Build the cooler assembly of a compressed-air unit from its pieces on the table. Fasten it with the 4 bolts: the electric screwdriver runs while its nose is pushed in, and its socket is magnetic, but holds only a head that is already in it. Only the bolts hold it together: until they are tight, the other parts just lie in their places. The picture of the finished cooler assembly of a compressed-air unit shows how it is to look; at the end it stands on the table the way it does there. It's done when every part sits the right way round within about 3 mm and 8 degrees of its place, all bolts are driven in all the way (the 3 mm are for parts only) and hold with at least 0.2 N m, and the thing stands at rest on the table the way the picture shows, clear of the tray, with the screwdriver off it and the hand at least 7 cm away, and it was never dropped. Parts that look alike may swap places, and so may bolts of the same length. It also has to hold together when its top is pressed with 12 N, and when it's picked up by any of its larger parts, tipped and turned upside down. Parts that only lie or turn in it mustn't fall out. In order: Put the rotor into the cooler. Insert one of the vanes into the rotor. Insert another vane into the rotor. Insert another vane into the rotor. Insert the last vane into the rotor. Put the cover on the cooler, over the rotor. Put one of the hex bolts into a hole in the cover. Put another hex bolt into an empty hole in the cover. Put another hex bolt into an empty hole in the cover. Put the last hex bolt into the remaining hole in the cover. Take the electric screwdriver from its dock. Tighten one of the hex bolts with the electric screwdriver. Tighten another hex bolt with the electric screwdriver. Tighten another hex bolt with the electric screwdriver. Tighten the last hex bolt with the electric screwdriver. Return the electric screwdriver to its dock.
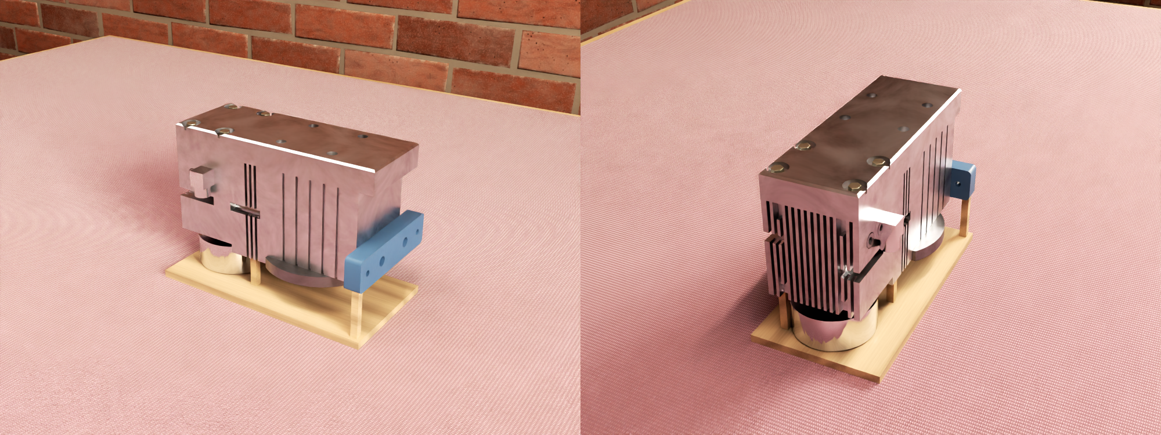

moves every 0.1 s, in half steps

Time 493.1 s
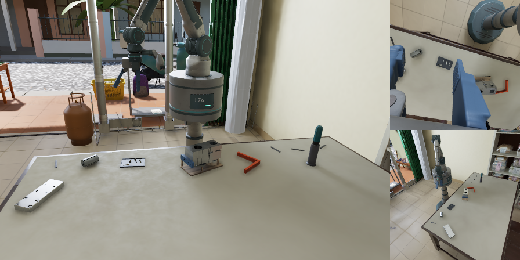C523 R430585569500600499598500521090e472448615

R502498502
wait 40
E508496
E532485
E565469
E595454
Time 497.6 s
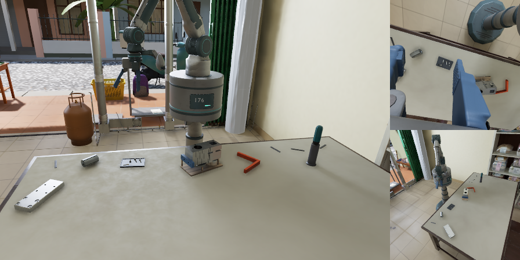C523 R430585569500600499598500521090e472448615

E612446
E609447
E586458
hold
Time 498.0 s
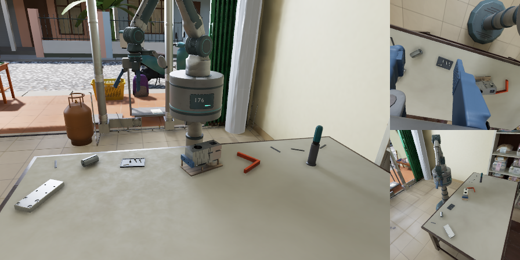C523 R430585569500600499598500521090e472448615

hold
hold
hold
hold
hold
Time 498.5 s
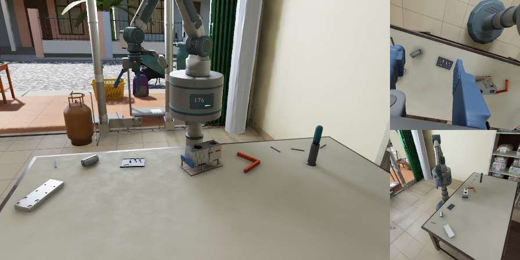C523 R430585569500600499598500521090e472448615

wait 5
E501501
E507512
E519537
E536571
E552604
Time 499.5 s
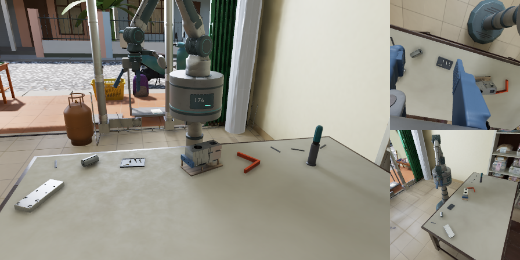C523 R430585569500600499598500521090e472448615

E564628
E570640
E570639
E562625
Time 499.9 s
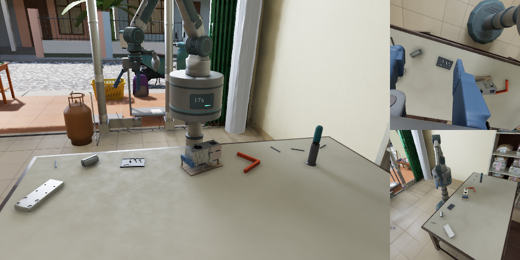C523 R430585569500600499598500521090e472448615

E549598
E531563
hold
hold
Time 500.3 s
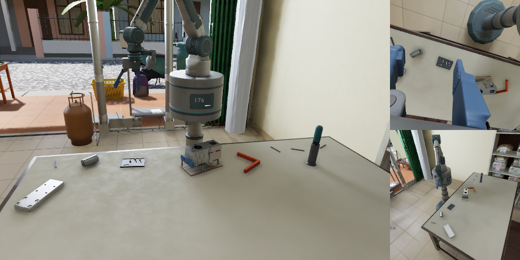C523 R430585569500600499598500521090e472448615

hold
hold
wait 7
E495497
E473486
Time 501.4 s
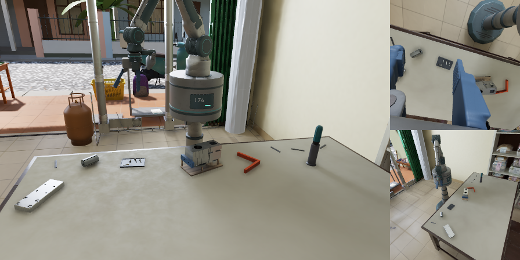C523 R430585569500600499598500521090e472448615

E442471
E413457
E401450
E409454
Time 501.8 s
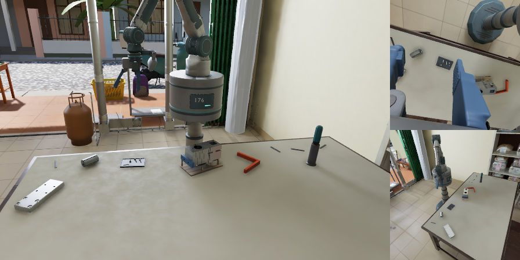C523 R430585569500600499598500521090e472448615

E437468
hold
hold
hold
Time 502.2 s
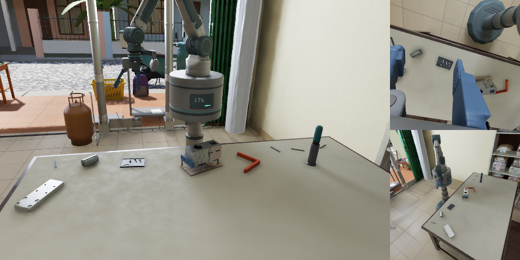C523 R430585569500600499598500521090e472448615

hold
hold
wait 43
R502496502500498500497
R503496503500494500500
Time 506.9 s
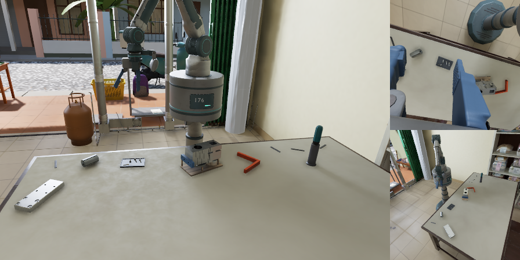C523 R430585569500600499597500523087e472448615

R506496501500490500495
R507494498500482500500
R510492494500474500497
R515494492498466499500
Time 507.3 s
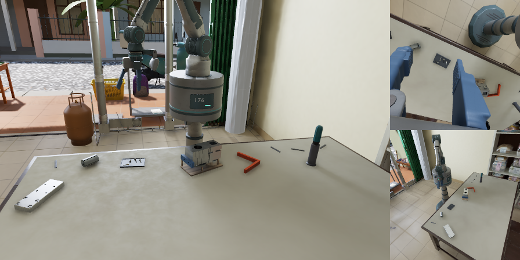C523 R431584568500600500594500534080e473448615

R523498489498462499497
R529502484499462502500
R532504479499462502497
R537506476500462500500
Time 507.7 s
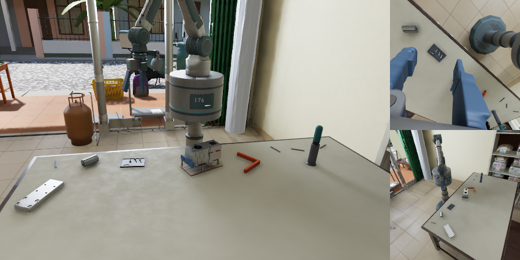C523 R438585563500600499578501562074e475448613

R542510474500462500497
R546514471500462500500
R548516469499462499497
R550518467499462498500
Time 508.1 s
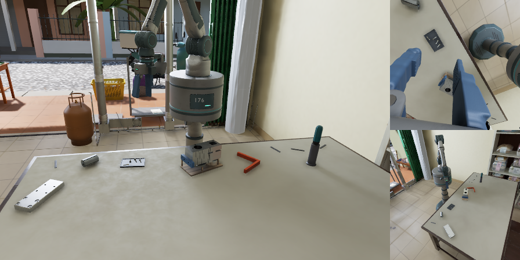C523 R447589556500600499557501582068e478449608

R554518465500462500497
R557520463500462500500
R560522460499462498497
R560524459499462498500
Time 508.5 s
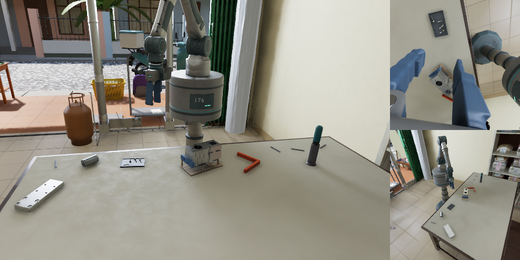C523 R459594547500600500531500595061e482452600

R561526458497462499497
R560524457498460499500
R561524460500460500497
R559526460500462500500
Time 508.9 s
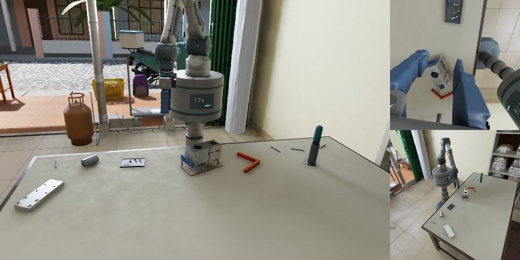C523 R472600538500600500502500600055e488457592

R558526458498462498497
R556526461498462498500
R555524463498462500500
R552522466498462500500
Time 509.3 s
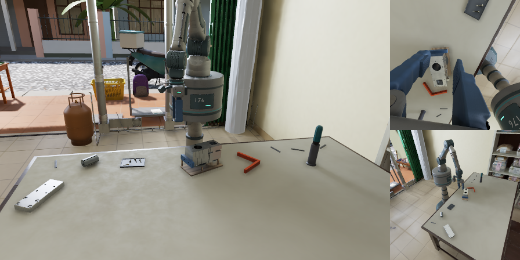C523 R483605530500600500477500597051e493463584

R548520468498462500500
R545516470498462499500
R543514472498462499503
R536514475498462499500
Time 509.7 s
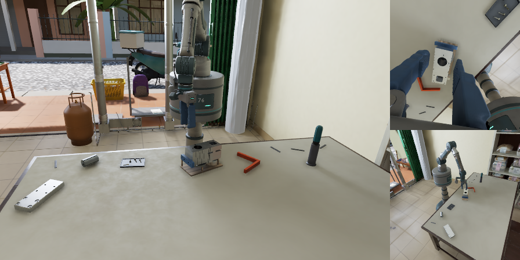C523 R492610523500600499450501587053e499467578

R531514478498462499497
R526510483500462500500
R521508489500464500500
R514504494499468499500
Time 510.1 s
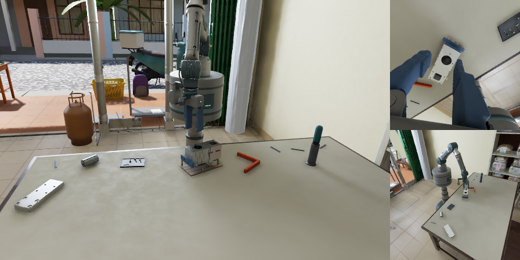C523 R498613518501600500426501567050e502471575

R509502497499472499500
R506500500500480500500
R506500501500488500500
R503498500
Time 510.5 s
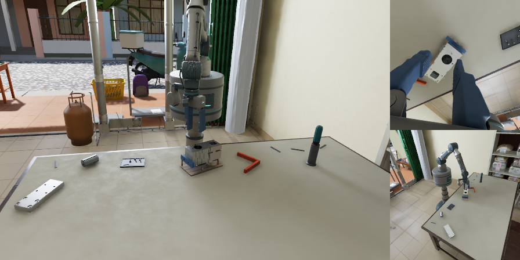C523 R499613518501600500418501557050e502472574

hold
hold
hold
hold
B499497500
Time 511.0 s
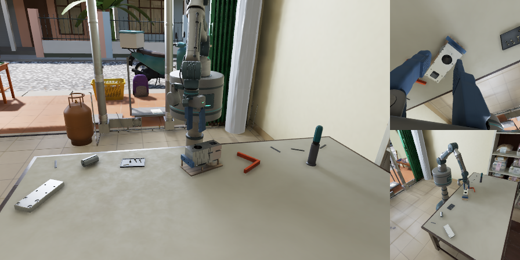C523 R499613518501600500418501557050e502472574

B496490500
B491480500
B487470500
B484462500
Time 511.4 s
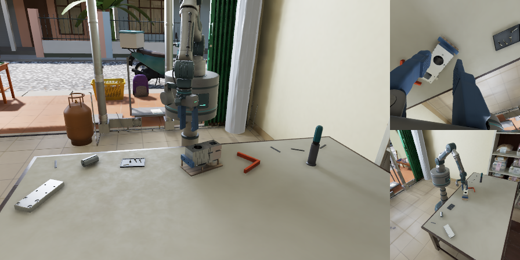C523 R489613520501600499418501557050e494472576

B481455501
B478448501
B476443500
B475439500
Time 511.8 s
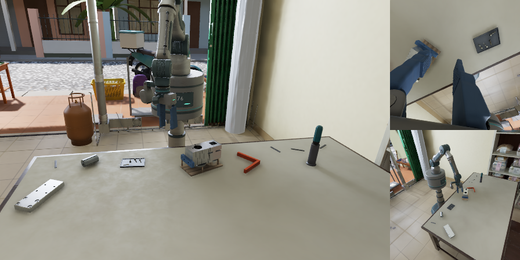C523 R468613523501600500418501557050e471472580

B474437500
B473436500
B473437500
B475440501
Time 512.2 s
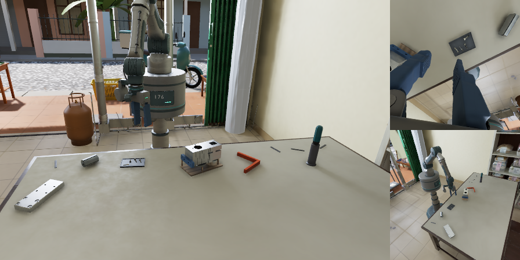C523 R439613528501600500418501557050e442472585

B477444501
B478449500
B481455500
B484463500
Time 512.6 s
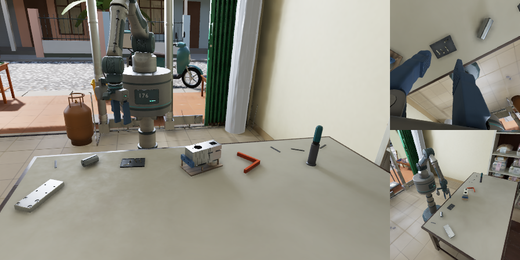C523 R413613533501600500418501557050e419472589

B488472500
B492481500
B496491500
hold
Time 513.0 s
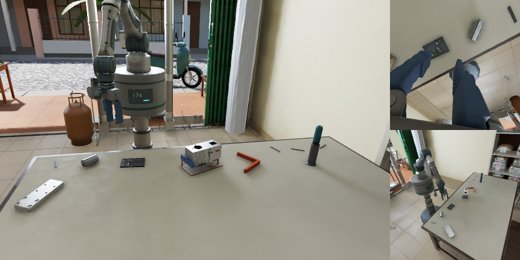C523 R406613534501600500418501557050e410472591

hold
hold
hold
hold
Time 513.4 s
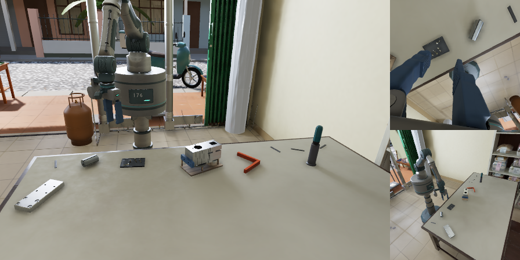C523 R406613534501600500418501557050e409472591

hold
hold
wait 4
R501504502
R501516502e501524497
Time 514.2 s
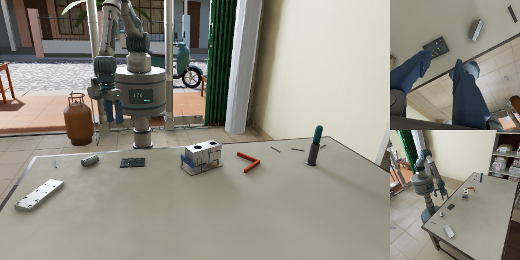C523 R406614534501600500418501557050e409472590

R501530502e502538499
R501542504e500548500
R502548503e502556499
R502558503e502564499
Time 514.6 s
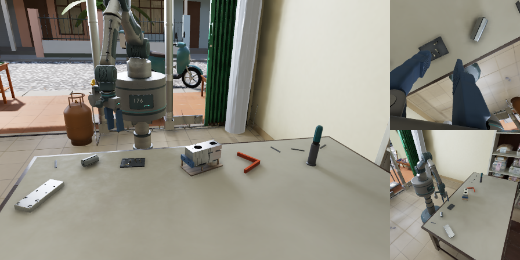C523 R406625534501600500418501557050e409481590

R501562502e500572500
R501566502e501578504
R501568502e501582509
R501566502e502584513
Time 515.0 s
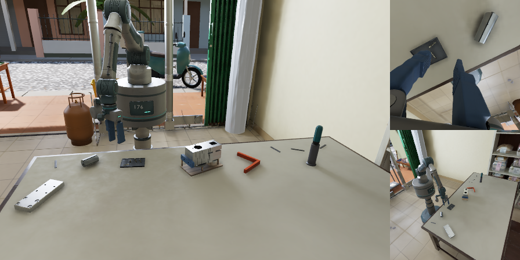C523 R406640534501600500418501557050e409494588

R499560503e502582520
R501552504e501578523
R502544503e502572528
R501534502e502562528
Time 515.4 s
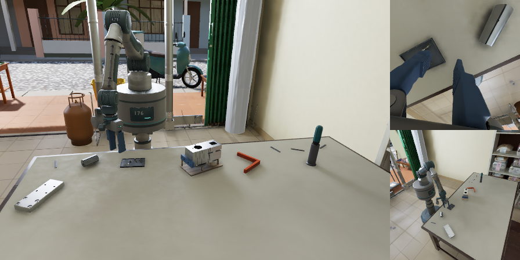C523 R406651534501600500418501557050e409506587

R501522502e502550528
Re503534525
Re502522520
hold
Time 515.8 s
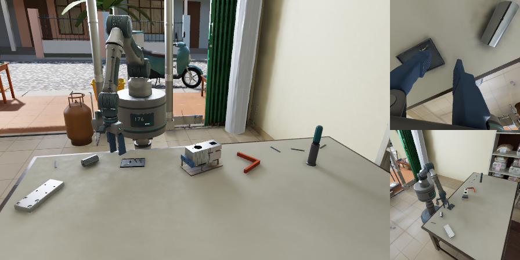C523 R406653534501600499418501557050e409511590

R501498502
hold
hold
hold
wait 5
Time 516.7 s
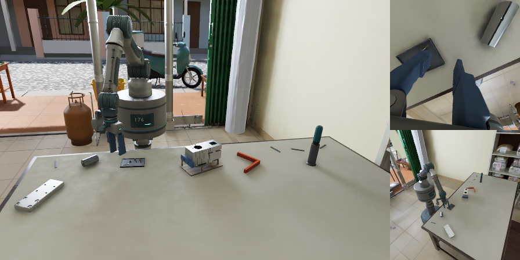C523 R406653534501600500418501557050e409512591

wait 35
R498496501
R492492498
R481486494
R464482486
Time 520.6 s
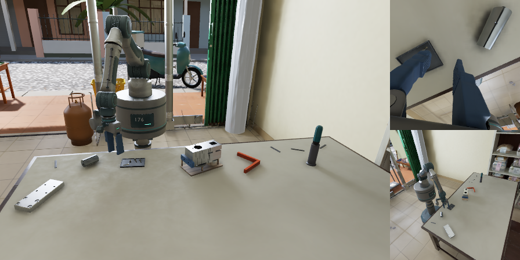C523 R403652533501600500418501557050e408511591

R445480477500502500500
R428482469
R416488466
R410498463498502501500
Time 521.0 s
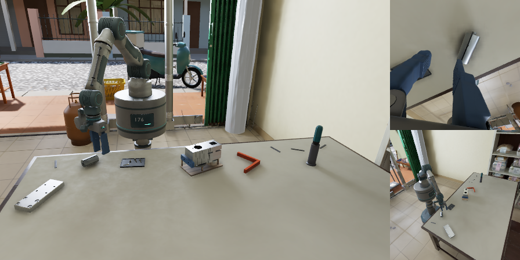C523 R390649527502600500418501557050e400514590

R412508464
R425512470
R441512476
R461512483
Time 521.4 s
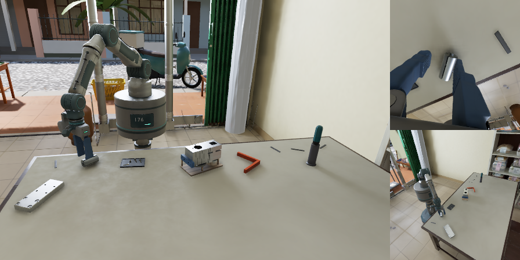C523 R372652519502600499419502558050e391521587

R477510492
R492504499
hold
R501496502
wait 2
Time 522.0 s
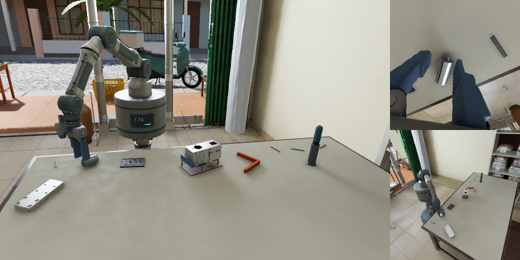C523 R370653518501600499419501558050e389524586

E500492
E500479
E500469
E500474
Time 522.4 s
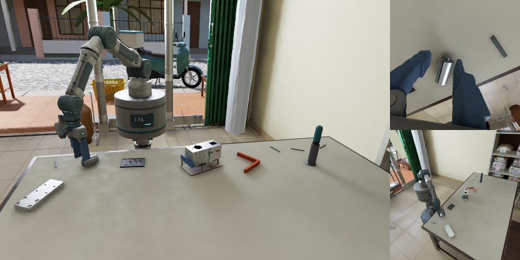C523 R370653518501600499419501558050e389524586

hold
hold
hold
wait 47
R501500502
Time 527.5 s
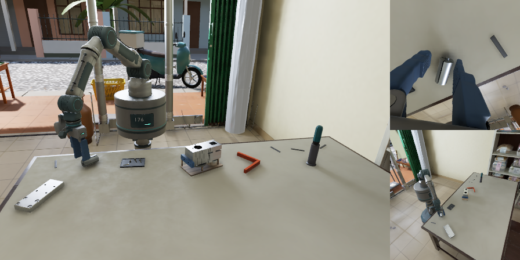C523 R370653518501600499419501558050e389524586

R502506503500502500500
R504514502
R504520502
R504526502
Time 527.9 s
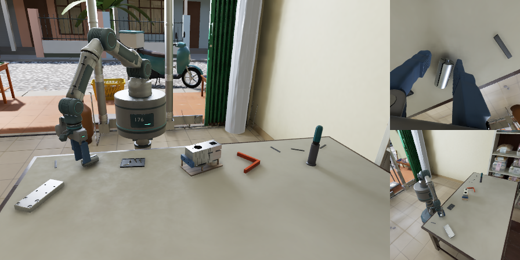C523 R370657518501600499419501559050e389526585

R504528502
R504526505
R501522504
R501514502
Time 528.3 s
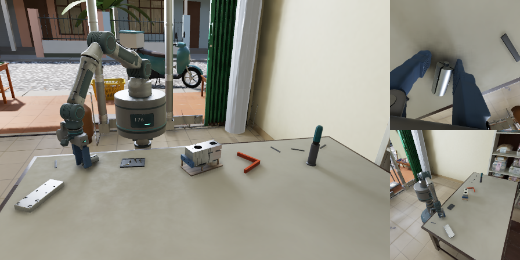C523 R370663519501600499419501559050e389530583

R501506502
R502502503
hold
R501498502
hold
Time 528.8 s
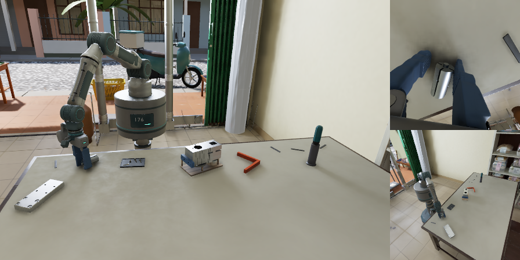C523 R371664518501600499419501559050e389531582

R501496502
R501496502500500503460
R501496502500500503460
R502496503500500500460
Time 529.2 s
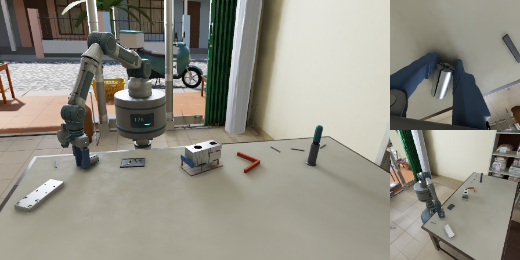C523 R371664518500600499419500559036e389530582

R502496503500500500490
R502496503500500500490
R502496503500500500490
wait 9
R501496504500502500500
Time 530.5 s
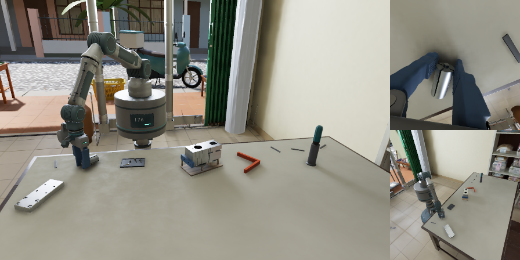C523 R371664518500600499419500559036e389530582

R501496504500506500500
R498494507498510501500
R496492511495518504500
R494490515494524505500
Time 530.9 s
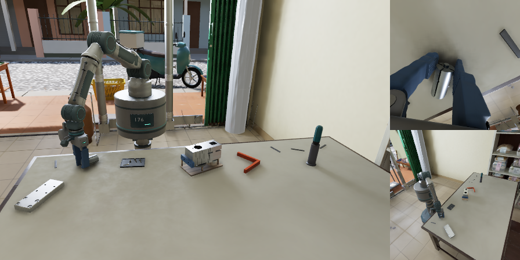C523 R370664520499600498424500565036e389529583

R493488519492528507500
R492486521490532510500
R492484523490532513500
R495480522490530515500
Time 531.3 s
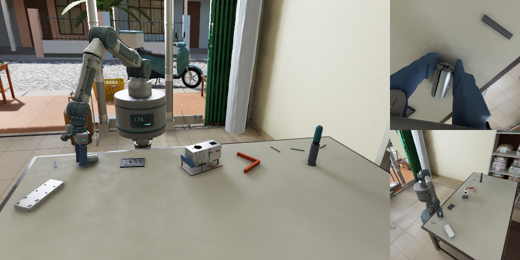C523 R368662524491599492441501581036e390523586

R498480520490530517500
R499480521491530518500
R502480522491528520500
R503480521491526522500
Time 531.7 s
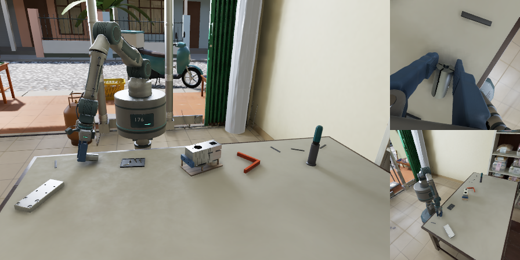C523 R367659528476596489460500592036e396518588

R506480522492526523500
R509480521493524525500
R510482520494524525500
R511482520495522526500
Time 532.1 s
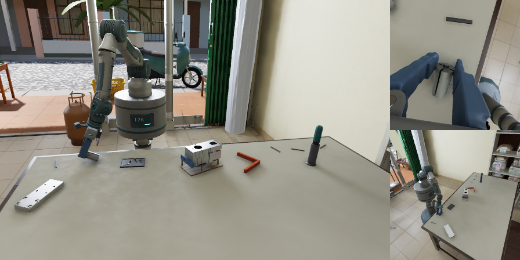C523 R369655532456589489478501598036e404516588

R512484519496520528500
R513484517497518530500
R516482514500514530500
R517482512501508532500
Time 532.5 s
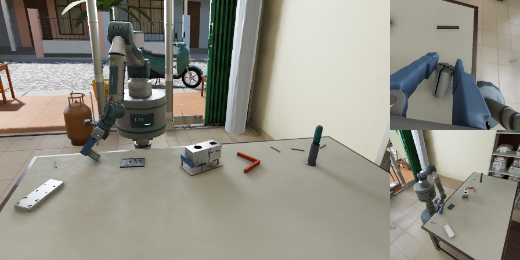C523 R371652535437577494492502600036e413519585

R519482509500504534500
R520484507500500536500
R520484505500500536500
R520486505500500536500
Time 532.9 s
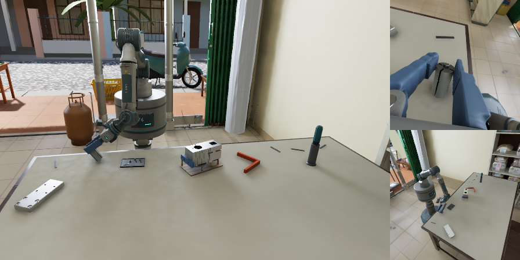C523 R375649536419558494493502600036e424526581

R522486505501500534500
R524488505498500536500
R522488507498500536500
R524488505498500536500
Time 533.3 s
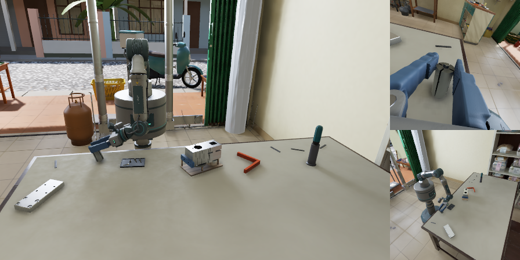C523 R379647536407537493493501600036e433538577

R522490505498500536500
R522492503496500536500
R522494503496500532500
R518494503497500524500
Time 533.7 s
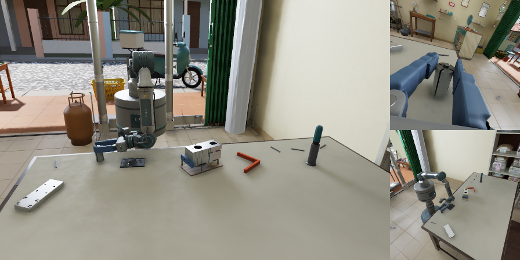C523 R384646537401510494494500600036e440552575

R512494504500498518500
R506494504500500512500
R502496502
R500496500497500501500
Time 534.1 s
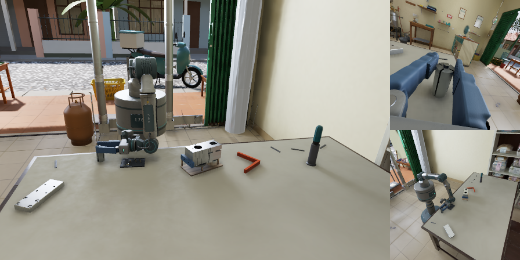C523 R386646537400501494494500600036e442557574

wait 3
R499498503
R499500503
R499502503
R499496501
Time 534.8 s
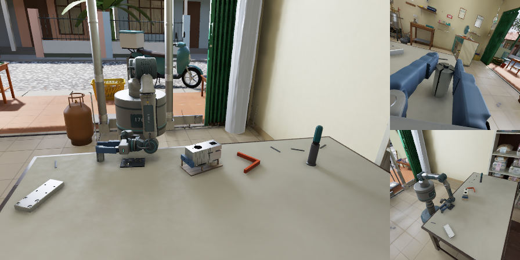C523 R386646537400500493493501600036e441557574

hold
hold
R501496502
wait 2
R501498502500500500514
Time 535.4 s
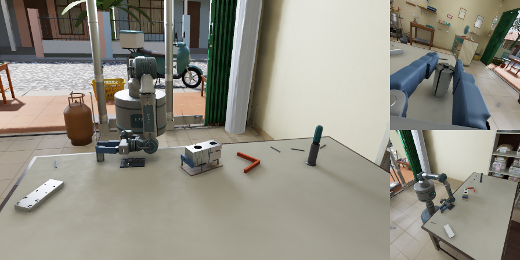C523 R385646537400500493493500600036e441557574

hold
R499500503500500500503
hold
R498498502
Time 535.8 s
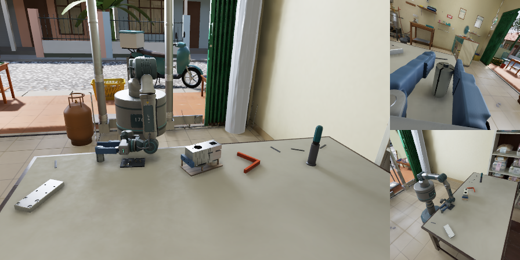C523 R385646537400500493493500600042e441557574

hold
R500496502500500500506
hold
R500498504500500500508
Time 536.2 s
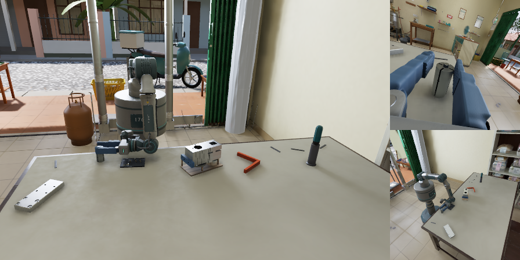C523 R386646537400500493493500600051e441557574

R499498506
R499498506
hold
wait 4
R499498504499502497500
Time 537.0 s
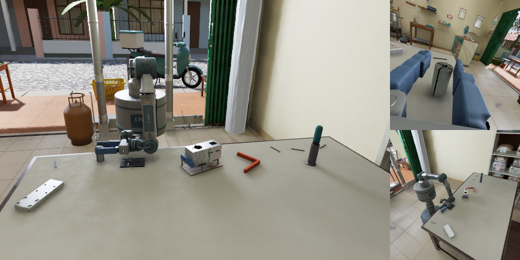C523 R385646537400500493493500600050e441557574

R500500506499504496500
R499500506500506490500
R501500506499512486500
R500500506498518482500
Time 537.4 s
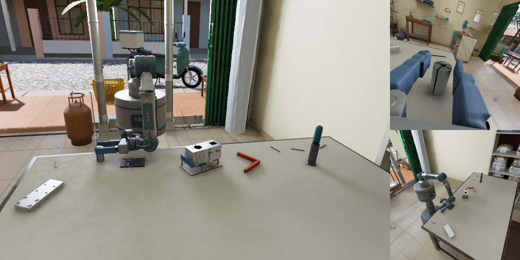C523 R385647538400507498499501600050e441555574

R502504506500522476500
R505502505499526474500
R507502505495526472500
R507504505494526473500
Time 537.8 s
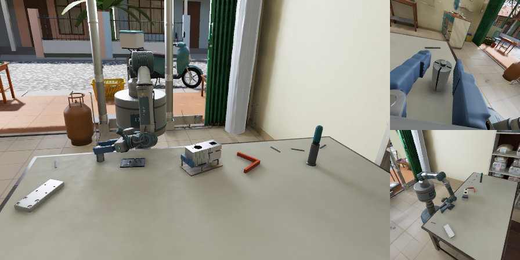C523 R386648539403522514514500599050e438549575

R507502505495526473500
R507502502493526473500
R507502502492526473500
R507502502489526474500
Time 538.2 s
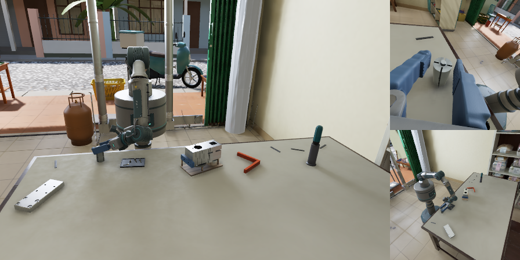C523 R388649539414542530533500594050e433544575

R508502503489526476500
R507500501488526477500
R507500501487526475500
R507500501486526476500
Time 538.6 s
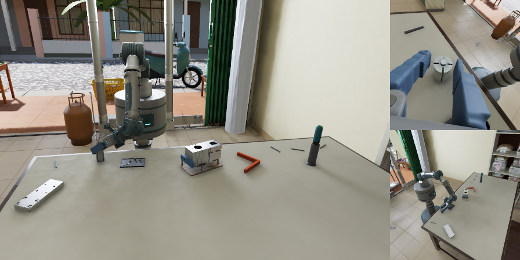C523 R390650539432561542553500585050e426540575

R509500499483526477500
R510502500482526478500
R510502500481526479500
R509502498482526479500
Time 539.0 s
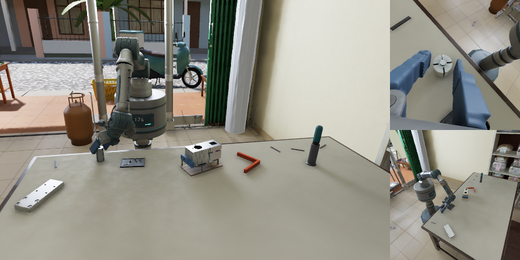C523 R392650538452576544568501573050e420534577

R509500497481526480500
R507500498478526482500
R508500497479526484500
R507498495480526484500
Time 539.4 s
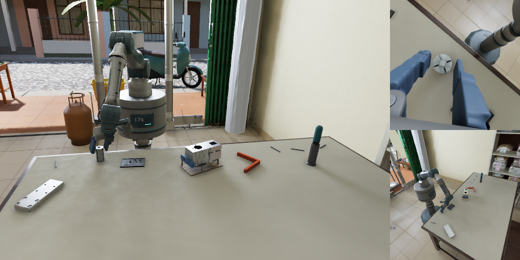C523 R394651537471587540581501559050e414529580

R506498495477526484500
R505500496476526485500
R506500494475524488500
R505498494474524489500
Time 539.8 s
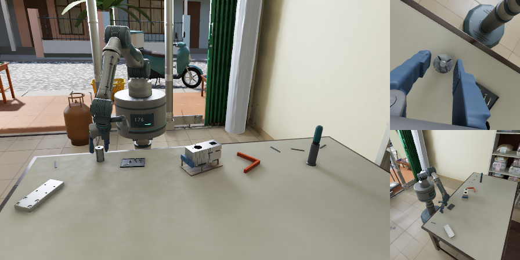C523 R395652535487595528591500542050e408522583

R507498494475526488500
R505498493474526490500
R504500493473524493500
R504498495476522495500
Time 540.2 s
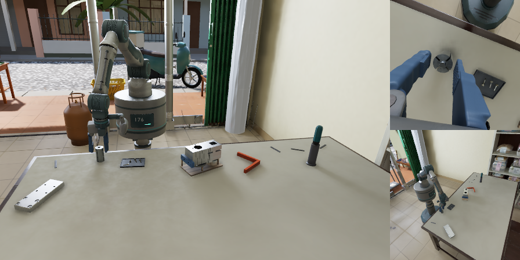C523 R396652533497599511597500524050e405515588

R503498497481520495500
R503498496485516495500
R502498500488510496500
R502498500494504499500
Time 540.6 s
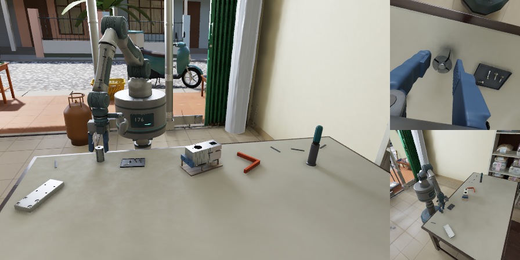C523 R396652532501600500599499512050e403512591

hold
hold
hold
hold
E500503
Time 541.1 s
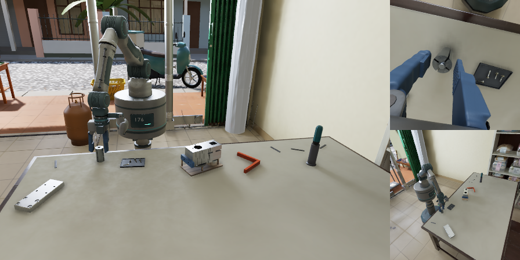C523 R396652532501600499599500512050e403512591

E500513
E500522
E500520
hold
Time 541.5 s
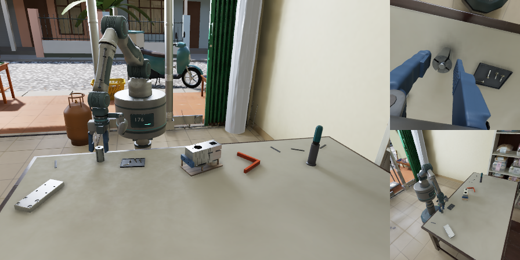C523 R396652532501600499599500512050e403512591

hold
hold
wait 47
R502496504500500500496
R500496504
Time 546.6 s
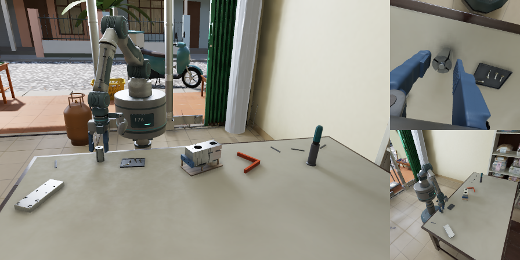C523 R396652533501600499599499512050e403512591

R498496504500500500494
R496496504500500500504
R494496503
hold
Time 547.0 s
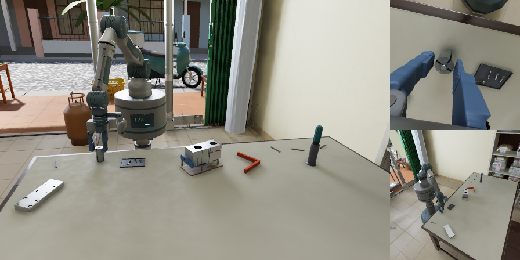C523 R394652533501600499599499512044e403512591

R498496502
R500498502500500502460
R500498502500500502460
R504498502500500500490
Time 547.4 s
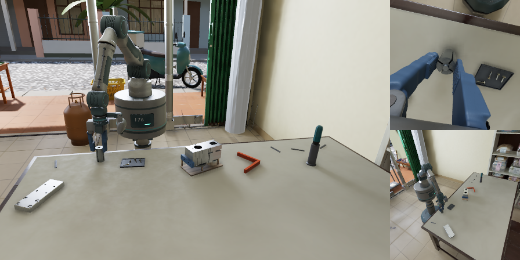C523 R394652533500600499599500512036e403512591

R504498502500500500490
R504498502500500500490
hold
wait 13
R502496502
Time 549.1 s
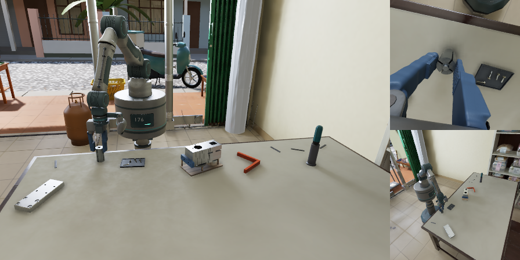C523 R394652533500600499599500512036e403512591

R502490502
R506476503500496500500
R512458503500494502500
R524438503499488504500
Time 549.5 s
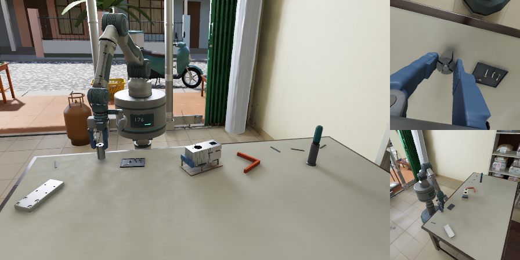C523 R396646533500600500599500515036e404509593

R534426503499484504500
R552422503501480506500
R567426501501480506500
R582436499501480506500
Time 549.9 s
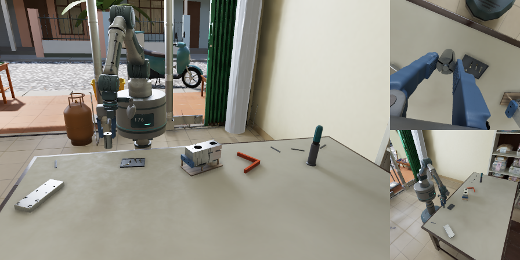C523 R408631533496600499596504529036e411501600

R590446498501480504500
R595454499501482504500
R599458498501484503500
R603464496501484503500
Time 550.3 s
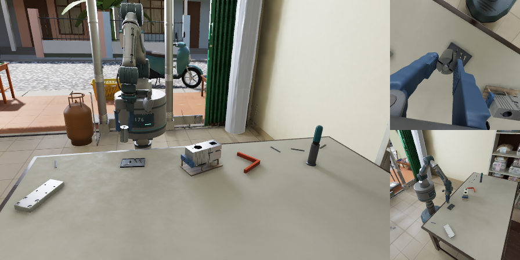C523 R429623532493600500591507541036e422497605

R604472497500484504500
R603478498500484504500
R604480499499484502500
R604480498499486502500
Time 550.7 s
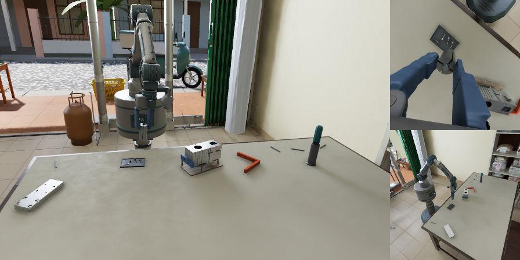C523 R448619532490600499586509551036e433498606

R603482495501486503500
R602486495501484503500
R601490495501484503500
R602492498499484504500
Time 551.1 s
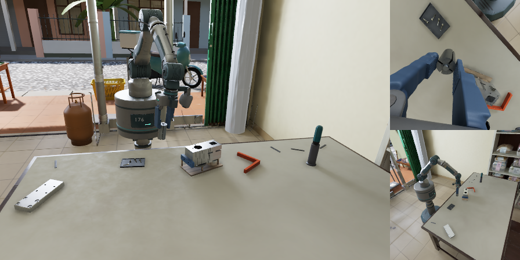C523 R473617530487599499578511561036e445503605

R603492500499484504500
R605494499500482503500
R603494496500482503500
R599500495499480504500
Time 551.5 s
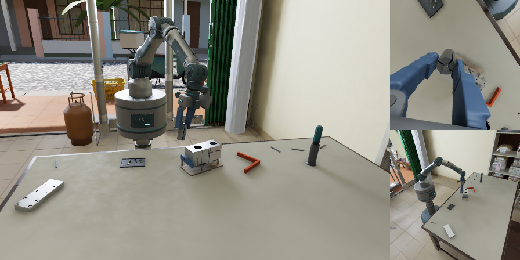C523 R493617530485599498570512570036e457511603

R592504497499476504500
R576508499498476504500
R561508497500478503500
R542506498500482503500
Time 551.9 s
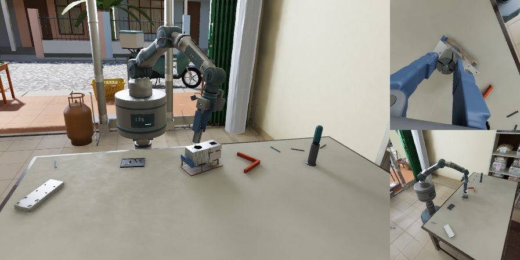C523 R511620529482598495557514581036e468521602

R524504500500486503500
R510500500
hold
hold
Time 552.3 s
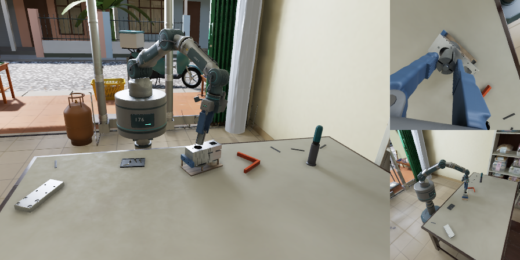C523 R515621529481598494551515584036e470525602

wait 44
R496494500
R494496499
R492496495
R493498493
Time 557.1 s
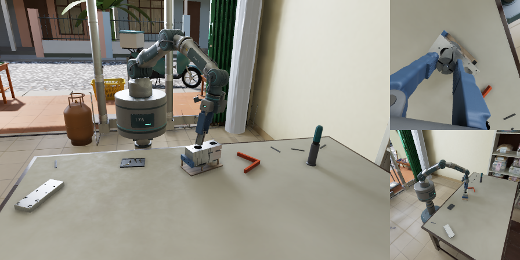C523 R514621528481598494552515584036e470525601

R493498493
R492498495498500501500
R492498495
R492498495
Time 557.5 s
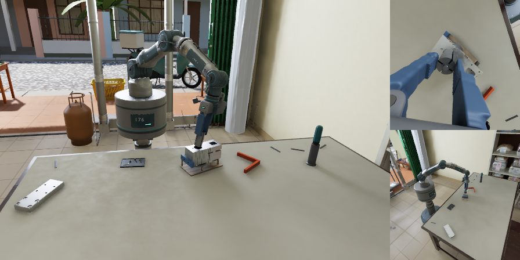C523 R513622526481598494551515584036e470526600

R493498497
R494500499
R497500502
R499500503
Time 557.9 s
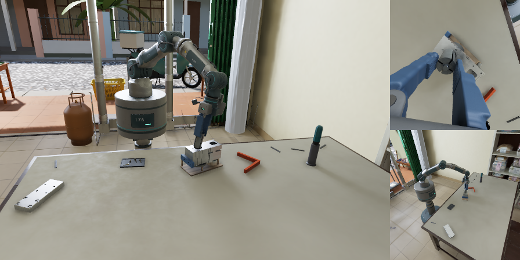C523 R512623525481598494551515584036e470527600

R502498503
R502496503
R502494503
R502494503
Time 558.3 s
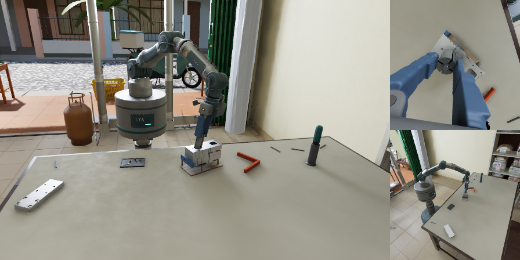C523 R513624526481598494551515584036e470527600

R501494502500500500500
R498494501501500497500
R497494502503500493500
R496494500502500492500
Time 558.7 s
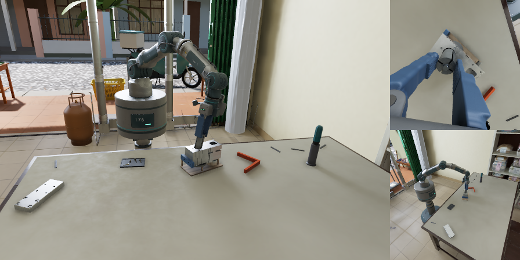C523 R513624526483598495552513584036e470527599

R496494500502500492500
R496496500502500492500
R494496502502500492500
R494496502500500493500
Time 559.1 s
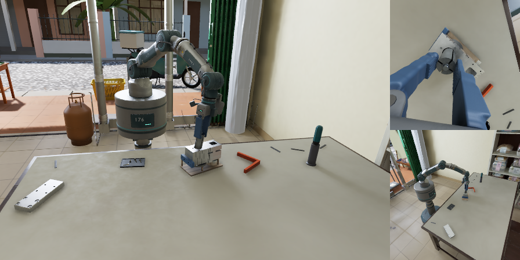C523 R513625525489599497553508585036e467526599

R494494502501500494500
R494496502501500494500
R494498502501500494500
R493500500501500494500
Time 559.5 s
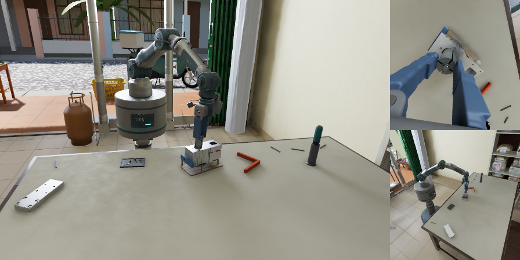C523 R512625525494600498553505585036e465524598

R493502500501500494500
R493504500501500494500
R494504501500500496500
R494504501501500497500
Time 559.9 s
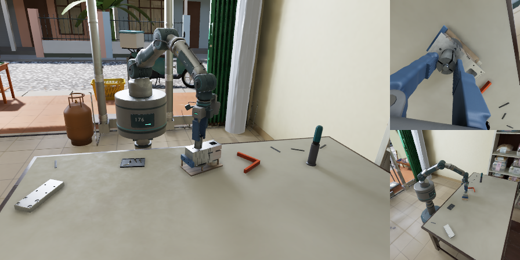C523 R511627525498600499553502585036e464524597

R495504503
R497506502500500500500
R497506502
R497506502
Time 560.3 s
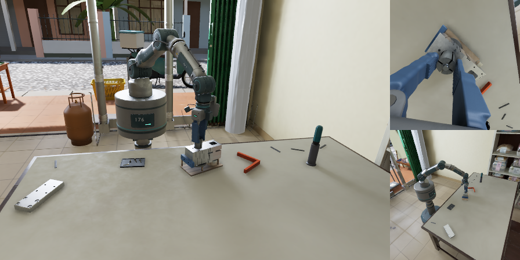C523 R511629525499600500553501585036e464525597

R496504500
R496504500
R497504502
R497504502
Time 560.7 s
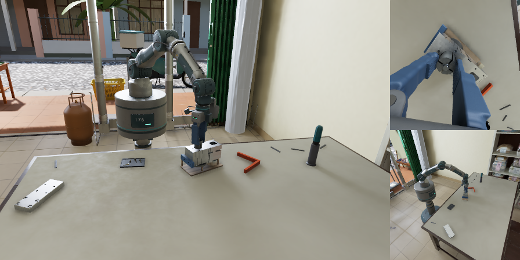C523 R511632525499600500553501585036e464526596

R497504502
R497504502
R497506502
R498506504
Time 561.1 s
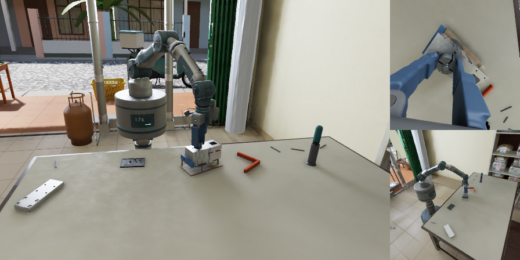C523 R511634525499600500553501585036e464527596

R497502502
R497498502
R497496502
hold
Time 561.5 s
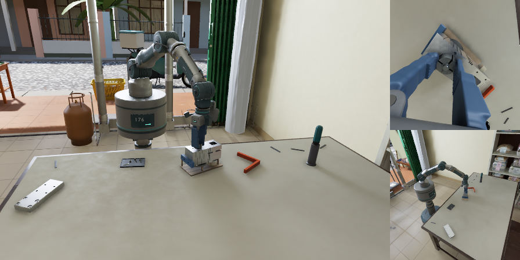C523 R511636525499600500553501585036e465527596

hold
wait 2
R498494501500500500504
hold
R497494502500500500507
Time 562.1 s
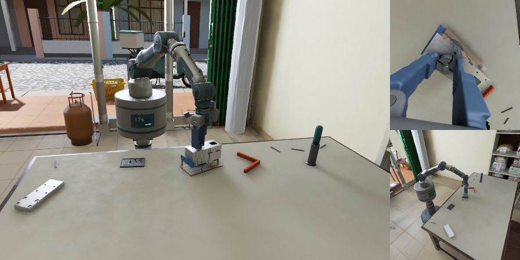C523 R511636525499600500553501585036e465528595

hold
R498496501499500498515
hold
R497498502500500500488
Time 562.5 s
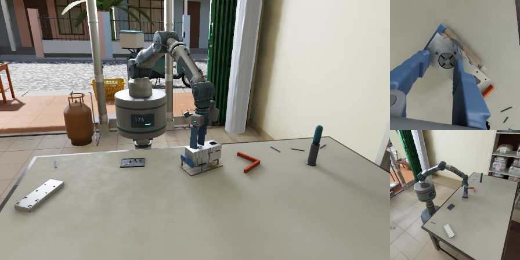C523 R511636525500600500553500585051e464527595

hold
hold
hold
R497498502500500500507
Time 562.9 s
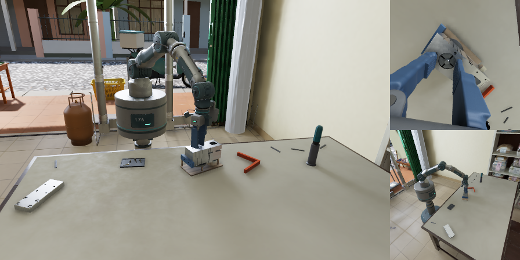C523 R511636525499600500553500585039e464527595

R498498504
hold
hold
R498496501
R499492503
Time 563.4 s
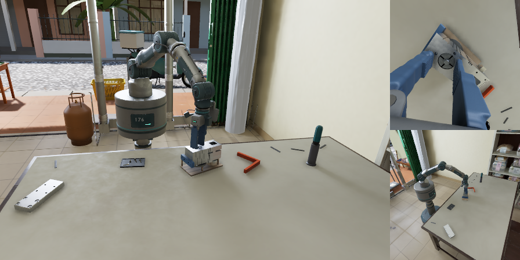C523 R511636525499600500553500585046e465527596

R499486503
R497480502
R494476499
R491474494
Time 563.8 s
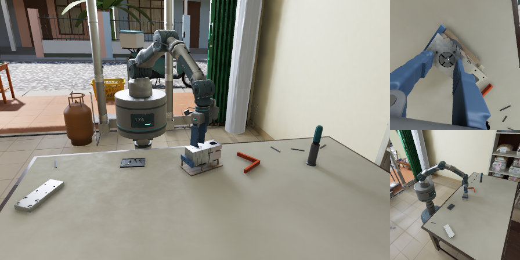C523 R511633525499600500553500585046e464526596

R489476486
R486482481
R484488482
R490490487
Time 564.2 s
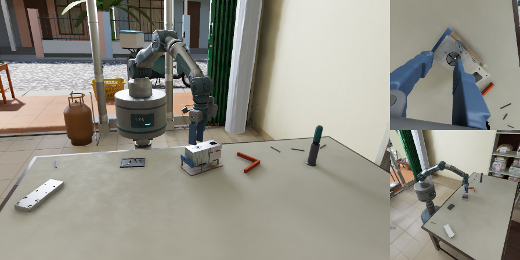C523 R509629522499600500553500585046e462526595

R494492494
hold
hold
R497498502
hold
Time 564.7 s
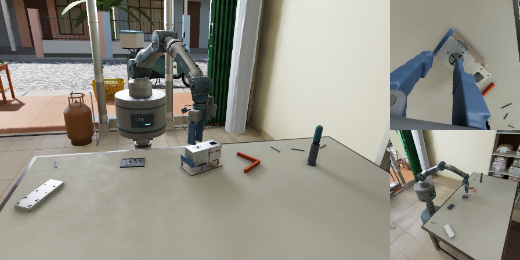C523 R508629520499600500553500585046e462527594

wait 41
R498496501500500500503
R497496502500504500503
R494496501500508500496
R487494501499514498500
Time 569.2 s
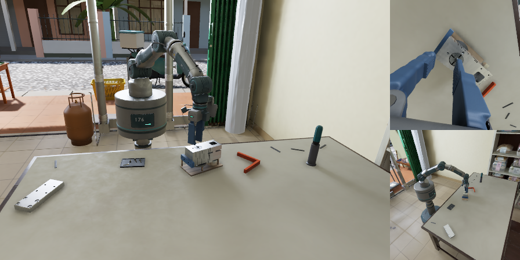C523 R508629520499600500555500583043e462526594

R479492502499522498500
R465492503500530500500
R451494505500534500497
R435498505500536500500
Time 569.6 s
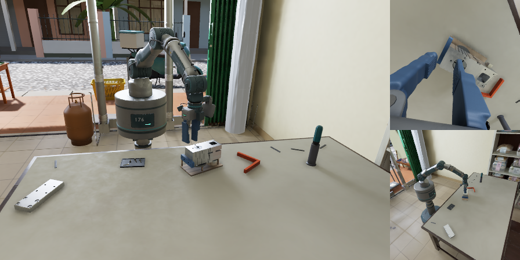C523 R501628520499600500571500570039e458522595

R419498505499538501500
R407500504500538500500
R399502505500536500497
R394506506500534500500
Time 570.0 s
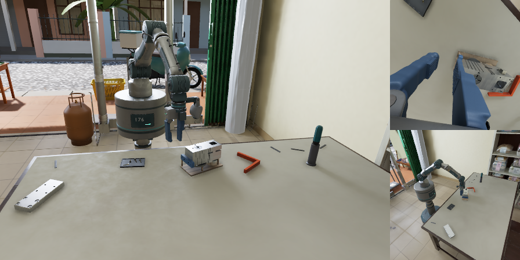C523 R482629521500600500588500548036e449515595

R393510504500532500500
R395510504500530500500
R396512507499528502500
R396512508499528502500
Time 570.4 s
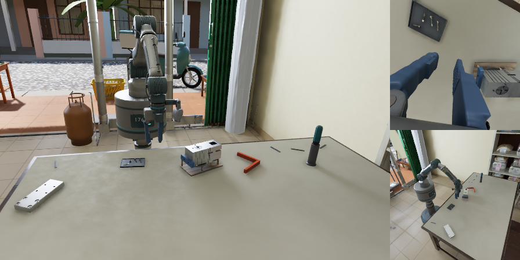C523 R463631521500600500596500529036e438510595

R396512507499526502496
R396512506500526500500
R398514505500526500496
R397516504500526502500
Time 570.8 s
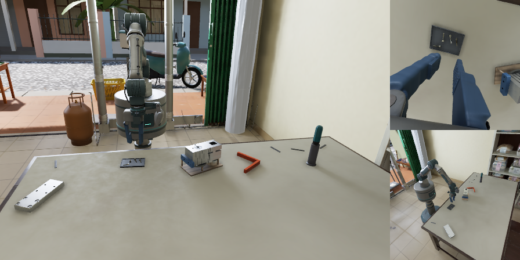C523 R440634522500600500600500509031e426508594

R396518503500524502500
R396518502500524502500
R394518505498526502497
R394518506498526500500
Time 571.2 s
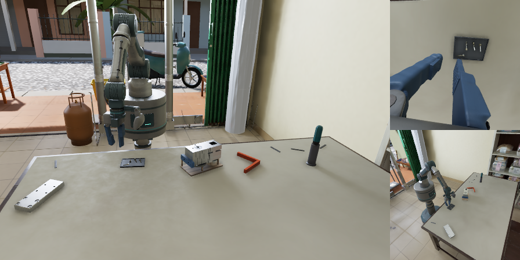C523 R415639523500600500599500488028e415509592

R394516507500524500500
R395514504500526502500
R399516506498526502497
R398518507499526502500
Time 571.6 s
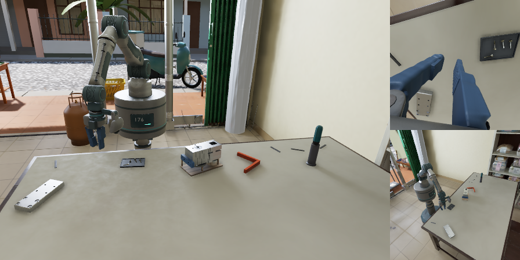C523 R392643523500600500595500469025e402512591

R398518504499528503500
R399520504500530500500
R398522506500530500500
R397522506499532503500
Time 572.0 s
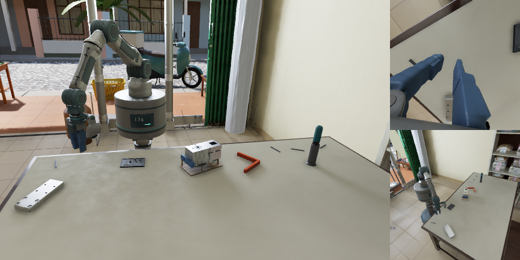C523 R373648524501600500588500452025e390518590

R399522506499532503500
R406522504498534501500
R411520503498536501500
R425520505498538501500
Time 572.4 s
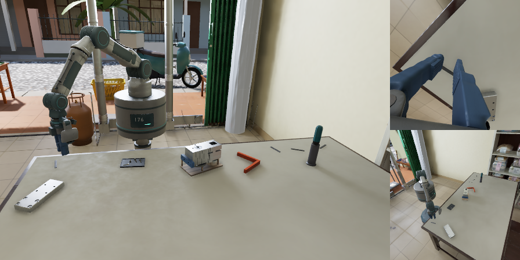C523 R349654524501600500570500429025e378525589

R439518505499538501500
R455514504499534502500
R469510502499530502500
R482506502499522502500
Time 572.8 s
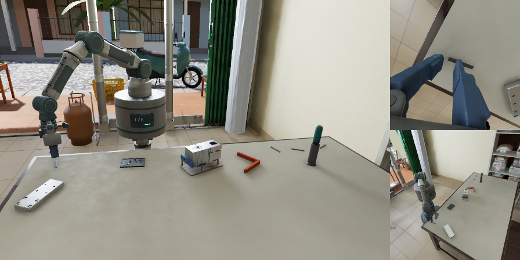C523 R338657525501600499550499413025e372531589

R491504504499514502500
R498500504500508500500
hold
hold
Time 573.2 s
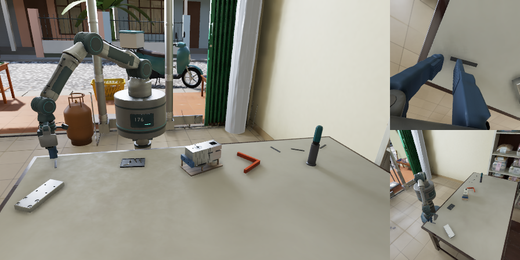C523 R337658525501600500543499410025e371532589

hold
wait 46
R504498495
R509498486
R518500471499498502500
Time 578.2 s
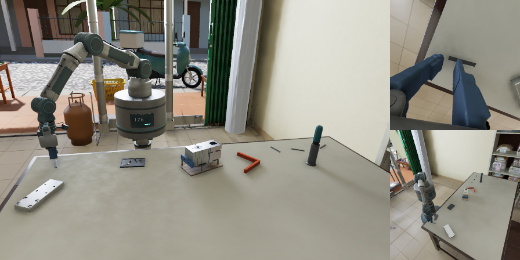C523 R338659523501600500543499410025e371532588

R524500458
R530504452
R530508452
R526514466500498500500
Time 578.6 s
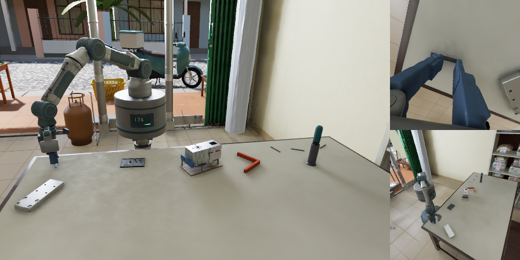C523 R343660513500600500544500410025e375539584

R514514480
R506512492
R504508497
R504504502
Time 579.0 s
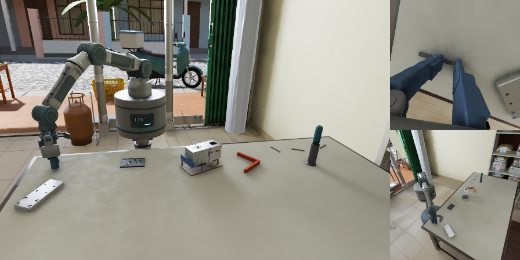C523 R345663510500600500545500411025e376543582

hold
hold
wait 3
R501500503
R501502503
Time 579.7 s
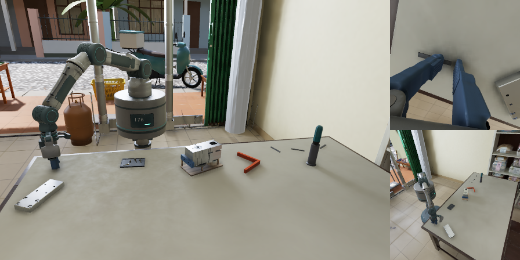C523 R345664510500600500545500411025e376543582

R501502503
R501502503
R503502504
R501496503
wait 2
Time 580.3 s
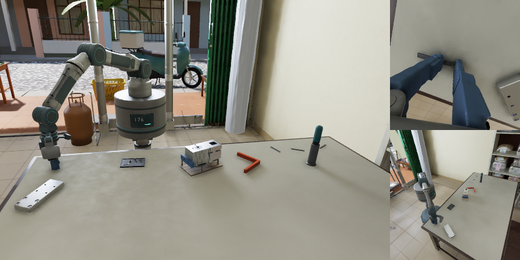C523 R345665510500600500545500411025e376544581

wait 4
R503498504
R502498505
R499498511498502499500
R493498519498504499500
R487498527500508500500
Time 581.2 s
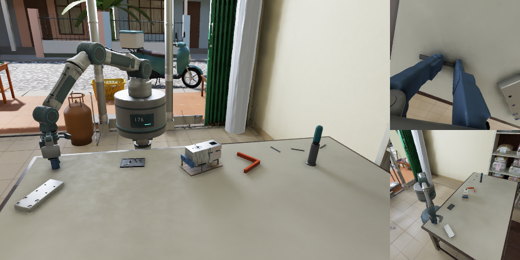C523 R345665511500600499544499410025e375542582

R481500535500512500500
R479500541500516500500
R479500550500520500500
R478500551502520501500
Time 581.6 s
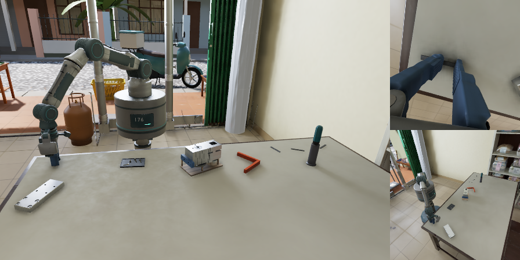C523 R340665520501600498533498406025e372537586

R480500552502516501500
R483500549502514501500
R488498544502510501500
R491498537502506500500
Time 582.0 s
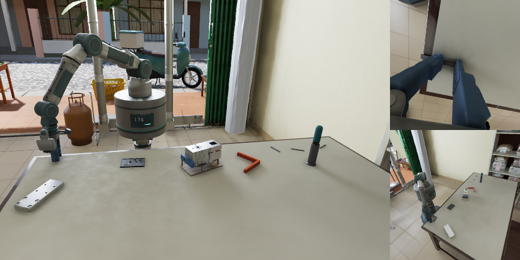C523 R336665529500600498523498403025e369533589

R494498527
R496500520
R497498514
hold
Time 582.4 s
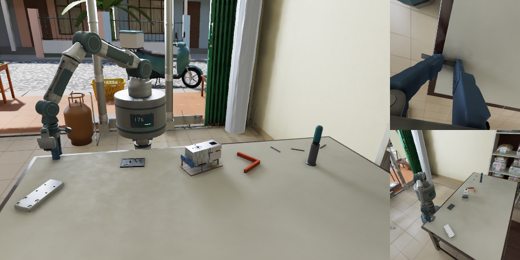C523 R335665533500600499522499402025e368531591

hold
R502498502
hold
hold
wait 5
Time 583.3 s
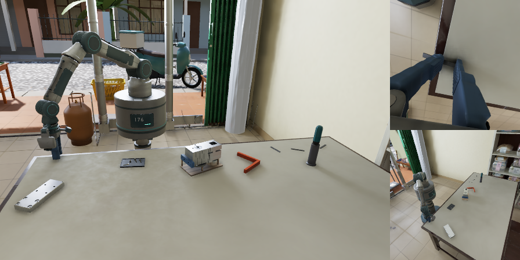C523 R335665534500600499522499402025e368531591

hold
R502494502
R502492500498500500503
R502480498494500499503
R502466498488500497497
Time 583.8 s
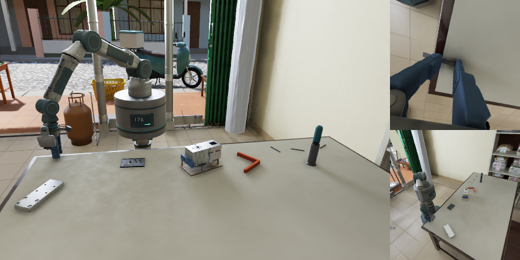C523 R335662533501600496522496402028e368529592

R500450500480500496500
R499440504475500494495
R500432508469500493500
R500430510465500492500
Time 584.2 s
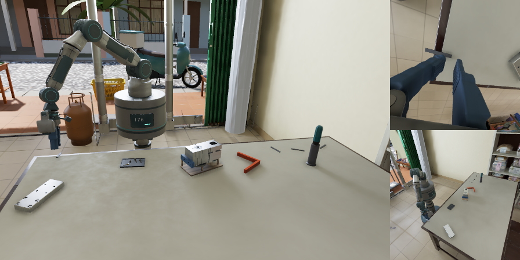C523 R335650534505597476521476405022e368517600

R497436516465500490500
R496444520465500490500
R497452522463500490503
R496460526463500492497
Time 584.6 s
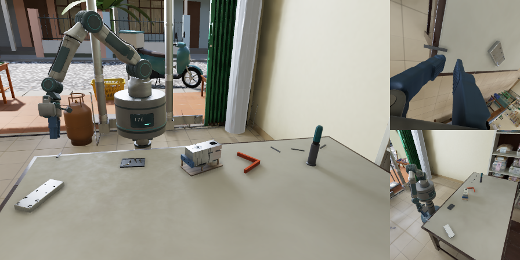C523 R334639538510587452518451415022e365507612

R494470529463500492500
R496478530463500490494
R496484530463500492500
R495492532463498492500
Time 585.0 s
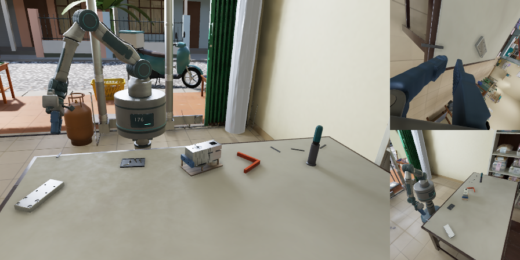C523 R332635545514571431515430431018e359506620

R493502533463498492500
R493510533463500492500
R496518530463500492503
R496526528463500490503
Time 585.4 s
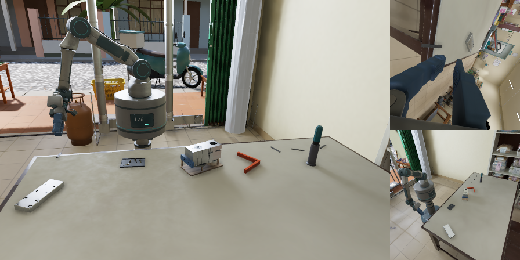C523 R330638551518549415511413452021e346515624

R494536527463500490495
R494546527463500492500
R497556524463500492500
R500564520463500492500
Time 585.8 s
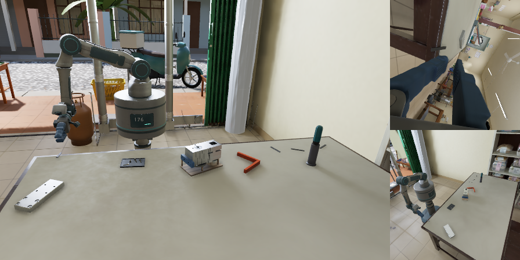C523 R329649556520523405505403477017e331537625

R499568516467500493500
R498570510471500492500
R500568502477500493500
R499566494484500497500
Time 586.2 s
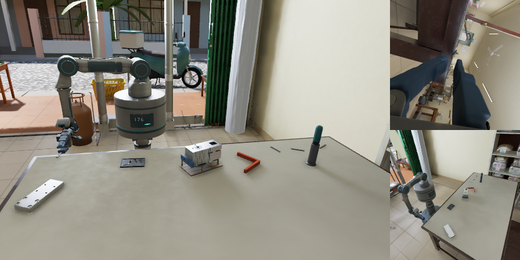C523 R328665557521503402500400497017e323566625

R496554489490500498500
R497542487
R498530489
R500520492
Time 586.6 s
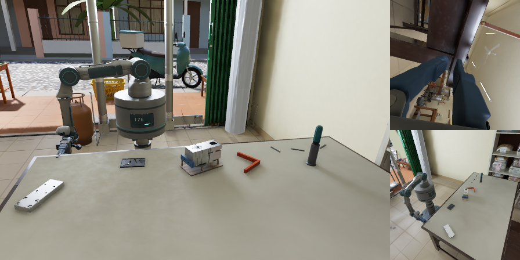C523 R327673555522500402500400500017e324579623

R499510496
hold
hold
hold
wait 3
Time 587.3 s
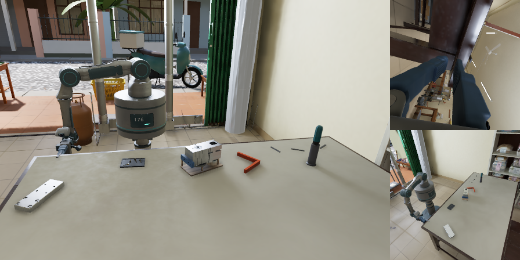C523 R327675554521500402500400500017e324581623

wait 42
R502494502
R503488505
R507478506500500502500
R511466506
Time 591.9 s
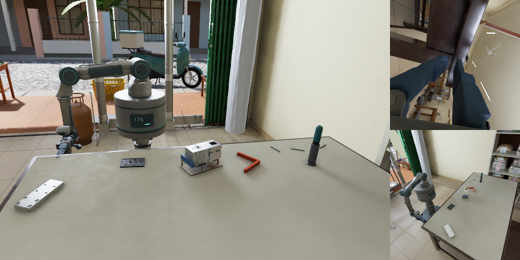C523 R328672555521500402500400500017e324579623

R513460505
R514460501
R513468495
R513478486
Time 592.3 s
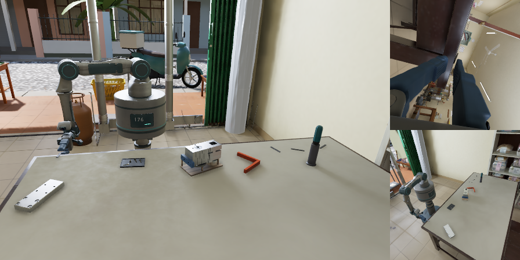C523 R330665554521501402500400499017e325571622

R510488480
R511494476
R509496475
R507498475
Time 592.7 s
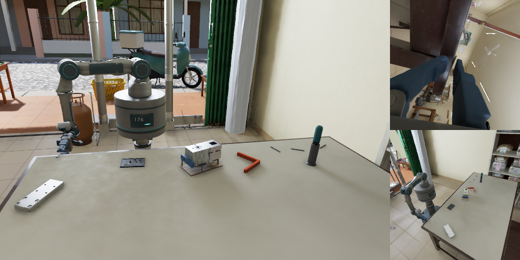C523 R332664548521500402500400500017e327570618

R507498479
R505498487
R501496494
hold
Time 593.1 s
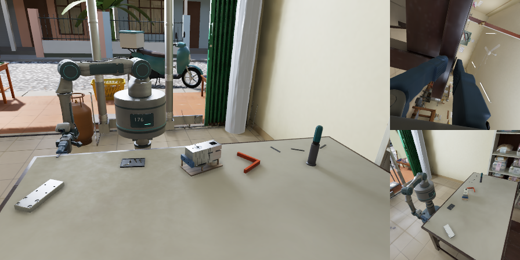C523 R333664545521500402500400500017e329570615

hold
R502498502
hold
R502498500500500500483
hold
R502496502
hold
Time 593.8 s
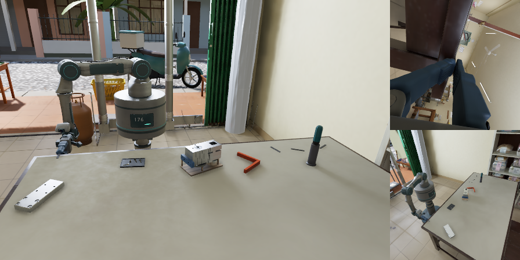C523 R333664545521500402500400500002e329570615

hold
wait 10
R502496502
R501492504
R503486505502496502500
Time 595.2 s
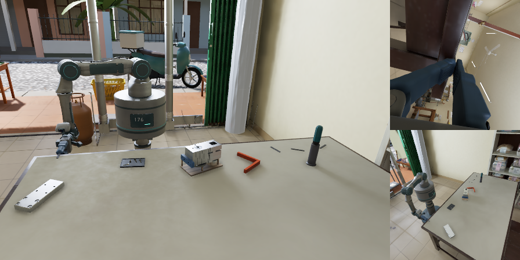C523 R333664545521500402500400500001e329570615

R503480505499492504500
R507476504498484508500
R514474503498478510500
R522474504497472512500
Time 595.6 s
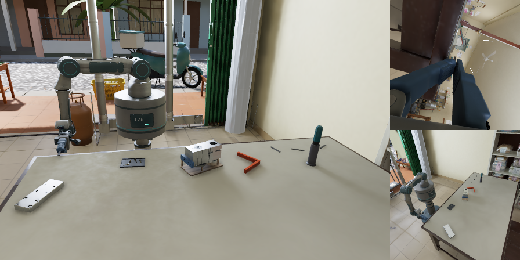C523 R334660546531501405505400500001e328566616

R528474503498466514500
R537472499496464516500
R543472498495464515500
R552472497497464514500
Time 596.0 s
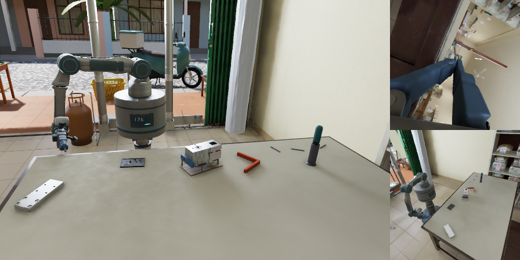C523 R342655545554504416515401506001e330561615

R555470495496464517500
R562472497495466516500
R565472498494466516500
R572474498493464516500
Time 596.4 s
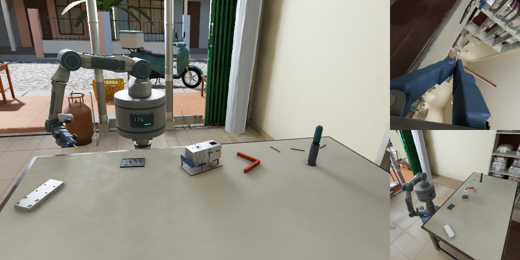C523 R353650544570508429524404512001e335555609

R577472493493464517500
R582472492492466516500
R585472494494466516500
R590472492494466517500
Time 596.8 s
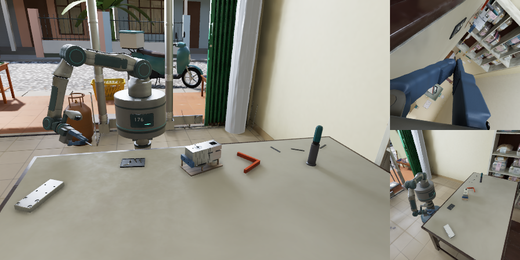C523 R372644542586516451531409525001e345547601

R593468491493466517500
R595470490491466516500
R596474491491468518500
R599476492490468517500
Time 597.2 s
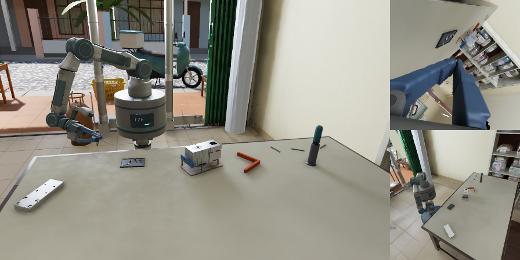C523 R392638539593526472535415539001e359538594

R599476489489468518500
R601476488489468517500
R604476488490468516500
R603476488489468515500
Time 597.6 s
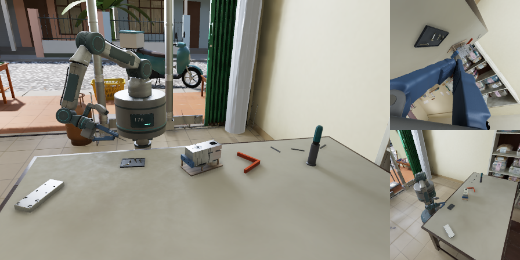C523 R414634536593536493534423554001e376530587

R601476490487468516500
R599476492485470517500
R597480493486470516500
R598480490487470516500
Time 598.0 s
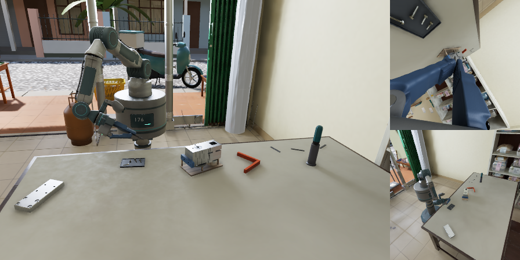C523 R436629534587548510529433568001e393524585

R600478488484470517500
R601478487485470516500
R601482488483470515500
R599486488483470515500
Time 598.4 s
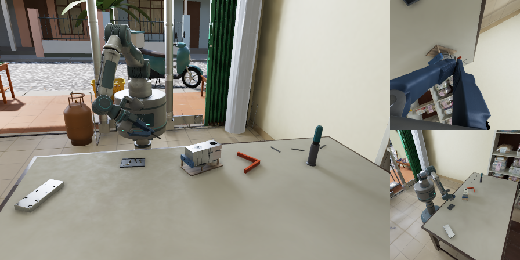C523 R457626531577560523519444581001e411521584

R594484488482470516500
R589484488481470514500
R584484488481470514500
R581486488482472513500
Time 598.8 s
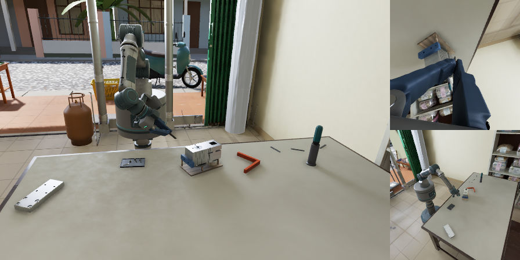C523 R477623528563571530505457590001e426521585

R578488490479472513500
R573492492479472513500
R568494491478472513500
R561496489479470511500
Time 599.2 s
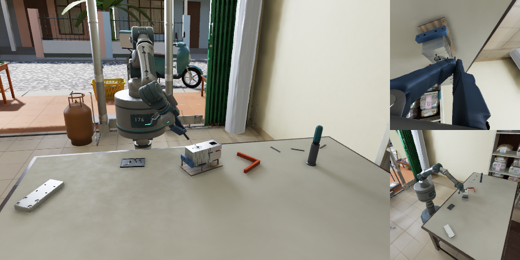C523 R491622526551580531491469595001e439523586

R554494491479470511500
R546496491478472512500
R543496492475472510500
R536500494476472508500
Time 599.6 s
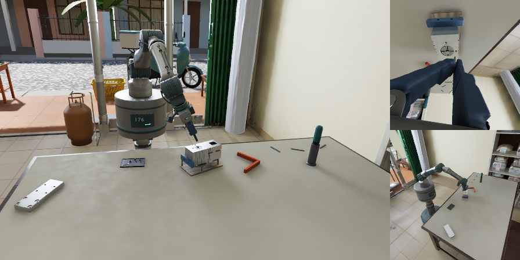C523 R504621523535590526469484594001e448526588

R528500495475472508500
R518502495478476510500
R510500497480478507500
R505500498485484504500
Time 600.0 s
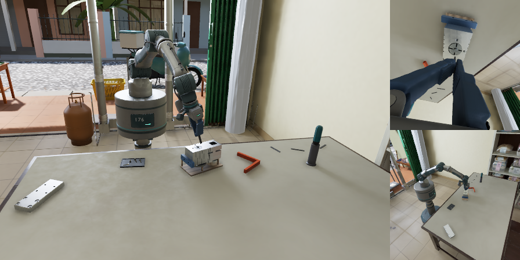C523 R509622522525595517453497588001e454525590

R500498500489490503500
R499498502495494502500
R499498502497498501500
hold
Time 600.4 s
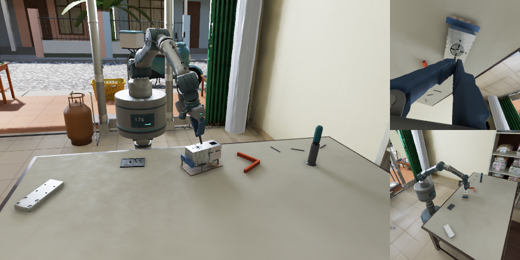C523 R510623522523596513448500586001e455524592

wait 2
E500498
E500490
E500483
E500483
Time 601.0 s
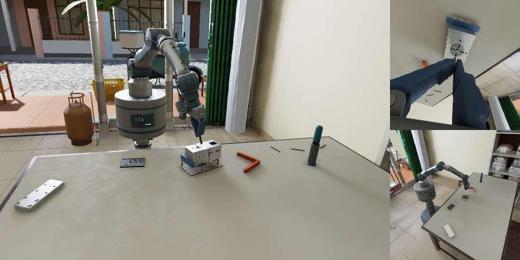C523 R510623522523596513448500586001e455524592

hold
hold
hold
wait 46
R496498502
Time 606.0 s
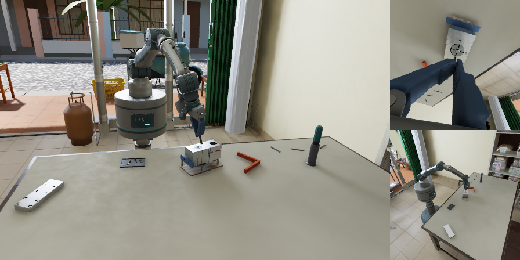C523 R510623522523596513448500586001e455524592

R495500501
R493502500
R493506503499500502500
R493506503
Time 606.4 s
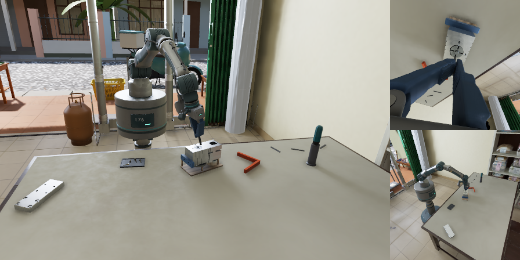C523 R509624522523596513448500586001e455524592

R495504504
R496502502
R496500502
R496500502
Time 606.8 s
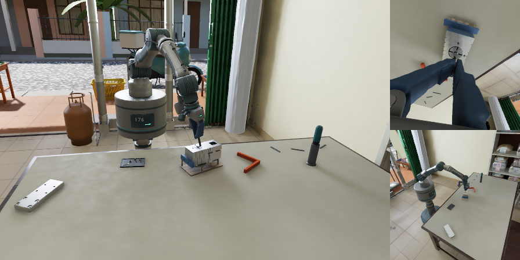C523 R508625522522597513448500586001e455524592

R496500502
R496500502
R497500501
R497502501
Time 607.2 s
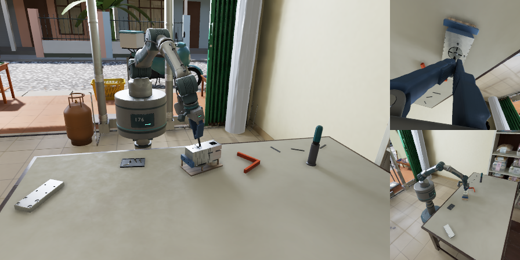C523 R508626522522597513448500586001e455525591

R497498501
hold
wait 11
R498498503502502501500
R499498502
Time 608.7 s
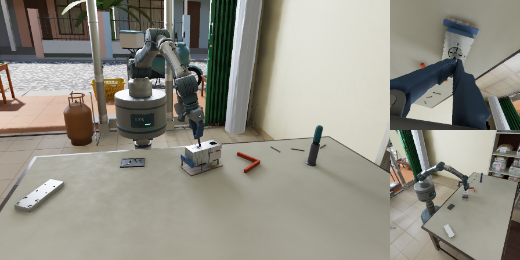C523 R508626522522597513449500586001e455525591

R499500502
hold
R500500500
hold
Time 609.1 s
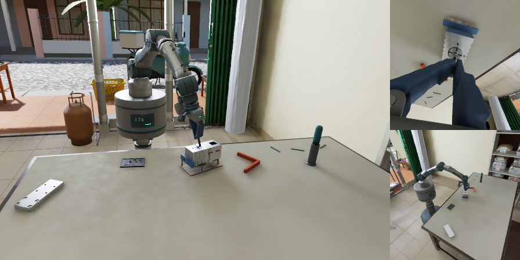C523 R508626522522597514449499586001e455526591

R501500498
hold
hold
hold
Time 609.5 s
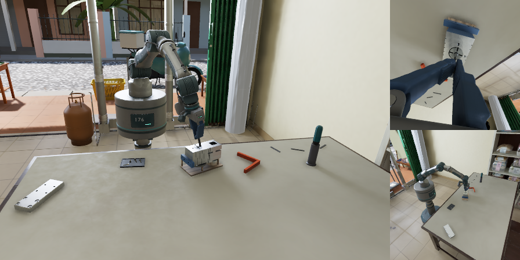C523 R508626522522597514449499586001e455526591

hold
hold
hold
R496496502
hold
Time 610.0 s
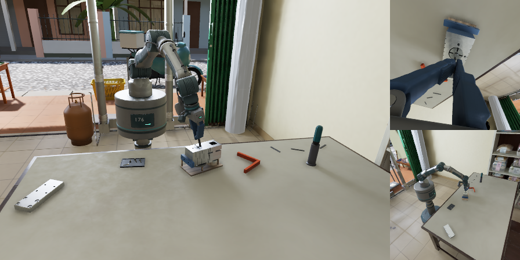C523 R509626522522597514449499586001e455526591

R496496500497500501500
R497496501
R499498502499500502500
R499498502498500503500
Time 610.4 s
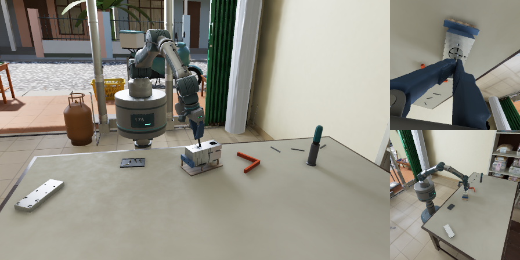C523 R508626522521597513449500586001e455526591

hold
hold
R496498502499500502500
R496498502498500503500
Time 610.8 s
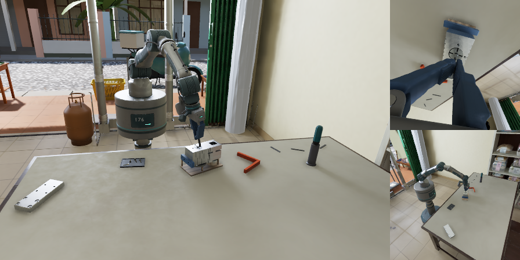C523 R509626522520597512449499586001e456526591

hold
R498496503498500503500
R496496502498500503500
R499496502498500503500
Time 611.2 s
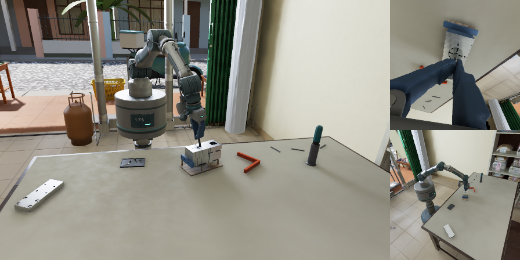C523 R509626522517598511449499586001e456525592

hold
R499498502496500502500
R499498502496500502500
R499498502498500503500
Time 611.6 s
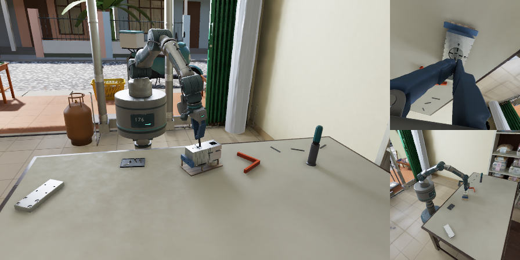C523 R509626522515598509449500586001e457525593

R499498502498500503500
hold
R498496503498500503500
R498496503498500503500
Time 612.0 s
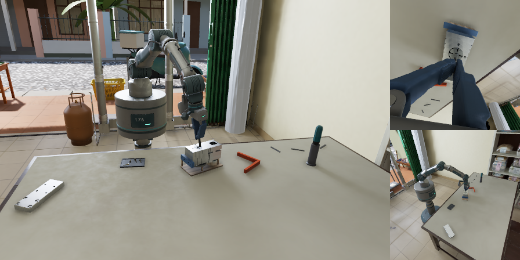C523 R509626522514599509449499586001e458525593

R498496503498500503500
R498496503498500503500
R499496502498500503500
R499498502498500503500
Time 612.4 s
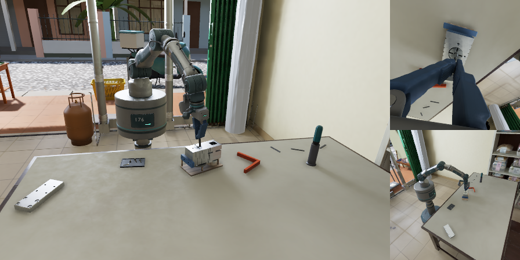C523 R510626522510599507449499586001e459525594

R501498503497500505500
R500498504495500504500
R500498504495500504500
R500498504497500505500
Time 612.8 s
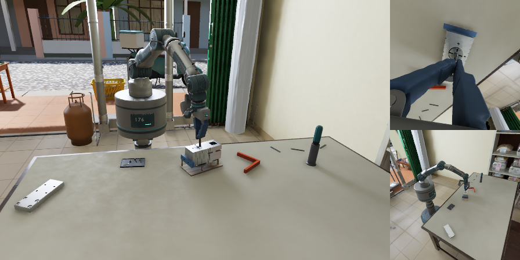C523 R510627523507600504449500586001e460524595

R501500503497500505500
R499500502497500505500
R498500503496500507500
R501502505496500507500
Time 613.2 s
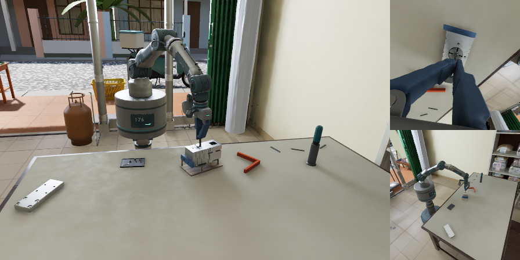C523 R510627523503600502449499586001e462525595

R501506505496500507500
R500508504
R498508503
R496508502
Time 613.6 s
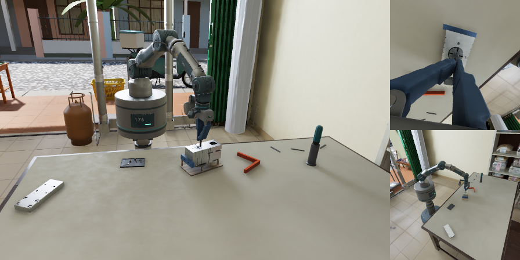C523 R511629523499600500449500586001e464526596

R496508502
R496508502
R497508501
R497508501
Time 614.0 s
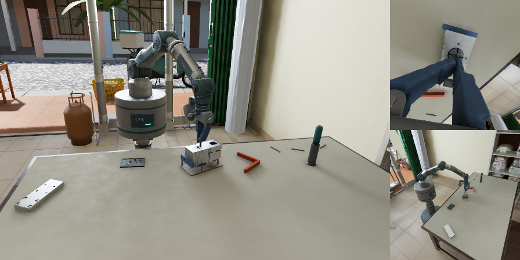C523 R511631523500600500449500586001e464527595

R497508501
R499508502
R499506502
R499504502
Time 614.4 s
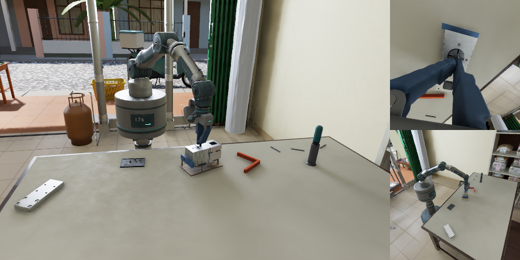C523 R511634523499600501449499586001e464528595

hold
hold
R496498502
hold
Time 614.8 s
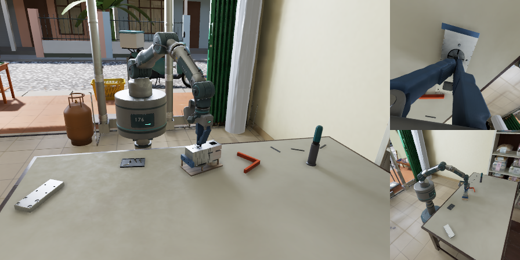C523 R511635523500600500449499586001e464528595

hold
R499496502500500500514
hold
R497496501500500500505
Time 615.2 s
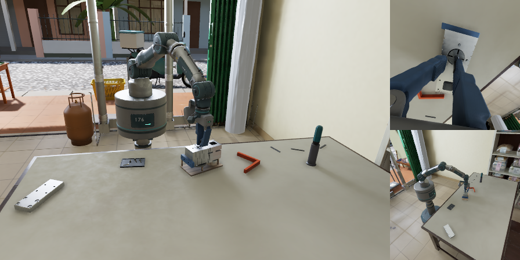C523 R511635523499600501449499586019e464529595

R496496502
hold
hold
R498498503500500500504
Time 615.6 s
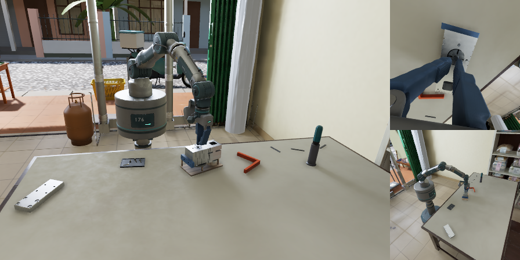C523 R511634523499600501449499586009e464528595

hold
R498494503500500500509
R500486504
R503478506
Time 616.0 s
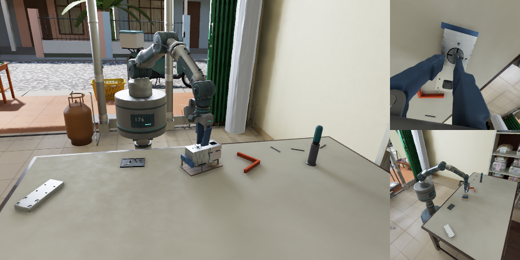C523 R511633524499600501449499586024e464528595

R508474510
R513474510
R517476510
R518480508
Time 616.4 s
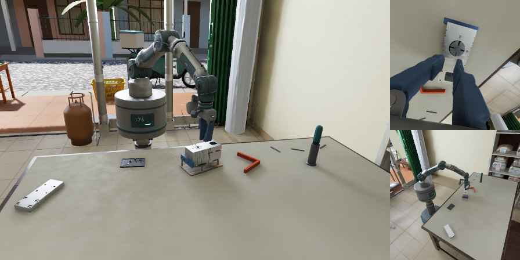C523 R515628526499600501449499586024e465526597

R515486506499500497504
R509492505
R502494504
R501496503500500500496
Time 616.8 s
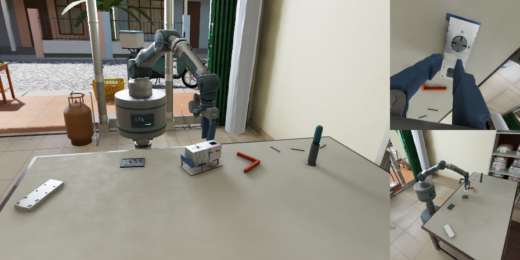C523 R517627526500600500449500586027e466526598

hold
hold
hold
hold
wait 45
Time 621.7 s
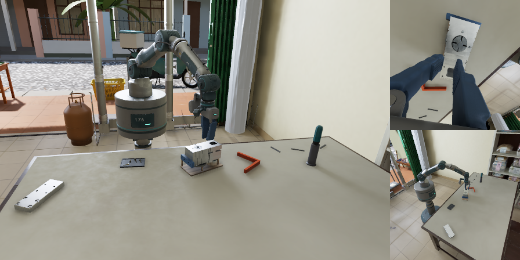C523 R517627526500600500449500586025e466526598

R498496503500504500500
R501494505500510500500
R506494510500518500500
R513496518500524500500
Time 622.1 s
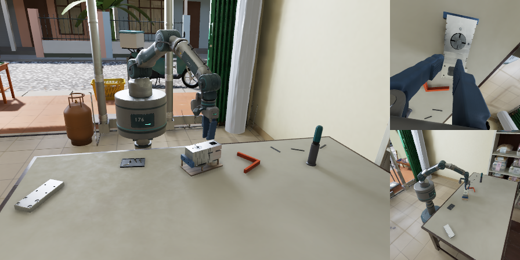C523 R518627528500600501458499591025e467526598

R521498530500530500500
R529502539500534500500
R538510548500536500500
R545516554501538498500
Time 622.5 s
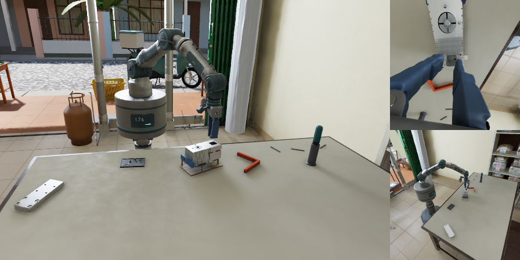C523 R524628535500600501479499598025e470524602

R552520562500538498500
R556524564498536500500
R558530570500534500500
R560532572500534498500
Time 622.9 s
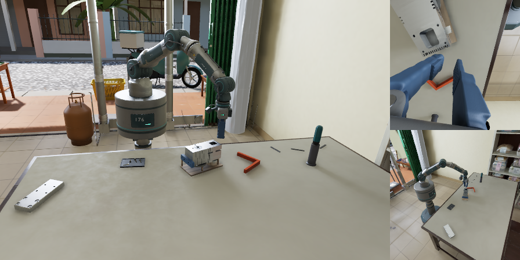C523 R538635550500600501510499600025e477525607

R561530572500532498500
R562528572500532498500
R565530571500532500500
R566532570500532500500
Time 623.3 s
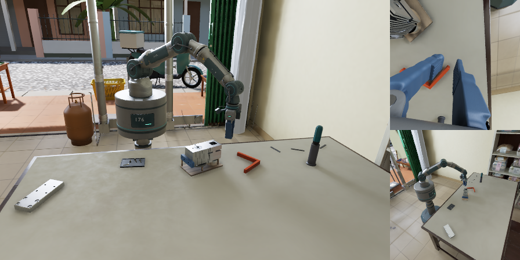C523 R552642565500600501534499594025e486529614

R568536573499532498500
R563536574499534498500
R562534571501534497500
R557532567501536497500
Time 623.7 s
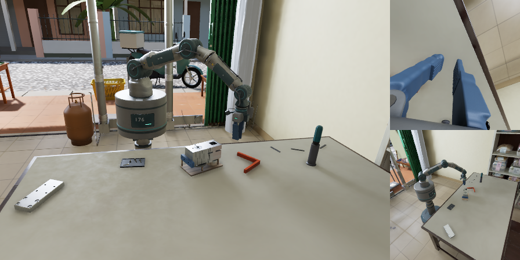C523 R565650579500600501554499584025e495536621

R553530561499536498500
R549526553499536498500
R539524543500536497500
R529518536500534497500
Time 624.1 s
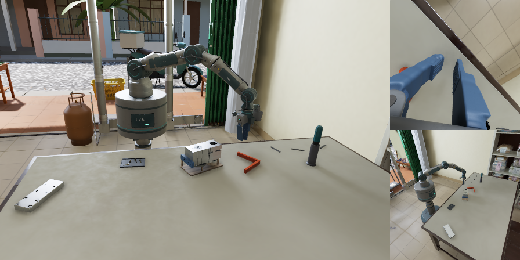C523 R576657591500600501577499564025e501545627

R521510527500530497500
R514506518500526500500
R506502509500518500500
R501498506500510500500
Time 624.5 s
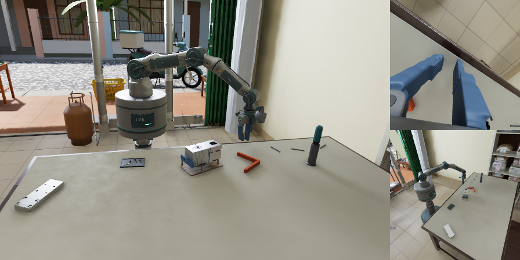C523 R579659594500600501586500551025e503548629

R500496504
hold
hold
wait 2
B503503500
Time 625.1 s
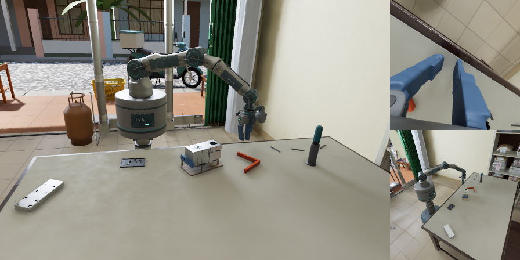C523 R580659595500600501587499550025e504548629

B511512500
B520524499
B529534499
B535540499
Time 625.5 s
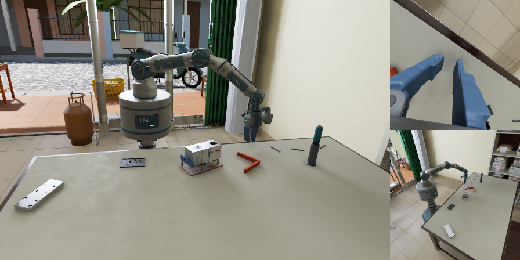C523 R590659589500600501587499549025e514549623

B538543499
B537542499
B532537499
B525529499
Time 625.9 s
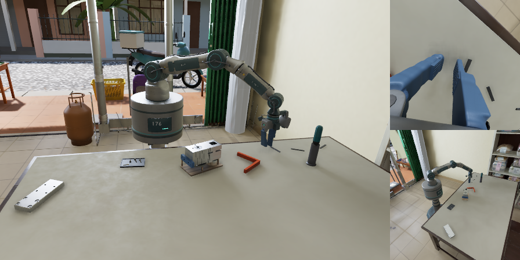C523 R608659578500600501587499549025e534548612

B516518500
hold
hold
hold
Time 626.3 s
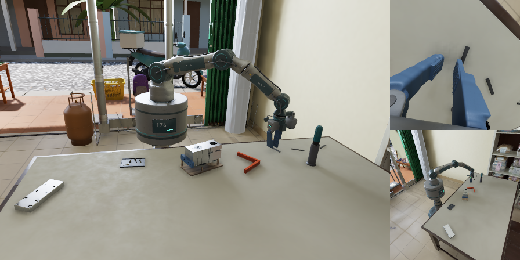C523 R616659574500600501587499549025e539547609

hold
hold
hold
hold
hold
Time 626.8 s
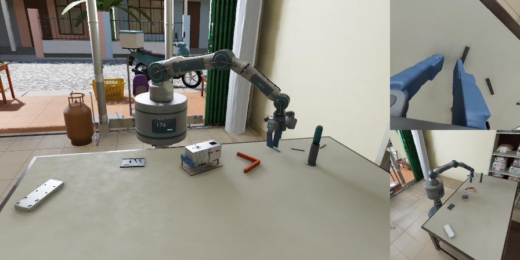C523 R615659574500600501587499549025e539548609

hold
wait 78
R503498506
R511500513
R519504520
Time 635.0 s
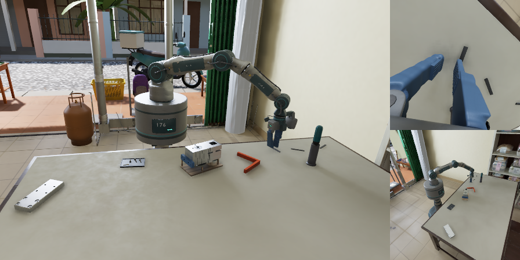C523 R617659576500600501587499549025e540549610

R520510521
R518514517
R511516513
R507512508
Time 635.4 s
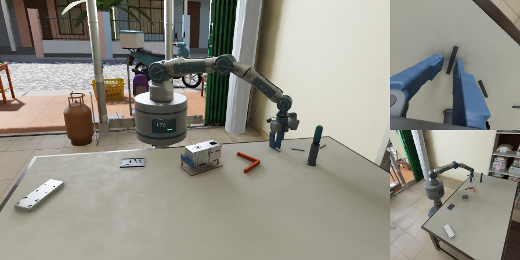C523 R621662579500600501587500549025e542555612

R502508505
R499502502
hold
hold
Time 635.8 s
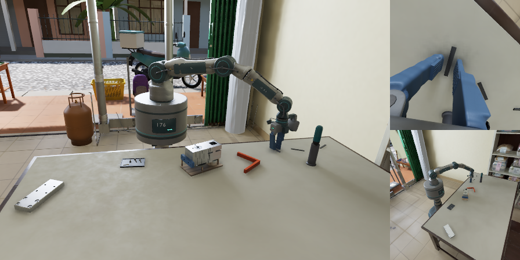C523 R622664579500600501587499549025e543557612

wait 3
R497500501
R497502501
R496502502
R496502502
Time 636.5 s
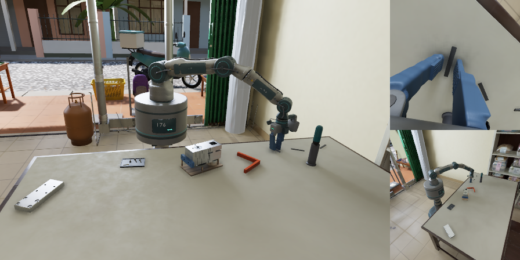C523 R622665579500600501587499549025e543557612

R496504502
R497496501
hold
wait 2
R496496502
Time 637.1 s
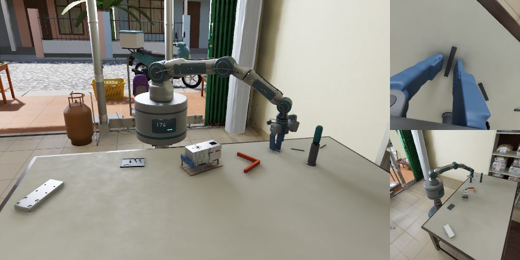C523 R621665579500600501587499549025e543557612

hold
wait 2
R496496500
R490496497499504497500
R486496497499510497500
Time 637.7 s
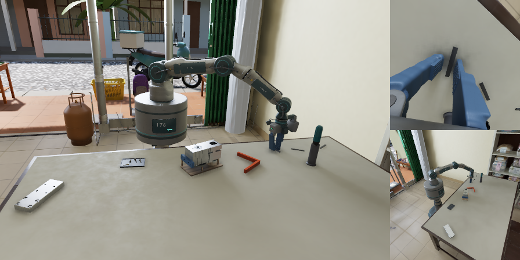C523 R620665579501600500588499547025e542556612

R482496495500516500500
R481498493500522500500
R480500491500526500500
R480498491500526500500
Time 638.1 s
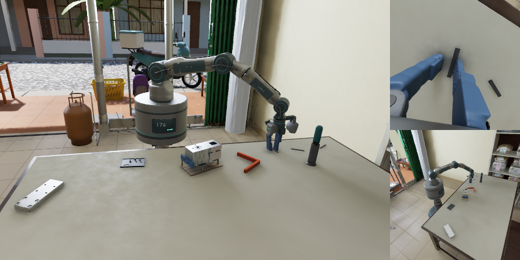C523 R617665577501600501595499532025e541553610

R482498496500522500500
R488498498500516500500
R494496500500510500500
hold
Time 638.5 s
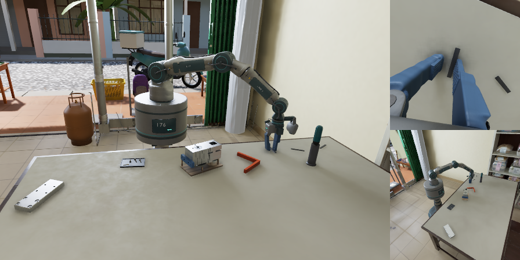C523 R616665576501600501598499522025e540551610

hold
R498498502
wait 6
R498496502
R498492502
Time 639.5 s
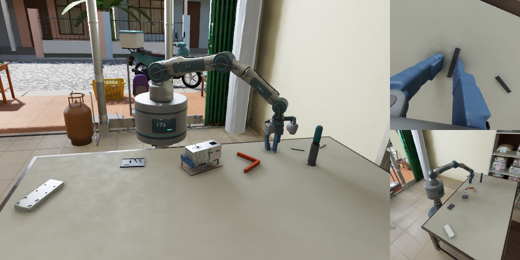C523 R616665576501600501598499522025e540551610

R500488502498502500500
R500484500498508500500
R500482498500516500500
R499482496500524500500
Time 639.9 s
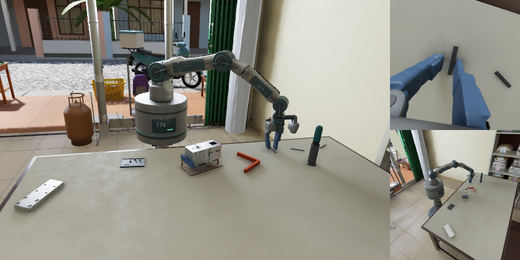C523 R616662576501600500599499514025e540550610

R499486494500528500500
R499490494500532500500
R498494492500536500500
R498496492500536500500
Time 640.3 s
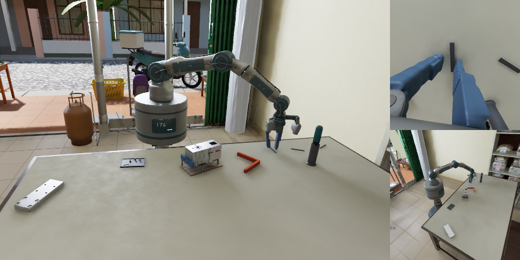C523 R616661574501600500599499489025e540550609

R497498492500536500500
R499498492500536500500
R498498492500536500500
R498498492500536500500
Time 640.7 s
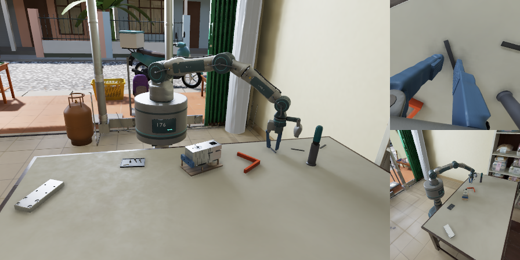C523 R616661572500600501593500462025e540552608

R499496492499536498500
R499496492499536498500
R497496490498536501500
R498496489498536501500
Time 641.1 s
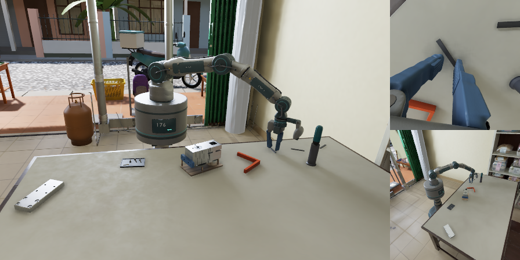C523 R617661570500600500579500439025e540553607

R499496491500536500500
R496496493500536500500
R496496493500536500500
R498496493499536499500
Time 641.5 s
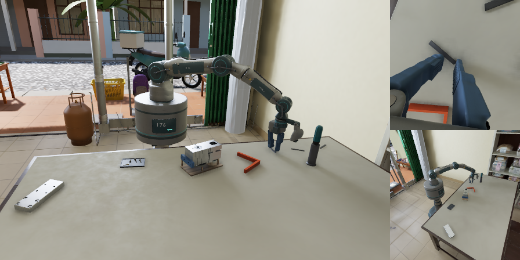C523 R617661568500600500559500419025e540555606

R499496494498536499500
R499496494500536500500
R497498494500536500500
R496504494500532500500
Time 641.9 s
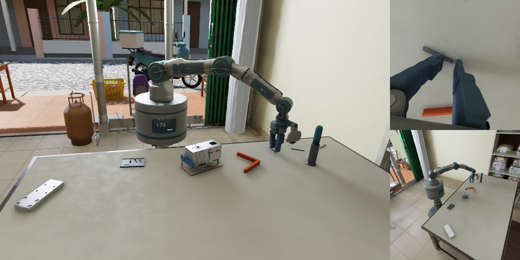C523 R617661566500600500536500407025e540556605

R497508497500526500500
R496512499500520500500
R494512505498512499500
R495508513498506499500
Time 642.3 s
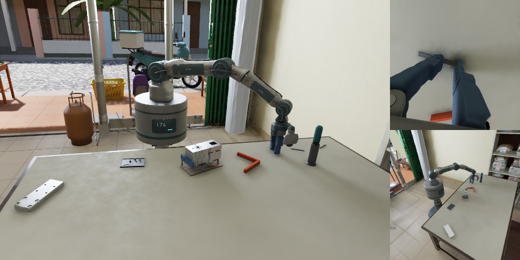C523 R616664566500600500523500403025e540558605

R492502523
R488500532
R484498542
R486498552502502500500
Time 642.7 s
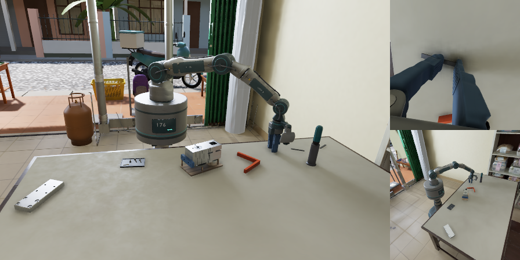C523 R614665573500600500522500403025e540553608

R486498560
R486496562
R483496560
R483496558
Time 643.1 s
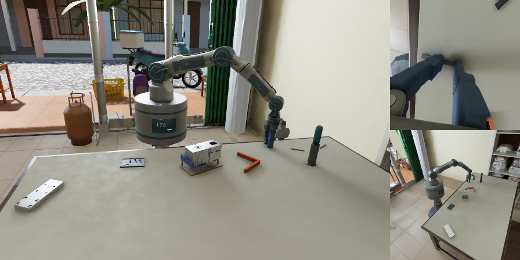C523 R612664585500600500522500402025e540544614

R483500558
R490496547
R489500541
R492498529
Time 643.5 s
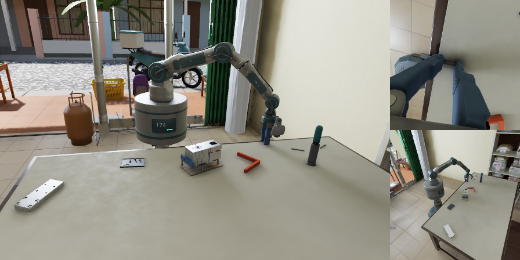C523 R609665595500600500521500402025e540539619

R493496523
R495498515
R496498509
hold
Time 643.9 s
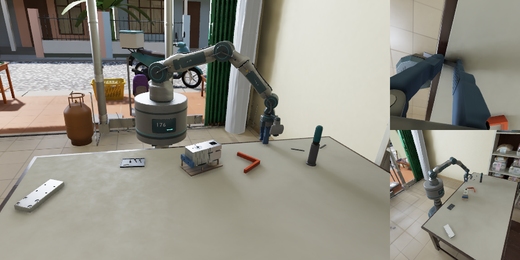C523 R609665597500600500522500402025e540538620

hold
hold
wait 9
R498494502
R500490500
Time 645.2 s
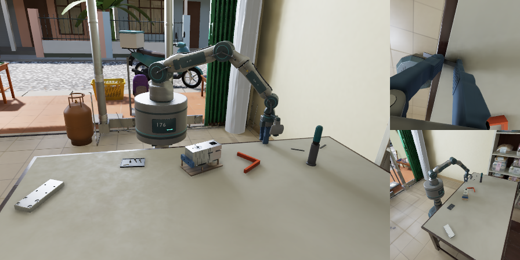C523 R609665597500600501522501402025e540538620

R500486502498494500500
R497482505498490502500
R494480509499482504500
R494482509498476506500
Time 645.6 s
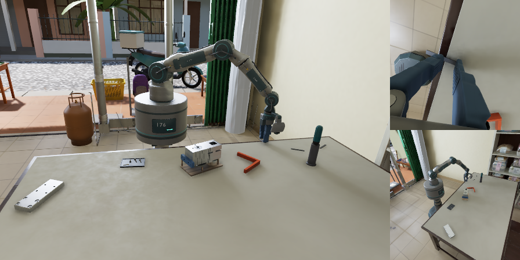C523 R609662598499600500529500404025e540536621

R495488509498468508500
R497492508499464510503
R495496507498464510503
R493496505497464510503
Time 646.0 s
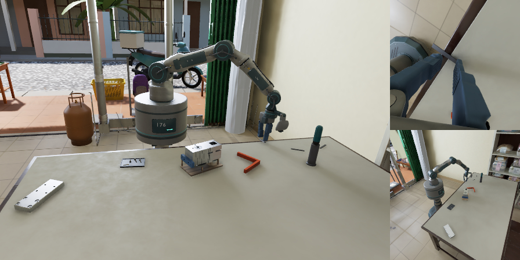C523 R608660600493600497552501415028e541537623

R494492506498462511496
R495492507499462512500
R495494506498464512500
R494496506499464510500
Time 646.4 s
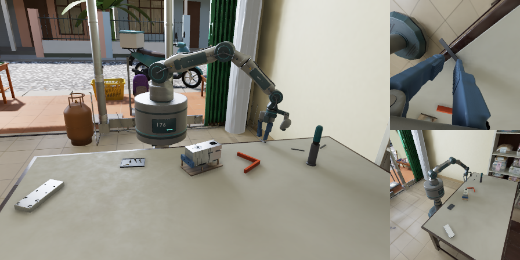C523 R607660601486599493573506432024e543539626

R496496504499464511500
R495496507500464513500
R496498508501464512500
R495496507500464512500
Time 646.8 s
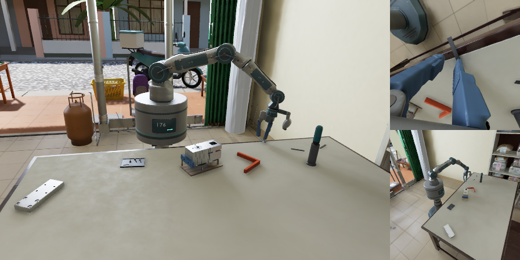C523 R607660602481597489587512452024e544542628

R494496505500464513500
R494496507501464513503
R496496508502464514500
R496494509501464514500
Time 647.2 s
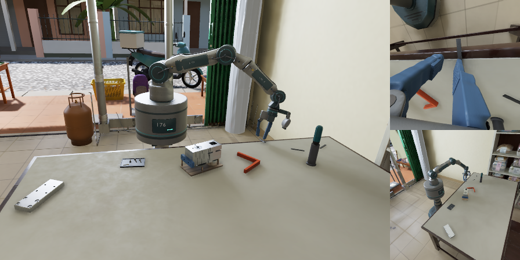C523 R606659603475595483596522481026e545544631

R495496507502464514496
R494498506503466514500
R494498506502466514500
R493496508501464514500
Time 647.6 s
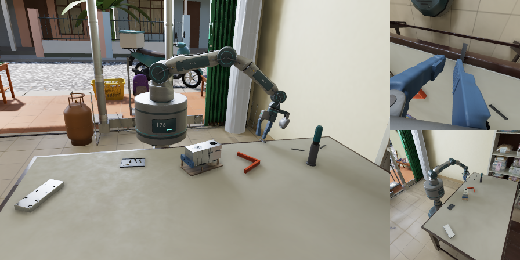C523 R606660604470593477595532507022e547547633

R495494507502464514500
R494496507502466517500
R496496507503466518500
R495496509503466516503
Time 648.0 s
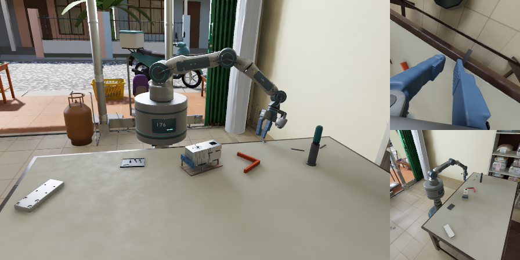C523 R605659606466589470585542532022e548549636

R494496508503466517500
R494496506504466518500
R496496507503466518494
R495496506503468517500
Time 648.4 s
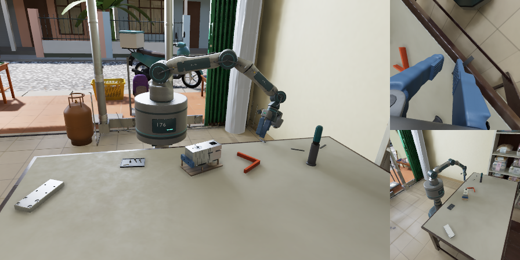C523 R604659607464586464568551553025e549551640

R495496509503468518500
R493498507503468520500
R494498508504466521500
R496498508504466520500
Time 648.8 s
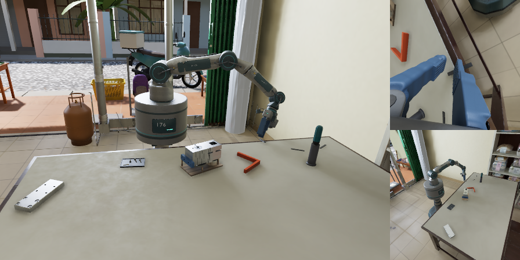C523 R604659608462582458548557567020e550553643

R496496508504468519500
R495496508504470521500
R495496507503470521500
R495498509503468521500
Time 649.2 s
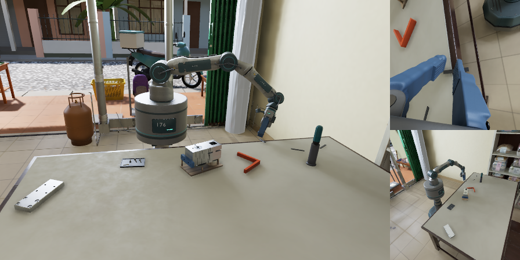C523 R603659610460577450518560578020e550555646

R495496509505468522500
R494496508503470522503
R496498507502470522503
R496498509503470524496
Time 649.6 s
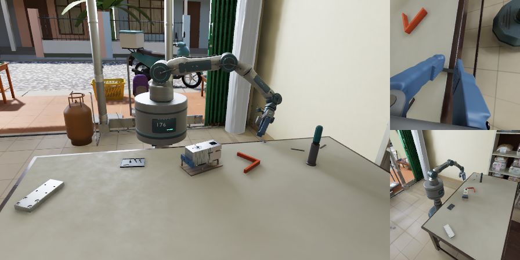C523 R603659611461573444492559581023e551557650

R495498509502470526500
R495498509502472524500
R494498508503472524500
R496496506504472526500
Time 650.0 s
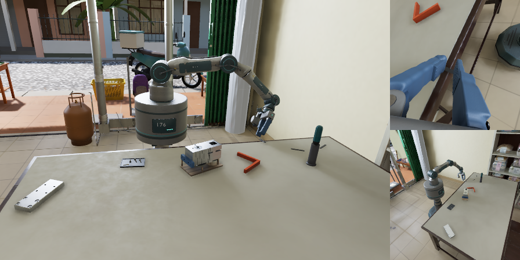C523 R602659613462566436461551576019e551559653

R496496506502472526500
R497498508501472524503
R496498507501472527500
R496498507501472527500
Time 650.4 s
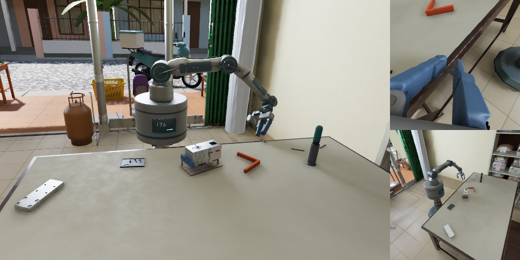C523 R602659614464560429436540566023e551561656

R495498507501474528495
R497496507501474527500
R498498508501474528500
R497498508501474529500
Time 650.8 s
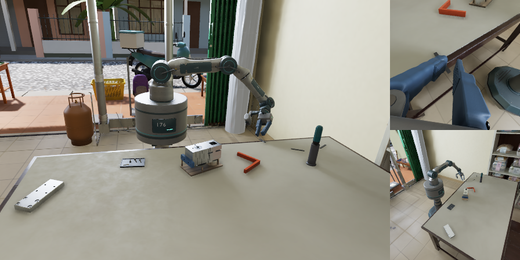C523 R601660615467554423418524552018e551562659

R497498508501474528500
R499498507500476528500
R498498507499476530500
R497500507498476530503
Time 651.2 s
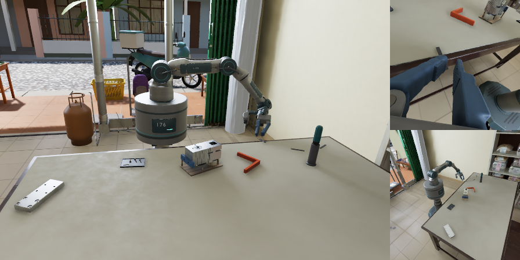C523 R601660617471547417406504535018e551564663

R496498506498476529503
R498498507498476530503
R497500508498478531503
R498500508495478530495
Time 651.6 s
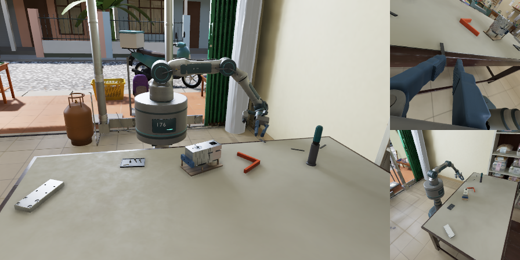C523 R601660618476541412403482518021e551566666

R497500506496478530500
R496500505497478533500
R497498505495478531500
R498500506495478531500
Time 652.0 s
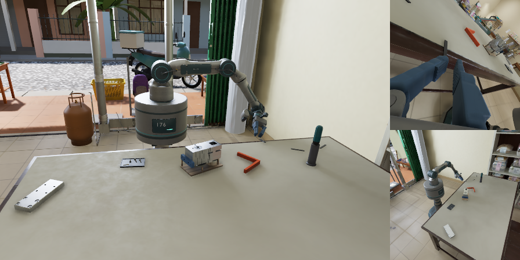C523 R601661619483533407408460503016e551568668

R499500507495480531500
R499500506493480532500
R499500506492480532500
R498500505493482533500
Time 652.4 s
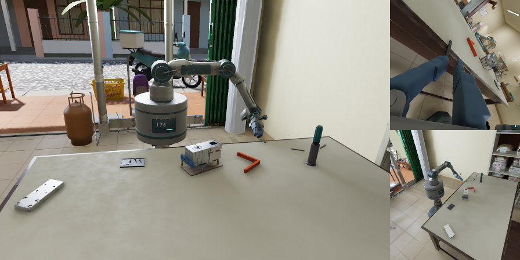C523 R601662620489527404419442493016e550570671

R498500505492482532500
R498500505491482533500
R499500504490482532500
R501500504491482533500
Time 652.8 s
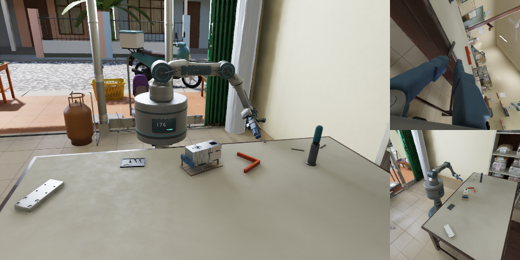C523 R601662621498519402440421486016e550572673

R499500504489484532500
R498502502489484531500
R498500502491488523500
hold
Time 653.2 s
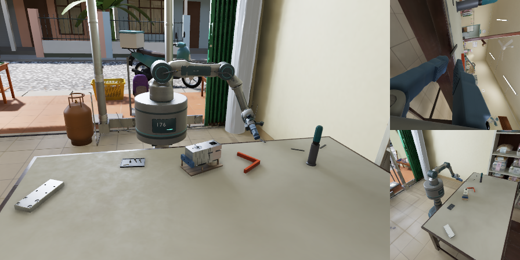C523 R602663621506512401460409487016e550574674

hold
R498498500500500500500
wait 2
R498496500498498504500
R500498502494492516500
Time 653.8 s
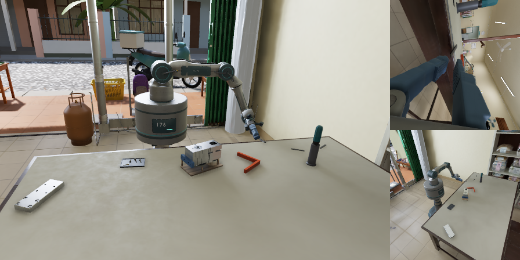C523 R602663621507511401462408487016e550574674

R500500502489488528500
R502502502487486531500
R502504502486486531500
R498508500487486531500
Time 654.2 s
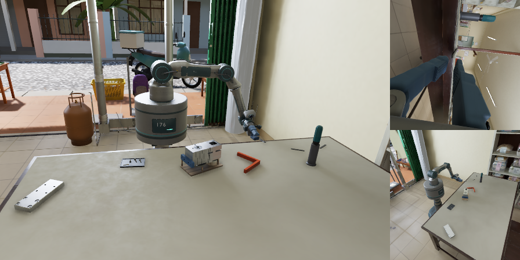C523 R602664621514505401484401493016e549577675

R497512495489488525500
R496520489491492519500
R495530485494496511500
R493536484497498505500
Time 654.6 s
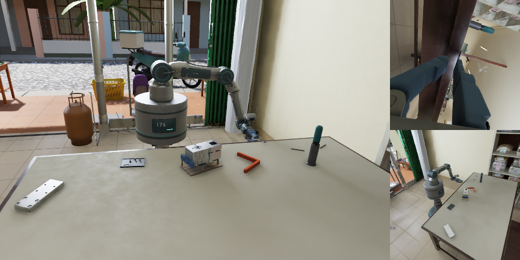C523 R602669619520501402500400499016e549583674

R493534486500498502500
R494524491
R493514492
hold
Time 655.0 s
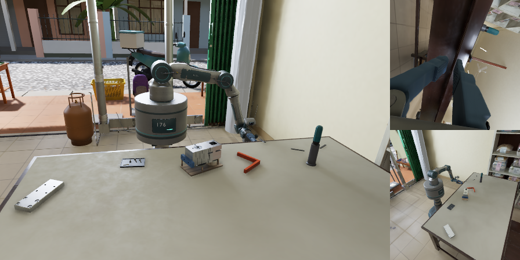C523 R601674617521501402501400499016e549588672

R498500500
hold
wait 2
E500507
E500517
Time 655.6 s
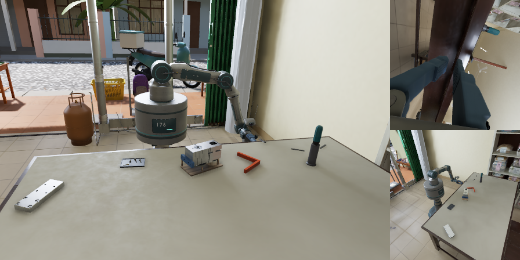C523 R601675617521501402501400499016e549588672

E500523
E500519
hold
hold
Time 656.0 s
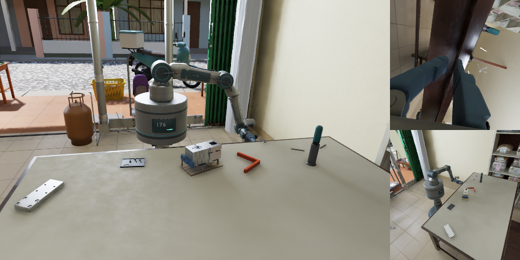C523 R601675617521501402501400499016e549588672

hold
hold
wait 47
R500492502
R502486502
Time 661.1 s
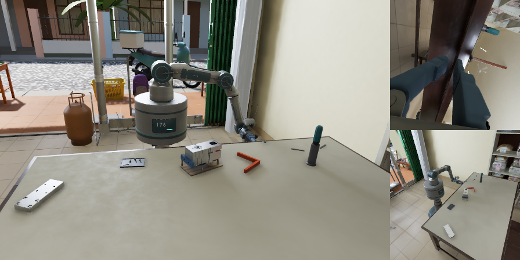C523 R601674617521501402501400499016e549588672

R505474505
R509462508
R512456509
R513456507
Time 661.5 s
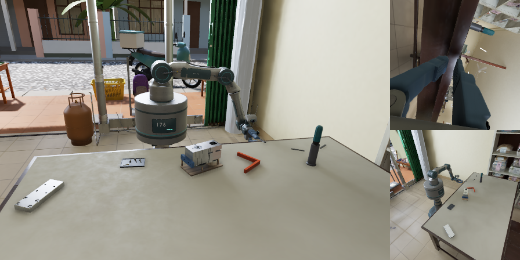C523 R603668618521501402501400499016e550582673

R511466496500498500500
R509478486
R507490477
R506496473
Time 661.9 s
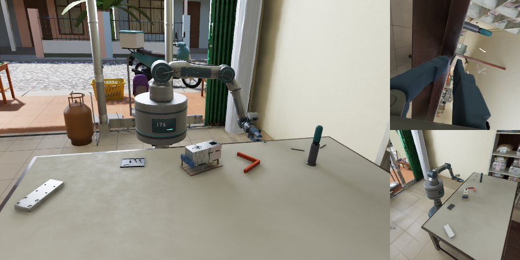C523 R606664615522501402501400499016e550578671

R504498472
R504498474
R502498480
R501498488
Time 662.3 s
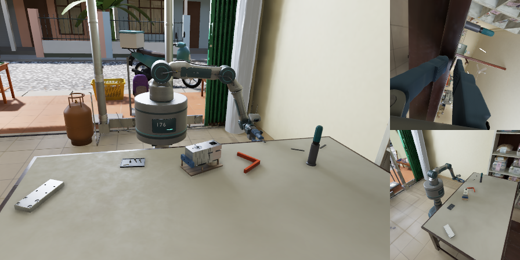C523 R607664610522501402501400499016e551578667

R501496494
hold
hold
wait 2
R498498502500500500484
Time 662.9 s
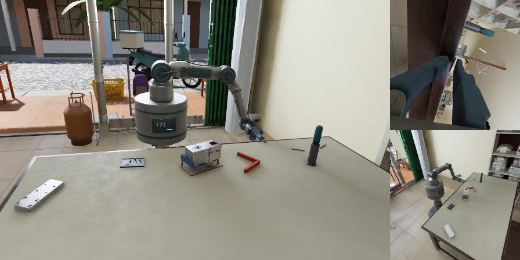C523 R607664609522501402501400499016e551578666

hold
hold
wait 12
R498496502
R498492502
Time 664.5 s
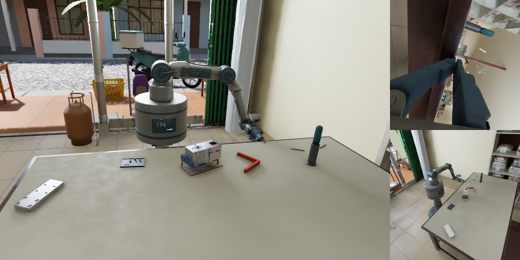C523 R607664609522501402501400499001e551578666

R497488503500502498500
R497482503501504494500
R497478503504506491500
R493476503508508483500
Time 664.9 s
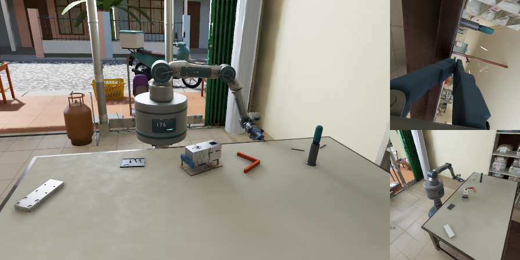C523 R607661610519502402497400498001e551576667

R492474500511512478500
R491472496511516474500
R489472492513520470500
R485472490512520469500
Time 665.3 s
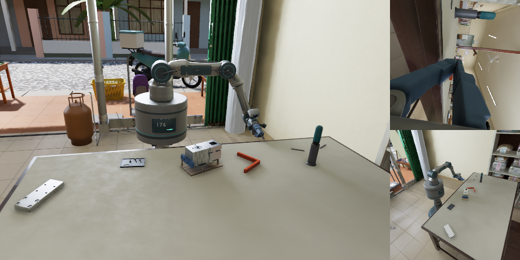C523 R605657609511506401480402492001e551570666

R483474489510520469500
R480476487509520468500
R480476488510520468500
R477476487508520468500
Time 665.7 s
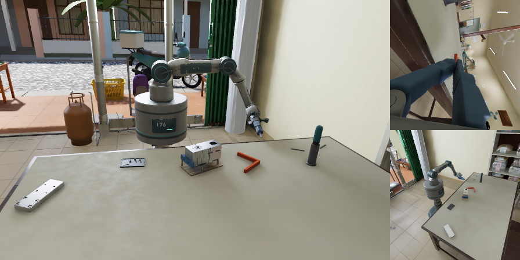C523 R602651606498514401453412489001e551563664

R477476486507520467500
R477478483505522469500
R476478480506522468500
R474478478504522468500
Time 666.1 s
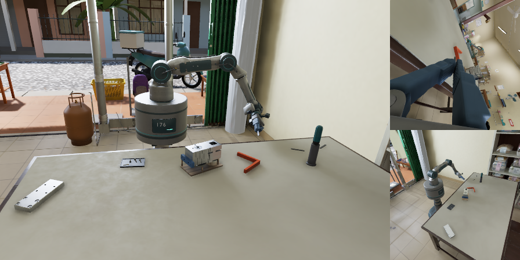C523 R597647603486521403432427494001e550557660

R472478478505522469500
R471478477503522469500
R470478479502522468500
R467480480502524468500
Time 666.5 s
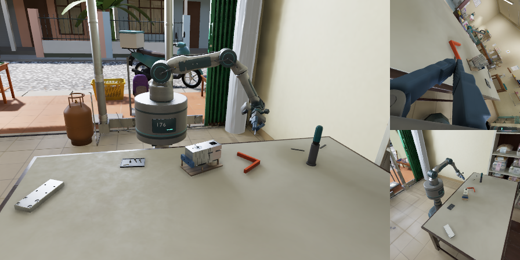C523 R591643598477527407417445505001e549550656

R467480477501524470500
R465480475501524470500
R462482476500524470500
R465480474498524469500
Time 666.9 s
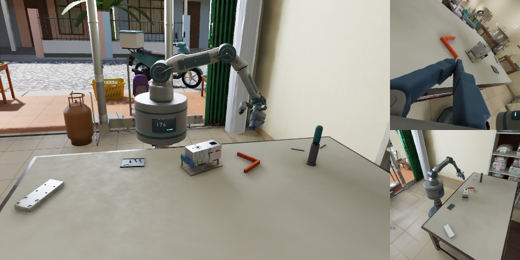C523 R584640592467534412409465520001e547543650

R467480472497524469500
R464480471498524471500
R463480471498524473500
R462480471496526472500
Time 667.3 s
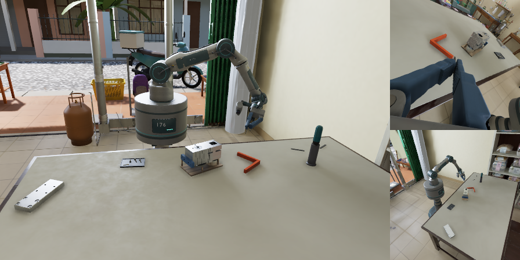C523 R577636586460541418408486537001e544535644

R464482471496526470500
R464484470495526470500
R462484469494526472500
R463484469494526473500
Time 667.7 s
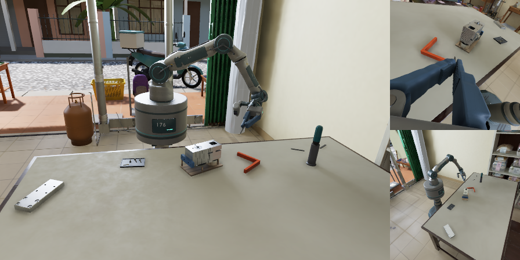C523 R570633579454547424417507555001e540529637

R463484469495528473500
R461484468494528473500
R460486470494526474500
R461486472493526476500
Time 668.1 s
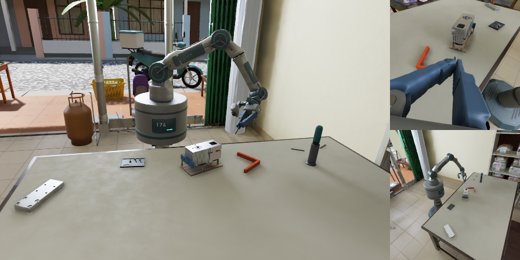C523 R562631572450553432433525569001e536523631

R462486473491528475500
R463486471492528474500
R462486469491528475500
R462486470491528476500
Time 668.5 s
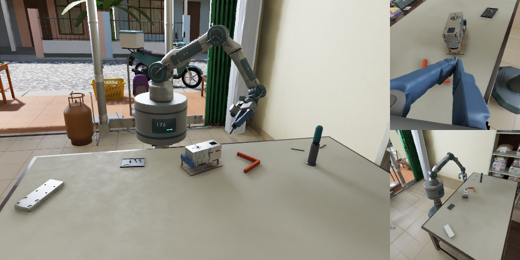C523 R555628567447558438452539578001e531518624

R462486471492528475500
R462486470490530476500
R464488468490530477500
R466490470491530477500
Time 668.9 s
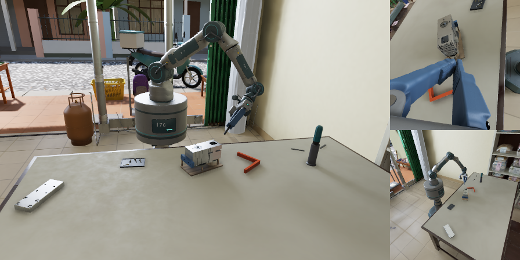C523 R547626559445565447481552583001e525513618

R463490471489528478500
R463488471490528478500
R465490471489530480500
R467492470490530480500
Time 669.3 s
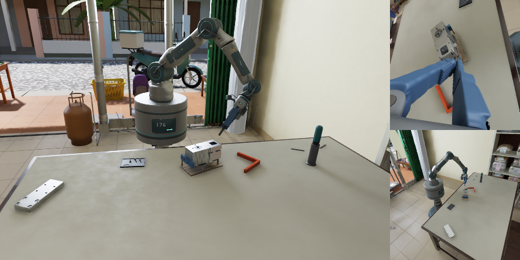C523 R540625552445570455508559580001e519510613

R469492470488530479500
R467490472489530479500
R467492473489532479500
R466492472489532481500
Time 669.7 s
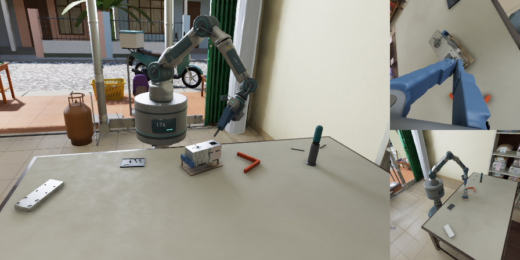C523 R533623546446575462536562570001e513507608

R466492473488530481500
R469492474488530481500
R469492477490532482500
R472492477489532482500
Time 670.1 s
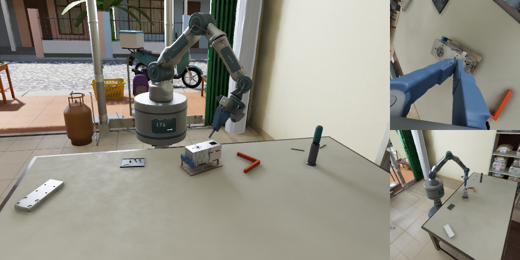C523 R527622540448579468559560554001e508505604

R472492478488532483500
R473494479488532482500
R473494479489532484500
R473494479489532483500
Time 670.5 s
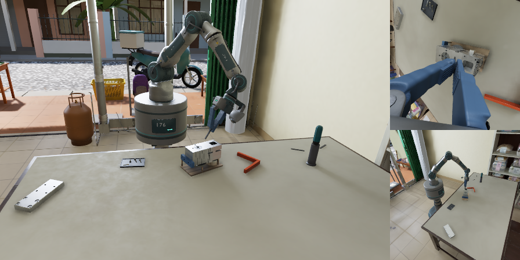C523 R522622535451583474577555532001e503503601

R474494480488532483500
R476494480489534483500
R477494480488534484500
R477494482489534485500
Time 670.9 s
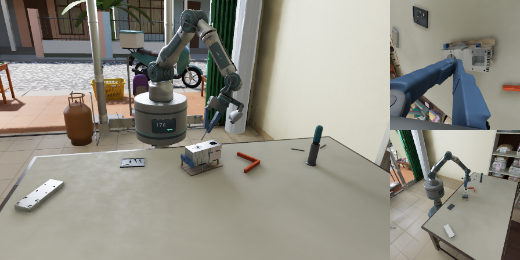C523 R517621530455587478587548510001e498502598

R478496484490532486500
R481498486489532485500
R480500485488534484500
R481500485489534484500
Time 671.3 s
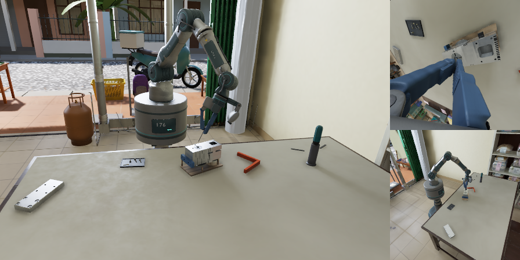C523 R514621527460590481591537484001e494501595

R484500486490534485500
R488498488489534486500
R487498489490534486500
R487500492491534486500
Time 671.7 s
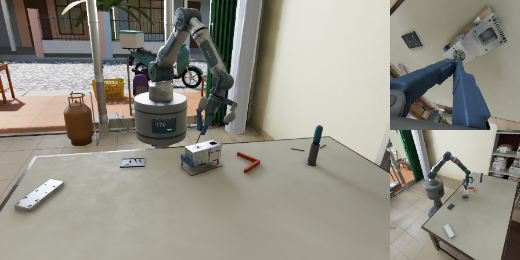C523 R510621523466593485586524455001e490501593

R488500492490534487500
R490500494491534487500
R491502494492534486500
R492502496491536487500
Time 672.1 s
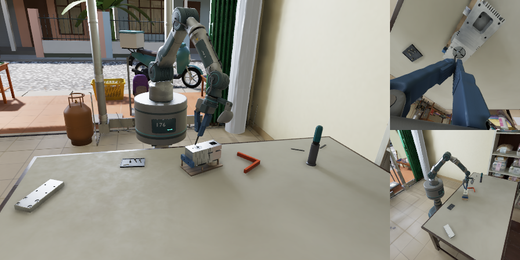C523 R509622521471595487575514435001e488500592

R493502498491534487500
R496500499492530489500
R497500500492524491500
R499498502496514495500
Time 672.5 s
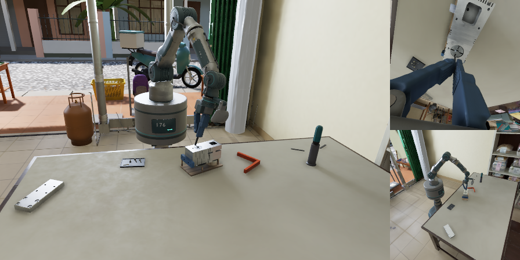C523 R508623520476596487558504419001e486500592

hold
hold
hold
hold
R497498501498502499500
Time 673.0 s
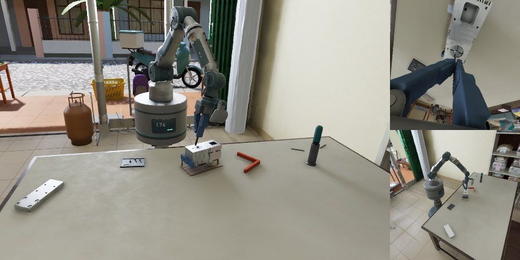C523 R508623520477596487555502416001e486500592

R497498501498506496500
R497498501499506497500
hold
R499498502500502500500
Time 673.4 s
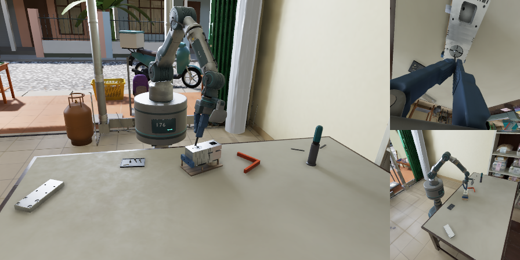C523 R508623520478597488552501415001e485500592

hold
hold
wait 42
R497500501
R499502502
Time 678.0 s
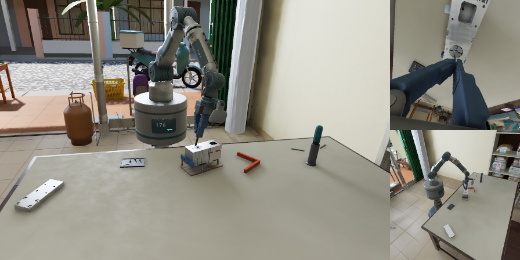C523 R508623520478597488551501414001e485500592

R499504502498500499500
R496504502
R496504502
R499504502
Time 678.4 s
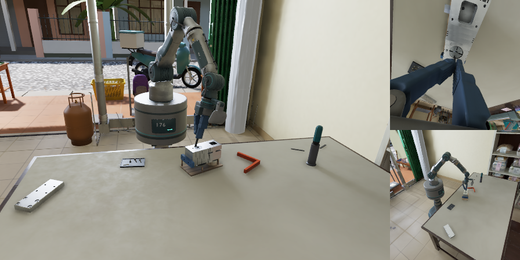C523 R508625520478597487551500414001e486500591

R499502502499498502500
R499500502
R498500503
R497502501
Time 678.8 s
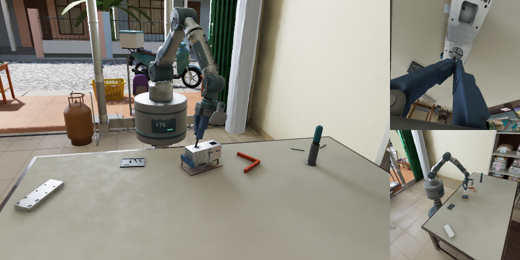C523 R508626520477596486552500415001e486500591

R497502501
R499498502
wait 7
R497498501
hold
hold
hold
hold
R497498501501500498500
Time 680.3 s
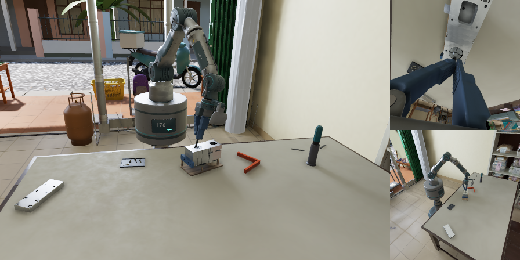C523 R508626520477596486552500415001e486501591

hold
R496500502499502497500
hold
R496502502
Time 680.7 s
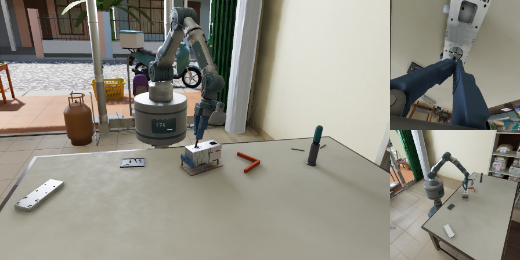C523 R508626520479597486551499414001e486500591

R496502502
R495502504
hold
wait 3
R498502503
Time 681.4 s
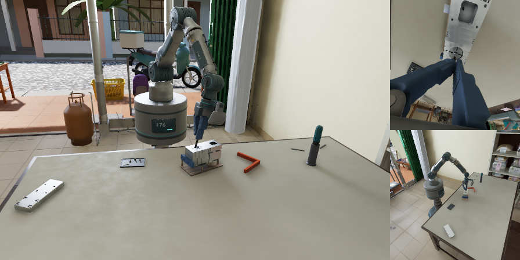C523 R508626520479597486551499414001e485500591

R500502504
hold
R500502504
R500502504503500499500
hold
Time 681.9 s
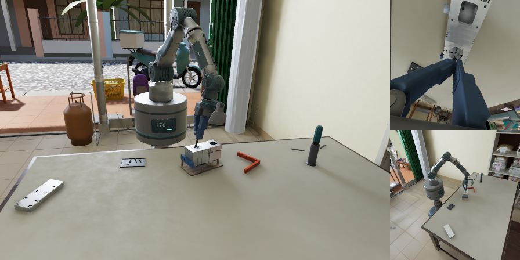C523 R508626521478597486552499414001e486500591

R498502503502500497500
R497502505502500497500
R497502505502500497500
R498502503504500498500
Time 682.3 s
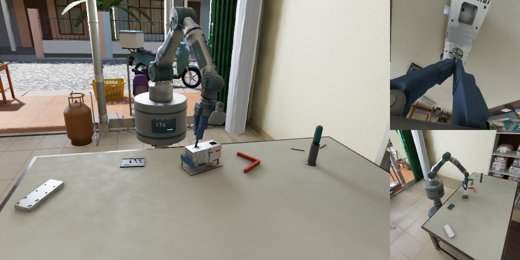C523 R508626521480597487552499414001e485500591

R498502503504500498500
R496502502502500497500
R496502502502500497500
R496502502502502497500
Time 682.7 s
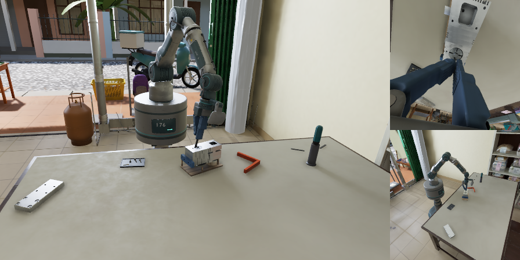C523 R508626521482598488552499415001e484500591

R496502502502502497500
R496502502502500497500
hold
R496502502504500498500
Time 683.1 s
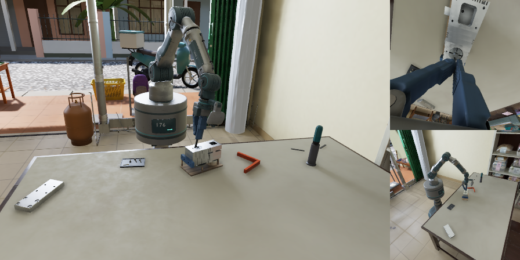C523 R508626520484598489551499414001e484500590

hold
R497502501502500497500
hold
R497504501502500497500
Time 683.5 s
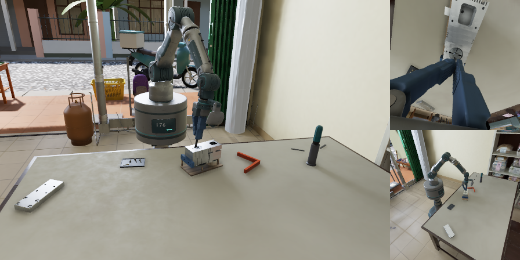C523 R507626520486599491551500414001e483500590

R497504501502500497500
R496502502502500497500
R495504501502500497500
hold
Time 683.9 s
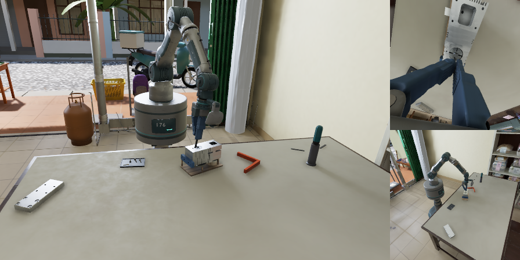C523 R507625520488599492552500414001e482500590

R495504501502500497500
R496504500502500497500
R496506500502500497500
hold
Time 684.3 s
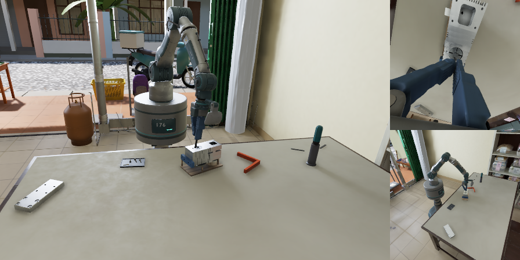C523 R507625520491599494552500414001e481500589

R496508500501500498500
R496512500
R496516500499500502500
R497498501500500500500
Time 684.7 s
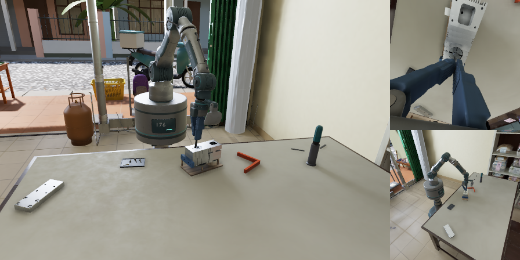C523 R507626520491599494552500414001e481500588

hold
hold
hold
hold
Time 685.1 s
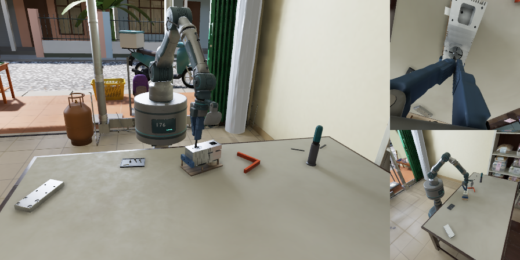C523 R507626519491599495552500414001e481500589

hold
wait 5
R496498502
R496496502499500502500
R498494503498500503500
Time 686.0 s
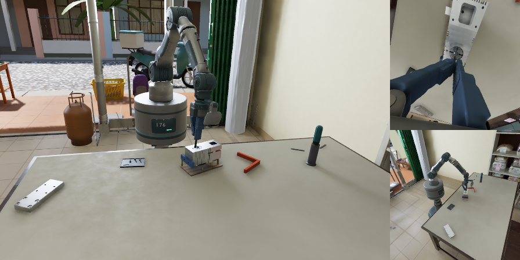C523 R506625520491599494552500414001e481500589

R502494504496500507500
R504496505493500512500
R504498505491500515500
R504498505491500515500
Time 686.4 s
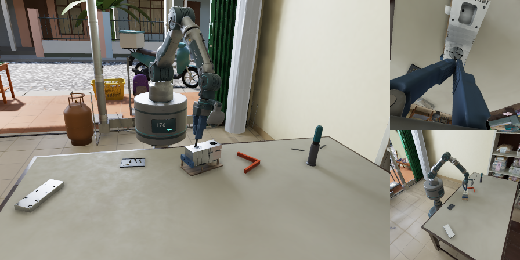C523 R507625520482598489552500414001e484500590

R502498504494500510500
R499500502
hold
R497500501
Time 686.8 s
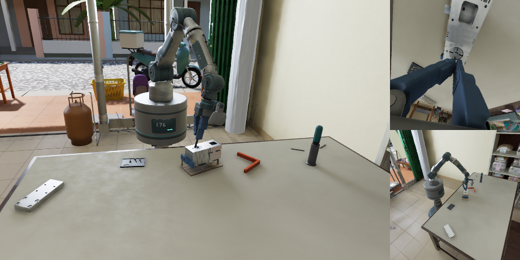C523 R508626520479597488552500414001e486500591

R498500503
R498500503
R499498502
hold
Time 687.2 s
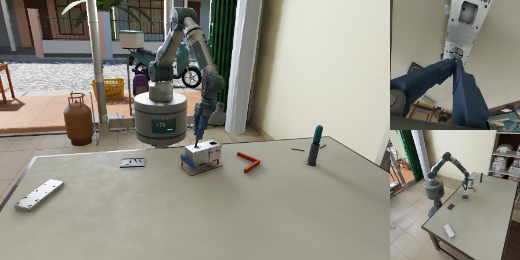C523 R508626520479597487552500414001e486500591

hold
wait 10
R496498502
R496500502498498499500
hold
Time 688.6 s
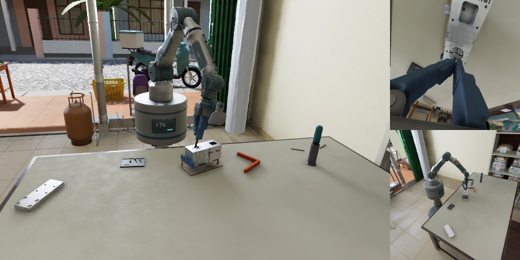C523 R508626521479597487552499415001e485500591

R496500502
R496500502
hold
R497500505
hold
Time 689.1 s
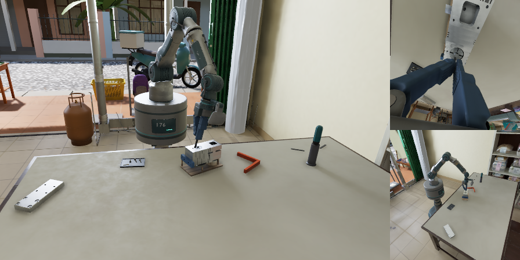C523 R508626521479597486552499415001e485500591

R501498503
hold
R501498503
hold
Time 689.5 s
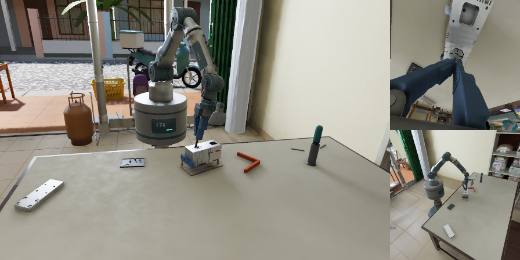C523 R508626521479597487552500415001e486500591

R501496503
R501496503501500498500
hold
R499498502502500497500
hold
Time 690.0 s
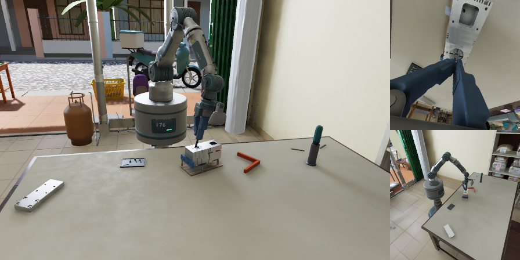C523 R508626521480597487552500415001e485500591

R499498502502500497500
R499498502502500497500
hold
R499498502502500497500
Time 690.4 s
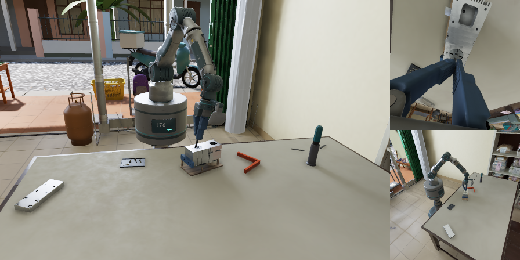C523 R508626521481598488552500415001e485500591

hold
R497498501502500497500
R496498502502500497500
hold
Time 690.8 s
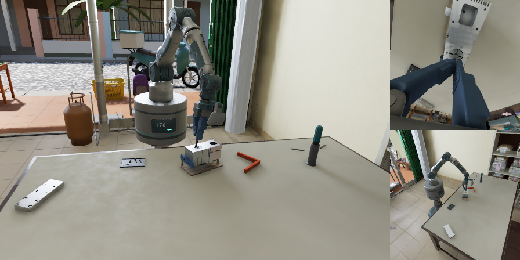C523 R508626521483598490552500415001e484500590

R496496502502500497500
R496496502502500497500
R496498502502500497500
hold
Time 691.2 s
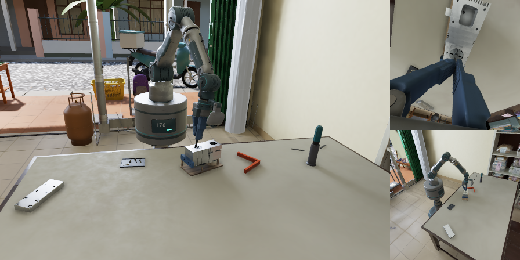C523 R508626521485598491552500415001e483500590

R497498501502500497500
hold
R497498501502500497500
R497498501502500497500
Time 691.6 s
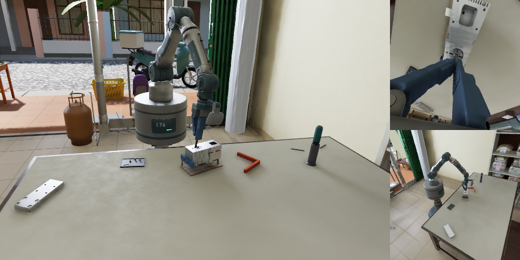C523 R507626521487599492552500415001e482500590

hold
R497496501502500497500
R497496501
R497498501502500497500
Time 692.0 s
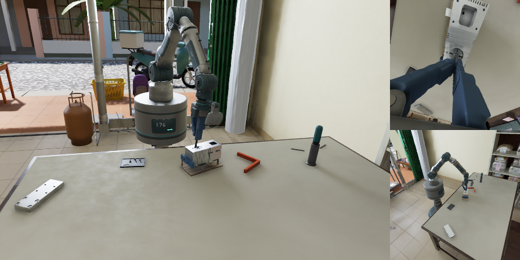C523 R507626520489599493552500415001e482500589

R497500501500500496500
R494502501500500496500
R496502500
R496504500
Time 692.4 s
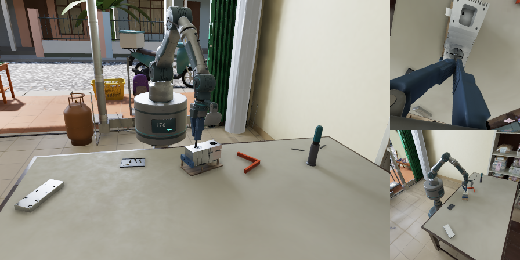C523 R507627520492599494552499415001e481500589

R497506501499500502500
R497508501498500503500
R497508501
R496508500498500503500
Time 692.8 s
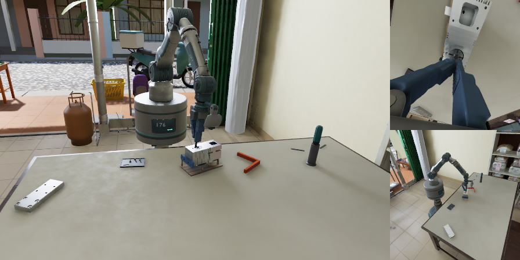C523 R507629520491599494552500415001e481501588

R496508500
R497506501
R497504501
R496504502
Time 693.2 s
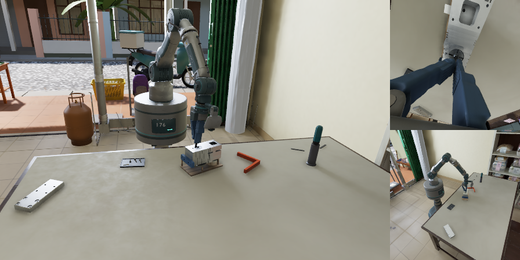C523 R507630520490599493552500415001e482502587

R496504502500500500500
R494504501501500498500
R494506501502500497500
R494506501503500495500
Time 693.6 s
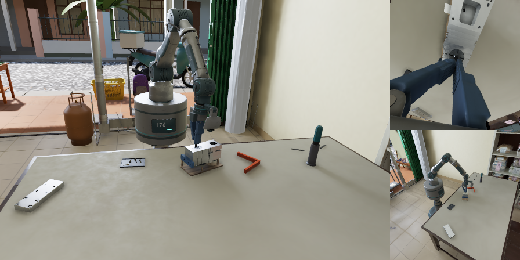C523 R506631520491599494552499415001e481502587

R496502500503500495500
R496502500504500493500
R496502500504500493500
R497504501504500493500
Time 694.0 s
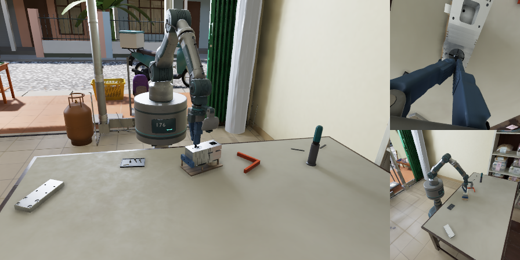C523 R506631519497600497552499415001e480502585

R497506501503500495500
R497508501502500497500
R497510501502500497500
R499498502500500500500
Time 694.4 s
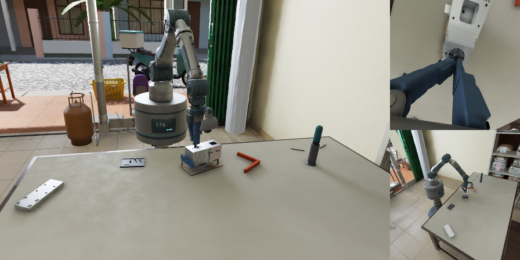C523 R505631519500600499552499415001e478503584

R499498502500500500500
hold
hold
hold
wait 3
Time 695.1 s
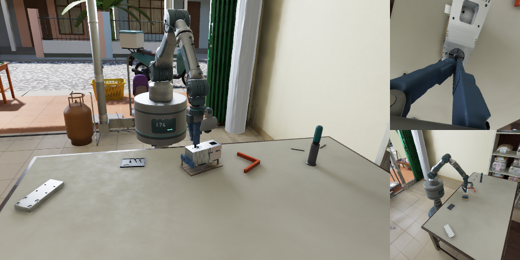C523 R505631519500600500552500415001e478503584

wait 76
R497498501
R497496501500502500500
hold
R499496502498502503500
R498494503495500504500
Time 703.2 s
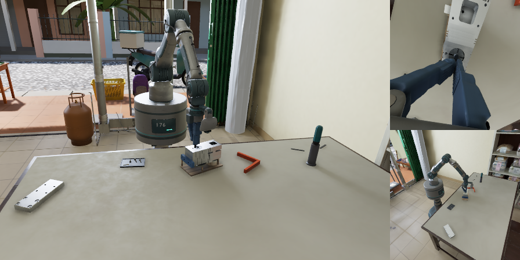C523 R505631519500600500551500414001e478503585

R500494504495500504500
R501496503497500505500
R501498503499500506500
R501498503497500505500
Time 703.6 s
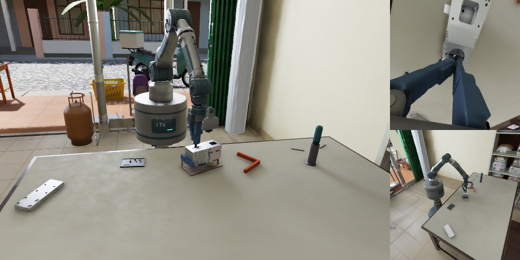C523 R506631520496600497551500414001e480502586

R501498503497500505500
R501498503497500505500
R501498503497500505500
R501496503497500505500
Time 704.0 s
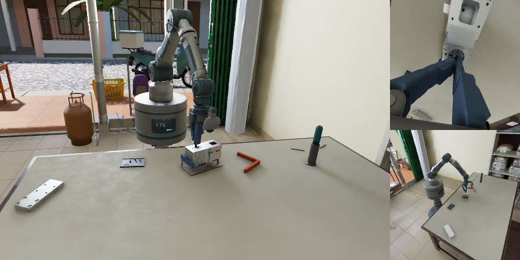C523 R506631520492600495551500414001e481502586

R500496504496500507500
R500496504
R501496503498500503500
hold
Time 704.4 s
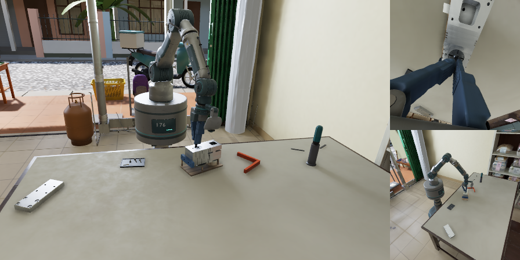C523 R507631520488599493551500414001e483502587

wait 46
R498498503
hold
R498500503501500498500
R499502502
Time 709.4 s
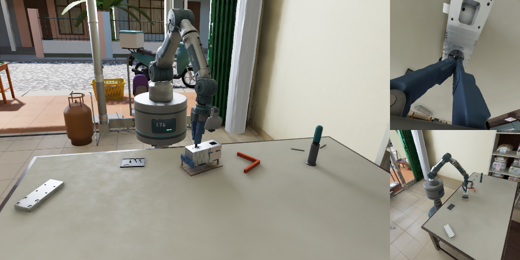C523 R507631520488599492551499414001e483502587

R499502502501500498500
R497502501501500498500
R497502501502500497500
R497502501502500497500
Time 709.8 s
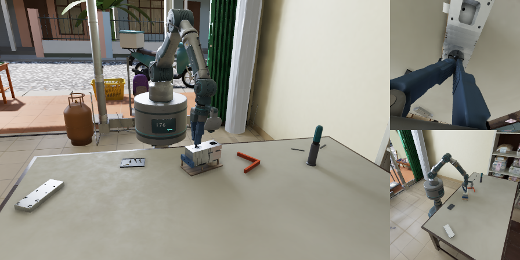C523 R506632520489599493551500414001e482503586

R497500501503500495500
R496500500504500493500
R496500500504500493500
R497500501504500493500
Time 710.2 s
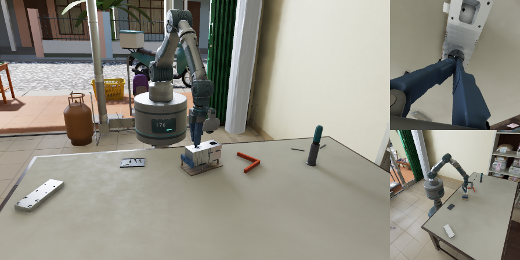C523 R506633519494600496551500414001e481503585

R497500501503500495500
R496500500503500495500
R496500500501500494500
R496500500501500494500
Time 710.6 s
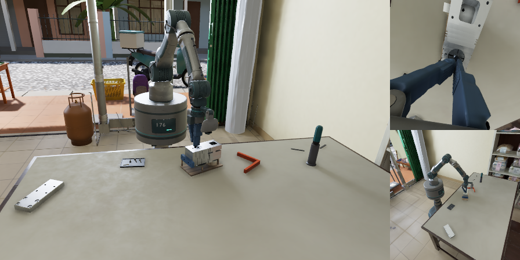C523 R506633519497600498551500414001e479503584

R496500500503500495500
R497502498
hold
R496502500
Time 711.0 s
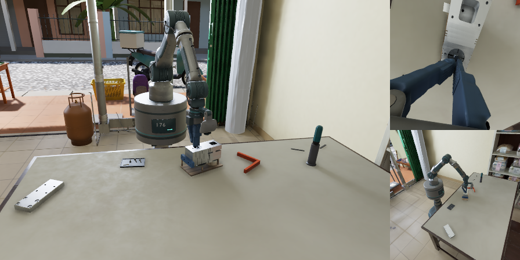C523 R505634519501600500551500414001e478504583

R496502500
R496502500500500500500
R496502500
hold
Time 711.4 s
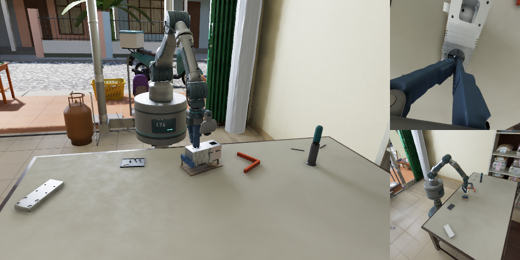C523 R505634519501600501552500414001e478504583

hold
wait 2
R496500500498500499514
hold
R497498501
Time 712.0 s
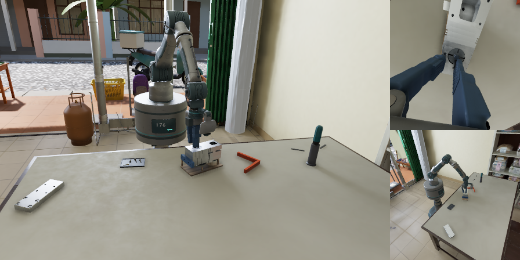C523 R505635519501600500551499414020e478504583

R500496500500500500489
R502496501
hold
R499498502500500500504
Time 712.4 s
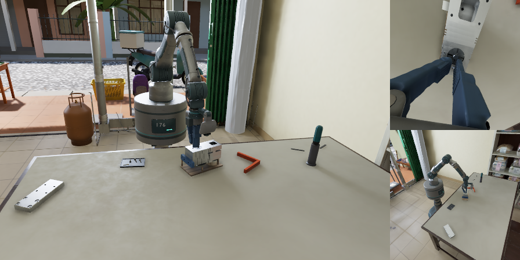C523 R505634518501600500552500414009e478505583

hold
R498496499500500500515
R498488499499500502500
R494478499
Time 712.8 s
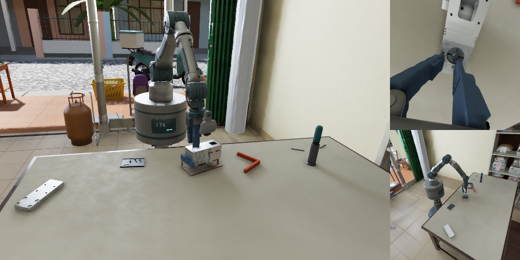C523 R505634518501600500552500414024e478504583

R489474498
R484474495
R482478491
R481480493499500502504
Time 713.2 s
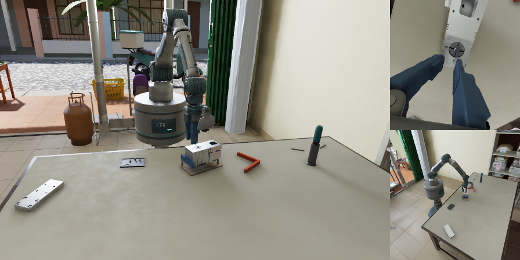C523 R503629517501600500552500414024e476502584

R483486497
R488490497500500500500
hold
R497498501500500500497
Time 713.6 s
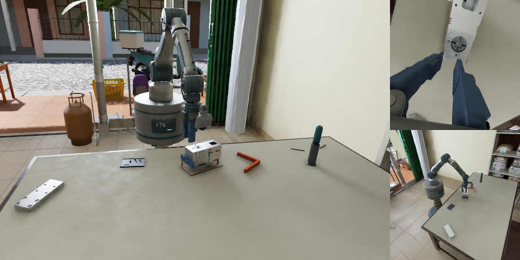C523 R500627516500600500552500414028e475501585

hold
hold
hold
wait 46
R499496502500498500500
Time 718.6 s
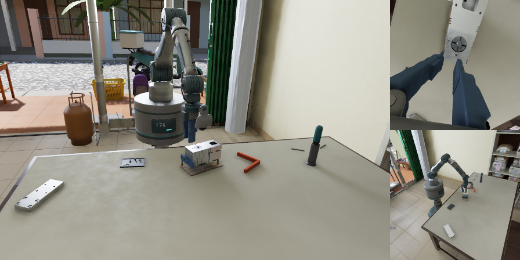C523 R500627516500600500552500414025e475501585

R501496503500494500500
R504494505500486500500
R509494508500478500500
R517494511500472500500
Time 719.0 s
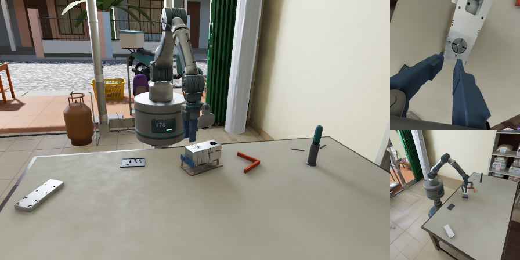C523 R501627516500600500558500418025e475501585

R525494516500468500500
R535496521500464500500
R543500524500462500500
R553504528500462500500
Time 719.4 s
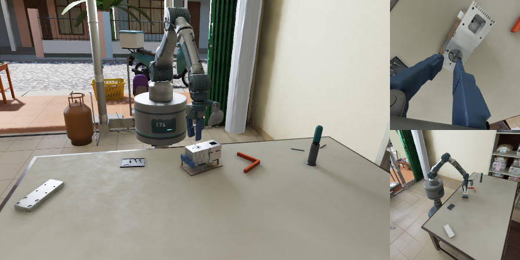C523 R508626520500600500578500438025e479501587

R563508534502462499500
R569508540501462497500
R572510541499462498500
R577512545500464500500
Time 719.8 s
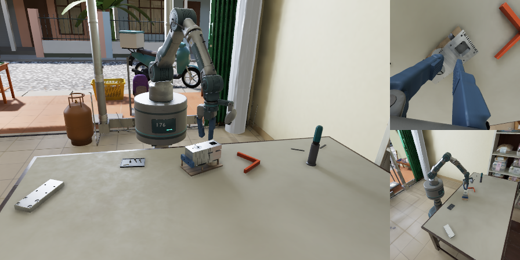C523 R523629528500600499593500463025e487501590

R585516546500464500500
R589518549501464497500
R591520551501464498500
R590520551500466498500
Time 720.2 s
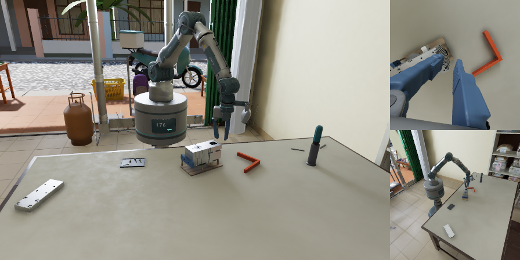C523 R542633538500600500599500489025e498505593

R592518550500466498500
R590518550500466498500
R589518548500466498500
R586520547502466498500
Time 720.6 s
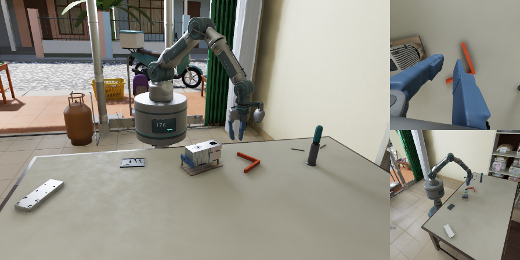C523 R560637547500600499599500512025e509511598

R588522547502466498500
R588522548500468498500
R588522550501466498500
R586522551501464498500
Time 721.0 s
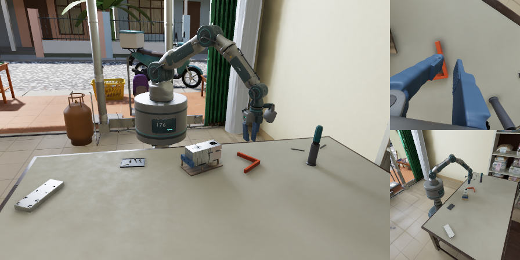C523 R582643559500600500592500539025e520520602

R585522549501464498500
R585522548499464497500
R583524545499464497500
R578524542501464498500
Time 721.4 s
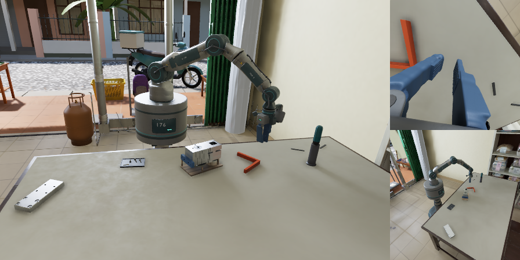C523 R600649569500600500578500563025e531531607

R572524538501462498500
R564522534500462497500
R556518530499462499500
R546516525499462498500
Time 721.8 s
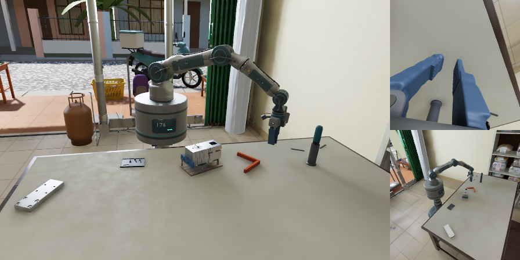C523 R615654576500600500557500582025e539544611

R536514521502462499500
R528512516502466499500
R520510513499470498500
R510506509499476498500
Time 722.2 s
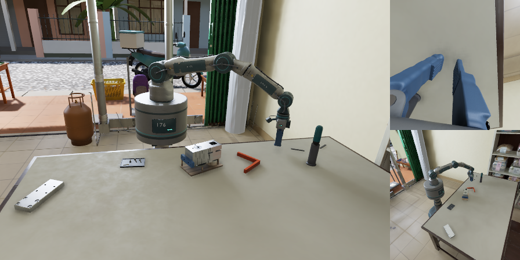C523 R622658580500600501534499594025e542552613

R503502503499484498500
R499500503500492500500
hold
hold
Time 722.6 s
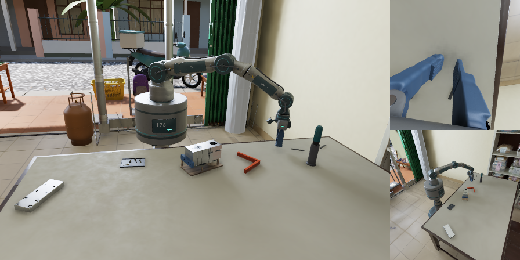C523 R623658580500600500526499597025e543554613

hold
hold
B500501500
B504509500
R498498501 B511522500
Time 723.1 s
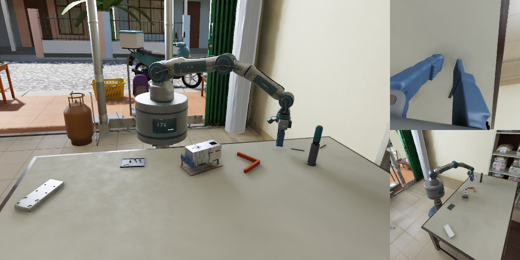C523 R625658580501600500526499596025e544554613

B517536500
B520544501
B520544501
B517537500
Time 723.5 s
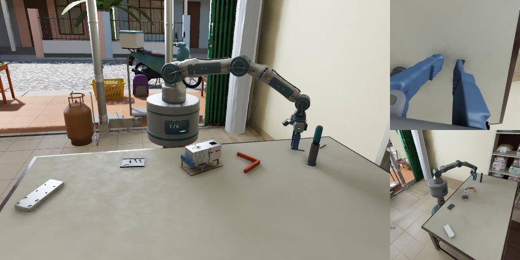C523 R645659576500600500526500596025e562555609

B511525500
R492492502
hold
hold
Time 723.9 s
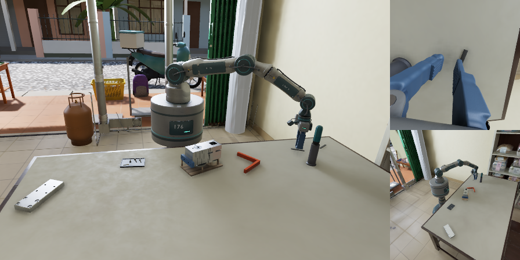C523 R649658575501600500526499596025e569553608

hold
hold
hold
hold
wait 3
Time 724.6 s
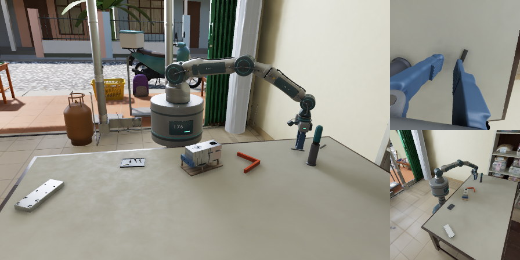C523 R649659575500600500526499596025e569554608

hold
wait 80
R500498506
R502500514
R504504522500502500500
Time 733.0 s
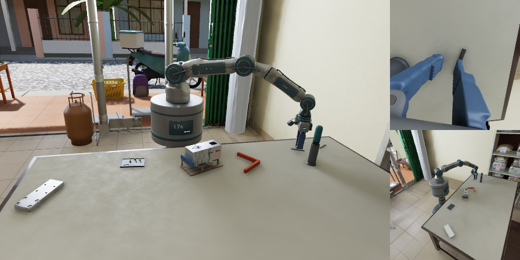C523 R650659577500600501527499596025e569554608

R505508528
R505512526499502498500
R504514522499502498500
R502512514
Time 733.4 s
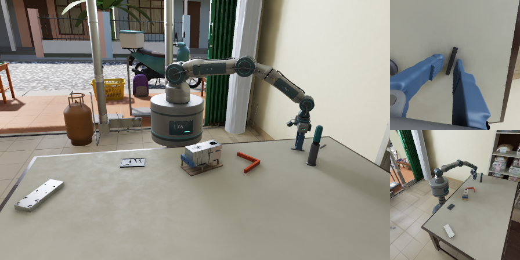C523 R651662582501600500528499596025e570555611

R500508506
R499504502
hold
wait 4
R496500501
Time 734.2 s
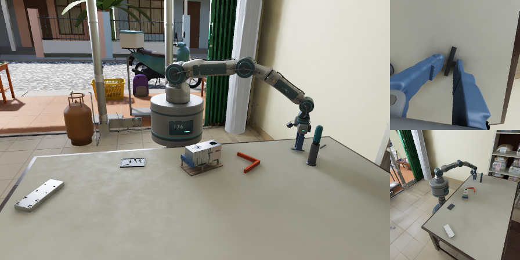C523 R652664582501600500528499596025e571557611

R496502501
R496502501
R498502501
R499502502
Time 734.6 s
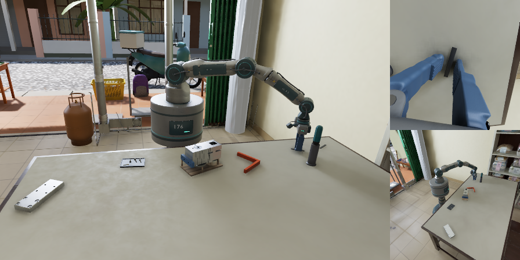C523 R651665582501600500528499596025e571558611

R496496501
hold
hold
R499496502
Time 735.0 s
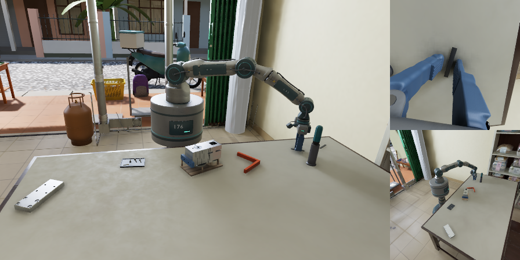C523 R651665582501600500528499596025e571557611

hold
hold
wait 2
R497498497500502500500
R496498493500506500500
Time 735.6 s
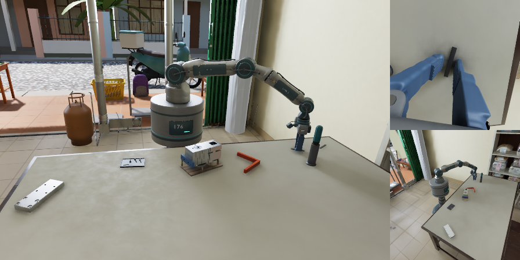C523 R652665582501600500528499596025e571558611

R493498490500510500500
R491498486500516500500
R491498480500524500500
R490498480500530500500
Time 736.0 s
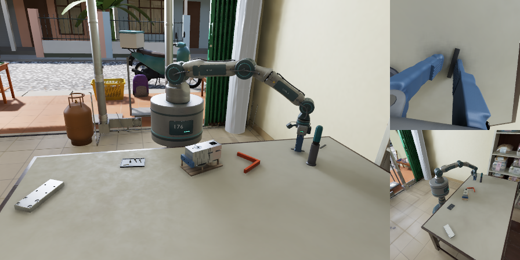C523 R651665579501600501540499592025e570559609

R490498482500534500500
R486500482497534499500
R486498480497536499500
R485498481500536500500
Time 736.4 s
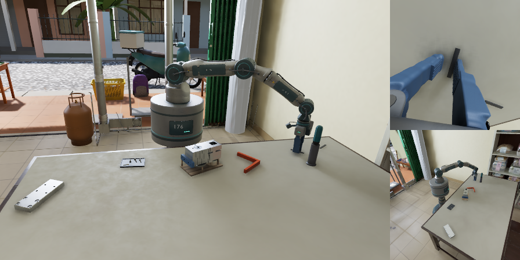C523 R649665574501600500562499578025e569558607

R485498484500536500500
R482498486500536500500
R481498488500536500500
R479498488500536500500
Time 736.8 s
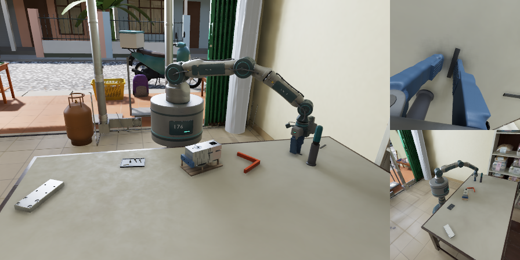C523 R646665571501600501579499561025e568556605

R478498489499534502500
R477498488499534502500
R476498489500534500500
R472498489500532500500
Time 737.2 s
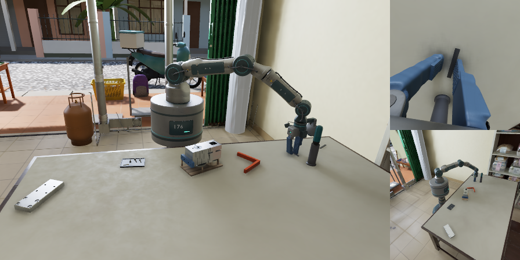C523 R642665568501600501593499536025e566552603

R468498490500526500500
R461498490499518502500
R453498491499510502500
R448498492
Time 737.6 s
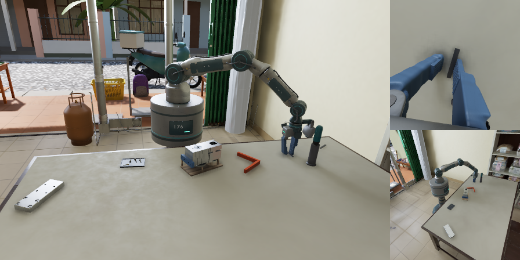C523 R634665566501600501598498522025e564546601

R445498490
R445498488
R445498488
R449498491
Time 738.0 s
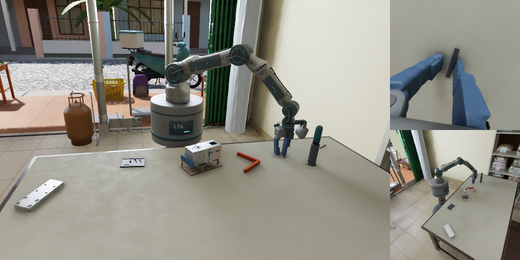C523 R623665563501600501598499522025e560539599

R453498490
R463498492
R475498494
R486498499
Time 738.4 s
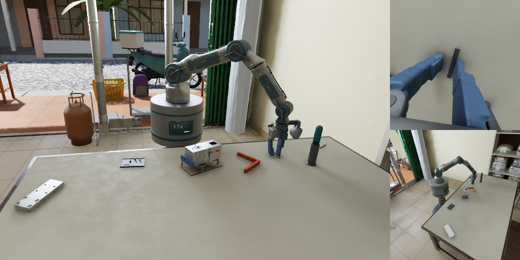C523 R616665561501600501598499522025e556534597

R492498500
hold
hold
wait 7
R500494502500502500500
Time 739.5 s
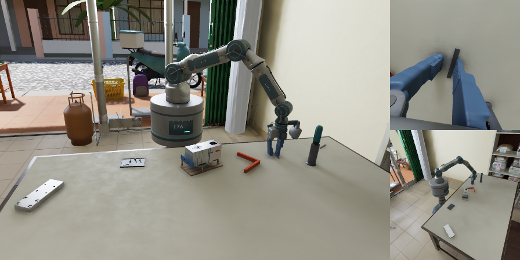C523 R615665561501600501598499522025e556534597

R500488502500504500500
R502484500500508500500
R500482498500514500500
R501484496500522500500
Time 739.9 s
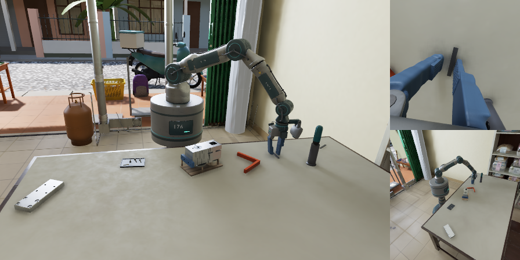C523 R616662561500600501599499516025e556533597

R501488494500528500500
R499492494498532500500
R498496492498536500500
R498496492500536500500
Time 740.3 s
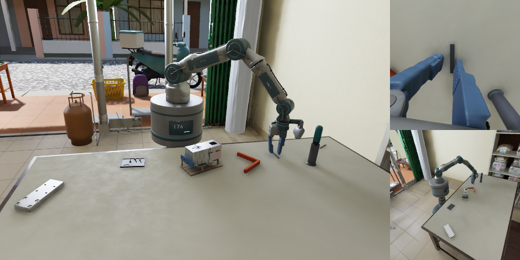C523 R616661559500600500600500492025e555533597

R497498492500536500500
R499496492500536498500
R500496492500536498500
R499496490500536500500
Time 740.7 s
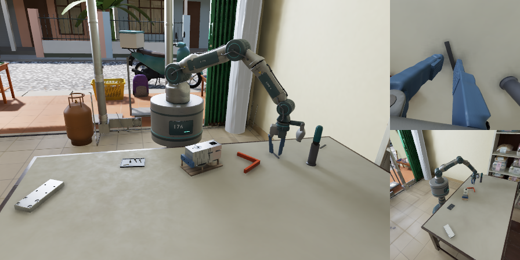C523 R616661557501600501594499466025e555533595

R498498490500536500500
R498498490500536500500
R498496492500536500500
R499496491500536500500
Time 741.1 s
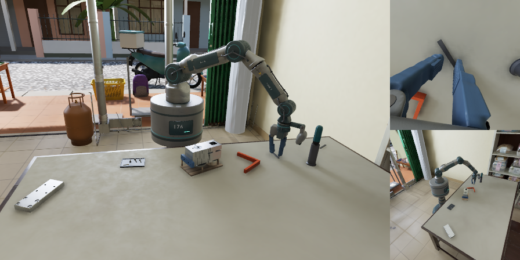C523 R616661555501600501581500441025e555535594

R499496491499536498500
R498496491500536500500
R497496491500536500500
R498498490500534500500
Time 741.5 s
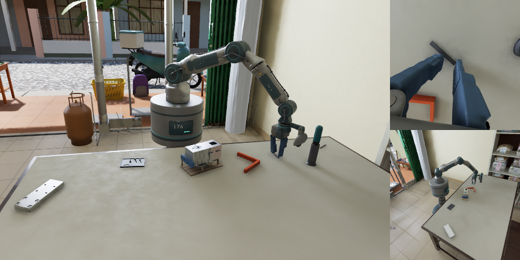C523 R616661553501600501562500422025e555536593

R499498492499534502500
R498498492499536502500
R500498493498536499500
R497500492499532497500
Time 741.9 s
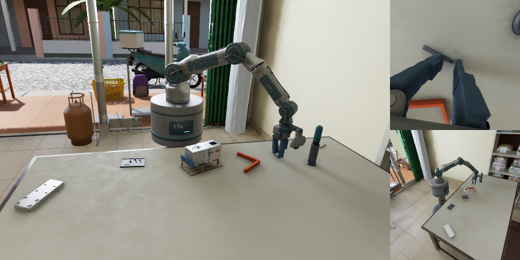C523 R617661551501600501539500408025e555537592

R498504495500528500500
R499510497500520500500
R499512502500514500500
R495508511500508500500
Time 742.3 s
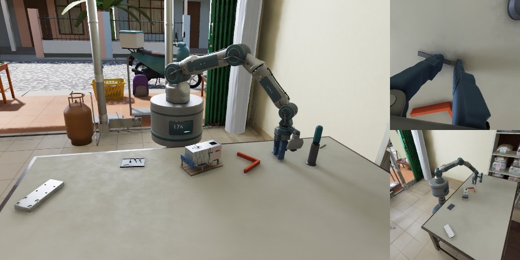C523 R617663550501600501525501403025e555539591

R493504521
R491500531
R489498541498502500500
R486498552
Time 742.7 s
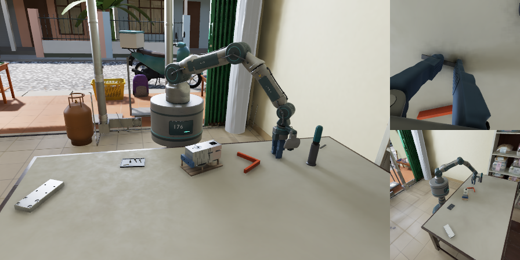C523 R615665555501600500522500402025e556536594

R485498558
R485498558
R485498560502500500500
R483496560
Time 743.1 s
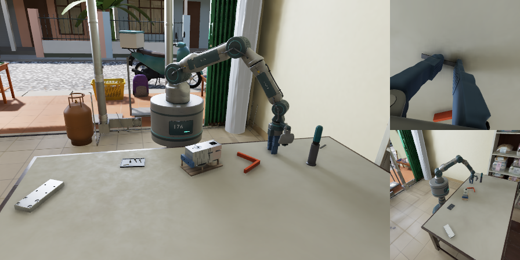C523 R612665568501600500521499402025e556530600

R483498560
R481498557
R481498559
R484498556
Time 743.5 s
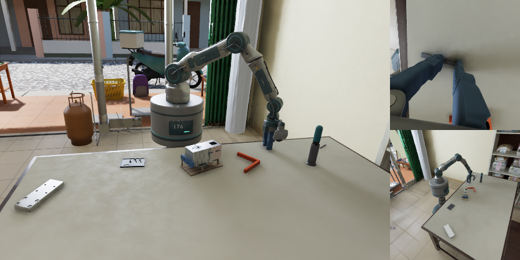C523 R609665578501600500521499402025e556525606

R486500554
R487500548
R490500545
R490500537
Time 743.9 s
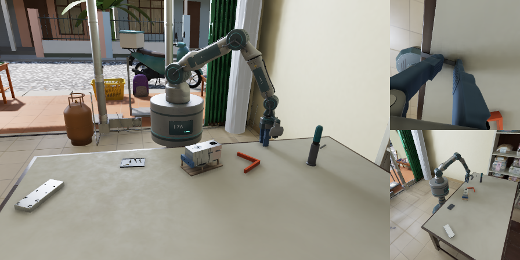C523 R607665590501600500521500402025e557522611

R493498531
R493498525
R494498519
R495498513
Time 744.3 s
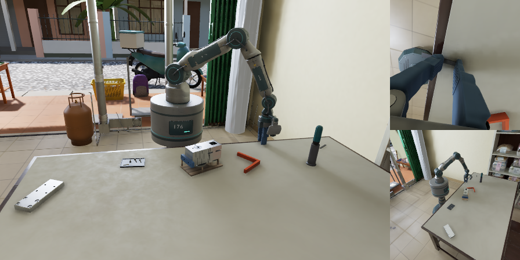C523 R605665595500600500521500402025e557520614

R496498507
R497498503
hold
hold
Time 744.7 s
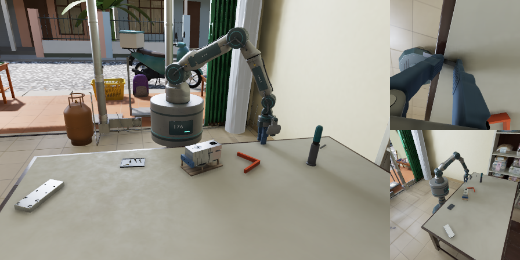C523 R605665596501600500521500402025e557520615

hold
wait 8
R498496502
R498492502
R497486503500494500500
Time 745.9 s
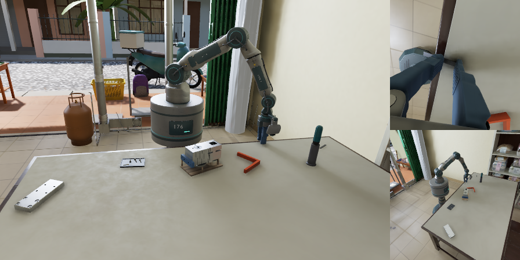C523 R605664596500600500522500402025e557520615

R497484505500490502503
R496484507501482504503
R498484510500476506503
R497486510500470508496
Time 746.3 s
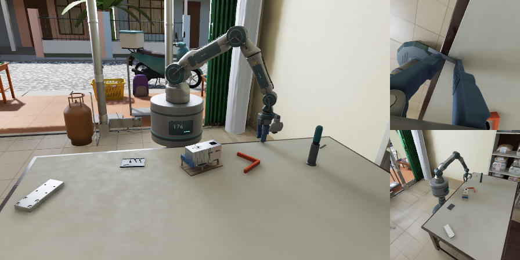C523 R605661598497600500536502407028e556518616

R495490507500464511500
R496494505502464512500
R495496506502464510506
R496496507501464510500
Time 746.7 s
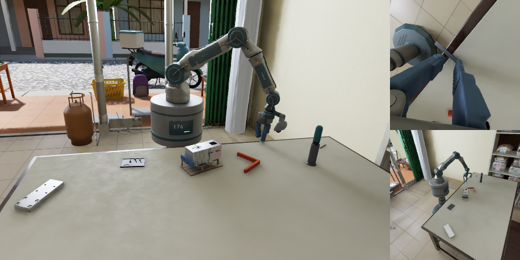C523 R604660599489599500560506420024e558519617

R495496507502464511500
R495496506501464511500
R495494506502464510500
R493494507504464510500
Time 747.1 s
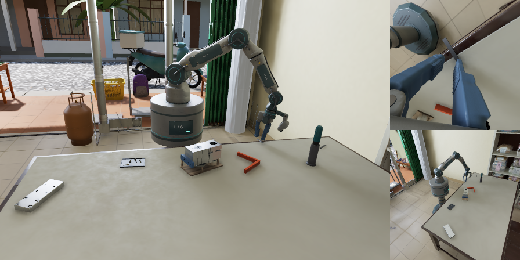C523 R604660600481598497578513439024e559521619

R492496506504464512503
R495496506504464512503
R495496508503464512503
R495496507504464512496
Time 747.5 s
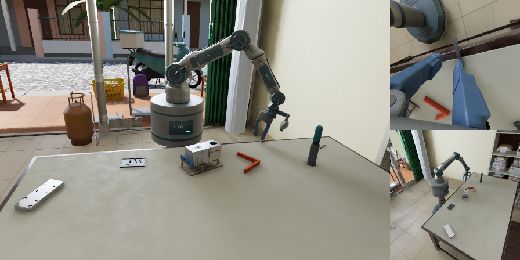C523 R603660601475597494589521460027e561523621

R494496507505464511495
R494496506504464511500
R496496507505466511500
R495498509504466513500
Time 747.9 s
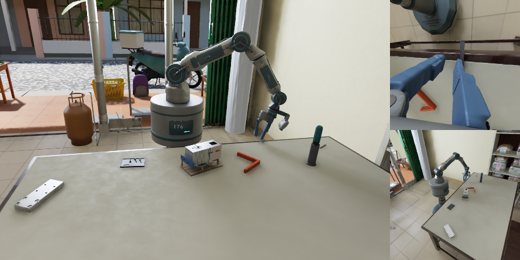C523 R602660603468594489594531489022e563525624

R495496507505464513500
R494496508505464514500
R496496506505466514500
R495496508506466515500
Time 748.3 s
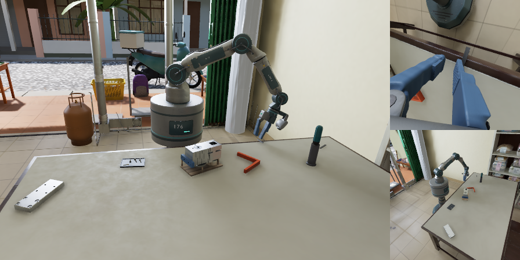C523 R601659604462591484590541515022e565528627

R495496507506466513503
R496496507505466514503
R495496509506466514503
R496496509507466516503
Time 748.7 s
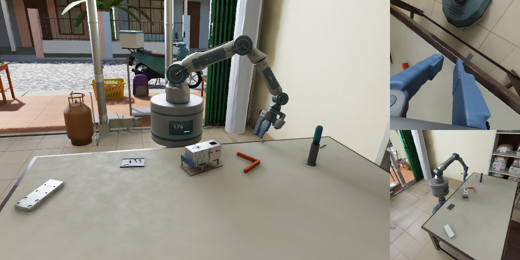C523 R601659605458588478580547537026e567530630

R495498506508466517495
R494498506506466517500
R495496508506468516500
R496496509505468516506
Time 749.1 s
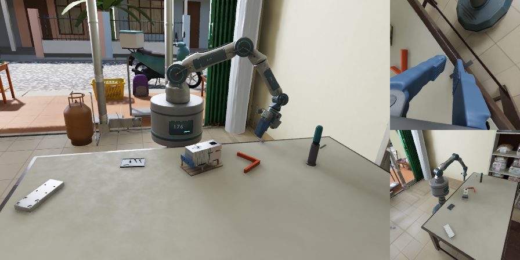C523 R600659607453583471559554560021e569532633

R496498507507468516500
R496498507508466518500
R494496508507468519500
R494496508507468518500
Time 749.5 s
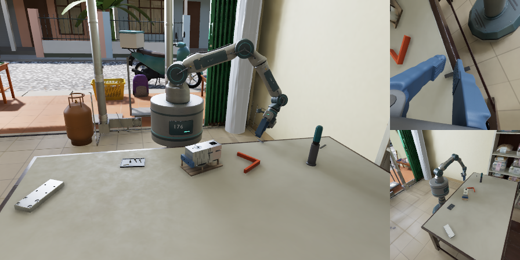C523 R599659608451579463535557575021e570535637

R496498508507468520503
R497498507506468520500
R497498506506470519495
R495496509508470521500
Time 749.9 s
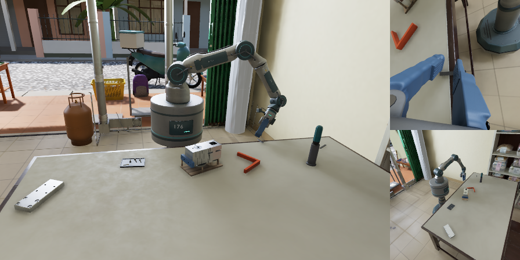C523 R599659610449574455508555583024e571537641

R495498509507470521500
R495498508506470521500
R496498507506468521500
R496498507507470523500
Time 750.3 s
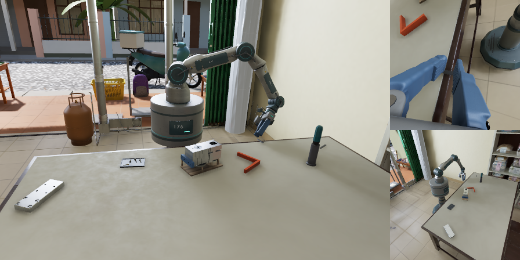C523 R598659611449568447479550584019e572540645

R495498507506470523500
R497498506506470521500
R496498508507472522500
R496496506505472524500
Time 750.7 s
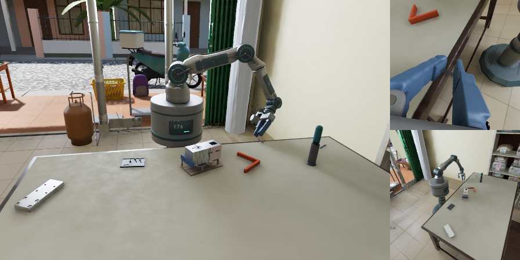C523 R598659612450563441457541580019e573542649

R497498508506472525503
R497498508504472525503
R496498507504472526495
R498498508505472525500
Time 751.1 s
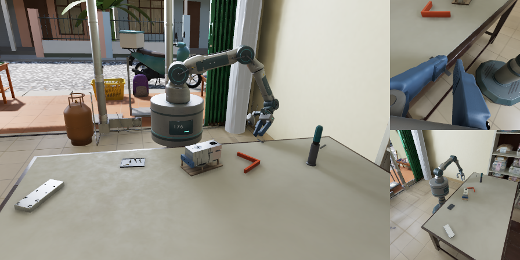C523 R597660614453556432431526568018e574545653

R497498507504472526500
R496498507504474527500
R497498508504474527500
R498498506504474527500
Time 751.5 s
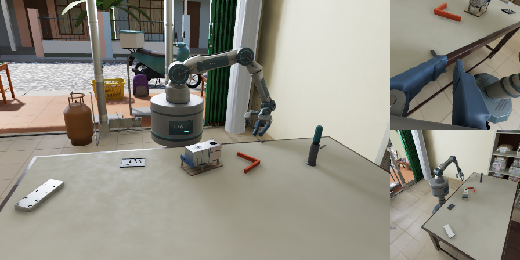C523 R597660615457550424416508553018e574547657

R497500506504474527503
R498502507503474528503
R498500508501474527503
R496498508500476528496
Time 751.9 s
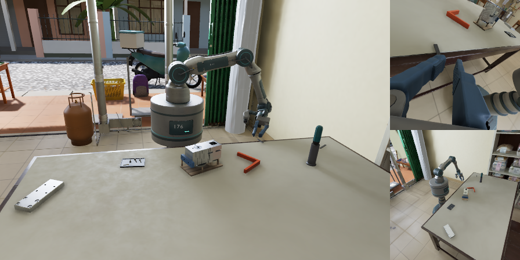C523 R597660616463543417407489535019e574550661

R497498507500476529500
R498500506500476530500
R499500506501476530500
R498500506501476529500
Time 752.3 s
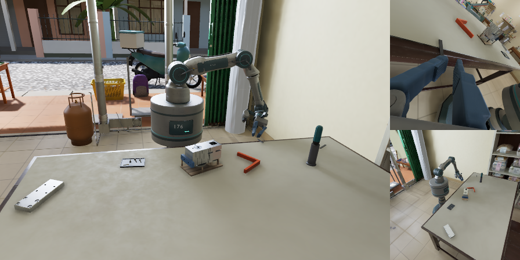C523 R597661617470536412407467518017e574553665

R498498504498476530500
R498500503496478530500
R499500504496478530500
R499500507497478531500
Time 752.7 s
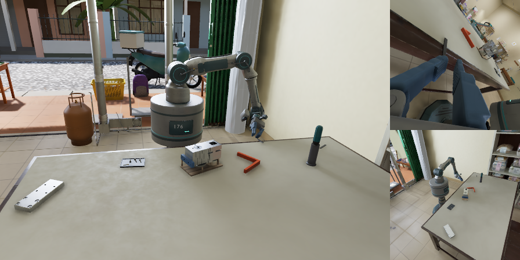C523 R597661618478528407415447504017e574556669

R498500507497478531500
R499500506496478529500
R500502504494480531500
R500502504494480531500
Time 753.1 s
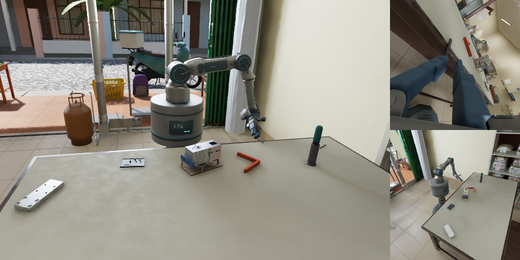C523 R597662619486522403428431494017e574559673

R499502503495480532500
R501500502493480531500
R500500502491480531500
R501502504491480530500
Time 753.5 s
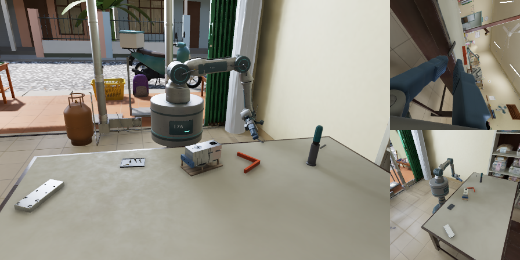C523 R598663619498515401451414488017e573562675

R501502504490482530500
R498500502494488521500
hold
hold
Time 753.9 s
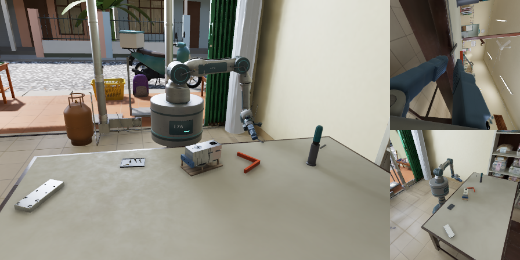C523 R598663620503511401462408488017e573564677

R498498500500500500500
hold
R500498502496496506500
R500500502492490518500
R500502502490484528500
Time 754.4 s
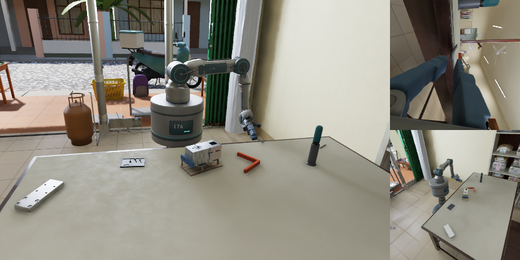C523 R598663620507508401472405490017e573565678

R500502502489482532500
R500504500488484529500
R500508498487486527500
R499516494489488523500
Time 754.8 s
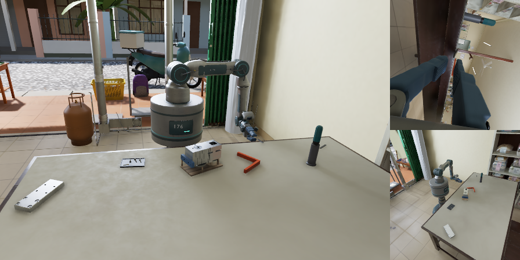C523 R598665620518502402494400496017e573569679

R496526489493490515500
R495532485496494509500
R493532484
R493528486
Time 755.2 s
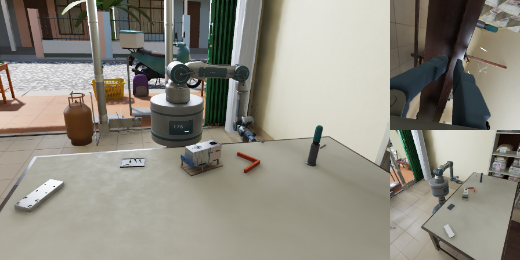C523 R598671617521501402500400499017e574577677

R494522491
R497512495
R498504498
hold
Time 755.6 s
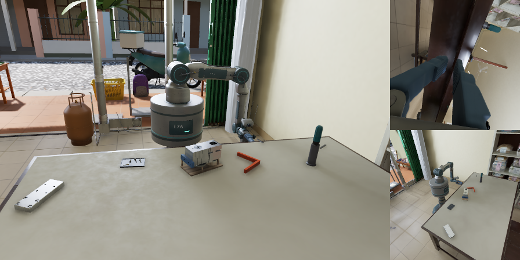C523 R597675616521501402500400499017e574580676

hold
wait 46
R502492502
R505484503
R509472506
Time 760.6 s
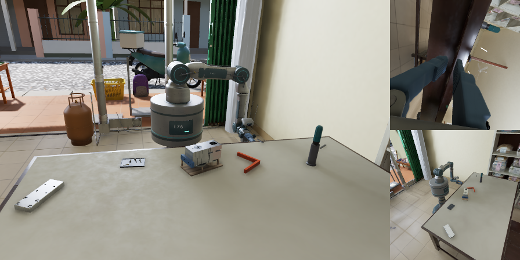C523 R597674616521501402500400499017e574579676

R510464508498500500500
R513460507498502500500
R514464501
R514472491
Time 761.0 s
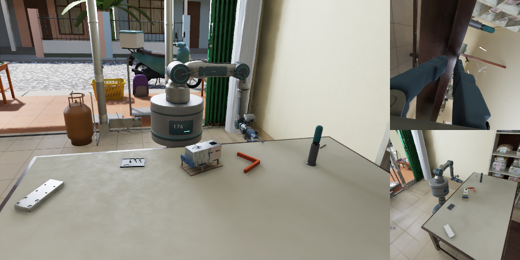C523 R601666617520501402500400499017e574572676

R510484482
R507494475
R506500473
R503500474
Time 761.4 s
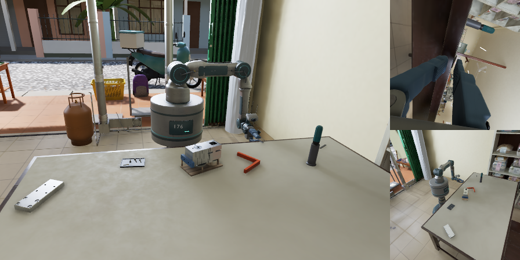C523 R603665612520501402500400500017e575571672

R503496476
R500496482
R500496488
R499498494
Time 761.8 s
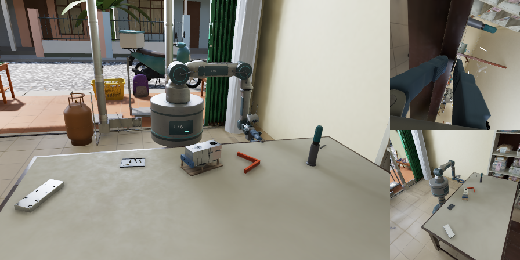C523 R604665608520500402500400500017e576571668

hold
hold
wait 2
R498496502500500500483
hold
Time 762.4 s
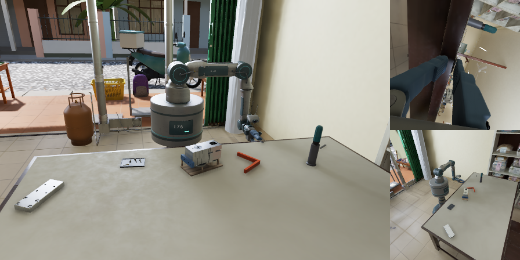C523 R604665608520500402500400500016e576571668

hold
hold
hold
hold
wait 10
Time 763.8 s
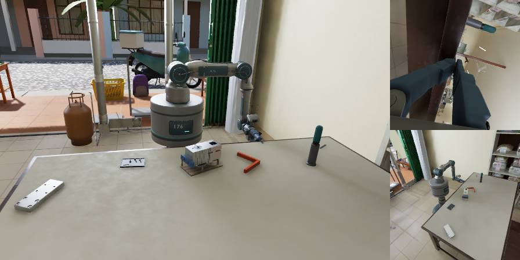C523 R604664608520500402500400500001e576571668

R500496502
R498488502
R494472501
R487456495
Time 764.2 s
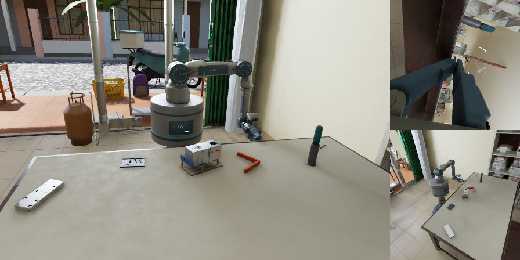C523 R603661608521501402500400499001e576568668

R479440485500504498500
R470432477503510496500
R465432472505516495500
R461438469508522491500
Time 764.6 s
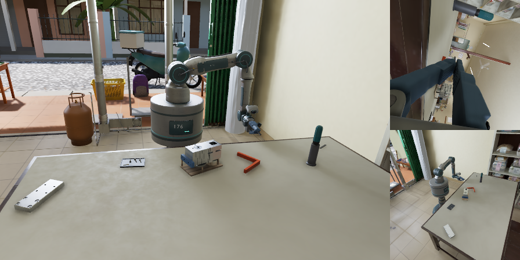C523 R597647603513504401497400496001e574553665

R458454467512530488500
R459466469514534485500
R463474472513534485500
R463476473512534484500
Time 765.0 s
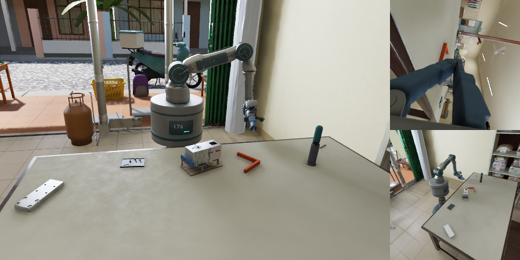C523 R590641597494512401486402489001e572541658

R464478473513534483500
R464480473511534482500
R461480474510534481500
R461480472510534483500
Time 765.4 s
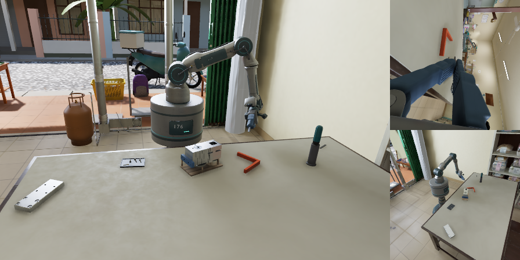C523 R582637591472523407470406486001e570533650

R457478471510534481500
R456478471509534481500
R458480473507534480500
R461482473507534481500
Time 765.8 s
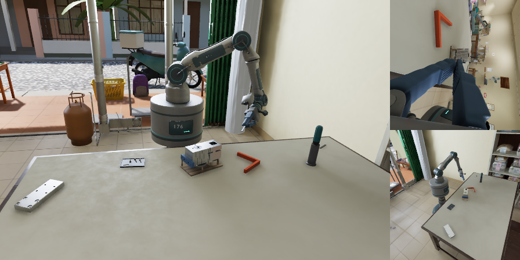C523 R574633585454534418454412489001e565525640

R461482472506534481500
R461482470504532480500
R459484471504532479500
R458486469504534480500
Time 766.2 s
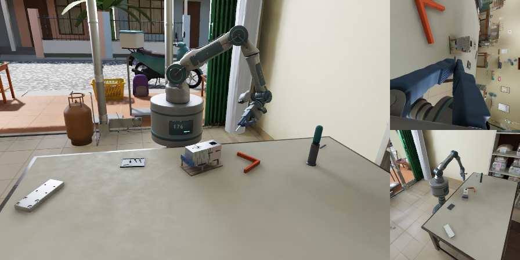C523 R565630578440546435438421501001e560518630

R458486469504534481500
R459486468503534480500
R460486468501534480500
R459488468499532480500
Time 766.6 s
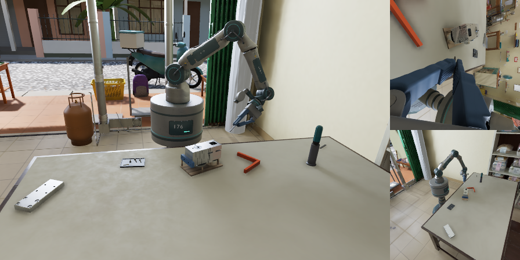C523 R557628571434556450430430514001e553512620

R460490468500532479500
R460490470501534480500
R460488470499534480500
R462488470497534480500
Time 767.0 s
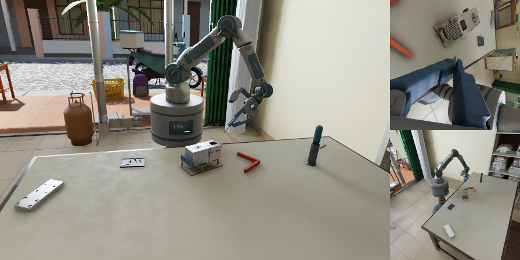C523 R549626564433566467426441533001e544507611

R461488469498532480500
R462490468498532482500
R462490469497534482500
R464490468495534481500
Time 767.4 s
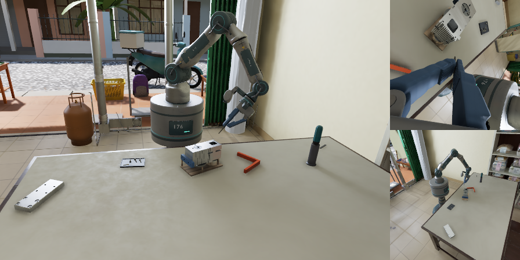C523 R541624556437576484430453555001e535502604

R466490470495534481500
R465492472495534480500
R465492471495534482500
R466490472493534483500
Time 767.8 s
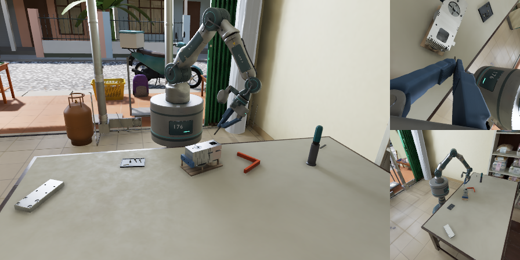C523 R535623551444583495439464571001e526499598

R467492472493534482500
R467494471493532481500
R467494470492534482500
R470494474492534484500
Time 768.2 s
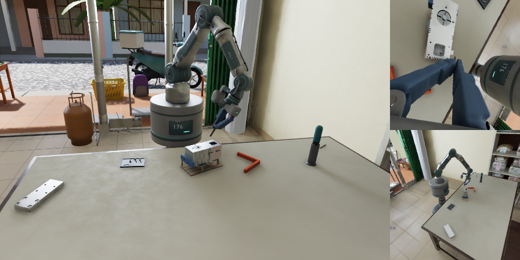C523 R528622543457590504458476587001e517496594

R470496476492534483500
R471496475491534483500
R472496474492534485500
R474496473491534484500
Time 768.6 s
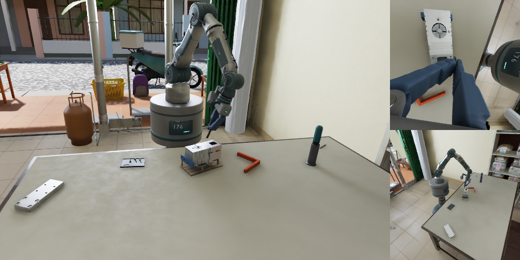C523 R522622537469595508480485597001e509495591

R474496476490534485500
R474498478491534484500
R477498478490534484500
R477498480489536485500
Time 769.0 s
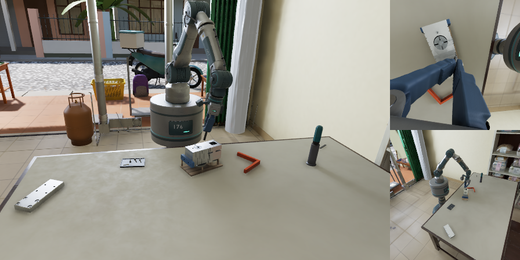C523 R518622532481598508501492600001e502493590

R480496482490536486500
R483496481491534487500
R483498482490534485500
R485498485489534486500
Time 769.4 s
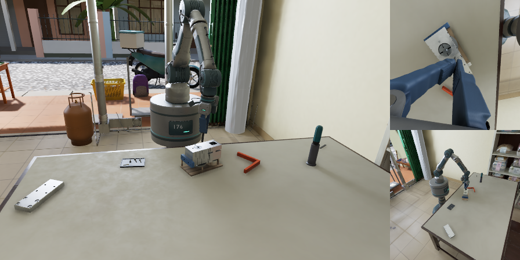C523 R514622528493600505527497596001e496492590

R486498485488534487500
R487500488489534487500
R488500488488536488500
R489500487489536487500
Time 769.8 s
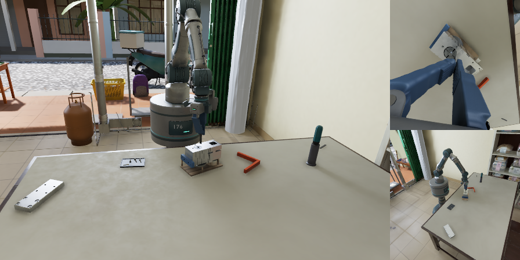C523 R511622524504600496554502584001e492490591

R490500487487534487500
R492500488488534486500
R494500492489536489500
R495500494488534489500
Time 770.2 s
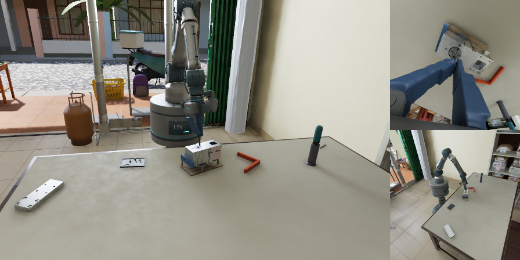C523 R509623521511598485574502567001e489489592

R497500494490530490500
R498500499492524491500
R498500499494518495500
R497500501495510497500
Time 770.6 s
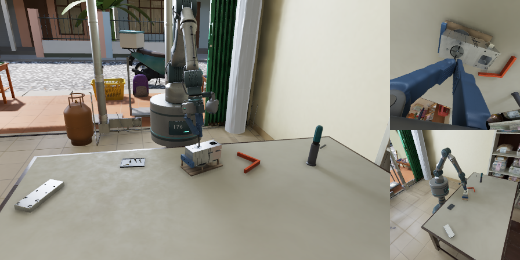C523 R509623520513597478584501554001e488488594

hold
R499498502498502499500
hold
R501498503
hold
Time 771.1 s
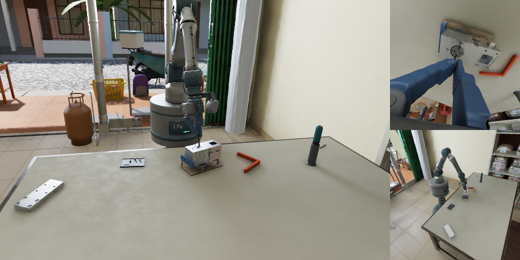C523 R509623520513596477585501552001e488487594

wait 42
R501500503
R502502504503500499500
R504504505
R504504505
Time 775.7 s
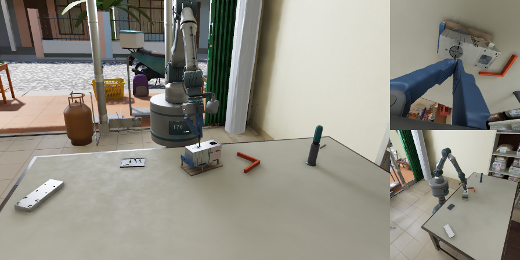C523 R509624521513597478585500553001e488488593

R502504504
R502504504
R501502503
R501502503
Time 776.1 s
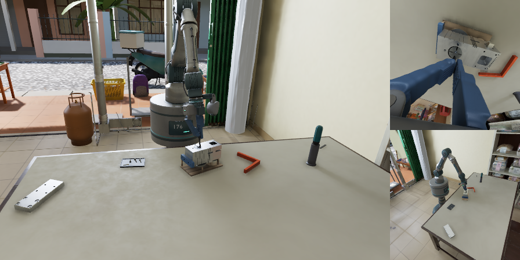C523 R510625521513597478585500553001e488488593

hold
R499498502
hold
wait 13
R499500502498500499500
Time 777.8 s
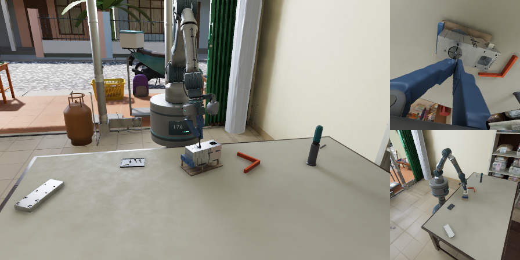C523 R510626521513597478585500553001e488488593

hold
hold
hold
R498500499
hold
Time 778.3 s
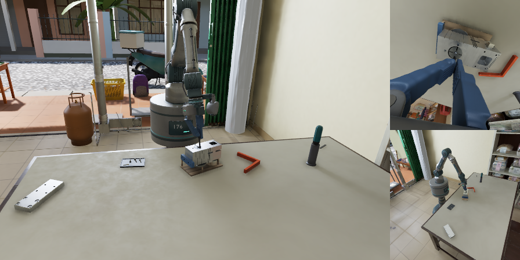C523 R509626521514596478585500553001e488488593

R497500498
hold
R497502501
R497502501500500500500
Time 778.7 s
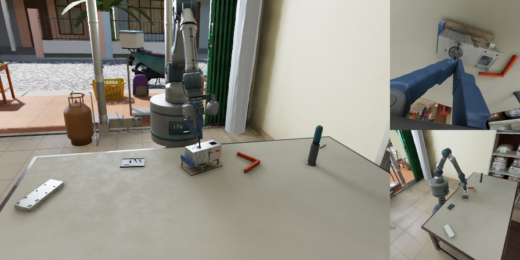C523 R509626521514596478585500553001e488489592

hold
R498502503
hold
R499496506
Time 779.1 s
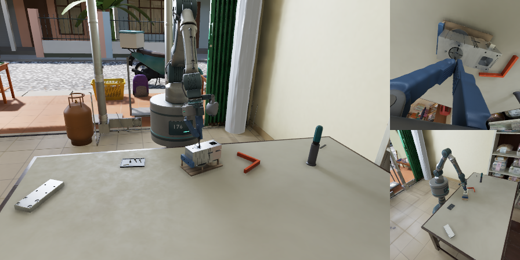C523 R509626521514596478585500553001e488489592

hold
hold
R499498502
R499498502502500501500
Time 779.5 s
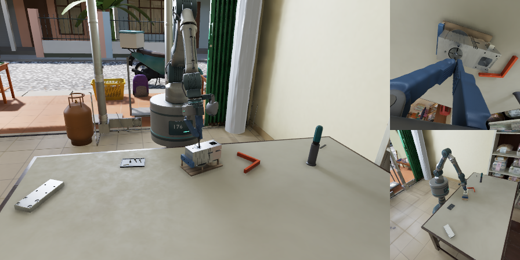C523 R509626521514597478585500553001e488488592

hold
R499498502503500502500
hold
R499498502502500501500
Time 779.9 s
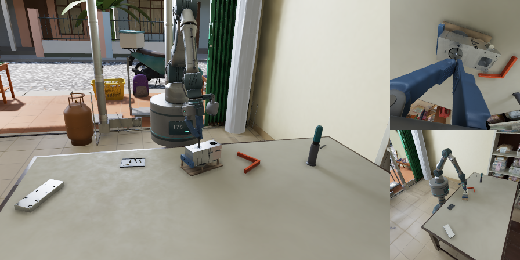C523 R509626521513597480585500553001e488489592

R501498503502500501500
R501498503503500502500
R499498502503500502500
R499498502
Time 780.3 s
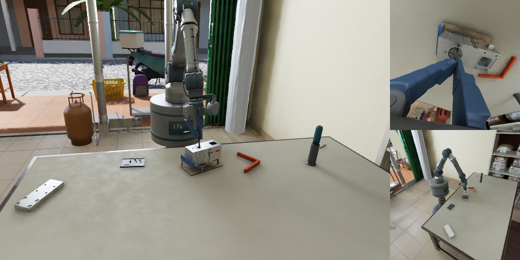C523 R509626521512598481585500553001e489489592

R499498502503500502500
hold
R499498502503500502500
R499498502
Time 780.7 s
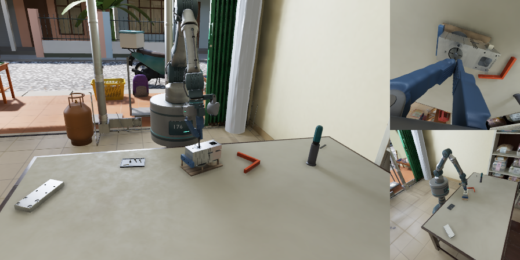C523 R509626521511598483585499553001e489490591

R502498501503500502500
hold
R502498501503500502500
hold
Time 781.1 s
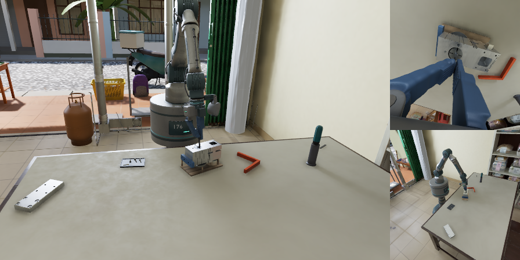C523 R509626520510598486585499553001e489490590

R499498502503500502500
R499498502
R499498502503500502500
R501498503
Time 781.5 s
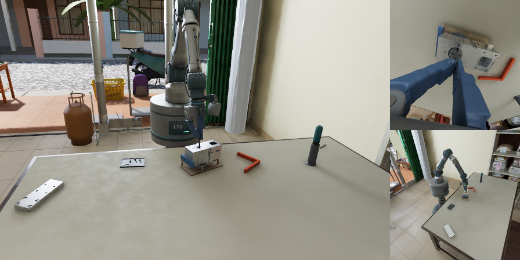C523 R509626520508599487585499553001e490491590

R501498503503500502500
R501500503503500502500
R502500501505500503500
R500500500505500503500
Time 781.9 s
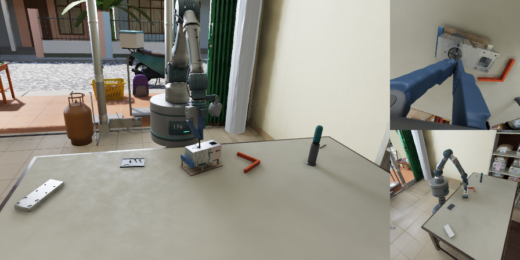C523 R510626520507599490585500553001e491491589

R501500498505500503500
R501502498503500502500
R501504498502500501500
R501506498502500501500
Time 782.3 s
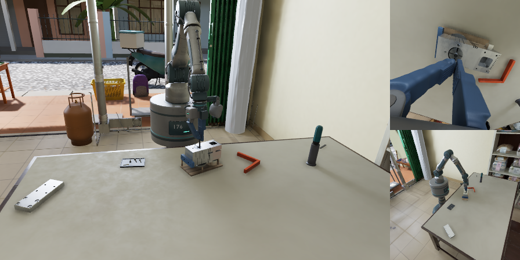C523 R510628519505600493585500553001e491493587

R500508500503500502500
R502510501503500502500
R503508499503500502500
R503508499
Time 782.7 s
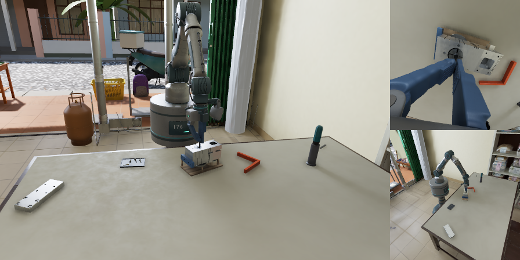C523 R510630519503600495585500553001e492495584

R502510501502500501500
R502510501502500501500
R502508501
R502508501
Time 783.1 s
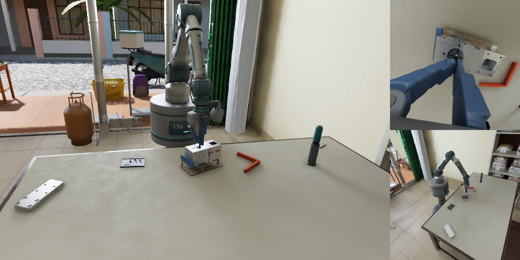C523 R510632519502600497585500552001e493497582

R502508501501500498500
R502508501
R502508501500500500500
R502504501
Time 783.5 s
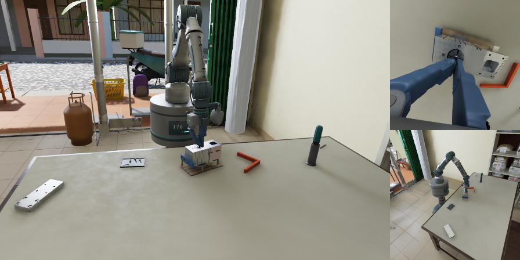C523 R511634519502600498585500552001e494498581

hold
R502498501
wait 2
R502498501500500500514
hold
R502498501498500499504
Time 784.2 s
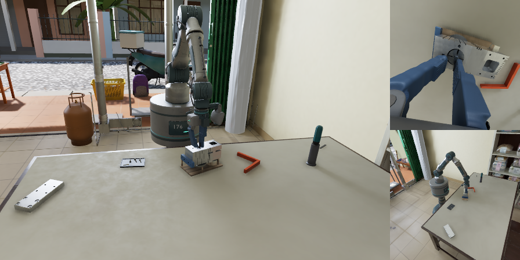C523 R511635519501600498585500552019e494498580

hold
R501496503
hold
R501496503500500500505
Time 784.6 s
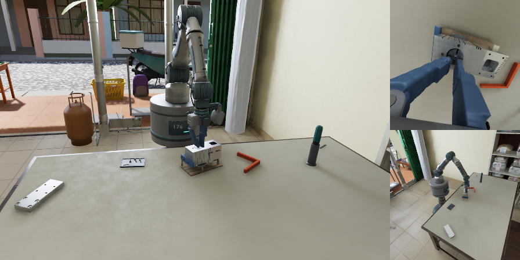C523 R511634519502600497585500552010e494498581

hold
R501498503500500500512
R502492501
R501484498502500501500
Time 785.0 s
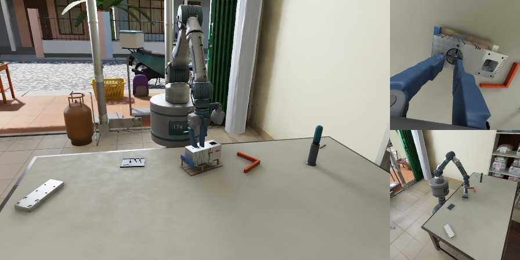C523 R511634519502600497585500552024e494498581

R504476493
R507474488502500501500
R508476484
R507480481502500501500
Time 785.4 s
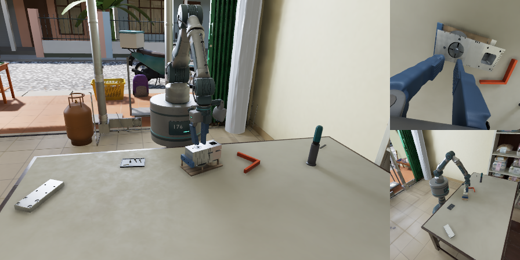C523 R513630516501600499585500553024e494497582

R506486483502500501504
R505490489
R503494495500500500496
hold
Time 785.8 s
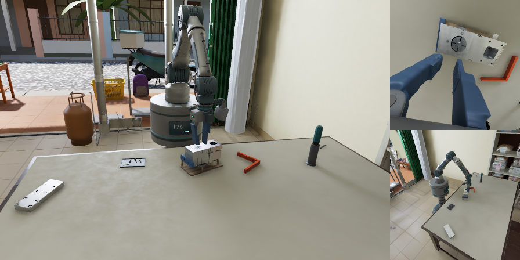C523 R514627513501600500585500553024e495498581

hold
hold
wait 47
R502496504498502499500
R506494506498508499500
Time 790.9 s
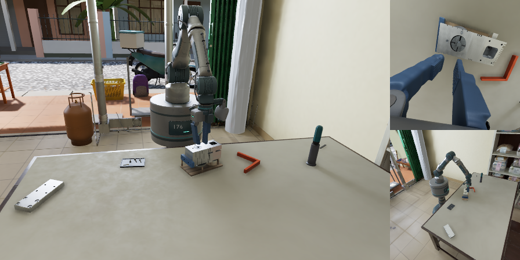C523 R514627513501600499586500551025e495498581

R519494511500516500500
R533496519500522500500
R550500529500526500500
R564502537500532500500
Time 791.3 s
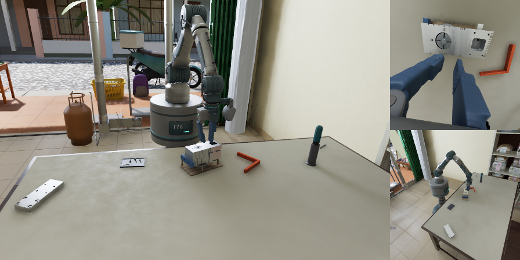C523 R523627518501600499593500536025e498497583

R579508544500532500500
R589514549501528498500
R592518550501526498500
R592518549500524498500
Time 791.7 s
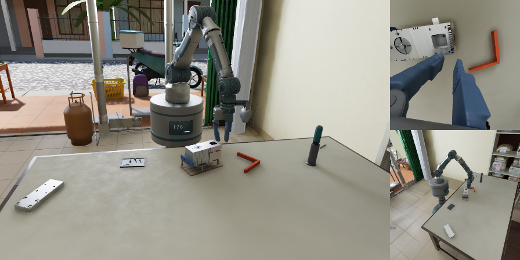C523 R539630526500600500599500517025e508498586

R591518550500522498500
R590518550500520498500
R592520552500518498500
R594520552500518498500
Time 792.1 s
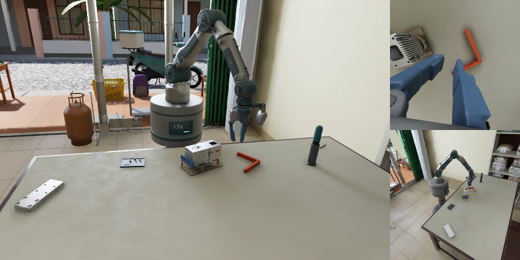C523 R562635539500600500600500500025e520501590

R591518553500518498500
R589518554500518498500
R587518553500518498500
R587520552500518498500
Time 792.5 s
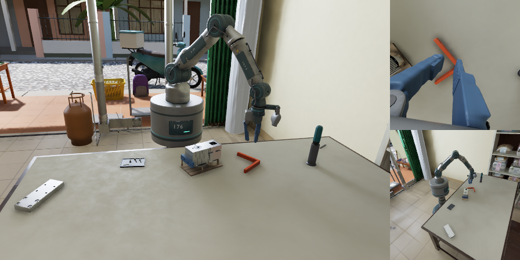C523 R582640550500600500599500486025e531506594

R589520551500518498500
R591520550500518498500
R591520549500518498500
R590522551501518498500
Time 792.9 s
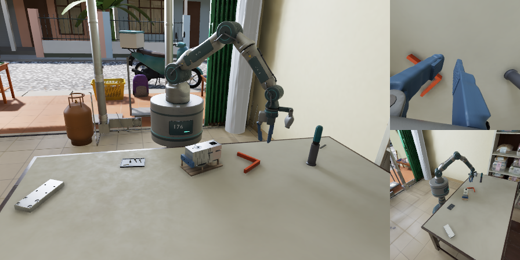C523 R602645561500600500596500472025e543513599

R588522551501518498500
R589524550499520498500
R587524550499520498500
R589522551499522498500
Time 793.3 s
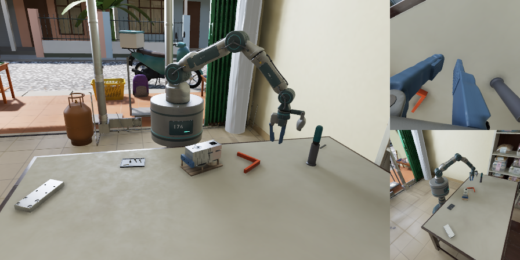C523 R621651571500600500591500458025e555524604

R591520552501524497500
R590520552501524497500
R586520548499528498500
R579520545499530498500
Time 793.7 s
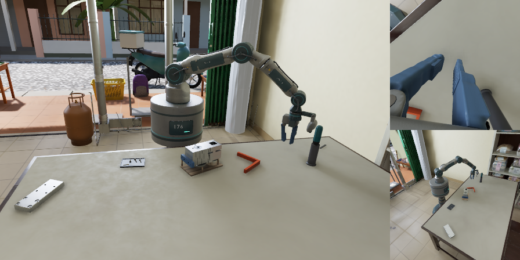C523 R641656582500600500580500441025e565538610

R565516538501530497500
R549512527500528497500
R530504516500522497500
R514500512499516499500
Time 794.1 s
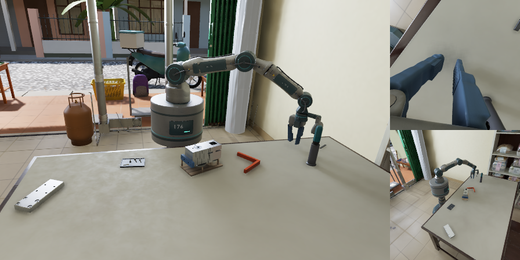C523 R650659587500600500568500427025e570549614

R504496504
hold
R497496500501500499500
hold
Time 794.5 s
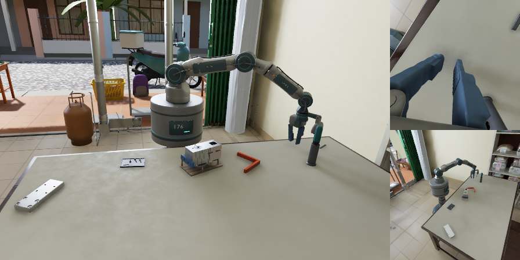C523 R651659587501600500566500425025e570550614

R497496500500500500500
B500502500
R497498503 B500510500
B501524500
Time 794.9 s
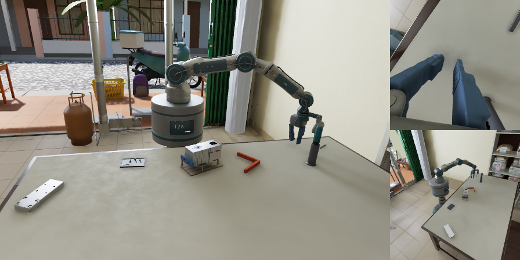C523 R652658588501600500566500425025e572550615

B501539500
B501549500
B501554500
B501554500
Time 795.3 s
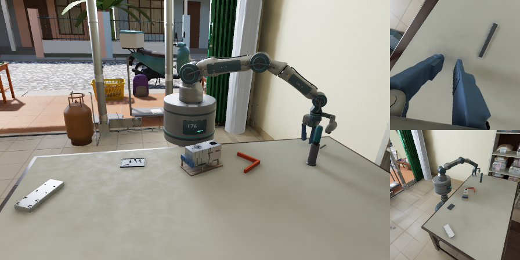C523 R675659592500600500566500425025e591551619

B501549501
B501540501
B500527500
B500512500
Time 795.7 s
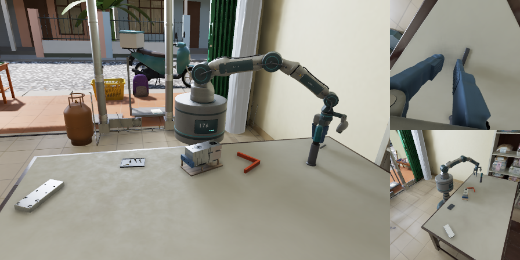C523 R689659596500600500567500425025e608549622

hold
hold
hold
hold
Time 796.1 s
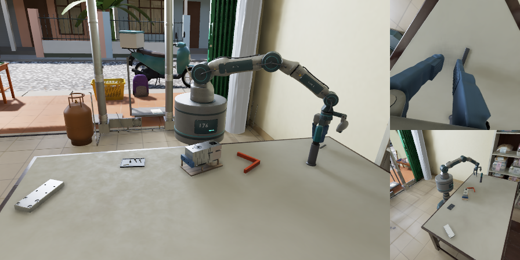C523 R689659596500600500567500425025e608550622

hold
hold
hold
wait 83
R501496499
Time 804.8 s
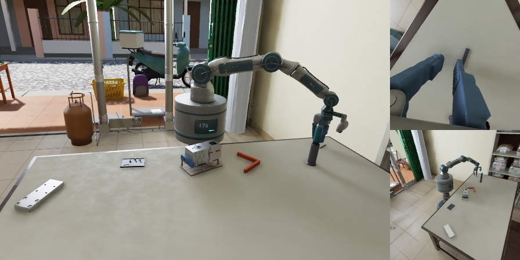C523 R689659596500600500567500425025e608550622

R505498494
R511502488500498500500
R515506484
R518508484
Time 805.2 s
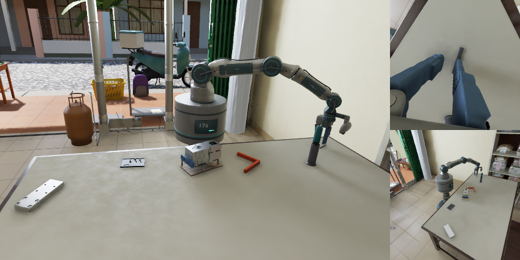C523 R692660593500600501567500426025e609556621

R515510484
R511512488501498499500
R504512493
R499508499
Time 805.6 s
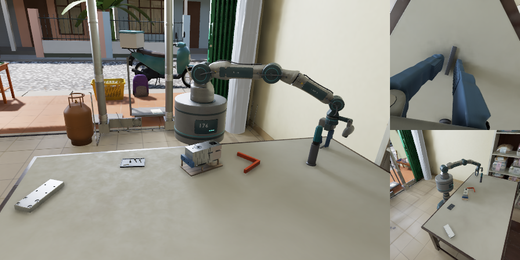C523 R694663590500600501568501427025e610565619

R497504500499500499500
hold
R497498503
hold
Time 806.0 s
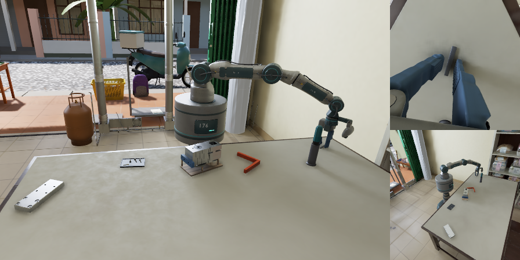C523 R695664590501600501568500427025e610565619

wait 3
R496498502
R496500502
R499502501
R499502501
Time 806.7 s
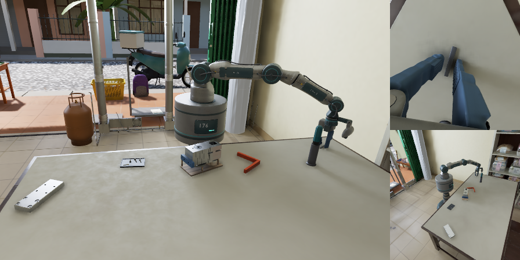C523 R695664590501600501568500427025e610566619

R496504502
hold
R496496502
hold
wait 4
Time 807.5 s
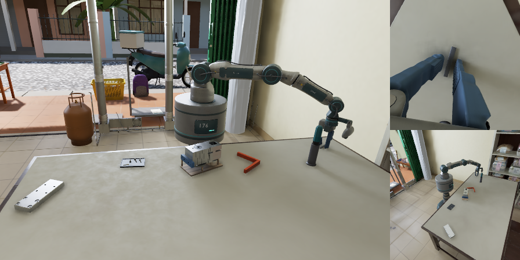C523 R695665590501600501568500427025e610567619

R494496503
R493496505
R493496507
R492498509500496500500
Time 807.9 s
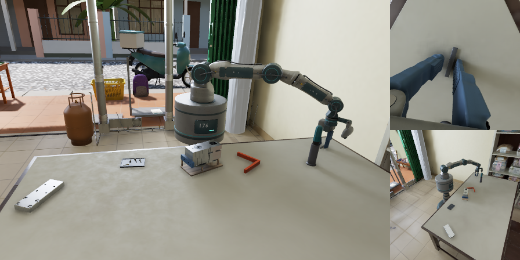C523 R694665591501600501568500427025e610565620

R489498512500490500500
R485498513500482500500
R483498517500476500500
R481498518500470500500
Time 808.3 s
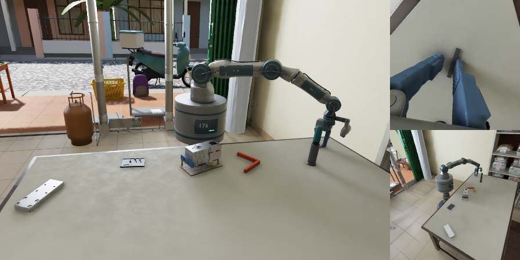C523 R692665593501600501576500436025e610560621

R480500517500468500500
R479498516500466500500
R478498514500466500500
R477500513500466500500
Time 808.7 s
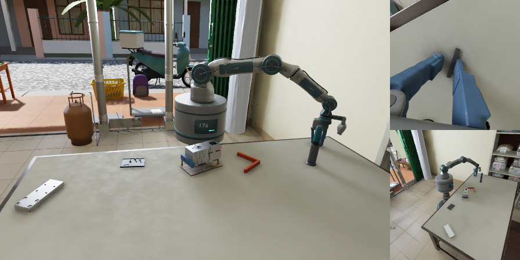C523 R688665596501600500591499459025e609553622

R478500509501466502500
R476500510501466502500
R477500508500466500500
R475500507500466500500
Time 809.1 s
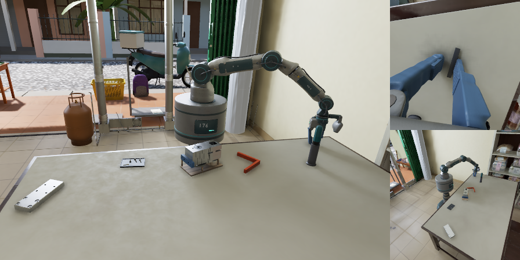C523 R684665597501600500599499484025e608548623

R474500505502466502500
R474500503502466502500
R474500502500468500500
R476500500500472500500
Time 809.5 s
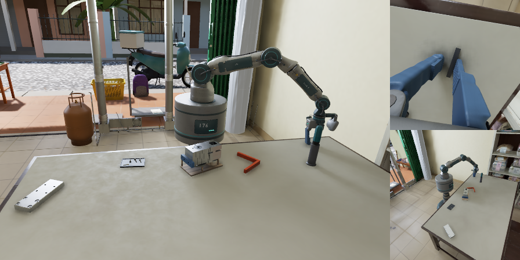C523 R680665598501600500600499509025e607544622

R480500501500476502500
R486500500500482502500
R490500500500488502500
R492500500
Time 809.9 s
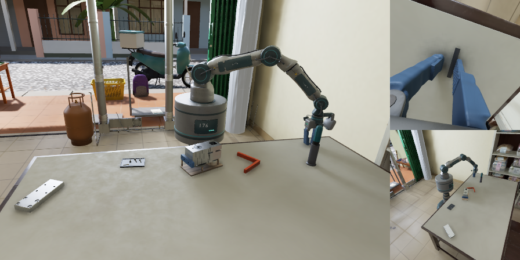C523 R678665598501600500598499522025e606542622

hold
hold
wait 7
R496498501
R498494502
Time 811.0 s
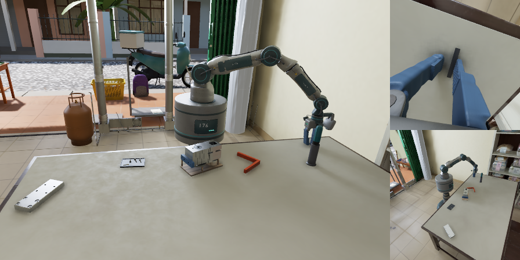C523 R678665598501600500598499522025e606542622

R500488500500506500500
R502480498500512498500
R503480496500518498500
R501484494500526500500
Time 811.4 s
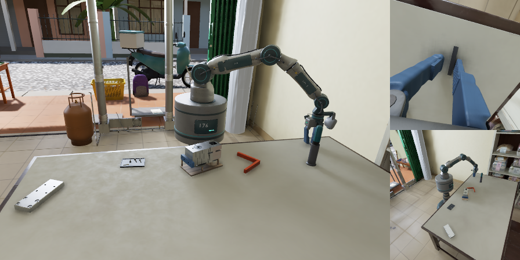C523 R678663598501600501599499516025e605541622

R501490492500532500500
R499494492500534500500
R498496492500536500500
R500496494500536500500
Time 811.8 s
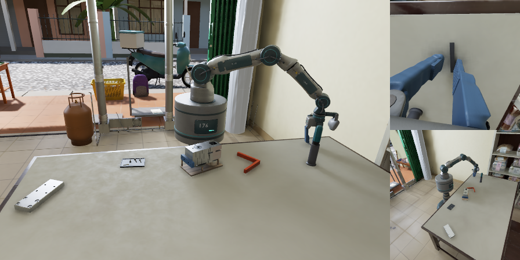C523 R678661595500600501599500489025e605541621

R499496492500536500500
R501496492500536500500
R500496492498536499500
R497496492497536499500
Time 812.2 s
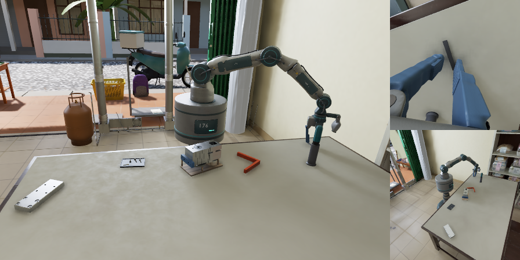C523 R679661594501600501593500462025e605542620

R497496493500536500500
R498496492500536500500
R499498491500538500500
R499496491500538500500
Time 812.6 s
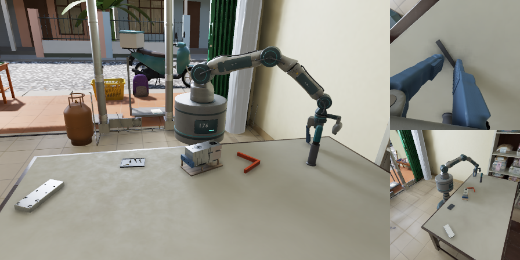C523 R679661592501600501579500438025e605543619

R498498491500536500500
R498498491499536499500
R497498492499536499500
R496496492500536500500
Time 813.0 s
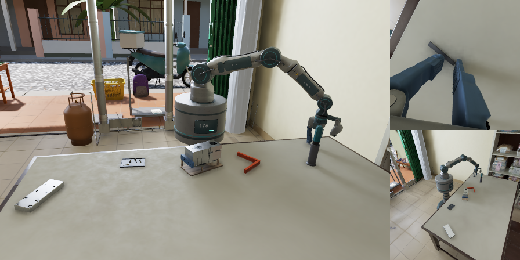C523 R679662590501600501561500421025e605543618

R499496492500536500500
R498496492500536500500
R498500492500534500500
R498504495500530500500
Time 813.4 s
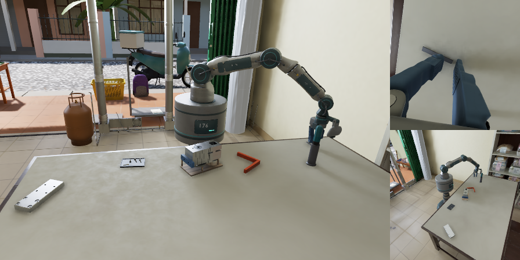C523 R679662587501600501535501406025e605545617

R496510499500524500500
R497512503500516500500
R495510509498510499500
R494504515
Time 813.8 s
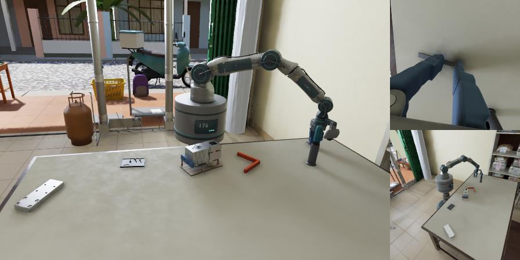C523 R679665587501600501522501402025e605546617

R492500527
R489500539
R487500550
R486498556
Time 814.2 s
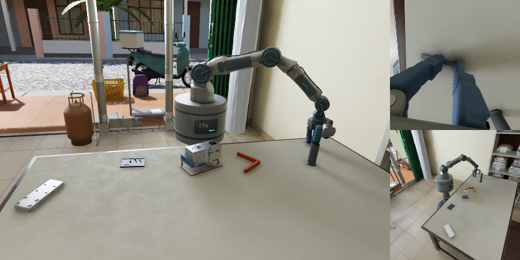C523 R677665594501600500522500402025e605542621

R486498556
R485498550
R488498546
R489500539
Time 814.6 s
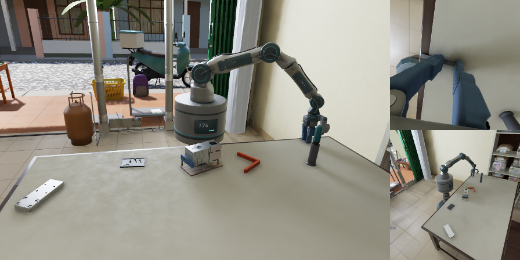C523 R675665605501600500522500402025e605537626

R490498528
R492498525
R496498520
R495498513
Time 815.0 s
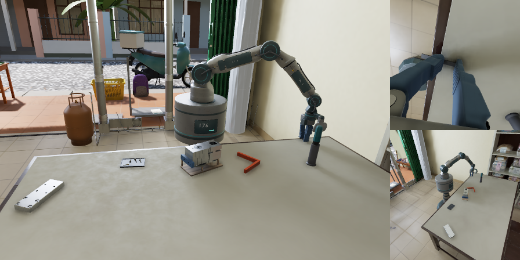C523 R673665610501600500522500402025e605536629

hold
R497498503
hold
hold
hold
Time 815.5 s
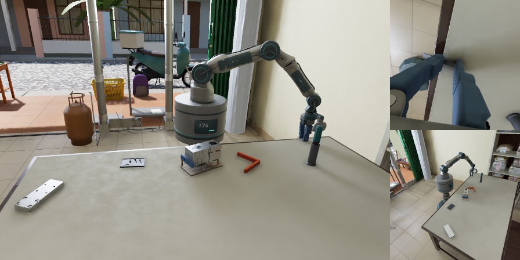C523 R673665611500600500522500402025e605535629

hold
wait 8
R498494502
R498488502500498500500
R499482504500494502500
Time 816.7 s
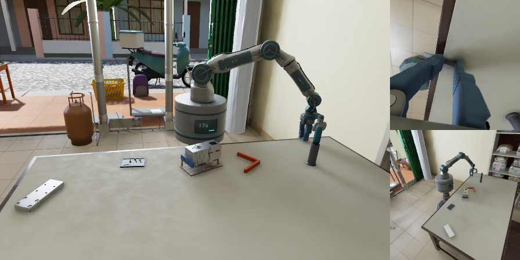C523 R673664611500600500523500403025e605535629

R497480505499486504500
R496482507499478504500
R493484509498470506500
R493488508498466508500
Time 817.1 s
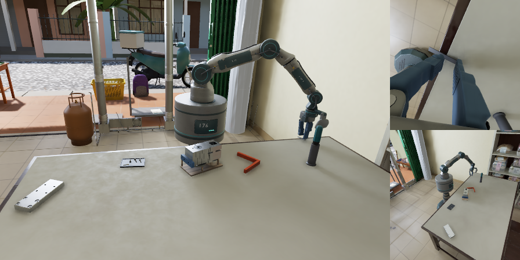C523 R673661612496600499540501408025e605534630

R495492507496464509500
R495496506498462510500
R496496507499462511500
R495494504498464511500
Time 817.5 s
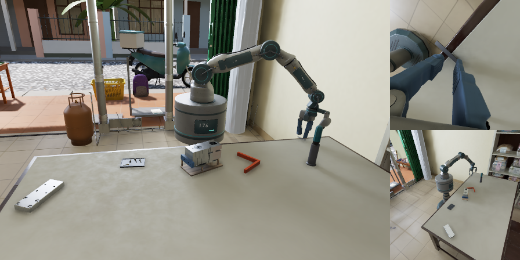C523 R672660614490599495564503423025e606535633

R495494506499464512503
R496496507499462510500
R496496507498462510500
R494494505499464511500
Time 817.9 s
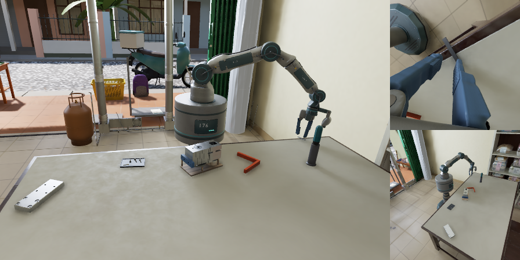C523 R672660615485598491581507441028e608538635

R495494506501464512495
R495496508500464512500
R495496507499464512500
R494496507501464513500
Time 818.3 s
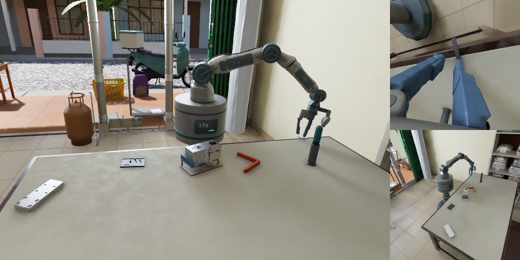C523 R671659616479597486593516468023e609540638

R496496506500464513500
R497496505501464512500
R495494507501464514500
R495494507502464514500
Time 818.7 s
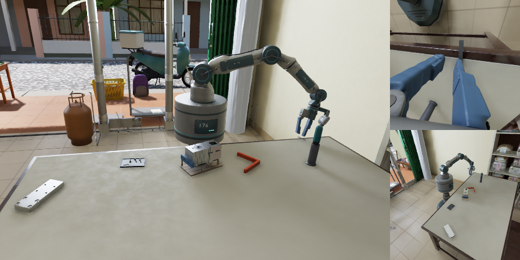C523 R670659617474594480596526495023e610542640

R494496508503464514503
R494496508501464514503
R495496508500464514503
R497496507501466514503
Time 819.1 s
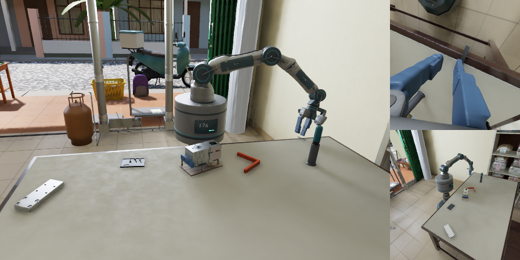C523 R670659618471592475592534518026e611544643

R494496507502466517495
R494496506502466518500
R494496508504466517500
R495496509503466517500
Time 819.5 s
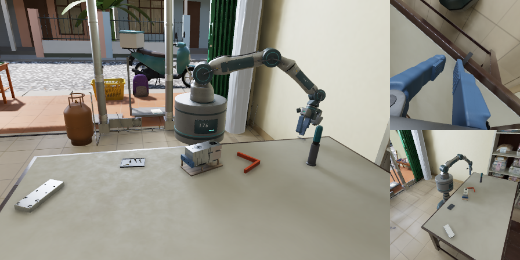C523 R669659620467589468579544541021e612547646

R493496508501466517500
R495496507503466517500
R494496508504466518500
R495496509502466518500
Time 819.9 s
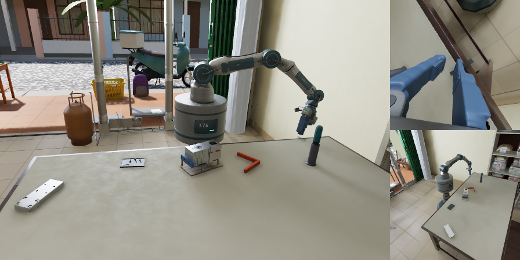C523 R668659621464585461557553563021e613549649

R496496510502466520503
R496496508503468519500
R496498508503468520497
R494498506501468521500
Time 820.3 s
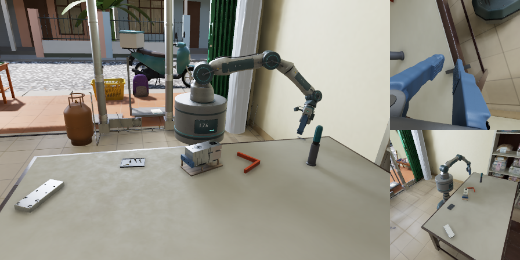C523 R668659623463580453531558575024e614551653

R494498506503468521500
R495496507503468521500
R495496509503468523500
R496496508502468523500
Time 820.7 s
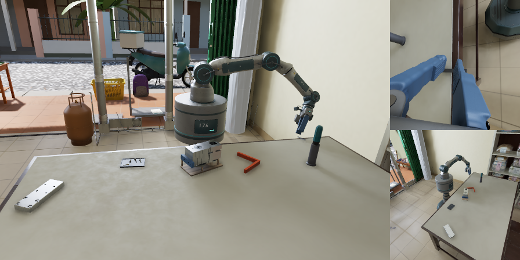C523 R667658624463576447506559581020e614554656

R498498507502470522500
R497498507503470522500
R495498507502470524503
R495496507503470524500
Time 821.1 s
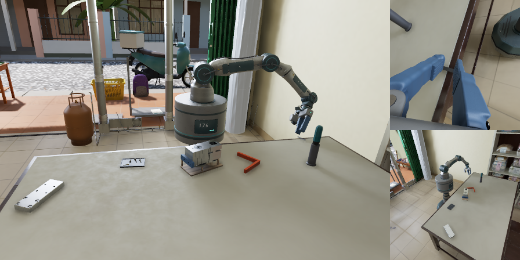C523 R667659625463570439474555579022e615556659

R496496508501470524495
R496496508502470524500
R497498508502472526500
R495498507500472526500
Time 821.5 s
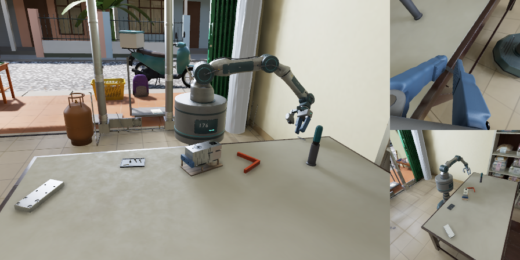C523 R667659627465565432447546571018e615558663

R496498507501472525500
R495498509502472525500
R497498508499472527500
R497498507499474528500
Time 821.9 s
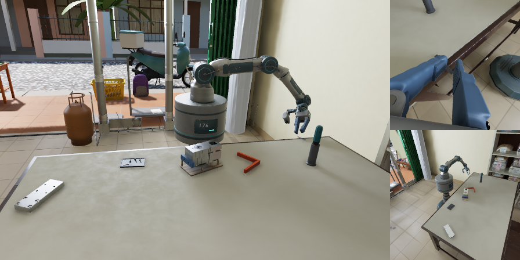C523 R666659628468558425425533558018e615560666

R496496507500474527500
R496498507499474528500
R497498508499474529500
R496500507499474528500
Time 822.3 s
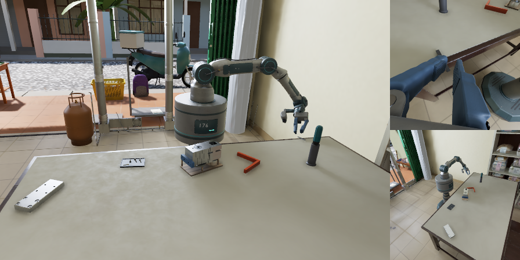C523 R666659629472552419410515541018e614562670

R495498507499474528503
R497498507499476530500
R498498505498476530500
R498500505496476529495
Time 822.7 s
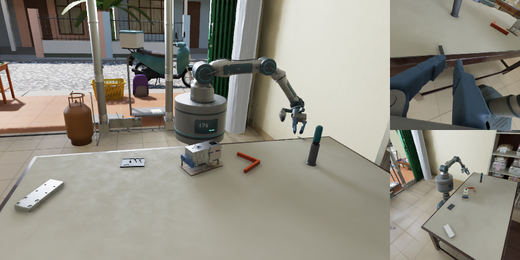C523 R666659630477545414403494524021e614564673

R497500507496476529500
R496500508496478530500
R497500506497478532500
R498500506496478532500
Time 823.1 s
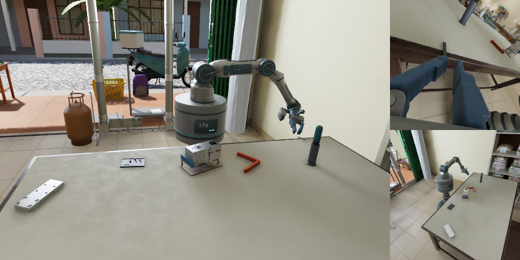C523 R666660632482538409404472507016e614566676

R498500505495478531500
R498500506494478532500
R498500506494480532500
R497502506493480531500
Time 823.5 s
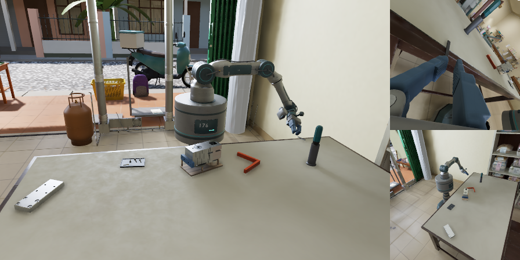C523 R666661633488531406414450494016e613568678

R499500506493480530500
R500500504492480533500
R500502504492482533500
R497502503491482531500
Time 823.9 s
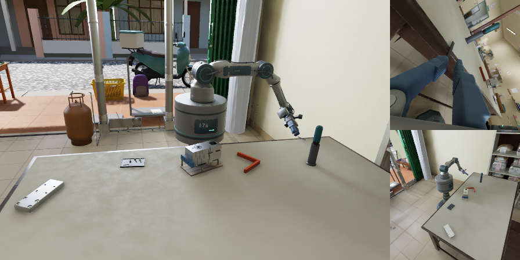C523 R666662634496524403430430486016e613571681

R497500503489482533500
R499500502490482533500
R499502504489482532500
R500502504488484532500
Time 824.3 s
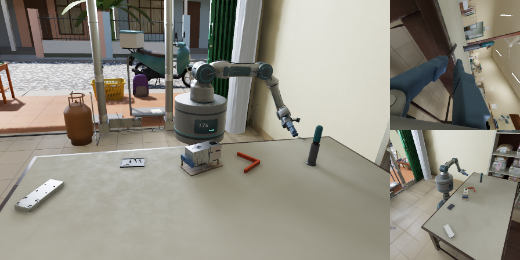C523 R666662634504516401451414484016e612573683

R500502504488486527500
R498500500494492514500
R498496500
hold
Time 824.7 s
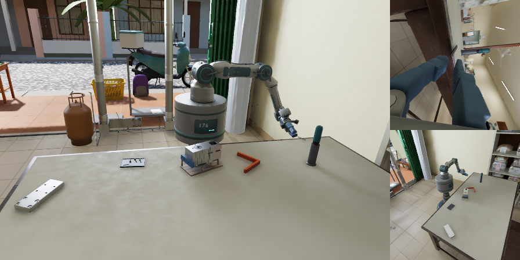C523 R666663635508513401461409485016e612575683

R498498500
R498498500500500500500
R498500500496496512500
R500500502490490524500
R500502502485486532500
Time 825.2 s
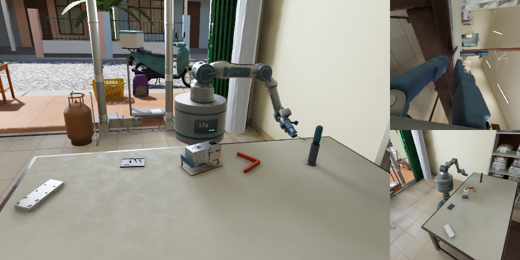C523 R666663635510510401469406487016e612576684

R498504502484486533500
R498506500487486531500
R498510498488488527500
R497520491489490520500
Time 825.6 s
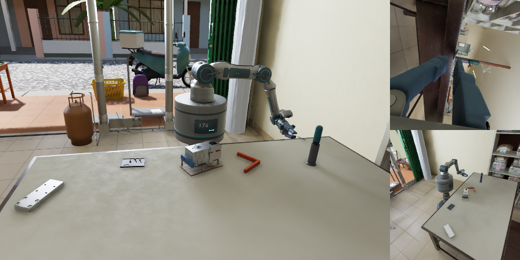C523 R666665635518504402493400495016e612579685

R496530487491494515500
R495534485496496509500
R495536487
R494530489
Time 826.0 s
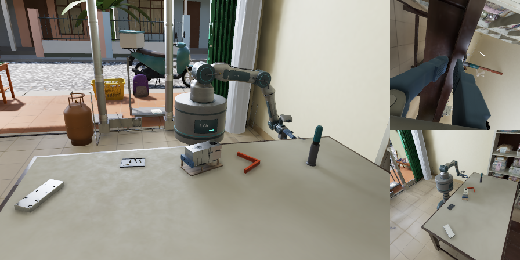C523 R666672632521501402501400499016e611587683

R493520492
R497508497
hold
R498498500
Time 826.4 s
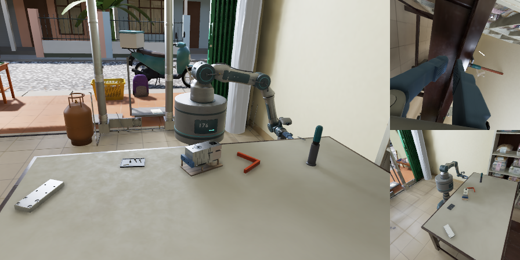C523 R665676631521501402500400499016e611590682

hold
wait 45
R500494500
R502488502
R503480505
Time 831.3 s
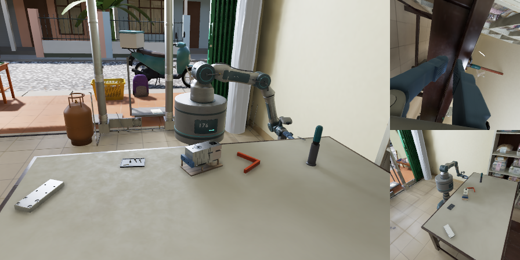C523 R666675631522501402500400499016e611589682

R505466507
R509456506
R511454505498498500500
R510460500
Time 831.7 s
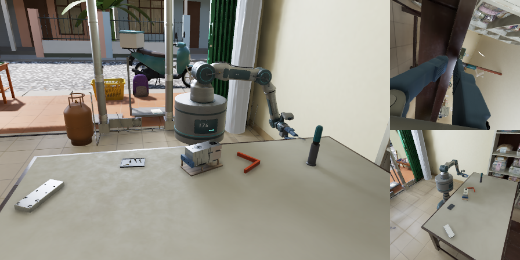C523 R668667632522501403500400499016e612582683

R509472490
R509482479
R506492473
R504496472
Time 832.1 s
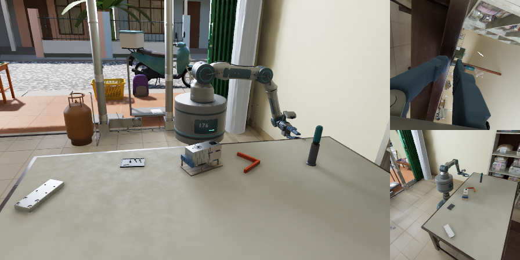C523 R670663627522501403500400499016e613579680

R504498474
R503498478
R502498484
R500498490
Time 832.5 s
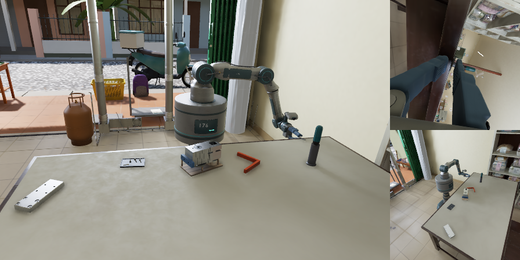C523 R671664623522501403500400499016e614579677

hold
hold
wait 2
R498496500500500500484
hold
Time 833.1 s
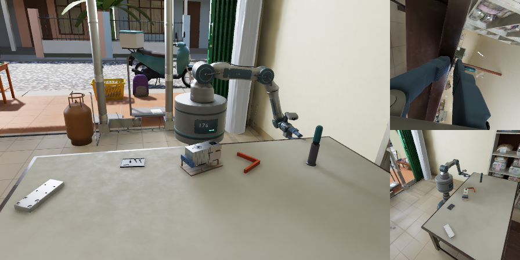C523 R671664623523501403501400499002e614579676

hold
hold
R498498501
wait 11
R498496500
R498492501
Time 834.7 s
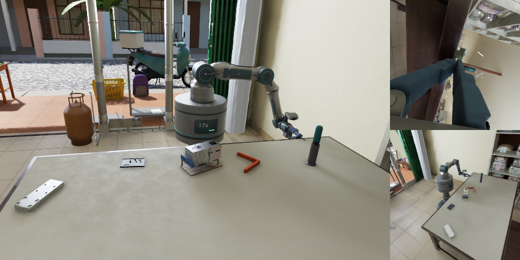C523 R671664623523501403501400499001e614579676

R494484501
R486472497
R478460491501502496500
R463454481504504493500
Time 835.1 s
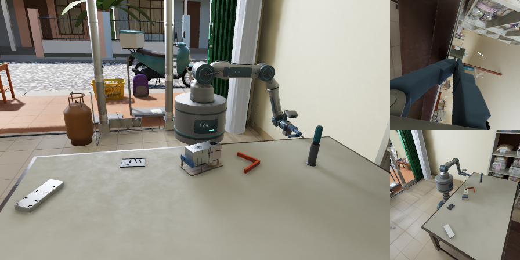C523 R668659622523501403500400499001e614573676

R453454473505508489500
R448462466506512483500
R448470466507518477500
R455476471509520471500
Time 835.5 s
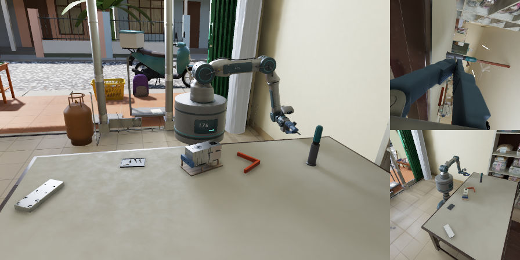C523 R658651615516503401487401495001e614561673

R461480478509522469500
R462484480510522469500
R461486479508522469500
R463486479507522468500
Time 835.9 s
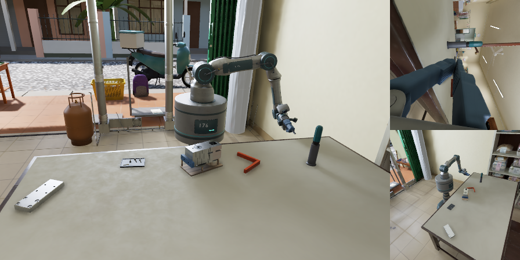C523 R650648611501508400464407492001e613555669

R464484479505522468500
R463486478506522468500
R461486478504522467500
R460484480503524467500
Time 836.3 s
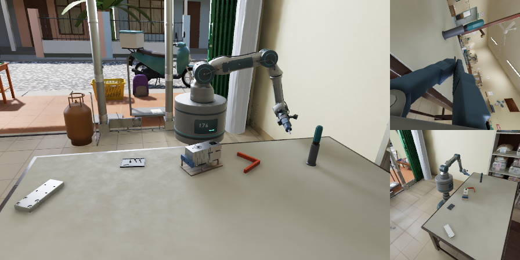C523 R643645606488513402441419496001e613550665

R459484480501524469500
R457486479502524468500
R456488477500522468500
R457488475499524468500
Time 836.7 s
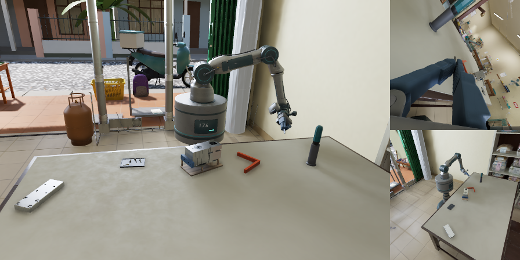C523 R634643601475518405424436507001e612544660

R458488474498524470500
R459486475498524469500
R458486479496524471500
R455486478495524470500
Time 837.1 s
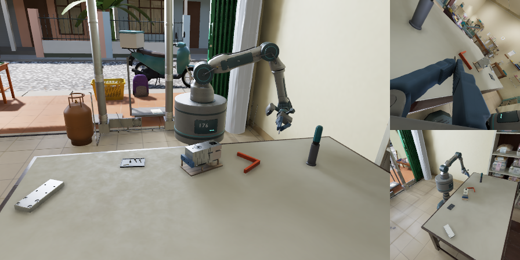C523 R625641596463524410414455523001e610539654

R456486477495524470500
R455486476495526471500
R456488477494526471500
R453488477492526471500
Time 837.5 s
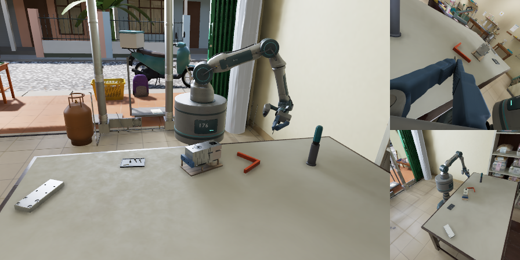C523 R616638590453529417412476541001e607533647

R454488478492526472500
R453488476491526474500
R454486475490526473500
R453486476490526474500
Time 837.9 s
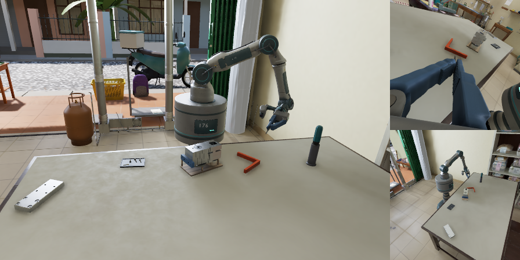C523 R607636585444534424419497559001e604528640

R456486478489526474500
R455488476487528474500
R456488475487528474500
R454488475488526475500
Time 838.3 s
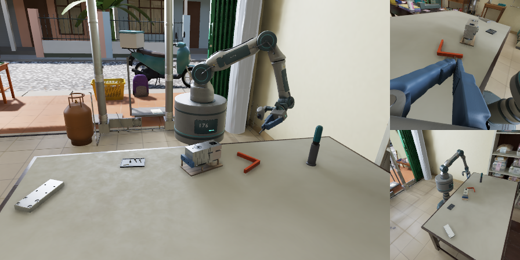C523 R597634580437539433434517573001e600523632

R453488476488526476500
R452488476485528476500
R455488476485528478500
R454490475486528478500
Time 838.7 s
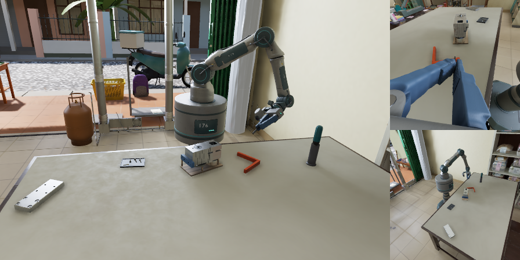C523 R588632574431545443455535582001e594518625

R454492477486528477500
R456490476484528478500
R458488477483530479500
R455488476483530480500
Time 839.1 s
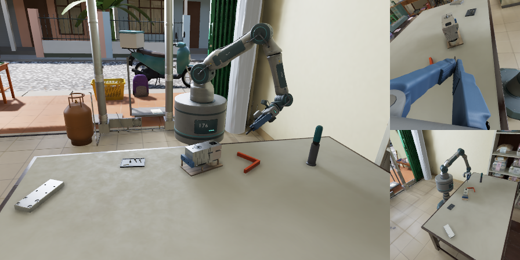C523 R579631569428550453480551584001e588513618

R454488477484528481500
R456488477482528482500
R458488478483530482500
R459490477482530483500
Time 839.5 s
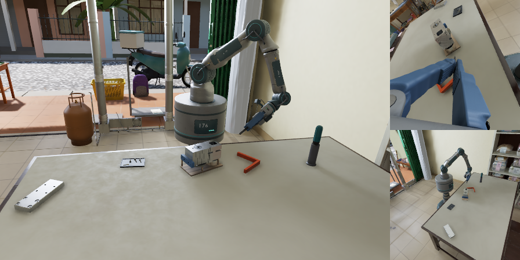C523 R570629563425555462506562578001e581509612

R459490475482530483500
R459490477481530484500
R458490476482530484500
R457490479483530486500
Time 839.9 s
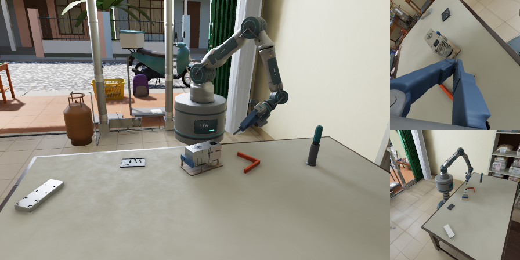C523 R562627558425560472531569565001e573506606

R457488480483530486500
R461490479481532486500
R462490478480532487500
R462492478482530487500
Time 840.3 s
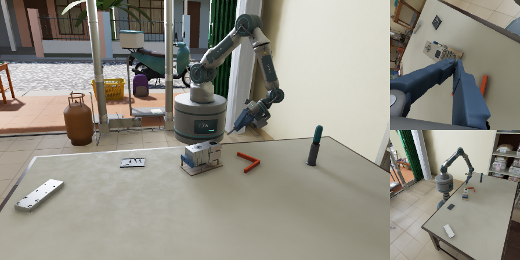C523 R553626553425564481551573545001e566504601

R461494479482530487500
R463492480481532488500
R463492478481532489500
R464492479482532491500
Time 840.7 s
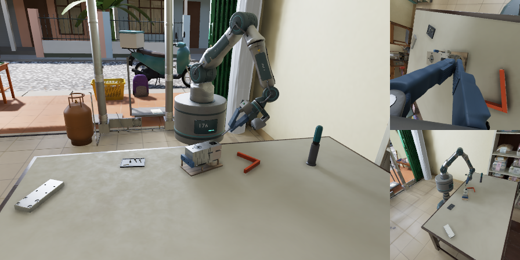C523 R546625548428569490566572521001e559502597

R464492479481532492500
R465492480481532491500
R466492480481534490500
R467492481482534491500
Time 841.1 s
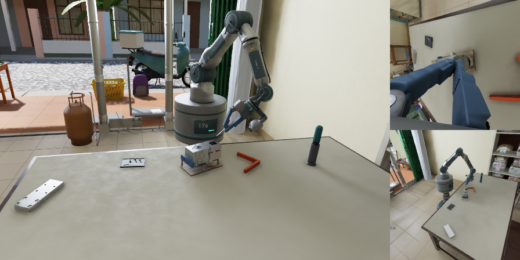C523 R539624543431573498573568494001e552501594

R467494481482532493500
R468494483481532494500
R467494485483534493500
R468494485482534494500
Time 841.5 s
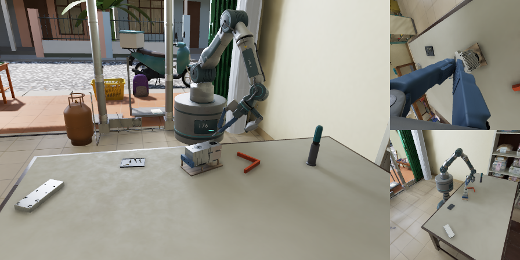C523 R533623540435576504572563470001e546501591

R470494482484534494500
R470494483483534494500
R471496485482534495500
R473494485484534495500
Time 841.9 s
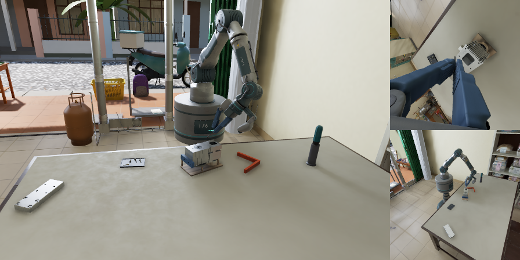C523 R526622535441580511562553442001e540501588

R476494485483534496500
R476496485484534495500
R475496487483534496500
R476496487484536496500
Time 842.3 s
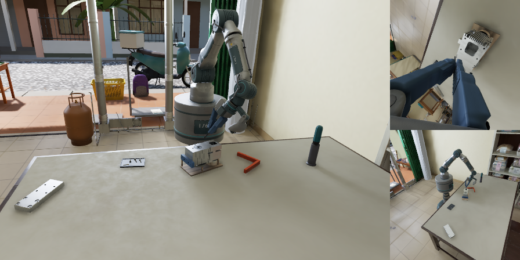C523 R521622532448584516546543422001e535501586

R478498486484536497500
R479498488485536497500
R483498490487530499500
hold
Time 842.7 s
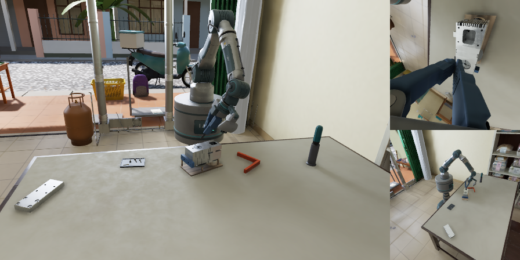C523 R516621528454587520524534409001e531502584

R497498501498504499500
hold
hold
R500498500500502500500
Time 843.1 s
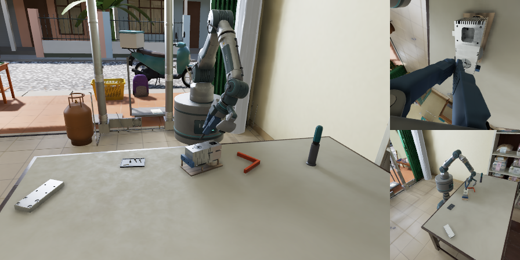C523 R516621528455587520523533408001e530502584

R494498498494514500500
R488496493489528500500
R482496492486534497500
R482498491486536498500
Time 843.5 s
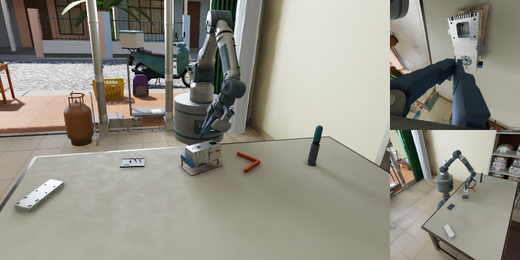C523 R514621526459588522507527404001e528502583

R485498493486536497500
R487498493486536499500
R488496494486536500500
R488496495488536499500
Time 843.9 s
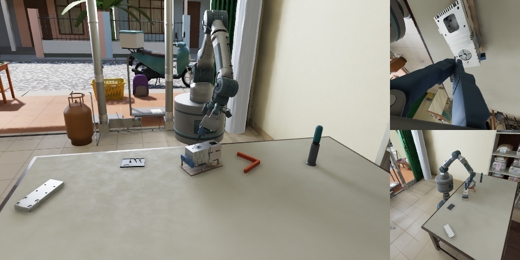C523 R511621524466591523480517404001e524502583

R489498495488536500500
R491500496489538498500
R493500496489538499500
R494500496489536500500
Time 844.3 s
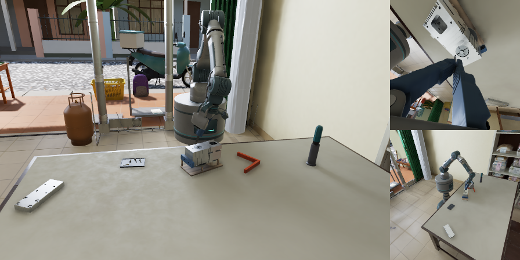C523 R509621523473593525457511410001e520502582

R496500495489536501500
R496500498488538500500
R497500499490538500500
R497500500490536500500
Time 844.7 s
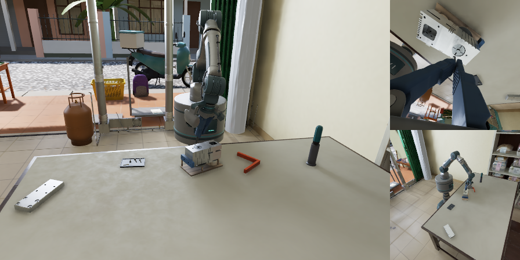C523 R508622522480595524433504425001e518502582

R499502499492532500500
R500500500493528499500
R502500501493522499500
R502498501496514499500
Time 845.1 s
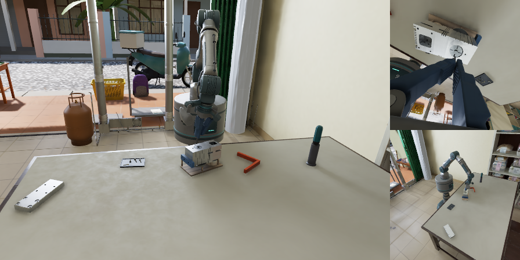C523 R508623521486596522417501444001e516502582

R500498500497506501500
R500498500500502500500
hold
hold
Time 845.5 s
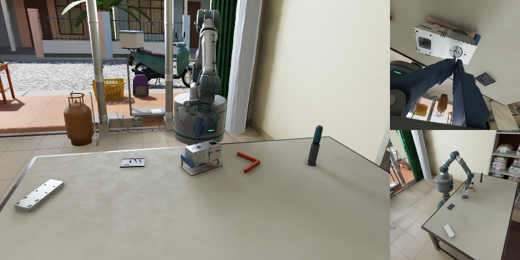C523 R507623521487597522415501447001e515502582

hold
E500496
E500486
E500478
E500479
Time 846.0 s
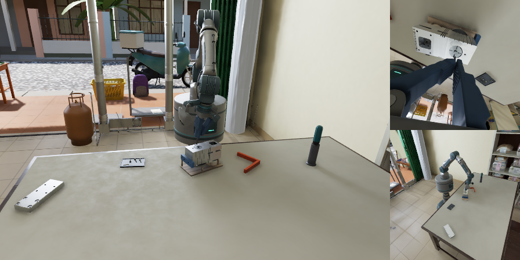C523 R507623521487597522416501446001e515502582

hold
hold
hold
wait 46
R500500504
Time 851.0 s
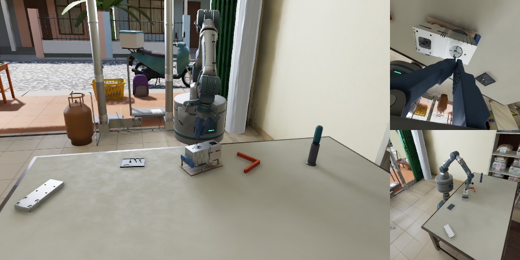C523 R507623521487597522416501446001e515502582

R500502504499500502500
R500504504
R501504506
R501504506
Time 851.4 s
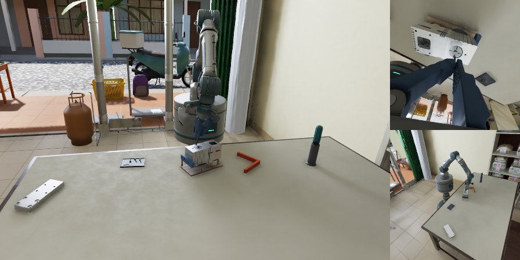C523 R507624521486597522416500446001e516502582

R501504503
R501504503
R499502502499502502500
R501500503
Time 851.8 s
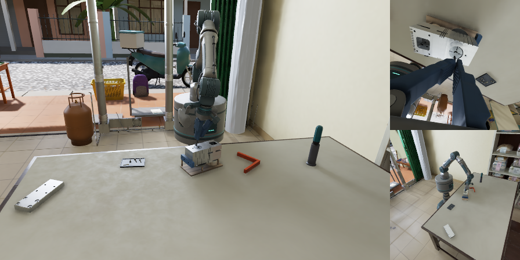C523 R507625522486597522415499447001e516503581

R501500503500500500500
R501502503
hold
R501498503
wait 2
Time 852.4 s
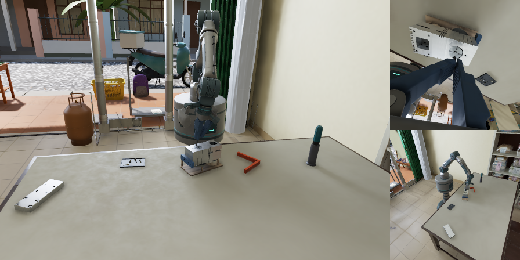C523 R507625522486597522415499447001e516503581

hold
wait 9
R501498503502500501500
hold
R502500501502498501500
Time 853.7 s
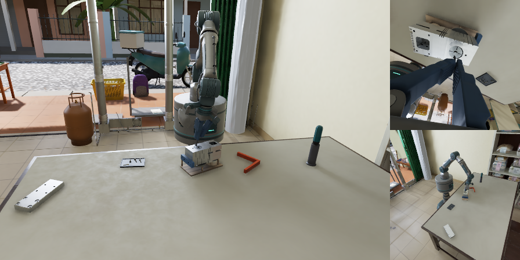C523 R507625522485596523415500447001e516503581

hold
R502500504
hold
R502500504
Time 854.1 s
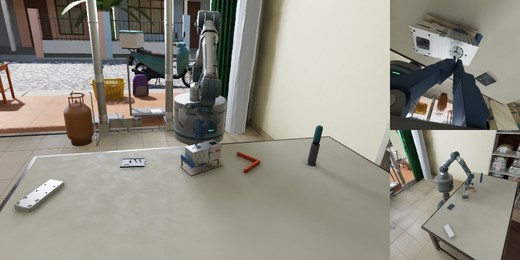C523 R507625522485596523416499446001e516503581

hold
R504500505
hold
R504500505
R503500502
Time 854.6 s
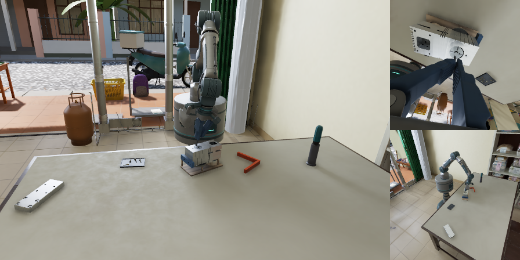C523 R508625522485596523416499446001e516503581

R503502502
hold
R503500499
hold
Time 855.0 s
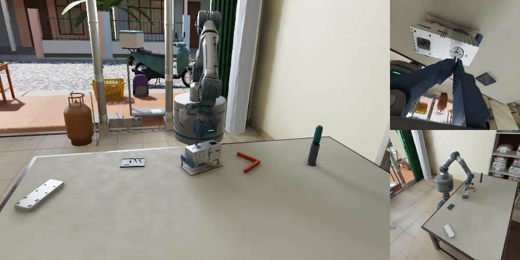C523 R508625522485596523416499446001e516504581

R503500499
R503500499
hold
R503500499497500498500
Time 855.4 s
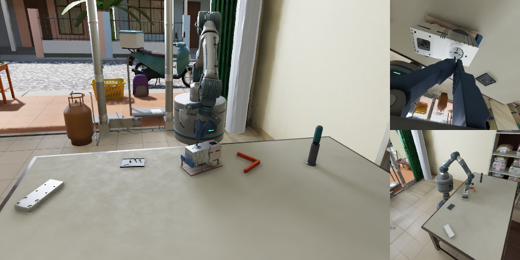C523 R508625521485596523416500446001e516504580

hold
R501500503497500498500
R501500506497500498500
hold
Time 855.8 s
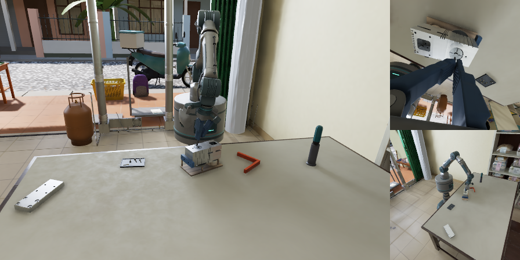C523 R508626521486597521416499446001e516503581

R500502504498500499500
R499500502497500498500
hold
R501496503497500498500
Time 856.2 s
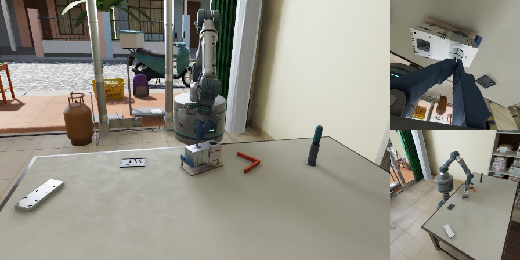C523 R508626521487597520416500446001e516502582

R501496503
R501496503497500498500
hold
R501498503496500500500
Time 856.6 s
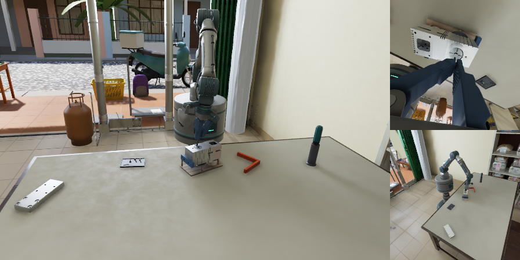C523 R508626522488598518416500446001e515501583

hold
R501498503497500498500
hold
R501496503497500498500
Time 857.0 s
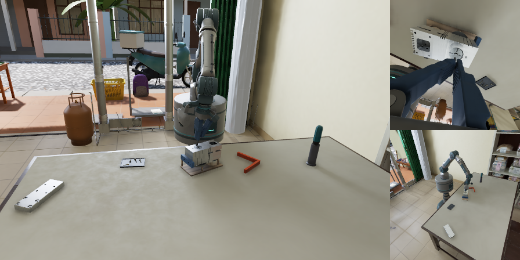C523 R508626522489598516416500446001e515501584

hold
R501498503497500498500
R501498503497500498500
R500498504497500498500
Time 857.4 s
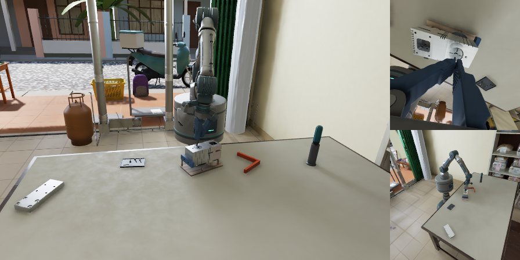C523 R508626522491599514416499446001e514500585

R500498504497500498500
R500498504497500498500
R500498504497500498500
R500498504497500498500
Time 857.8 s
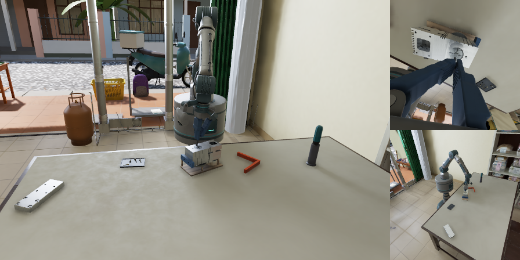C523 R507626522492599512416500446001e514499586

R499498502495500497500
R498500503495500497500
R497500505496500500500
R498504506496500500500
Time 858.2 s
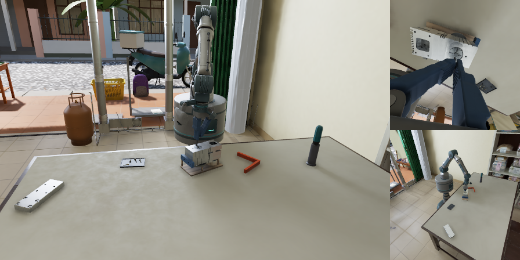C523 R507627523494599508416499446001e513497587

R500506504
R498508503497500498500
R500508504497500498500
R498508506497500498500
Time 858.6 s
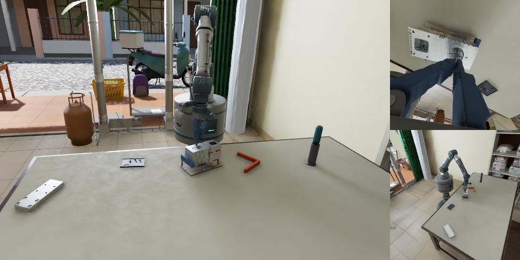C523 R507629523496600506416499446001e512497587

R498508506497500498500
R500508504
R500508504498500499500
R500510504
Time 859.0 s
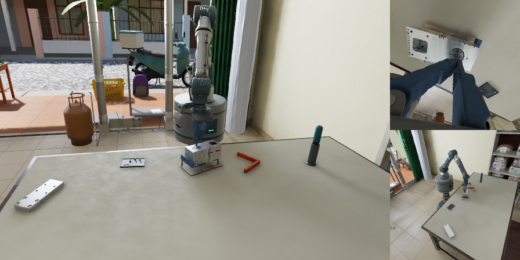C523 R506631524497600504416499446001e512497587

R500510504
R500510504
R500508504497500501500
R501506503
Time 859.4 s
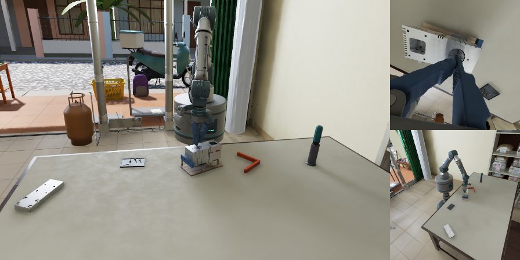C523 R506633524497600502416499447001e511498586

R501502503
hold
hold
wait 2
R501498503500500500514
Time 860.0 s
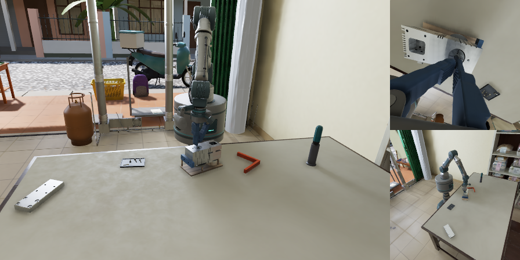C523 R506634524497600503416499447001e511498586

hold
hold
R500498500500500500490
hold
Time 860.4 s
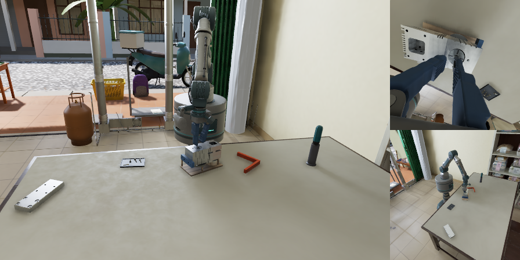C523 R506634524497600503416499446020e511499586

hold
hold
hold
R501496503500500500505
R499496502
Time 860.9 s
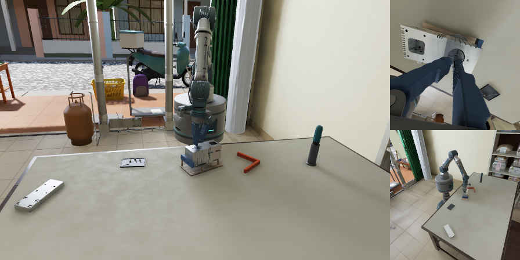C523 R506634524497600503416499446009e511499586

R497498501500500500514
R499492502
R498484503498500499503
R495474508
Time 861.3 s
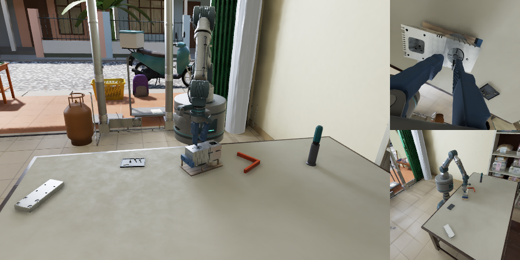C523 R505633524498600503416499446025e511498587

R493472515497500498500
R493474519
R492478523
R493484522
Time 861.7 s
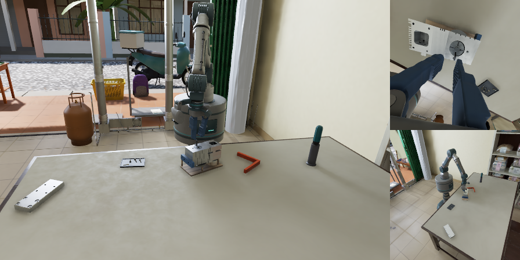C523 R504628527499600501416499446025e510494592

R497488517
R498492511
hold
hold
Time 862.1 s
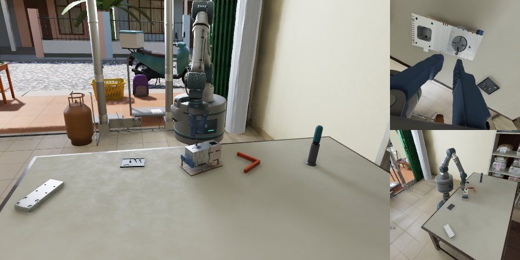C523 R503626529499600501416499447025e510492594

hold
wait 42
R504502505498500499500
R506508509497498501500
R509514508497498501500
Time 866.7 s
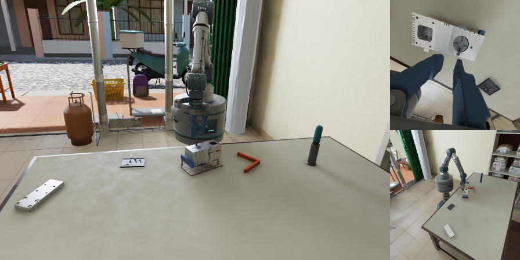C523 R504628530498600500416499446025e510492594

R507518504498498499500
R506518502
R505510496
R506502494
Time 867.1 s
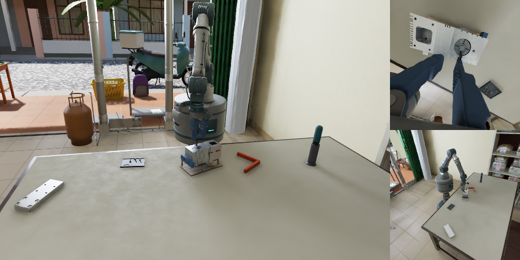C523 R505631529499600500416499445025e510494591

R504498498
R503498499
R503498499
R504498498
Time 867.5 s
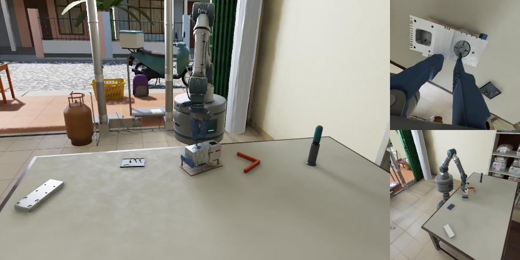C523 R505631529499600500416499445025e510494591

hold
hold
R500500500
R500504500
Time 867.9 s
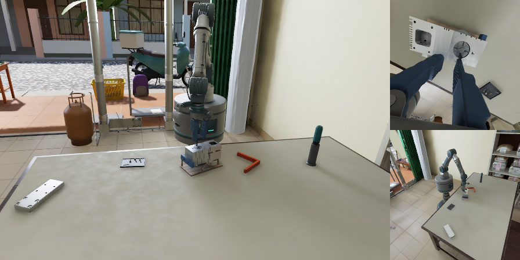C523 R505632528499600500416499445025e510495591

R501506503
R502506504
R501504503
R501504503
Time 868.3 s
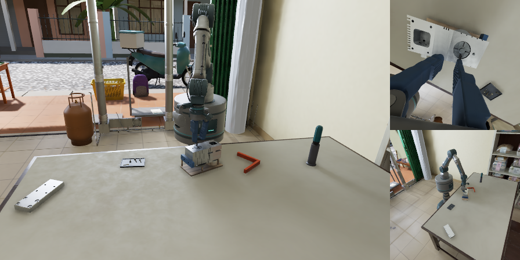C523 R505633529499600500416499445025e510495590

R501502503
R499500504
R497498508
R496496509
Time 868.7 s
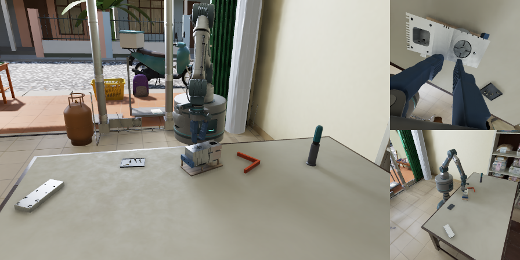C523 R505634529499600500416499445025e510496590

R497496508
R498496506
R499492504
R501480503
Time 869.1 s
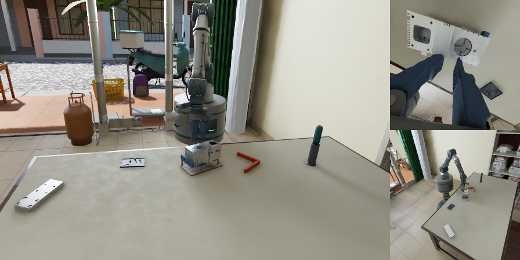C523 R504633530499600500416499445025e510495590

R502464504
R502460504
R502466504
R501478503
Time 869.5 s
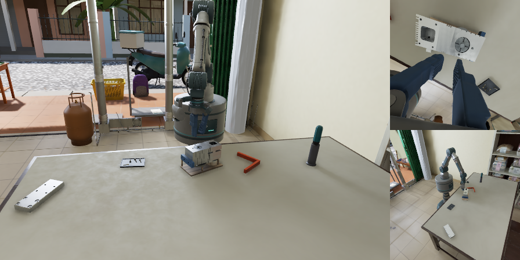C523 R504626530499600500416499445025e510492595

hold
hold
hold
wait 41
R502496501500500500508
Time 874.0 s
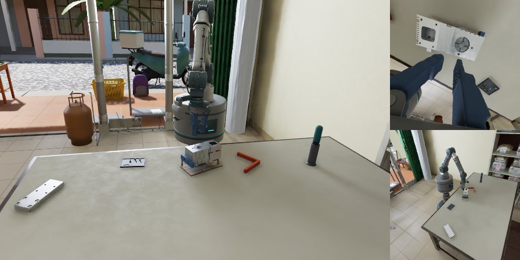C523 R504625530499600500416499445025e510491595

R500496500497502501500
R495496497494504498512
R482496491488508497500
R468496482483512497506
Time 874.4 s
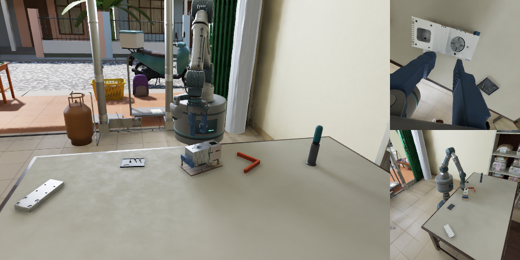C523 R502625529500600494414497449047e509491596

R454498472479516496500
R436500463474518497504
R421504458475518496500
R412506453478516496505
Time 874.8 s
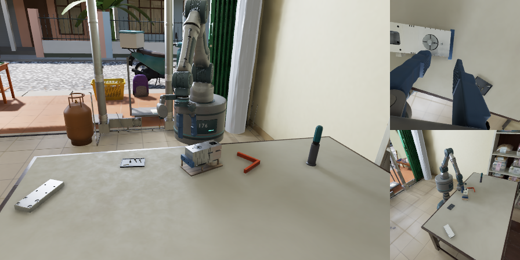C523 R487626520502597477408493462056e502491597

R408510450479516497500
R408514451479514498504
R410518450482512497500
R411518451482512498504
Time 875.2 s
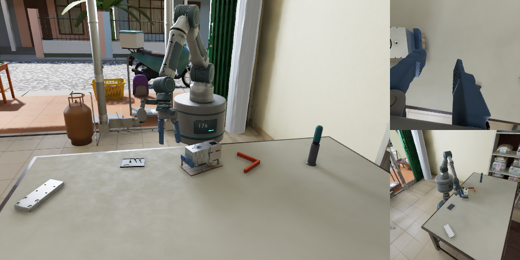C523 R467630509501593464404491473064e491497592

R411516451482512498500
R412516452484512499504
R412516450484512499500
R412516448484512498504
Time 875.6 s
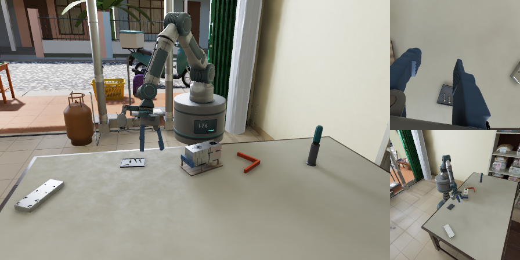C523 R450633499499589455402490481067e480506586

R409516449484512498500
R409516449482512498505
R408516449482512499500
R408514448482512499504
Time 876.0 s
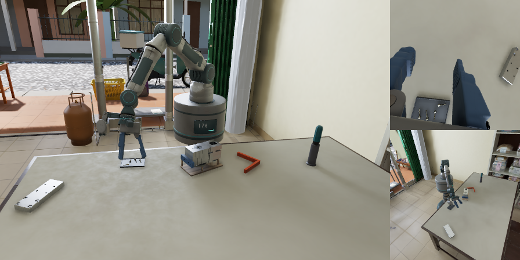C523 R429638488497584446401490491076e469518582

R409514448482512499500
R410514450480512497500
R411516450480514498500
R410516449478516496500
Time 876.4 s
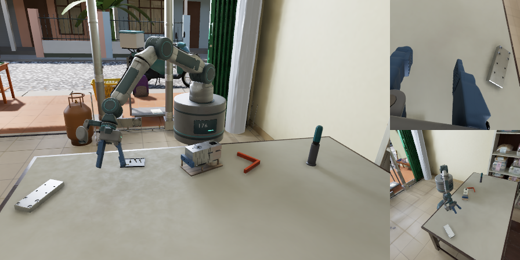C523 R407642476492576435400492503080e459533579

R414516450476516497500
R420514455474518498500
R435510464474518497500
R450506471474518498500
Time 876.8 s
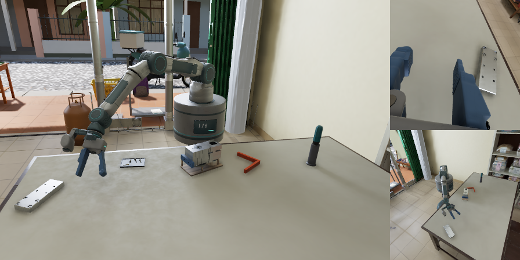C523 R392646468486566426401497515080e452550577

R470502481480514498500
R486500490486508498500
R495496495492504500500
hold
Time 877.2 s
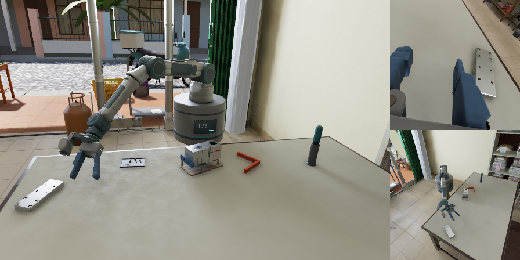C523 R387647465482558420403500523080e450556577

hold
hold
hold
B500499500
B500491500
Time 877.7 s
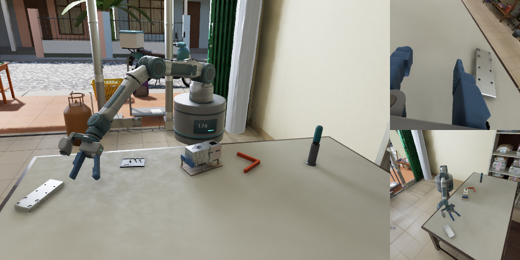C523 R387647465482558420403500523080e450556577

B500478500
B500464500
B500453499
B500445499
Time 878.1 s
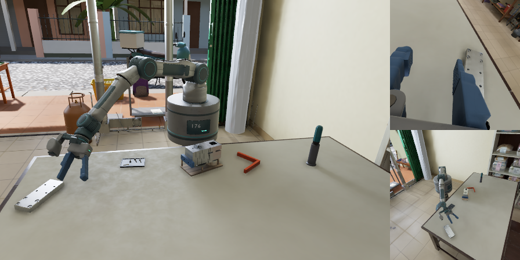C523 R376647463481558420403500523080e436557574

B500443499
B500446500
B500453500
B499463500
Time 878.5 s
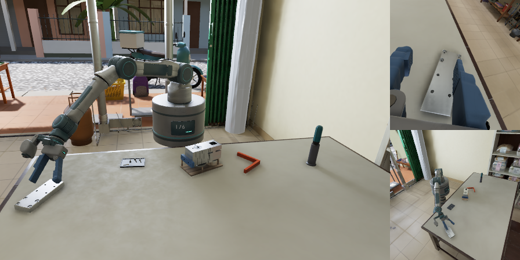C523 R350647457482558420403500523080e414556569

B499477499
hold
hold
hold
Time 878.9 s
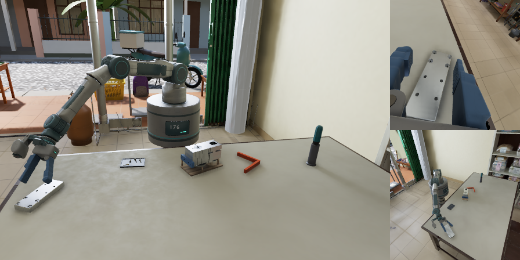C523 R345647456481557420403500523080e408555568

hold
hold
hold
hold
hold
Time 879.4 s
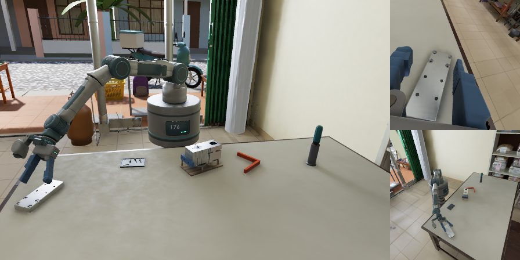C523 R345647456481558420403500523080e408556568

hold
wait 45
R503498503
R503504503
R503512505
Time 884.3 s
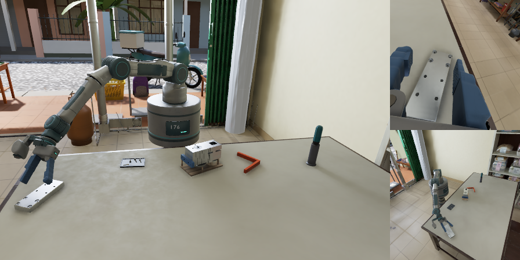C523 R345648456481558420403500523080e408556568

R505522505500502502500
R505528505
R508534506500502502500
R506532507500502502500
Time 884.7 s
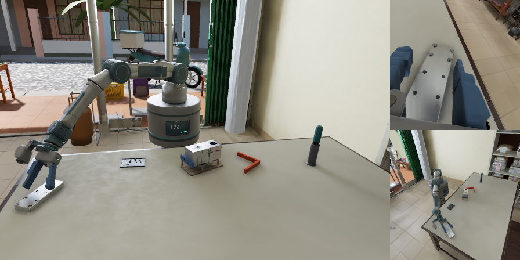C523 R345655457480558421403499524080e408560567

R505528505
R505522503
R505516503
R505512503
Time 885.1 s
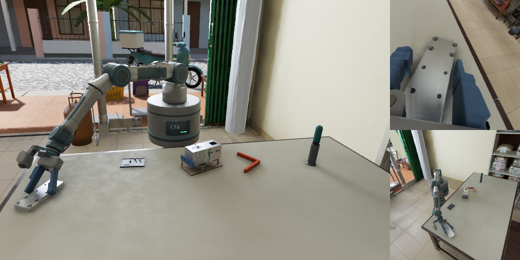C523 R346660457479558421403499525080e408565566

R505506503
R504502501
hold
hold
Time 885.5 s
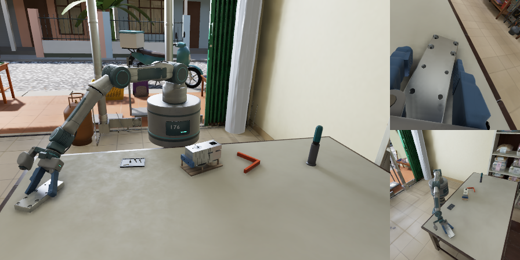C523 R346661457479558421403498525080e408566566

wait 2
R503496503500500500460
R503496503500500500460
R503496503500500500460
R499496504500502500490
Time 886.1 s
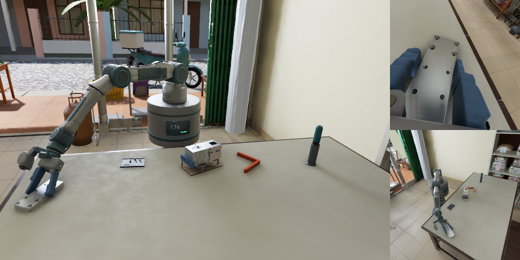C523 R347661457480558421403499524068e409566566

R499498504500500502490
R499498504500500502490
hold
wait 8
R499496504
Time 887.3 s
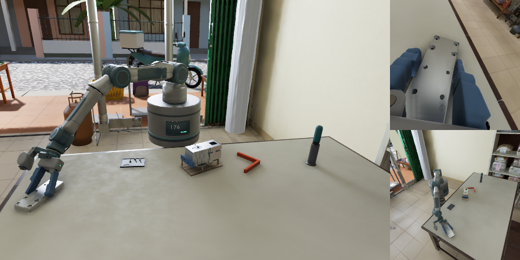C523 R347661457480558421403500524068e408566566

R499492504
R500486506
R500476506
R501464504
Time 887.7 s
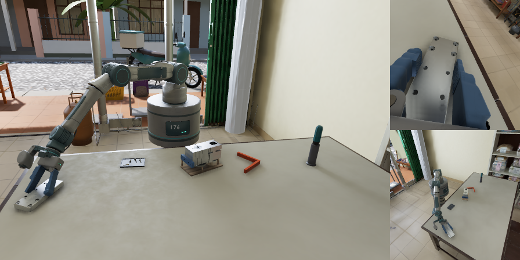C523 R346659457479559422403499525066e409564566

R503448503498500500490
R505444503498500500490
R503456503500500500490
R503472503
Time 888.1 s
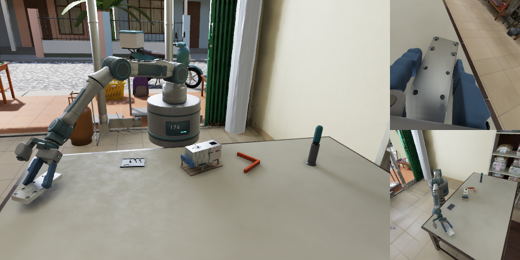C523 R346651457479558422403498525066e409557567

hold
R505490505498500498500
hold
hold
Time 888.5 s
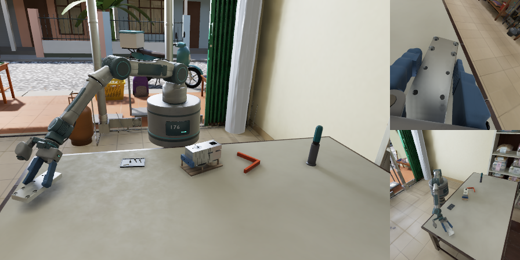C523 R346650457479558421403498525066e409556567

hold
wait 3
R503494503500500498500
hold
hold
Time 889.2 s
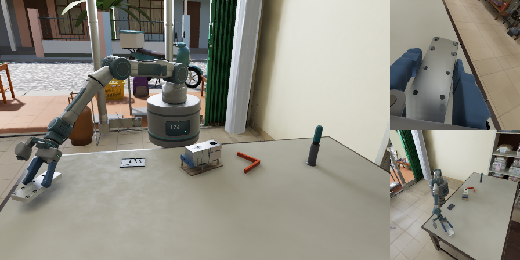C523 R346650457479558421403499525066e409556567

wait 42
R503492505
R505490505500494498500
R510488506500488498500
R516484509500482498500
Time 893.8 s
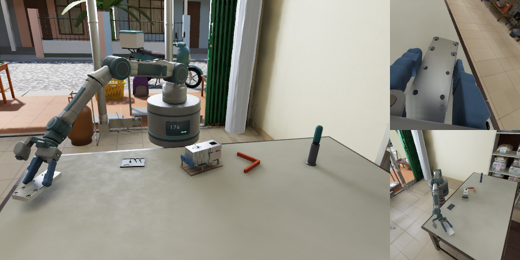C523 R347650457483558421402499520066e409556568

R525480512500474498500
R535476515500468500500
R546474521500464498500
R561470526500462498500
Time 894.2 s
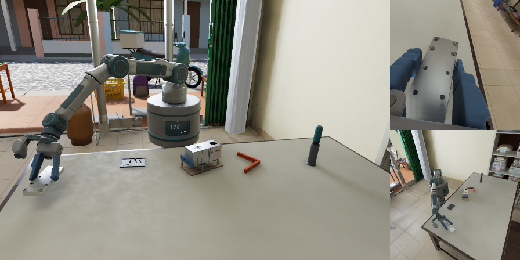C523 R354646459501559419400499498066e406554570

R571470530502462498500
R581470535502464498500
R591470538501462496500
R599470542501462496500
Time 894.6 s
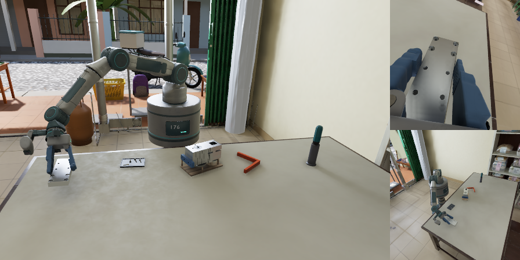C523 R367641464520559422403499475066e407546572

R602472542501464498500
R604472542501466498500
R604474541502466496500
R604474539504466497500
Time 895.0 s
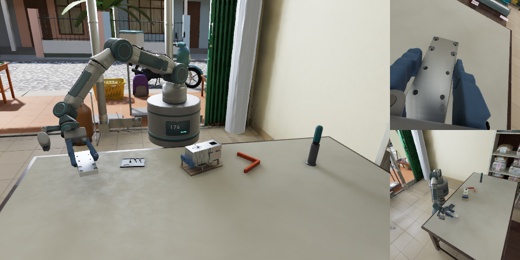C523 R391636473542559431414500448066e412535573

R603476539504468498500
R603476541501470498500
R604476544500470497500
R604478547503470497500
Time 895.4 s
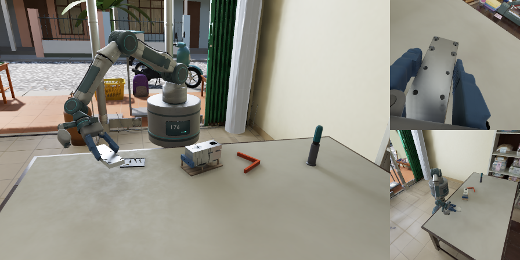C523 R413632481556560442428500431066e419526573

R604478547503468497500
R604476547501470499500
R603474549502470499500
R602476547503470498500
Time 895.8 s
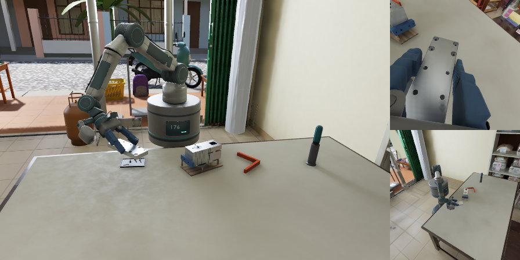C523 R432629490565561455442501418066e427518573

R602478546502470496500
R603482544502470496500
R603482546502470499500
R600482544502470499500
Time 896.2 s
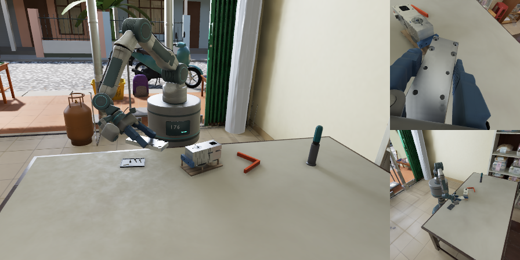C523 R456625500575560472464502407066e436513572

R599484545501468497500
R599484545503466497500
R600482547503466497500
R599482546504466499500
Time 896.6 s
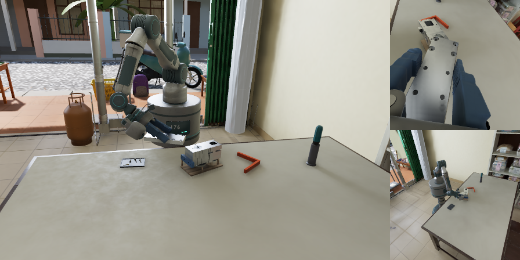C523 R477622509580560492487503401066e446510571

R595484544502464500500
R588488542502462498500
R580490542502462498500
R571492537504462498500
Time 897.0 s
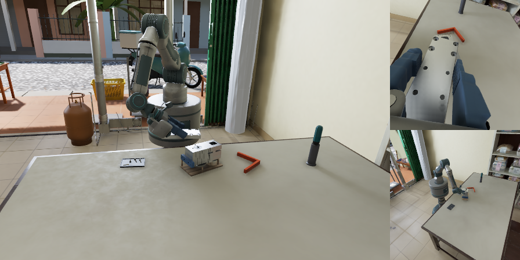C523 R494621516579560511511504401066e457509568

R563494532502462498500
R550496528502464498500
R537498525502466499500
R525500520502470499500
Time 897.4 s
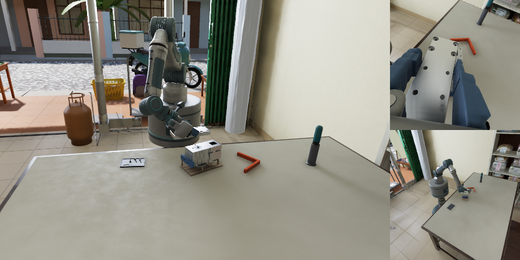C523 R506620523574559534538505408066e466512564

R517500513503476499500
R509500508502482501500
R504500506500490500500
R501496503500496500500
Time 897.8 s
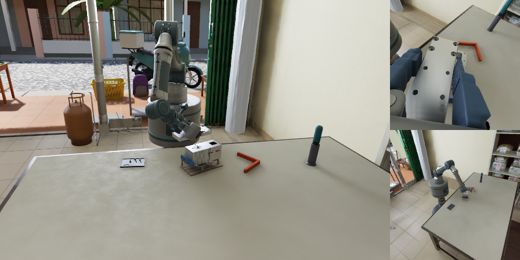C523 R510622525567558546554505416066e469515561

R499494502502500501500
hold
hold
R501496503501500503500 E500501
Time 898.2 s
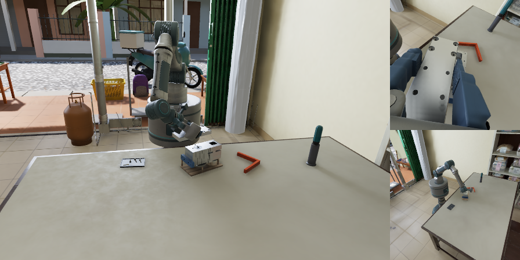C523 R510622525567558547554506416066e469516561

E500508
E500518
E500523
hold
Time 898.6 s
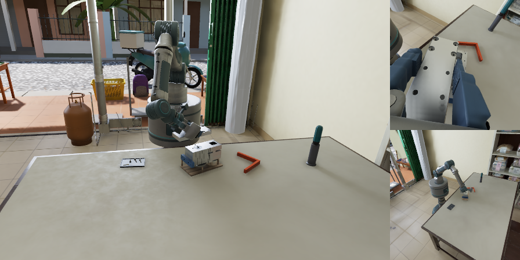C523 R510622525566559547554506416066e470515561

hold
hold
hold
R499496502502500501500
hold
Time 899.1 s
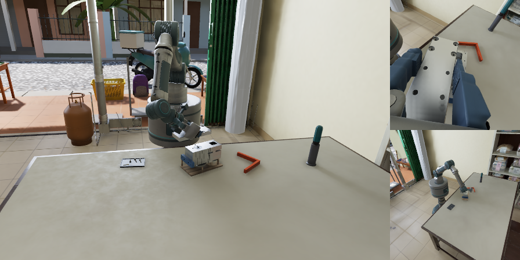C523 R510622525566558547554506416066e470516561

hold
R501494503
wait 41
R504498502
R509502500500500500500
R521508495
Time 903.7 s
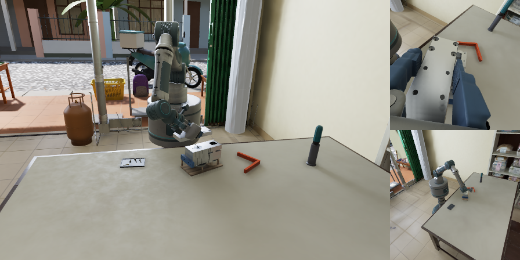C523 R511622525567558546554506416066e470516561

R534514491500500500500
R542518489498500499500
R542518486
R536518488498502499500
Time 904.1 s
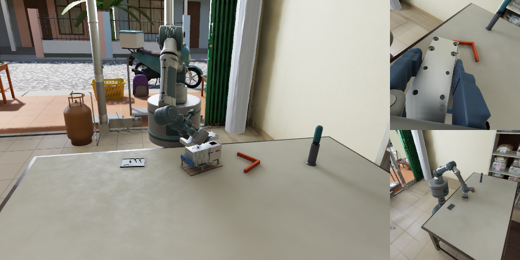C523 R520627522567558546554504416066e474520558

R528516491
R515510494
R504506500499500502500
hold
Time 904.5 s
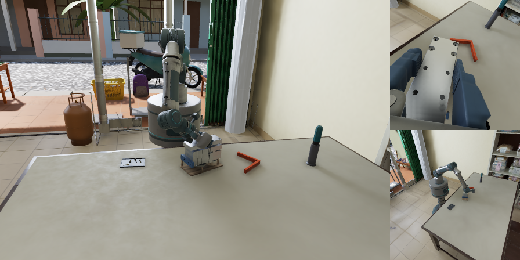C523 R522630520567559545553503416066e476523557

hold
R499496502
R499496502
hold
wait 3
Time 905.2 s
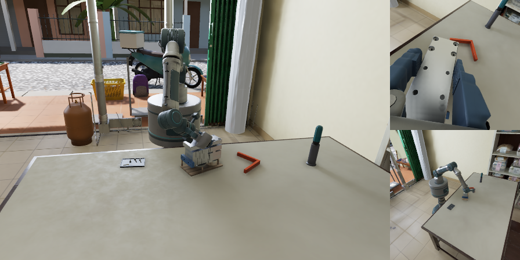C523 R522630520567559545553503416066e476523557

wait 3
R501496503
R501498503
R502500501
R502500501
hold
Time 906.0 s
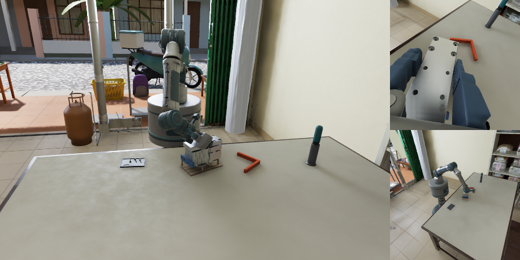C523 R523631520567559545553503416066e477523556

R499498502
R499500502
R499500502
R499496502
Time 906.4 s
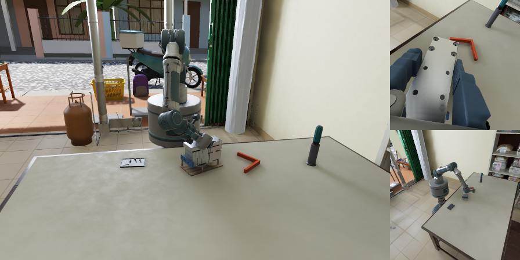C523 R523632520567559545553504415066e477524556

hold
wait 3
R501494503
hold
hold
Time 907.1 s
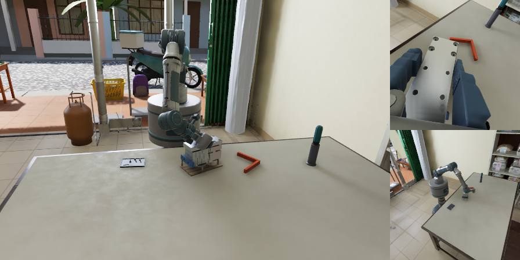C523 R523632520567559545553503416066e477524556

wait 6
R498496503
hold
hold
R499496502
hold
R499498502
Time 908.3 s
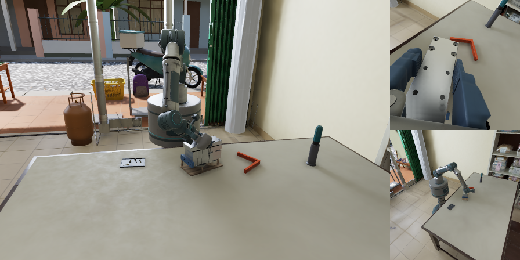C523 R522632520567559545553503416066e476524556

hold
R501498503
R501498503
R501498503
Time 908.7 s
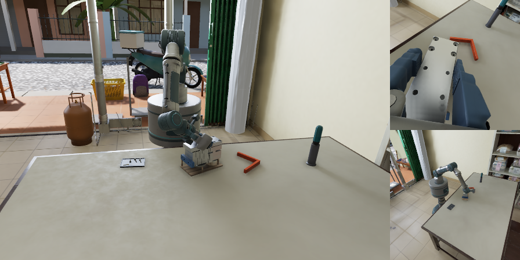C523 R523632520567559545553503416066e477524556

R501500503
R501500503
R501500503
hold
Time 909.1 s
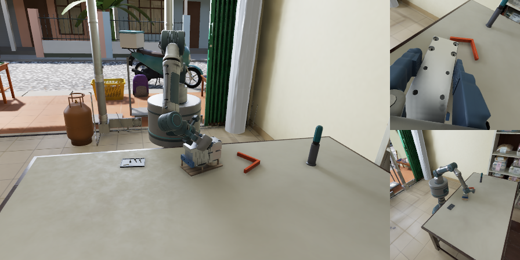C523 R523633520567559545554504416066e477525556

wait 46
R501502503498500499514
R501502503498500499510
hold
R501500503500500500500
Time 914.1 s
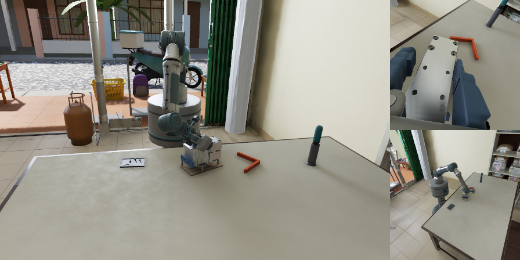C523 R523634520567559545554503416076e477525555

hold
hold
R501498503500500500506
hold
R502496501
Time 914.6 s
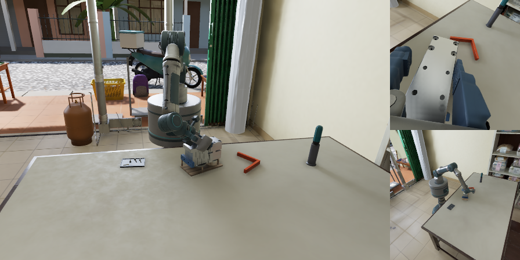C523 R523634520567559545554503416082e477525555

R503492499
R503486499
R500478500
R499470502
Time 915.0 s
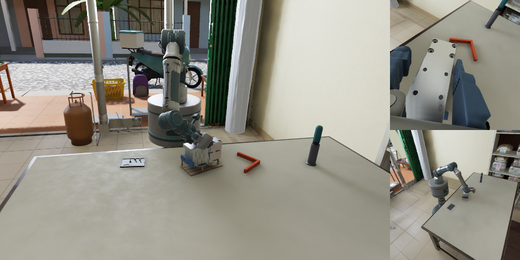C523 R523630520567559545554504416082e477524556

R499466502
R499466502
R501474503
R501482503
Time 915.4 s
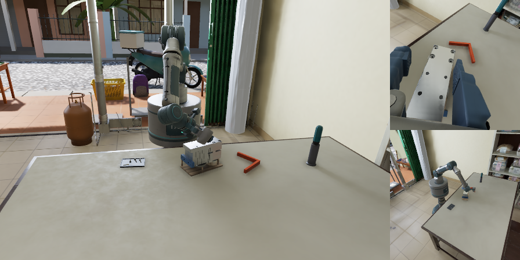C523 R523625520567559545554503416082e476520558

hold
hold
hold
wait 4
R499498502498500499495
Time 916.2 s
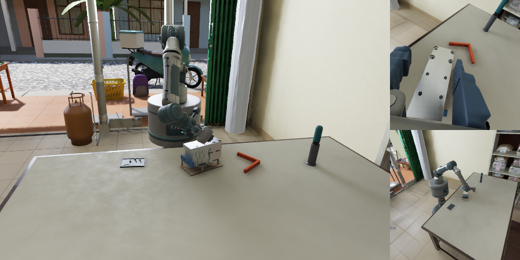C523 R523624520567558545554503416082e476520559

R491496504497500501500
R480494507498500503487
R461494512497500505500
R441496514494502510492
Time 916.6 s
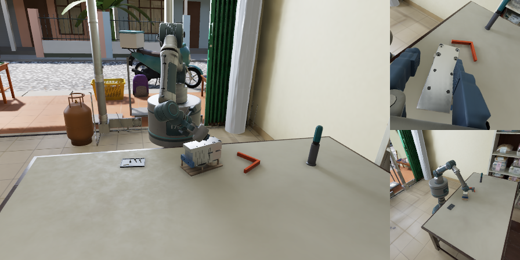C523 R518624521566561544554503416069e474517560

R419502516491502516500
R407508518486502520493
R401514520485500522500
R400518522487500523493
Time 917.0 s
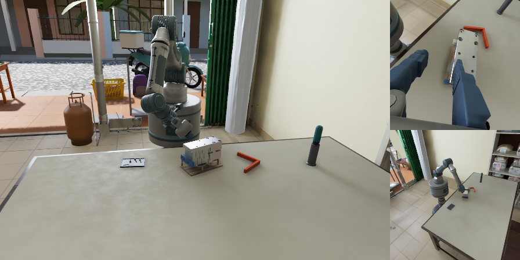C523 R496626525557573536552502414048e467510566

R399522523487500523500
R399524523487500523493
R399526523488502521500
R399528521488502521493
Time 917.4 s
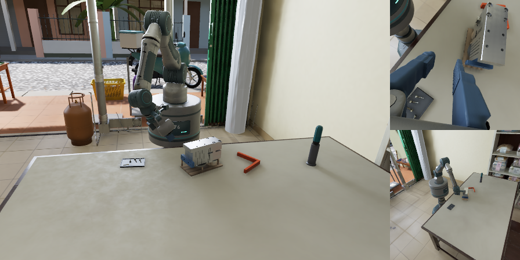C523 R475632530546584529550502413035e459505571

R400528520488500521500
R402530517488500521492
R401532518488500521500
R399532522487502523497
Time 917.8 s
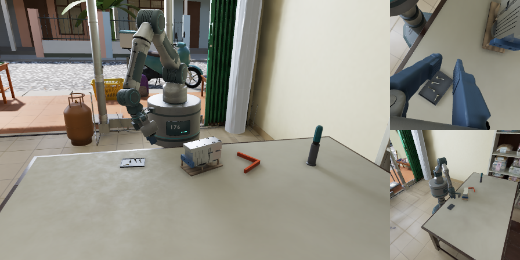C523 R453639533534592521549502413026e450504574

R402532521485502524500
R407532520484500525500
R413534519485500528500
R418534517484502530500
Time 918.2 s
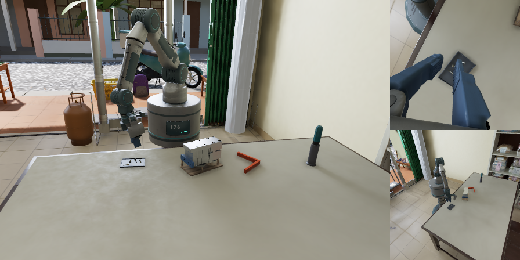C523 R435645537520597511548500412026e444503578

R433530514483502527500
R449522511485502524500
R469514506490502519500
R485508503493502514500
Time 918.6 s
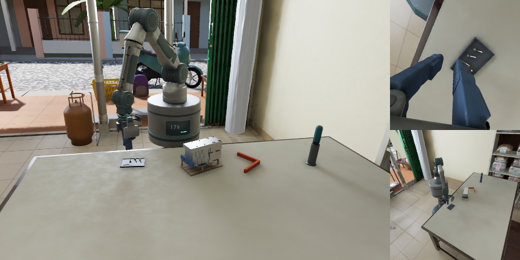C523 R423651539504600501546499411026e441503579

hold
R499498502498500504500
hold
hold
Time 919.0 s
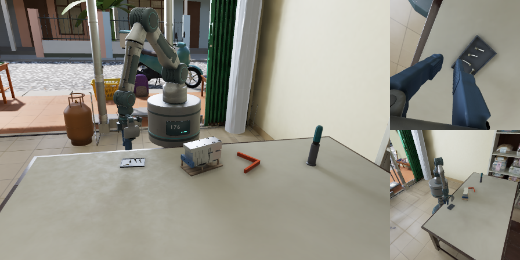C523 R423652539500600499546499411026e442503579

hold
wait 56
R504498497
R510498489
R521500477
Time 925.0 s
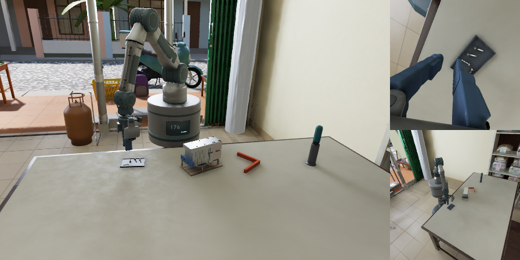C523 R423652538500600500546499411026e442503579

R536502460
R545504449
R546506445500502500500
R541504451
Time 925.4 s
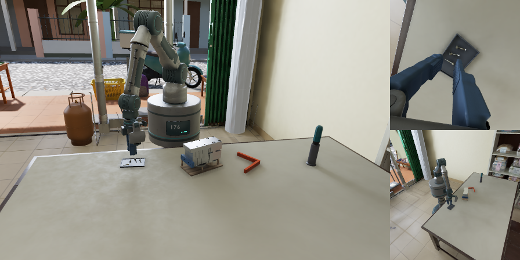C523 R432653528500600500545500411026e448506573

R532502467
R521500481
R511498492
hold
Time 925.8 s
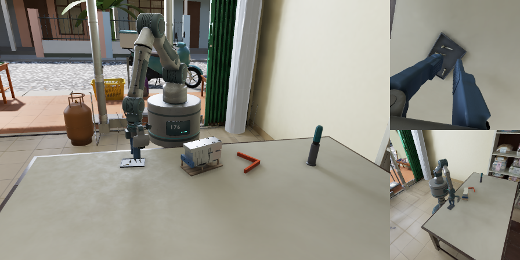C523 R437654522500600500545500411026e451508570

hold
hold
hold
B492502500
B479506500
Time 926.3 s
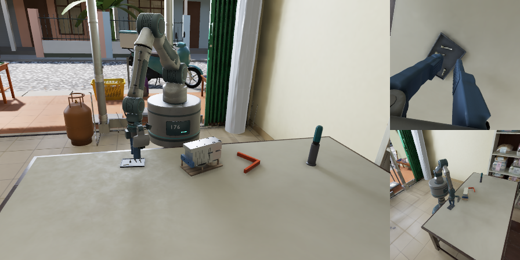C523 R437654523501600500545500411026e451508572

B470508500
B471508501
R500498500 B481505501
hold
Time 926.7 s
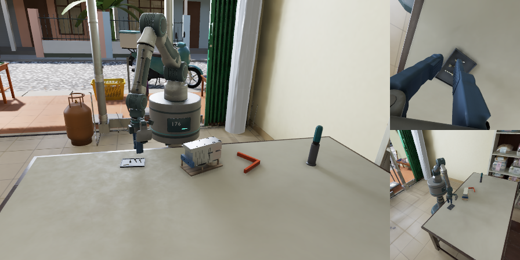C523 R437653535501600499545499411026e452508583

hold
hold
hold
hold
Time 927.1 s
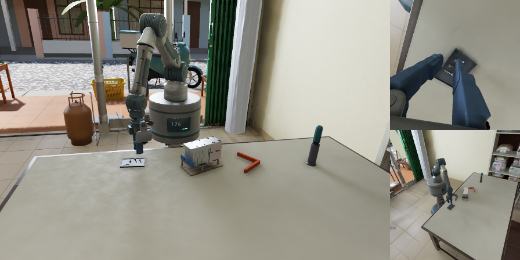C523 R437654535501600500545500411026e451508583

hold
hold
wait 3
R501498503
R501506503
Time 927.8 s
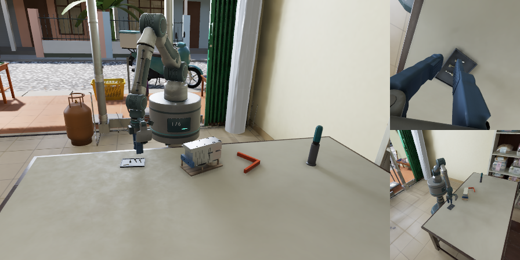C523 R437654535501600500545499411026e451508583

R501514503
R500520500
R500522500500502500500
R501522503
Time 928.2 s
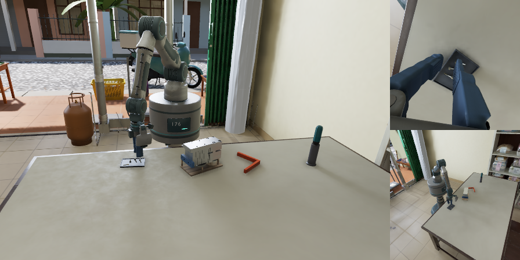C523 R437658535501600500545500411026e451511580

R501518503
R502510501
R502504501
hold
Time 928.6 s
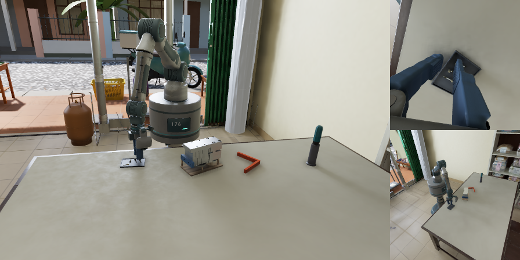C523 R437661535501600500545500410026e450513579

hold
R501498503
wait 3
R502500501
hold
R501502503
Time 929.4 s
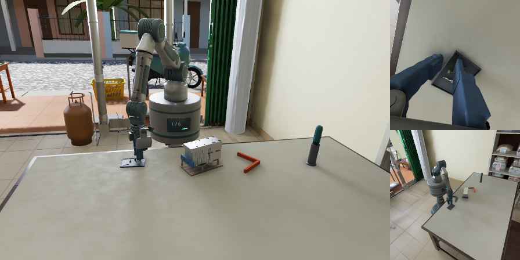C523 R437662534501600500545500410026e450514579

hold
R501502503
hold
hold
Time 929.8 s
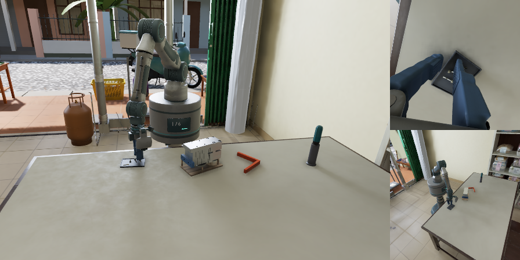C523 R437662535501600500545500410026e450514579

R501500503499504502500
R501500503499508502500
R502500501500516500500
R502500501500526500500
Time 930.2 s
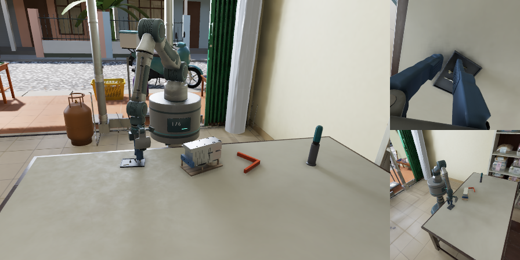C523 R437662534500600500536500407026e450514579

R502502501500530500500
R504500499500528500500
R504500495500522500500
R505502489500512500500
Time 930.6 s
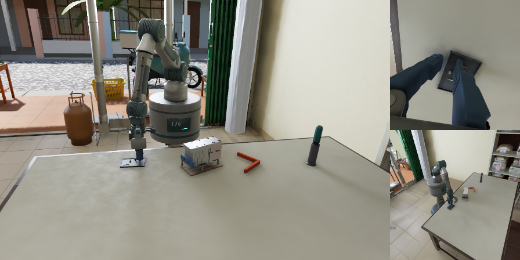C523 R437662533500600500519500402026e450514578

R505502487
R507500487
R505500487498492500500
R504500491498484500500
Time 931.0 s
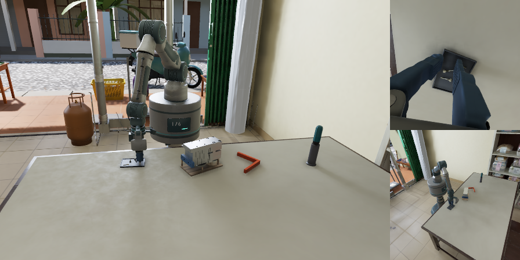C523 R438662530501600499522499402026e451515577

R501500496500474500500
R500500500500466500500
R499500502500464500500
R501500503500462500500
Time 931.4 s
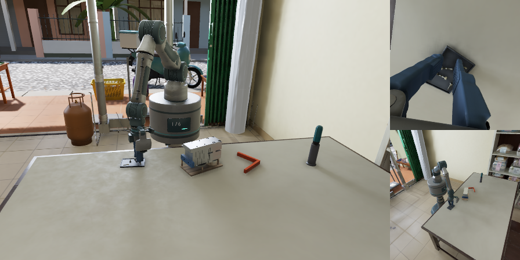C523 R438662530501600500545499411026e451516577

R501500503500462500500
R501500503500464500500
R501500503500472500500
R502500501500480500500
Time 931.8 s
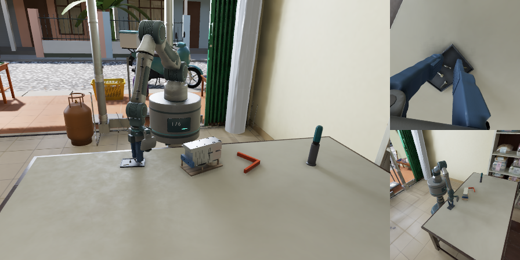C523 R438662530501600499564499424026e451516577

R502500501500488500500
R500500503500494500500
hold
hold
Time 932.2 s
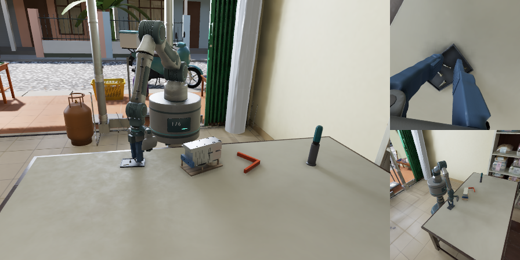C523 R438662529501600499568499426026e451516577

hold
hold
R503498503
R503494503
R499486504
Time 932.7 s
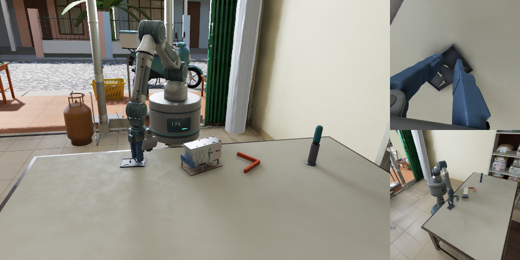C523 R438662530501600500567499426026e451516577

R496478507
R492472512
R491468513
R492472509
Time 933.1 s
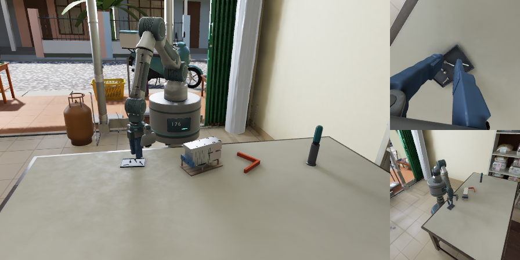C523 R437658531501600500568499426026e451512580

R495480506
R497490506
hold
hold
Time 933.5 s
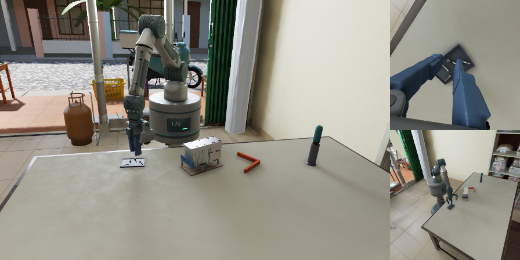C523 R436655532501600500567499426026e450510582

hold
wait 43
R503494503500502497500
R503492503498506493500
R503490503499512486500
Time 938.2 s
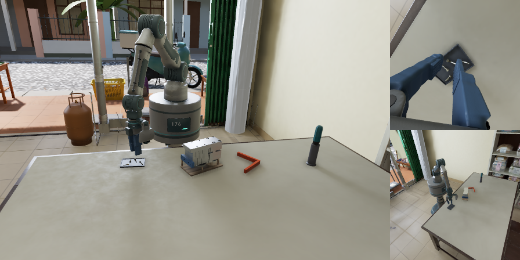C523 R436654532503600499566497425026e450510582

R504488501500516482500
R506486499501518477500
R506486499499522472500
R506486499500524470500
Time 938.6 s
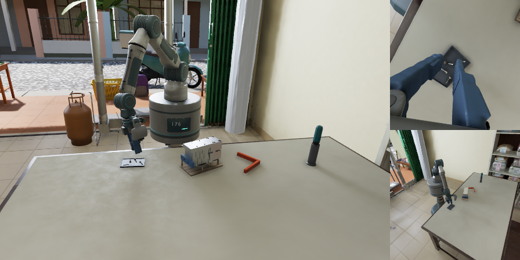C523 R437651532522597497551486415026e444510584

R506488499498522470500
R507490500499522471500
R507492499501524470500
R507492499500524470500
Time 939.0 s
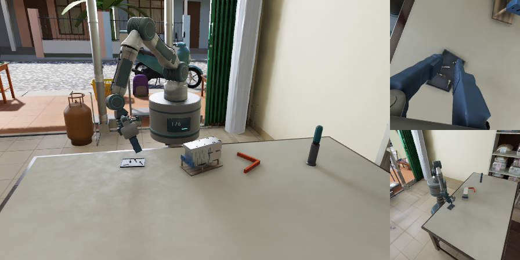C523 R438650531541591492532477408026e437513585

R505494498498522471500
R505496498500522470500
R505496498499524470500
R505496498500524470500
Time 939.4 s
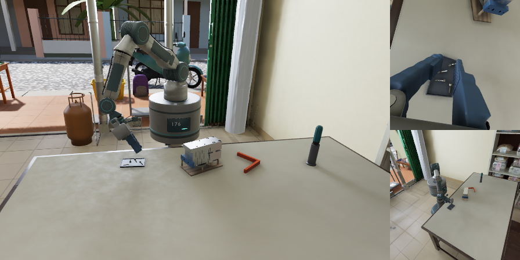C523 R438649530558580483510472405026e429517585

R505496497499524470500
R505498497500524471500
R505500497499524471500
R505502497498522471500
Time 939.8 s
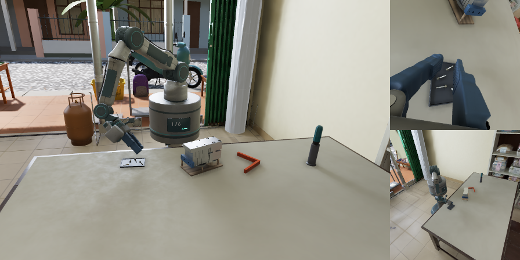C523 R439649529569568473490472405026e422523585

R503502496499522471500
R503502496500524470500
R502504498499524470500
R502506498500524470500
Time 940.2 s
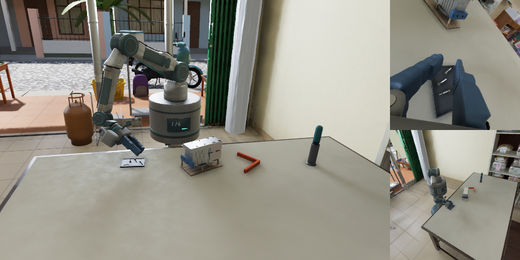C523 R439651528576549458465477409026e416531585

R500506498499524472500
R500504498499522472500
R500504500500522472500
R502504498499520474500
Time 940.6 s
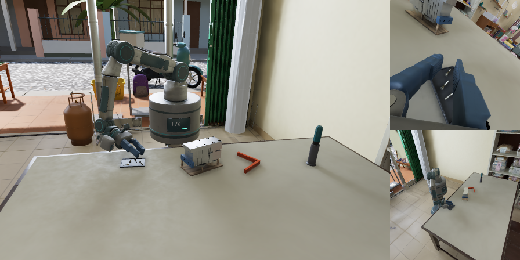C523 R439652527577535447449485415026e410540585

R502504500498516478500
R502502500499512486500
R500502500500508492500
hold
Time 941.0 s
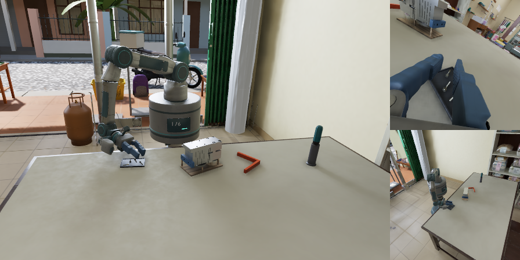C523 R439654526575526440439491421026e408546585

hold
R501496502500500500500
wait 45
R503498501500500500490
R506502500500498500500
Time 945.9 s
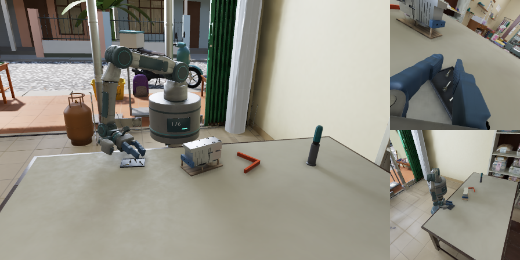C523 R439654526575526439439492421026e408546585

R508506499500496500485
R512510498497494499500
R514512497497494499500
R514512497500494500500
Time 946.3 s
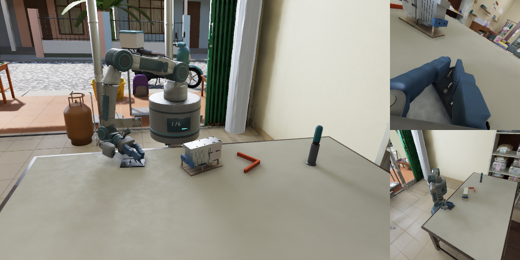C523 R441657525578525443443492419011e408549583

R510510497
R506510498500498500500
R503508501
R501504502
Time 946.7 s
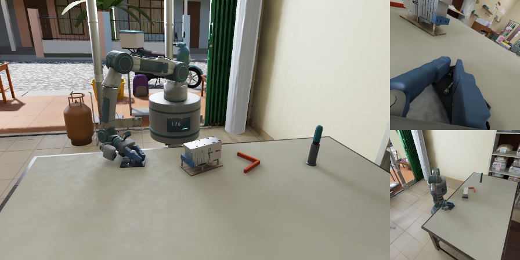C523 R442659525579525444444492418011e409552582

R501500502
hold
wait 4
R501500502
hold
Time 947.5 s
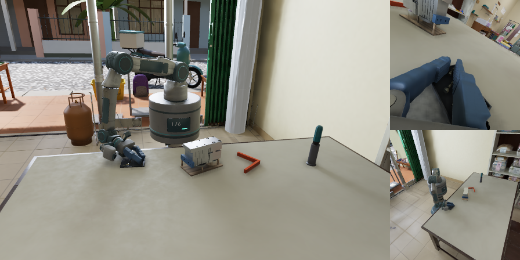C523 R442660525579525444444492418011e409553582

R501500504
R501500504
R503502501
R503502501
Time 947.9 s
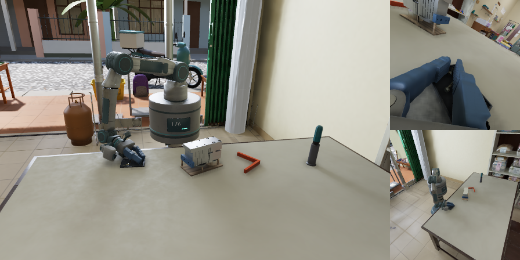C523 R442660525579525444444492418011e408553582

hold
R503502501500500500489
hold
hold
hold
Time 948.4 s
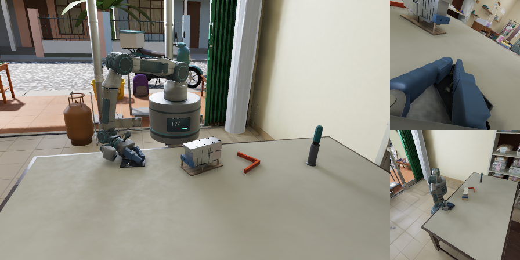C523 R442660525579525444444492418007e408553581

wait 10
R501500502
R501496502
R501484502
R503468501
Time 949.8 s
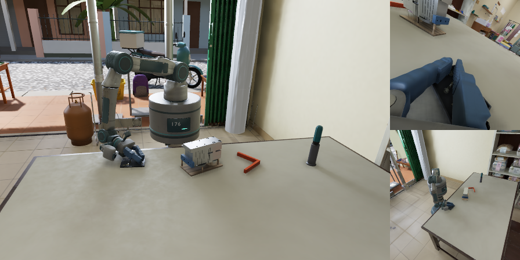C523 R442658525579525444444492418007e409552582

R507444502
R511424501
R517406501
R523398501
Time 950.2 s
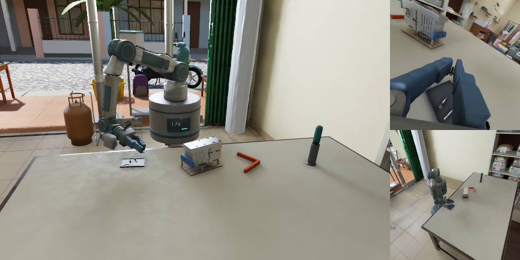C523 R444645525579525443443492418007e412538584

R532398500503500503500
R541402497506502506500
R547412496512504510500
R550424495517504515500
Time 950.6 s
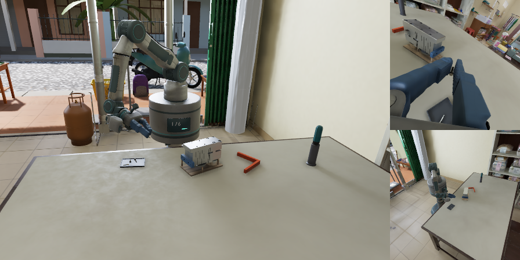C523 R452624524576532443442494419007e424516590

R550438498523506520500
R550446500527508524500
R554454499528510525500
R558460498527510525500
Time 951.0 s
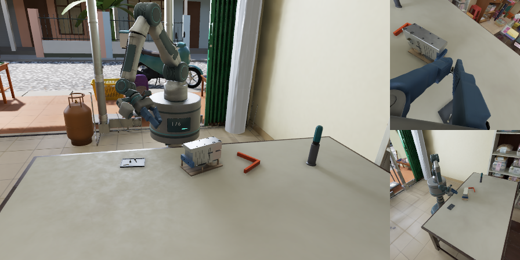C523 R463613523566553447438499422007e443496599

R562466497530508525500
R564468498529508525500
R565474498528510525500
R565480499528510526500
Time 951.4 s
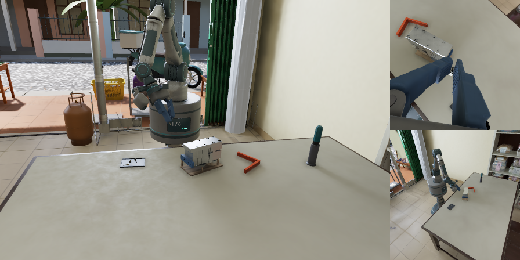C523 R476607522551574457432504427007e460486609

R564486499528510525500
R562490502529510525500
R561494502529510524500
R561498501528510525500
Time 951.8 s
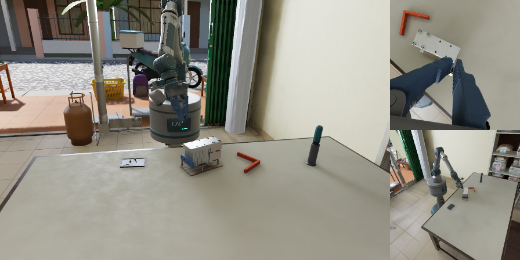C523 R492605522531591473426506433007e472484611

R558504500529510525500
R554508501529510524500
R550514502527512524500
R549520502526512522500
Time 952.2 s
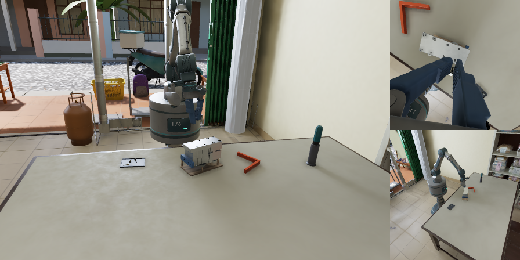C523 R504607521513599492420505441007e482488604

R550530503523508520500
R553542501518506516500
R549550500512504511500
R540552501507502505500
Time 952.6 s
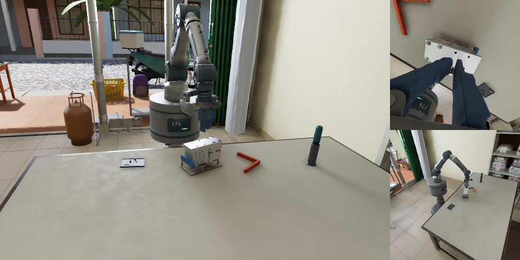C523 R515617521502600504417504444007e491496594

R525544502
R513532502
R503514502
hold
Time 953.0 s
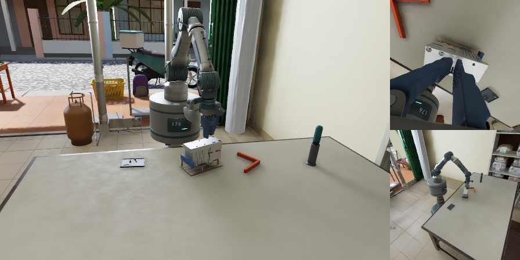C523 R518623521503600504417505444007e494500590

R499498502
R499498502
hold
B500503500
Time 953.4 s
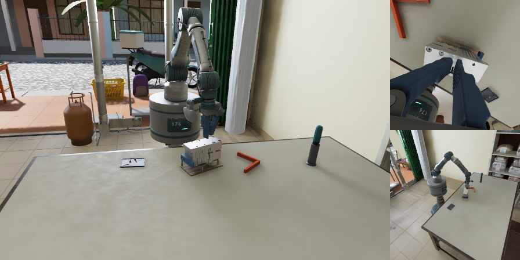C523 R518623521503600504417505444007e494500590

B499512500
B499523499
B499527499
R505498503501500503500 B499520500
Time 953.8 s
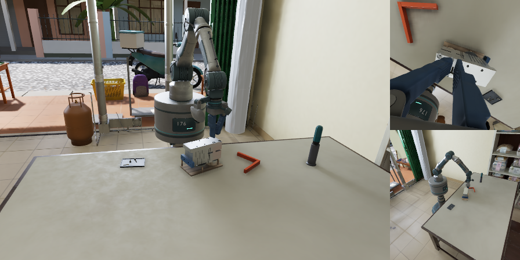C523 R527623523502600504417504445007e502500592

hold
hold
hold
hold
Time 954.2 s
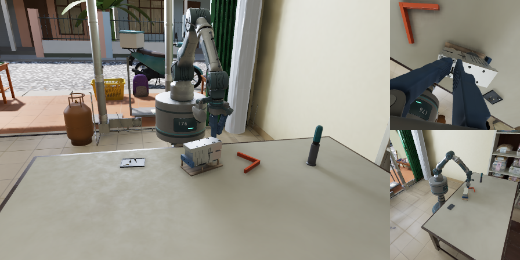C523 R527623524502600505417504445007e504501593

hold
hold
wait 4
R499498502
R499504502
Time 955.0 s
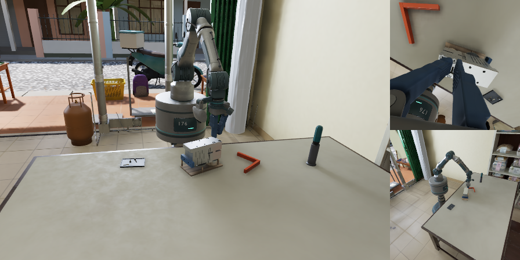C523 R527624524502600505417504445007e504501593

R500508500
R502512501
R502514501498502499500
R502514501
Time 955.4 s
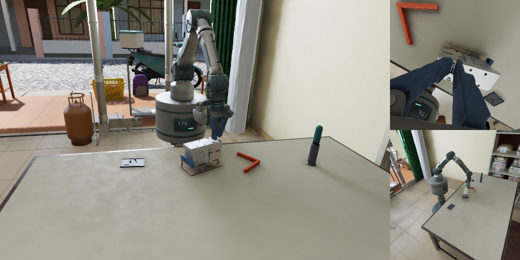C523 R528627523502600504416504445007e504502591

R500510500
R500504500
hold
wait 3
E500495
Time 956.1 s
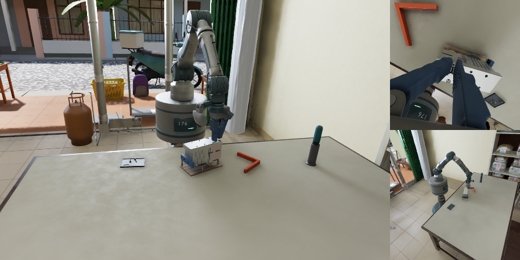C523 R528628523502600504416504445007e505503591

E500485
E500477
hold
hold
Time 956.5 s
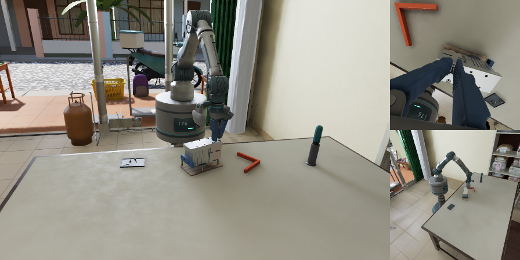C523 R528628523502600504416504445007e505503591

hold
hold
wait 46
R499500502
hold
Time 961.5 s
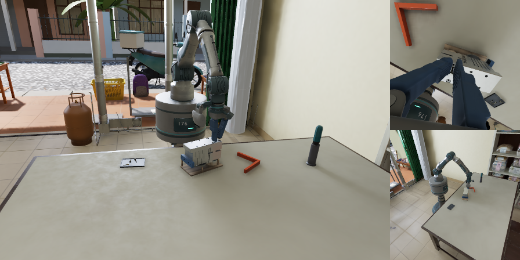C523 R528628523502600504416504445007e505503591

R500502500
R502502501
R501504503
R499504502
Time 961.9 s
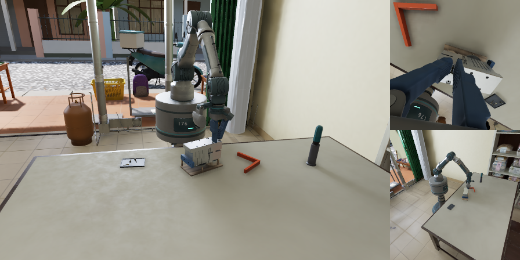C523 R528629523502600504416504445007e505503590

R499504502
hold
hold
R499498502
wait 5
R499498502
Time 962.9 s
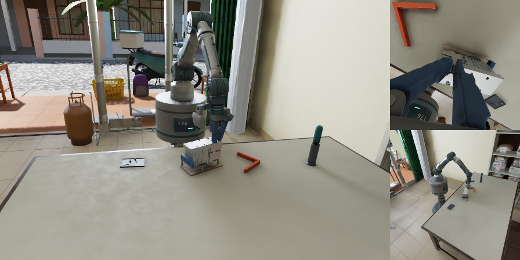C523 R528630523502600504416504445007e505504590

R499500502
hold
R499500502
R499502502
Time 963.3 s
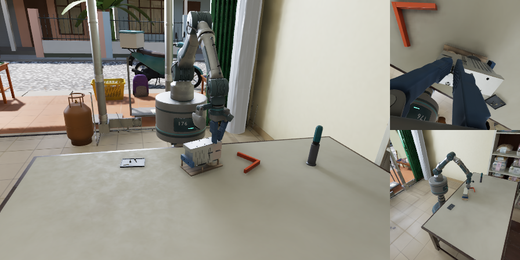C523 R528631523502600504416504445007e505504589

hold
R499502502
hold
R498500503
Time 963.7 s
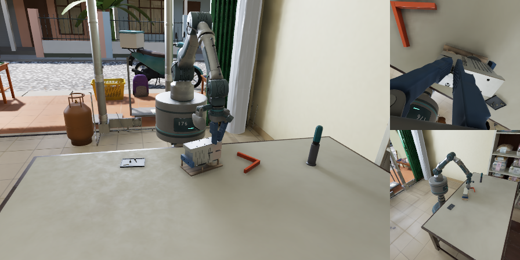C523 R528631523502600504416504445007e505504589

R498500503
R498502503
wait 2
R499500502
hold
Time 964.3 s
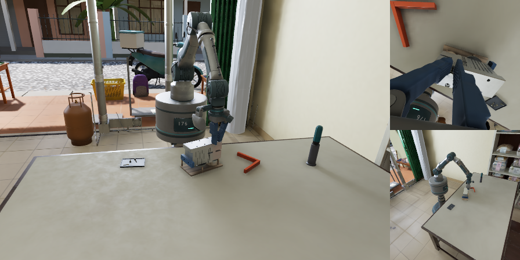C523 R528632523502600504416504445007e505505589

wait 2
R499500502500500500514
hold
R498500503500500500505
hold
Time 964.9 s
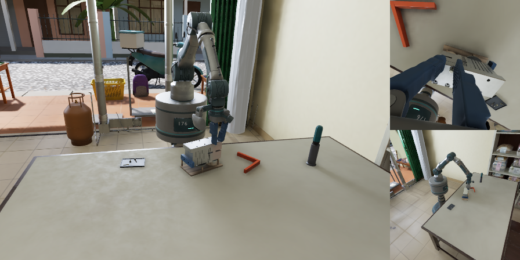C523 R528632523502600504416504445021e505505589

hold
hold
hold
R497498501
R497498501500500500513
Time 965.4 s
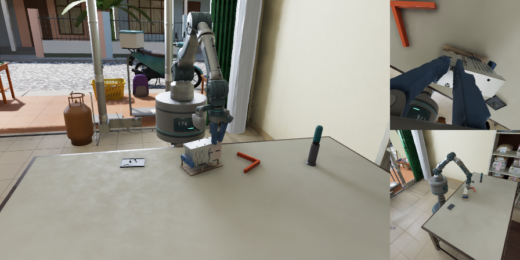C523 R528632523502600504416504445012e505505589

R497490501
R497480501
R497472501
R497470501
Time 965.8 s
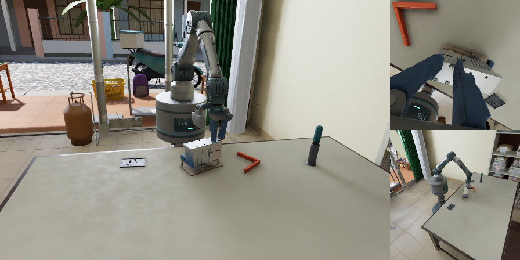C523 R527630523502600504416504445025e504503590

R497474501
R499480502
R501488503
hold
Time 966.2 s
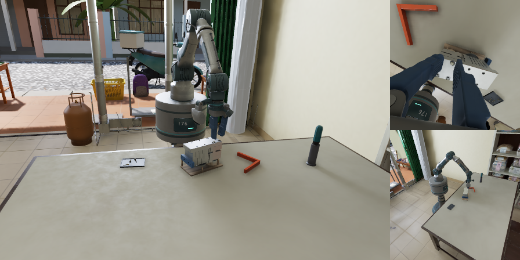C523 R527625523502600504416504445025e504501592

R499496502
hold
R499498502
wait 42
R496496502500496500500
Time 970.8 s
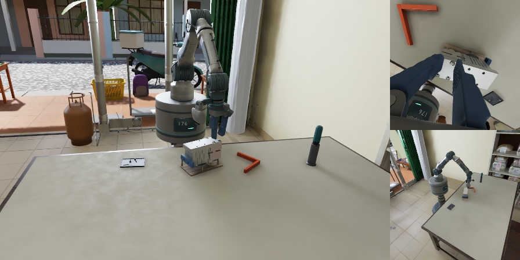C523 R527625523502600504417504445025e504502592

R491494503500492500500
R479492506498484499500
R468492507498478499500
R450494510498472499500
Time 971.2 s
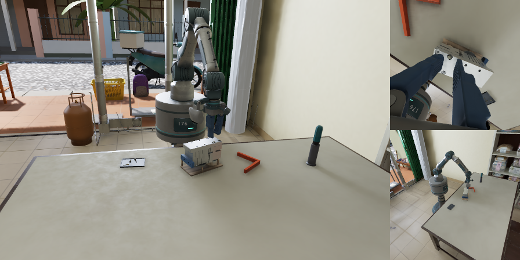C523 R522624524502600504425504435025e502500593

R434500511500468500500
R420508516500466500500
R412512518499468499500
R406512519497470500500
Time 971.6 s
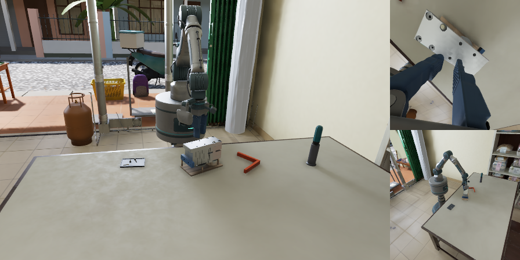C523 R504626526502600503443504418025e494498594

R403512520498472501500
R402516519498474501500
R403518517498476501500
R404518519498476501500
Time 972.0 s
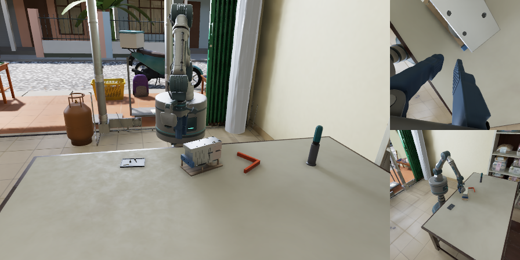C523 R486630530502600502458503409025e484496594

R405518518501476502500
R404520520501476502500
R405524520498476501500
R403530520498476501500
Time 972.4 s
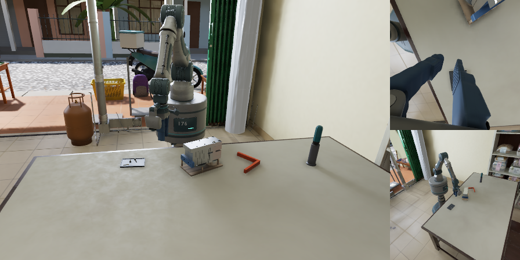C523 R465635533501600502475502403025e474498594

R404534519499474502500
R408536518498472502500
R412538518498472500500
R417540515498470500500
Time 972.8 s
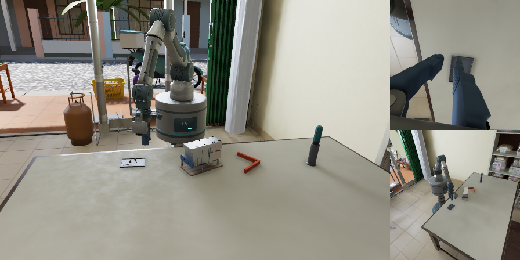C523 R442644537501600501498501400025e462502591

R429542514498468502500
R448536510498470502500
R465528508500474502500
R481516506500482502500
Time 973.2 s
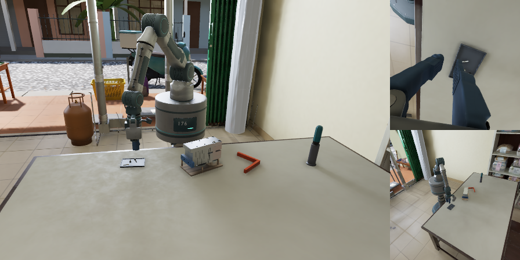C523 R432651539501600500517500401025e453508588

R491508503498488502500
R498502502
R500500502500498500500
hold
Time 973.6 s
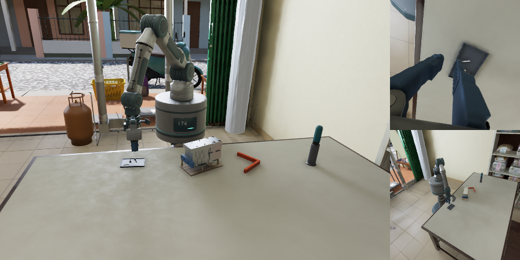C523 R431653539500600500523500403025e452509588

R502496500
hold
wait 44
R502500500
R501506496500498500500
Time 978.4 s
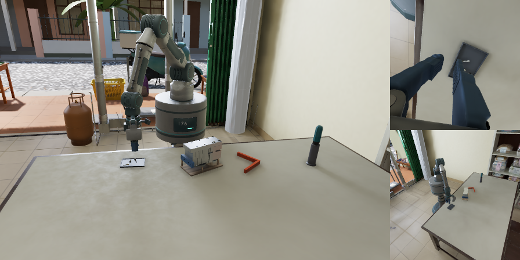C523 R431653538500600500523500403025e452509588

R500512492
R500518490500496500500
R503522488
R503524488498496501500
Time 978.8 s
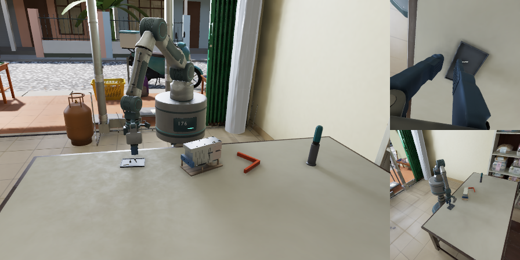C523 R431657536500600500525500403025e452513585

R502520492498496501500
R501514496
R500506500
R501502502
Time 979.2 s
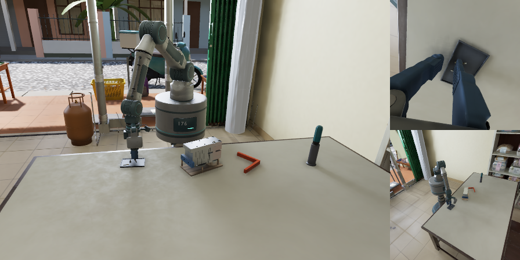C523 R431661534500600499527499404025e451516583

R501500502
hold
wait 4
R501498502
R501500502
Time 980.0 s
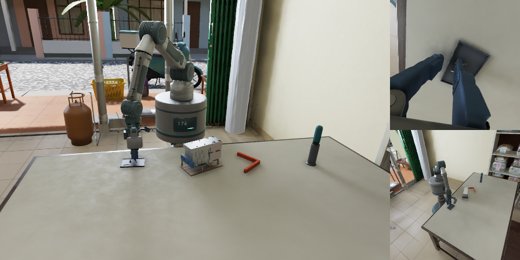C523 R431661534500600499527499404025e451516582

R501502502
hold
R499502502
hold
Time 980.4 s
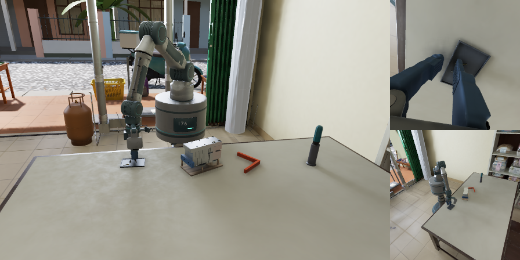C523 R431662534500600499527499404025e451517582

R501500502
hold
R502500499
R505502497
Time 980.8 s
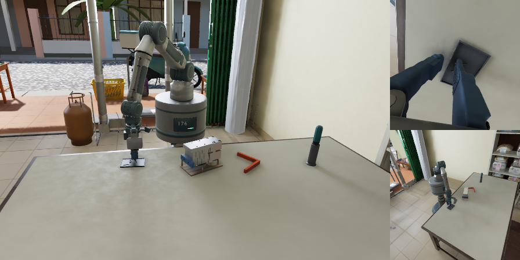C523 R431662534500600499527499404025e451517582

R506502493
R508500492
R511500491
R511502489
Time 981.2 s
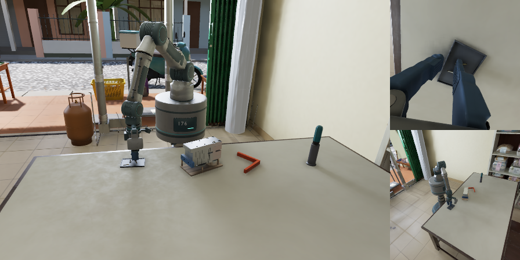C523 R432662532500600499526499404025e452517581

R511502489500502500500
R509502488500506500500
R508500492500512500500
R507500496500520500500
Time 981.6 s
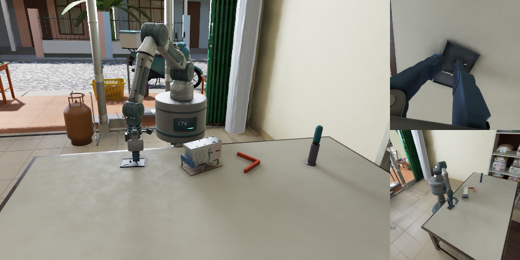C523 R434662529500600500522500402025e453518580

R504500499500528500500
R502500502500530500500
R502502502500524500500
R502502502500516500500
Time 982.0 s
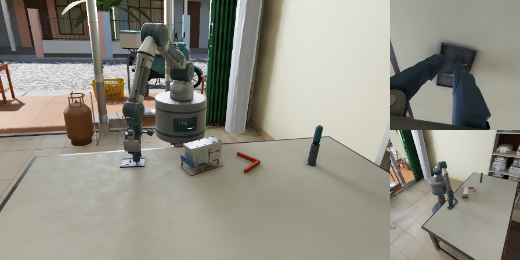C523 R434662529500600500503500400025e453519580

R502500504500508500500
hold
hold
hold
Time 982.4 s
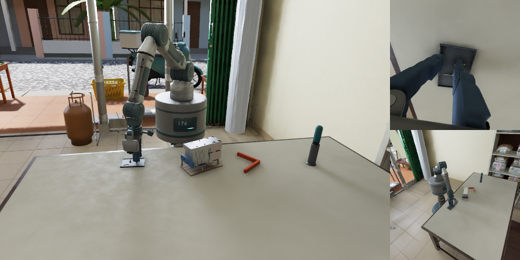C523 R434662529500600500499500400025e453519580

hold
R502500502
R502498502
R502492504
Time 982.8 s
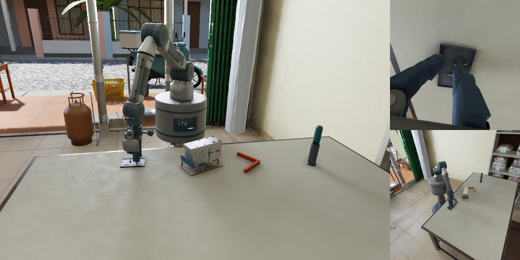C523 R435662529500600500499500400025e454519580

R502484508
R500474514
R500466516
R502468516
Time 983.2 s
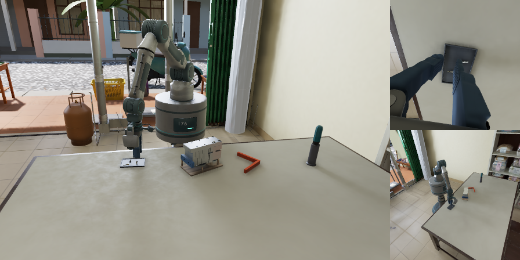C523 R435657531500600500499500400025e454515583

R502476512
R500486508
hold
hold
hold
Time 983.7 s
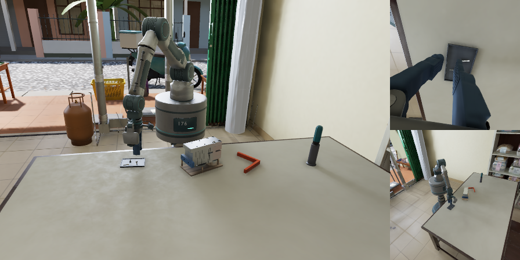C523 R434654532500600500499500400025e454512584

hold
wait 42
R502496502498502498500
R502492502496504496500
R502490500492508490500
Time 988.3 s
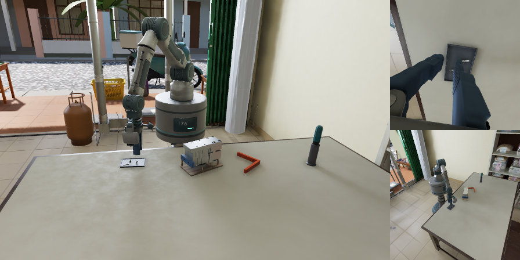C523 R435654532501600499498499400025e454512585

R504488500490512484500
R504488502487514481500
R504488500484516477500
R504486498484518475500
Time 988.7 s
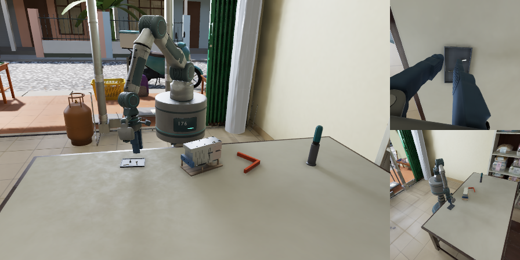C523 R435652532514598489487490401025e449510588

R504486498483520474500
R504488497482520472500
R502490498481520473500
R503492495482518473500
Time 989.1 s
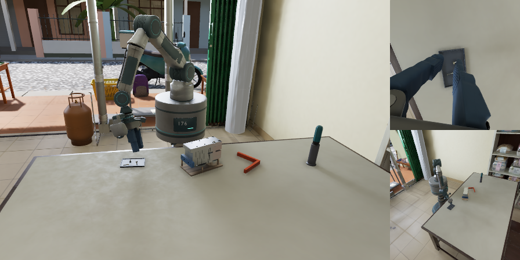C523 R435650531528593475472483406025e442510592

R503494497483518473500
R503496495482520474500
R501496496482520474500
R501498496481520475500
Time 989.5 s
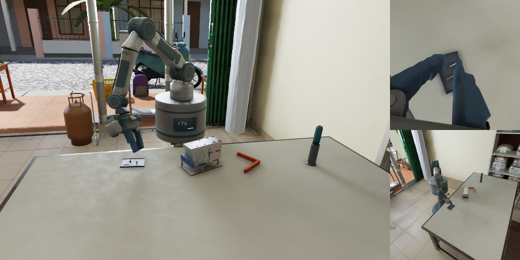C523 R435649530540582459455478413025e435513594

R500500496481520473500
R499500496481520473500
R499500498483518475500
R499502498482518475500
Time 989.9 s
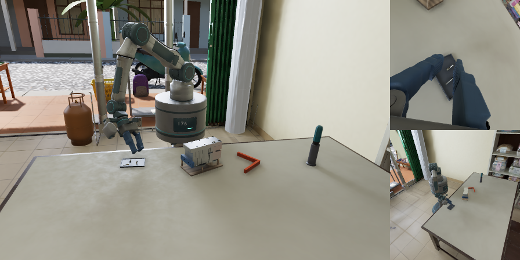C523 R434650528547565441437478425025e427520594

R501504497482520473500
R501504497482520474500
R501504497481520474500
R499506498481520474500
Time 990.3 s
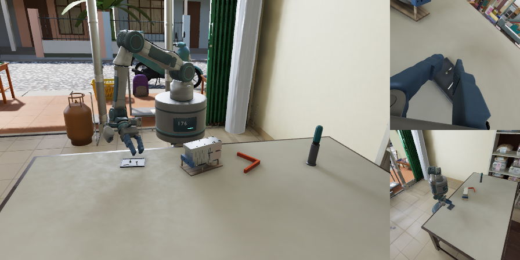C523 R434652527548547426423482438025e420529593

R499508498482518473500
R499508498484516477500
R498506501485516481500
R500502500488512486500
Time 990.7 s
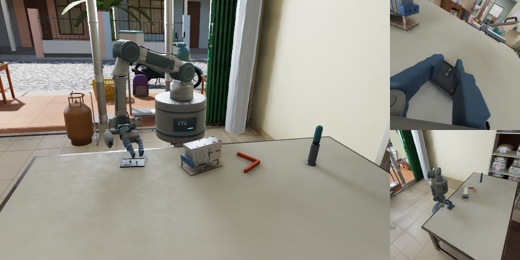C523 R433654527545530416414490451025e415541592

R501500501493508490500
hold
hold
R501496501499500499500
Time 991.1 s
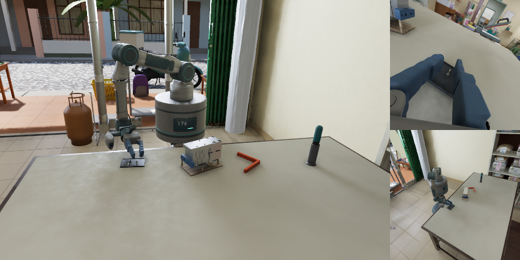C523 R433654527543526413412492454025e414543591

hold
hold
R500498503
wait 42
R501498501499500501490
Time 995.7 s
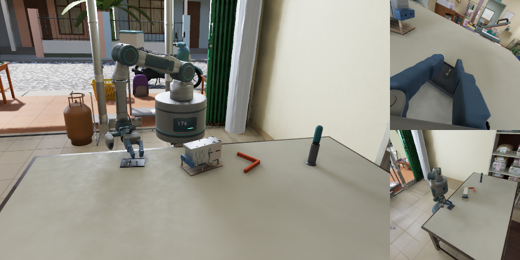C523 R433654527543525413412493454025e414544591

R504500498
R506504494500500500488
R510510490
R511516489
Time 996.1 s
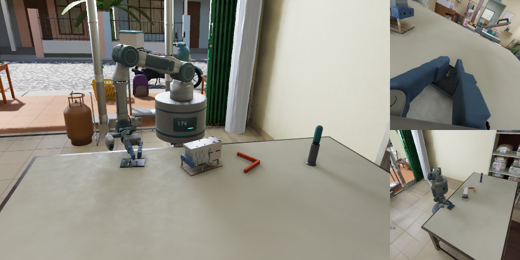C523 R434655526543525413412492454013e415545590

R508516491499500501500
R504512496
R503508500
hold
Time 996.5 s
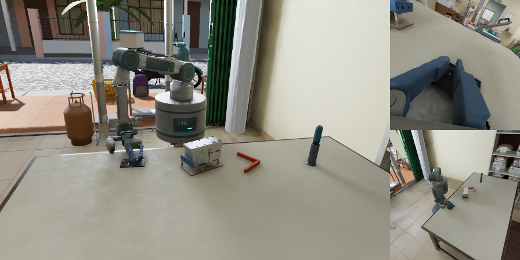C523 R435659524543525413412492454013e415549588

R501500501
hold
hold
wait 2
R500496503500498500497
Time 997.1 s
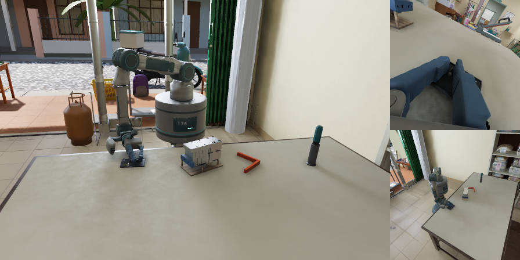C523 R435660524543525413412491454013e415549588

R500498503
R501500501500500500500
R503502503
R501502501
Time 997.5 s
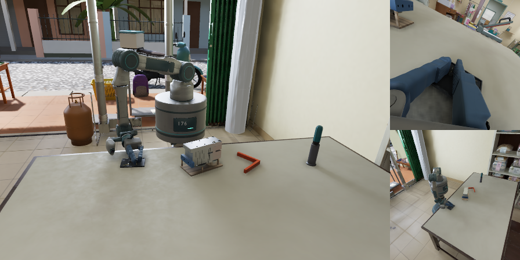C523 R435660524543525413412492453010e415550588

R501502501
hold
hold
R501502501501500501490
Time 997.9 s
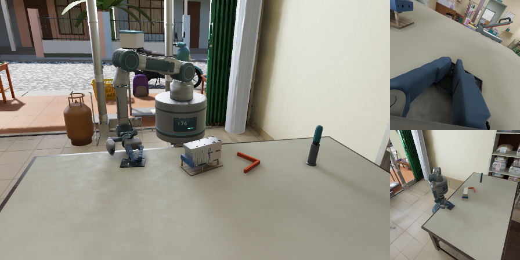C523 R435660524543525413412492453010e415550588

hold
hold
hold
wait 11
R500498503
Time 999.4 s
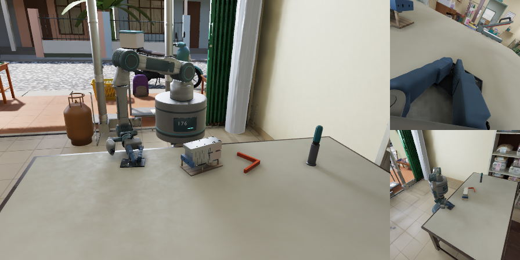C523 R435660524543525414412492453007e415550588

R501496501499498501500
R503490503500494503500
R504484504500486506500
R507482505501478507500
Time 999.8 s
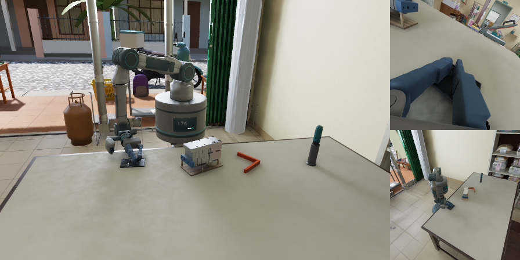C523 R436658524549527417416489447007e415548589

R511482507502472509500
R515480507501466512500
R519478508500464512500
R524480509500464513500
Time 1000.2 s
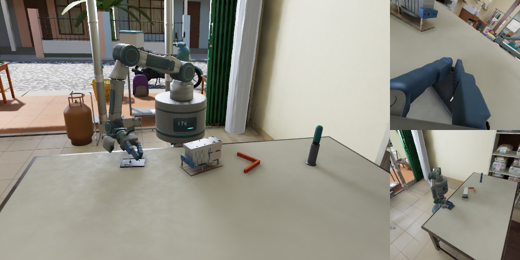C523 R439655525565532431432484428007e416544590

R529480509499464513500
R532478510499464513500
R535478512501464514500
R535478512499464514500
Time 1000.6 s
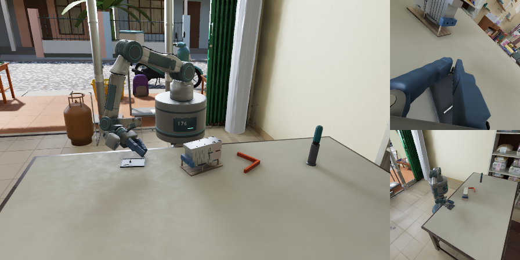C523 R446651527577539450456477413007e420539588

R538478511497464514500
R540478509495464516500
R541478511496464516500
R542478514497466516500
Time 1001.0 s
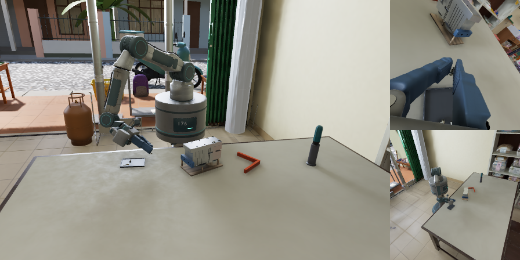C523 R455647528583547471483472406007e427534585

R542476515496466515500
R544476514495464515500
R546478514494464515500
R547480513494466517500
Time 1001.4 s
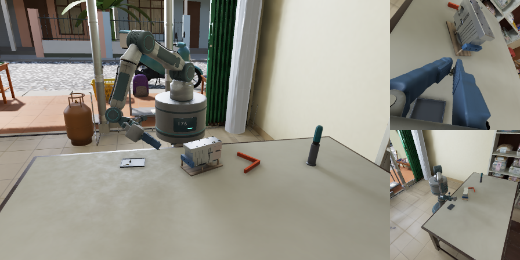C523 R464642531582556490511468406007e436527583

R550478513493466517500
R551478513492466516500
R550478513492466514500
R549478513492466514500
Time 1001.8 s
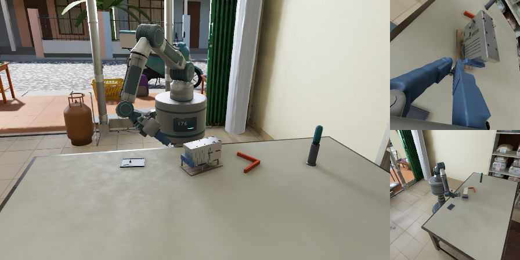C523 R473639533576565505535466413007e448520581

R548478513491466516500
R548482511490468516500
R549482510489468515500
R549482509489466514500
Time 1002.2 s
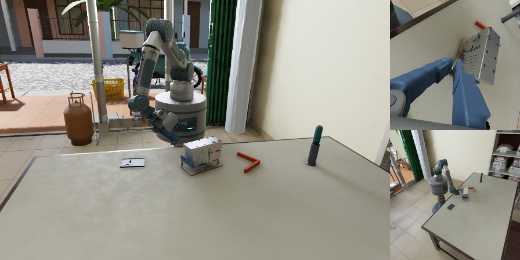C523 R485635535563575518562465429007e459514581

R549480509489466515500
R547480510488468515500
R545482511487468514500
R544482511487468513500
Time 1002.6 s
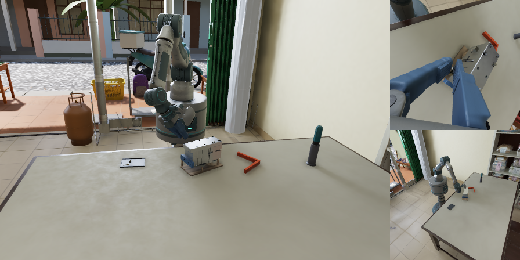C523 R495631537549583525580468450007e471508584

R542484510487466515500
R540484509486466514500
R540486506485468513500
R539488507485468514500
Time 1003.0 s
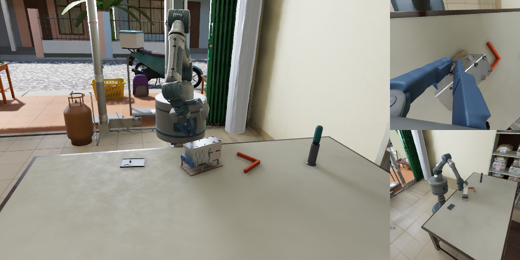C523 R504629538534590526593473475007e481503587

R536488505484468513500
R535488505484468512500
R531490505483468512500
R528492505482468511500
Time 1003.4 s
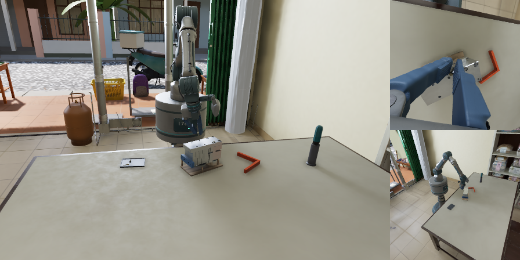C523 R511627539519596521598480501007e490498592

R526494505484468510500
R526496504483468511500
R522496503482468512500
R518496503482468511500
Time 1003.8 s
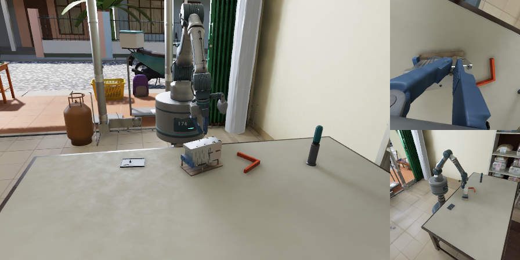C523 R516626540507599512596490527007e496495597

R514498502482468508500
R512500502482468509500
R509500499484470509500
R506502501486474507500
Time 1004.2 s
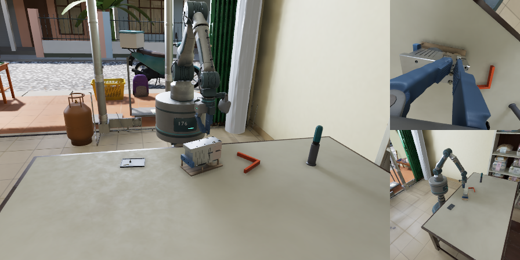C523 R518627540499600500587501549007e500493601

R502502501489480503500
R500500500492488502500
R500498500494494501500
hold
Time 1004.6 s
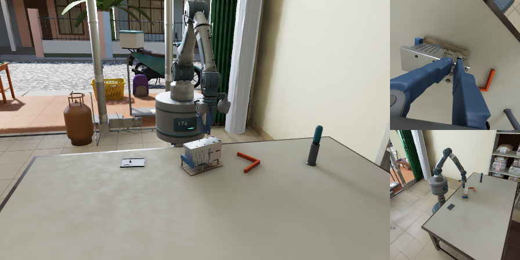C523 R518628539497600494583505555007e501492603

R499498502
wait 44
R499500502
hold
R497504501
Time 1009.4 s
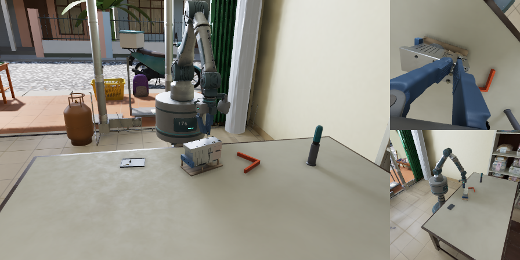C523 R518628539497600494583505555007e501492603

R498506499
R500506500
R499504502
R499504502
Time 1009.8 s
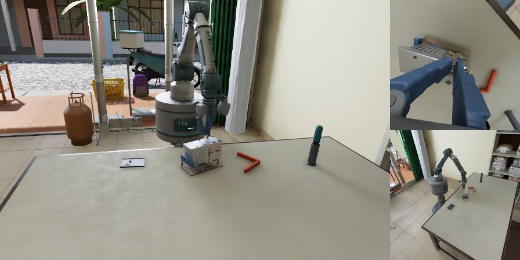C523 R518630539497600494583505555007e501493602

R499502502
R499500502
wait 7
R499500502
hold
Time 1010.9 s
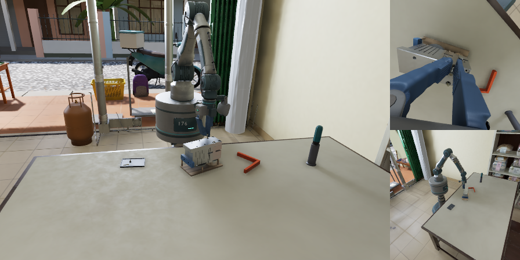C523 R518630539497600494583505555007e502493601

R501500503
R501500503
R499502502
hold
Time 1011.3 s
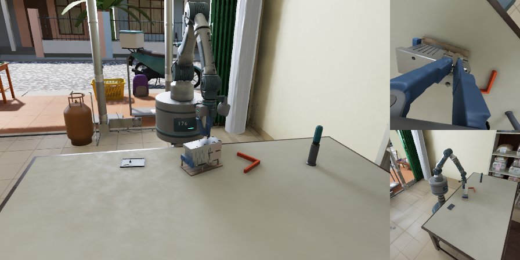C523 R518631539497600494583505555007e502494601

R500500500
R500500500
R499502502
hold
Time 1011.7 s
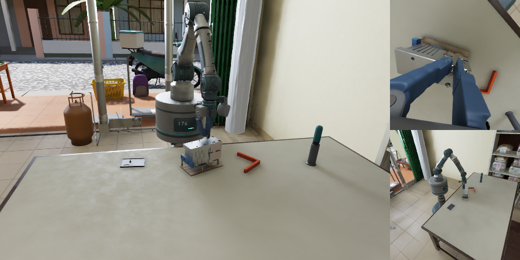C523 R518632539497600495583505555007e502494600

R499500502
R500500500
hold
hold
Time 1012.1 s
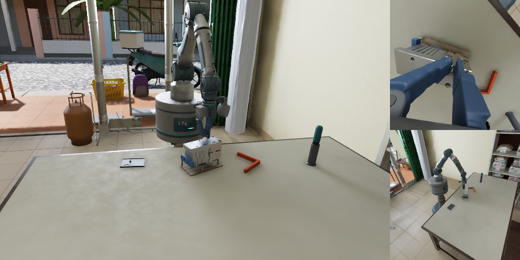C523 R518632539497600495583505555007e502494600

hold
hold
R499500502500500500514
hold
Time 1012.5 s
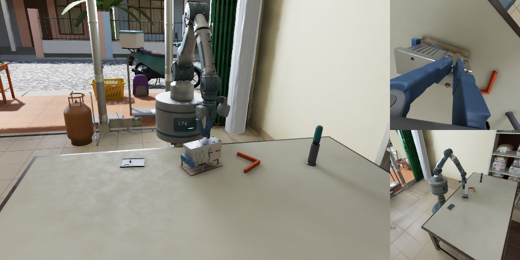C523 R518632539497600495583505555007e502494600

R499500502500500500504
hold
R501500503
hold
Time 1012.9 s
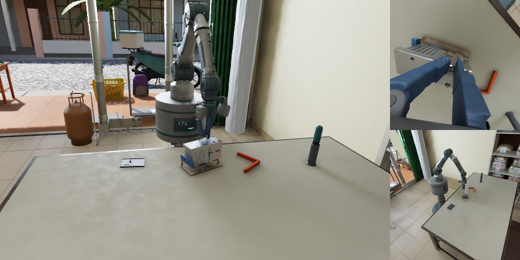C523 R518632539497600495583505555011e502494600

hold
R502500501
R502500501500500500514
R501494503
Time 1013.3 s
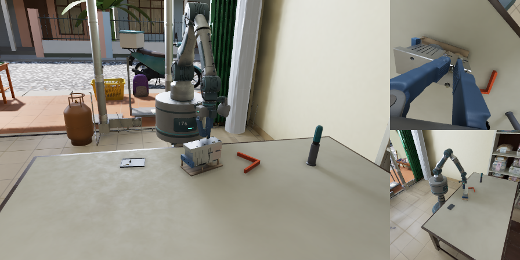C523 R519632539497600495583505555011e502494600

R501484503
R501474503
R499468504
R499472504
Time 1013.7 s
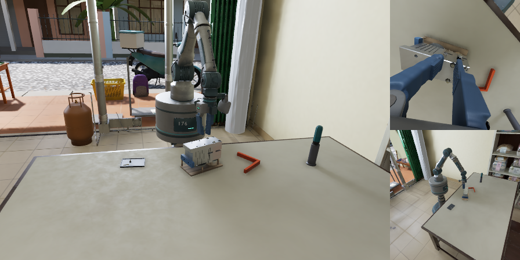C523 R519627539497600495583505555025e501492603

R501478503
R499486502
hold
hold
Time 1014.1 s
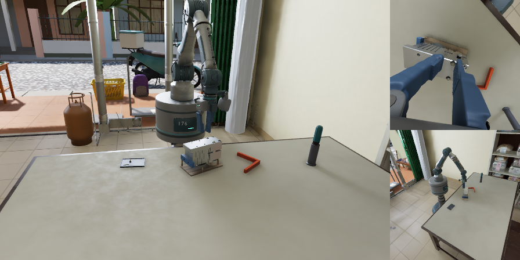C523 R519625539497600495583505555025e501491605

hold
hold
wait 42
R499496502500504500500
R496496502500508500500
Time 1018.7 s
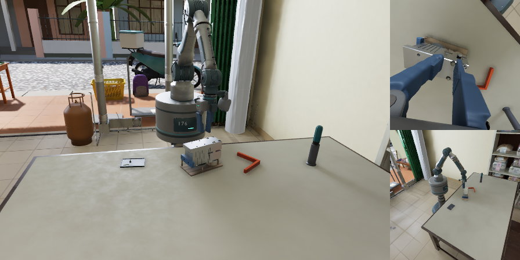C523 R519625539497600495584505555025e501491604

R490494501500516500500
R481492500500522500500
R468494500498530499500
R455496499499536497500
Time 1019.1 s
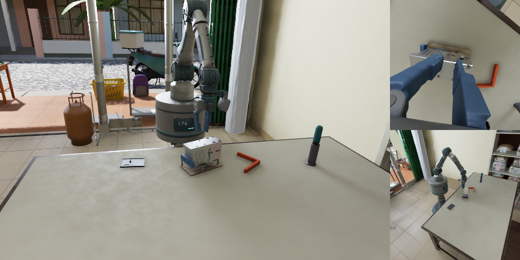C523 R515624539497600495591505540025e499490605

R442502498501536498500
R429506496501536498500
R419514493500538500500
R411516493500538500500
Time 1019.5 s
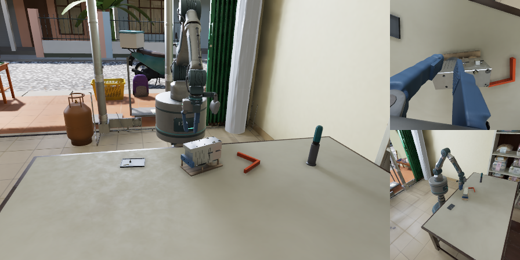C523 R503625538498600496598503517025e492490603

R408522495500536500500
R404526497500536500500
R402528496500536500500
R399526491500534500500
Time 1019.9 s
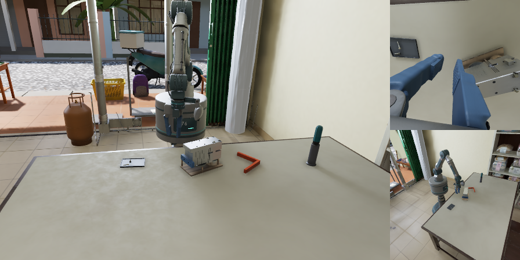C523 R480631536498600498599502486025e482493598

R400526492500534500500
R401526494498534500500
R402528498498534501500
R402532498500536500500
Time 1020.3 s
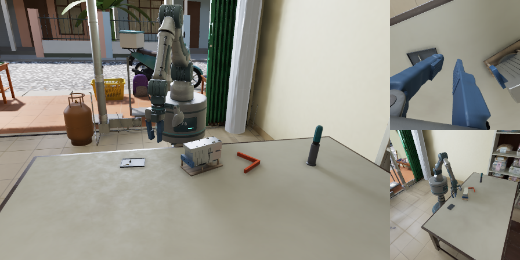C523 R461637534499600498594501465025e470498593

R405534496500536500500
R410532494500536500500
R419528497499536503500
R428526501499536503500
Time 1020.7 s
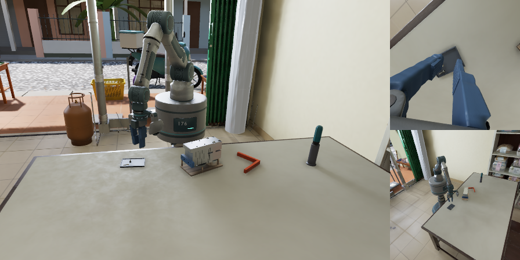C523 R440644533500600499581500441025e458506589

R442524500500538500500
R452522498500538500500
R463520498500532500500
R476514501499526502500
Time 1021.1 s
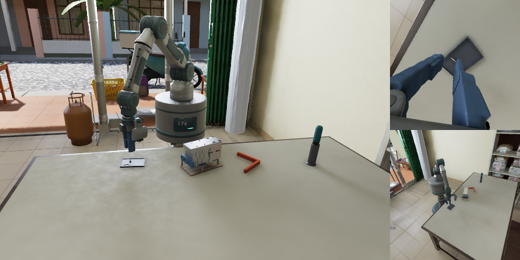C523 R427651532500600500559500419025e451511586

R489508502499520502500
R496504502500514500500
hold
hold
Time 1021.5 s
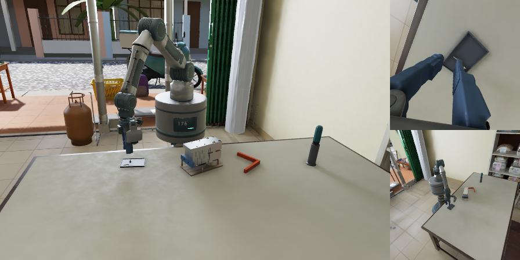C523 R425653532500600500550500413025e450513586

hold
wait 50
R502500501
R502504497
R504510493497502501500
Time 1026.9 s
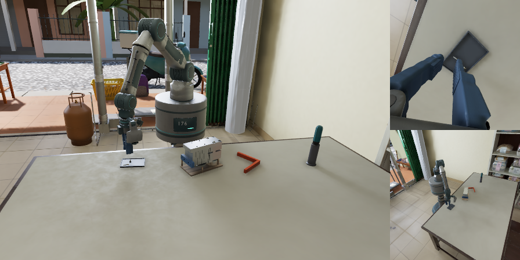C523 R425653532500600500550500414025e450513585

R505516491
R505522491
R503522490
R504522493
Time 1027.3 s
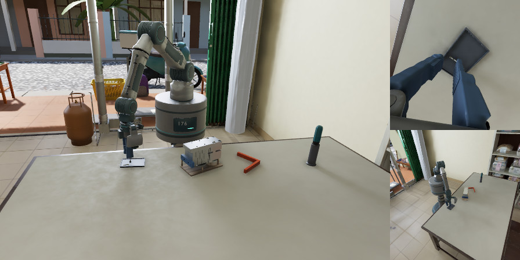C523 R426658530500600499549499413025e449517583

R504516498
R503510499
R502504501
hold
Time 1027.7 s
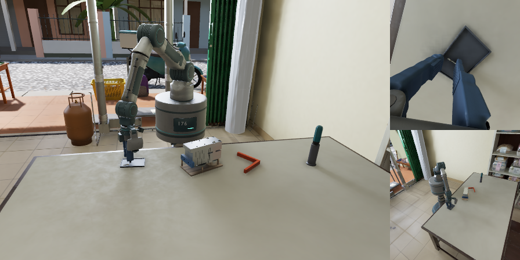C523 R426661529500600499549499413025e449520581

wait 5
R501498503
R501500503
R502502501
R502502501
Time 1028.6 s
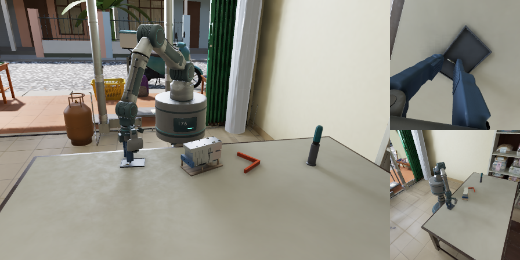C523 R426662529500600499549499413025e449520581

R502502501
R501502503
hold
R501500503
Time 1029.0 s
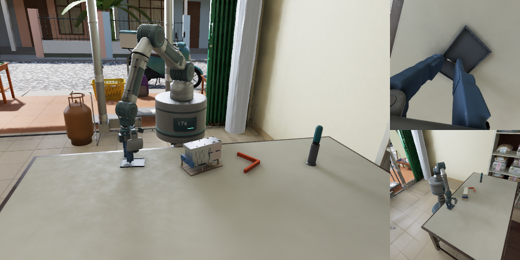C523 R426662529500600499549499413025e449520581

R501500503500496500500
R501500503500492500500
R501502503500484500500
R501500503500476500500
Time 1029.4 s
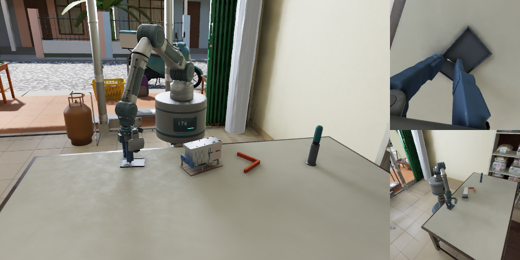C523 R426662529500600499557499418025e449520581

R501500503500468500500
R500502503500466500500
R502502501500464500500
R501500501500464500500
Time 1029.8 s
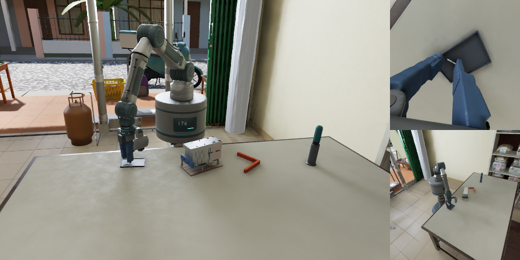C523 R426662529500600499574499432025e449520581

R501500501500464500500
R500500503500464500500
R500502503500464500500
R501502502500464500500
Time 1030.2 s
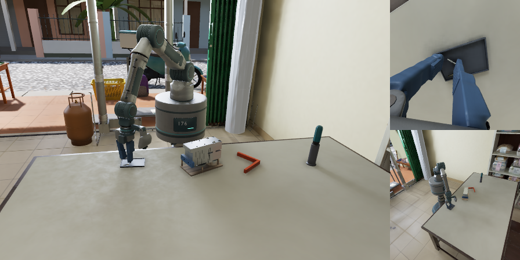C523 R426662528500600499589499454025e448520581

R501500502500464500500
R502500504500464500500
R501502504500464500500
R501502504500462500500
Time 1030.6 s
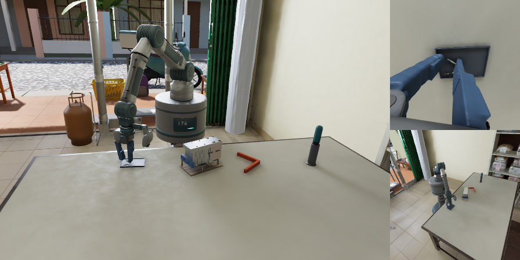C523 R426662528501600498598499482025e448520581

R502502502500462502500
R502500502500464502500
R502500502500464500500
R502502504500464500500
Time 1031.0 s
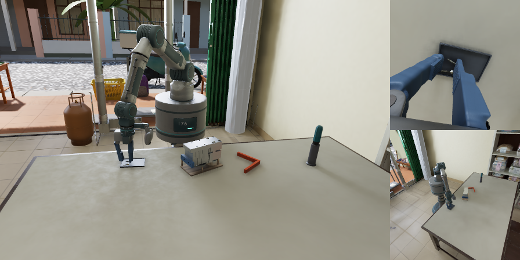C523 R426662528500600498600500509025e449520581

R502502504500464500500
R502502502500464500500
R502500502500464500500
R501500502502464501500
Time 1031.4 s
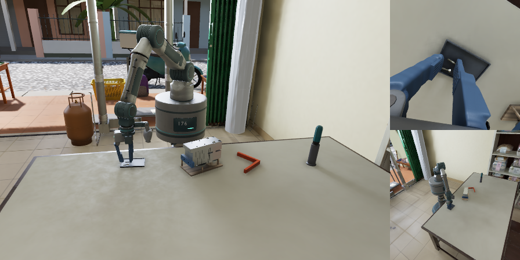C523 R426662528501600498594500535025e448521581

R503502503502466501500
R503502503500468500500
R503502504500474500500
R501502503500482500500
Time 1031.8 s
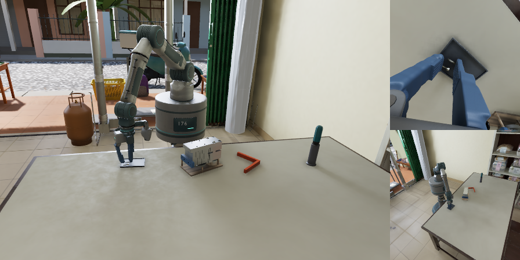C523 R426662527501600499584500554025e449521580

R501500503500490500500
hold
R502500504
hold
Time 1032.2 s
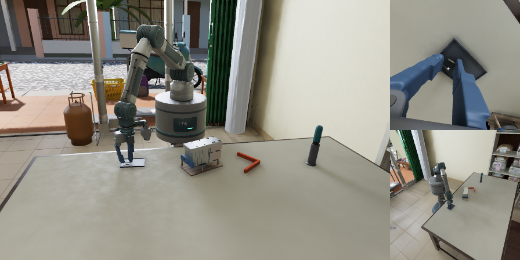C523 R426662527501600499583500556025e448521580

hold
hold
R501498503
R501494503
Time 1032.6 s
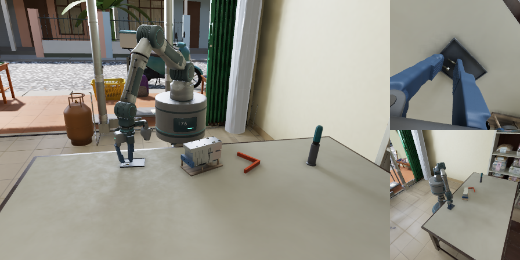C523 R426662527501600499583500556025e449521580

R497486501
R494476498
R491468496
R489468495
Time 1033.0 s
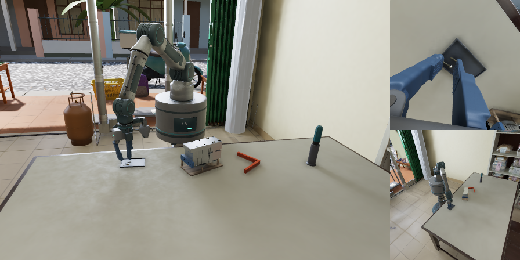C523 R424657527501600499583500556025e449519582

R491476496
R494484498
hold
R502494501
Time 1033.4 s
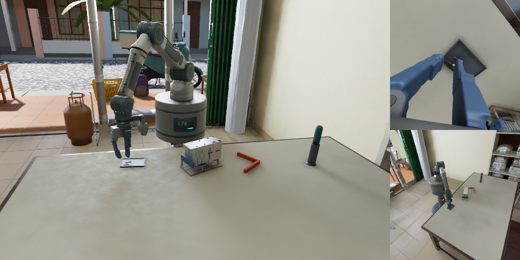C523 R423654526501600499583500556025e448517583

hold
hold
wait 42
R501496503501498503500
R501494503501494506500
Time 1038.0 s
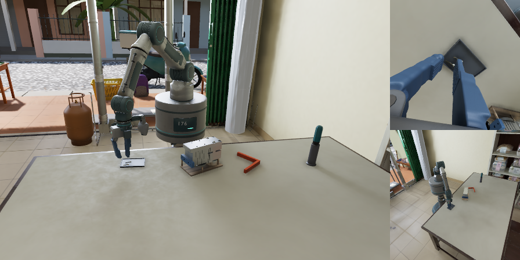C523 R423654526500600499582501557025e449517583

R501492503503490509500
R499490504504486515500
R499488504504482521500
R499486504506478525500
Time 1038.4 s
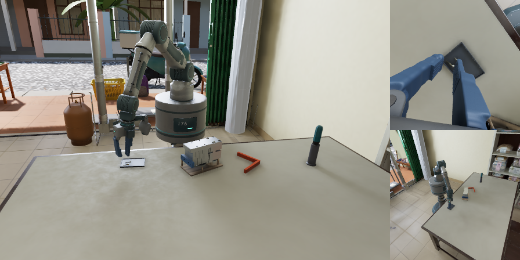C523 R423653526488599501574508567025e452516582

R499486502506476526500
R500486503507474528500
R499486504508474528500
R500488506509476527500
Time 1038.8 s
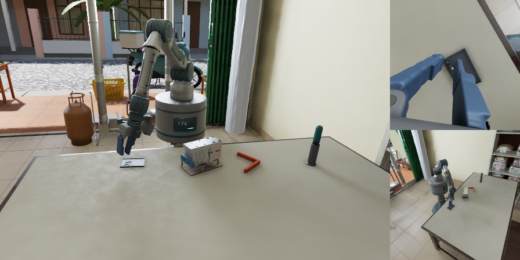C523 R422650527468595503558517580025e459514581

R501492504507476528500
R504494505506474528500
R503494508508474529500
R502494506507474529500
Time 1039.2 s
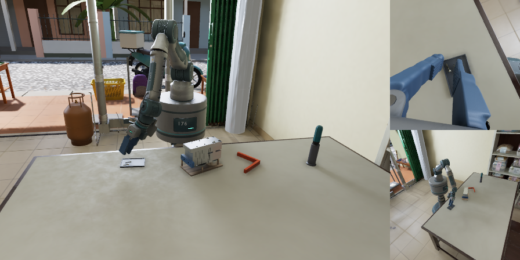C523 R423650528449586500537522590025e466514579

R502496503507474528500
R503496505508476528500
R503496505507476528500
R504496505506474528500
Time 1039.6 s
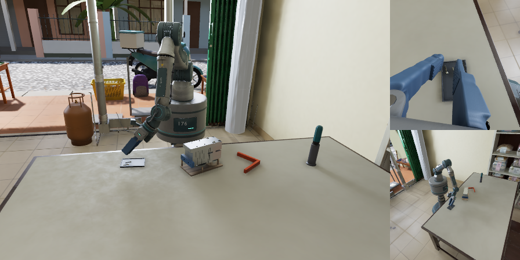C523 R423650529434575493515522596025e471517577

R504498505506474528500
R506500504507476527500
R504502505508476527500
R505502503507474529500
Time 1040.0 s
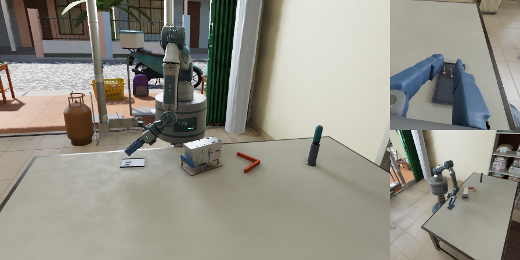C523 R423650529422561483493518598025e476521573

R504502501507474529500
R504504502505476528500
R504504504506476528500
R504504502506474528500
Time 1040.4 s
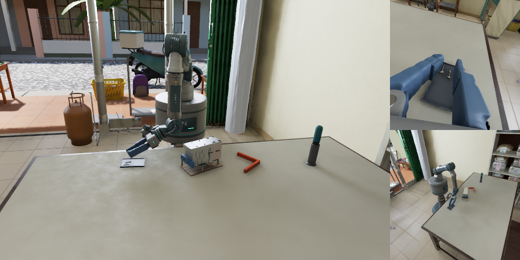C523 R424652529416545471471509595025e480529569

R504504500508474527500
R502506500508476528500
R502506501505478526500
R504506502504480523500
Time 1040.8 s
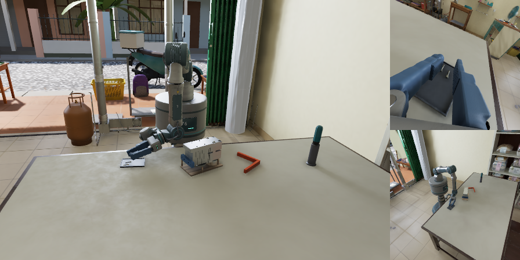C523 R424653529415531458455497589025e480538565

R503504502504484518500
R502502501502490511500
R501500501500494506500
hold
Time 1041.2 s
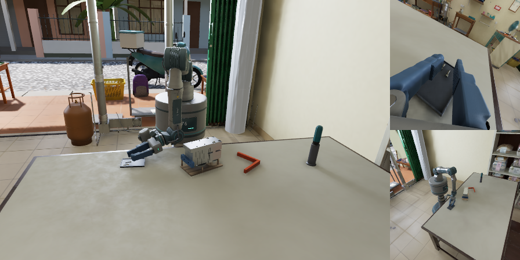C523 R424654529416525452449492585025e480543563

hold
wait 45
R499498501500500500489
R497502500
R495508497500500500488
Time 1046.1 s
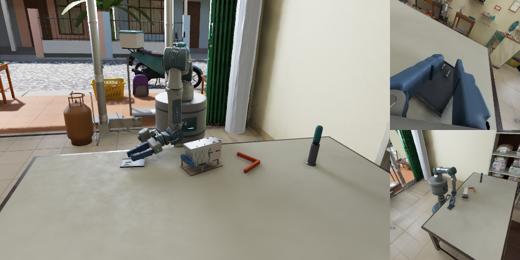C523 R424655529416525452449492586022e479544563

R493514495
R495516497
R497514500
R500510500
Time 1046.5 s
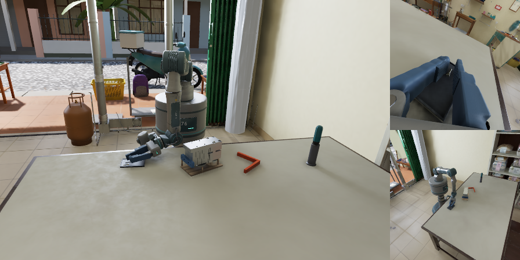C523 R423658528416525452449492586013e478547562

R500506500
R501502501
hold
hold
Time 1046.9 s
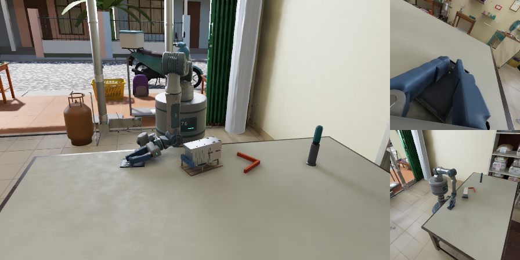C523 R423659527416525452449492585013e478548561

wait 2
R501498501500500500497
hold
R501500501
R501502501
R501502501
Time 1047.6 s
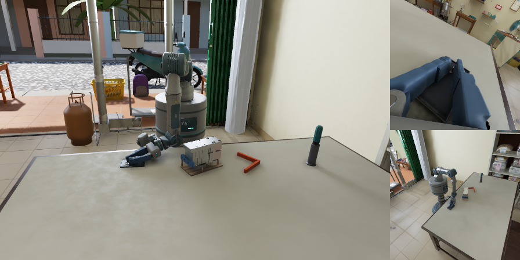C523 R423660527416525452449492585010e478549561

R501500501
R500502503
hold
R500502503501500501490
hold
R500500503
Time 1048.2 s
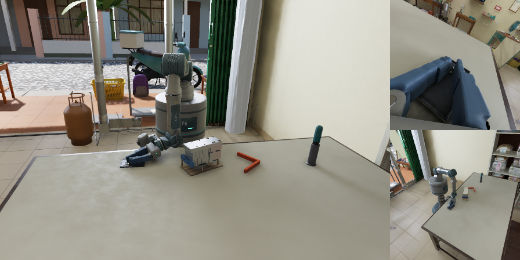C523 R423660527416525452449492585008e478550561

hold
hold
hold
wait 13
R501496504499500498500
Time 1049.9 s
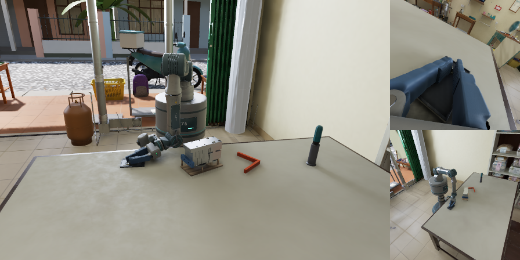C523 R423660527416525452449491585007e478550561

R501488504497502497500
R501476504493506495500
R503466503487512493500
R505460504483516493500
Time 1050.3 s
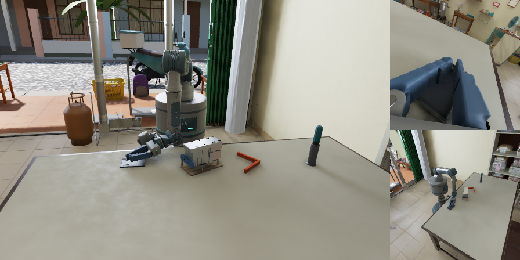C523 R423656528415526454452498588007e479545562

R505452503478518490500
R507448503475520487500
R511448504472522487500
R516448505472524487500
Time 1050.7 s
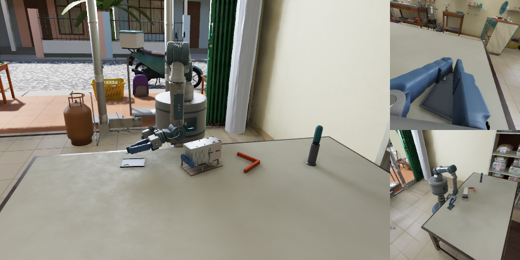C523 R424648528411526461464515592007e483536565

R518450506472522486500
R519452505473522488500
R519454505472522488500
R522458503472522489500
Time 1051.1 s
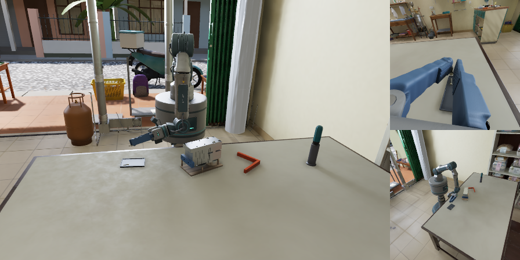C523 R428637529408527472484540590007e487527570

R524460503471522489500
R528460502470522488500
R529462503470522489500
R529464504471522489500
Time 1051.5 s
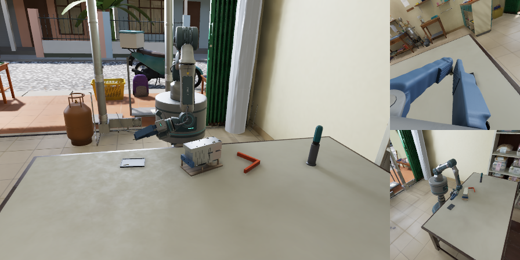C523 R433630529407530480501557582007e492520574

R531468503471522489500
R533470503472522489500
R537470503471522490500
R538472504472524490500
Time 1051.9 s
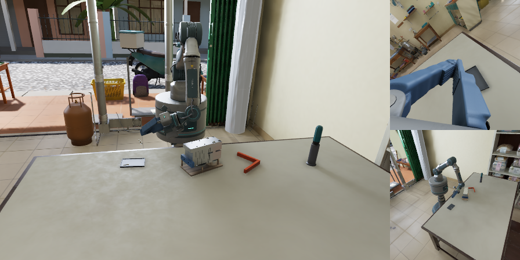C523 R442623529407535489521574564000e496515578

R537474504471524491500
R497500503502498501500
hold
hold
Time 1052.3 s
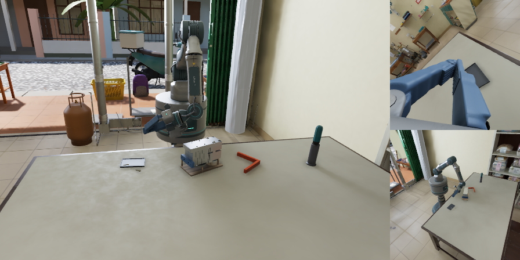C523 R443622529407536492525577559000e497514579

hold
hold
hold
hold
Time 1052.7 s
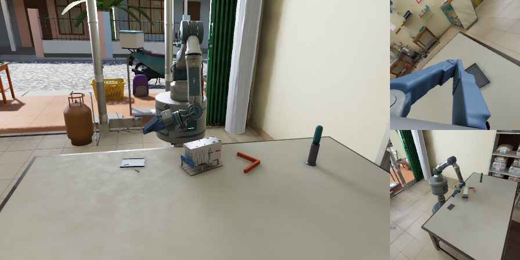C523 R443622529407536491524577560000e497514579

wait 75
R499498502500500500514
R500496500501500498506
R500496500502498494508
R501496498502498488500
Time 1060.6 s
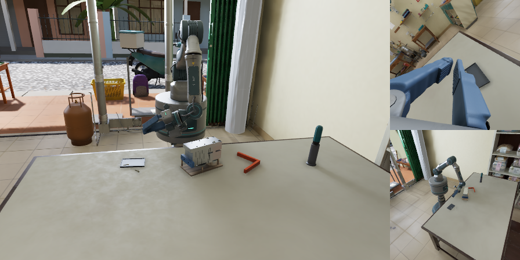C523 R443622529408538491525576560001e496513579

R499498497503498480508
R497502490504498474500
R495510487505496467503
R494520480505496465500
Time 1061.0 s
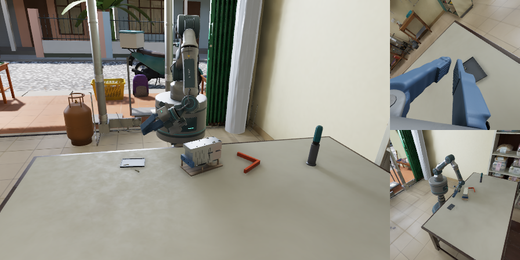C523 R443623527417554491537568563010e492508583

R493526474506496463503
R493534468506496462500
R490540467506496464500
R490546469505494465503
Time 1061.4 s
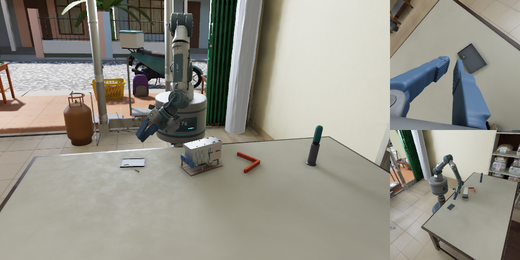C523 R441631520434575492552553567013e484507583

R491550468505494464505
R491552467504496463500
R491552464506496463500
R492552464505496464500
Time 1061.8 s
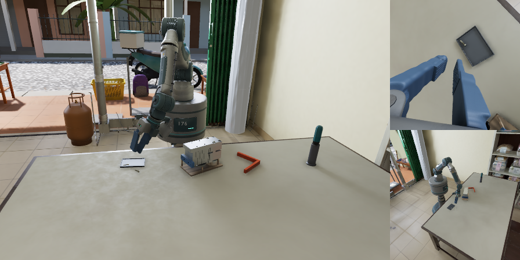C523 R439641513454588493561537570018e474513579

R493552466505494463500
R495550473505494463500
R496544479506496463500
R499536487505496468500
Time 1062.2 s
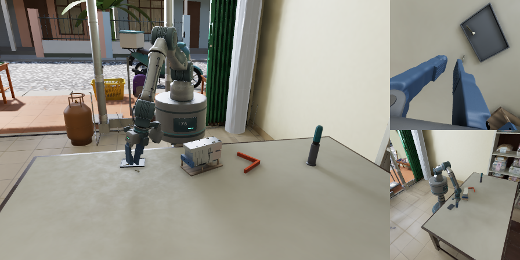C523 R437653505482598497566514574018e464523574

R502528493504496472500
R503518497501498477500
R504510499500498484500
R504502502501498492500
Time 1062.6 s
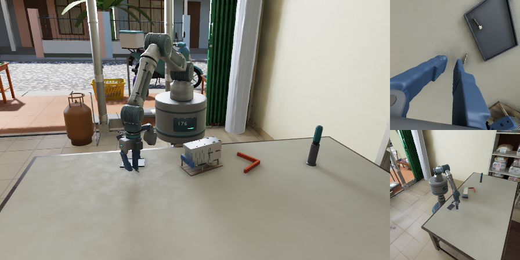C523 R437658503499600499565502576018e458529572

R503498503
hold
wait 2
R501498502
hold
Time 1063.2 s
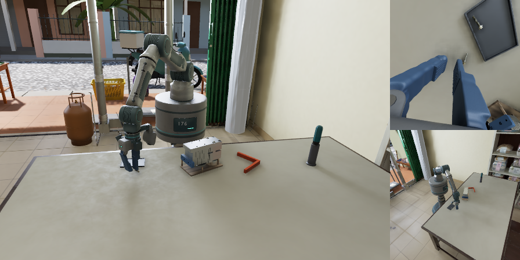C523 R438658503500600499565501576018e458530572

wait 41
R503496503
R505498509
R506500516500498500500
R509502526500494500500
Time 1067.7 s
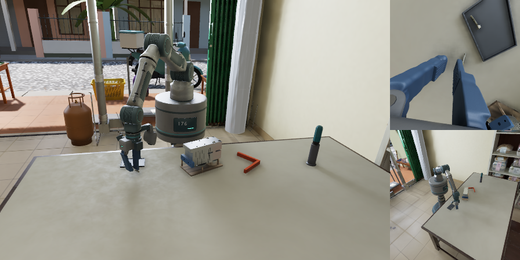C523 R438659505500600499565500576018e458529572

R513504531499494498500
R513508531499494498500
R508512529500494500500
R505514522
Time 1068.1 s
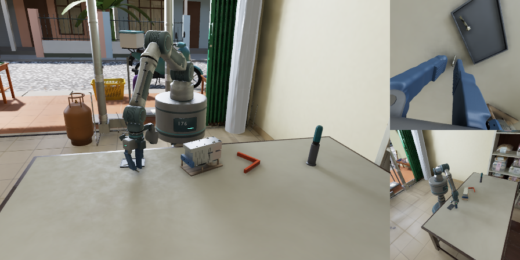C523 R440661511501600499561501579018e458526574

R503514510500502500500
R500512503500508500500
R496510498500516500500
R495504494500524500500
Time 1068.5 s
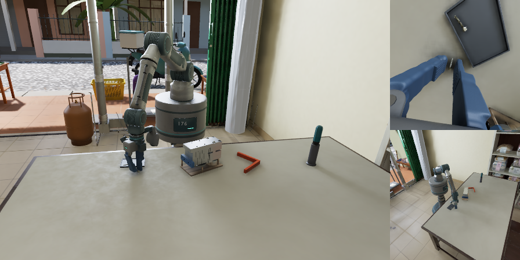C523 R440664511501600499565500576018e458528573

R495500491500530500500
R493498493500532500500
R494498495500534500500
R494496495500536500500
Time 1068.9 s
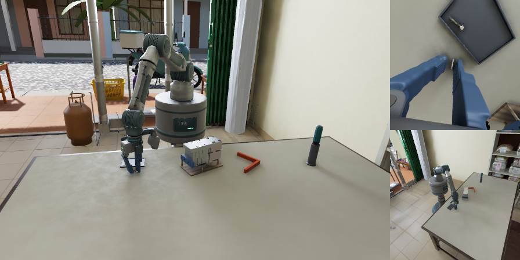C523 R438665509501600499581500558018e457530572

R493496495499538502500
R493496496499538502500
R493496496500536500500
R493496495500536500500
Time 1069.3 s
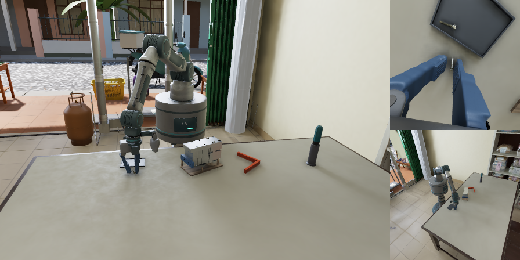C523 R437664508500600499593500536018e456531572

R495496496500536500500
R495496496498536499500
R492496498498536500500
R490498499500536500500
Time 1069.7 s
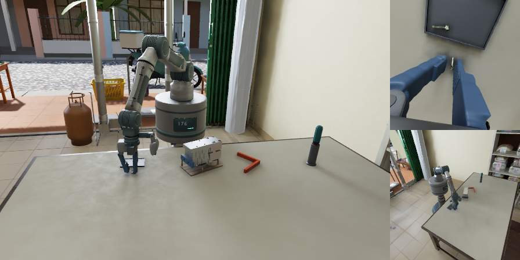C523 R436664507501600499600499510018e455532572

R492498499500536500500
R492498500500536500500
R492496503500536502500
R492496503500536502500
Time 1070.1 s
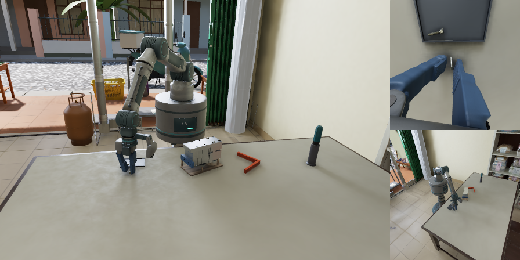C523 R433664507500600499598500479018e454533571

R493496504500536500500
R490496503500536500500
R491498503500536500500
R493498503498538501500
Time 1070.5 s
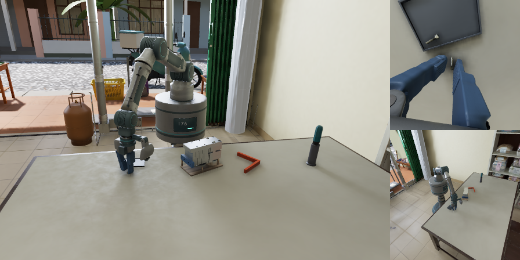C523 R431664507500600500588500453018e453533572

R492498506498538501500
R493496507500536500500
R492496506500534500500
R495496504500528500500
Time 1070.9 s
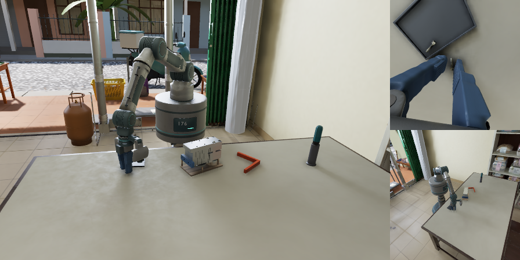C523 R429664507500600499572499431018e452533572

R497496503500522500500
R499494501500516500500
R502490501
R500482503499504502500
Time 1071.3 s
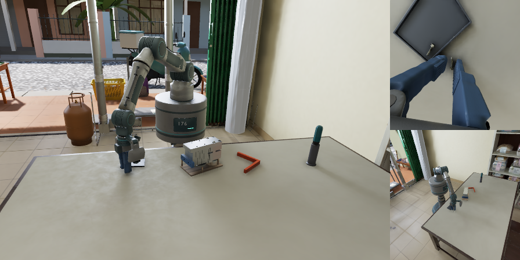C523 R428664507501600500563499423018e452533572

R499476504
R493472512
R489468520
R486470524
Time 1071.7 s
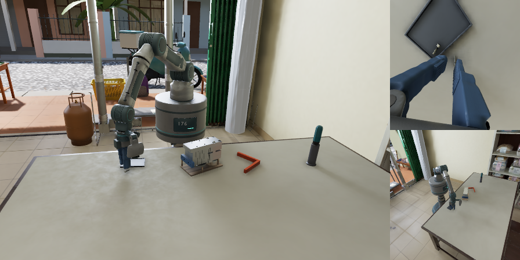C523 R427659510500600499563499422018e451528575

R484470523
R487478520
R492484514
R498492509
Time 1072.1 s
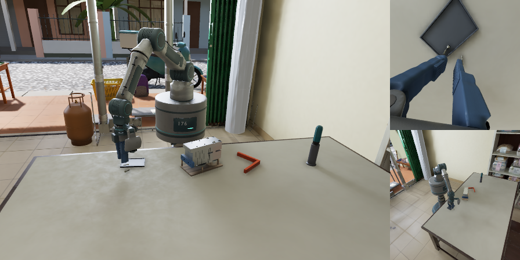C523 R424654513500600499563499422018e450524578

hold
hold
hold
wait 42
R503492503501498498500
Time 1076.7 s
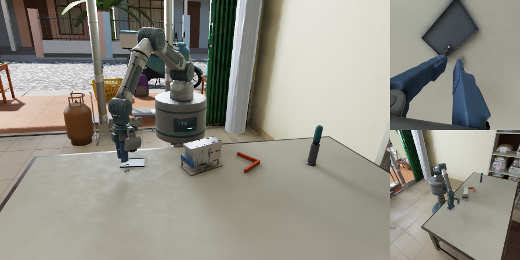C523 R424654513500600499563499422018e450523578

R506486505504496495500
R516474508509496492505
R534462512516494487500
R554452517521490484500
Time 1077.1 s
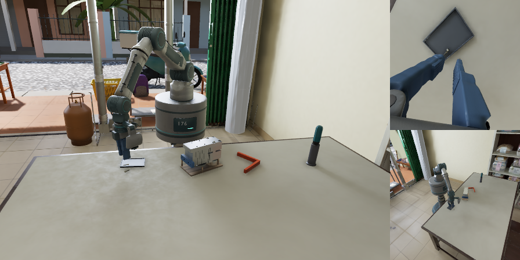C523 R428649515506600506565501424023e451523578

R574448521524488481500
R588450525523488480500
R597454528522490482500
R601460532521490481500
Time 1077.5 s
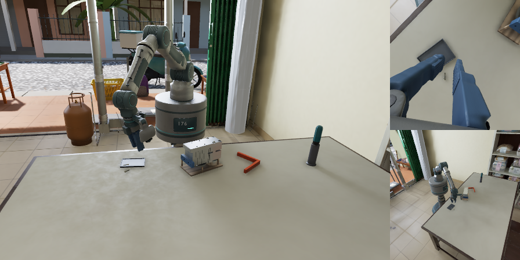C523 R445639519517596523572504431023e457520577

R603464533520492483503
R604468534519492485500
R605472534519492485500
R607478533516492485497
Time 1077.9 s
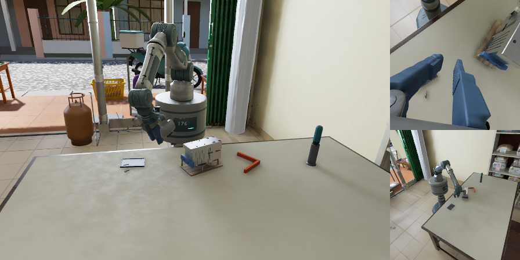C523 R467633526525589537577505436026e466518577

R610480532517492486500
R611480532517494486500
R609482532515494487500
R607482532514494486500
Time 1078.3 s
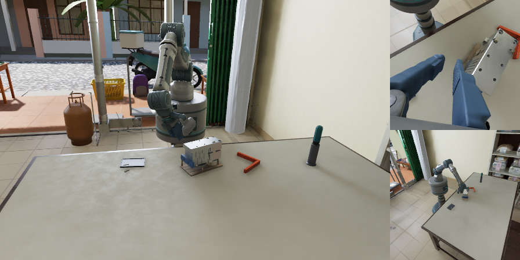C523 R487630531530583547580504440023e476517576

R606482532515494486500
R605484533516492485500
R608484533517492485505
R609486531515494487500
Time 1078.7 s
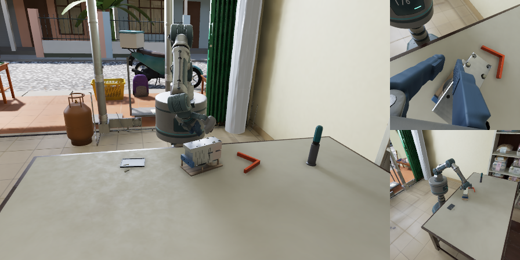C523 R512626538535573559584502446023e487519574

R609486530516494487500
R609488532517494486496
R609488531518492484500
R607486531520492483500
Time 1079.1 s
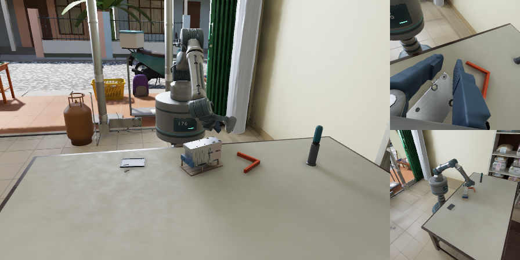C523 R533624544538563568587501451026e498523573

R607486531520492482500
R601486533521490480500
R592486529525490479500
R575488525526490478500
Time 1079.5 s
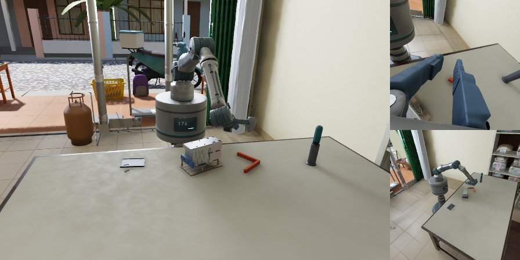C523 R557620551539545581591496458026e510533571

R556490520523490481500
R535492515518492484500
R518496509514496489500
R507498505509498493500
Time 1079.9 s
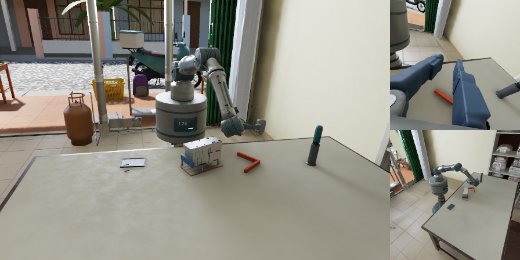C523 R566619554537529588593491464026e516544568

hold
hold
hold
hold
hold
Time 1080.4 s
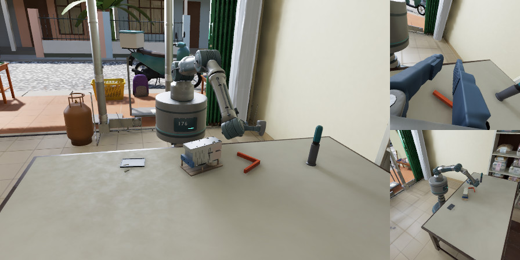C523 R567619554537527589593490464026e516545568

B500497500
B501490500
B502482500
B502474500
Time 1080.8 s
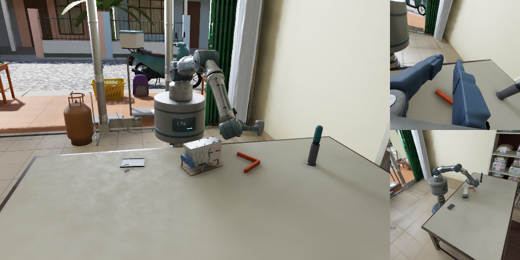C523 R563619553537527589593490464026e513545567

B503467500
B504461500
B504454500
B504448500
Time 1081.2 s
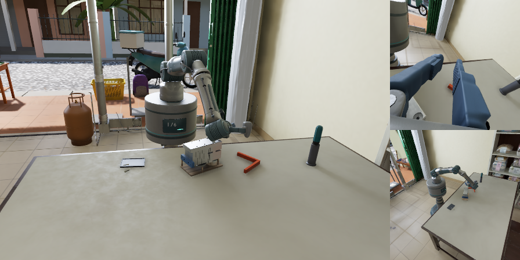C523 R550619548537527589593490464026e497545562

B505443500
B506438500
B506434500
B506431500
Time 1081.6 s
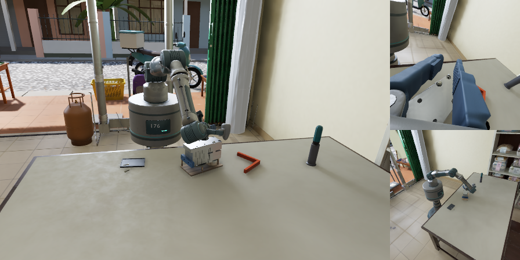C523 R523619539537527589593490464026e472545554

B507429500
B507428500
B506428499
B506428499
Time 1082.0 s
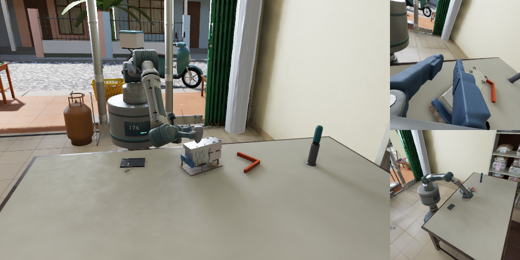C523 R493619530538527589593490464026e443545544

B507429500
B507431500
B506435500
B505438500
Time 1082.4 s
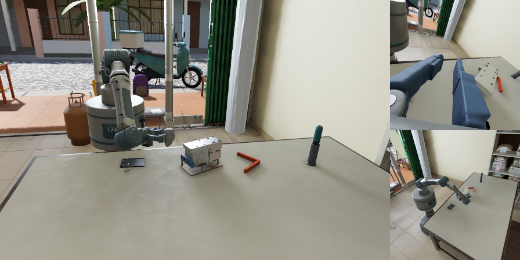C523 R465619520538527589593490464026e415545535

B505442500
B505448500
B504454500
B504460500
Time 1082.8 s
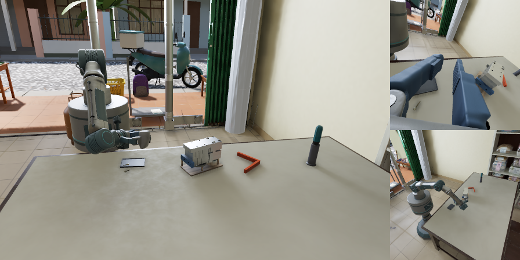C523 R445619514538527589593490464026e393545528

B503467500
B502474500
B502482500
B501489500
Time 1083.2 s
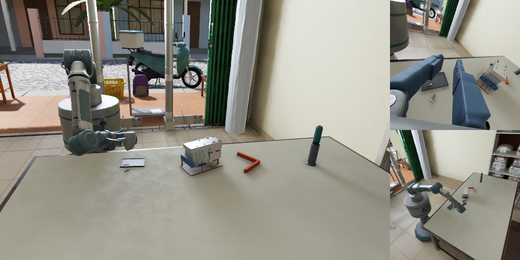C523 R432619510538527589593490464026e382545524

hold
hold
hold
hold
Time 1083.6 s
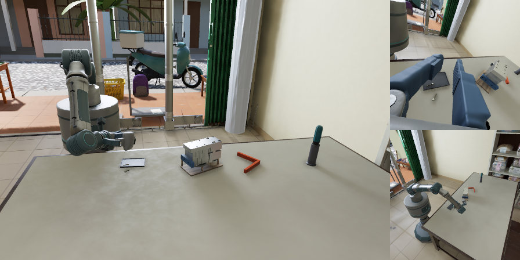C523 R431619510538527589593490464026e381545524

hold
hold
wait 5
R498504502
R496514502
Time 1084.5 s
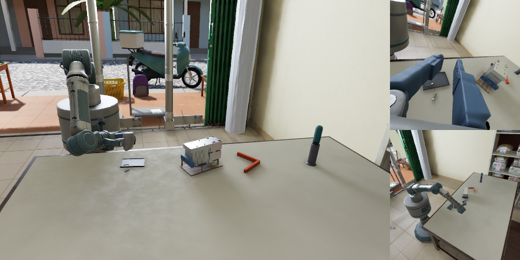C523 R431620509538527589593490464026e381545524

R496530500
R494544498
R492562498
R492574500
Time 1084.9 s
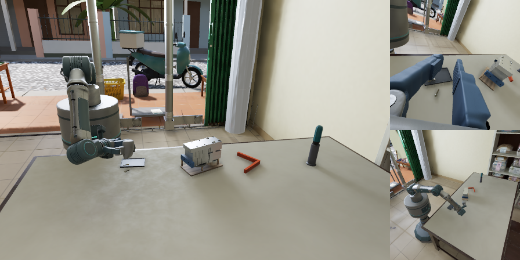C523 R430630509537527589593490464026e381553522

R492582502
R492582502
R492574502
R492560502
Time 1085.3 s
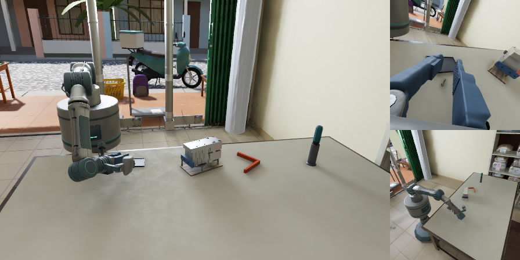C523 R429647509537527589593490464026e381568519

R494542502
R496526500
R498514500
R498504502
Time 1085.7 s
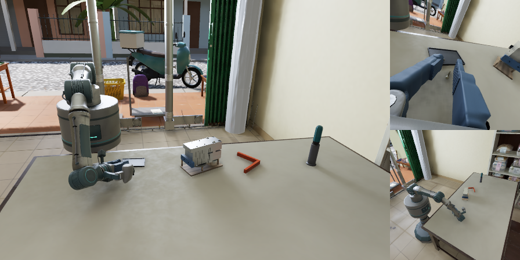C523 R428654509537527589593490464026e380575519

hold
hold
hold
E500502
E500511
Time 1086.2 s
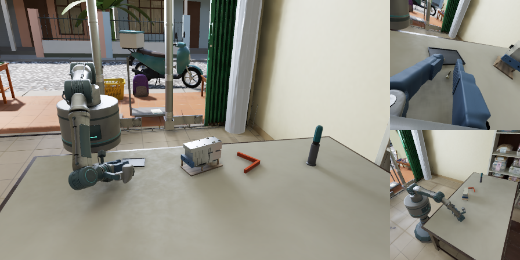C523 R428654509538527589593490464026e380574519

E500520
E500521
hold
hold
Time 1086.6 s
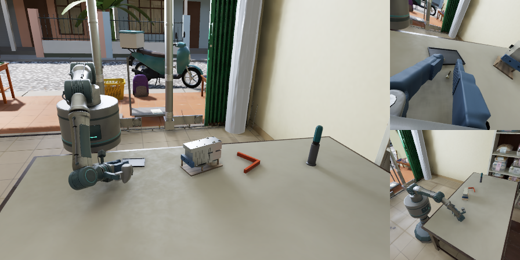C523 R428654509538527589593490464026e380574519

hold
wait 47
R498498502500500500490
R500502506
R502508508498500500488
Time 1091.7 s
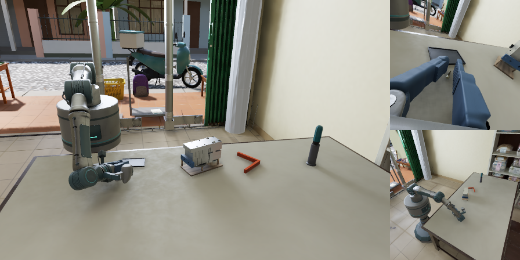C523 R428655509538527589593490464014e380575519

R504516510
R504520510
R502518508500502500500
R500512506
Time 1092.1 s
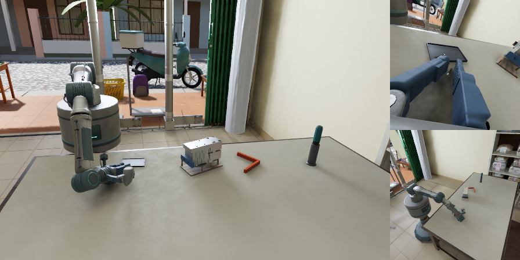C523 R429659510538527588592490463014e381577519

R498508504
R500504502
hold
hold
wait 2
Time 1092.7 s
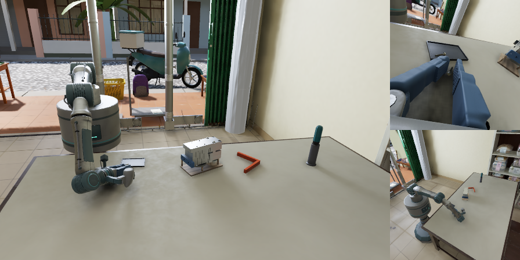C523 R429661511538528588592490463014e381578519

hold
R498498502500500500497
R498500502
R498502502
hold
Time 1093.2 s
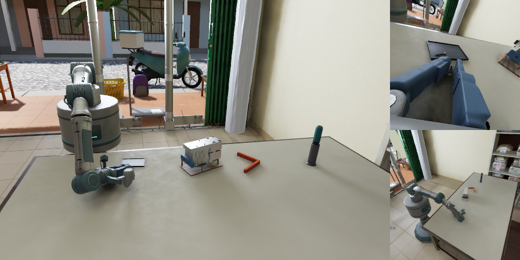C523 R429661511538527588592490463011e381579519

R498502502
hold
hold
hold
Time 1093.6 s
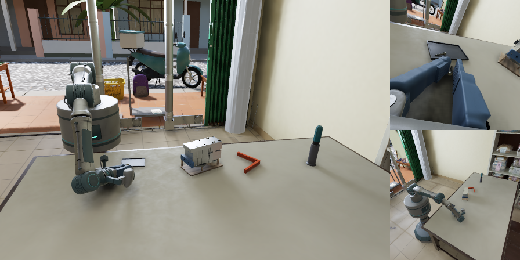C523 R429661511538527588592491463011e381579519

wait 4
R500502502498500500489
hold
hold
R500500500
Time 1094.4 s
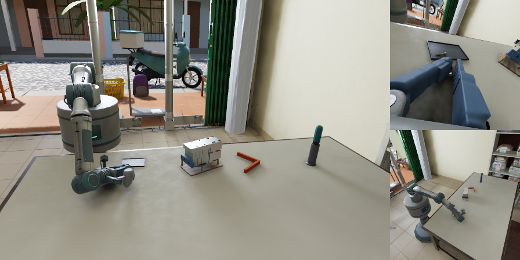C523 R429661511538528588592491463007e381579519

hold
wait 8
R500500502500500500500
hold
hold
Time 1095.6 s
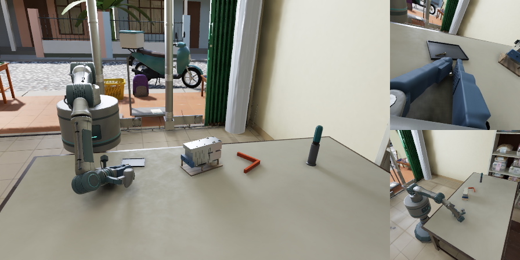C523 R429661510538528588592491463007e381579519

hold
hold
hold
hold
hold
hold
hold
hold
hold
hold
hold
hold
hold
hold
hold
hold
hold
R498500502
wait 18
R498498502
R498494504498498498500
R498490504496496496500
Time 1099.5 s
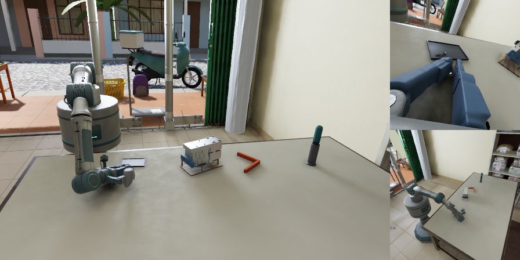C523 R429661511537528588593490464007e381579519

R500484504491494490500
R500478502488490486500
R502476502483486483500
R506474503481482479500
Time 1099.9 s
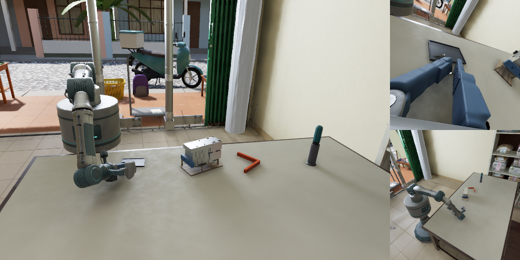C523 R430657511534532588593478471007e383573520

R509474504479478476500
R509474503479478475500
R511476505479478474500
R513476505480478475500
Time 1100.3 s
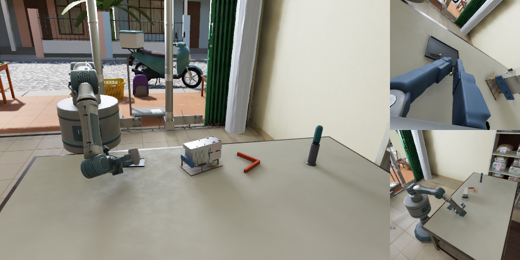C523 R432652511526542587590456494007e386565522

R517476504480478477500
R518476506480478477500
R520476507481476476500
R523476505482476475500
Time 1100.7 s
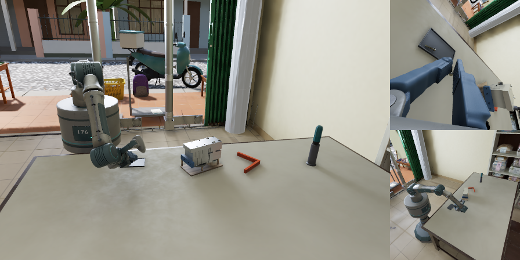C523 R437647512520550584580442516007e391557525

R525478506482476475500
R526478506484476475500
R529478505484474477500
R529480504484474477500
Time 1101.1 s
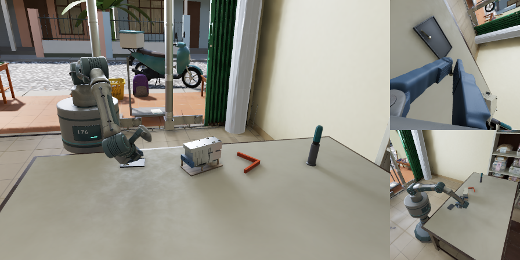C523 R443643513514558581563432538007e396552528

R532480506485474476500
R532478507485474477500
R533480508484474477500
R534480507485472476500
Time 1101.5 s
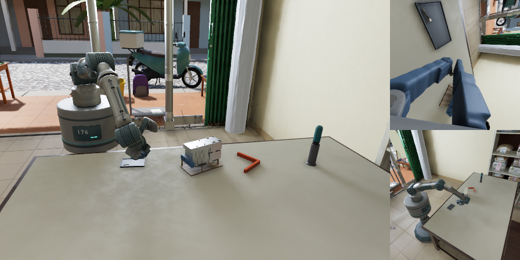C523 R451640514509565576541428557007e400548533

R535482508487472477500
R534482508487472479500
R536480509488472478500
R537480508487472478500
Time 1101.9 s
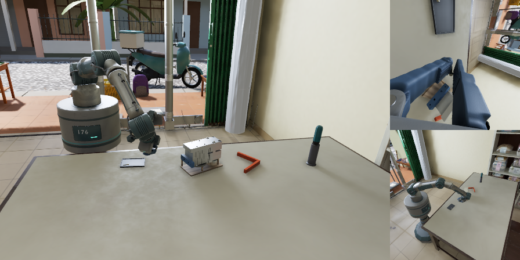C523 R458637515504570571519430568007e405546537

R538482510486470478500
R539482508487470477500
R539484508489470479500
R538486506488470480500
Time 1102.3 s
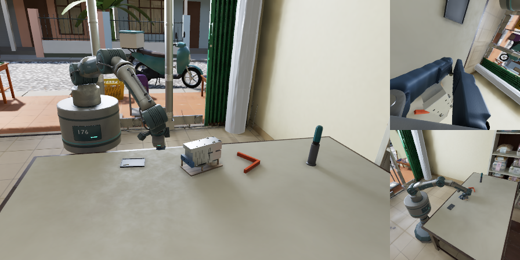C523 R468633517500577564488437576007e410545541

R538486508487470479500
R537484508488470480500
R537484509489468482500
R535486509490468481500
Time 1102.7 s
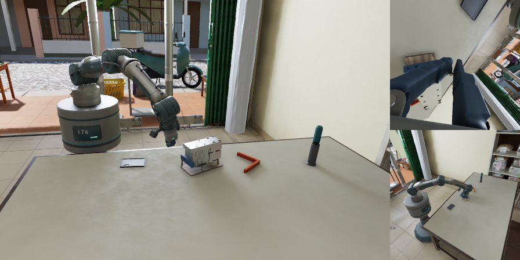C523 R477631518497582557462447576007e415545545

R535488509489468482500
R534486507490468481500
R534486507491468482500
R534486505489468482500
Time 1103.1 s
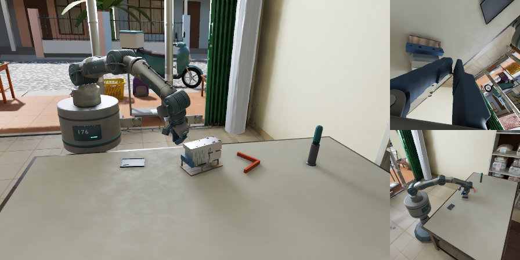C523 R483629519496586551441457568007e419546549

R536486507489466483500
R534488508489466484500
R533490508491466484500
R531490506490466484500
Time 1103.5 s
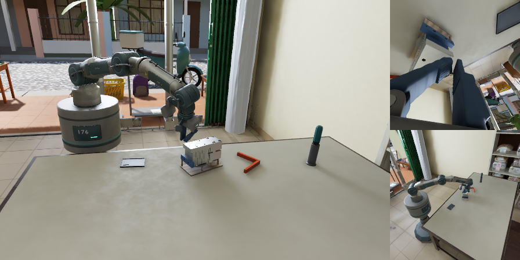C523 R492627520495590543420471553007e423549552

R529490507490466485500
R527490508490466485500
R525490506489466486500
R523492506490466485500
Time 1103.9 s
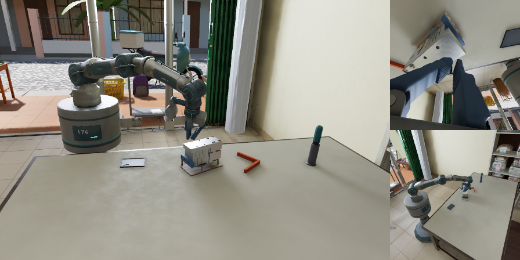C523 R499625522495594533406485529007e427551556

R524492505490466487500
R523492505489466487500
R522492507489464488500
R517492505490464488500
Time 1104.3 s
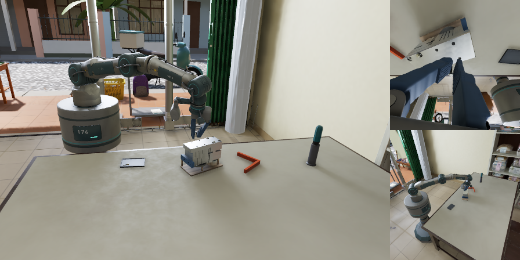C523 R504624522496596526400494507007e429551559

R516494503491464489500
R514494504490466490500
R514494505489466489500
R512494503489464489500
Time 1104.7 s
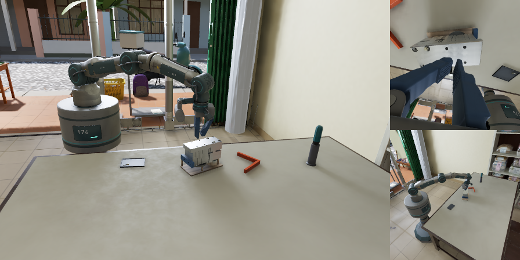C523 R508624523498599517403502478007e430548562

R508492502490464490500
R508496502490464491500
R506494500490466492500
R502496501490470493500
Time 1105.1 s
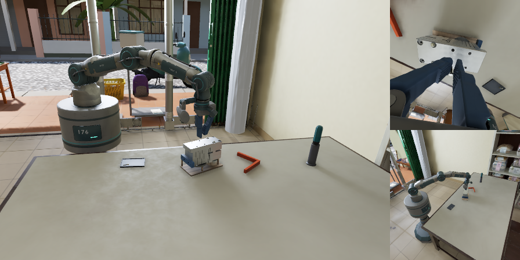C523 R511623522501600510412505453007e430544565

R500496500492478494500
R499494502496484495500
R499496502497490498500
hold
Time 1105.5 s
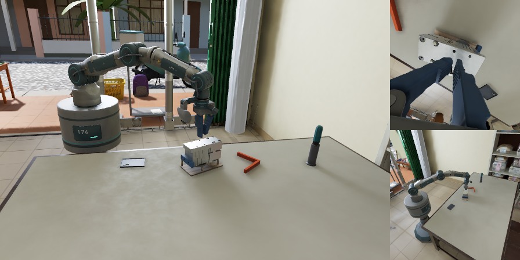C523 R511623522503600506418506444007e430540566

hold
hold
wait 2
B500507500
B500521500
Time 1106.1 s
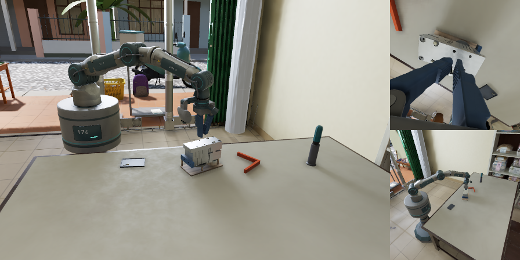C523 R512623522503600506418506444007e430540566

B500536500
B500545500
B500546500
B500539500
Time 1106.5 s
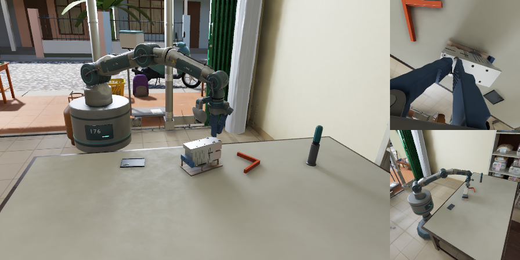C523 R529624526502600506418505444007e448540570

R490492500501500498500 B500526500
hold
hold
hold
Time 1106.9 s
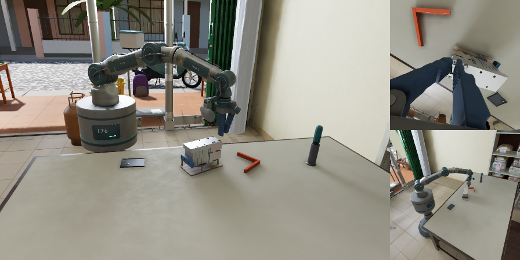C523 R535623528503600507418506444007e453539572

hold
hold
hold
hold
hold
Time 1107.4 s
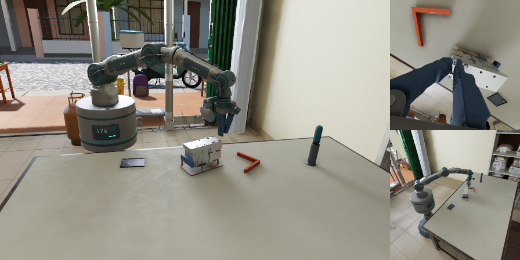C523 R535623528503600507418506444007e453539572

hold
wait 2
R496500502
R498506503
R498512503
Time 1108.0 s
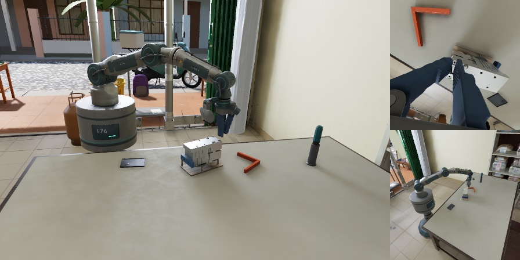C523 R535624528503600507418506444007e454540571

R498514503
R496512502
R496510502
R496506502
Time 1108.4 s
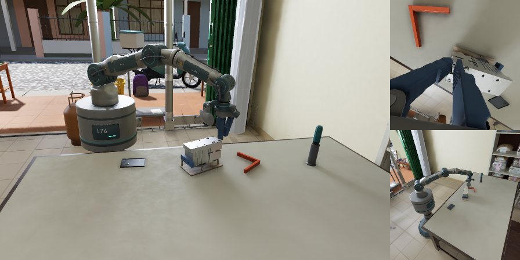C523 R535628528503600507418506444007e454541571

hold
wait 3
E500498
E500489
E500479
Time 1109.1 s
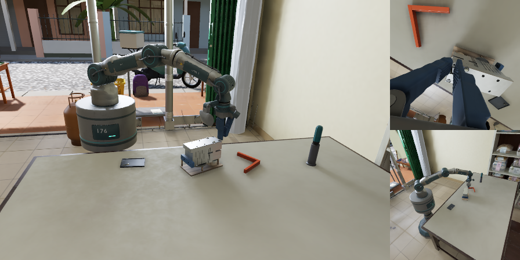C523 R535628528503600507418506444007e454541571

E500478
hold
hold
hold
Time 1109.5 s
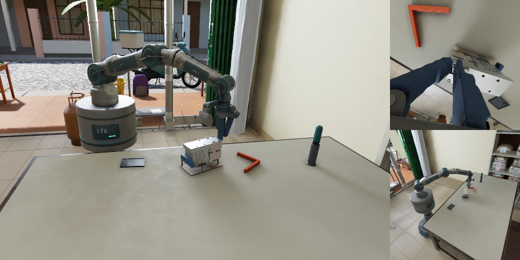C523 R535628528503600507418506444007e454541571

hold
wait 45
R496498502498500503500
R494498501495500507500
R494502501493500510500
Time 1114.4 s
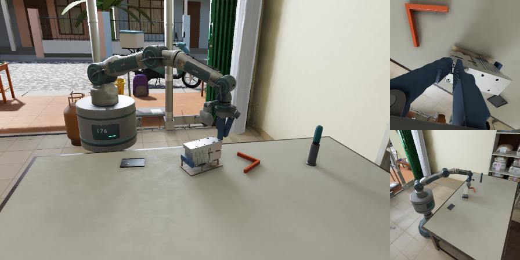C523 R535628528500600505417502444007e455542572

R496502499491500513500
R496504499489500517500
R493504500489502517500
R493502503492502512500
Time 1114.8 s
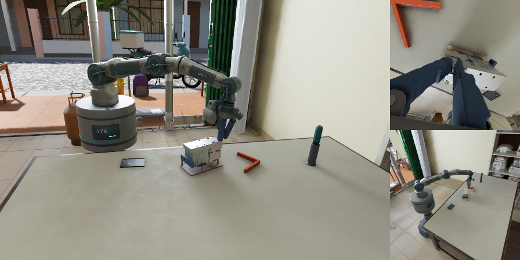C523 R534630527488599498418489445007e459552573

R493498503494500506500
hold
R494496501499500502500
hold
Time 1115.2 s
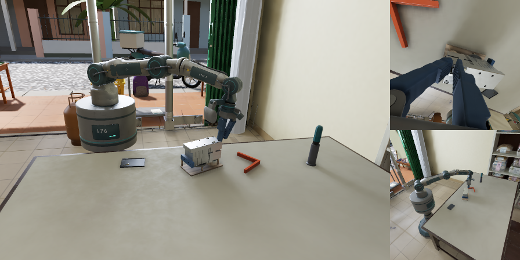C523 R534630527486599496418486445007e460554574

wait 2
R495496504
hold
R495498504
R493500503
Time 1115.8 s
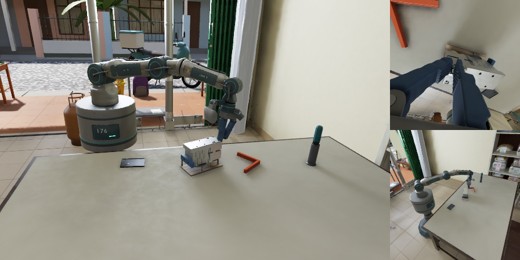C523 R534630527486599496418486445007e460555574

R494500501
R496500502
R495502504
R495502504
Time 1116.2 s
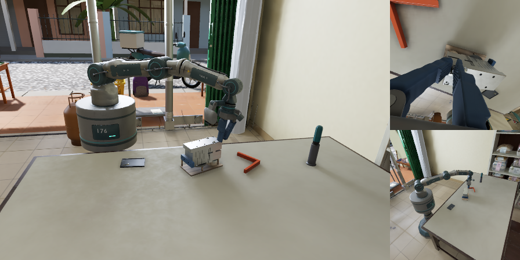C523 R534631527486599496418486445007e460556574

hold
R496500502
R496502502
R495502504
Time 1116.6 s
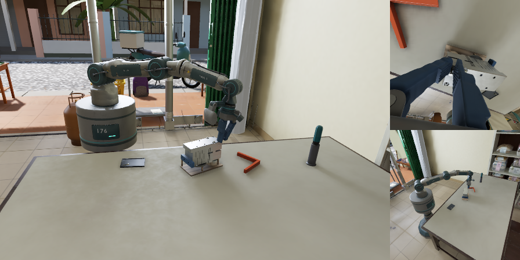C523 R534632527486599496418486445007e460556574

R495500504
R495500504
hold
hold
hold
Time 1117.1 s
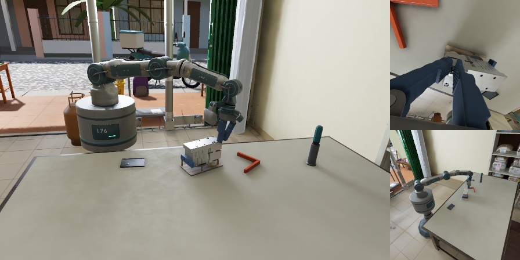C523 R534632527486599496418486445007e460556574

hold
hold
R495500504500500500514
hold
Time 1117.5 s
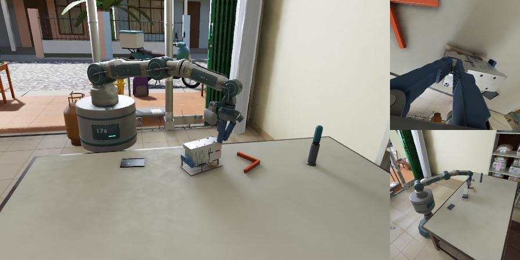C523 R534632527486599496418486445007e460556574

R495500504501500498505
hold
R493500503500500500500
hold
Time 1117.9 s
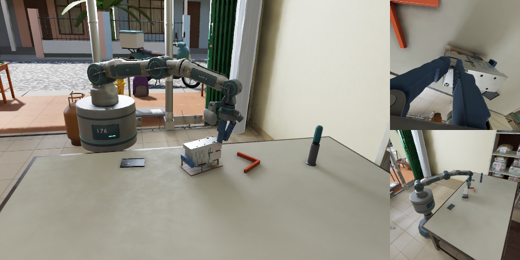C523 R534632527487599496418487445012e460555574

hold
hold
R492500502500500500512
R493492500
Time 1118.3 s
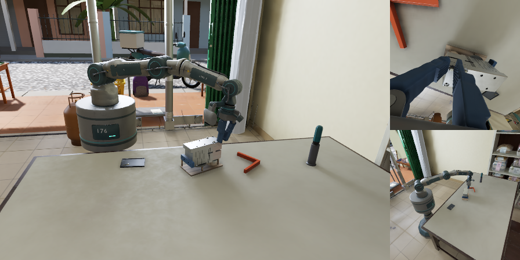C523 R534632527486599496418486445012e460555574

R493482500500500500514
R494472501
R493468503
R493472503
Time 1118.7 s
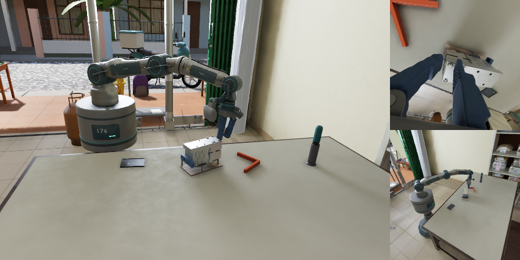C523 R534627527486599496418486444026e459553574

R493478503
R494486501
hold
hold
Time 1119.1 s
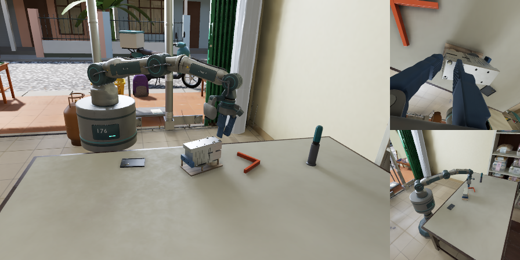C523 R534625527486599496418486444026e459552574

R495496504
hold
hold
hold
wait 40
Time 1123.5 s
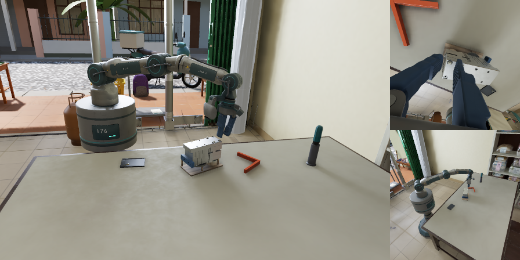C523 R534625527486599496418486444026e459552574

R489494502498502499500
R480490501499506497500
R462484499501512496500
R444484495500516496500
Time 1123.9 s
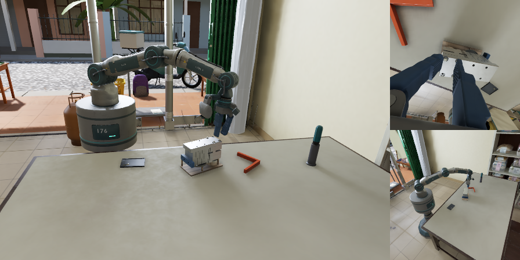C523 R530624527488599497415488449026e456542574

R425486492500516496500
R412490490501518494500
R403494488501516494500
R396498486500514496500
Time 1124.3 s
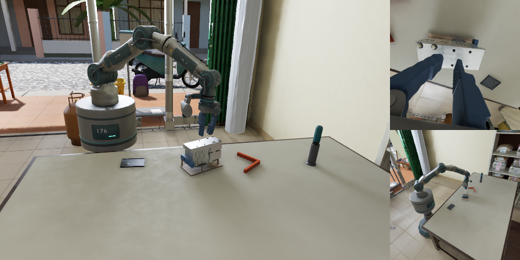C523 R510623524492600498408492461026e444521573

R396506489501514498500
R399510489501514498500
R400516488499512497500
R400520489499512497500
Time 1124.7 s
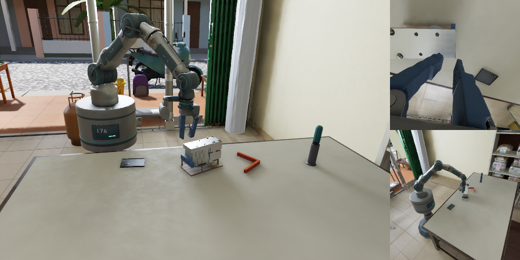C523 R488626521495600499405494470026e432509572

R402524491501512498500
R405528490501512498500
R408536487501514496500
R411542486501514496500
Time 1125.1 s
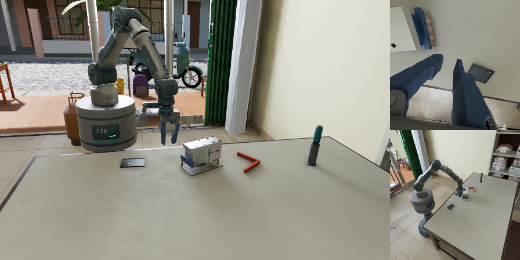C523 R468634518498600500402498480026e423504569

R419552488501514496500
R430560491498514498500
R446562493498514498500
R460558497500512498500
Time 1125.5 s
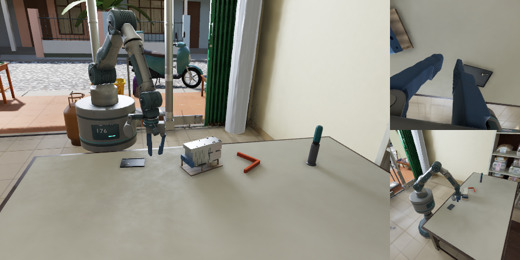C523 R455647515500600500400500490026e419506562

R476544499500508498500
R488528499498506498500
R494512502
hold
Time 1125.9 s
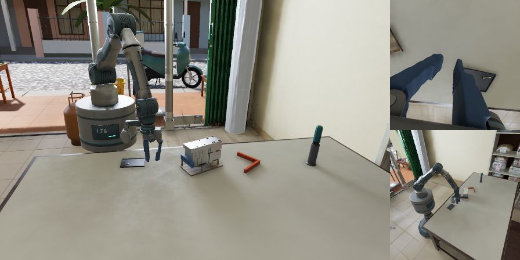C523 R453653515501600500400501494026e419510558

hold
hold
hold
B498497500
B492487500
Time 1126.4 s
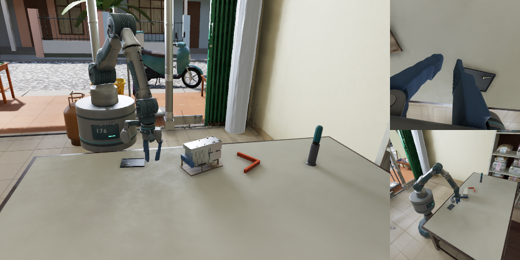C523 R452653515501600500400501494026e419510559

B485473500
B479463500
B476460499
B479464499
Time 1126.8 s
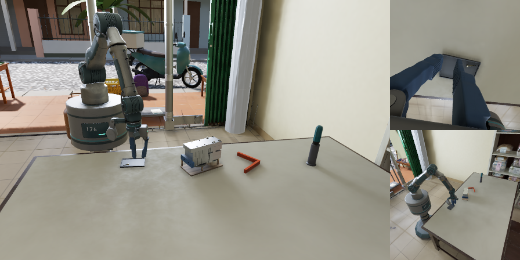C523 R434652521501600499400501494026e403509564

B486476500
hold
hold
hold
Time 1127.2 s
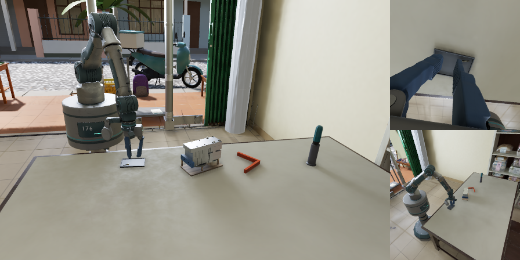C523 R430653522501600500400501494026e397510565

hold
hold
hold
hold
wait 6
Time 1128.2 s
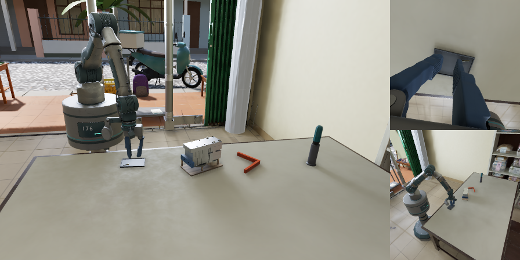C523 R430653522501600500400501494026e397510566

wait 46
R496498502
R494504504
R490510505
R486518507500498500500
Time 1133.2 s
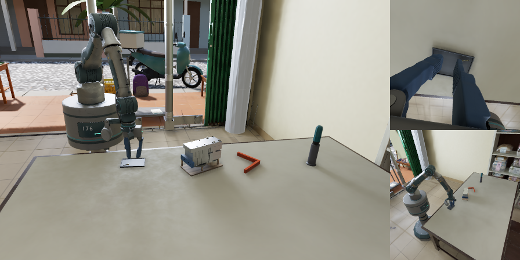C523 R429654523501600500400501494026e397510565

R486522507
R486526507
R487524507
R492516505
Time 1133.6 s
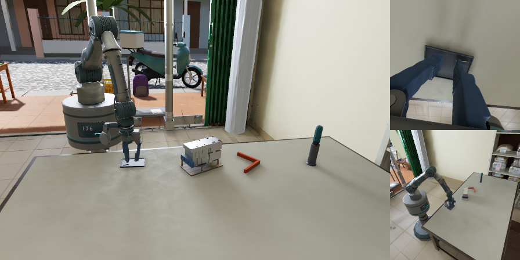C523 R426660524501600500400501493026e398513563

R496510504
R496504502
R496502500
hold
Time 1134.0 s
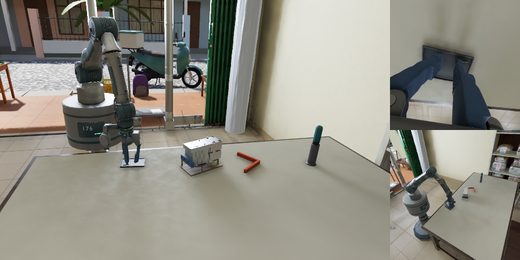C523 R426662524501600500400501493026e398514562

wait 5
R498500502
hold
R498502502
hold
hold
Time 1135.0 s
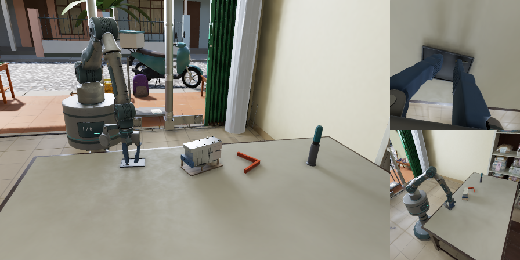C523 R426662524501600499400501493026e398514562

hold
R498500502
R498500502500504500500
R498500502500510500500
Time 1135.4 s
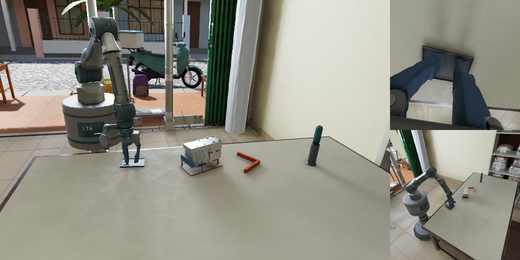C523 R426662524501600499400501494026e398514562

R500502502500518500500
R500502500502526498500
R500500500502534498500
R498500500500538500500
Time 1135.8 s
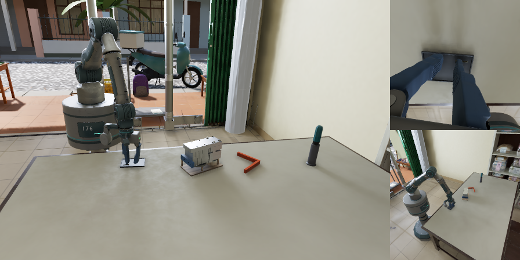C523 R426662524501600500400501509026e398515562

R500502500500536500500
R500500500500536500500
R500502500500538500500
R500500500500538500500
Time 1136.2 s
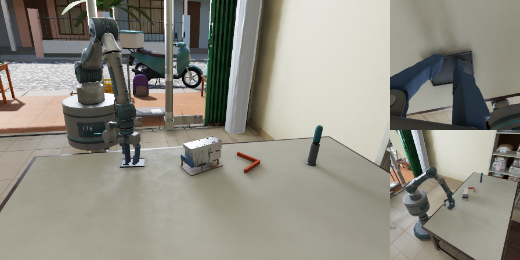C523 R427662523501600500408501539026e398515562

R500500500500538500500
R499502498500538500500
R499502498500538500500
R499500498500538500500
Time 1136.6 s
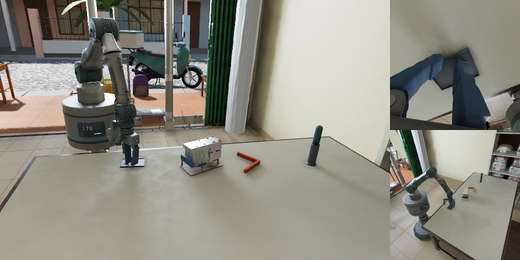C523 R427662523500600500420501560026e398515562

R499500498499538498500
R499500499499538499500
R497502500501536499500
R498502499501536498500
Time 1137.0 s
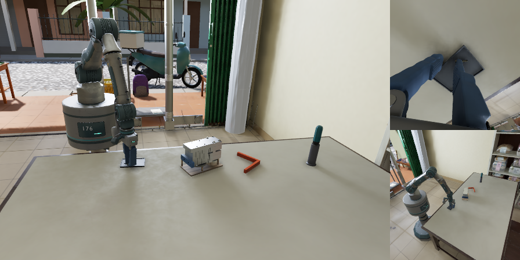C523 R427662522501600500442501582026e398515561

R498500499500538500500
R498500499500538500500
R497500501500538500500
R497502501500538500500
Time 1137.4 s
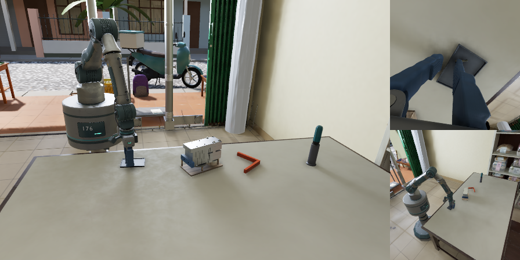C523 R427662522501600500463500593026e398515561

R498502499500538500500
R496500499500536500500
R496500501500532500500
R495502505500528498500
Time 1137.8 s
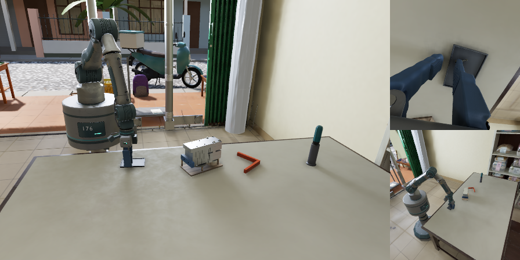C523 R427662522500600500492500600026e398515561

R495502512500518498500
R492502516500510500500
R492500518500502500500
R494500516500496500500
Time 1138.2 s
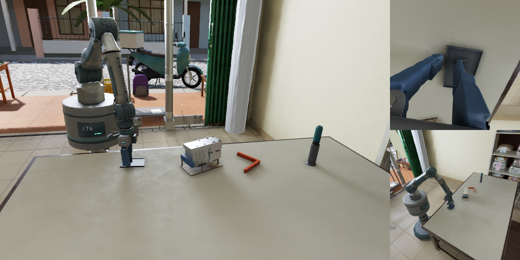C523 R426662524501600500501500600026e398514562

R494500514500486500500
R496502510500478500500
R498502506500470500500
R498500506500466500500
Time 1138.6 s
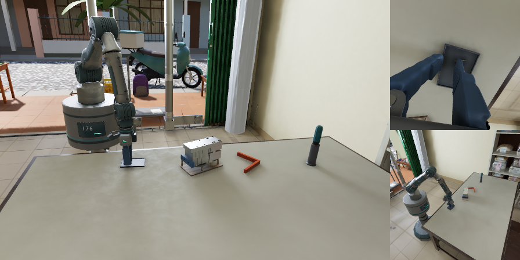C523 R425662526500600499486501599026e398514563

R497500504500464500500
R499500504500462500500
R499502504500462500500
R499502504500462500500
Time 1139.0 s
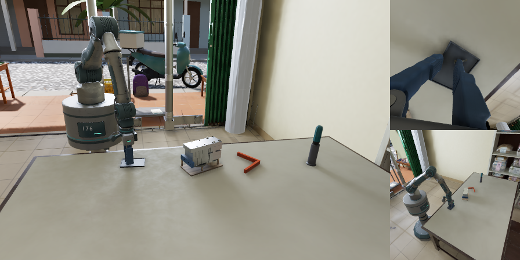C523 R426662526500600499460501592026e398513563

R498500504500462500500
R498500504501464498500
R498500503501464498500
R496502502500462500500
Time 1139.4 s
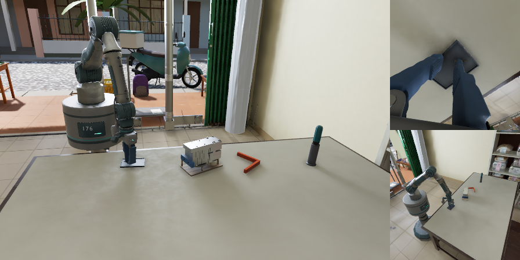C523 R426662527501600500436501577026e398513563

R497502503500462500500
R497500506500462500500
R497500506500464500500
R497502502500464500500
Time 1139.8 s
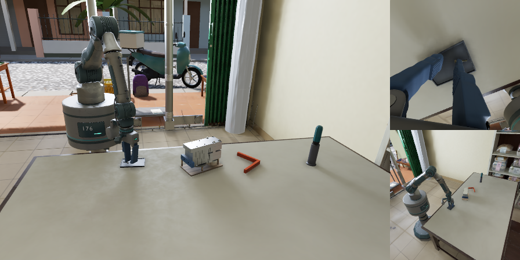C523 R425662527501600500418501557026e398513563

R497500502500462500500
R497500502500462500500
R497502504499462498500
R497500503499462498500
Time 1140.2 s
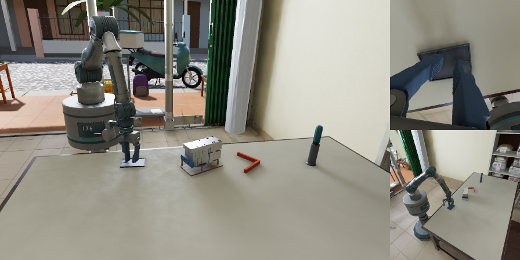C523 R425662527501600500406501535026e398513563

R495500504500464500500
R497500503500464500500
R496502503500464500500
R496500502500466500500
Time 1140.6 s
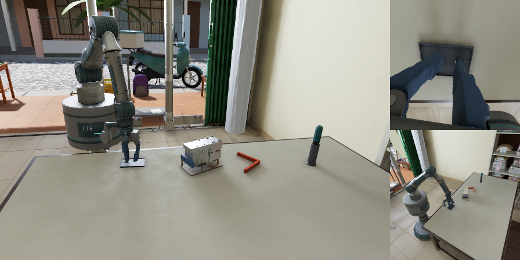C523 R425662528501600499400501505026e398513563

R496500502502474500500
R496500502500482500500
R496500500500490500500
hold
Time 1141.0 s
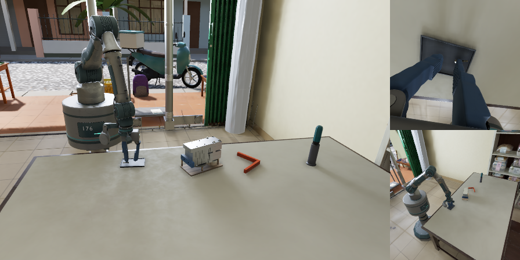C523 R424662528501600500400501490026e398513563

hold
hold
hold
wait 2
R500496502
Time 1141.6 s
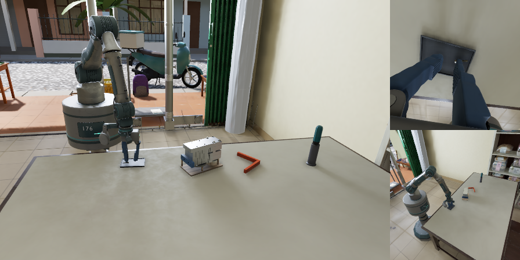C523 R424662528501600500400501490026e398513563

R504486502
R508476501
R512468501
R514468503
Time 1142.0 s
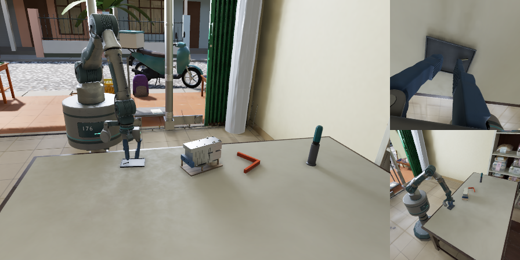C523 R426659528501600500400501490026e397510565

R510474505
R506482503
R500490502
hold
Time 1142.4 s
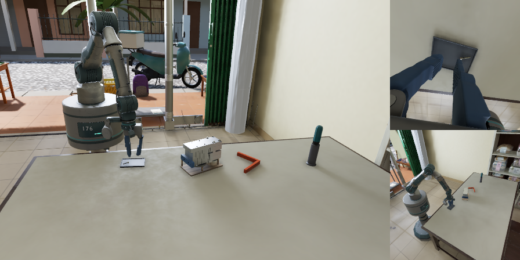C523 R428654529501600500400501490026e397508567

hold
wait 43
R498496500
R498492500496502502500
R496486500492506503500
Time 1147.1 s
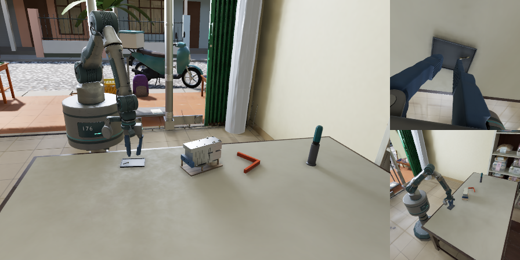C523 R428654528500600498400500492026e397508568

R496482500488508505500
R494482498481512509500
R496486498475516513500
R496488498472518513500
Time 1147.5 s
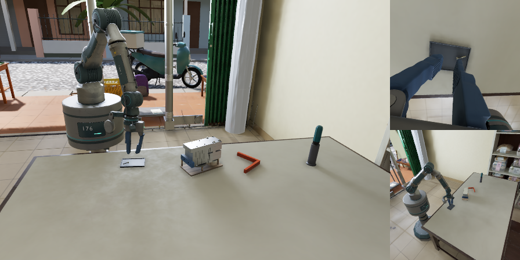C523 R427651528492598484400492502026e399505573

R494490498468518514500
R494492496468518515500
R494496496469520514500
R494498496467520515500
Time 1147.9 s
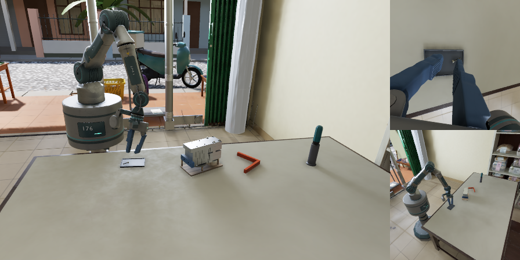C523 R426650527478591465403484519026e406506578

R494498497467518514500
R494496497468518515500
R492498499468520515500
R492500500468520514500
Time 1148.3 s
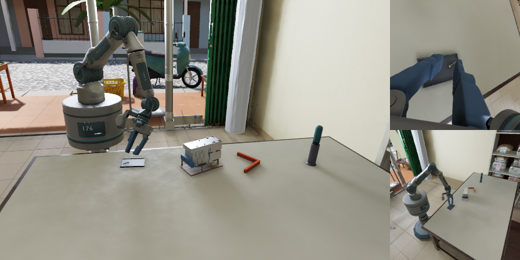C523 R425650527463578450409480536026e415512581

R492500500468518513500
R492502500468518514500
R494504502469520515500
R494504502469520516500
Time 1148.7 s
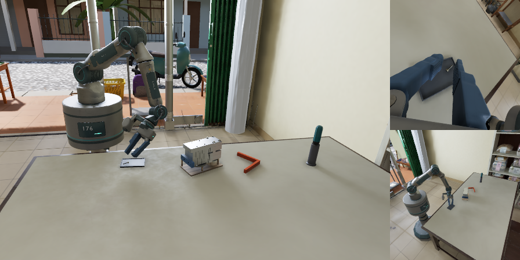C523 R424651527447560441418481554026e425523583

R492504501469518515500
R491504499469518514500
R492506501469518514500
R494506502470518515500
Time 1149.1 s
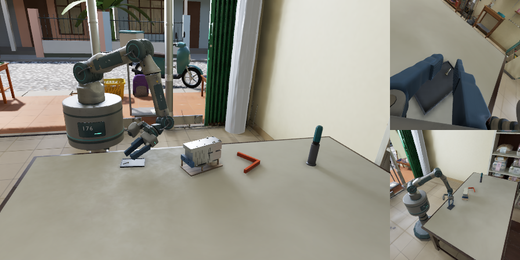C523 R422653527433540438428486568026e433537584

R495506503473516513500
R495504503478512509500
R497502502485508506500
R498502501491504505500
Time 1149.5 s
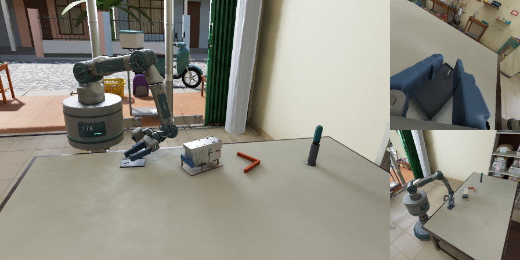C523 R422654527425527439435492576026e437549583

hold
hold
hold
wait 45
R497500499499500498488
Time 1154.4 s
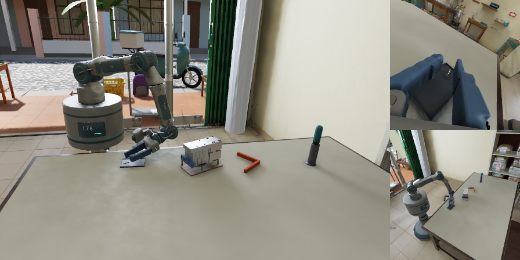C523 R422655527425525439435491576026e438551583

R496502498
R492508495500500500491
R488512493
R490514495
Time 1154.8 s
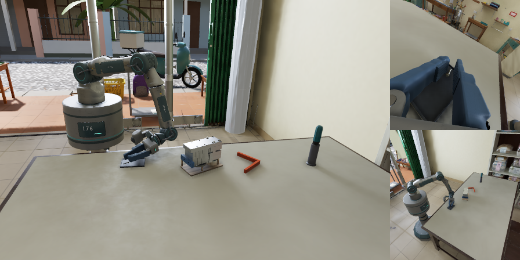C523 R421657526425525439435492576014e437553582

R493512497
R497508499499502498500
R497504499
R497502499500500500500
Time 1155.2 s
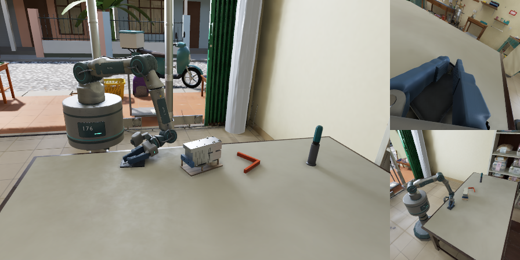C523 R420659525425526440436492577014e437555581

hold
hold
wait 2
R497498502500500500497
hold
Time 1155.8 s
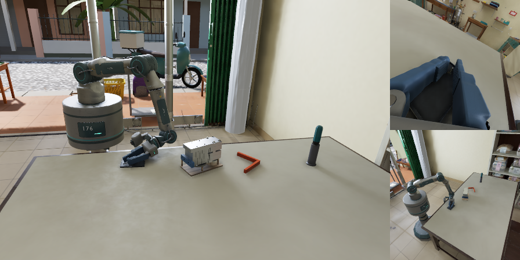C523 R420660525425525439436492576011e437555581

R498500501
R498502501
R498502501
R498500501
R498502501
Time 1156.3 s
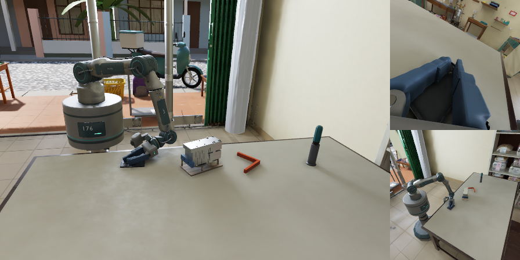C523 R420660525425525439436492576011e438556581

hold
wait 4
R498500501500500500490
hold
hold
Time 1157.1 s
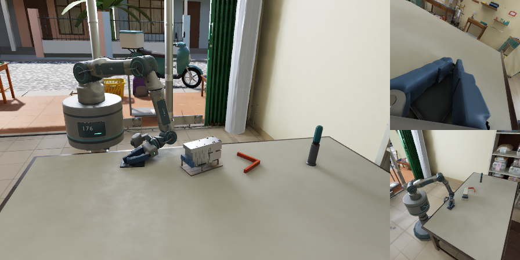C523 R420660525425525439436492576007e438556581

hold
hold
R497502502
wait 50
R497500502502500499515
R497500502502500499506
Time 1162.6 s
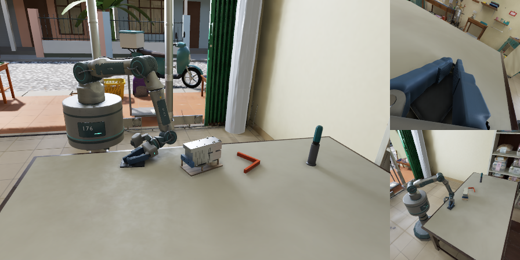C523 R420660525425525439436492576013e438556581

hold
R499502498
hold
R497498502
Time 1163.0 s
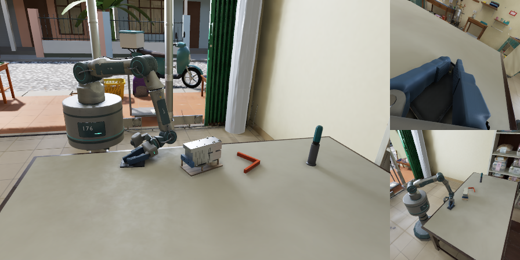C523 R420660525425525439436492576012e438556581

hold
R496498501
hold
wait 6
R497498499500500500503
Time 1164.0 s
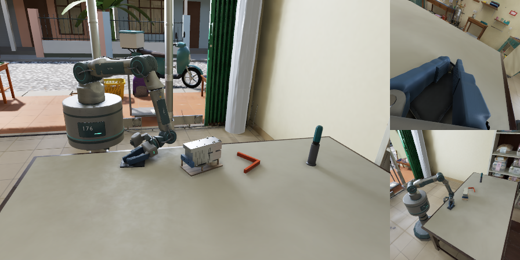C523 R420660525425525439436492576013e438555581

R497500499500500500503
R497500499500500500497
R497502499
hold
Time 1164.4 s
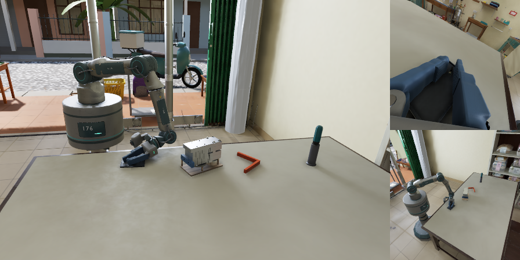C523 R420660525425525439436492576015e438556581

hold
hold
hold
R498500501500500500490
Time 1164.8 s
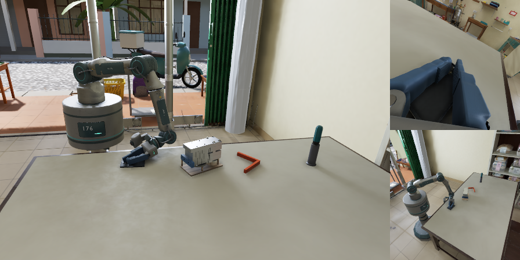C523 R420660525425525439436492576010e438556581

hold
R497500502
hold
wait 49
R497498502
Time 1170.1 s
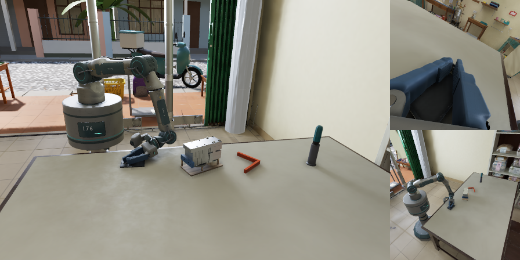C523 R420660525425525439436492576007e438556581

R498494501501502497500
R499490503498506494500
R503486505498510489500
R507482505496514485500
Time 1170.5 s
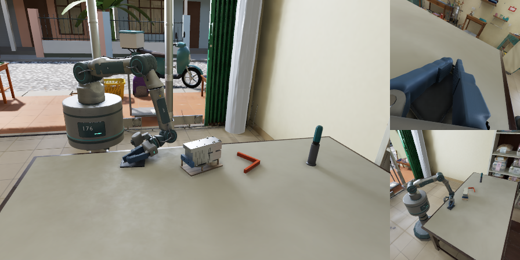C523 R420659525423528442439495579007e437554581

R515478508495518480500
R525474508495522475500
R534474510495526473500
R540472509495526473500
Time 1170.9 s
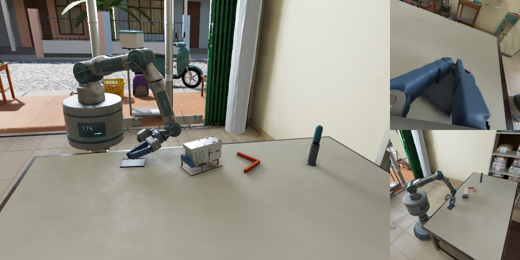C523 R426654527421539453452508587007e435547580

R547472511494526473500
R554470514494526472500
R560472516493524473500
R567472515493524474500
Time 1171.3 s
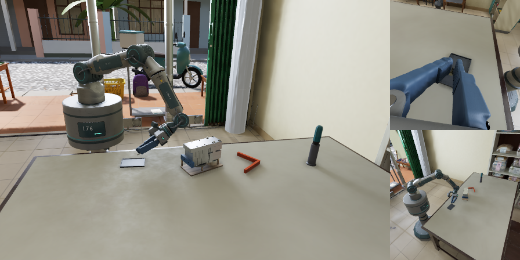C523 R436650529422551465470518594007e434543581

R572470515494526474500
R575468517494526472500
R579466518494524473500
R583466517495524472500
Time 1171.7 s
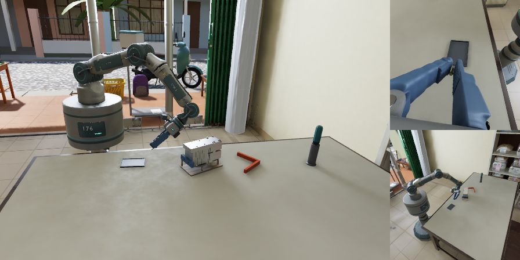C523 R455642533429566477495527596007e434542583

R584468515494524475500
R585470514494526472500
R585470516493526473500
R585468517494524472500
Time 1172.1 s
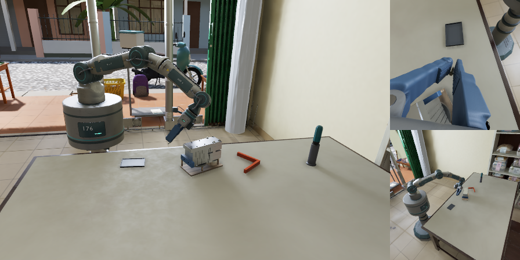C523 R474636536440579487519530593007e436545584

R583472517495524472500
R580472515493526472500
R575474515493526474500
R574474513494524473500
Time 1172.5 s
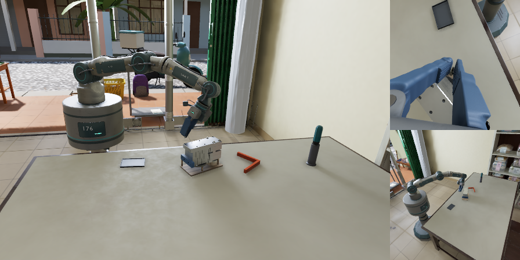C523 R490631539452588493539528588007e439553584

R567476512495524473500
R561478511493526473500
R554480509494526472500
R549484509493524472500
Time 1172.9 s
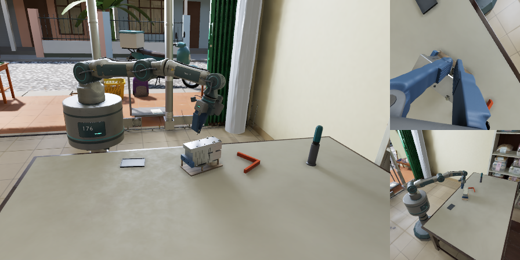C523 R507626541471596497562521576007e440560584

R541486506493524471500
R535488508495524472500
R524490506494522475500
R516492506494520479500
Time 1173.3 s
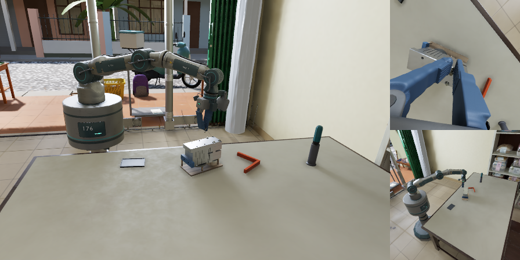C523 R515624542487599496576512564007e437547586

R509492505495514483500
R503494502498508489500
R499496502499504494500
R497496501499502497500
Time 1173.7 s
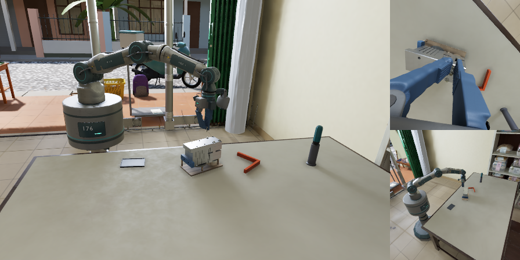C523 R517623542497600494583505556007e435539586

hold
hold
hold
B500503500
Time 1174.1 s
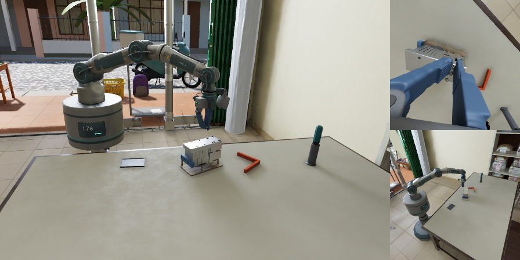C523 R517623542497600494583505555007e435538586

B500512500
B500522501
B500523501
B500513500
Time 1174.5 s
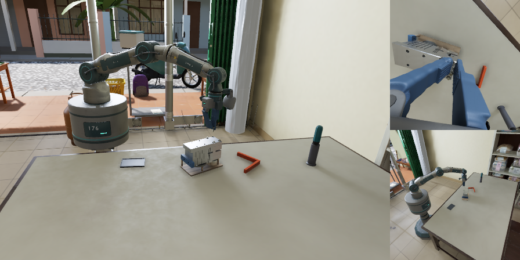C523 R526624545497600494583506556007e442539588

hold
hold
hold
hold
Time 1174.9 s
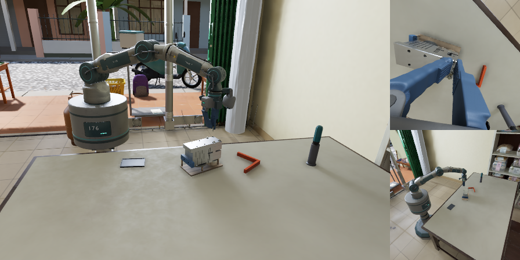C523 R525623544498600495583505556007e443538588

hold
hold
hold
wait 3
R496498502
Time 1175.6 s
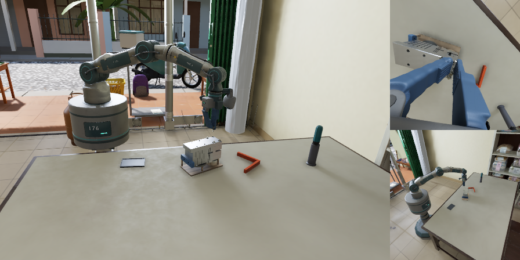C523 R525623544497600494583505556007e443539588

R497504501
R497510501
R497512501
R497512501
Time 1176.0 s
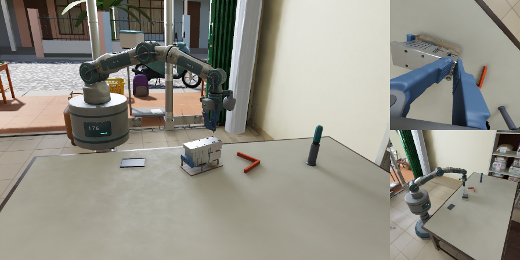C523 R525625544497600494583505556007e443540588

R497510501
R497508501
hold
R496500502
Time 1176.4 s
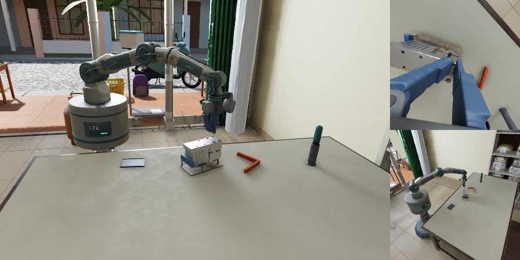C523 R525628544497600494583505556007e444541588

hold
hold
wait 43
R496498502
R496500502
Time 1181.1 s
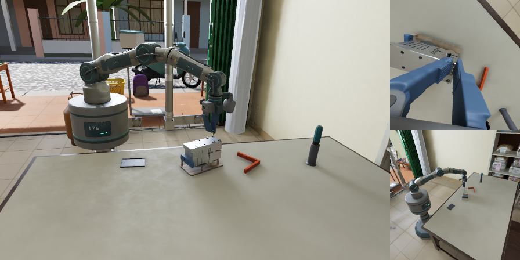C523 R525628544497600494583505556007e444541588

R497502501
R497504501
R496506499
R494504501
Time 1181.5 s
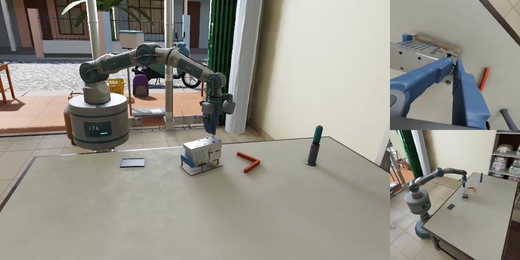C523 R525630544497600494583505556007e444542588

hold
R496498502
hold
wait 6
R497498501
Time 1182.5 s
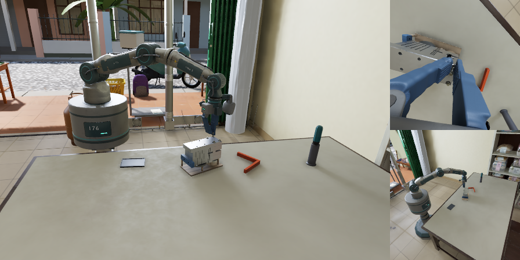C523 R525630544497600494583505556007e444542588

R497500501
hold
R496500502
R496500502
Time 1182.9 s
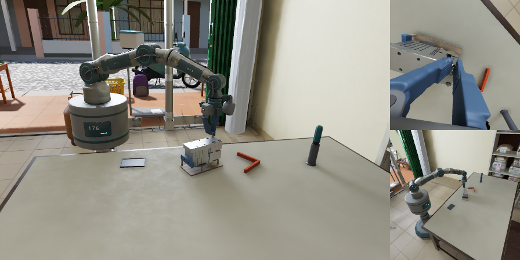C523 R525631544497600494583505556007e444542587

R498500503
R499500502
R496500502
R497502501
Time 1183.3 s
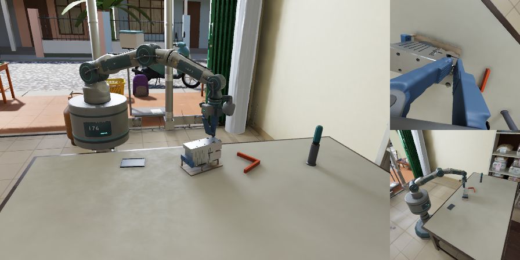C523 R525632544497600494583505556007e444542587

hold
hold
R496498502
hold
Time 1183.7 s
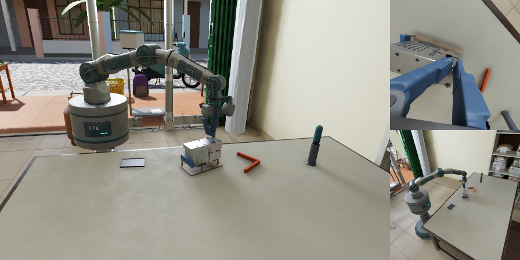C523 R525632544497600494583505556007e444543587

hold
hold
hold
hold
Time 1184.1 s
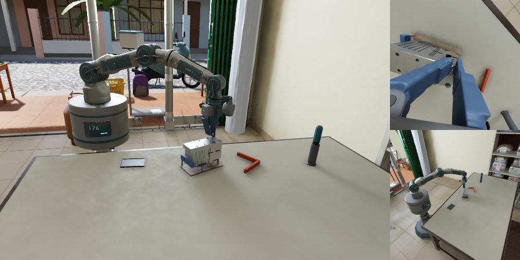C523 R525632544497600494583505556007e444543587

R496496502500500500515
hold
R497496501500500500505
R499496502
hold
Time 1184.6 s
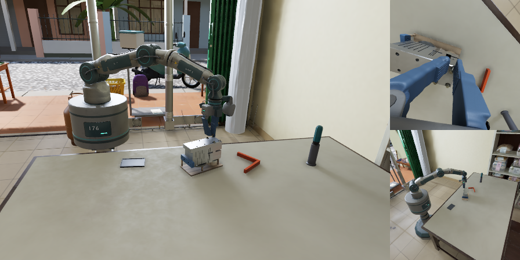C523 R525632543497600494583505556013e444543587

hold
hold
hold
R498492503500500500513
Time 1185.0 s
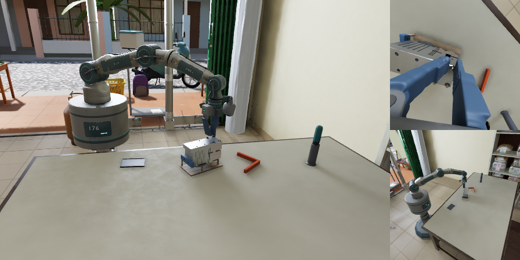C523 R525632544497600494583505556012e444543587

R498484503
R496476502500500500510
R496470502
R498470503
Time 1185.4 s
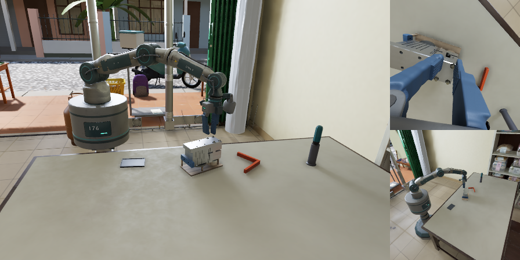C523 R525628544497600495583505556026e444542588

R498476503
R498482503
hold
hold
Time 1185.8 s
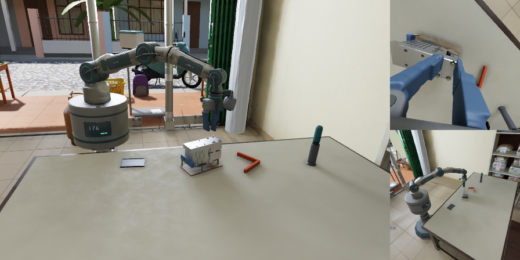C523 R526625544497600495583505556026e443541588

R496496502
hold
hold
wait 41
R496492499500502500508
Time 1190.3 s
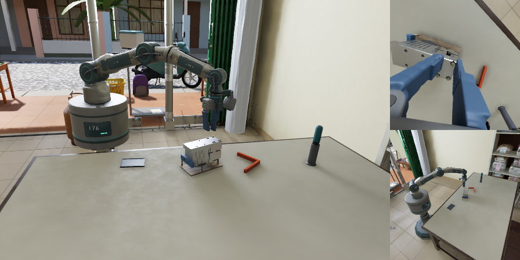C523 R526625544497600495583505556026e443540588

R491484496501506498500
R480474487501510498513
R469462475501514498500
R459456460502518497506
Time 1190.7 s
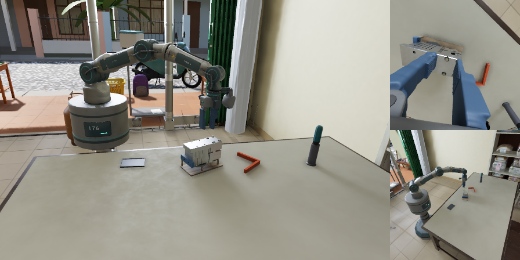C523 R522620541498600496587504550039e441536586

R451448449502520497500
R445448442504522497500
R443452439504522497500
R446462444503522497500
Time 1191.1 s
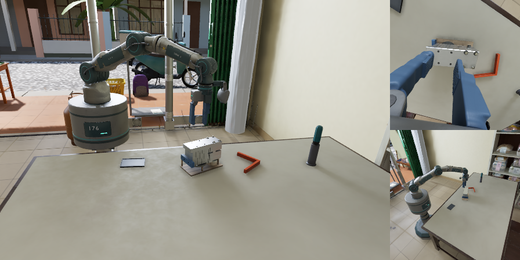C523 R512610528500600498593501535045e433528580

R453468454503520499500
R465476467503516499504
R478484481501512498500
R487490493500508500500
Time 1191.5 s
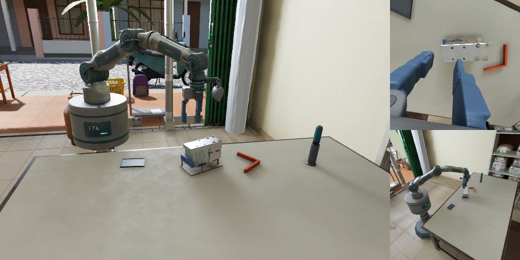C523 R505605521501600500597499524045e428525576

R494494499500504500496
hold
hold
hold
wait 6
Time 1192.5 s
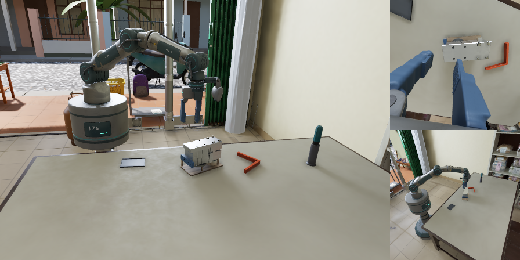C523 R504605520501600500598499522046e428525576

B500503500
B501509500
B501517500
B502525500
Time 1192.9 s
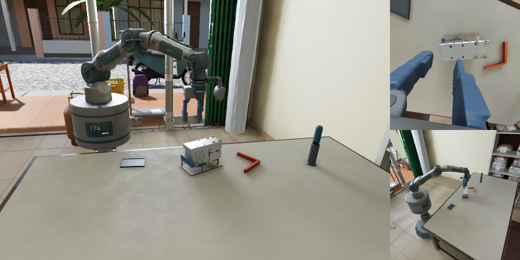C523 R506605520501600500598499522046e432525577

B502531500
B503538500
B504544500
B504550500
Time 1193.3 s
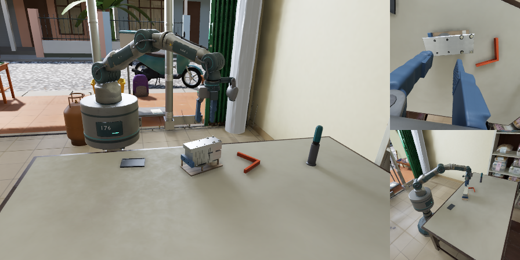C523 R523605523501600500598499522046e448525579

B504555499
B505560499
B505564500
B505567500
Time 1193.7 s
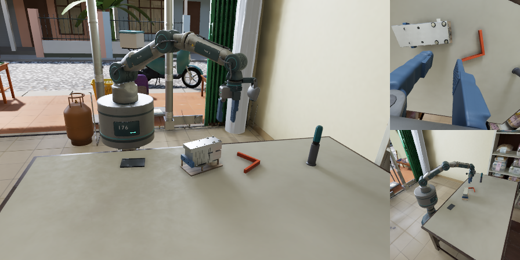C523 R545605526501600500598499522046e473525583

B506570500
B506572500
B506573500
B506573499
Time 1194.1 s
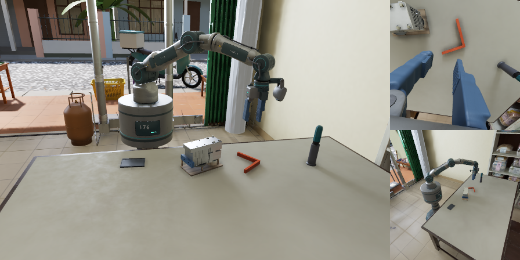C523 R579605530501600500598499522046e503525587

B506573499
B505571500
B505569500
B505567500
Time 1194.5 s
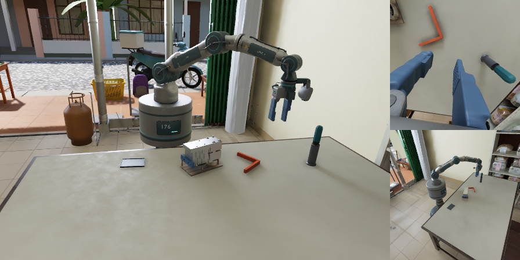C523 R605605534501600500598499522046e533525591

B505564500
B505559500
B504554500
B504549499
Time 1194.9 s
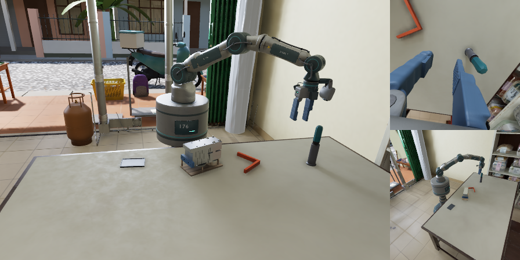C523 R632605538501600500598499521046e558525595

B504543499
B503537500
B502530500
B502523500
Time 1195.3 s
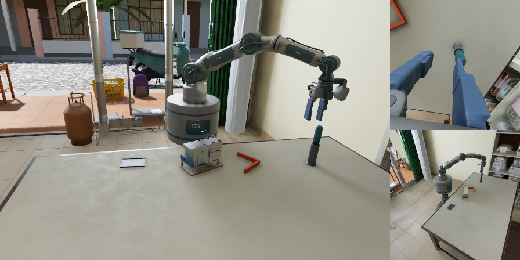C523 R649605540501600500598499521046e574525597

B501516500
B500509500
hold
hold
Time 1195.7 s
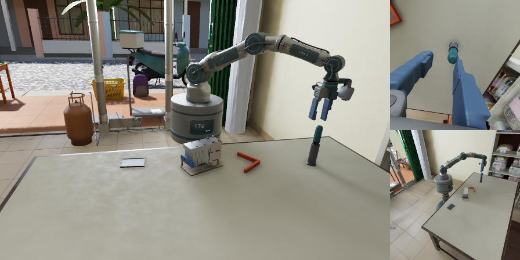C523 R655605541501600500598499521046e579525598

hold
hold
hold
hold
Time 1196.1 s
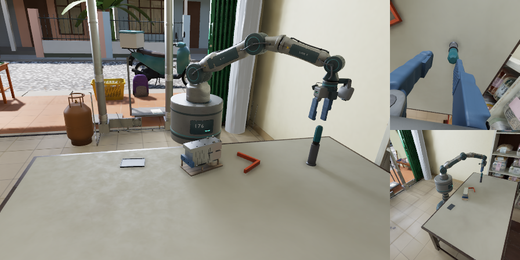C523 R655605541501600500598499521046e579525598

hold
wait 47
R500502502500502500500
R504510501500504500500
R508522502500506500500
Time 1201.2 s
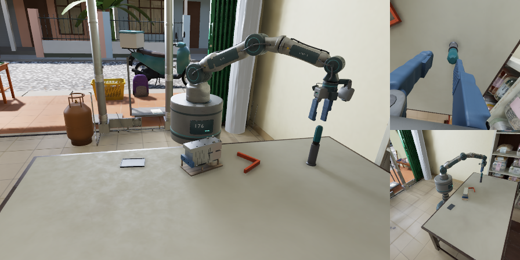C523 R655606541501600500598499520046e580527597

R510532502498506500500
R508544501498506500500
R506552499500506500500
R502558498500504500500
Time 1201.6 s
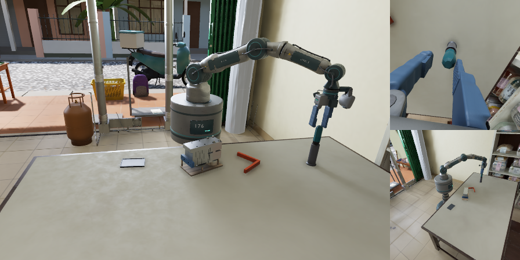C523 R657614541501600500599499516046e582532596

R500556500
R496548501
R495540503
R494530501
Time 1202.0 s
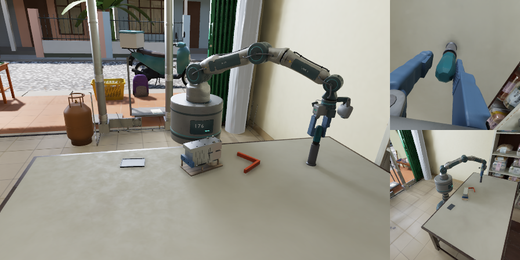C523 R658627540501600500599499515046e584536595

R496520501
R496510501
R498506502
hold
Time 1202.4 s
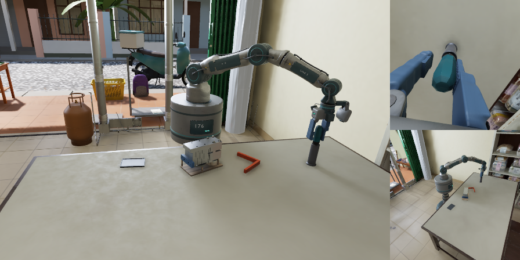C523 R658631540501600500599499515046e584538595

hold
hold
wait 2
R496498501500500500460
R496498501500500500460
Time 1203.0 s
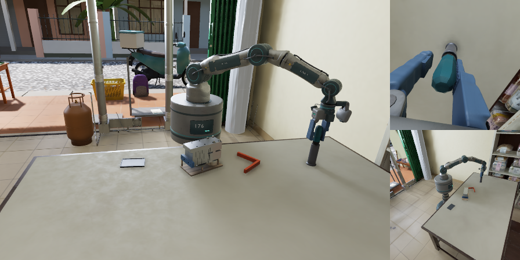C523 R658631540501600500599499515043e584538595

R496498501500500500460
R498498502500500498490
R498498502500500500490
R498498502500500500490
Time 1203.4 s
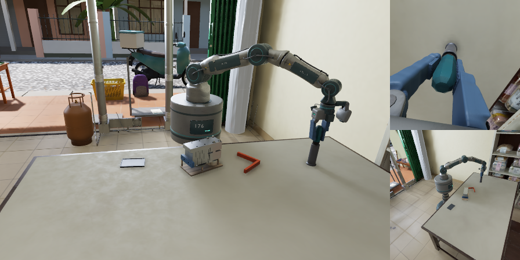C523 R658631540501600500599499515031e584538595

hold
hold
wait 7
R497496504
R495494503
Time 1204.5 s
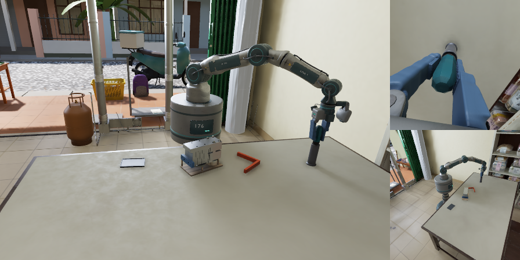C523 R658631540501600500599499515031e584538595

R495488503
R495476503
R496462501
R498446500
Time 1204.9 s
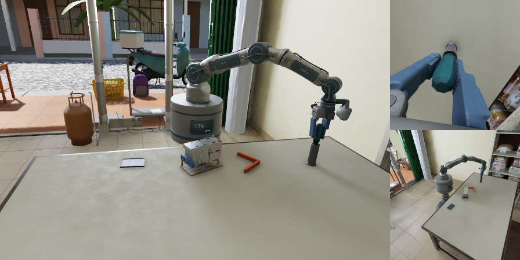C523 R657627540501600500599499515031e583536595

R498436500
R498426502
R495420505
R493420505
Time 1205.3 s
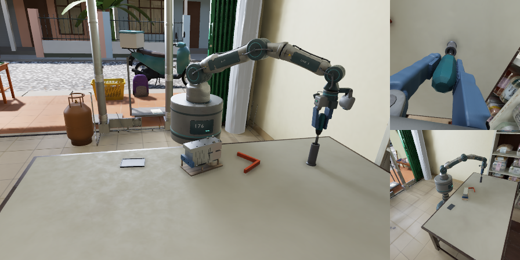C523 R658613540501600500599499515031e582531596

R488424502
R472436500
R454446497
R432462494
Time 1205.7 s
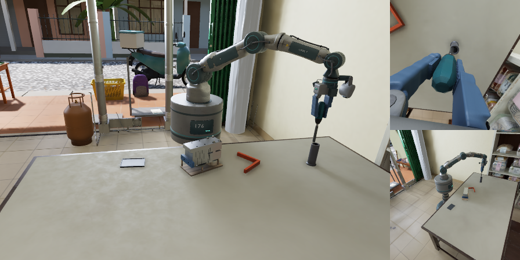C523 R652600540501600500599499515031e577522598

R416472494
R404482494
R396486493
R390488490
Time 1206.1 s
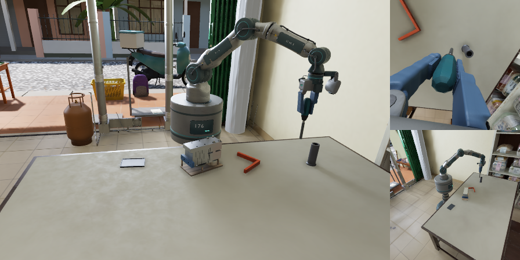C523 R633597538502600500599498515031e564507600

R391488488
R393488488
R395490489
R393488488
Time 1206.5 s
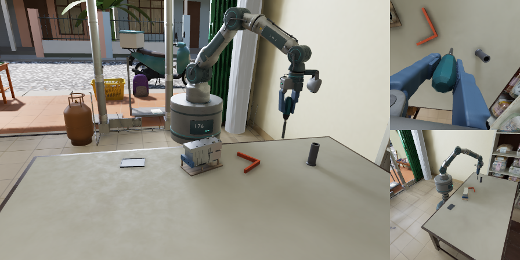C523 R610595535502600500599498515031e551496602

R392488490
R392488490
R392490492
R392492490
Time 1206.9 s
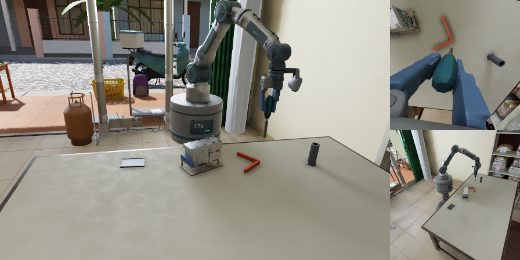C523 R587594532502600499599498515031e539489605

R392496490
R393496488
R392494490
R392494492
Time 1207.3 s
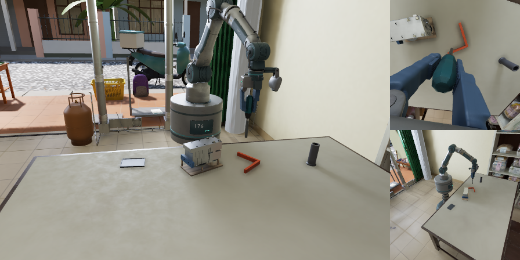C523 R565594530502600499599498514031e529485607

R392496492
R392498490
R398498489
R410502491
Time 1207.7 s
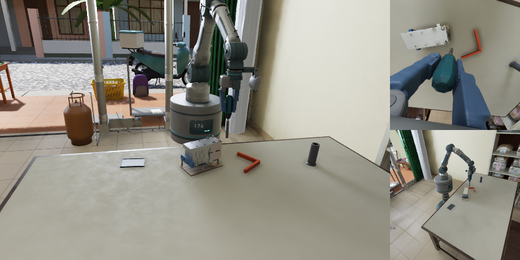C523 R545594528502600499599498514031e520483608

R428504494
R452504495
R474502498
R490500501
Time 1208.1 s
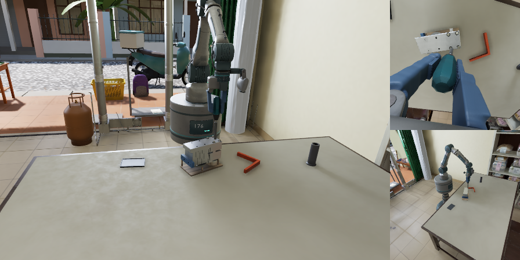C523 R531595526502600499599499514031e516483607

hold
R500496502
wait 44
R500498502
R500500502
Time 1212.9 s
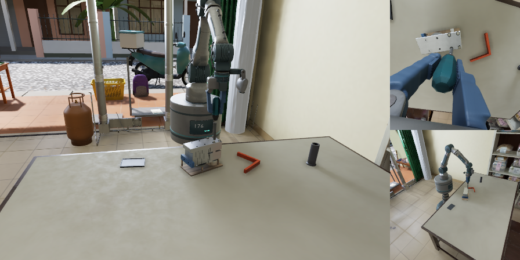C523 R530596526501600499599499514031e516483607

R500502502
R498500500
R498500500
hold
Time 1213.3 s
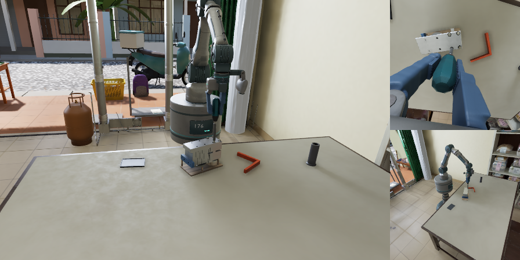C523 R530597525501600499599499514031e516484606

hold
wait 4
R500500502
R500504502
R500508502
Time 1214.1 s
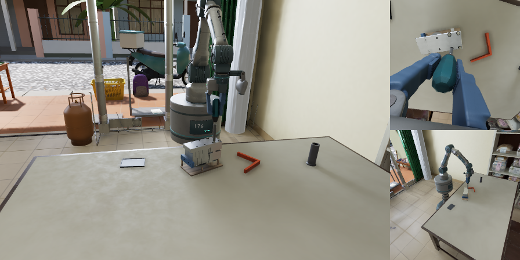C523 R530598525501600499599499514031e516484606

R500506502
R500508502
R500506502498500500500
hold
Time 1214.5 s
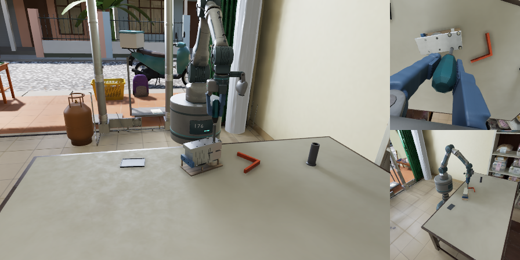C523 R530599525500600499599500514031e516484605

hold
R501504504
hold
R502506500
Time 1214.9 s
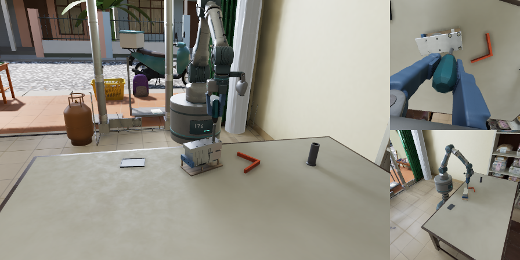C523 R530599526500600499599500514031e516484605

hold
hold
hold
hold
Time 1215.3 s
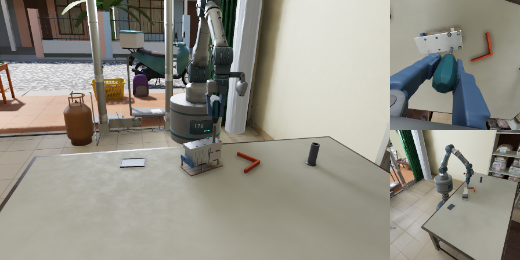C523 R530599525501600499599499514030e516484605

R499504504
R499506504
hold
hold
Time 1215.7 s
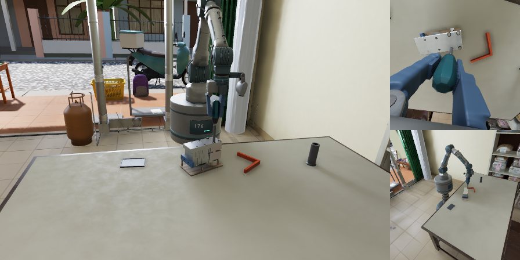C523 R530600525501600499599499514030e516484605

R498504502
R498506502
hold
hold
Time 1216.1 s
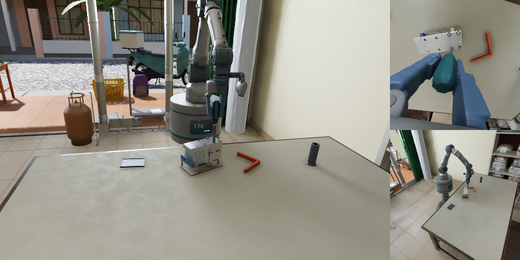C523 R530600525501600499599499514030e516484605

hold
R499506504
hold
hold
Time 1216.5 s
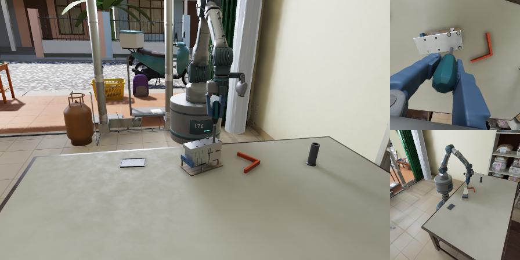C523 R530600525501600499599499514030e516484605

hold
R498506502
hold
hold
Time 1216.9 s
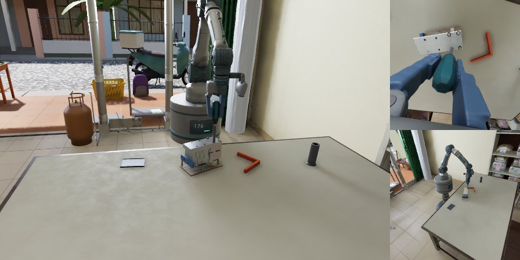C523 R530600525501600499599499514030e516484605

R499506504
hold
hold
hold
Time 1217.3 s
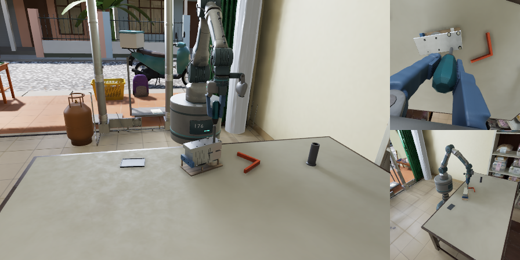C523 R530600525501600499599499514030e516484605

R498506502
hold
hold
R499506504
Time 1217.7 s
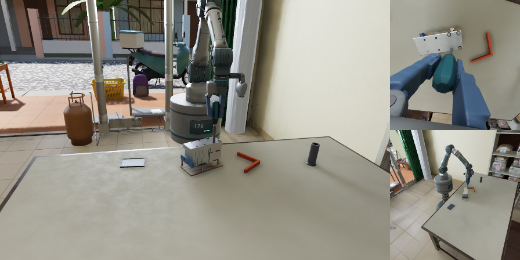C523 R530600525501600499599499514030e516484605

hold
hold
R498506502
hold
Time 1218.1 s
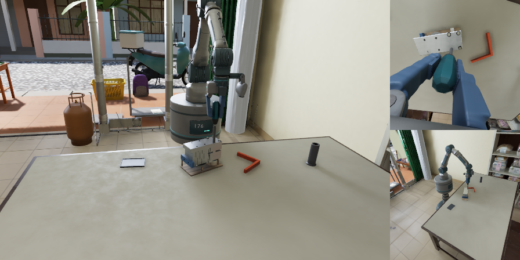C523 R530601525501600499599499514030e516484605

hold
R499506504
hold
hold
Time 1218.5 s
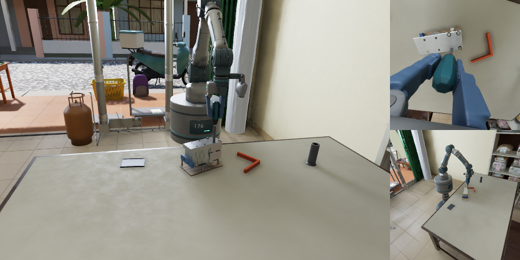C523 R530601525501600499599499514030e516484605

R498506502
hold
hold
R499506504
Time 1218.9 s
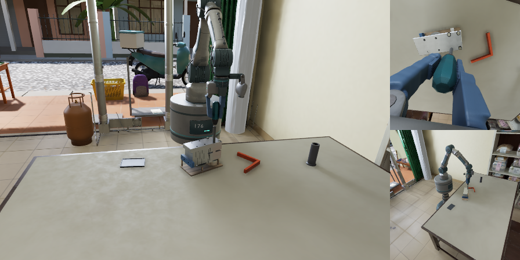C523 R530601525501600499599499514030e516485604

hold
hold
R498506502
hold
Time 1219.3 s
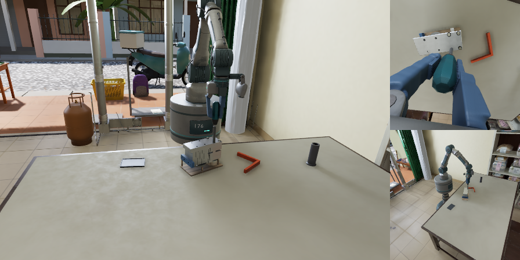C523 R530601525501600499599499514030e516485604

hold
R499506504
hold
hold
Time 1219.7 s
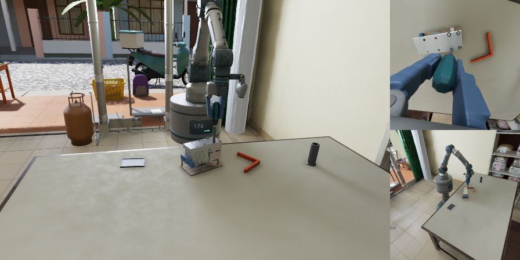C523 R530601525501600499599499515030e516485604

hold
R498506502
hold
hold
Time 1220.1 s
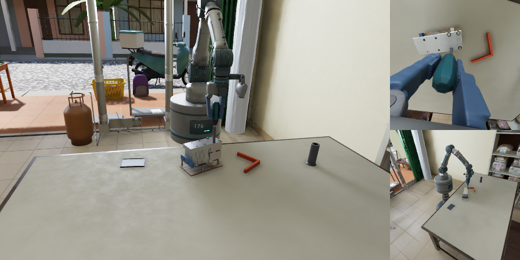C523 R530601525501600499599499514030e516485604

R497506504
hold
hold
hold
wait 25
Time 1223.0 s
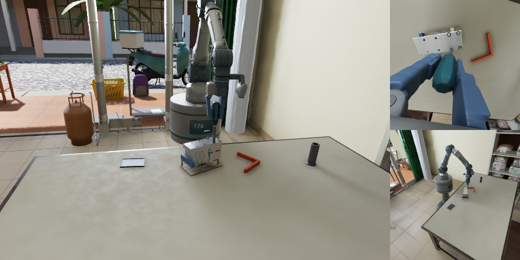C523 R530601525501600499599499514030e516485604

hold
hold
hold
hold
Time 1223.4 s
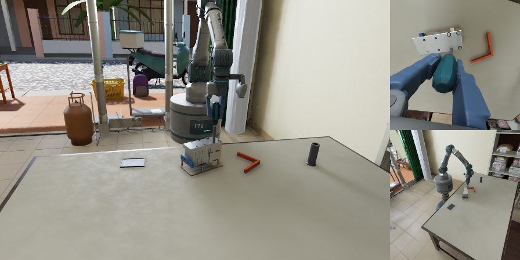C523 R530601525501600499599499514030e516485604

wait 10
R499504504
R499500504
R497494504
R497488504
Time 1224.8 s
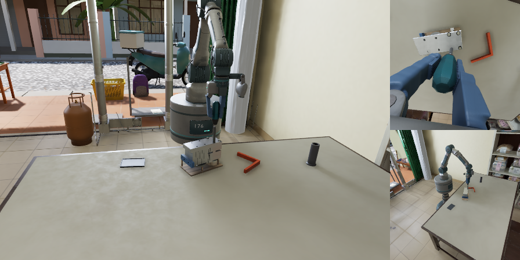C523 R530601525501600499599499514030e516484605

R497482504
R498474512500500502500
R499474522
R499482534
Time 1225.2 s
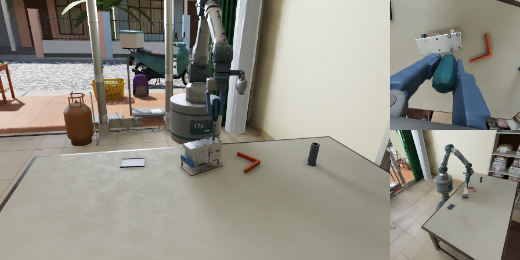C523 R530597527501600498599499514030e516483608

R500490544
R499494550502502500500
R499494550
R501494540502500502500
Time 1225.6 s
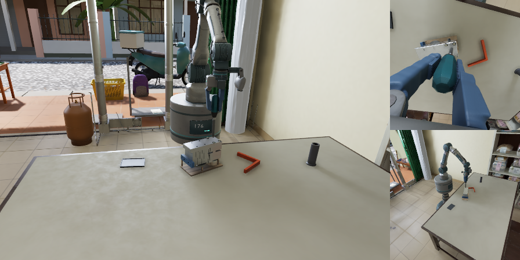C523 R530596536501600499599499513030e515479616

R500496530
R500498516
hold
R498496502
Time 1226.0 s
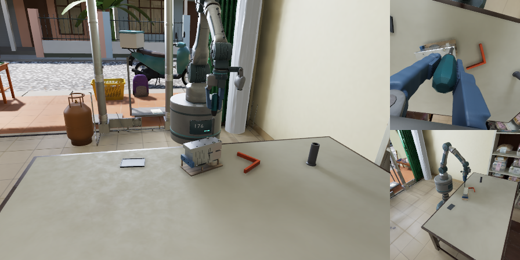C523 R530596541500600499599500514030e515478618

hold
hold
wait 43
R502498502
R502500502
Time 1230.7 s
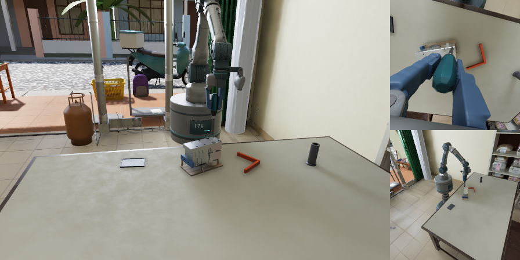C523 R530596541500600499599500514030e515478618

R504502501
R502502500
R502500500
R500498502
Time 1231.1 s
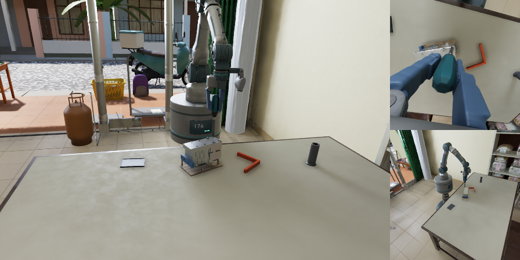C523 R530597541500600500599500514030e515479617

hold
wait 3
R500498502
R500500502
R500504502
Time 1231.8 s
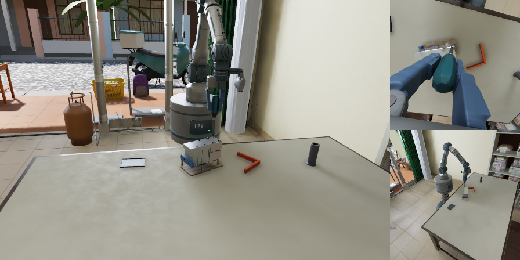C523 R530598541500600499599500514030e515479617

R500506502
R500508502
hold
hold
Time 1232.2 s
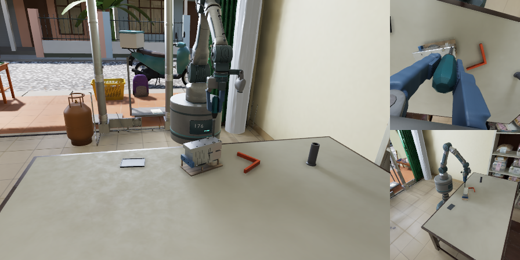C523 R531599541500600499599500514030e515479616

hold
hold
R499502504
R499504504
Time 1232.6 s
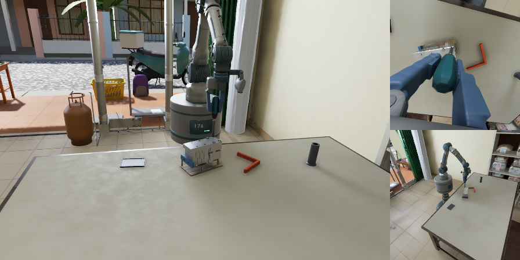C523 R531599541500600499599500513030e515479616

hold
R499504504
hold
R497506504
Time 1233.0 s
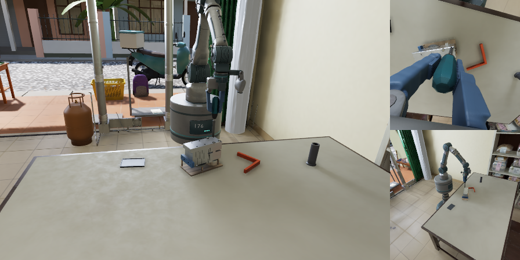C523 R531600541500600499599500514030e515479616

hold
hold
hold
R500504502
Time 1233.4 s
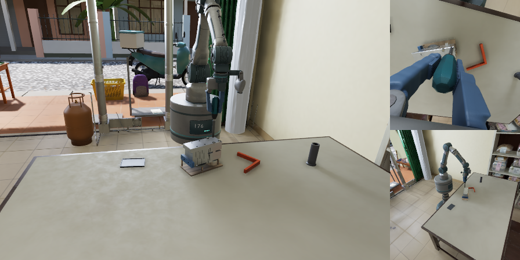C523 R531600541500600499599500514030e515479616

hold
R500506502
hold
hold
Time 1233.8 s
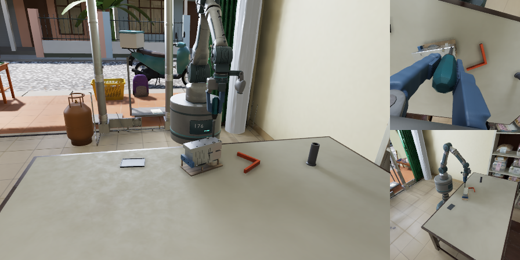C523 R531600540500600500599500514030e516479616

hold
hold
R497504504
R497506504
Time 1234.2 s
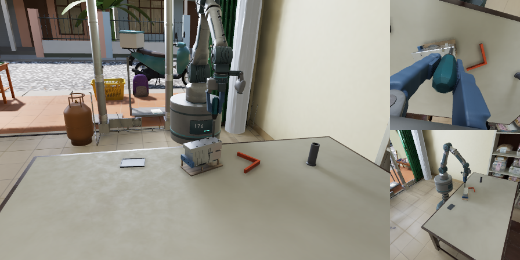C523 R531600541500600499599500514030e515479616

hold
hold
hold
hold
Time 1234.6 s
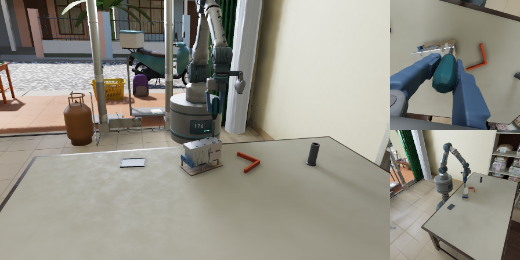C523 R531600541500600499599500514030e515479616

hold
R499506504
hold
hold
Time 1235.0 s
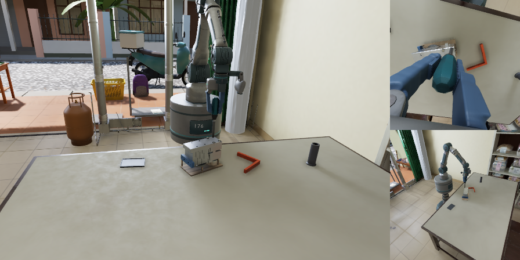C523 R531601541500600499599500514030e516479616

hold
hold
R498506502
hold
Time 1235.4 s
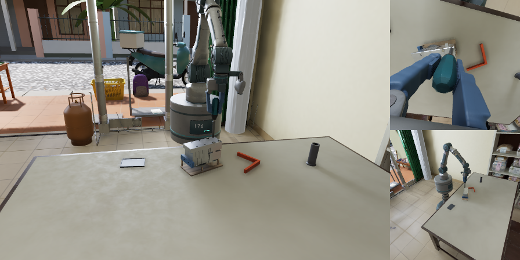C523 R531601541500600499599500514030e516480615

hold
hold
hold
R499506504
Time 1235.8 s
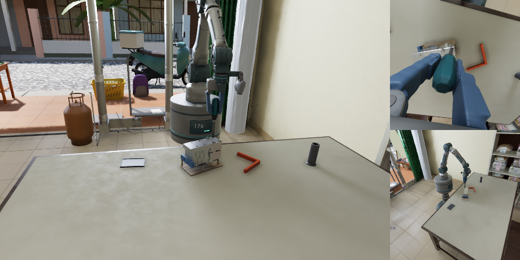C523 R531601541500600500599500514030e516480615

hold
hold
hold
hold
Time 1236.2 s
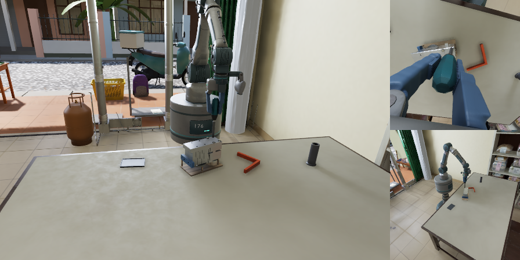C523 R531601541500600499599500514030e516480615

hold
hold
hold
R498506502
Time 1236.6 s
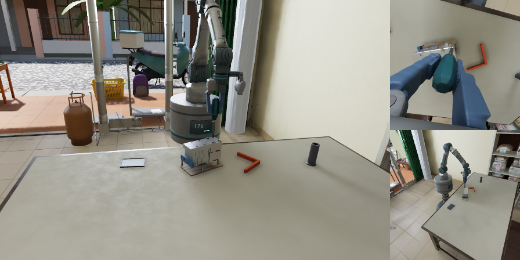C523 R531601541500600499599500514030e516480615

hold
hold
hold
hold
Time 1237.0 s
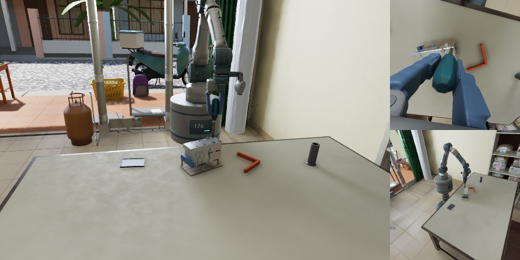C523 R531601541500600500599500514030e516480615

R499506504
hold
hold
hold
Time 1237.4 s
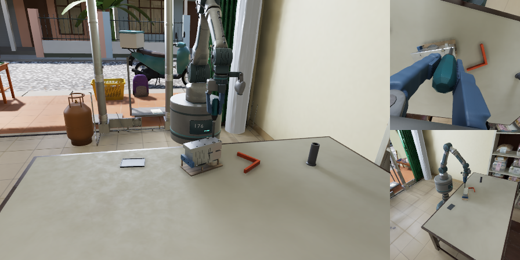C523 R531602541500600499599500514030e516480615

hold
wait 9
R500502502
R500500502
R499498504
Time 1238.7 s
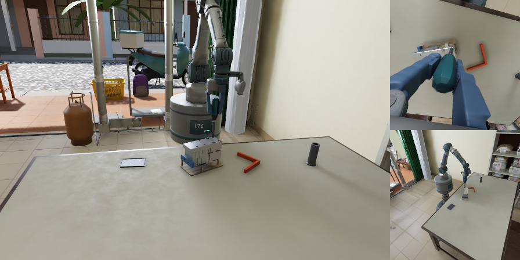C523 R531601541500600500599501514030e516480615

R499492504
R499484504
R496478501
R490472497
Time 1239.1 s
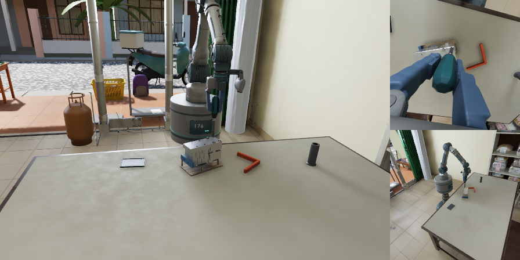C523 R530598540500600499599500514030e515479617

R483476492
R474486484500500498500
R470492484
R474496486
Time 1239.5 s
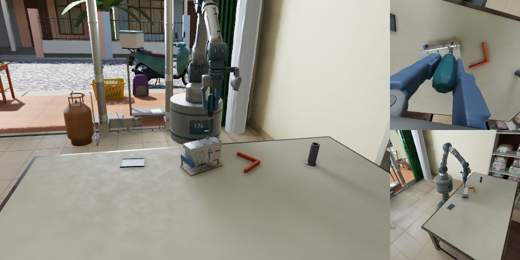C523 R525596537501600500599499514030e513479616

R483496494
hold
hold
hold
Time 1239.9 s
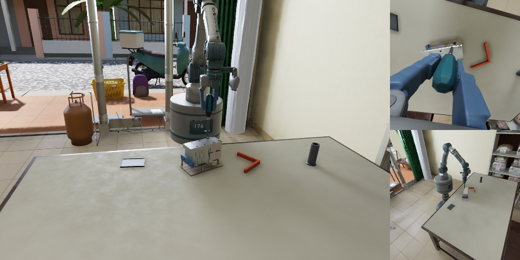C523 R523596536501600500599499514030e513479615

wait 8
R500496500
hold
R500496502
hold
hold
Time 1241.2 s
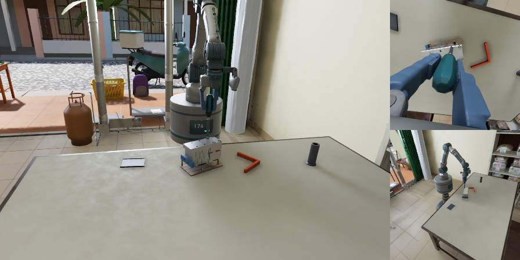C523 R523596536501600500599499514030e513479615

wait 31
R500498502
R500500500
R500502500
R500502502
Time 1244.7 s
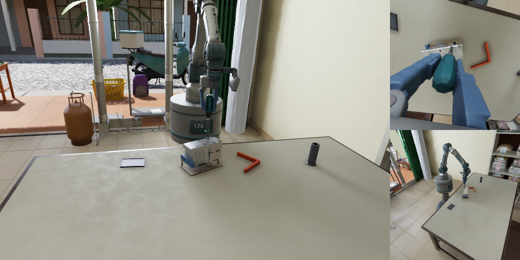C523 R523597536501600500599499514030e513480615

R500500502
hold
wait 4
R502498502
R502500502
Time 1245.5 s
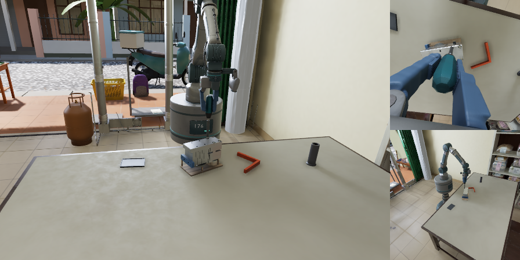C523 R523597536501600500599499514030e513480614

R500504502
R500506502
R500508502
R500508502
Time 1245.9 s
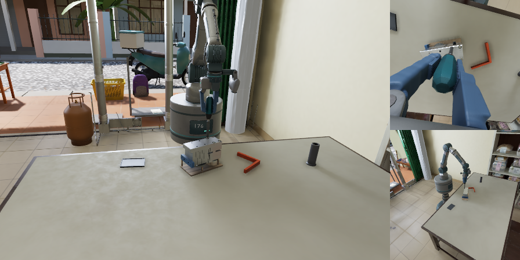C523 R523599536501600500599500514030e513480613

hold
hold
hold
R502506502498500498500
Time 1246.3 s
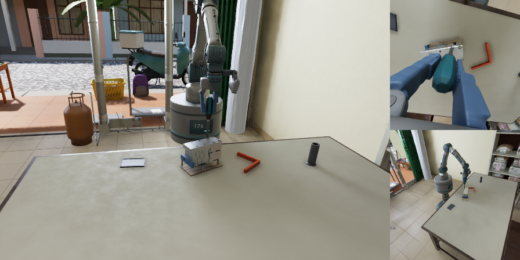C523 R523599536500600500599500514030e513480613

R500506502
hold
R500504502
hold
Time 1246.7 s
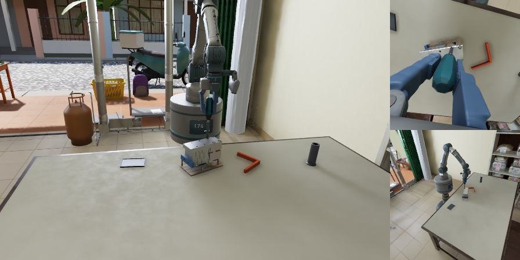C523 R523599536501600500599499514030e513480613

R500506502
hold
hold
hold
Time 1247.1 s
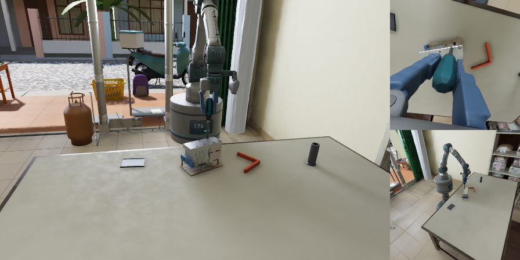C523 R523600536501600500599499514030e513480613

hold
R500506502
hold
hold
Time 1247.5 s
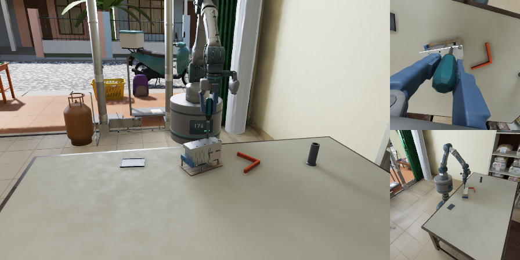C523 R523600536501600500599499514030e513481613

hold
hold
R502506500
hold
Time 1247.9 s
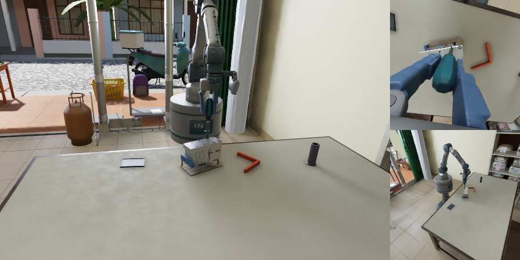C523 R523600536501600500599499514030e513481612

hold
R500504502
hold
R500506502
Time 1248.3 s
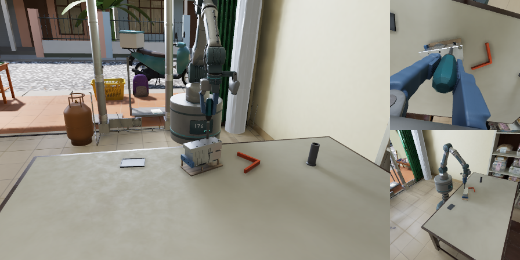C523 R523600536501600500599499514030e513481612

hold
hold
hold
hold
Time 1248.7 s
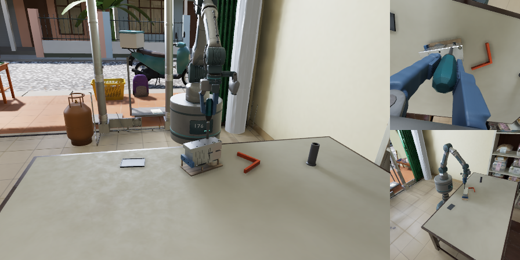C523 R523601536501600500599499514030e513481612

hold
R500506502
hold
hold
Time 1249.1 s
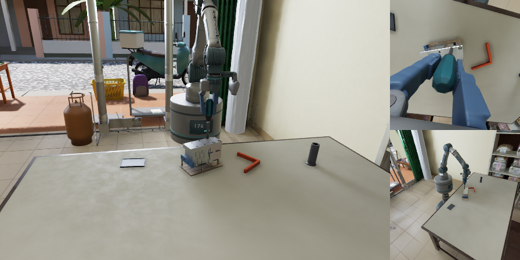C523 R523601536501600500599499514030e513481612

hold
hold
R500506502
hold
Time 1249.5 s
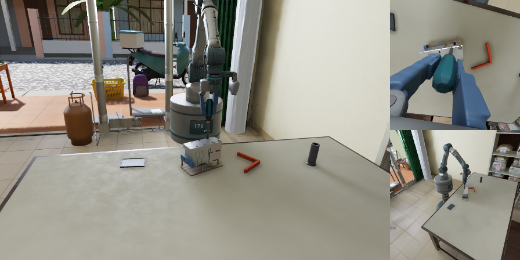C523 R523601536501600500599499514030e513481612

hold
hold
hold
hold
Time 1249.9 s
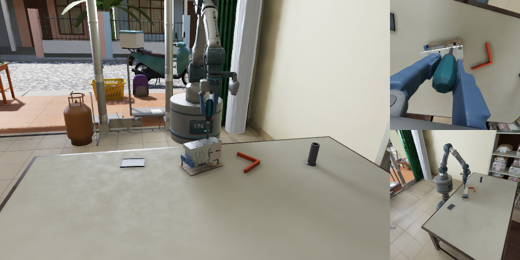C523 R523601536501600500599499514030e513481612

hold
R500506500
hold
hold
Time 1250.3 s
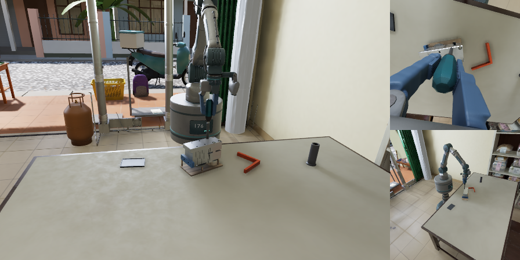C523 R523601536501600500599499514030e513481612

R500504502
hold
hold
hold
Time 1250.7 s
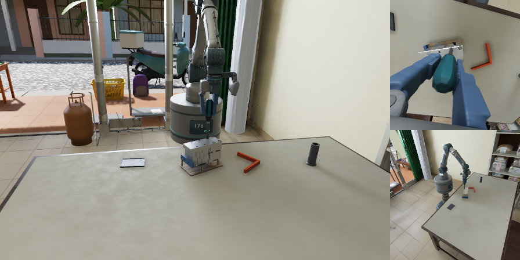C523 R523601536501600500599499514030e513481612

R500506500
hold
hold
R500504502
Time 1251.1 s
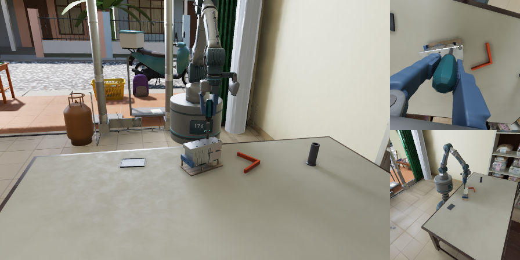C523 R523601536501600500599499514030e513481612

hold
hold
hold
R500506500
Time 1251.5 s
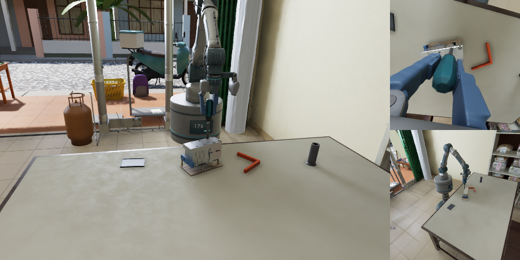C523 R523601536501600500599499514030e513481612

hold
hold
R500506502
hold
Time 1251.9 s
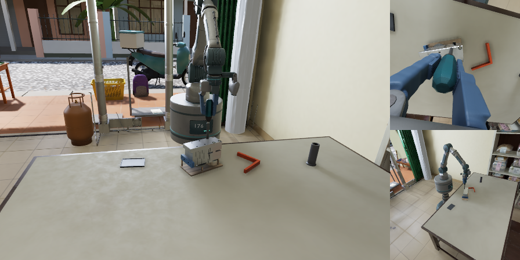C523 R523602536501600500599499514030e513481612

hold
hold
hold
R500504500
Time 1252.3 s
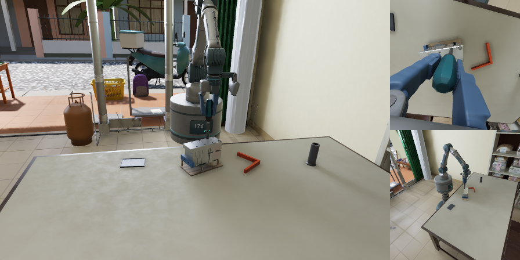C523 R523602536501600500599499514030e513481612

R500500500
R500496500
R500492502
R500484502
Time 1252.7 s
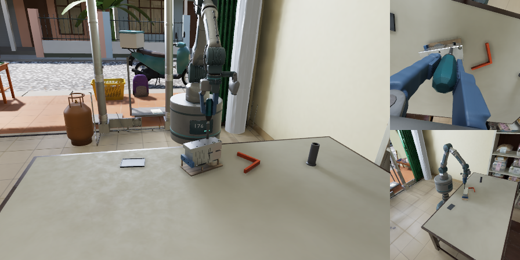C523 R523600536501600500599499514030e513481612

R502478500
R510472497
R523478493
R536484487
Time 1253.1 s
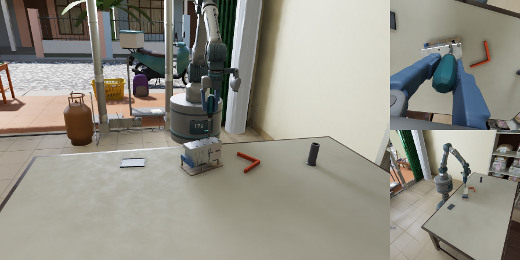C523 R525597535501600499599499514030e514480614

R545492484498500500500
R547496484
R540496485
R530496490
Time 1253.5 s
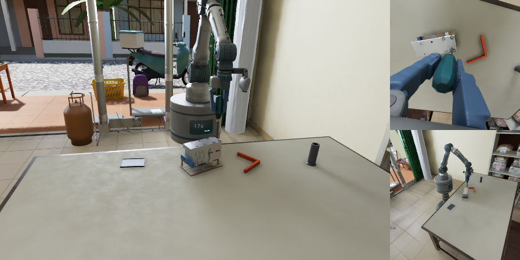C523 R535596531501600499599499513030e517482611

R519496496
R508496501
hold
hold
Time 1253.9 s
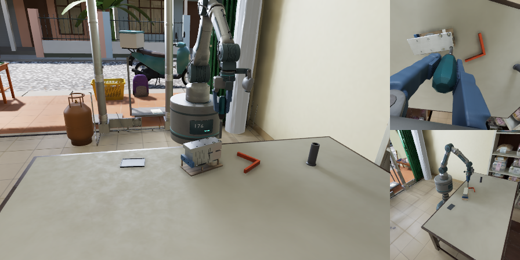C523 R538596530501600498599499514030e518482610

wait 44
R500498502
R498500502
R498502502
R498502502
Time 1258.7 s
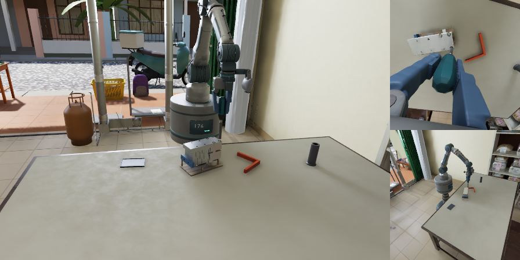C523 R537597530501600498599499514030e518482610

R498500502
hold
hold
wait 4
R500500502
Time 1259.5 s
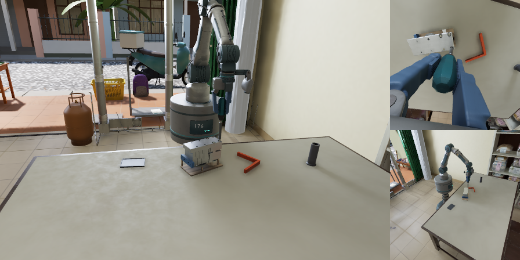C523 R537597530501600498599499514030e518482610

R500504502
R500506502
R500506502
R500508502
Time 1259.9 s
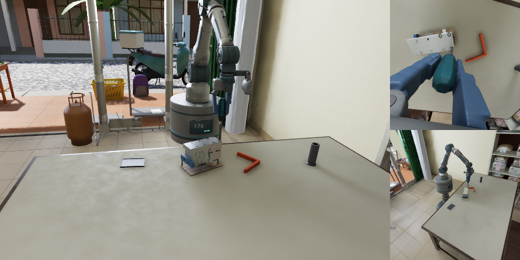C523 R537598530501600498599499514030e518483609

hold
hold
R500502502
hold
R500504502
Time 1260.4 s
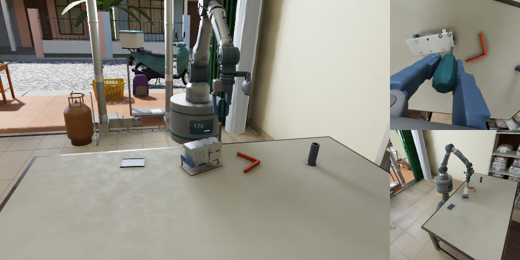C523 R537599530501600499599499513030e518483608

R500504502
R500506502
hold
hold
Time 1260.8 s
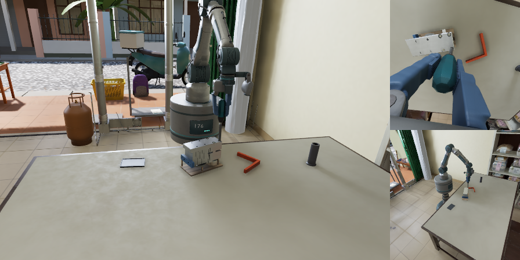C523 R537600530501600499599499513030e518483608

hold
hold
R498506502
hold
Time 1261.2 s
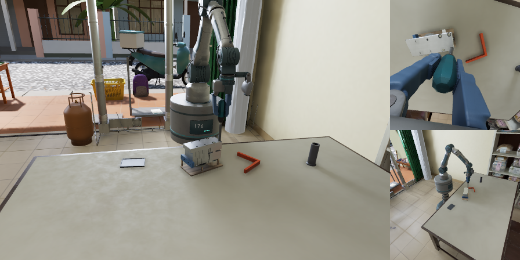C523 R537600530501600499599499514030e518483608

hold
hold
hold
R500506502
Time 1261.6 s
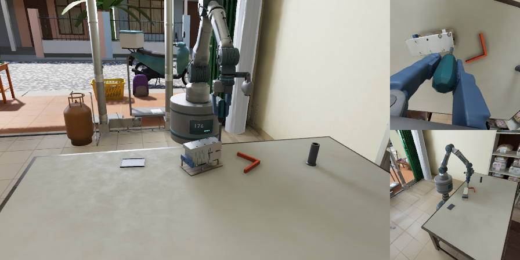C523 R537600530501600499599499513030e518483608

hold
hold
hold
hold
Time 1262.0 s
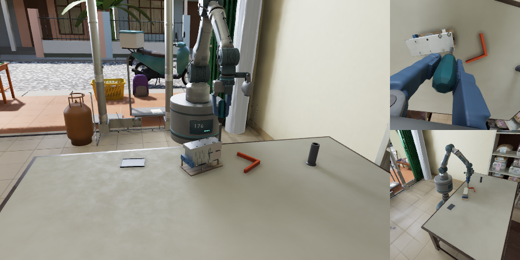C523 R537600530501600499599499514030e518483608

hold
R500506502
hold
hold
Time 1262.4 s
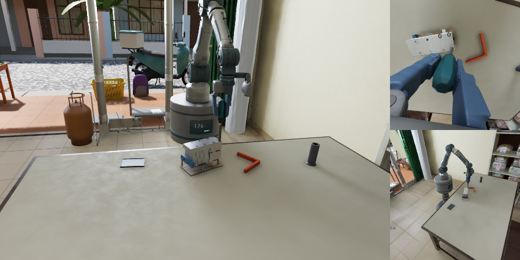C523 R537600530501600499599499513030e519483607

hold
hold
R497506504
hold
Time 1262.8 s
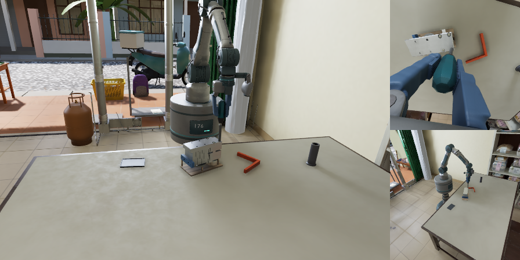C523 R537601530501600499599499514030e518483607

hold
R500504502
hold
R500506502
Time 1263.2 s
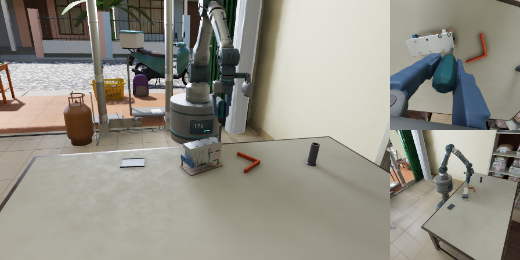C523 R537601530501600499599499514030e518483607

hold
hold
hold
R498506502
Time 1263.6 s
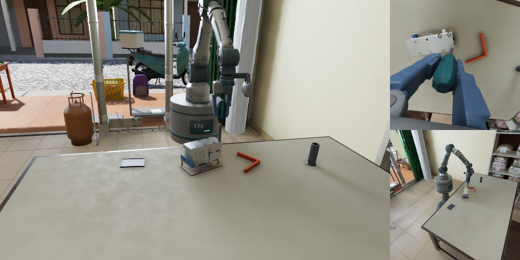C523 R537601530501600499599499514030e519483607

hold
hold
hold
R500506502
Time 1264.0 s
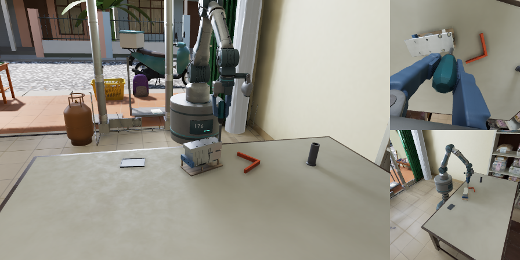C523 R537601530501600499599499514030e518483607

hold
hold
hold
hold
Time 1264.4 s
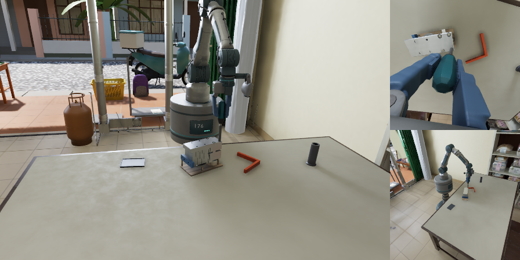C523 R537601530501600499599499514030e519483607

hold
hold
R498506502
hold
hold
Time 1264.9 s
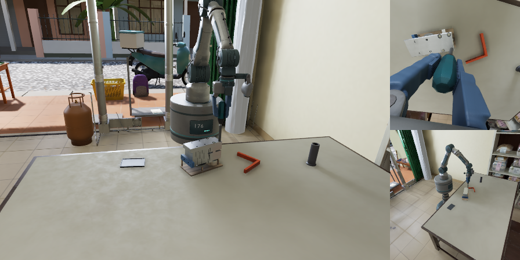C523 R537601530501600499599499514030e519484607

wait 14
R498504502
R498500502
R500494502
R502488502
R503480504
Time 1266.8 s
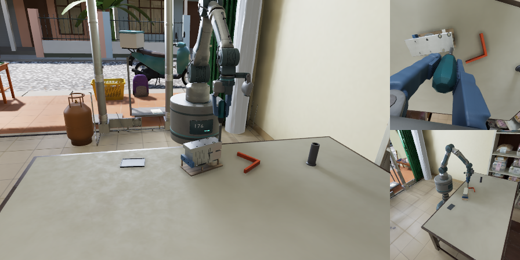C523 R537600530501600499599499514030e519483608

R520470505
R541464508
R565470509
R585476510
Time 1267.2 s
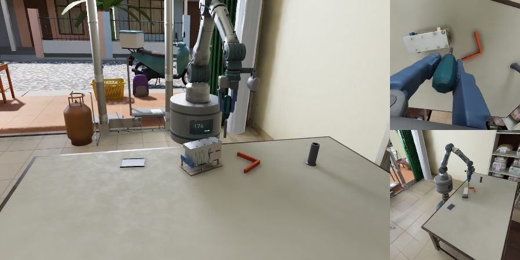C523 R545595531501600498599499513030e521482610

R597482511
R603482512
R606484510
R604488508
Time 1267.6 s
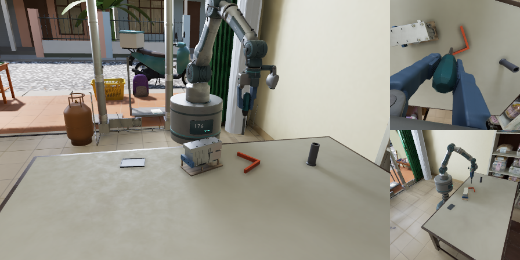C523 R568592533501600499599499513030e529484610

R604492508
R606494510
R607496513
R605496514
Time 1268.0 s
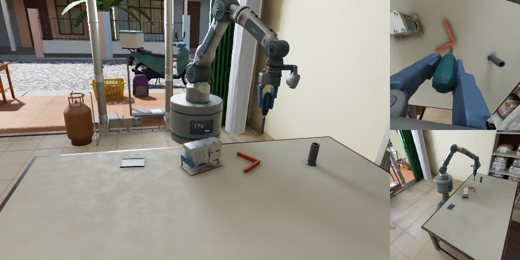C523 R591591535501600499599499514030e540489607

R603496512
R604496508
R606498506
R608498509
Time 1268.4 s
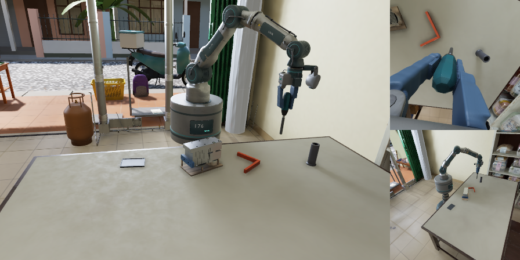C523 R614591537501600499599499514030e552496604

R608500511
R606500510
R602504510
R600506510
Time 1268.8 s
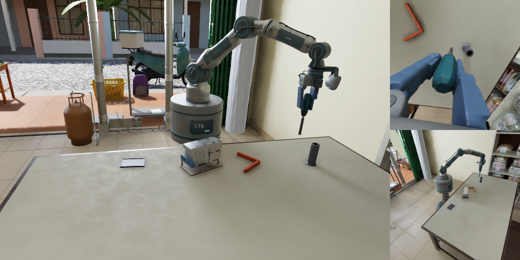C523 R637592539501600499599499514030e567509601

R592512509
R578514509
R555514508
R538510505
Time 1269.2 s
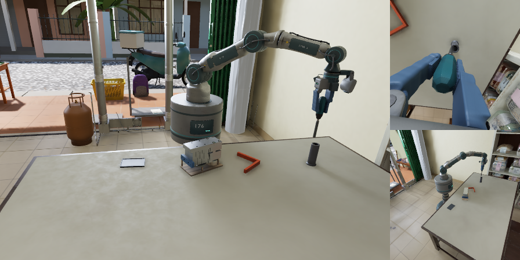C523 R655596540501600499599499514030e578524598

R518504503
R504498503
R497496504
hold
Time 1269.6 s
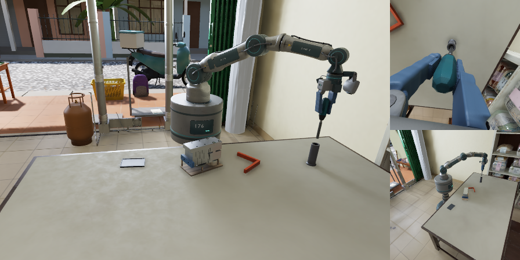C523 R658597540502600499599499514030e580527598

hold
hold
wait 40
R496502501
R496510501
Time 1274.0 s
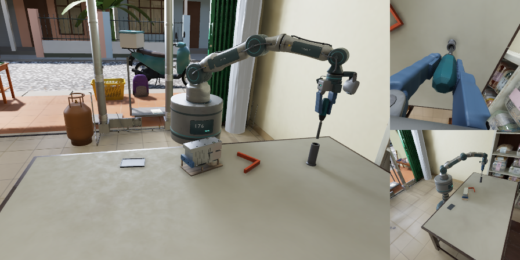C523 R658597540502600499599499514030e580527598

R496522501500498500500
R497532504
R495540503
R495548503
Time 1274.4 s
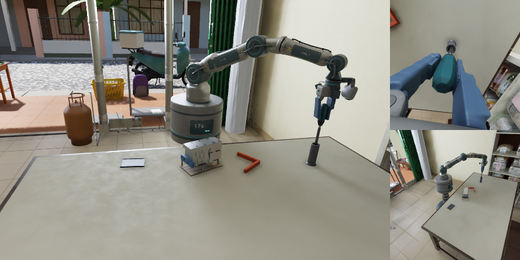C523 R658605541501600499599499515030e581528597

R496554501500500500500
R498560502
R498562502
R497558504500500500500
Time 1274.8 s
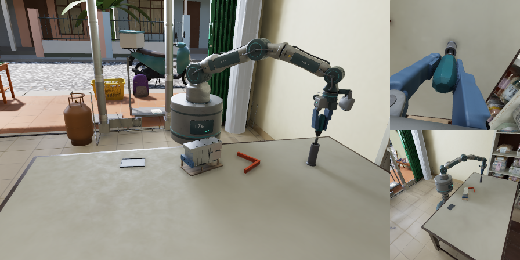C523 R658617540501600500599499515030e582532596

R495548503
R495540503
R498524502
R498512502
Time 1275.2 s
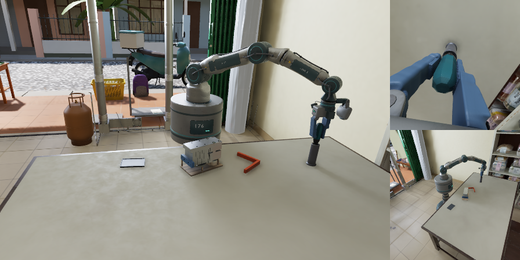C523 R658628541501600500599499515030e584536595

R498506502
R496506501
R496504501
R496504501
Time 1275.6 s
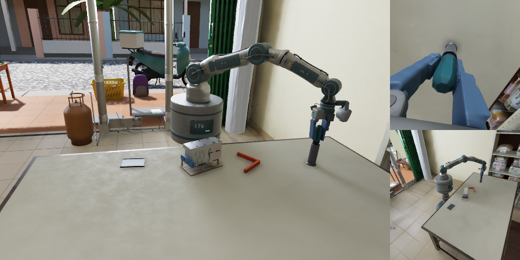C523 R658631540501600500599499515030e584537595

hold
R495500503
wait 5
R495502503500500500515
R495502503500500500511
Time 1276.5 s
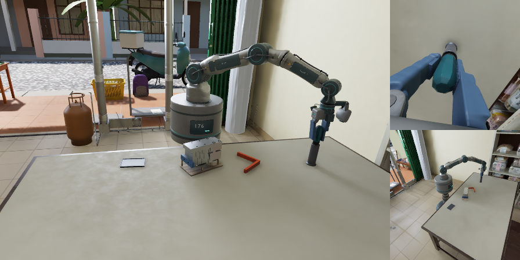C523 R658631540501600499599499515030e584537595

hold
hold
R498496502500500500505
R500496502
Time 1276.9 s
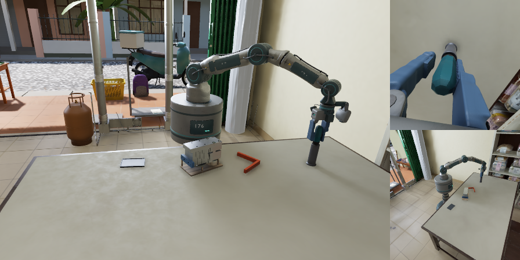C523 R658632540501600499599499515042e584537595

R502488502
R500474502
R498456502
R500442502
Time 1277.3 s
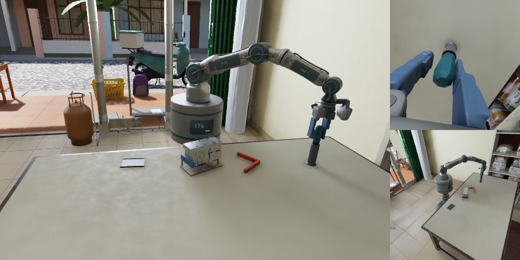C523 R658628540501600499599499515046e584536595

R500434502
R499428504
R498430502
R496440501
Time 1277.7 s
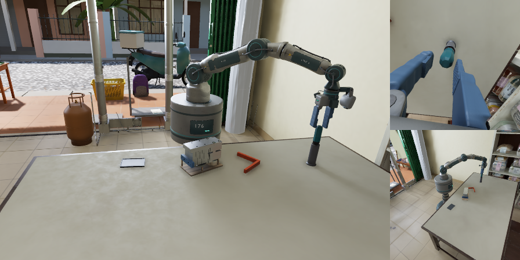C523 R659613540501600499599499515046e582531597

R496454501
R497468504
R497482504
R498490502
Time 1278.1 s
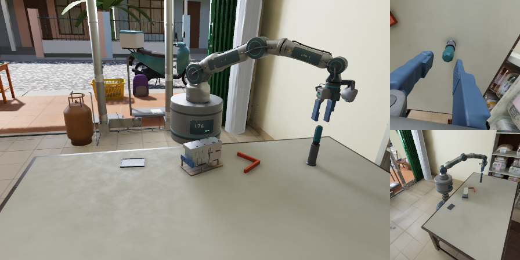C523 R659606541501600499599499515046e582530597

hold
hold
hold
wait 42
E512512
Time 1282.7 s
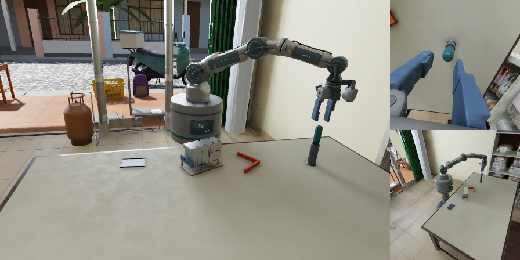C523 R659606540501600499599499515046e582530597

E538537
E572570
E599596
E609606
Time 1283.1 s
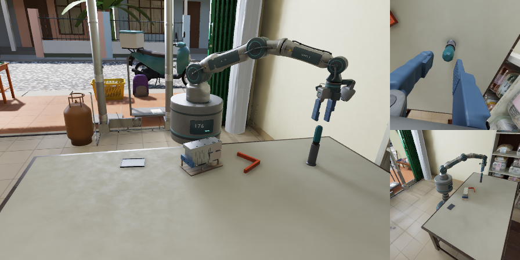C523 R659606540501600499599499515046e582530597

E599597
E571569
hold
hold
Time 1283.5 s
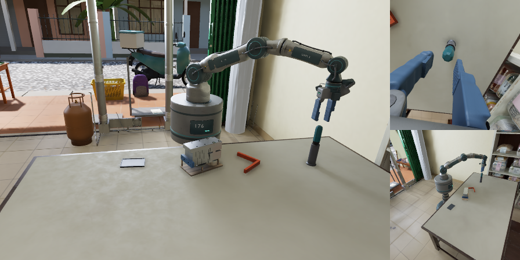C523 R659606540501600499599499515046e582530597

hold
hold
hold
hold
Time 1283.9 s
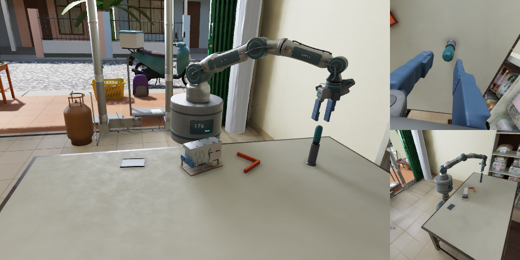C523 R659606540501600499599499515046e582530597

hold
hold
hold
hold
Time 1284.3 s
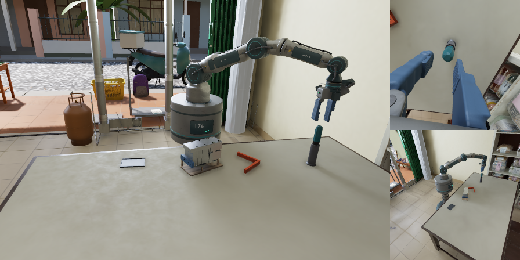C523 R659606540501600499599499515046e582530597

hold
hold
hold
hold
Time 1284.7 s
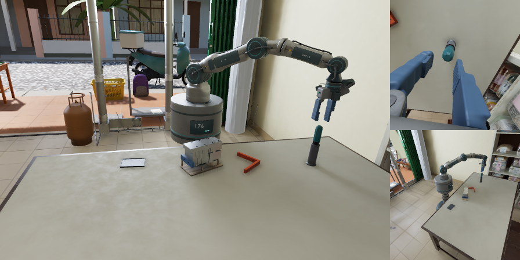C523 R659606540501600499599499515046e582530597

done
